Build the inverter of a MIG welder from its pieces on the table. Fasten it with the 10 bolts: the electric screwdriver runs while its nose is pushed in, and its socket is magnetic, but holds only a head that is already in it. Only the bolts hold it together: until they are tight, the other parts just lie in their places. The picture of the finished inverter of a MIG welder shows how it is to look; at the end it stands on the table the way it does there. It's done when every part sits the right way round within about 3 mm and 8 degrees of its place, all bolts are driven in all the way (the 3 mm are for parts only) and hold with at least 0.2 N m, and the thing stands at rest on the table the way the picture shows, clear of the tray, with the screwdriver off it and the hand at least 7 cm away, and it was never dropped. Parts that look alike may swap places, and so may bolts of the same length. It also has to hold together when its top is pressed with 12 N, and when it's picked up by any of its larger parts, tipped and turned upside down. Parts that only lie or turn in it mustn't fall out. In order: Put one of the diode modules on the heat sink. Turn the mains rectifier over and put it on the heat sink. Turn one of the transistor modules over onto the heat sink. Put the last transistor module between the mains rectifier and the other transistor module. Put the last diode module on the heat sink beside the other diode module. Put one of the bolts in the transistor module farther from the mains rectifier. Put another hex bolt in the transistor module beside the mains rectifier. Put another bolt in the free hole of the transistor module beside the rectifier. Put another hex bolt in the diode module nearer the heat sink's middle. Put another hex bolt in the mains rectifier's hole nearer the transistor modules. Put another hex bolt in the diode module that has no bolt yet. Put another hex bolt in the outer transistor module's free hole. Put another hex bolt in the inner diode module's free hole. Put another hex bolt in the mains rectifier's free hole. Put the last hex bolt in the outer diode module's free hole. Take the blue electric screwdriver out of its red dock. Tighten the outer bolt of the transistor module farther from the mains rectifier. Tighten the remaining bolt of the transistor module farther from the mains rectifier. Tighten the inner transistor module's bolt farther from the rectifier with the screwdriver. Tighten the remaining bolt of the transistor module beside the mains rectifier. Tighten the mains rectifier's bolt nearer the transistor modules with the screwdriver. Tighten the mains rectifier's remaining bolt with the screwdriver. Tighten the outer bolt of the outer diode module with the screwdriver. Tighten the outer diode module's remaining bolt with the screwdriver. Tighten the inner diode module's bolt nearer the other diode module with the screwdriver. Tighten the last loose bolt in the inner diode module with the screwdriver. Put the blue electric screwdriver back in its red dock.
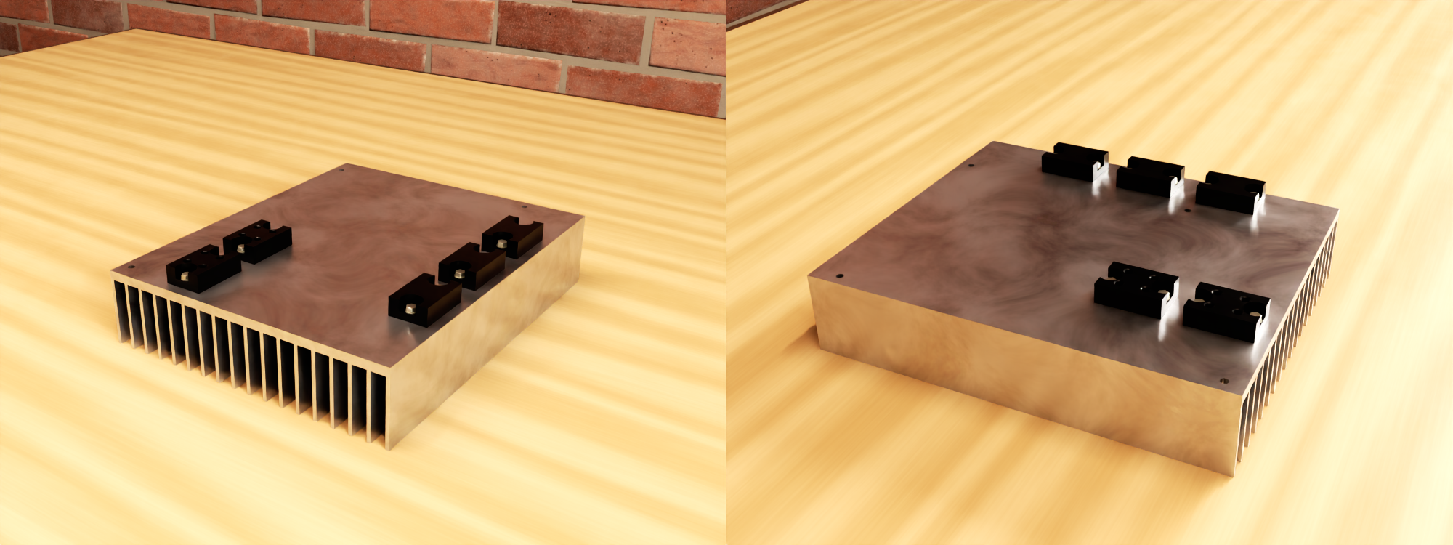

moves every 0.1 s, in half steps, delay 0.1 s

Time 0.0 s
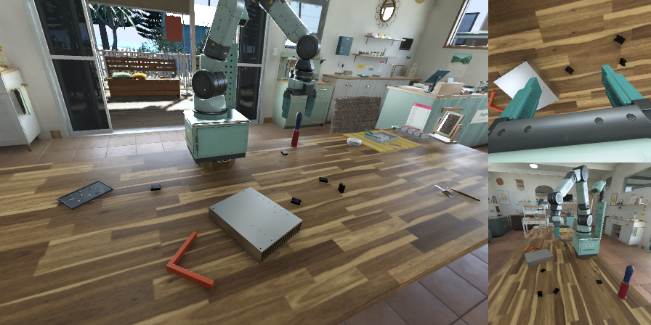C527 R555554459500600500591500541094e494449488

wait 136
R500494500
R501482498
R503470499
R503462499500498500500
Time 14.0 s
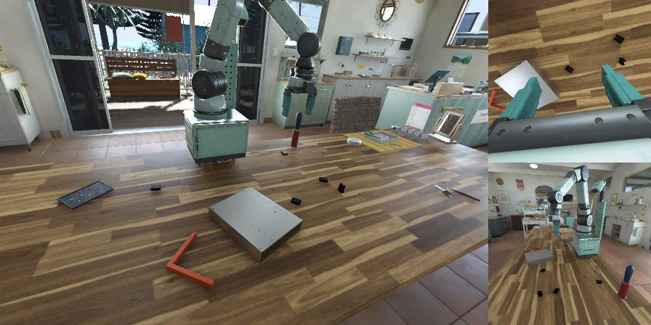C527 R555551459500600500591500541094e493449488

R513466498500490500500
R527478497500480500466
R547490494500468500500
R566496489500454500500
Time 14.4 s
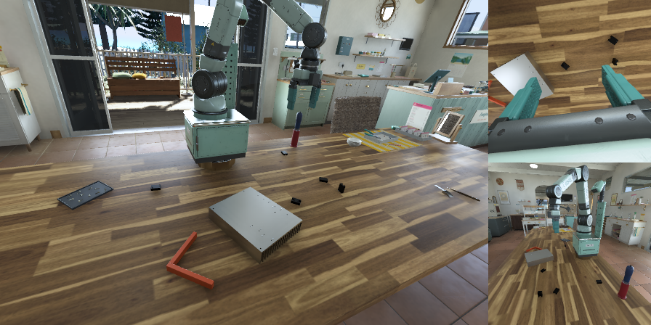C527 R561545459500600500584500554093e494449488

R580500488500446500500
R589504488500440500500
R594514489500438500500
R589526488500442500500
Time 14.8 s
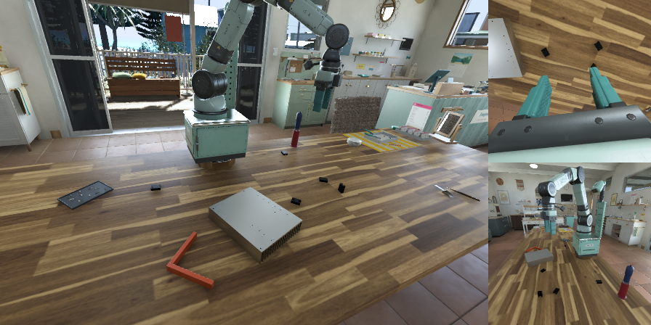C527 R577546456500600500558500581060e504454483

R579544490500446500500
R566562489499454497500
R555582492499462497500
R547592494500470500500
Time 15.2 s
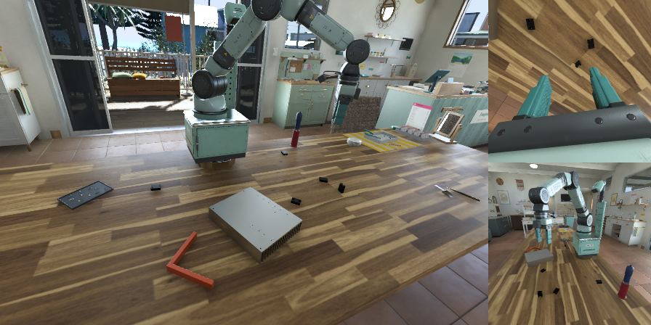C527 R593557454500600500523500597060e519465475

R541600496500476500500
R540602495499480497500
R535604495499480497500
R527604497500482500500
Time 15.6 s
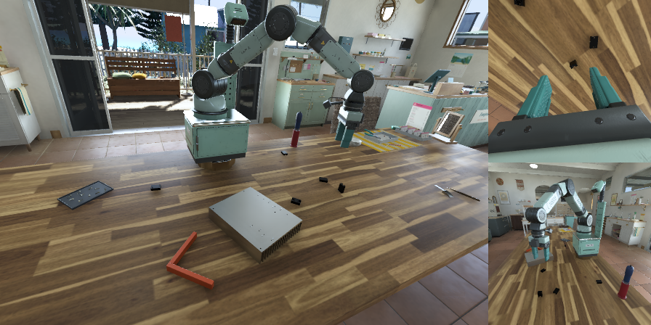C527 R603578453500600500505500600060e532479470

R521604496500484500500
R521606496499486497500
R521598496499486497500
R520594497500488500500
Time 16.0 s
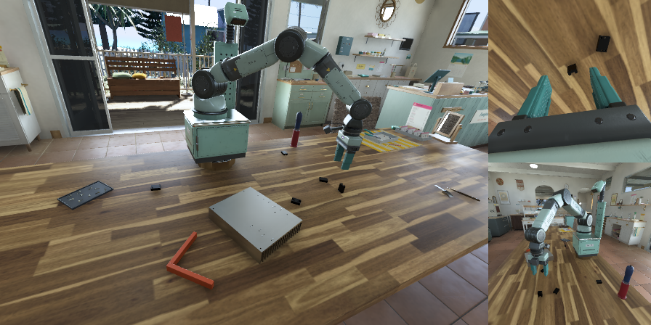C527 R607601452500600500493500600060e541494466

R514576499500492500500
R507560499500494500500
R504538497
R501520498
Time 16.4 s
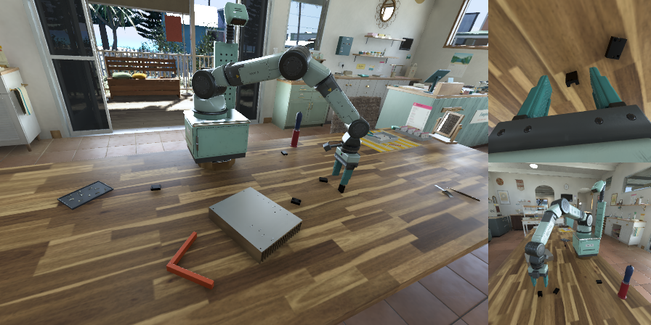C527 R610617452500600500486500599060e547508465

R498508499
hold
R500500500
hold
hold
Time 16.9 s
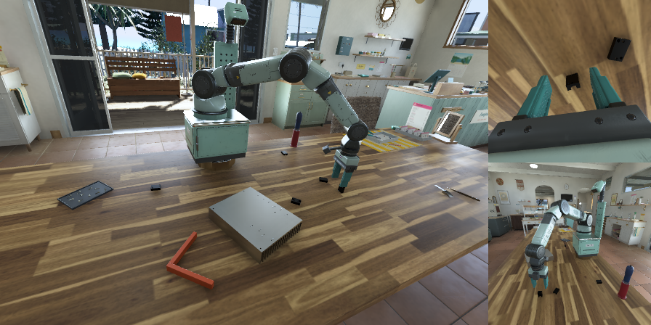C527 R610618451500600500487500599060e547510464

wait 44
R500500500500498500500
R500498500500494500500
R502496501500488500500
R504496500500476500500
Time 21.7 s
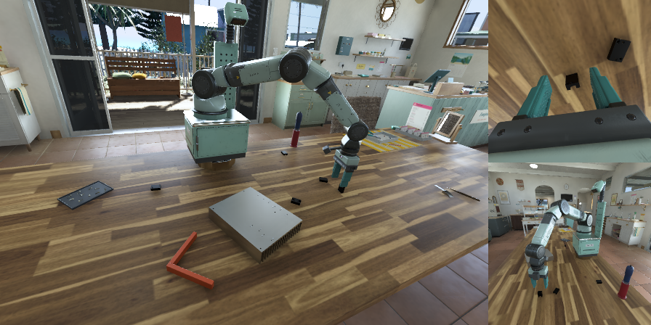C527 R610618451500600500484500599060e547509464

R506496501500462500471
R506498501500448500500
R508498502500440500500
R509496500500436500500
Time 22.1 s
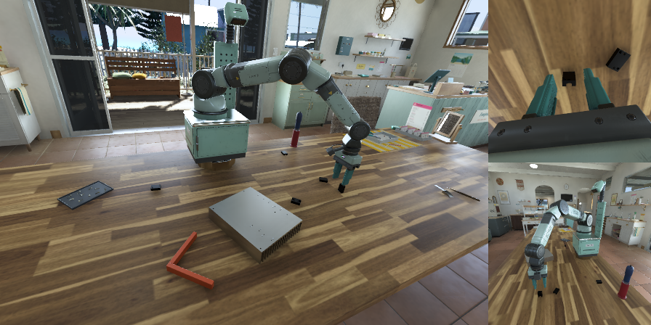C527 R612617452500600500453500588036e547510463

R508496502500436500500
R508498502501438498500
R506502501500436500500
R506506501500436500500
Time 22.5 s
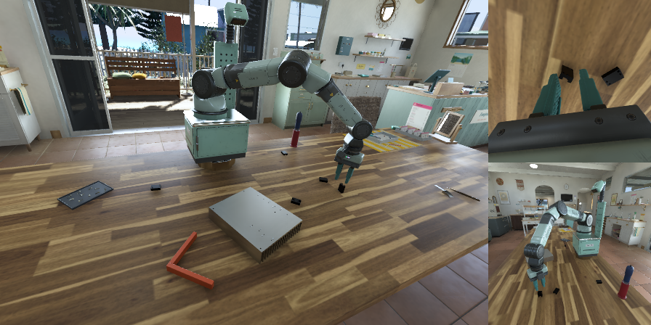C527 R613617452500600500418500557031e546512460

R507512504500436500500
R509520500500436500500
R509528500500438500500
R509534500501442498500
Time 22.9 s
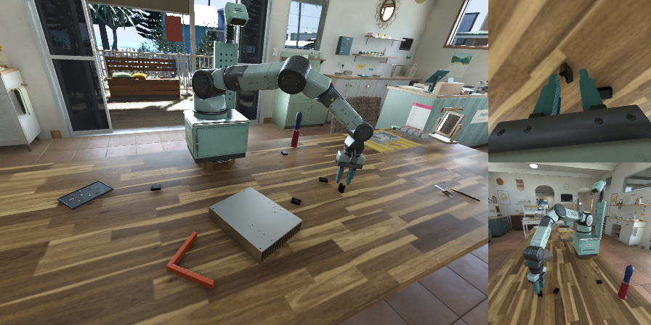C527 R615620452500600500401500511031e546517458

R506534501501450498500
R504528500498462499500
R502520501498476499500
R502510501500488500500
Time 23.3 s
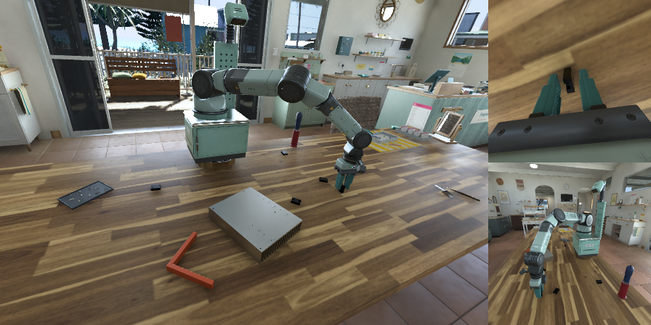C527 R616627453500600500403500478031e547524457

R500506500
hold
hold
hold
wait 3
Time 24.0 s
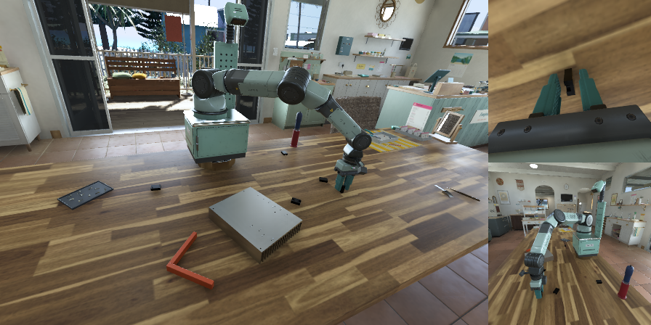C527 R616628453500600500403500475031e547526457

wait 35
R500500500500500500494
R500502500
R500506500
R499508502
R499508502
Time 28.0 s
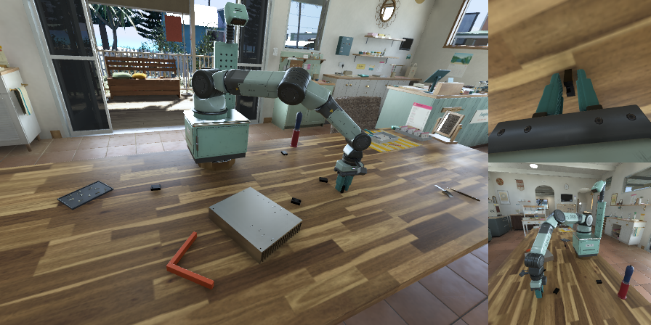C527 R616629453500600500403500475025e547526457

R500508500
R501508498
R500508500
R500506500
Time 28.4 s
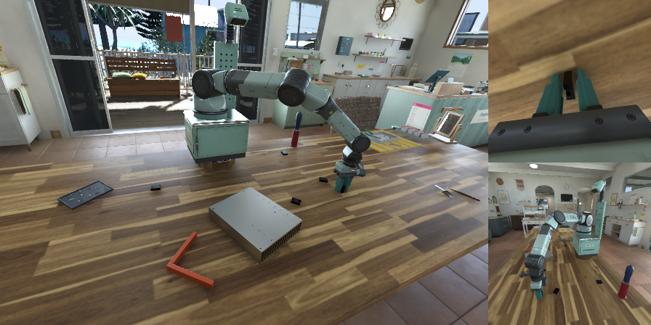C527 R616630453500600500403500475025e547528457

R500506500
R500506500
R500506500
R500500500
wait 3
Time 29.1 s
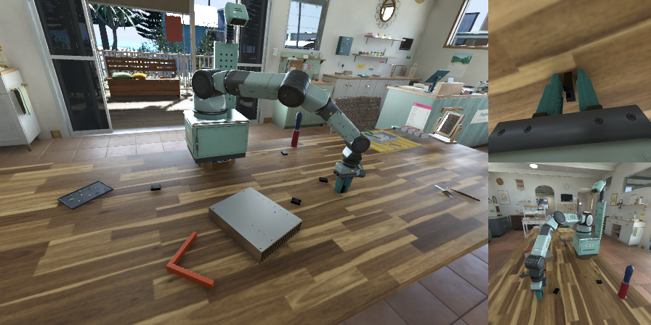C527 R616631453500600500403500475025e548528457

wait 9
R500500500500500500494
hold
hold
R500500500500500500494
R498500499500500500494
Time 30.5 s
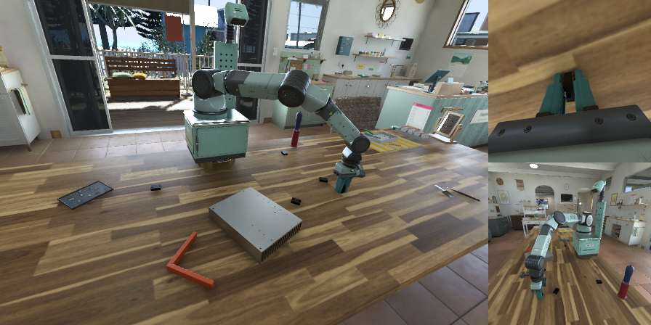C527 R616631453500600500403500475016e548528457

R500500500500500500494
R500500500
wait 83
R500496500
R500488500
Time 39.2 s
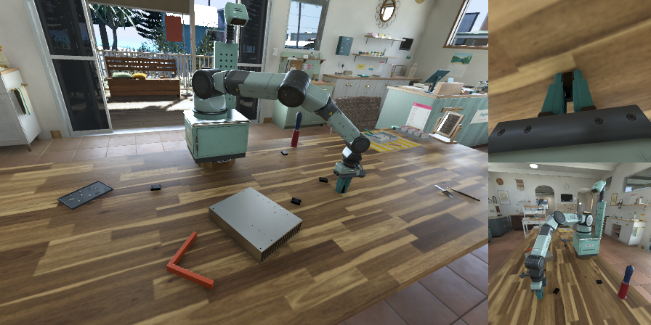C527 R616631453500600500403500475015e548528457

R498474499
R496458500500502500500
R492450498500506500500
R482446492500514500500
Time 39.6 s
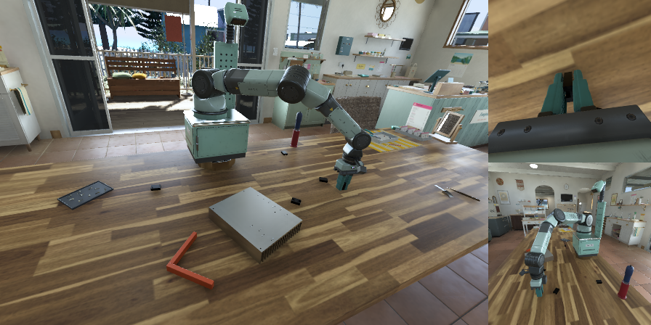C527 R615626453500600500403500475015e547524456

R468442484500524500500
R452440475500536500500
R440442468502548501500
R429450462502554501500
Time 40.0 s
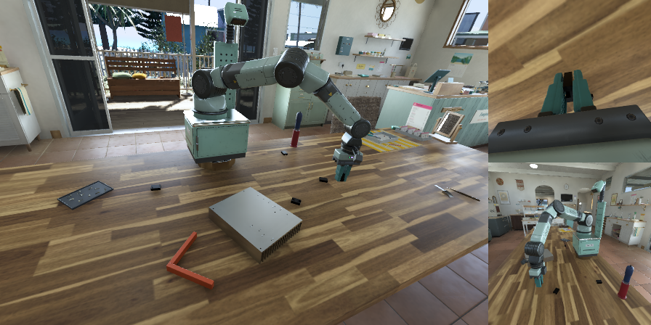C527 R609614449501600500400501493015e541509453

R422460458500558500500
R417472456499564502500
R415484455501564503500
R417496456502562501500
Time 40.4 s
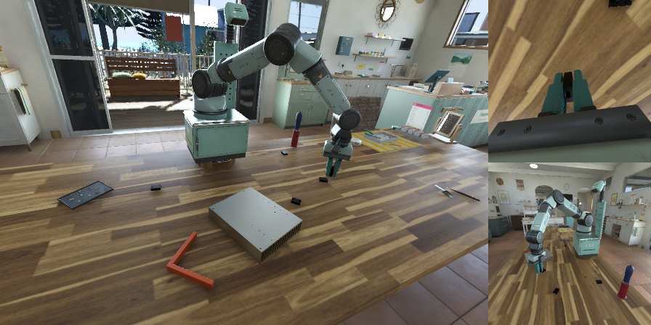C527 R592605441501600499407501537015e531493450

R415500455500564500500
R416502457500564500500
R417500460500564500500
R415498459500564500500
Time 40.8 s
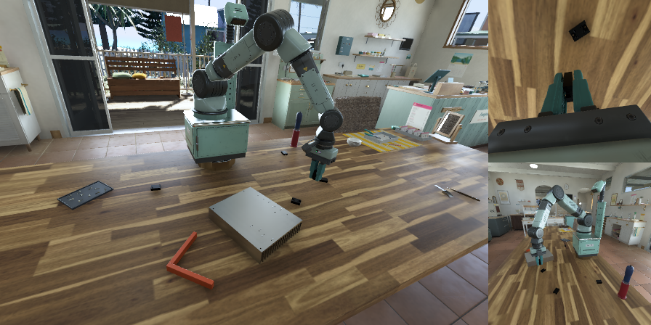C527 R574605431501600500435501576015e522485448

R417498456502564501500
R418500454502564501500
R415500452499564502500
R416498453499562502500
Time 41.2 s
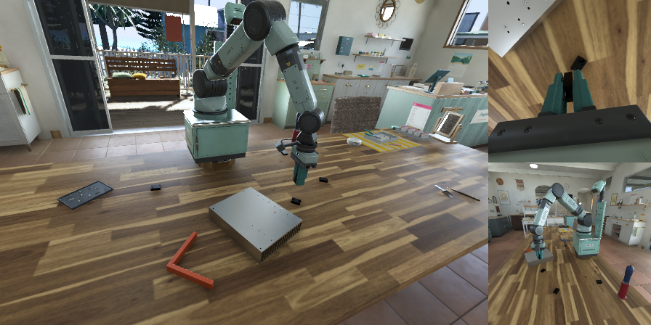C527 R556605421501600500479500598015e514480446

R415500455500564500500
R418500458500564500500
R417506460500562500500
R420518459500560500500
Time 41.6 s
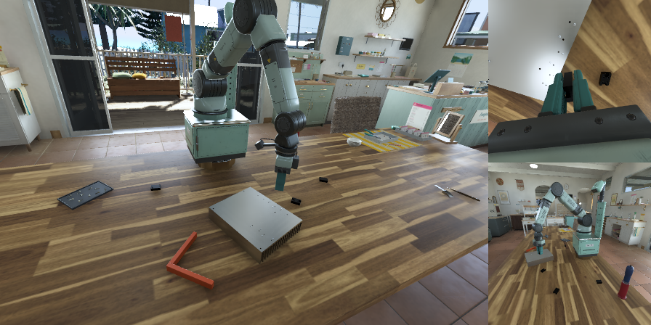C527 R535605410501600500532500595015e505477442

R424528459500558500500
R435538465500548500500
R450542474499536502500
R469538485499522502500
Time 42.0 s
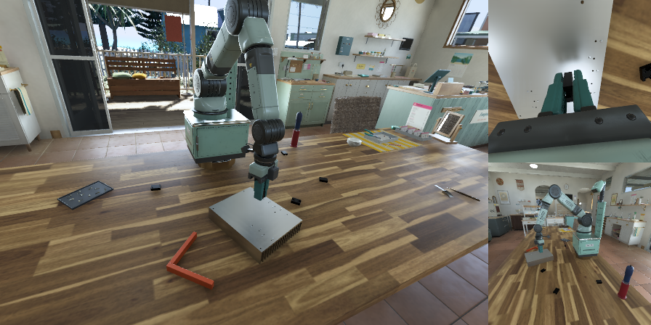C527 R520612402500600500567500575015e501482435

R486528492500512500500
R496516495
R498508499
hold
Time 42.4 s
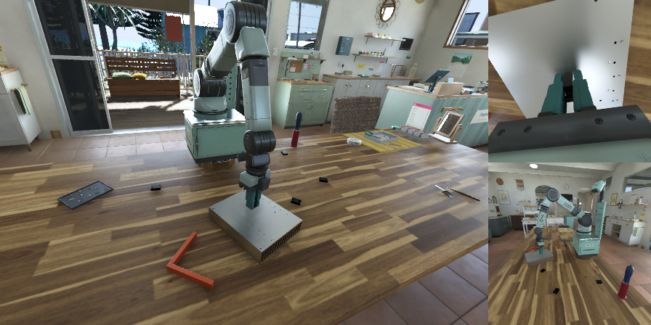C527 R517617401500600500572500569015e501485433

hold
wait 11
R500502500
R500504500
R500506500
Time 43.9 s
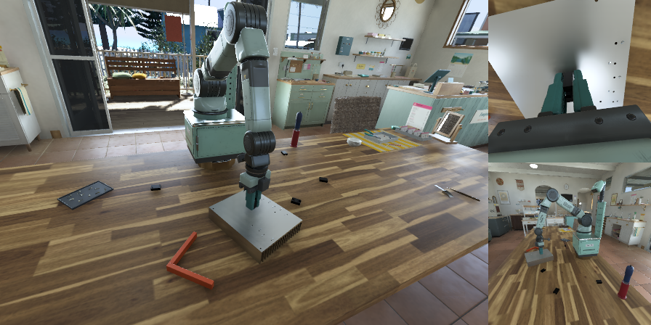C527 R517617401500600500572500569015e501485433

R501506498
R501504498
R500506500
R499506502
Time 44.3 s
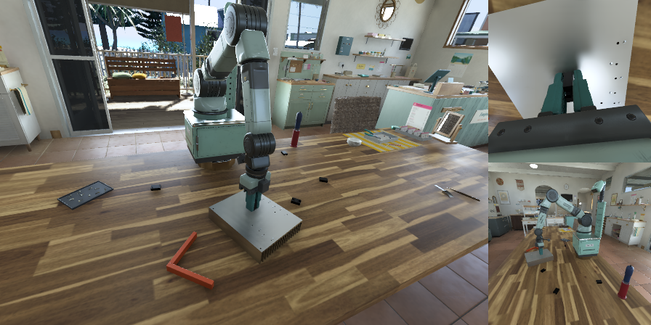C527 R517618400500600500572500569015e501486432

R499506502
R500500500
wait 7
R500500500500500500520
hold
hold
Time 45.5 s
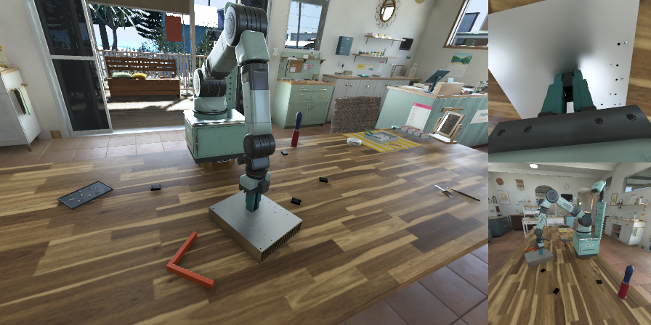C527 R517619400500600500572500569015e501486432

hold
hold
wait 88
R500498500
R500492500503506502500
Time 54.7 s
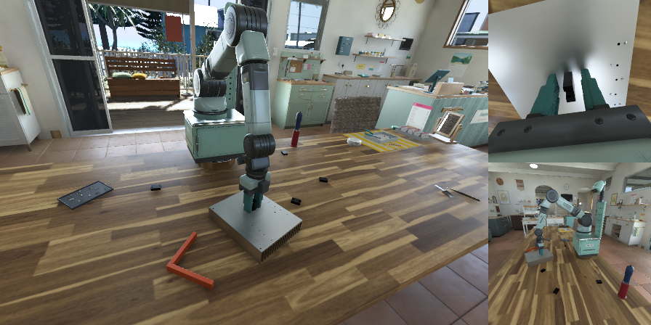C527 R517619400500600500572500569035e501486432

R499486502506514506500
R499484502513526510500
R500482500520536514509
R500482500526546515500
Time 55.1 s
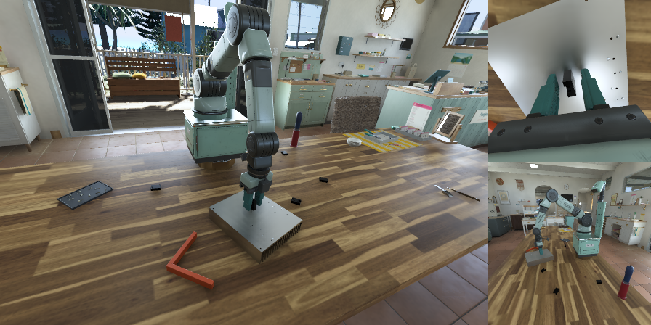C527 R517616401494599510584500555035e504487433

R500484500531550515500
R499488497532552513500
R499492497534554510500
R498494499536554506500
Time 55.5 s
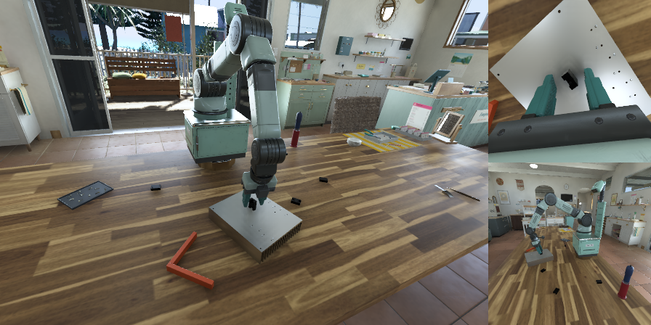C527 R517613400493594532597500523044e505492430

R497498501536552502500
R499502502534552496500
R500502500535554495500
R501502498534554492500
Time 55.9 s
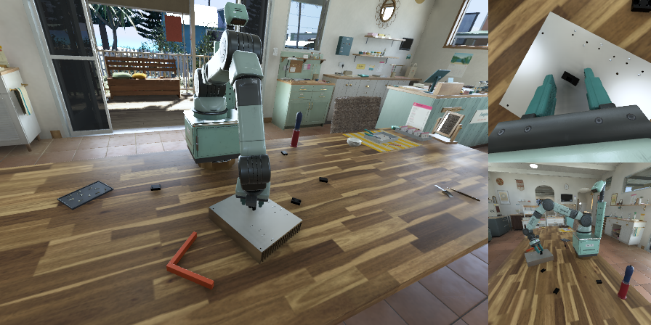C527 R516612400510583556598500482044e498502422

R499502497533554486500
R498502499530554483500
R500500500528550483500
R498500499523544483500
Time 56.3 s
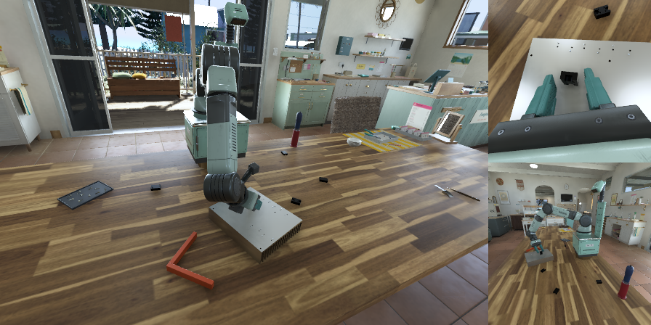C527 R516613400542565563583500445044e486511415

R500500500515532486500
R499502502509520492500
R500500500505510496500
hold
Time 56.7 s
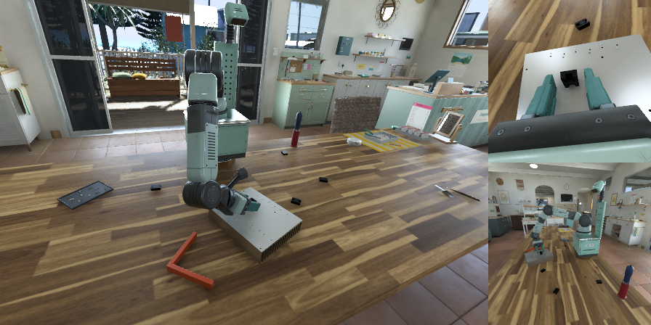C527 R516613400561554559569500428044e475514412

R500500500501502498500
hold
hold
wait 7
R500500500500500500494
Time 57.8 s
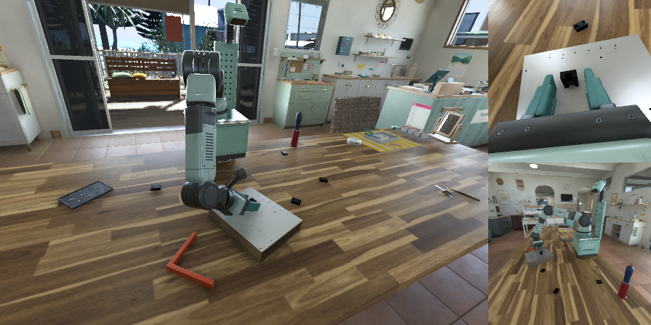C527 R516613400562553558569500427044e475515412

R500504500
R500506500
R500508500
R500508500
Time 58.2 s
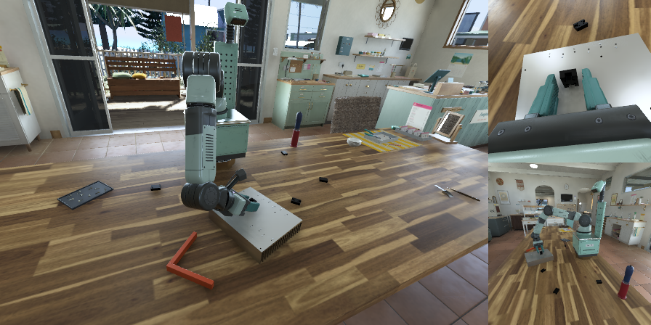C527 R516614400562553558569500427038e475515412

R500508500
R501508498
R501508498
R501506498
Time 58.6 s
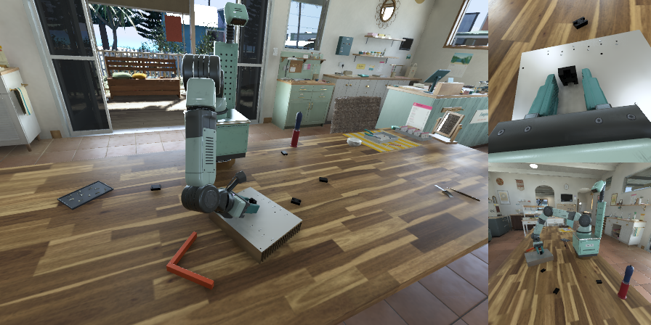C527 R516615400562553558569500427038e475517411

R500506500
R500506500
R500500500
hold
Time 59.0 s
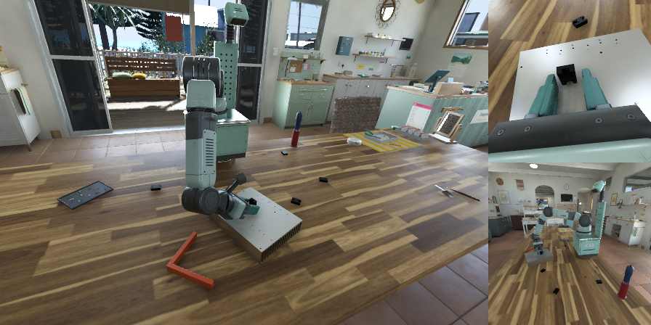C527 R516616400562553558569500427038e475518411

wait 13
R500500500500500500494
hold
hold
R500500500500500500494
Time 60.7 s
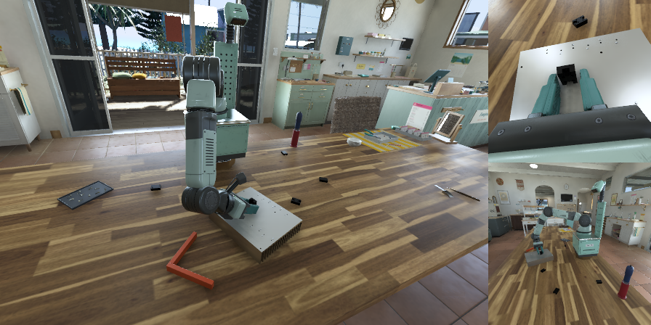C527 R516616400562553558569500427032e475518411

hold
R500500500500500500494
hold
R500500500500500500494
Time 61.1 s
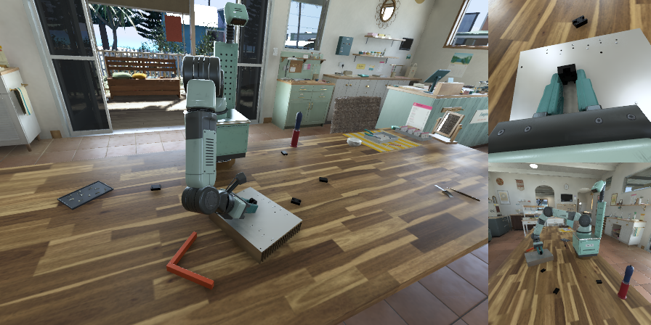C527 R516616400562553558569500427024e475518411

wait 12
R500498500
R500490500
R501480498499502502500
R501472498495504504500
R500470496492510509500
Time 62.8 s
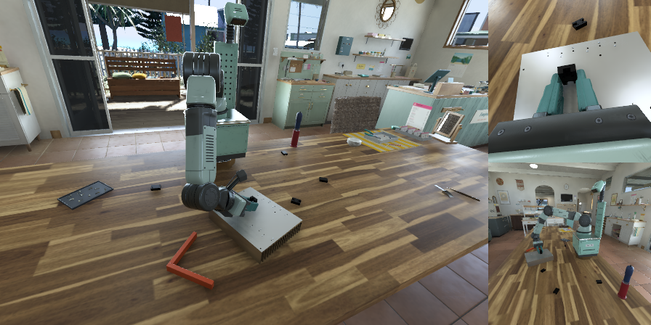C527 R516613400562554557568500427024e475516412

R500478491487522518500
R500488484481532526500
R501494482479540534500
R502500480478544538500
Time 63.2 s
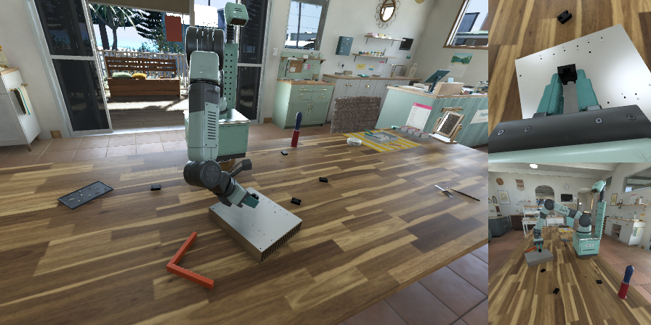C527 R516609397561569539553500415024e476502416

R500502479481544542500
R500504479484544544500
R500504479489544544500
R500502479493546544500
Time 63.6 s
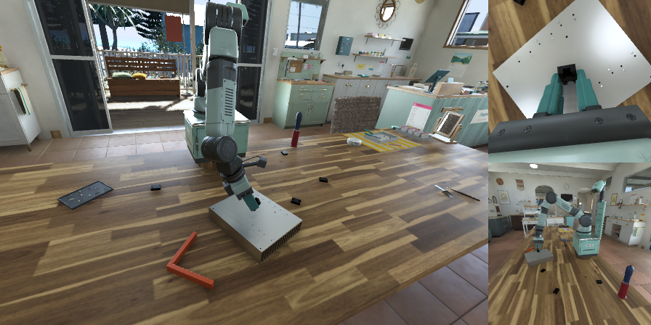C527 R517610393544589510522500402024e486487425

R501502478497546546500
R502502476501546547500
R504504477504546546500
R504502477508544546500
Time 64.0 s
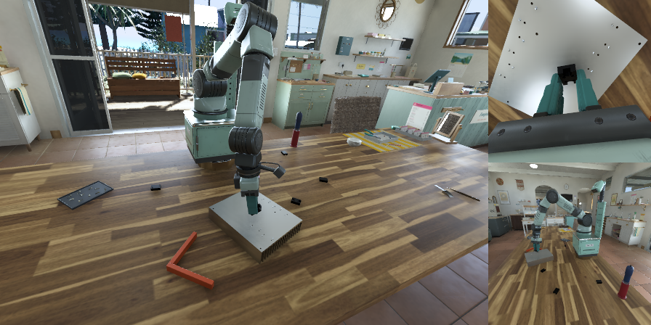C527 R517611388514599499487501401024e508486436

R505500480513544546500
R502502480516544546500
R503504479519546543500
R501506478521544540500
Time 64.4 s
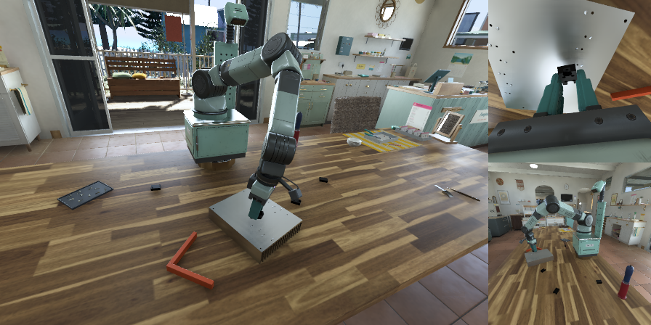C527 R518611383481598510455501411024e531503444

R501510482524542534500
R499512486522536526500
R499514490515524518500
R498514495510514510500
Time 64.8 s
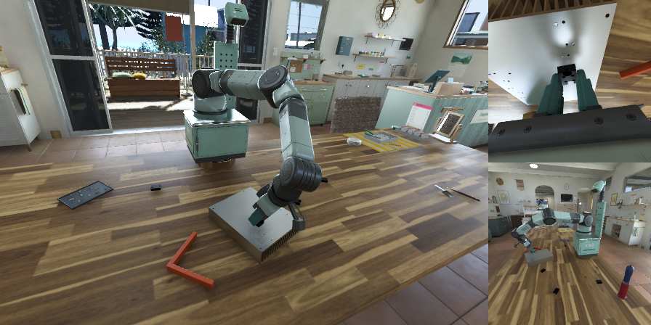C527 R518613380465588533431500428024e530525434

R499512497506508506500
hold
R501502498
hold
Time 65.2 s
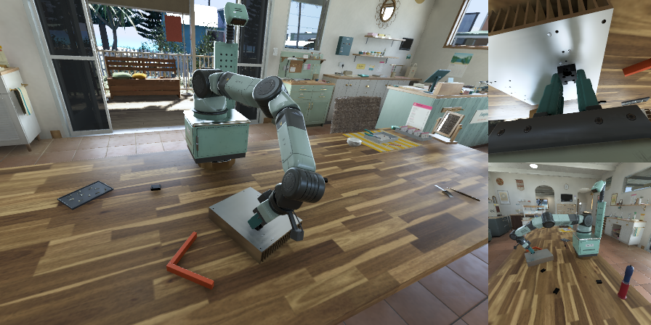C527 R518615379463585538428500431024e526532430

hold
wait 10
R500502500
R500504500
R500508500
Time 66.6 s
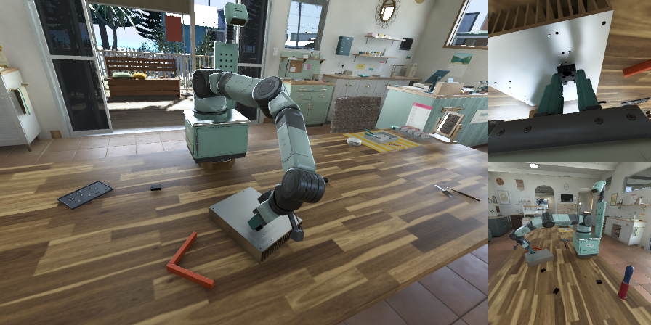C527 R518615379464585538428500431024e526532430

R500508500
R500508500
R500506500
R500504500
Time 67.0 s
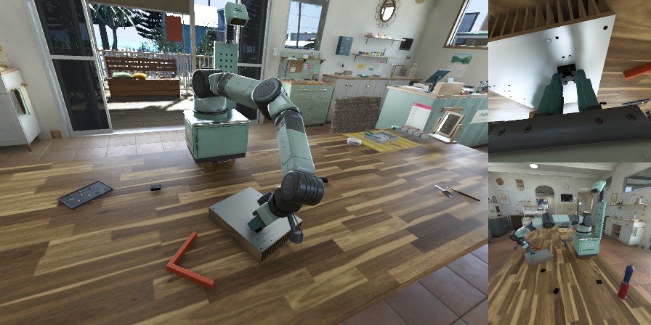C527 R518617379464585538428500431024e526534430

R500504500
R500506500
hold
R500500500500500500500
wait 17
R500500500501500498515
R500500500501500498509
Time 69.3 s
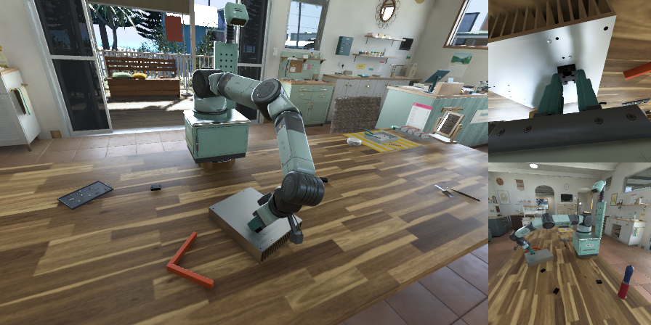C527 R518617379463585538428500431024e525534430

hold
hold
hold
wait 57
R500494500
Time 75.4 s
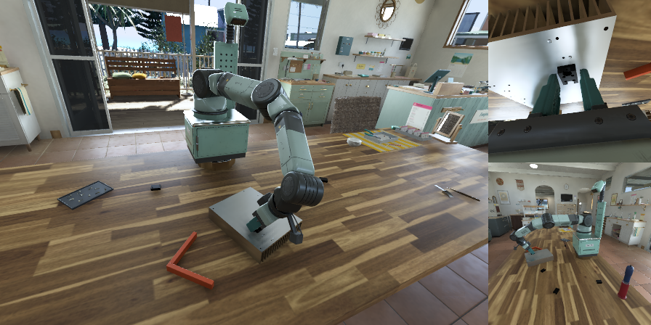C527 R518617379464585538428500431033e525534430

R500484500
R501470503498498499500
R502458508498496499500
R509454512498488499500
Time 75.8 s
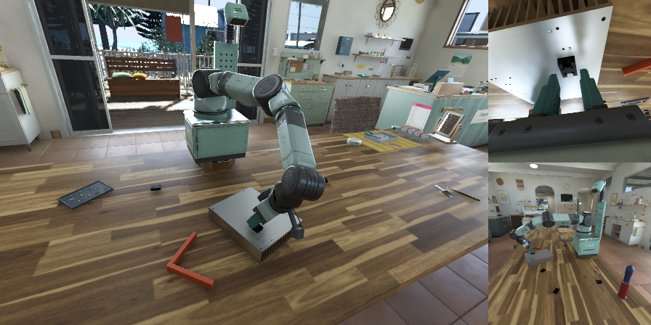C527 R518612379464585537428500430033e526531431

R517462519498478499500
R527472529497464498527
R538480542496450495500
R546488549497442494500
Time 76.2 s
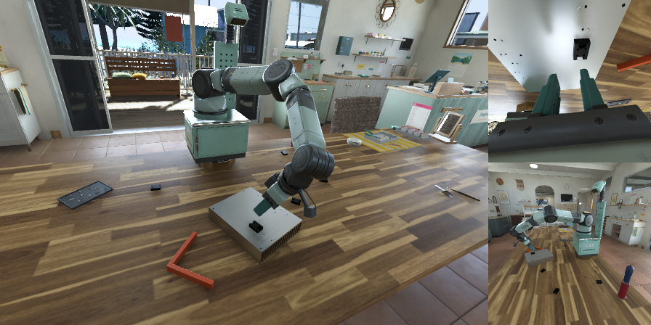C527 R523605385459587527445500417036e533520439

R548494553498440492500
R550496554498438492500
R553496557499436490500
R551498556499436490500
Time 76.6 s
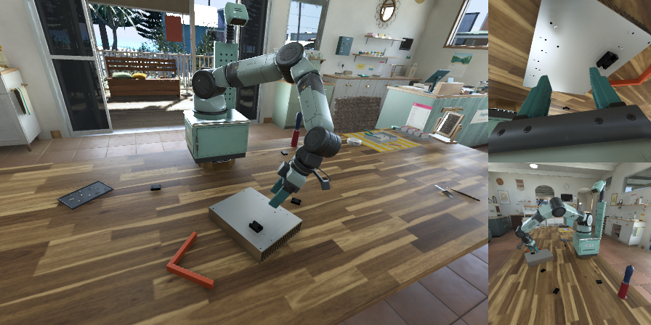C527 R533603396457590505488500401060e543508458

R553500557500436491500
R552502555502438492500
R554502556503436490500
R552500555505438491500
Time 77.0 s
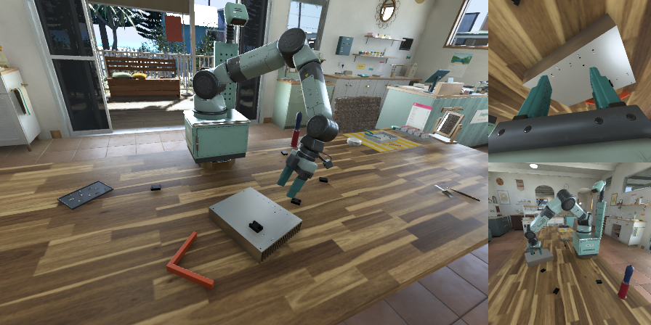C527 R546604410467593485542500409060e545494476

R552500555505438491500
R551500556507438492500
R553498557507436492500
R554498556507436495500
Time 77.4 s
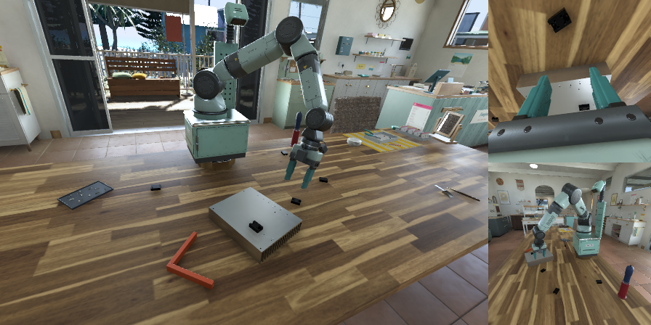C527 R556604421480595477575500434060e543488482

R550500554509438496500
R549502555509438496500
R548502557509438496500
R547500554510438499500
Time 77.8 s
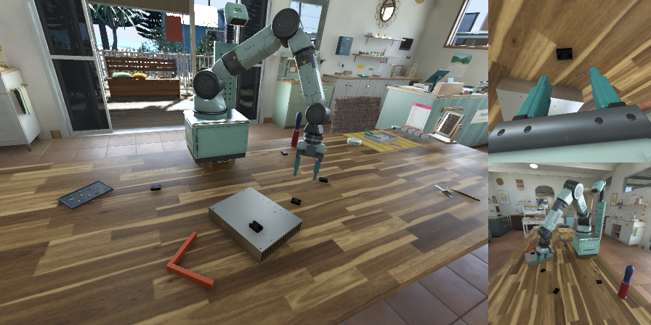C527 R567604433495597477597500477060e539482484

R547500552510438499500
R550500554510436499500
R552500555511436501500
R550502554510438503500
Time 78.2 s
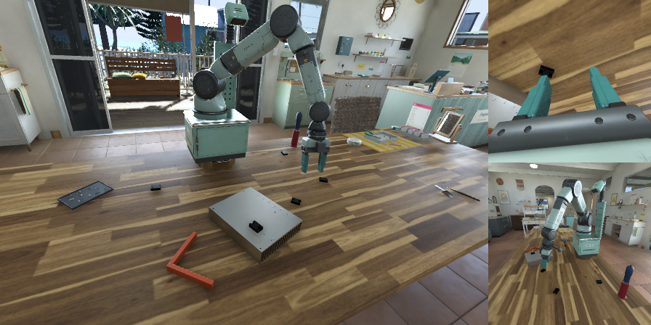C527 R578604445505599484597500525060e537479482

R549506555509438505500
R551514556509436505500
R552522555509436505500
R552534555508438507500
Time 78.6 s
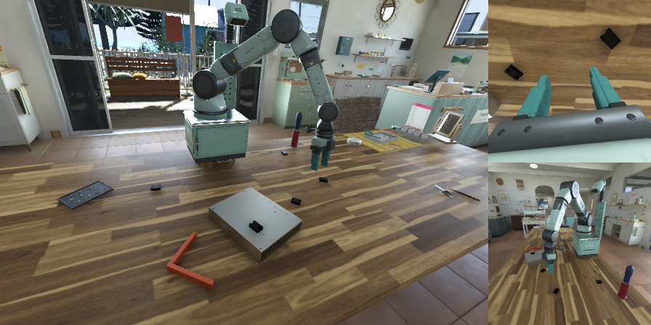C527 R589606457506600493575500567060e537482478

R551546556505438507500
R546556553505442507500
R541560549503448506500
R532556537503460504500
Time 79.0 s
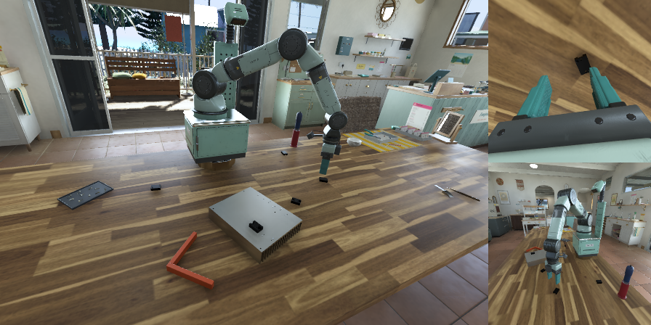C527 R599616469502600499538500593060e545493476

R519544522501474503500
R511530509502488501500
R506518506500496500500
R502508501500498500500
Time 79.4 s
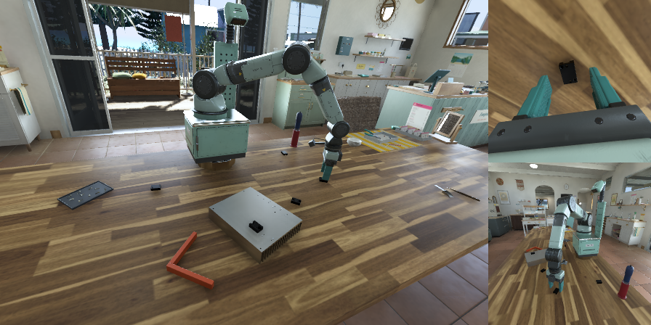C527 R603625473500600500521500598060e550504476

hold
hold
hold
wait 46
R500496500499494497500
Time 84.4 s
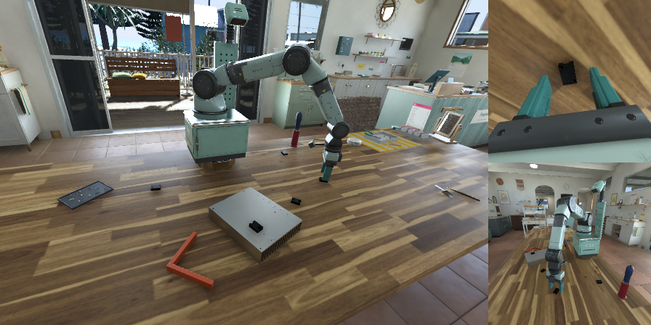C527 R603625473500600500521500598060e550505476

R500492500498488495500
R499492497499474490500
R499494497499460486496
R499496497501448482500
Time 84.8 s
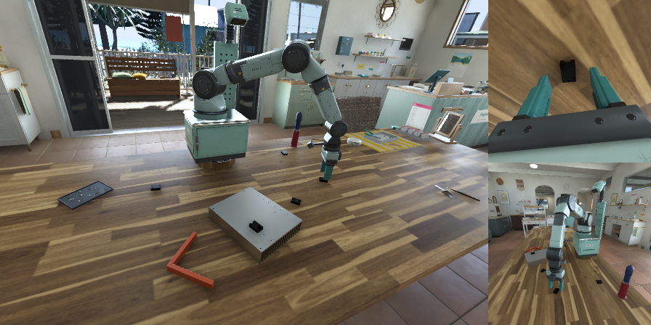C527 R603624473506600500506500600060e549503475

R500498500502442480500
R498500499505440480500
R500500500507440479500
R498502499511440481500
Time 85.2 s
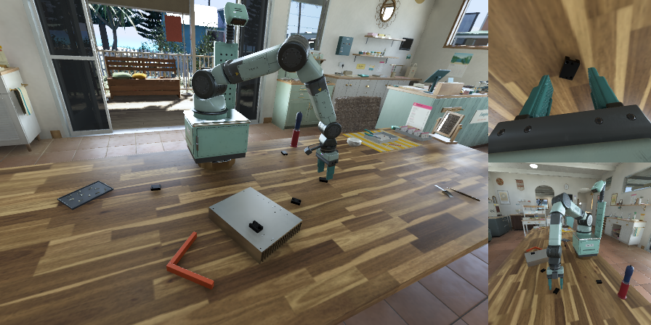C527 R603624473519598507464500593056e544501466

R498502499513438482500
R498500499514438483500
R500500500516440484500
R499504497517440487500
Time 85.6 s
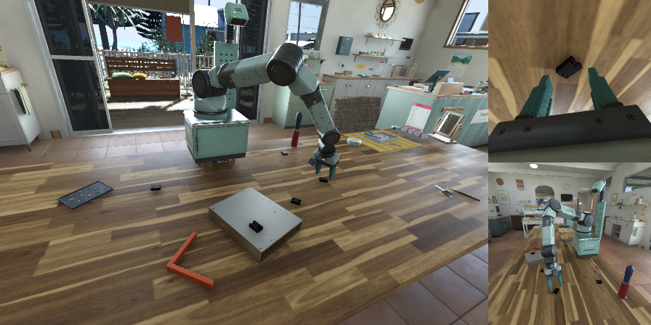C527 R603624473524593527426500567056e535509445

R499506497518442489500
R499508497518448492500
R498508499516458493500
R498506499512470495500
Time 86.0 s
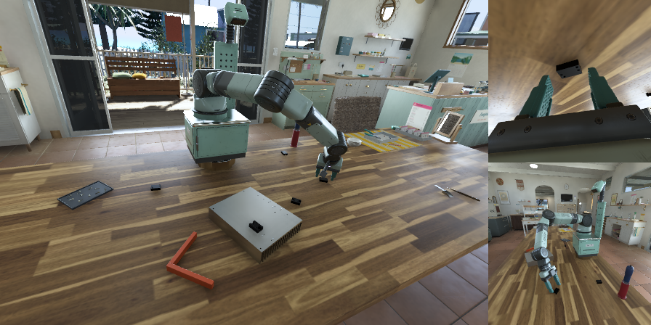C527 R603625472515586548404500528056e526532431

R500504500505484498500
hold
R499502502500498500500
R500500500
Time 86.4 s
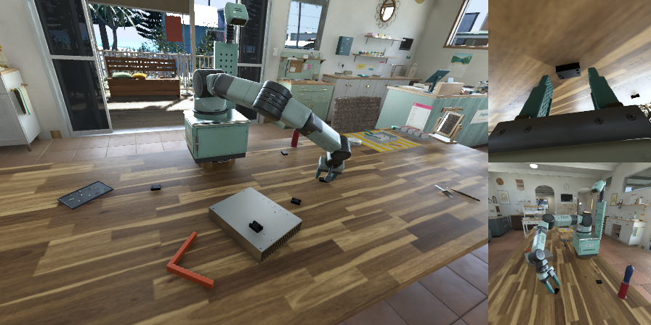C527 R603626472512585552402500521056e526535431

hold
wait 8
R500502500500500500495
R500504500
R500508500
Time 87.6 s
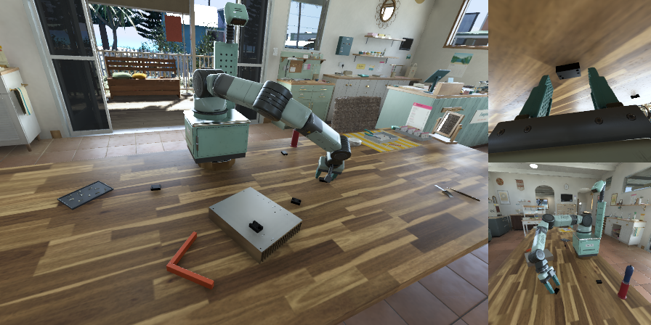C527 R603626472511585552402500521056e526535431

R501508503500500500505
R501508503500500500514
R500508500
R498508499
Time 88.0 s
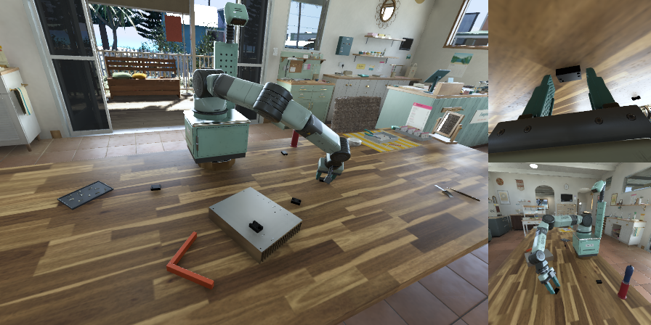C527 R603628472511585552402500521064e527537431

R499506502500500500494
R500506500
R500506500
R500506500500500500494
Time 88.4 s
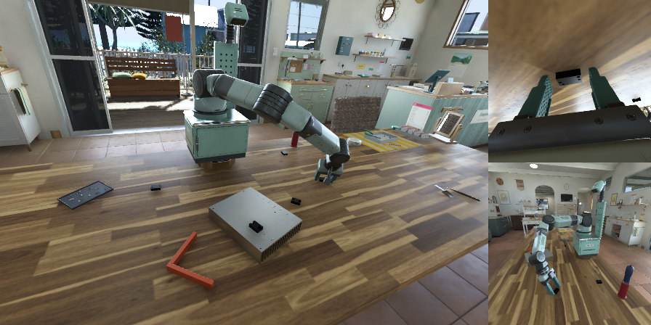C527 R603629472511585552402500521058e527537431

R502504501
R500500500
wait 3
R500500500500500500503
R500500500500500500503
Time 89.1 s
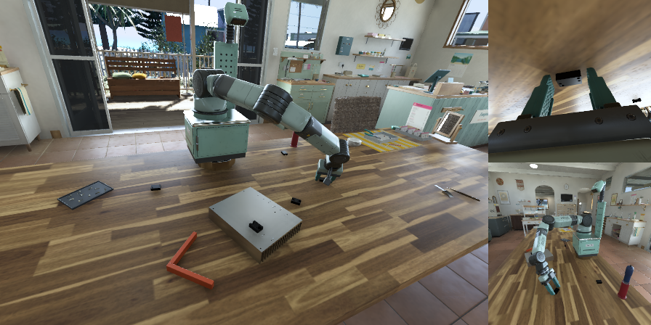C527 R603629473511585552402500521052e527538431

R500500500500500500503
R500500500500500500495
hold
hold
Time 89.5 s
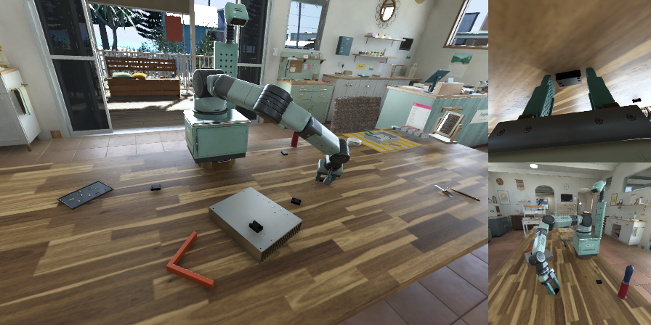C527 R603629473511585552402500521050e527538431

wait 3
R500500500500500500494
hold
hold
R502500501500500500494
hold
R500500500500500500494
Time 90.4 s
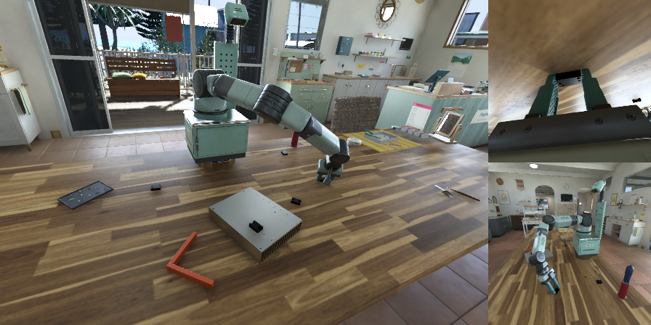C527 R603629473511585552402500521038e527538431

hold
hold
hold
R500500500500500500494
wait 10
R500494500
R500484500
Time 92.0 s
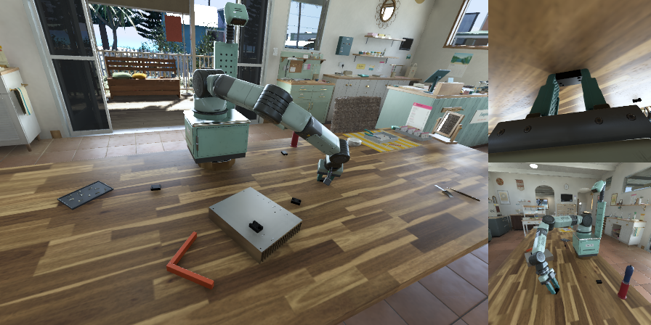C527 R603629473511585552402500521036e527538431

R499468497
R496454495499502502500
R489446491495504502500
R479442484490508501500
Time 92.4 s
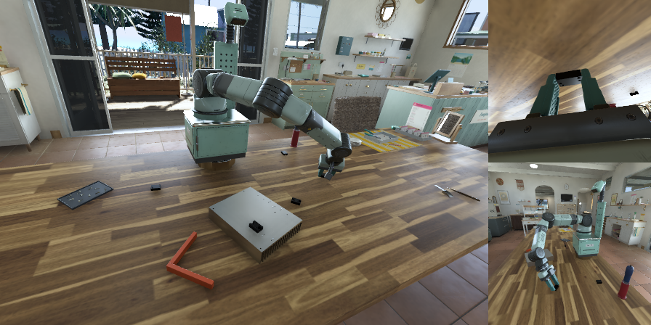C527 R602622472511586550402500522036e526533430

R469444473484516505500
R457444462477522508500
R446446453473526512500
R436448443469530515500
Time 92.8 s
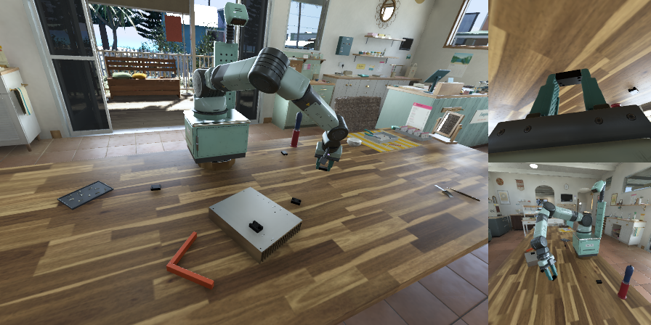C527 R595609465514592536406501535036e521513430

R428458436465532517500
R422472435465534522500
R420484434466536524500
R418492433466538527500
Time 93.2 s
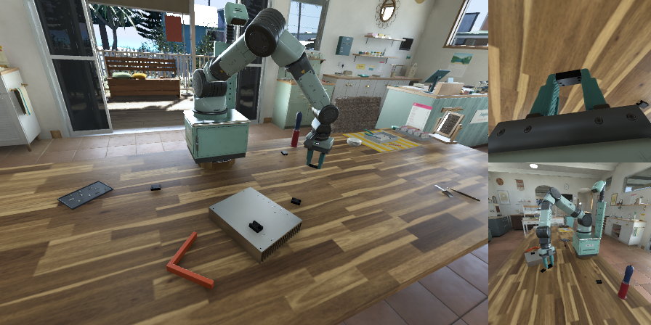C527 R578602451506599509418500558036e516488440

R417498435466538531500e515470543
R415500431469538535500
R414500429471538534500
R412500428474538538500
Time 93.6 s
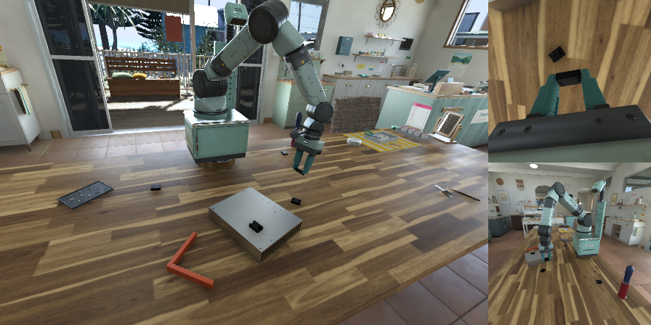C527 R560601437483598487438500579036e518480449

R415500431477536540500
R417502432479538541500
R419504431484538541500
R418506429487538543500
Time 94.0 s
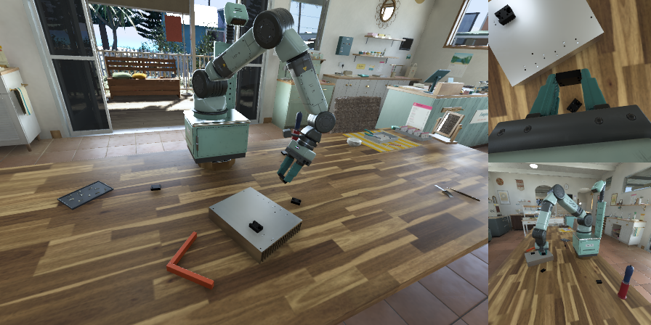C527 R542601421451585481463500593036e523484449

R421510432488536541500
R423518436491534541500
R431530443495530536500
R441542453498526531500
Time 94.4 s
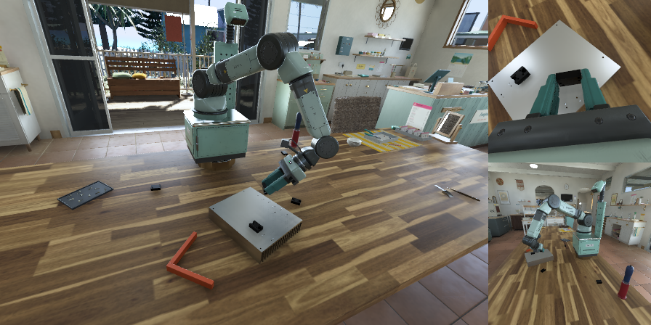C527 R525604407424565492490500599036e527499442

R460544468499518522500
R479538484499510513500
R491528492
R497514498
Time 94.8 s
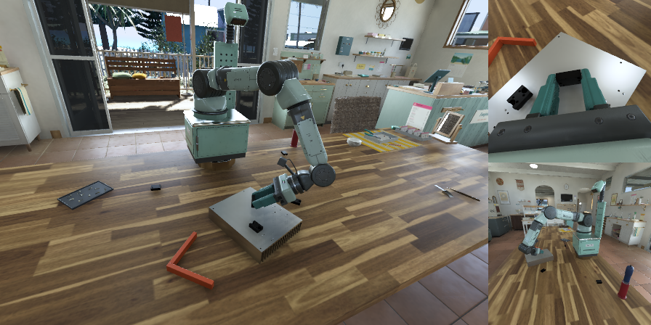C527 R517613401415553502502500600036e529518435

R500508500
hold
hold
hold
hold
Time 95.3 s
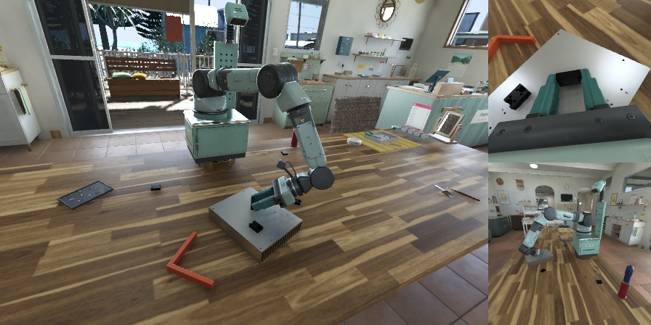C527 R517614401415553502502500600036e529520435

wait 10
R500504500
R499506502
R499506502
R500506500
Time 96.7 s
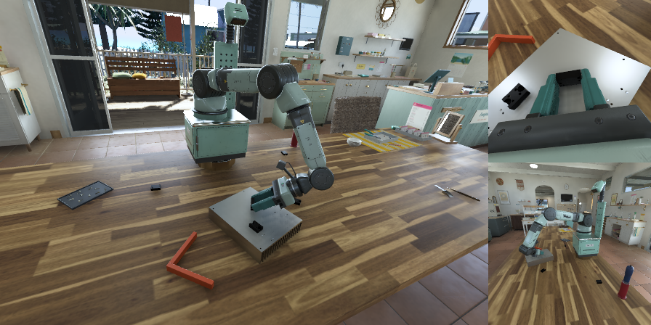C527 R517615401415553502502500600036e529520435

hold
R500504500
R500506500
hold
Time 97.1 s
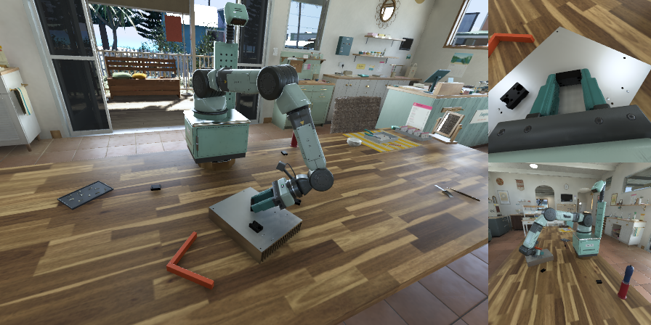C527 R517616401415553502502500600036e529521435

R500500500
hold
hold
hold
hold
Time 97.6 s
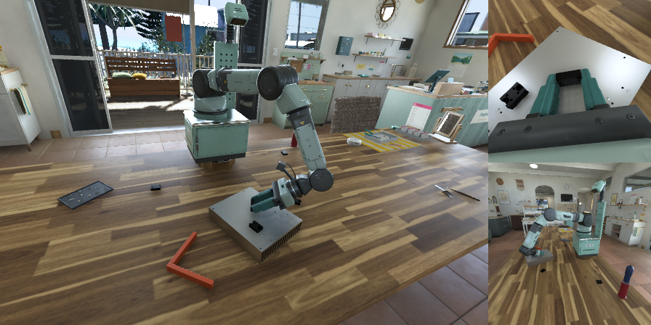C527 R517616401415553502502500600036e529521435

hold
hold
R500500500500500500520
hold
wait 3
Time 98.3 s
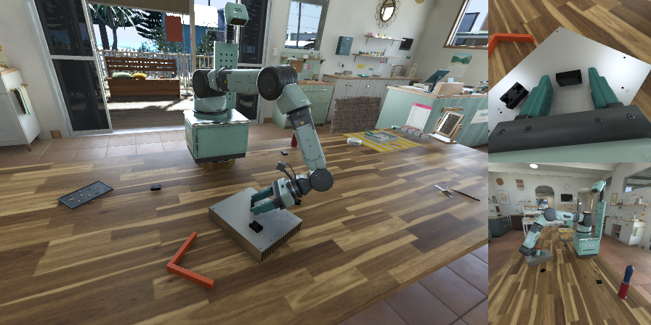C527 R517616401415553502502500600056e529521435

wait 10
R500496500500500496500
R499492502500500488500
R499490502499502474500
R498490499498502460500
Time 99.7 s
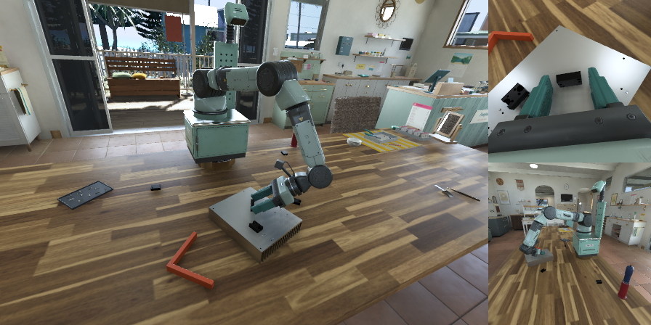C527 R517615401419559502502500600056e528518434

R498492499498500446500
R497494501500498438500
R497494501500500436500
R497496501499500437500
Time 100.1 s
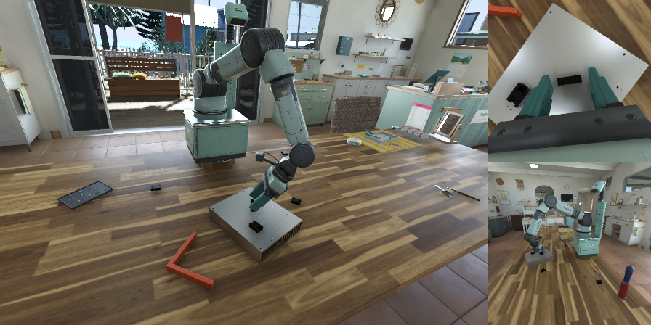C527 R516613401449586501502500600056e514498432

R497500498498500435500
R497502498499500433500
R496500500500500436500
R497500501500500436500
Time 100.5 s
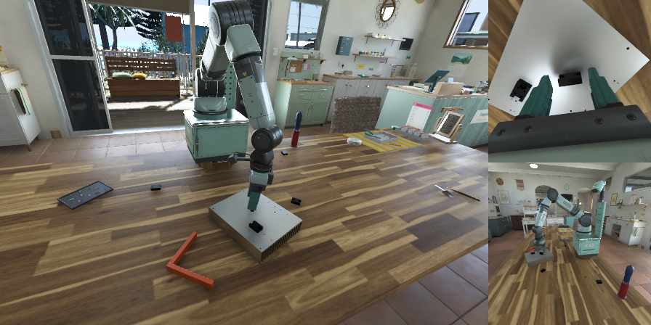C527 R515613401501600500502500600056e484484428

R497502501500500436500
R497504501499500440500
R499502497499500449500
R497502496499500461500
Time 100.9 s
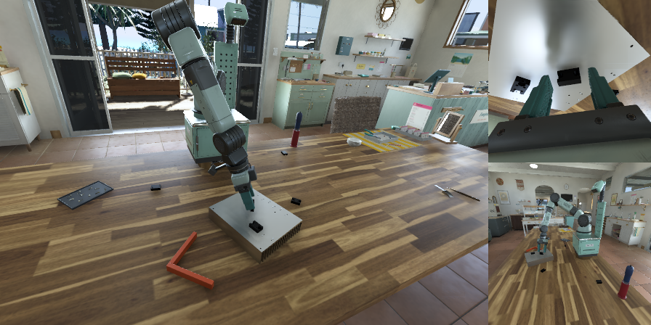C527 R515613401542591499502500600056e448493422

R499502497500502475500
R500502500500500488500
R500500500500500496500
hold
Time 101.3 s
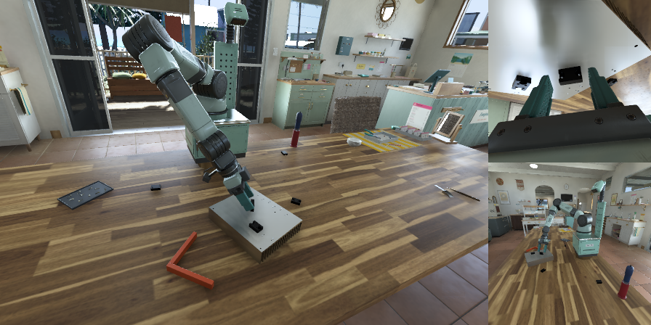C527 R515613401553585498502501600056e437500422

hold
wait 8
R500502500500500500494
R500506500
R500508500
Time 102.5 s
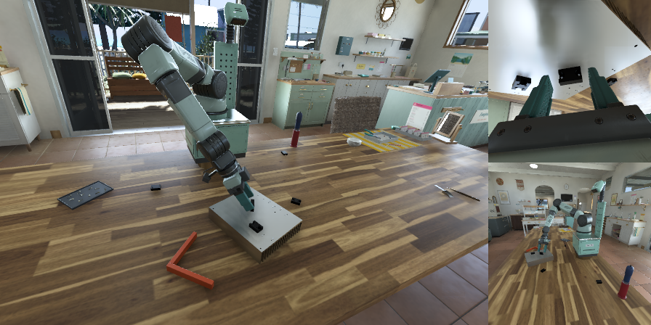C527 R515614401553585499502500600052e436501422

R501510503
R501510503
R502510501
R500508500
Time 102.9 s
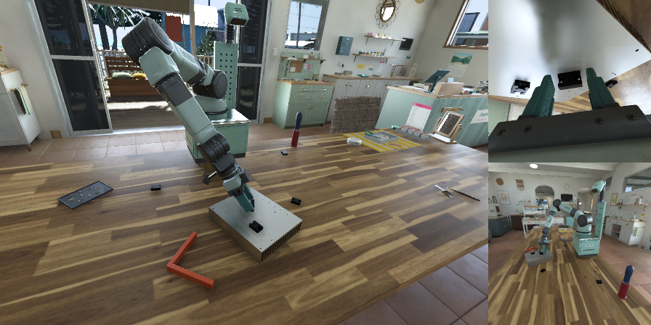C527 R515616401553585499502500600050e437502421

R500508500
R500506500
R500506500
R500500500
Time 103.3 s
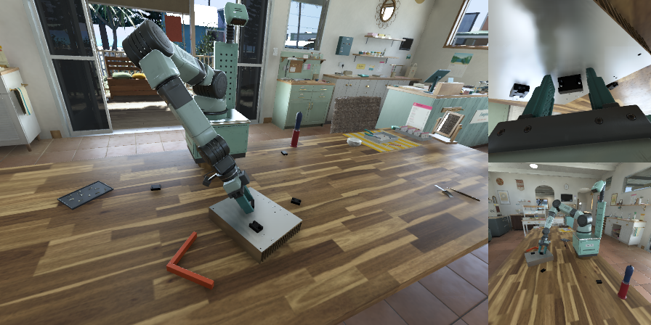C527 R515617401553585499502500600050e437503421

hold
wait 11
R500500500500500500494
hold
hold
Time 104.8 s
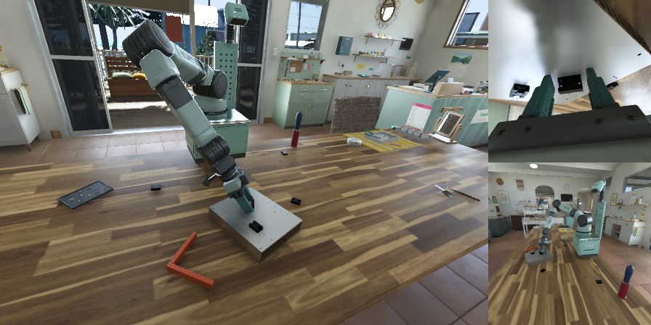C527 R515617401553585499502500600050e437503421

R498500499500500500494
hold
R500500500500500500494
hold
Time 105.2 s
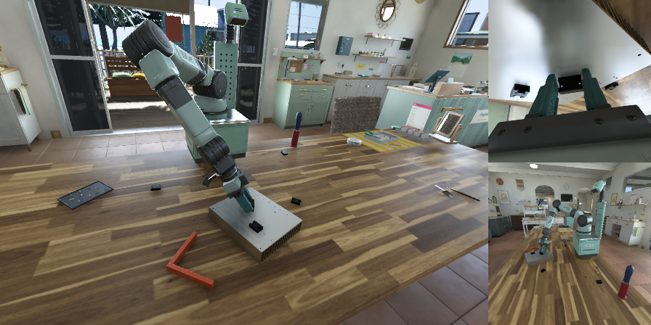C527 R515617401553585499502500600036e437503421

hold
hold
R500500500500500500494
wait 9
R500494500
R500484500
R503470499499498502500
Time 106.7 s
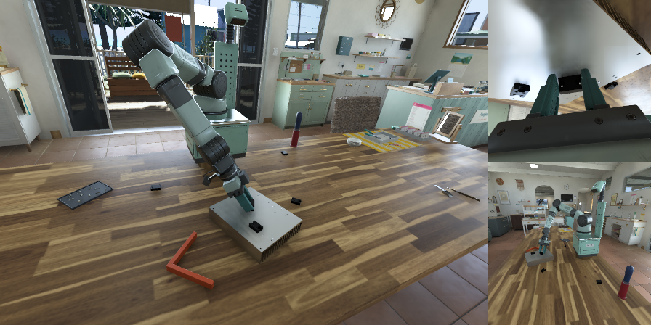C527 R515616401553585499502500600036e437503421

R505460498500496504500
R508462498501492514500
R517472498500486528500
R524486498498480540500
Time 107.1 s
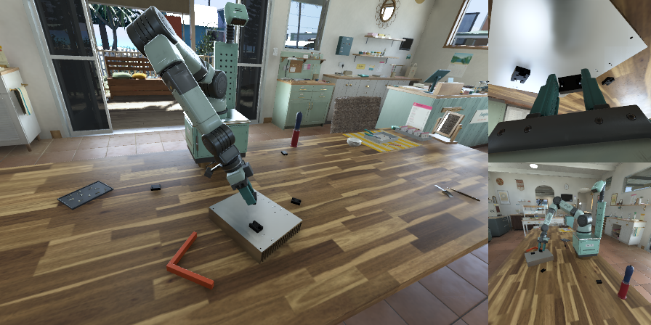C527 R517608401543590502496500600036e446492423

R530496496495476550500
R533502494492474555500
R533502494489472556500
R533502494486472557500
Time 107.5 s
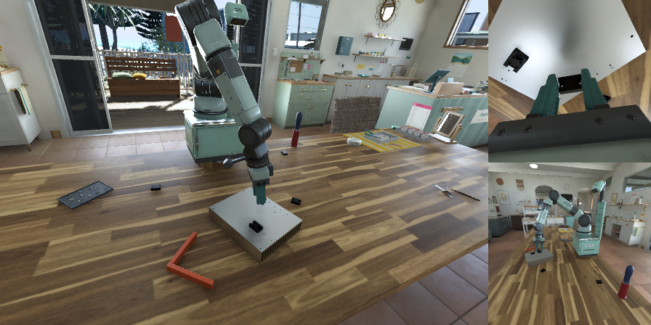C527 R523608400510599502479500598036e471485425

R533502494482472556500
R533502494478470554500
R536502493475470552500
R536502493472472553500
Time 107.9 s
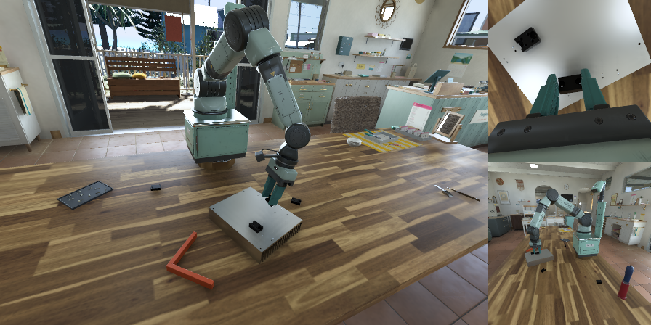C527 R530608399471595487458500591036e502487432

R535504495471472552500e614556546
R532506495468472549500
R532512495467472546500
R531516497468474540500
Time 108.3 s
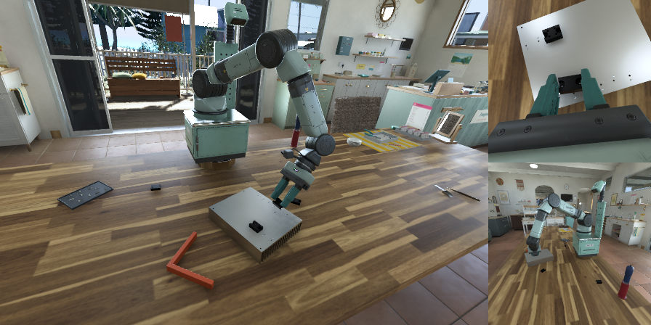C527 R538609398445573459441500580036e526498442

R523518497475482527500
R514516499486488517500
R507512499492494509500
R503508499
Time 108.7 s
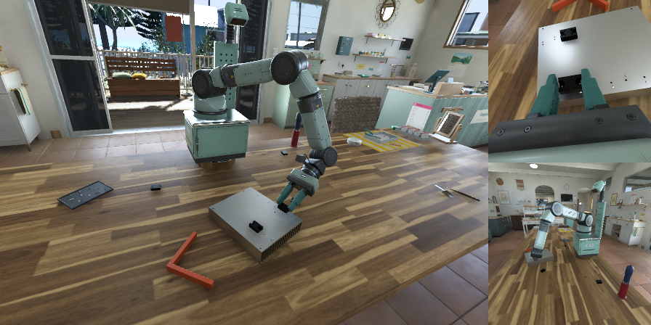C527 R542613397439553442431500572036e540512451

hold
hold
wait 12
R500502500
R500504500
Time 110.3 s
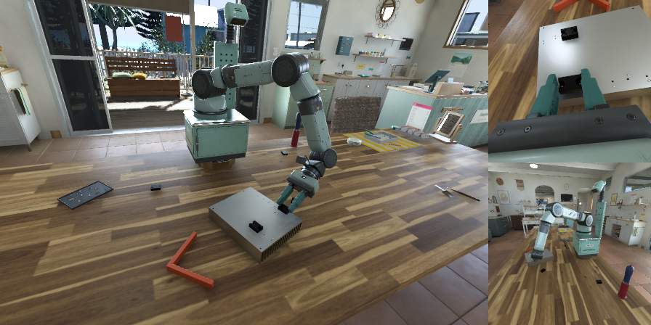C527 R542613397439553441431500572036e540513451

R500506500
R501506498
R501506498
R500508500
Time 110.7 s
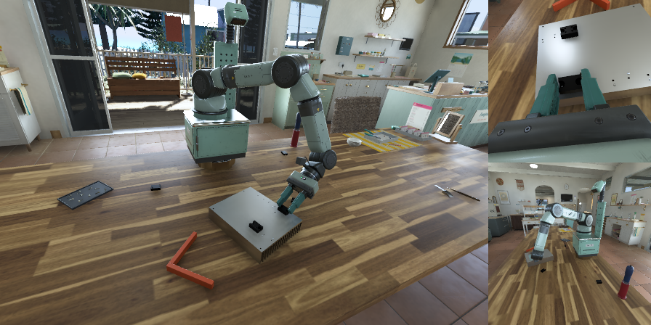C527 R542615397439553442431500572036e541514451

R500508500
R500506500
R500506500
R500506500500498500500
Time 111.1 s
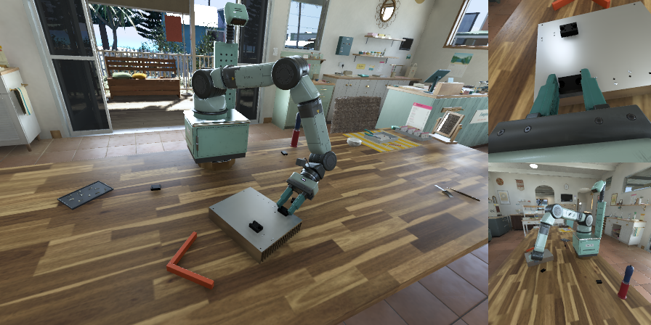C527 R543616397439553441431500572036e541515451

R500500500500500500500
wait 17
R500500500500498500514
R500500500500498500505
hold
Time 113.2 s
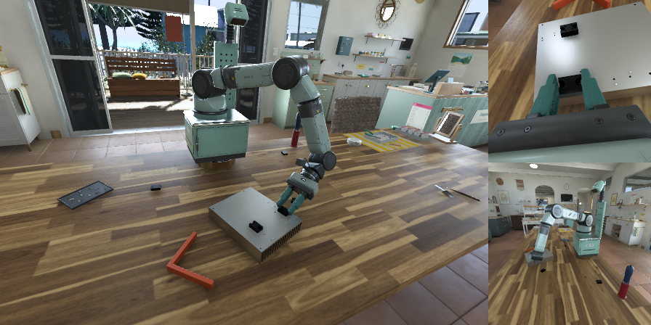C527 R542616397439553441431500572043e541515451

R501500498500500500494
hold
R500500500500500500497
hold
hold
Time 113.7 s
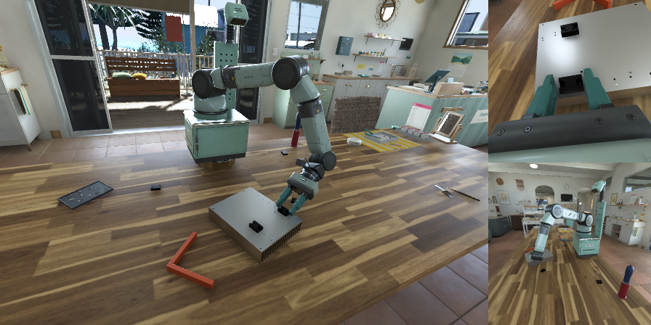C527 R543616397439553441431500572044e541515451

hold
hold
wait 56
R500496500
R500486500
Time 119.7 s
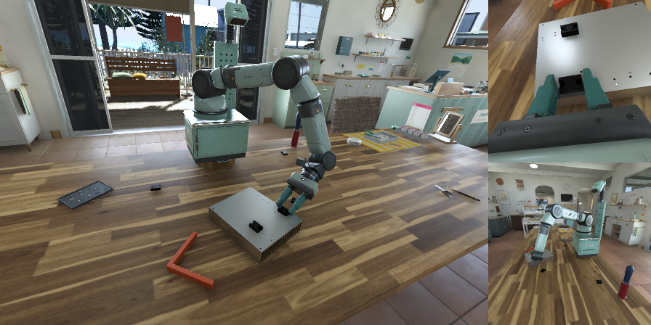C527 R543616397439553441430500572041e541515451

R499472502
R500458504
R505456512501498498500
R513460526505494496500
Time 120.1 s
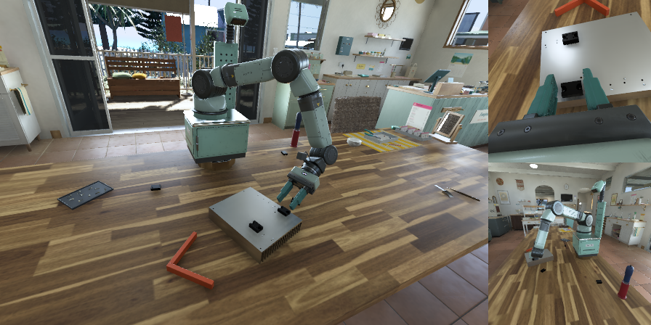C527 R543609398439553441430500572041e540510452

R524470543508490493519
R535480564510486490500
R543490579513482489500
R544496589515480490500
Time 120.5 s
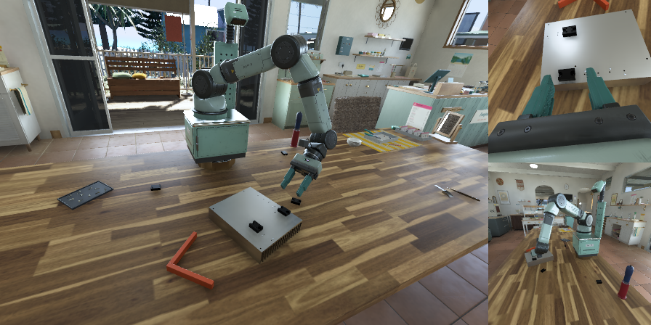C527 R549603409448561439424500565058e539499456

R545498595516478488500
R542498597516478488500
R539500598518478489500
R536502599519478490500
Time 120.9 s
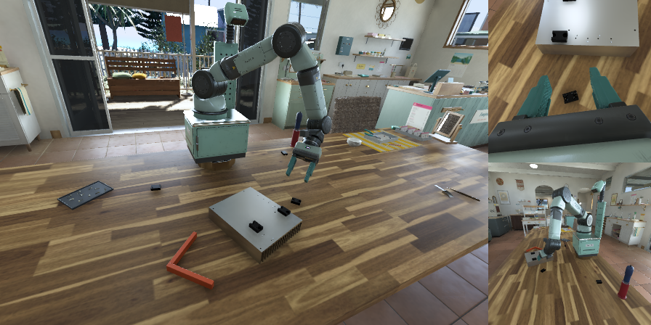C527 R558603430464571440414500551060e539491465

R532500598519478490500e493474524
R530498602518478492500
R527498603520478493500
R524500603520478493500
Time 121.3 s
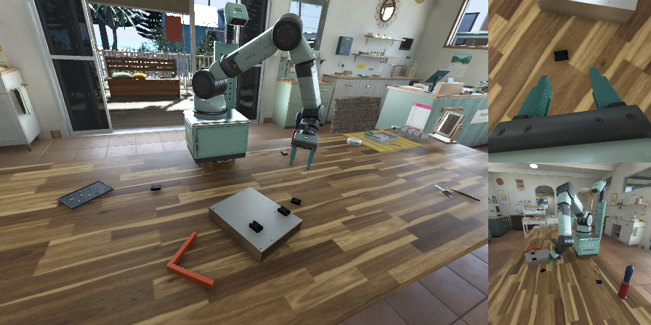C527 R565602452479581446407500536060e538485472

R522500604520478493500
R519502605521478496500
R518500607521476496500
R514500605521476496500
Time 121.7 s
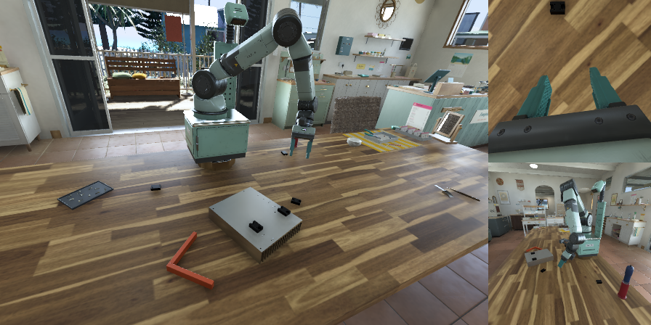C527 R569602475491589456402500520060e537481478

R511500607523476497500
R507502610523478499500
R502504607522478501500e508506511
R499506607522476501500
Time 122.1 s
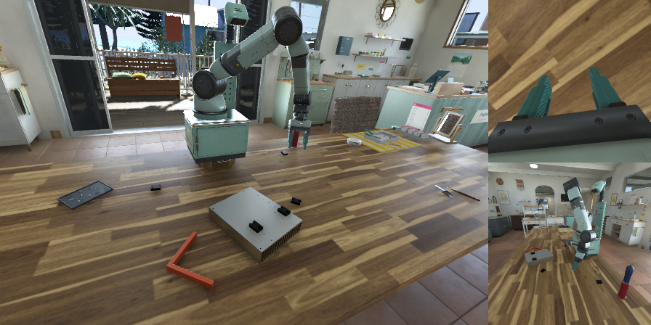C527 R571603498499595470400500502060e537480483

R496514605522476501500
R496524601522478501500
R496536597520478502500
R494552588519478504500
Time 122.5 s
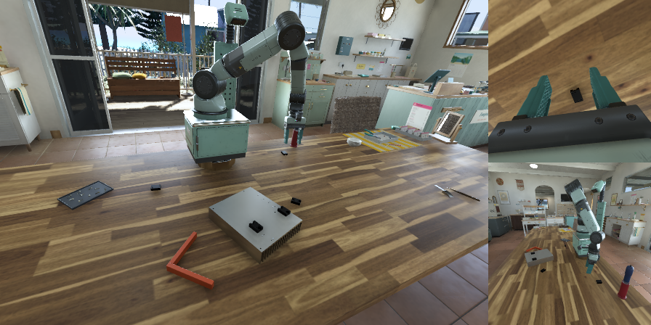C527 R571606521502599486401500485060e541483486

R492560578517482503500
R493562565514486503500
R493554549512488502500e529552514
R493544528
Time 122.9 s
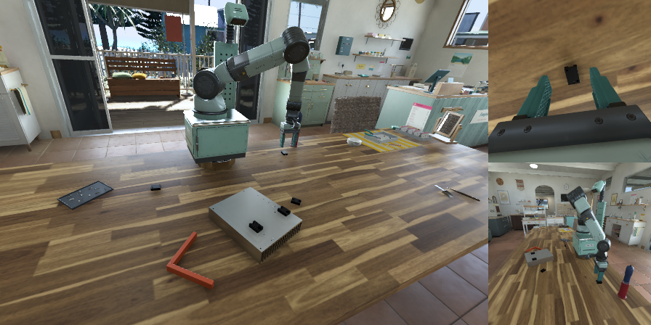C527 R569619537500600497404500472060e549494492

R497530514504496500500
R500518504
hold
R498502499
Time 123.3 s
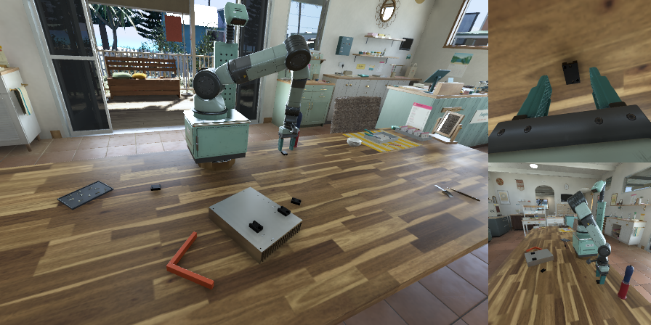C527 R568625540500600500405500469060e552501493

hold
R500500500
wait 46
R500498500502504501500
R498494499503508502500
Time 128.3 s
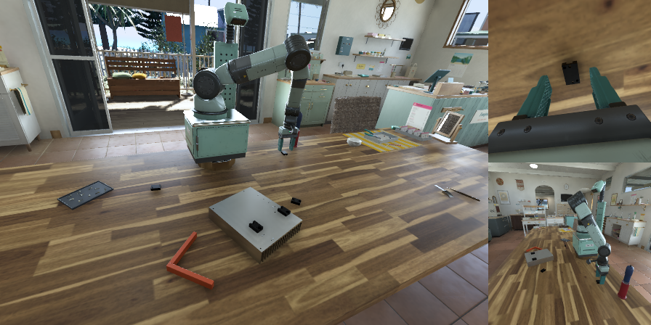C527 R568625540500600500405500469060e552501494

R498492499511518504500
R498494499521530507496
R498496499528542511500
R500498500534552512500
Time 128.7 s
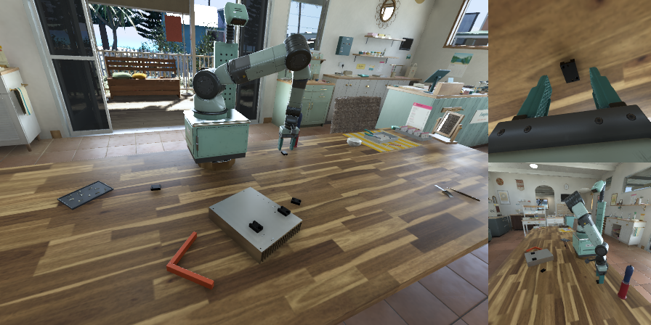C527 R568624540498600509402499482058e551501488

R500500500534558512500
R498500499531560511500
R498500499526560508500
R497500501520560505500
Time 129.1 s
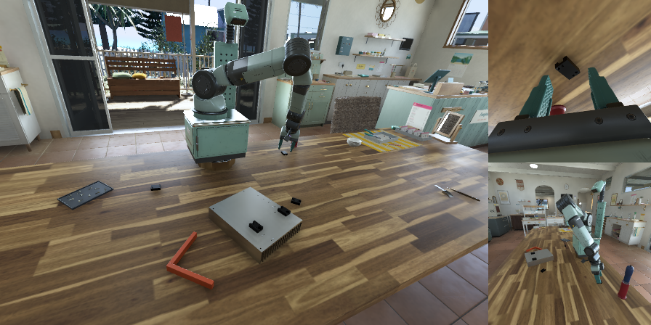C527 R568624540498594534403490523056e549504474

R496502503515560502500
R497500501510560499500e497444643
R502500501502560492500
R504502500498560487500
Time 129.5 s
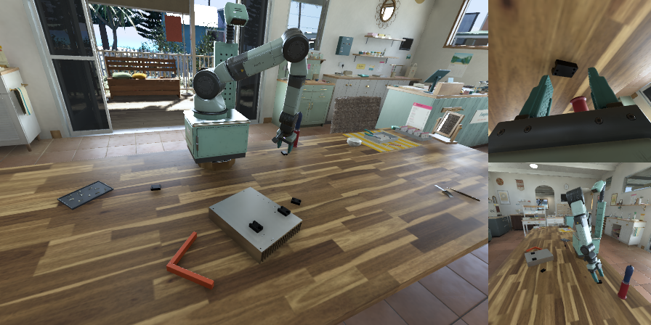C527 R567624540517589542426483566056e548492502

R504504500494558483500
R501506498490554481500
R498508499490544481500
R497508501490532485500
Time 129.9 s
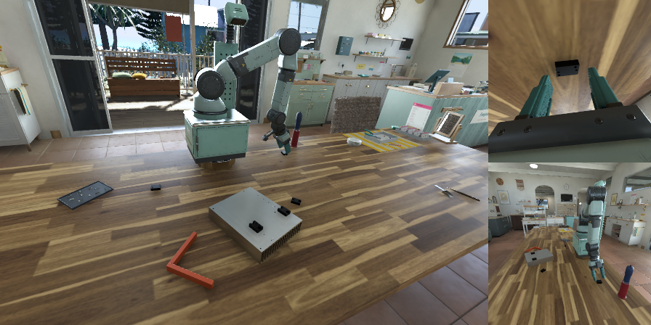C527 R568625540540587528455492589056e545492523

R497506501493518492500
R497504501497508496500
hold
hold
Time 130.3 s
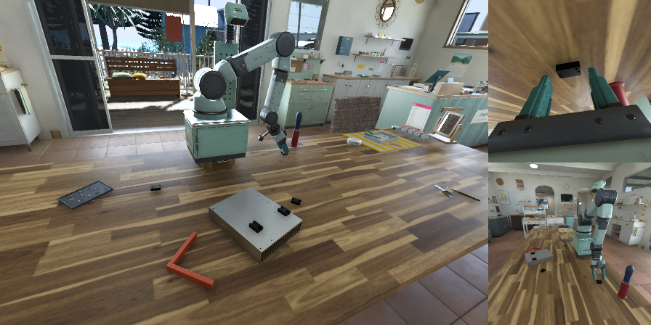C527 R567626539550585516470499595056e542494534

hold
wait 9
R500502500500500500494
R500504500
R500506500
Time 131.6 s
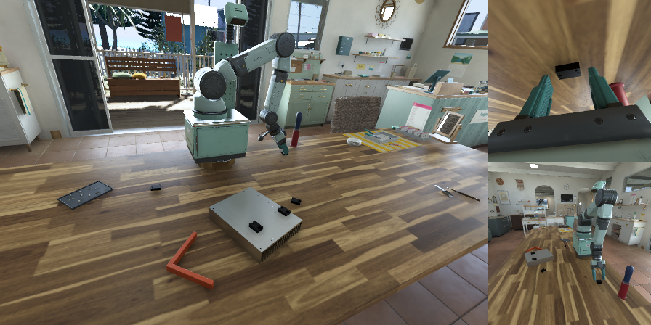C527 R567626540550585516470499595052e542495534

R500508500
R502508501
R502508501
R500508500
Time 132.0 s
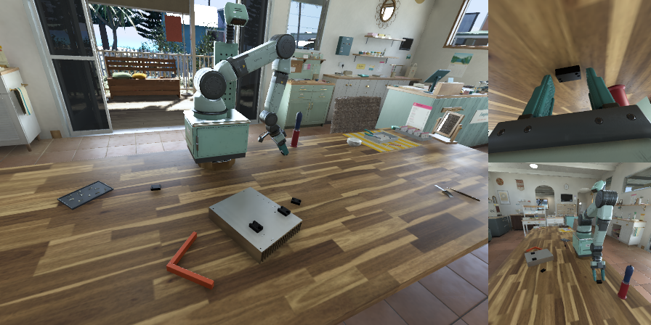C527 R567628540550585516470499595050e543496535

R498508499
R500506500
R500506500
R500506500
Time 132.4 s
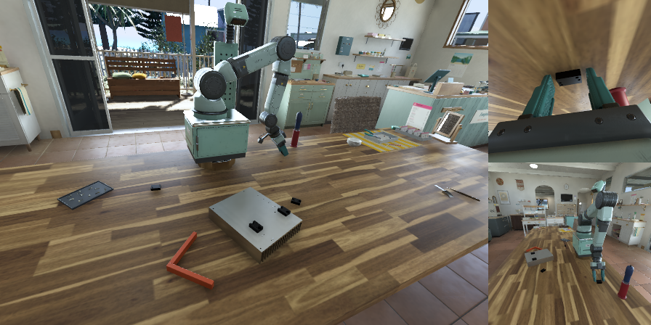C527 R567629540550585516470499595050e544498535

R500506500
R500500500
hold
hold
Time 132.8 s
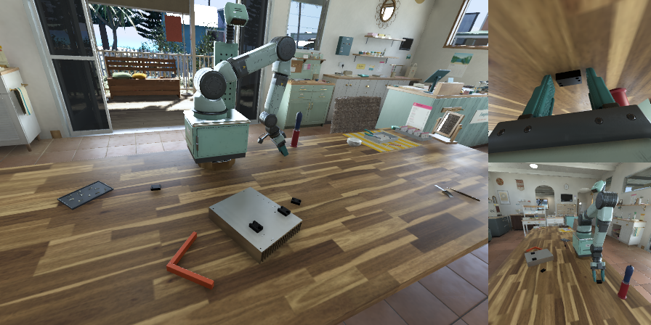C527 R567629540551585516470500595050e544498535

hold
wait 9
R499500502500500500494
hold
R500500500500500500494
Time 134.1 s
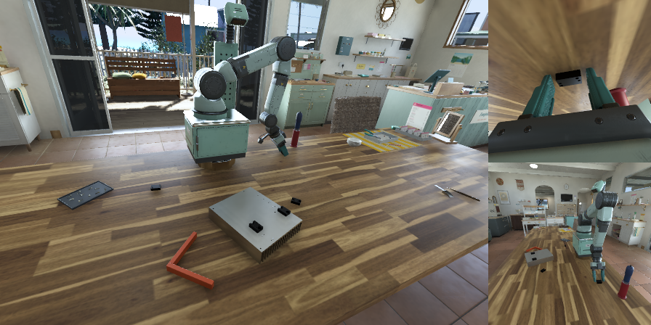C527 R567629540550585516470500595046e544498535

R500500500500500500494
R500500500500500500494
R500500500
R500500500500500500494
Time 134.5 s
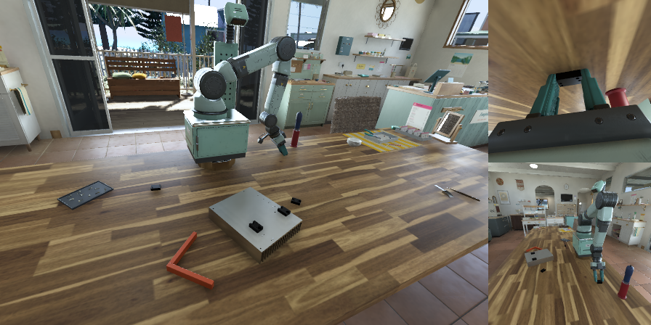C527 R567629540551585516470500595036e544498535

hold
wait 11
R500496500
R500488500
R501476498
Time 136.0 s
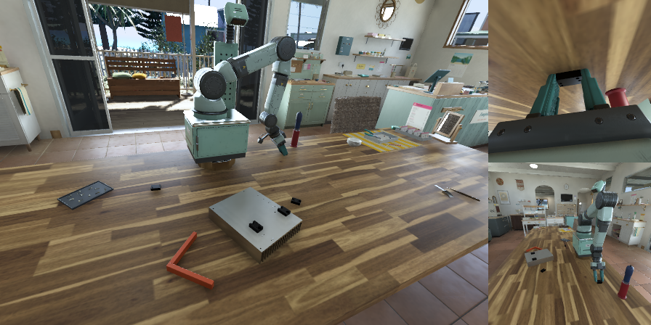C527 R567629540550585516470500595036e544498535

R502462497500502500500
R500450491499506502500
R500444479498512508500
R500442463496520511500
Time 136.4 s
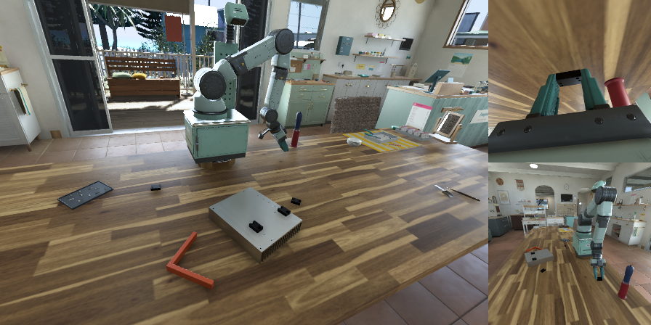C527 R567621539550585515472500596036e540490533

R501442445496528516500
R500440431497536521500
R497448420500544525500
R496458410502548529500
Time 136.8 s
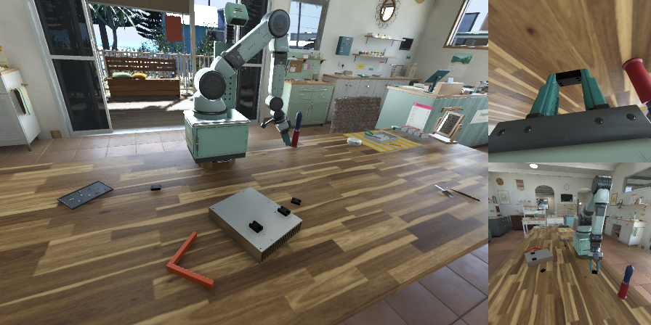C527 R567609527542591504492500600036e531474525

R493470402504550530500
R490480396507554532500
R485492400510554531500
R482496398513556530500
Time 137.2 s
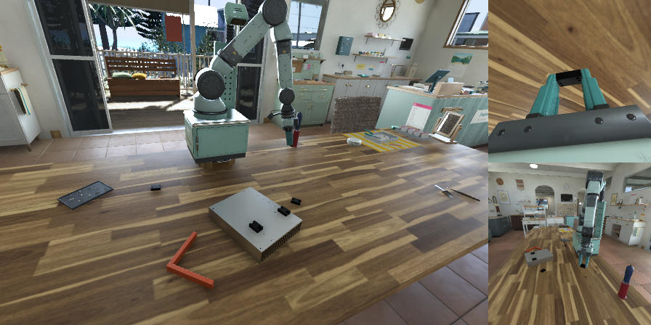C527 R566602507520598495529499596036e527467513

R480500401515552527500
R479500399518552526500
R475500398518552524500
R471498401520550521500
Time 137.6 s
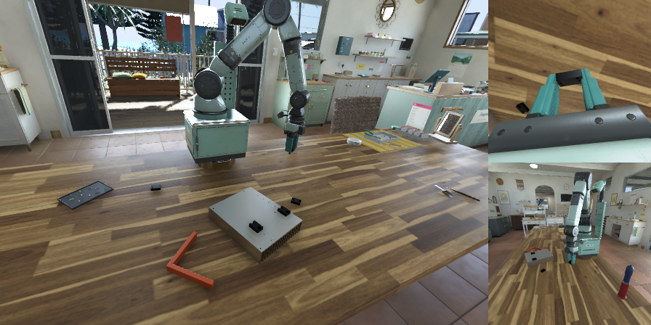C527 R561601484498600503565499576036e530469496

R470500403524550518500
R469502404526550515500
R464502409525548512500
R460500408526548510500
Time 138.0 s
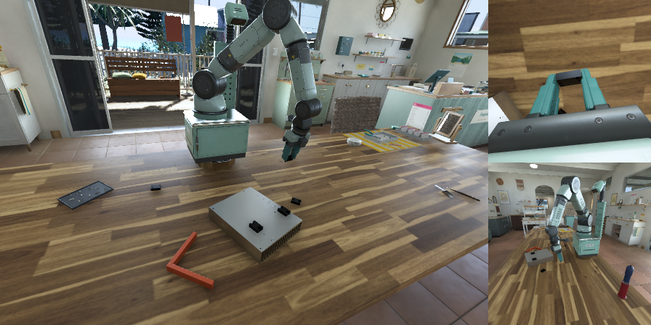C527 R555601463488596524589500545036e530474475

R459498410526548508500
R457498409528550504500
R456502411529548502500
R454504414528548500500
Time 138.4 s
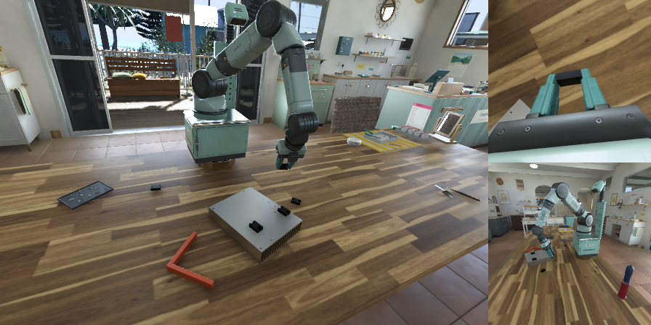C527 R546601443496589546600500509036e524481454

R451500412530550496500
R450498414529550493500
R444502416528550491500e434550421
R444506425526548490500
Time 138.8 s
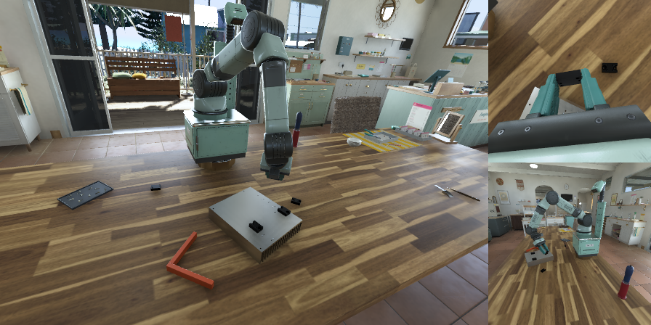C527 R534601422522575563595500468036e509494431

R439516424526548487500
R441526430522546485500
R449536444517538487500
R460542457513530489500
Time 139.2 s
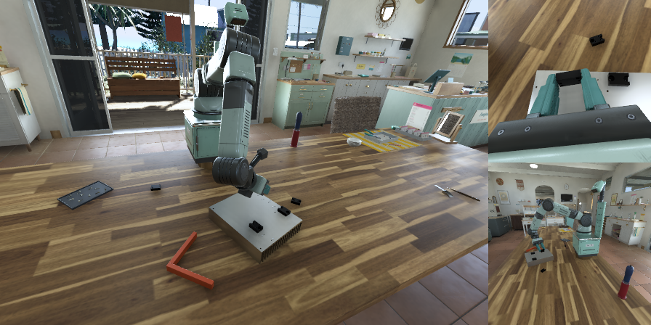C527 R523604408547561564580500440036e495504420

R475540472508520493500
R486532485505512496500
R494520494
R498510499
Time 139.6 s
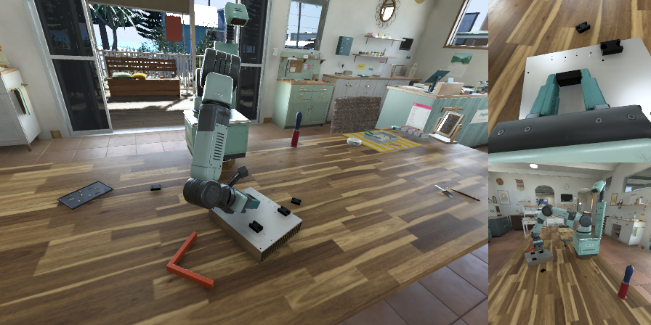C527 R516612401561553559570500428036e486515413

hold
hold
R500500500
hold
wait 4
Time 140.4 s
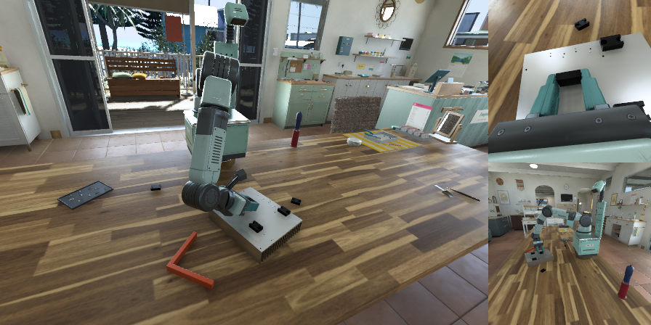C527 R516614401561553559569500428036e485516413

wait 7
R500502500
R500506500
R500506500
R500506500
R500506500
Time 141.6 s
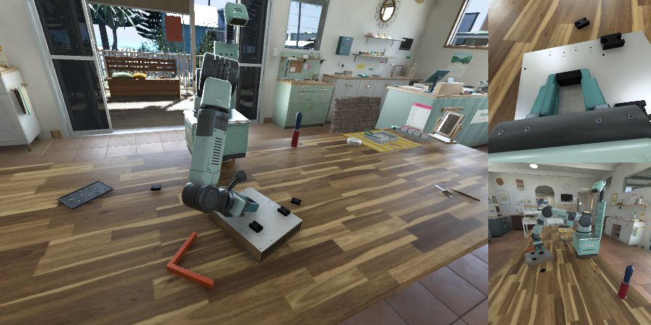C527 R516615401561553559569500428036e485517413

R500508500
R500506500
R500500500
hold
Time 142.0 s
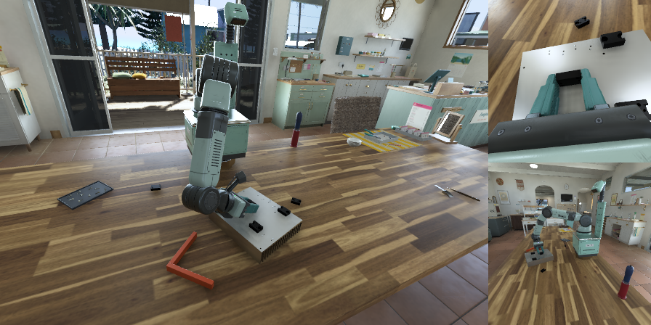C527 R516616401561553559569500428036e485518413

hold
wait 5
R500500500500500500520
hold
hold
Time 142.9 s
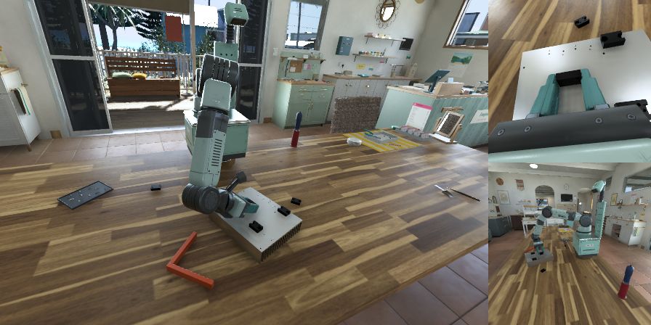C527 R516616401561553559569500428043e485518413

hold
hold
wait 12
R502496501496500503500
R502494501493500508500
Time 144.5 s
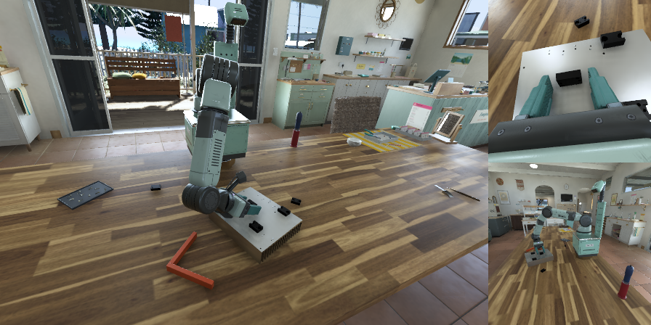C527 R516615401561554558569500428056e485517413

R502492501484500516500
R502492501474500526500
R502492501465500538500
R502494501459500544500
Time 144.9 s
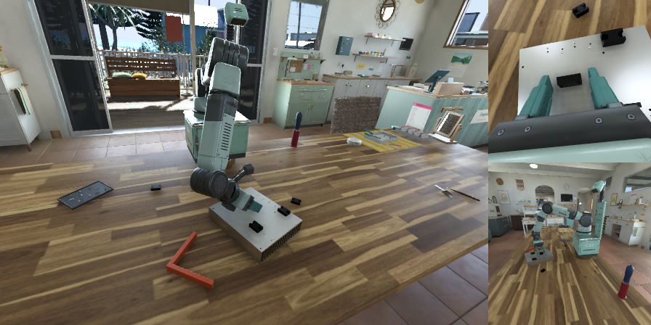C527 R516614401551570549569500428056e490508417

R502494501457500544500
R502496501456500546500
R501498503456500549500
R503500504456500549500
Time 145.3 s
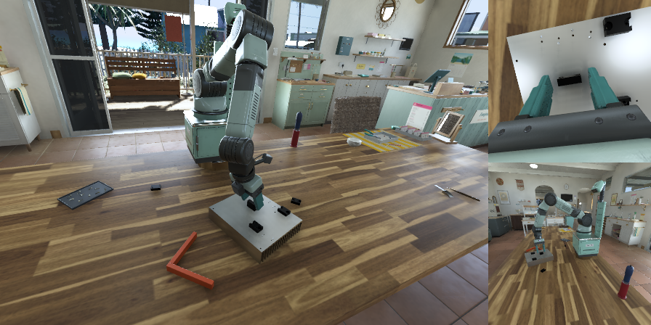C527 R517613401524595522569499428056e506491431

R503502504454500550500e612490602
R502502501455500548500
R503502502457500547500
R503502502458500545500
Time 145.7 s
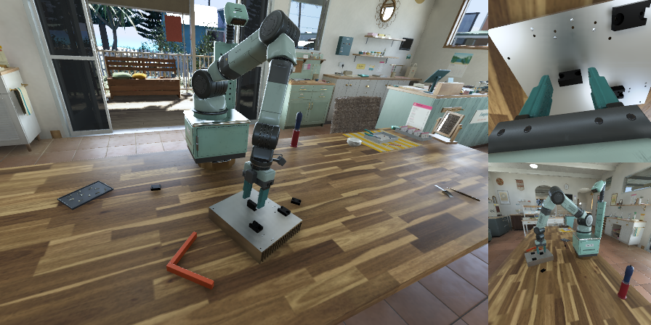C527 R517613402488599489569500428056e528488452

R502502501462498538500
R504502500472498530500
R503502499481500521500
R501502498490500510500
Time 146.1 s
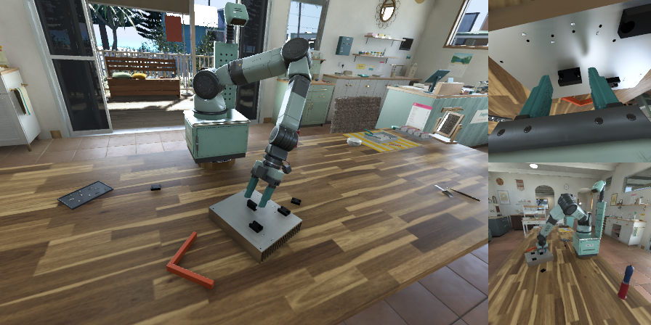C527 R518614402464587466569500428056e550504478

hold
hold
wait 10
R500502500500500500494
R500504500
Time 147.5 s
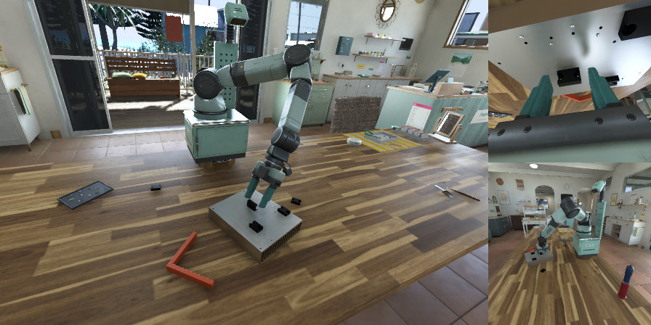C527 R518614402462585463569500428056e553509482

R500508500
R498508499500500500504
R498508499
R500508500
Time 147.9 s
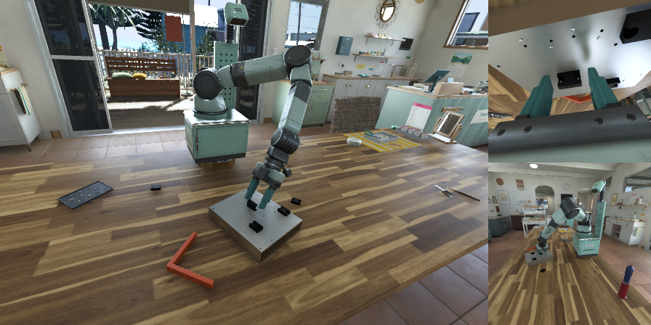C527 R518615402462585463569500428050e553510482

R499508502
R499506502
R500506500
hold
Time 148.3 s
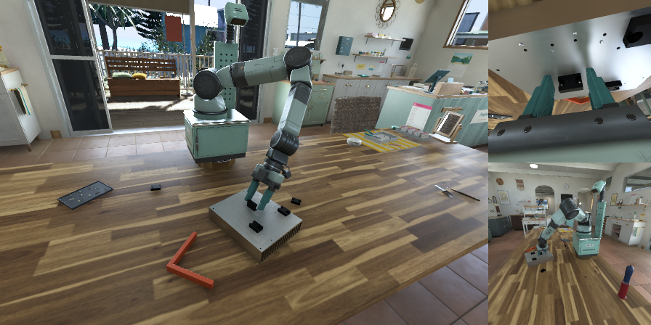C527 R518617402462585463569500428050e553510481

R500504500
R500500500
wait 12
R500500500500500500494
hold
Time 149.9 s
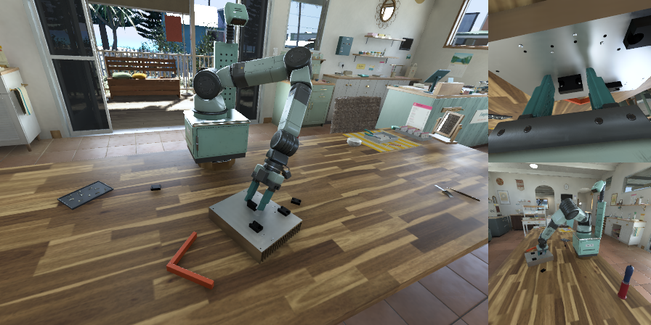C527 R518617402462585463569500428050e553511481

hold
R500500500500500500494
hold
R500500500500500500494
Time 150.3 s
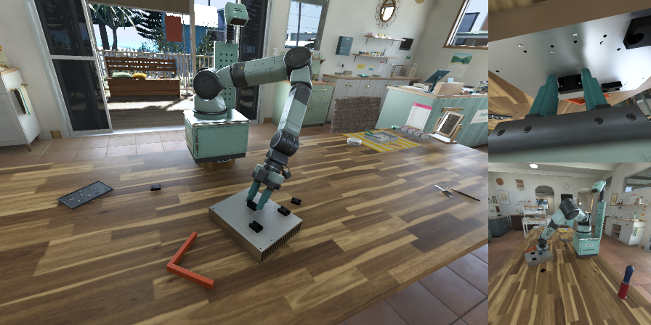C527 R518617402462585463569500428038e553511481

hold
hold
hold
R500500500500500500494
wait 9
R500494500
R500486500
R500474500
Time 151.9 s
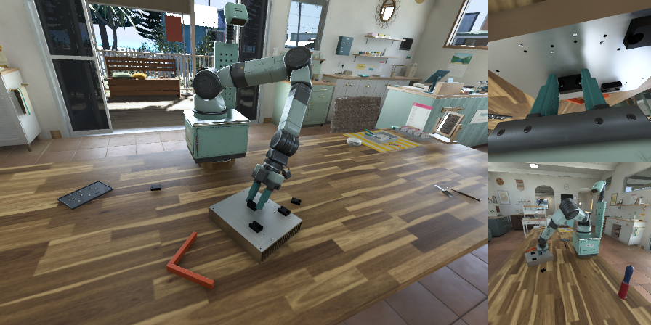C527 R518617402462585463569500428036e553510481

R499464502504500497500
R500464504510500490500
R502472508518502480500
R507486516528502470500
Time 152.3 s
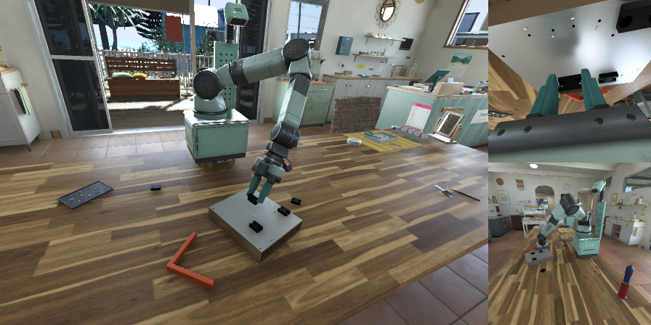C527 R518610403465588466570500428036e550502480

R510494519538500462500
R513500521542500457500
R513504521544500454500
R514504520545500452500e396482395
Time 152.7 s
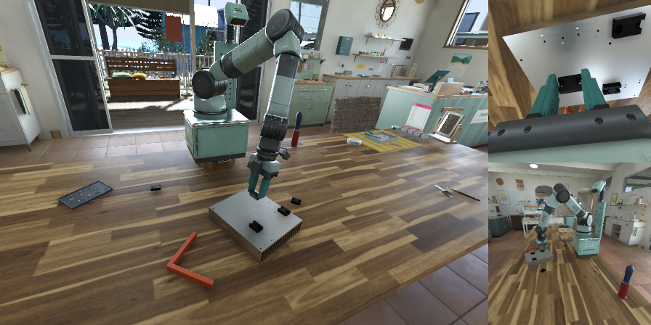C527 R520609407493600494569501428036e525482454

R513504521546500450500
R515504522546500450500
R512504523546500450500
R512506523545500452500
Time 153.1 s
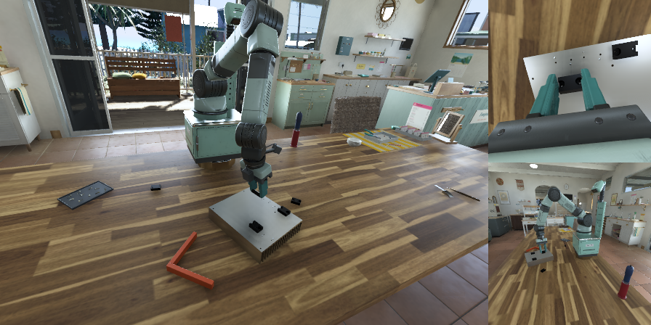C527 R523609412528592527569500428036e506486435

R512506523545502452500
R511508522542500455500
R509512517535500462500
R507516513526500474500
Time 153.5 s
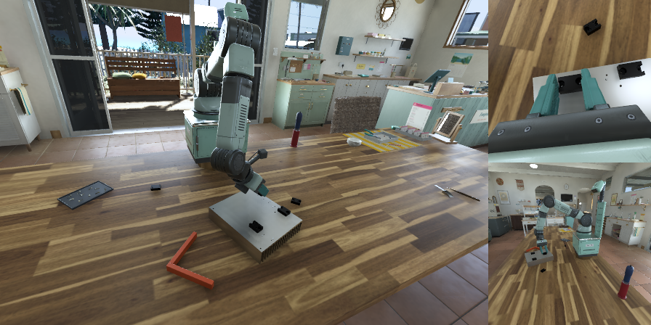C527 R525611416555565553570500428036e494501420

R505516507516500484500
R503512504507502492500
hold
R500502500500500500500
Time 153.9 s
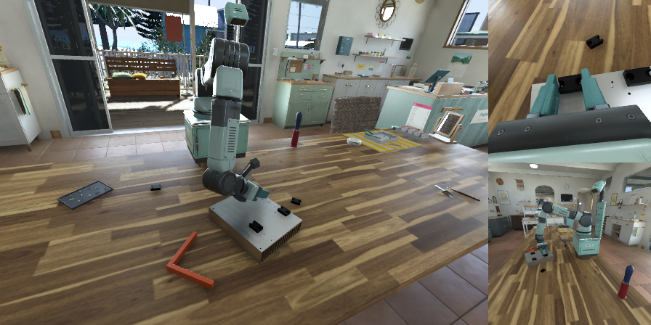C527 R526613418561553558569500428036e491508417

hold
hold
hold
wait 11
R500504500e507508499
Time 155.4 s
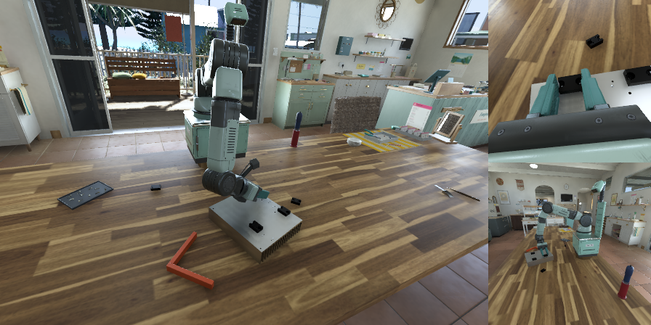C527 R526614418561553558569500428036e491508417

R500510500
R500512500
R500510500
R499506502
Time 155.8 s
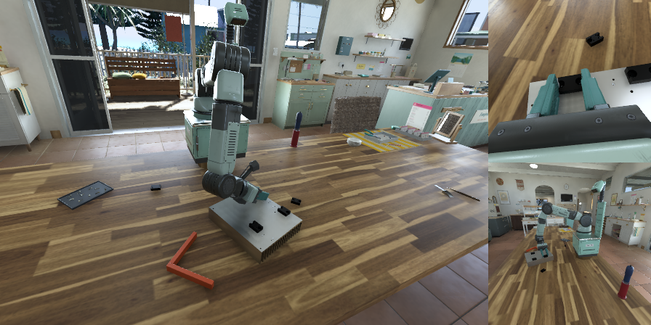C527 R526616418561553559569500428036e492510417

R499506502
R500506500
R500500500500500500500
hold
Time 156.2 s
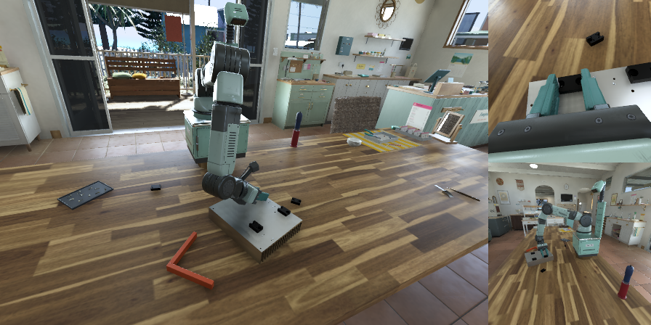C527 R526616418561553559569500428036e492510416

hold
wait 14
R500500500500500500514
R500500500500500500505
hold
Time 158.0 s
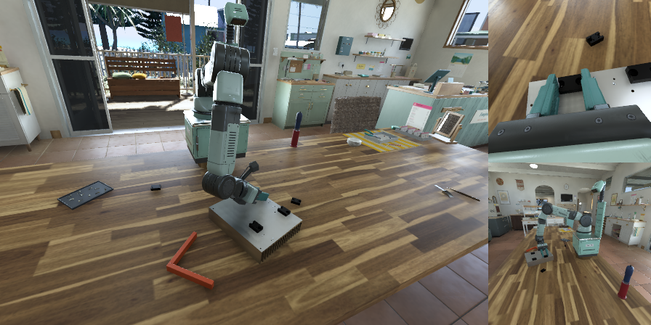C527 R526616418561553559569500428037e492510416

hold
hold
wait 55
R500494500
R500486500
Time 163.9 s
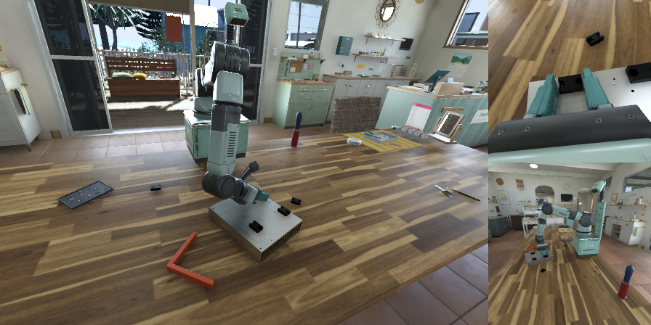C527 R526616418561553559569500428041e492510416

R498474499
R496460500499500502500
R487456499498502503500
R473460499495504504519
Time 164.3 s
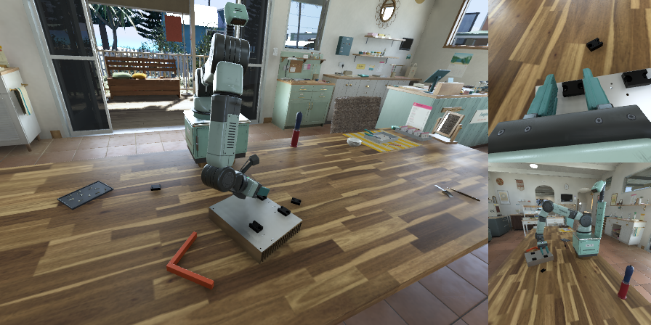C527 R524608418561554558569500427041e491502419

R449470497492508509500
R427478495488510514500
R412488497485512519500
R401494497484514521500
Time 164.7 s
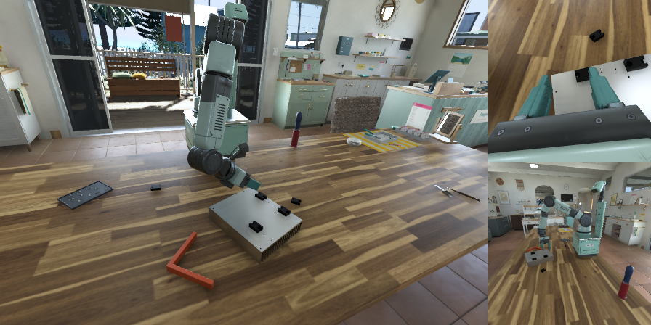C527 R513603417560563550564499423060e487494422

R395496498483514522500e473458519
R394500500484514523500
R394500505486516524500
R391500510485516526500
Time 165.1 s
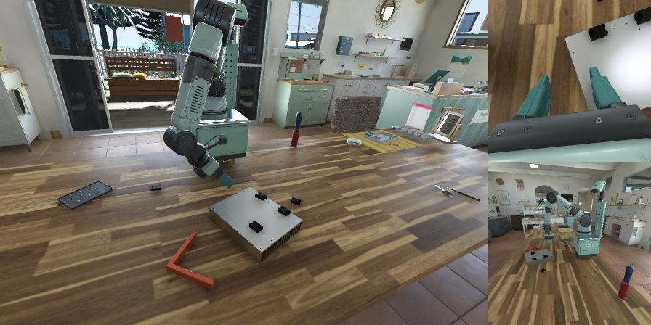C527 R487603417552579533554500416060e479483427

R394500513485514526500
R394502516486514524500
R391502521487516527500
R395502528487516527500e477480517
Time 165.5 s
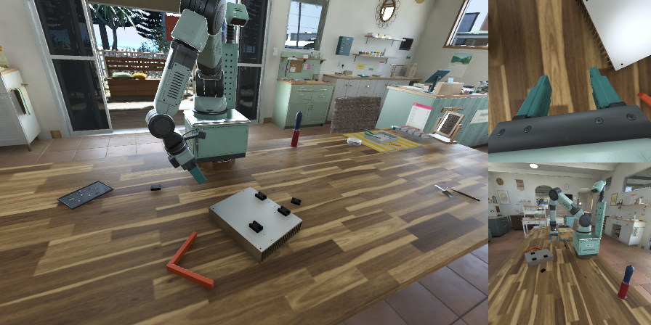C527 R466603420541589520545500411060e473478430

R399504533490514526500
R399508537490516529500
R406518536491516527500
R410532537491514527500
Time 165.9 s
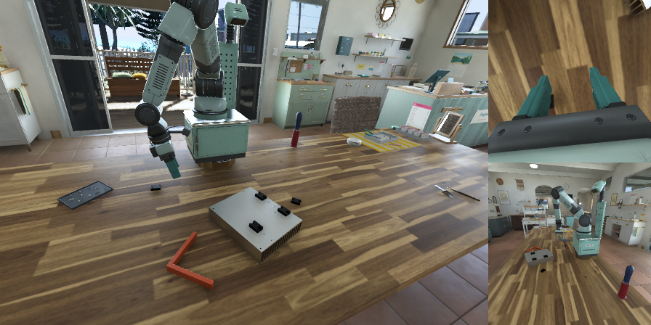C527 R444604427523597508534500406060e467474433

R420548535492512526500
R427560532492512523500
R439562527494510519500e422540484
R455558523498508515500
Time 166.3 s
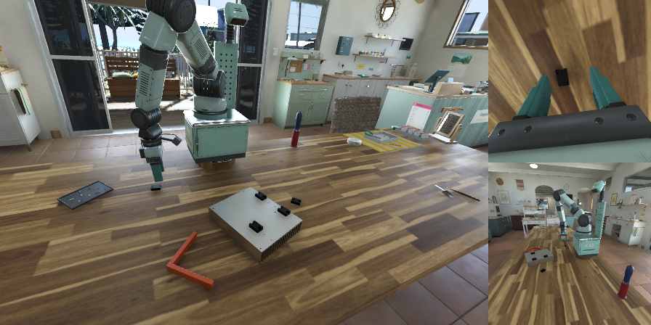C527 R427615435507600501524499403060e451478432

R471546516499506511500
R483532506
R493518501
R497508498499500502500
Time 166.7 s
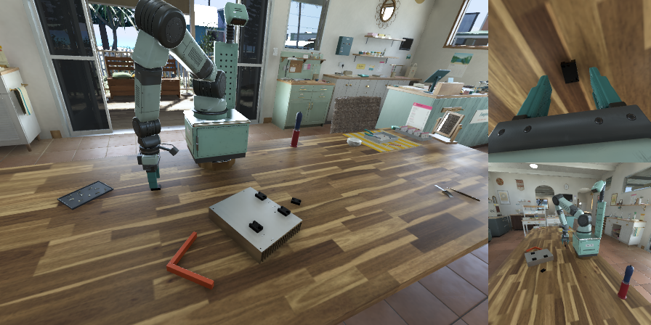C527 R421625437501600500521500402060e445488426

hold
hold
hold
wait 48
R500498500502498501500
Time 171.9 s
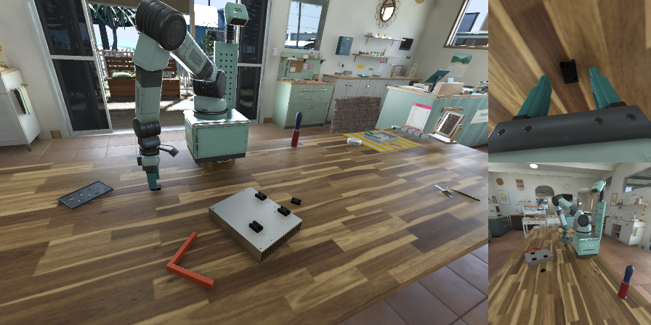C527 R421625437500600500521500402060e446489425

R500496500503496502500
R500494500509488508500
R500494500514476515500e531492497
R502496501521464519496e541496493
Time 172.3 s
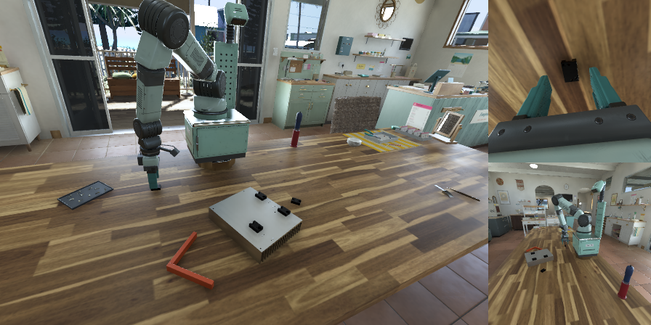C527 R421624437496600504527505404060e448488425

R501498503526454519500e557508484
R499500497526448519500e583522475
R499500497523446516500
R498500495517444510500
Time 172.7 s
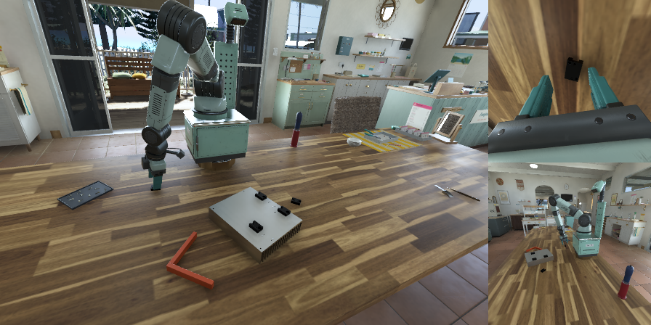C527 R421624437476595518560529425056e465492421

R496500491511440504500
R492500486502440497500
R489500482492442491500
R488502480485446487500e359482558
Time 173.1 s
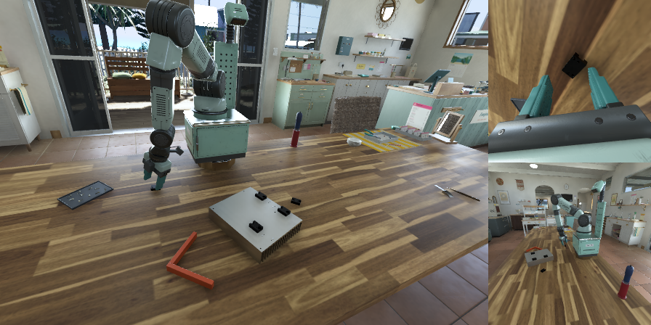C527 R420624435470595510584531455056e452488424

R488504484477448484500
R491504492471452482500
R496504500468456480500
R501504507465458480500
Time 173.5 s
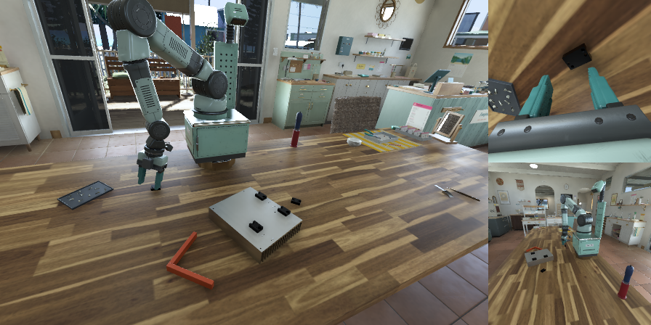C527 R418624432482597483598515486056e421486440

R506504515462458481500
R517506523462460481500
R520508525467468486500
R518508521476478489500
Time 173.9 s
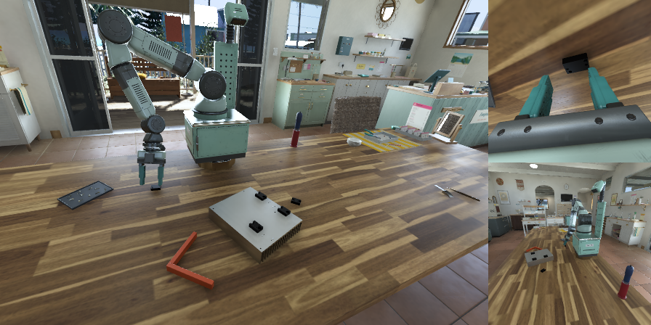C527 R420625436506588453599502516056e389497473

R513506514486486492500
R507504508
R504502505498498499500
hold
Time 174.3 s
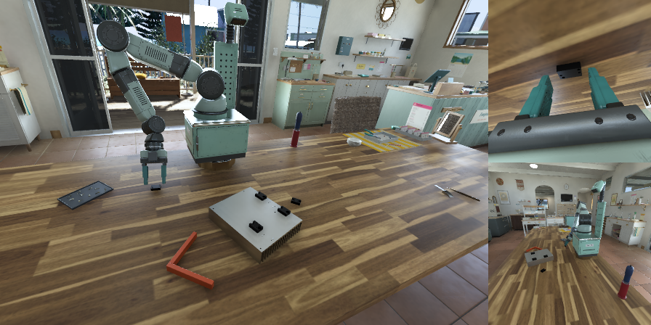C527 R422626437511585448597501522056e385502481

hold
R499500502
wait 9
R500502500500500500494
R501506498
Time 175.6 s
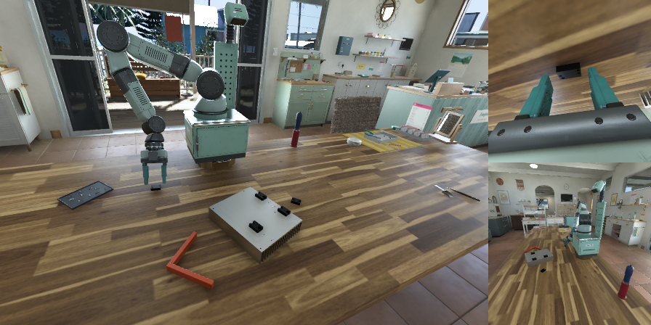C527 R422626438512585448597500523056e384502482

R501508498
R500508500
R500508500
R500508500
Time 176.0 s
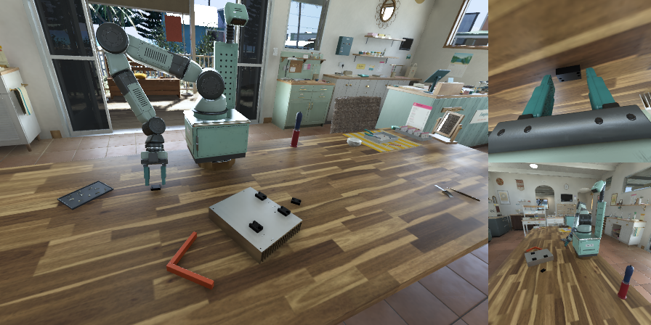C527 R422627437512585448597500523050e384503481

R500508500
R500506500
R500504500
R500504500
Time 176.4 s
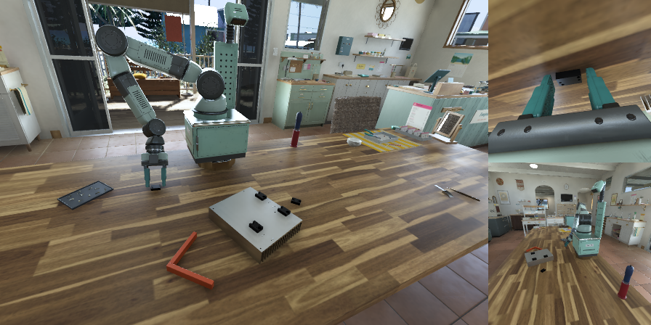C527 R422629438512585448597500523050e383505480

R500506500
R500500500
hold
hold
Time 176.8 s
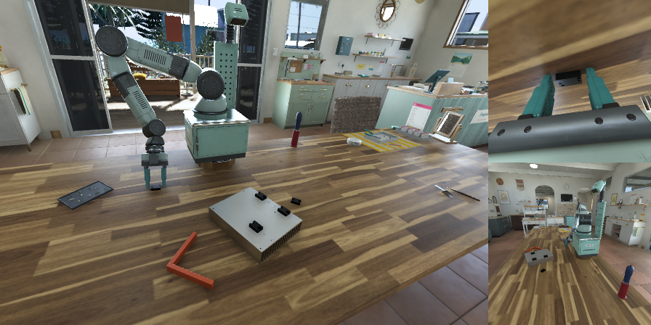C527 R422629438512585448597500523050e383505480

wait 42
R500500500500500500494
hold
hold
hold
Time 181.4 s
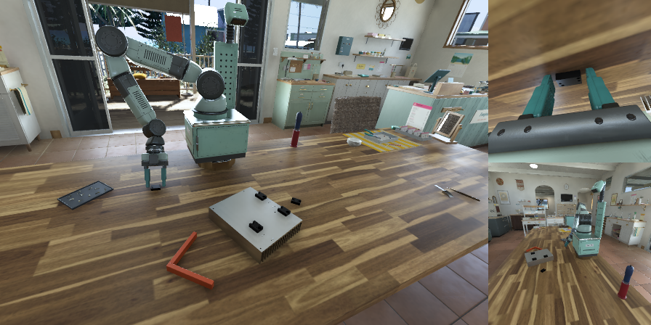C527 R422629438512585448597500523044e383505480

R500500500500500500494
hold
R500500500500500500494
hold
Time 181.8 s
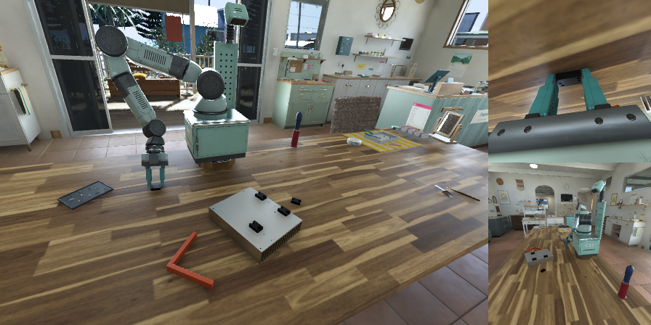C527 R422629438512585448597501523036e383505480

R500500500500500500494
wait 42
R500496500
R500488500
R501474498
R502460497
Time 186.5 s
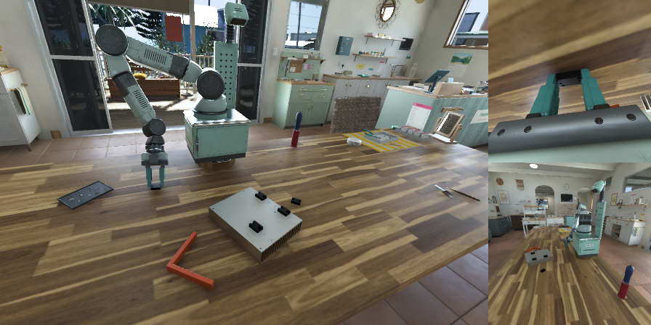C527 R422628438512585448597501523036e384504480

R504452493504496500500
R508446486508492502500
R517444473514488503500
R526442462522482506500
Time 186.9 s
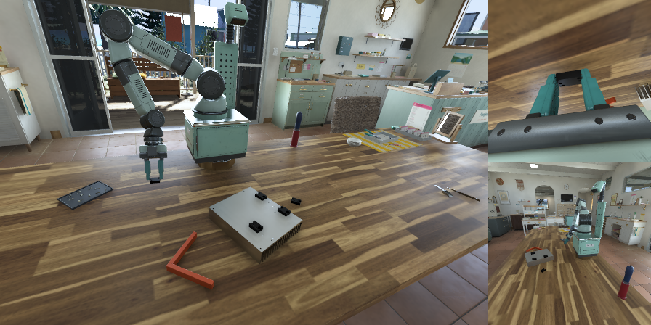C527 R423618436512586451597501525036e390492479

R538444453527476509500
R551446446530472512500
R560458451529472514500
R564470460528474516500
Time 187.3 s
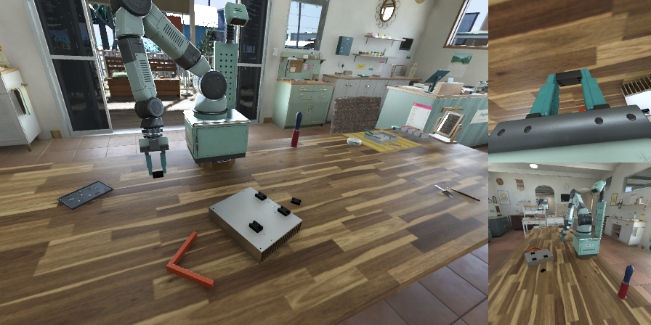C527 R431606426513595471591500541036e414472463

R566480464528474516500
R571488469525474516500e628488439
R572496474526472519500e617500447
R574498475527470522500
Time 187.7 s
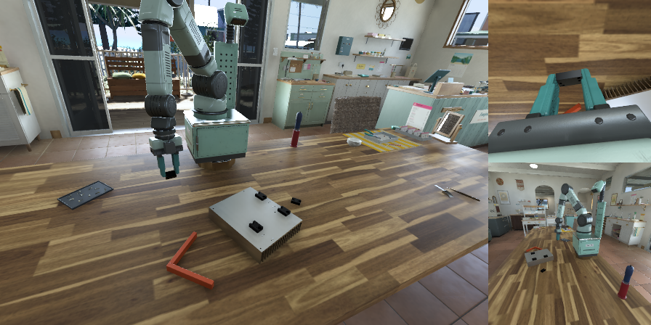C527 R448601418503600495580500560036e449465445

R584498474528468527500
R588500474527466529500
R594502475526464531500
R597502474524464534500e629546474
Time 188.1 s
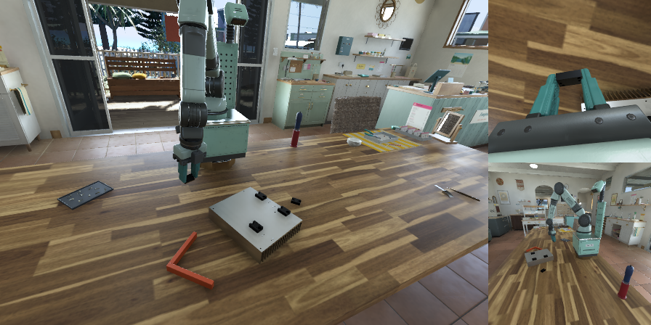C527 R463601413485598513565500576036e469469439

R598500473523464536500
R598500473521464537500
R597502474518464538500
R593504477514466540500
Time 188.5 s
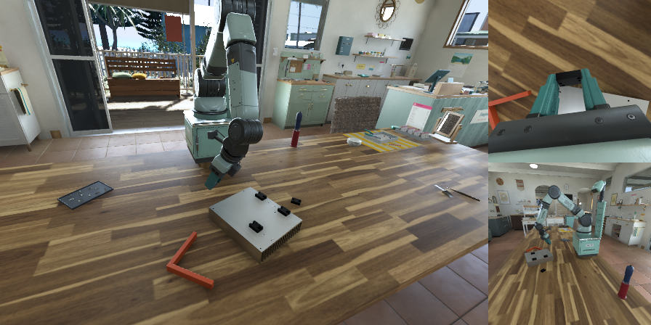C527 R485601407455587521542500591036e496480434

R596506481511466541500
R587514485509468537500
R579526487506470533500
R566536489504474530500
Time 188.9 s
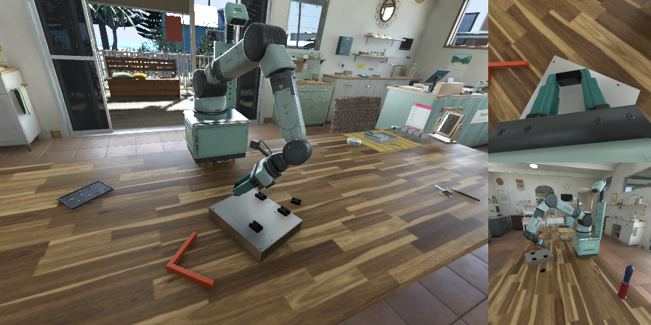C527 R507603402425565512515500599036e523503436

R552542493502480522500
R533538498499488513500
R514528499501494507500
R504518500
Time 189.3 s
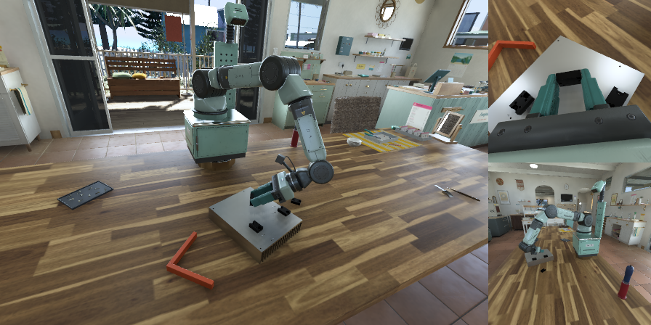C527 R517611401416554502503500600036e531516438

R500508500
R500504500
hold
hold
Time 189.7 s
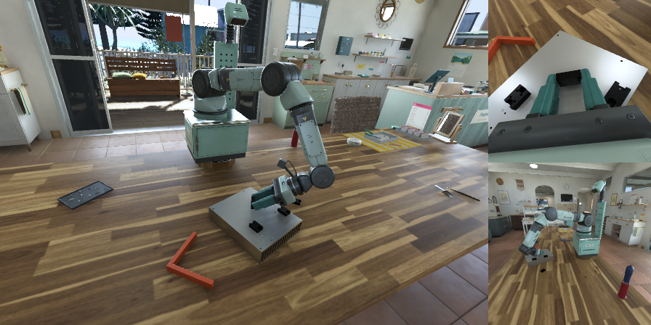C527 R517613401415553502502500600036e532519438

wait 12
R500502500
R500506500
R498508499
R498508499
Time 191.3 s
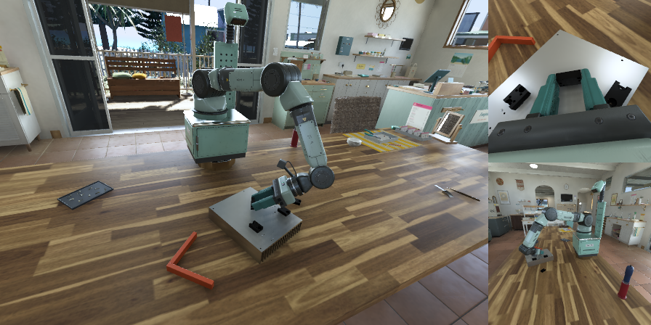C527 R517614401415553502502500600036e532520438

R500508500
R502508501
R500508500
R500506500
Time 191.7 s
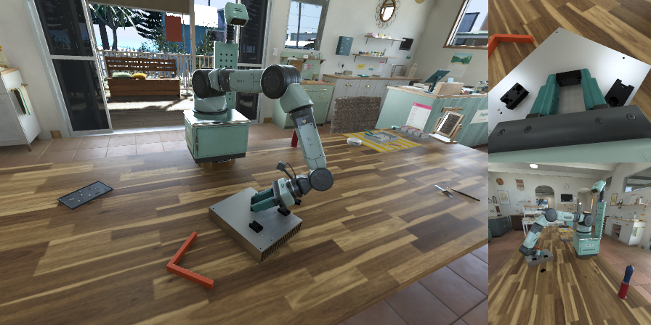C527 R517616401415553502502500600036e532521438

R500500500
hold
hold
hold
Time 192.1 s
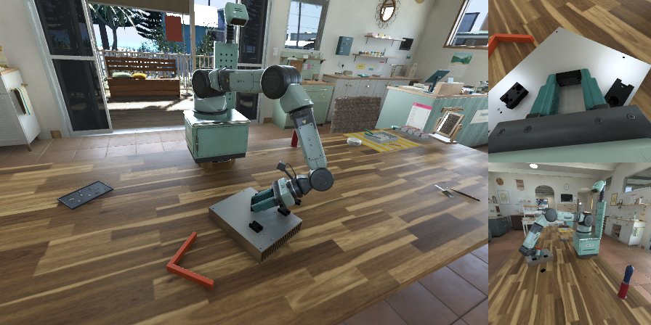C527 R517616401415553502502500600036e532521438

hold
hold
hold
R500500500500500500520
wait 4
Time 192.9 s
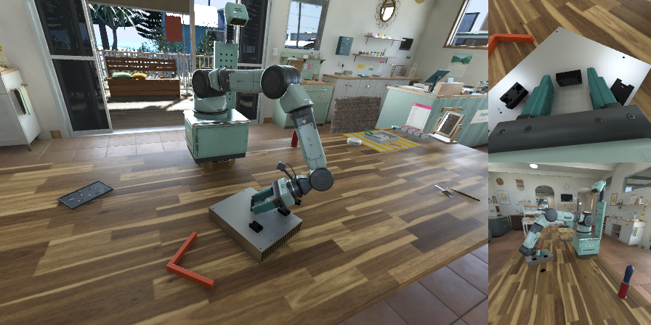C527 R517616401415553502502500600056e532521438

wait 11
R500498500499500497500
R500494500499500493500
R498492499500500484500
R498490499499500469500
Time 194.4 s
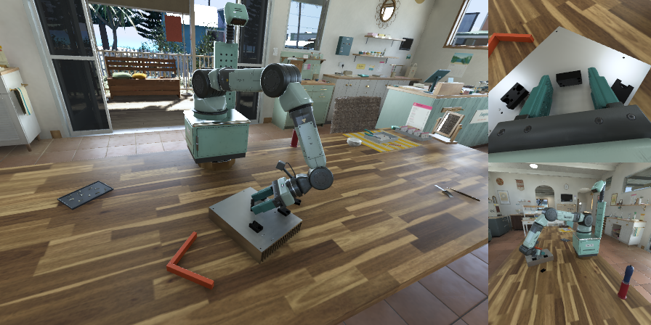C527 R517615401417556502502500600056e531517437

R497490501500500456500
R497492501499500444500
R497496501499500437500
R499496502499500437500
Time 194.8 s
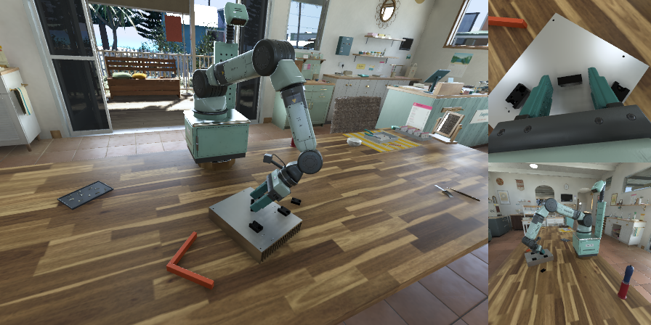C527 R516613401437578501502500600056e522501436

R497498501500500436500
R497500501500500436500
R496500500499502433500
R498502499499500433500
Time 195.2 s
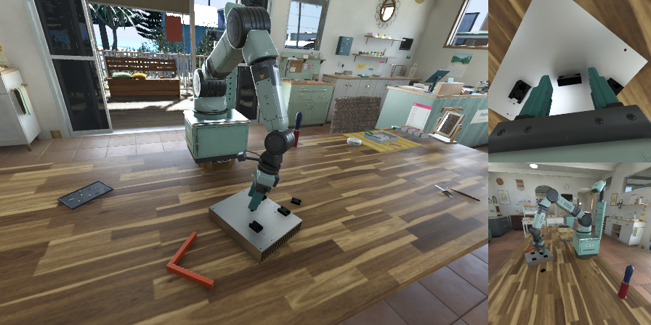C527 R516613401480598500502500600056e500485432

R497502498498500435500
R496502500499500437500
R496502500500500443500
R497502498500500452500
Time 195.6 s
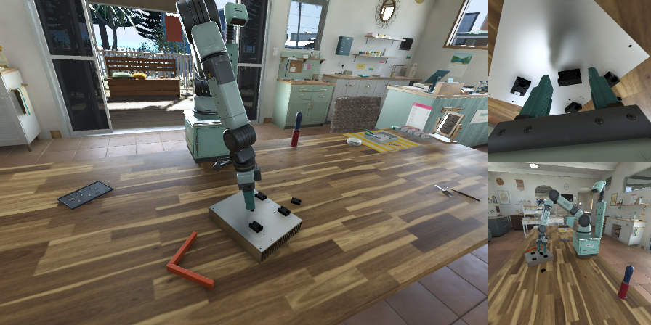C527 R515613401528596499502500600056e466486424

R499502497500500463500
R501502498500500479500
R499502497500500491500
hold
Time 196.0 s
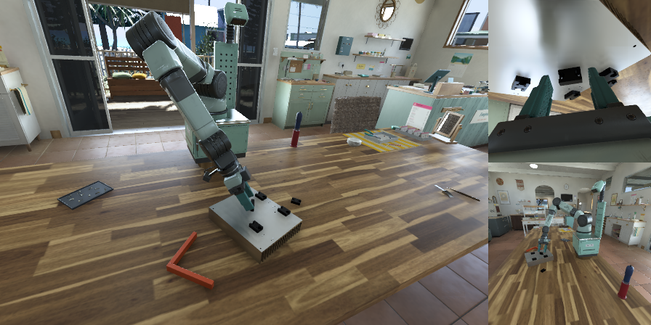C527 R515613401552586499502500600056e439499422

hold
hold
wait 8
R502500501500500500494
R501504503
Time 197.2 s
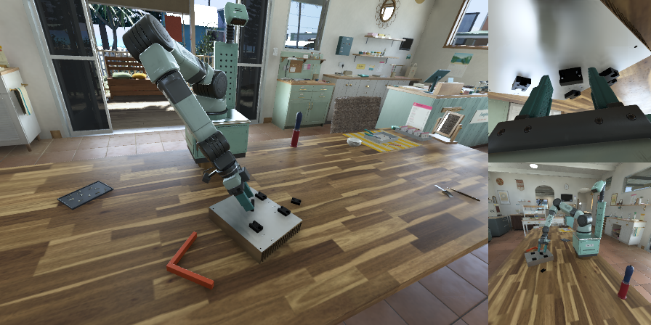C527 R515614401553585499502500600056e437500422

R501508503
R499508502
R500508500
R500508500
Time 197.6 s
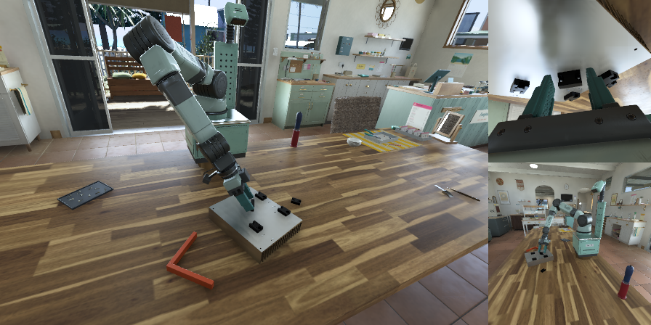C527 R515615401553585499502500600050e438501422

R500508500
R500506500
R500506500
R500506500
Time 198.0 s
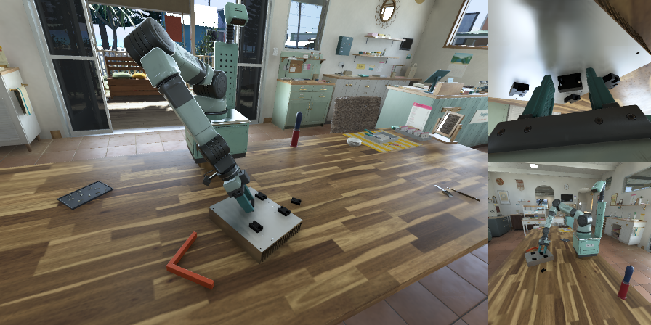C527 R515617401553585499502500600050e438502421

R502506501
R502506501
R500500500
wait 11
R500500500500500500494
R502500501
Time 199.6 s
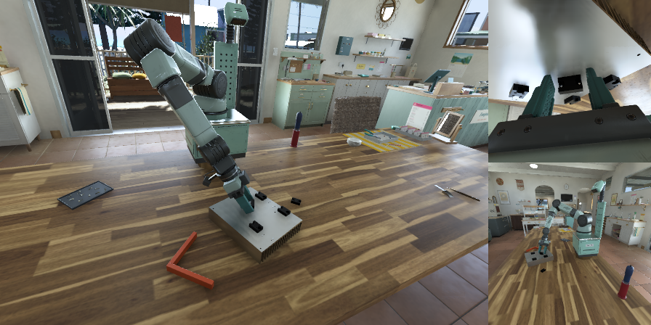C527 R515617401553585499502500600050e438502421

hold
R500500500500500500494
hold
R500500500500500500494
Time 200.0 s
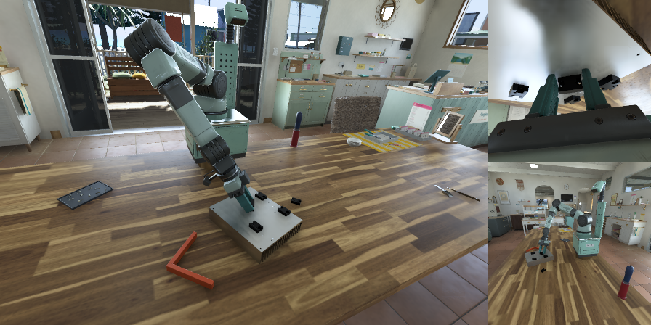C527 R515617401553585499502500600038e438502421

hold
hold
hold
R500500500500500500494
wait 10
R500498500
R500490500
R500476500
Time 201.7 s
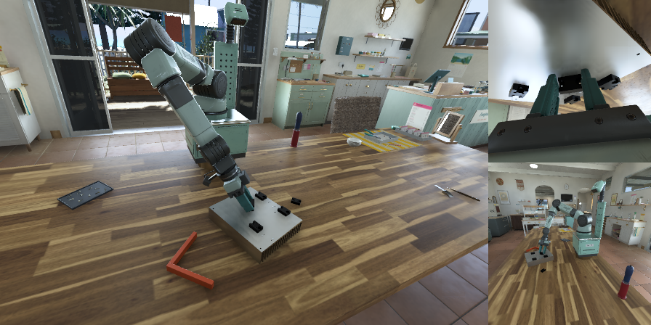C527 R515617401553585499502500600036e438502421

R503464499500498504500
R504458500500496509500
R509466505500488521500
R515478506499482534500
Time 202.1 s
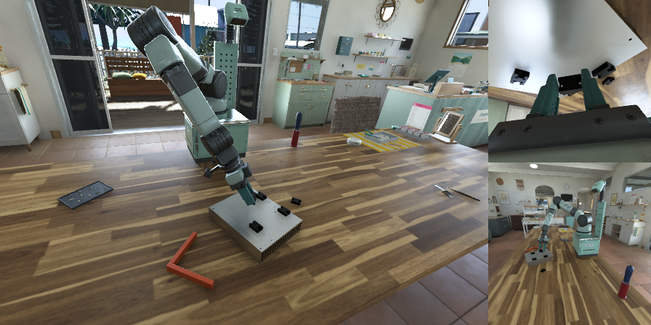C527 R515609402548588500500500600036e441495423

R519492506497478546500
R522498506495474554500
R524500507490472559500
R522500506485472558500
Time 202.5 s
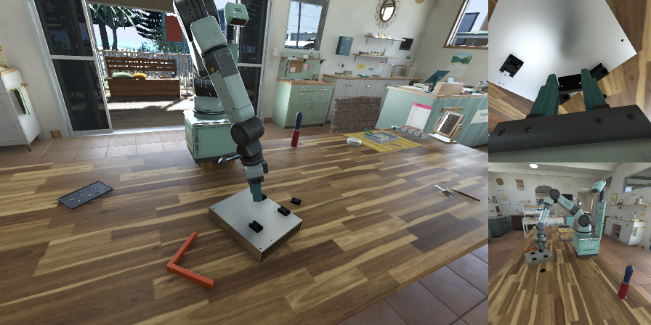C527 R520608403515599503482500598036e469483426

R523500504482470556500
R525500505480470555500
R524500507477472556500
R525500505474472554500
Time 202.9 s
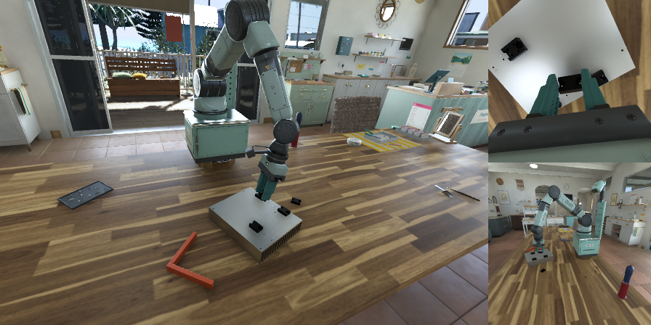C527 R525608405475596489461500592036e502481436

R525502505471470552500
R523504504470470550500e604556556
R522508506469472547500
R519510506469474542500
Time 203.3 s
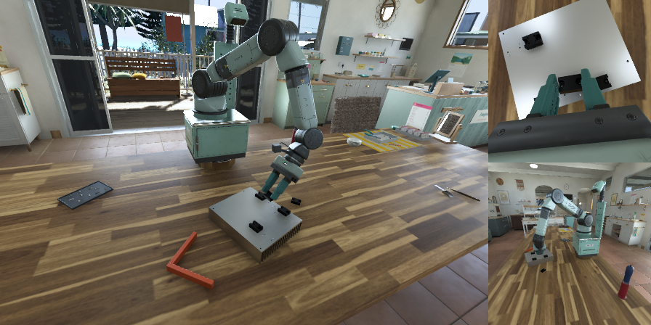C527 R531609406445572458440500580036e532494451

R516514504472478533500
R511516501481486521500
R505514503489492512500
R502508501495496504500
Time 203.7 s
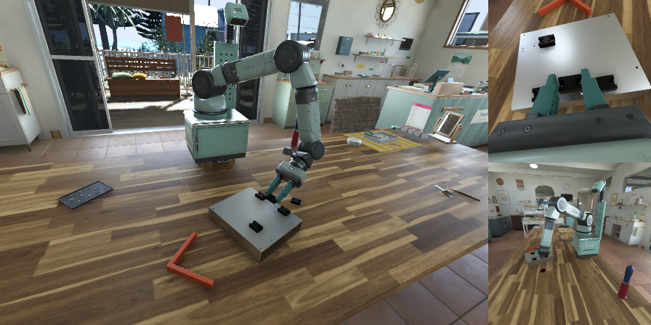C527 R533611406439554442431501572036e543505459

R501506503
hold
hold
hold
hold
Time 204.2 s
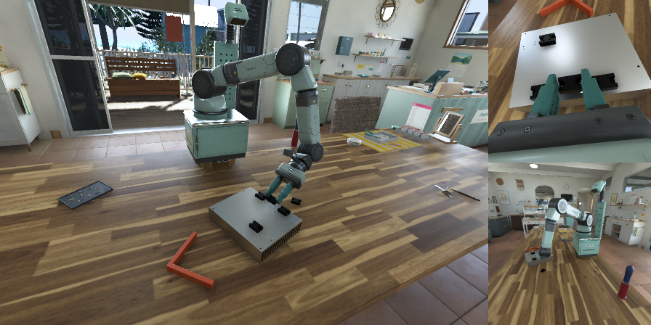C527 R533612407439553441431500572036e543506460

hold
R500500500499500502500
hold
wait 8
R500504500
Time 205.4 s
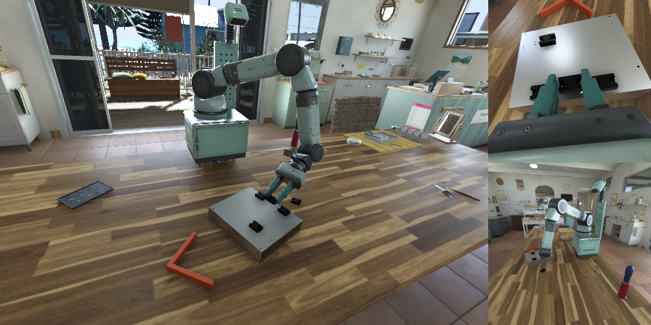C527 R533612407439553441431500572036e544506460

R500506500
R500508500
R500508500
R500508500
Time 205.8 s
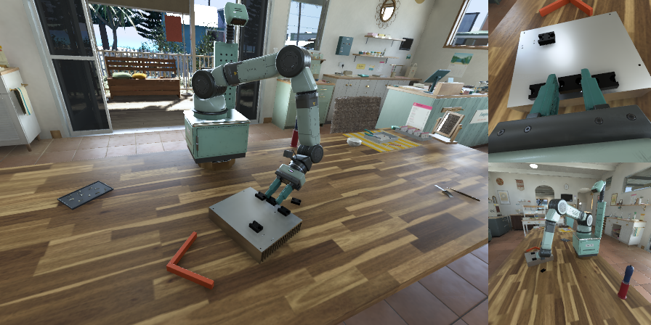C527 R533614407439553441431500572036e544507460

R500508500
R500508500
R500508500
R500506500
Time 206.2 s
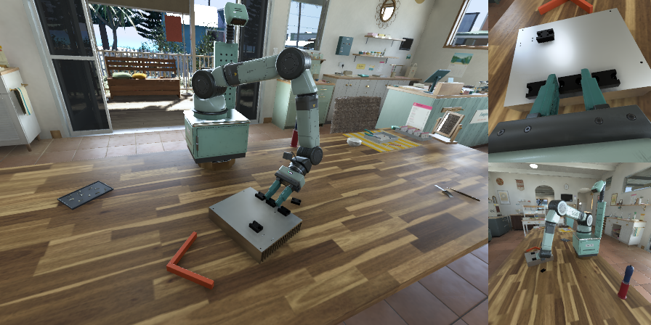C527 R533615407439553441431500572036e544509459

R500504500
R501506498
hold
R500500500
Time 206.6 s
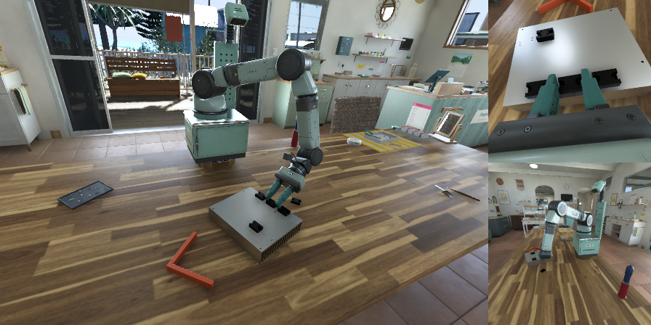C527 R533616407438552441431500572036e545510459

hold
hold
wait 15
R500500500500500500514
R500500500500500500505
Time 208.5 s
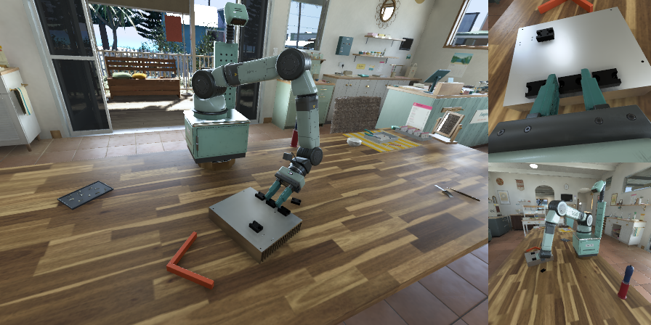C527 R533616407439553441431500572036e545509459

hold
hold
hold
hold
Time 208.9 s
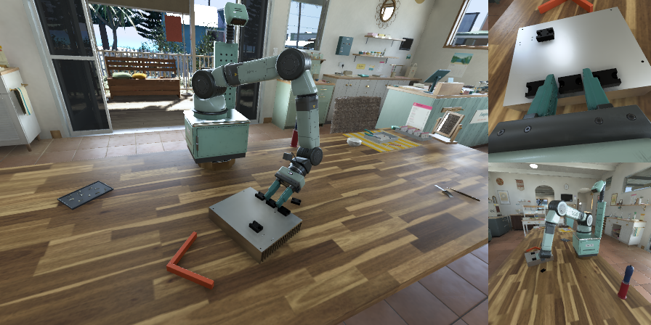C527 R533616407439553441430500572041e545509459

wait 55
R500492500
R502480501
R502466501501502498500
R505460503505506496500
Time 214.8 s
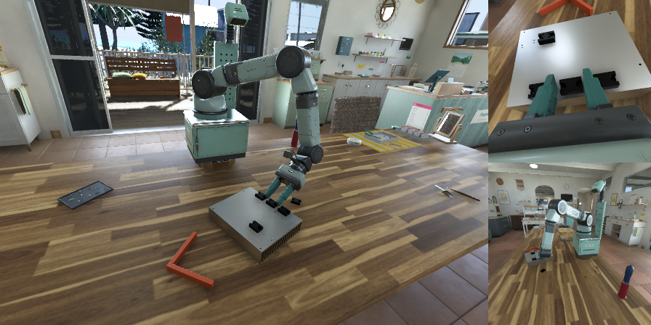C527 R534613407439553441431500572041e544507460

R511468509508514491500
R519482515513524485519
R527496522517536478500
R535506527519544470500
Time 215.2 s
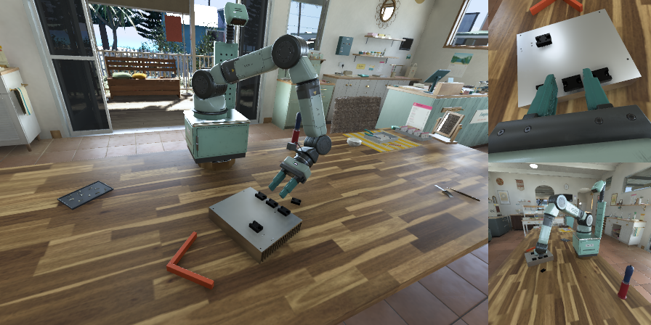C527 R537607409437563454441500581048e540500457

R539510529518546464500
R541506530515548460500
R542504531512550459500
R541504530510548458500
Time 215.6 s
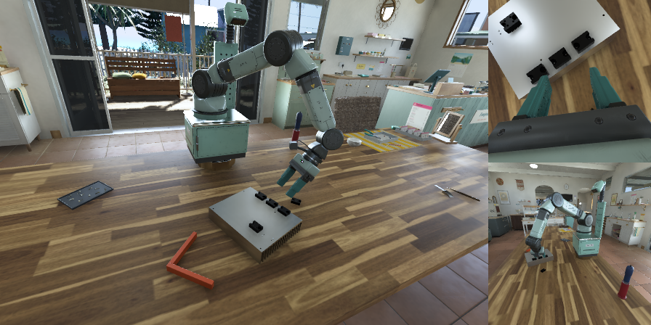C527 R545608416447583484473501596060e532497449

R541510530506548457500
R541516530501550457500
R541530533499550458500
R539540529495546460500
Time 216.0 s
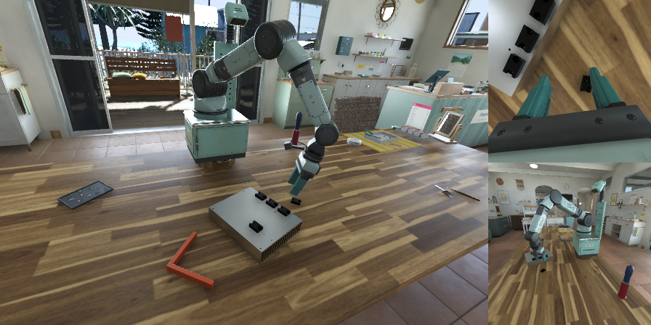C527 R554611422473596502510501599060e525492444

R535548524492540466500
R529550518492532473500
R519544515495522481500
R508532509497512489500
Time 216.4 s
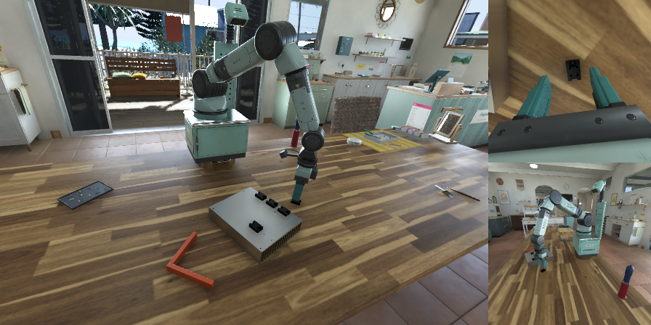C527 R561622427497600501537500593060e525493444

R503520504
R502508501
R500502500
hold
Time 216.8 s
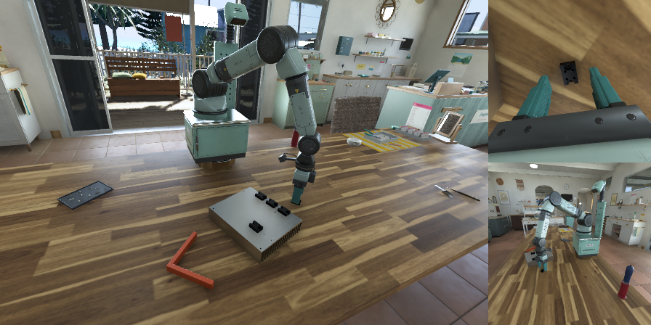C527 R562625428500600500541500591060e527495444

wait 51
R500502500498500499494
R500504500
R500508500
R498510499500500500494
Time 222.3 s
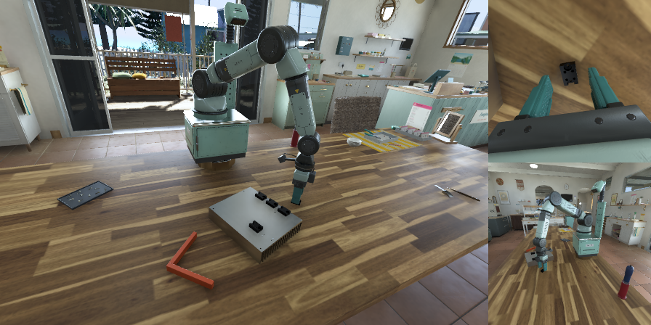C527 R562626428500600500540500591054e527495445

R499510502500500500494
R499510502500500500494
R500510500500500500494
R500510500500500500494
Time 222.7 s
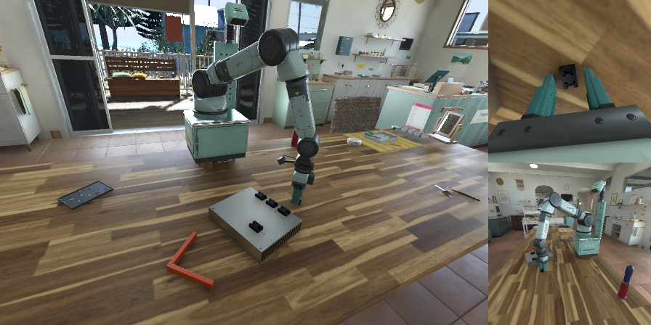C527 R562628428500600500540500591042e528497444

R500510500
R498510499
R499510497
R500508500
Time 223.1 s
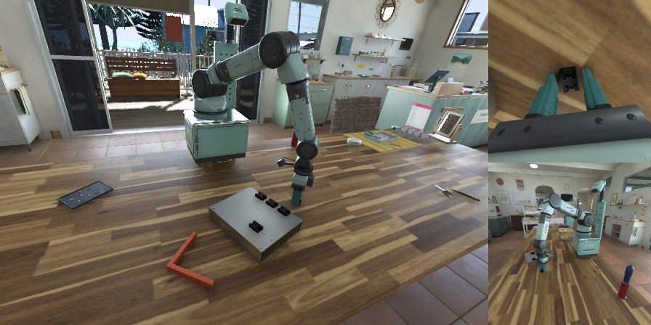C527 R562630428500600500540500592038e529498444

R502506501
R502506501
R500504500
R500500500
hold
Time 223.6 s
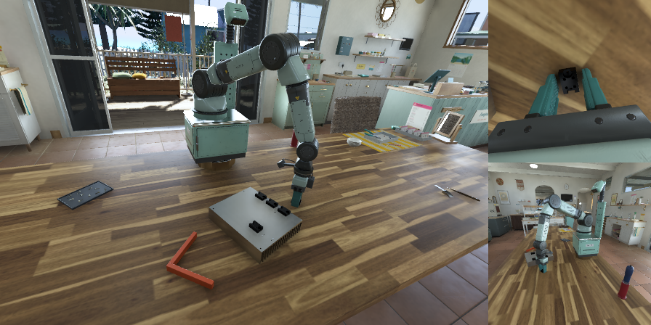C527 R562631428500600500540500591038e529499444

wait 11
R500500500500500500494
hold
hold
R500500500500500500494
hold
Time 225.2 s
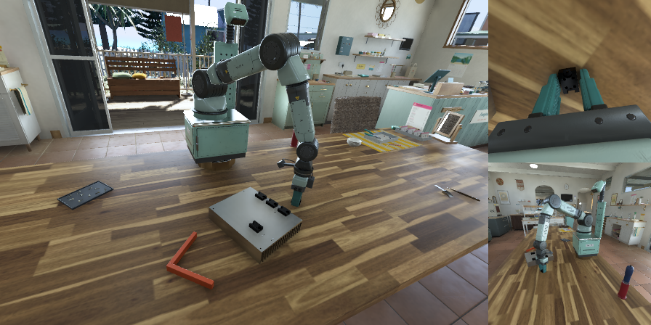C527 R562631428500600500540500591026e529499444

R500500500500500500494
hold
R500500500500500500494
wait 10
R500496500
R500488500
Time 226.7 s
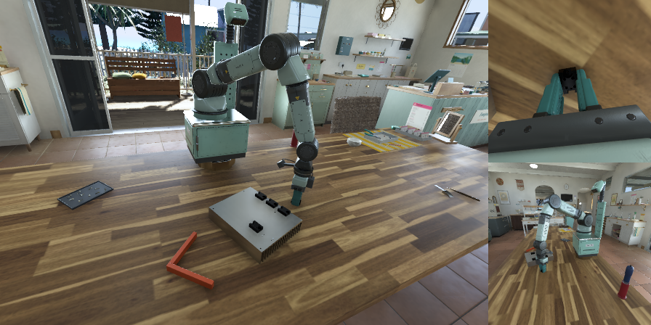C527 R562631428500600500540500591024e529499444

R499476497
R496462495502502501500
R492452489502504501500
R486448476500504500500
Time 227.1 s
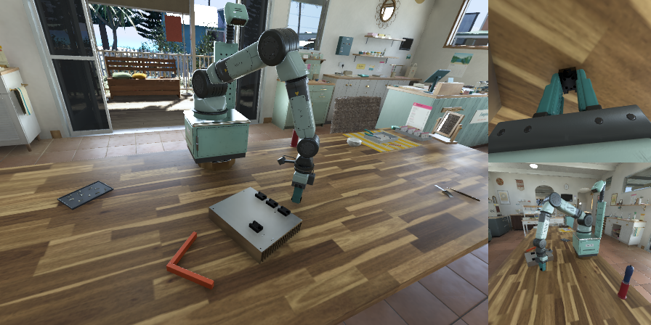C527 R561625427500600500541500591024e525493444

R478444462500506500500
R468444447500510500500
R460446432500514500500
R456456420500516500500
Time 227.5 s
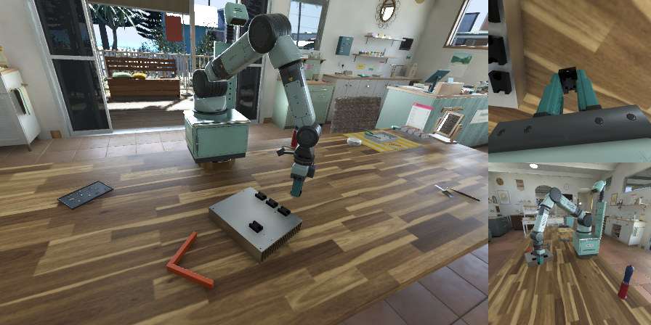C527 R557614420500600500546500589024e518487442

R451470412500516500500
R447484410500516500500
R444494409500516500500
R443498406500518500500
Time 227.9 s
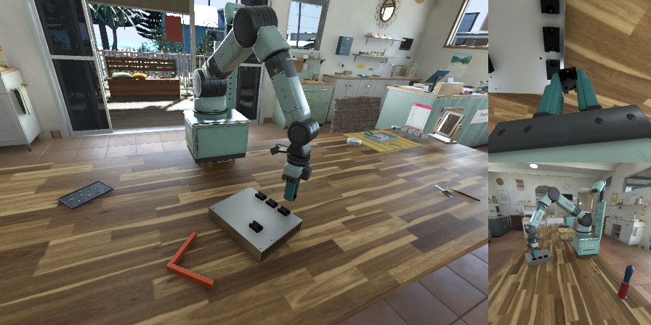C527 R546607401500600500556500583024e507486435

R445502409500518500500
R446506408497516501500
R451516415497514501500
R460526429500514500500
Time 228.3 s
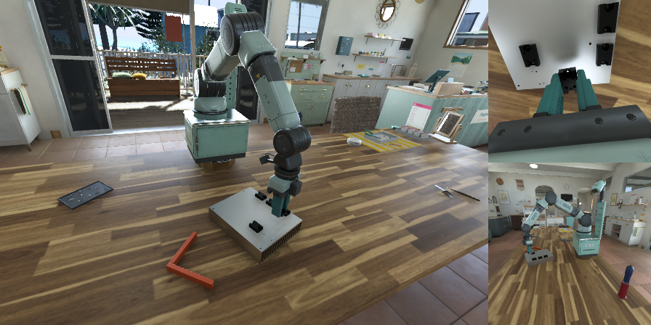C527 R534608381500600500566500575024e499492427

R468530447500510500500
R483526470498506499500
R491520483
R497512494
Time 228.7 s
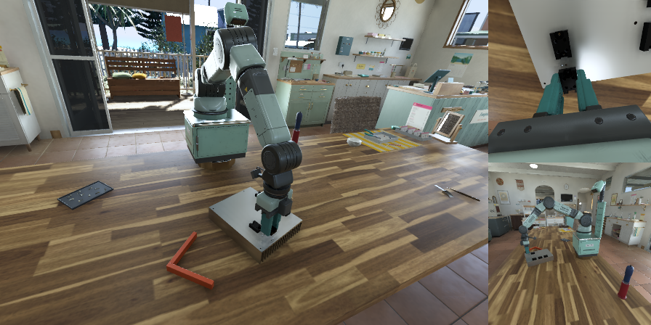C527 R527614369501600499572500569024e495501421

hold
R501502503
hold
hold
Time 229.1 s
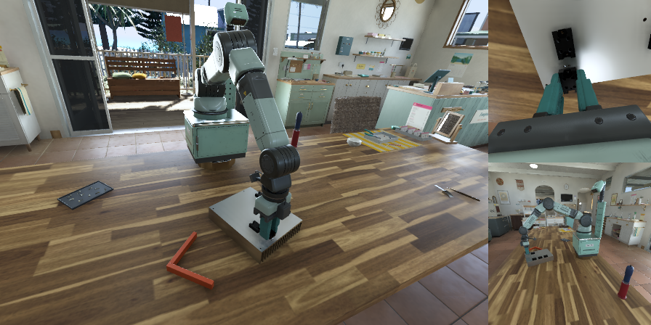C527 R527615369501600499572500569024e495502421

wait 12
R500502500
R502506501
R502508501
R502508501
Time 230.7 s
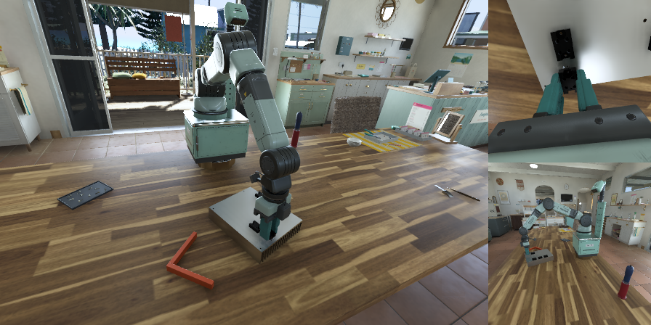C527 R527616369501600499572500569024e495502420

R500508500
R500508500
R500508500
R500508500
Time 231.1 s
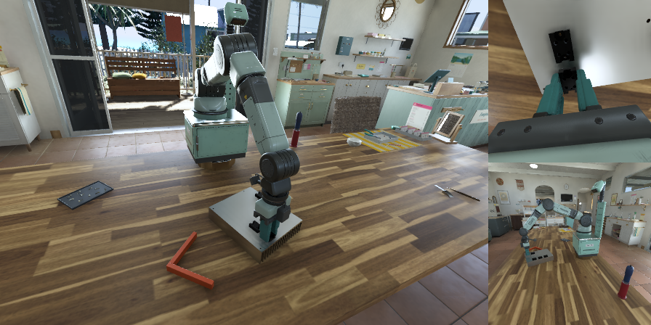C527 R527618369501600499572500569024e496504420

R500506500
R500504500
R500506500
R500508500500500500500
R500500500
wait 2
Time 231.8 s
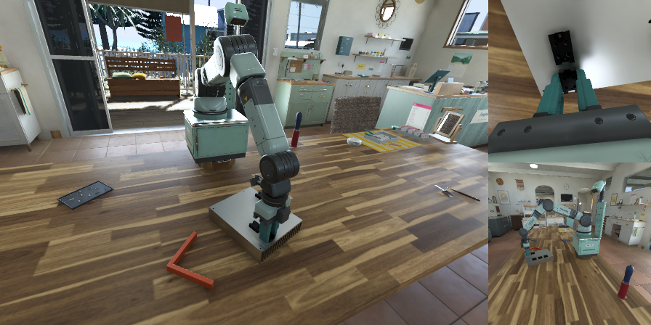C527 R527619369500600499572500569024e496504420

hold
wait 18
R500496500
R500490500
R500486500
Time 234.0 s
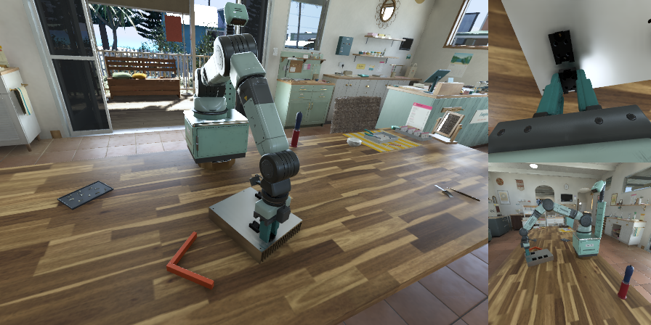C527 R527618369500600499572500569024e496504420

R501484498
R501486498
R500490500500504500500
R499496502500520500500
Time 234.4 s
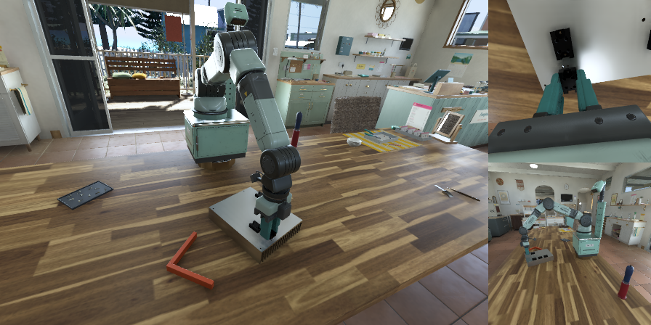C527 R527615369501600499572500569024e496502421

R500498500500538500500
R502500501500560500500
R500500500500578500500
R502500501500588500500
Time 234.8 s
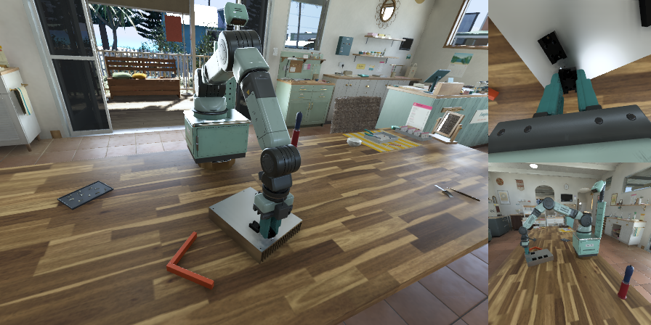C527 R527615369500600499592500540024e498501422

R500500500500596500500
R500500500500602500500
R500500500500606500500
R500500500500606500500
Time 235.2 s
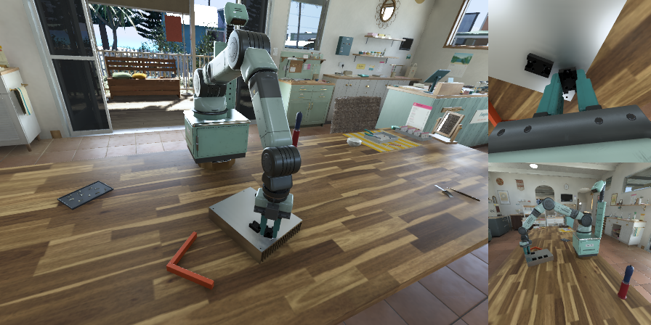C527 R527615369500600499594500467024e504501425

R500500500500606500500
R500500500500606500500
R500500500500604500500
R500500500500602500500
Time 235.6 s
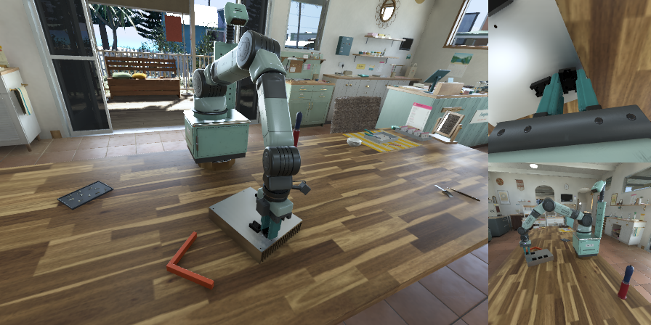C527 R527615369500600500542500409024e511502428

R500500500500600500500
R500500500500596500500
R500500500500588500500
R500500500500578500500
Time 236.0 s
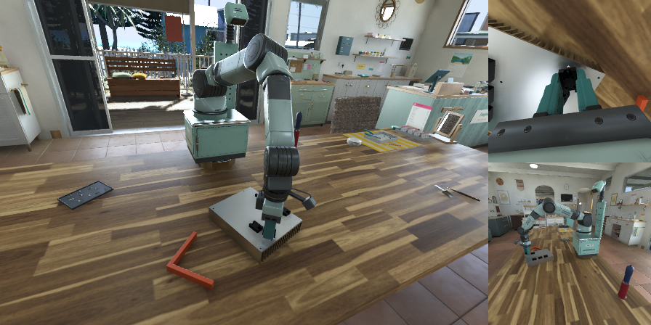C527 R527615369500600500462500408024e519505432

R500500500499562502500
R500500500499548502500
R497500501500534500500
R497500501500520500500
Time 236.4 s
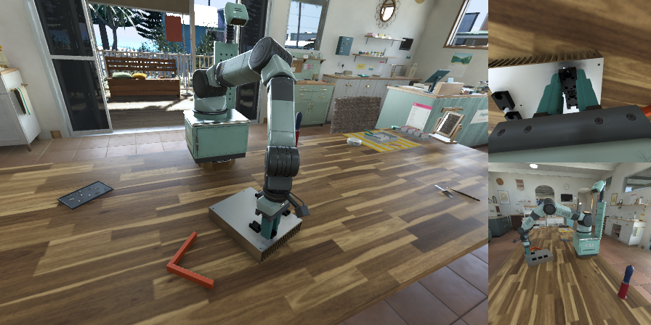C527 R527615369500600500432500427024e521506433

hold
hold
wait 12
R500502500
R500504500
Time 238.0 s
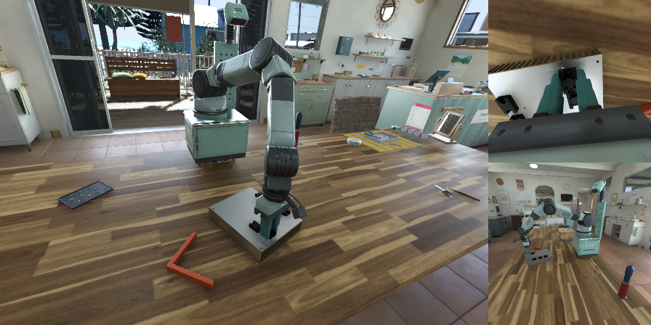C527 R527615369500600500428500431024e522506433

R500506500
R500508500
R500508500
R500508500
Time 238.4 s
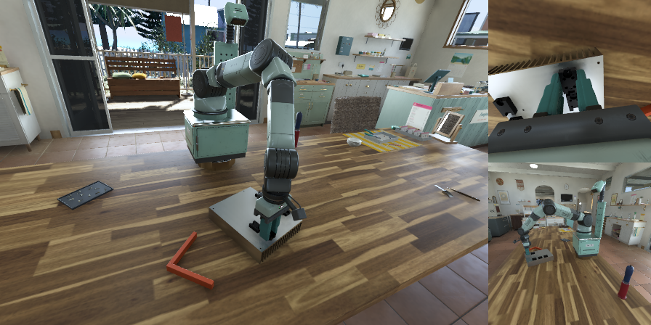C527 R527617369500600500428500431024e522507433

R500508500
R500508500
R500508500
R500506500
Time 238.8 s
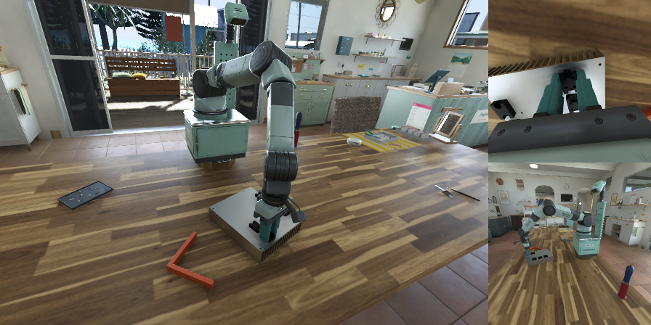C527 R527619369500600500428500431024e522509432

R500504500
R500506500
hold
R500500500
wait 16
R500500500500500500515
R500500500500500500509
hold
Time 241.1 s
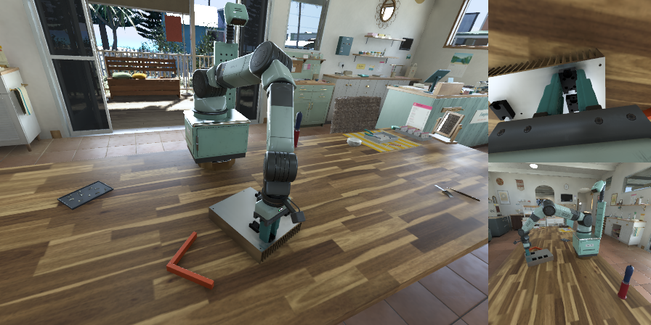C527 R527619369500600500428500431024e522509432

hold
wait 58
R500498500
R500490500
R500478500
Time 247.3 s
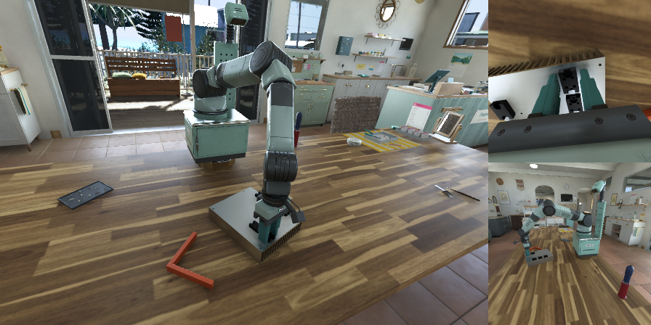C527 R527619369500600500428500431033e522509432

R500462500
R497450501501498498500
R489450503501494498500
R476458505498488499500
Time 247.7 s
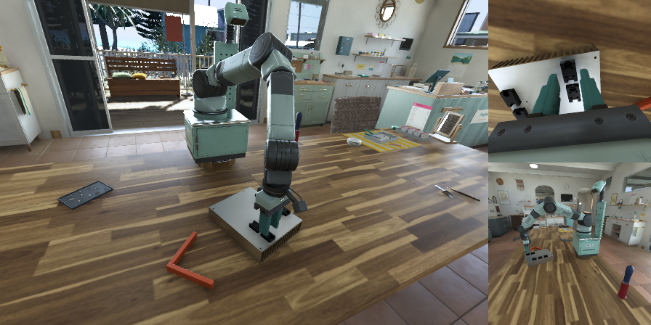C527 R526610369500600500429500430033e521503434

R455476514496478495500
R436492519495468493540
R419500525493458492540
R407502530494452490540
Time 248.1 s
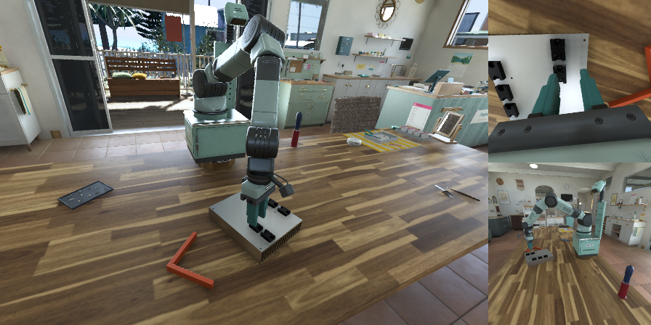C527 R513606374506600496448500415033e510490434

R403502533495450488540
R402500535495448488540
R402496535497448489540
R403494533500448488540
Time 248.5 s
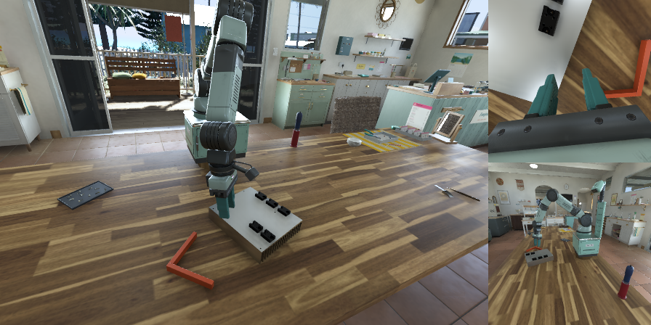C527 R494606380514599496478499402047e492483430

R400494531501448487540
R400496531501448487500
R398498530502446488500
R400500526505448487500
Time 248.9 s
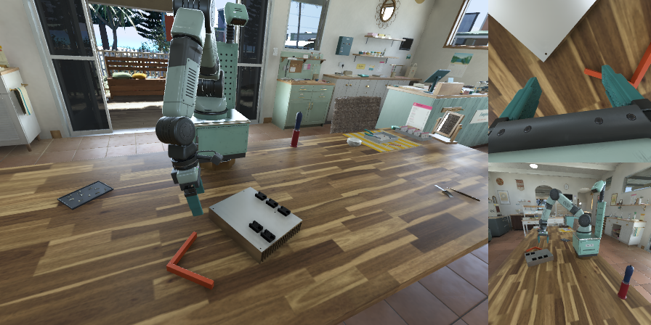C527 R473605387524597503517499402094e468479429

R395500528505448487500
R396498529507448488500
R396500529508448491500
R396500529508448491500
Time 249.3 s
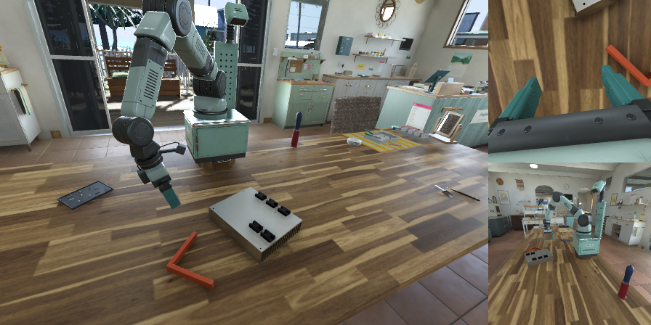C527 R450604393528594518554500416094e450483428

R391500530510448490500
R392498529509448492500
R392500529511448492500
R391500530513448493500
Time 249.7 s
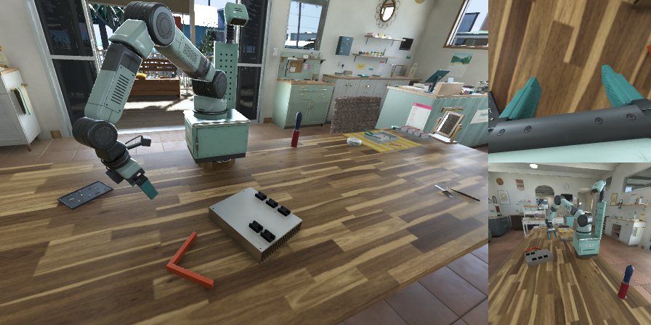C527 R427604399524591535583500444094e437489428

R390500528512448495500
R391500526511448497500
R394502525513446498500
R393504527514446499500
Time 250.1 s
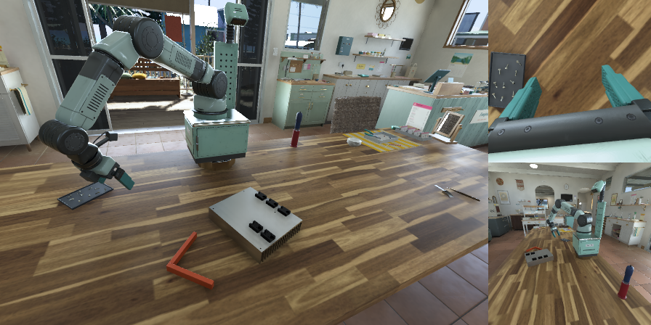C527 R402604405510586550598500480094e429498427

R395510523513448501500
R399522521512450502500
R407538519511454504500
R419548517510460503500
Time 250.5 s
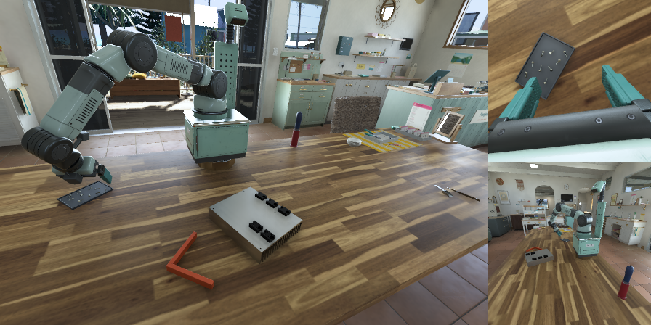C527 R380608410489580559598500519094e424506426

R436554512507468504500
R455552507503478504500
R475542504501486503500
R490528501
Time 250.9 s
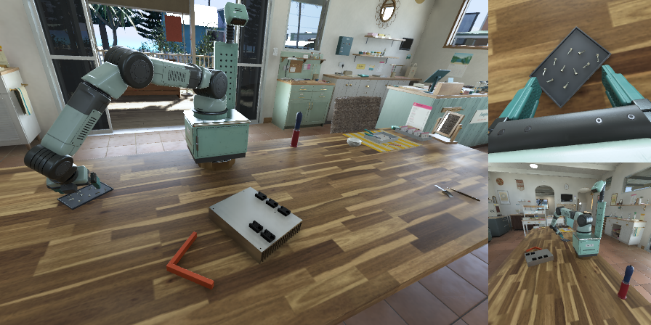C527 R366619413475577559592500540094e420519424

R501514498500498500500
hold
R501500498
hold
hold
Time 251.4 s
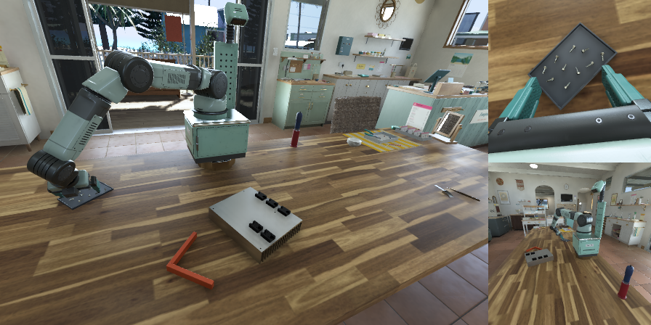C527 R366621413474577559591500541094e420520424

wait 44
R499498502503498502460
R501496507510496506460
R501494514520492509460
R502498522529486514460
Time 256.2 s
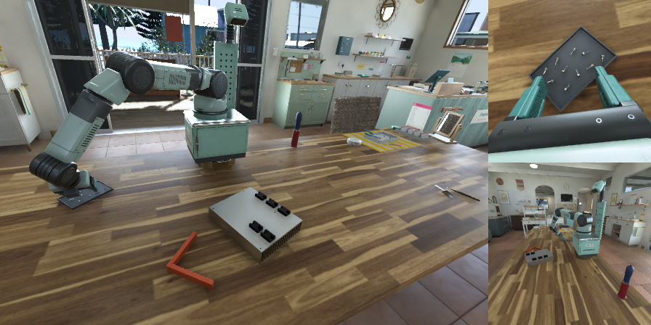C527 R366620414471573562590500543068e422521423

R502506524531484518467
R503516523530486517500
R503518515523490513500
R502514508512494507500
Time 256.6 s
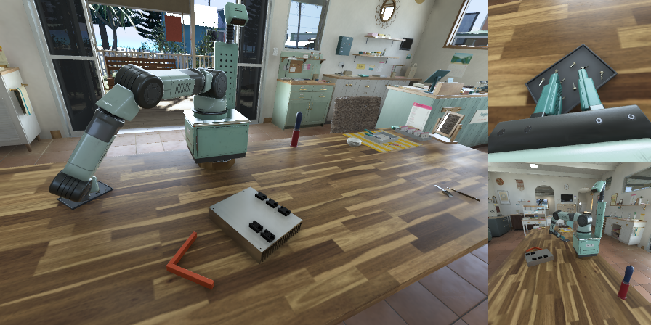C527 R367622419457554572586500552028e429529418

R500508504505498503500
hold
hold
hold
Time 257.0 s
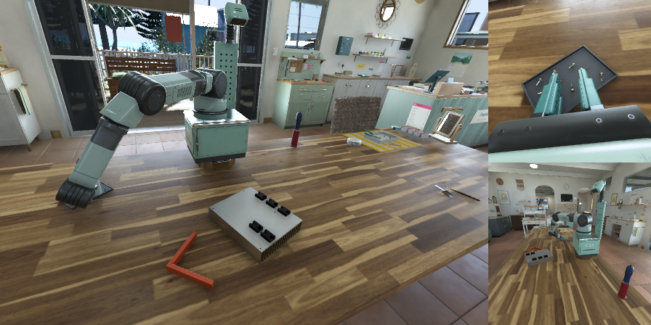C527 R367624419454550573585500553028e431533417

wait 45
R500500500500496500484
R501502498500490500500
R501506498500488500500
R500508500e500500500
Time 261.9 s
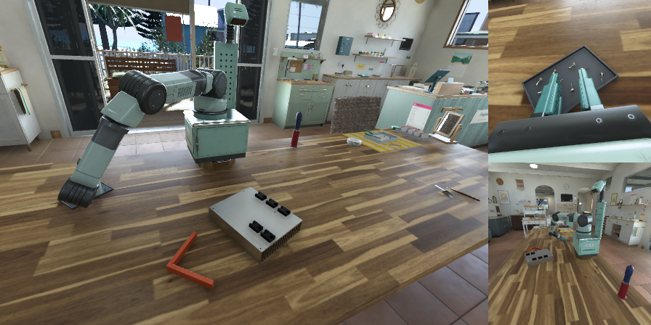C527 R367624419452550572583500556026e432532416

R500510500
R500510500
R501508498
R499506497
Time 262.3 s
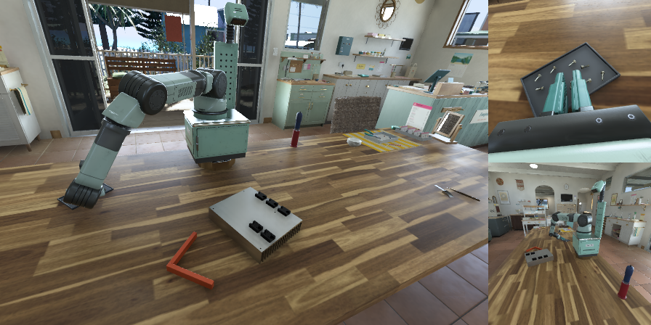C527 R367626419450550570581500558012e432533416

R500504500
R500504500
R500504500
R500506500
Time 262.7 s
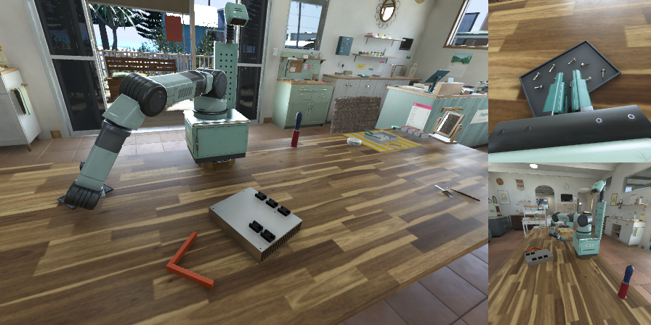C527 R367627419450550570581500558012e432535416

R499506502
R500500500
hold
hold
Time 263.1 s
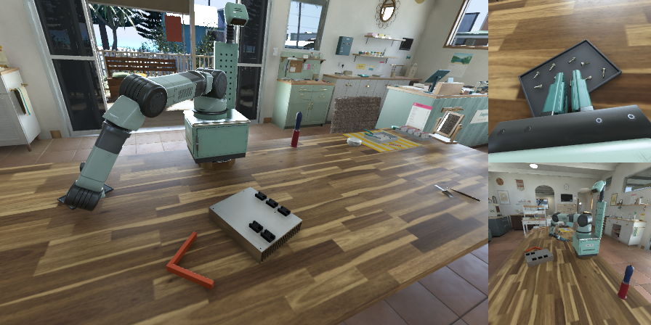C527 R367627419450550570581500558012e432535416

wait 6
R499498502
hold
hold
hold
R500502500
hold
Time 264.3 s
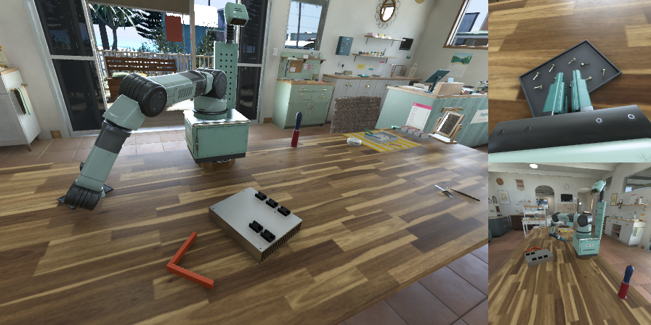C527 R367627419450550570581500558012e431535416

R502504501
R502506501
R500500500
hold
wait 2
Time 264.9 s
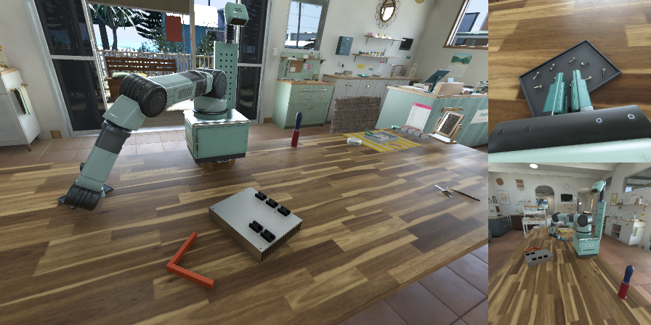C527 R367628419450550570581500558012e432535416

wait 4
R500500500500500500497
hold
hold
R502500501500500500497
hold
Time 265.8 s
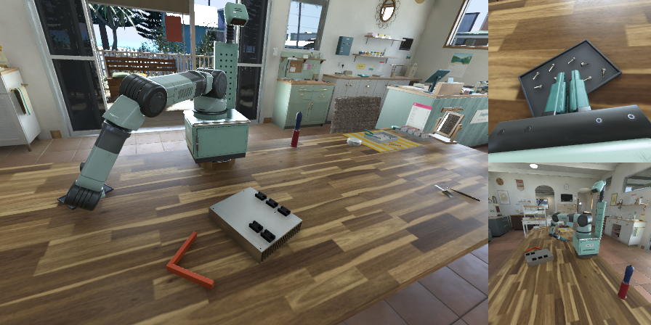C527 R367628419450550570581500558009e431535416

hold
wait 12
R498496499
R498488499
R500476500
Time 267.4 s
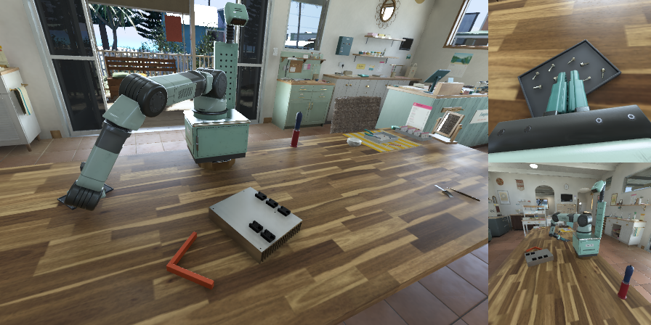C527 R367627419450550570581500558006e432534416

R503462499
R510452499498502499500
R521446500497506498500
R536446497493510496500
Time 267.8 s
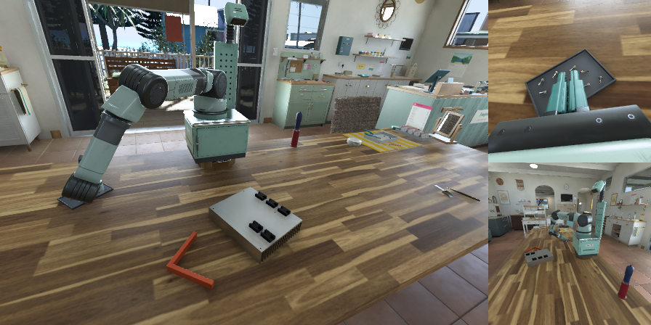C527 R368620419450551570581500558006e433527416

R552442497491514495500
R568442497489518491500
R582446498485522489500
R592456499483524490500
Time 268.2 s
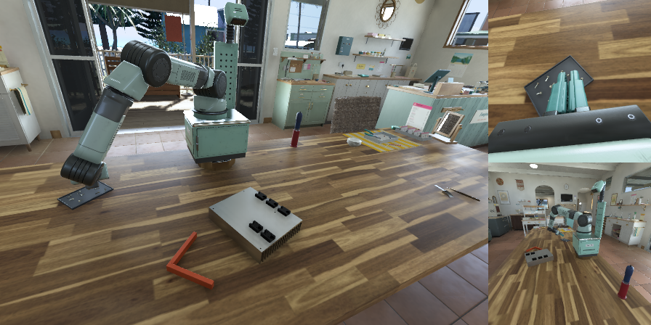C527 R379607419459558571587500550006e436511418

R601468500482526492500
R603480501482528492500
R606492500479530493500
R605500497478528494500
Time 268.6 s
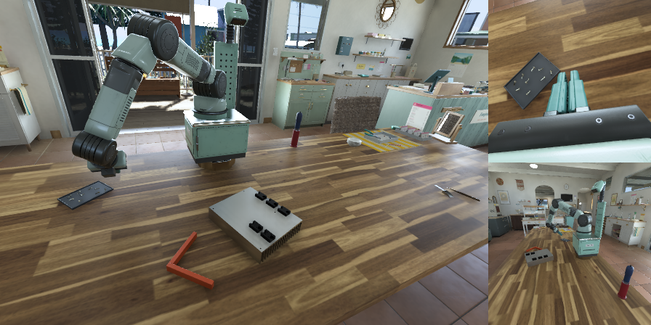C527 R400600419476570568594500533006e441496423

R607502498478528494500
R607502498478528494500
R605502497478528494500
R605502497479528497500
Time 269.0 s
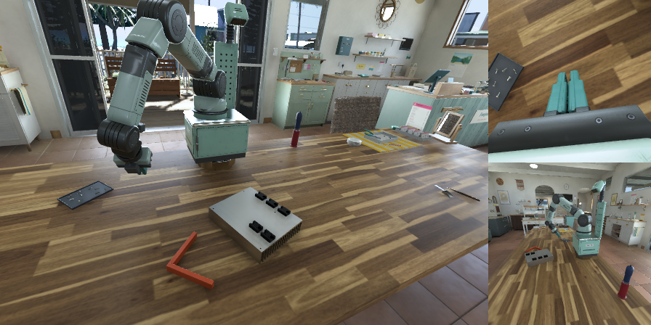C527 R423600418492581558599501513006e447485427

R609502497478528499500
R611504498477528501500
R613504499477530501500
R605502497477528503500
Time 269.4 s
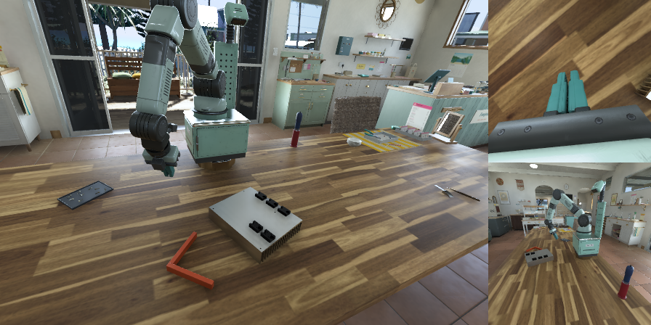C527 R450601418504591542599500489006e457475433

R606498495477528503500
R608498496479528504500
R608498499478526506500
R606500500478526506500
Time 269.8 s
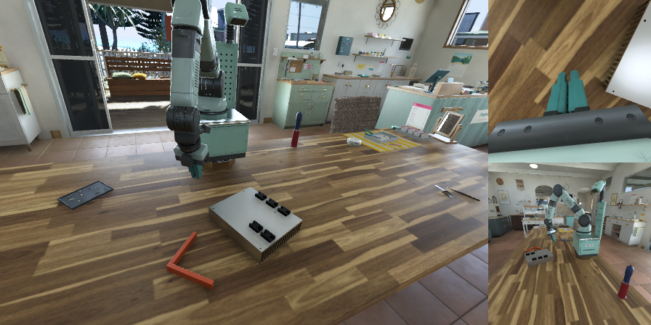C527 R471601417508596527596500470006e466471437

R604498499479528509500
R605500497481528510500
R604500494481526510500
R604504494481524510500
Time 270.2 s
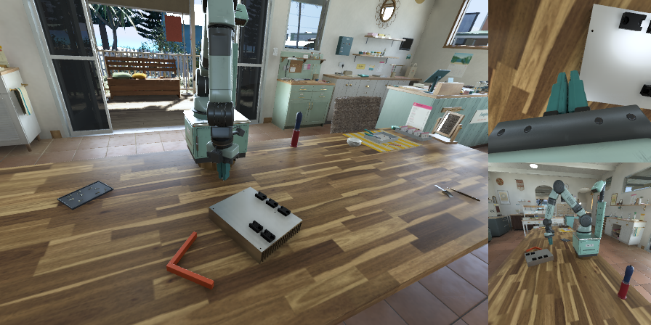C527 R494600417505599510588500452006e484467443

R604510494482524511500
R599518496484524512500
R594528496486522513500
R574536498488518509500
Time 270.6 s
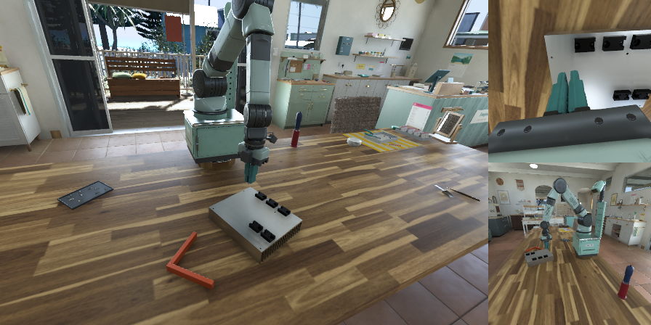C527 R516603416497600497577500436006e509470452

R555542501492514507500
R532538500494510506500
R515528497496504503500
R505514498
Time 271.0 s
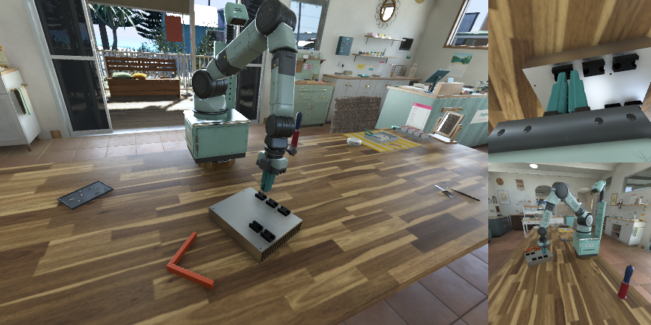C527 R529611416490599491569500428006e526480458

R502506501
R502502501500500500500
hold
hold
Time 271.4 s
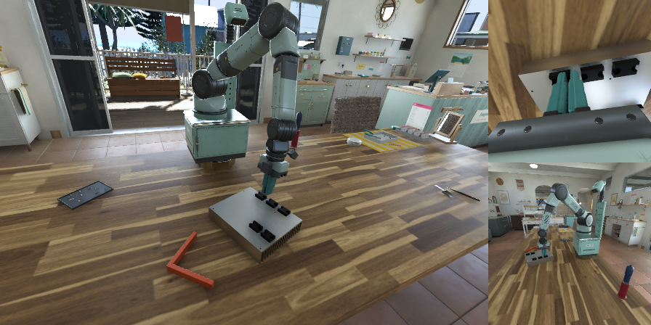C527 R530613416490599490569500428006e527482457

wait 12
R498502499
R497504501
R497506501
R498506499
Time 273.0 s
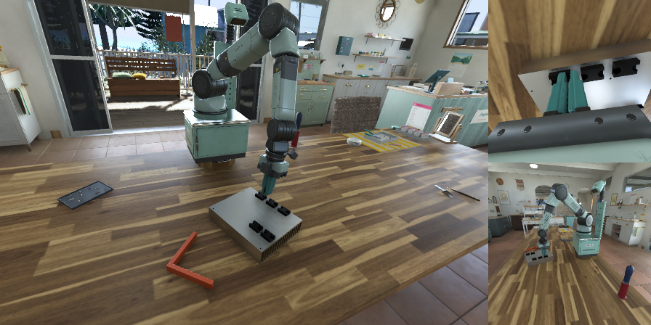C527 R529613416490599490569500428006e527482457

R498506499
R500508500
R500508500
hold
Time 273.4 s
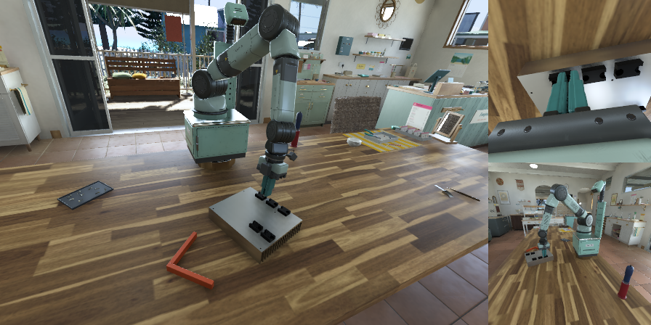C527 R529615416490599490569500428006e527483456

R500504500
R500504500
R500504500
R502504501
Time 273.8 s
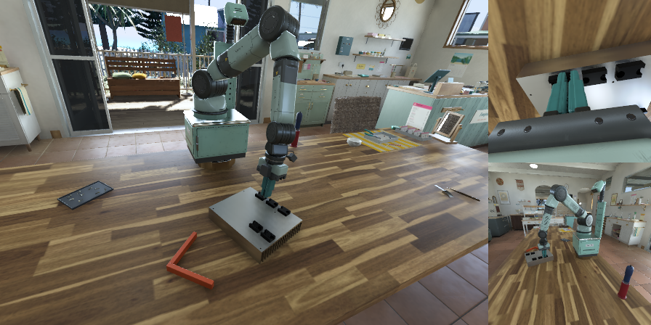C527 R529616416490599490569500428006e528484456

R503506499
R500500500
hold
hold
hold
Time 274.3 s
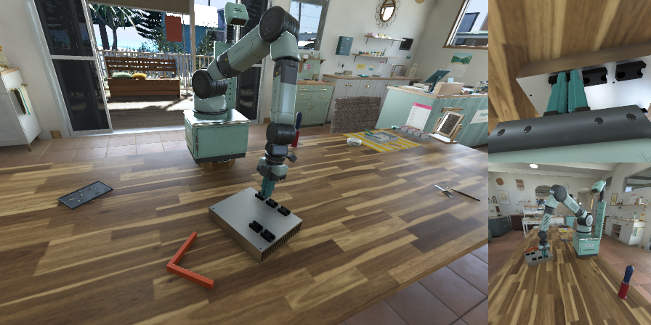C527 R529616416490599490569500428006e528484456

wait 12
R502500501500500500512
hold
R503500499
hold
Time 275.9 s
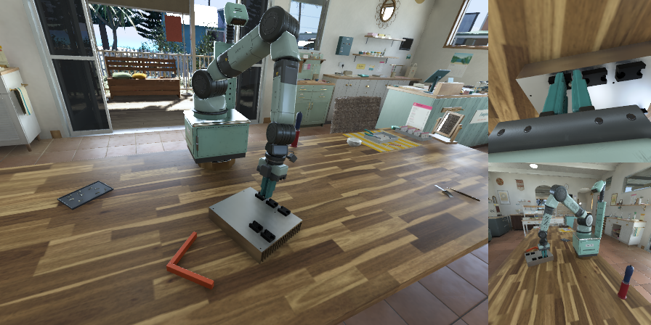C527 R529616416490599490569500428018e528484456

hold
hold
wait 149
R500496500
R500488500
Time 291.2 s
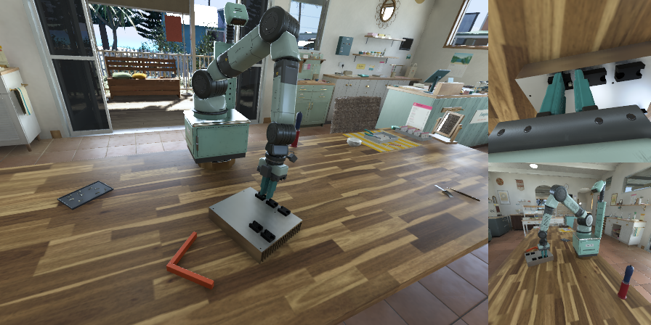C527 R529616416490599490569500428018e528484456

R498476499
R496462500501498498500
R489452499502494497500
R477452492506486494500
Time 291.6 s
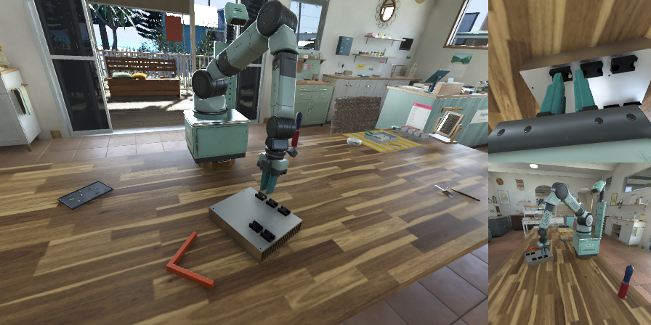C527 R529610416491599491570499428018e526480458

R461458483509478489510
R442468476513468485500
R426474472514458483500
R415482471514452483500
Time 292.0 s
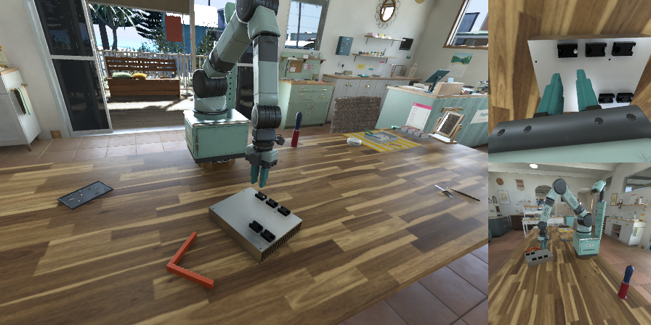C527 R517601411503600498585497447028e502470448

R407490470514450483500
R401494467512448484500
R402496470508448486500
R397498472504448489500
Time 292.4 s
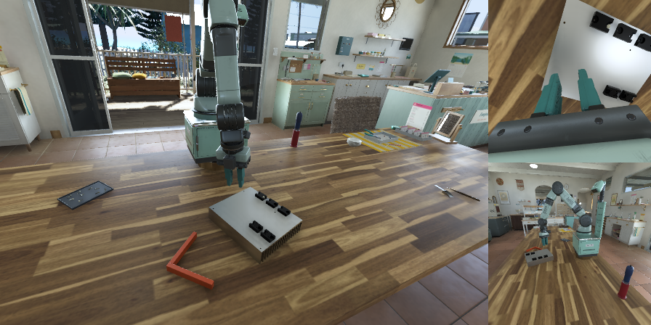C527 R498599405512599509597490478028e482470439

R401502476501450489500
R394504477499450490500
R391502478495450493500
R393504481495450493500
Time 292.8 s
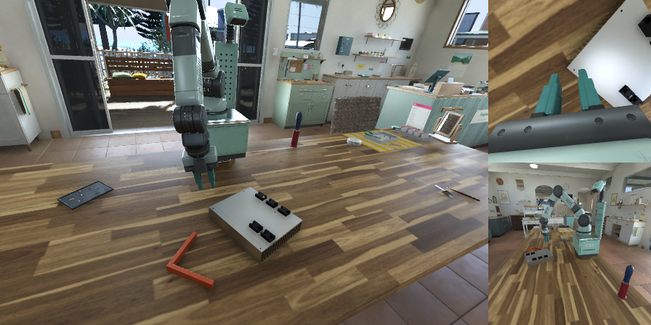C527 R473599399515598514596482520028e457474435

R394504484494450494500
R390502488494450494500
R390500488493450496500
R392502492492452498500
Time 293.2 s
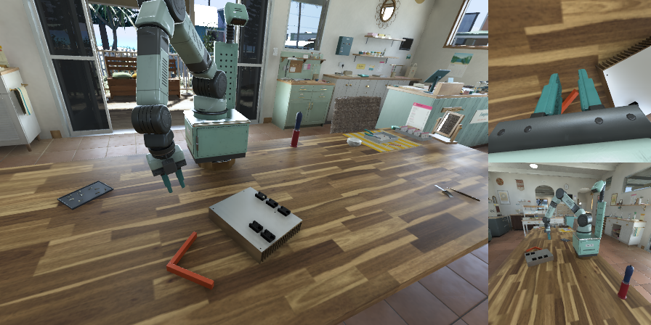C527 R449600396514598516581480555028e441477436

R392504496493450501500
R394500500495450504500
R389498502498450508500
R391498503499450511500
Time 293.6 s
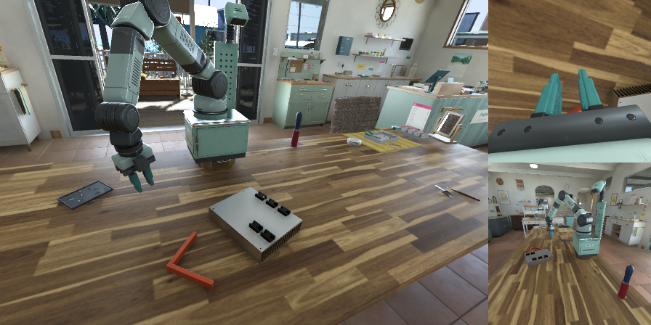C527 R426600395506599516555484582028e430480439

R390498504497448517500
R389496509497448521500
R390494512497448526500
R394498513496450532500
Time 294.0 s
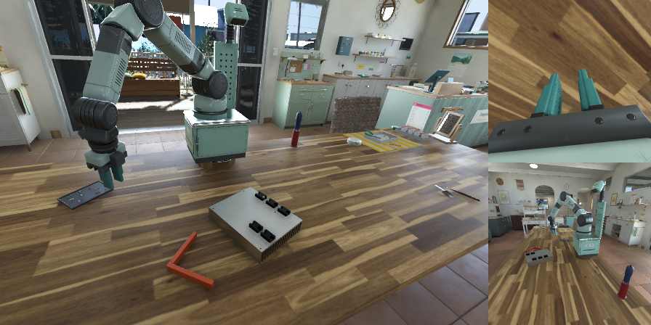C527 R404599397489598514526490596028e426481441

R400502515493452537500
R411508519492456539500
R422512520492462539500
R444514514492470530500e572516449
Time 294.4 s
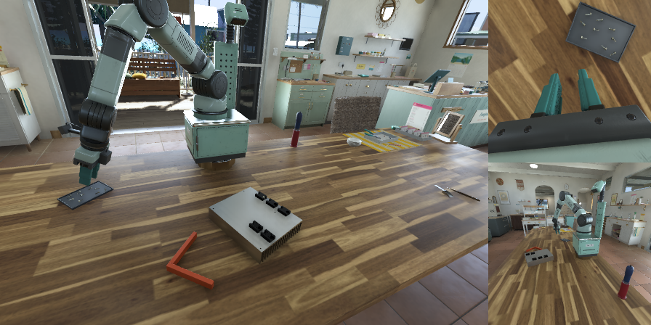C527 R383600401460592500493497600028e430479440

R466512511494480519500
R485524519499490511500e590546434
R484518512497490510500e613570421
R476506502494488515500e609582428
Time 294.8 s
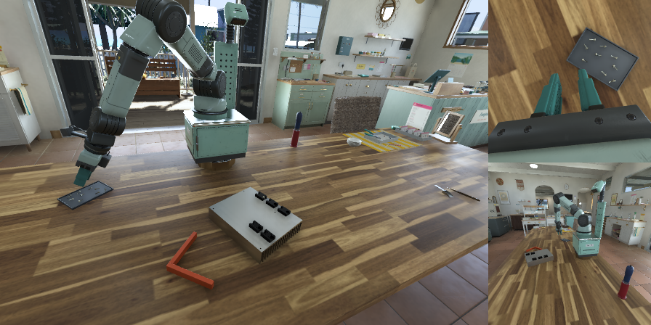C527 R376605404449585491479498598028e452489424

R471498498492488518500e585580447
R475506504493488517500
R474514509493486517500e550590464
R464528514491482525500e540626461
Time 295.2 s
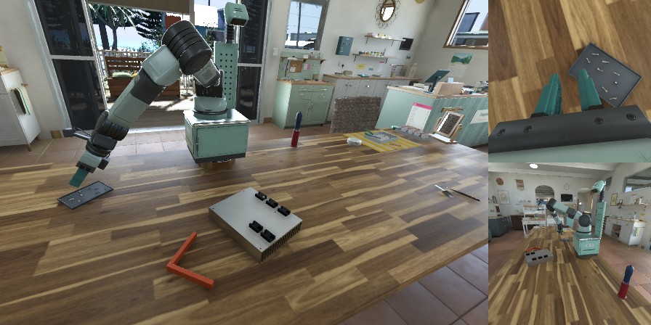C527 R371606404441579482471500596028e464502416

R451542521486476533500e530666464
R449546522485472535500e505670480
R450552524483474534500e486672497
R460554521484480528500
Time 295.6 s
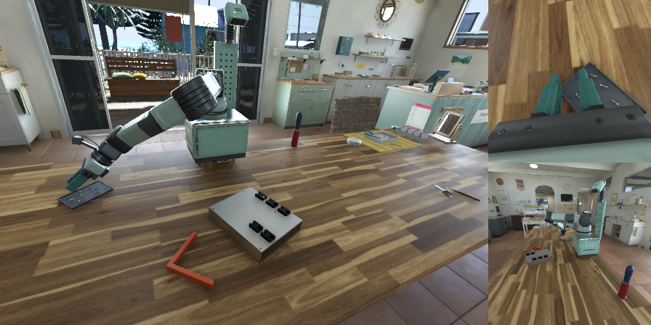C527 R359616409429558461452500588028e468541409

R477546517490486517500
R490534510495494509500
R495520504498498503500
R499510502
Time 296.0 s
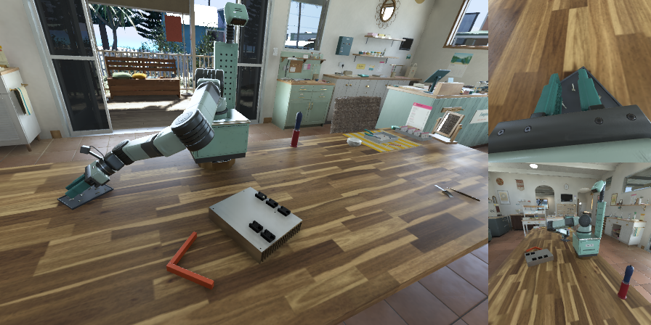C527 R356623411427550453446500584028e467556411

hold
R499502502
hold
hold
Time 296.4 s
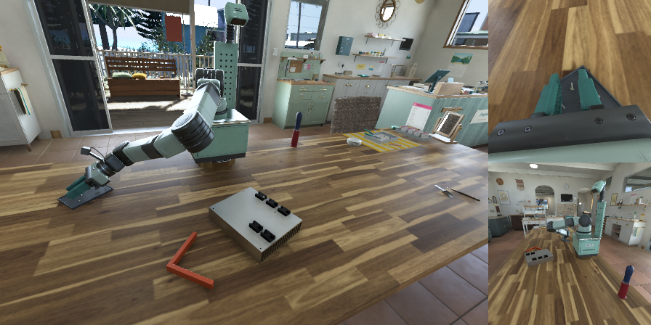C527 R356624411427550453446500584028e467558412

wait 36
R500502500500502500484
R501504498500504500500
R499508497500504500500
R498510499
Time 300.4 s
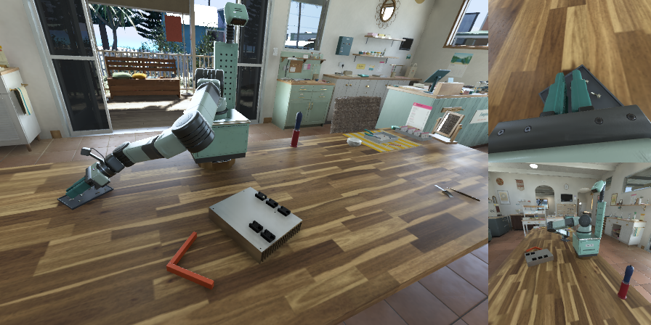C527 R356624411426550455448500585012e467558412

R500510500
R500508500
R500508500
R500508500
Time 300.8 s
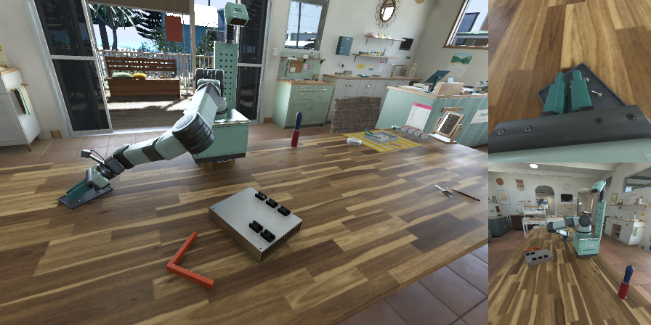C527 R356626411426550455448500585012e467559412

R500508500
R500506500
R500504500
R500506500
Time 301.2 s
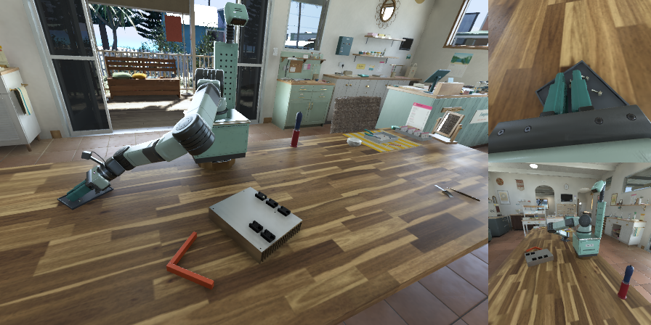C527 R356628411426550455448500585012e467560412

R500500500
hold
R500500500
hold
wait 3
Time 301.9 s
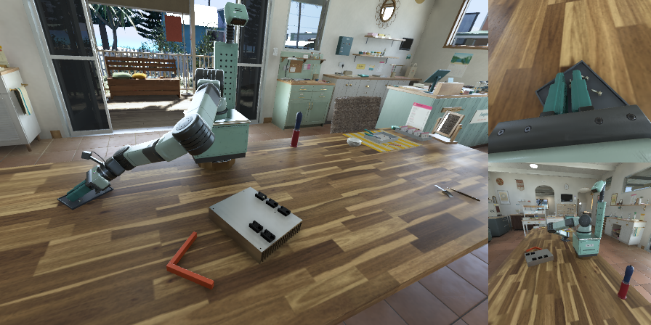C527 R356628411426550455448500585012e467560412

hold
R500500500500500500497
hold
hold
R500500500500500500497
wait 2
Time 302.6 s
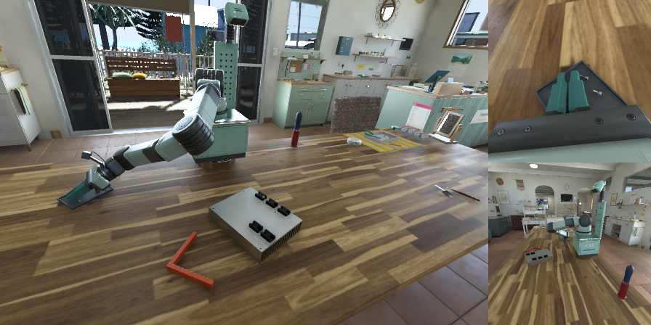C527 R356628411426550455448500585006e467560412

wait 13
R500494500
R500486500
R503472499
R504460500500502500500
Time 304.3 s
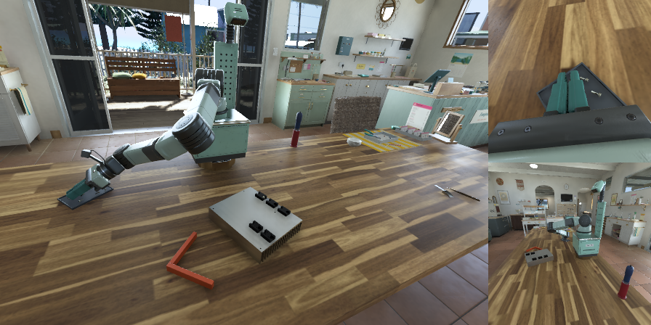C527 R356625411426550455448500585006e467559412

R513450501501506498500
R523446499503512495500
R540444498502520492500
R557442497503528490500
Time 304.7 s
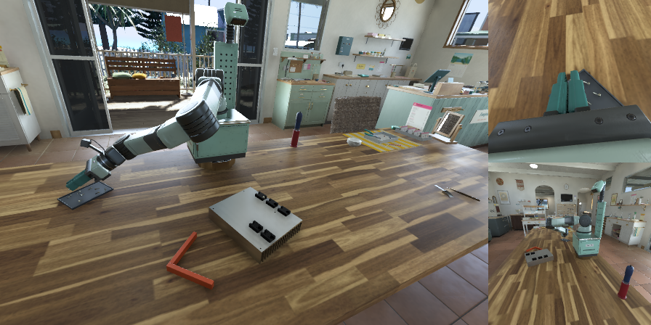C527 R360614411425552461454500589006e471548410

R571444496505534487500
R583448496507540483500
R593460498505546482500
R598476498504550481500
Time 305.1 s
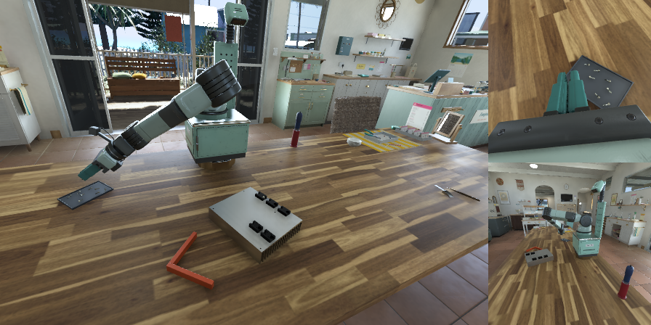C527 R379602410423563486483501599006e489516414

R605488497501552478500
R609498497499552477500
R608502499498552478500
R608502499497552480500e515462522
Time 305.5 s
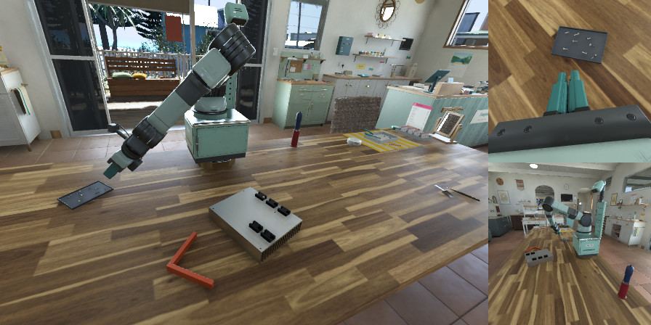C527 R401600410434574514521501598006e494499422

R610502500494552478500
R607504501491552479500
R605502502490552481500
R609502502487554481500e511478518
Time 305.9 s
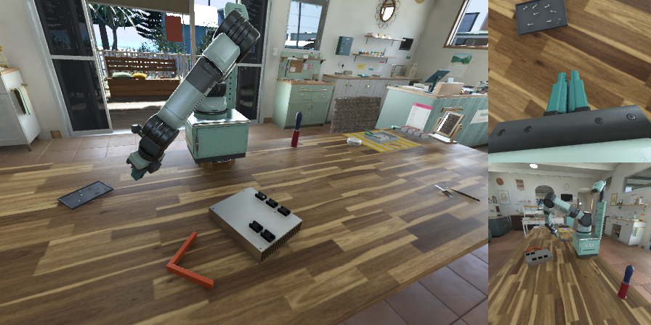C527 R422601411451582529552501585006e496493425

R609502502487552483500
R611504503486552485500
R611504503483554486500
R608502504482554487500
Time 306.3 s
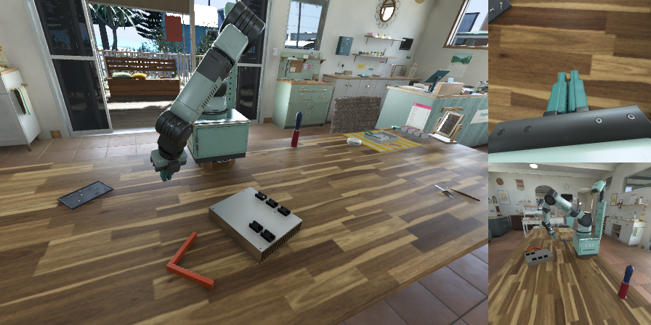C527 R445601411474590534581501559006e499488430

R609502502481552489500e523476529
R609500497480552491500
R609500497481552494500
R609500497481552494500
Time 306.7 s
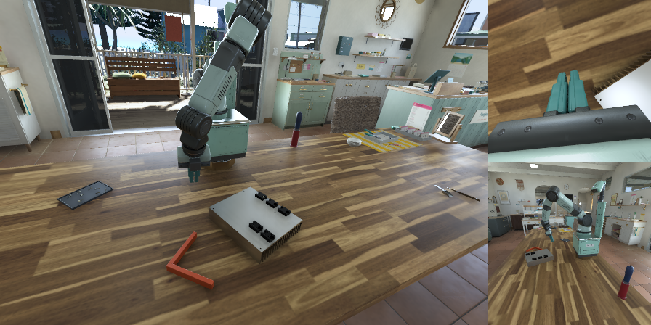C527 R469601412493596527597501523006e504482436

R611500498479552497500e542480547
R610500500479552500500
R609502502478550502500
R606502503480550503500
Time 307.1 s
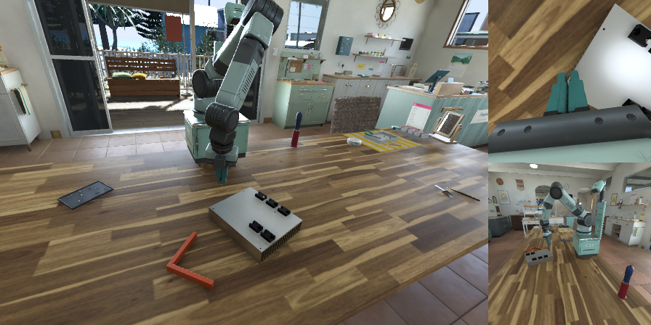C527 R493601412501599513599501485006e513478447

R606504503481548505500e569506569
R607506501482548508500
R599514499483546509500
R593524498484544507500
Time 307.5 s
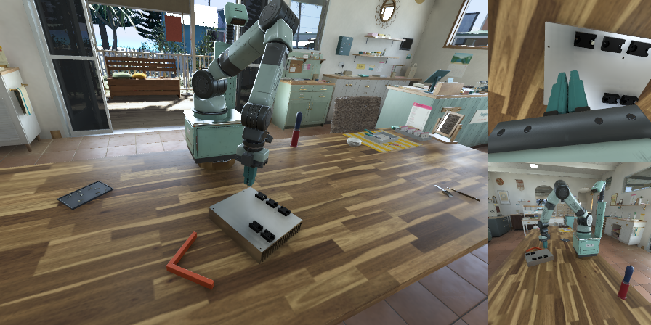C527 R516602412498600499587501451006e527479461

R582536498487538507500
R564544497490528506500e561568542
R542542499493518505500
R522532501496510503500
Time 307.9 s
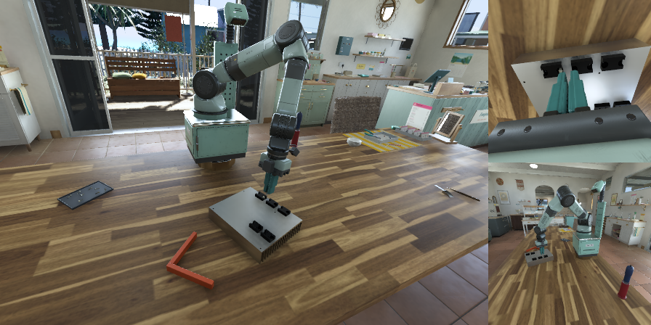C527 R532610412492599491572500430006e543492473

R507518499499506502500
R503508499
hold
hold
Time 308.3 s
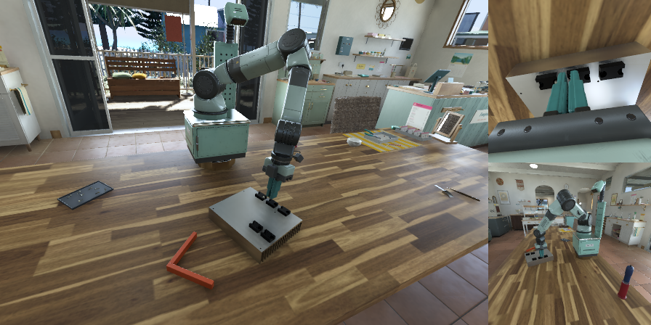C527 R533614412490599491569500428006e546497474

R500500500
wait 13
R500502500
R499504497
R499504497
R500506500
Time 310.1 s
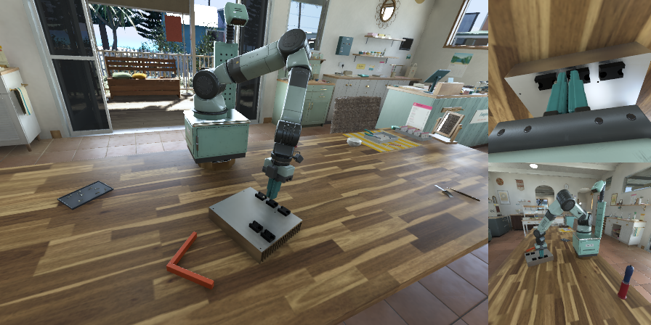C527 R533614411490599491569500428006e546498474

R502506501
R500506500
hold
R498504499
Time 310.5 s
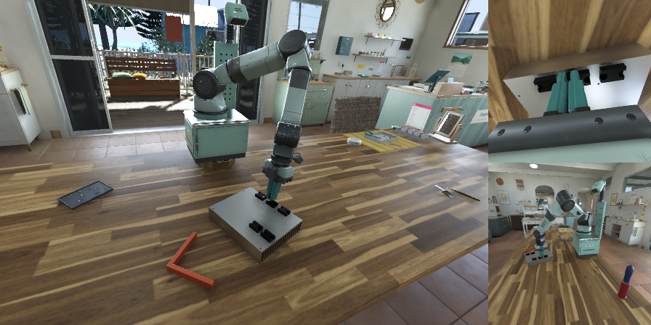C527 R533615411490599491569500428006e546499473

R500504500
R500504500
R500506500
R500506500
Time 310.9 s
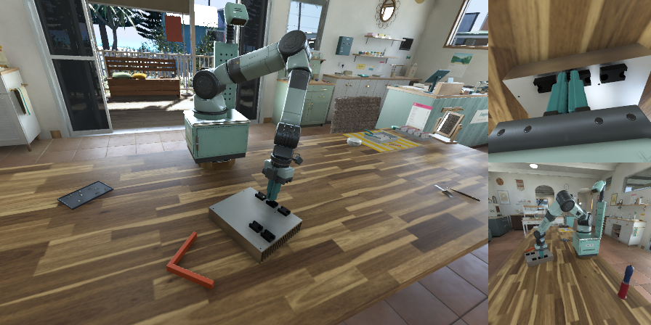C527 R533616411490599491569500428006e546499473

R500498500
hold
hold
hold
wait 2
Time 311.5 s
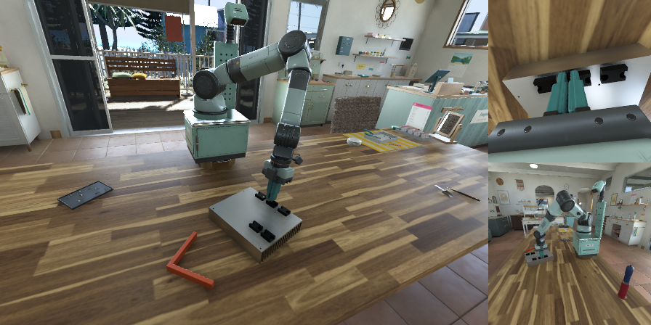C527 R533616411490599491569500428006e546499473

hold
hold
hold
hold
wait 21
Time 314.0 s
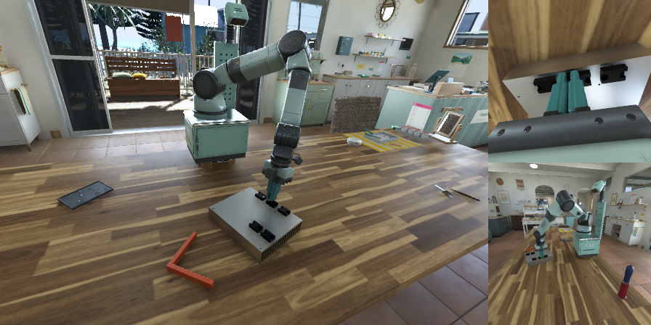C527 R533616411490599491569500428006e546499473

hold
hold
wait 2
R500502500500500500512
hold
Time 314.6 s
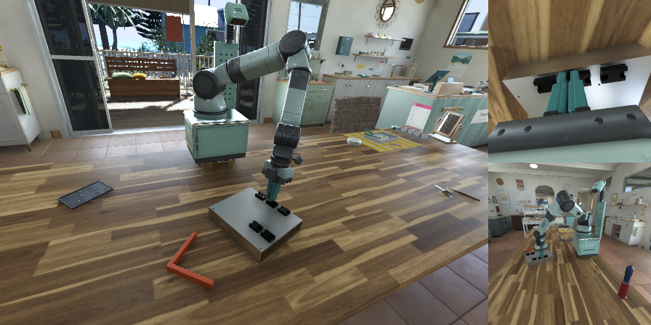C527 R533616411490599491569500428006e546499473

R500500500
hold
hold
hold
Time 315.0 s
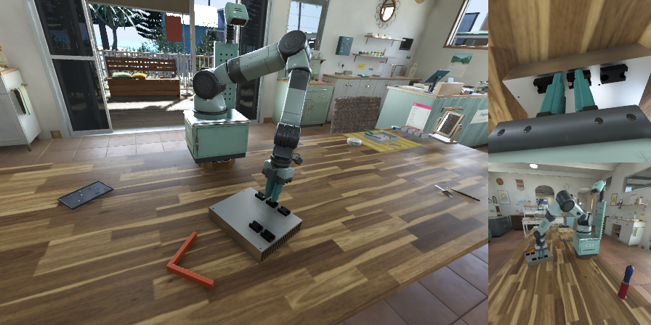C527 R533616411490599491569500428018e546499473

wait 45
R500498500
R500490500
R500478500
R496466500
R489458499502504497500
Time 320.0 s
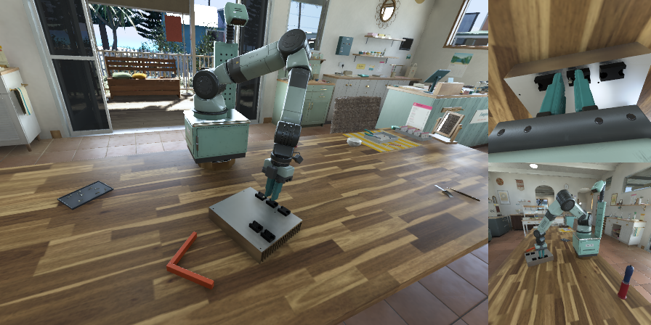C527 R533614411490599491569500428018e546497474

R477460496505510496500
R460468489506516494510
R437478485509524489500
R421488481511530485500e453476432
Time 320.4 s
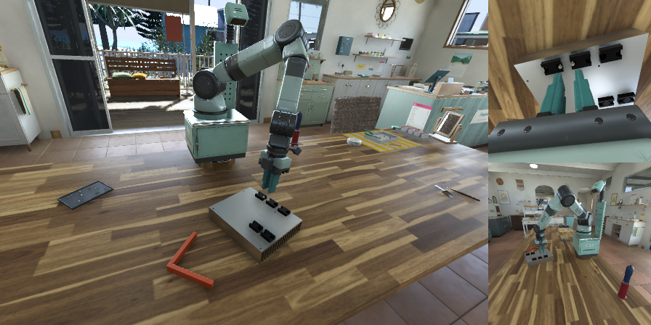C527 R528606410493600494564500423019e541490472

R411494479513534482500
R405496481511536481500
R399496484509536480500e429488419
R398496486507536479500
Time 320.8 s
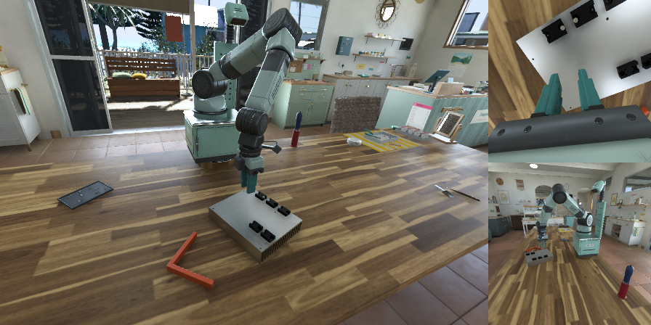C527 R509604406505600502543500410028e529485456

R399498487506536478500
R397498490506536478500e418500430
R397496495505536480500
R397494495503534479500
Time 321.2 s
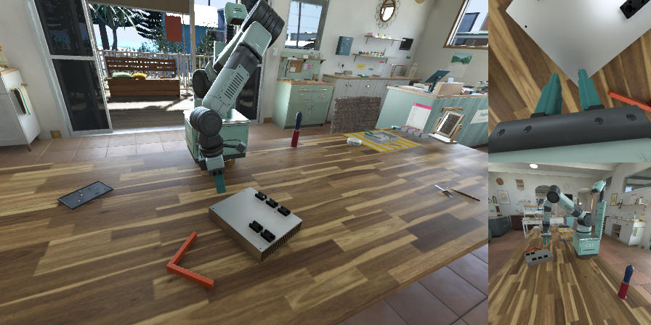C527 R487603403522597503517500401028e512484440

R400494499500534479500
R401496504498534478500e406512454
R399498507498536478500
R401498508497534480500
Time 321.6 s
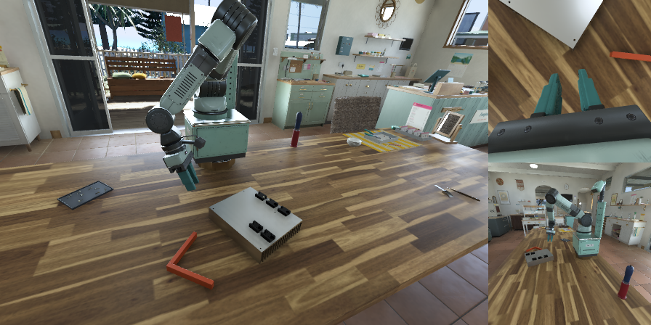C527 R465602403538592496490500400028e491486428

R399498512495534481500
R397498515493534480500
R394498516491536479500e387528484
R396498517490534481500
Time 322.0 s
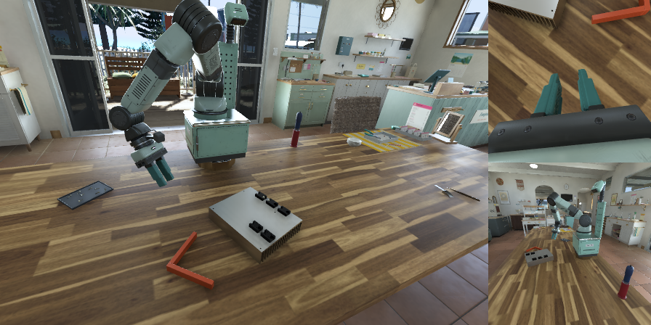C527 R442601406549585481465500406028e467489422

R398498523489534482500
R396498529489536482500
R400498531487536481500
R403500530487534483500
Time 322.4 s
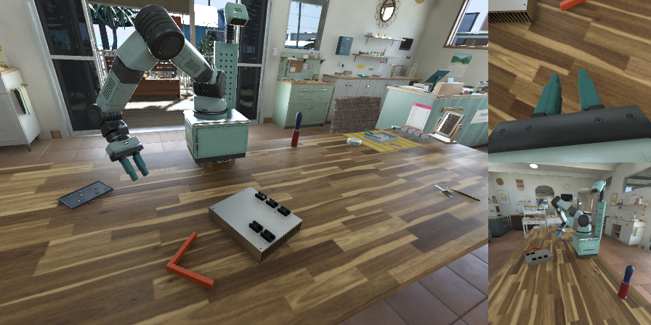C527 R420601411553576462441500419028e442495423

R402508535486536485500e397540532
R407518535485534487500
R407532539484534488500
R413544540484532488500
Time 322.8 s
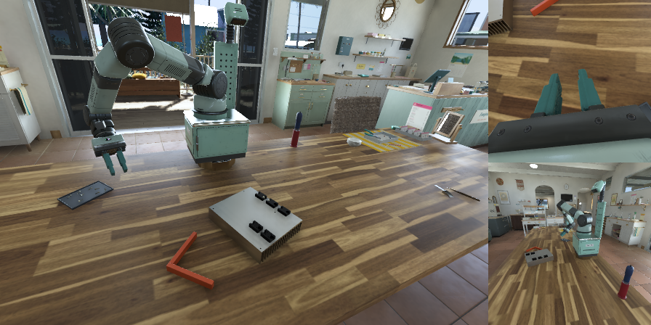C527 R399602418548564441422500437028e419503430

R423554539484528491500
R436560533488526493500e432574544
R454560525490520497500
R470552517492514498500
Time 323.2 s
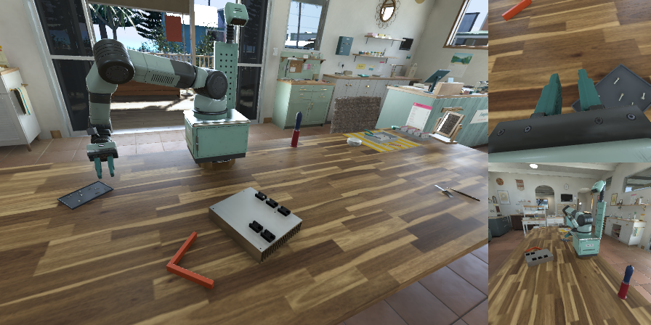C527 R382614426538553424411500455028e401518440

R483540509
R495526502
R498514499500502500500
hold
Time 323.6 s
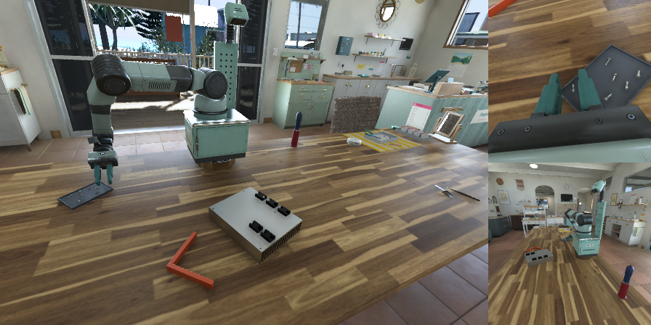C527 R377623428534550420408500461028e395528445

R500502500
hold
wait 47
R500500500500500500482
R500502500500502500500
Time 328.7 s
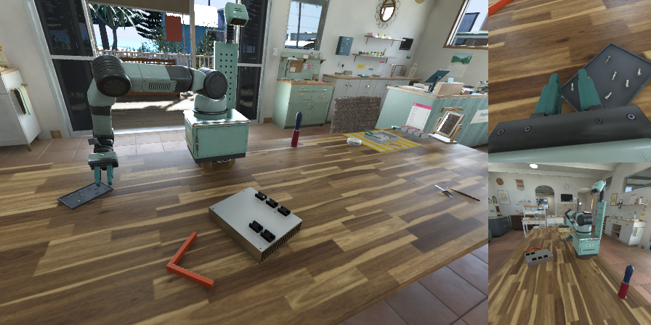C527 R377623428533550420408500461028e395528445

R501506498500506500500
R501510498500506500500
R498510499
R498510499
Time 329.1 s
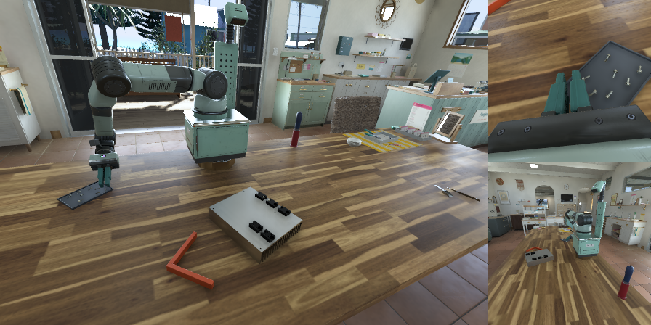C527 R377625428531550419407500464010e395528445

R500508500
R500504500500492500500
R498502499500480500500e502516497
R497500498500478500500
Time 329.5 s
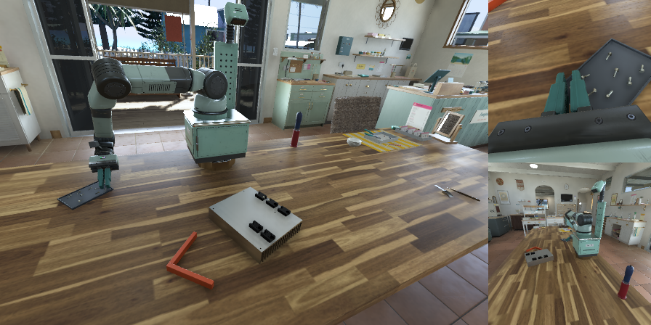C527 R377626427536550421409500458010e395531445

R497500498500484500500
R497500498500492500500
R497500498
hold
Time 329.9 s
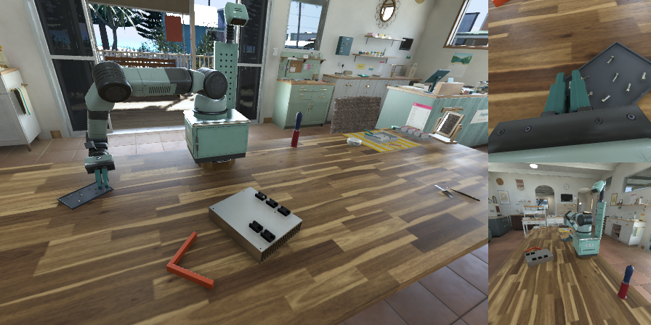C527 R377626427542550424413500451010e395532445

hold
hold
hold
R498496499
R498492499
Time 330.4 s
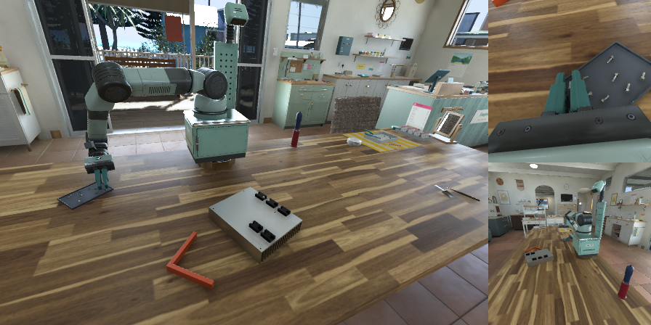C527 R376626427542550424413500451010e394533445

R500490500500498500522
R503490502
R503492502500500500500
R502496501
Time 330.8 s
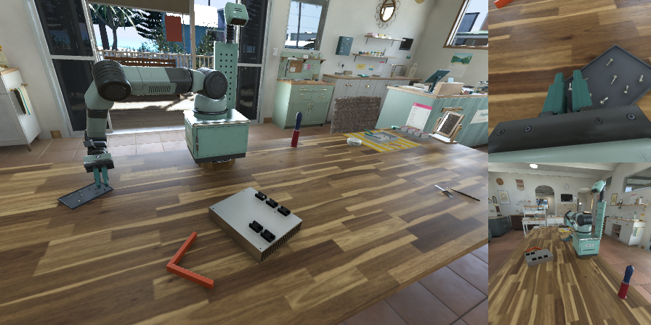C527 R376624427543550425413500450021e395531445

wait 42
R500500500500500500477
R500500500500506500500
R499504502500514500500
R501506503500514500500
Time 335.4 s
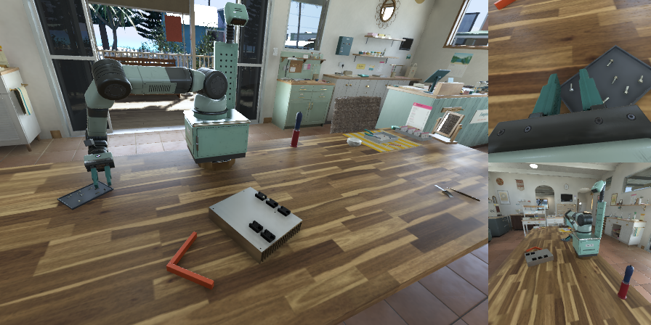C527 R377624427540550423411500454017e395530445

R501508503
R500508500
R500510500
R500508500
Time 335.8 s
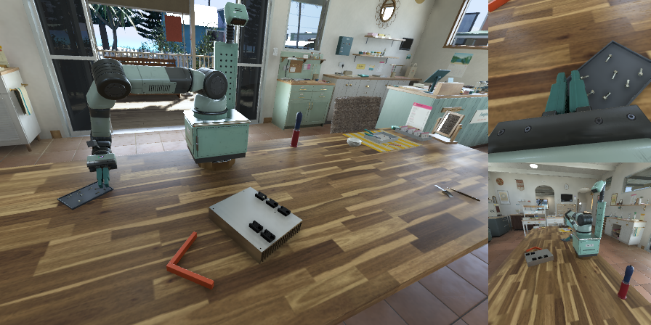C527 R377626427537550421409500458008e394531445

R500506500
R500506500
R500506500
R500504500
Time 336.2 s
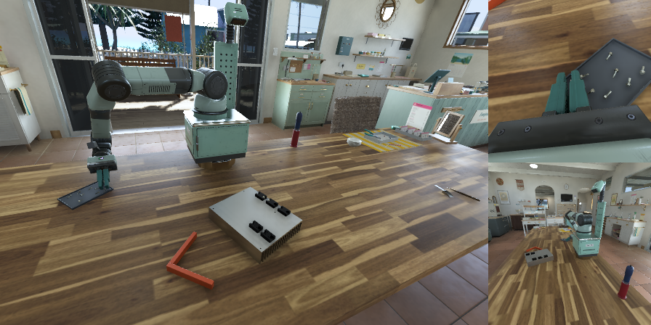C527 R377627428537550422409500458008e394532446

R500504500
R500504500
R500500500
hold
hold
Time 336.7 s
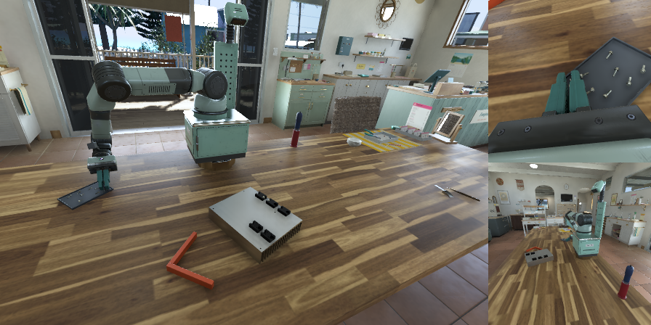C527 R377627428537550421409500458008e394532446

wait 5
R500500500500500500497
hold
hold
hold
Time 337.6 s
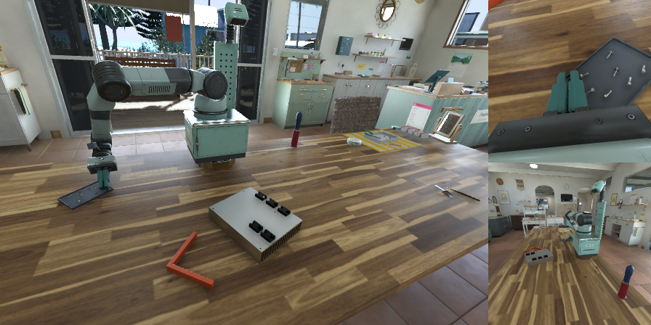C527 R377628428537550421409500458006e394532446

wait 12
R500496500
R500486500
R500474500
R501460498
R508450493502496501500
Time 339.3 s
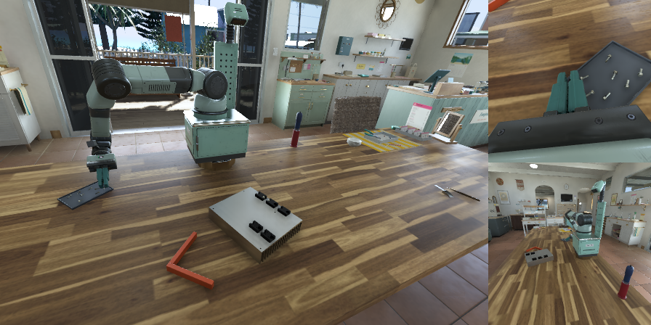C527 R377624428537550421409500458006e394529445

R521446487505492503500
R536446481507486504500
R550444473510480506500e557440456
R563442466512476507500
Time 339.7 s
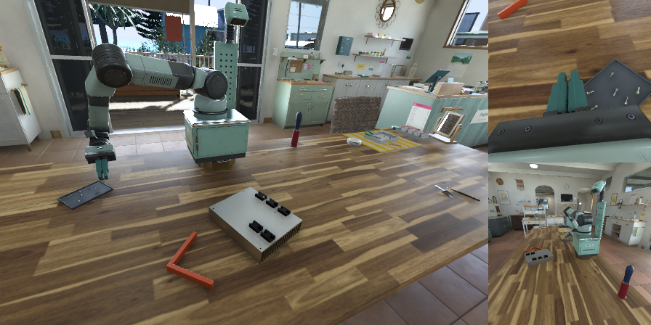C527 R381613425540553425412500453006e400518441

R573450463514474508500
R583460459515470511500
R590472459515466513500e600450453
R595482462515466513500
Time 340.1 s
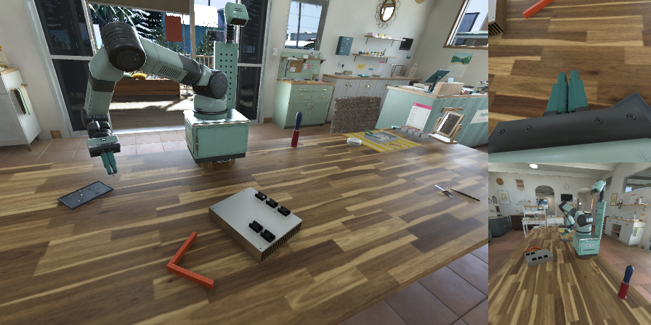C527 R397602417549563440423500436006e417503431

R598494461514466515500
R599500464513466517500
R599500466512466516500e610474477
R596500472511468518500
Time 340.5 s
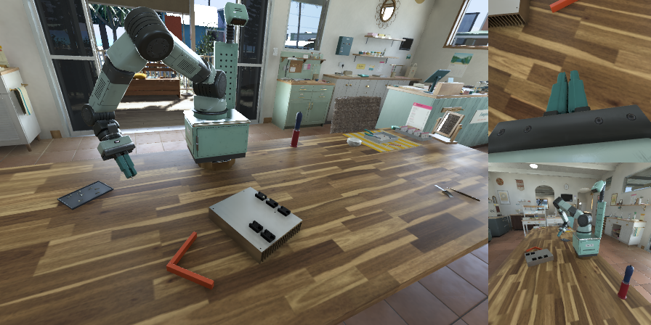C527 R418600409554575461442500419006e440495423

R602500475510466519500
R602498477510466519500
R597498483508468518500e609478511
R602500486505466519500
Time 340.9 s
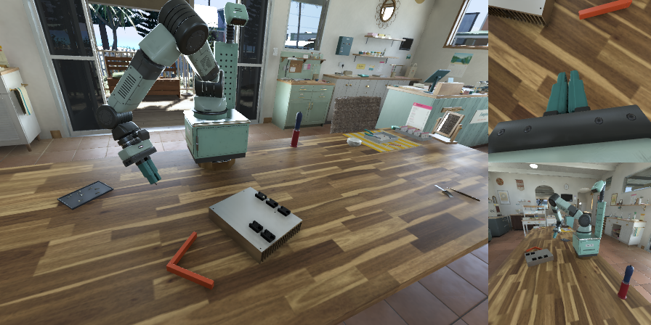C527 R440600403550584480464500407006e464489422

R604502487505468519500
R602500486504468518500
R600500490503468520500e601488536
R602500491500468521500
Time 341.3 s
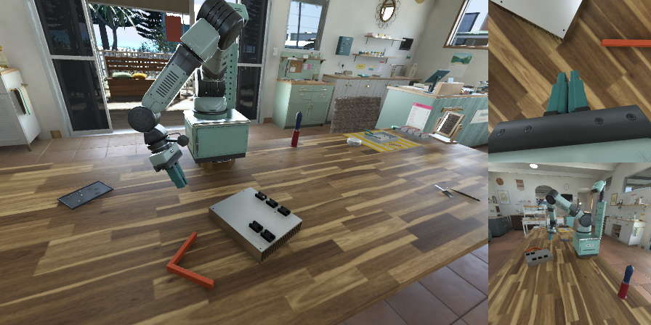C527 R462600400540591495488500401006e487485427

R602500491500468521500
R602500493498468520500
R602502498496468519500e589502555
R602500502495468520500
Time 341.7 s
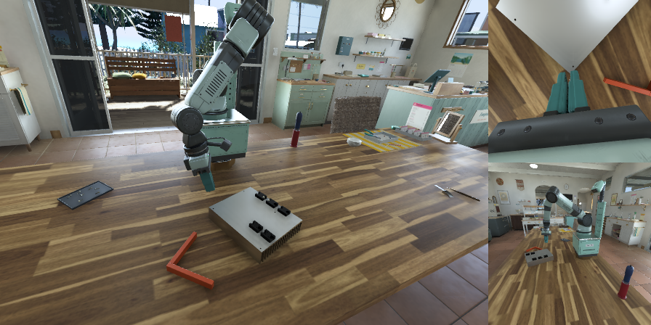C527 R485600399525597503513500401006e507483437

R600498506495466520500
R603498510494466519500
R597502511492468518500
R602508514489466519500e572522573
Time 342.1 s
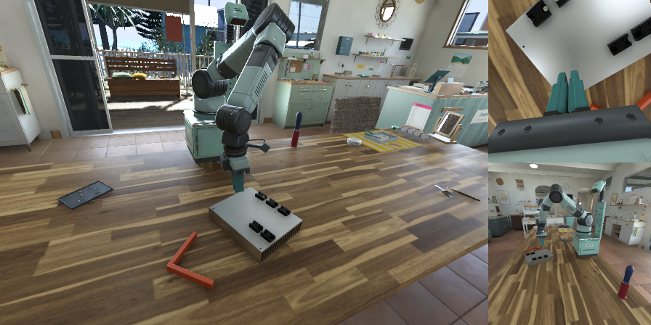C527 R507600400510599504537500407006e525485451

R597514516490466517500
R593524518490468517500
R575536517490474513500
R562544517491478508500
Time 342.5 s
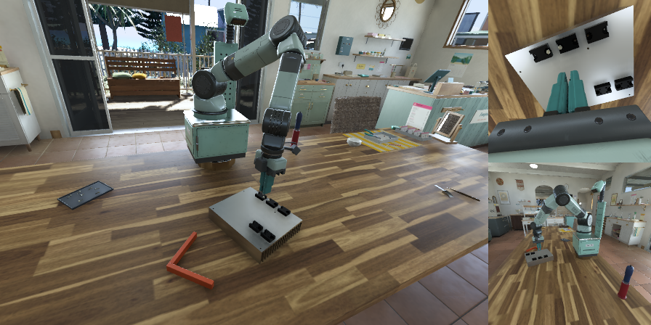C527 R528603403495600497559500420006e539491466

R541542512493484508500
R524534507495492504500
R510522503497496501500
R503512502
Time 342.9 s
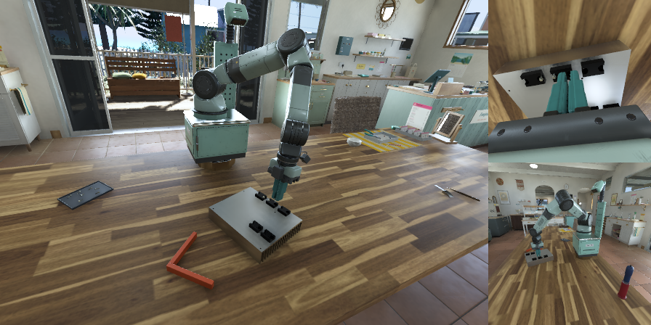C527 R538612406490599491569500427006e545498471

Re505508503
R500500500
hold
hold
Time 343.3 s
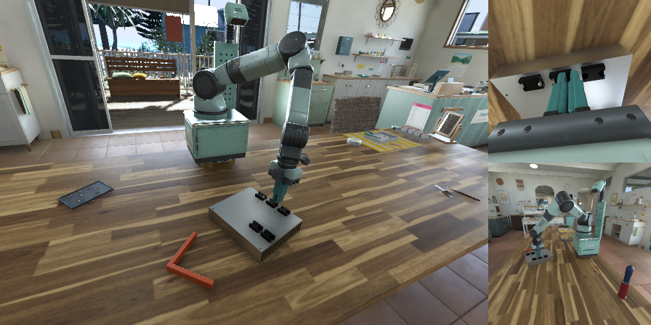C527 R538613406491599490569500428006e546500472

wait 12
R500502500
R500504500
R500506500
R500506500
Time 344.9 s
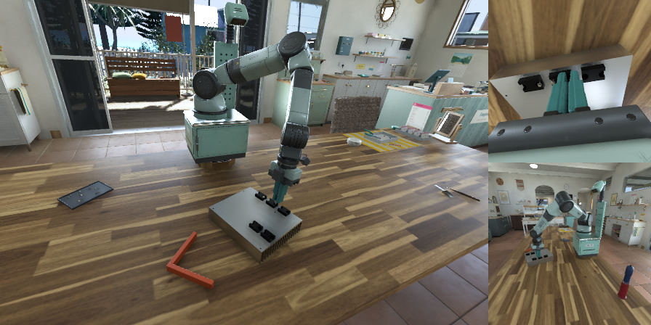C527 R538614406491599490569499428006e546500471

R500506500
R500506500
R500504500
R500504500
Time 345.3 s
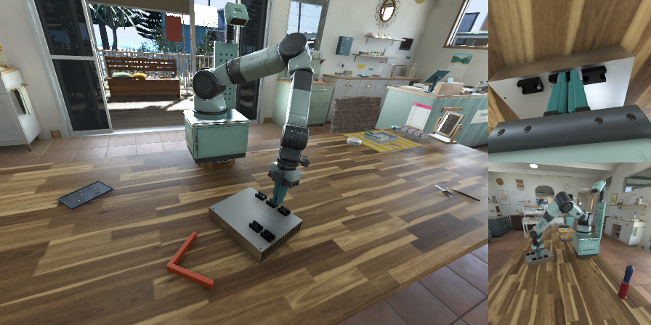C527 R538615406491599490569499428006e546501471

R500504500
R500504500
R500500500
hold
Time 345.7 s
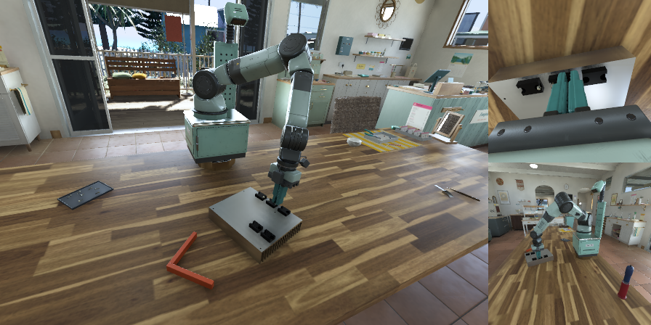C527 R538616406491599490569500428006e547501471

hold
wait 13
R499500502
R497502501
hold
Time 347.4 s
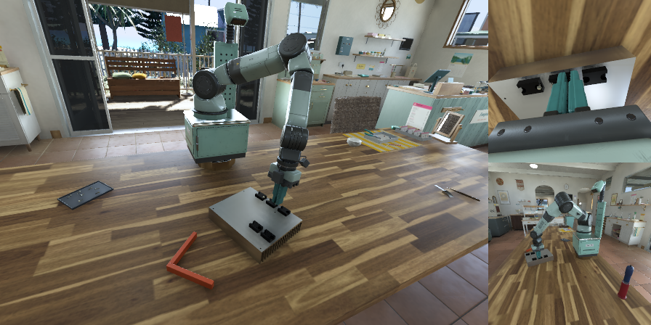C527 R538616406491599490569499428006e546501471

R498502499
R499502497
R501504498
hold
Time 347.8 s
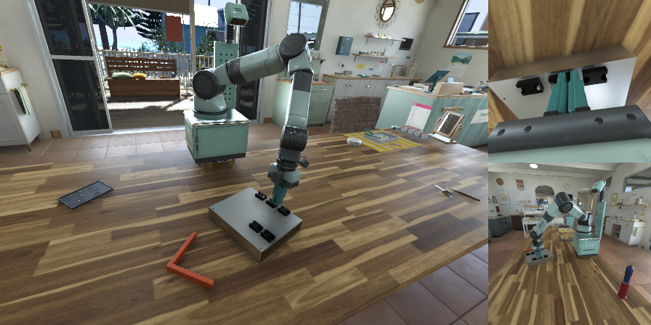C527 R538616406491599490569499428006e546501470

R503502499
hold
R503502502500500500500
hold
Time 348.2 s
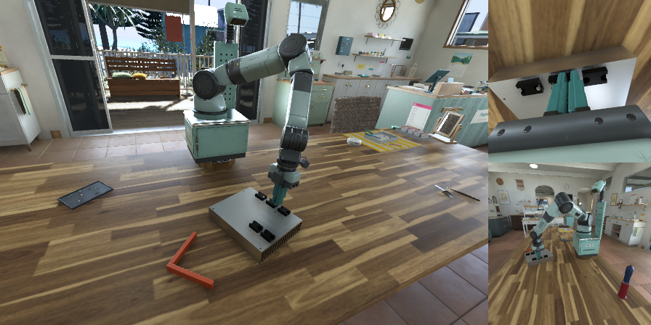C527 R538616406490599490569500428006e547501471

R503502504
hold
R500502504
hold
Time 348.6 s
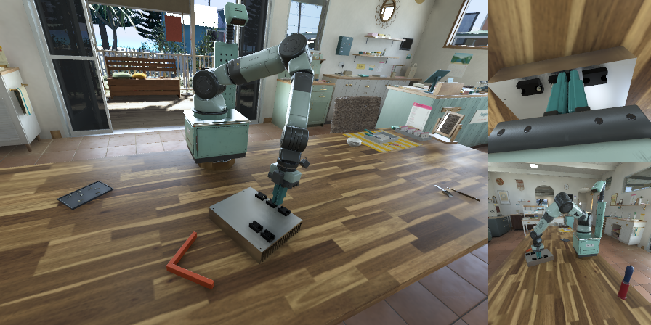C527 R538616406490599490569500428006e547501471

R498502503
R499504502
hold
R500504500
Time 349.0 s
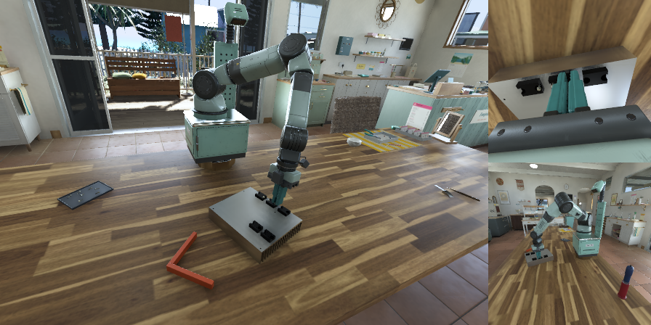C527 R538616406491599490569499428006e547501471

hold
hold
hold
hold
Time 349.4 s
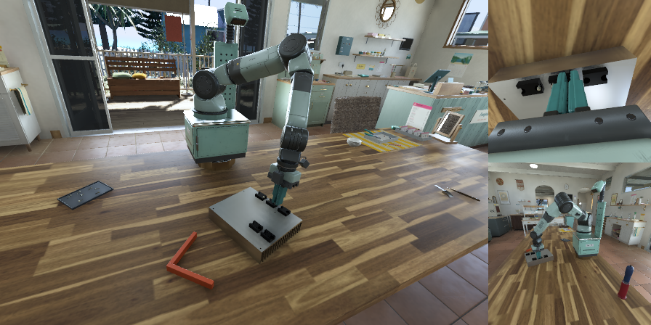C527 R538616406490599491569500428006e547501470

Re457456450
hold
hold
hold
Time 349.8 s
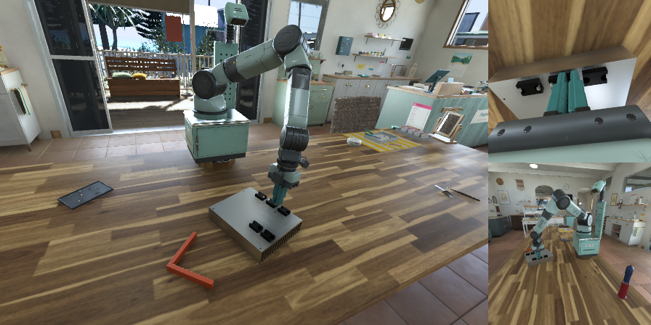C527 R538616406490599490569500428006e541496464

hold
hold
hold
hold
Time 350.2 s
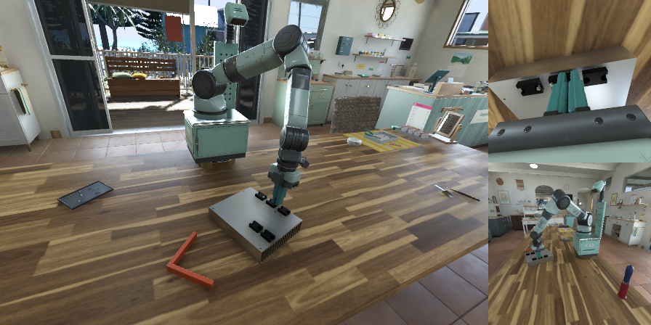C527 R538616406490599490569500428006e541496464

hold
R502502501500500500512
hold
hold
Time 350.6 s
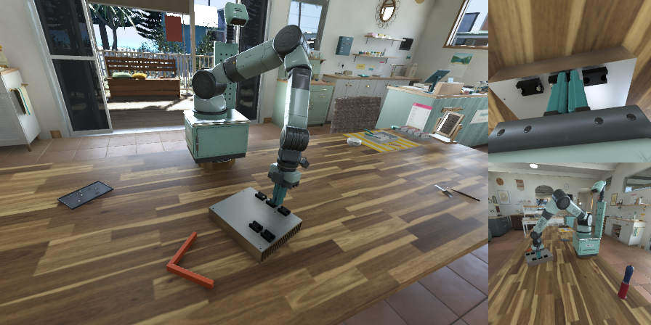C527 R538616406490599490569500428006e541496464

hold
hold
hold
hold
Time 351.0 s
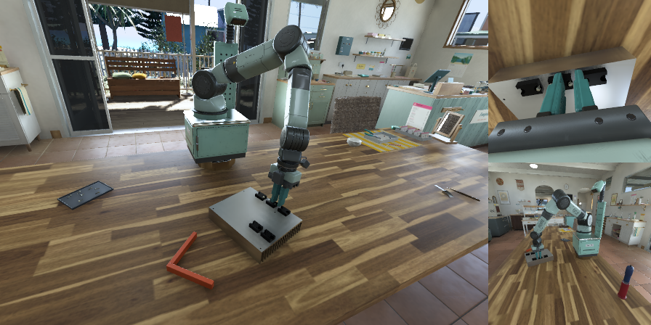C527 R538616406490599490569500428018e541496465

hold
hold
hold
hold
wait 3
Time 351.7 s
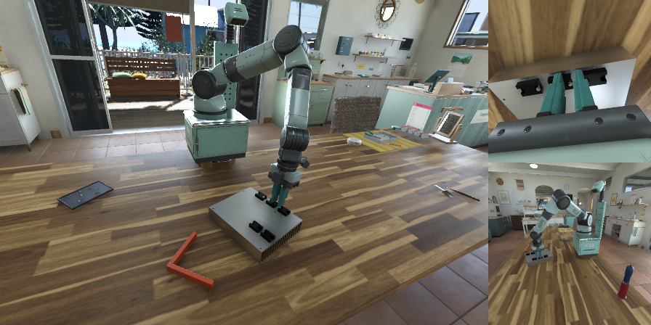C527 R538616406490599490569500428018e541496465

hold
hold
hold
hold
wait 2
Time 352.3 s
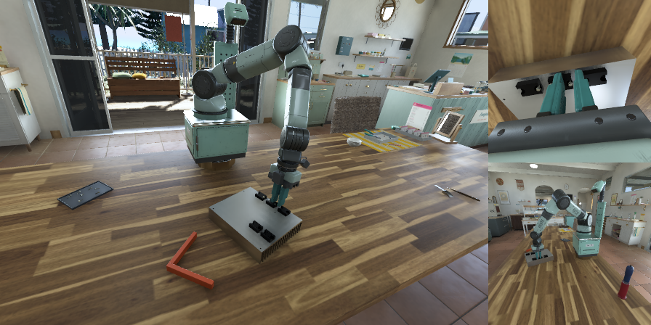C527 R538616406490599490569500428018e541496465

hold
hold
hold
hold
hold
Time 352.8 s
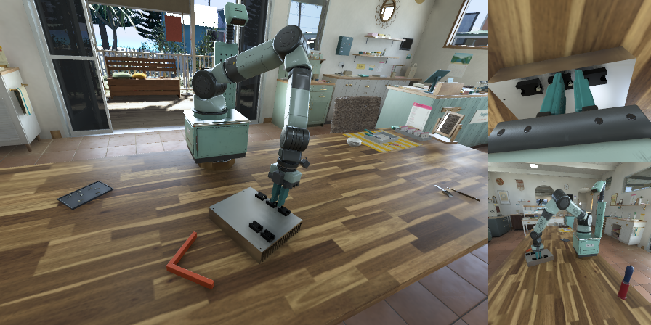C527 R538616406490599490569500428018e541496465

hold
hold
hold
hold
hold
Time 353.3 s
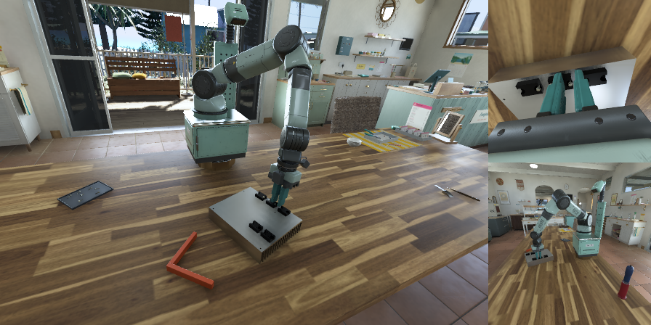C527 R538616406490599490569500428018e541496465

hold
hold
hold
hold
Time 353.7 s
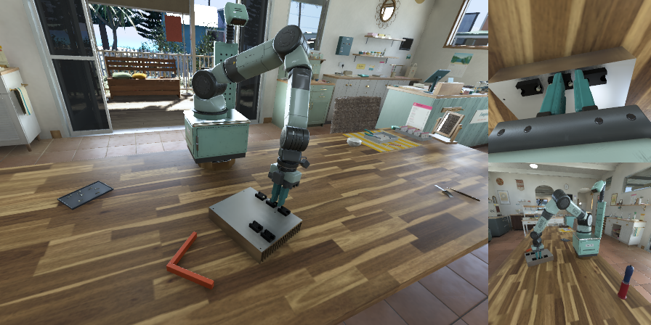C527 R538616406490599490569500428018e541496465

hold
hold
hold
hold
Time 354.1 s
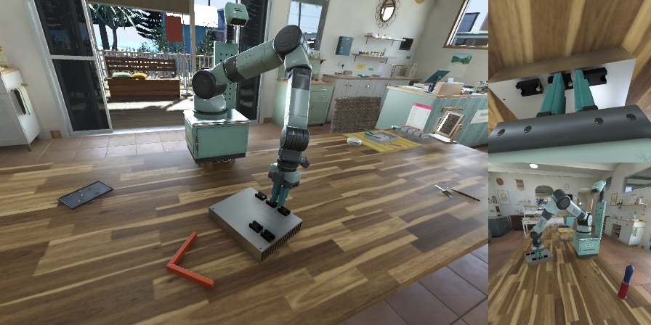C527 R538616406490599490569500428018e541496465

hold
hold
hold
hold
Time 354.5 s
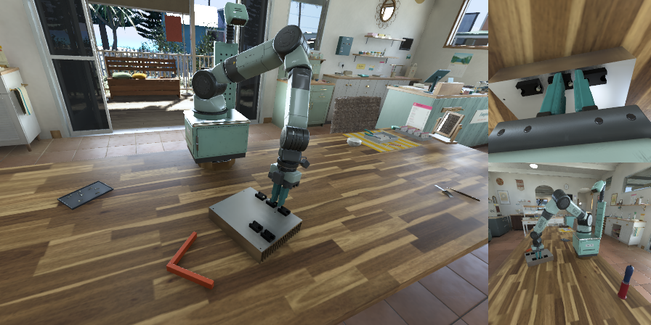C527 R538616406490599490569500428018e541496465

hold
hold
hold
hold
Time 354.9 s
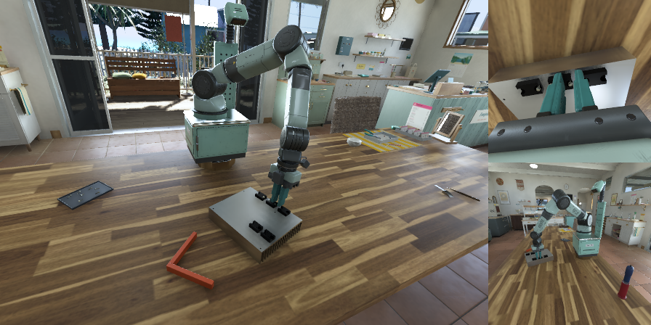C527 R538616406490599490569500428018e541496465

hold
hold
hold
hold
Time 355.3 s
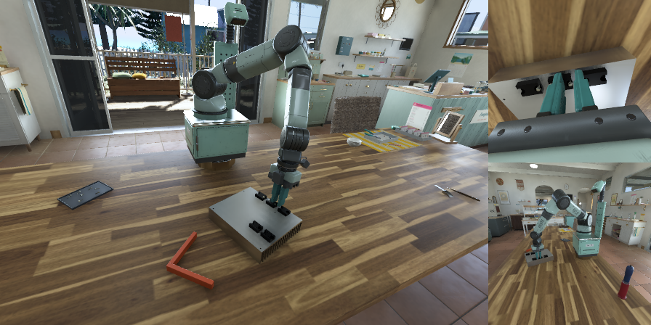C527 R538616406490599490569500428018e541496465

hold
hold
hold
hold
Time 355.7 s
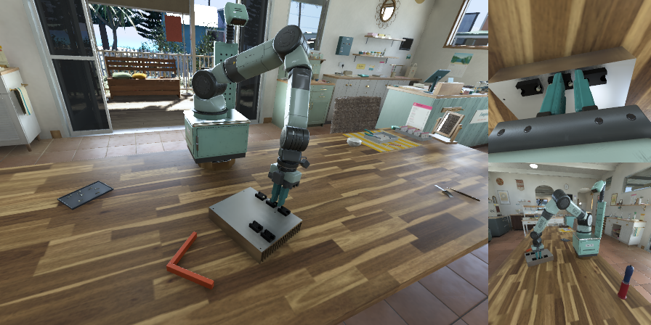C527 R538616406490599490569500428018e541496465

hold
hold
hold
hold
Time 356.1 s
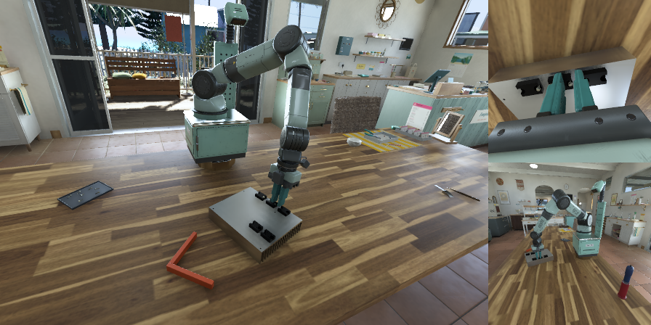C527 R538616406490599490569500428018e541496465

hold
hold
hold
hold
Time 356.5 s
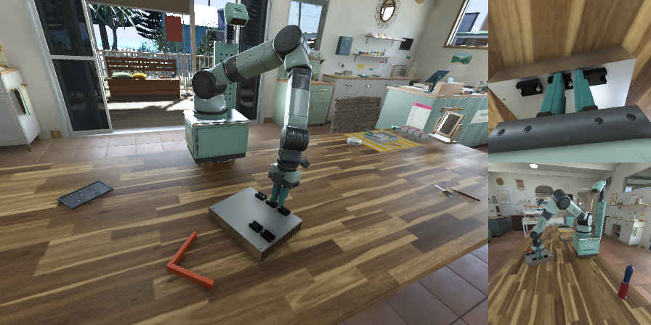C527 R538616406490599490569500428018e541496465

hold
hold
hold
hold
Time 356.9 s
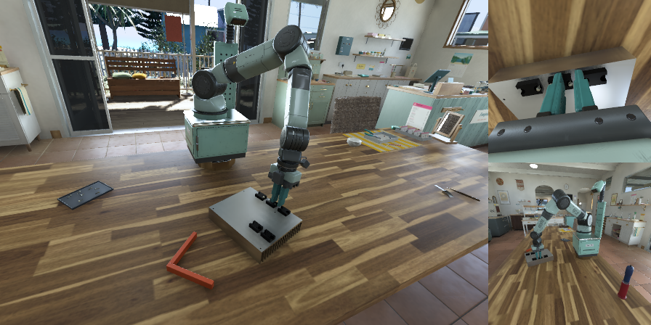C527 R538616406490599490569500428018e541496465

hold
hold
hold
hold
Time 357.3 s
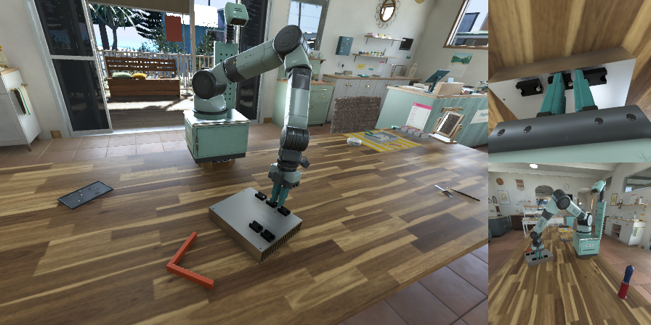C527 R538616406490599490569500428018e541496465

hold
hold
hold
hold
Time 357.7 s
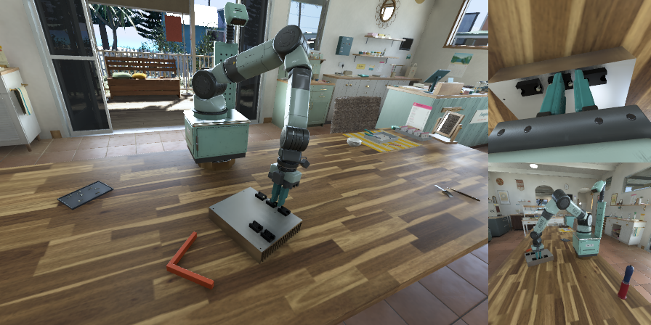C527 R538616406490599490569500428018e541496465

hold
hold
hold
hold
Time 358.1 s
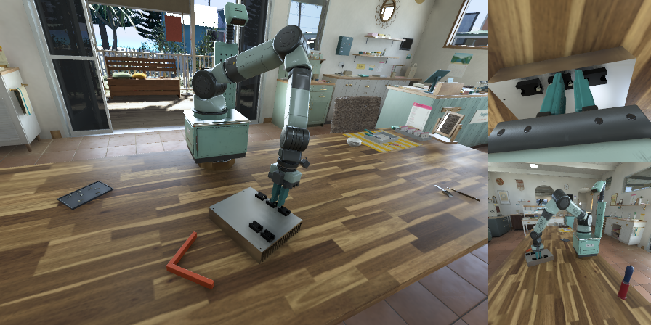C527 R538616406490599490569500428018e541496465

hold
hold
hold
hold
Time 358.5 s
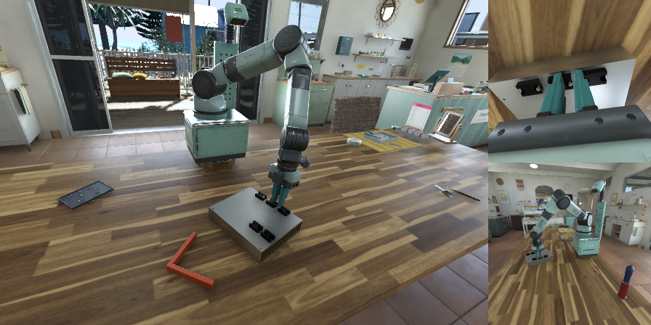C527 R538616406490599490569500428018e541496465

hold
hold
hold
hold
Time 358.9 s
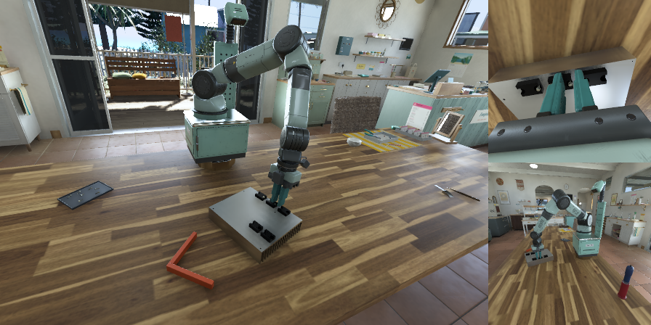C527 R538616406490599490569500428018e541496465

hold
hold
hold
hold
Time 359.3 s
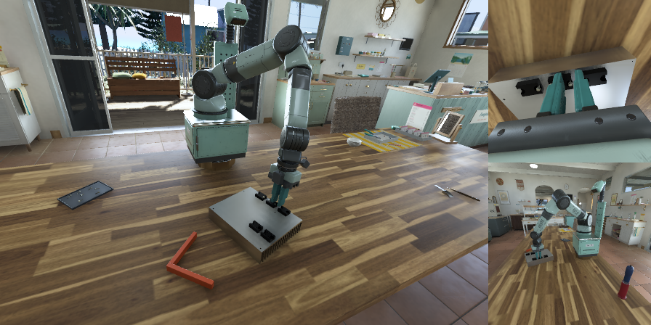C527 R538616406490599490569500428018e541496465

hold
hold
hold
hold
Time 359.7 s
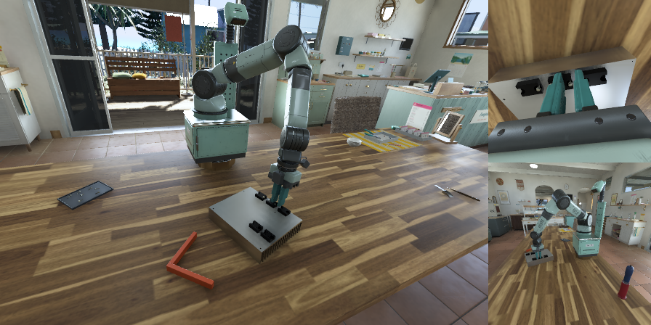C527 R538616406490599490569500428018e541496465

hold
hold
hold
hold
hold
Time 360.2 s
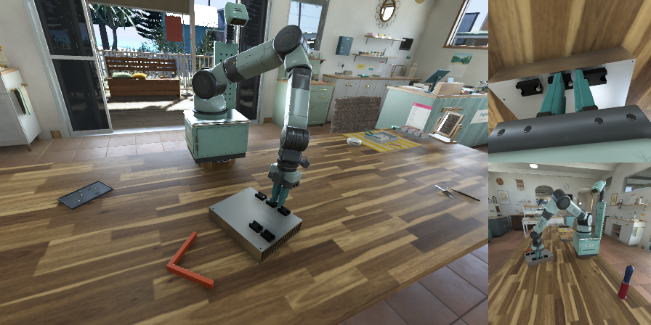C527 R538616406490599490569500428018e541496465

hold
hold
hold
hold
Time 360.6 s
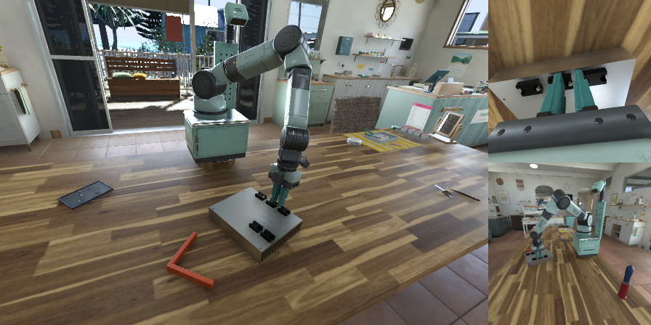C527 R538616406490599490569500428018e541496465

hold
hold
hold
hold
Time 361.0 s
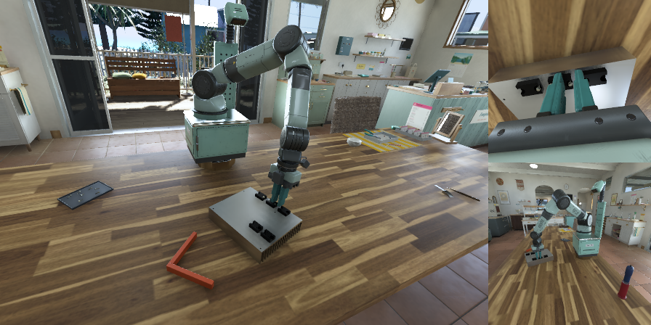C527 R538616406490599490569500428018e541496465

hold
hold
hold
hold
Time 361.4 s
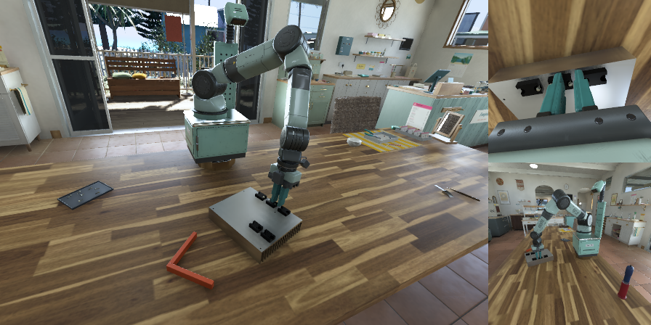C527 R538616406490599490569500428018e541496465

hold
hold
hold
hold
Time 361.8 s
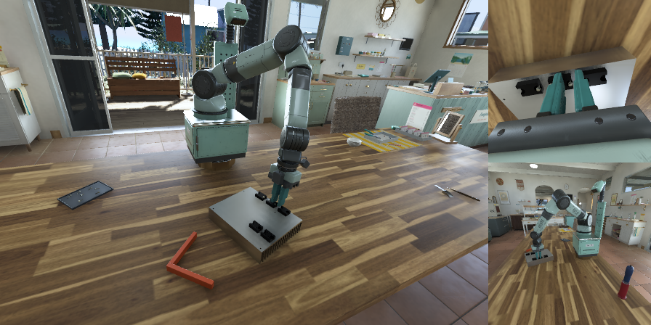C527 R538616406490599490569500428018e541496465

hold
hold
hold
hold
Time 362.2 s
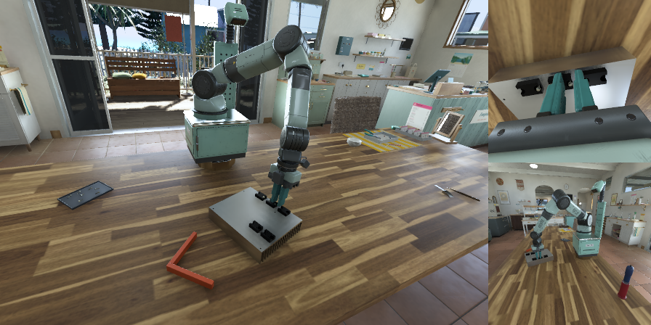C527 R538616406490599490569500428018e541496465

hold
hold
hold
hold
hold
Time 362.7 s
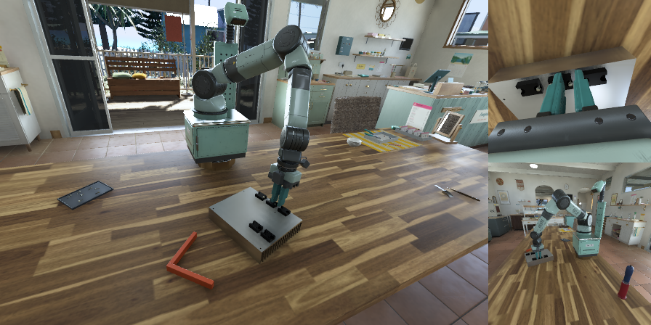C527 R538616406490599490569500428018e541496465

hold
hold
R497498501
R497490501
R498476499
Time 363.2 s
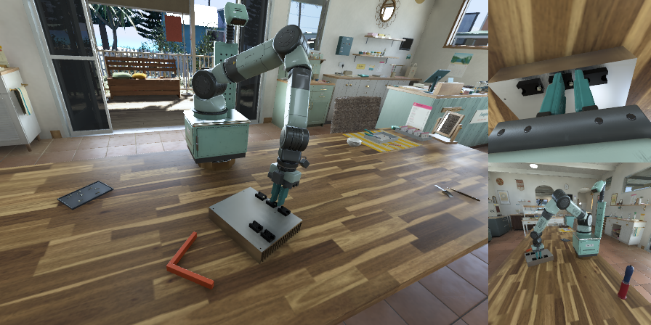C527 R538616406490599491569500428018e541496465

R497462498500502500500
R487458495501508503500
R473462491499516506510
R451474489497524510500
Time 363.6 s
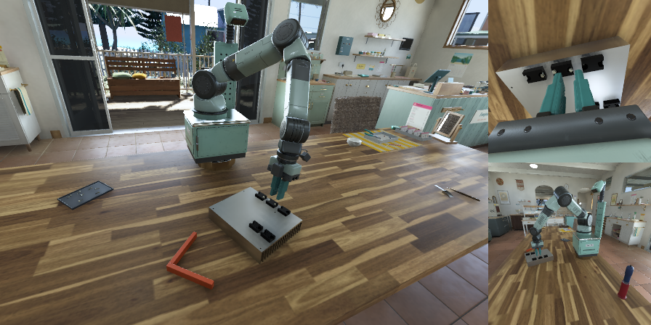C527 R536608405489599491566501425018e540491467

R430480481494534510500
R416490478491542511500
R405498476488546509500
R398500477483546506500
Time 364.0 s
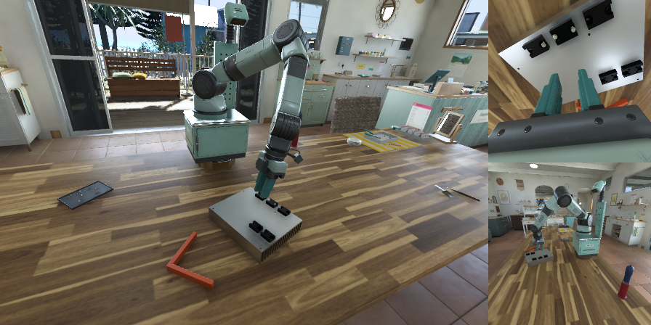C527 R520605401479597490544501410028e540492467

R395500478476546505500e495508481
R399500480474542501500
R397500479471540498500
R395500478470538492500
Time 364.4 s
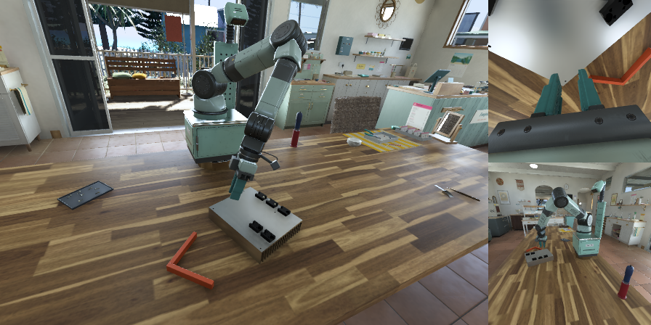C527 R497605396473594482511484402028e538493462

R401502481467534489500e395440425
R418502486474526490500
R442498497484518496500
R461492496488512498500e351452450
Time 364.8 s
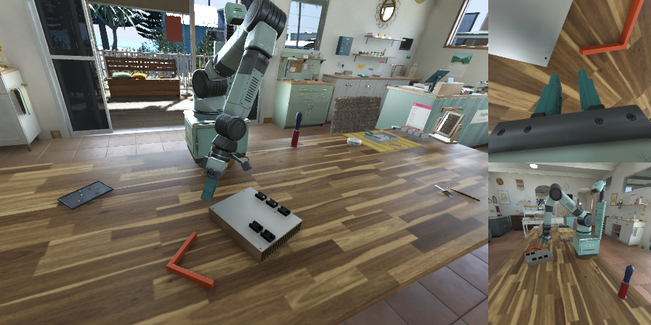C527 R478605393474591469487465407028e515481446

R464494494489510496500
R465496492488508493500e406486475
R462498495488510493500
R444496494481514489500
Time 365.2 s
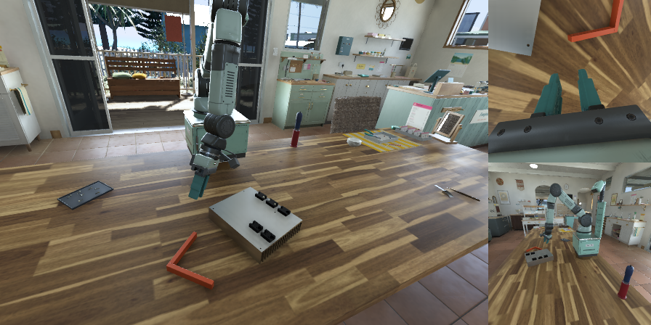C527 R470604392474589463479457412028e488474437

R419496493474520485500
R403494496470522481500
R400496503469522478500
R397496508468522475500
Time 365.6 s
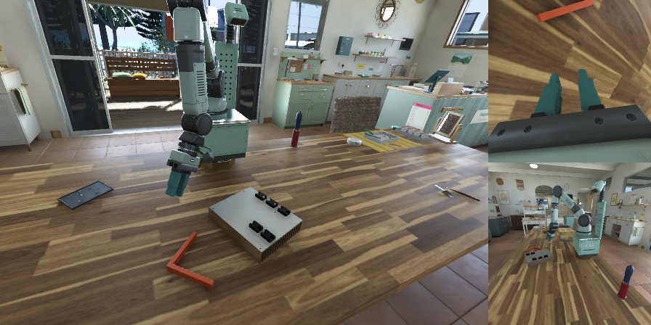C527 R452603391477583449461445427028e462473434

R395496514469522473500
R395496519470522472500
R396498522470520472500
R394498525472522473500
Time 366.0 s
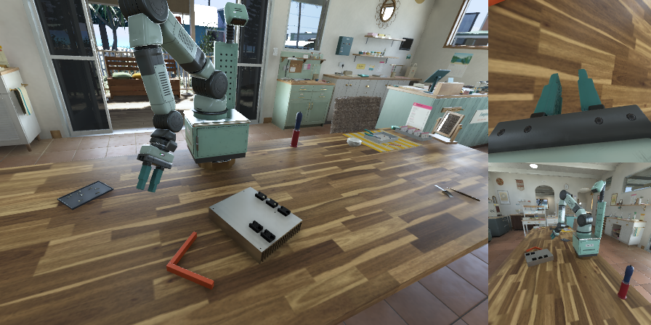C527 R430602394484574435438441448028e429478441

R396498529473522471500
R400496535473524471500
R399496541472526468500
R402496543475528467500
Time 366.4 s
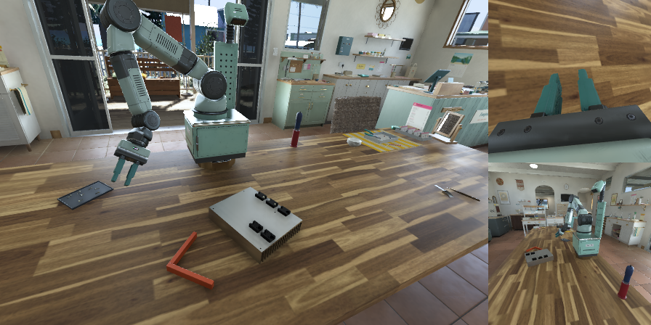C527 R407601401486562423419448473028e402485460

R404496549475530467500
R405502554476534466500
R408512558478536465500
R416526556483538470500
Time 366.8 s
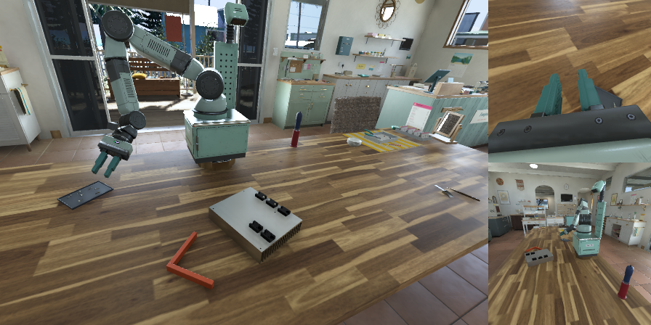C527 R386601412481552416405470503028e387494487

R417542557484540471500
R424556553488538473500
R434566548492534477500e480566539
R447568537495528484500
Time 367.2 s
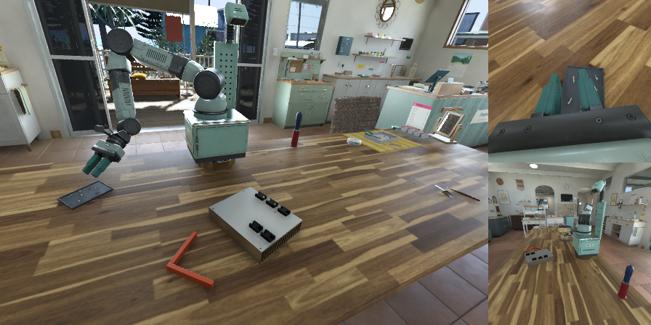C527 R367613424467549419406494535028e379511506

R463562525497522489500
R479546516499514493500
R491530508
R498514503
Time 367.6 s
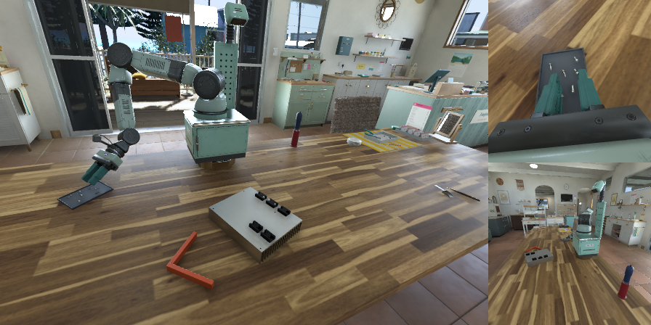C527 R362623428461550422411500545028e377520508

R502506501
R501502498
hold
hold
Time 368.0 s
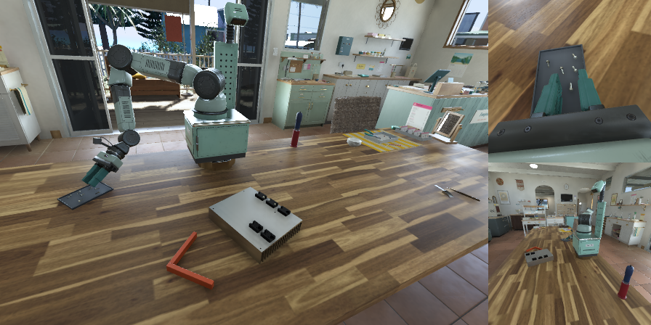C527 R362624428461550422411500545028e377521508

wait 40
R500500500500502500481
R502500501500506500500
R502502501500510500500
R502506501500508500500
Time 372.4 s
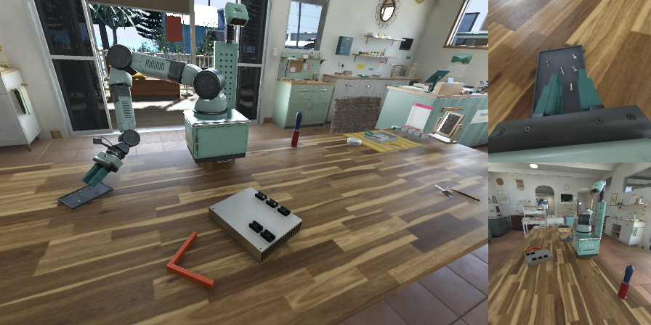C527 R362624428460550423411500546021e377521508

R502508501500504500500
R499508502
R499508502
R499508502
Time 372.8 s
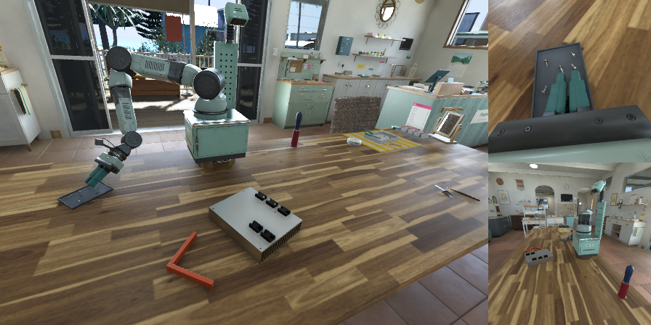C527 R362625428457550425413500550008e377523506

R500508500
R500506500
R500504500
R500504500
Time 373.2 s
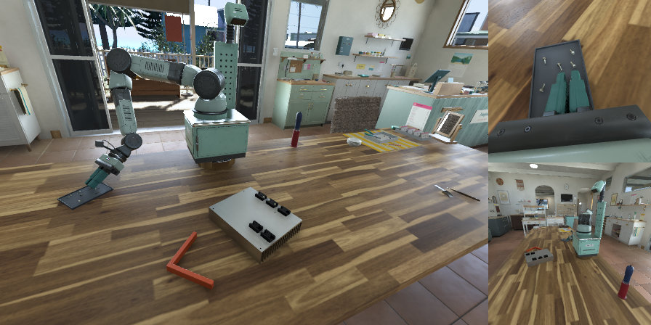C527 R362627429457550425413500550008e376524506

R500504500
R500504500
R500506500
R500500500
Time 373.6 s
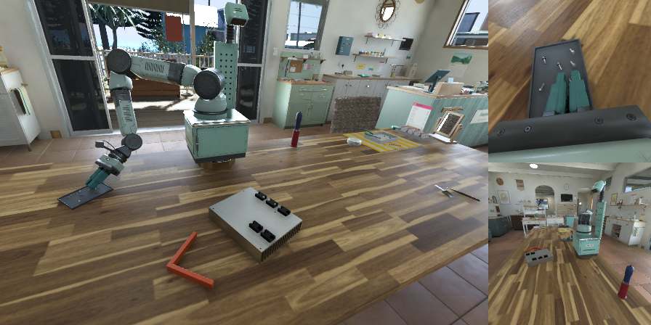C527 R362627428457549425413500550008e376525506

hold
R500500500
hold
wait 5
R500498500
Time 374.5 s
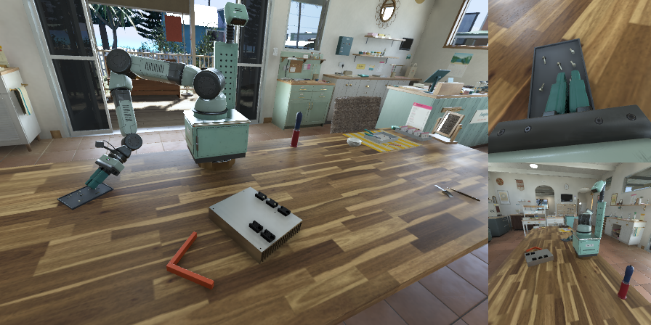C527 R362627429457550425413500550008e376525506

R500496500
R500498500
R500502500
R500504500
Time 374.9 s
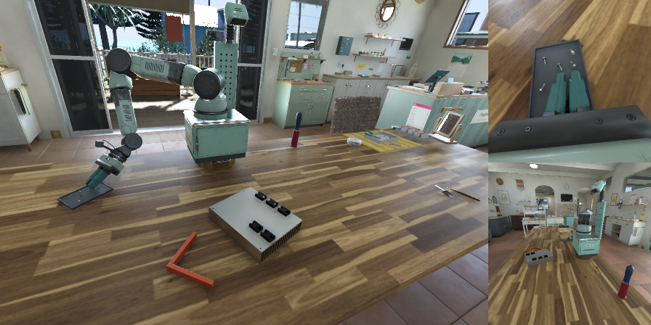C527 R362627429457550425413500550008e376524507

R500504500
R500504500
R500500500
hold
hold
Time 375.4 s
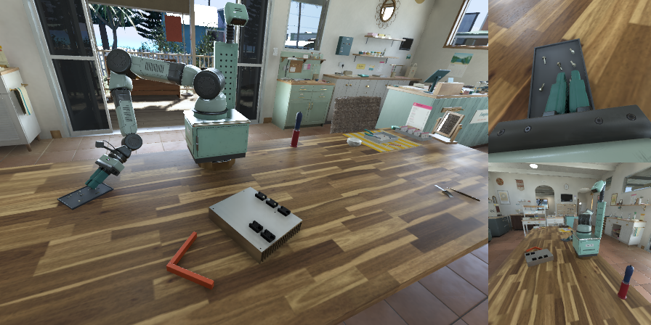C527 R362627429457550425413500550008e376525507

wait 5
R500500500500500500497
hold
hold
hold
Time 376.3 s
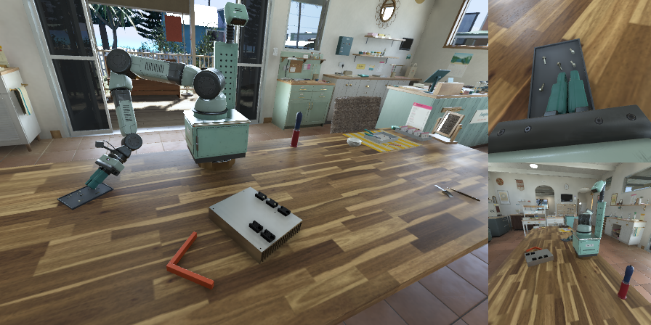C527 R362627428457550425413500550006e376525506

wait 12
R500494500
R500486500
R503470499
R505454498500498500500
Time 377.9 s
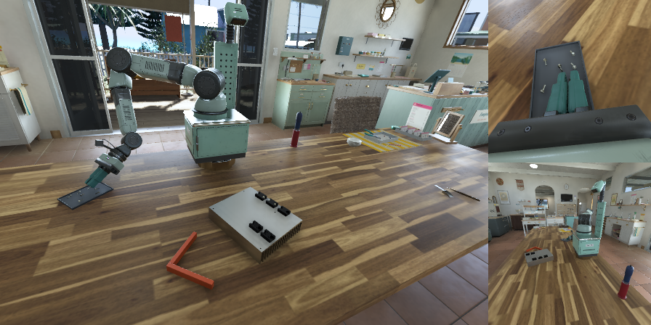C527 R362625429457550425413500550006e376524507

R511446492503494499500
R521442487504488497500
R537442475507480495500
R550440468512472495500
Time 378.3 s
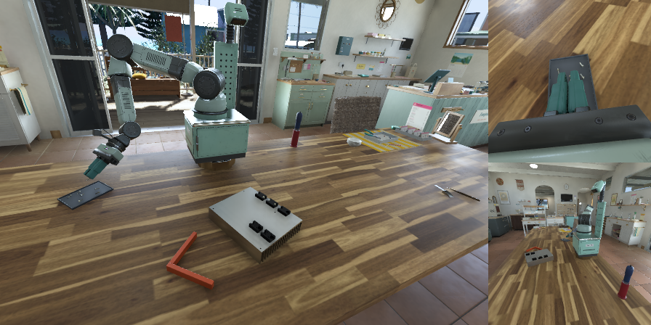C527 R366613426462552423410500544006e379512507

R565446463514466496500
R575450460515462494500
R585462456516458495500e521454487
R588476453518456496500
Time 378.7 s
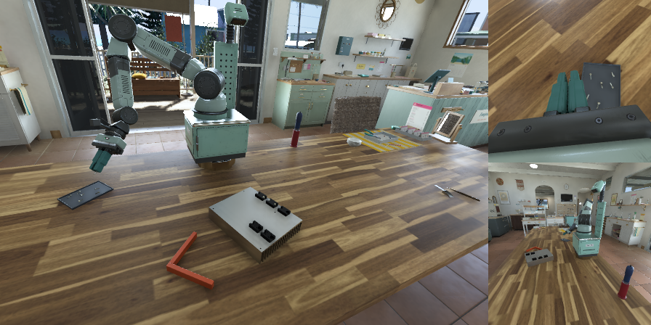C527 R380602418484561423402500520006e385496503

R595488455519452499500
R595494457521452500500
R596500460520454502500
R601502460519452504500
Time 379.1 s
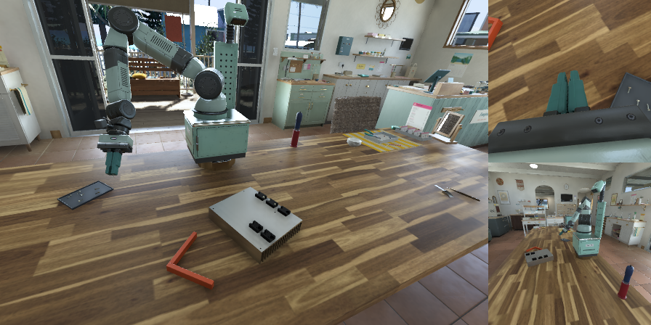C527 R401600409510572432401499484006e388490496

R600502465518454505500
R602500466519454506500
R605500469518454508500
R604502474517454510500
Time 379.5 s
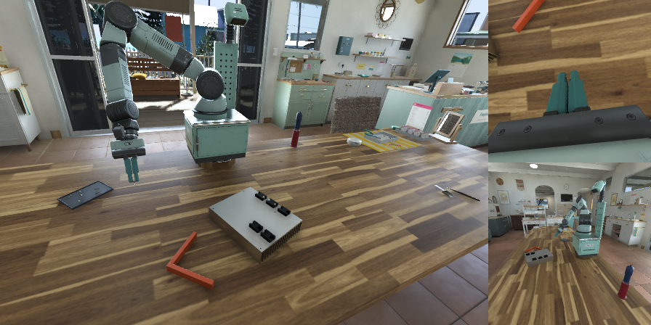C527 R423600401528582450413500451006e391488481

R602500477515454511500e538492420
R606498479514454512500e542494421
R603498480513456514500
R602498482510456515500
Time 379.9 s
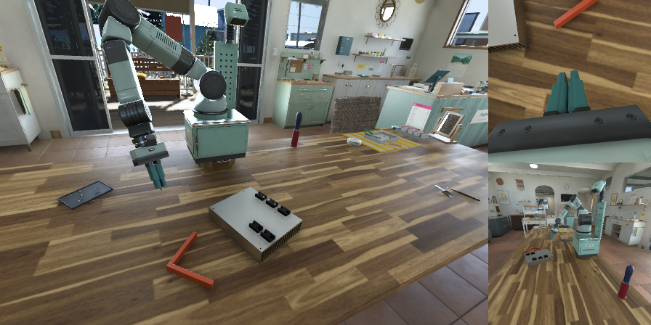C527 R446600396534589470434500424006e400486463

R605500488510456515500e562498423
R603500492509456517500
R607500494507456516500
R604500494506458517500e579504434
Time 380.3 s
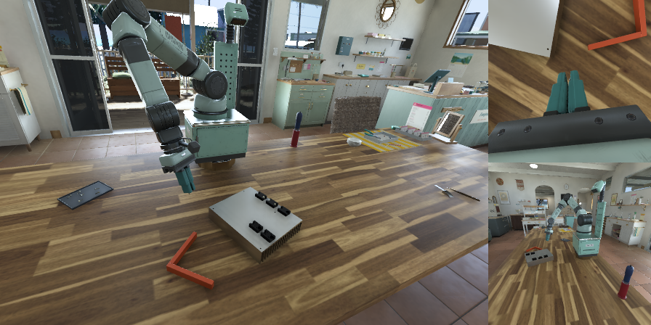C527 R472600393529595490468500405006e419485442

R601500500504458518500
R602498502502456517500
R605498504501454519500e590508450
R602500507501456519500
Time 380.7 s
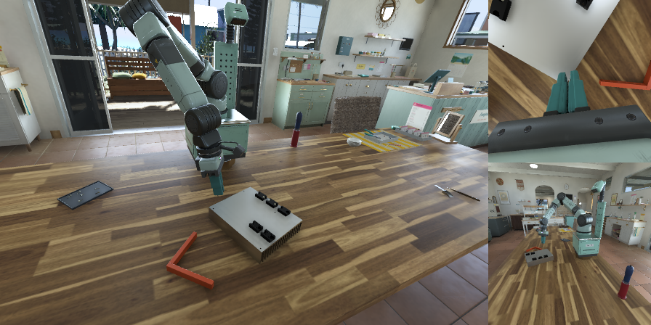C527 R495600394516599499501499400006e438486430

R601502509499456518500
R602502511496454519500e599514466
R598502514495456518500
R596502517493456517500
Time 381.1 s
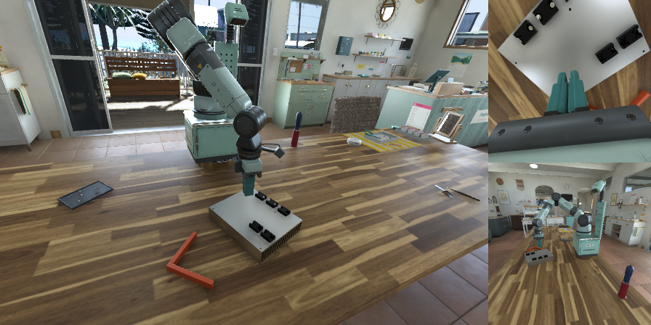C527 R514600396504600501530500405006e454488424

R597510520490456517500e602520486
R593522518489456515500
R579534515490462513500
R559542513492472509500
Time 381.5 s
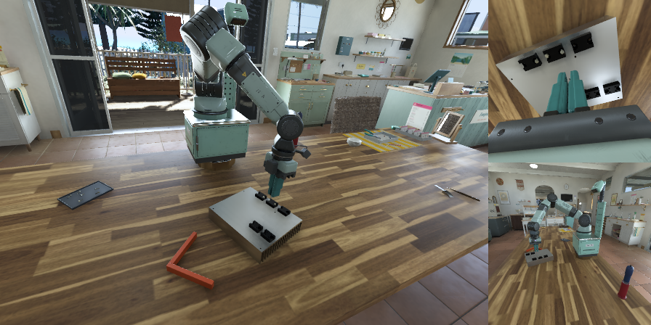C527 R535604400493600494559499419006e475493420

R542542510494480506500
R522532506496490503500
R510520503499496502500
R503512502
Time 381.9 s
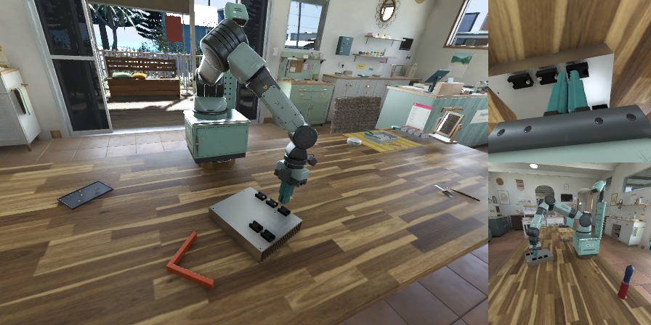C527 R542611402489599489569500427006e488499420

hold
hold
R500500500
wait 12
R500502500
R497506501e496508495
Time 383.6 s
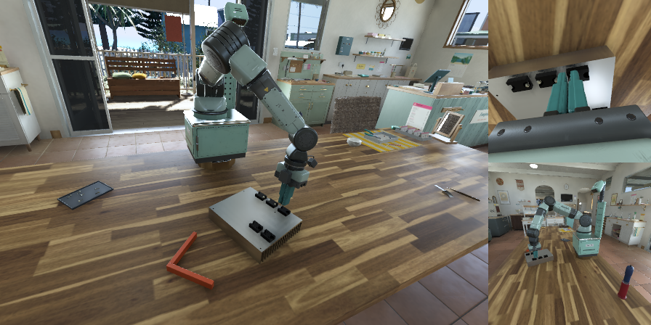C527 R543613402489599489569500428006e489500419

R497510501
R497510501
R500508500
R500506500
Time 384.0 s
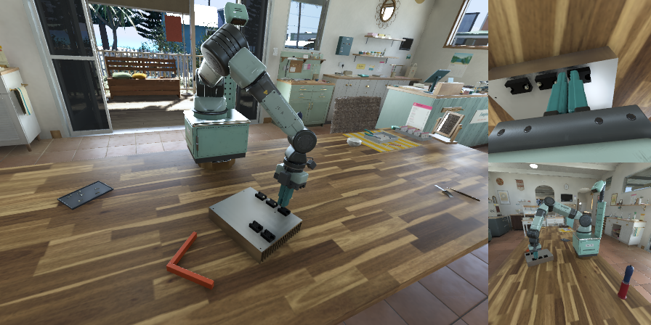C527 R542614402489599489569500428006e489502419

R500506500
R500506500
hold
R500500500
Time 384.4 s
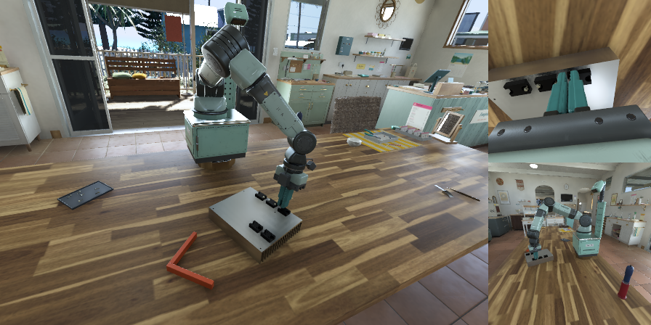C527 R542615402489599489569500428006e489502419

hold
hold
hold
hold
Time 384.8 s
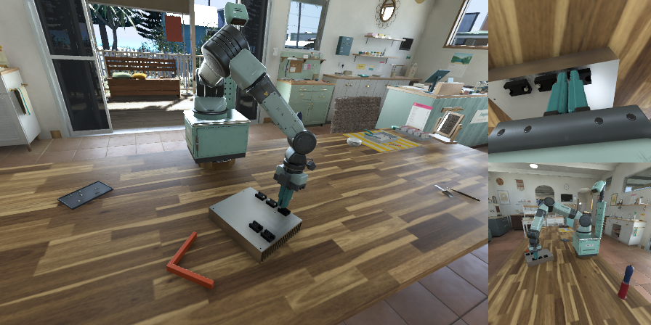C527 R542615402489599489569500428006e489502419

hold
hold
hold
hold
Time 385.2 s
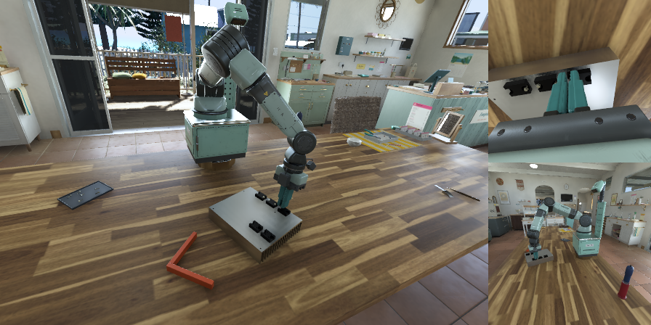C527 R542615402489599489569500428006e489502419

hold
hold
hold
hold
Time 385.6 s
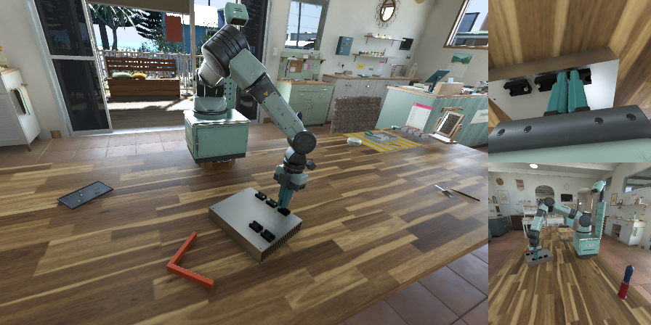C527 R542615402489599489569500428006e489502419

hold
hold
hold
R501500498
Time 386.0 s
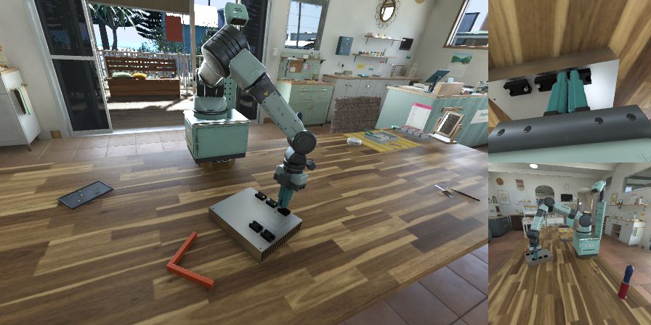C527 R542615402489599489569500428006e489502419

R502502497
R504502497
R503502499
R503502502
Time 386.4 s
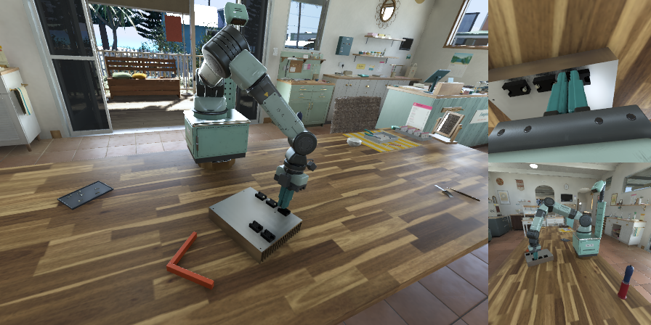C527 R542616402489599489569500428006e490503418

R503502504500500500506
R503502504
R501502503
R500502504
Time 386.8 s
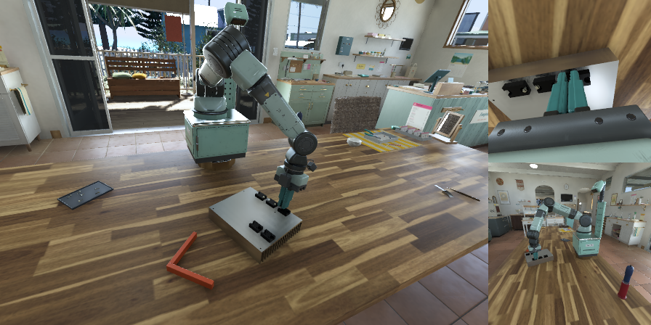C527 R543616402488599489569500427006e490503419

hold
R498500503
R497502501
R497502498
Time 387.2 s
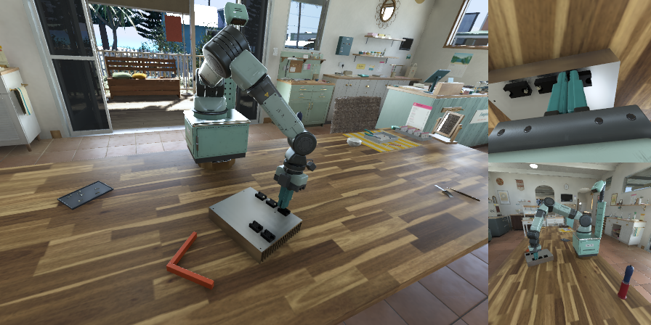C527 R542616402489599489569500428005e490503419

R497502496500500500506
R497502496
R498502495
R500502496
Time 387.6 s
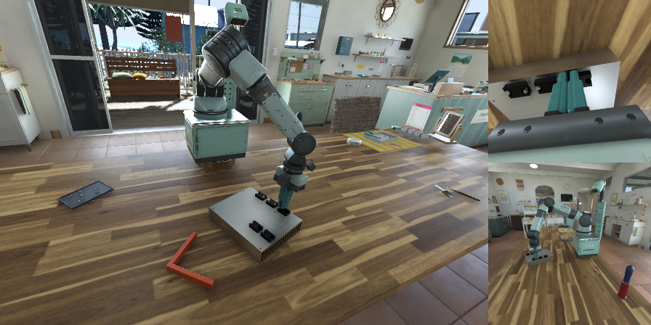C527 R542616402489599490569500428005e490503418

hold
R501502498
hold
hold
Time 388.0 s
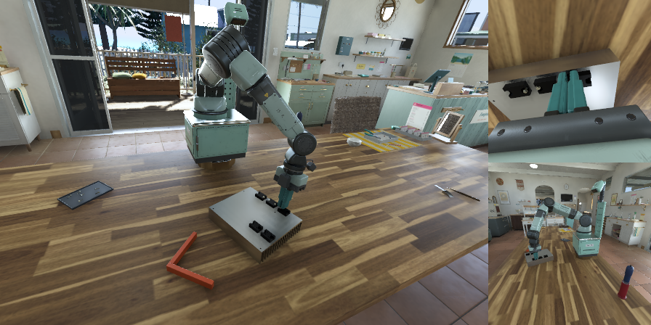C527 R542616402489599490569500428005e490503418

hold
hold
Re615424581
hold
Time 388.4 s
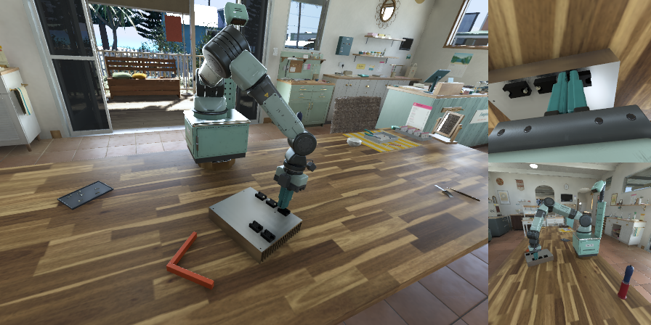C527 R542616402489599490569500428005e490503418

hold
hold
hold
R498502499
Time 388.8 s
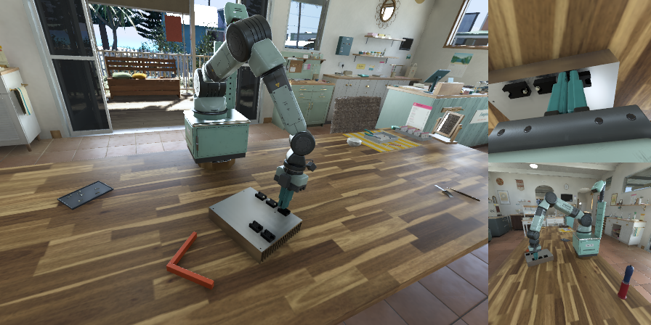C527 R543616402489599490569500428005e504493429

hold
hold
hold
hold
hold
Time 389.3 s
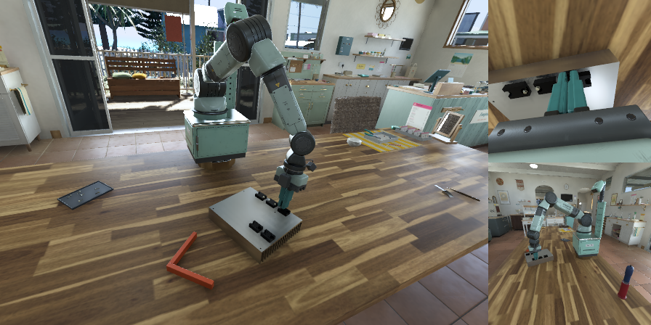C527 R543616402489599490569500428005e504493429

hold
hold
hold
hold
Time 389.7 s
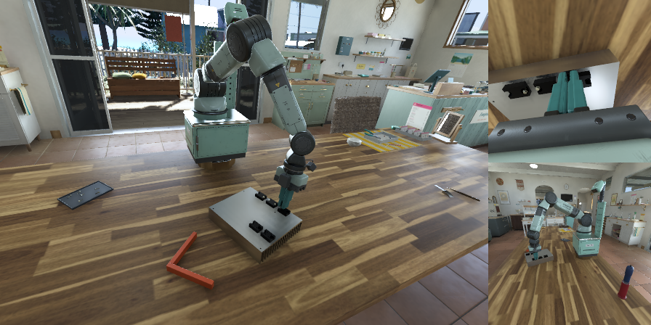C527 R543616402489599490569500428005e504493429

hold
hold
hold
hold
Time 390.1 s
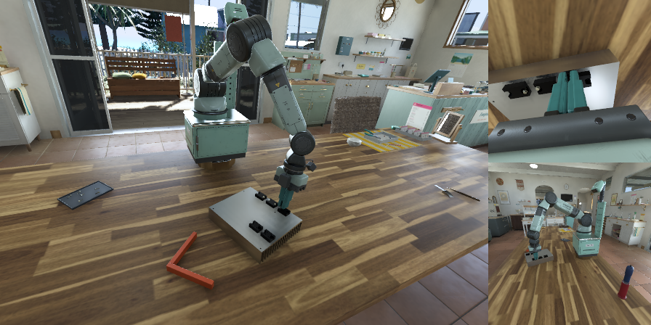C527 R543616402489599490569500428005e504493429

hold
hold
hold
hold
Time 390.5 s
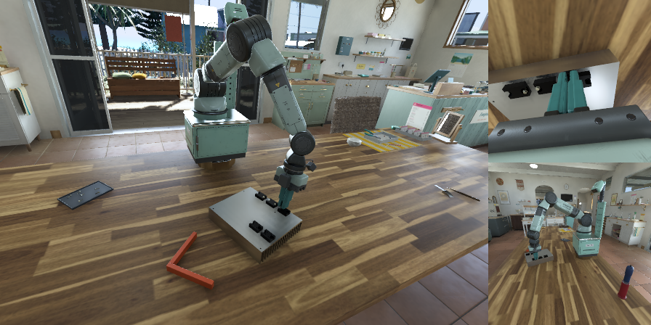C527 R543616402489599490569500428005e504493429

hold
hold
hold
hold
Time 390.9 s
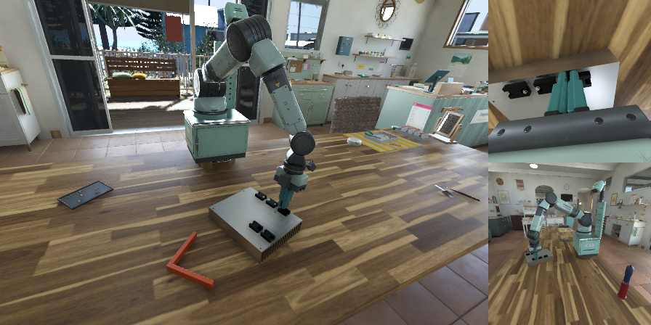C527 R543616402489599490569500428005e504493429

hold
hold
hold
hold
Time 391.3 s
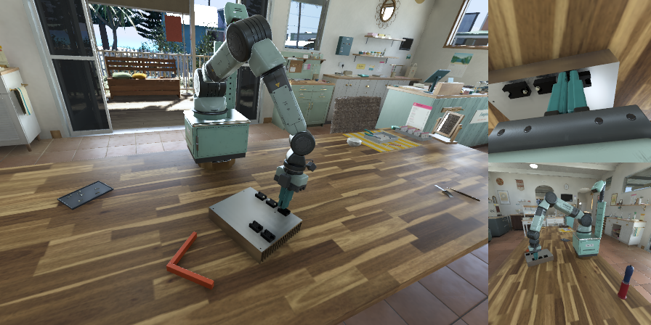C527 R543616402489599490569500428005e504493429

hold
hold
hold
hold
hold
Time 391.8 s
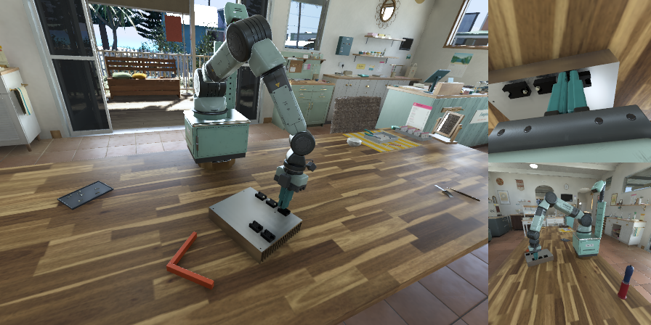C527 R543616402489599490569500428005e504493429

hold
hold
hold
hold
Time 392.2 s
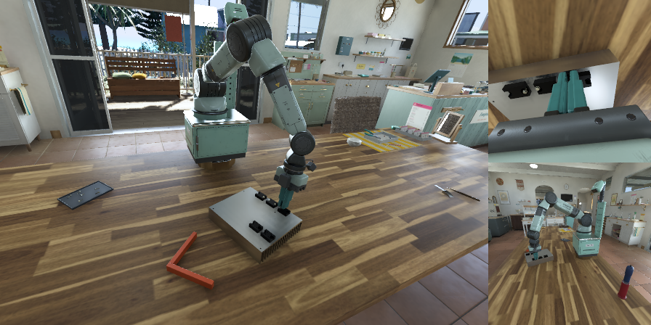C527 R543616402489599489569500428005e504493429

hold
hold
hold
hold
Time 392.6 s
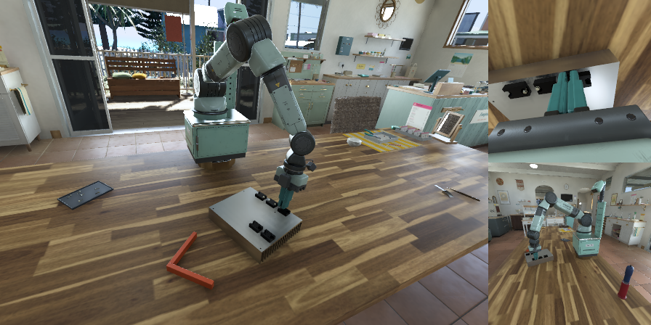C527 R543616402489599489569500428005e504493429

hold
hold
hold
hold
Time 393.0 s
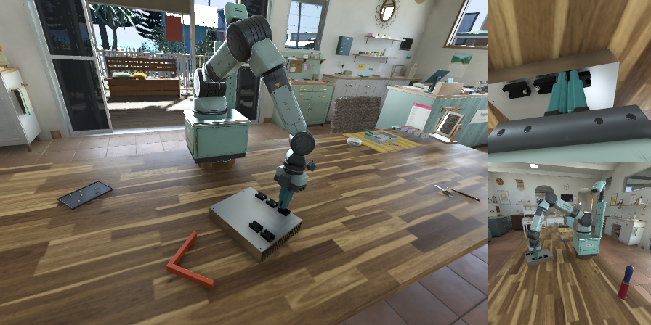C527 R543616402489599489569500428005e504493429

hold
hold
hold
R498500499
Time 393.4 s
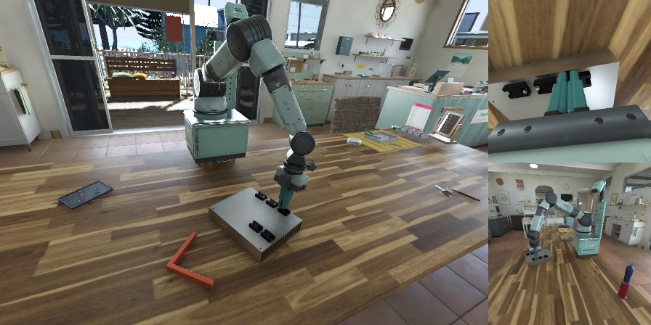C527 R543616402489599489569500428005e504493429

R498490499
R497478498
R495462497500498500500
R489456499501498498500
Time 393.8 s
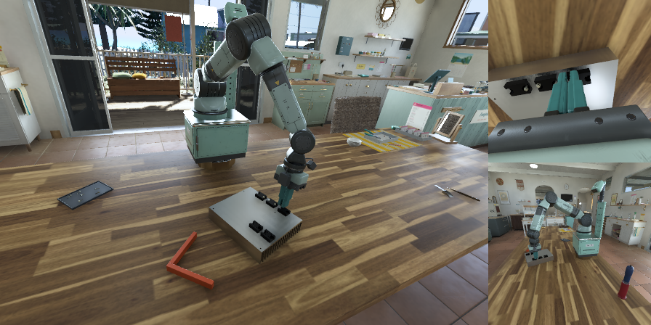C527 R542614402489599489569500428005e503492429

R474462497505496496500
R454470492507492492500
R435480489509488492500
R416488487512486491500e399488480
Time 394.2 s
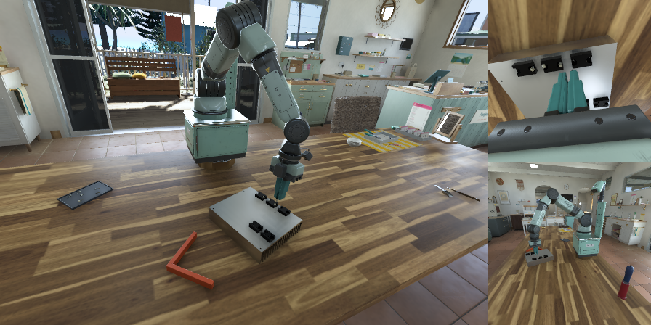C527 R535605401494599492572499431005e490484429

R404494487514486487500
R397500490517486487500
R399502491516484488500
R397502490516484488500e379520491
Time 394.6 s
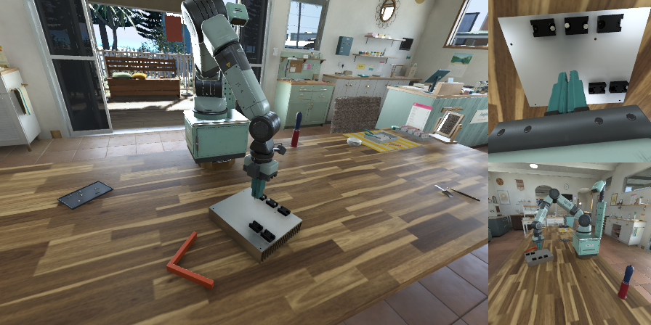C527 R517604398502600501579499438005e471483426

R398500493518484489500
R393500495518484489500
R393500499517484491500e392530512
R393500502517484491500
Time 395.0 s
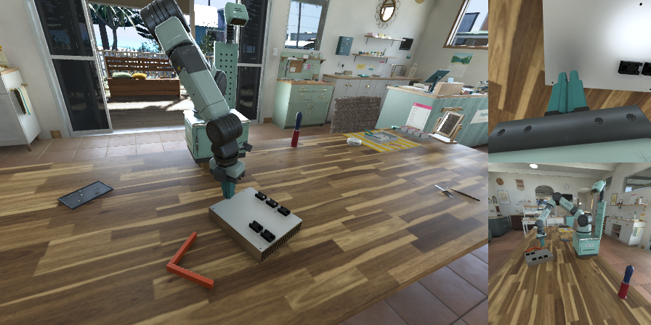C527 R494604397509599514586499448005e446488426

R390500504518484492500
R389498509518484492500
R394498513517484494500e429530524
R395500514517484494500
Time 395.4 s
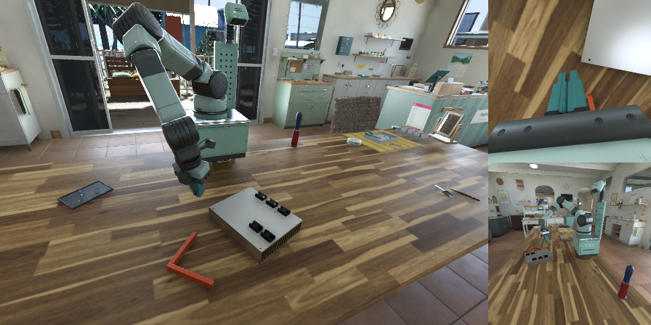C527 R470604398513595528591500459005e426494430

R391500514519484495500
R394498513519484495500
R394496521519482495500e461528517
R396498526519482495500
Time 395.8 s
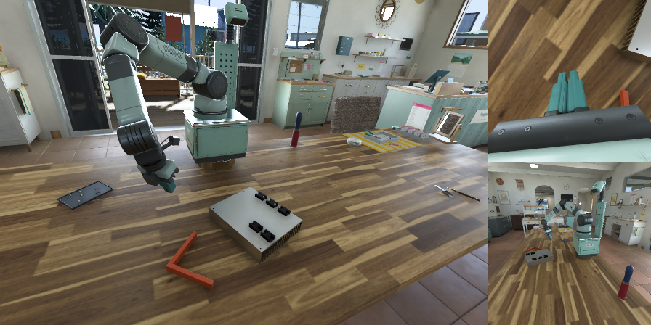C527 R447604401513590542595500470005e414500435

R399500528518484496500
R400500531520484497500
R403502533520484497500e476530510
R402502535519484499500
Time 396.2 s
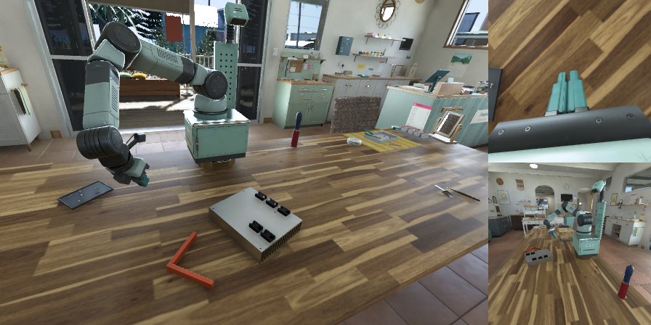C527 R421603408510581558599499484005e406508439

R401502536519484499500
R402500539521482500500
R403502542521482500500e483530506
R402506543521482500500
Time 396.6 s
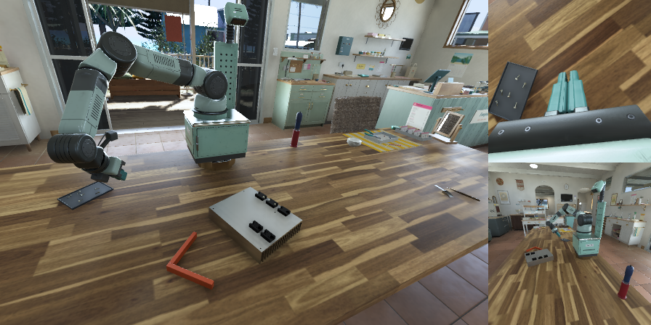C527 R403603415504573568600500494005e403512440

R404514547520484502500
R411524548520484502500
R417540550520484502500
R426550546517484503500e487560502
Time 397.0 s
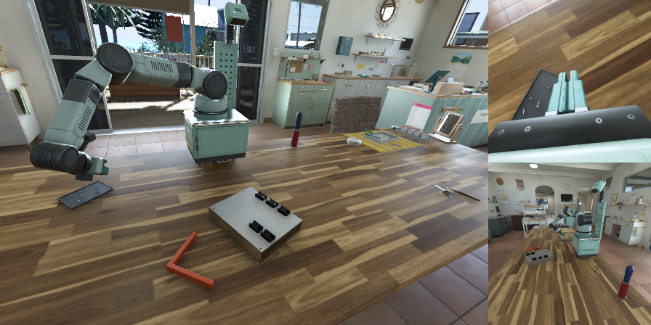C527 R382606425495562579600500506005e400520441

R439558539514486503500
R449562533511488504500
R465552522508492502500
R480538512504494500500
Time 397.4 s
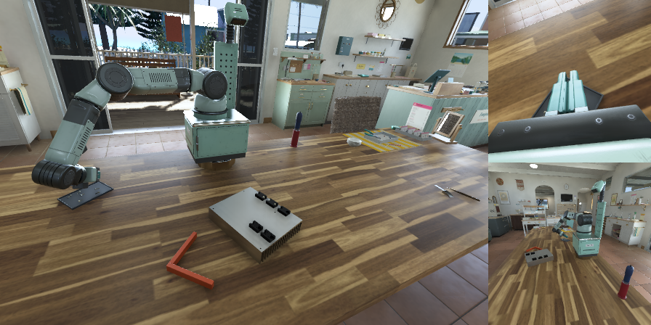C527 R368618434487552584599500516005e398533441

R490524506
R496512503
R497506501
hold
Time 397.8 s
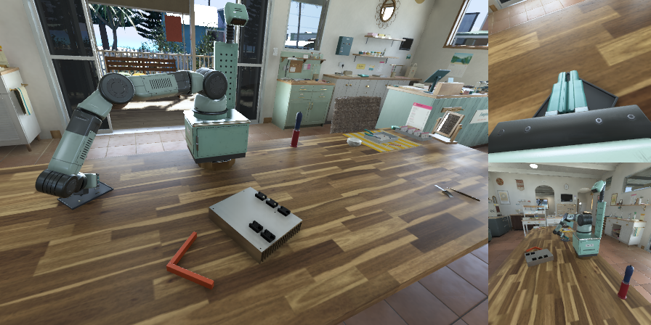C527 R365624436484550585598500518005e398539440

hold
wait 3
R503502499
R503506499
R502510501
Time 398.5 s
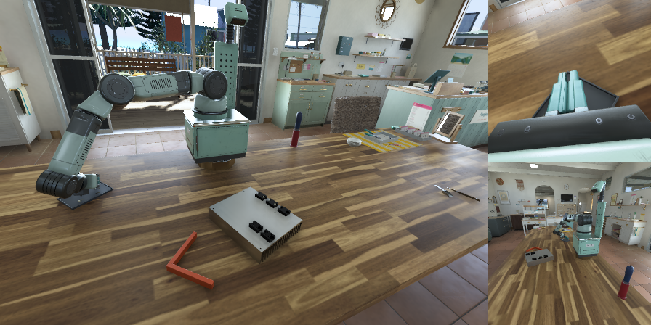C527 R365625436484550585598500518005e398539440

R502510501
R500510500
R500508500
R500506500
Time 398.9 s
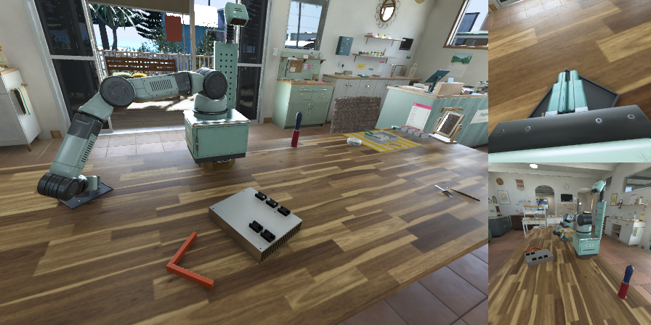C527 R365627436484550585598500518005e399541440

R500504500
R500500500
hold
hold
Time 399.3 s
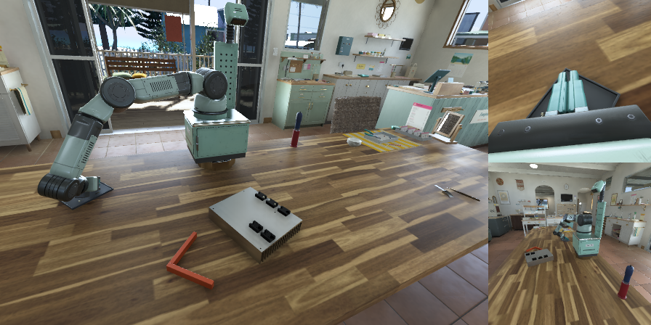C527 R365627436484550585598500518005e399542440

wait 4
R500500500500500500514
R500500500500500500509
hold
hold
hold
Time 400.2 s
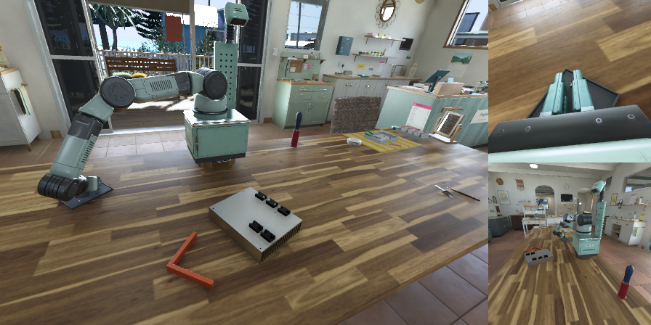C527 R365627436484550585598500518014e399541440

hold
hold
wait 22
R500496500
R500490500
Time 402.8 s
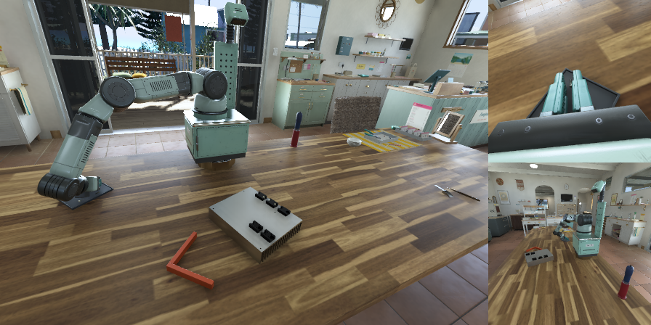C527 R365627436484550585598500518014e399541440

R500484500500500500514
R500486500
R501490498
hold
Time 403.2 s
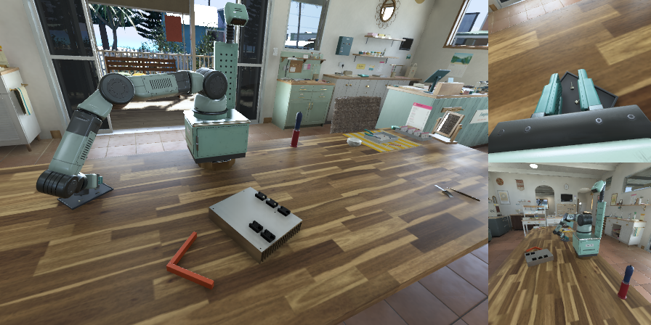C527 R365624436484550585598500518028e398539440

hold
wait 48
R500500500500500500484
R499502502500504500500
R498506503500508500500
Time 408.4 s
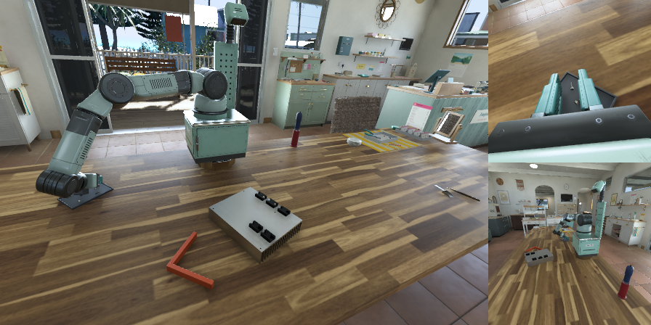C527 R365624436485550585599500517024e398539440

R500508504
R499508502
R500510500
R501510498
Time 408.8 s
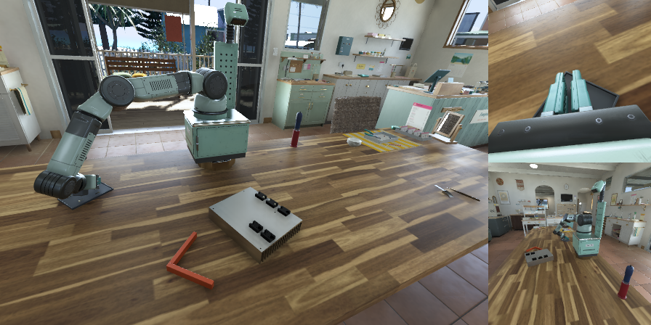C527 R365625436487550586599500515012e398541440

R500508500
R498506499
R500506500
R500506500
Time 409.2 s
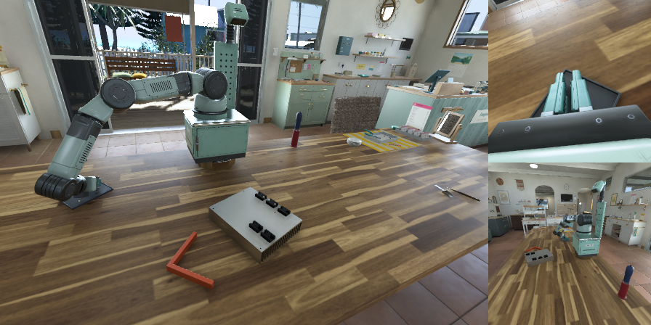C527 R365627436487550586599500515012e399542440

R500506500
R500500500
R502500501
hold
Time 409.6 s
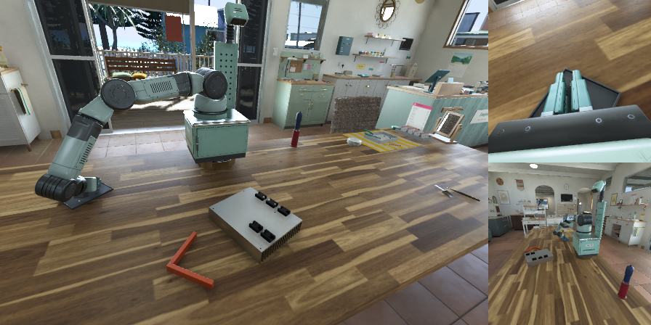C527 R365627436487550586599500515012e399543440

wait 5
R500500500500500500497
hold
hold
R500500500500500500497
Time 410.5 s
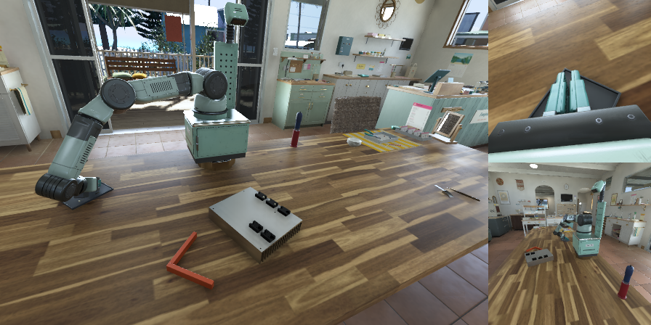C527 R365628436487550586599500515008e399543440

hold
hold
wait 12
R500494500
R500484500
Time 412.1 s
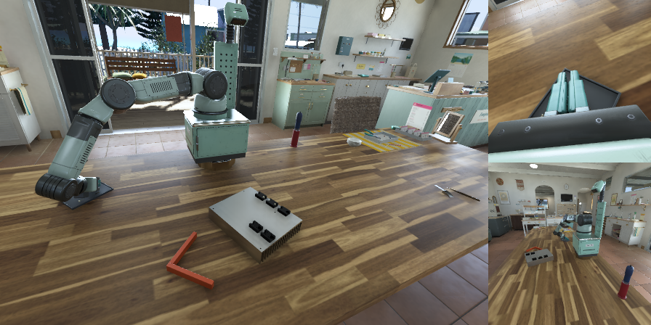C527 R365627436487550586599500515006e399542440

R501470498
R504456497499502502500
R512448495497504501500
R524444490494506499500
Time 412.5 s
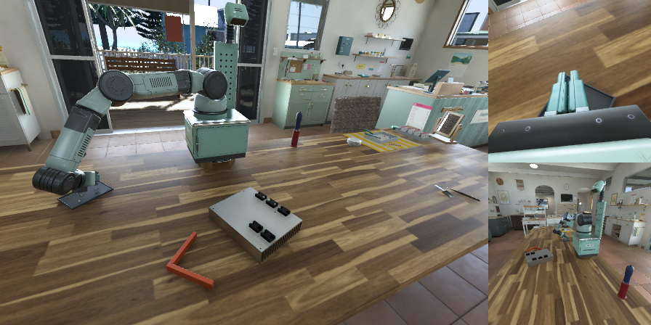C527 R366620436488551585599501514006e398537440

R540442486490508497500
R556440481488510498500e498428515
R572444474485512498500
R581450470482516499500
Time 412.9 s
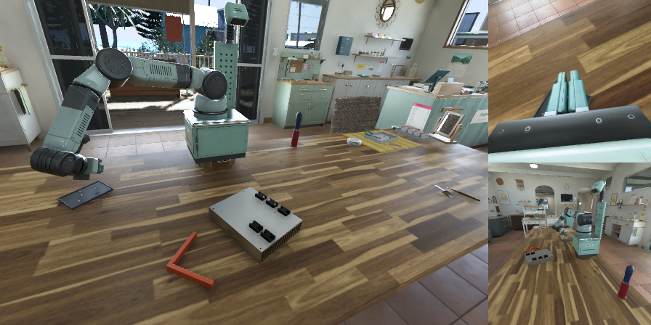C527 R376607432493558581600500508006e398522443

R590462466479518500500
R595478466479518500500e511452509
R600488465479518500500
R599496466479518500500
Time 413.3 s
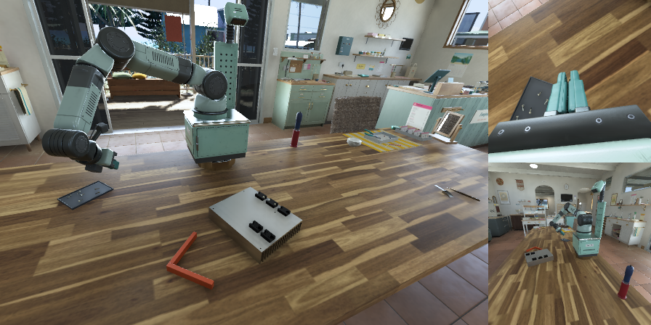C527 R396600425502569572600501496006e400508445

R599500464477518501500
R601500460476518502500e516470500
R597500458477520503500
R598498457477520503500
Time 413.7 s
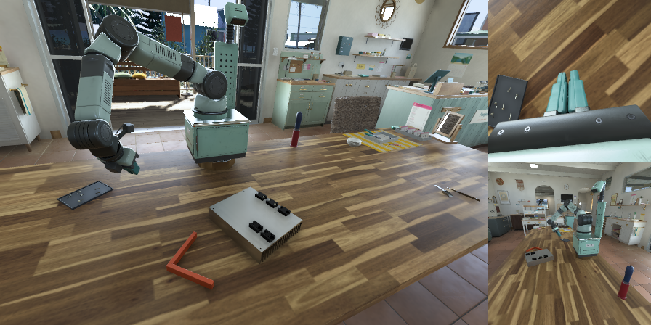C527 R417600417510581559599501483006e404500445

R601500456477518503500
R600500458479518504500e531478485
R601500459478518506500
R601502460478518506500
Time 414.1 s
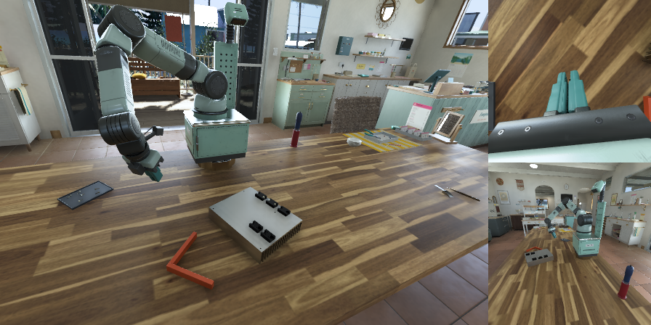C527 R439600408514589543595500469006e411495442

R605500460477518508500e550476476
R602500461479518509500
R600500462479518509500
R599500464479518509500
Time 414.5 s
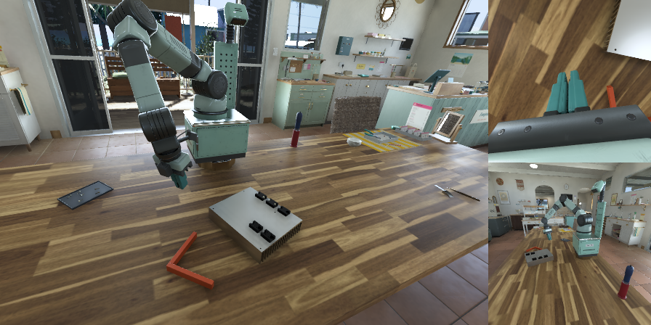C527 R461600400512596527590500457006e422489436

R601502463481518510500
R600506465481516510500e588486470
R599504464480516512500
R600502465481518513500
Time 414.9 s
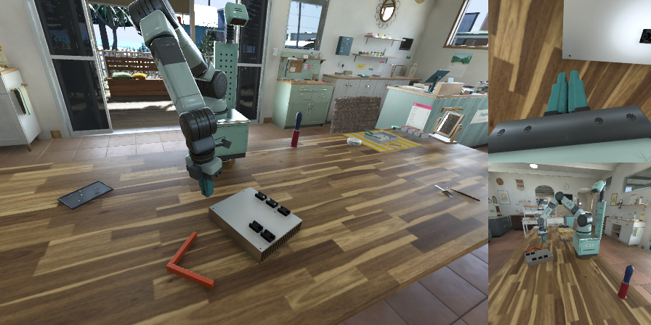C527 R486601391506599509583500444006e446484429

R600502462481518513500
R599504459481516513500e607506482
R592512460483516513500
R589522461485516514500
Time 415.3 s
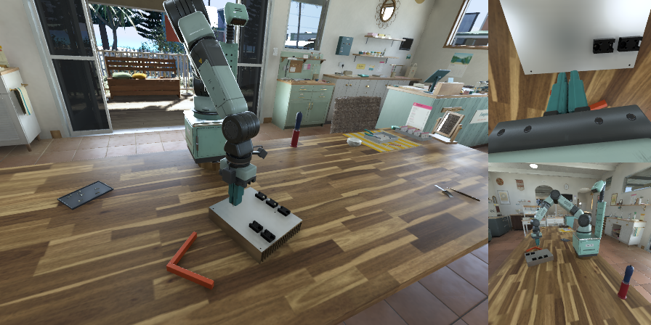C527 R508602382497600496575500434006e469485425

R574532466487514511500
R565542475488510509500
R544540483492508507500
R526532491495504504500
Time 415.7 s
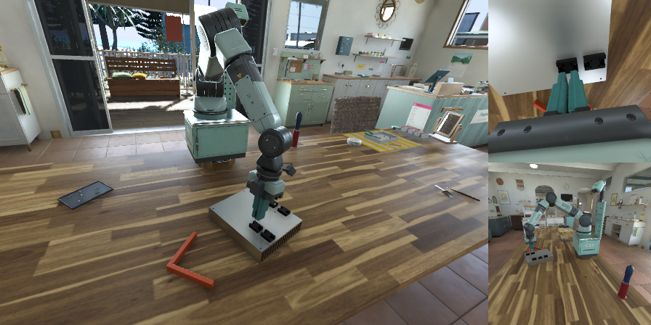C527 R521610377489599489569500428006e487493422

R512522495
R503512499
hold
hold
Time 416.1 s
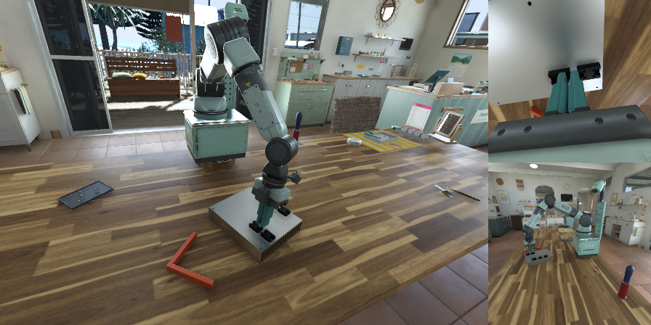C527 R523613376488599488569500427006e490496422

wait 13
R500502500
R502506501
R502508501
R500508500
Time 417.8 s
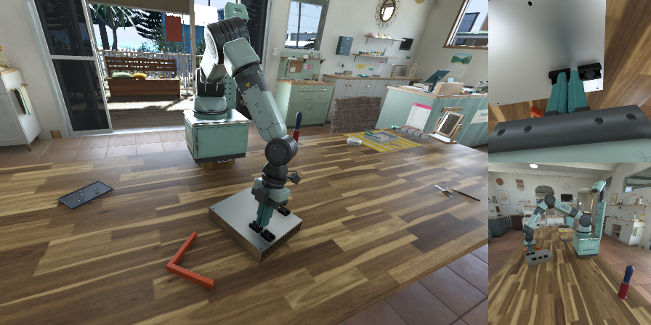C527 R523614376488599488569500427006e490496422

R500508500
R499506502
R499504502
R500504500e495504497
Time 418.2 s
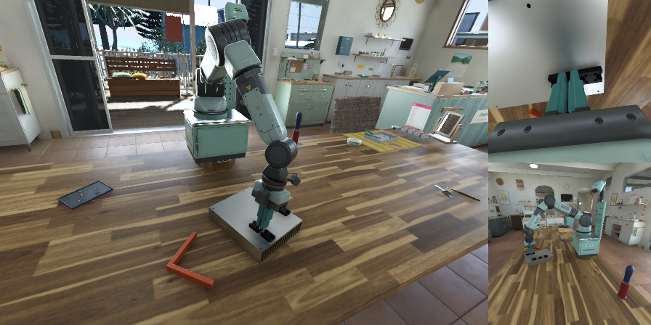C527 R523615377488599488569500427006e490497421

R500504500
hold
R499504502
hold
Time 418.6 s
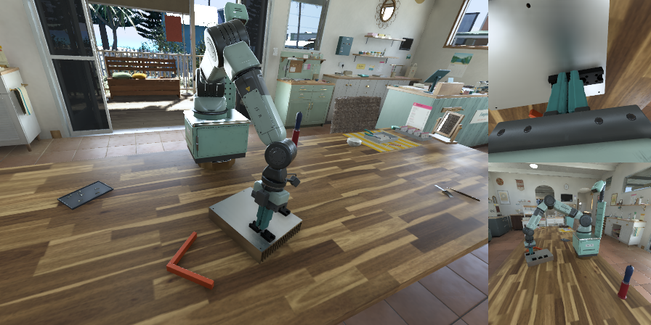C527 R523616377488599488569499427006e490497421

R500504500
R500506500
R500500500
hold
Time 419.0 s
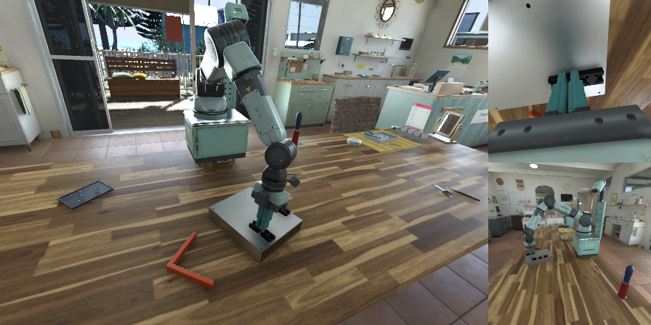C527 R523616377488599488569500427006e490498421

hold
hold
hold
hold
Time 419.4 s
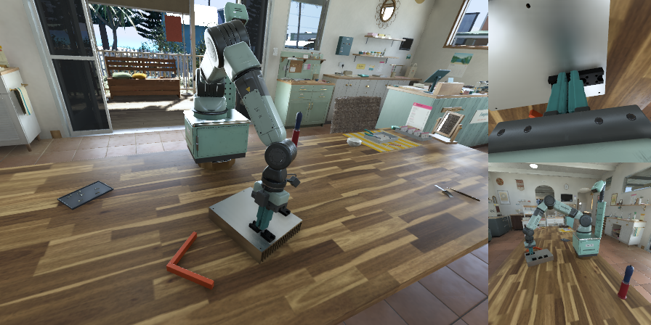C527 R523616377488599488569500427006e490498421

hold
hold
hold
hold
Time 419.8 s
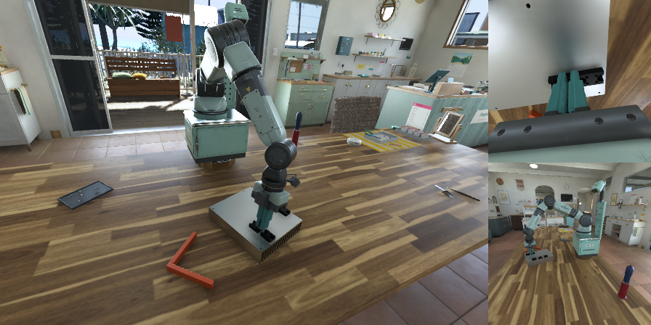C527 R523616377488599488569500427006e490498421

hold
hold
hold
hold
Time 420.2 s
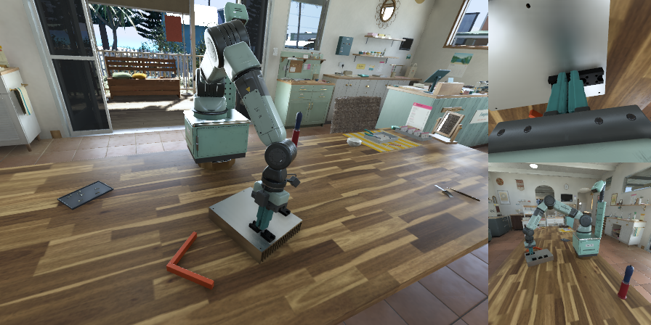C527 R523616377488599488569500427006e490498421

hold
R500500500500500500512
hold
hold
hold
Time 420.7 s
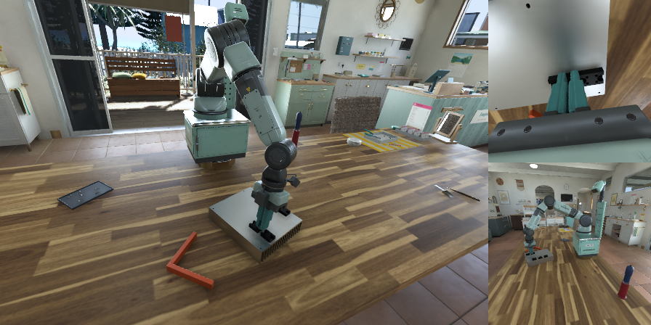C527 R523616377488599488569499427014e490498421

hold
hold
hold
hold
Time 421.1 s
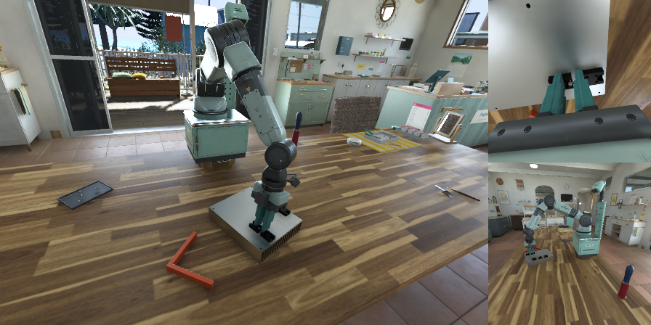C527 R523616377488599488569500427018e490498421

hold
hold
hold
hold
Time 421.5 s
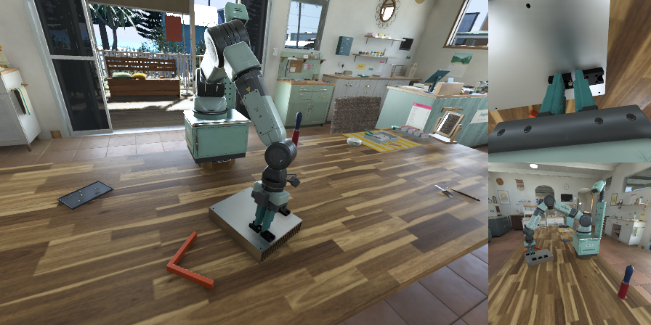C527 R523616377488599488569500427018e490498421

hold
hold
hold
hold
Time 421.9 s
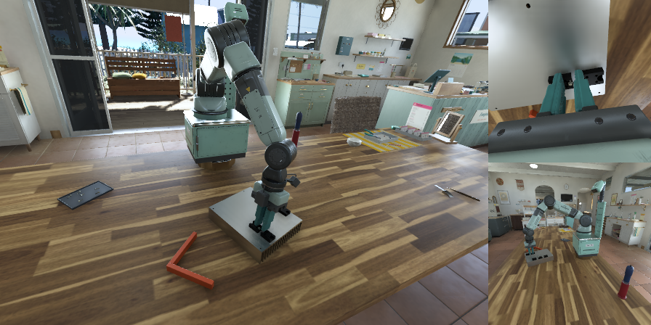C527 R523616377488599488569500427018e490498421

hold
hold
hold
hold
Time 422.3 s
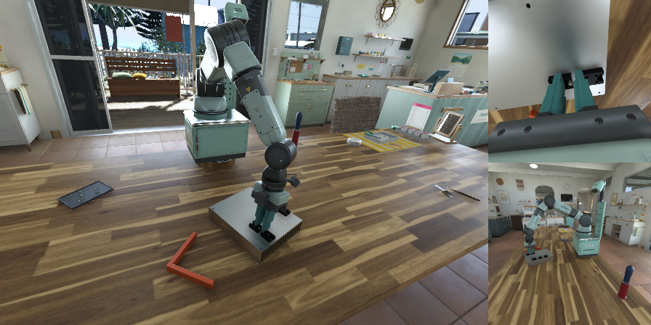C527 R523616377488599488569500427018e490498421

hold
hold
hold
hold
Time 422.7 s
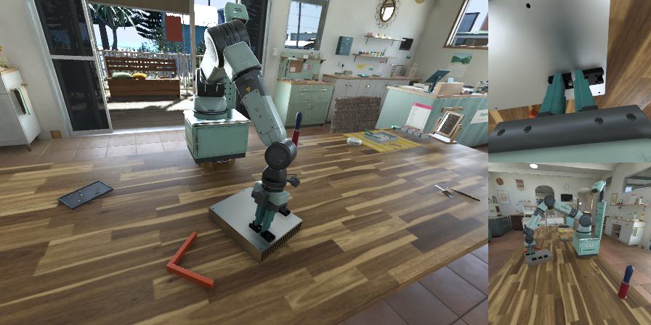C527 R523616377488599488569500427018e490498421

hold
hold
hold
hold
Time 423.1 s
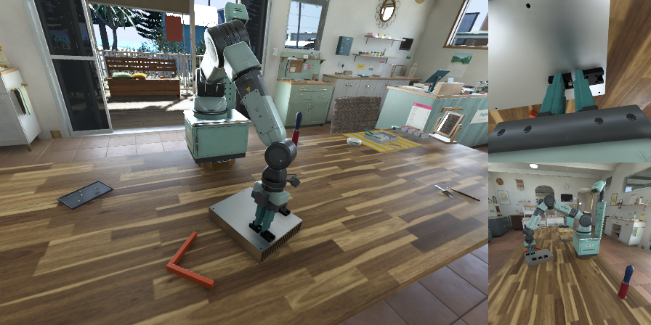C527 R523616377488599488569500427018e490498421

hold
hold
hold
hold
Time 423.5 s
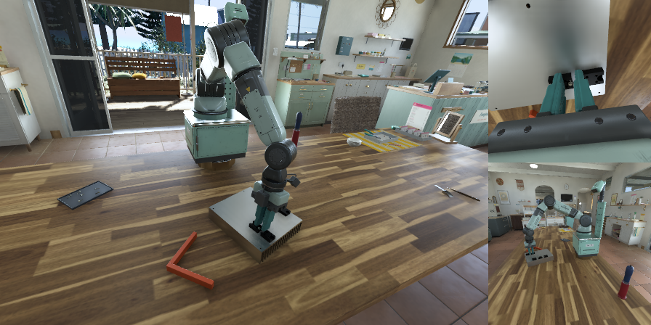C527 R523616377488599488569500427018e490498421

hold
hold
hold
hold
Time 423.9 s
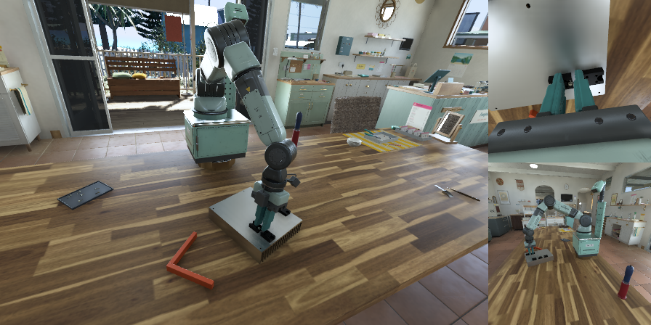C527 R523616377488599488569500427018e490498421

hold
hold
hold
hold
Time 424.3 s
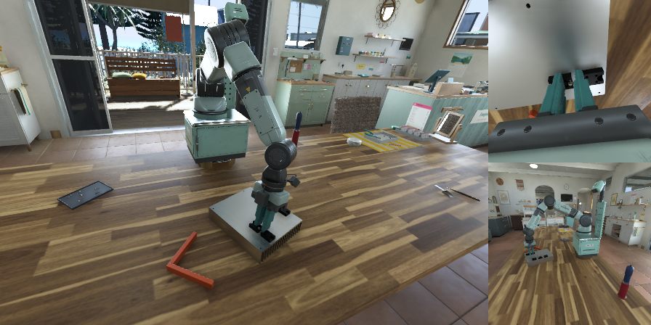C527 R523616377488599488569500427018e490498421

hold
R499496502
R499488502
R497476501500502500500
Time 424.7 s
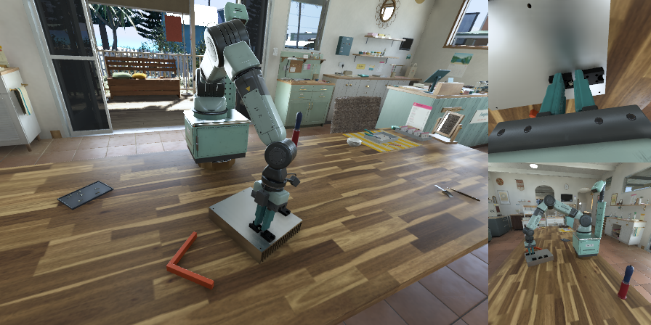C527 R523616377488599488569500427018e490497421

R496462500501504498500
R487456502504508497500
R473460508505518496500
R454470513507530492510
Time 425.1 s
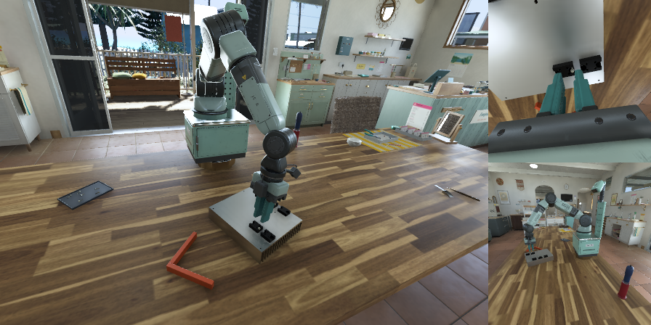C527 R521608377489599490565500424018e487492423

R436480519508542486500
R420488524510550483500
R412492526509556480500e406476509
R408494524508558477500
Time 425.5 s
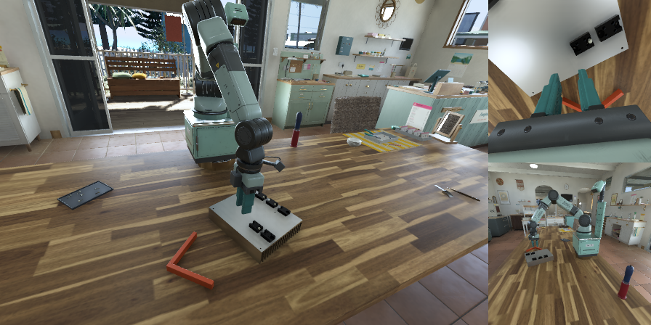C527 R506604382498600498537499407028e475485425

R404496524505560475500
R406498525502560476500
R405500527499558477500
R400500526497558477500
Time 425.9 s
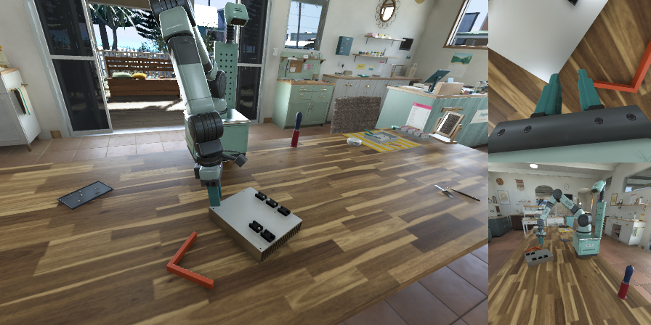C527 R482603388518598497486499401028e448479432

R404498524494558478500
R401498525493558480500
R402498527490558481500
R401498529487558481500
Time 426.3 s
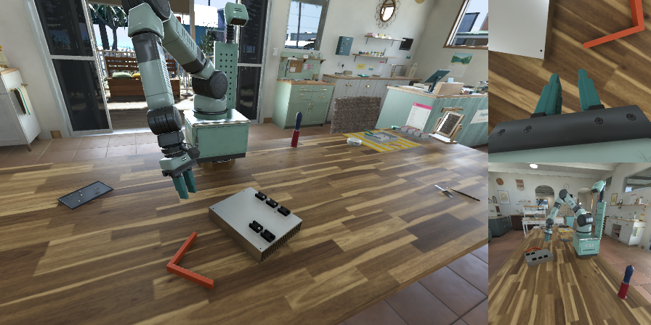C527 R463602393527595483450499414028e432478440

R399496528485558482500
R397498527484558484500
R395498528481558485500
R396498529479558488500e422522594
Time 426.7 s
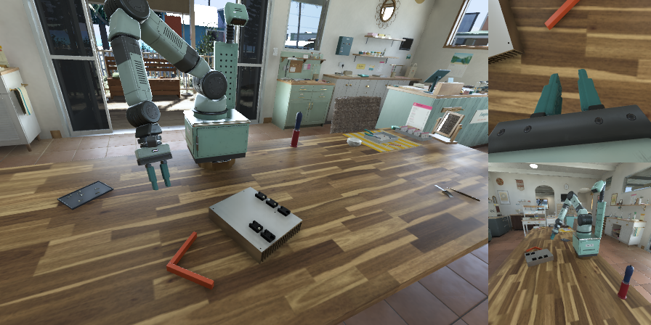C527 R441602399527588460417500444028e410479457

R394498532480558491500
R393498536478560494500
R397500536477560496500
R397502536476560498500
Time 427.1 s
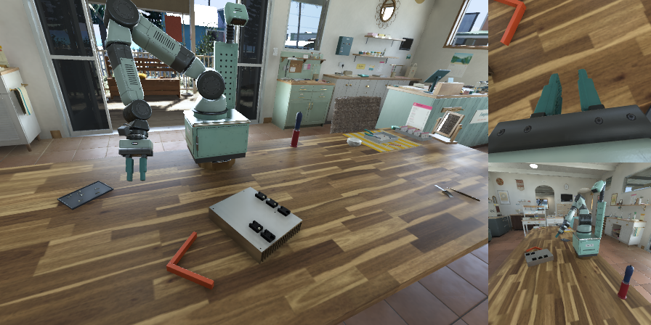C527 R418601406509578438401499486028e395485477

R399502533476558502500
R401508534479558504500
R399522537478560506500
R406538536479556509500
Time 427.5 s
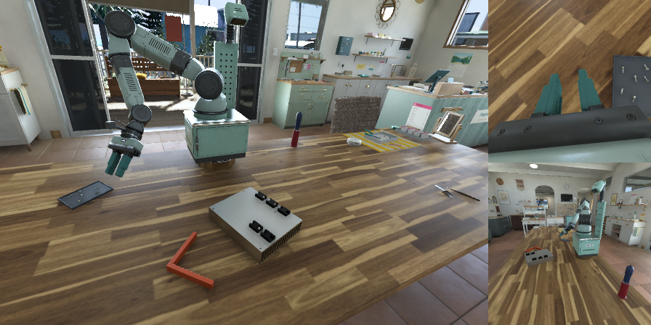C527 R395603413477566428405500530028e386494493

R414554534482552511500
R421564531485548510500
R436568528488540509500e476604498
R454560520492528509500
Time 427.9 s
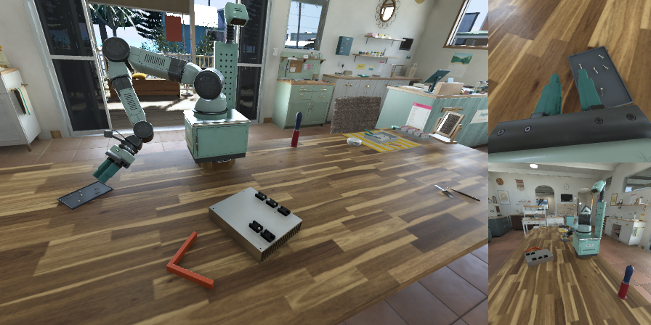C527 R376616422445553436425501566028e377520498

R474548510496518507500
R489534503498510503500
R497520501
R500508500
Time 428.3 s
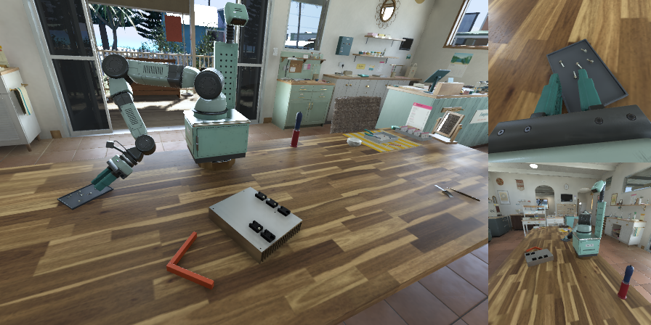C527 R372623423437550440431500572028e376530497

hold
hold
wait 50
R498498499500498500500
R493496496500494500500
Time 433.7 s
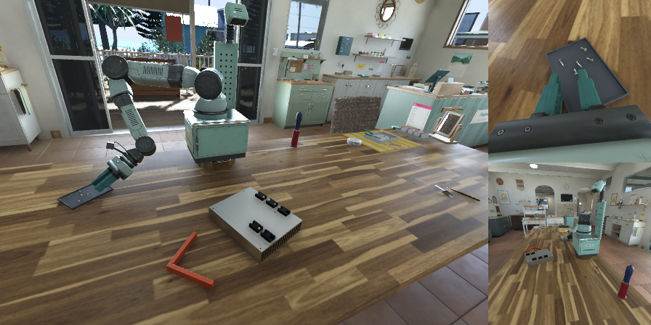C527 R372624423437550440431500572028e376531497

R483494493500490500500
R475494488500484500500
R473498487500480500500
R478502490500482500500
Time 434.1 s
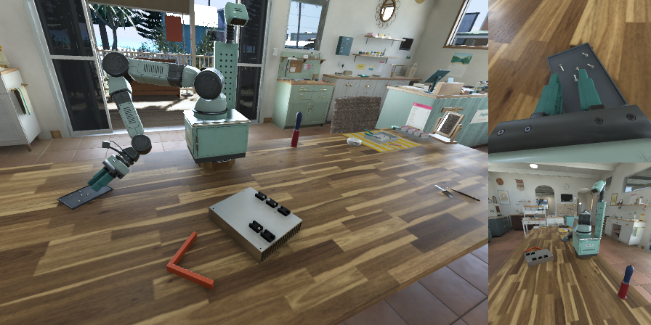C527 R369623421442550435425500567028e376527498

R485504494500488500500
R492504498
hold
hold
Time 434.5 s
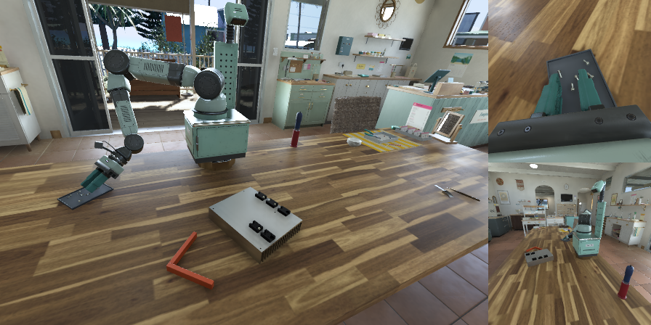C527 R365624420448550430420500559028e376526501

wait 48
R500502500500498500484
R499504502
R499506502
R502508501
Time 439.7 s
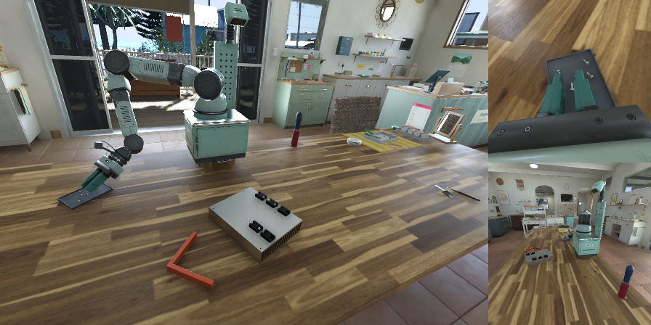C527 R365624420449550430419500559012e376526501

R503508499
R500508500
R500508500
R500506500
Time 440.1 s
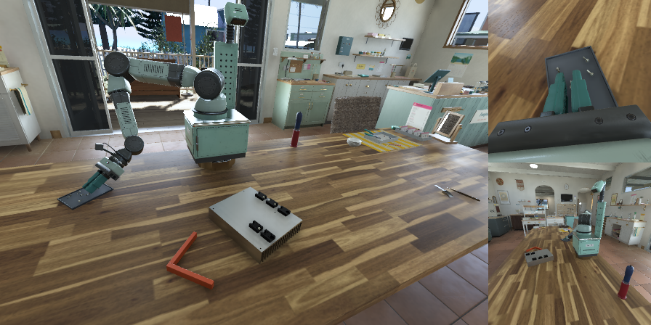C527 R365626420449550430419500559012e376528501

R501504498
R500504500
R500504500
R498504499
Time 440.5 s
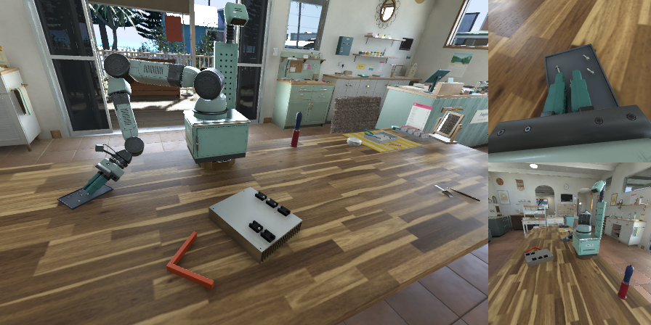C527 R365627420449550430419500559012e376529501

R498504499
R500506500
hold
R500500500
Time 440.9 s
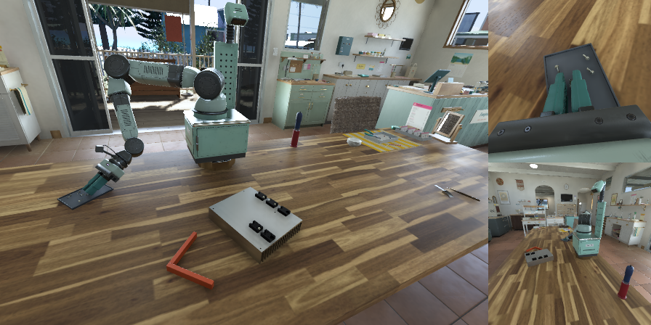C527 R365627420449549430419500559012e376530501

hold
R500500500
hold
hold
hold
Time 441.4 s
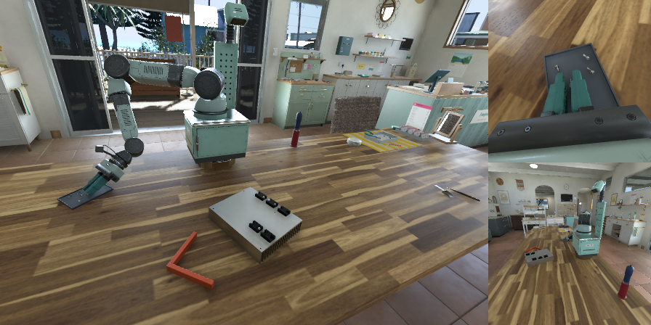C527 R365627420449550430419500559012e376530501

hold
hold
R499500502500500500497
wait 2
R500500500500500500497
hold
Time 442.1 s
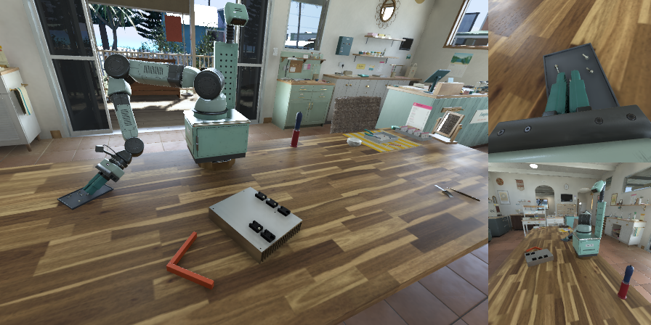C527 R365627420449550430419500559008e376530501

hold
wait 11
R500496500
R501486498
R503472499
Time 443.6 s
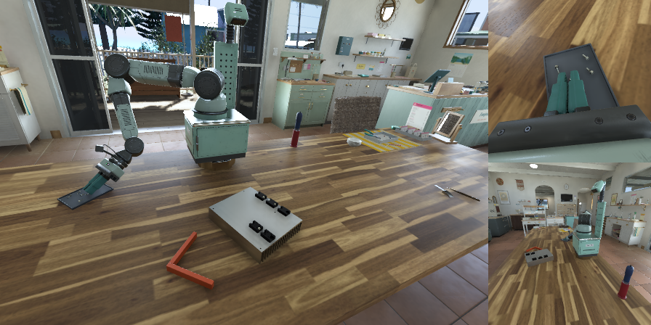C527 R365627420449550430419500559006e376530501

R504460500501498498500
R512450500501494498500
R524448498504488497500
R540446495507480495500
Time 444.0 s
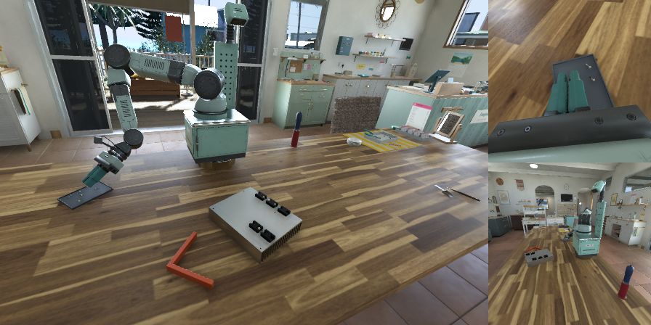C527 R367618420452551429417500556006e377521502

R554444494510472494500
R569446491513466493500
R583448487516458493500
R590462487517454494500
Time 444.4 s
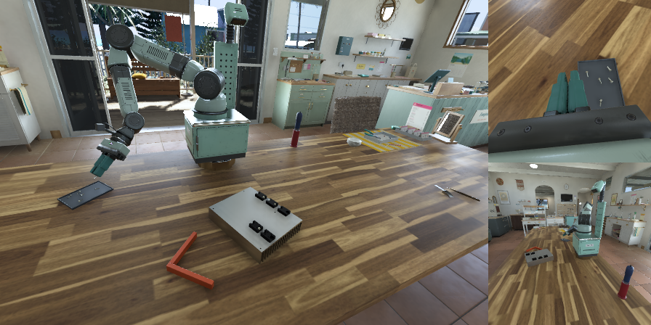C527 R381606418471559425407500536006e381504503

R596476488518452496500
R604486487520448497500
R608492488522446498500
R609496486522446501500
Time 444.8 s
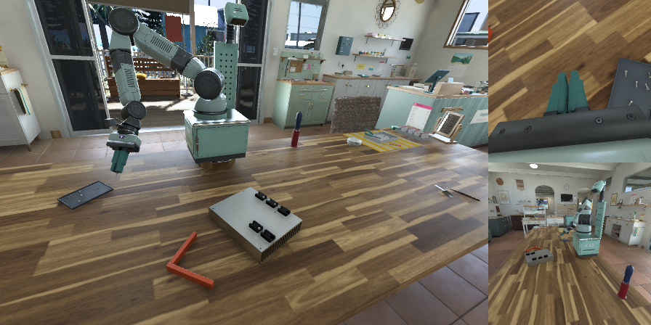C527 R405600415503572430400499495006e389489497

R607498485521448503500
R605498486520448505500
R606502487519448506500
R606502487518448508500
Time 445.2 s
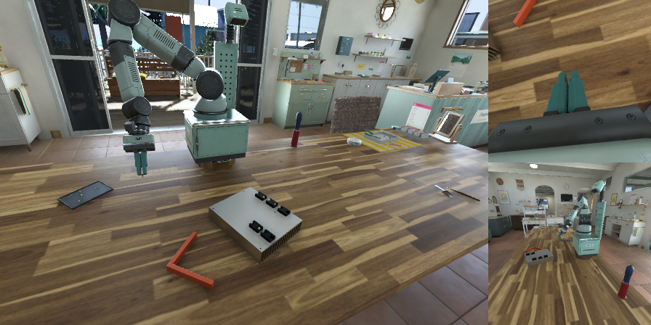C527 R425600413522581445408499461006e394484485

R604500487517450510500
R604496487516450512500
R607496489515450513500
R609498490514448515500
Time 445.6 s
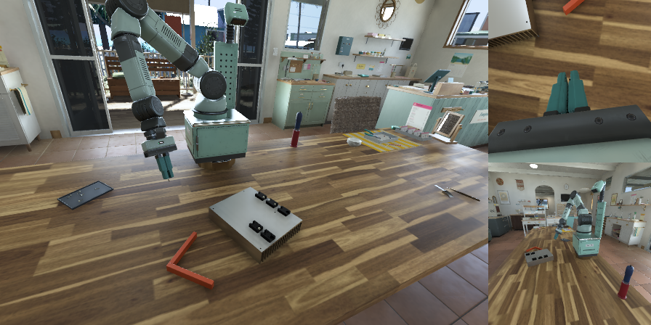C527 R452600410532590470433500426006e411476460

R604498490512450516500
R603498489511450518500e597486431
R604502487508450518500
R604504487505452519500
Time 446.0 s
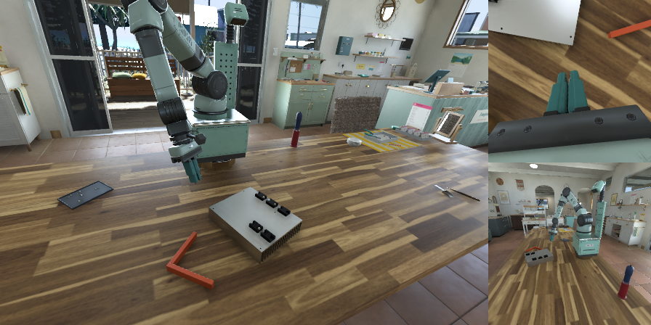C527 R474600407528595489465499406006e433473444

R604504490505452519500e603502448
R603502492504452518500
R603502492501452519500
R602500491498452520500
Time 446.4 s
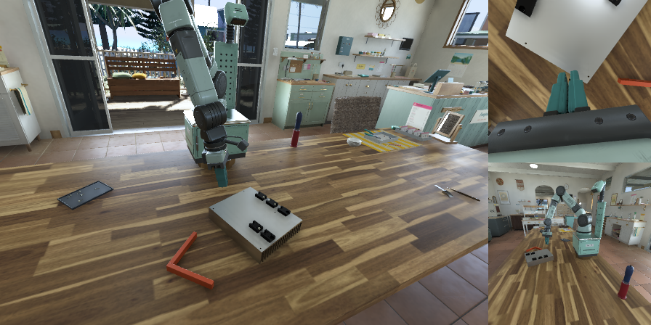C527 R494601406517598499496500400006e450473436

R604498490498452520500e594518475
R600500490496452519500
R601502493495452518500
R601508495492452518500
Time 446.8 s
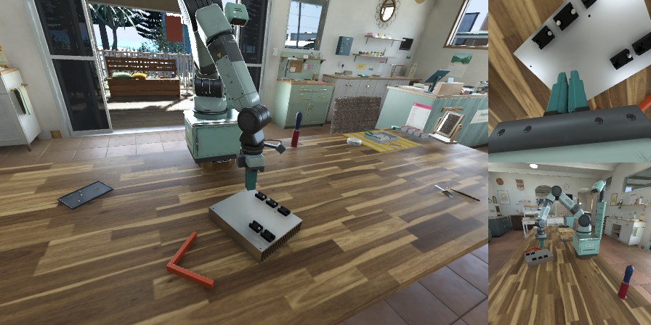C527 R517601404503600500533500406006e471477431

R595518494490454517500e591536489
R585530495490458513500
R570542498492466509500
R479490500502510497500
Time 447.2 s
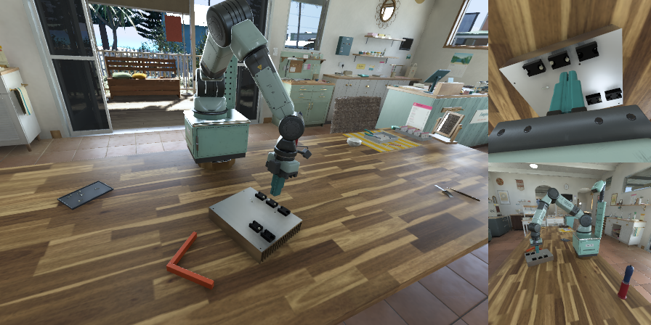C527 R538607403491599492564500423001e494487428

hold
hold
hold
hold
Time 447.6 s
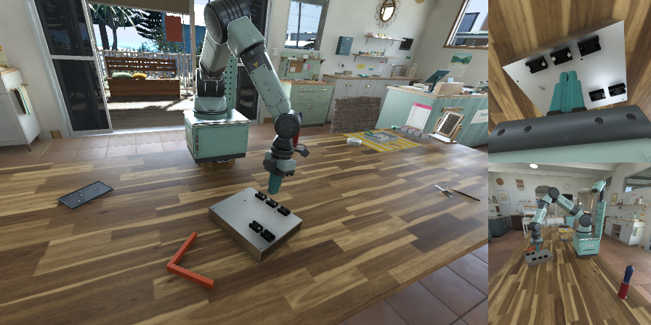C527 R532603403494600495556500417001e489483429

hold
hold
hold
hold
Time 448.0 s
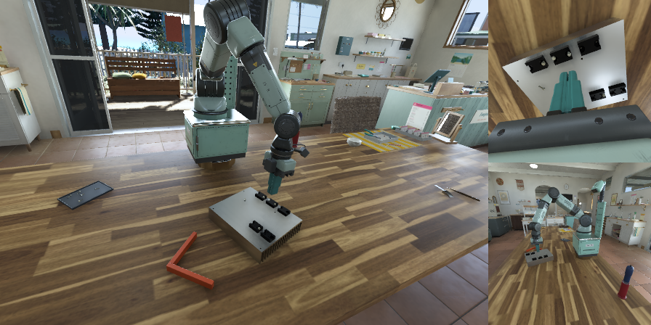C527 R532603403494600495556500417001e488483429

hold
hold
hold
hold
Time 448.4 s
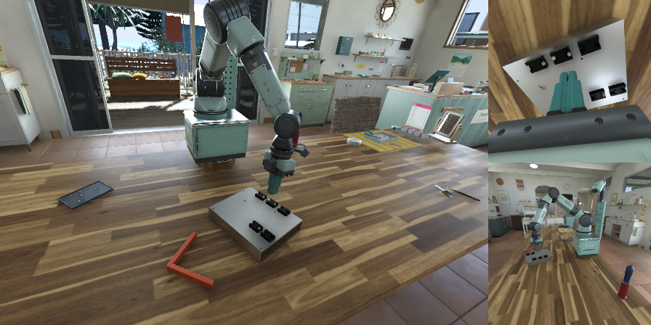C527 R532603403494600495556500417001e488483429

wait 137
R499500502
R496498503502496497500
R494496503507492492500
R484494507514484483500
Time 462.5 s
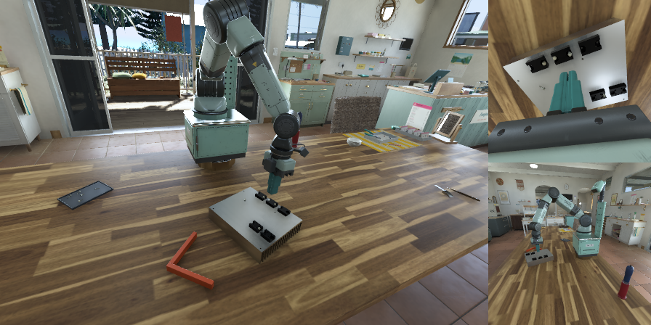C527 R532603403495600496557499418001e488482429

R477492512521474475527e396520469
R471490516528468470500
R468488516535464467500
R466488515540462465500
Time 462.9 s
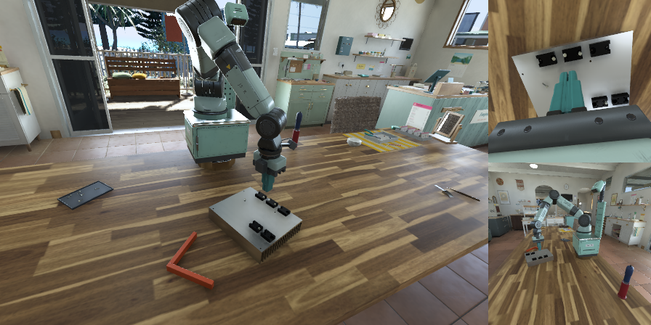C527 R527601405510599511570501429003e468487424

R467490514543460469500
R465498513546460471500
R467508514546462475500e459614470
R465524513549462479500
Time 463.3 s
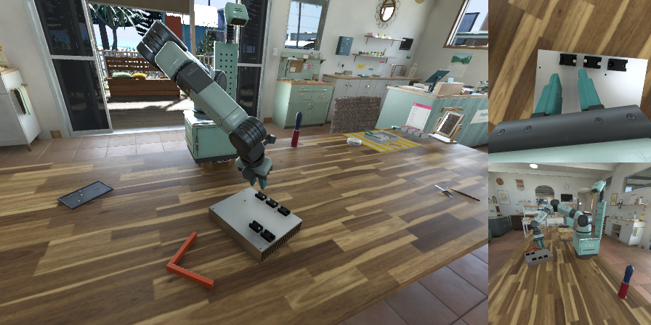C527 R519600409524583549590500455028e444512415

R465536513548462484500
R471546511543466490500
R476550510538470494500
R484540507527478497500
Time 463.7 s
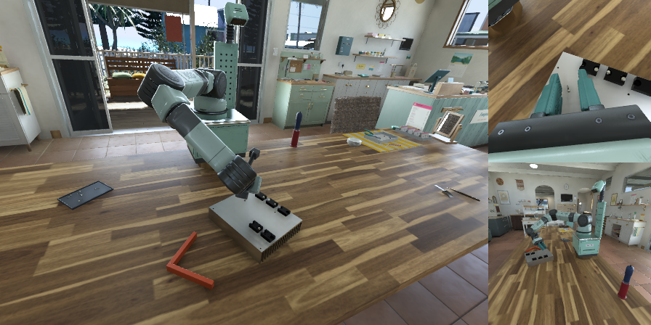C527 R513606411518562576598500478028e448530411

R490528506516486500500
R494514503506494501500
R497508501502498501500
hold
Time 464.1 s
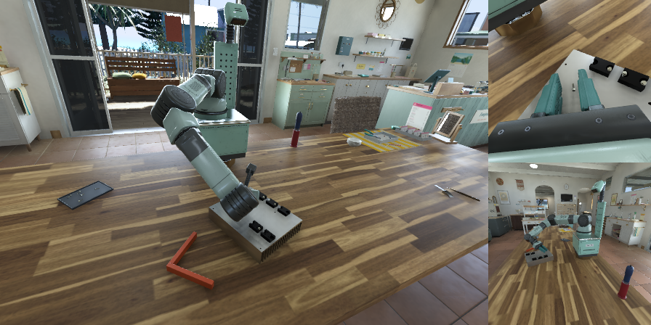C527 R510612412509551586599500489028e454541410

hold
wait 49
R500500500500500500484
R501502498
R503504499
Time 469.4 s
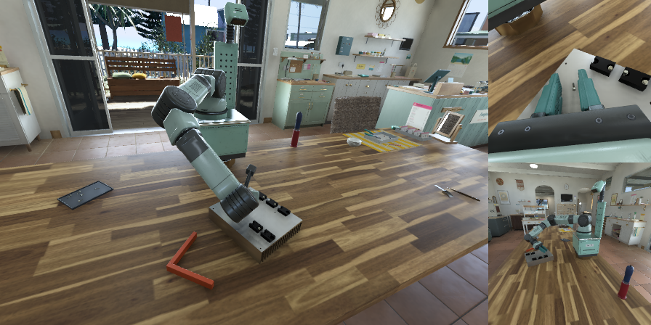C527 R510613412509551586599501489028e455541410

R503508499
R501510498
R500510500e499514502
R502508501
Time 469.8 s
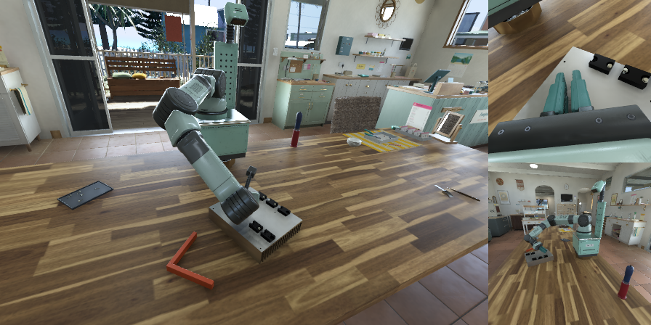C527 R510614411509551586599501489012e455542410

R502506501
R500504500
R500506500
hold
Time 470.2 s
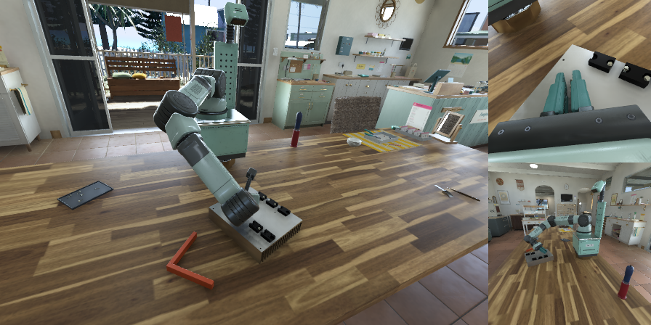C527 R510616411509550586599501489012e455544410

R500504500
R498504499
R500500500
hold
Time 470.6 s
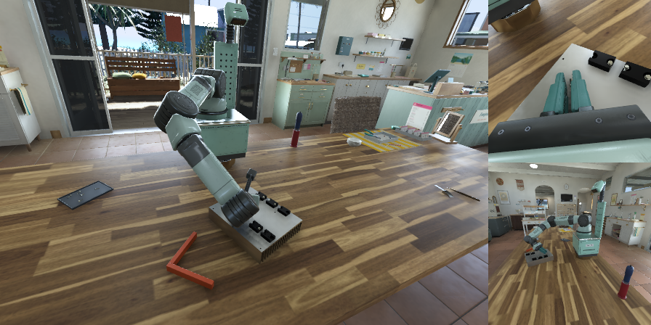C527 R511616411509550586599500489012e456545410

hold
hold
hold
hold
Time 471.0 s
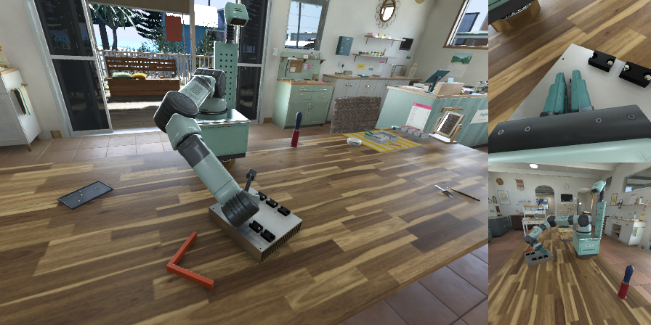C527 R511616411509550586599501489012e456545410

hold
hold
hold
R500500500500500500497
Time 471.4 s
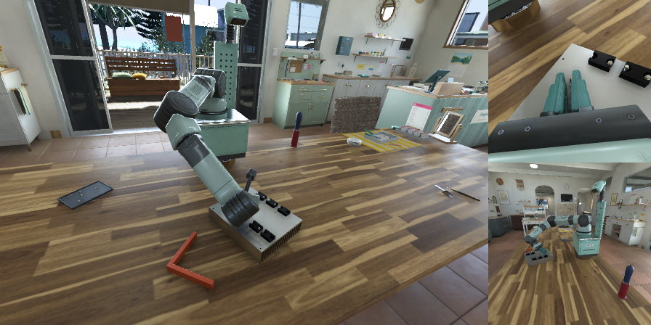C527 R511616411509551586599501489012e456545410

hold
hold
R500500500500500500497
hold
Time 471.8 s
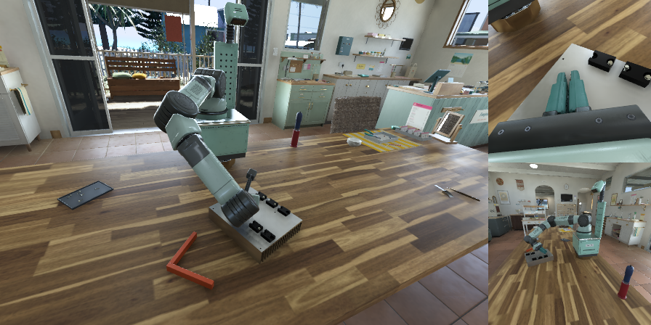C527 R511616411509551586599501489006e456545410

hold
hold
hold
hold
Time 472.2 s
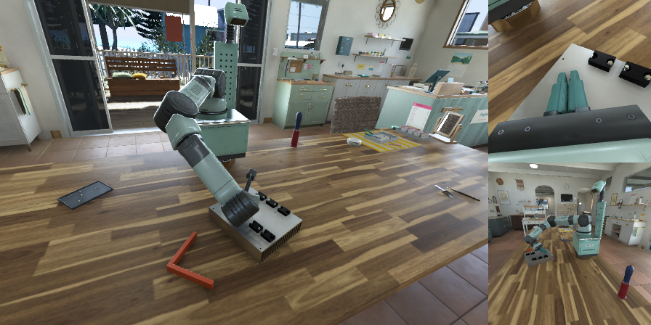C527 R511616411509551586599501489006e456545410

hold
hold
hold
hold
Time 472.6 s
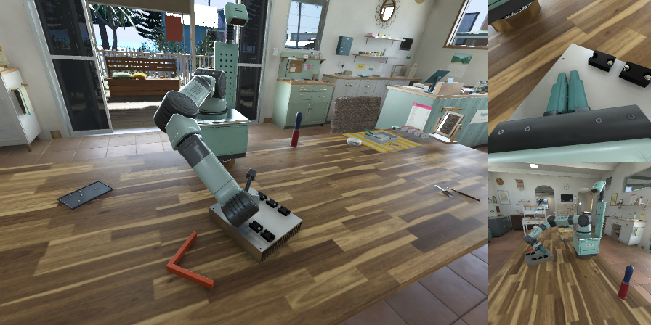C527 R511616411509551586599501489006e456545410

hold
hold
hold
hold
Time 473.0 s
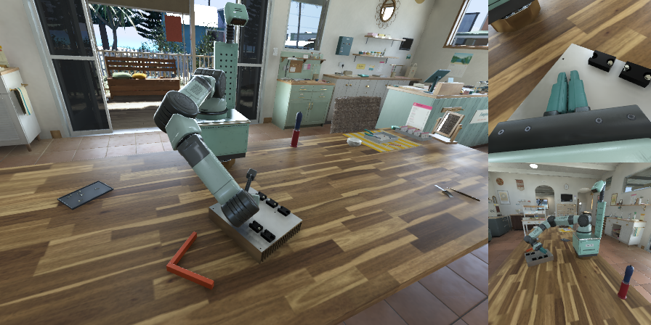C527 R511616411509551586599501489006e456545410

R500498500
R498490499
R500478500
R504466500496502500500
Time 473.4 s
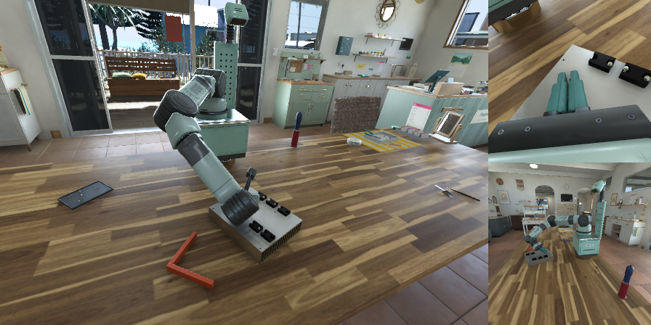C527 R510614411509551586599501489006e455543410

R511462497490506501500
R519466495480512503500
R528476491468520505500
R537488487457526510500e474422510
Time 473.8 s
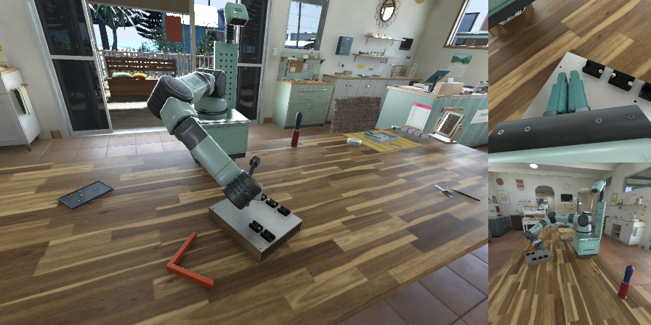C527 R514607411514560579598500482006e452535410

R543496485451530514500
R549498486449532517500
R550500485450532520500
R552502486451532523500
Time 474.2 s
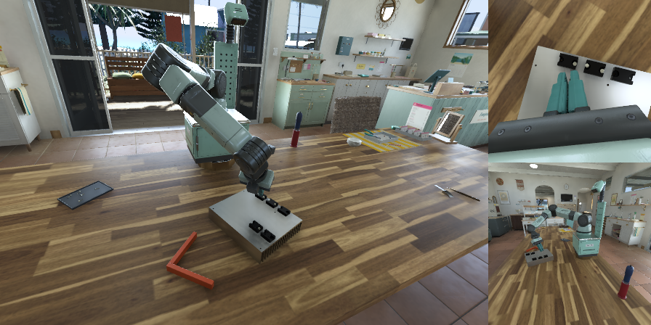C527 R524607408519586547592501460006e451516413

R550504485450532527500e600404527
R551506483451532530500
R548510484457532531500
R545514486463530529500
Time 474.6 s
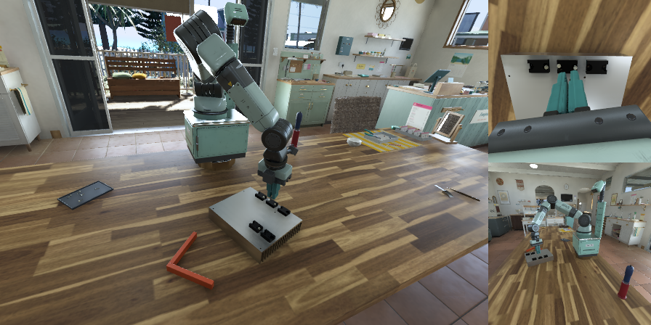C527 R536608404504600507578501437006e480492421

R537518487470524524500
R524520490479516516500
R512520495488508509500
R505514498
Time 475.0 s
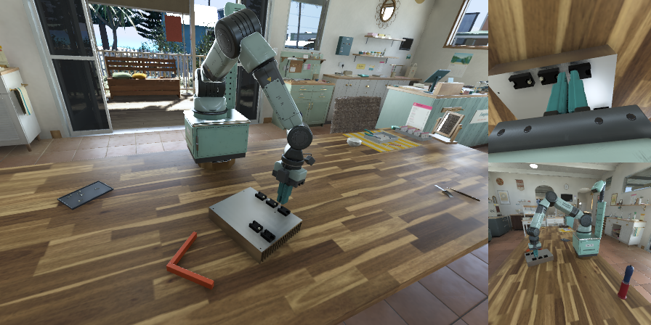C527 R541612402492599491569500428006e497491427

R500508500
R500502500499500502500
hold
R500500500
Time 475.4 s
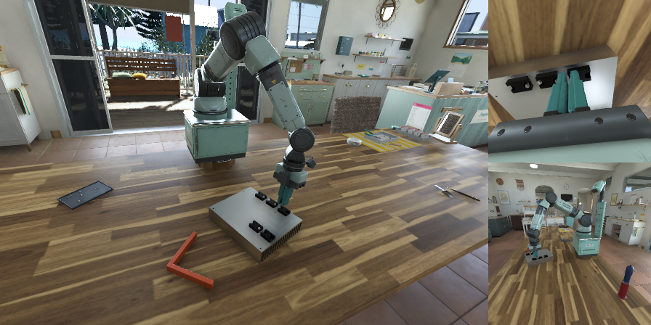C527 R542613402490599490569500428006e500492427

hold
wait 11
R500502500
R500504500
R502506501
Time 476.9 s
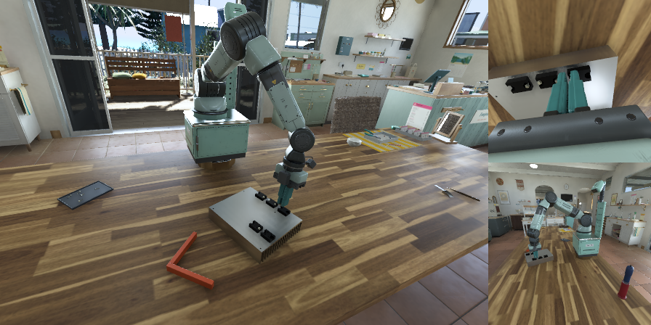C527 R542614402490599490569500428006e500492427

R502506501
R500506500
R498506499
R500506500
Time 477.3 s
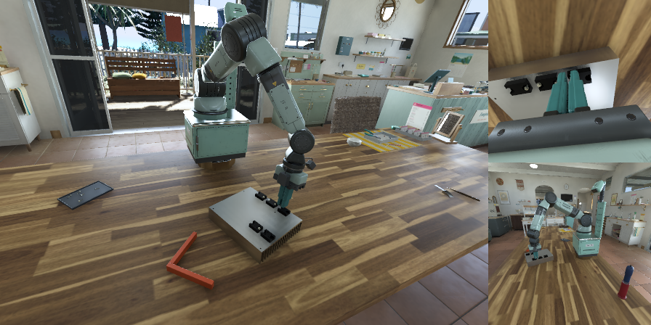C527 R542615402490599490569500428006e501493427

R500504500
R500504500
R500506500
R500506500
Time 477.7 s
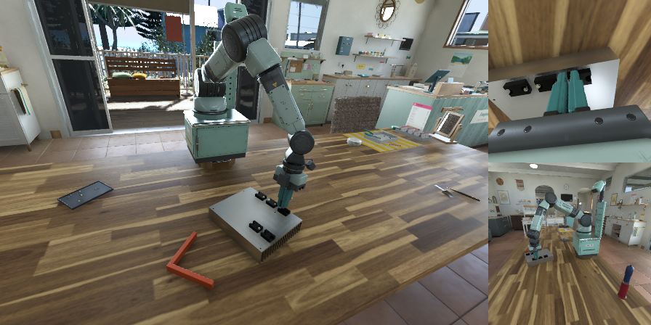C527 R542616402490599490569500428006e501494427

R498506499
R498506499
R500500500
hold
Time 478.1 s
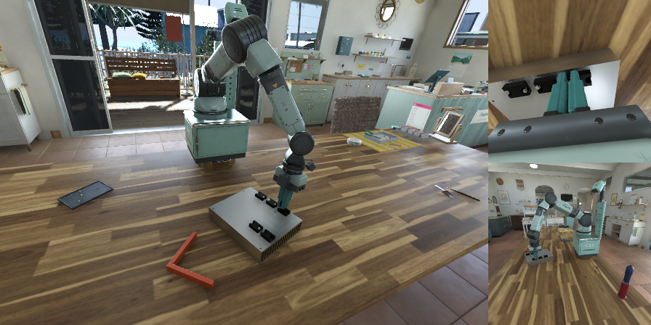C527 R542616402490599490569500428006e501494427

hold
hold
hold
hold
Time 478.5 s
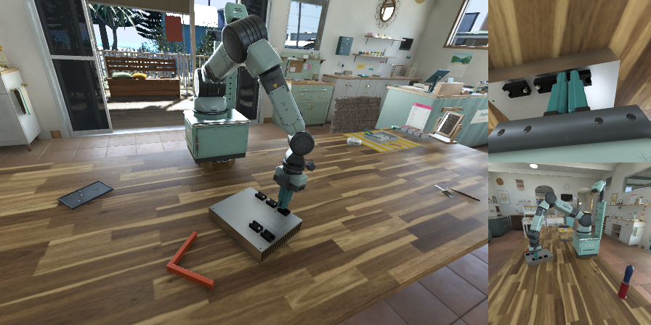C527 R542616402490599490569500428006e502494427

hold
hold
hold
hold
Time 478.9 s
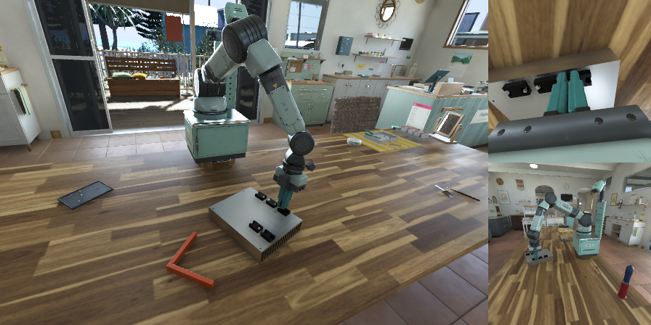C527 R542616402490599490569500428006e502494427

hold
hold
hold
hold
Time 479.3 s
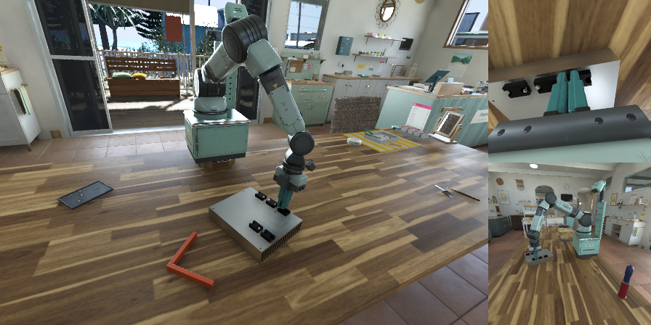C527 R542616402490599490569500428006e502494427

hold
hold
hold
R498500499500500500512
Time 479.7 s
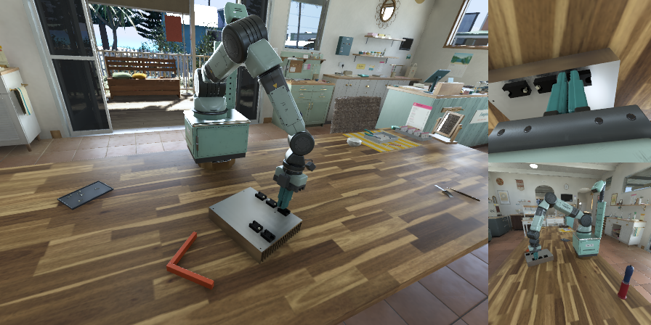C527 R542616402490599490569500428006e502494427

hold
hold
hold
hold
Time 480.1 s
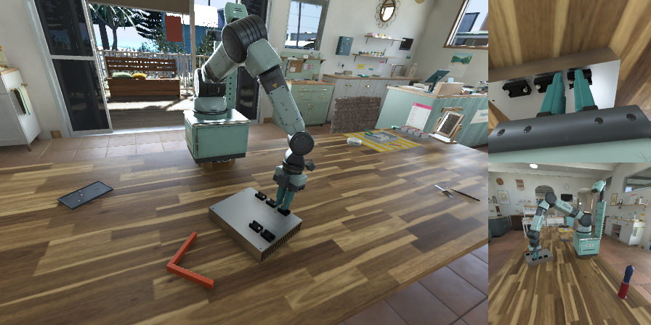C527 R542616402490599490569500428018e501494427

hold
hold
hold
hold
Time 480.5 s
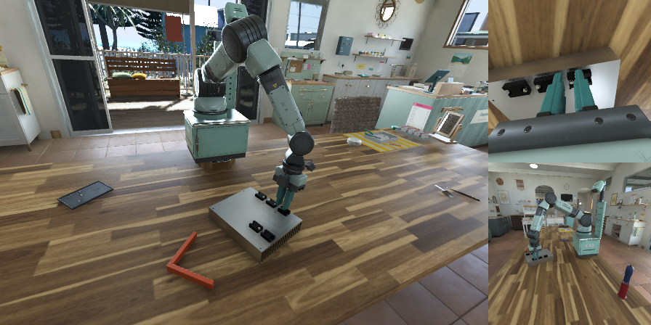C527 R542616402490599490569500428018e501494427

hold
hold
hold
hold
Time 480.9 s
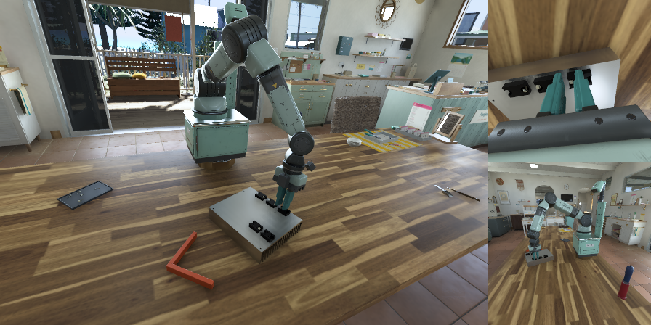C527 R542616402490599490569500428018e501494427

hold
hold
hold
hold
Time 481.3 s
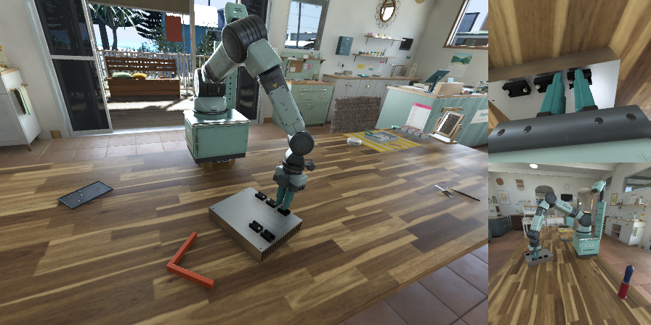C527 R542616402490599490569500428018e501494427

hold
hold
hold
hold
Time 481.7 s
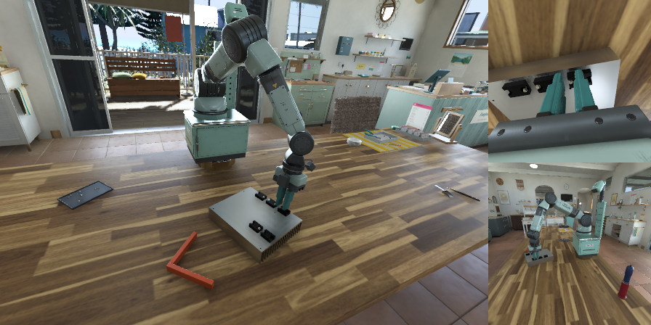C527 R542616402490599490569500428018e501494427

hold
hold
hold
hold
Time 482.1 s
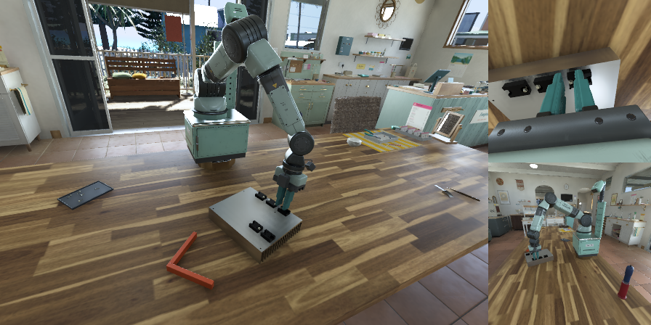C527 R542616402490599490569500428018e501494427

hold
hold
hold
hold
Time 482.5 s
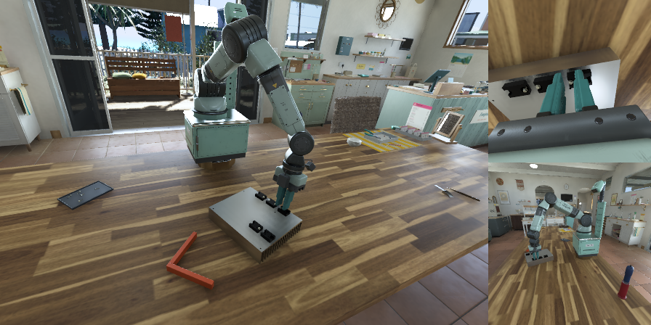C527 R542616402490599490569500428018e501494427

hold
hold
hold
hold
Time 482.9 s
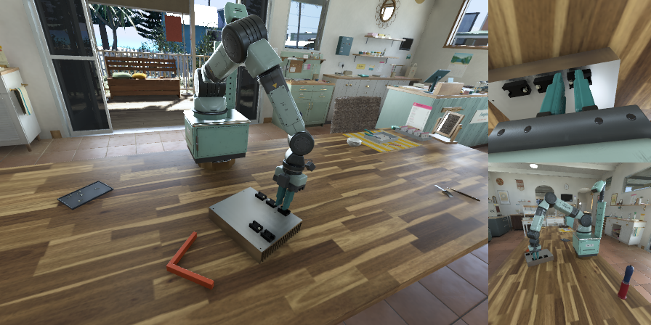C527 R542616402490599490569500428018e501494427

hold
hold
hold
hold
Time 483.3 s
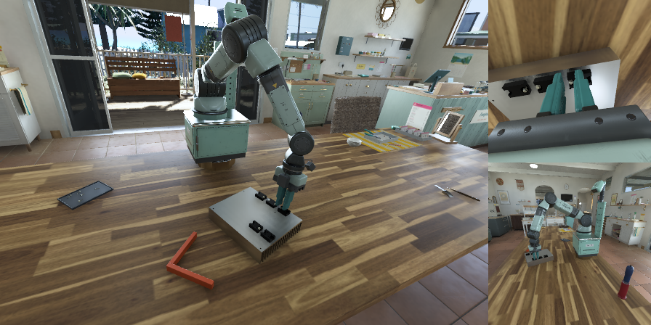C527 R542616402490599490569500428018e501494427

hold
hold
hold
hold
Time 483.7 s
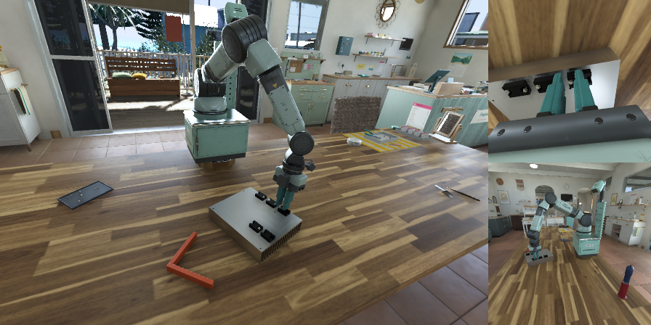C527 R542616402490599490569500428018e501494427

hold
hold
hold
hold
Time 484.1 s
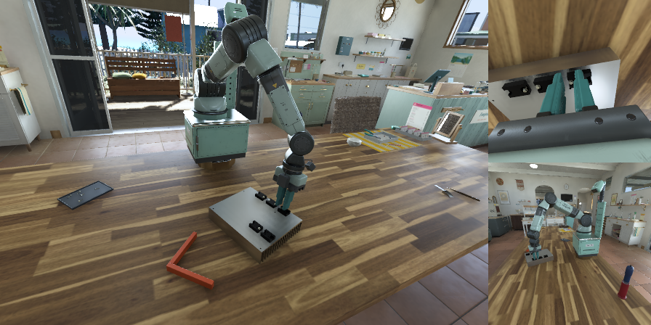C527 R542616402490599490569500428018e501494427

hold
hold
hold
hold
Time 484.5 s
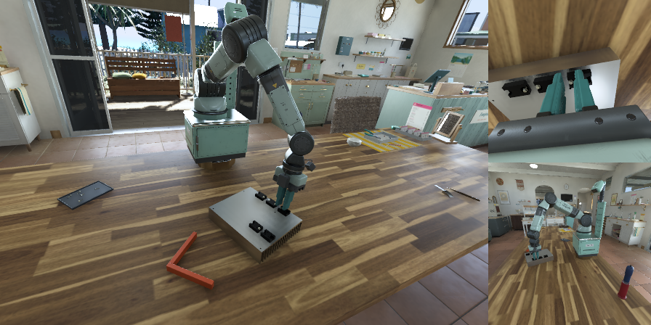C527 R542616402490599490569500428018e501494427

hold
hold
hold
hold
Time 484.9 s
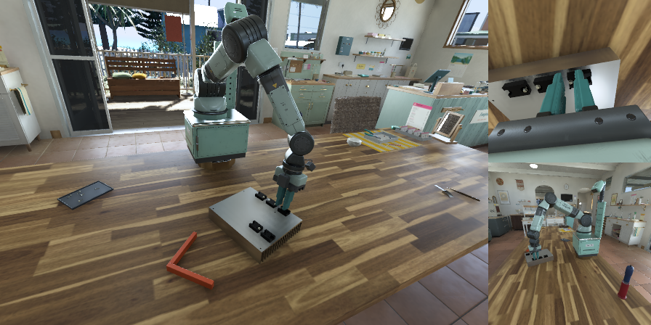C527 R542616402490599490569500428018e501494427

hold
hold
hold
hold
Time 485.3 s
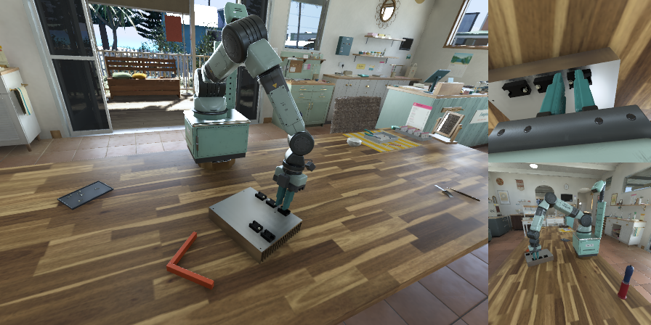C527 R542616402490599490569500428018e501494427

hold
hold
hold
hold
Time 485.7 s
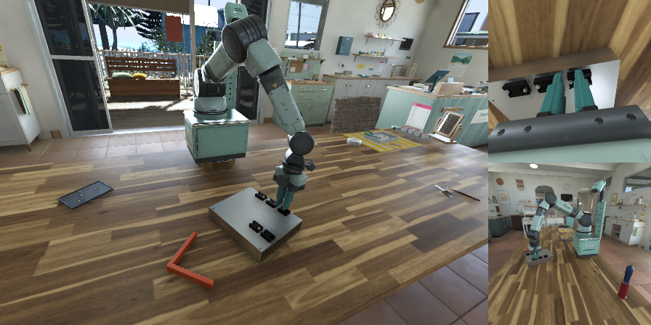C527 R542616402490599490569500428018e501494427

hold
hold
hold
hold
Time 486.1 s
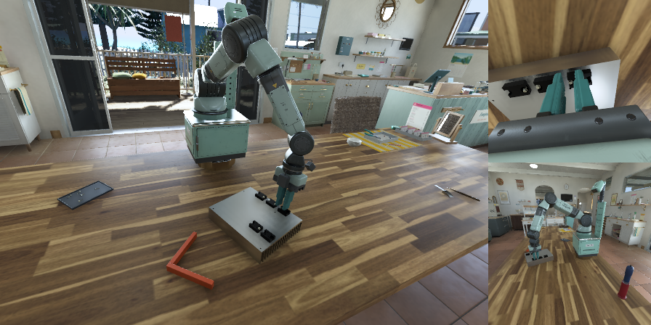C527 R542616402490599490569500428018e501494427

hold
hold
hold
hold
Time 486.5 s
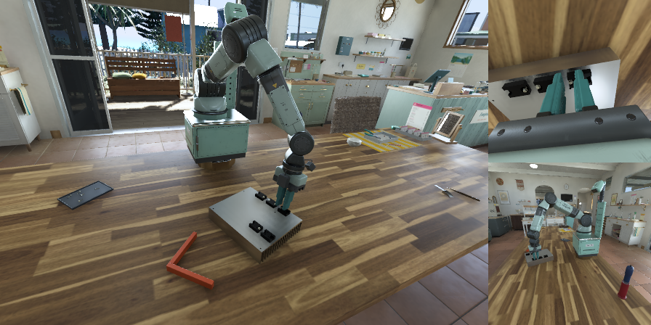C527 R542616402490599490569500428018e501494427

hold
hold
hold
hold
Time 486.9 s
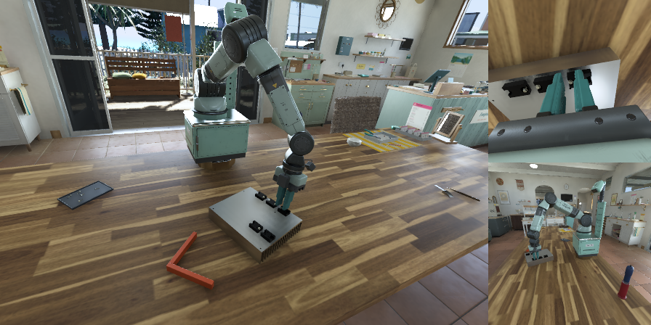C527 R542616402490599490569500428018e501494427

hold
hold
hold
hold
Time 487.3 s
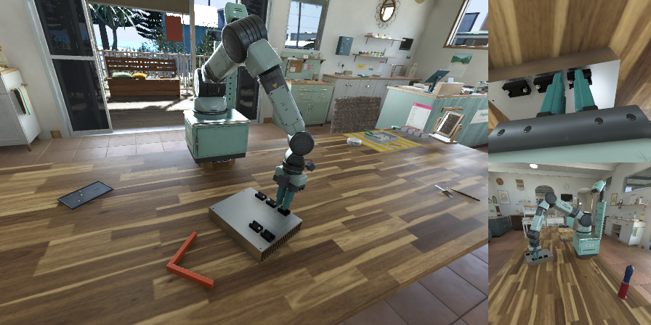C527 R542616402490599490569500428018e501494427

hold
hold
hold
hold
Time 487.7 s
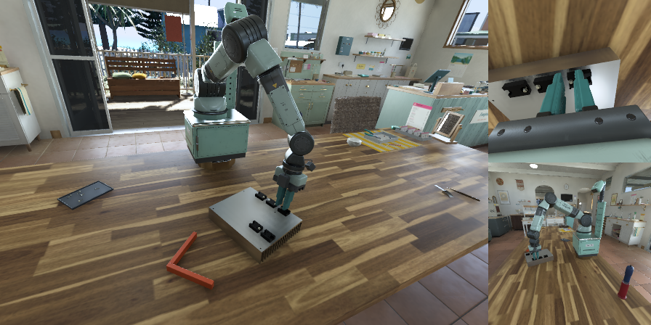C527 R542616402490599490569500428018e501494427

hold
hold
hold
hold
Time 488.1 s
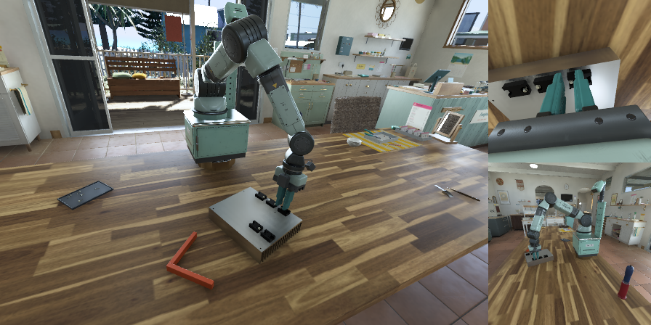C527 R542616402490599490569500428018e501494427

hold
hold
hold
hold
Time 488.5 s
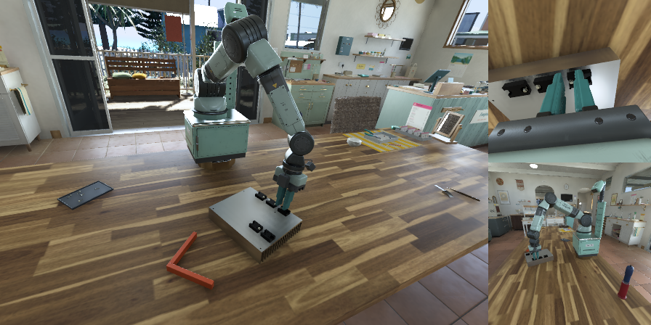C527 R542616402490599490569500428018e501494427

hold
hold
hold
hold
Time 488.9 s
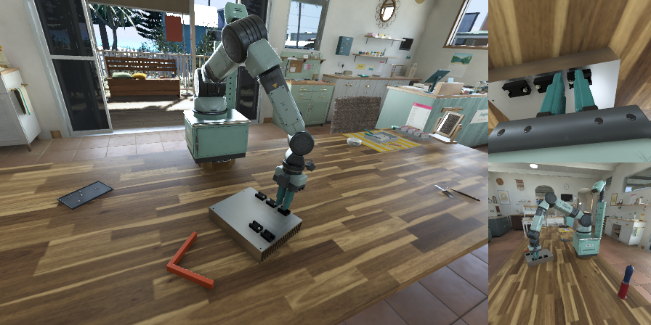C527 R542616402490599490569500428018e501494427

hold
hold
hold
hold
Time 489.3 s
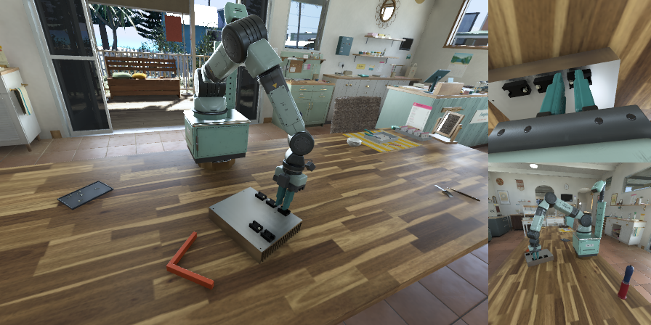C527 R542616402490599490569500428018e501494427

hold
hold
hold
hold
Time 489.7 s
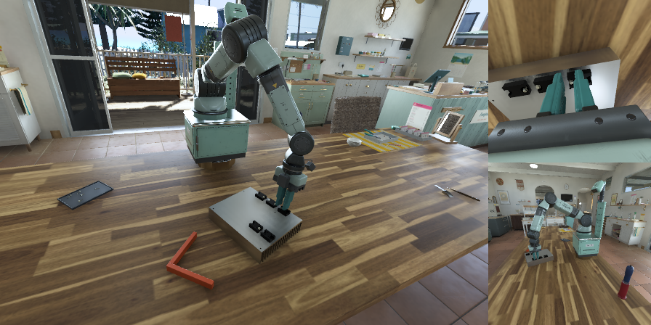C527 R542616402490599490569500428018e501494427

hold
hold
hold
hold
hold
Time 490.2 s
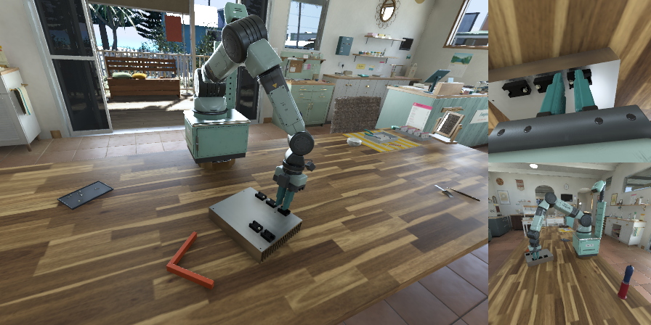C527 R542616402490599490569500428018e501494427

hold
hold
hold
hold
hold
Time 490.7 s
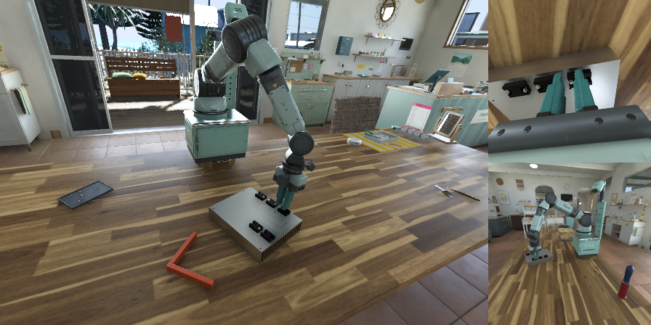C527 R542616402490599490569500428018e501494427

hold
hold
hold
hold
hold
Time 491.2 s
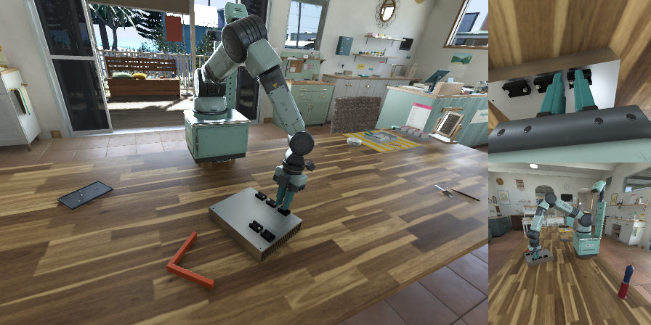C527 R542616402490599490569500428018e501494427

hold
R500494500
R499486502
R496472503
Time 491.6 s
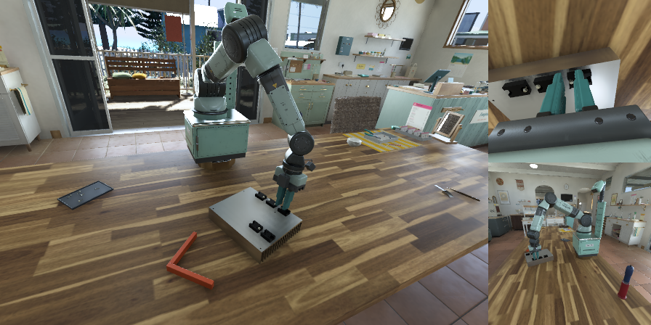C527 R542616402490599490569500428018e501494427

R494462503503502499500
R483458502504508497500
R467462502505514496510
R445472504507522492500
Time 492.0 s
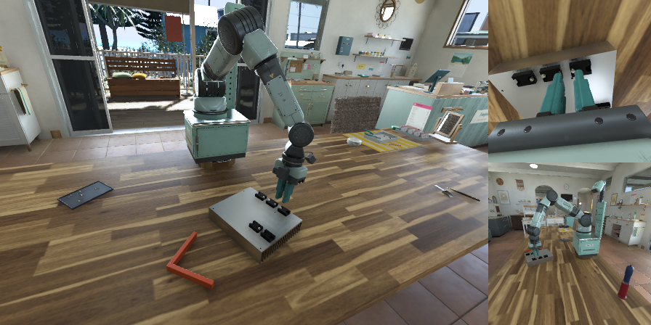C527 R540608402490599491567500426018e497488429

R425482506509530489500e426470497
R411492507509536484500
R405498506510538483500
R398498507510540483500
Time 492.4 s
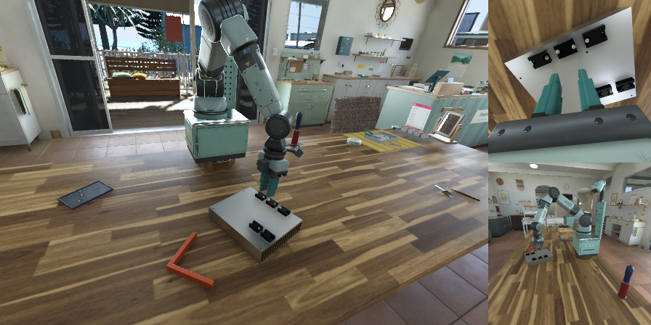C527 R525604403498600498550499414028e483481429

R398496509507540483500
R398496509505540482500e394486516
R400498510504538481500
R402500511504538481500
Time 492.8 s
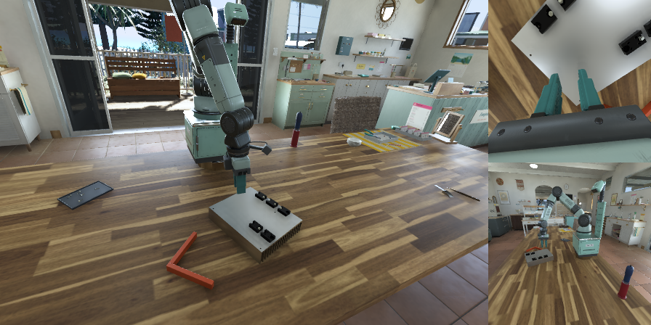C527 R502603405511599502521500402028e461477431

R399500512502540480500
R403498509499538481500
R396498506499540481500
R398496507499540481500e374518564
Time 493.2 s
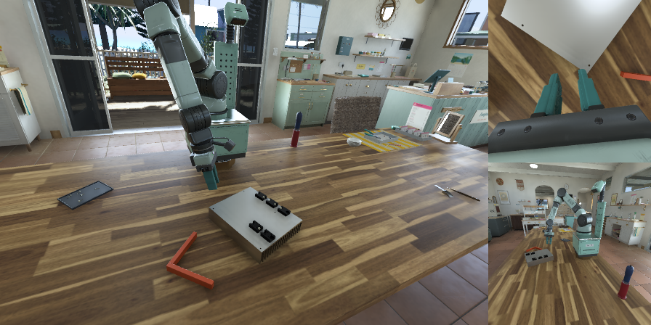C527 R478603407527596496489499401028e430477442

R396496510496540482500
R395496512494540483500
R396498513492540482500
R396498510491540483500
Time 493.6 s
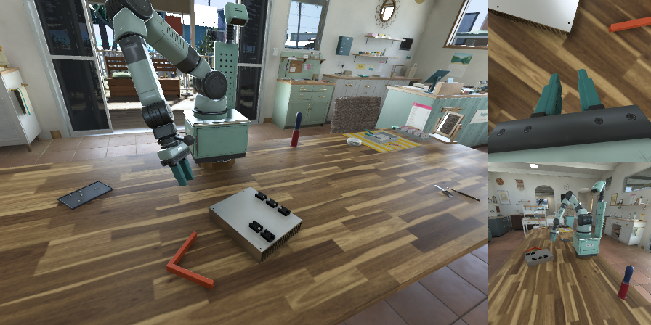C527 R458602409536592485463500407028e411480455

R394498509490538485500
R393498511490540485500e422546619
R396498510488540484500
R393498511486540485500
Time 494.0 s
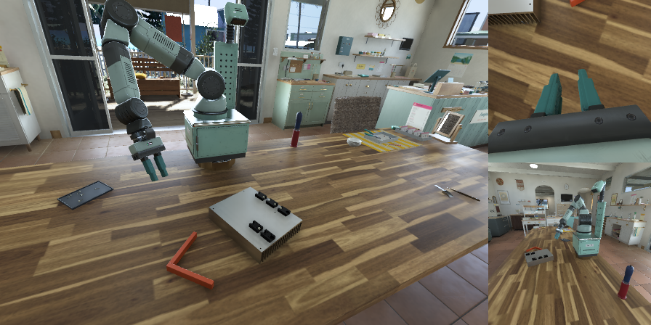C527 R435602411540585467437500422028e392488478

R392498508485540487500
R395498507485540489500
R390498512484542491500
R389500513482542492500
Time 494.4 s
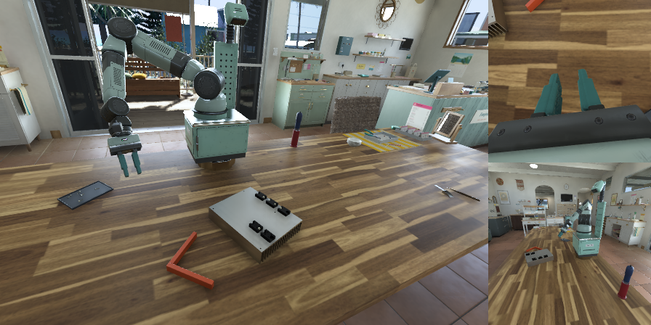C527 R412601413536577447417500445028e383500503

R395504514482540492500
R394508516481540494500
R392514517481540496500
R397528515481538496500
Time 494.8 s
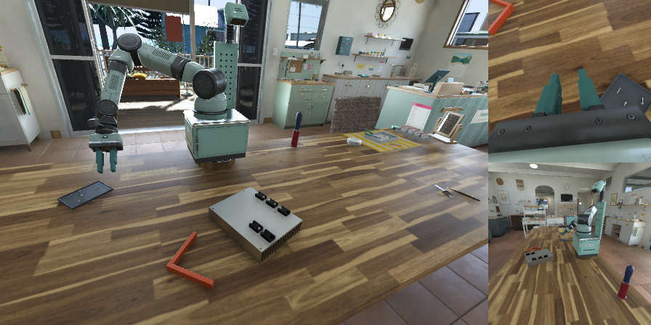C527 R388602417520566428404500473028e381513523

R402542516483538497500
R415554512484534500500
R425562511486530501500
R438562509488524500500
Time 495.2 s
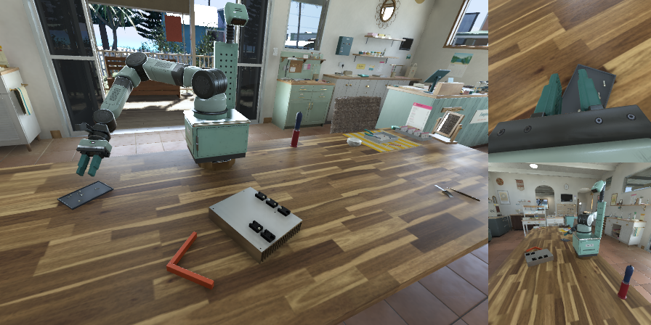C527 R367610420500556417400500500028e382532535

R455556507492518502500
R475542504496510503500
R490530501
R496514500500502500500
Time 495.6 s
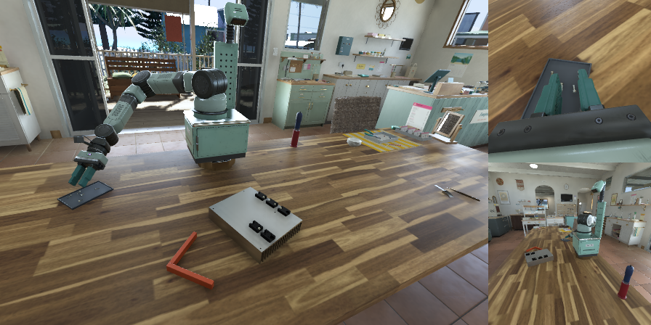C527 R356622421488550414401500514028e384550538

R498506499
hold
hold
hold
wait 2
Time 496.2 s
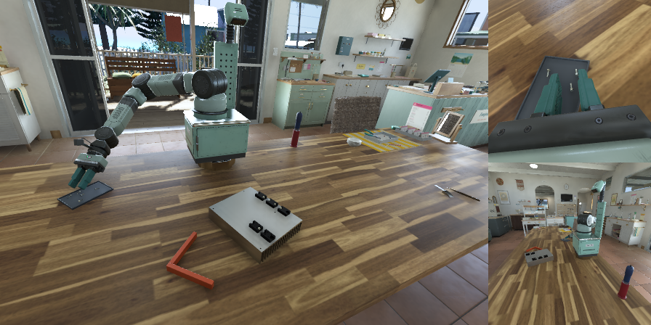C527 R356624421487550414401500515028e384552538

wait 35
R500502500500500500482
R500504500500496500500
R501504498500492500500
R501506498500494500500
R501508498
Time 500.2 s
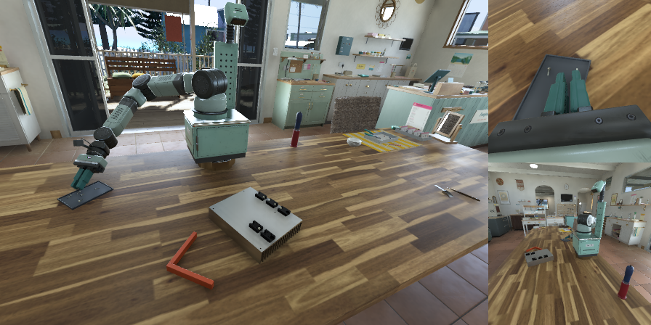C527 R356625421490550414401500511010e385553538

R500508500
R500506500
R501504498500510500500
R503504499500522500500
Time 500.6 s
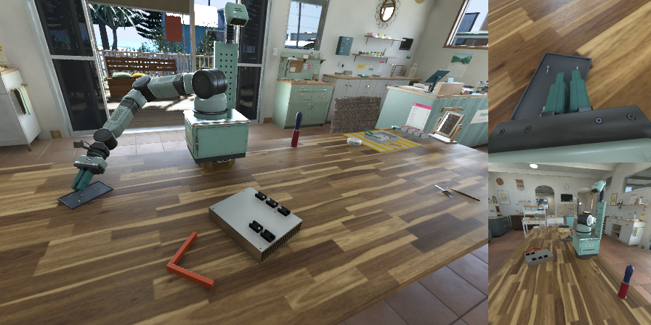C527 R356626421488550414401500513010e385554537

R504502500500526500500e492482493
R503500499500524500500
R503498499500516500500
R504500500
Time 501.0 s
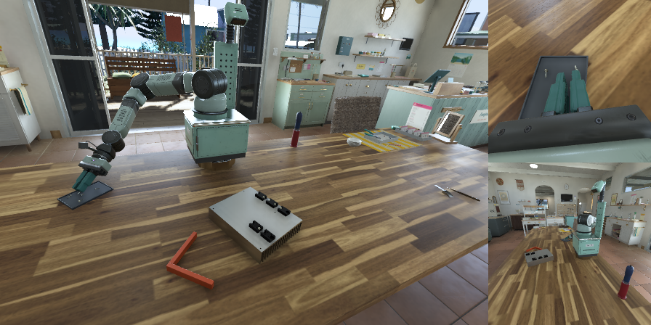C527 R357626421475550417404500530010e383551536

hold
R502500501
hold
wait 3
R498494499
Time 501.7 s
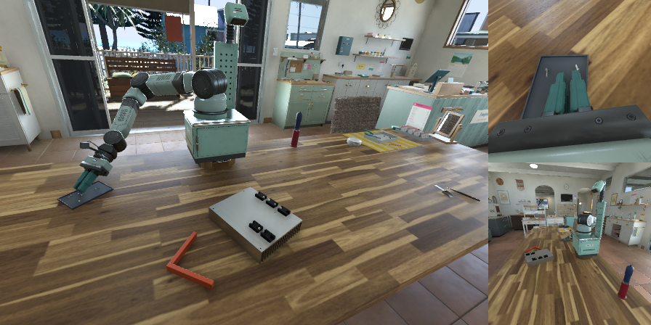C527 R357626421474550417405500530010e383551536

R498490499500500500522
R497490501
R498490503
hold
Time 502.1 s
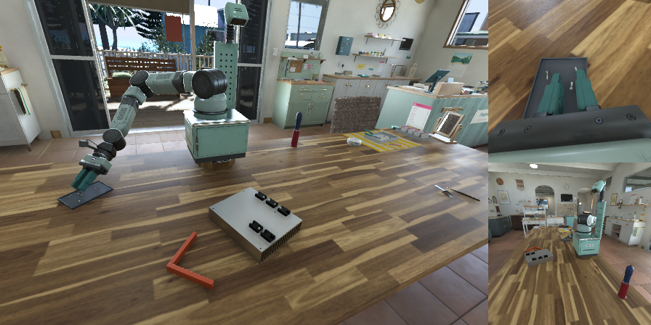C527 R357625421474550417405500530030e383549536

hold
R498500499
hold
hold
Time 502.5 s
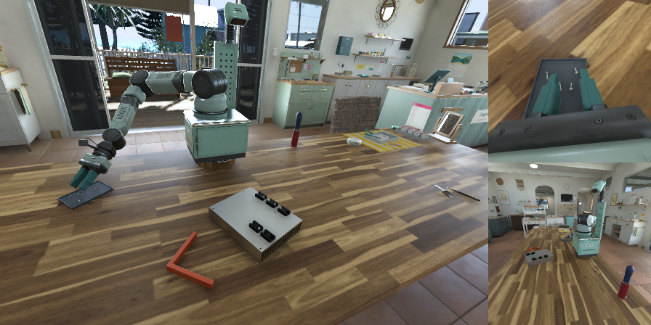C527 R356624421474550417405500530032e383548536

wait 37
R500500500500504500478
R500502500500516500500
R500504500500522500500
R500508500500514500500
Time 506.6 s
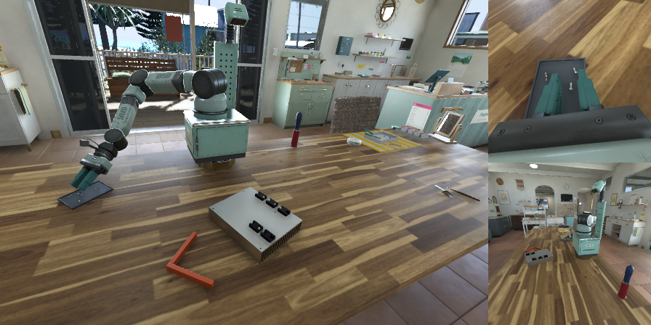C527 R357624421468550420407500537019e383548535

R499510502
R500510500
R500510500
R498508499
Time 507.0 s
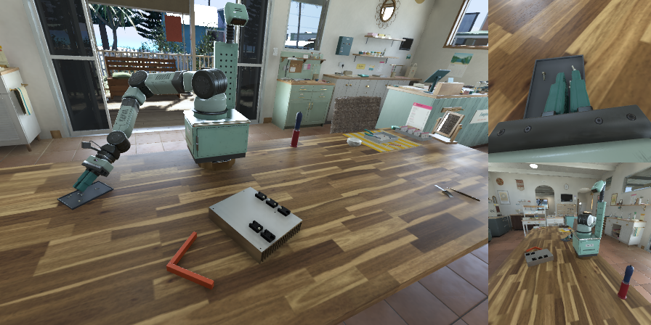C527 R357626421465550421408500540010e382549534

R498506499
R500504500
R500504500
R500504500
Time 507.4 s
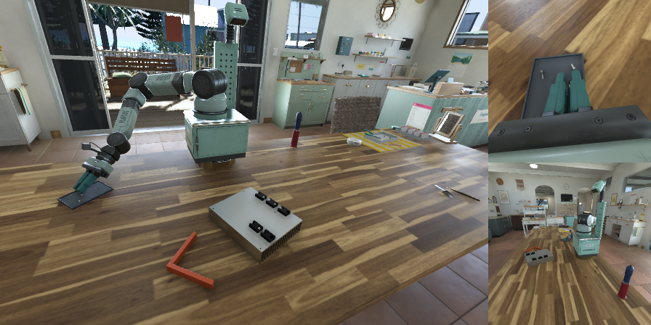C527 R356628421465550421408500540010e383550534

R500506500
R500500500
hold
hold
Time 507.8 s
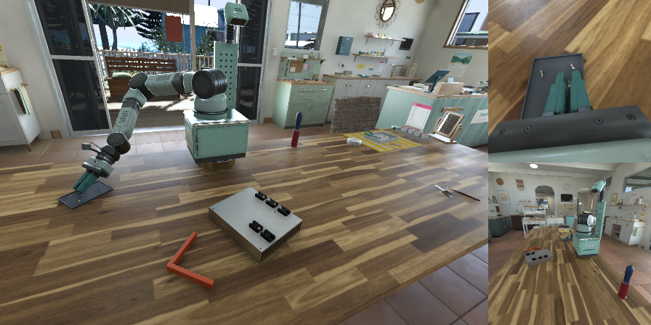C527 R356627421465550421408500540010e383551534

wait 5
R500498500
R500496500
hold
R502500501
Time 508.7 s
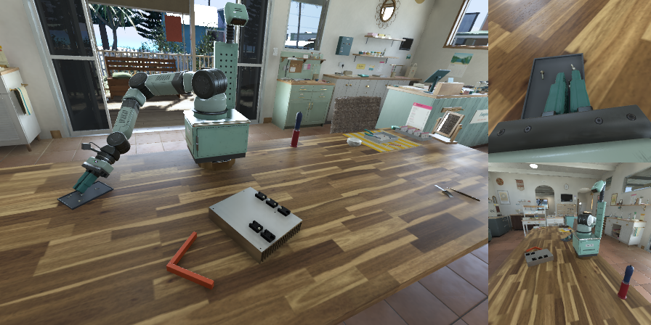C527 R356627421465550421408500540010e383550534

R502502501
R502504501
R500504500
R500504500
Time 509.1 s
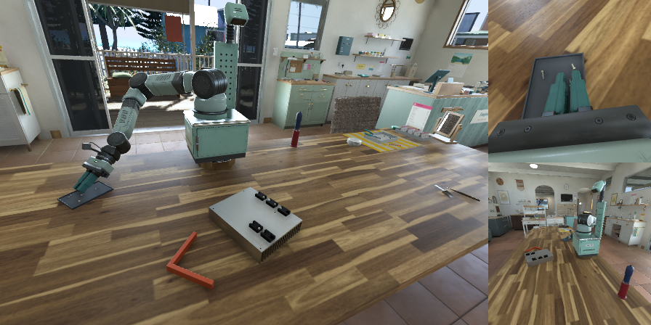C527 R357627421465550421408500540010e383551534

R500506500
R500500500
hold
hold
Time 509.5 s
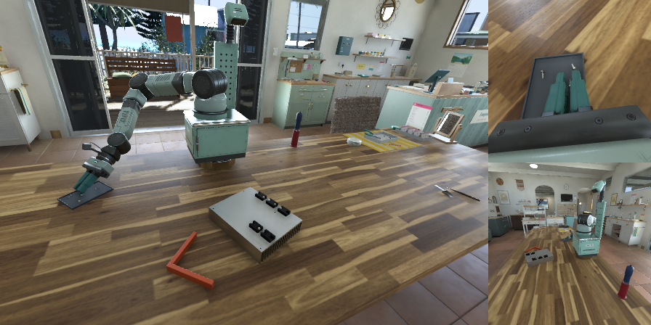C527 R357627421465550421408500540010e383551534

hold
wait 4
R500500500500500500497
hold
hold
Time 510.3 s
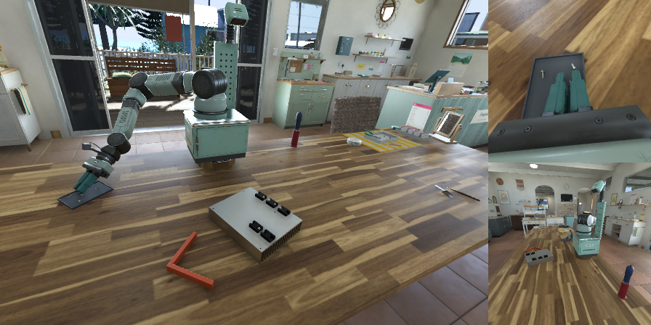C527 R357628421465550421408500540007e383551534

R500500500500500500497
hold
hold
hold
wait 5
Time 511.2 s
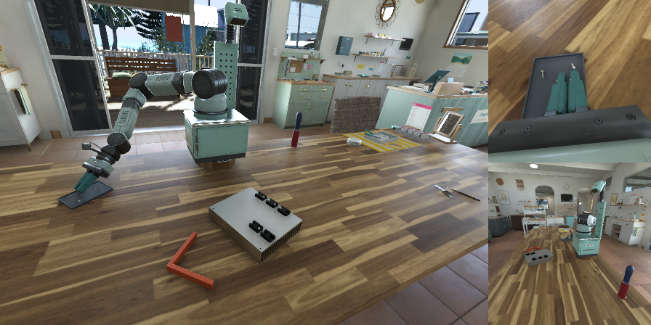C527 R357628421465550421408500540006e383551534

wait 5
R500498500
R500492500
R500482500
R503466499
R505454498500498500500
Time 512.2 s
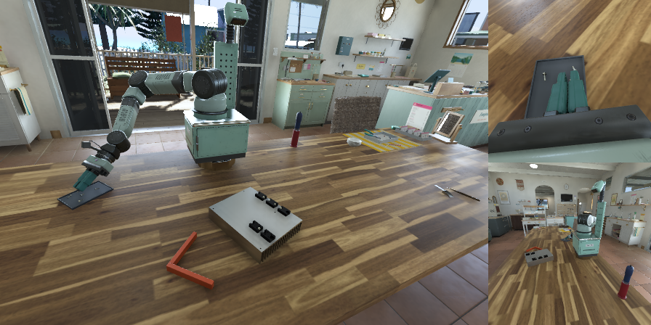C527 R357625421465550421408500540006e382549534

R516446495503492499500
R528442491506484497500
R545438482509476496500
R558440478514470496500
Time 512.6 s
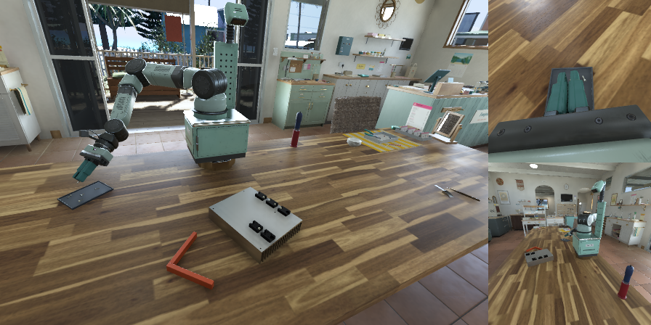C527 R361613420473553420405500532006e381535533

R573446477515464497500
R588454474517458498500
R595470471520456497500
R597482470521454500500
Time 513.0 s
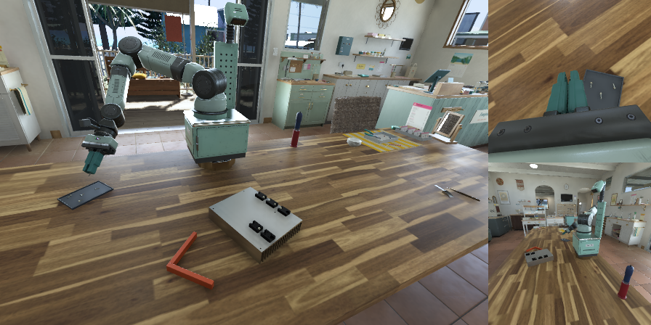C527 R379602414496563423400500505006e381514523

R598492468520452502500
R599498466521452503500
R599500466520452505500
R602498466519450506500
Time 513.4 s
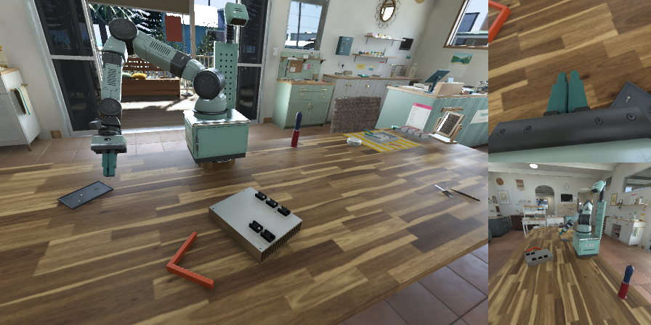C527 R400600407520575436405500470006e383499504

R603496468520450509500
R604496471519452511500
R606498470515452513500e555464391
R602500470515452513500
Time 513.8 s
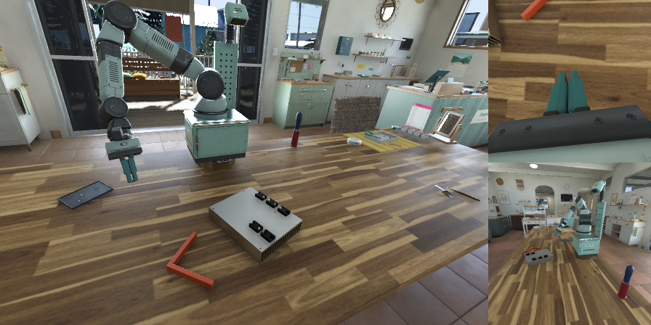C527 R423600400534584458422500437006e392488479

R602500470514452515500
R599498471512454516500
R599500471511456518500
R599500471511454518500e587488416
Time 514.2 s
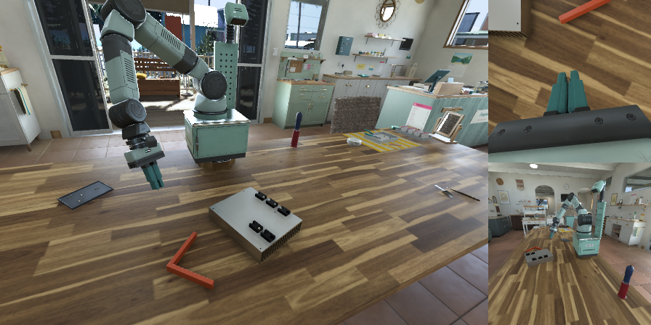C527 R445600394535591479449500414006e407482457

R601500472508454518500
R602500475505456519500
R603502473503454520500
R601502472503454520500e591508444
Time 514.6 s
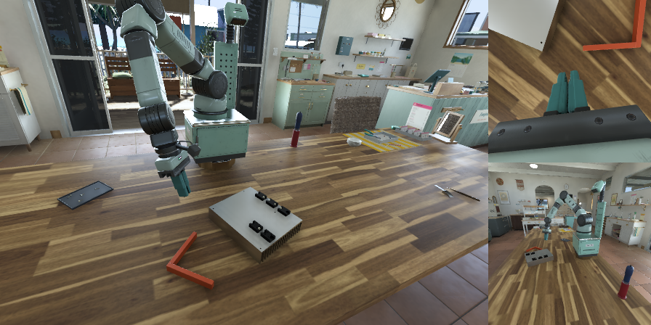C527 R467600388526597495482500402006e427480440

R597500474501456519500
R600500474498454520500
R602502475497454521500
R599504475496456519500
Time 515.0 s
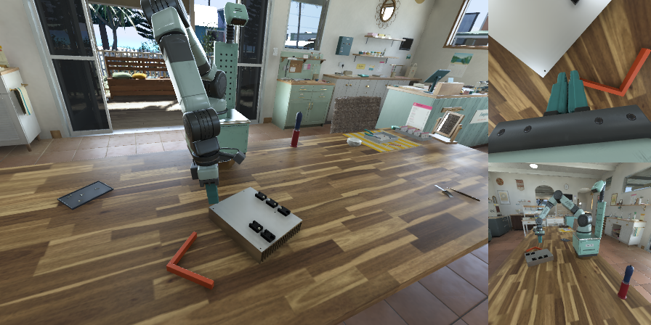C527 R489600382511599501516500401006e448482429

R603506476494452519500
R598508477492454518500e588528478
R595518478490456517500
R589530477489460515500
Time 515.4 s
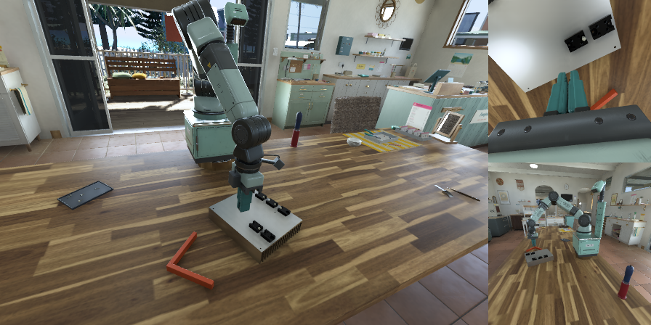C527 R510602377497600498548500412006e469487423

R575540480491466511500
R554544487493474508500
R532538493495484504500
R518528496496492503500
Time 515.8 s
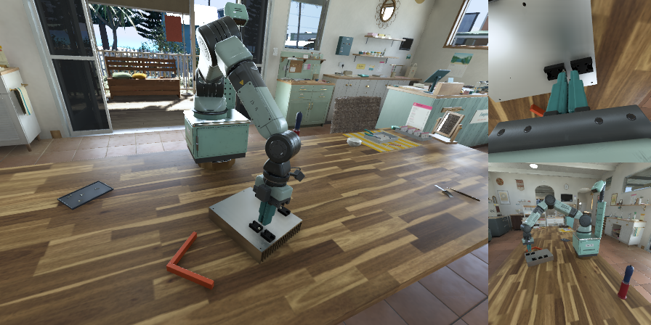C527 R525610374490599491567500426006e485497420

R506516497
R503508499
hold
hold
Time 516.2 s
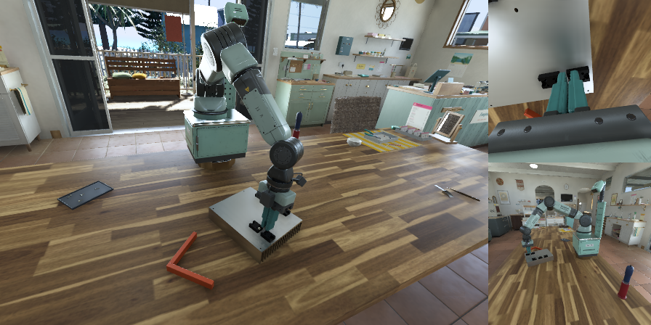C527 R526613373490599490569500427006e488500419

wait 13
R498502499
R498506499
R500506500
R500506500
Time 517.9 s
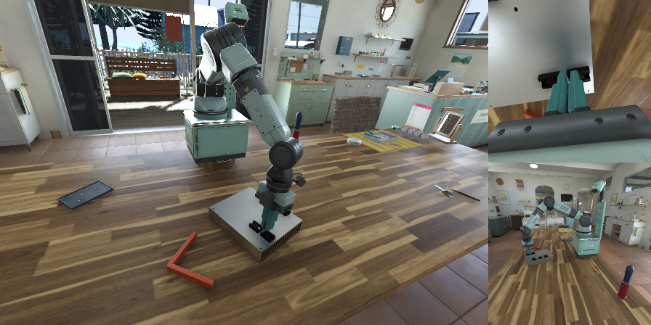C527 R526614373490599490569500427006e488500419

R500506500
R500506500
R500504500
R500504500
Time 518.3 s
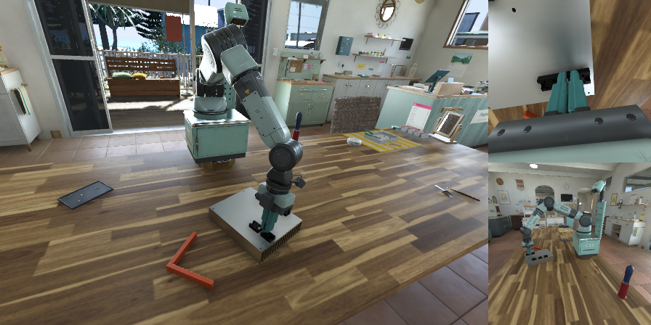C527 R526615373490599490569500427006e489501419

R500504500
R500504500
R498504499
R497506501
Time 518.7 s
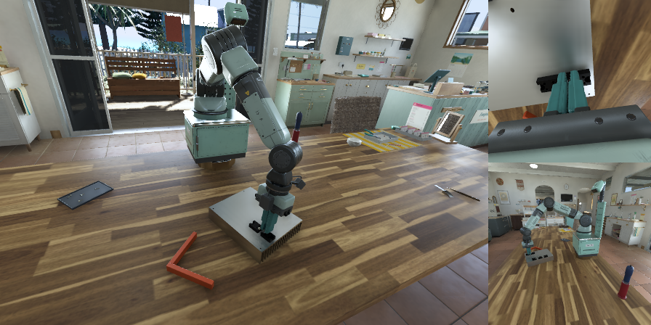C527 R526616373490599490569500427006e489501419

hold
R500506500
hold
R500500500
hold
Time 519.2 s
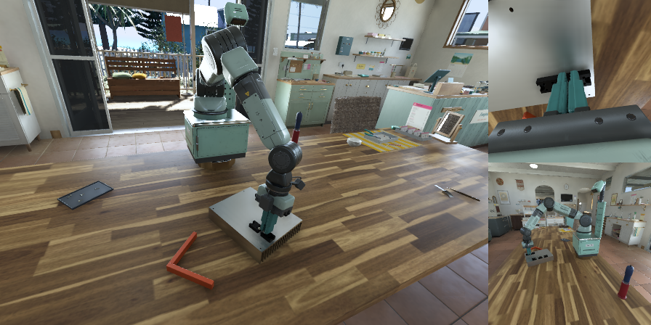C527 R526616373490599490569500427006e489502419

hold
hold
hold
hold
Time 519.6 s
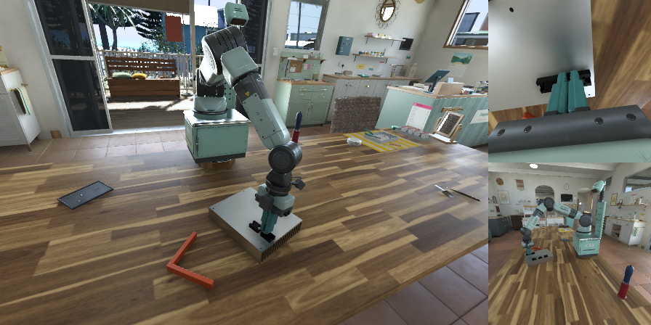C527 R526616373490599490569500427006e489502419

hold
hold
hold
hold
hold
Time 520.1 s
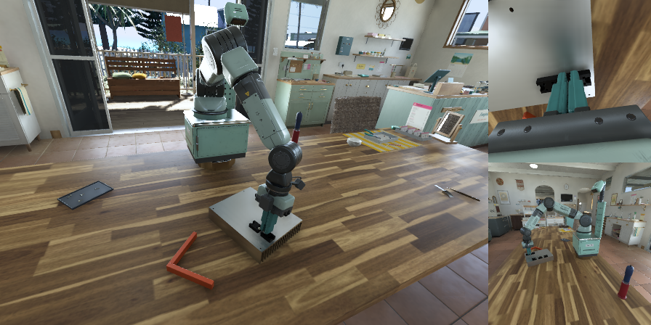C527 R526616373490599490569500427006e489502419

hold
hold
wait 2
R500500500500500500512
hold
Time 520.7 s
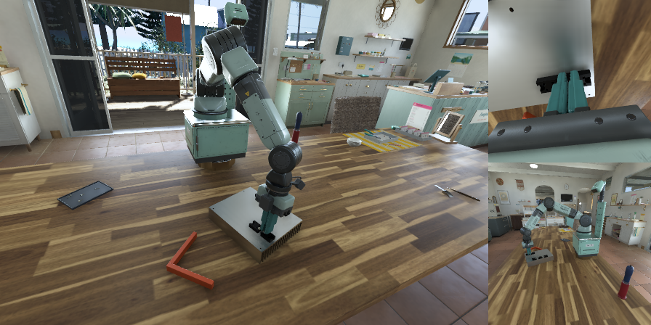C527 R526616373490599490569500427006e489502419

hold
hold
hold
hold
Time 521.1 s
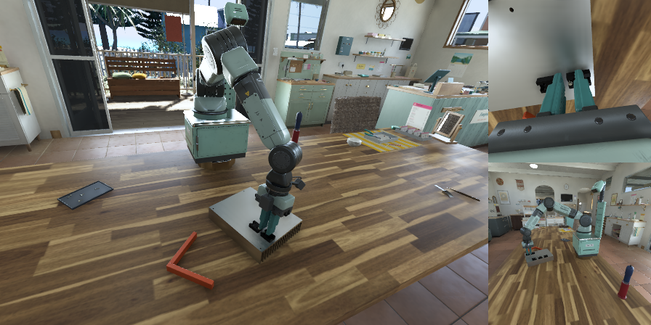C527 R526616373490599490569500427018e489502419

hold
hold
hold
hold
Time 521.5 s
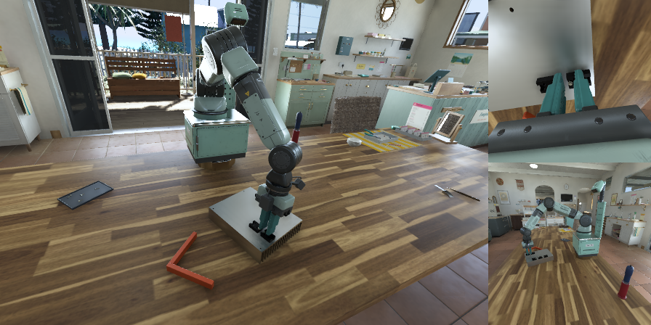C527 R526616373490599490569500427018e489502419

hold
hold
hold
hold
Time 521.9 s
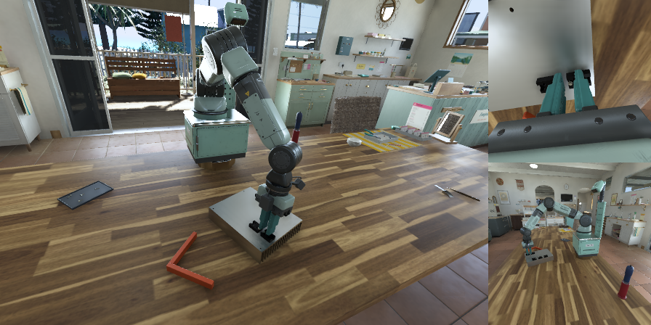C527 R526616373490599490569500427018e489502419

hold
hold
hold
hold
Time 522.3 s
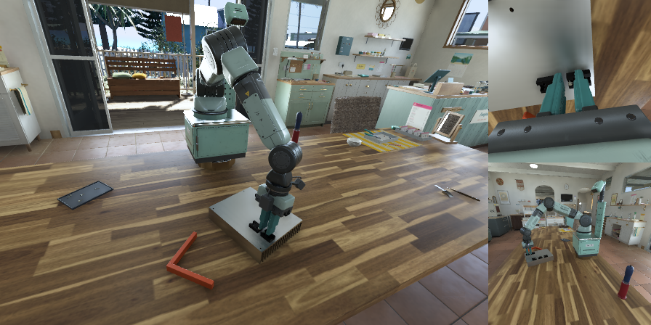C527 R526616373490599490569500427018e489502419

hold
hold
hold
hold
hold
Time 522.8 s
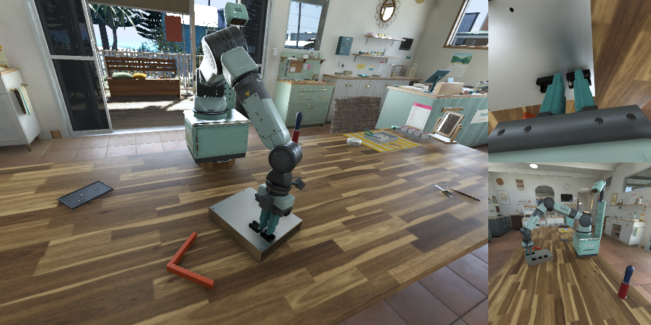C527 R526616373490599490569500427018e489502419

hold
hold
hold
hold
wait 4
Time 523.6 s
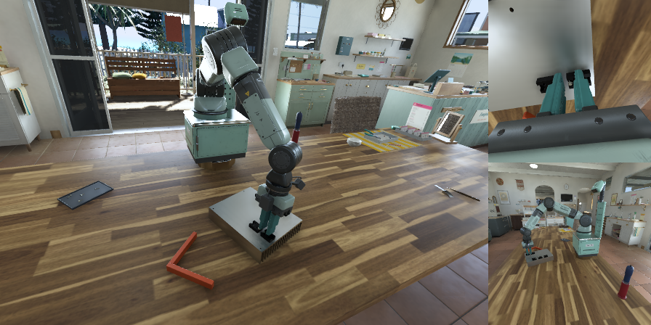C527 R526616373490599490569500427018e489502419

hold
hold
hold
hold
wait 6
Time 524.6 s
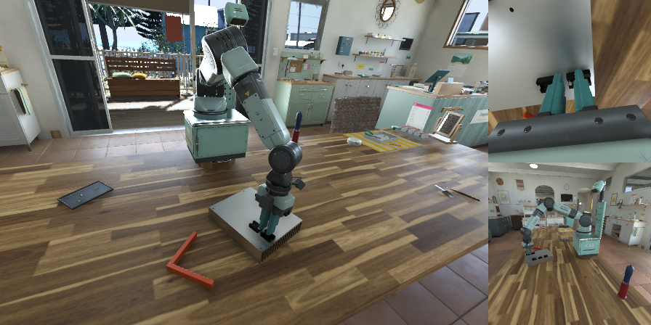C527 R526616373490599490569500427018e489502419

hold
R500496500
R500490500
R497478501
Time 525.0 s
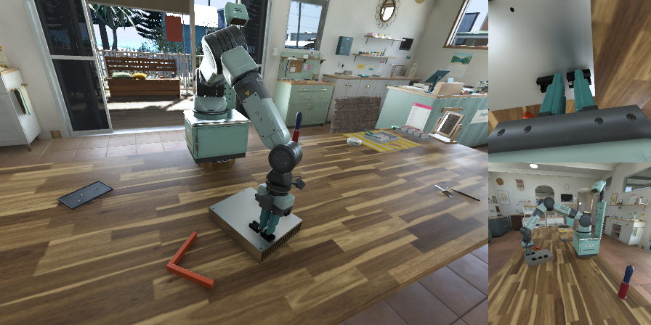C527 R526616373490599490569500427018e489501419

R494466503
R486458504500498500500
R474460506501498498510
R450468511501496498500
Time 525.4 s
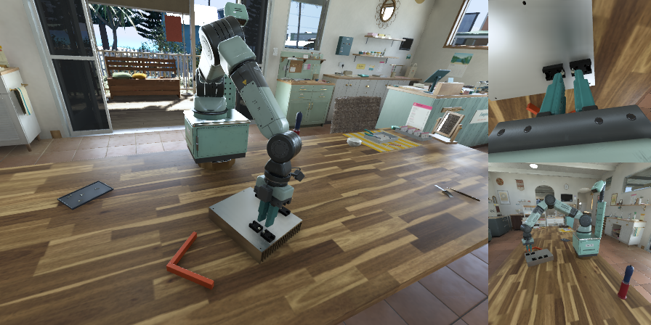C527 R523607374490599490569500428018e485494421

R429478515503494499500
R416488519503492499500e439466511
R407494523501492498500
R398496525501492498500
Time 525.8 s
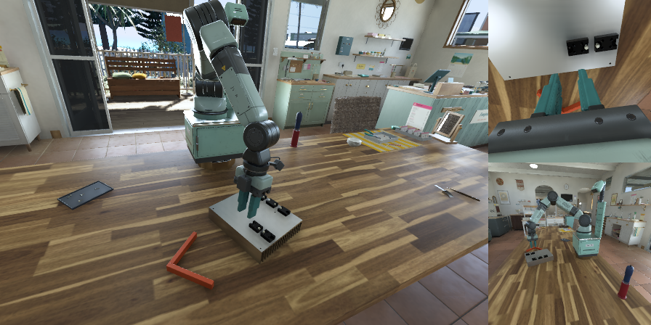C527 R508604377491599490573500431028e476488423

R397498524503492499500
R397500524503492499500e426480518
R397500527503492499500
R397498527504492497500
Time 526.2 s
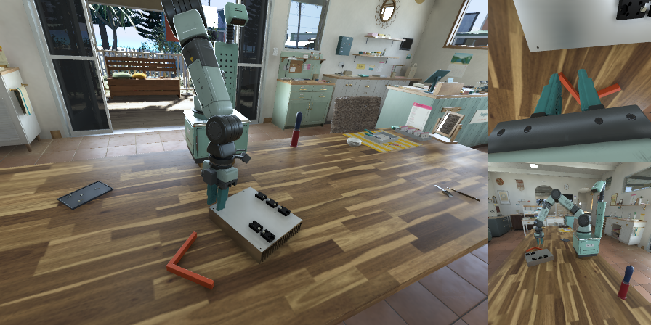C527 R485604383493599491577500436028e461481427

R397498527504490497500
R394498525503490499500
R397500527503492499500
R397500527503492499500e426496534
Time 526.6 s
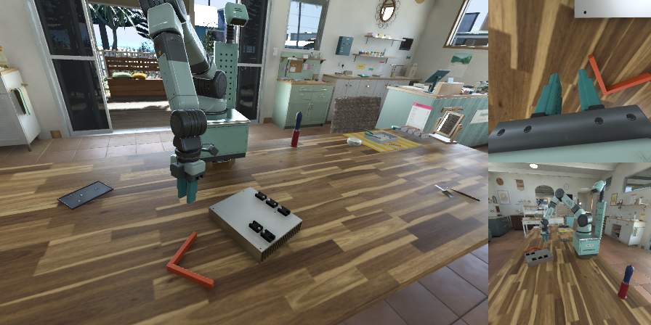C527 R460603389495600493582500442028e442478435

R398500525503492499500
R397500524503492499500
R398498525501492498500
R397500527501492498500e426508546
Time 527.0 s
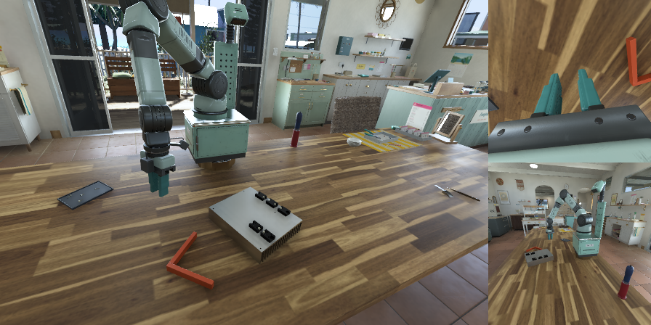C527 R440603394496600494585500447028e430478441

R397502524503490499500
R395502523503490499500
R391500526503492499500
R394500525503492499500
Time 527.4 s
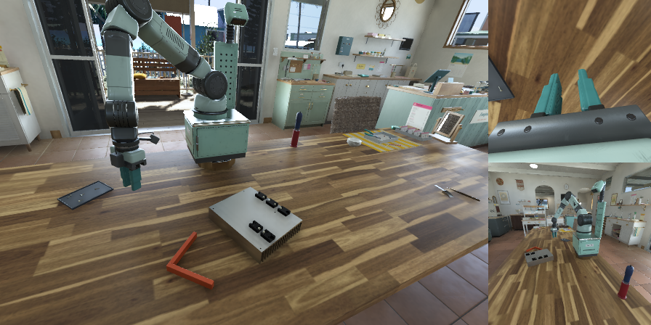C527 R417603400498600495588500453028e414480451

R397502524503492499500e440526549
R399506524503492499500
R397512527503492499500
R402524527502492501500
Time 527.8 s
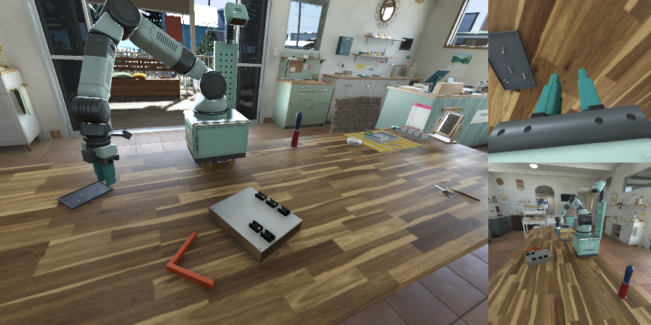C527 R394604405499600497591500459028e401486462

R407540526502492501500
R417552522503492499500e454564520
R424562517503492499500
R439562514
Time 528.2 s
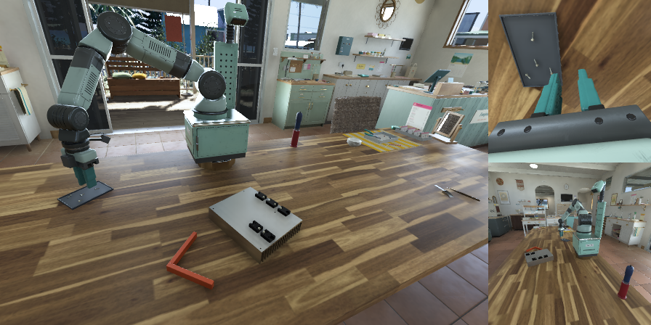C527 R375613410500600499593500464028e391497468

R452562512499496502500
R471548507
R485532503
R494518499
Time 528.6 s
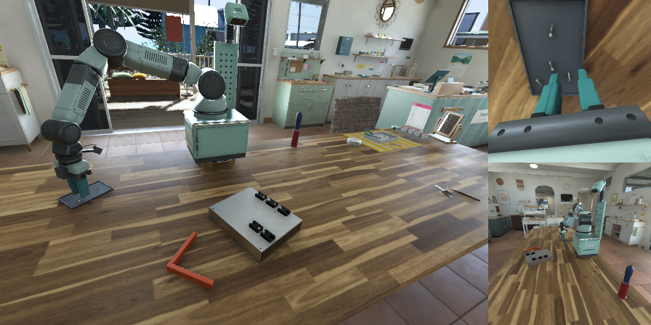C527 R366625412500600499594500467028e386509468

R497508501
hold
hold
hold
hold
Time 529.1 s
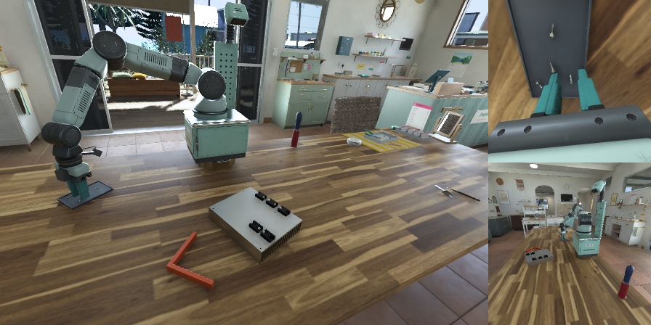C527 R365627413499600499594500467028e386511468

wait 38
R500502500501500498484
R502502501501504498500
R503504502500510500500
R502506501500510500500
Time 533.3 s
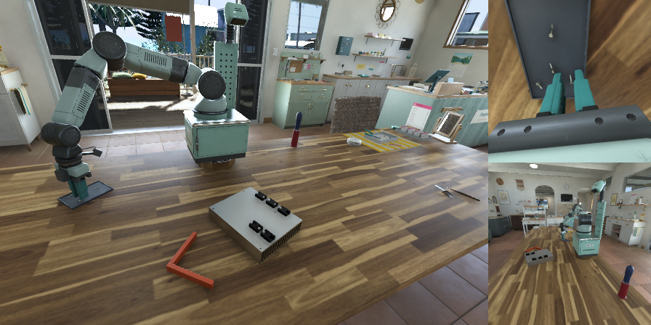C527 R365627413500600499594500465012e385511467

R499508502
R499508502
R500508500
R500508500
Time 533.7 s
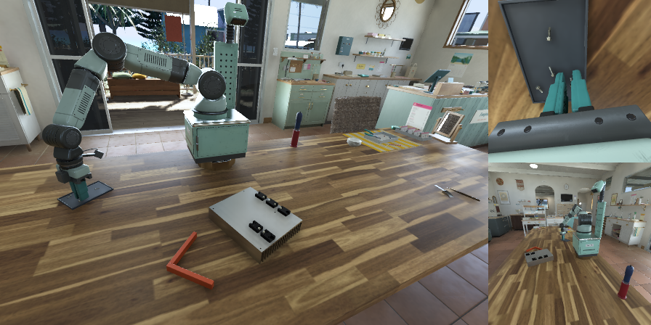C527 R365629413500600500592500462012e386512467

R500508500
R500506500
R498506499
hold
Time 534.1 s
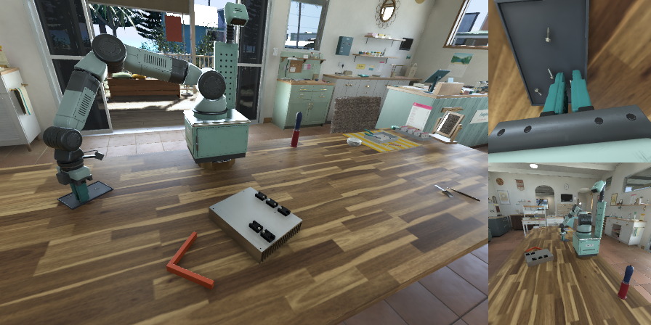C527 R365630413500600499592500462012e385513466

R500500500
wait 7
R500500500500500500497
hold
R500500500500500500497
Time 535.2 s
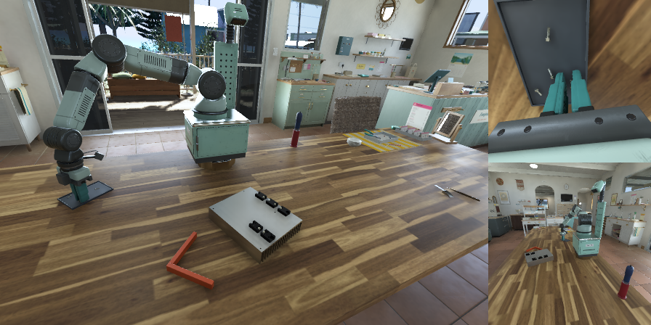C527 R365631413500600499592500462008e385513466

hold
hold
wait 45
R500496500
R500490500
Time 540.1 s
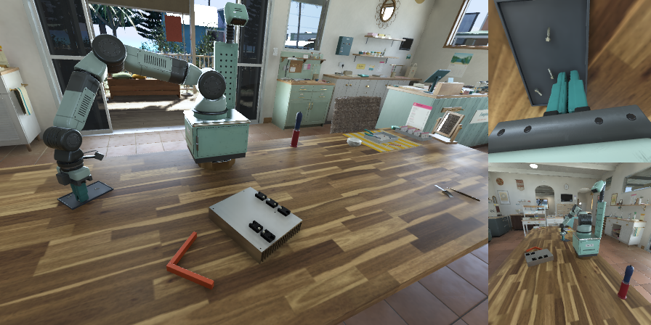C527 R365630413500600499592500462006e385513466

R498480499500496500500
R498472499500492500500
R498472499500482500500
R497480501500466500500
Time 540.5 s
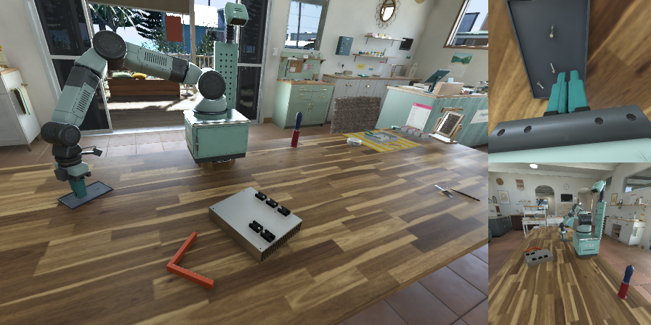C527 R365626413500600499594500466006e386510467

R496488500500452500500
R497496496500444500500
R495500497500438500500e489516515
R495500497500436500500
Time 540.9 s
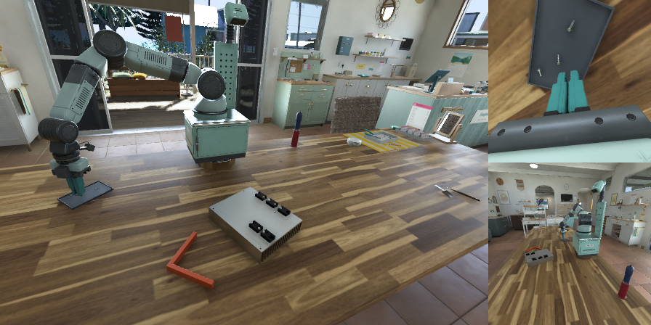C527 R364624412500600499600500503006e385510470

R495502497500436500500
R495502497499436502500e490518513
R495502497500436500500
R495502497500436500500
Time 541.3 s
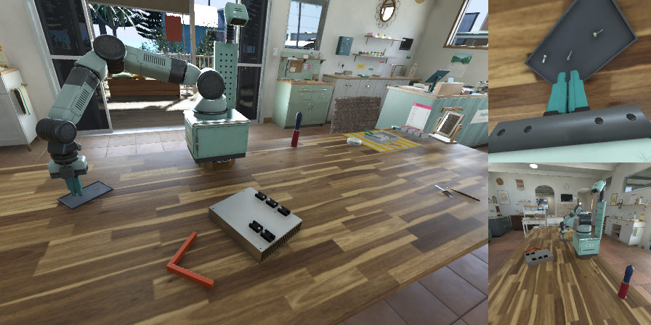C527 R363624412500600499587501549006e383514473

R494502499500436500500
R497502498500436500500
R495502497500436500500e493518512
R496500495500436500500
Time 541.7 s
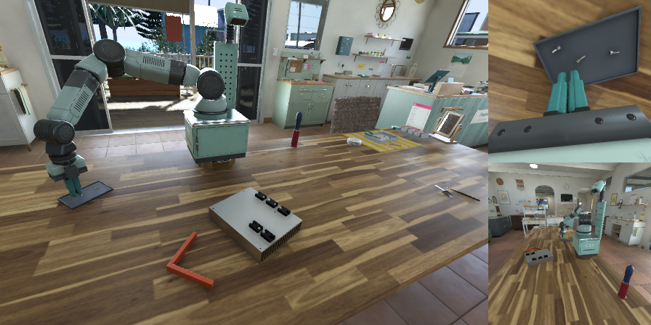C527 R362624411500600500554500584006e381517475

R497502498500440500500
R497504498500444500500
R497508498500454500500e493518508
R498512499500468500500
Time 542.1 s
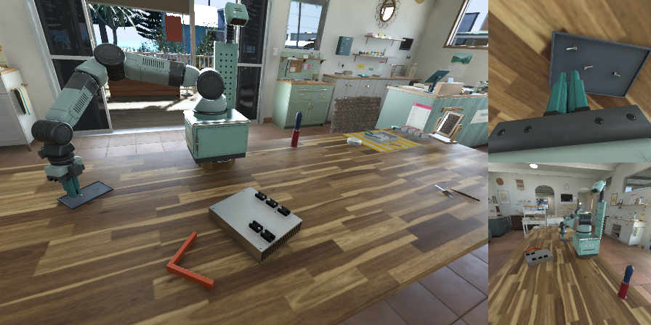C527 R361625411500600500508500600006e380522477

R497512501500482500500
R500508500
R500506500
hold
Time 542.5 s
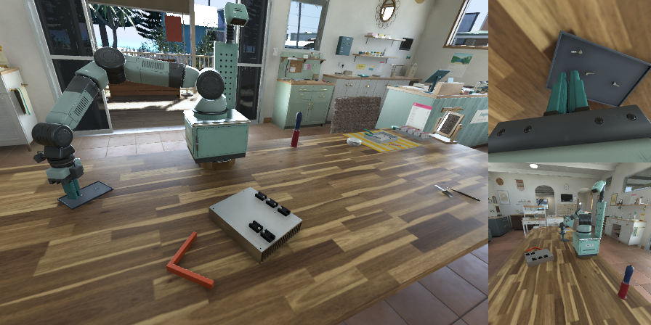C527 R361627411500600500500500600006e380524477

hold
R500500500500498500500
hold
hold
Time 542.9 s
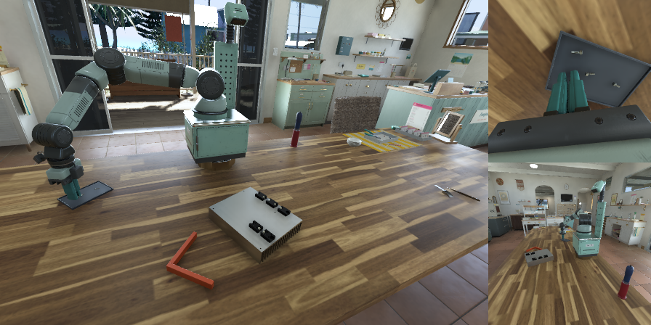C527 R361627411500600500499500600006e380524477

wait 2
R501502498
R501506498
R500508500
R500508500
R500508500
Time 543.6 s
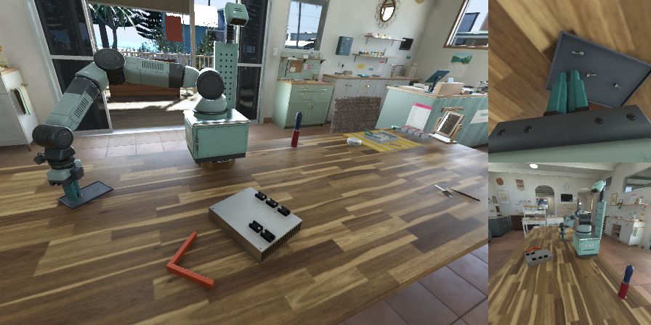C527 R361628411500600500500500600006e380525476

R499508502
R499506502
R500506500
hold
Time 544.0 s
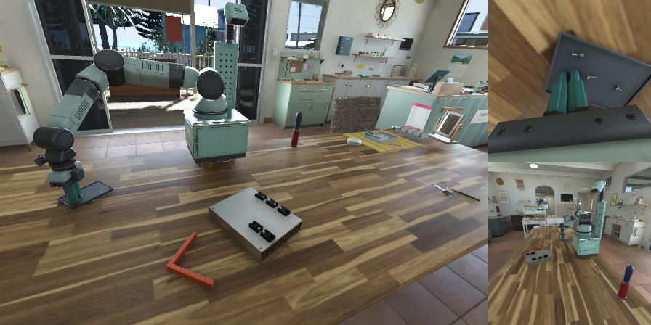C527 R361630411500600500499500600006e379526476

R500504500
R498504499
R500500500
hold
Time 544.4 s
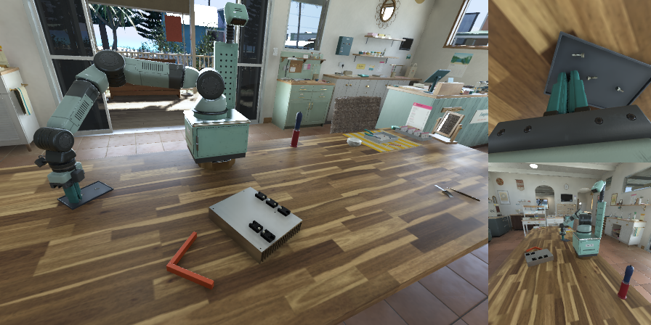C527 R361631411500600500500500600006e380526476

hold
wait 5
R500500500500500500508
hold
hold
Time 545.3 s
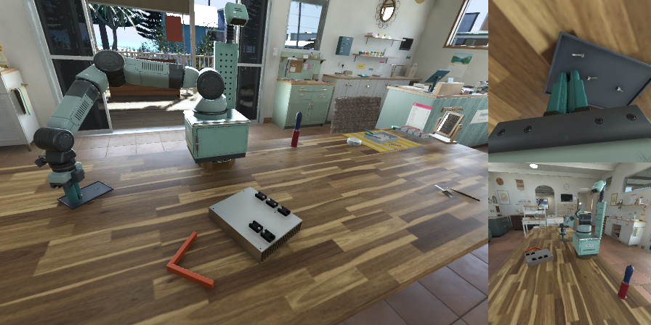C527 R361631411500600500500500600007e380526476

hold
hold
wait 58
R500498500499500502500
R500492500498500508500
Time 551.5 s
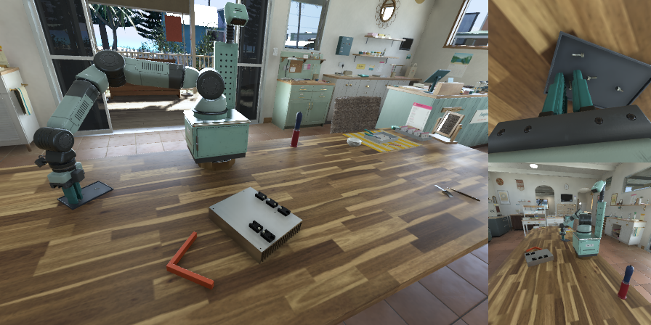C527 R361631411500600500500500600014e380526476

R500486500499500518500
R501480498501500531500
R500478500502500545514
R502478501501500556500e543432437
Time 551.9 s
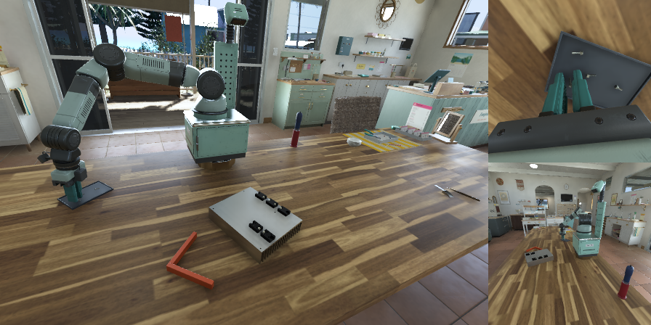C527 R361628411487599500500500600014e382518473

R503482502500500562500e544454431
R504488500499502564500
R505490498499500564500e535516426
R504494497500500562500
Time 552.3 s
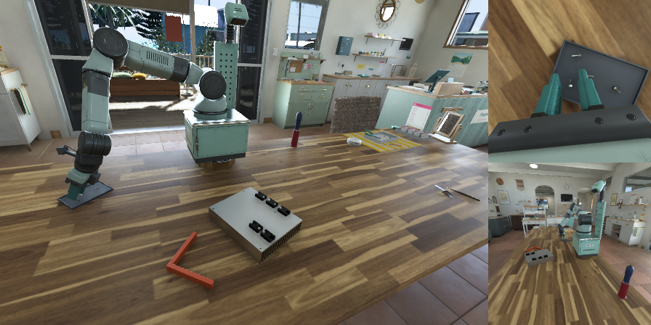C527 R361624411446584500500500600028e391508458

R506496497500500557500
R505498498499500543500e524548449
R504502500500500528500
R500504500500502516500
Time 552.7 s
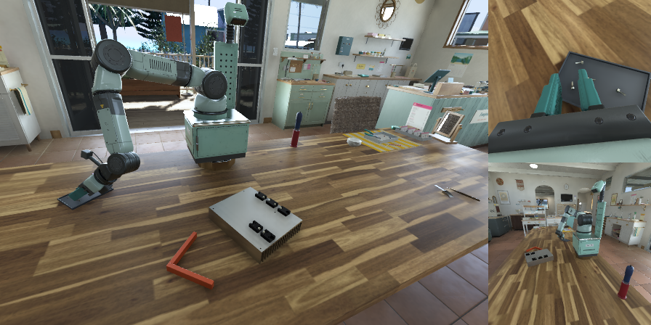C527 R363623410417556498499501600028e397517445

R500502500
hold
hold
hold
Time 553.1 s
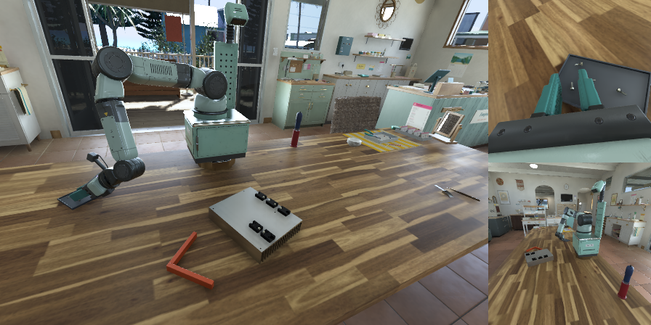C527 R363624411414550499500501600028e398520442

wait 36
R498500499500500500484
R497502501500506500500
R496506500500512500500
R498508499
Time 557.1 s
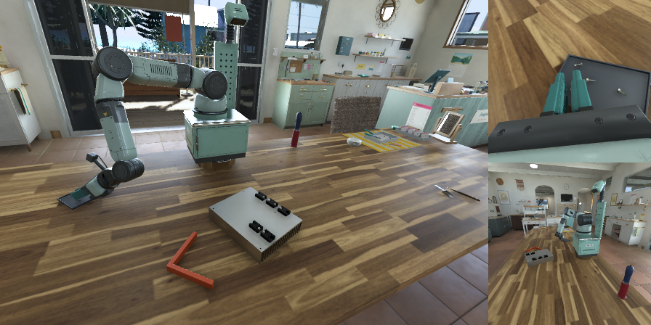C527 R362624411414550502503501600012e398521442

R500508500
R502510501
R500510500
R500508500
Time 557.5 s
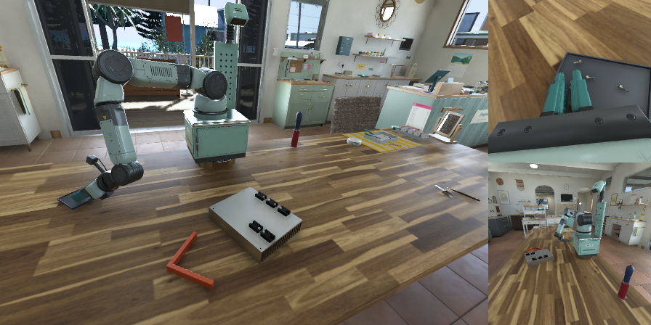C527 R362626411414550504505501600012e399523441

R499506502
R499506502
hold
R500504500
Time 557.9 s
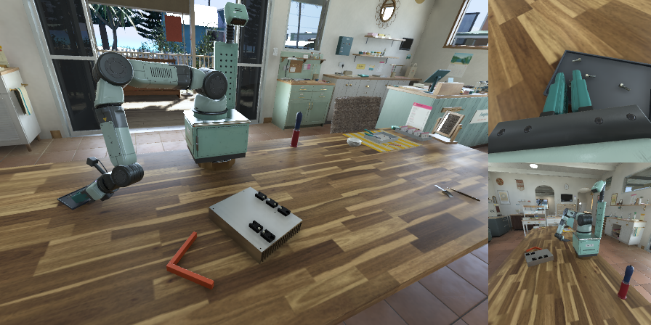C527 R362627411414550504505501600012e399524441

R500504500
R500500500
hold
hold
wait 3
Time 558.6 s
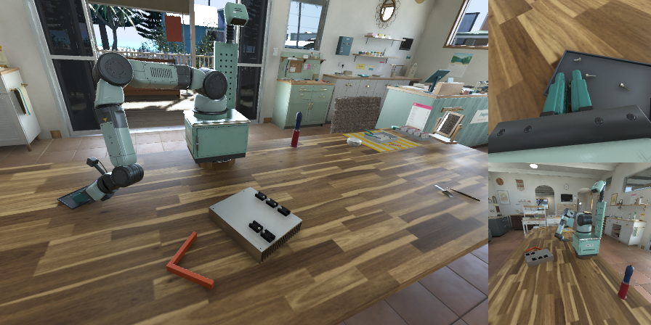C527 R362627411414550504505501600012e399524441

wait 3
R500500500500500500497
hold
hold
R500500500500500500497
hold
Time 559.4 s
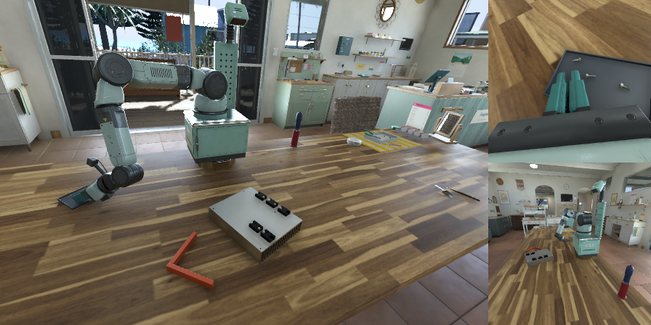C527 R362627411414550504505501600006e399524441

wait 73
R500496500
R500490500
R501478498
R503462499
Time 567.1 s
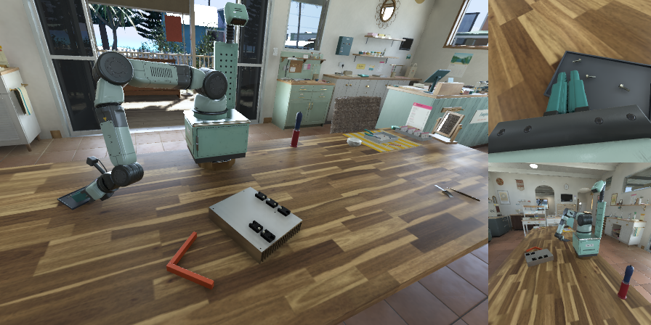C527 R362626411414550504505501600006e399522441

R507452499501502494500
R516448500502504488500e500442521
R532444500506506478500
R547440501508508470500
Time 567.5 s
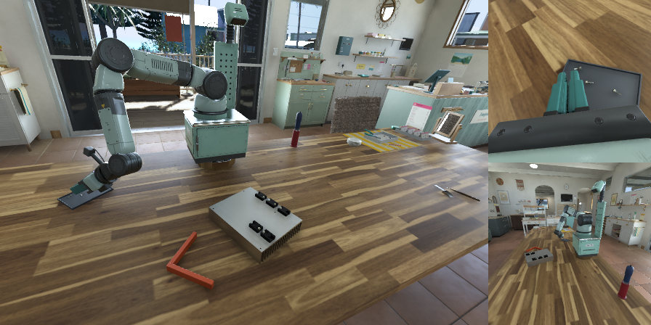C527 R365616411417556506507499600006e400509445

R563440503511510460500e508420539
R576446504513512452500
R586456503514516446500e502450538
R593474502513518445500
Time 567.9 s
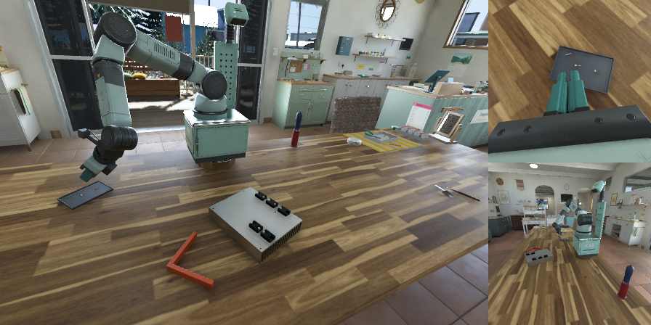C527 R377604411435575516512490599006e401496451

R600486501513518445500e486500520
R604492503514520446500
R604498506515522449500
R607504505514522451500e479538500
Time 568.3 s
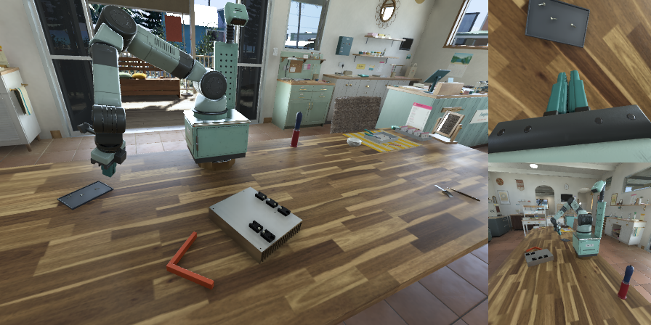C527 R398600412471591530517474595006e399494455

R606506507511522456500
R606504507509524459500
R608504508509524464500e484536496
R606506507508524470500
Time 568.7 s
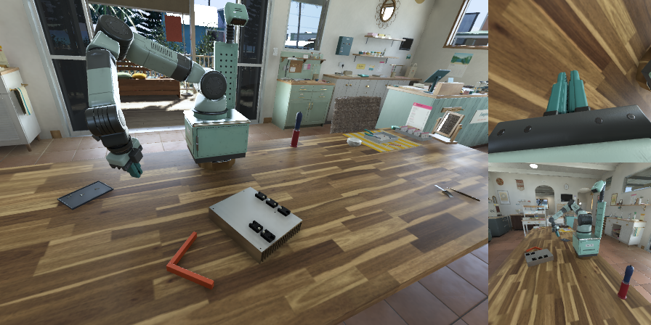C527 R421600414507592539522460589006e396501455

R604504506505524475500e491528495
R609502506500524479500
R610504509498526483500
R607506510497526489500e503506490
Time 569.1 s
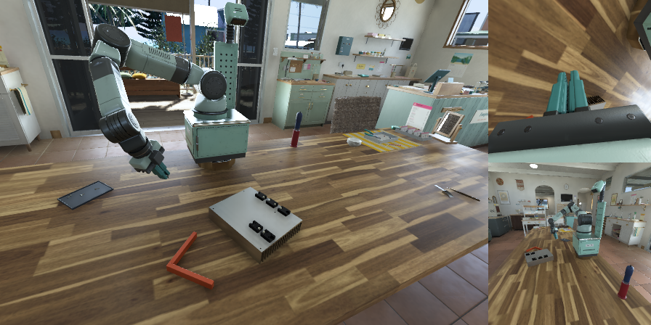C527 R444601415531587539528453583006e394506454

R605504509494524494500
R608502508490524497500
R606502507486524501500
R608500508484524505500e557450463
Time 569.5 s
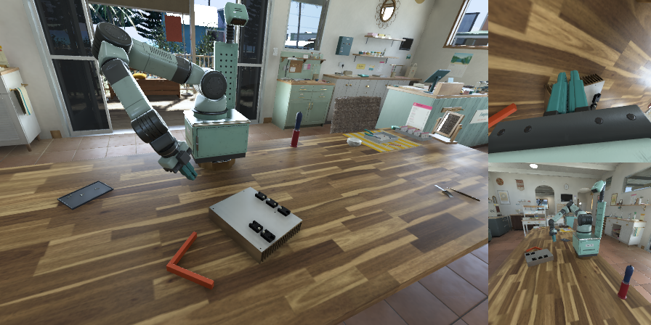C527 R467602417542586528541454579006e398505450

R609500506482524508500
R604502503480524512500
R589500504478520511500
R562500505484512507500e632426473
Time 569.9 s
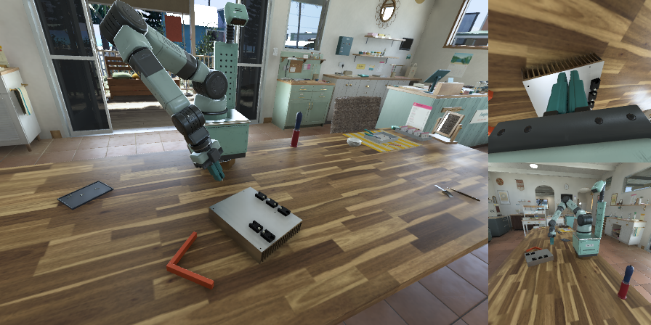C527 R491602418540591509557468576006e418489439

R545502505488508505500
R538504505490506506500
R538504505490506506500
R541504505490508506500
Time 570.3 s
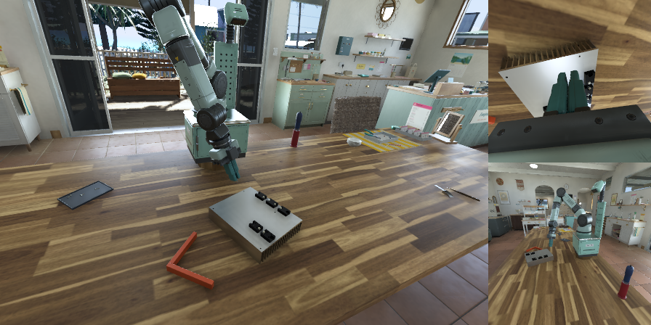C527 R502603420535593497564479574006e448475436

R539508504487508507500e648478519
R540514502487506507500
R537516503487506507500
R539518504486506508500
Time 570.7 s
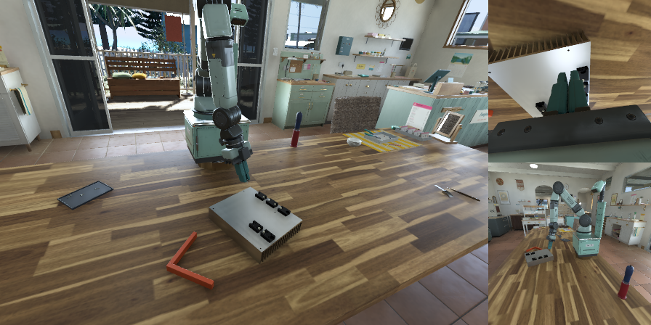C527 R511605421531594487569488572006e480470439

R541530505486506508500
R537538503489504508500
R522532501493502505500
R511520501
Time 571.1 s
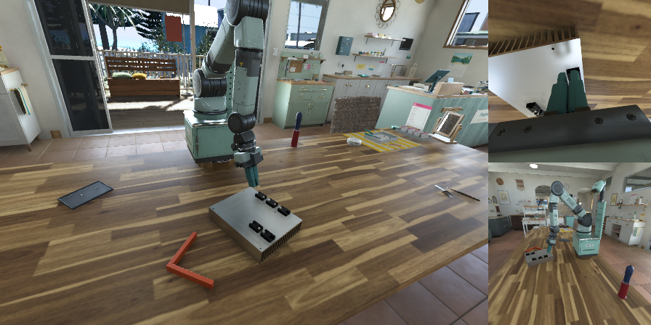C527 R520612421525594476572499569006e506476444

R505512503
hold
R502502501499500502500
hold
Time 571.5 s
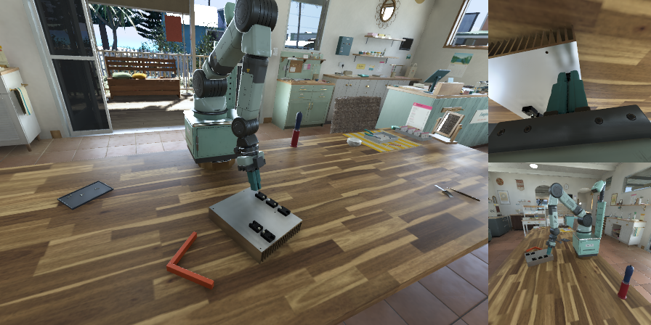C527 R521614422525594475572499569006e508477443

R500500500500500500500
hold
hold
hold
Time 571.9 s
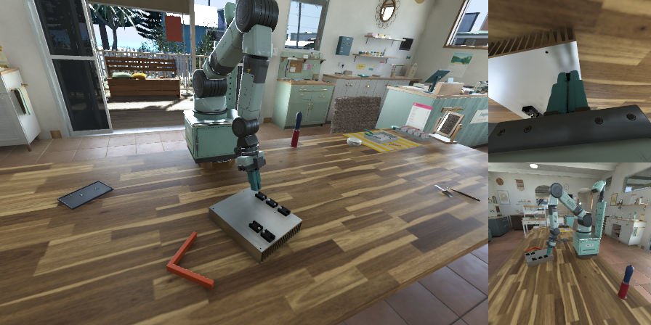C527 R521614421524594475572500569006e509478444

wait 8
R500502500
R501504498
R501506498
R500506500
R500506500
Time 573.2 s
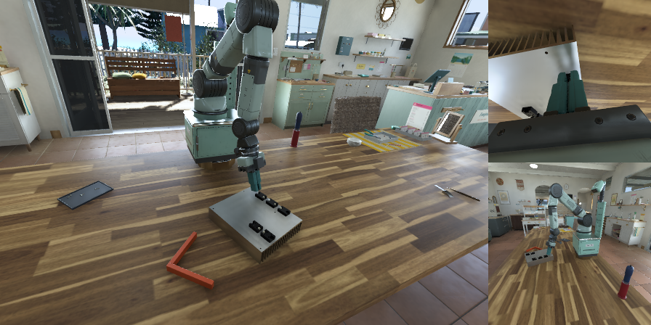C527 R521615421524594475572500569006e509478443

R500506500
hold
R500504500
R500506500
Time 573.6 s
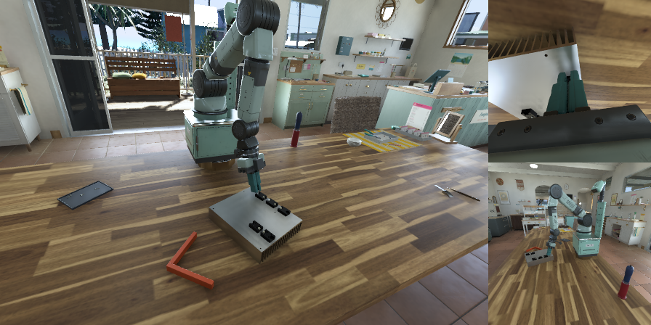C527 R521616421524594475572500569006e510479443

R500506500
R498504499
R498504499
R498504499
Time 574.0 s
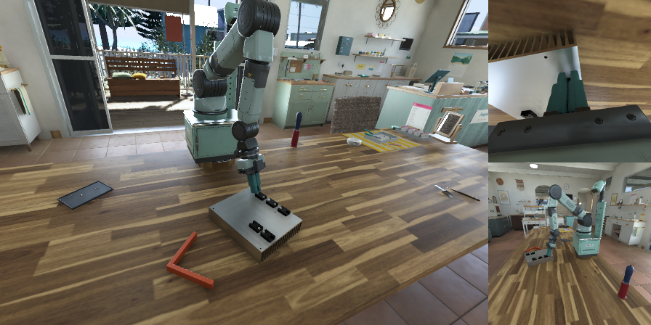C527 R521617421524594475572500569006e510480442

R500500500
hold
hold
hold
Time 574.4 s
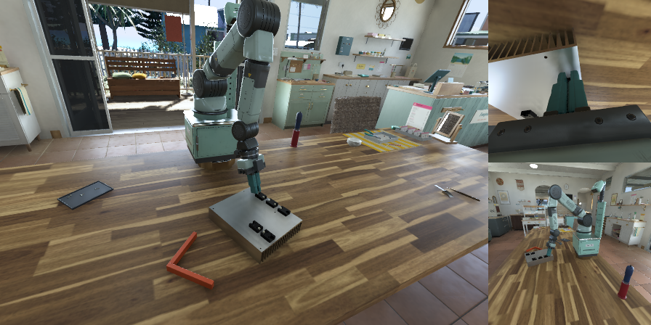C527 R521617421524594475572500569006e510480442

hold
hold
hold
hold
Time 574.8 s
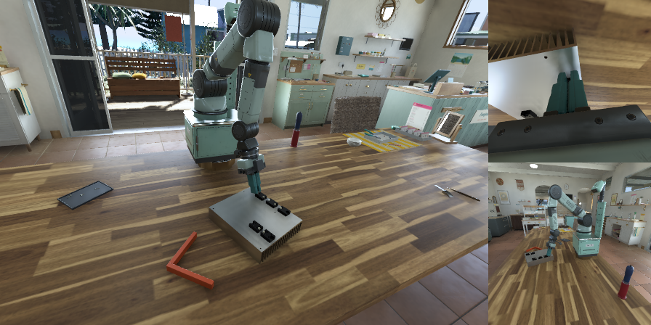C527 R521617421524594475572500569006e510480442

hold
hold
hold
hold
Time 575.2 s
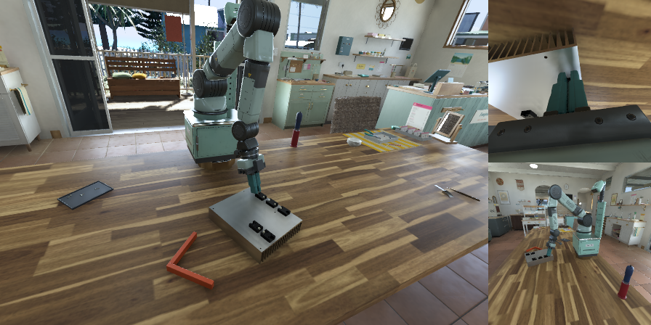C527 R521617421524594475572500569006e510480442

hold
hold
hold
R498500499500500500512
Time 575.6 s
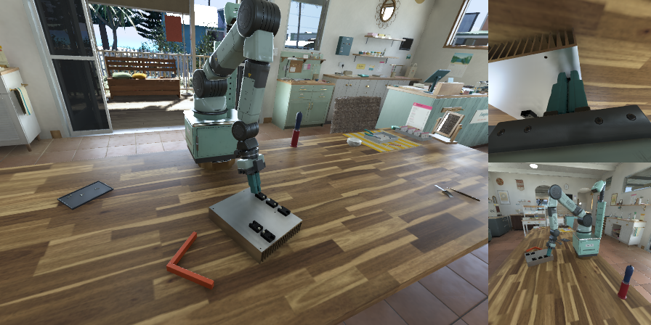C527 R521617421524594475572500569006e510480442

hold
hold
hold
hold
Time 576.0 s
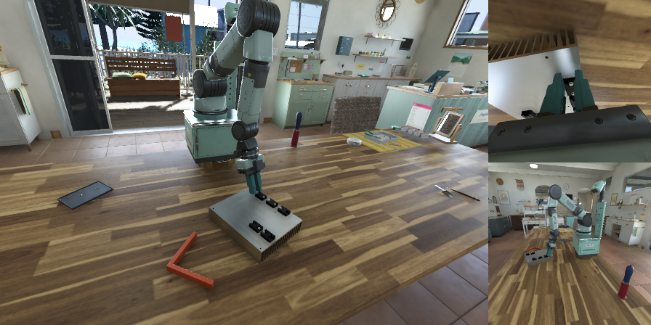C527 R521617421524594475572500569018e510480442

hold
hold
hold
hold
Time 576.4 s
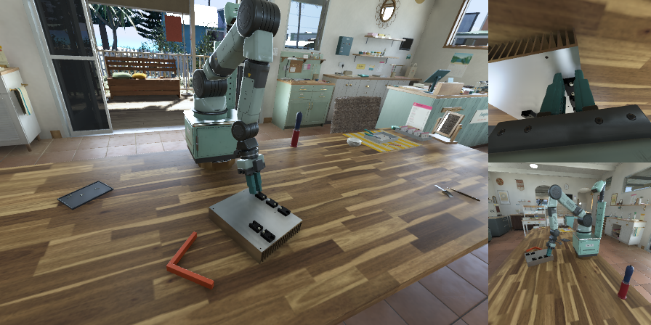C527 R521617421524594475572500569018e510480442

hold
hold
hold
hold
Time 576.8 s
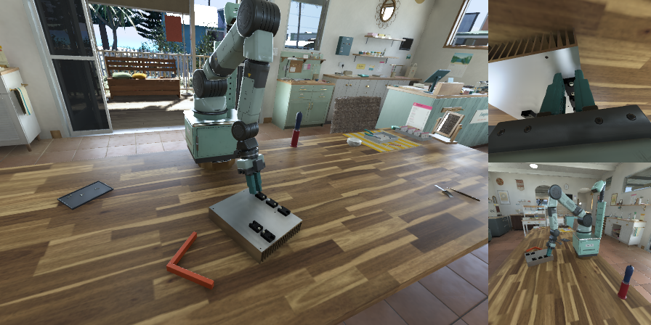C527 R521617421524594475572500569018e510480442

hold
hold
hold
hold
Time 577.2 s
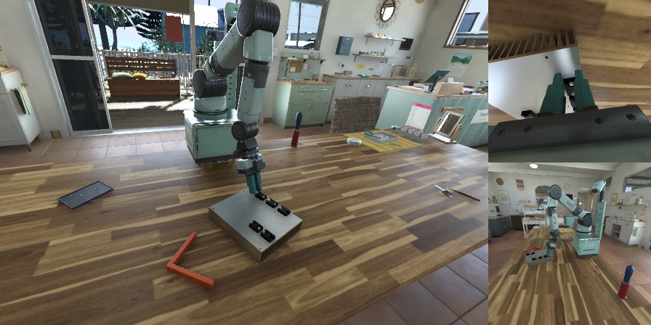C527 R521617421524594475572500569018e510480442

hold
hold
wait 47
R500494500
R500484500
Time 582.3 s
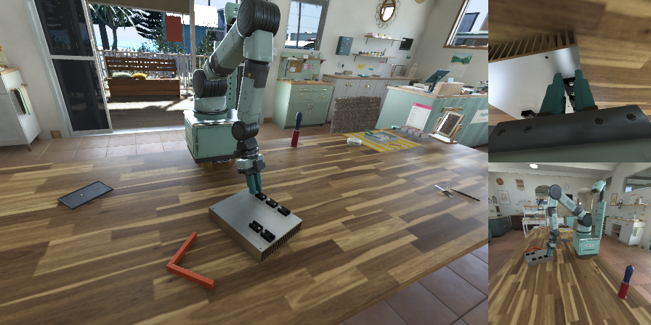C527 R521617421524594475572500569018e510480442

R498470499500502500500
R496460495
R483458490502506501500
R467464486503512502510
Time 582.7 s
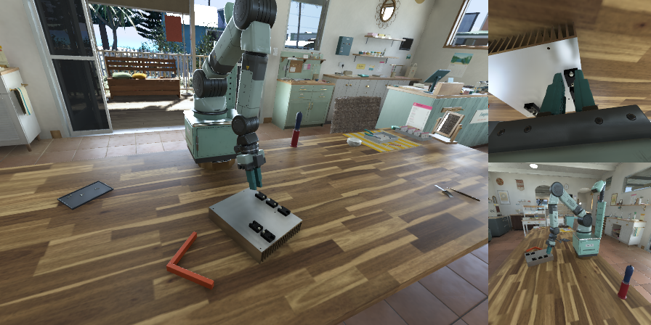C527 R520611421524594474573500568018e506475445

R446474478503518502500
R426484472504524505500
R413492471504528505500
R401498472505528503500
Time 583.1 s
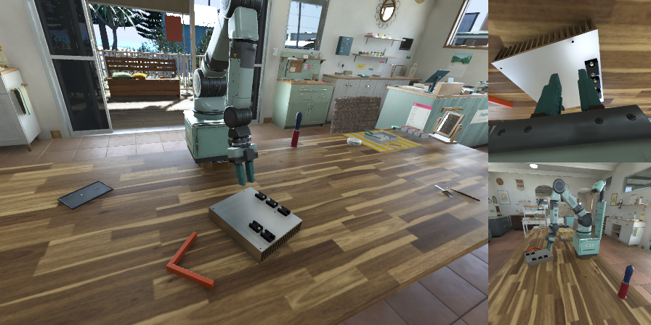C527 R507605416517595474583500556028e493468445

R397500474507530504500
R397500479507530504500
R400500485505528503500
R397502490505528503500
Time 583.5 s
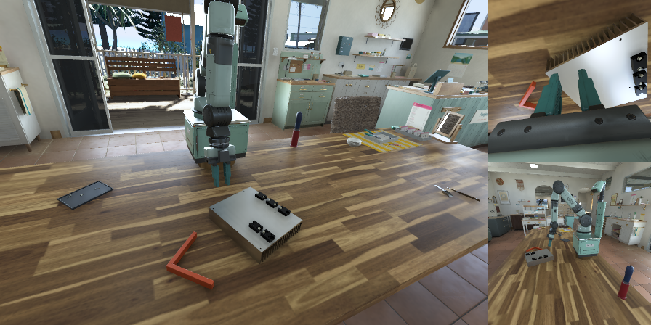C527 R487605411511596475592500539028e481468441

R398500493506528501500
R396496497508530502500
R399496500508528502500
R397498504506528501500
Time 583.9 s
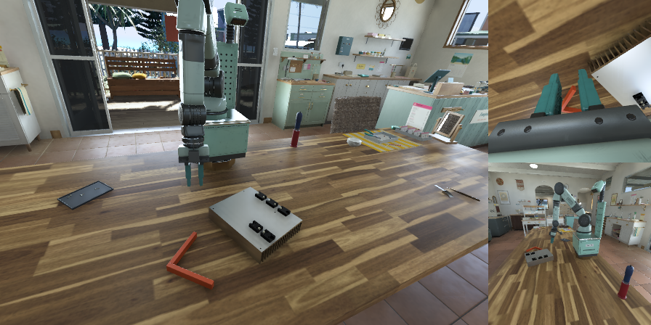C527 R465604409504598479598500518028e463467440

R398500509506528501500
R402498511506528501500
R398498514506528501500
R395500514507528499500
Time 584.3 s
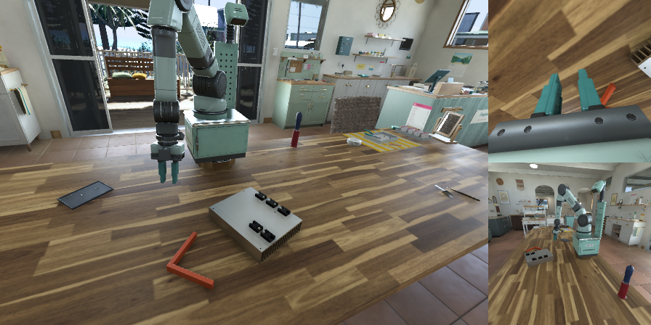C527 R442604411499599483600500497028e446468444

R399502516505528498500
R400502519505528498500
R395500523507528499500
R397498524507526499500
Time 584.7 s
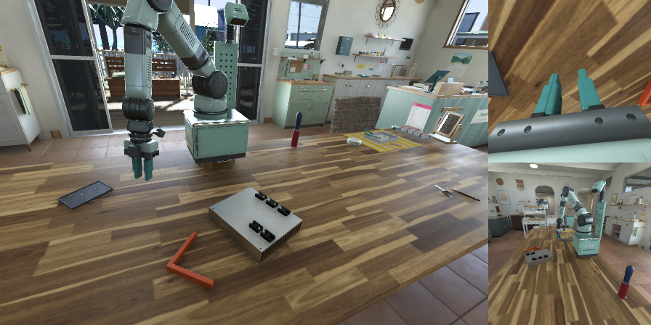C527 R420604414497599488597500476028e429470450

R400502526505526498500
R402506527505528498500e437522538
R405516529505526498500
R409528531504526497500
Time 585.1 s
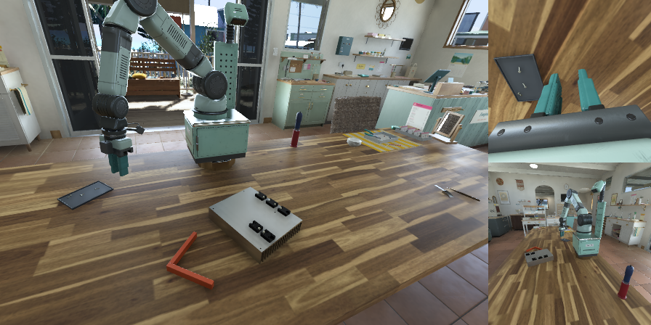C527 R395605421497600494589500454028e411476460

R415542532505524496500
R422556532506522497500
R433564529504520497500
R449564526503516499500
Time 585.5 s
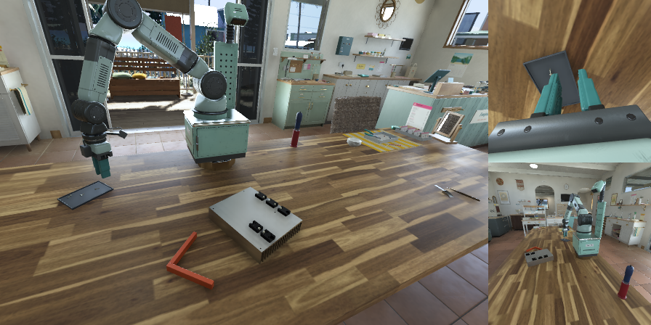C527 R378613427499600498580500441028e402484463

R465556517502510501500
R480544507500506500500
R489526503
R496512503
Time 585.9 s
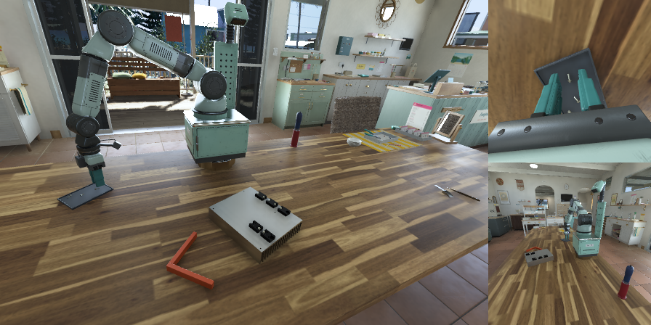C527 R370626431500600500575500434028e395495462

R500504500
hold
hold
hold
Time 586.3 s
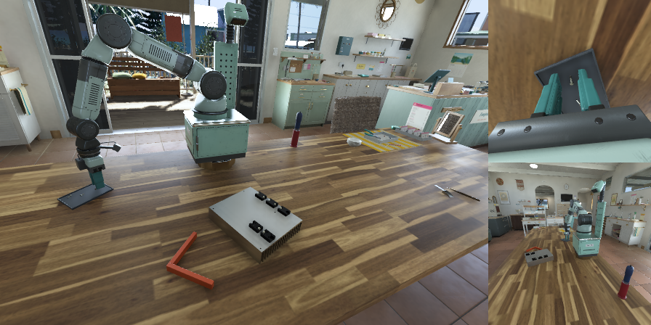C527 R370627431500600499575500433028e394497462

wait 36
R500500500500500500484
hold
R499502497
R499506497
R501510498
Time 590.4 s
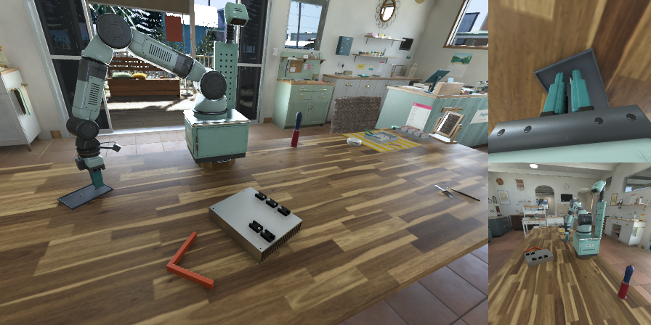C527 R370627431500600499575500434012e394497462

R502510501
R502508501
R500506500
R500506500
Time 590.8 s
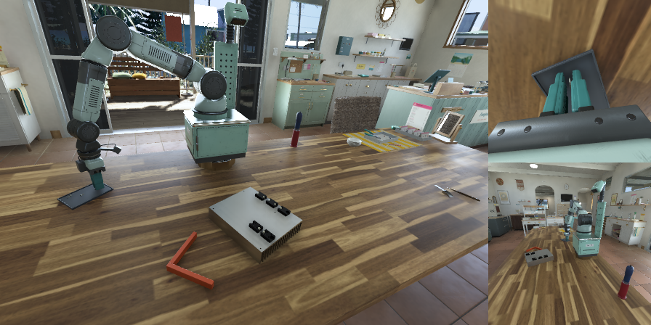C527 R370629431500600499575500434012e394498461

R499504502
R499504502
R499504502
R500504500
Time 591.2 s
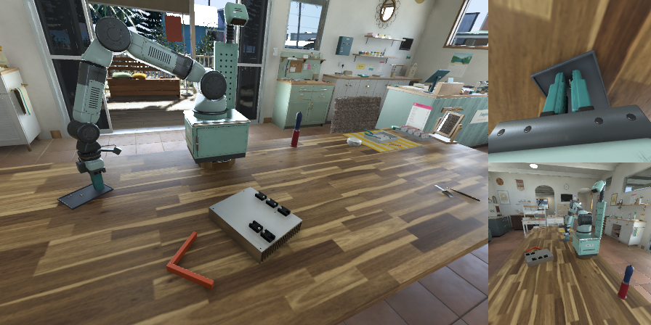C527 R370631431500600499575500434012e393499461

R500500500
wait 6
R500500500500500500497
hold
hold
R500500500500500500497
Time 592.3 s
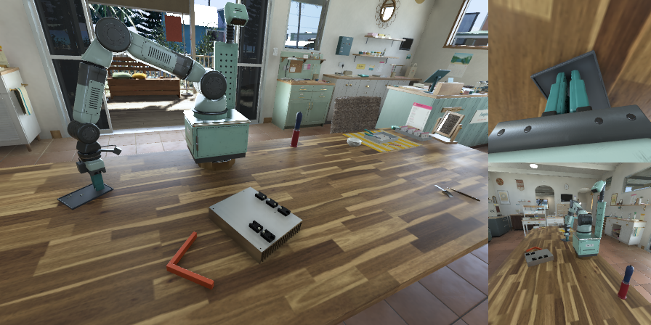C527 R370631431500600499575500434008e393499460

hold
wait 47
R500498500
R500492500
R500482500500498500500
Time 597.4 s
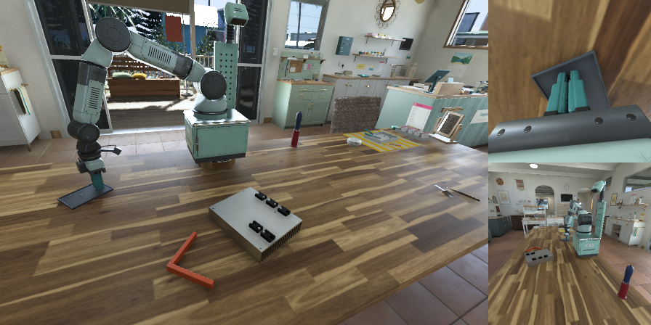C527 R370630431500600499575500434006e394499461

R500472500500494500500
R498470499500484500500
R497476496500470500500
R498486495500456500500
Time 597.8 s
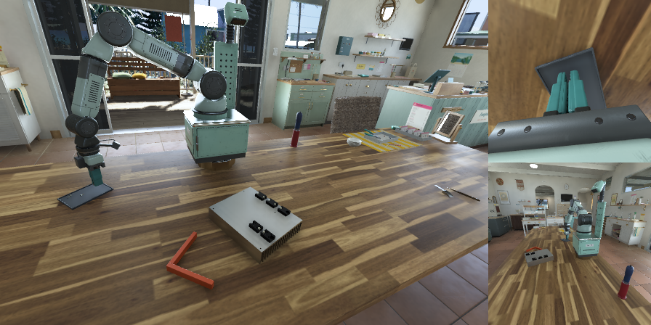C527 R370625431500600499581500441006e395495463

R497496494500446500500
R497502494500440500500
R497504494500438500500
R498506492500442500500
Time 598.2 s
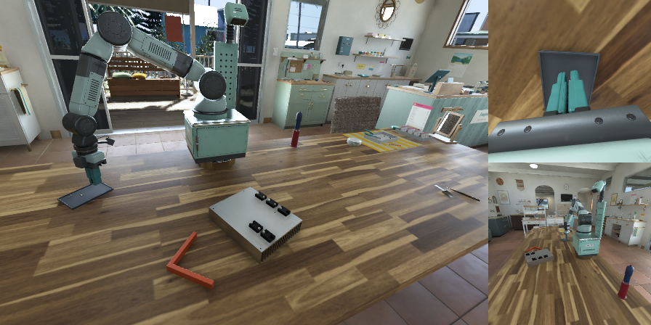C527 R369624429500600499598500479006e393495466

R497508494500448500500
R498510495500458500500
R499512497499474502500
R498512499500488500500
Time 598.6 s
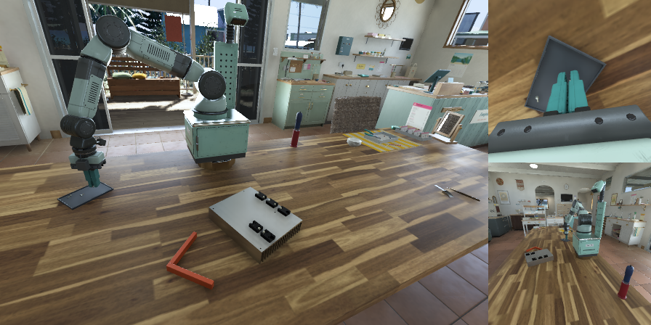C527 R368626428500600499599500514006e390499468

R498508499
R498504499
hold
hold
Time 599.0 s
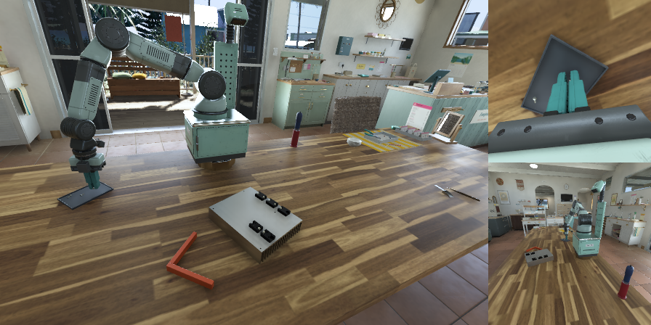C527 R368627428500600499599500517006e389500468

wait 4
R500502500
R500506500
R500508500
R502510501
R502510501
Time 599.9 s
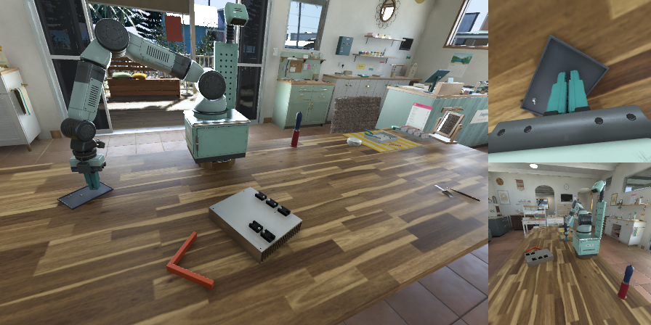C527 R368628428500600499599500517006e389501468

R500508500
R498506499
R500506500
R500504500
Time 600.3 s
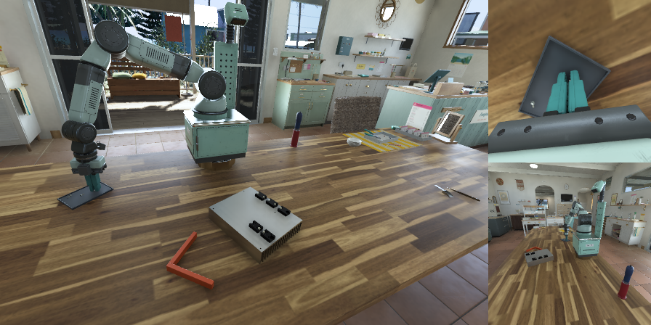C527 R368630428500600499599500517006e389502467

R500504500
R501504503
R500500500
hold
R500500500
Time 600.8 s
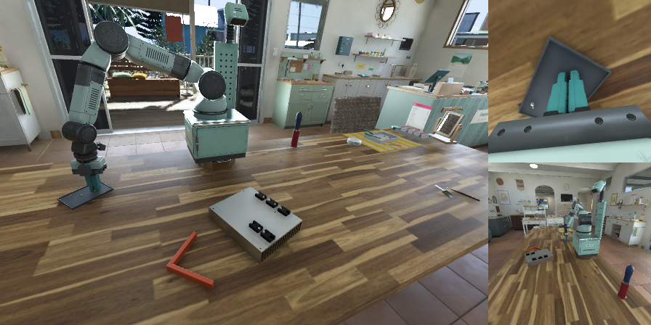C527 R368630428500600499599500517006e389503467

hold
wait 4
R502500501500498500508
hold
R500500500
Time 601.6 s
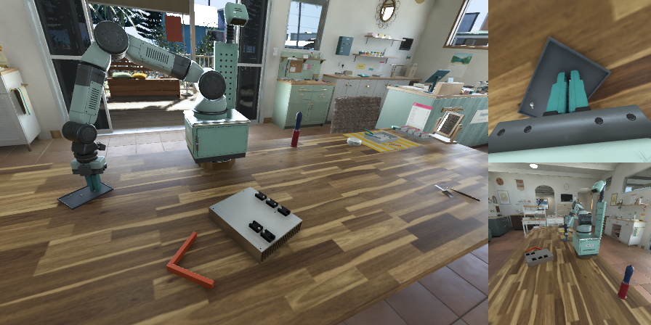C527 R368631428500600499598500518014e389503467

hold
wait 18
R500496500504500500500
R500490500512500502500
R501482498527500506500
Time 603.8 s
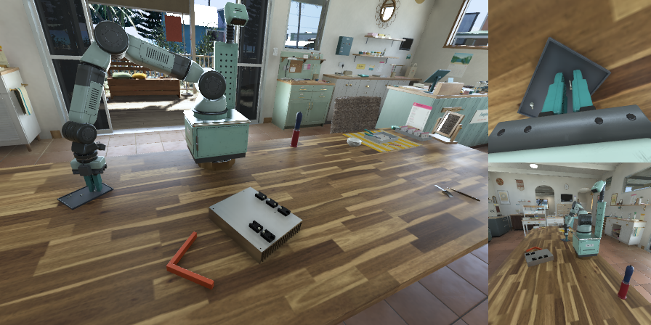C527 R368630428500600501598500518014e389503466

R501478498542500507514
R499478497552500509500
R499482497560500511500
R499488497564500513500
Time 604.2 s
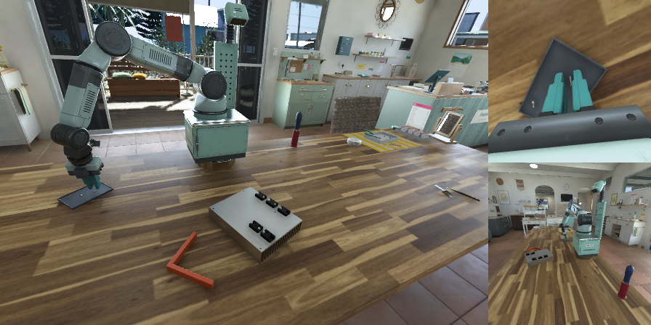C527 R368626428495596528598500518019e396504452

R502492497564500513500
R502494497562500512500
R501496494560500511500
R500500496548500509500
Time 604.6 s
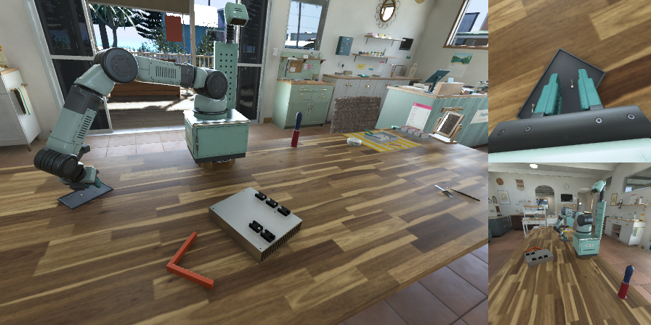C527 R368624427487572568598501518028e406522434

R501502498534498505500
R500502500519498504500
R500502500508500502500
hold
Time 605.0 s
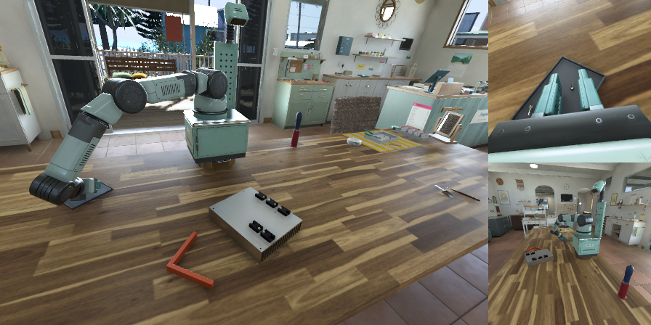C527 R369624426484552584598500518028e412539428

R499502502502500501500
hold
R500500500
hold
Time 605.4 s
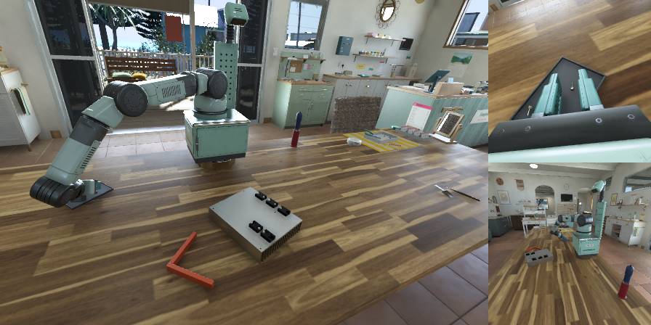C527 R369624426484550585598501518028e412541427

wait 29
R500500500500500500484
R499502502500504500500
R500504504500508500500
R501506503
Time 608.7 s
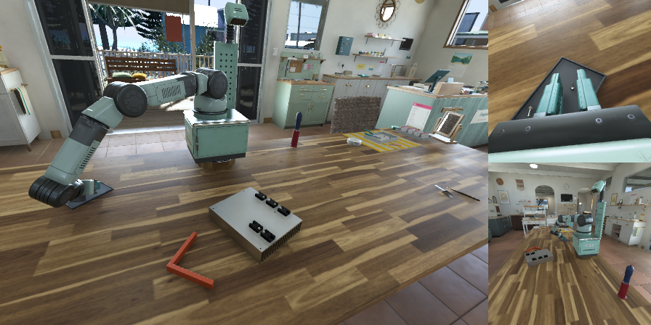C527 R368624427486550585599501516017e412541428

R500508500500502500500
R500510500
R500508500
R500508500
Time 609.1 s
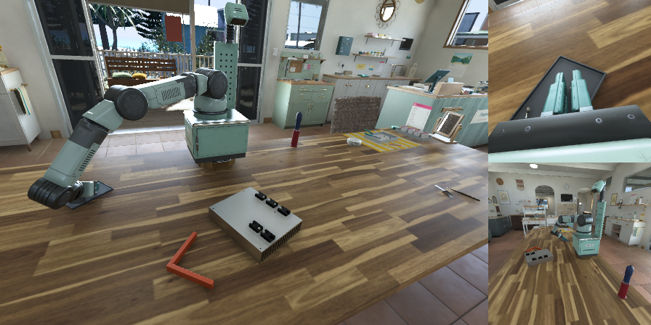C527 R368626427487550586599501514012e412544428

R500506500
R500506500
R500504500
R500504500
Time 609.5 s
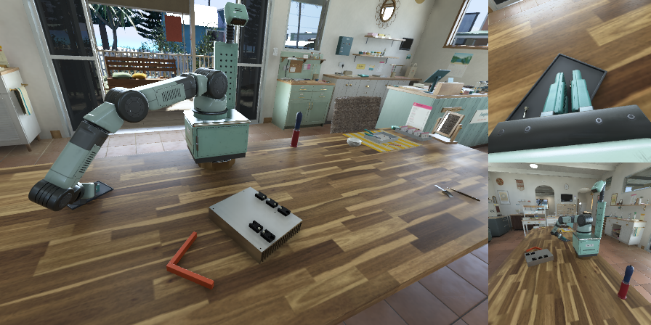C527 R369627427487550586599501514012e412545428

R500504500
R500506500
R500500500
hold
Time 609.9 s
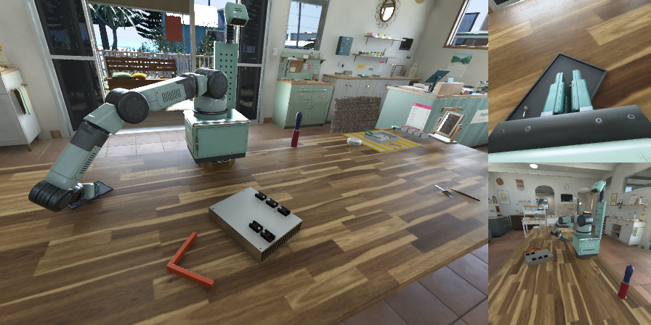C527 R368627427487550586599501514012e412546428

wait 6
R500500500500500500497
hold
hold
R500500500500500500497
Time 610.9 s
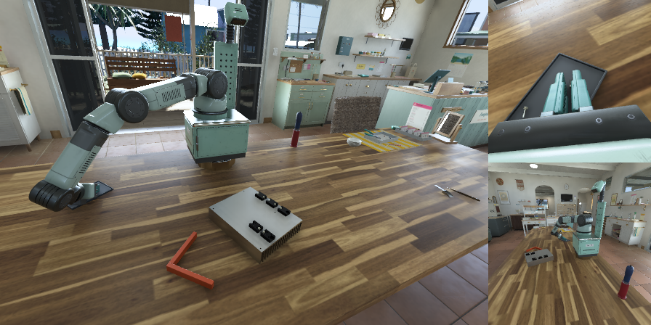C527 R368627427487550586599501514011e412546428

R500500500500500500497
hold
hold
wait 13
R500492500
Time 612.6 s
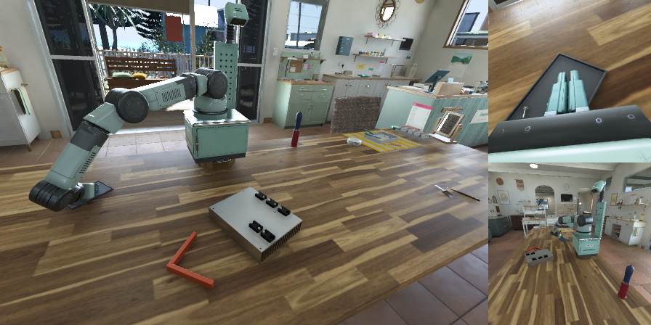C527 R368627427487550586599501514006e412546428

R501482498
R503466499
R507456499498500499500
R516446493496498500500
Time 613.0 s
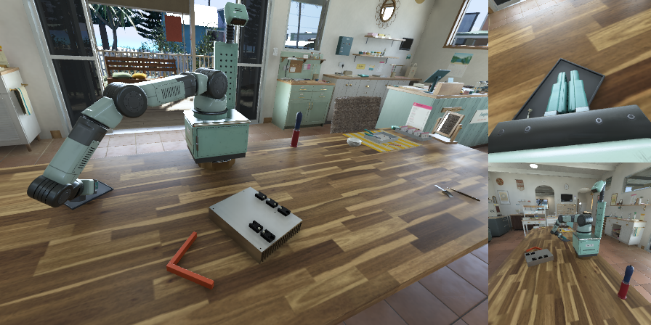C527 R369621427487551585599501514006e412538428

R526446490492496498500
R543446485488496498500
R558442482485494498500
R574446480481492496500
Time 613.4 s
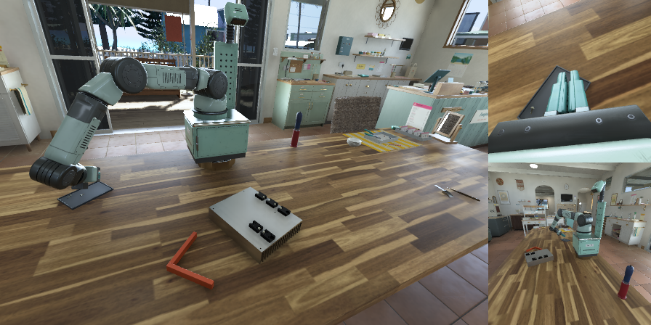C527 R376610424485557581598501517006e414523427

R581452479478490494500
R592462476476490493500e534406517
R595478473476490493500
R597490470474488492500
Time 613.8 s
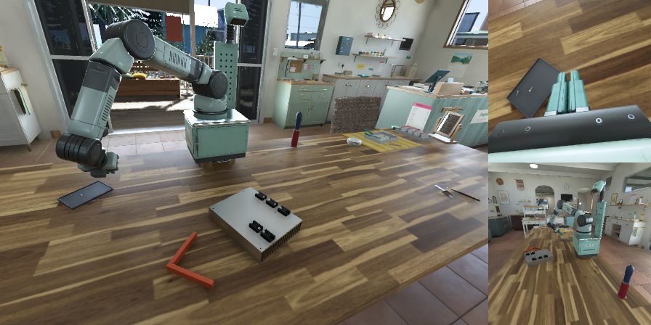C527 R395601419481570569597501525006e422501430

R596498469475488491500
R598500468475488491500
R598500468475490491500
R604500467474490490500e530462512
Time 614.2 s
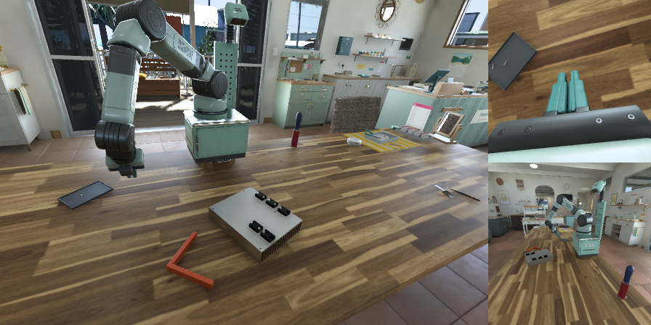C527 R416601413480583553594501534006e430489432

R603500468474488490500
R601498467475488488500
R601498467476488486500
R600498469476488486500
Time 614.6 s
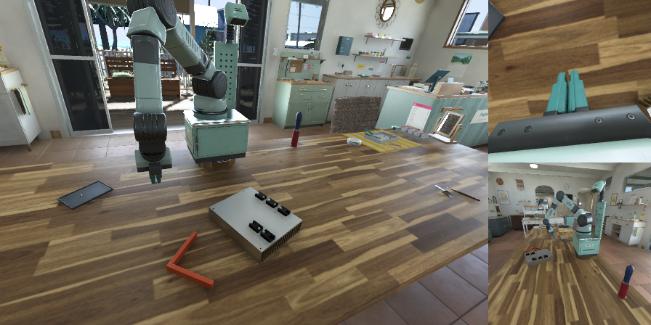C527 R441600405484593532590500543006e440480434

R602500470475488488500
R598502468476488486500
R599502466477486484500
R598500468477488484500
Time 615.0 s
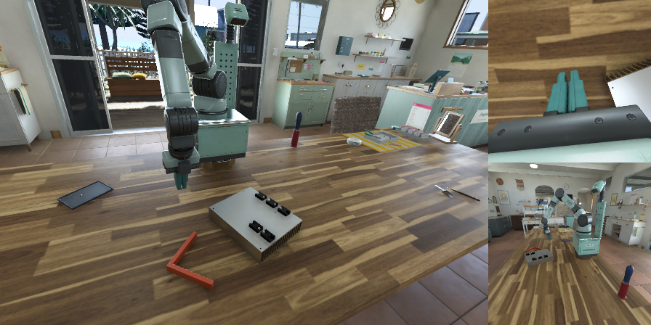C527 R461601399491598515586500550006e446477434

R600498469477488484500e531492499
R600500469477488484500
R598502468477488484500
R599506471478488483500
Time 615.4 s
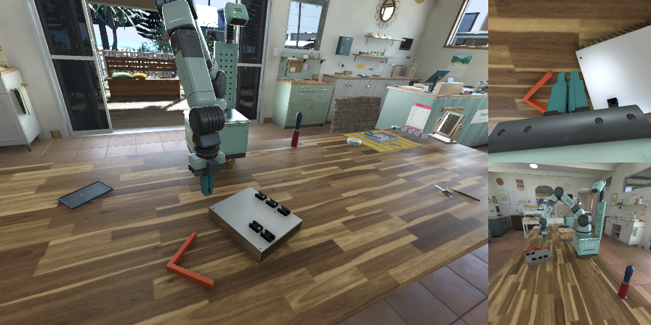C527 R483601392501600497581500558006e454476433

R595510471479488484500
R593520470479488484500
R586528470482490483500
R575538473486492485500
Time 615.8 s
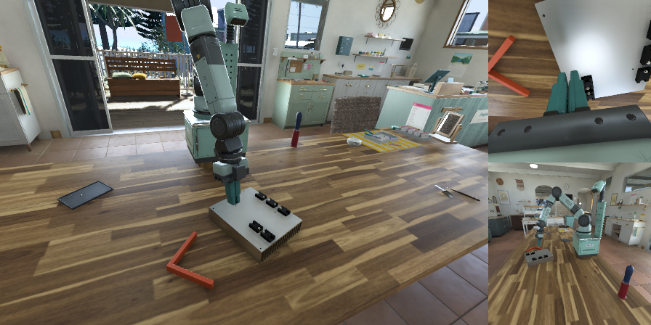C527 R506605385516597481575500566006e468479429

R553542479487494490500
R532538488492496493500
R515526494
R504518497498498499500
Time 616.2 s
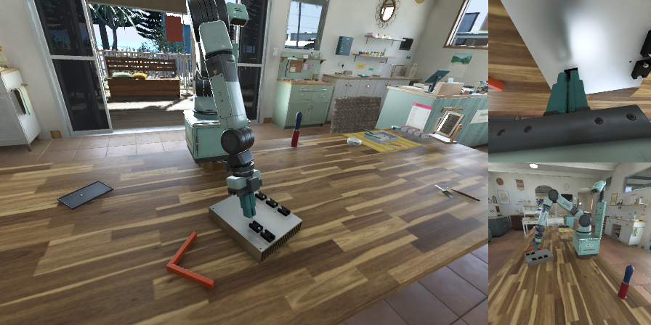C527 R514612382522595477573500568006e476484426

hold
R500504500
hold
hold
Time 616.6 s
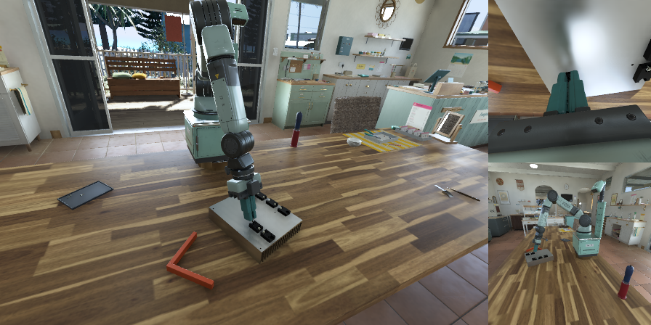C527 R515614382523594476572500569006e478485425

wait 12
R501504503
R501508503
R501508503
R502508501
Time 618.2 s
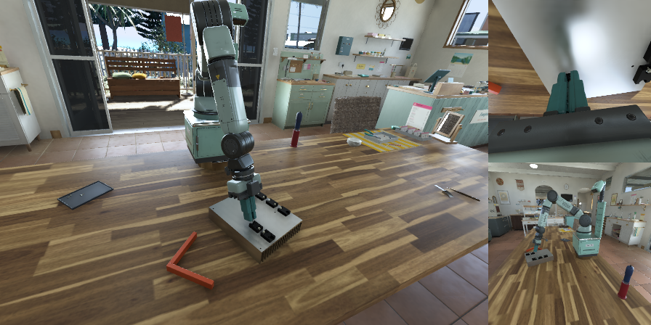C527 R514615382523594476572500569006e479486425

R502506501
R500506500
hold
R500504500
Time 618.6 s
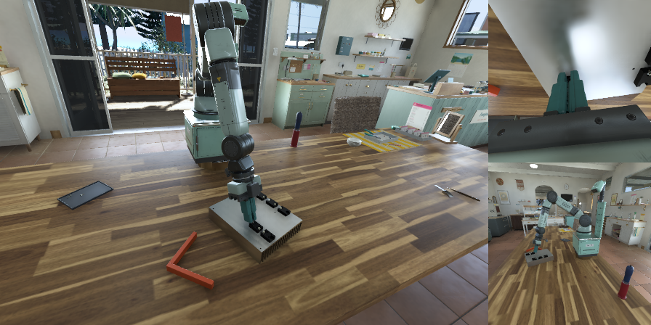C527 R515616382523595476572500569006e480487425

R500504500
R500506500
hold
R500504500
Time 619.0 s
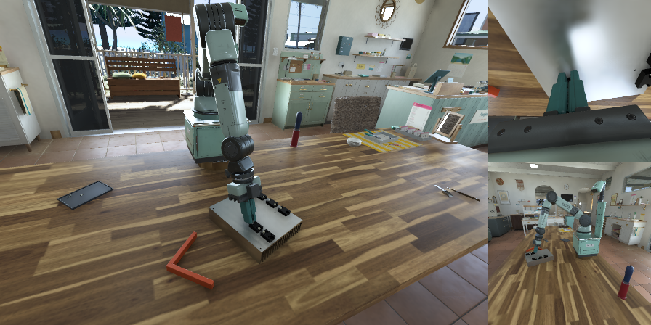C527 R515617382523594476572500569006e481488424

R500500500
hold
hold
hold
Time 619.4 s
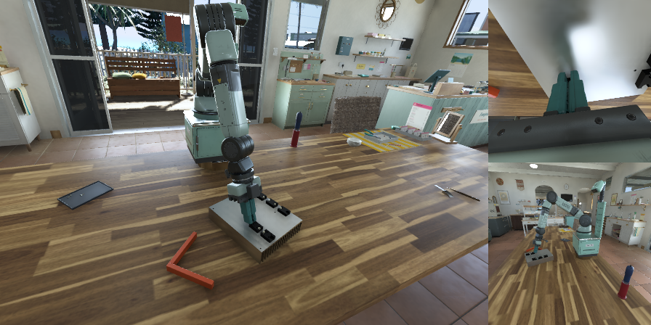C527 R515617382523594476572500569006e481488424

hold
hold
hold
hold
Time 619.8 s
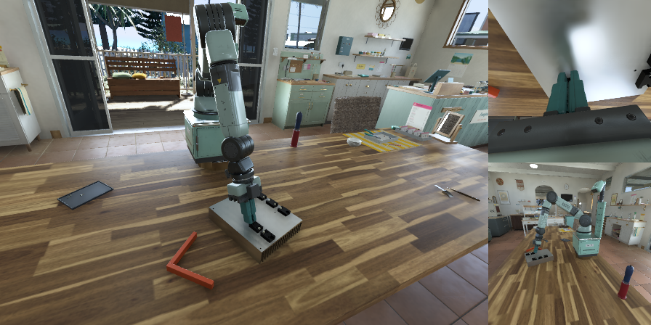C527 R515617382523594476572500569006e481488424

hold
hold
hold
hold
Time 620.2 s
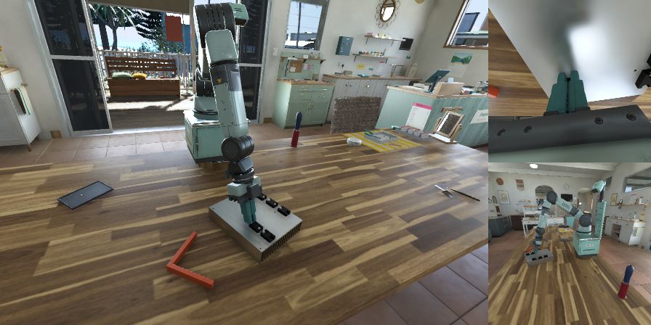C527 R515617382523594476572500569006e481488424

hold
hold
R500500500500500500512
hold
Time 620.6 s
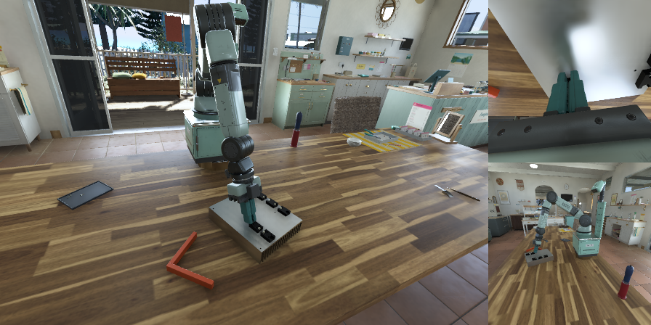C527 R515617382523594476572500569006e481488424

hold
hold
hold
hold
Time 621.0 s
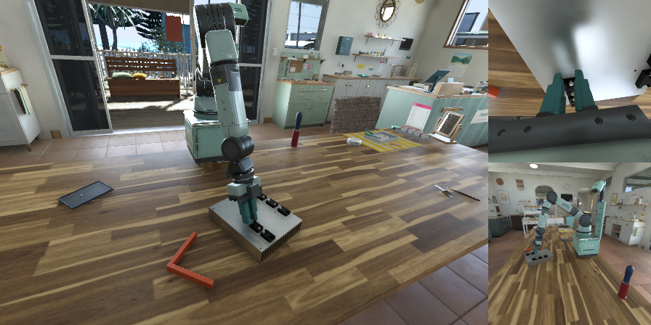C527 R515617382523594476572500569018e481488424

hold
hold
hold
hold
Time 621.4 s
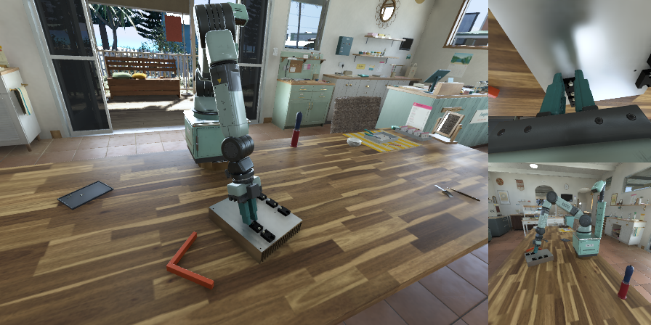C527 R515617382523594476572500569018e481488424

hold
hold
hold
hold
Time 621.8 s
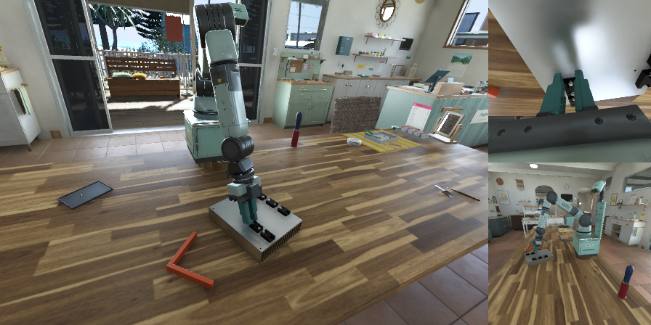C527 R515617382523594476572500569018e481488424

hold
hold
hold
hold
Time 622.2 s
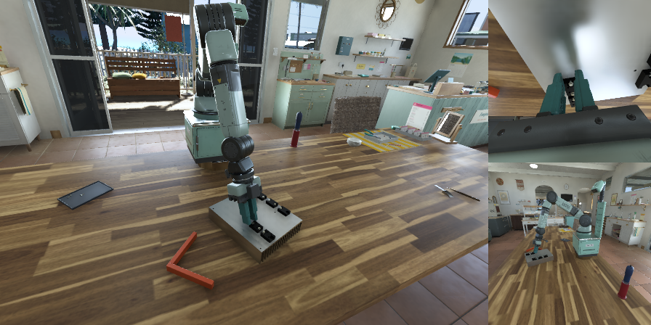C527 R515617382523594476572500569018e481488424

hold
hold
hold
hold
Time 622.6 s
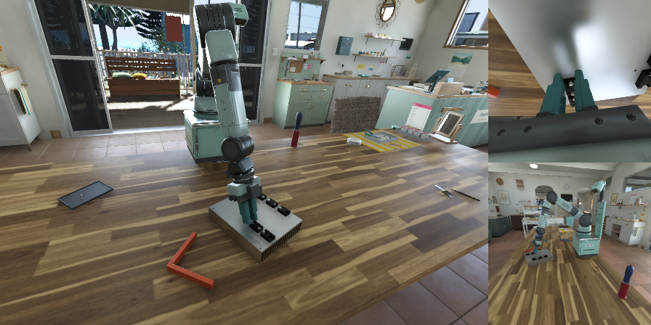C527 R515617382523594476572500569018e481488424

hold
hold
hold
hold
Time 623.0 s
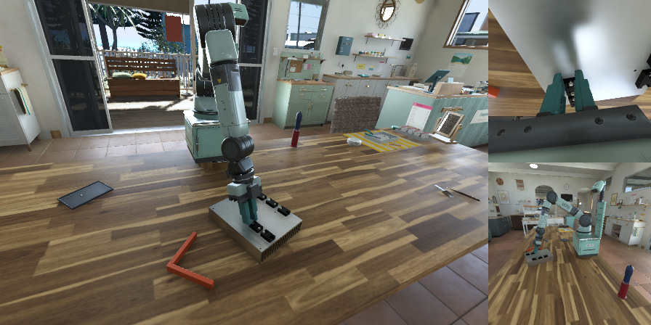C527 R515617382523594476572500569018e481488424

hold
hold
hold
hold
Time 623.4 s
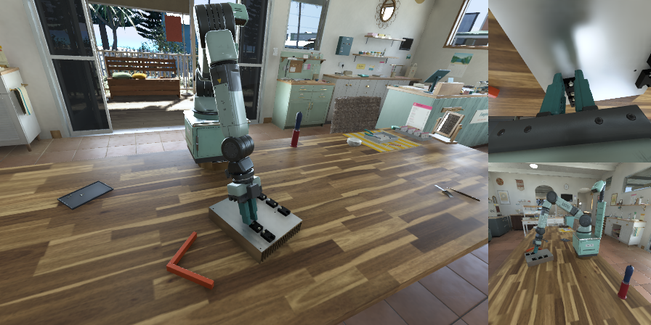C527 R515617382523594476572500569018e481488424

hold
hold
hold
hold
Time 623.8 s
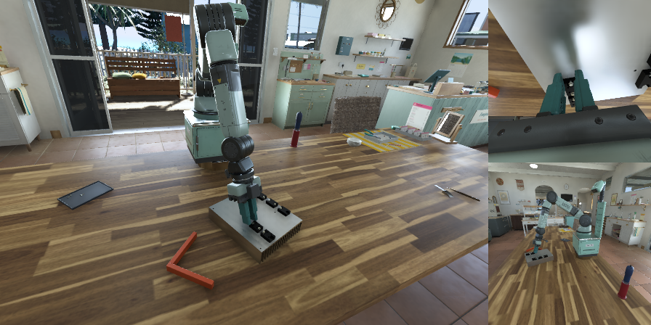C527 R515617382523594476572500569018e481488424

hold
hold
hold
hold
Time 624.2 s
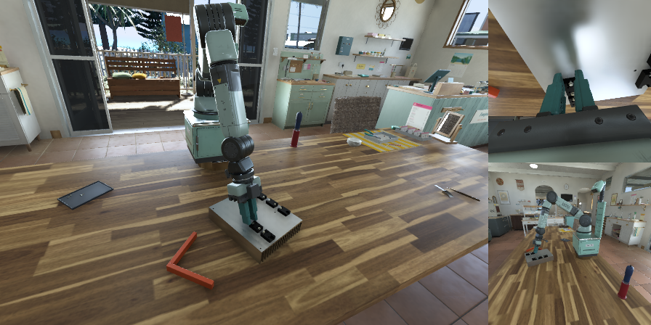C527 R515617382523594476572500569018e481488424

hold
hold
hold
hold
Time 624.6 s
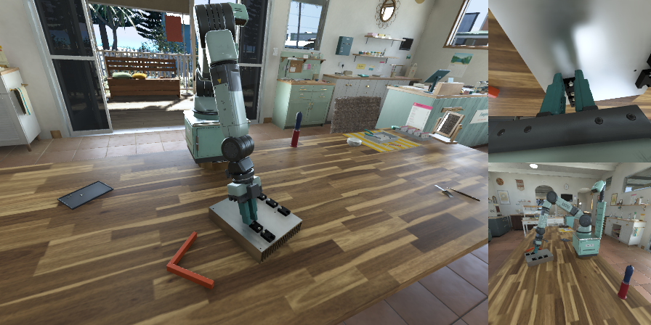C527 R515617382523594476572500569018e481488424

hold
hold
hold
hold
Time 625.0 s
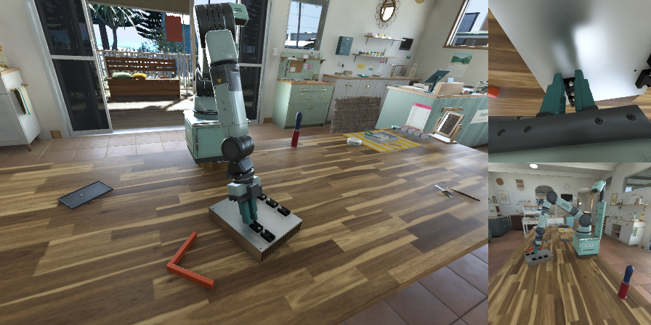C527 R515617382523594476572500569018e481488424

hold
hold
hold
hold
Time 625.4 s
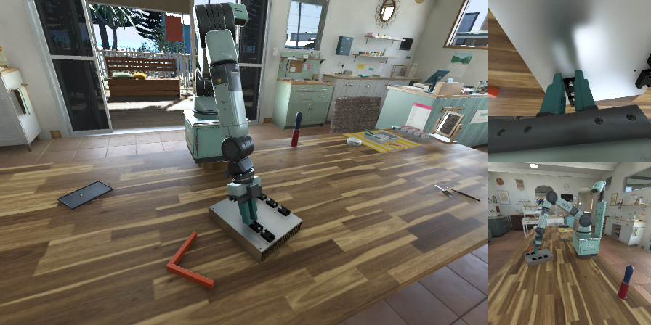C527 R515617382523594476572500569018e481488424

hold
hold
hold
hold
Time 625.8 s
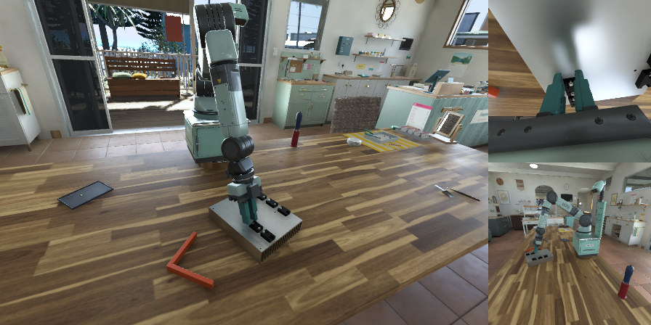C527 R515617382523594476572500569018e481488424

hold
hold
hold
hold
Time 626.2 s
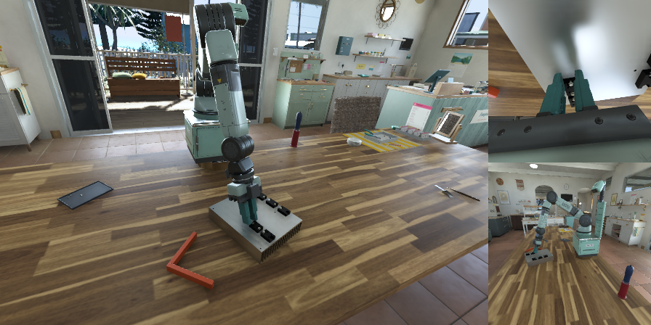C527 R515617382523594476572500569018e481488424

hold
hold
hold
hold
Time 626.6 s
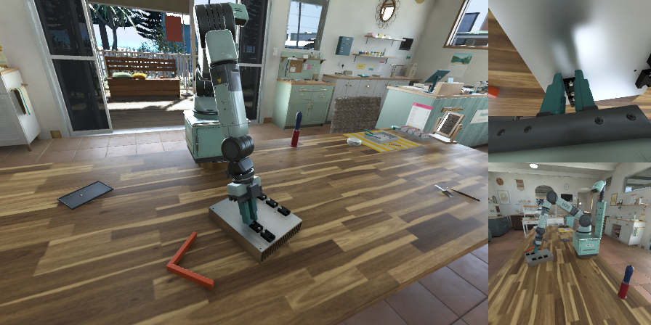C527 R515617382523594476572500569018e481488424

hold
hold
hold
hold
hold
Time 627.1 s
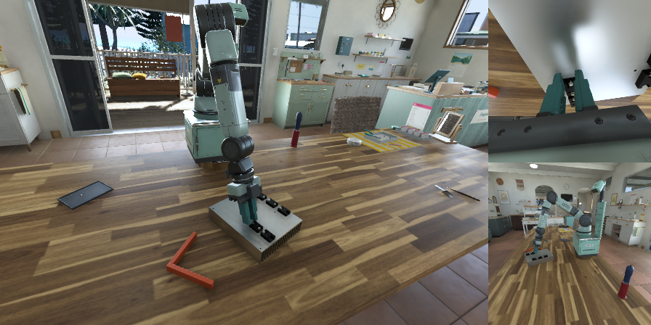C527 R515617382523594476572500569018e481488424

hold
R500492500
R500480500
R496466500500502500500
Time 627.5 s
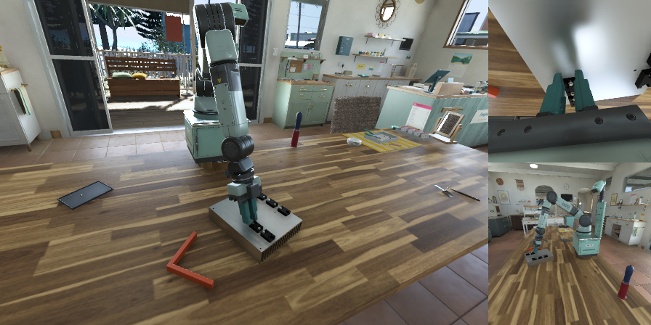C527 R515616382523594476572500569018e480487424

R489458503502502501500
R475460507503504502500
R462470511504508505510
R438478516508512507500
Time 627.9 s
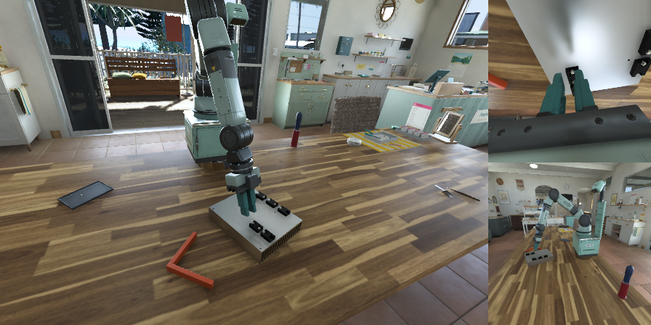C527 R512608383521595477574500568018e474481428

R417486520511514509500
R406494525513516510500
R400496526513518510500
R402498527513518510500
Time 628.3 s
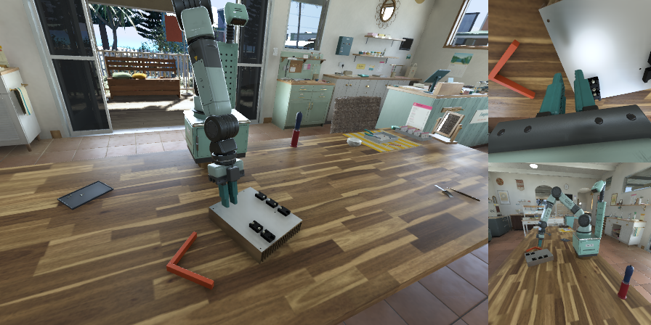C527 R493605388512598483581500558028e461476432

R402498527514518508500
R399496528514518508500
R396494526516520509500
R396496526516520509500
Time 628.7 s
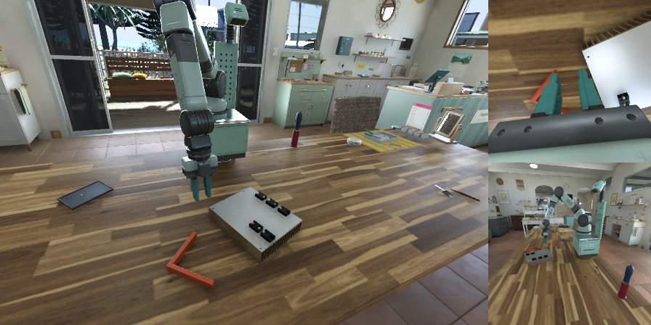C527 R473604393505599490588500548028e452475435

R393498527517518507500
R395498528515518506500e439506518
R399498528515518506500
R400498526515518506500
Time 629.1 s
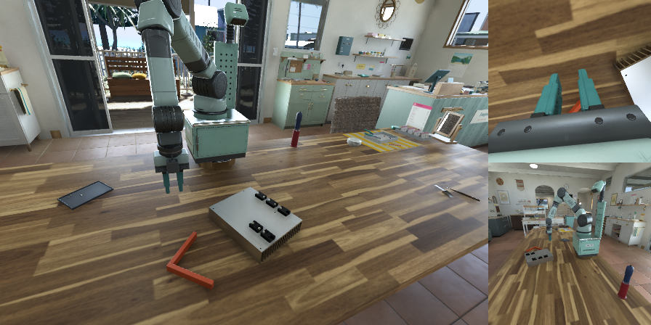C527 R448603400499600503594500533028e436475440

R396500526518520505500
R399498524516518504500
R397496524516518504500
R396498526516520504500
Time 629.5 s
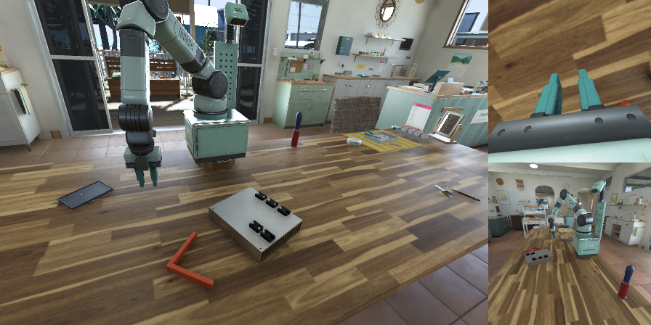C527 R428603404497599514598500521028e428477442

R399500528517520503500e451526514
R399500528517518503500
R399498528517518503500
R398498525516518500500
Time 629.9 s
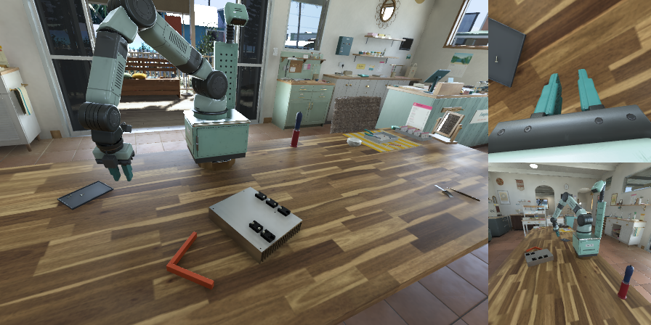C527 R406603410498596526600500507028e418483445

R399502524516518500500
R402516523516518500500
R405532522516518500500
R413548520513516501500
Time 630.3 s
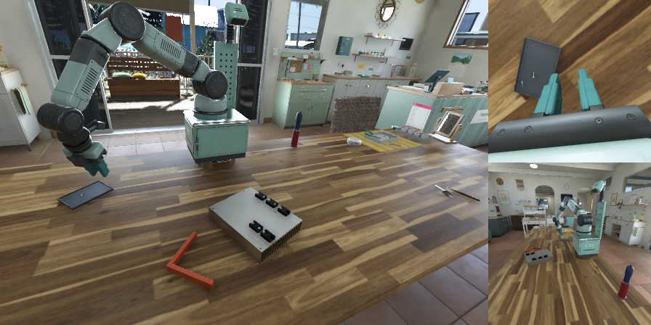C527 R381605416504592540600500491028e406497445

R419558517512514500500
R432564515510510499500
R445566512509508500500
R467554506506506501500
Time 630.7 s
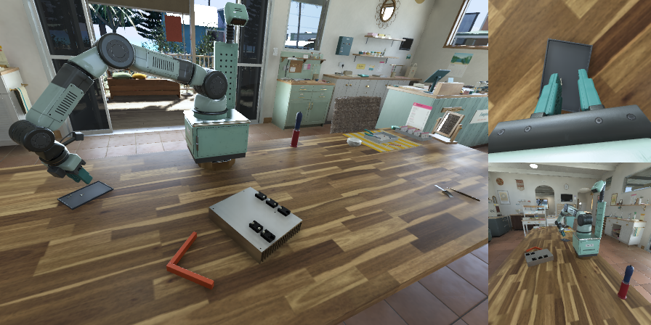C527 R366615420509588546598500482028e400513443

R482542504
R490526501
R498512499500500500500
R501504498
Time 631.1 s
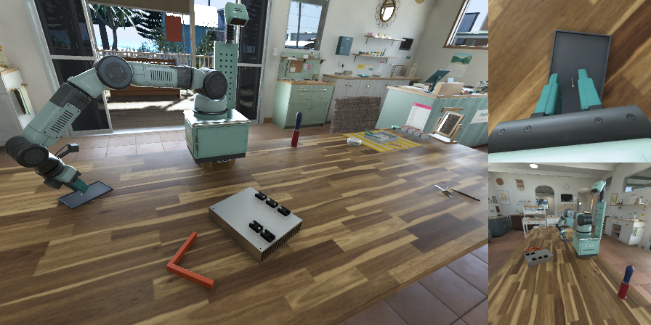C527 R361625421510587549598501479028e398525442

hold
R500500500
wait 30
R500502500500502500484
R503504499500506500500
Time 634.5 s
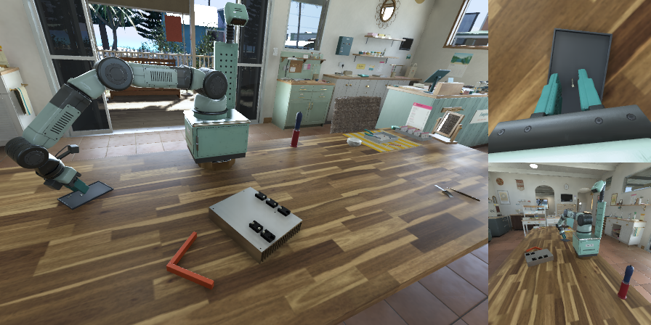C527 R361625421510587549598500479028e398526441

R503506499500506500500
R501508498
R500508500e494508506
R502508501
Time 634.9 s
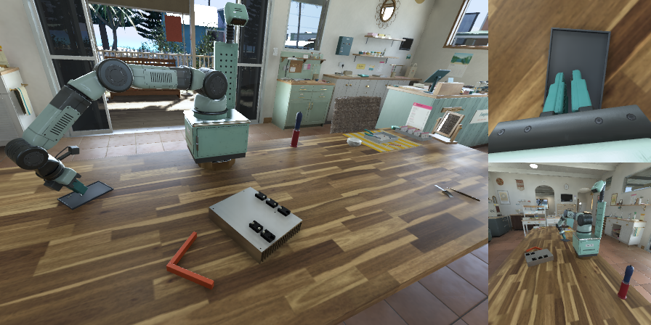C527 R361626420512587548597500476012e398527441

R502508501
R500506500
R499504502
R499504502
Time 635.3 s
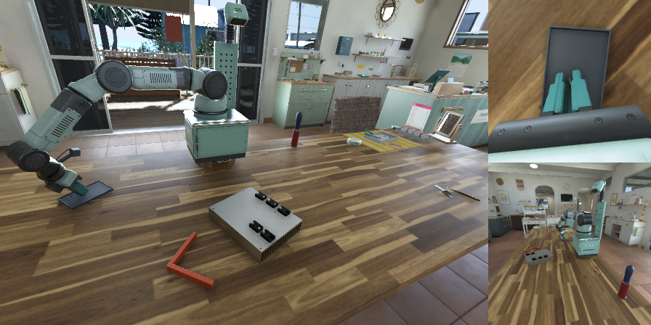C527 R361628420511587548597501476012e397529442

R500504500
R500504500
R502506501
R500500500
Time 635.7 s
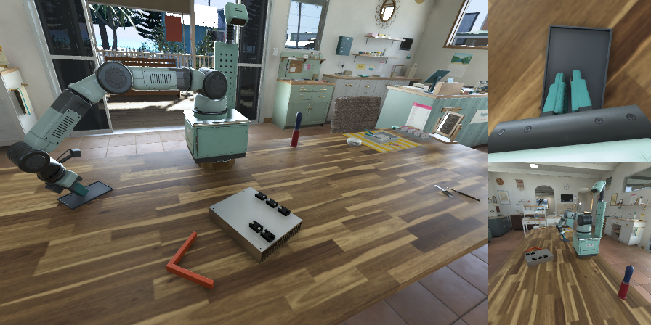C527 R361629421511587548597500476012e397529442

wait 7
R502500501500500500497
hold
hold
R498500499500500500497
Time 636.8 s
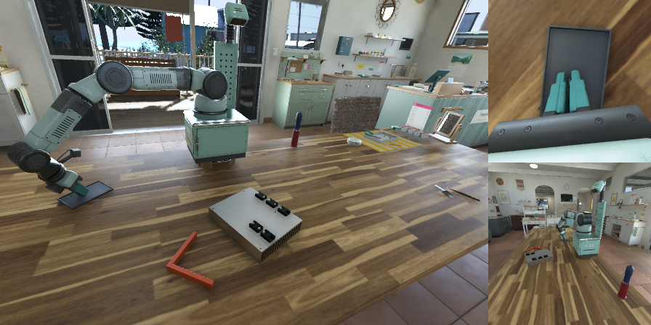C527 R362629421512587548597500476008e397529442

hold
R500500500
hold
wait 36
R500496500
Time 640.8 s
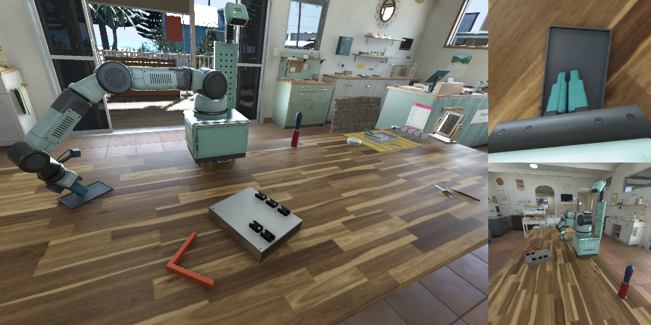C527 R361629421512587548597500476006e397529442

R500488500
R501478503
R503466504500496500500
R508464507500488500500
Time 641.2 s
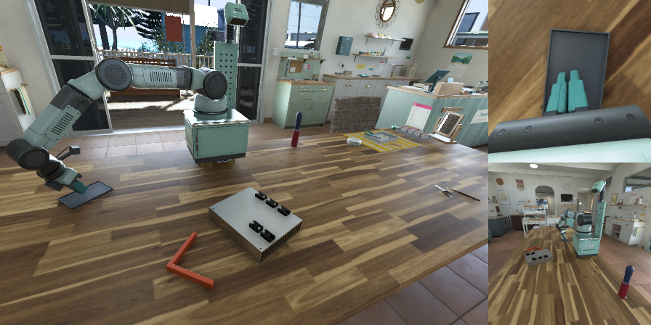C527 R362625421511587548597500476006e397527442

R514476512500476500500
R520492521500464500500
R526504526500456500500
R526512524500458500500
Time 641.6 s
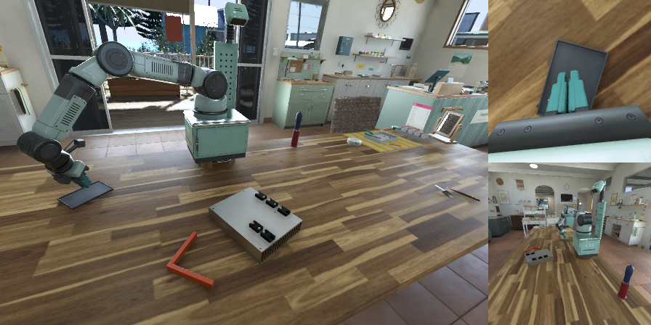C527 R365621424501587549600501497006e399515443

R520518518500470500500
R510516510500484500500
R504510505500492500500
R500506500
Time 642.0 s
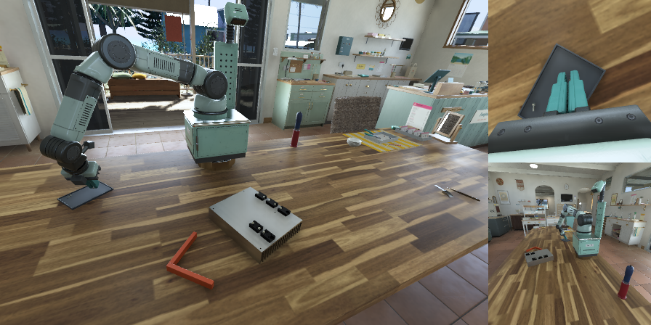C527 R369625428491587549598501517006e402510442

hold
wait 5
R500502500
R502506501
R502510501
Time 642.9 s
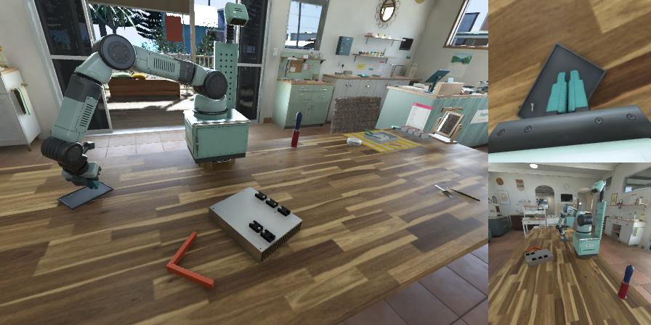C527 R369626428491587549598501518006e402511441

R500510500
R500510500
R500508500
R497506501
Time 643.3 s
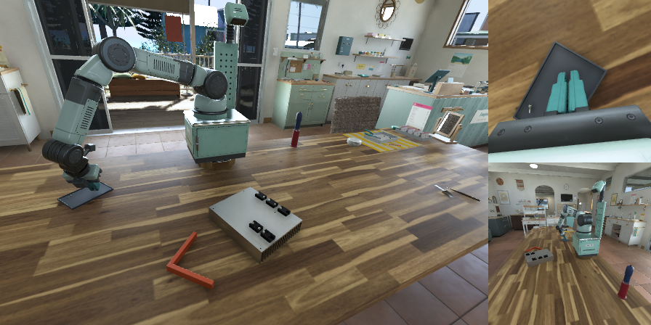C527 R369628428491587549598501518006e402512441

R497504501
R499506502
R502506501
R502506501
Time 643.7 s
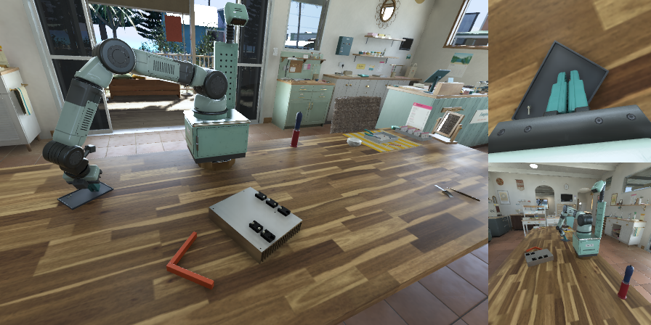C527 R368629428491587549598501518006e402513441

R500500500
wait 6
R500500500500500500508
hold
hold
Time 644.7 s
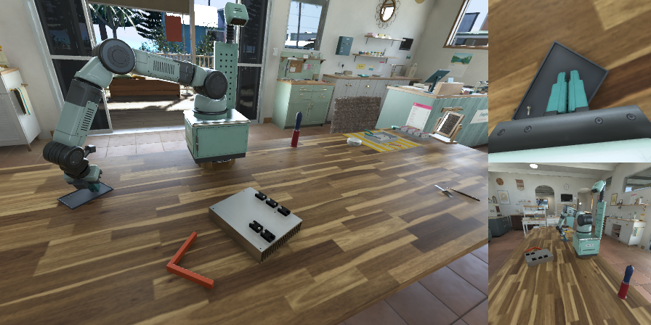C527 R368629428491587549598501518006e402513441

hold
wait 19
R501498498502500501500
R501492498506500501500
R501486498515500502500
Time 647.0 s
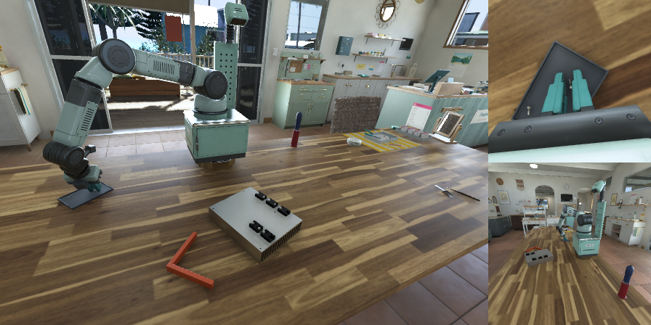C527 R369629428490587549598501518014e402513440

R501480498529500505500
R502478497542500507514
R500484496551500508500
R500492496550500510500
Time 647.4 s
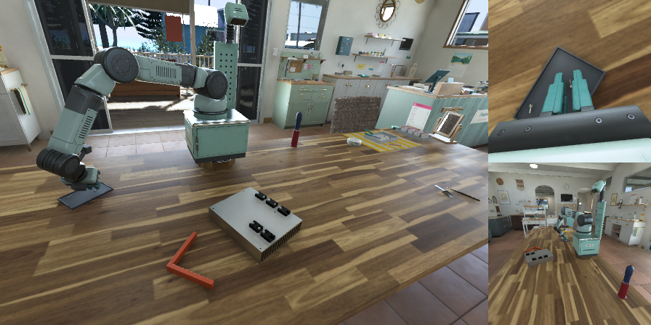C527 R369625427488575565598500518014e407520434

R502498497539498508500
R501500498525498505500
R500502500514500503500
hold
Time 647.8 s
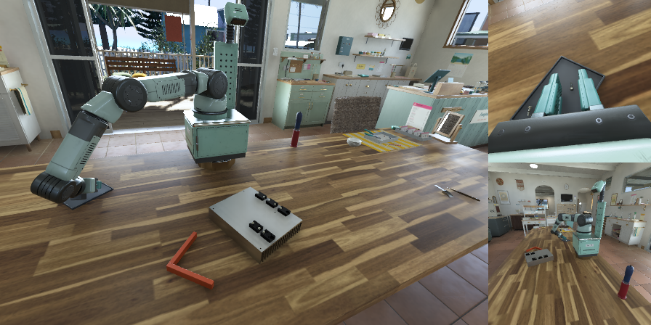C527 R369624427484553584598500518028e413538427

hold
hold
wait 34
R500500500500500500484
R499502502500496500500
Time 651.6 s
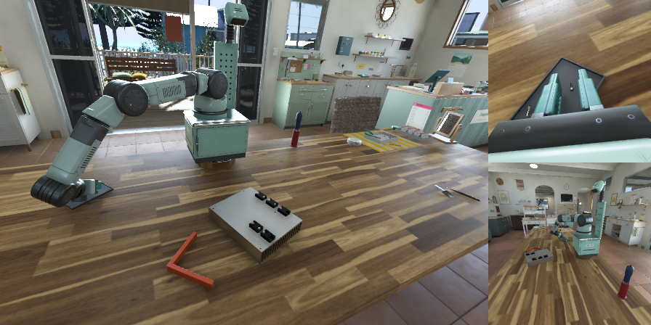C527 R369624427484550585598501518028e413540427

R498504503501490498500
R497506501500490500500
R498508499
R500510500500498500500
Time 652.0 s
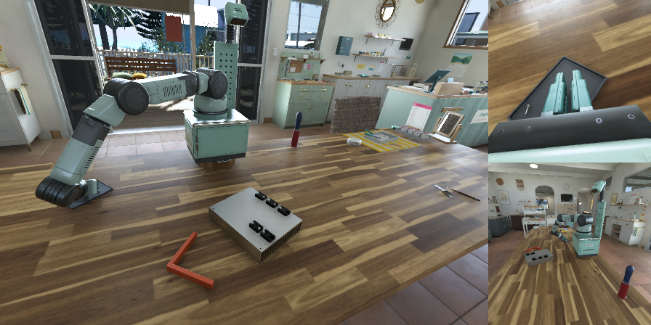C527 R368625427479550584597501523012e414538426

R502510501
R500510500
R500508500
R500506500
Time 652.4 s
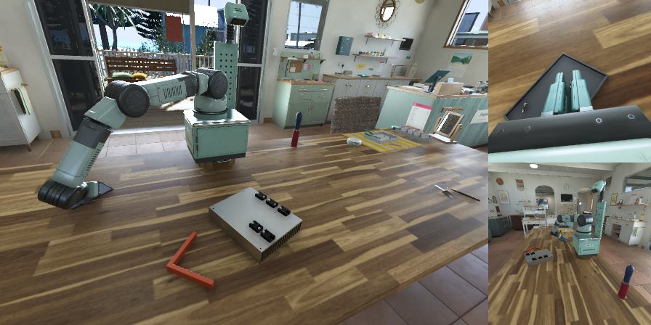C527 R368627427479550584597501524012e414540426

R500504500
R500506500
R500506500
R500500500
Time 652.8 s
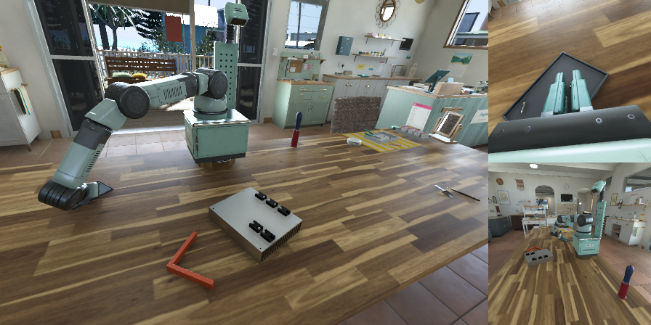C527 R368627427479550584597501524012e414541426

hold
hold
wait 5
R500500500500500500497
hold
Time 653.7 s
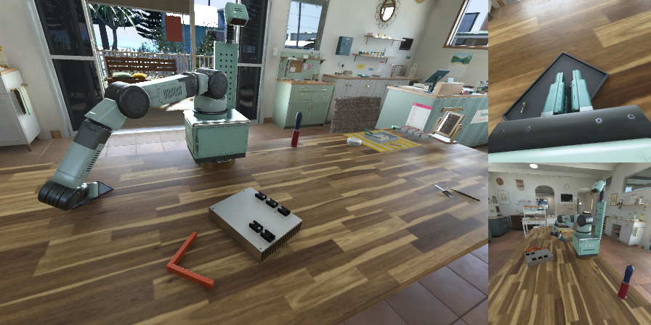C527 R368627427479550584597501524012e414541426

R500500500500500500497
hold
hold
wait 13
R502492501
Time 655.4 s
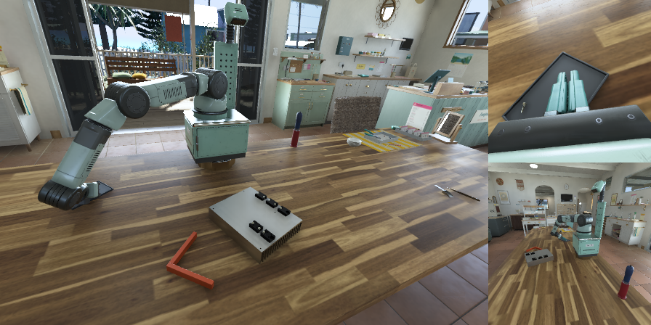C527 R368627427479550584597501524006e414541426

R502480501
R503464499
R505452498498502499500
R516446495497504498500
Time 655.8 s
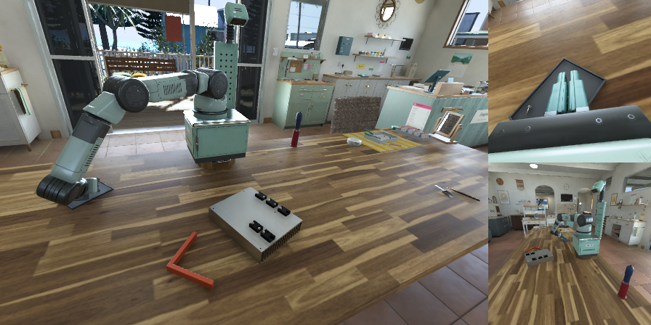C527 R369621427479551584597501524006e414533426

R529442493494506499500
R549442491491508500500
R565442491489512499500
R579446490486514497500
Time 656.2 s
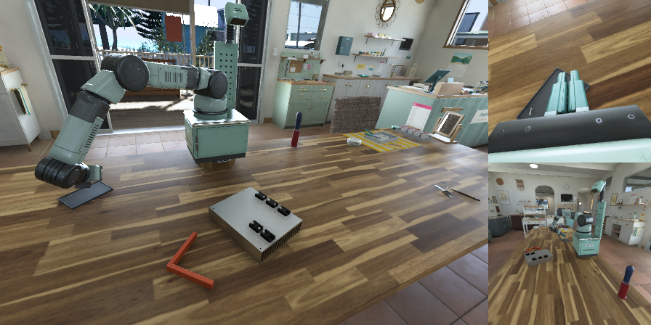C527 R377610426484555582598501519006e416521426

R588454487484516496500
R594466484483516497500e521428516
R603478485480518498500
R603492485480518498500
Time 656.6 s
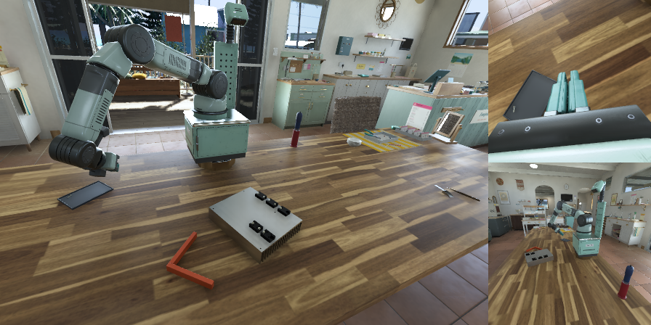C527 R400600423495567574600501506006e423500429

R605498481480518498500
R608500480479520500500
R603498480479520500500
R601496479479518500500
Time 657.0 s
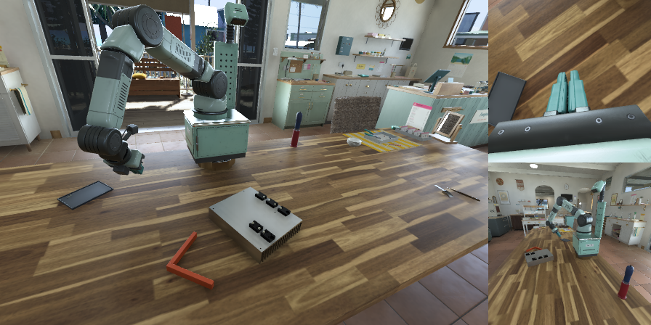C527 R420600419503576564600501494006e428492431

R605496477478518502500
R608500480480520503500
R608502483480520503500e537468507
R606502484479518504500
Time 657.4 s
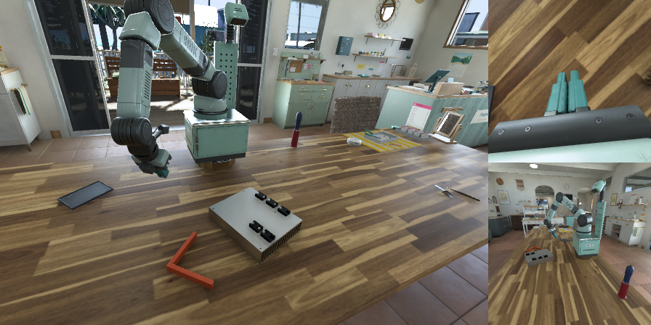C527 R443600415510585551598501480006e436484432

R607502482481518505500
R604500483481518505500
R602500482481518505500
R603500480481518505500
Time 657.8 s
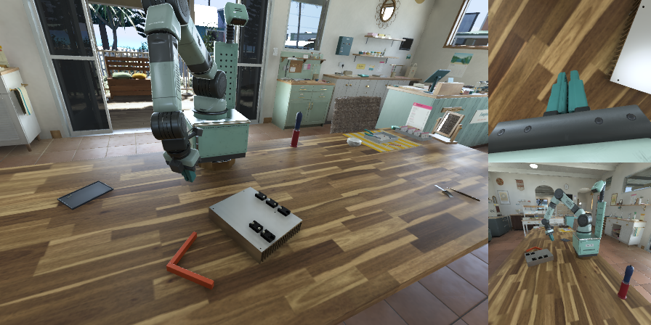C527 R466600411512592536594501467006e448478433

R607502482480518507500
R606502484482518508500
R600504485482516508500
R601504484482516508500e579494506
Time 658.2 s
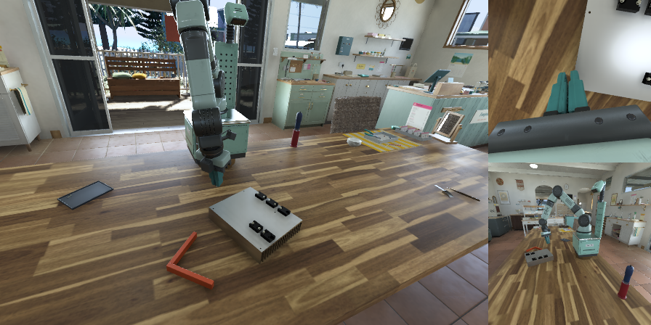C527 R489600407510597521589501454006e463474433

R605502481482518508500
R601500479483518509500
R606500479484518512500
R609502479484518512500
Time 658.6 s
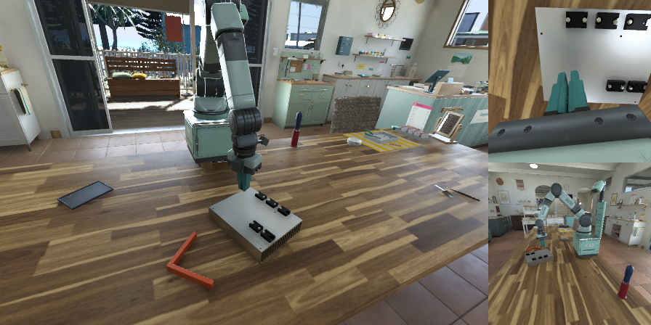C527 R515601403504600506581500441006e489474437

R603504480484516512500
R595512482484516512500
R594522484484516512500
R581536486488514509500
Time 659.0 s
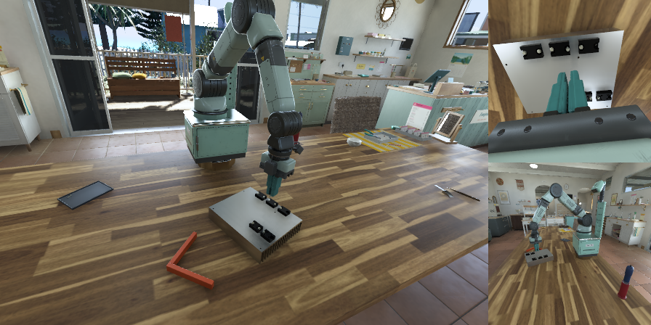C527 R537604399495600495573500431006e512480443

R564544488491510508500
R542542491494506506500
R524534498496504503500
R510520499
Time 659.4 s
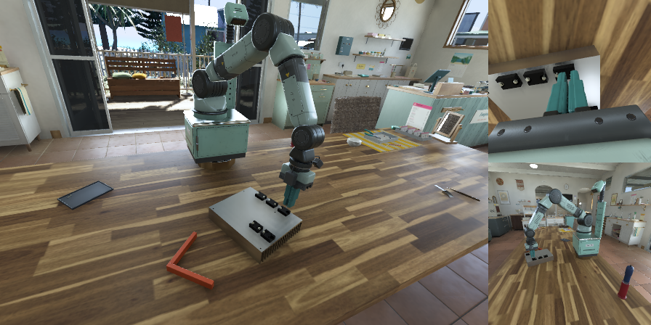C527 R546612397490599491569500427006e523490445

R505508498
hold
R498502499
hold
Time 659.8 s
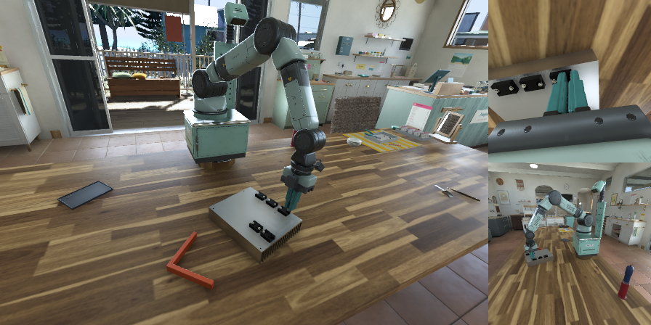C527 R547613397490599490569500427006e524491444

hold
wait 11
R500502500
R500504500
R500506500
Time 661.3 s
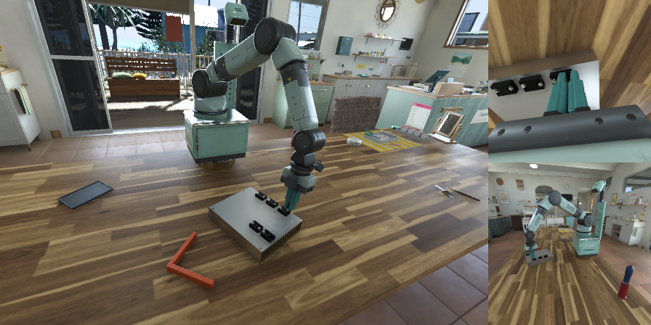C527 R547614397490599490569500427006e524492444

R500508500
R500508500
R502506501
hold
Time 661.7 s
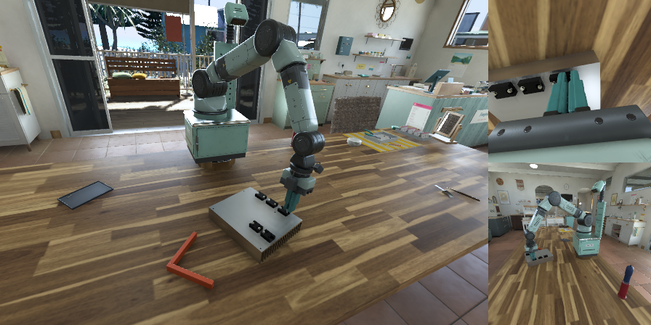C527 R547615397490599490569500427006e524493444

R500504500
hold
R500504500
R500504500
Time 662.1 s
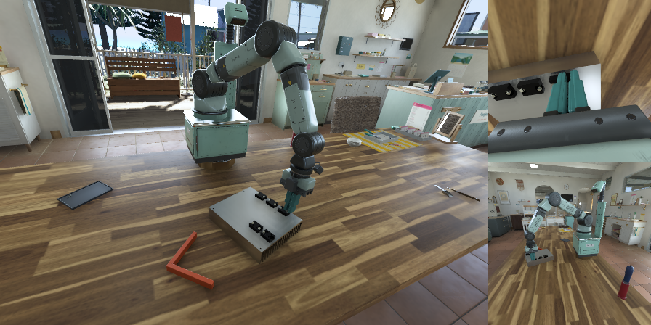C527 R547616397490599490569500427006e525493444

R500504500
R500506500
R500500500
hold
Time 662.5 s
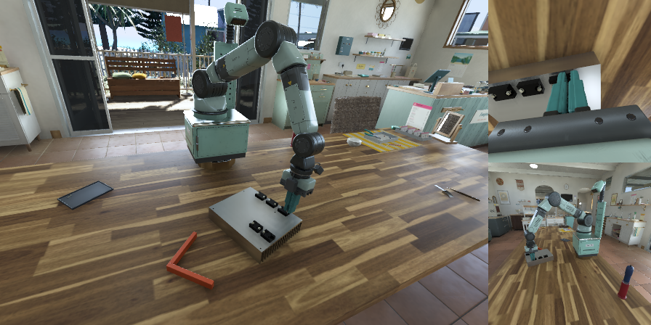C527 R547616397490599491569500427006e525493444

hold
hold
hold
hold
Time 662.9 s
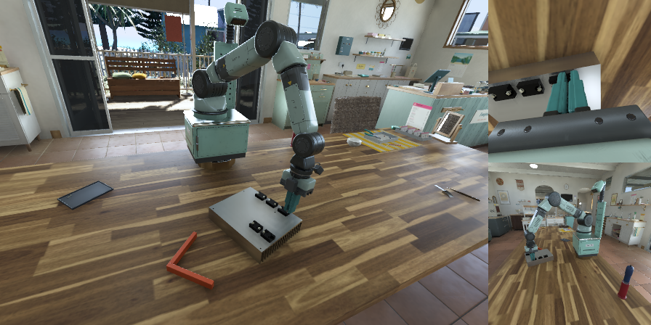C527 R547616397490599490569500427006e525493444

hold
hold
hold
hold
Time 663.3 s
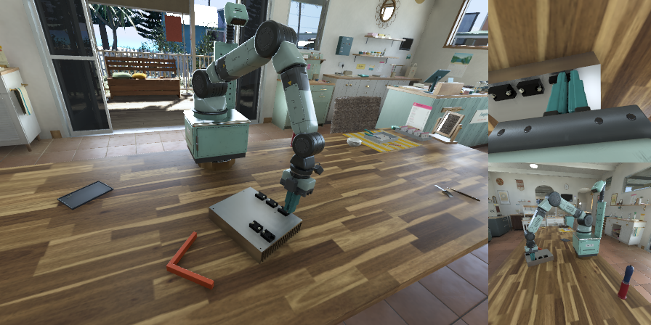C527 R547616397490599490569500427006e525493444

hold
hold
hold
hold
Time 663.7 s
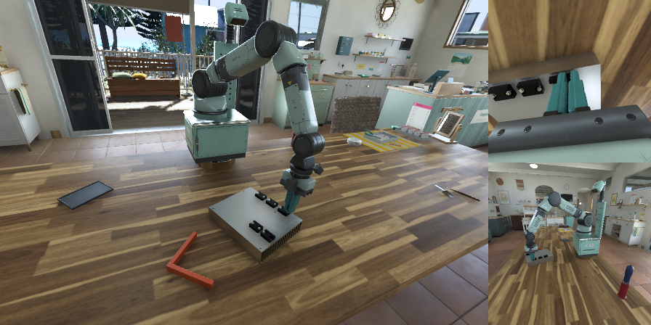C527 R547616397490599490569500427006e525493444

hold
hold
R500500500500500500512
hold
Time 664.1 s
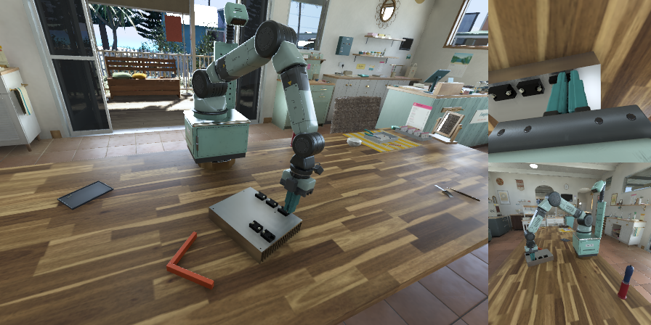C527 R547616397490599490569500427006e525493444

hold
hold
hold
hold
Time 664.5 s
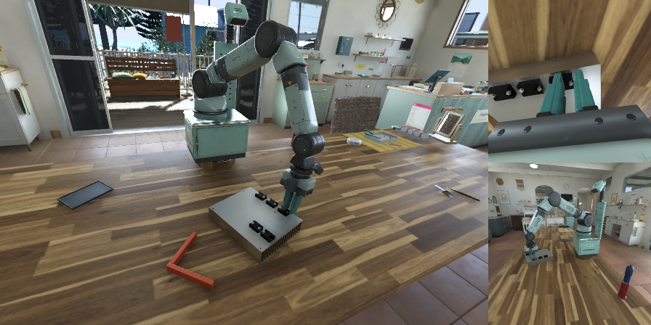C527 R547616397490599490569500427018e525493444

hold
hold
hold
hold
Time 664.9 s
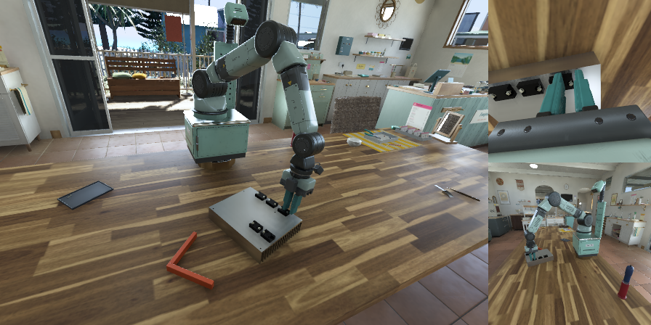C527 R547616397490599490569500427018e525493444

hold
hold
hold
hold
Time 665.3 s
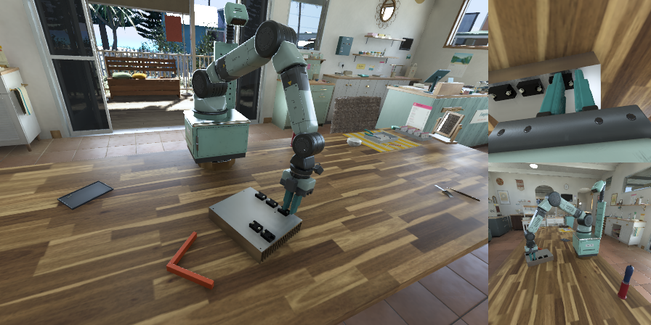C527 R547616397490599490569500427018e525493444

hold
hold
hold
hold
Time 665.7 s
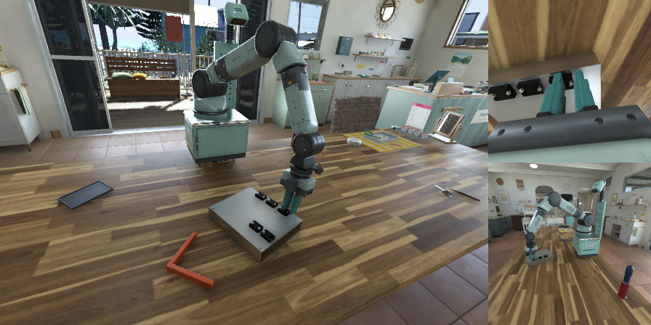C527 R547616397490599490569500427018e525493444

hold
hold
hold
hold
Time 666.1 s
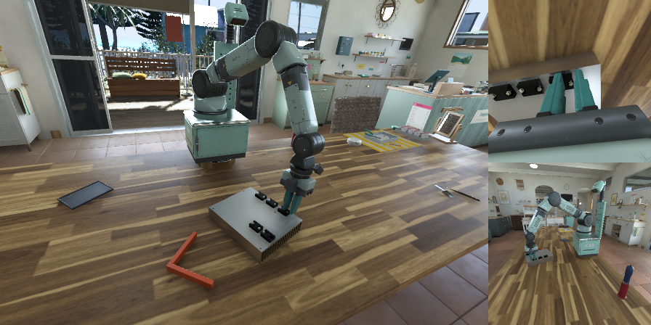C527 R547616397490599490569500427018e525493444

hold
hold
hold
hold
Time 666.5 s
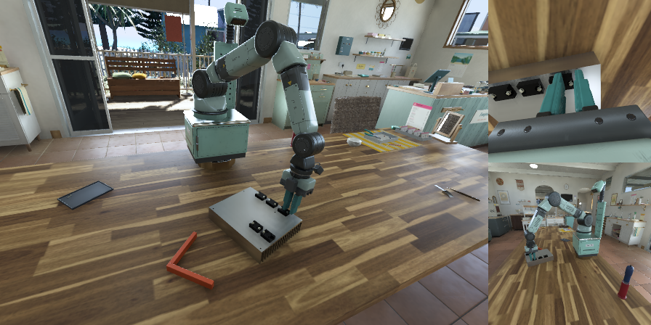C527 R547616397490599490569500427018e525493444

hold
hold
hold
hold
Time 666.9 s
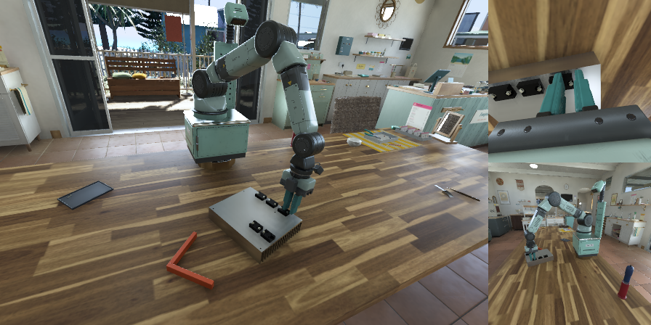C527 R547616397490599490569500427018e525493444

hold
hold
hold
hold
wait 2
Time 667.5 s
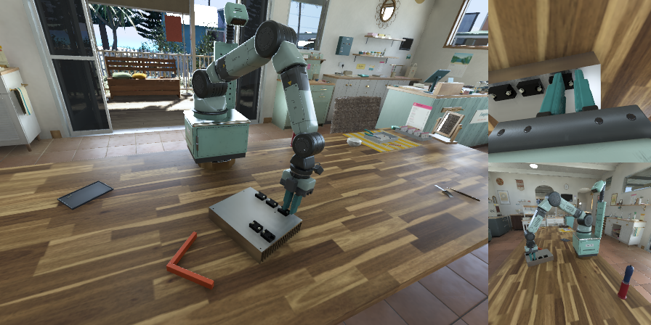C527 R547616397490599490569500427018e525493444

hold
hold
R500498500
R500488500
R498476499
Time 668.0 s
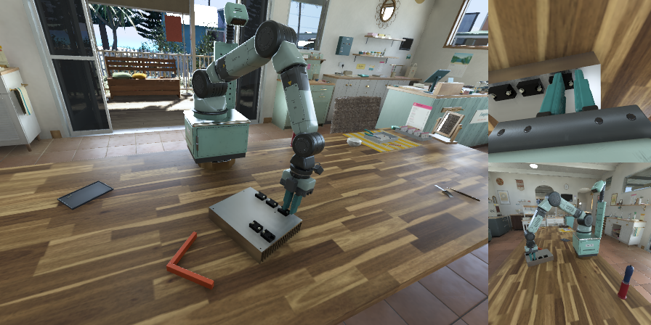C527 R547616397490599490569500427018e525493444

R496462500500502500500
R487456502503504499500
R470460504504510497500
R452468503506518494510
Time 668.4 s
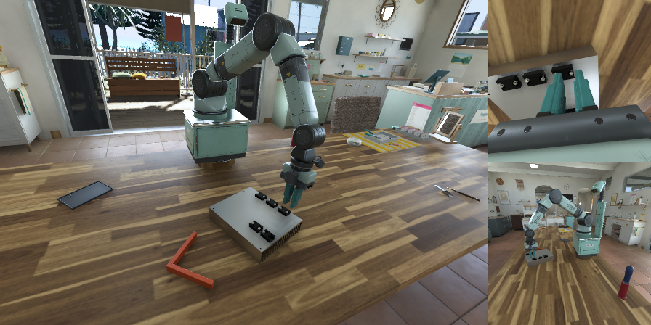C527 R546609397491599491568500426018e522488445

R431478505508528491500
R411486507510534487500
R400494510509536484500
R400496510509536484500
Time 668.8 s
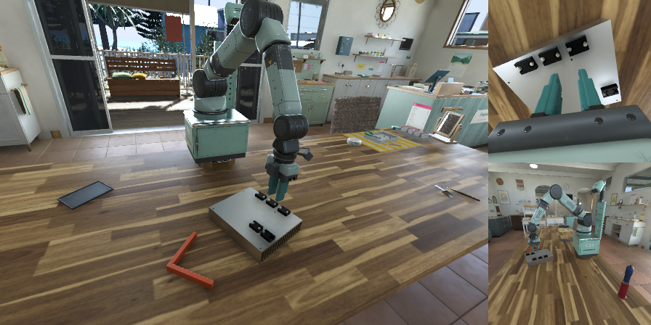C527 R531604398496600498552500415028e510480443

R394498509507540483500
R398498509505538482500
R398498507505538482500
R401498504504538481500
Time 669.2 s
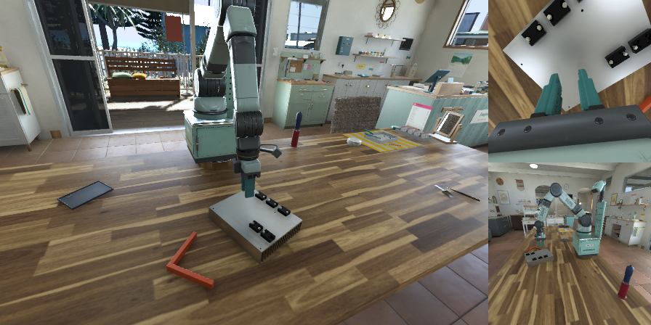C527 R506603400511599502522499403028e483473436

R399500505504538481500
R398500509501538482500
R398498509499538481500
R396498510499538481500e358504523
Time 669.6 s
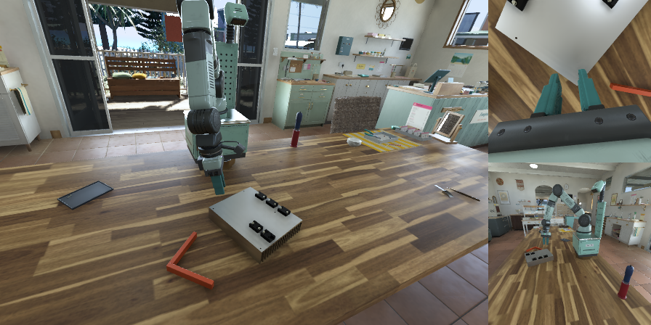C527 R487603402523597499497500400028e463472435

R396498510498538483500
R398498509495536484500
R396498510494536483500
R396500510494538483500
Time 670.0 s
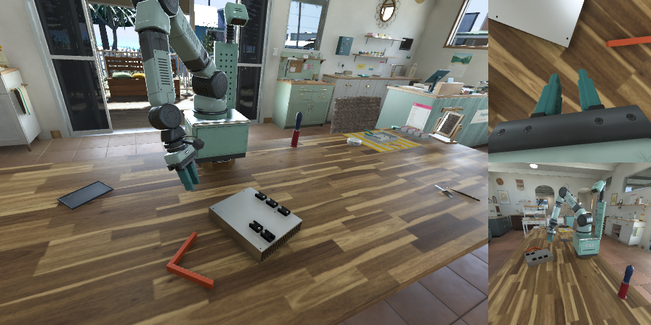C527 R464602404534593489469500405028e434473443

R393500511491540483500
R393498511490538485500
R396496510490538485500
R394498509489538487500
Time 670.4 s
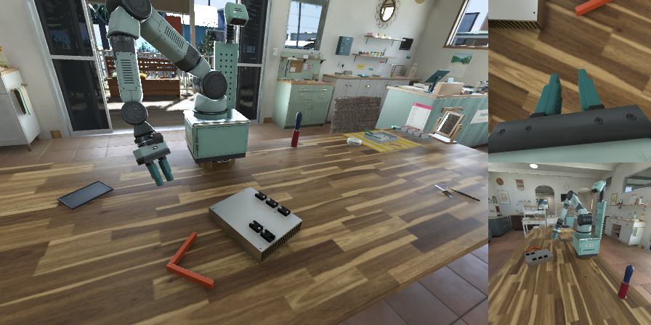C527 R441602406540587472443500418028e410478459

R393498511487538486500
R396498510486538488500e431542601
R394500509485540489500
R391500510484540488500
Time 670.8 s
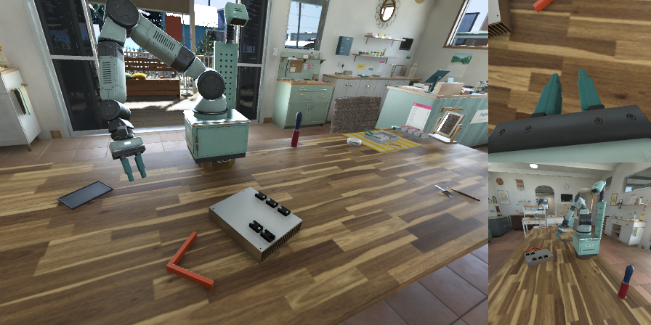C527 R418601408538580453422500437028e394486479

R391500510483540490500
R390500512483538493500
R389500513482538495500
R391504514482540495500
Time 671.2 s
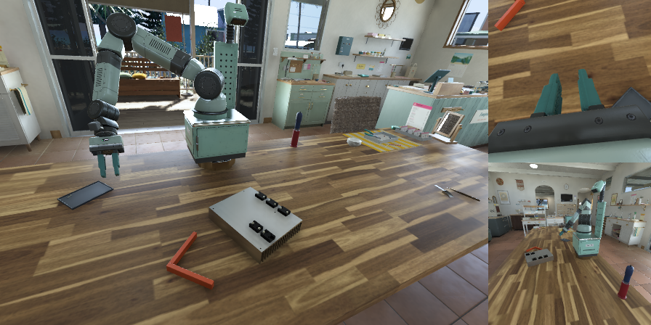C527 R394601410527571434407500463028e384497500

R391516514481540496500
R396530513480538498500
R404544512482534499500
R412556510486532501500
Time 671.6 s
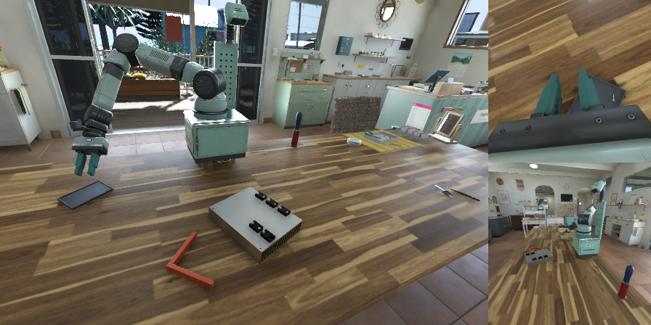C527 R371605413508560420400500491028e380514519

R426562509487528502500
R442564509488522500500
R462556506493514501500
R480544503497508501500
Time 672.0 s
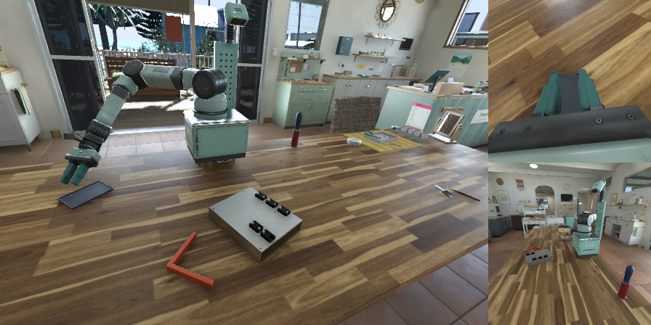C527 R353619416490551415401501512028e380544530

R493528501499504502500
R498514499
R500504500
hold
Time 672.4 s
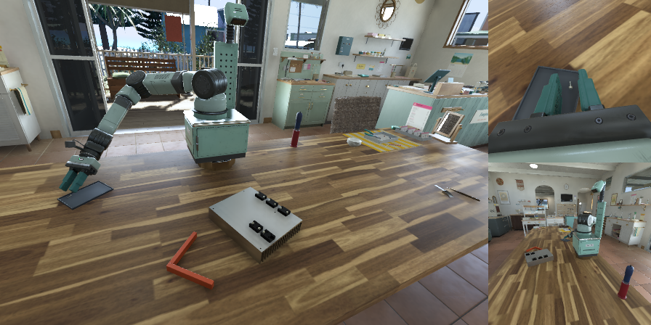C527 R351624416487550415401500515028e381549530

hold
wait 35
R500500500500500500482
R500502496
R502504492
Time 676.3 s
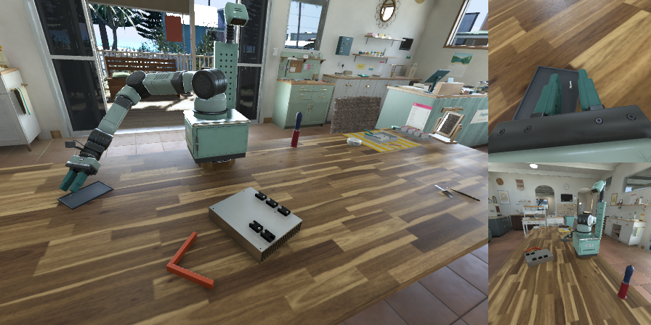C527 R352624416487550415401500515024e381549530

R501506494
R501506498500502500500
R500508500
R500508500
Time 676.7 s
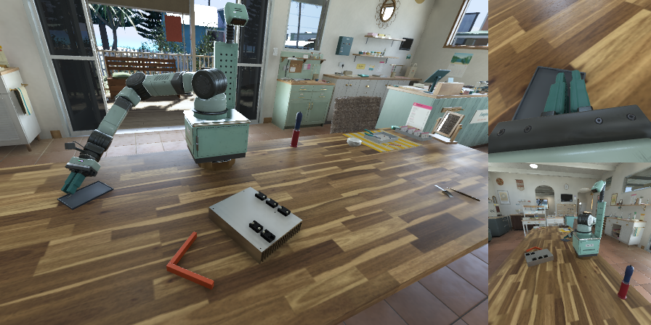C527 R352625415486550415401500516010e381551530

R503506499500508500500
R505502498500520500500
R505500498500528500500
R503500499500528500500
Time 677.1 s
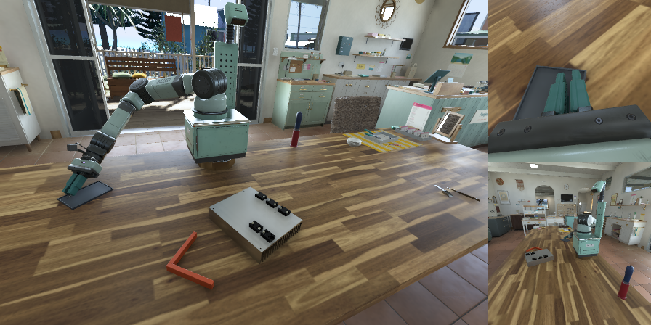C527 R352626415481550416403500522010e384559533

R501498498500520500500e532562513
R503500499
Re500500500
Re497494498
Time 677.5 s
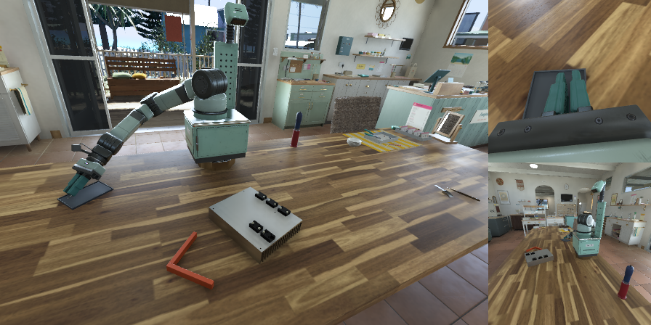C527 R353626414469551420407500536010e391573537

R501500498e497494498
hold
Re498496499
Re496492500
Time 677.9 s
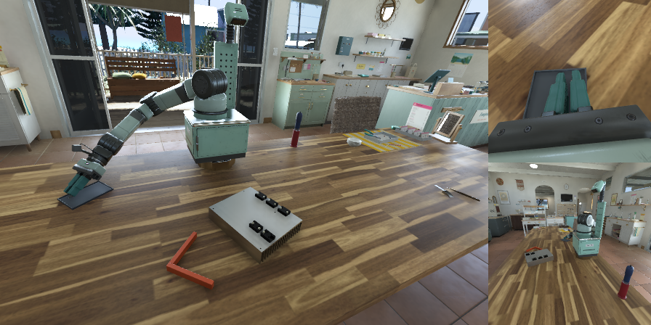C527 R353626414469551420407500536010e391572537

R500496500e494488499
R501490498500500500522e493486501
R500488500
R498488503
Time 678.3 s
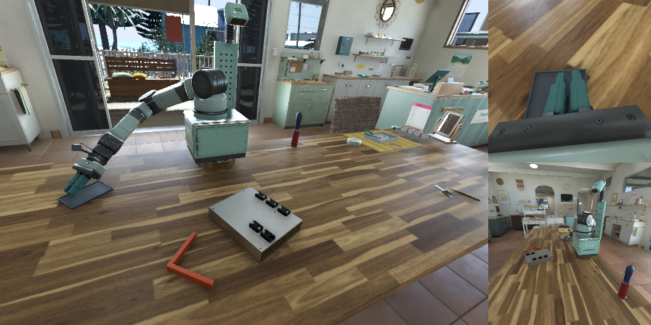C527 R353625414469550420407500536014e390570537

R498492503
hold
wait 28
R500500500500500500480
R501502498500504500500e503506499
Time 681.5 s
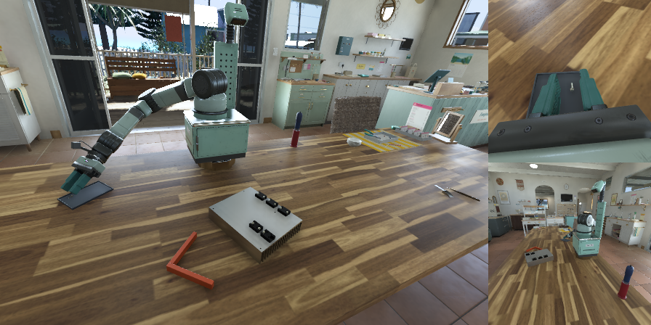C527 R353624415469550420407500536032e389569537

R501504498500508500500
R501506498e505514498
R500508500e501504498
R499510502500502500500e497498496
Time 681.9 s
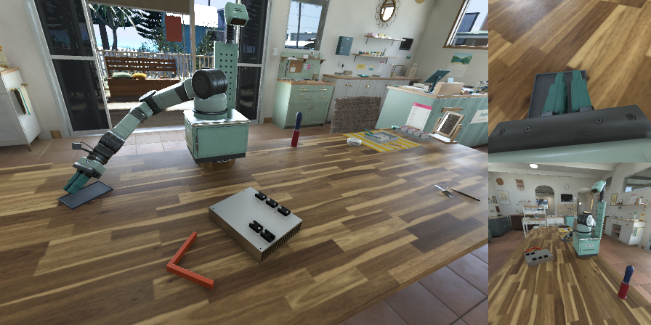C527 R353624414466550421408500540012e390571537

R499510502
R500508500e497496498
R500506500
R500506500
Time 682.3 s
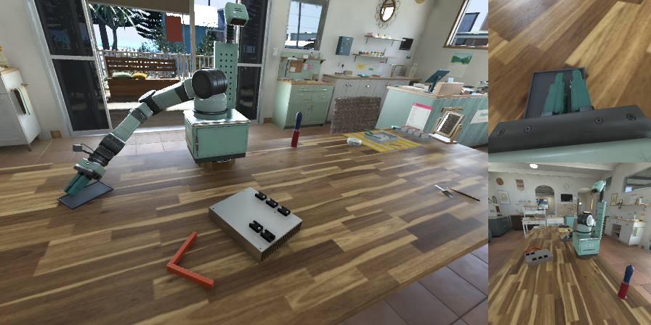C527 R353627414465550421409500540012e390571536

hold
R500504500
R499504502
R499504502
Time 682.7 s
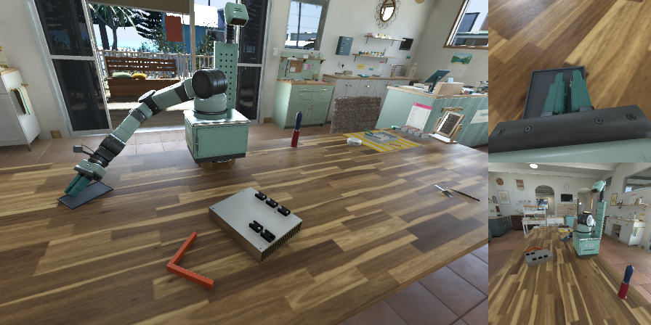C527 R353628414465550421409500540012e390571536

R500500500
R500500500
hold
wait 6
R497498501
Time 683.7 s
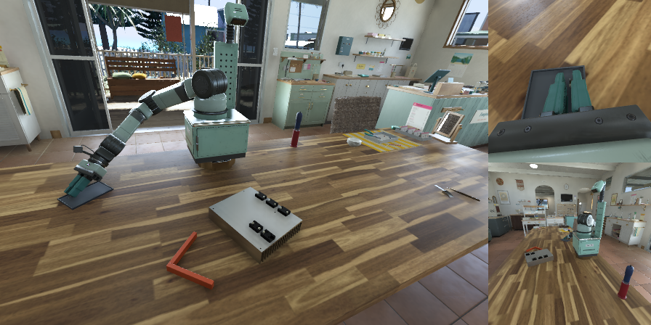C527 R353628415465550421409500540012e390571536

R497496501e496490500
hold
R501500498e495492497
R503504499
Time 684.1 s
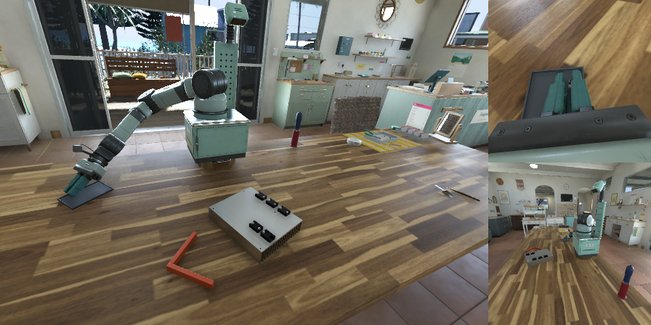C527 R353627415465550421409500540012e389570536

hold
R500504500
R500504500
R500506500
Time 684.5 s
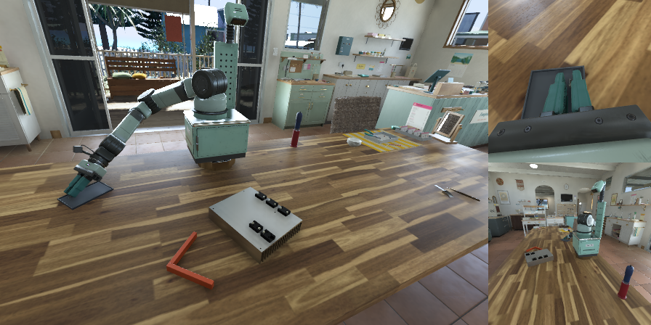C527 R353628415465550421408500540012e389569536

R500500500
hold
hold
hold
hold
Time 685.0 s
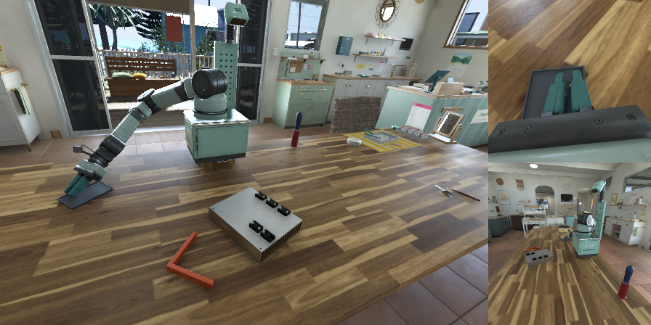C527 R353628415465550421409500540012e389569536

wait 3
R500500500500500500497
hold
hold
R500500500500500500497
hold
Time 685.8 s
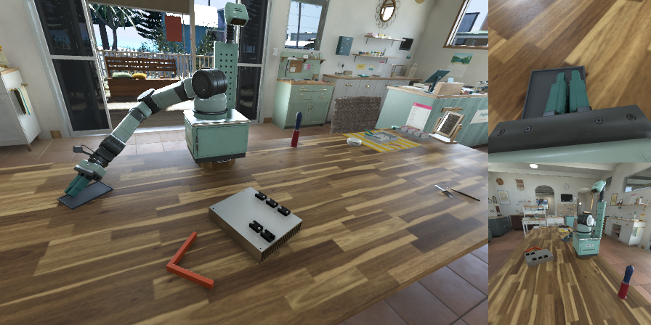C527 R353628415465550421409500540008e389569536

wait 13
R500498500
R500492500
R500482500
R503468499500498500500
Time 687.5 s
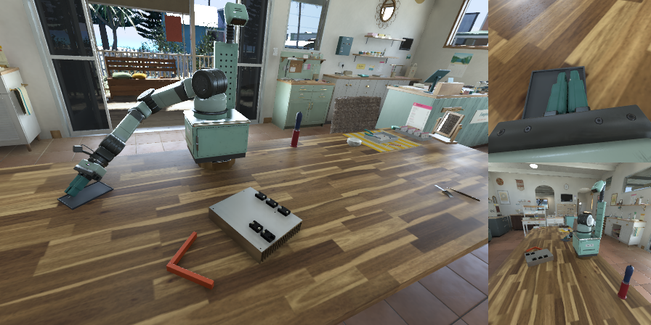C527 R353627415465550421409500540006e389569536

R508454498500496500500
R516446495503492499500
R528442491505486498500
R545442486509478496500
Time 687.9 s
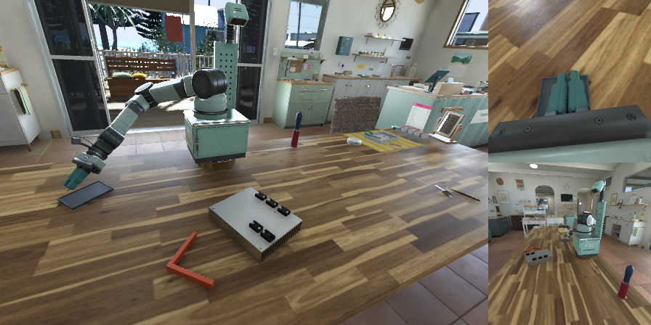C527 R355618414468551420407500537006e386560537

R562442484512472495500
R575446480515466497500
R585454475517460498500
R592468471519456499500
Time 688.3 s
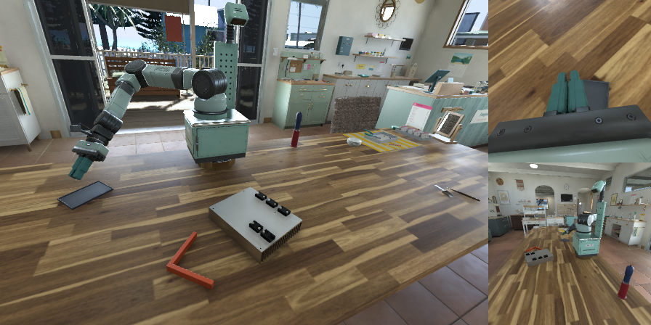C527 R370604410488560421401500514006e379525525

R597482470519456499500
R600492469521454500500
R602496470520454502500
R603498468520452505500
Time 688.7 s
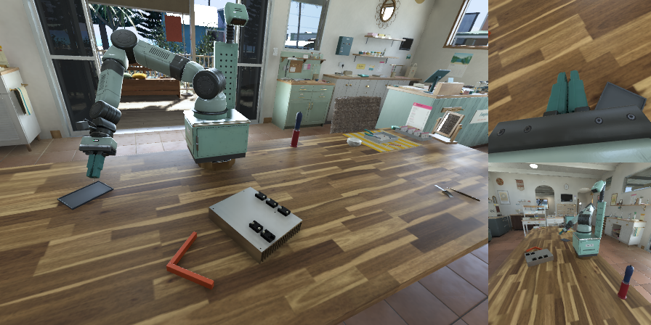C527 R391600403513571431402500481006e383500500

R605500469519452506500
R603498468518452508500
R605500469519454511500
R605500469518454513500
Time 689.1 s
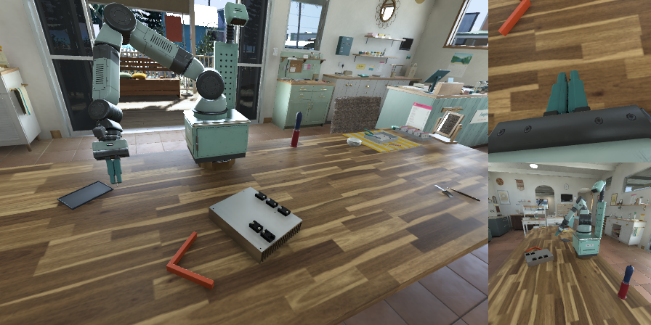C527 R411600398529579447412500452006e393488478

R604500471516454512500
R603500473514454512500
R602500475513456514500
R600502474512456516500
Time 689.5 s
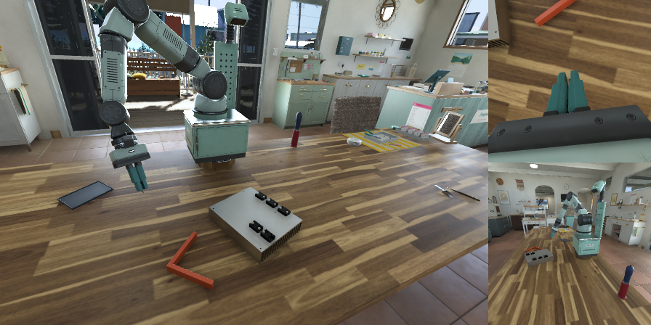C527 R434600391536588469435500424006e413480453

R603502473511456518500
R606500475508456518500
R605498477506456517500e605496452
R605500477505456519500
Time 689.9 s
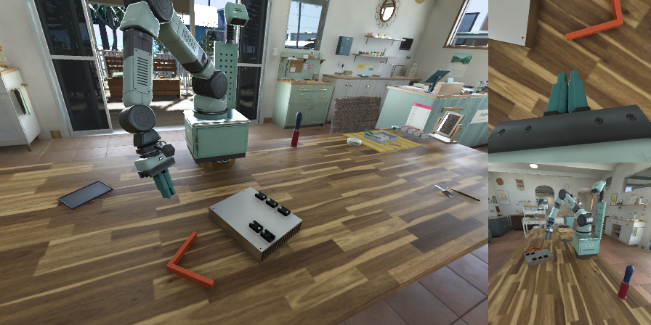C527 R456600386532594487462500407006e437477438

R601502476504458518500
R601502476504456518500
R602500475501456519500
R604500474498456520500
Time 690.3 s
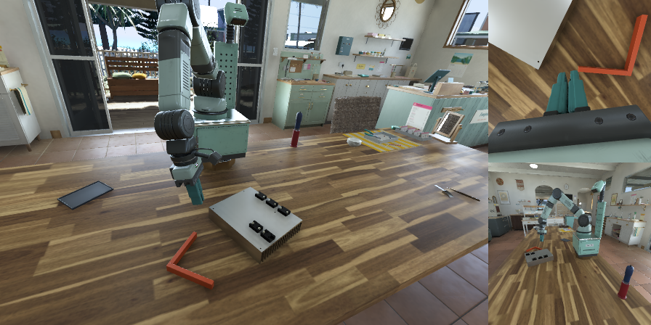C527 R478601381521598499495500400006e460478430

R603500476496456519500
R602502477496456519500e589524493
R595502478494458519500
R599506480492456518500
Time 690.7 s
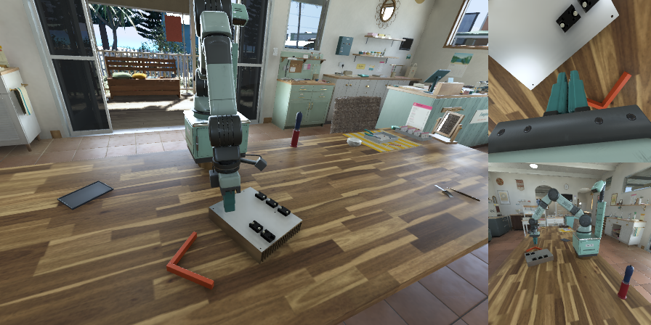C527 R503601375504600502531500405006e486484428

R597512479491456516500
R585526479491460516500
R575538480490466513500
R562544484492472509500
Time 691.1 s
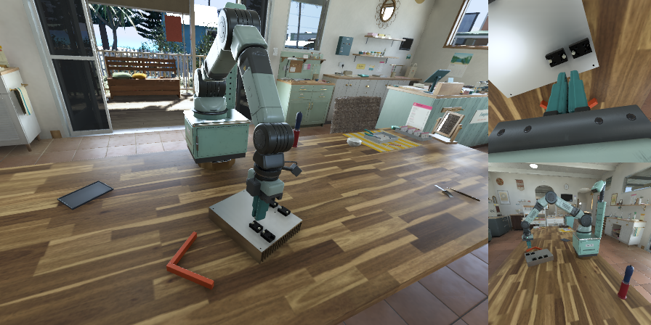C527 R523605370492600495560500420006e503493428

R539540488494482506500
R524532495496490503500
R506520497
R501510498
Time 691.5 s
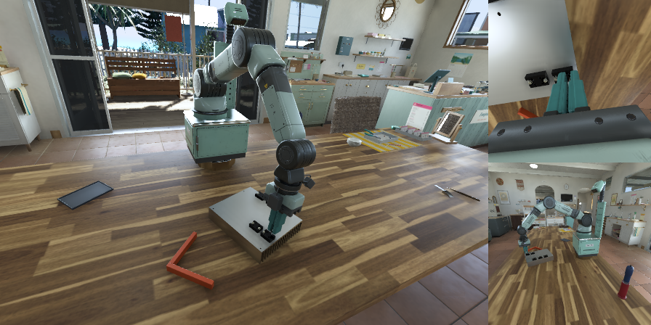C527 R531612368489599490568500427006e508499427

R501504498
hold
hold
hold
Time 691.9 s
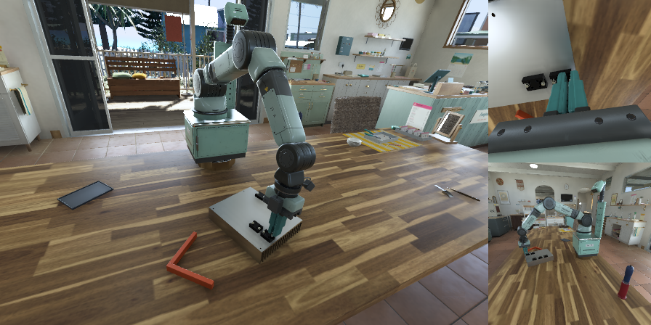C527 R531613368490599490569500427006e508500427

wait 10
R500502500
R500504500
R500506500
R500506500
R500506500
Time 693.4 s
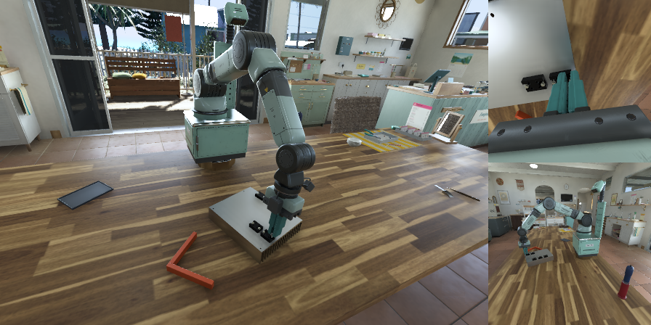C527 R531614368490599490569500427006e508501427

R502506501
R502506501
R500504500
R498504499
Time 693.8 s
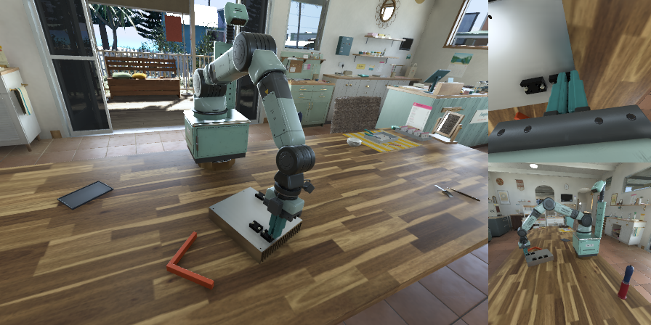C527 R531615368490599490569500427006e509502426

R498504499
R500506500
R500506500
R500504500
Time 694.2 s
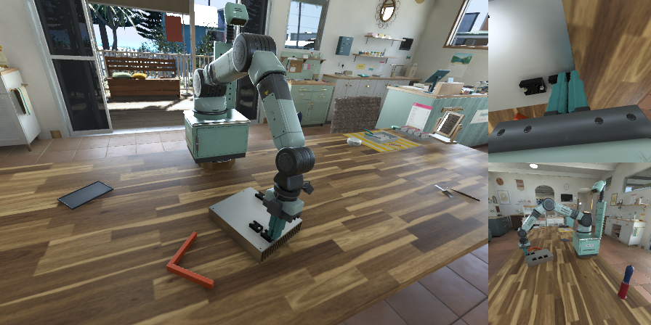C527 R531616368490599490569500427006e509502426

R500500500
hold
hold
hold
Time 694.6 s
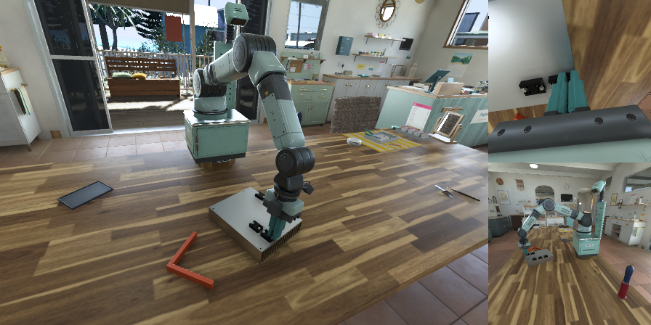C527 R531616368490599490568500427006e509502426

hold
hold
hold
hold
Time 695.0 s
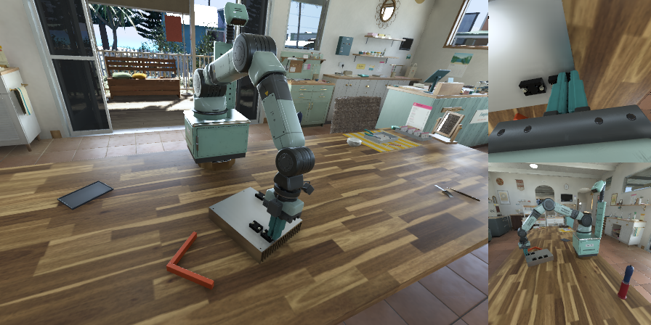C527 R531616368490599490569500427006e509502426

hold
hold
hold
hold
hold
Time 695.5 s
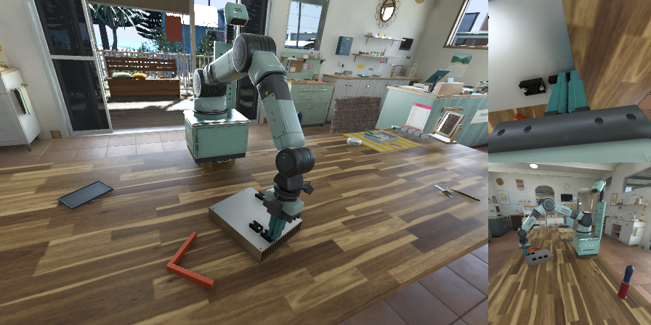C527 R531616368490599490569500427006e509502426

hold
hold
hold
R500500500500500500512
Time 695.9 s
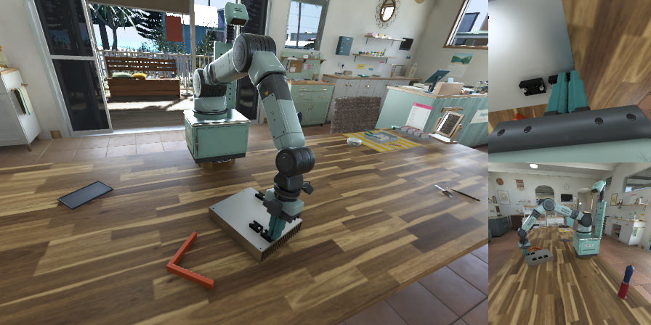C527 R531616368490599490569500427006e509502426

hold
hold
hold
hold
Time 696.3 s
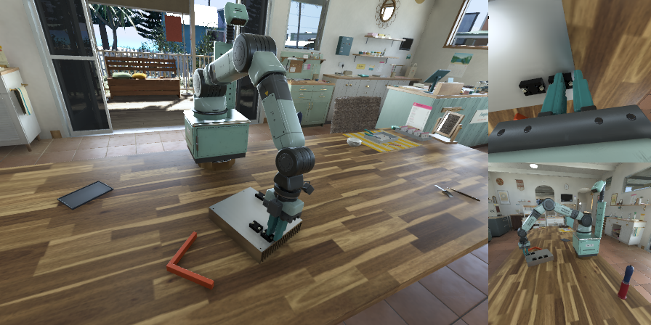C527 R531616368490599490569500427018e509502426

hold
hold
hold
hold
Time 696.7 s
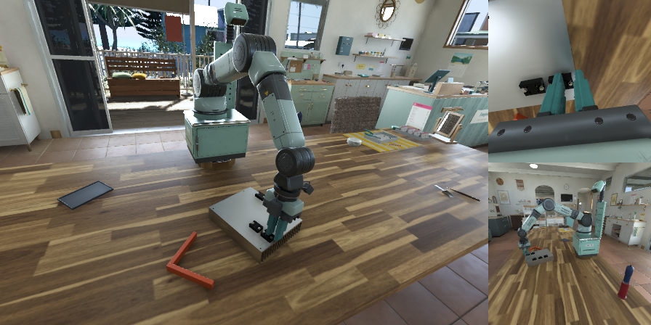C527 R531616368490599490569500427018e509502426

hold
hold
hold
hold
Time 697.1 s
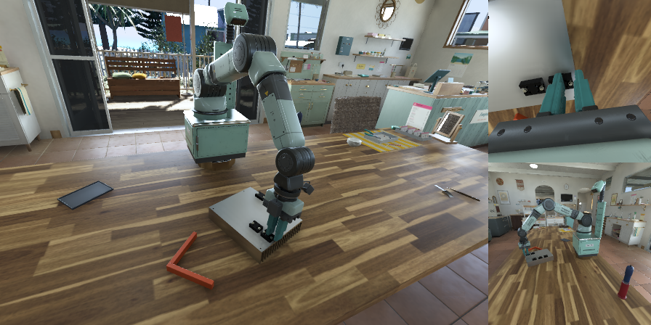C527 R531616368490599490569500427018e509502426

hold
hold
hold
hold
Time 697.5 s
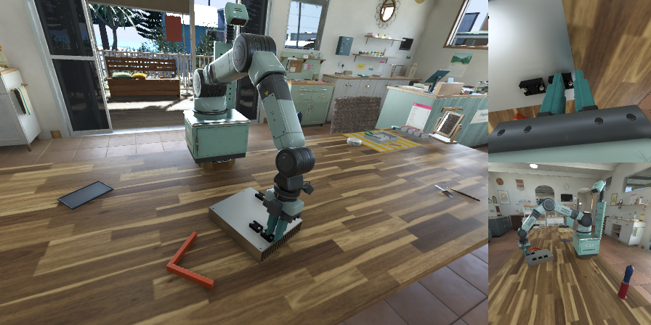C527 R531616368490599490569500427018e509502426

hold
hold
hold
hold
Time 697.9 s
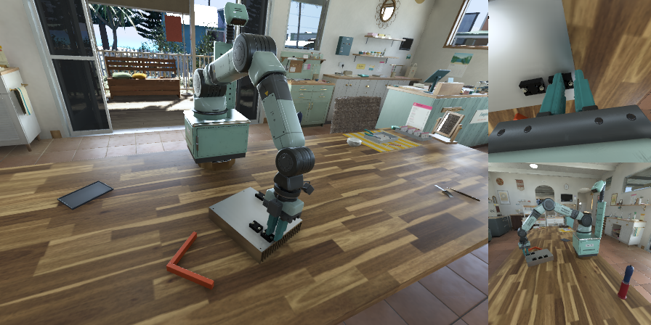C527 R531616368490599490569500427018e509502426

hold
hold
hold
hold
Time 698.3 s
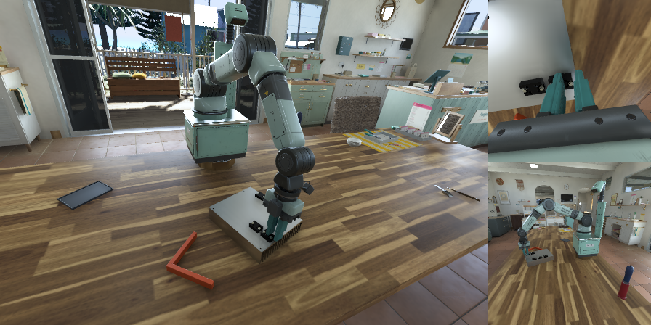C527 R531616368490599490569500427018e509502426

hold
hold
hold
hold
hold
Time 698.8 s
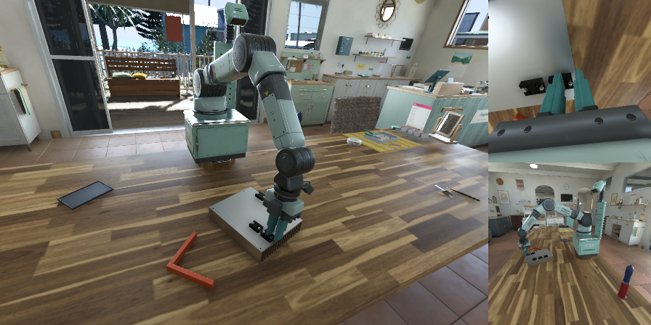C527 R531616368490599490569500427018e509502426

hold
hold
hold
hold
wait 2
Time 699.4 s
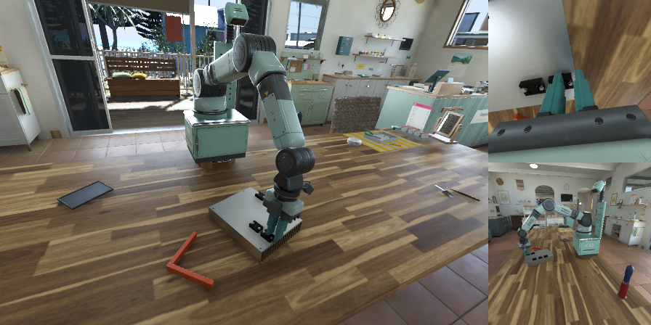C527 R531616368490599490569500427018e509502426

hold
hold
hold
hold
hold
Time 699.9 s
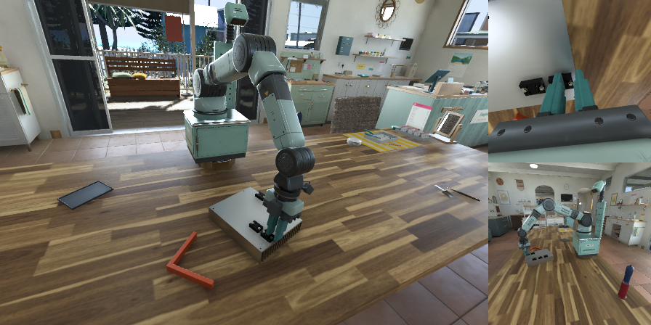C527 R531616368490599490569500427018e509502426

hold
hold
hold
hold
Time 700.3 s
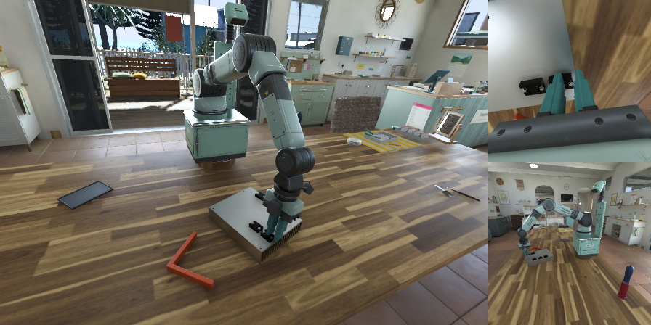C527 R531616368490599490569500427018e509502426

hold
hold
hold
hold
hold
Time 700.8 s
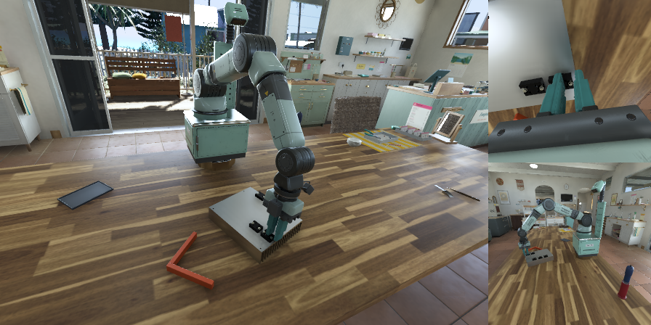C527 R531616368490599490569500427018e509502426

hold
hold
hold
hold
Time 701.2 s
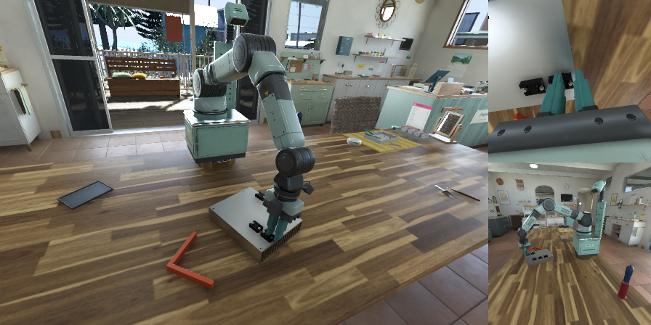C527 R531616368490599490569500427018e509502426

hold
hold
hold
hold
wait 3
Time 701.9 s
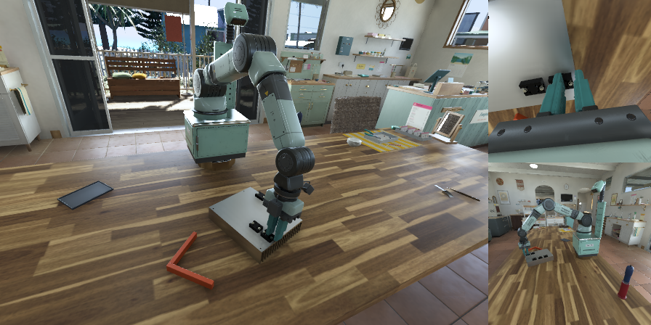C527 R531616368490599490569500427018e509502426

hold
hold
hold
hold
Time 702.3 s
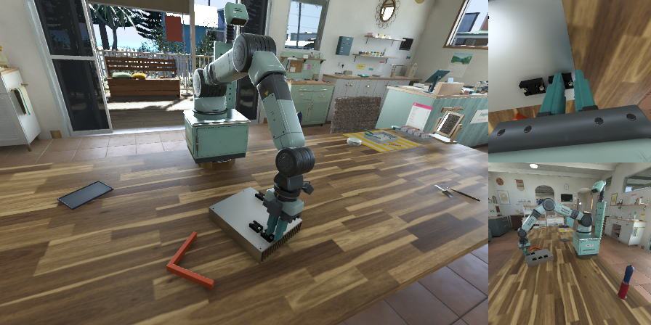C527 R531616368490599490569500427018e509502426

hold
R500498500
R500488500
R502474501
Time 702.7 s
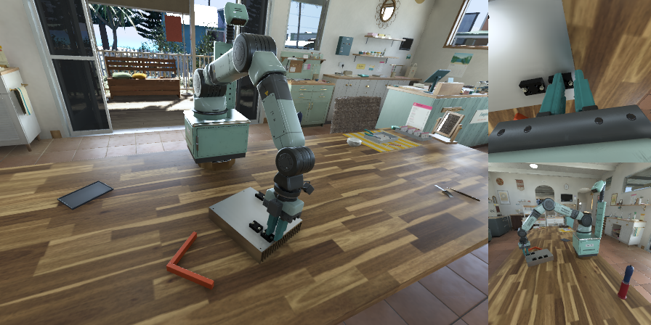C527 R531616368490599490569500427018e509502426

R501458503500498500500
R502448508
R506442517500494500500
R510440531500490500540
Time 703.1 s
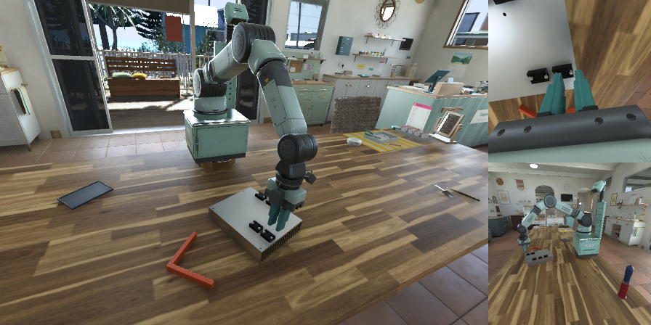C527 R532606369490599490569500428018e508496429

R513434546503488499540
R515430559503486499540
R520428566501484498527
R525426574501480498500
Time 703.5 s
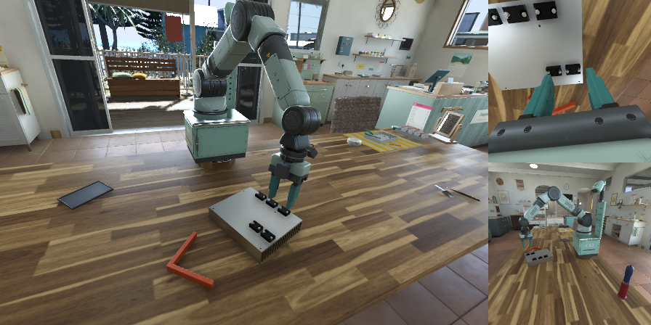C527 R535590382492599489578499437062e505479440

R523428577502480501500
R524432580502480501500
R525436583503478499500
R523444582503478499500
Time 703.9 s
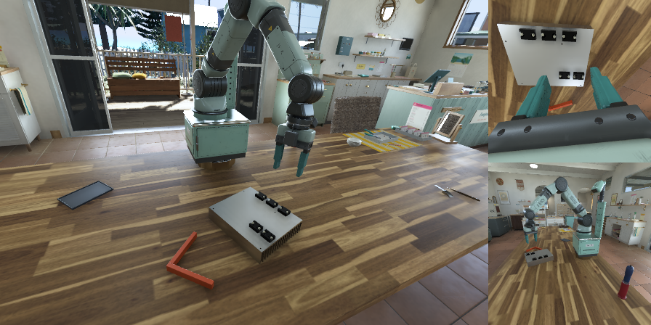C527 R540576397494599489585499448062e503468451

R523448589503476499500
R526454593504476500500
R529462599503474499500
R528472601503474499500
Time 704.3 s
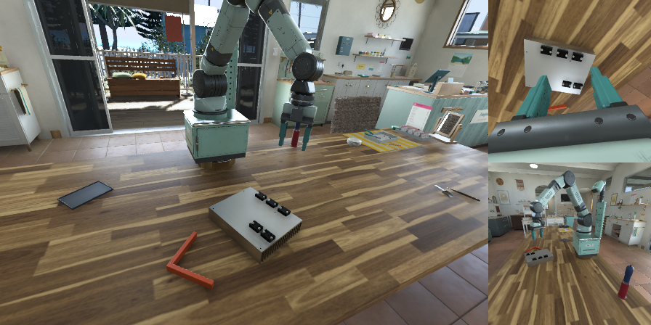C527 R545565417496599489594500465062e499458464

R528480601502474501500
R527486603502474501500
R526492604504474500500
R530496606504474500500
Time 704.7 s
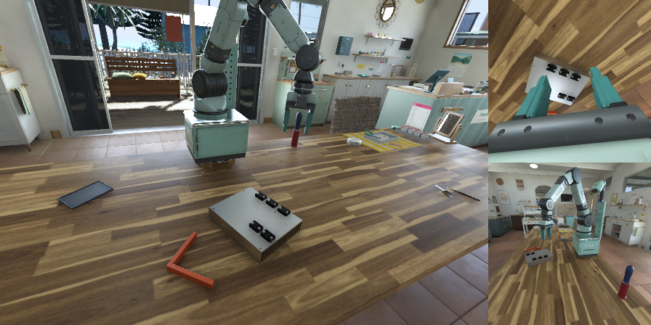C527 R552561442499600490599500487062e496452477

R529500604503474499500e498492524
R529500599503472499500
R529500599503472499500
R532502603503472499500
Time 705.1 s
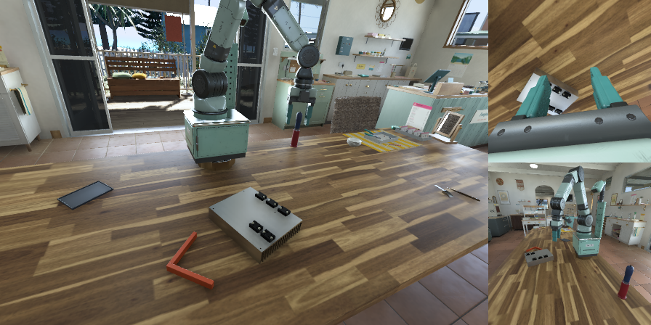C527 R558561465501600492600500507062e496451483

R530504602503474502500
R531504607503474502500
R532500603503474499500
R532498603503472499500
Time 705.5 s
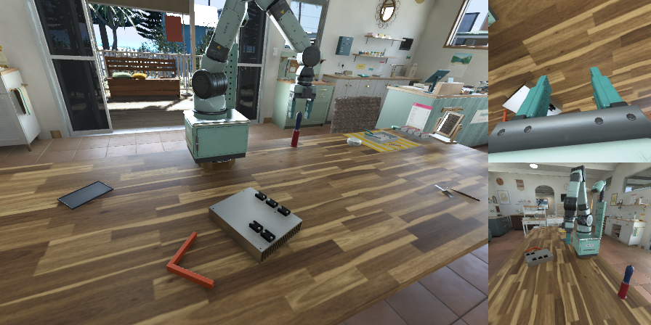C527 R564562485501600493597500525062e499451486

R530498602502472501500
R530498606503472502500
R529500604504474500500
R526500600502474501500
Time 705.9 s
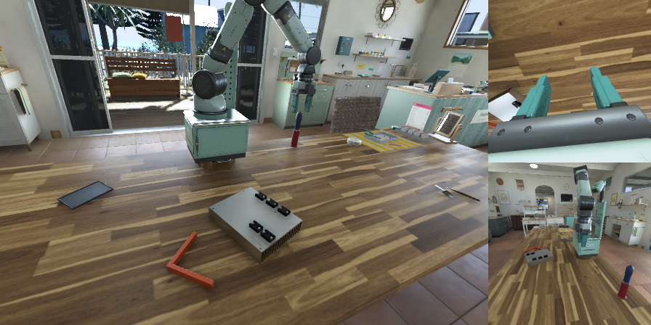C527 R571561510502600496589500546062e508454492

R529502604502472501500
R529502599502474501500
R531502600502474501500
R531502600502472501500
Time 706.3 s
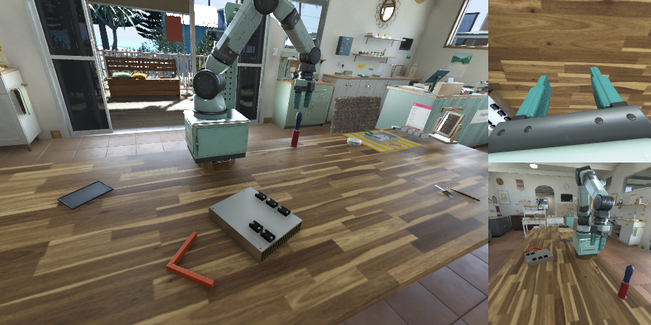C527 R577561530502600497579501562062e515458497

R526502600503472502500
R526504600503474499500
R526510600503474499500
R525520599502474501500
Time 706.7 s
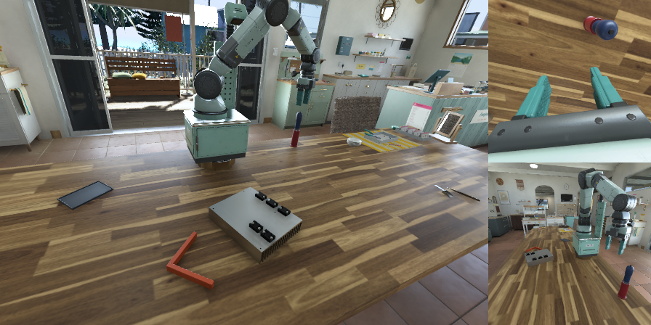C527 R583562554501600499563500578062e528467507

R523532586502478501500e550554542
R521540569502482501500
R515542547502486501500
R508536530500492500500
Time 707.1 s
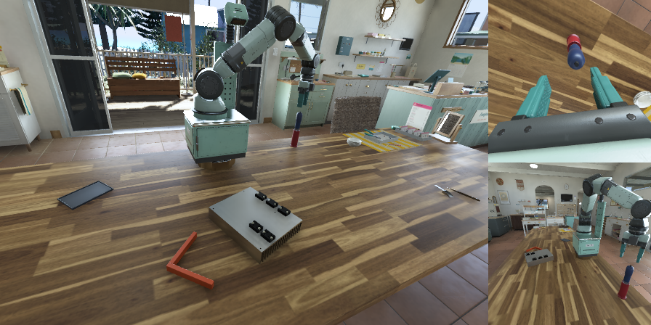C527 R587569569500600500552500586062e535476514

R507524513
R503514504
hold
R500502500
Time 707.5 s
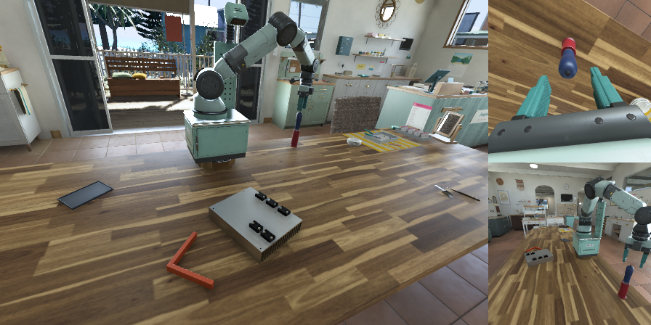C527 R588574572500600499550500587062e538480518

hold
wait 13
R501504498
R497512496
R496526495500498500494
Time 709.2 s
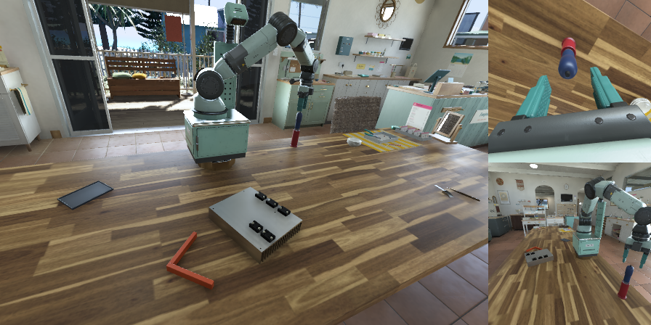C527 R588575571500600499550500587062e538481518

R496542495
R498554495500500500486
R499560497
R498556499
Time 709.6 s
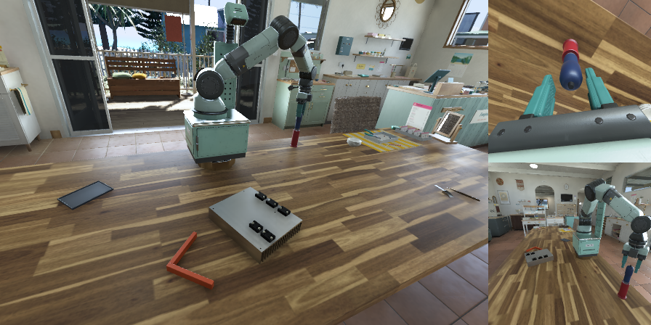C527 R588585570500600499549501587048e541484518

R500544500
R502530501
R502516501
R501506503501500498503
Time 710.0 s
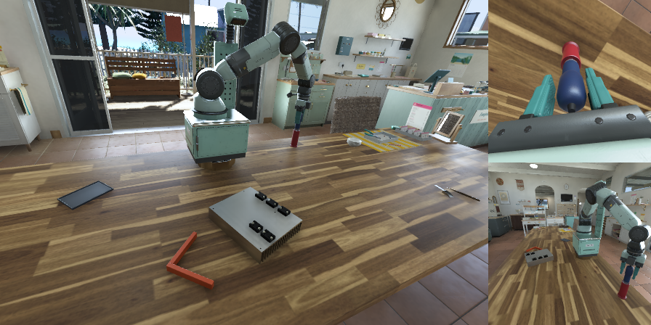C527 R588593570500600499549501587048e543488520

hold
hold
R498500499500500500495
hold
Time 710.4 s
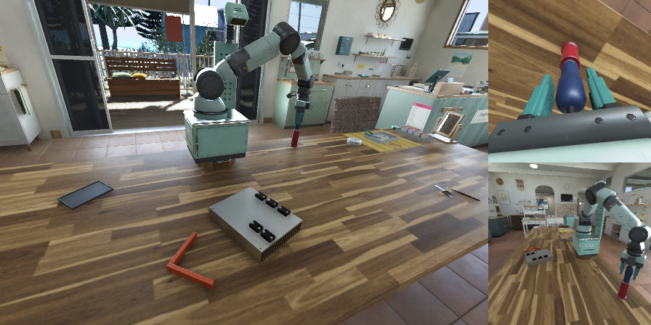C527 R588594571501600500549500587051e543489520

hold
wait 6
R500500500500500500460
R500500500500500500460
R500500500500500500460
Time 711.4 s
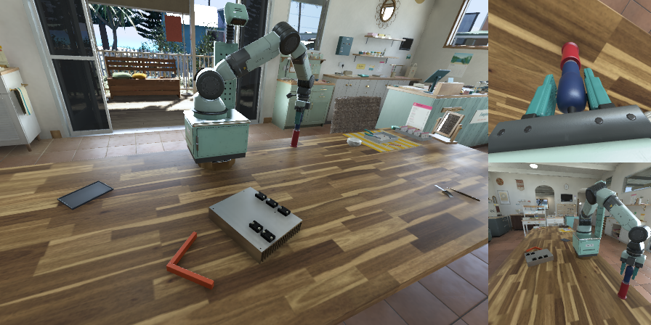C527 R588594571501600500549500587037e543488520

R501500498500500500490
R501500498500500500490
R500500500500500500490
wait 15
R500496500
R500488500
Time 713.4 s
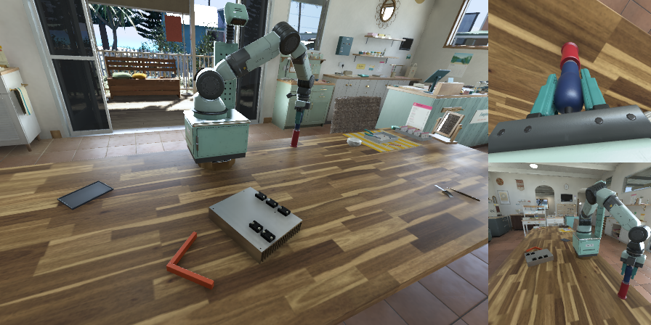C527 R588594571501600500549500587035e543488520

R500472500
R500446500499500502500
R499426502
R499412502e478462483
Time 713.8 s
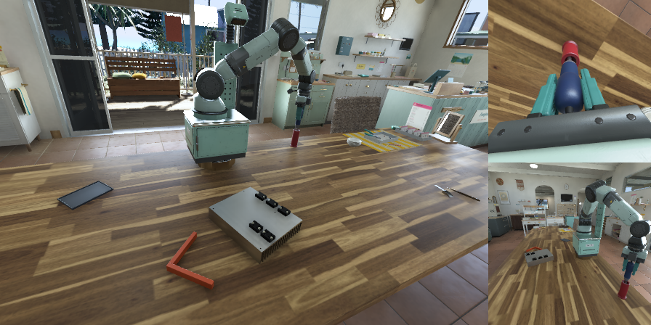C527 R587585571500600500549500587034e542485519

R499402502
R500396500
R499402497
R499416493500502500500
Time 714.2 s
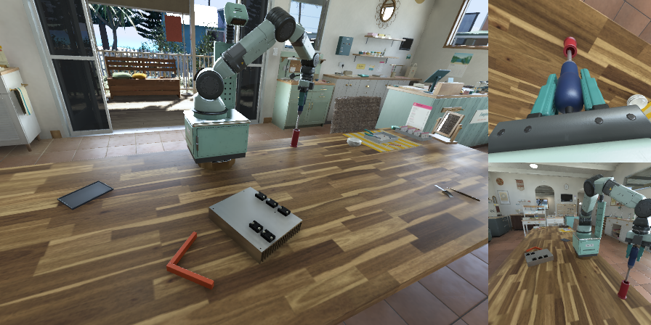C527 R587564571500600500549500587034e536477516

R501438482500506500500
R500462463500512500500
R500484443500518500500
R499498421500522500500
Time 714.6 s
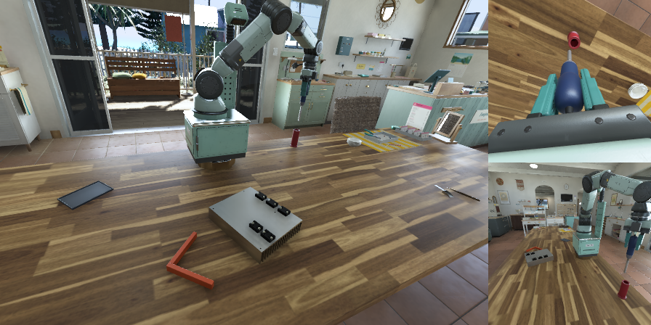C527 R587553563500600500556500583034e529469511

R499506403500528500500
R496510397500530500500e477476448
R493512398500532500500
R488512395500532500500
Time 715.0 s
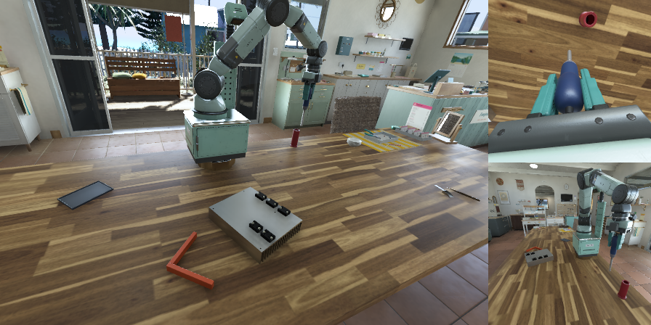C527 R587555544500600500571500570034e525465503

R485512397500532500500
R482508398499532502500
R479506399499532502500
R477504395500532500500
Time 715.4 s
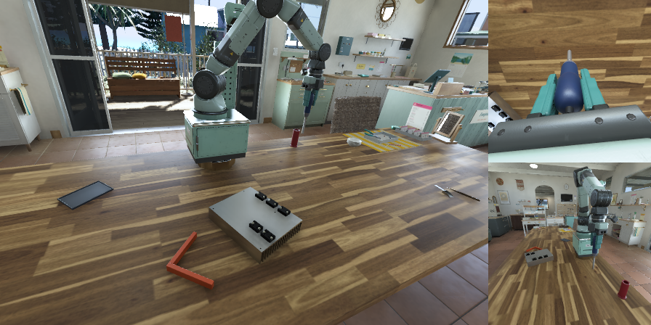C527 R583557522500600500586500551034e518460494

R472502399500532500500
R468498397497532501500
R468498397497532501500
R465498400500532500500
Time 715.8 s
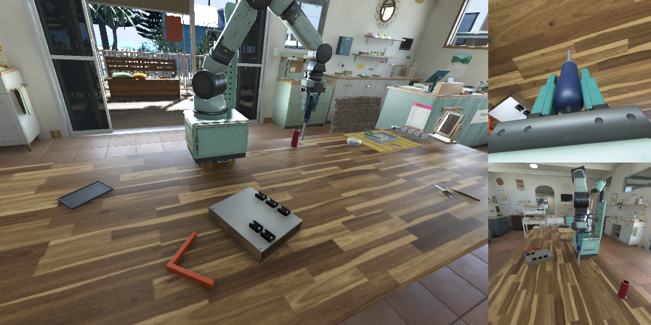C527 R577558499500600499596500528034e510456488

R460498404500532500500
R455500405500532500500
R453502404500534500500
R455498405500534500500
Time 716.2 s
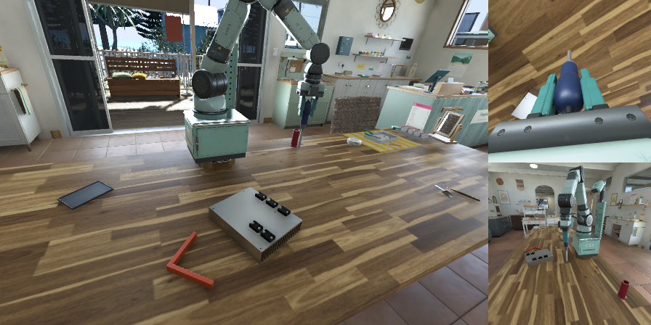C527 R568558478500600500600500504034e502453484

R449494403499534502500
R445496407499534502500
R444498411500532500500
R440500411500534500500
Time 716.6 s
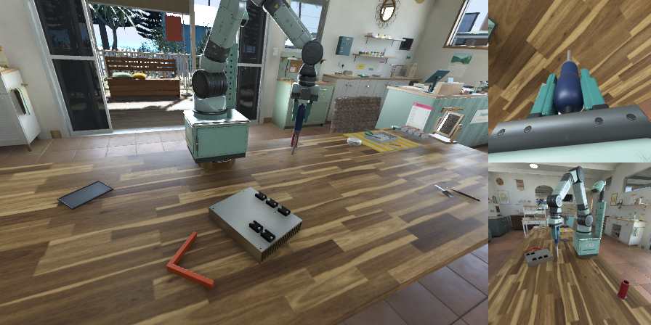C527 R557558457500600500598500478034e496451481

R436502414500534500500
R435504415498536499500
R438508419499534502500
R436518422499534502500
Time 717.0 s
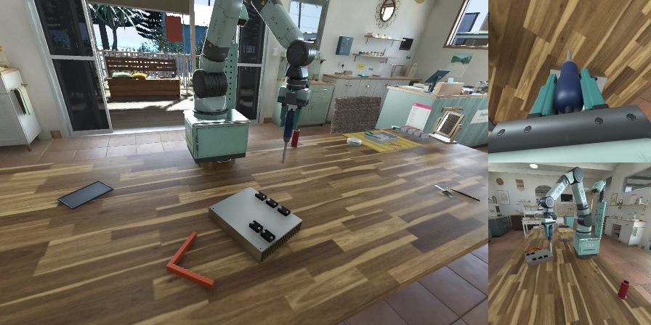C527 R543559438500600500589500454034e491451477

R437532428500532500500
R442546435500528500500e496516454
R447556443500526500500
R461556460500520500500
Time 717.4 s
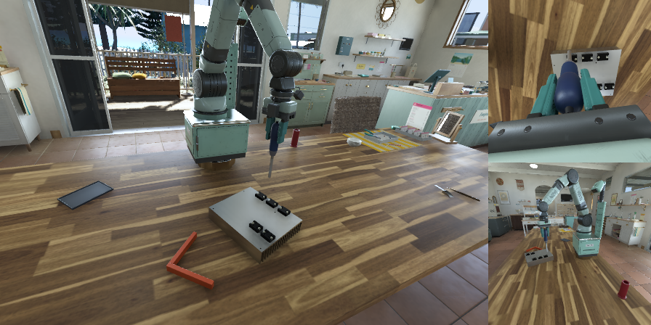C527 R530567423500600500575500434034e490453469

R474550476499514502500
R486536488499508502500
R494522494
R497508496
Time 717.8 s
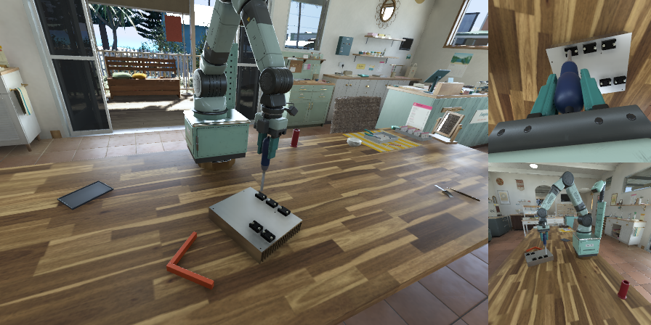C527 R525577418499600500569500428034e492457461

R499502497
R501500498
hold
hold
hold
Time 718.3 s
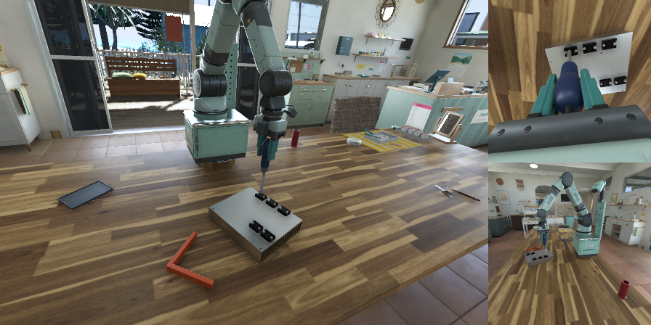C527 R525578418499600500569500428034e492458460

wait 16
R496498503
R494500506
R492500507
R490500506
R492500507
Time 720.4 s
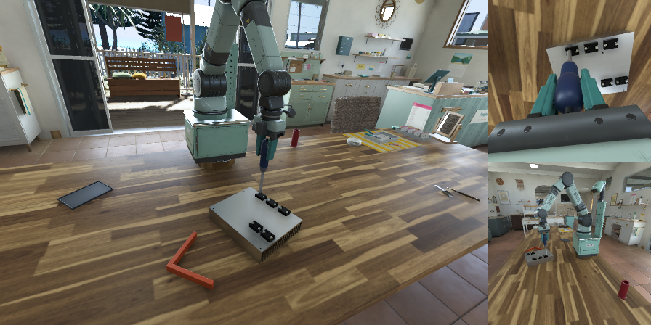C527 R524579419499600500569500428034e492458460

R495500504
hold
hold
hold
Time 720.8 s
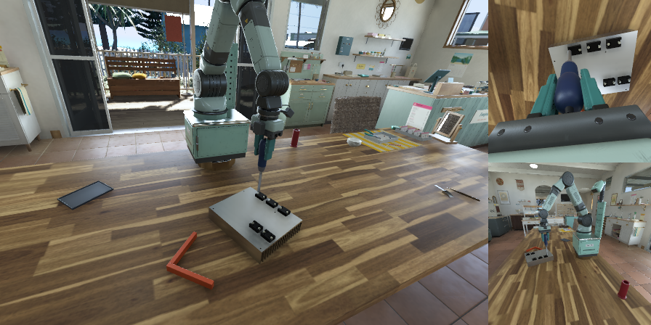C527 R523579419499600500569500428034e491457461

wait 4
R499502502
R499508502
R500510500
R500510500
R500510500500502500500
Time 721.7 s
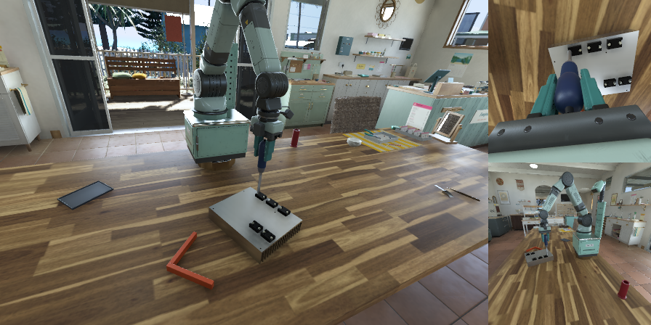C527 R522580419499600500569500428034e492458460

hold
hold
R499508502501500498500
hold
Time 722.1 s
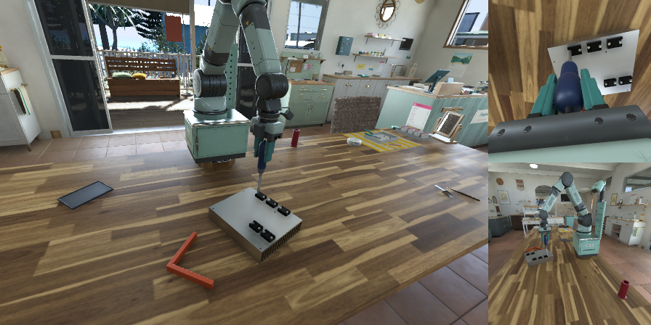C527 R522581419499600500569500427034e492458460

R501506503
R501508503
hold
R500508500
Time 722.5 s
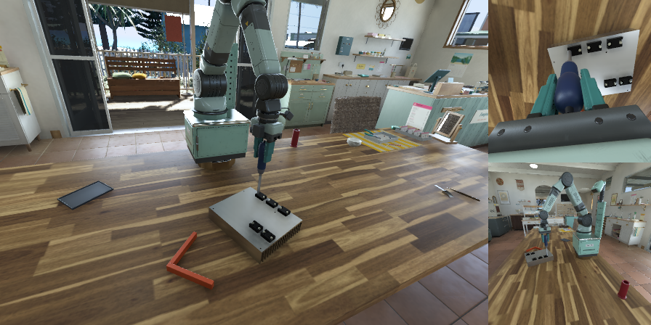C527 R522581419499600499569500427034e492458460

hold
R502508501
hold
R500508500
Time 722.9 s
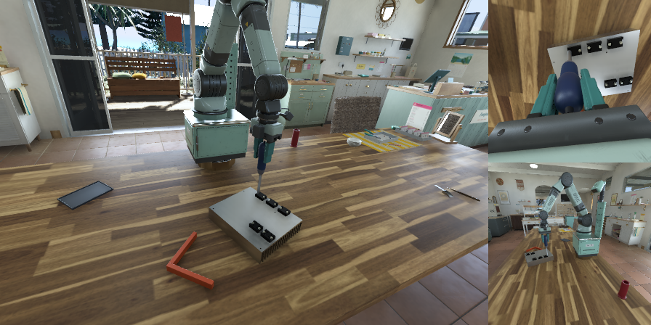C527 R522582419499600500568500427034e493458459

hold
R502508501500502500500
hold
R499508502
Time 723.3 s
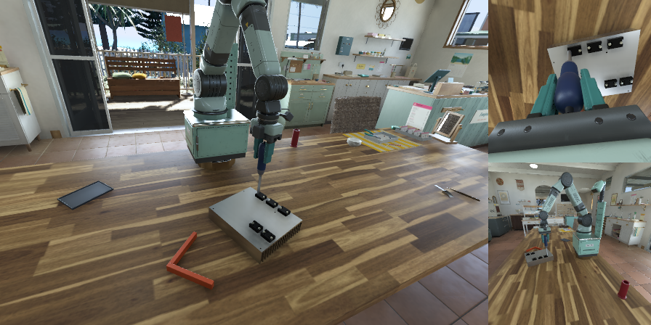C527 R522582419499600500568501427034e493459459

R499508502
hold
hold
hold
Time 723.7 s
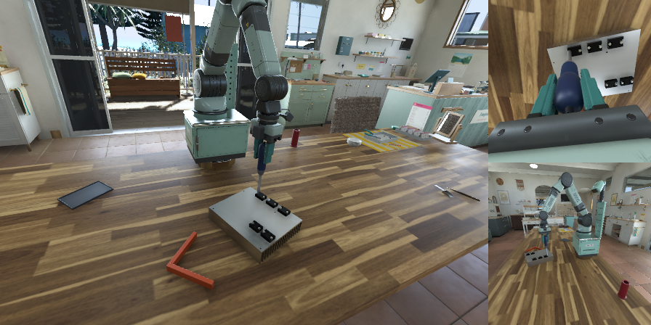C527 R522582419499600500568500427034e493459459

R499510502
hold
hold
R502508501500502500500
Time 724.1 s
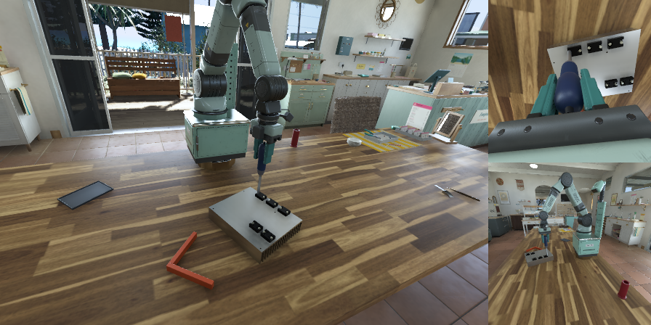C527 R522582419499600500568500427034e493459459

hold
hold
R499508502
hold
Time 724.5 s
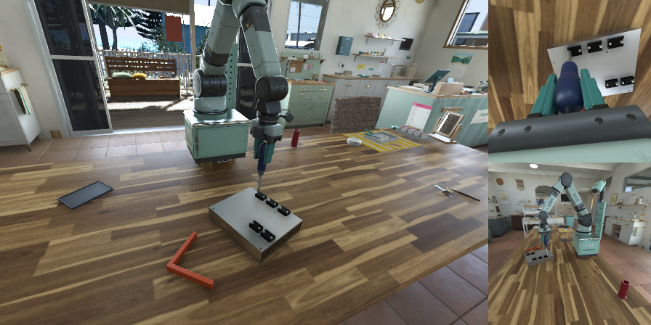C527 R522582419499600500567501426034e493459459

hold
hold
hold
R502510501
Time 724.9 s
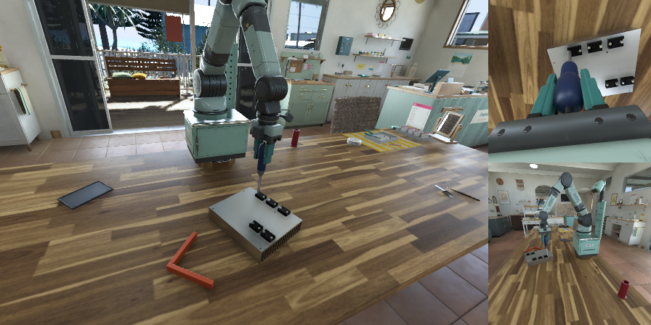C527 R522582419499600500567500426034e493459459

hold
R499508502
hold
hold
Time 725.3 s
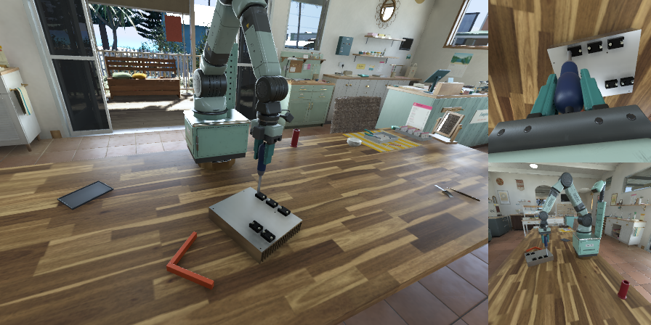C527 R522583419499600500568500427034e493459459

R500508500500502500500
hold
hold
hold
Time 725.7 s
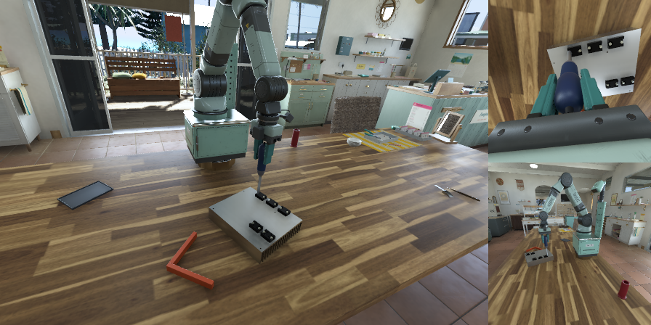C527 R522583419499600500567501426034e493459458

hold
R501510503498502499500
hold
R500508500
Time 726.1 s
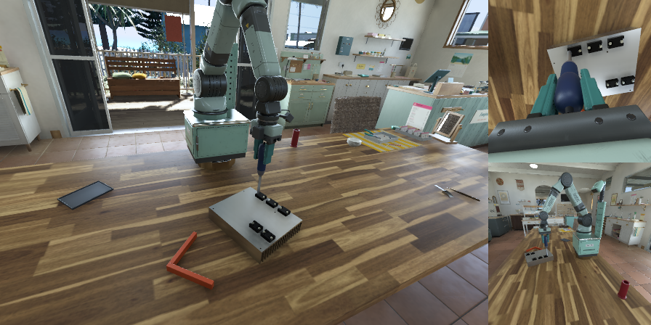C527 R522583419500600500566500425034e493459459

R500508500
hold
hold
hold
hold
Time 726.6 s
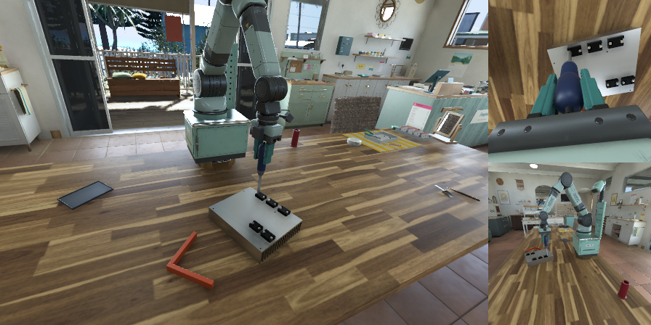C527 R522583419500600500566500425034e493459459

R502510501
hold
R500508500
hold
R500508500500502500500
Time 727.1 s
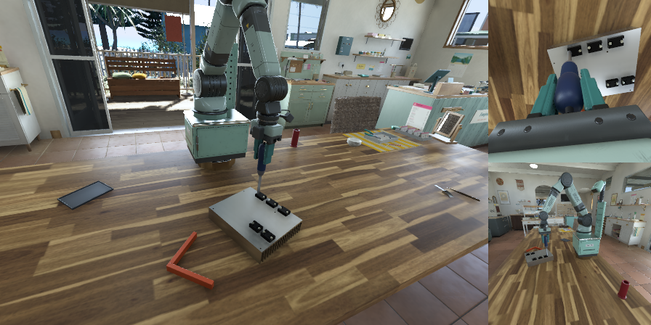C527 R522583419500600500566500425034e493459459

hold
hold
hold
hold
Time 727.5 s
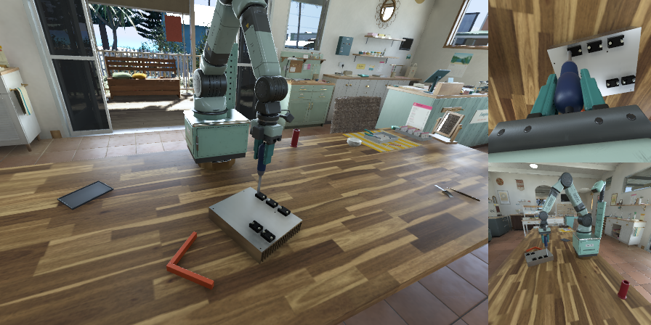C527 R522583419499600500566501425034e493459459

hold
Re564506536
hold
hold
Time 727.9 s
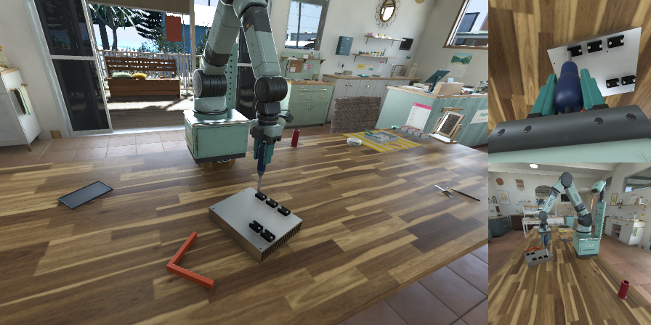C527 R522583419500600501566500425034e497459461

hold
hold
hold
hold
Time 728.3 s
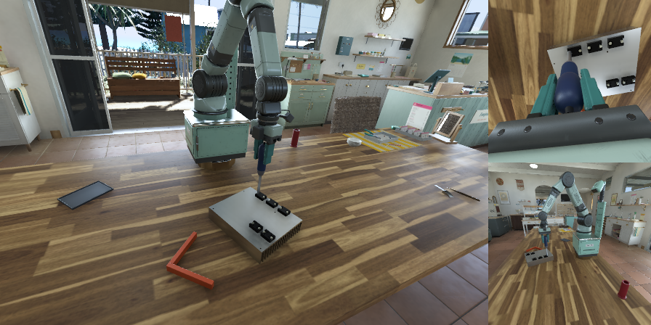C527 R522583419500600500566501425034e501459463

hold
hold
hold
hold
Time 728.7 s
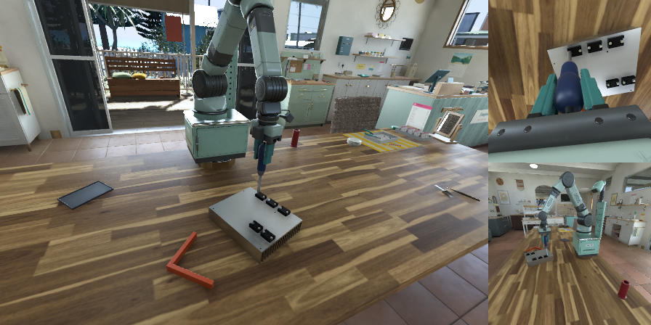C527 R522583419500600500566501425034e501459463

hold
hold
hold
hold
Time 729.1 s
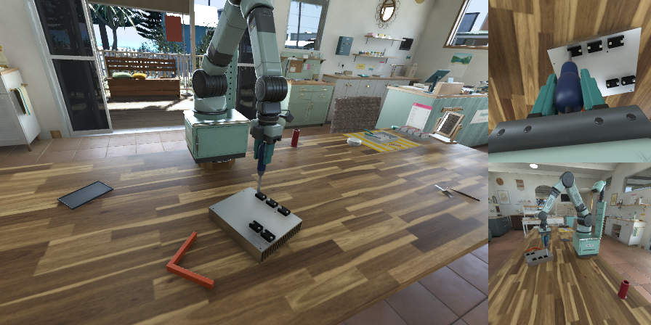C527 R522583419500600500566501425034e501459463

R499504502
R501492503
R502480501
R504466497
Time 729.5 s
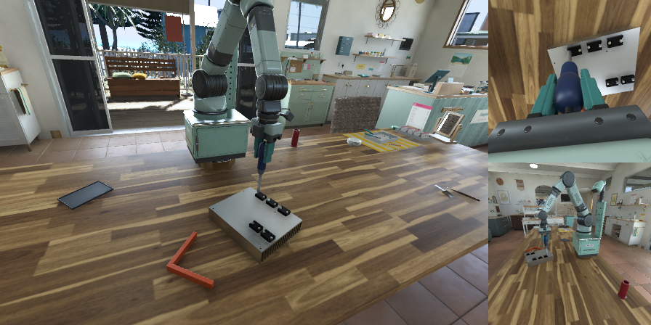C527 R522581419499600500566500425034e500459464

R508464491500498500500
R513478485500496500500
R515498481500496500500
R516510479500496500500
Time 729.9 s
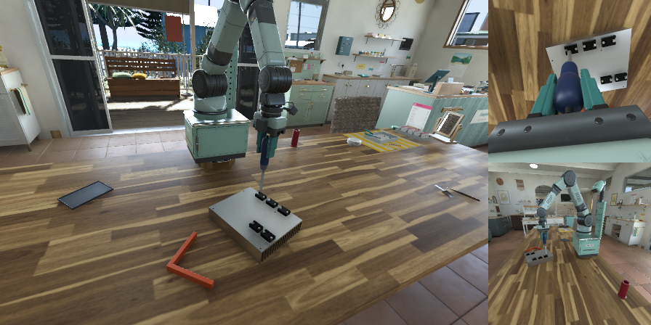C527 R525576416499600500567500426034e500458466

R513512485500496500500
R509508492
hold
hold
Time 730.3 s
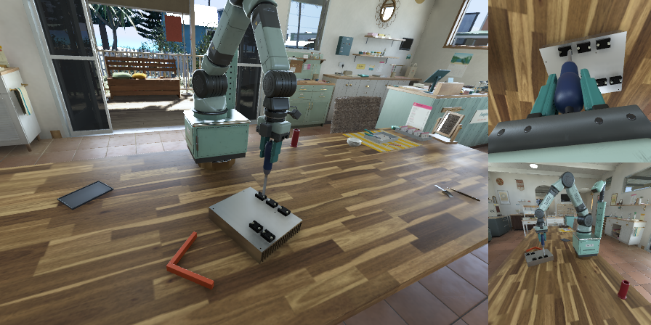C527 R527578414499600500569501427034e502460463

hold
R500500500
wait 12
R501502498
R501506498
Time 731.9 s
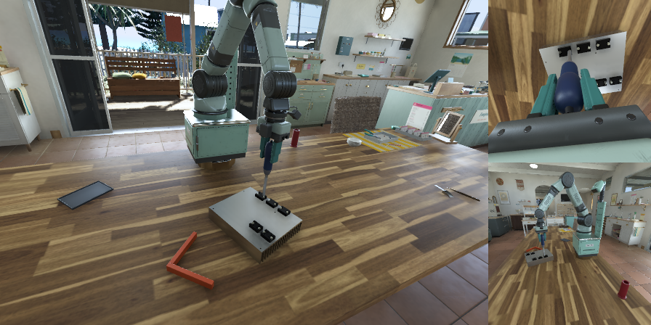C527 R527579414499600500569500427034e502460463

R501508498
R500508500
R500510500
R500510500
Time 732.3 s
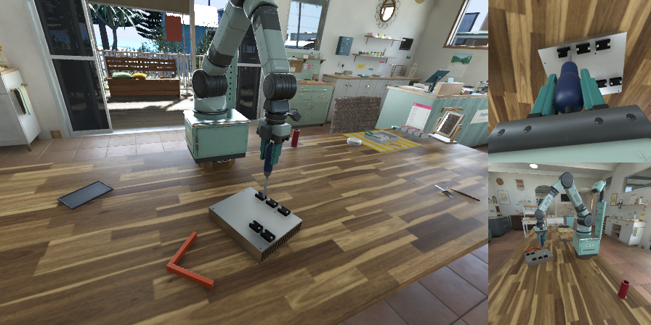C527 R527580414500600500569500427034e503461462

hold
R500506500498500499500
R500508500
hold
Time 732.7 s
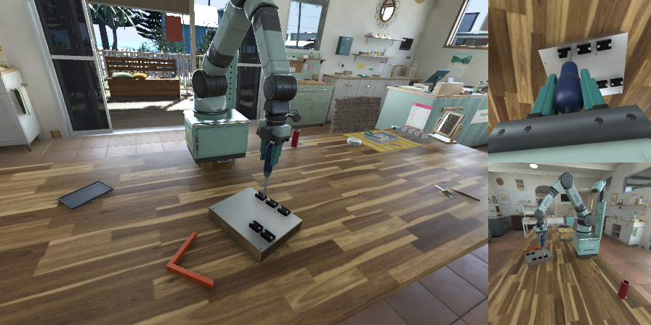C527 R527581414500600501569501427034e503461462

hold
R500508500
hold
hold
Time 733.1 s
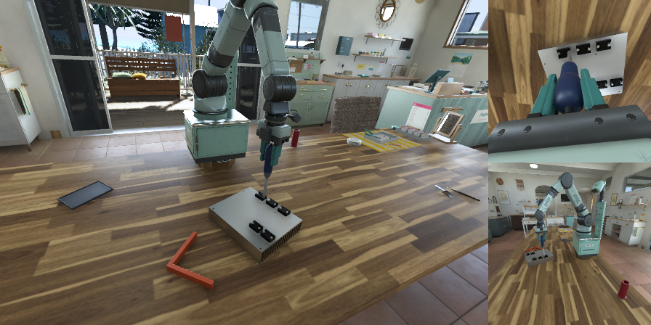C527 R527581414500600500569500427034e503461462

R500508500
hold
R500508500
R500508500498502499500
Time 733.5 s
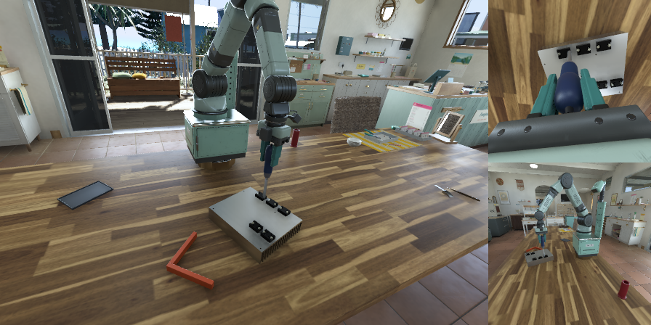C527 R527581414499600500569501427034e503461462

hold
R500508500
R500508500
hold
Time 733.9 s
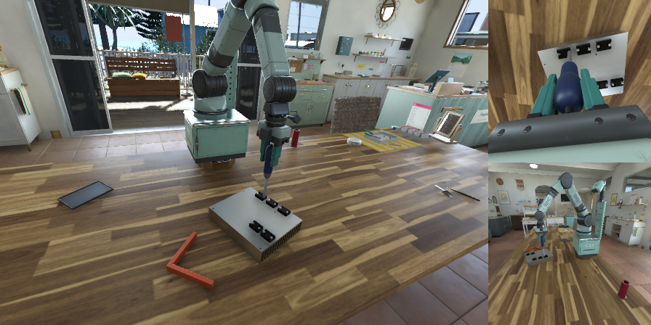C527 R527582414499600500568500427034e503461462

R500508500
R500510500
hold
hold
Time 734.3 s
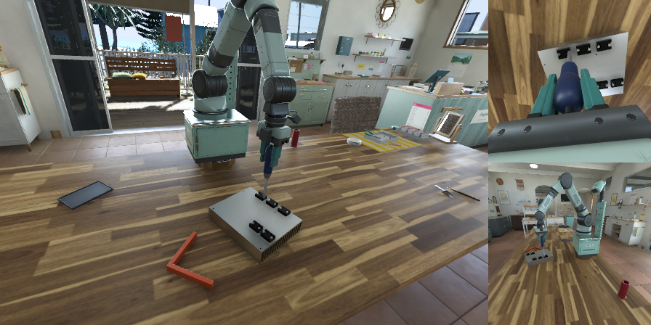C527 R527582414500600500568500427034e503462461

hold
hold
hold
hold
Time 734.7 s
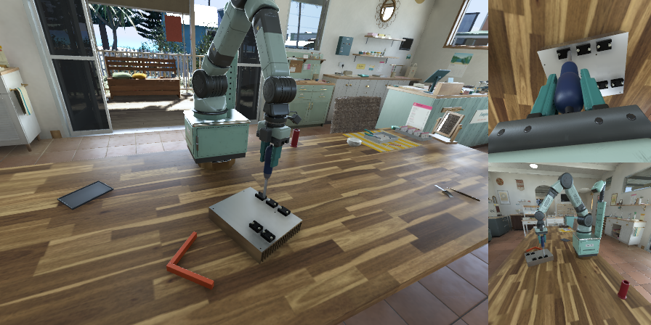C527 R527582414499600500568500427034e503462461

R500508500
R500508500500502500500
hold
hold
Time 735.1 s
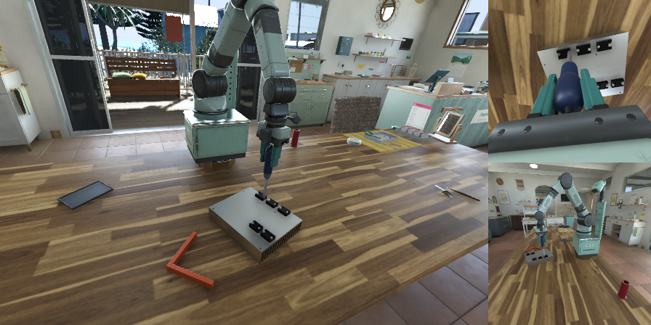C527 R528582414499600500568501426034e504462461

R500508500498500499500
R500510500
hold
hold
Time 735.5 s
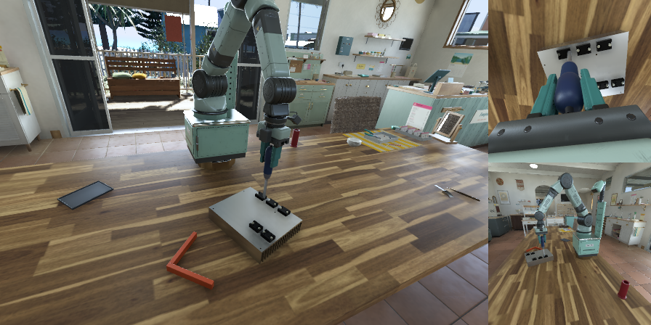C527 R527582414499600500567501426034e504462461

hold
hold
hold
hold
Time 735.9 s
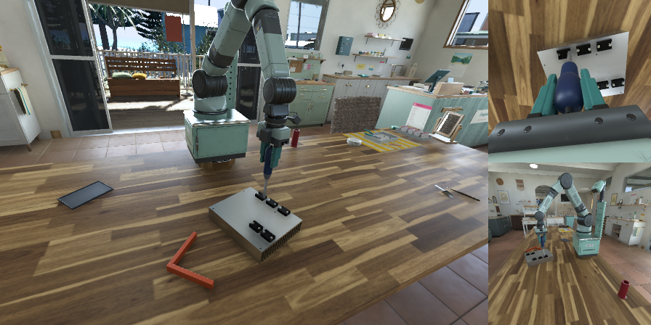C527 R527583414499600500567501426034e504462461

R500508500498502499500
hold
hold
R500498500500500500500
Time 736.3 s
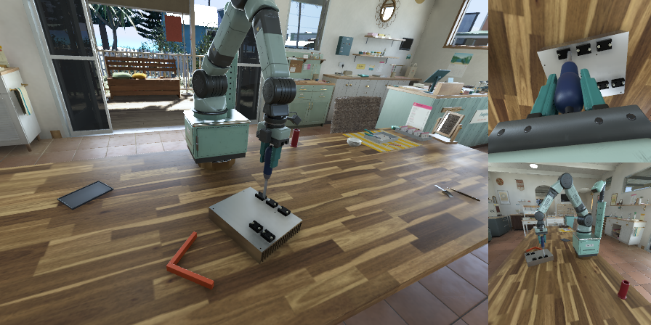C527 R527583414500600500567500426034e504462461

hold
R500504500500500500500
hold
hold
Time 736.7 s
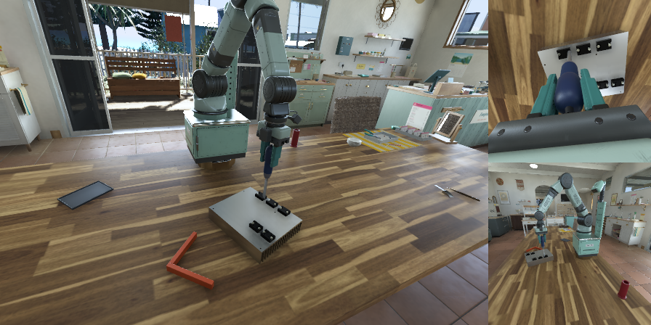C527 R527582414499600501567501426034e503462461

hold
hold
hold
hold
hold
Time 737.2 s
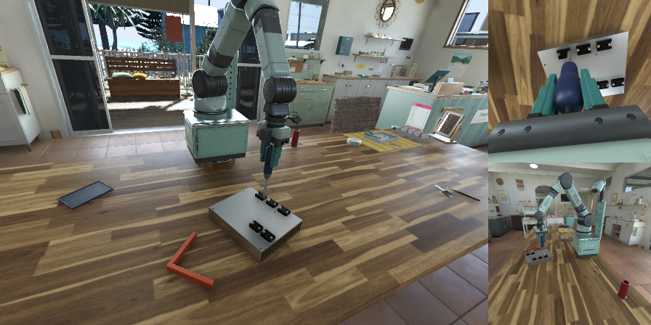C527 R527582414499600501567501426034e503462461

hold
hold
hold
hold
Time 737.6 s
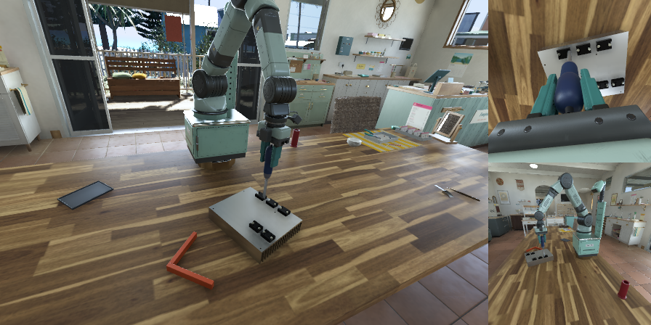C527 R527582414499600501567501426034e503462461

hold
hold
hold
hold
hold
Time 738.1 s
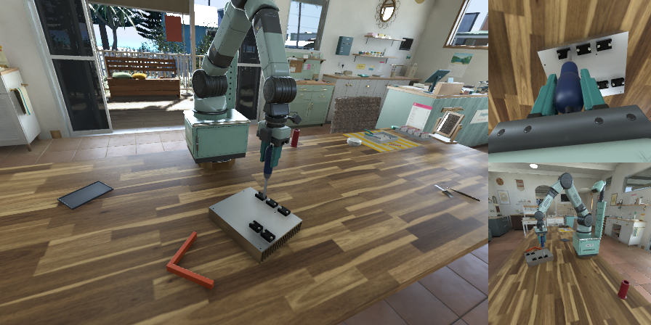C527 R527582414499600501567501426034e503462461

R499502502
R500492500
R500482500
R504468497
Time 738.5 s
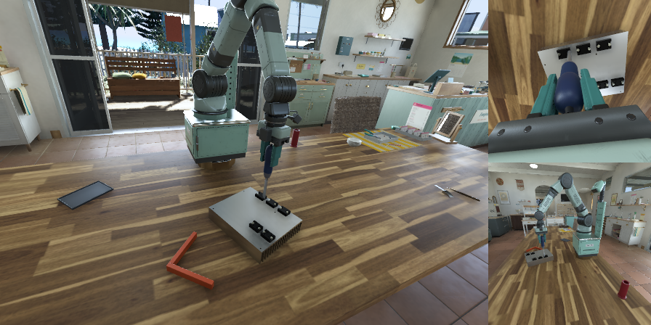C527 R527581414499600500567501426034e503461462

R507462495
R512476491498498499500
R514496487498496499500
R514510487
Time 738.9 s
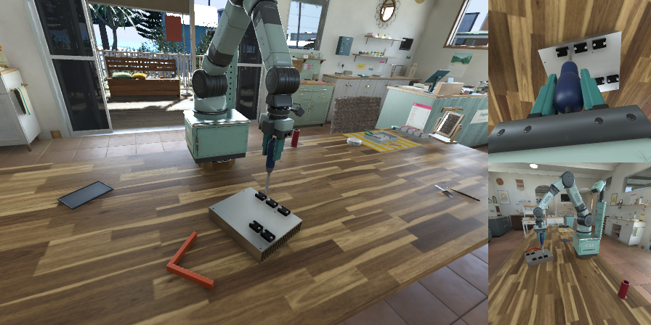C527 R529575413500600500567500426034e502459464

R511516488500498500500
R509512492
hold
R502500501
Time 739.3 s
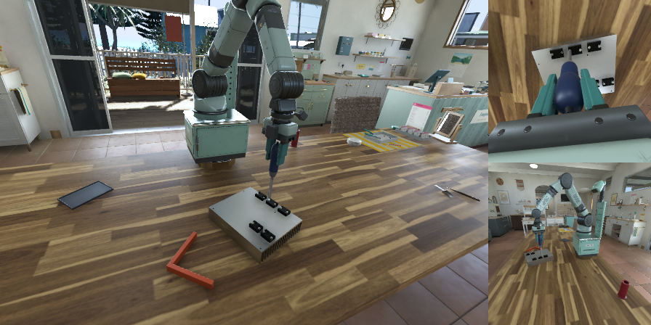C527 R532578410500600500569500427034e504462461

hold
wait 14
R500502500
R501508498
R501510498
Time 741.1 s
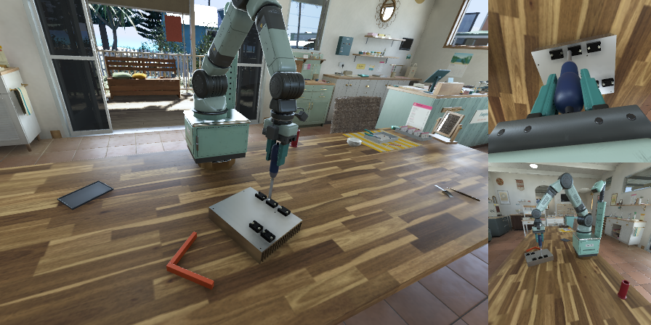C527 R532579410500600500569500427034e504462461

R500510500
R499510502
R499512502
hold
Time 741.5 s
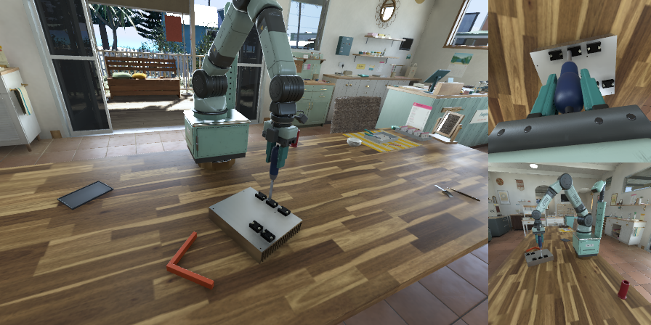C527 R532581410500600499569500427034e505463460

hold
hold
R499508502
hold
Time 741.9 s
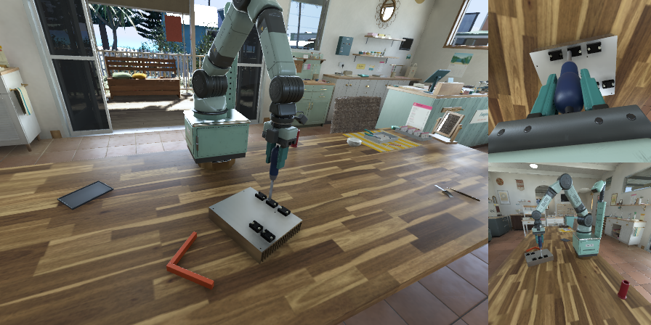C527 R532581410500600499569500427034e505463460

R499510502
hold
R497508501
R497508501500502500500
hold
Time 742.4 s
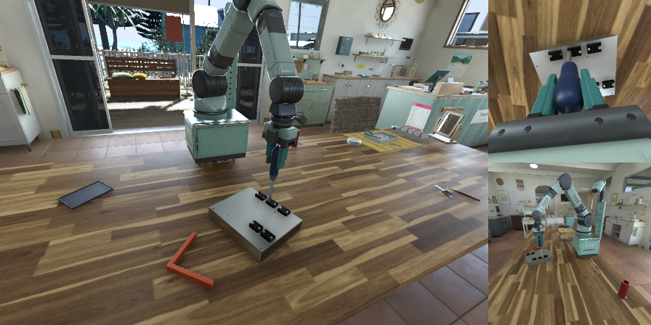C527 R532581410500600500569500427034e505463460

R497510501
hold
hold
hold
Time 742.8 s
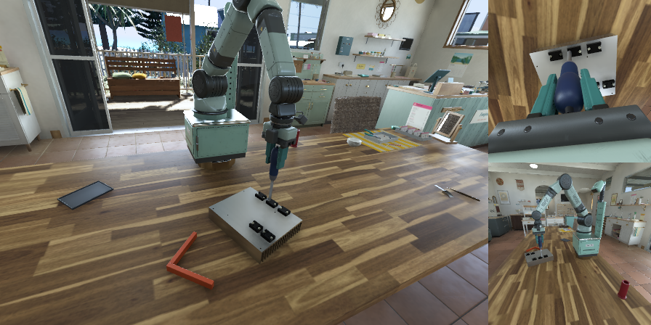C527 R532581410500600500568499427034e505463460

hold
hold
R497508501
hold
R498510499500502500500
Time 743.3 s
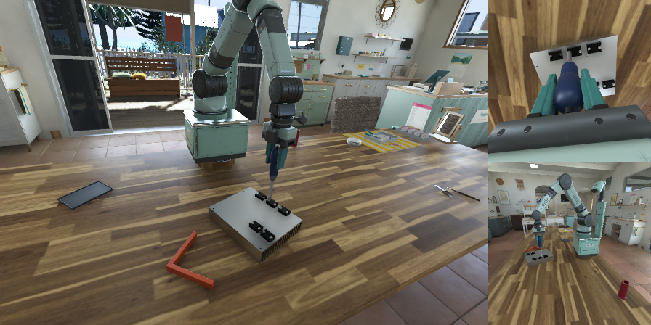C527 R532581410501600500568499427034e505463460

hold
hold
hold
hold
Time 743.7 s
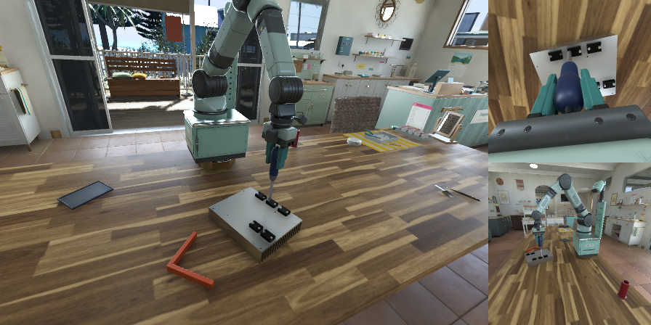C527 R532581410501600500568500427034e505463460

hold
R499508502
hold
hold
R497510501
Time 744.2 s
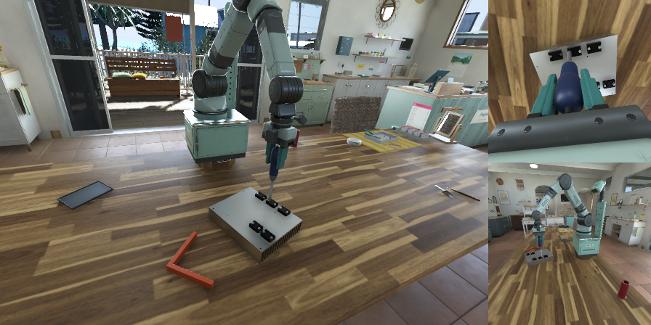C527 R532581410501600500568499426034e505463460

hold
hold
R499508502499502502500
hold
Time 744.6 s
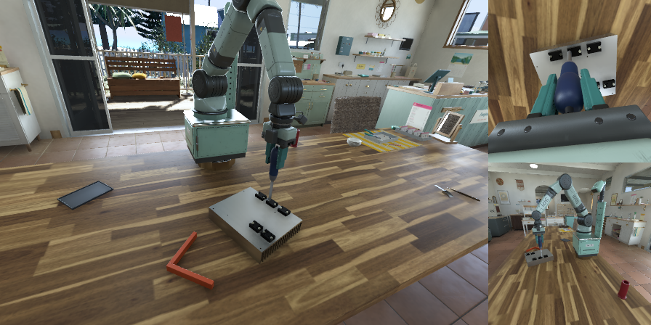C527 R532581410501600500568499426034e505463460

R497510501
hold
hold
hold
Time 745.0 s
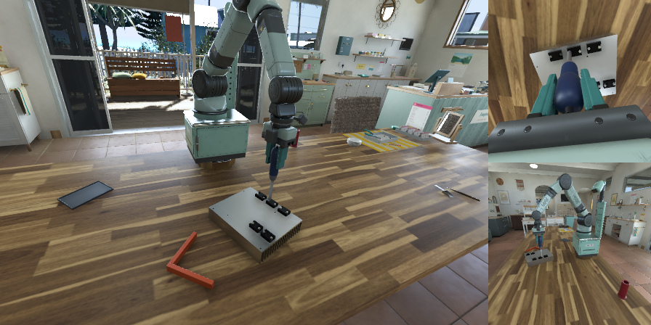C527 R532581410501600500567499426034e505463460

hold
hold
hold
hold
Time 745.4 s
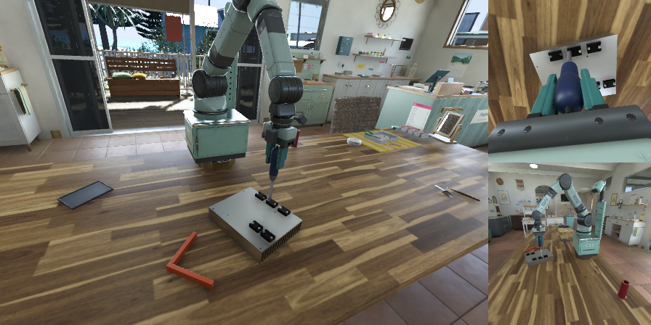C527 R532581410501600500567499426034e505463460

R497508501500502500500
hold
R499510502
hold
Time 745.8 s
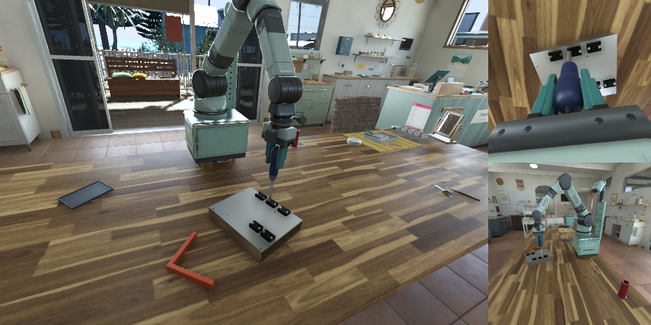C527 R532581410501600500567499426034e505463460

hold
hold
hold
hold
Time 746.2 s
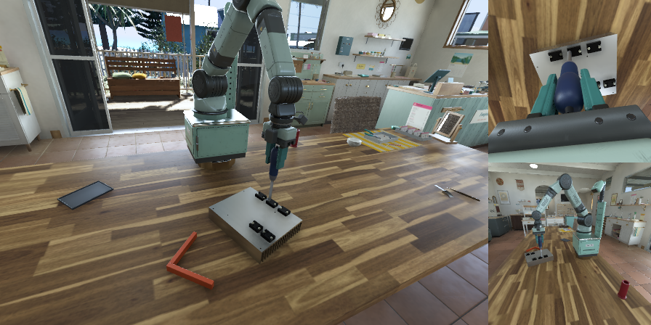C527 R532581410501600500567499425034e505463460

hold
hold
hold
R499510502499502502500
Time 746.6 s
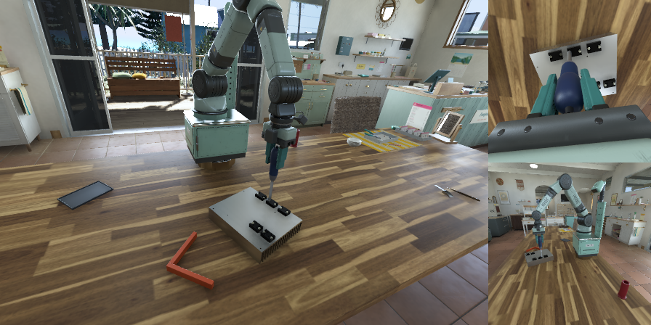C527 R532581410501600500567499425034e505463460

hold
hold
hold
hold
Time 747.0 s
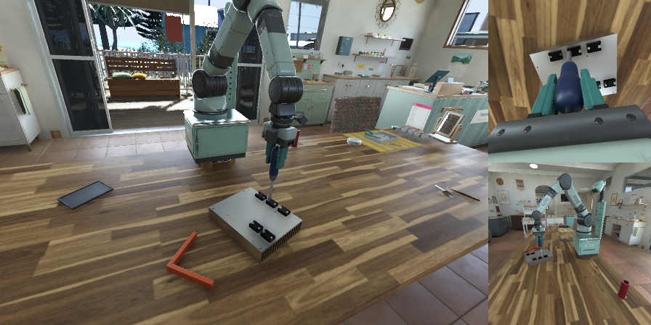C527 R532581410501600499566499425034e505463460

hold
hold
Re523508508
hold
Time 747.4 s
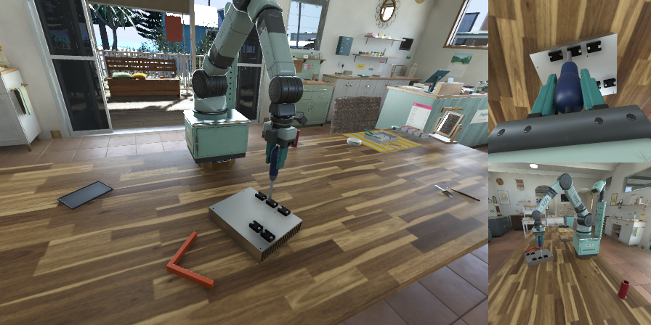C527 R532581410501600499566499425034e505463460

hold
R496508500
R492510498
R495510497
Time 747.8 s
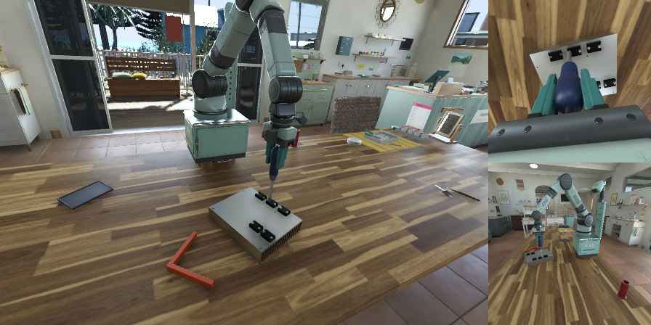C527 R532581410501600499566499425034e507464462

R497510496
hold
R501508498
R501508498498502499500
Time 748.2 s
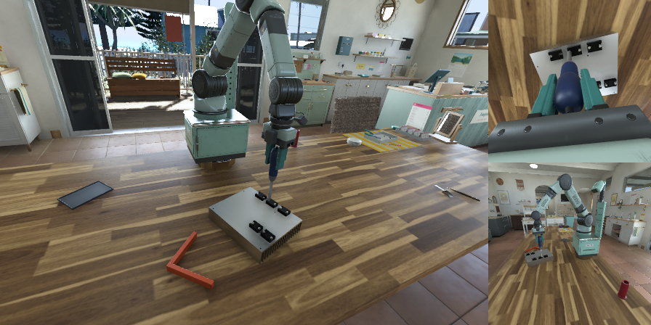C527 R531582410500600500566500425034e508464461

R503508499
R502508501
hold
R501508503
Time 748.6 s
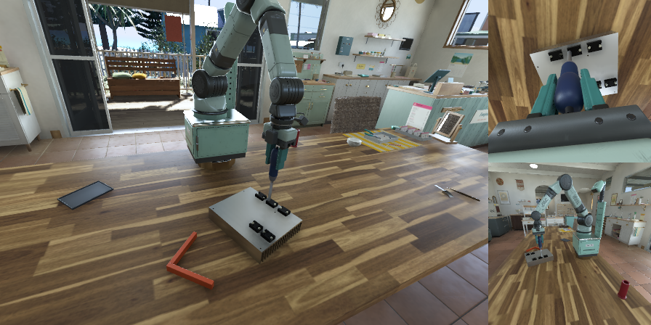C527 R532582410500600500566500425034e508464461

R500508504
R498508503
hold
R497508501
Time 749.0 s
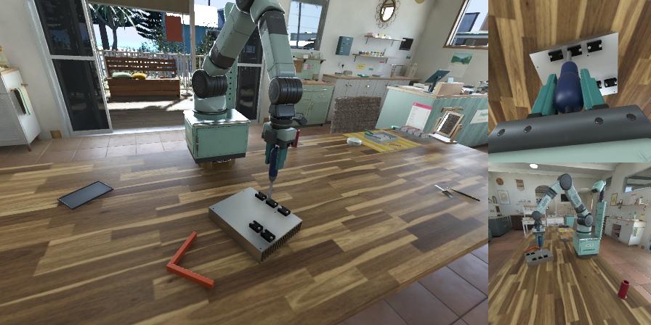C527 R531582410500600499566499425034e508464461

R497508501
R498508499500502500500
R498508499
R497508496
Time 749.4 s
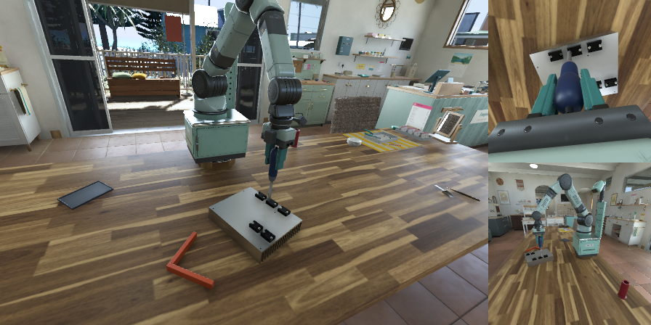C527 R531582410501600500565499424034e508464461

R499508497
hold
R501508498
R501510498
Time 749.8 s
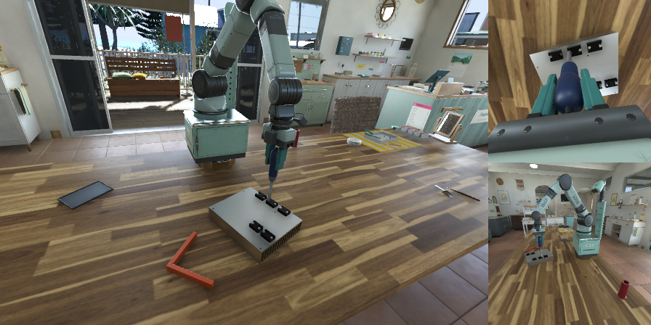C527 R531582410500600500565500424034e508464461

R503508499
R500508500498502499500
R499508502
hold
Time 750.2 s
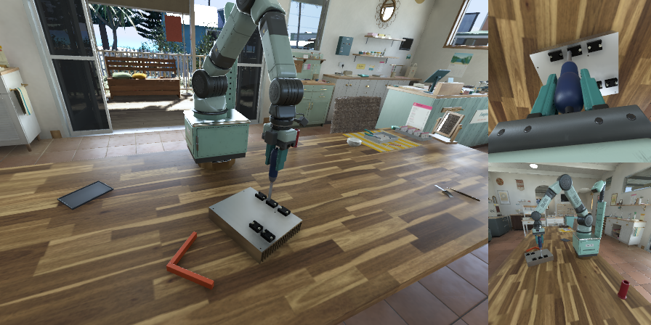C527 R531582410500600500565500424034e508465461

R499510502
hold
R500508500
hold
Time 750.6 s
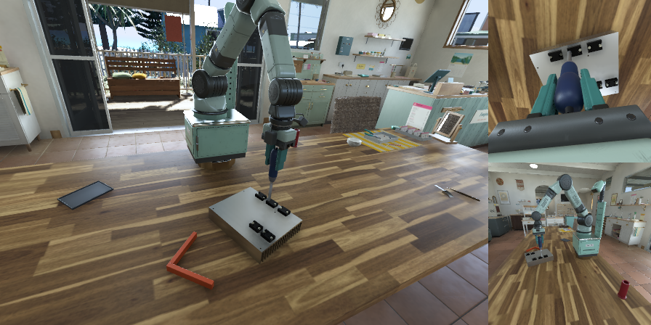C527 R531582410500600500565500424034e508464461

hold
R499510502
hold
hold
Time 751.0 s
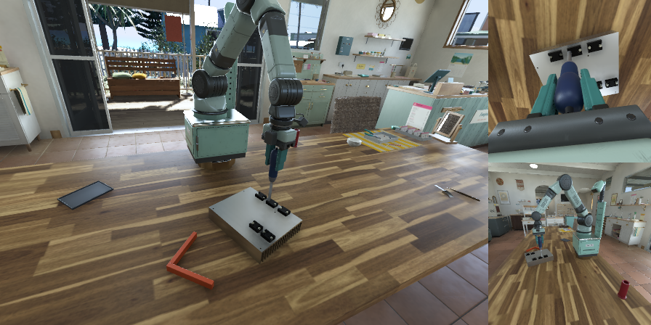C527 R531583410500600500565500424034e508464461

R500508500
R500508500500502500500
hold
R500498500500500500500
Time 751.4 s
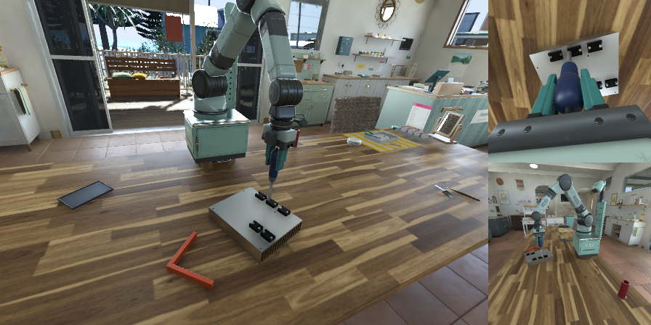C527 R531583410500600500564500424034e508465461

hold
hold
hold
hold
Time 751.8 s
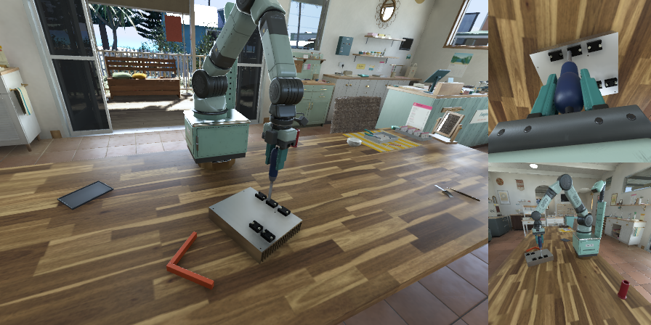C527 R532582410500600500565500424034e508464461

hold
hold
hold
hold
hold
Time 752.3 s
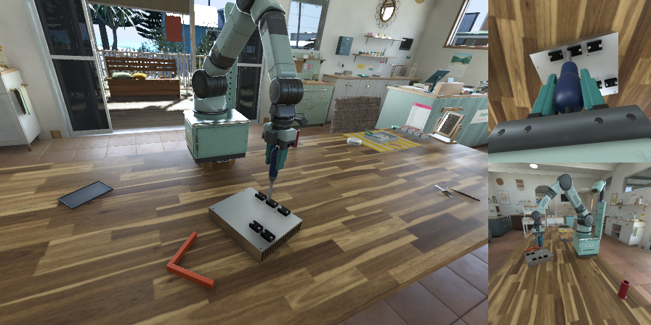C527 R532582410500600500565500424034e508464461

hold
hold
hold
hold
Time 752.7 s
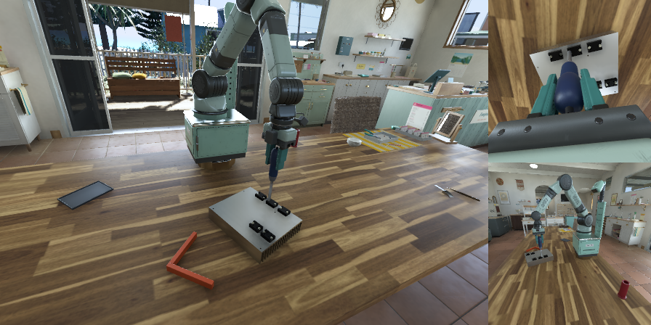C527 R532582410500600500565500424034e508464461

hold
hold
hold
hold
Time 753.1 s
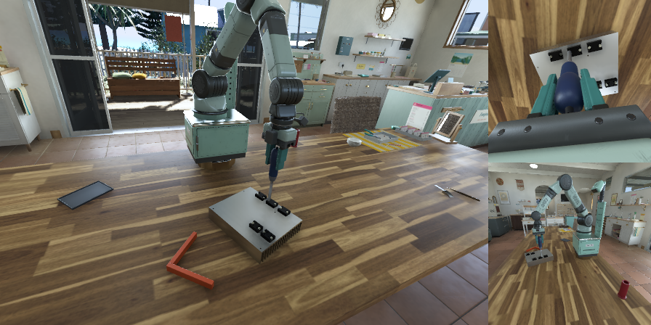C527 R532582410500600500565500424034e508464461

hold
R500498500
R500488500
R500476500
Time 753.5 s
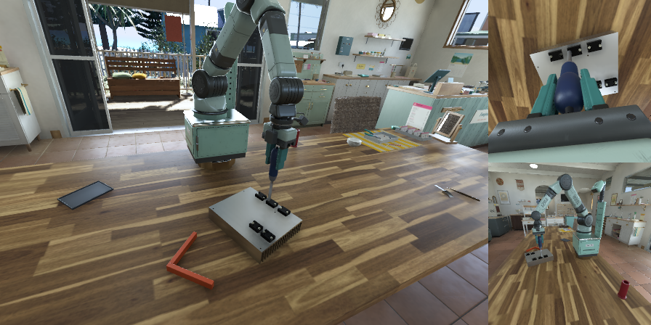C527 R532582410500600500565500424034e508464461

R502462497
R508468491500496500500
R515486486500494500500
R517502482500494500500
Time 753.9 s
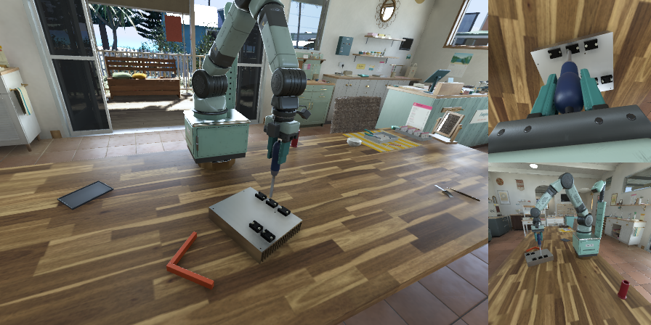C527 R533576408500600500566500425034e506462463

R517512482499494497500
R512514486
R508508491498498499500
R505504496
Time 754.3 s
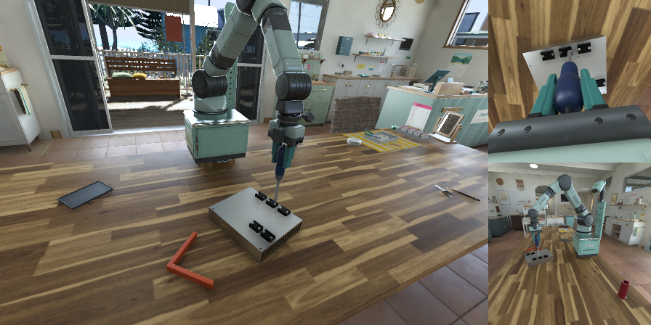C527 R536578405501600500569499427034e508465460

hold
hold
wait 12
R499500502
R497504501
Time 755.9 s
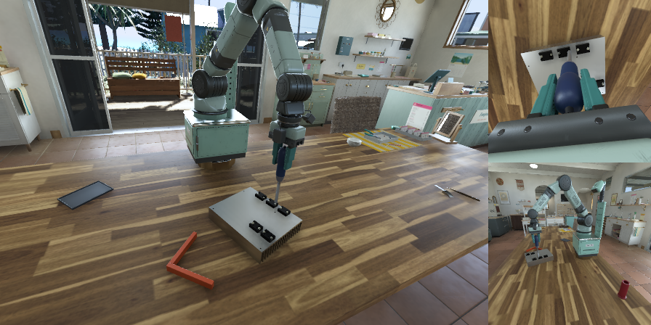C527 R536579405501600499569499428034e509465460

R497508501
R499510502
R499510502
R499512502502500501500
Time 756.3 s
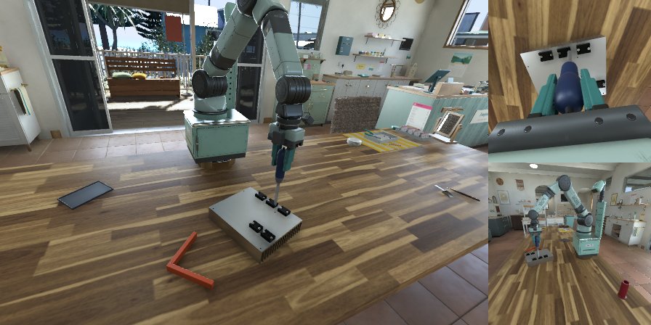C527 R536580405501600499569499428034e509466459

hold
hold
R499508502
hold
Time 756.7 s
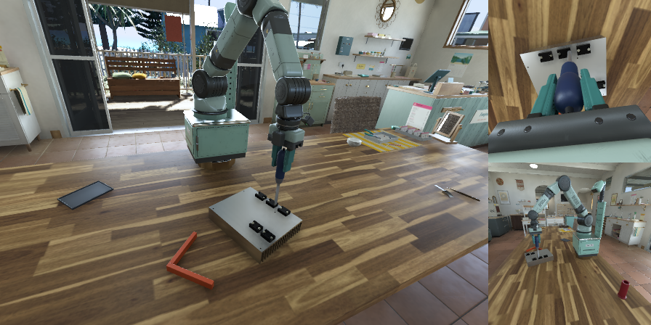C527 R536581405501600499569499428034e509466459

R501510503
R499508502
R499508502
R499508502502502501500
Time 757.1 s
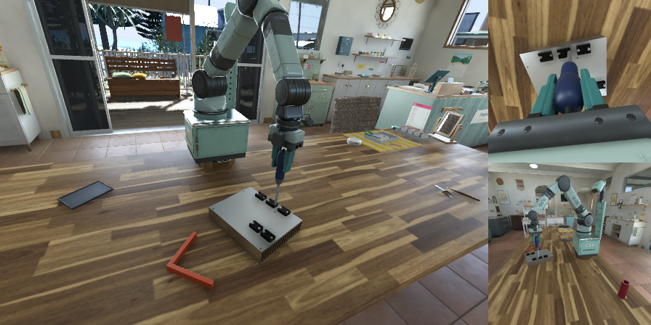C527 R536581405501600499569499428034e510466459

R499510502
R499510502
hold
R499510502
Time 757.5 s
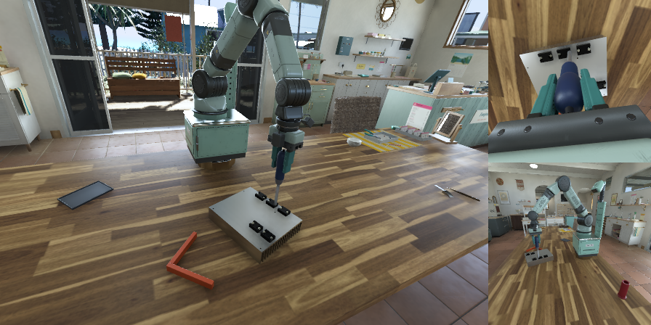C527 R536581405501600500569499427034e510467458

hold
hold
hold
R499510502
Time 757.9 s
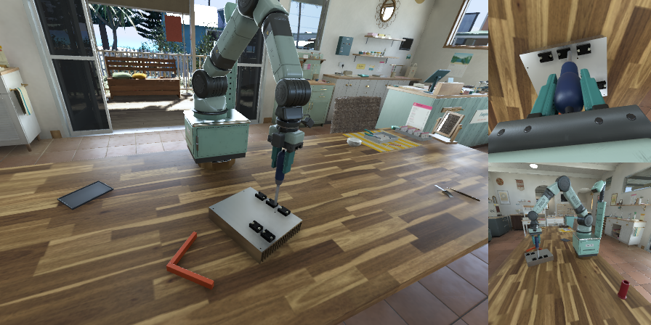C527 R536582405501600500569499427034e510467458

hold
hold
R499510502500502500500
hold
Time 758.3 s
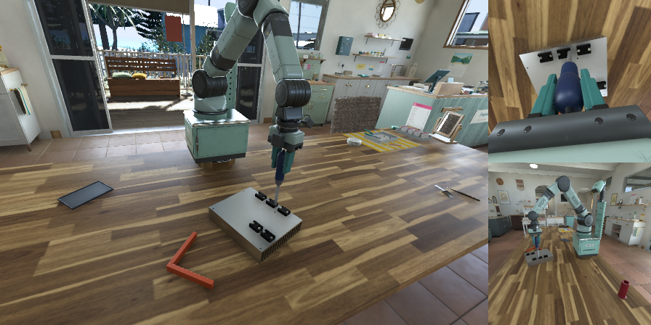C527 R536582405501600500568499427034e510467458

hold
hold
hold
R499510502
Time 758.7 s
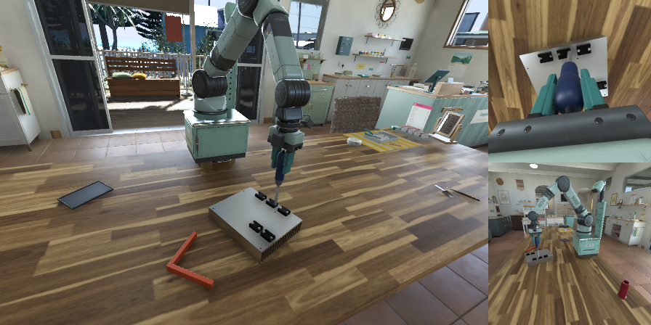C527 R536582405501600500568499427034e510467458

hold
hold
hold
hold
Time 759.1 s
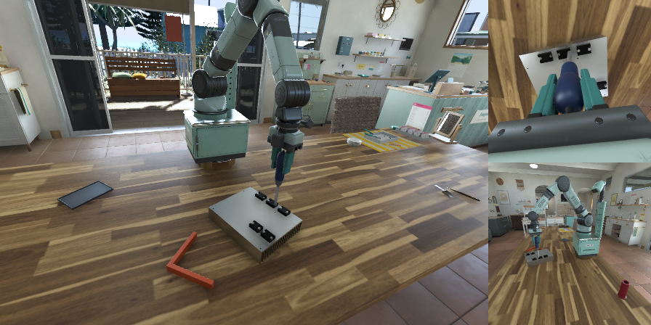C527 R536582405501600500568499427034e510467458

R501510503
R501510503499502502500
hold
hold
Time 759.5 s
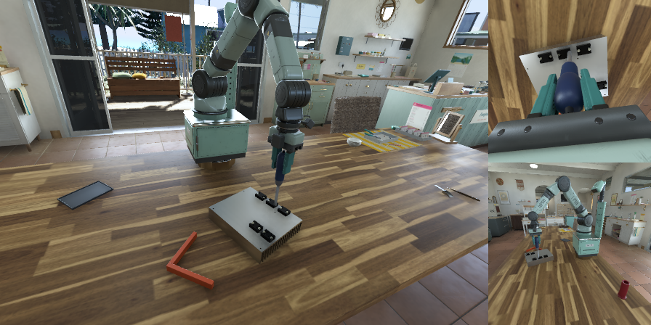C527 R536582405501600499567499426034e510467458

hold
hold
R497510501
hold
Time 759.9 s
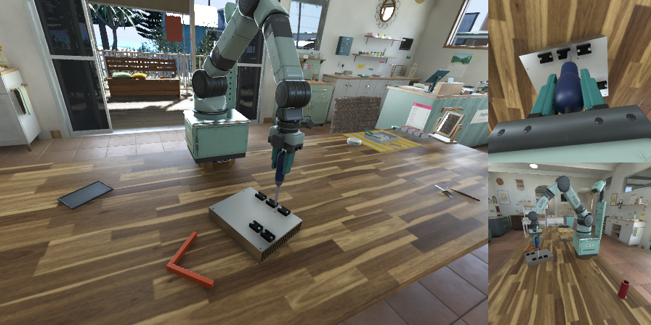C527 R536583405501600499567499426034e510467458

hold
hold
R499510502
R499510502
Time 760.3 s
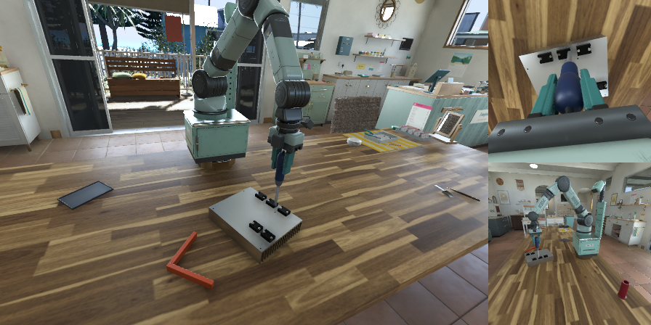C527 R536583405501600500568499427034e510467458

R500498500500502500500
hold
hold
hold
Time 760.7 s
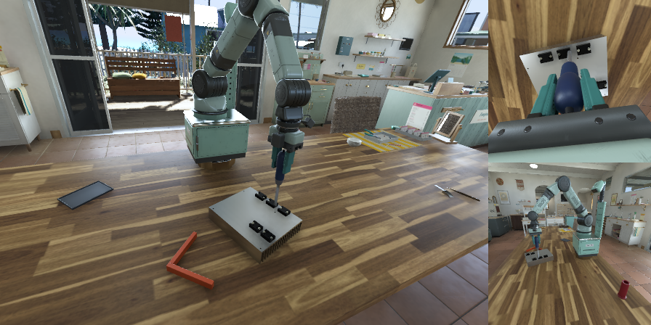C527 R536582405501600500567499426034e510467458

hold
hold
hold
hold
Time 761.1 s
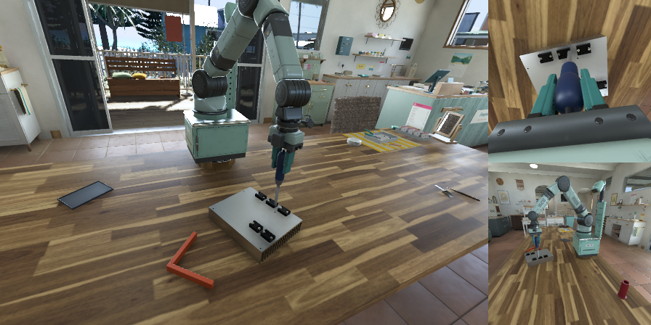C527 R536582405501600500567499426034e510467458

hold
hold
hold
hold
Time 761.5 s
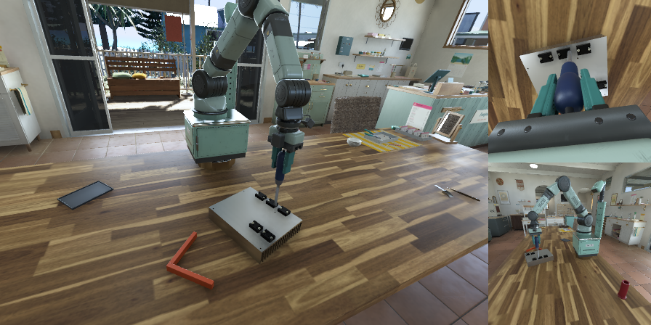C527 R536582405501600500567499426034e510467458

hold
hold
hold
hold
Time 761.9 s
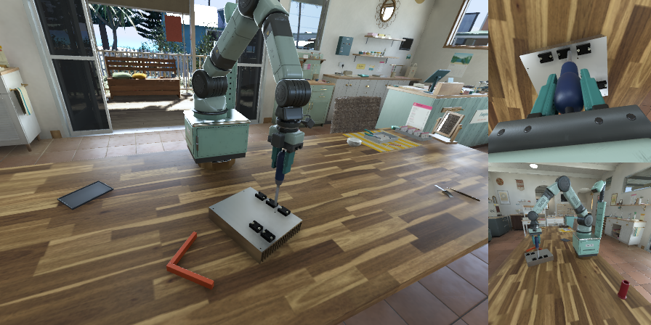C527 R536582405501600500567499426034e510467458

hold
hold
R500502500
R500494500
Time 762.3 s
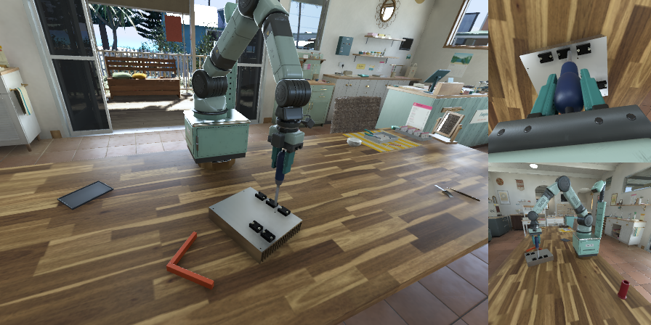C527 R536582405501600500567499426034e510467458

R500482500
R501468498
R503462495
R510476490500498500500
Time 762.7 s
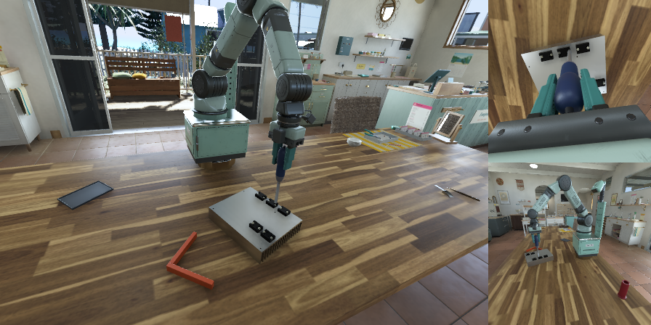C527 R536578405501600500567499426034e509466460

R518494485500496500500
R519510483
R515514486499498502500
R512512491
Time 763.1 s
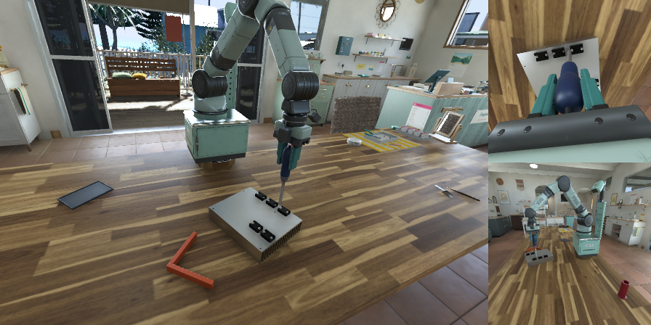C527 R540577401501600500569499427034e510467459

R507508495
hold
hold
hold
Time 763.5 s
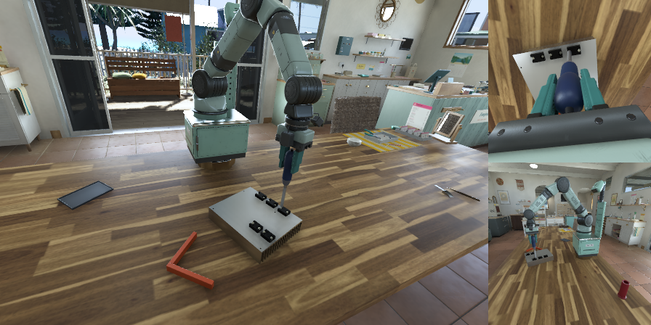C527 R541579400500600499569499428034e512469457

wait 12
R499504502
R499508502
R500510500
R500510500
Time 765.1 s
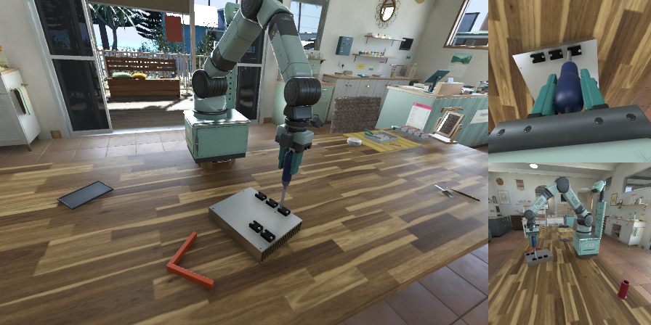C527 R541580401500600499569499428034e512469457

R502512501
hold
hold
R500506500501500498500
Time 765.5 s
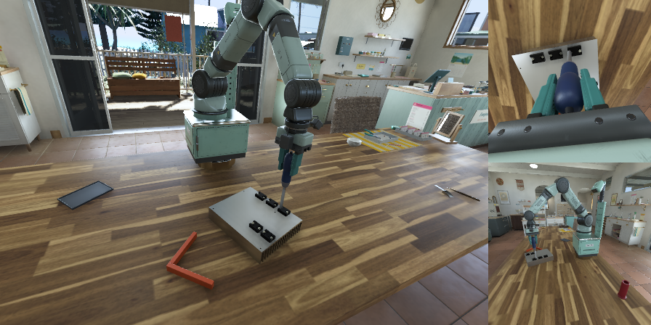C527 R541581401500600499569500428034e513470457

R500508500
hold
R501508503
R501510503
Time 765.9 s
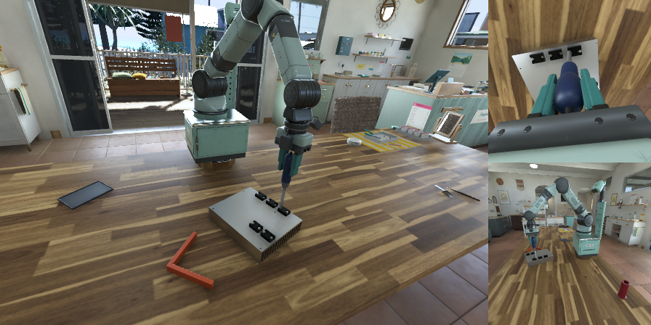C527 R541581400500600500569500428034e513470456

hold
R499508502500502500500
hold
R499510502
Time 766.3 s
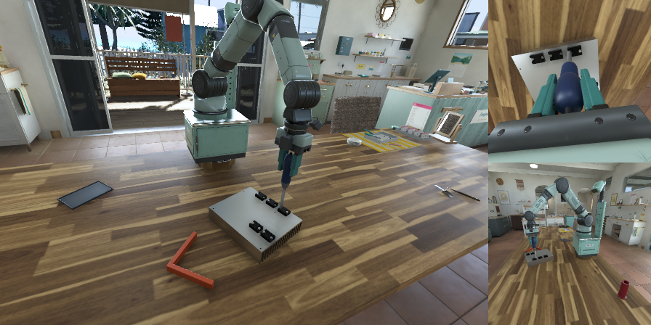C527 R541582401500600499569500427034e513470456

hold
hold
hold
R499510502
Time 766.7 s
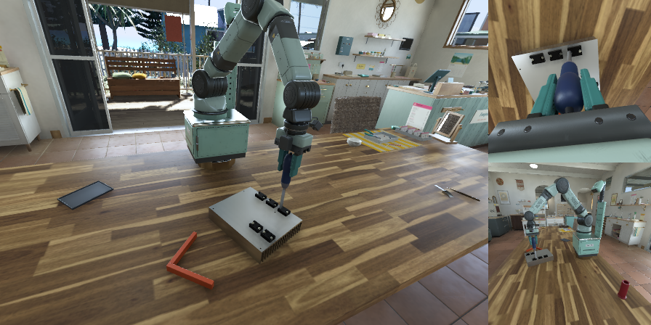C527 R541582401500600499569500427034e513470456

hold
hold
hold
R499510502
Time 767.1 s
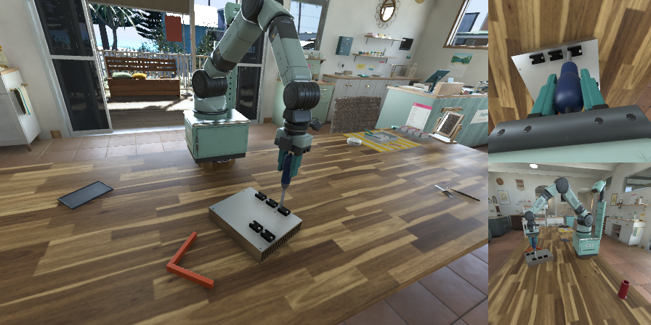C527 R540582401500600499569500427034e513470456

R500510500500502500500
hold
R499510502
hold
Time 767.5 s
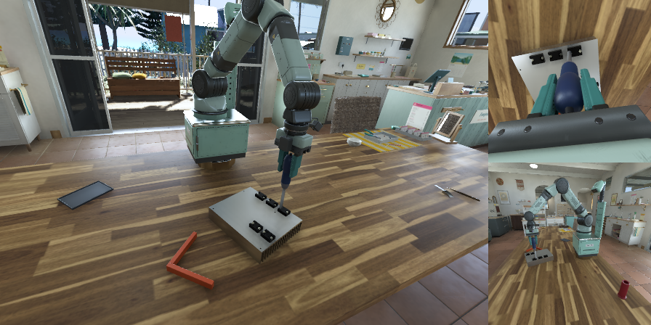C527 R540582400500600500568500427034e513470456

hold
hold
hold
R499510502
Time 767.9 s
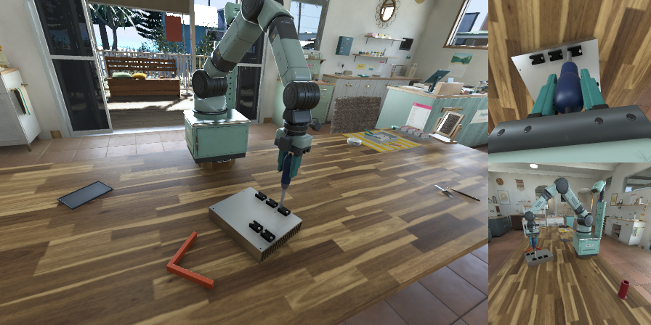C527 R540582400500600500568500427034e513470456

hold
hold
R499510502
hold
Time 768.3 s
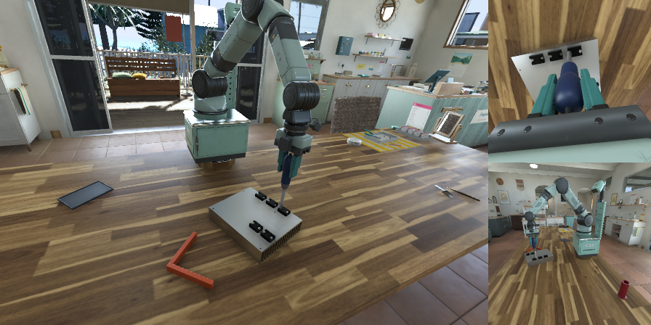C527 R540583400500600499568499427034e513470456

R500510500500502500500
hold
R499510502
hold
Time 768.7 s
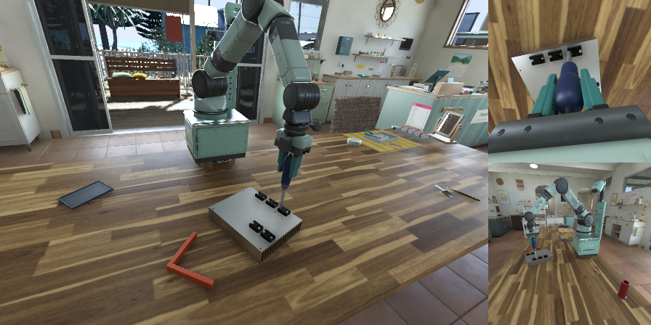C527 R540583400500600500567500426034e513471456

hold
R500498500500502500500
hold
hold
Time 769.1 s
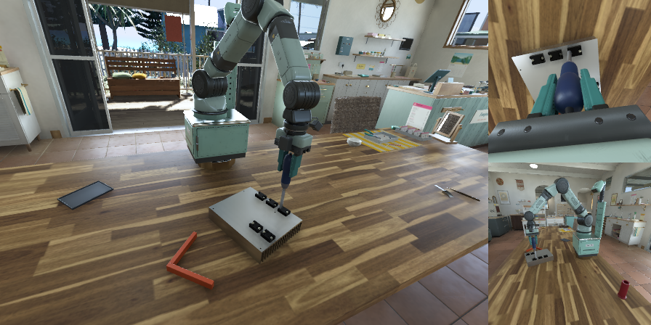C527 R540582400500600500568500426034e513470456

hold
hold
hold
hold
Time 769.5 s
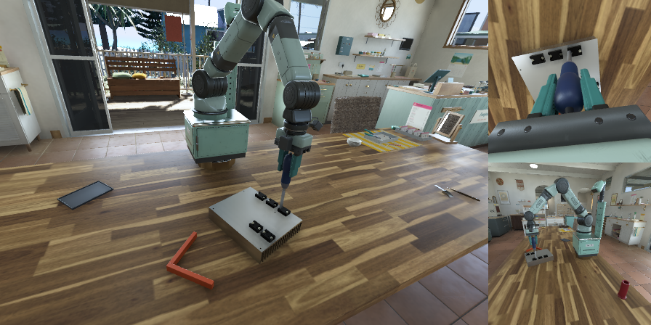C527 R540582400500600500568500426034e513470456

hold
hold
hold
hold
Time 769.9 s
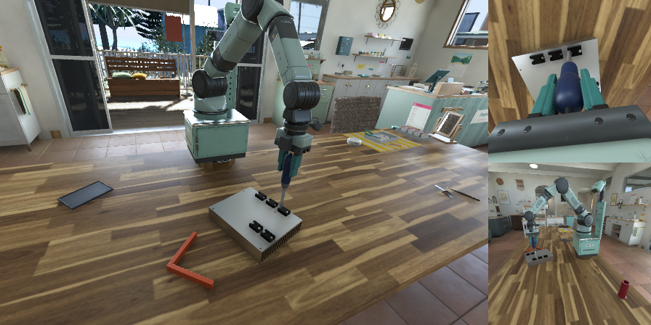C527 R540582400500600500568500426034e513470456

hold
hold
hold
hold
hold
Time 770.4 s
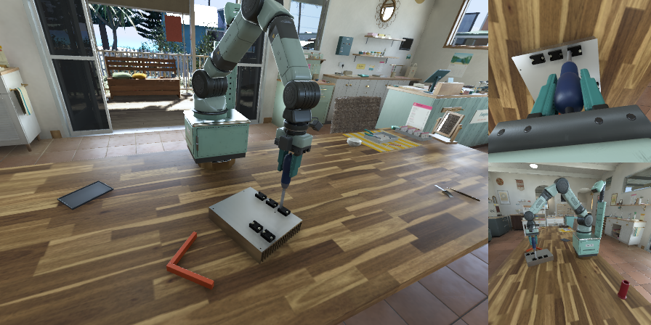C527 R540582400500600500568500426034e513470456

hold
hold
R500494500
R501482498
R502470497
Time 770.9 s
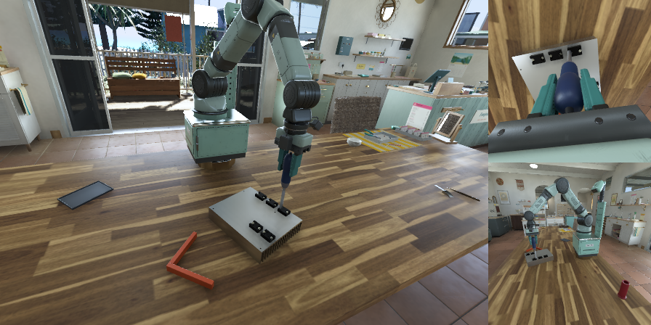C527 R540581400500600500568500426034e513470456

R503462495500498500500
R509476489
R515494481500498500500
R518508480500498500500
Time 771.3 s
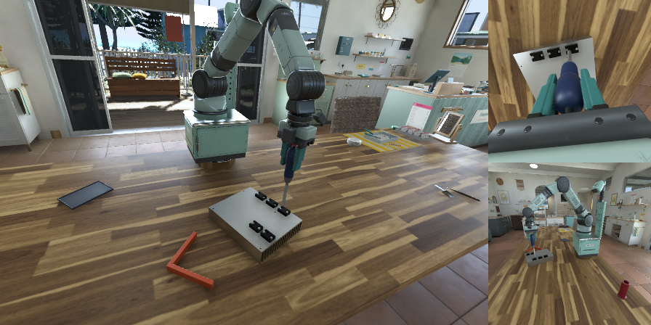C527 R542576398500600500568500427034e512468458

R516514479500498500500
R510514487500498500500
R506508494
hold
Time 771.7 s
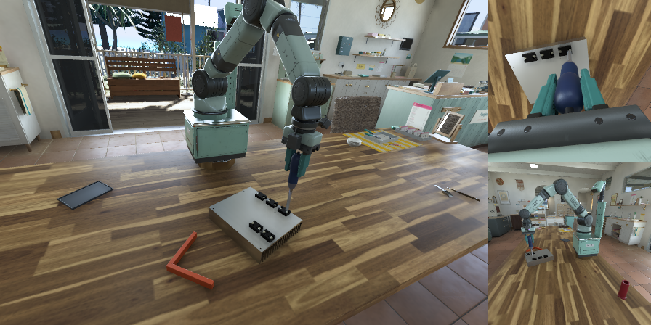C527 R545579395500600500569500428034e514473454

hold
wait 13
R500504500
R500508500
R500510500
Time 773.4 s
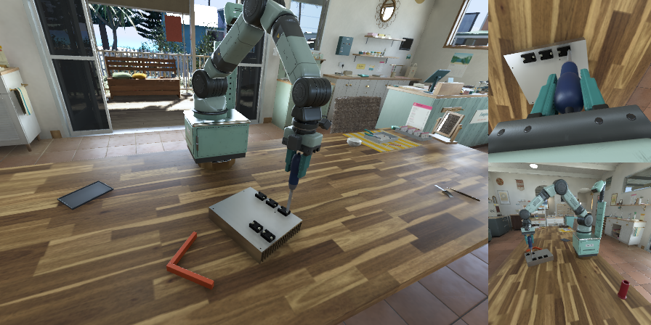C527 R545579395500600500569500428034e514473454

R500510500
R500512500
hold
hold
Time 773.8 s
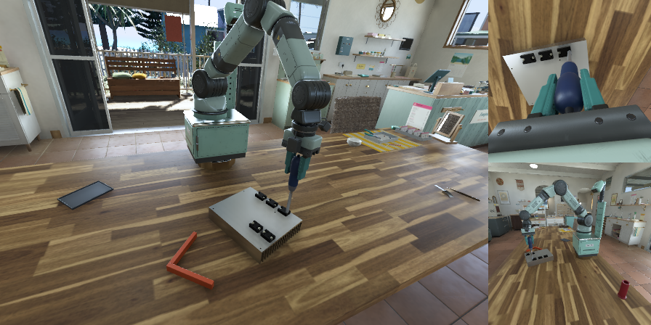C527 R545581395500600500569500428034e515474453

hold
R500508500
R500508500
R500508500
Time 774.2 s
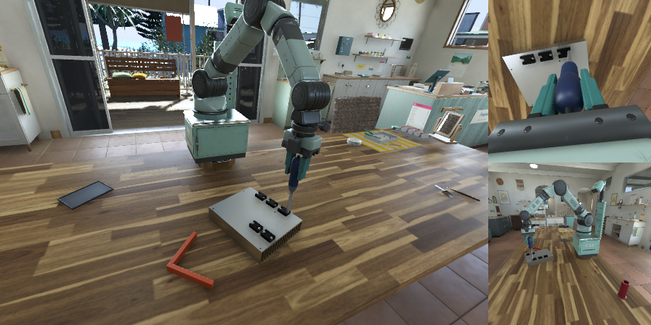C527 R545581395501600500569500428034e515474453

R500508500500502500500
R500510500
hold
hold
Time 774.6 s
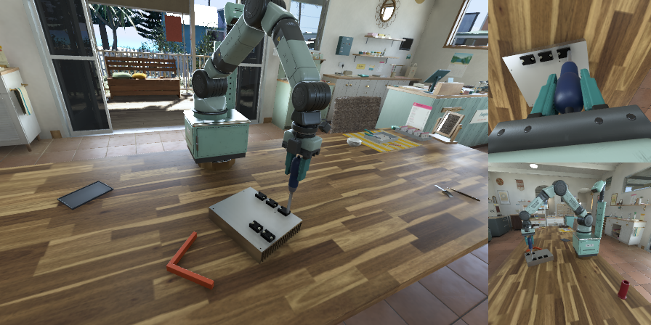C527 R545581395500600500569500427034e515474453

R502508501
R502510501
hold
hold
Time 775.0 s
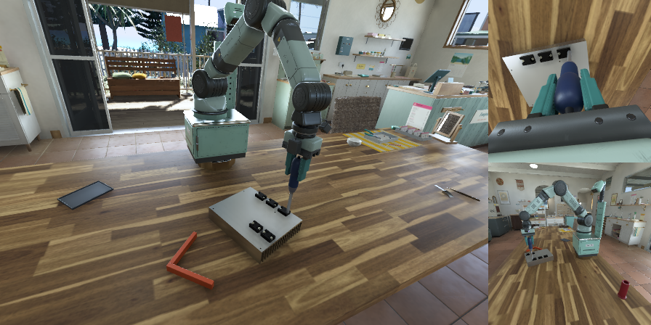C527 R545582395500600500569500427034e515474453

R502510501498502499500
hold
R500510500
hold
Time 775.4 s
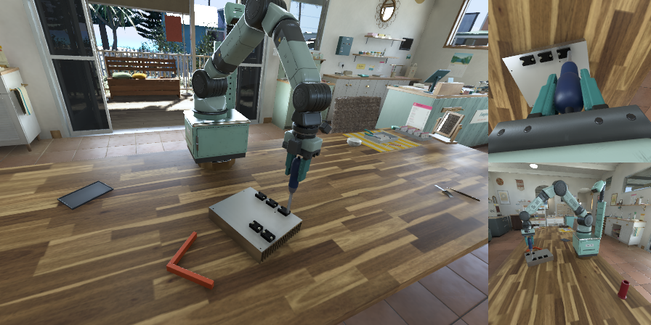C527 R545582395500600500568500427034e516475453

hold
hold
hold
R502510501
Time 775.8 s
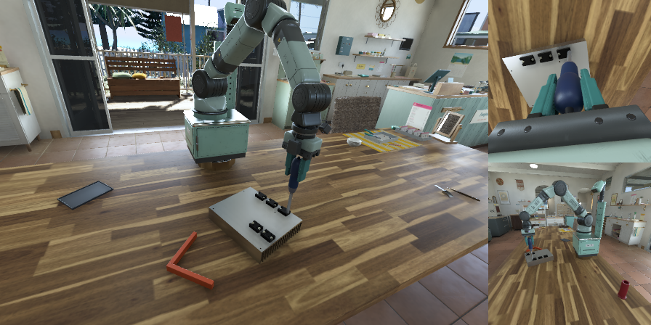C527 R545582395500600500568500427034e515475453

hold
R500510500
R500510500
hold
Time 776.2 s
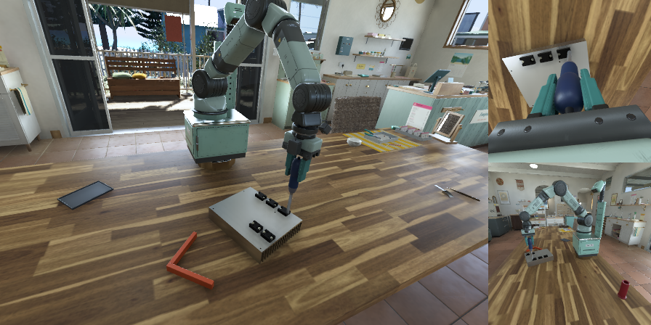C527 R545582395500600500568500427034e516475453

hold
R500510500
R500510500498502499500
hold
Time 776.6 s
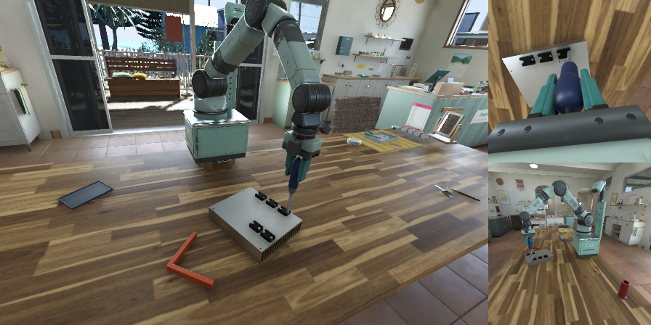C527 R545582395500600500568500427034e516475453

hold
R500510500
hold
R500510500
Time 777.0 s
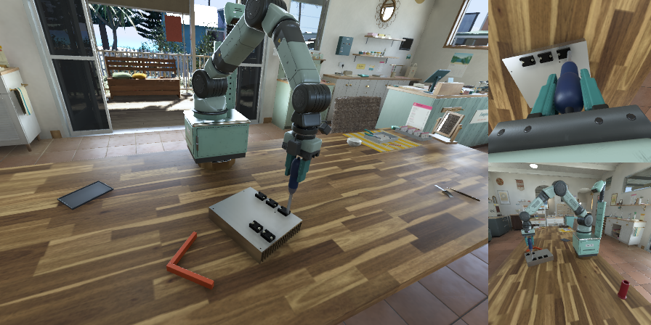C527 R545583395500600500567500426034e516475453

hold
R500510500
hold
R500510500
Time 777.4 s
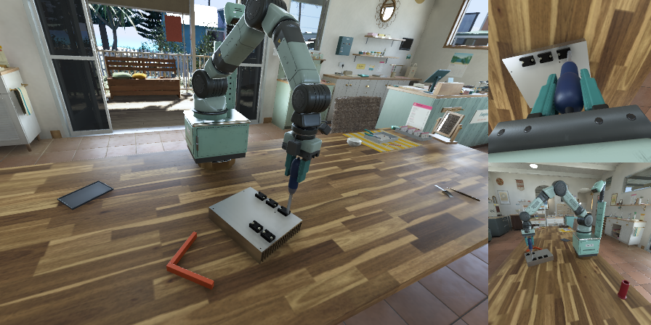C527 R545583395500600500567500426034e516475453

hold
R500510500
hold
R500498500500500500500
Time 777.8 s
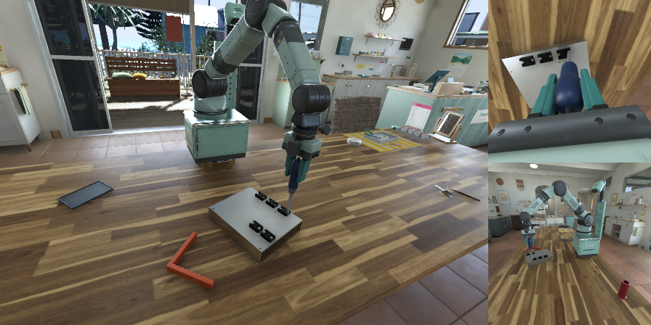C527 R545583395500600500568500427034e516475453

hold
hold
hold
hold
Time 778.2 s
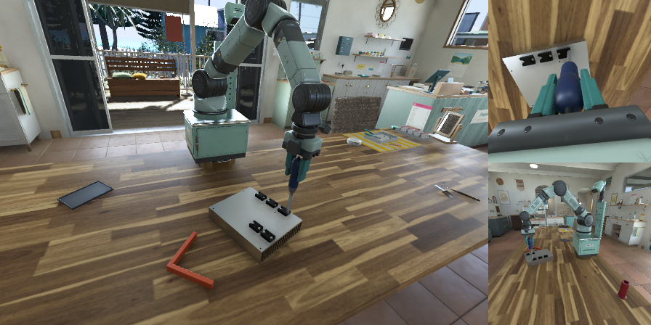C527 R545582395500600500568500427034e515475453

hold
hold
hold
hold
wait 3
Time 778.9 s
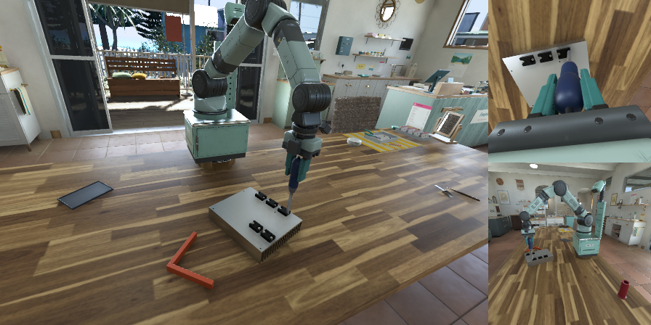C527 R545582395500600500568500427034e515475453

hold
hold
hold
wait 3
R500502500
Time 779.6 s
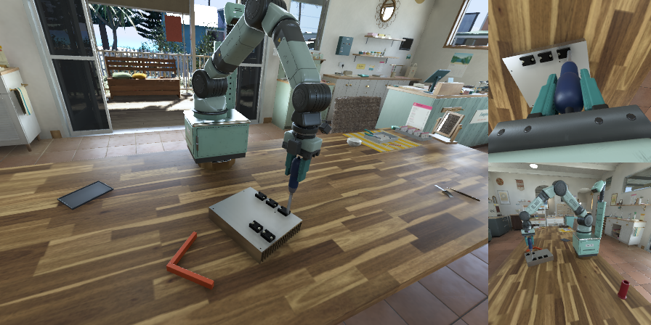C527 R545582395500600500568500427034e515475453

R500494500
R498482499
R497464496
R493458487
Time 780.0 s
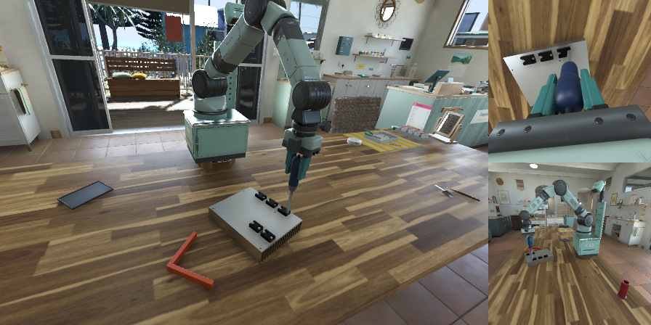C527 R545578395500600500568500427034e514473454

R486464476
R473476462
R461488443
R451496433
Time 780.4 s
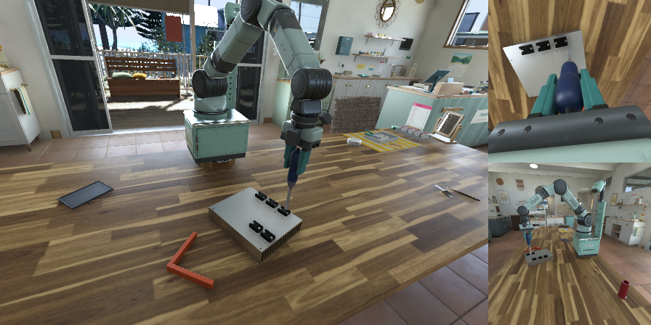C527 R541573388500600500568500427034e512472453

R446502426500498500500
R449508428
R457518441
R470522460
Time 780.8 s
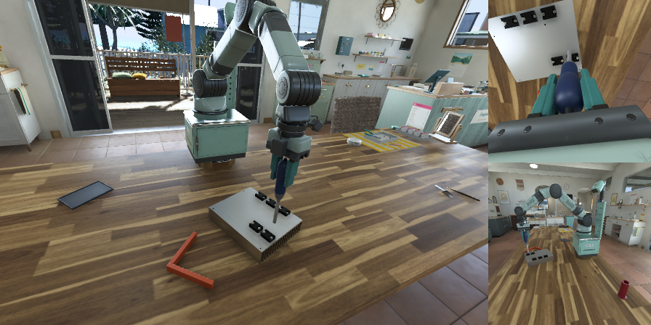C527 R529575371500600500569500427034e507479441

R484520479
R494512490
R499506497
R500502500
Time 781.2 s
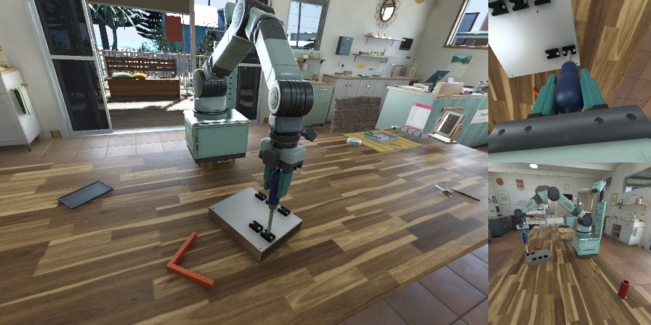C527 R527578368500600500569500427034e506482438

hold
hold
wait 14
R502498497
R504498493
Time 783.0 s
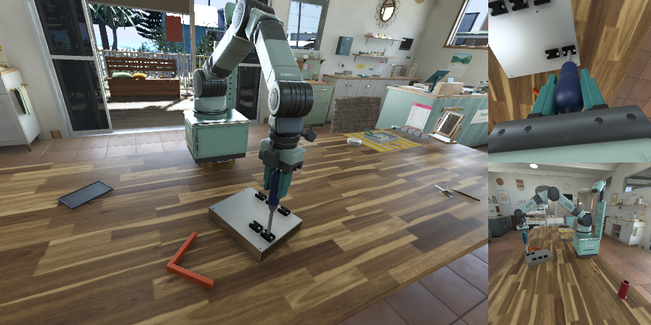C527 R527579368500600500569500427034e506482438

R507500492
R507500492
R507500492
R506500494
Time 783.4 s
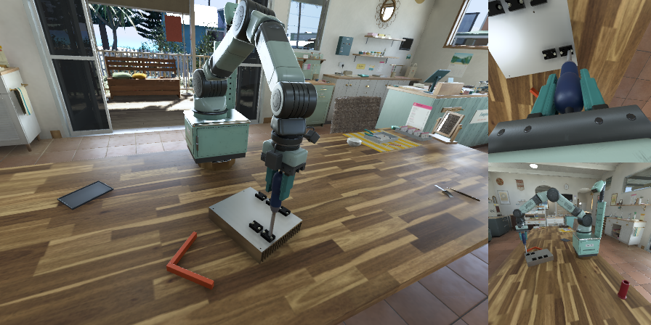C527 R528579367500600500569500427034e507484437

hold
hold
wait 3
R501498498
hold
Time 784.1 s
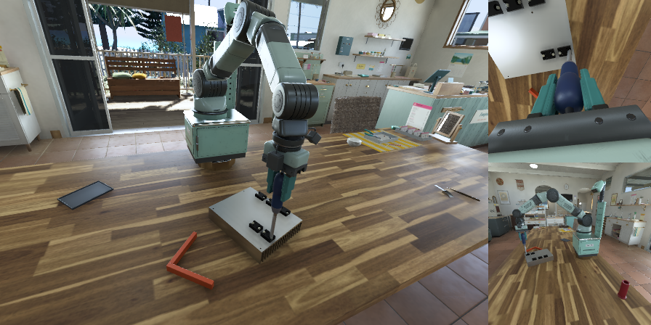C527 R529579366500600500569500427034e507485436

R500504500
R500510500
R500512500
R500512500
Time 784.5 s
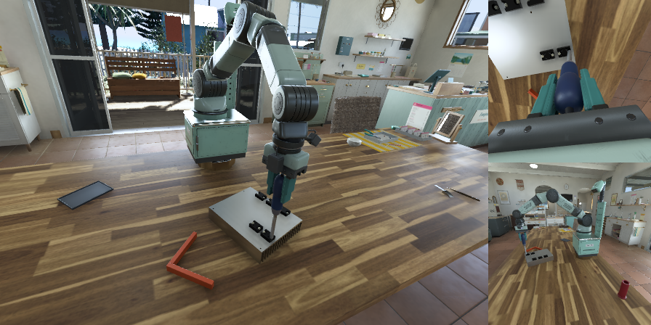C527 R529580366500600500569500427034e507485436

R499514502
hold
hold
R500510500
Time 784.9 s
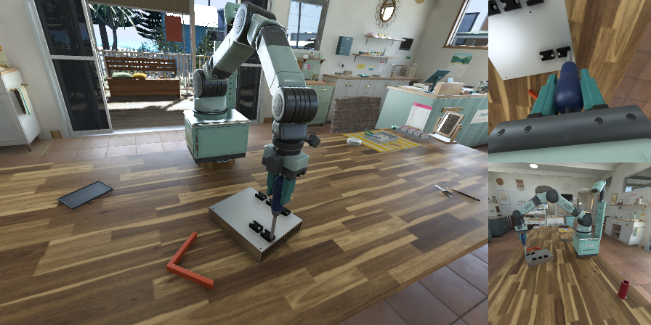C527 R529581366500600500569500427034e507486436

hold
R499512502
hold
R501512503500502500500
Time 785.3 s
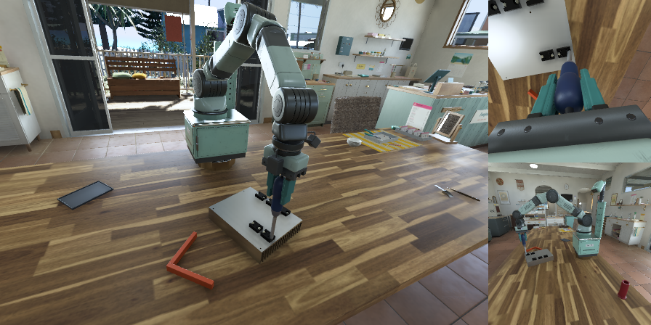C527 R529581366500600500569500427034e507486435

hold
hold
R502512501
hold
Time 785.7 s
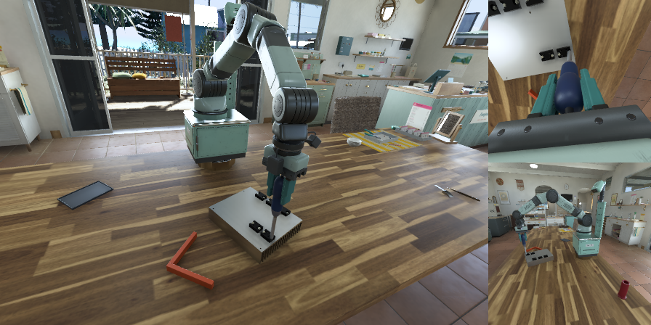C527 R529581366500600500568500427034e508486436

hold
R501512503
hold
hold
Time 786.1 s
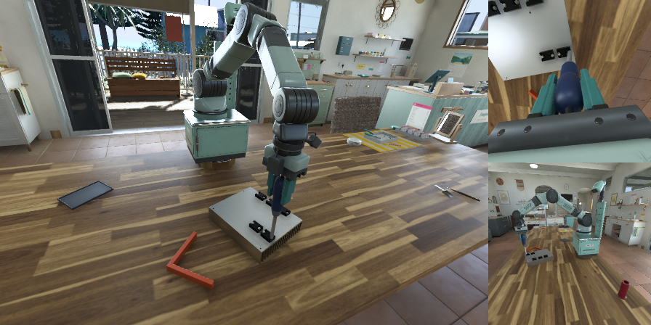C527 R529581366500600500568500427034e508486436

hold
hold
hold
hold
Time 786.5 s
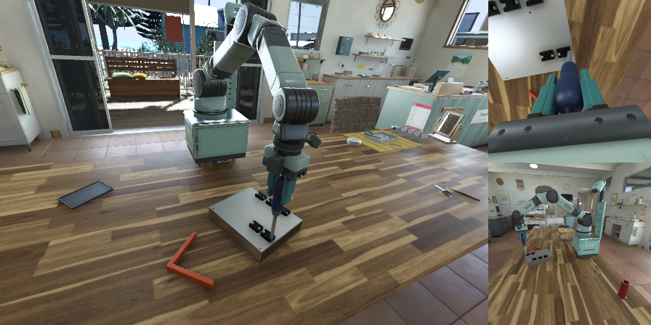C527 R529581366500600500568500427034e508486436

hold
R499510502498502499500
hold
R500512500
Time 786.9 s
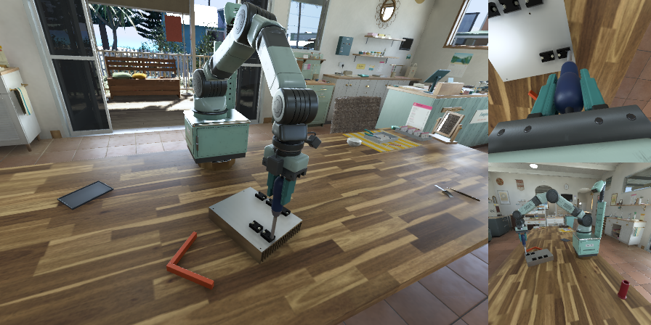C527 R529582366500600500568500426034e508486436

hold
hold
hold
hold
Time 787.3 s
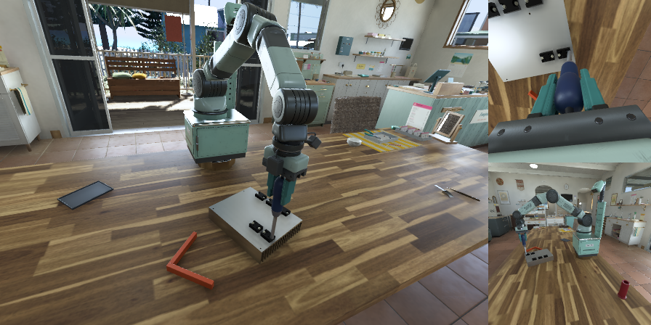C527 R529582366500600500568500426034e508486436

hold
R500512500500502500500
hold
hold
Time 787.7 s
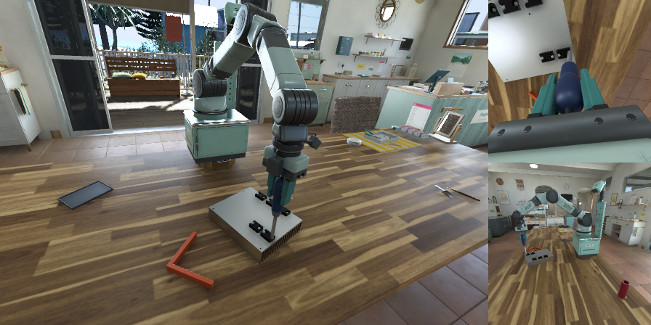C527 R529582366500600500567500426034e508486435

hold
hold
hold
R501512503
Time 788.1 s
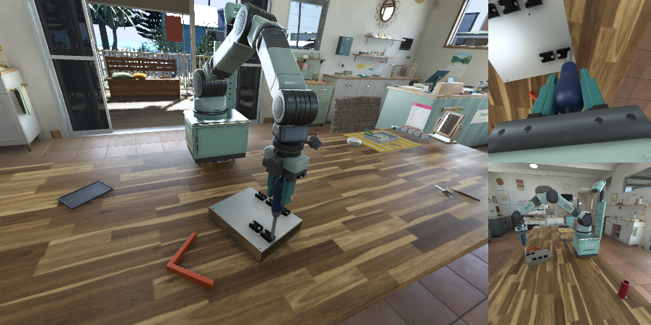C527 R529582366500600500567500426034e508486435

hold
hold
R500512500
hold
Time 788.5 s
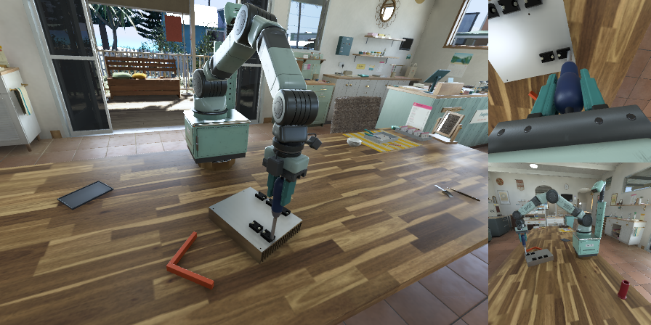C527 R529582366500600500567500426034e508486435

hold
hold
hold
R499512502498502499500
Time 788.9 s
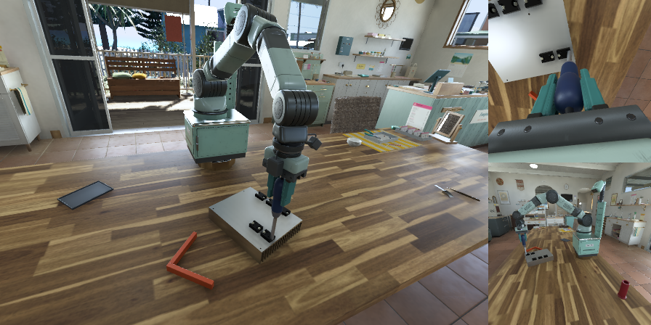C527 R529582366500600500567500426034e508487435

hold
hold
hold
hold
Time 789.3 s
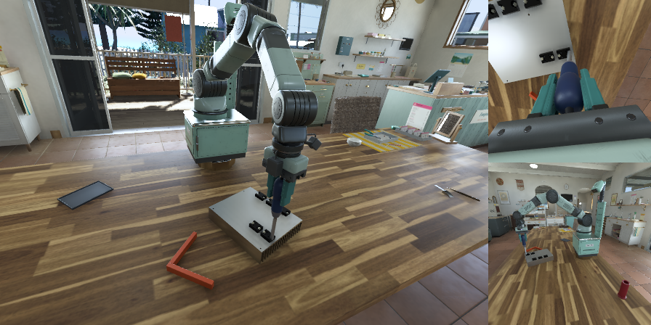C527 R529583366500600500566500425034e508486435

R500512500
hold
hold
hold
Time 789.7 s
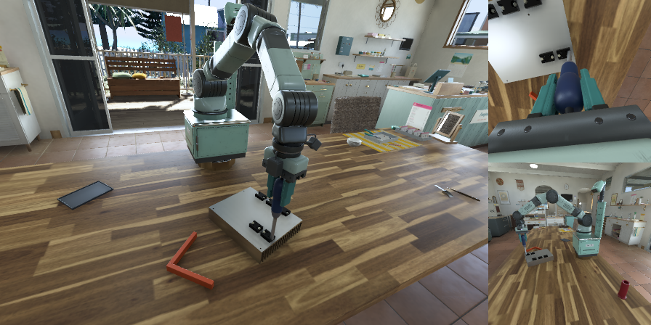C527 R529583366500600500566500425034e508487435

hold
hold
R500512500
R500498500500502500500
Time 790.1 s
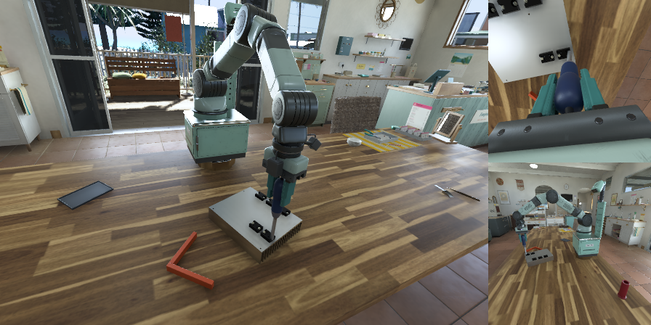C527 R529583366500600500567500426034e508487435

hold
hold
hold
hold
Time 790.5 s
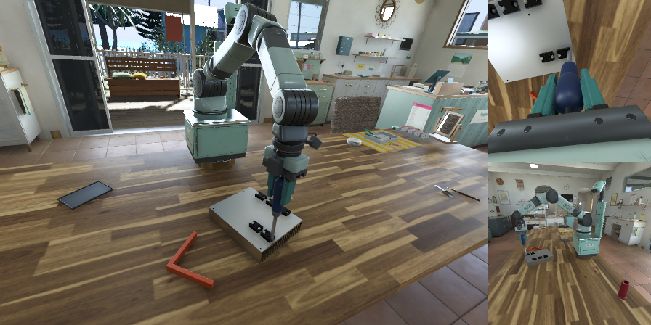C527 R529582366500600500566500425034e508486435

hold
hold
hold
hold
hold
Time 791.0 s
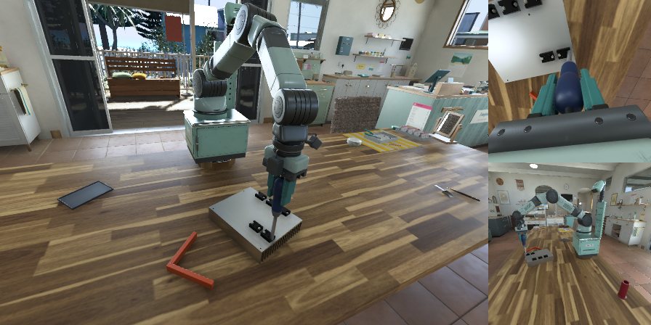C527 R529582366500600500566500425034e508486435

hold
hold
hold
hold
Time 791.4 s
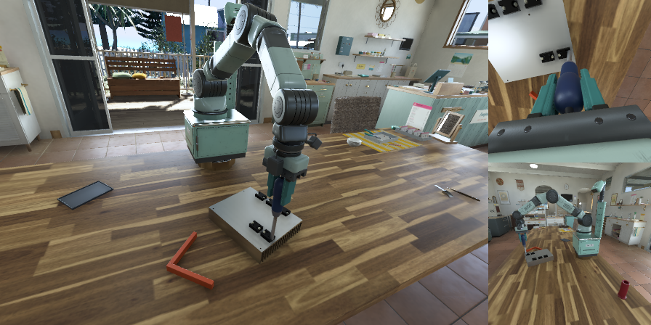C527 R529582366500600500566500425034e508486435

hold
hold
hold
hold
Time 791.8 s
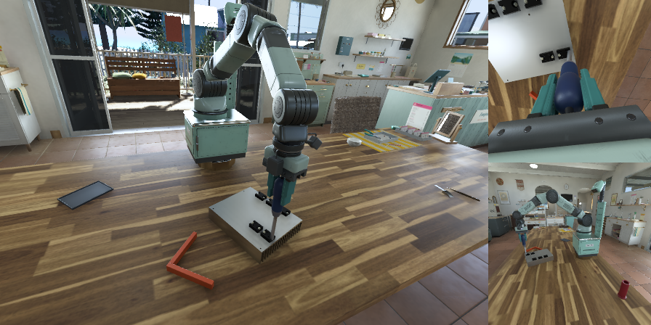C527 R529582366500600500566500425034e508486435

R500498500
R499488502
R498474503
R495460504
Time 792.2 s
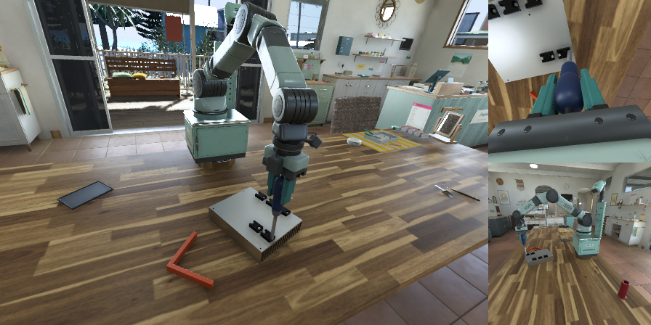C527 R529581366500600500566500425034e508486436

R491466508500498500500
R485486514500496500500
R481502517500494500500
R483514518
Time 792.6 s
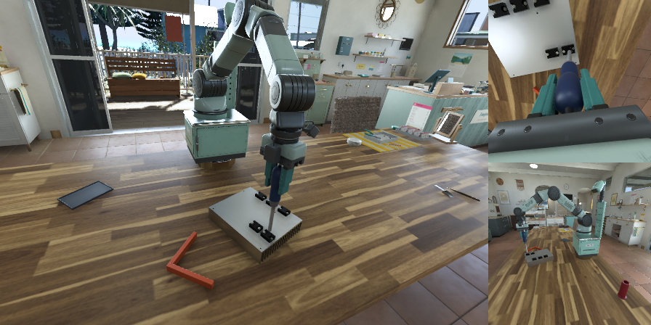C527 R526576369500600500568500427034e506481439

R487516515500498500500
R491510508500498500500
hold
R500500500
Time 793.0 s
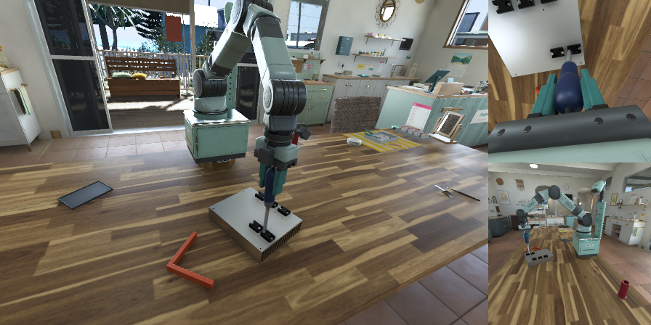C527 R524579371500600500569500428034e505479439

hold
hold
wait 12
R500500500
R500506500
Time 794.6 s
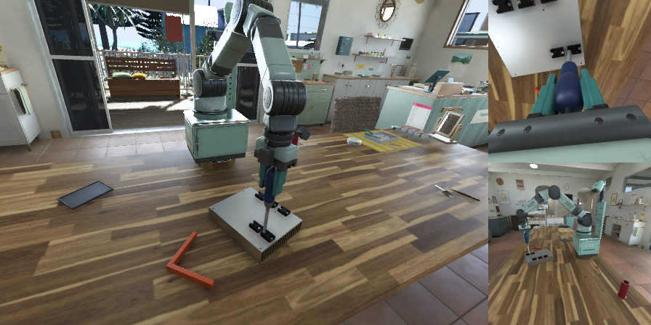C527 R524579371500600500569500428034e505479439

R500510500
R498512499
R500512500
R500512500
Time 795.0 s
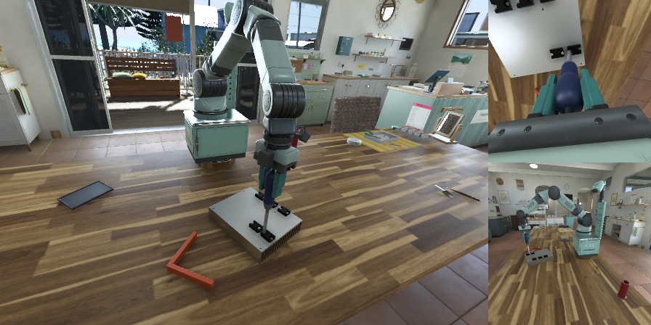C527 R524581371500600500569500428034e505480439

hold
hold
hold
R500510500
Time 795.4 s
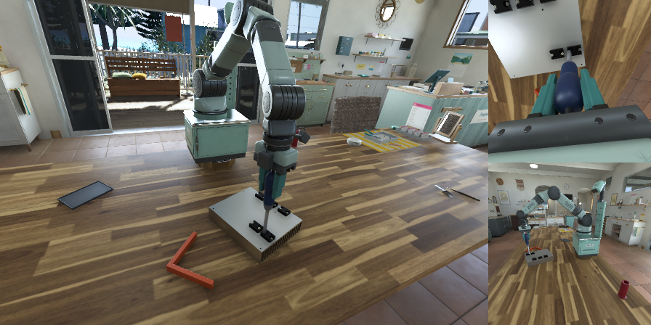C527 R524581371500600500569500428034e505481438

hold
hold
R499510502498502499500
hold
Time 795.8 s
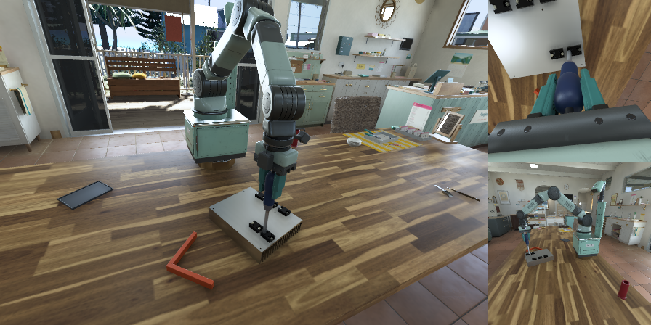C527 R524582371500600500569500428034e505481438

R501508503
R501510503499500502500
R501510503
hold
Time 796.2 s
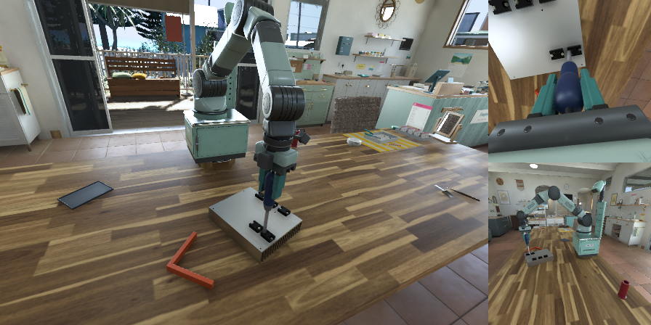C527 R524582371500600500569500427034e505481439

R499510502
hold
R499512502
hold
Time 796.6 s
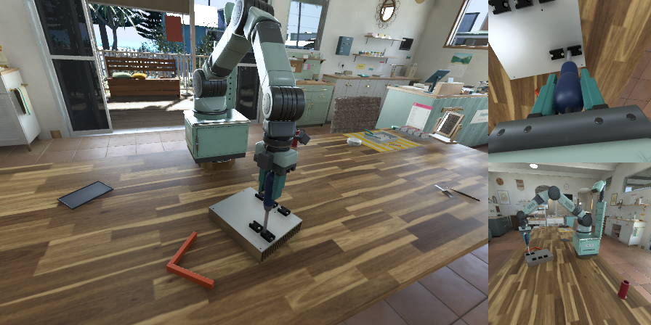C527 R524582371500600500569500427034e506481439

R499510502500502500500
hold
R499512502
hold
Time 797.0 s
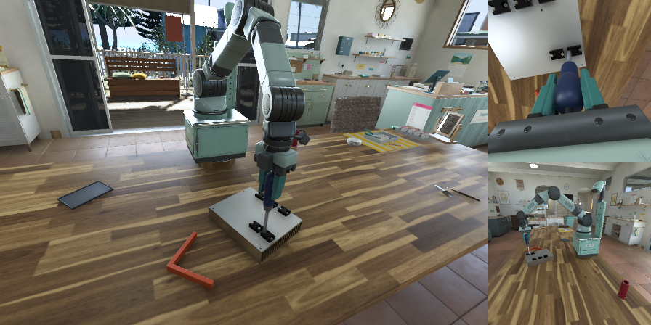C527 R524582371500600500568499427034e506481439

hold
hold
hold
hold
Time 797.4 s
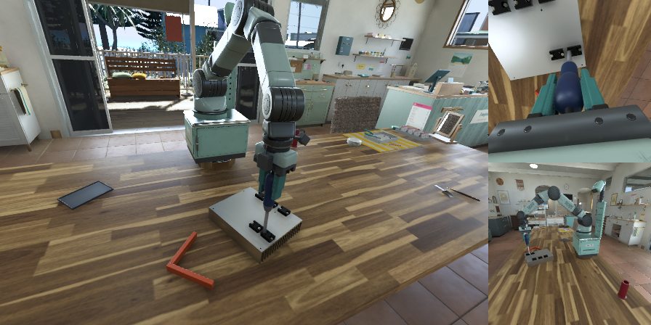C527 R524582371500600500568500427034e506481439

hold
hold
R499512502
hold
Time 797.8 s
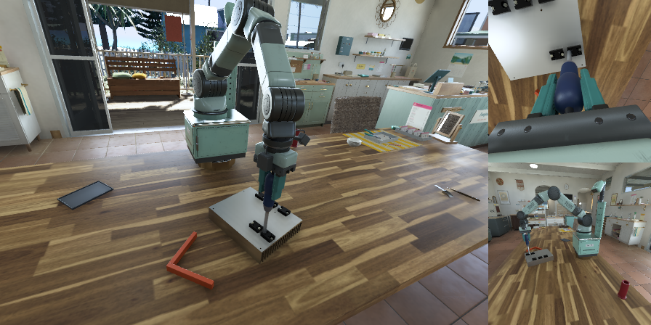C527 R524583371500600500568499427034e506481438

R499512502500502500500
hold
hold
hold
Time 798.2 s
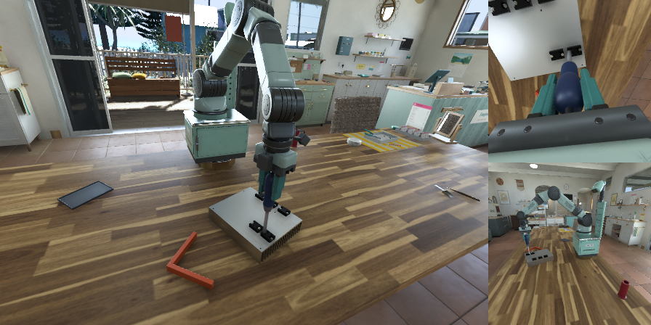C527 R524583371500600500568499426034e506481438

hold
hold
hold
hold
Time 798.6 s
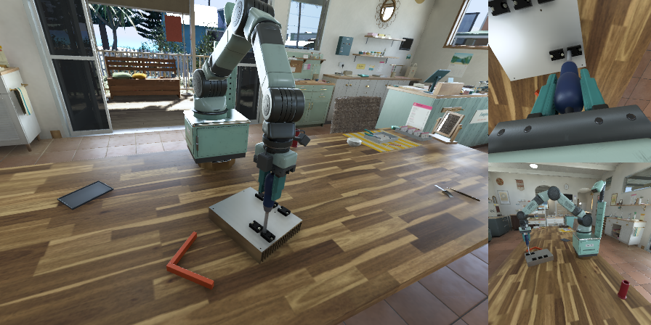C527 R524583371500600500568499426034e506481438

R499512502
hold
R500498500500500500500
hold
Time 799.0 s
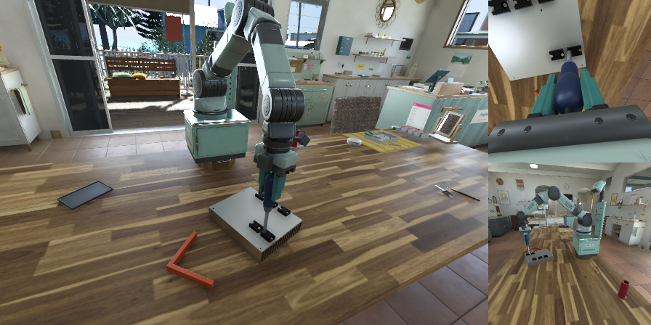C527 R524583371500600500568500427034e506481438

hold
hold
hold
hold
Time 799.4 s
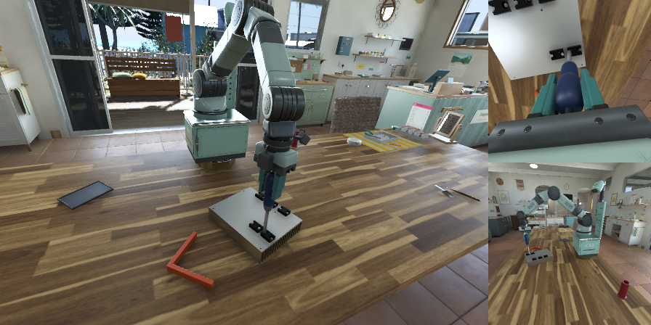C527 R524582371500600500568500427034e506481439

hold
hold
hold
hold
hold
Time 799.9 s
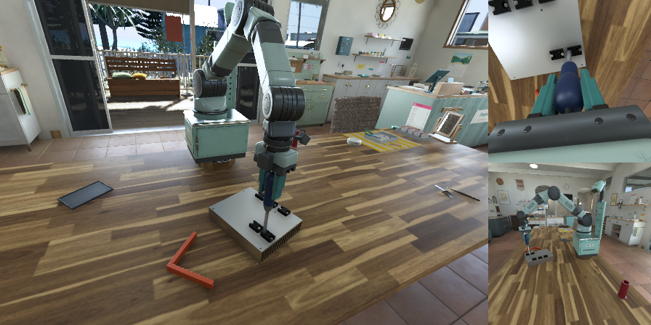C527 R524582371500600500568500427034e506481439

hold
hold
hold
hold
hold
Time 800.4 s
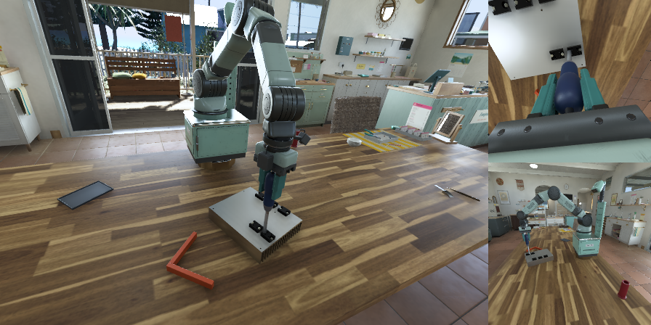C527 R524582371500600500568500427034e506481439

hold
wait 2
R500500500
R500490500
R499478502
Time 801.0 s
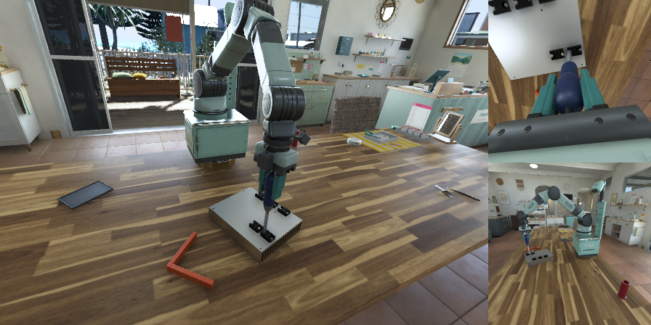C527 R524582371500600500568500427034e506481439

R499462502
R494468503
R488484509
R484502512
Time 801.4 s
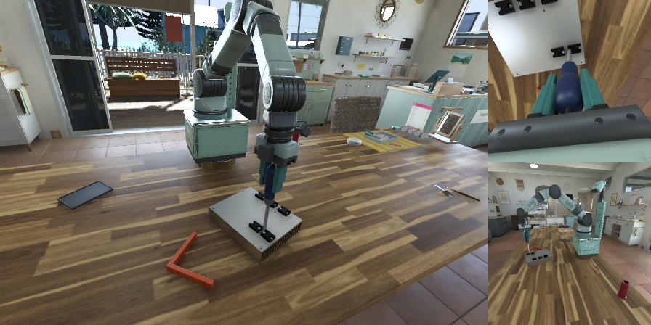C527 R524576372500600499568499427034e504478441

R487512511500498500500
R491514508
R494508506
hold
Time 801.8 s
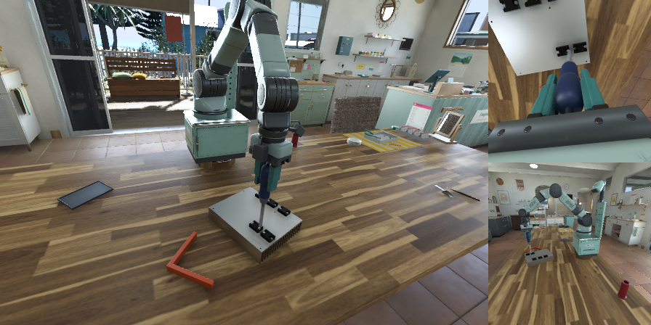C527 R521578374500600499569499428034e503476441

R500500500
hold
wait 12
R500502500
R500506500
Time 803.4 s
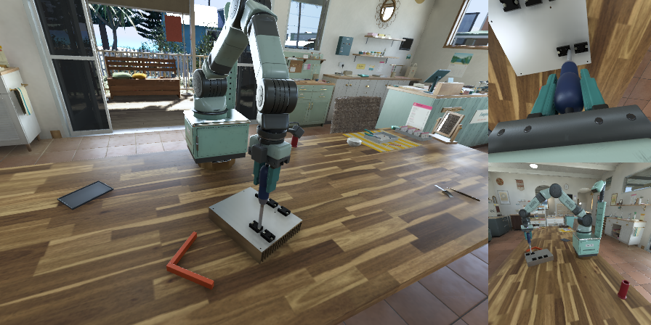C527 R520579375500600500569499427034e503476441

R499510502
R499512502
R500512500
R500512500
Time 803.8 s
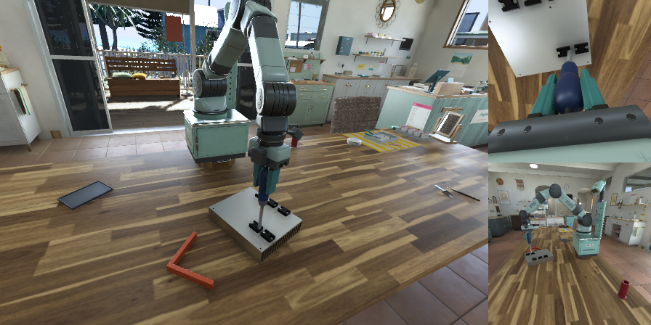C527 R520581375501600499569499427034e503477441

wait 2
R499510502
hold
R500508500500502500500
R500510500
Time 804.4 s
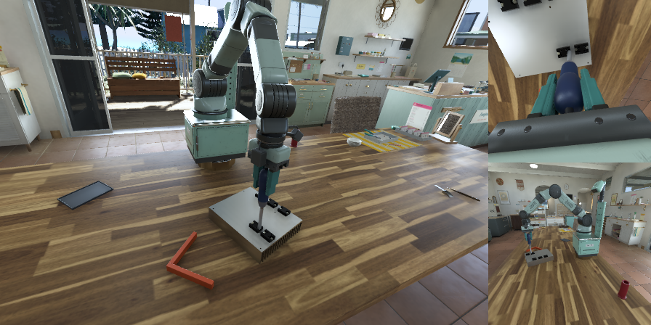C527 R520581375501600500569499427034e504477440

R501510503
hold
R501510503
R501510503
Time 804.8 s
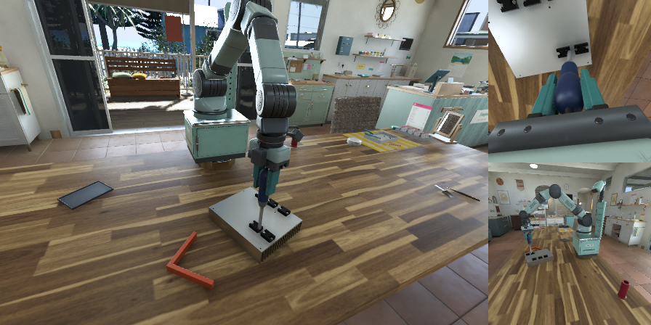C527 R520581375500600499568499427034e504477441

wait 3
R501512503
hold
R501510503
hold
R501510503500502500500
hold
hold
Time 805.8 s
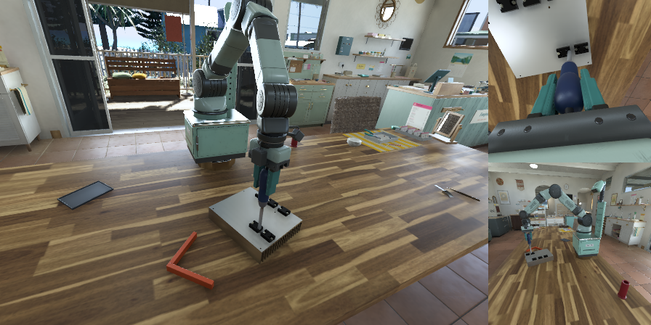C527 R521581375500600499568499426034e504477441

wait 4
R500512500
hold
R501510503
hold
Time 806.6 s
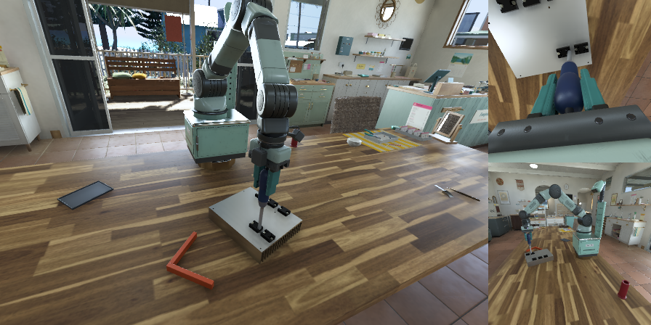C527 R521581375500600499568500426034e504478441

hold
R499510502501502498500
hold
hold
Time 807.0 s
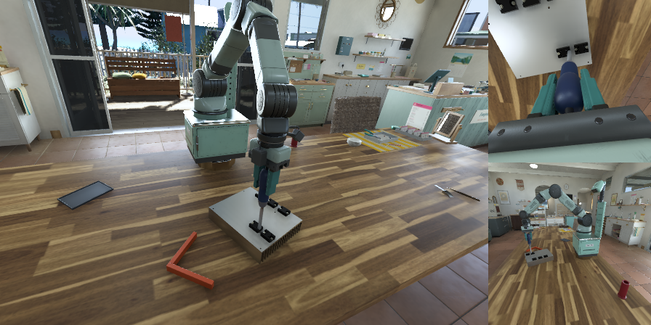C527 R521581375500600499567499426034e504477441

hold
R502512501
hold
R501510503
hold
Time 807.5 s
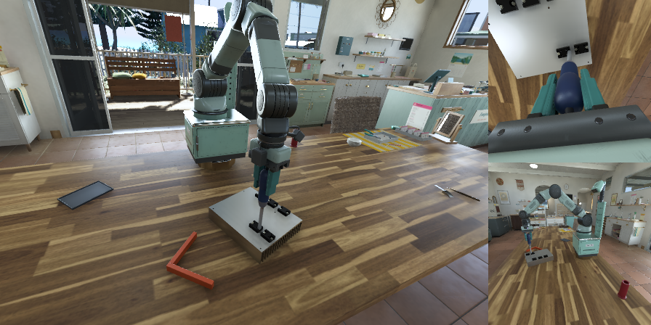C527 R521581375500600499567500426034e504478441

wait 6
R501512503
R501512503501502498500
hold
R502510501
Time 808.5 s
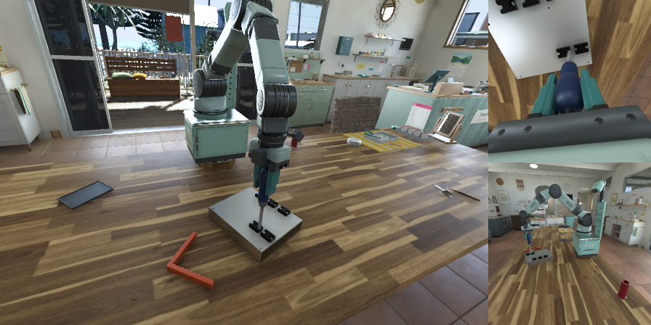C527 R521581375500600499566499425034e504477441

hold
hold
R501510503
hold
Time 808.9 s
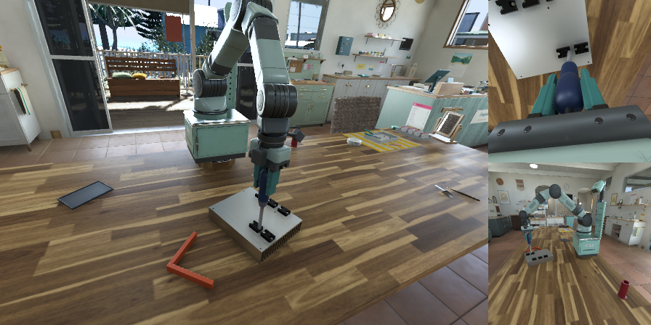C527 R521581375500600499566500425034e504478441

hold
hold
hold
hold
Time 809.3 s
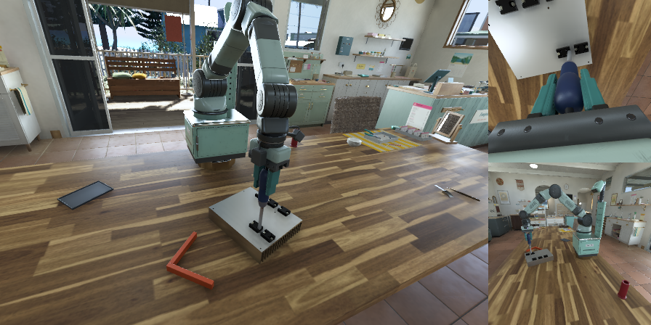C527 R521581375500600499566499425034e504477441

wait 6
R501512503
R503512506
R503510506
R502510505
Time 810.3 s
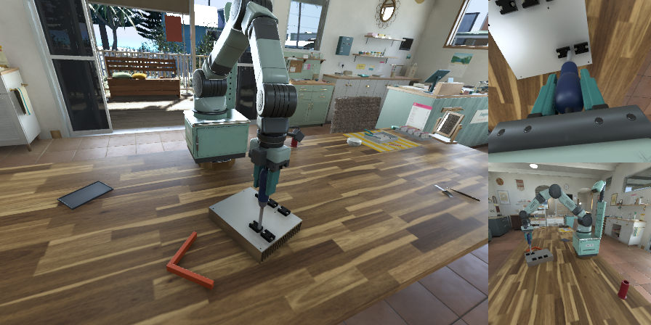C527 R521581375500600499566499425034e504477441

R500510504503502499500
R500512504
R498512503
hold
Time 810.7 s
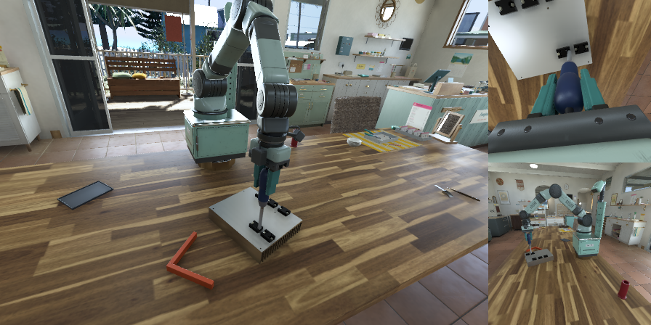C527 R521581375500600499565499424034e504477441

R499512502
R500510500
R500512500
R502512501
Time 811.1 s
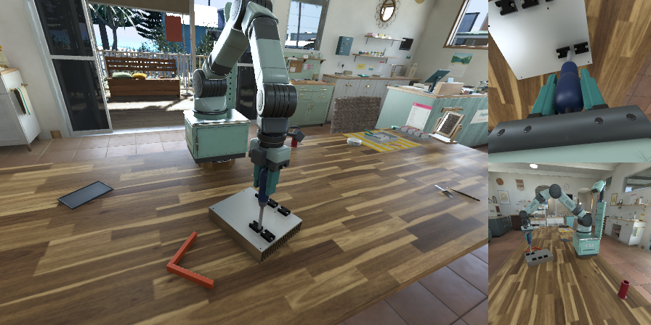C527 R521581375500600499565499424034e504477441

hold
R503510502
R503508502
R503510504
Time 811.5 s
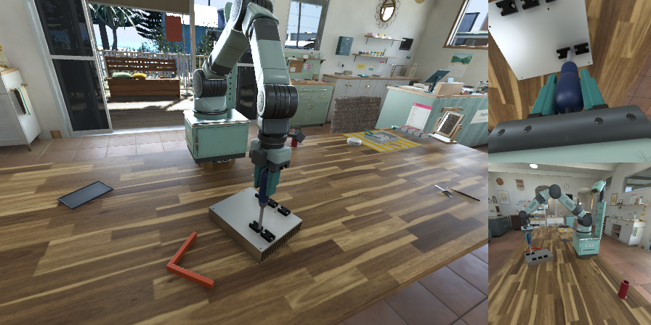C527 R521582375500600500565500424034e505478441

R502510505
hold
R500508504501502498500
R498510503
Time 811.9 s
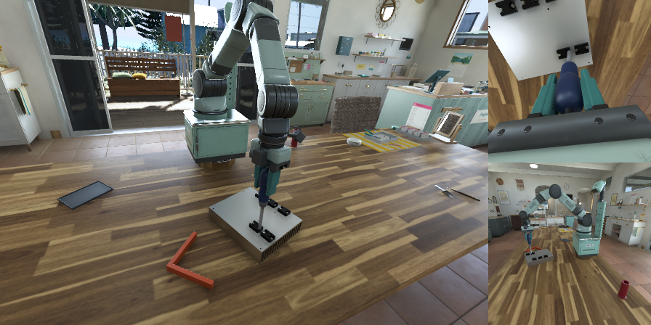C527 R521582375499600499565500424034e505477441

R498510503501500498500
R498510503
R499510502
R497510501
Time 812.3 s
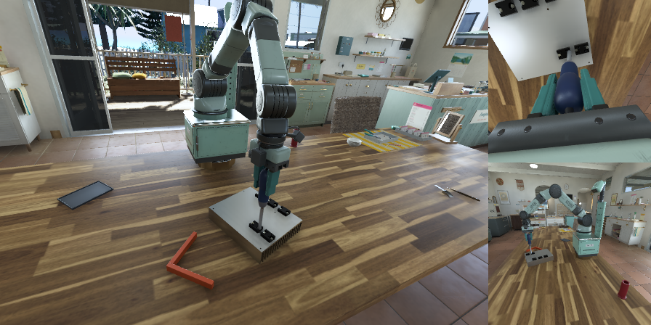C527 R521582375500600499565499424034e504477441

R500510500
hold
R502510501
hold
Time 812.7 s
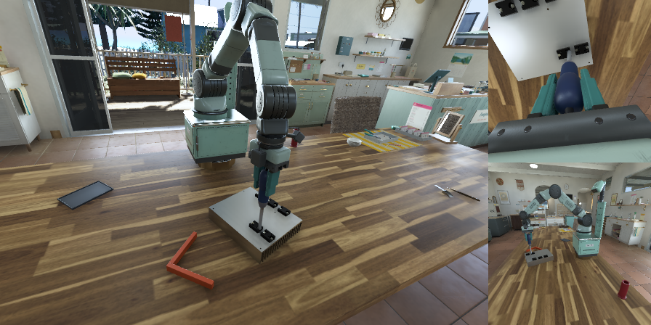C527 R521582375500600500565499424034e504478441

hold
R501510503500502500500
hold
hold
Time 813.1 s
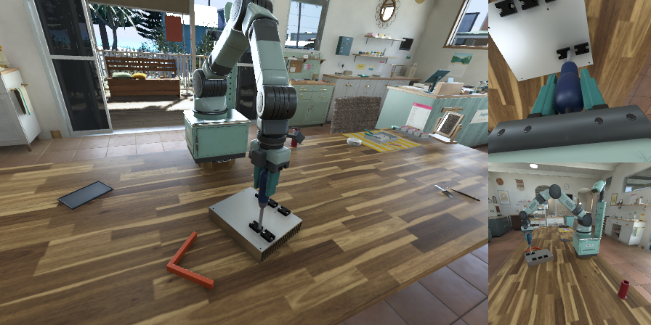C527 R521582375500600500564500423034e505478441

hold
R499510502
hold
hold
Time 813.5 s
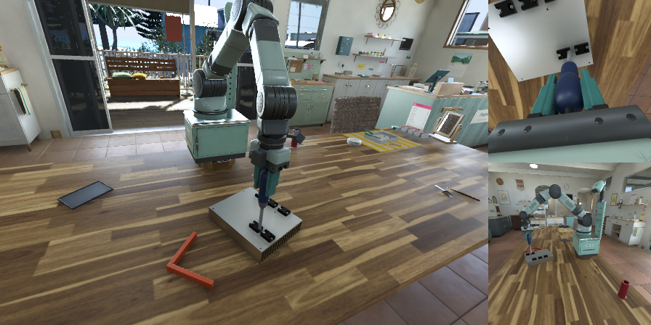C527 R521582375500600499564500423034e505478441

R502510501
hold
hold
R499510502
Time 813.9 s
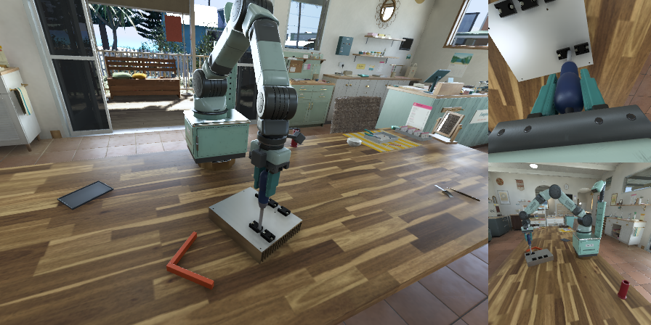C527 R521583375500600500564500423034e505478441

hold
hold
R501510503
R501510503500502500500
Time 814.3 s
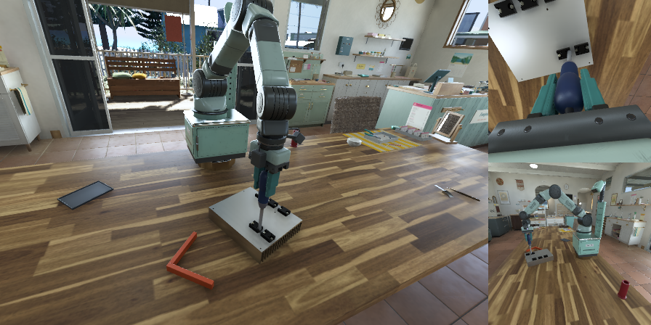C527 R521583375500600500564500423034e505478440

hold
hold
R500510500
hold
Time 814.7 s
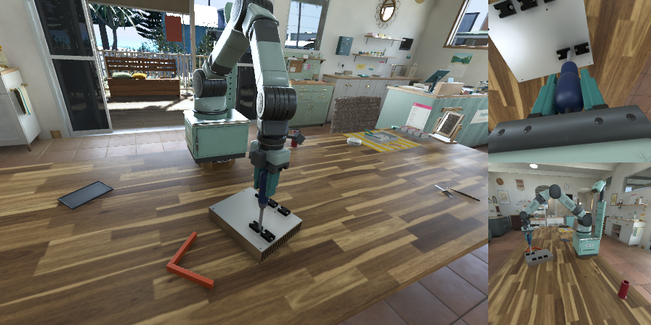C527 R521583375500600499563500423034e505478441

R500498500500500500500
hold
hold
hold
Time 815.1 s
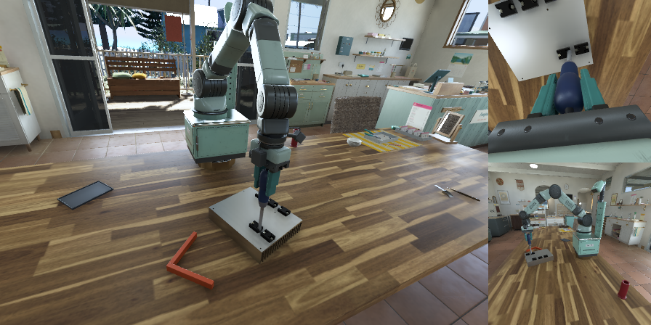C527 R521582375500600500564500423034e505478441

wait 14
R500500500
R500490500
R499476502
R498462503
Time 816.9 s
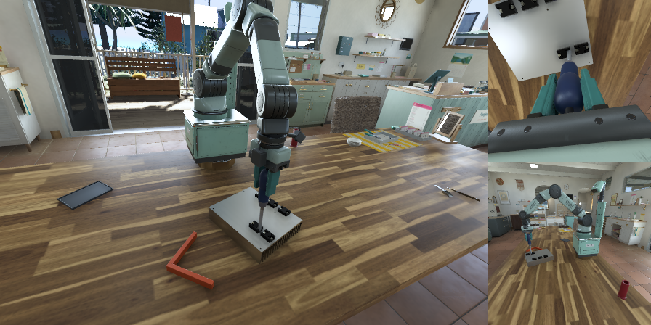C527 R521582375500600500564500423034e505478441

R493466508500498500500
R488484514500494500500
R483500518500492500500
R483512518500492500500
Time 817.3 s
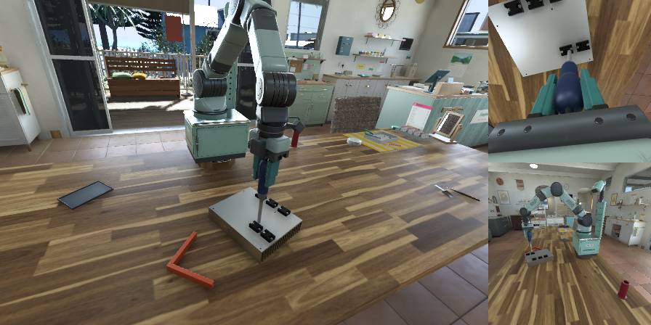C527 R519576377500600499565500424034e503474444

R485514514500494500500
R490510510
R495504504
hold
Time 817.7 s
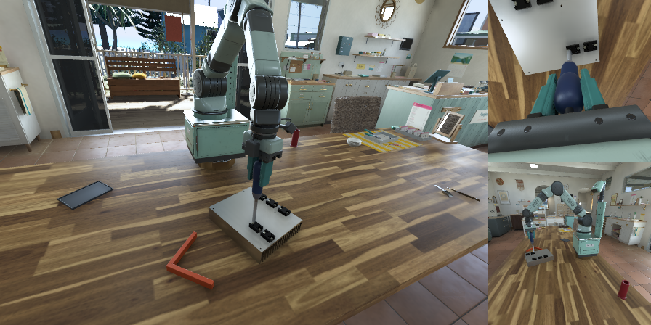C527 R516579380500600499569499427034e501472445

hold
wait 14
R500502500
R500508500
R499512502
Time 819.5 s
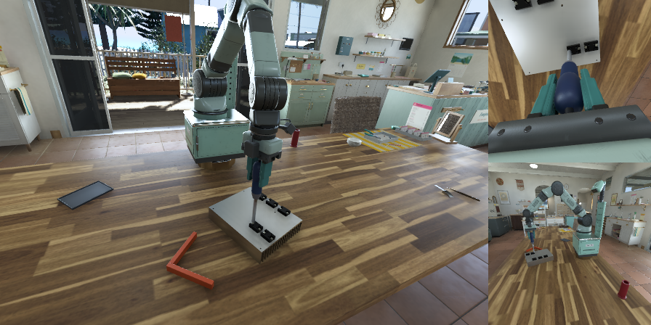C527 R516579380500600499569499427034e501473444

R499512502
R500512500
hold
hold
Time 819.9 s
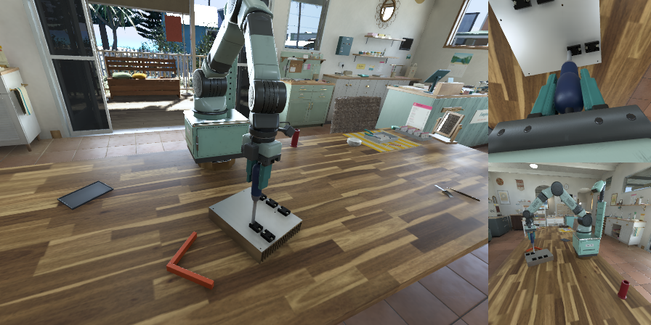C527 R516581380500600499569500427034e502473444

R501508503501500498500
hold
R507508499
R503510499
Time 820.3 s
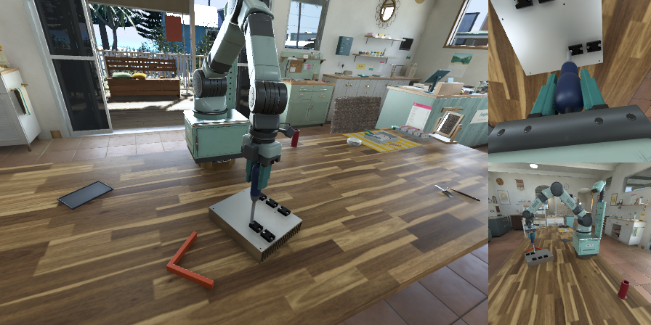C527 R516581380499600501569501427034e502473443

hold
hold
hold
R499508502
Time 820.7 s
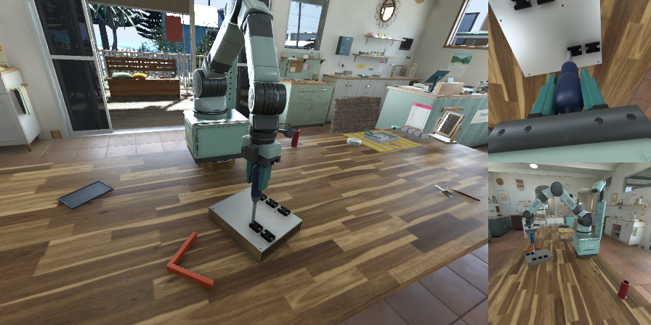C527 R516582380500600500569500427034e502473443

hold
R501508503500502500500
hold
R501510503
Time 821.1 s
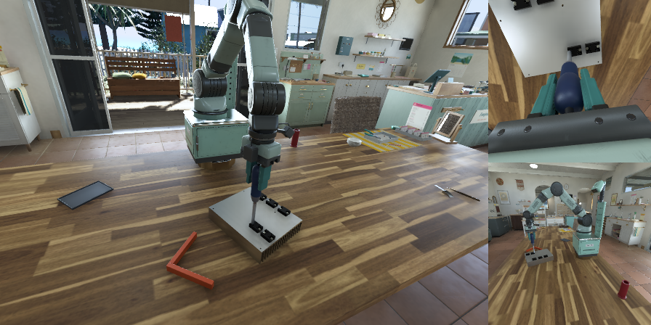C527 R516582380500600500568500427034e502473443

hold
hold
R500508500
hold
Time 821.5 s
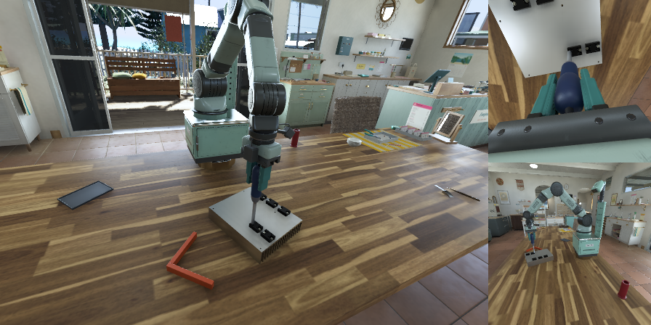C527 R516582380500600500568499427034e502473443

R499510502
R501510503
hold
R502508501500502500500
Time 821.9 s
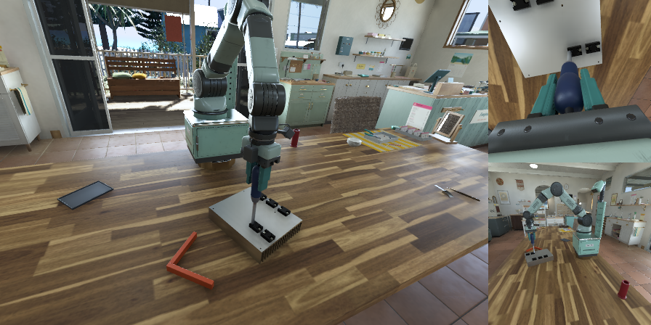C527 R516582380500600500568500427034e502474443

hold
R499510502
hold
hold
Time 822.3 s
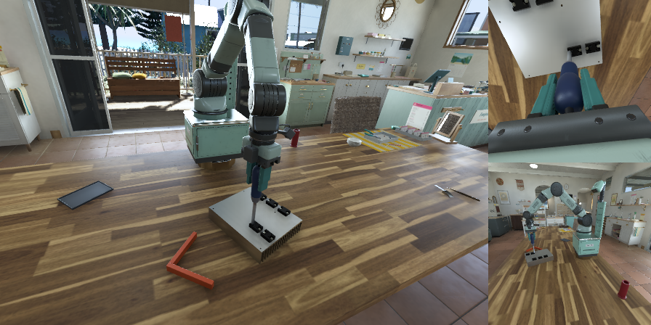C527 R516582380500600500567500426034e502474443

hold
R502510501
hold
hold
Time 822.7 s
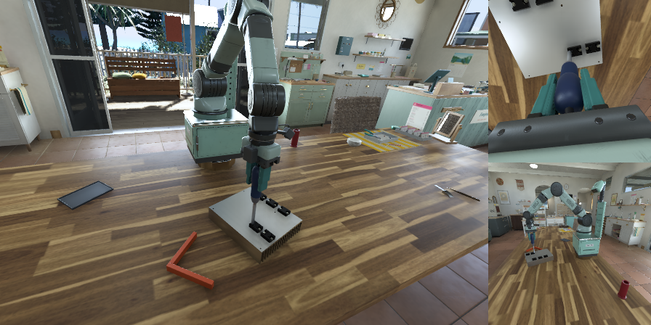C527 R516583380500600500567500426034e502474443

hold
hold
R499510502
hold
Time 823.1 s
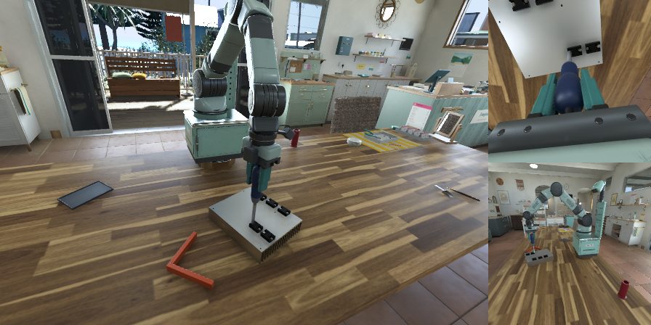C527 R516583380500600500567500426034e502474443

hold
hold
R502510501500502500500
hold
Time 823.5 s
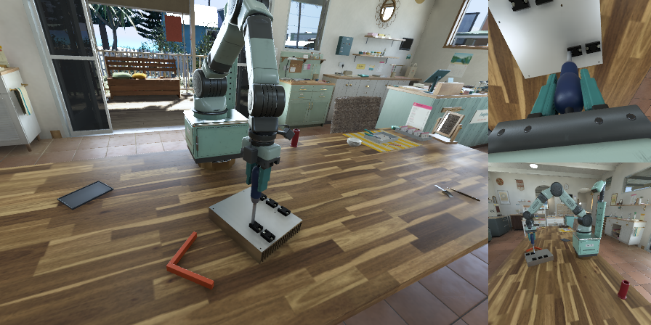C527 R516583380500600500567499426034e502474443

hold
hold
R500498500500502500500
hold
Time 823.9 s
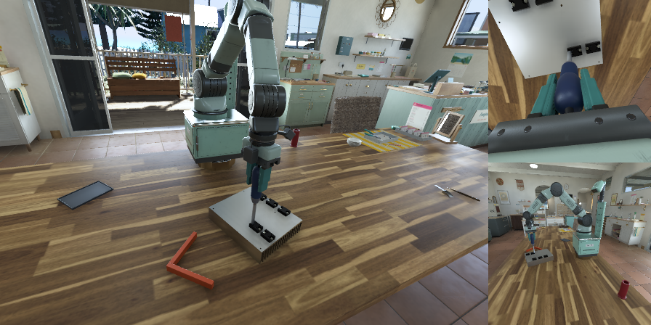C527 R516583380500600500567500426034e502474443

hold
hold
hold
hold
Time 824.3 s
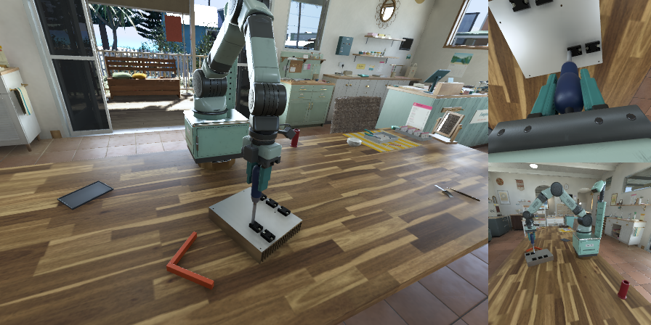C527 R516582380500600500567500426034e502474443

hold
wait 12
R500500500
R500492500
R499480502
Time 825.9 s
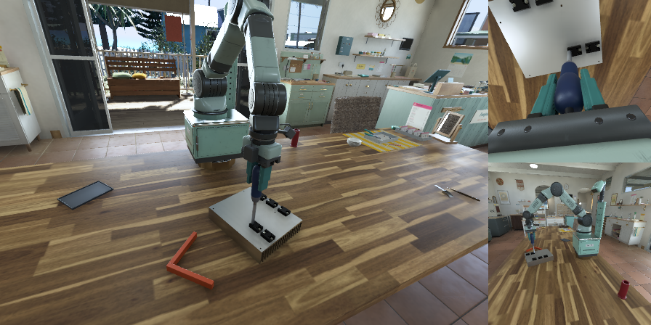C527 R516582380500600500567500426034e502474443

R501460503
R506450506500496500500
R515446511500494500500
R527442522500490500500
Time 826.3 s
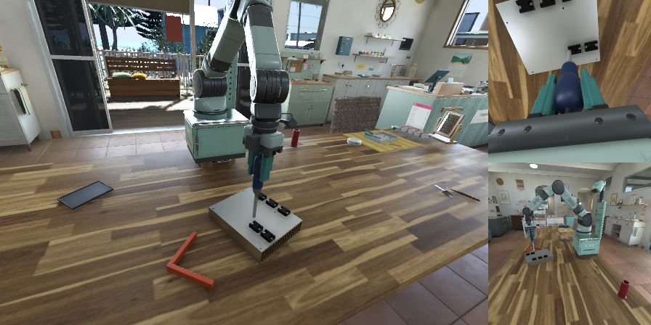C527 R517574381500600500568500427034e501470446

R538440535500486500500
R550438546500482500500
R558440556500478500500
R562446565502476501500
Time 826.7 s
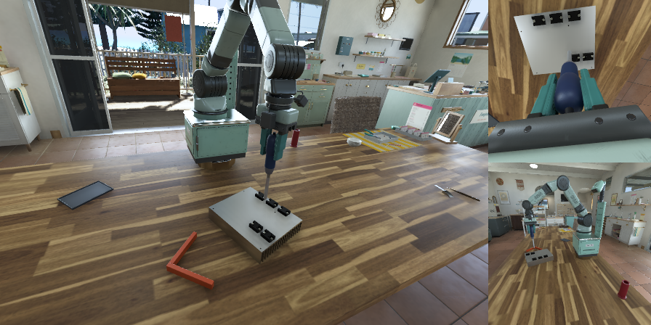C527 R526561389500600499576500435034e501464455

R561456571502474501500
R564468578501474498500
R564482582501474498500
R561492583500472500500
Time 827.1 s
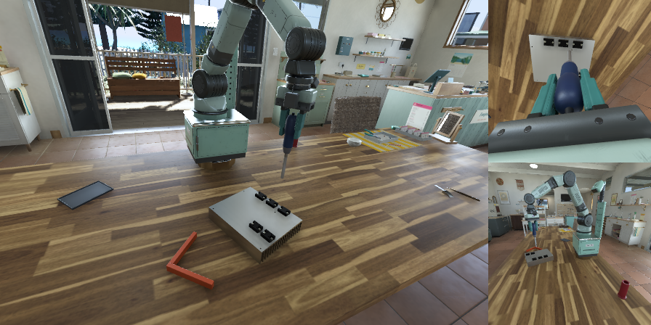C527 R539553405500600500587500451034e501458466

R563494588500472500500
R560496589500472500500
R559498591500472500500
R556500591500472500500
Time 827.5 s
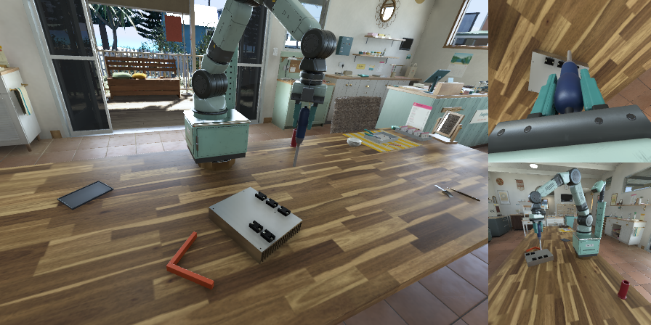C527 R553552425500600499596500471034e502455475

R553500594503474499500
R555500598503474499500
R550498595500474500500
R548498594500472500500
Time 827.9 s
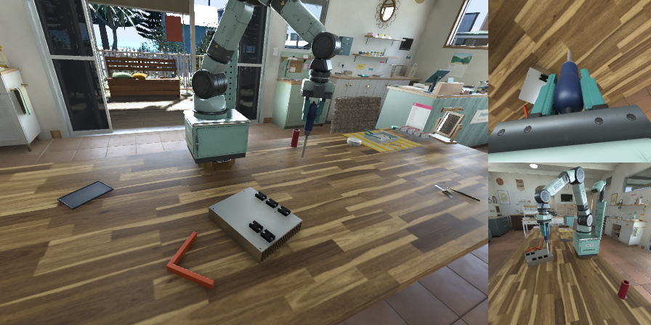C527 R566552448500600500600500493034e504454483

R545498595500472500500
R540500596500474500500
R538500600501474498500
R537498601501474498500
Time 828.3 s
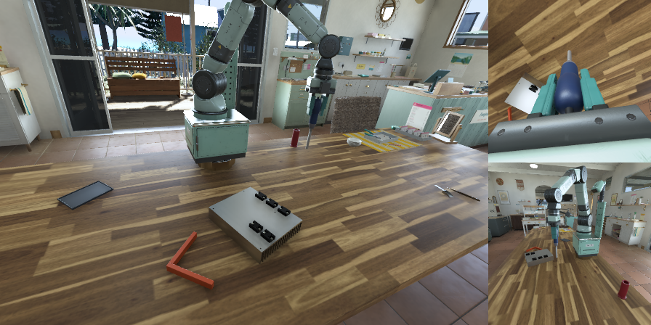C527 R575552469500600500599500514034e506454489

R534496602500474500500
R533498604500472500500
R530498602500472500500
R526498604502472501500
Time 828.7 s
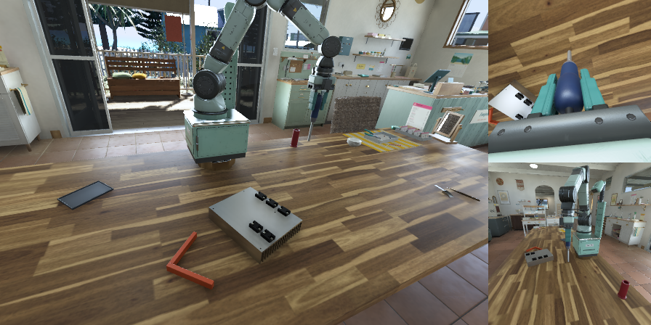C527 R581552489501600500595500531034e509455493

R523500602502474501500
R522500604501474498500
R522498607501472498500
R517498604500474500500
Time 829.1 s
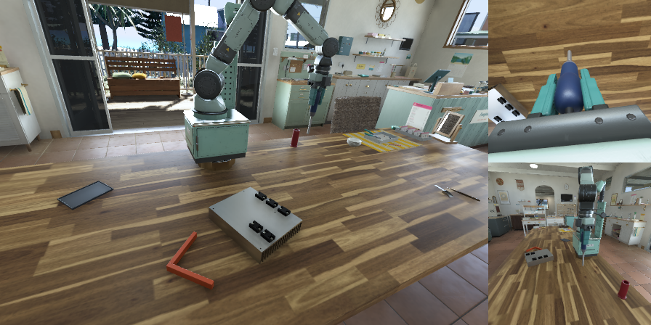C527 R586552512501600500587499550034e513457500

R511498607500472500500
R508500608500472500500
R507500610500472500500
R505502606500472500500
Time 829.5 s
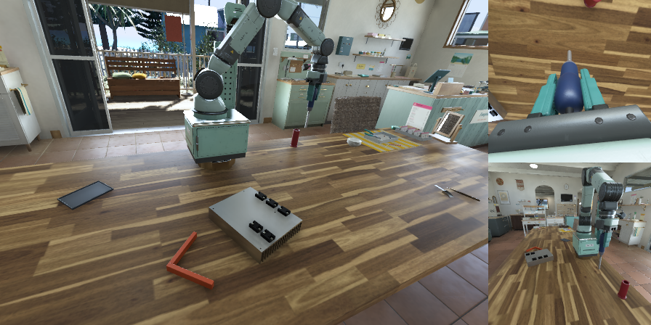C527 R589552536500600500574500567034e518460508

R503502605501472498500
R498510605503474499500
R497522595500474500500
R496536580500478500500
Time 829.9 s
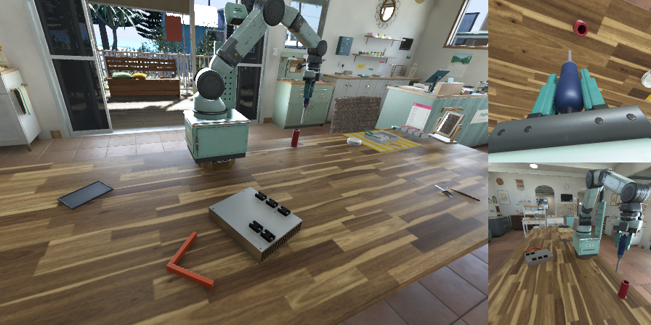C527 R589554558500600500559500581034e523465517

R494540559500484500500
R495536538500488500500
R497528521
R497518510
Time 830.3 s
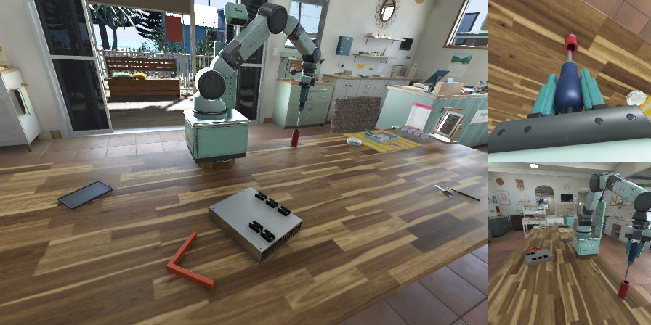C527 R588563570500600500549500587034e528471524

R499506502
R500502500
hold
R500498500
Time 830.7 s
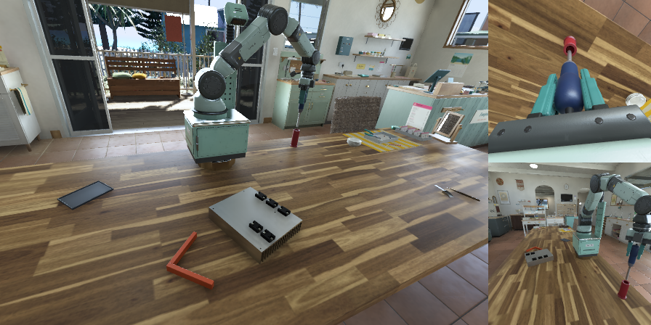C527 R588565571500600500549500587034e529472525

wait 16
R500502500
R501508503
R501524503
R502538501
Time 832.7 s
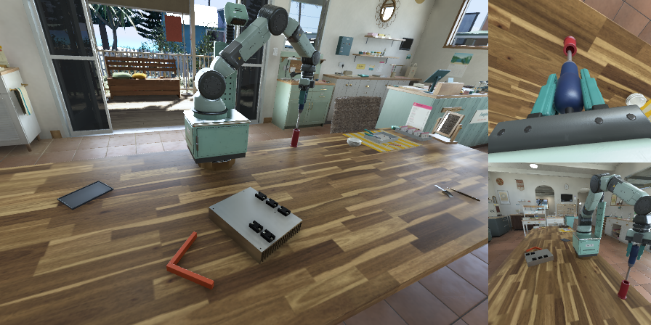C527 R588565571500600500549500587034e529473525

R500552500
R498562499
R497568498
R498564499
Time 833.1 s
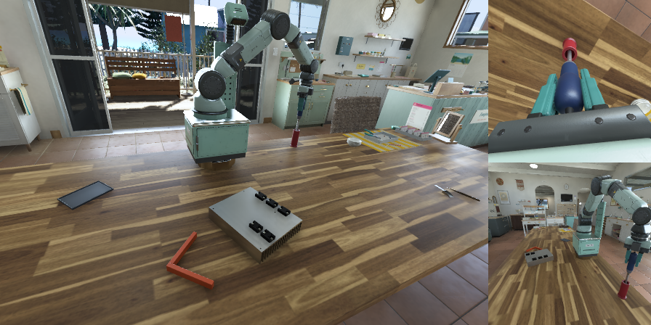C527 R588577571500600500549500587034e532477527

R498552499
R500534500
R500520500
hold
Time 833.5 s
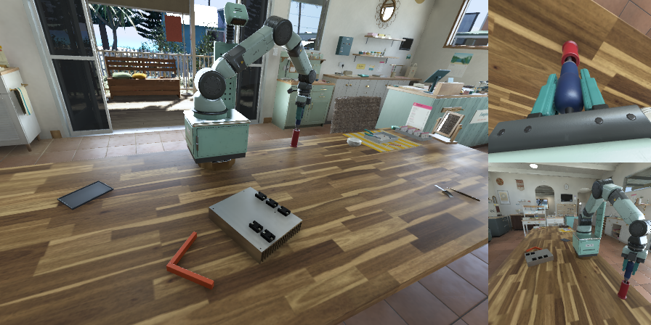C527 R587589571500600500549500587034e536482529

hold
hold
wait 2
R502500501
R502504501
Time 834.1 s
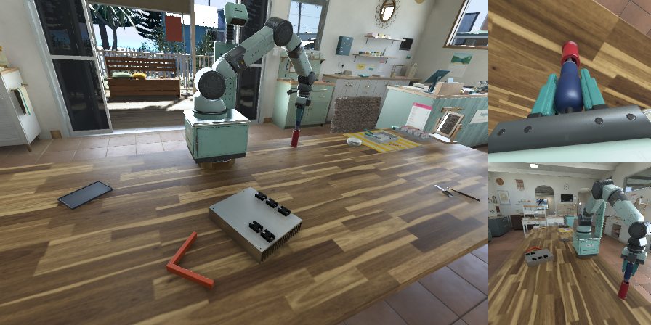C527 R587589571500600500549500587034e536482529

R502508501
R502508501
R500510500
R499508502
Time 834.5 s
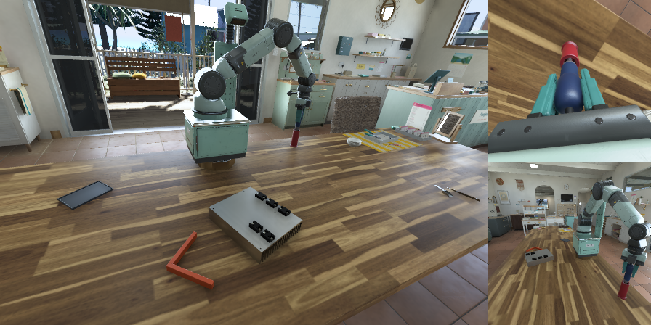C527 R588591571500600500549500587034e537483529

R499506502
R500506500
R501508498
R500506500
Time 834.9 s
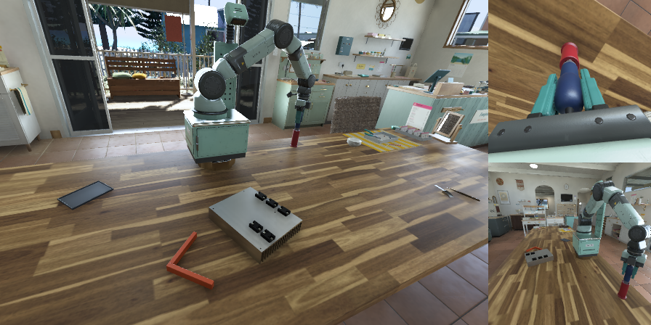C527 R588593571500600500549500587034e538485530

R500504500
hold
hold
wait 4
R500502500500500500516
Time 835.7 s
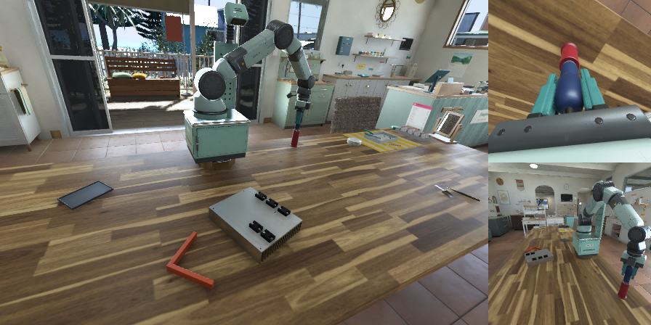C527 R588594571500600500549500587034e538485530

hold
hold
hold
R500500500500500500506
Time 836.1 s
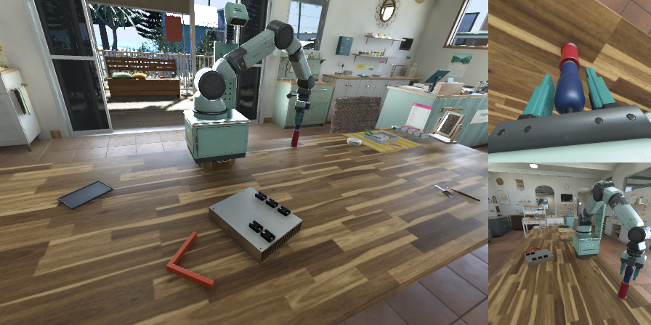C527 R588594571500600500549500587050e538485530

hold
R500496500
R500488500
R500472500
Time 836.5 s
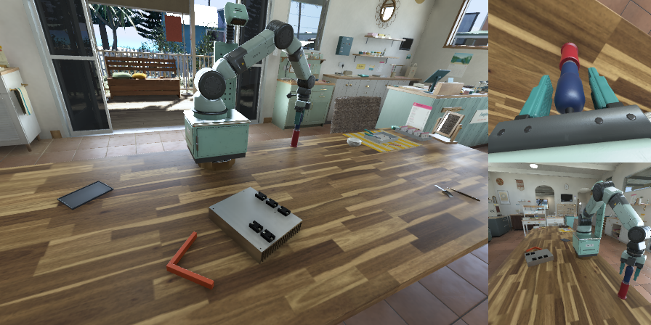C527 R588593571500600500549500587056e538485530

R500452500e488478484
R500436500
R501424498
R501420498
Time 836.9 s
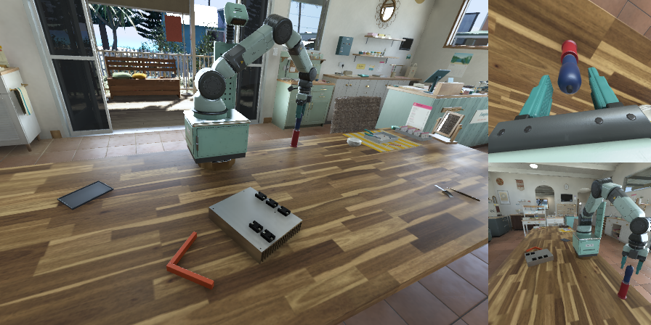C527 R588582571501600500549499587056e535480527

R500430500
R500446500
R500464500
R499480502
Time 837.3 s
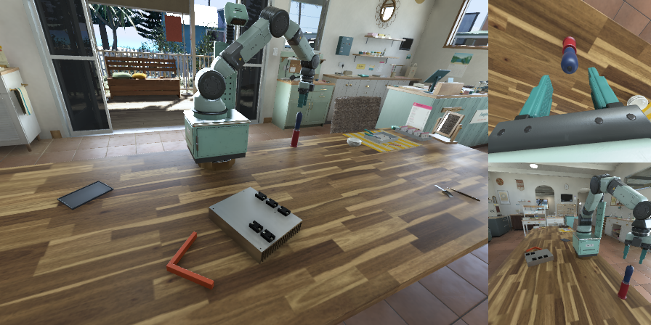C527 R588568571501600500549499587056e531474525

R499492502
hold
hold
hold
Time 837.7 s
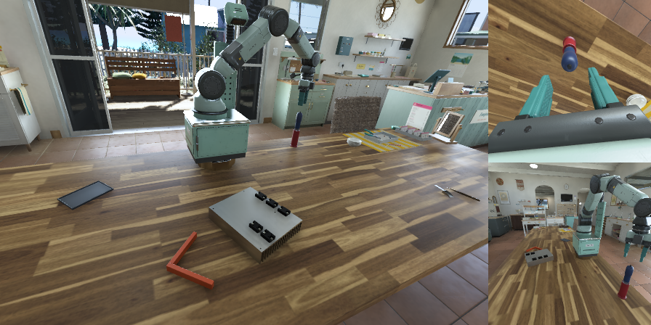C527 R588567571500600500549500587056e530473525

hold
hold
hold
hold
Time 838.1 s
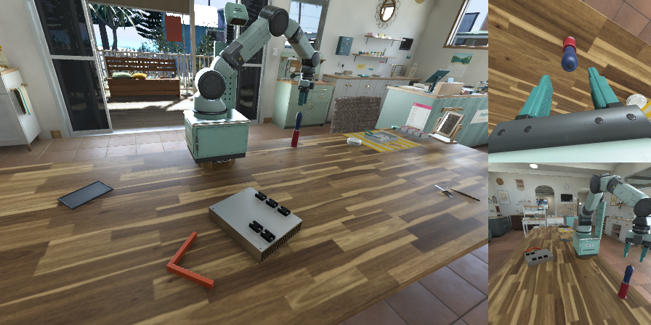C527 R588567571500600500549500587056e530473525

hold
hold
hold
hold
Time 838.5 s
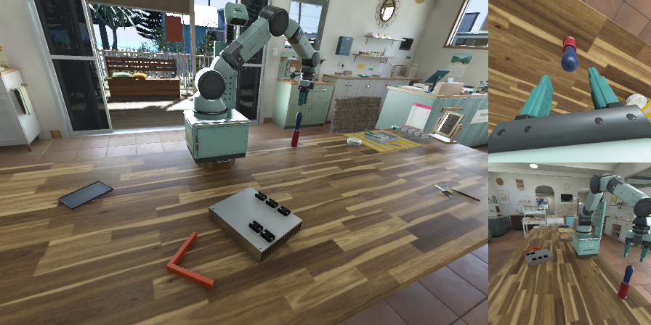C527 R588567571500600500549500587056e530473525

done
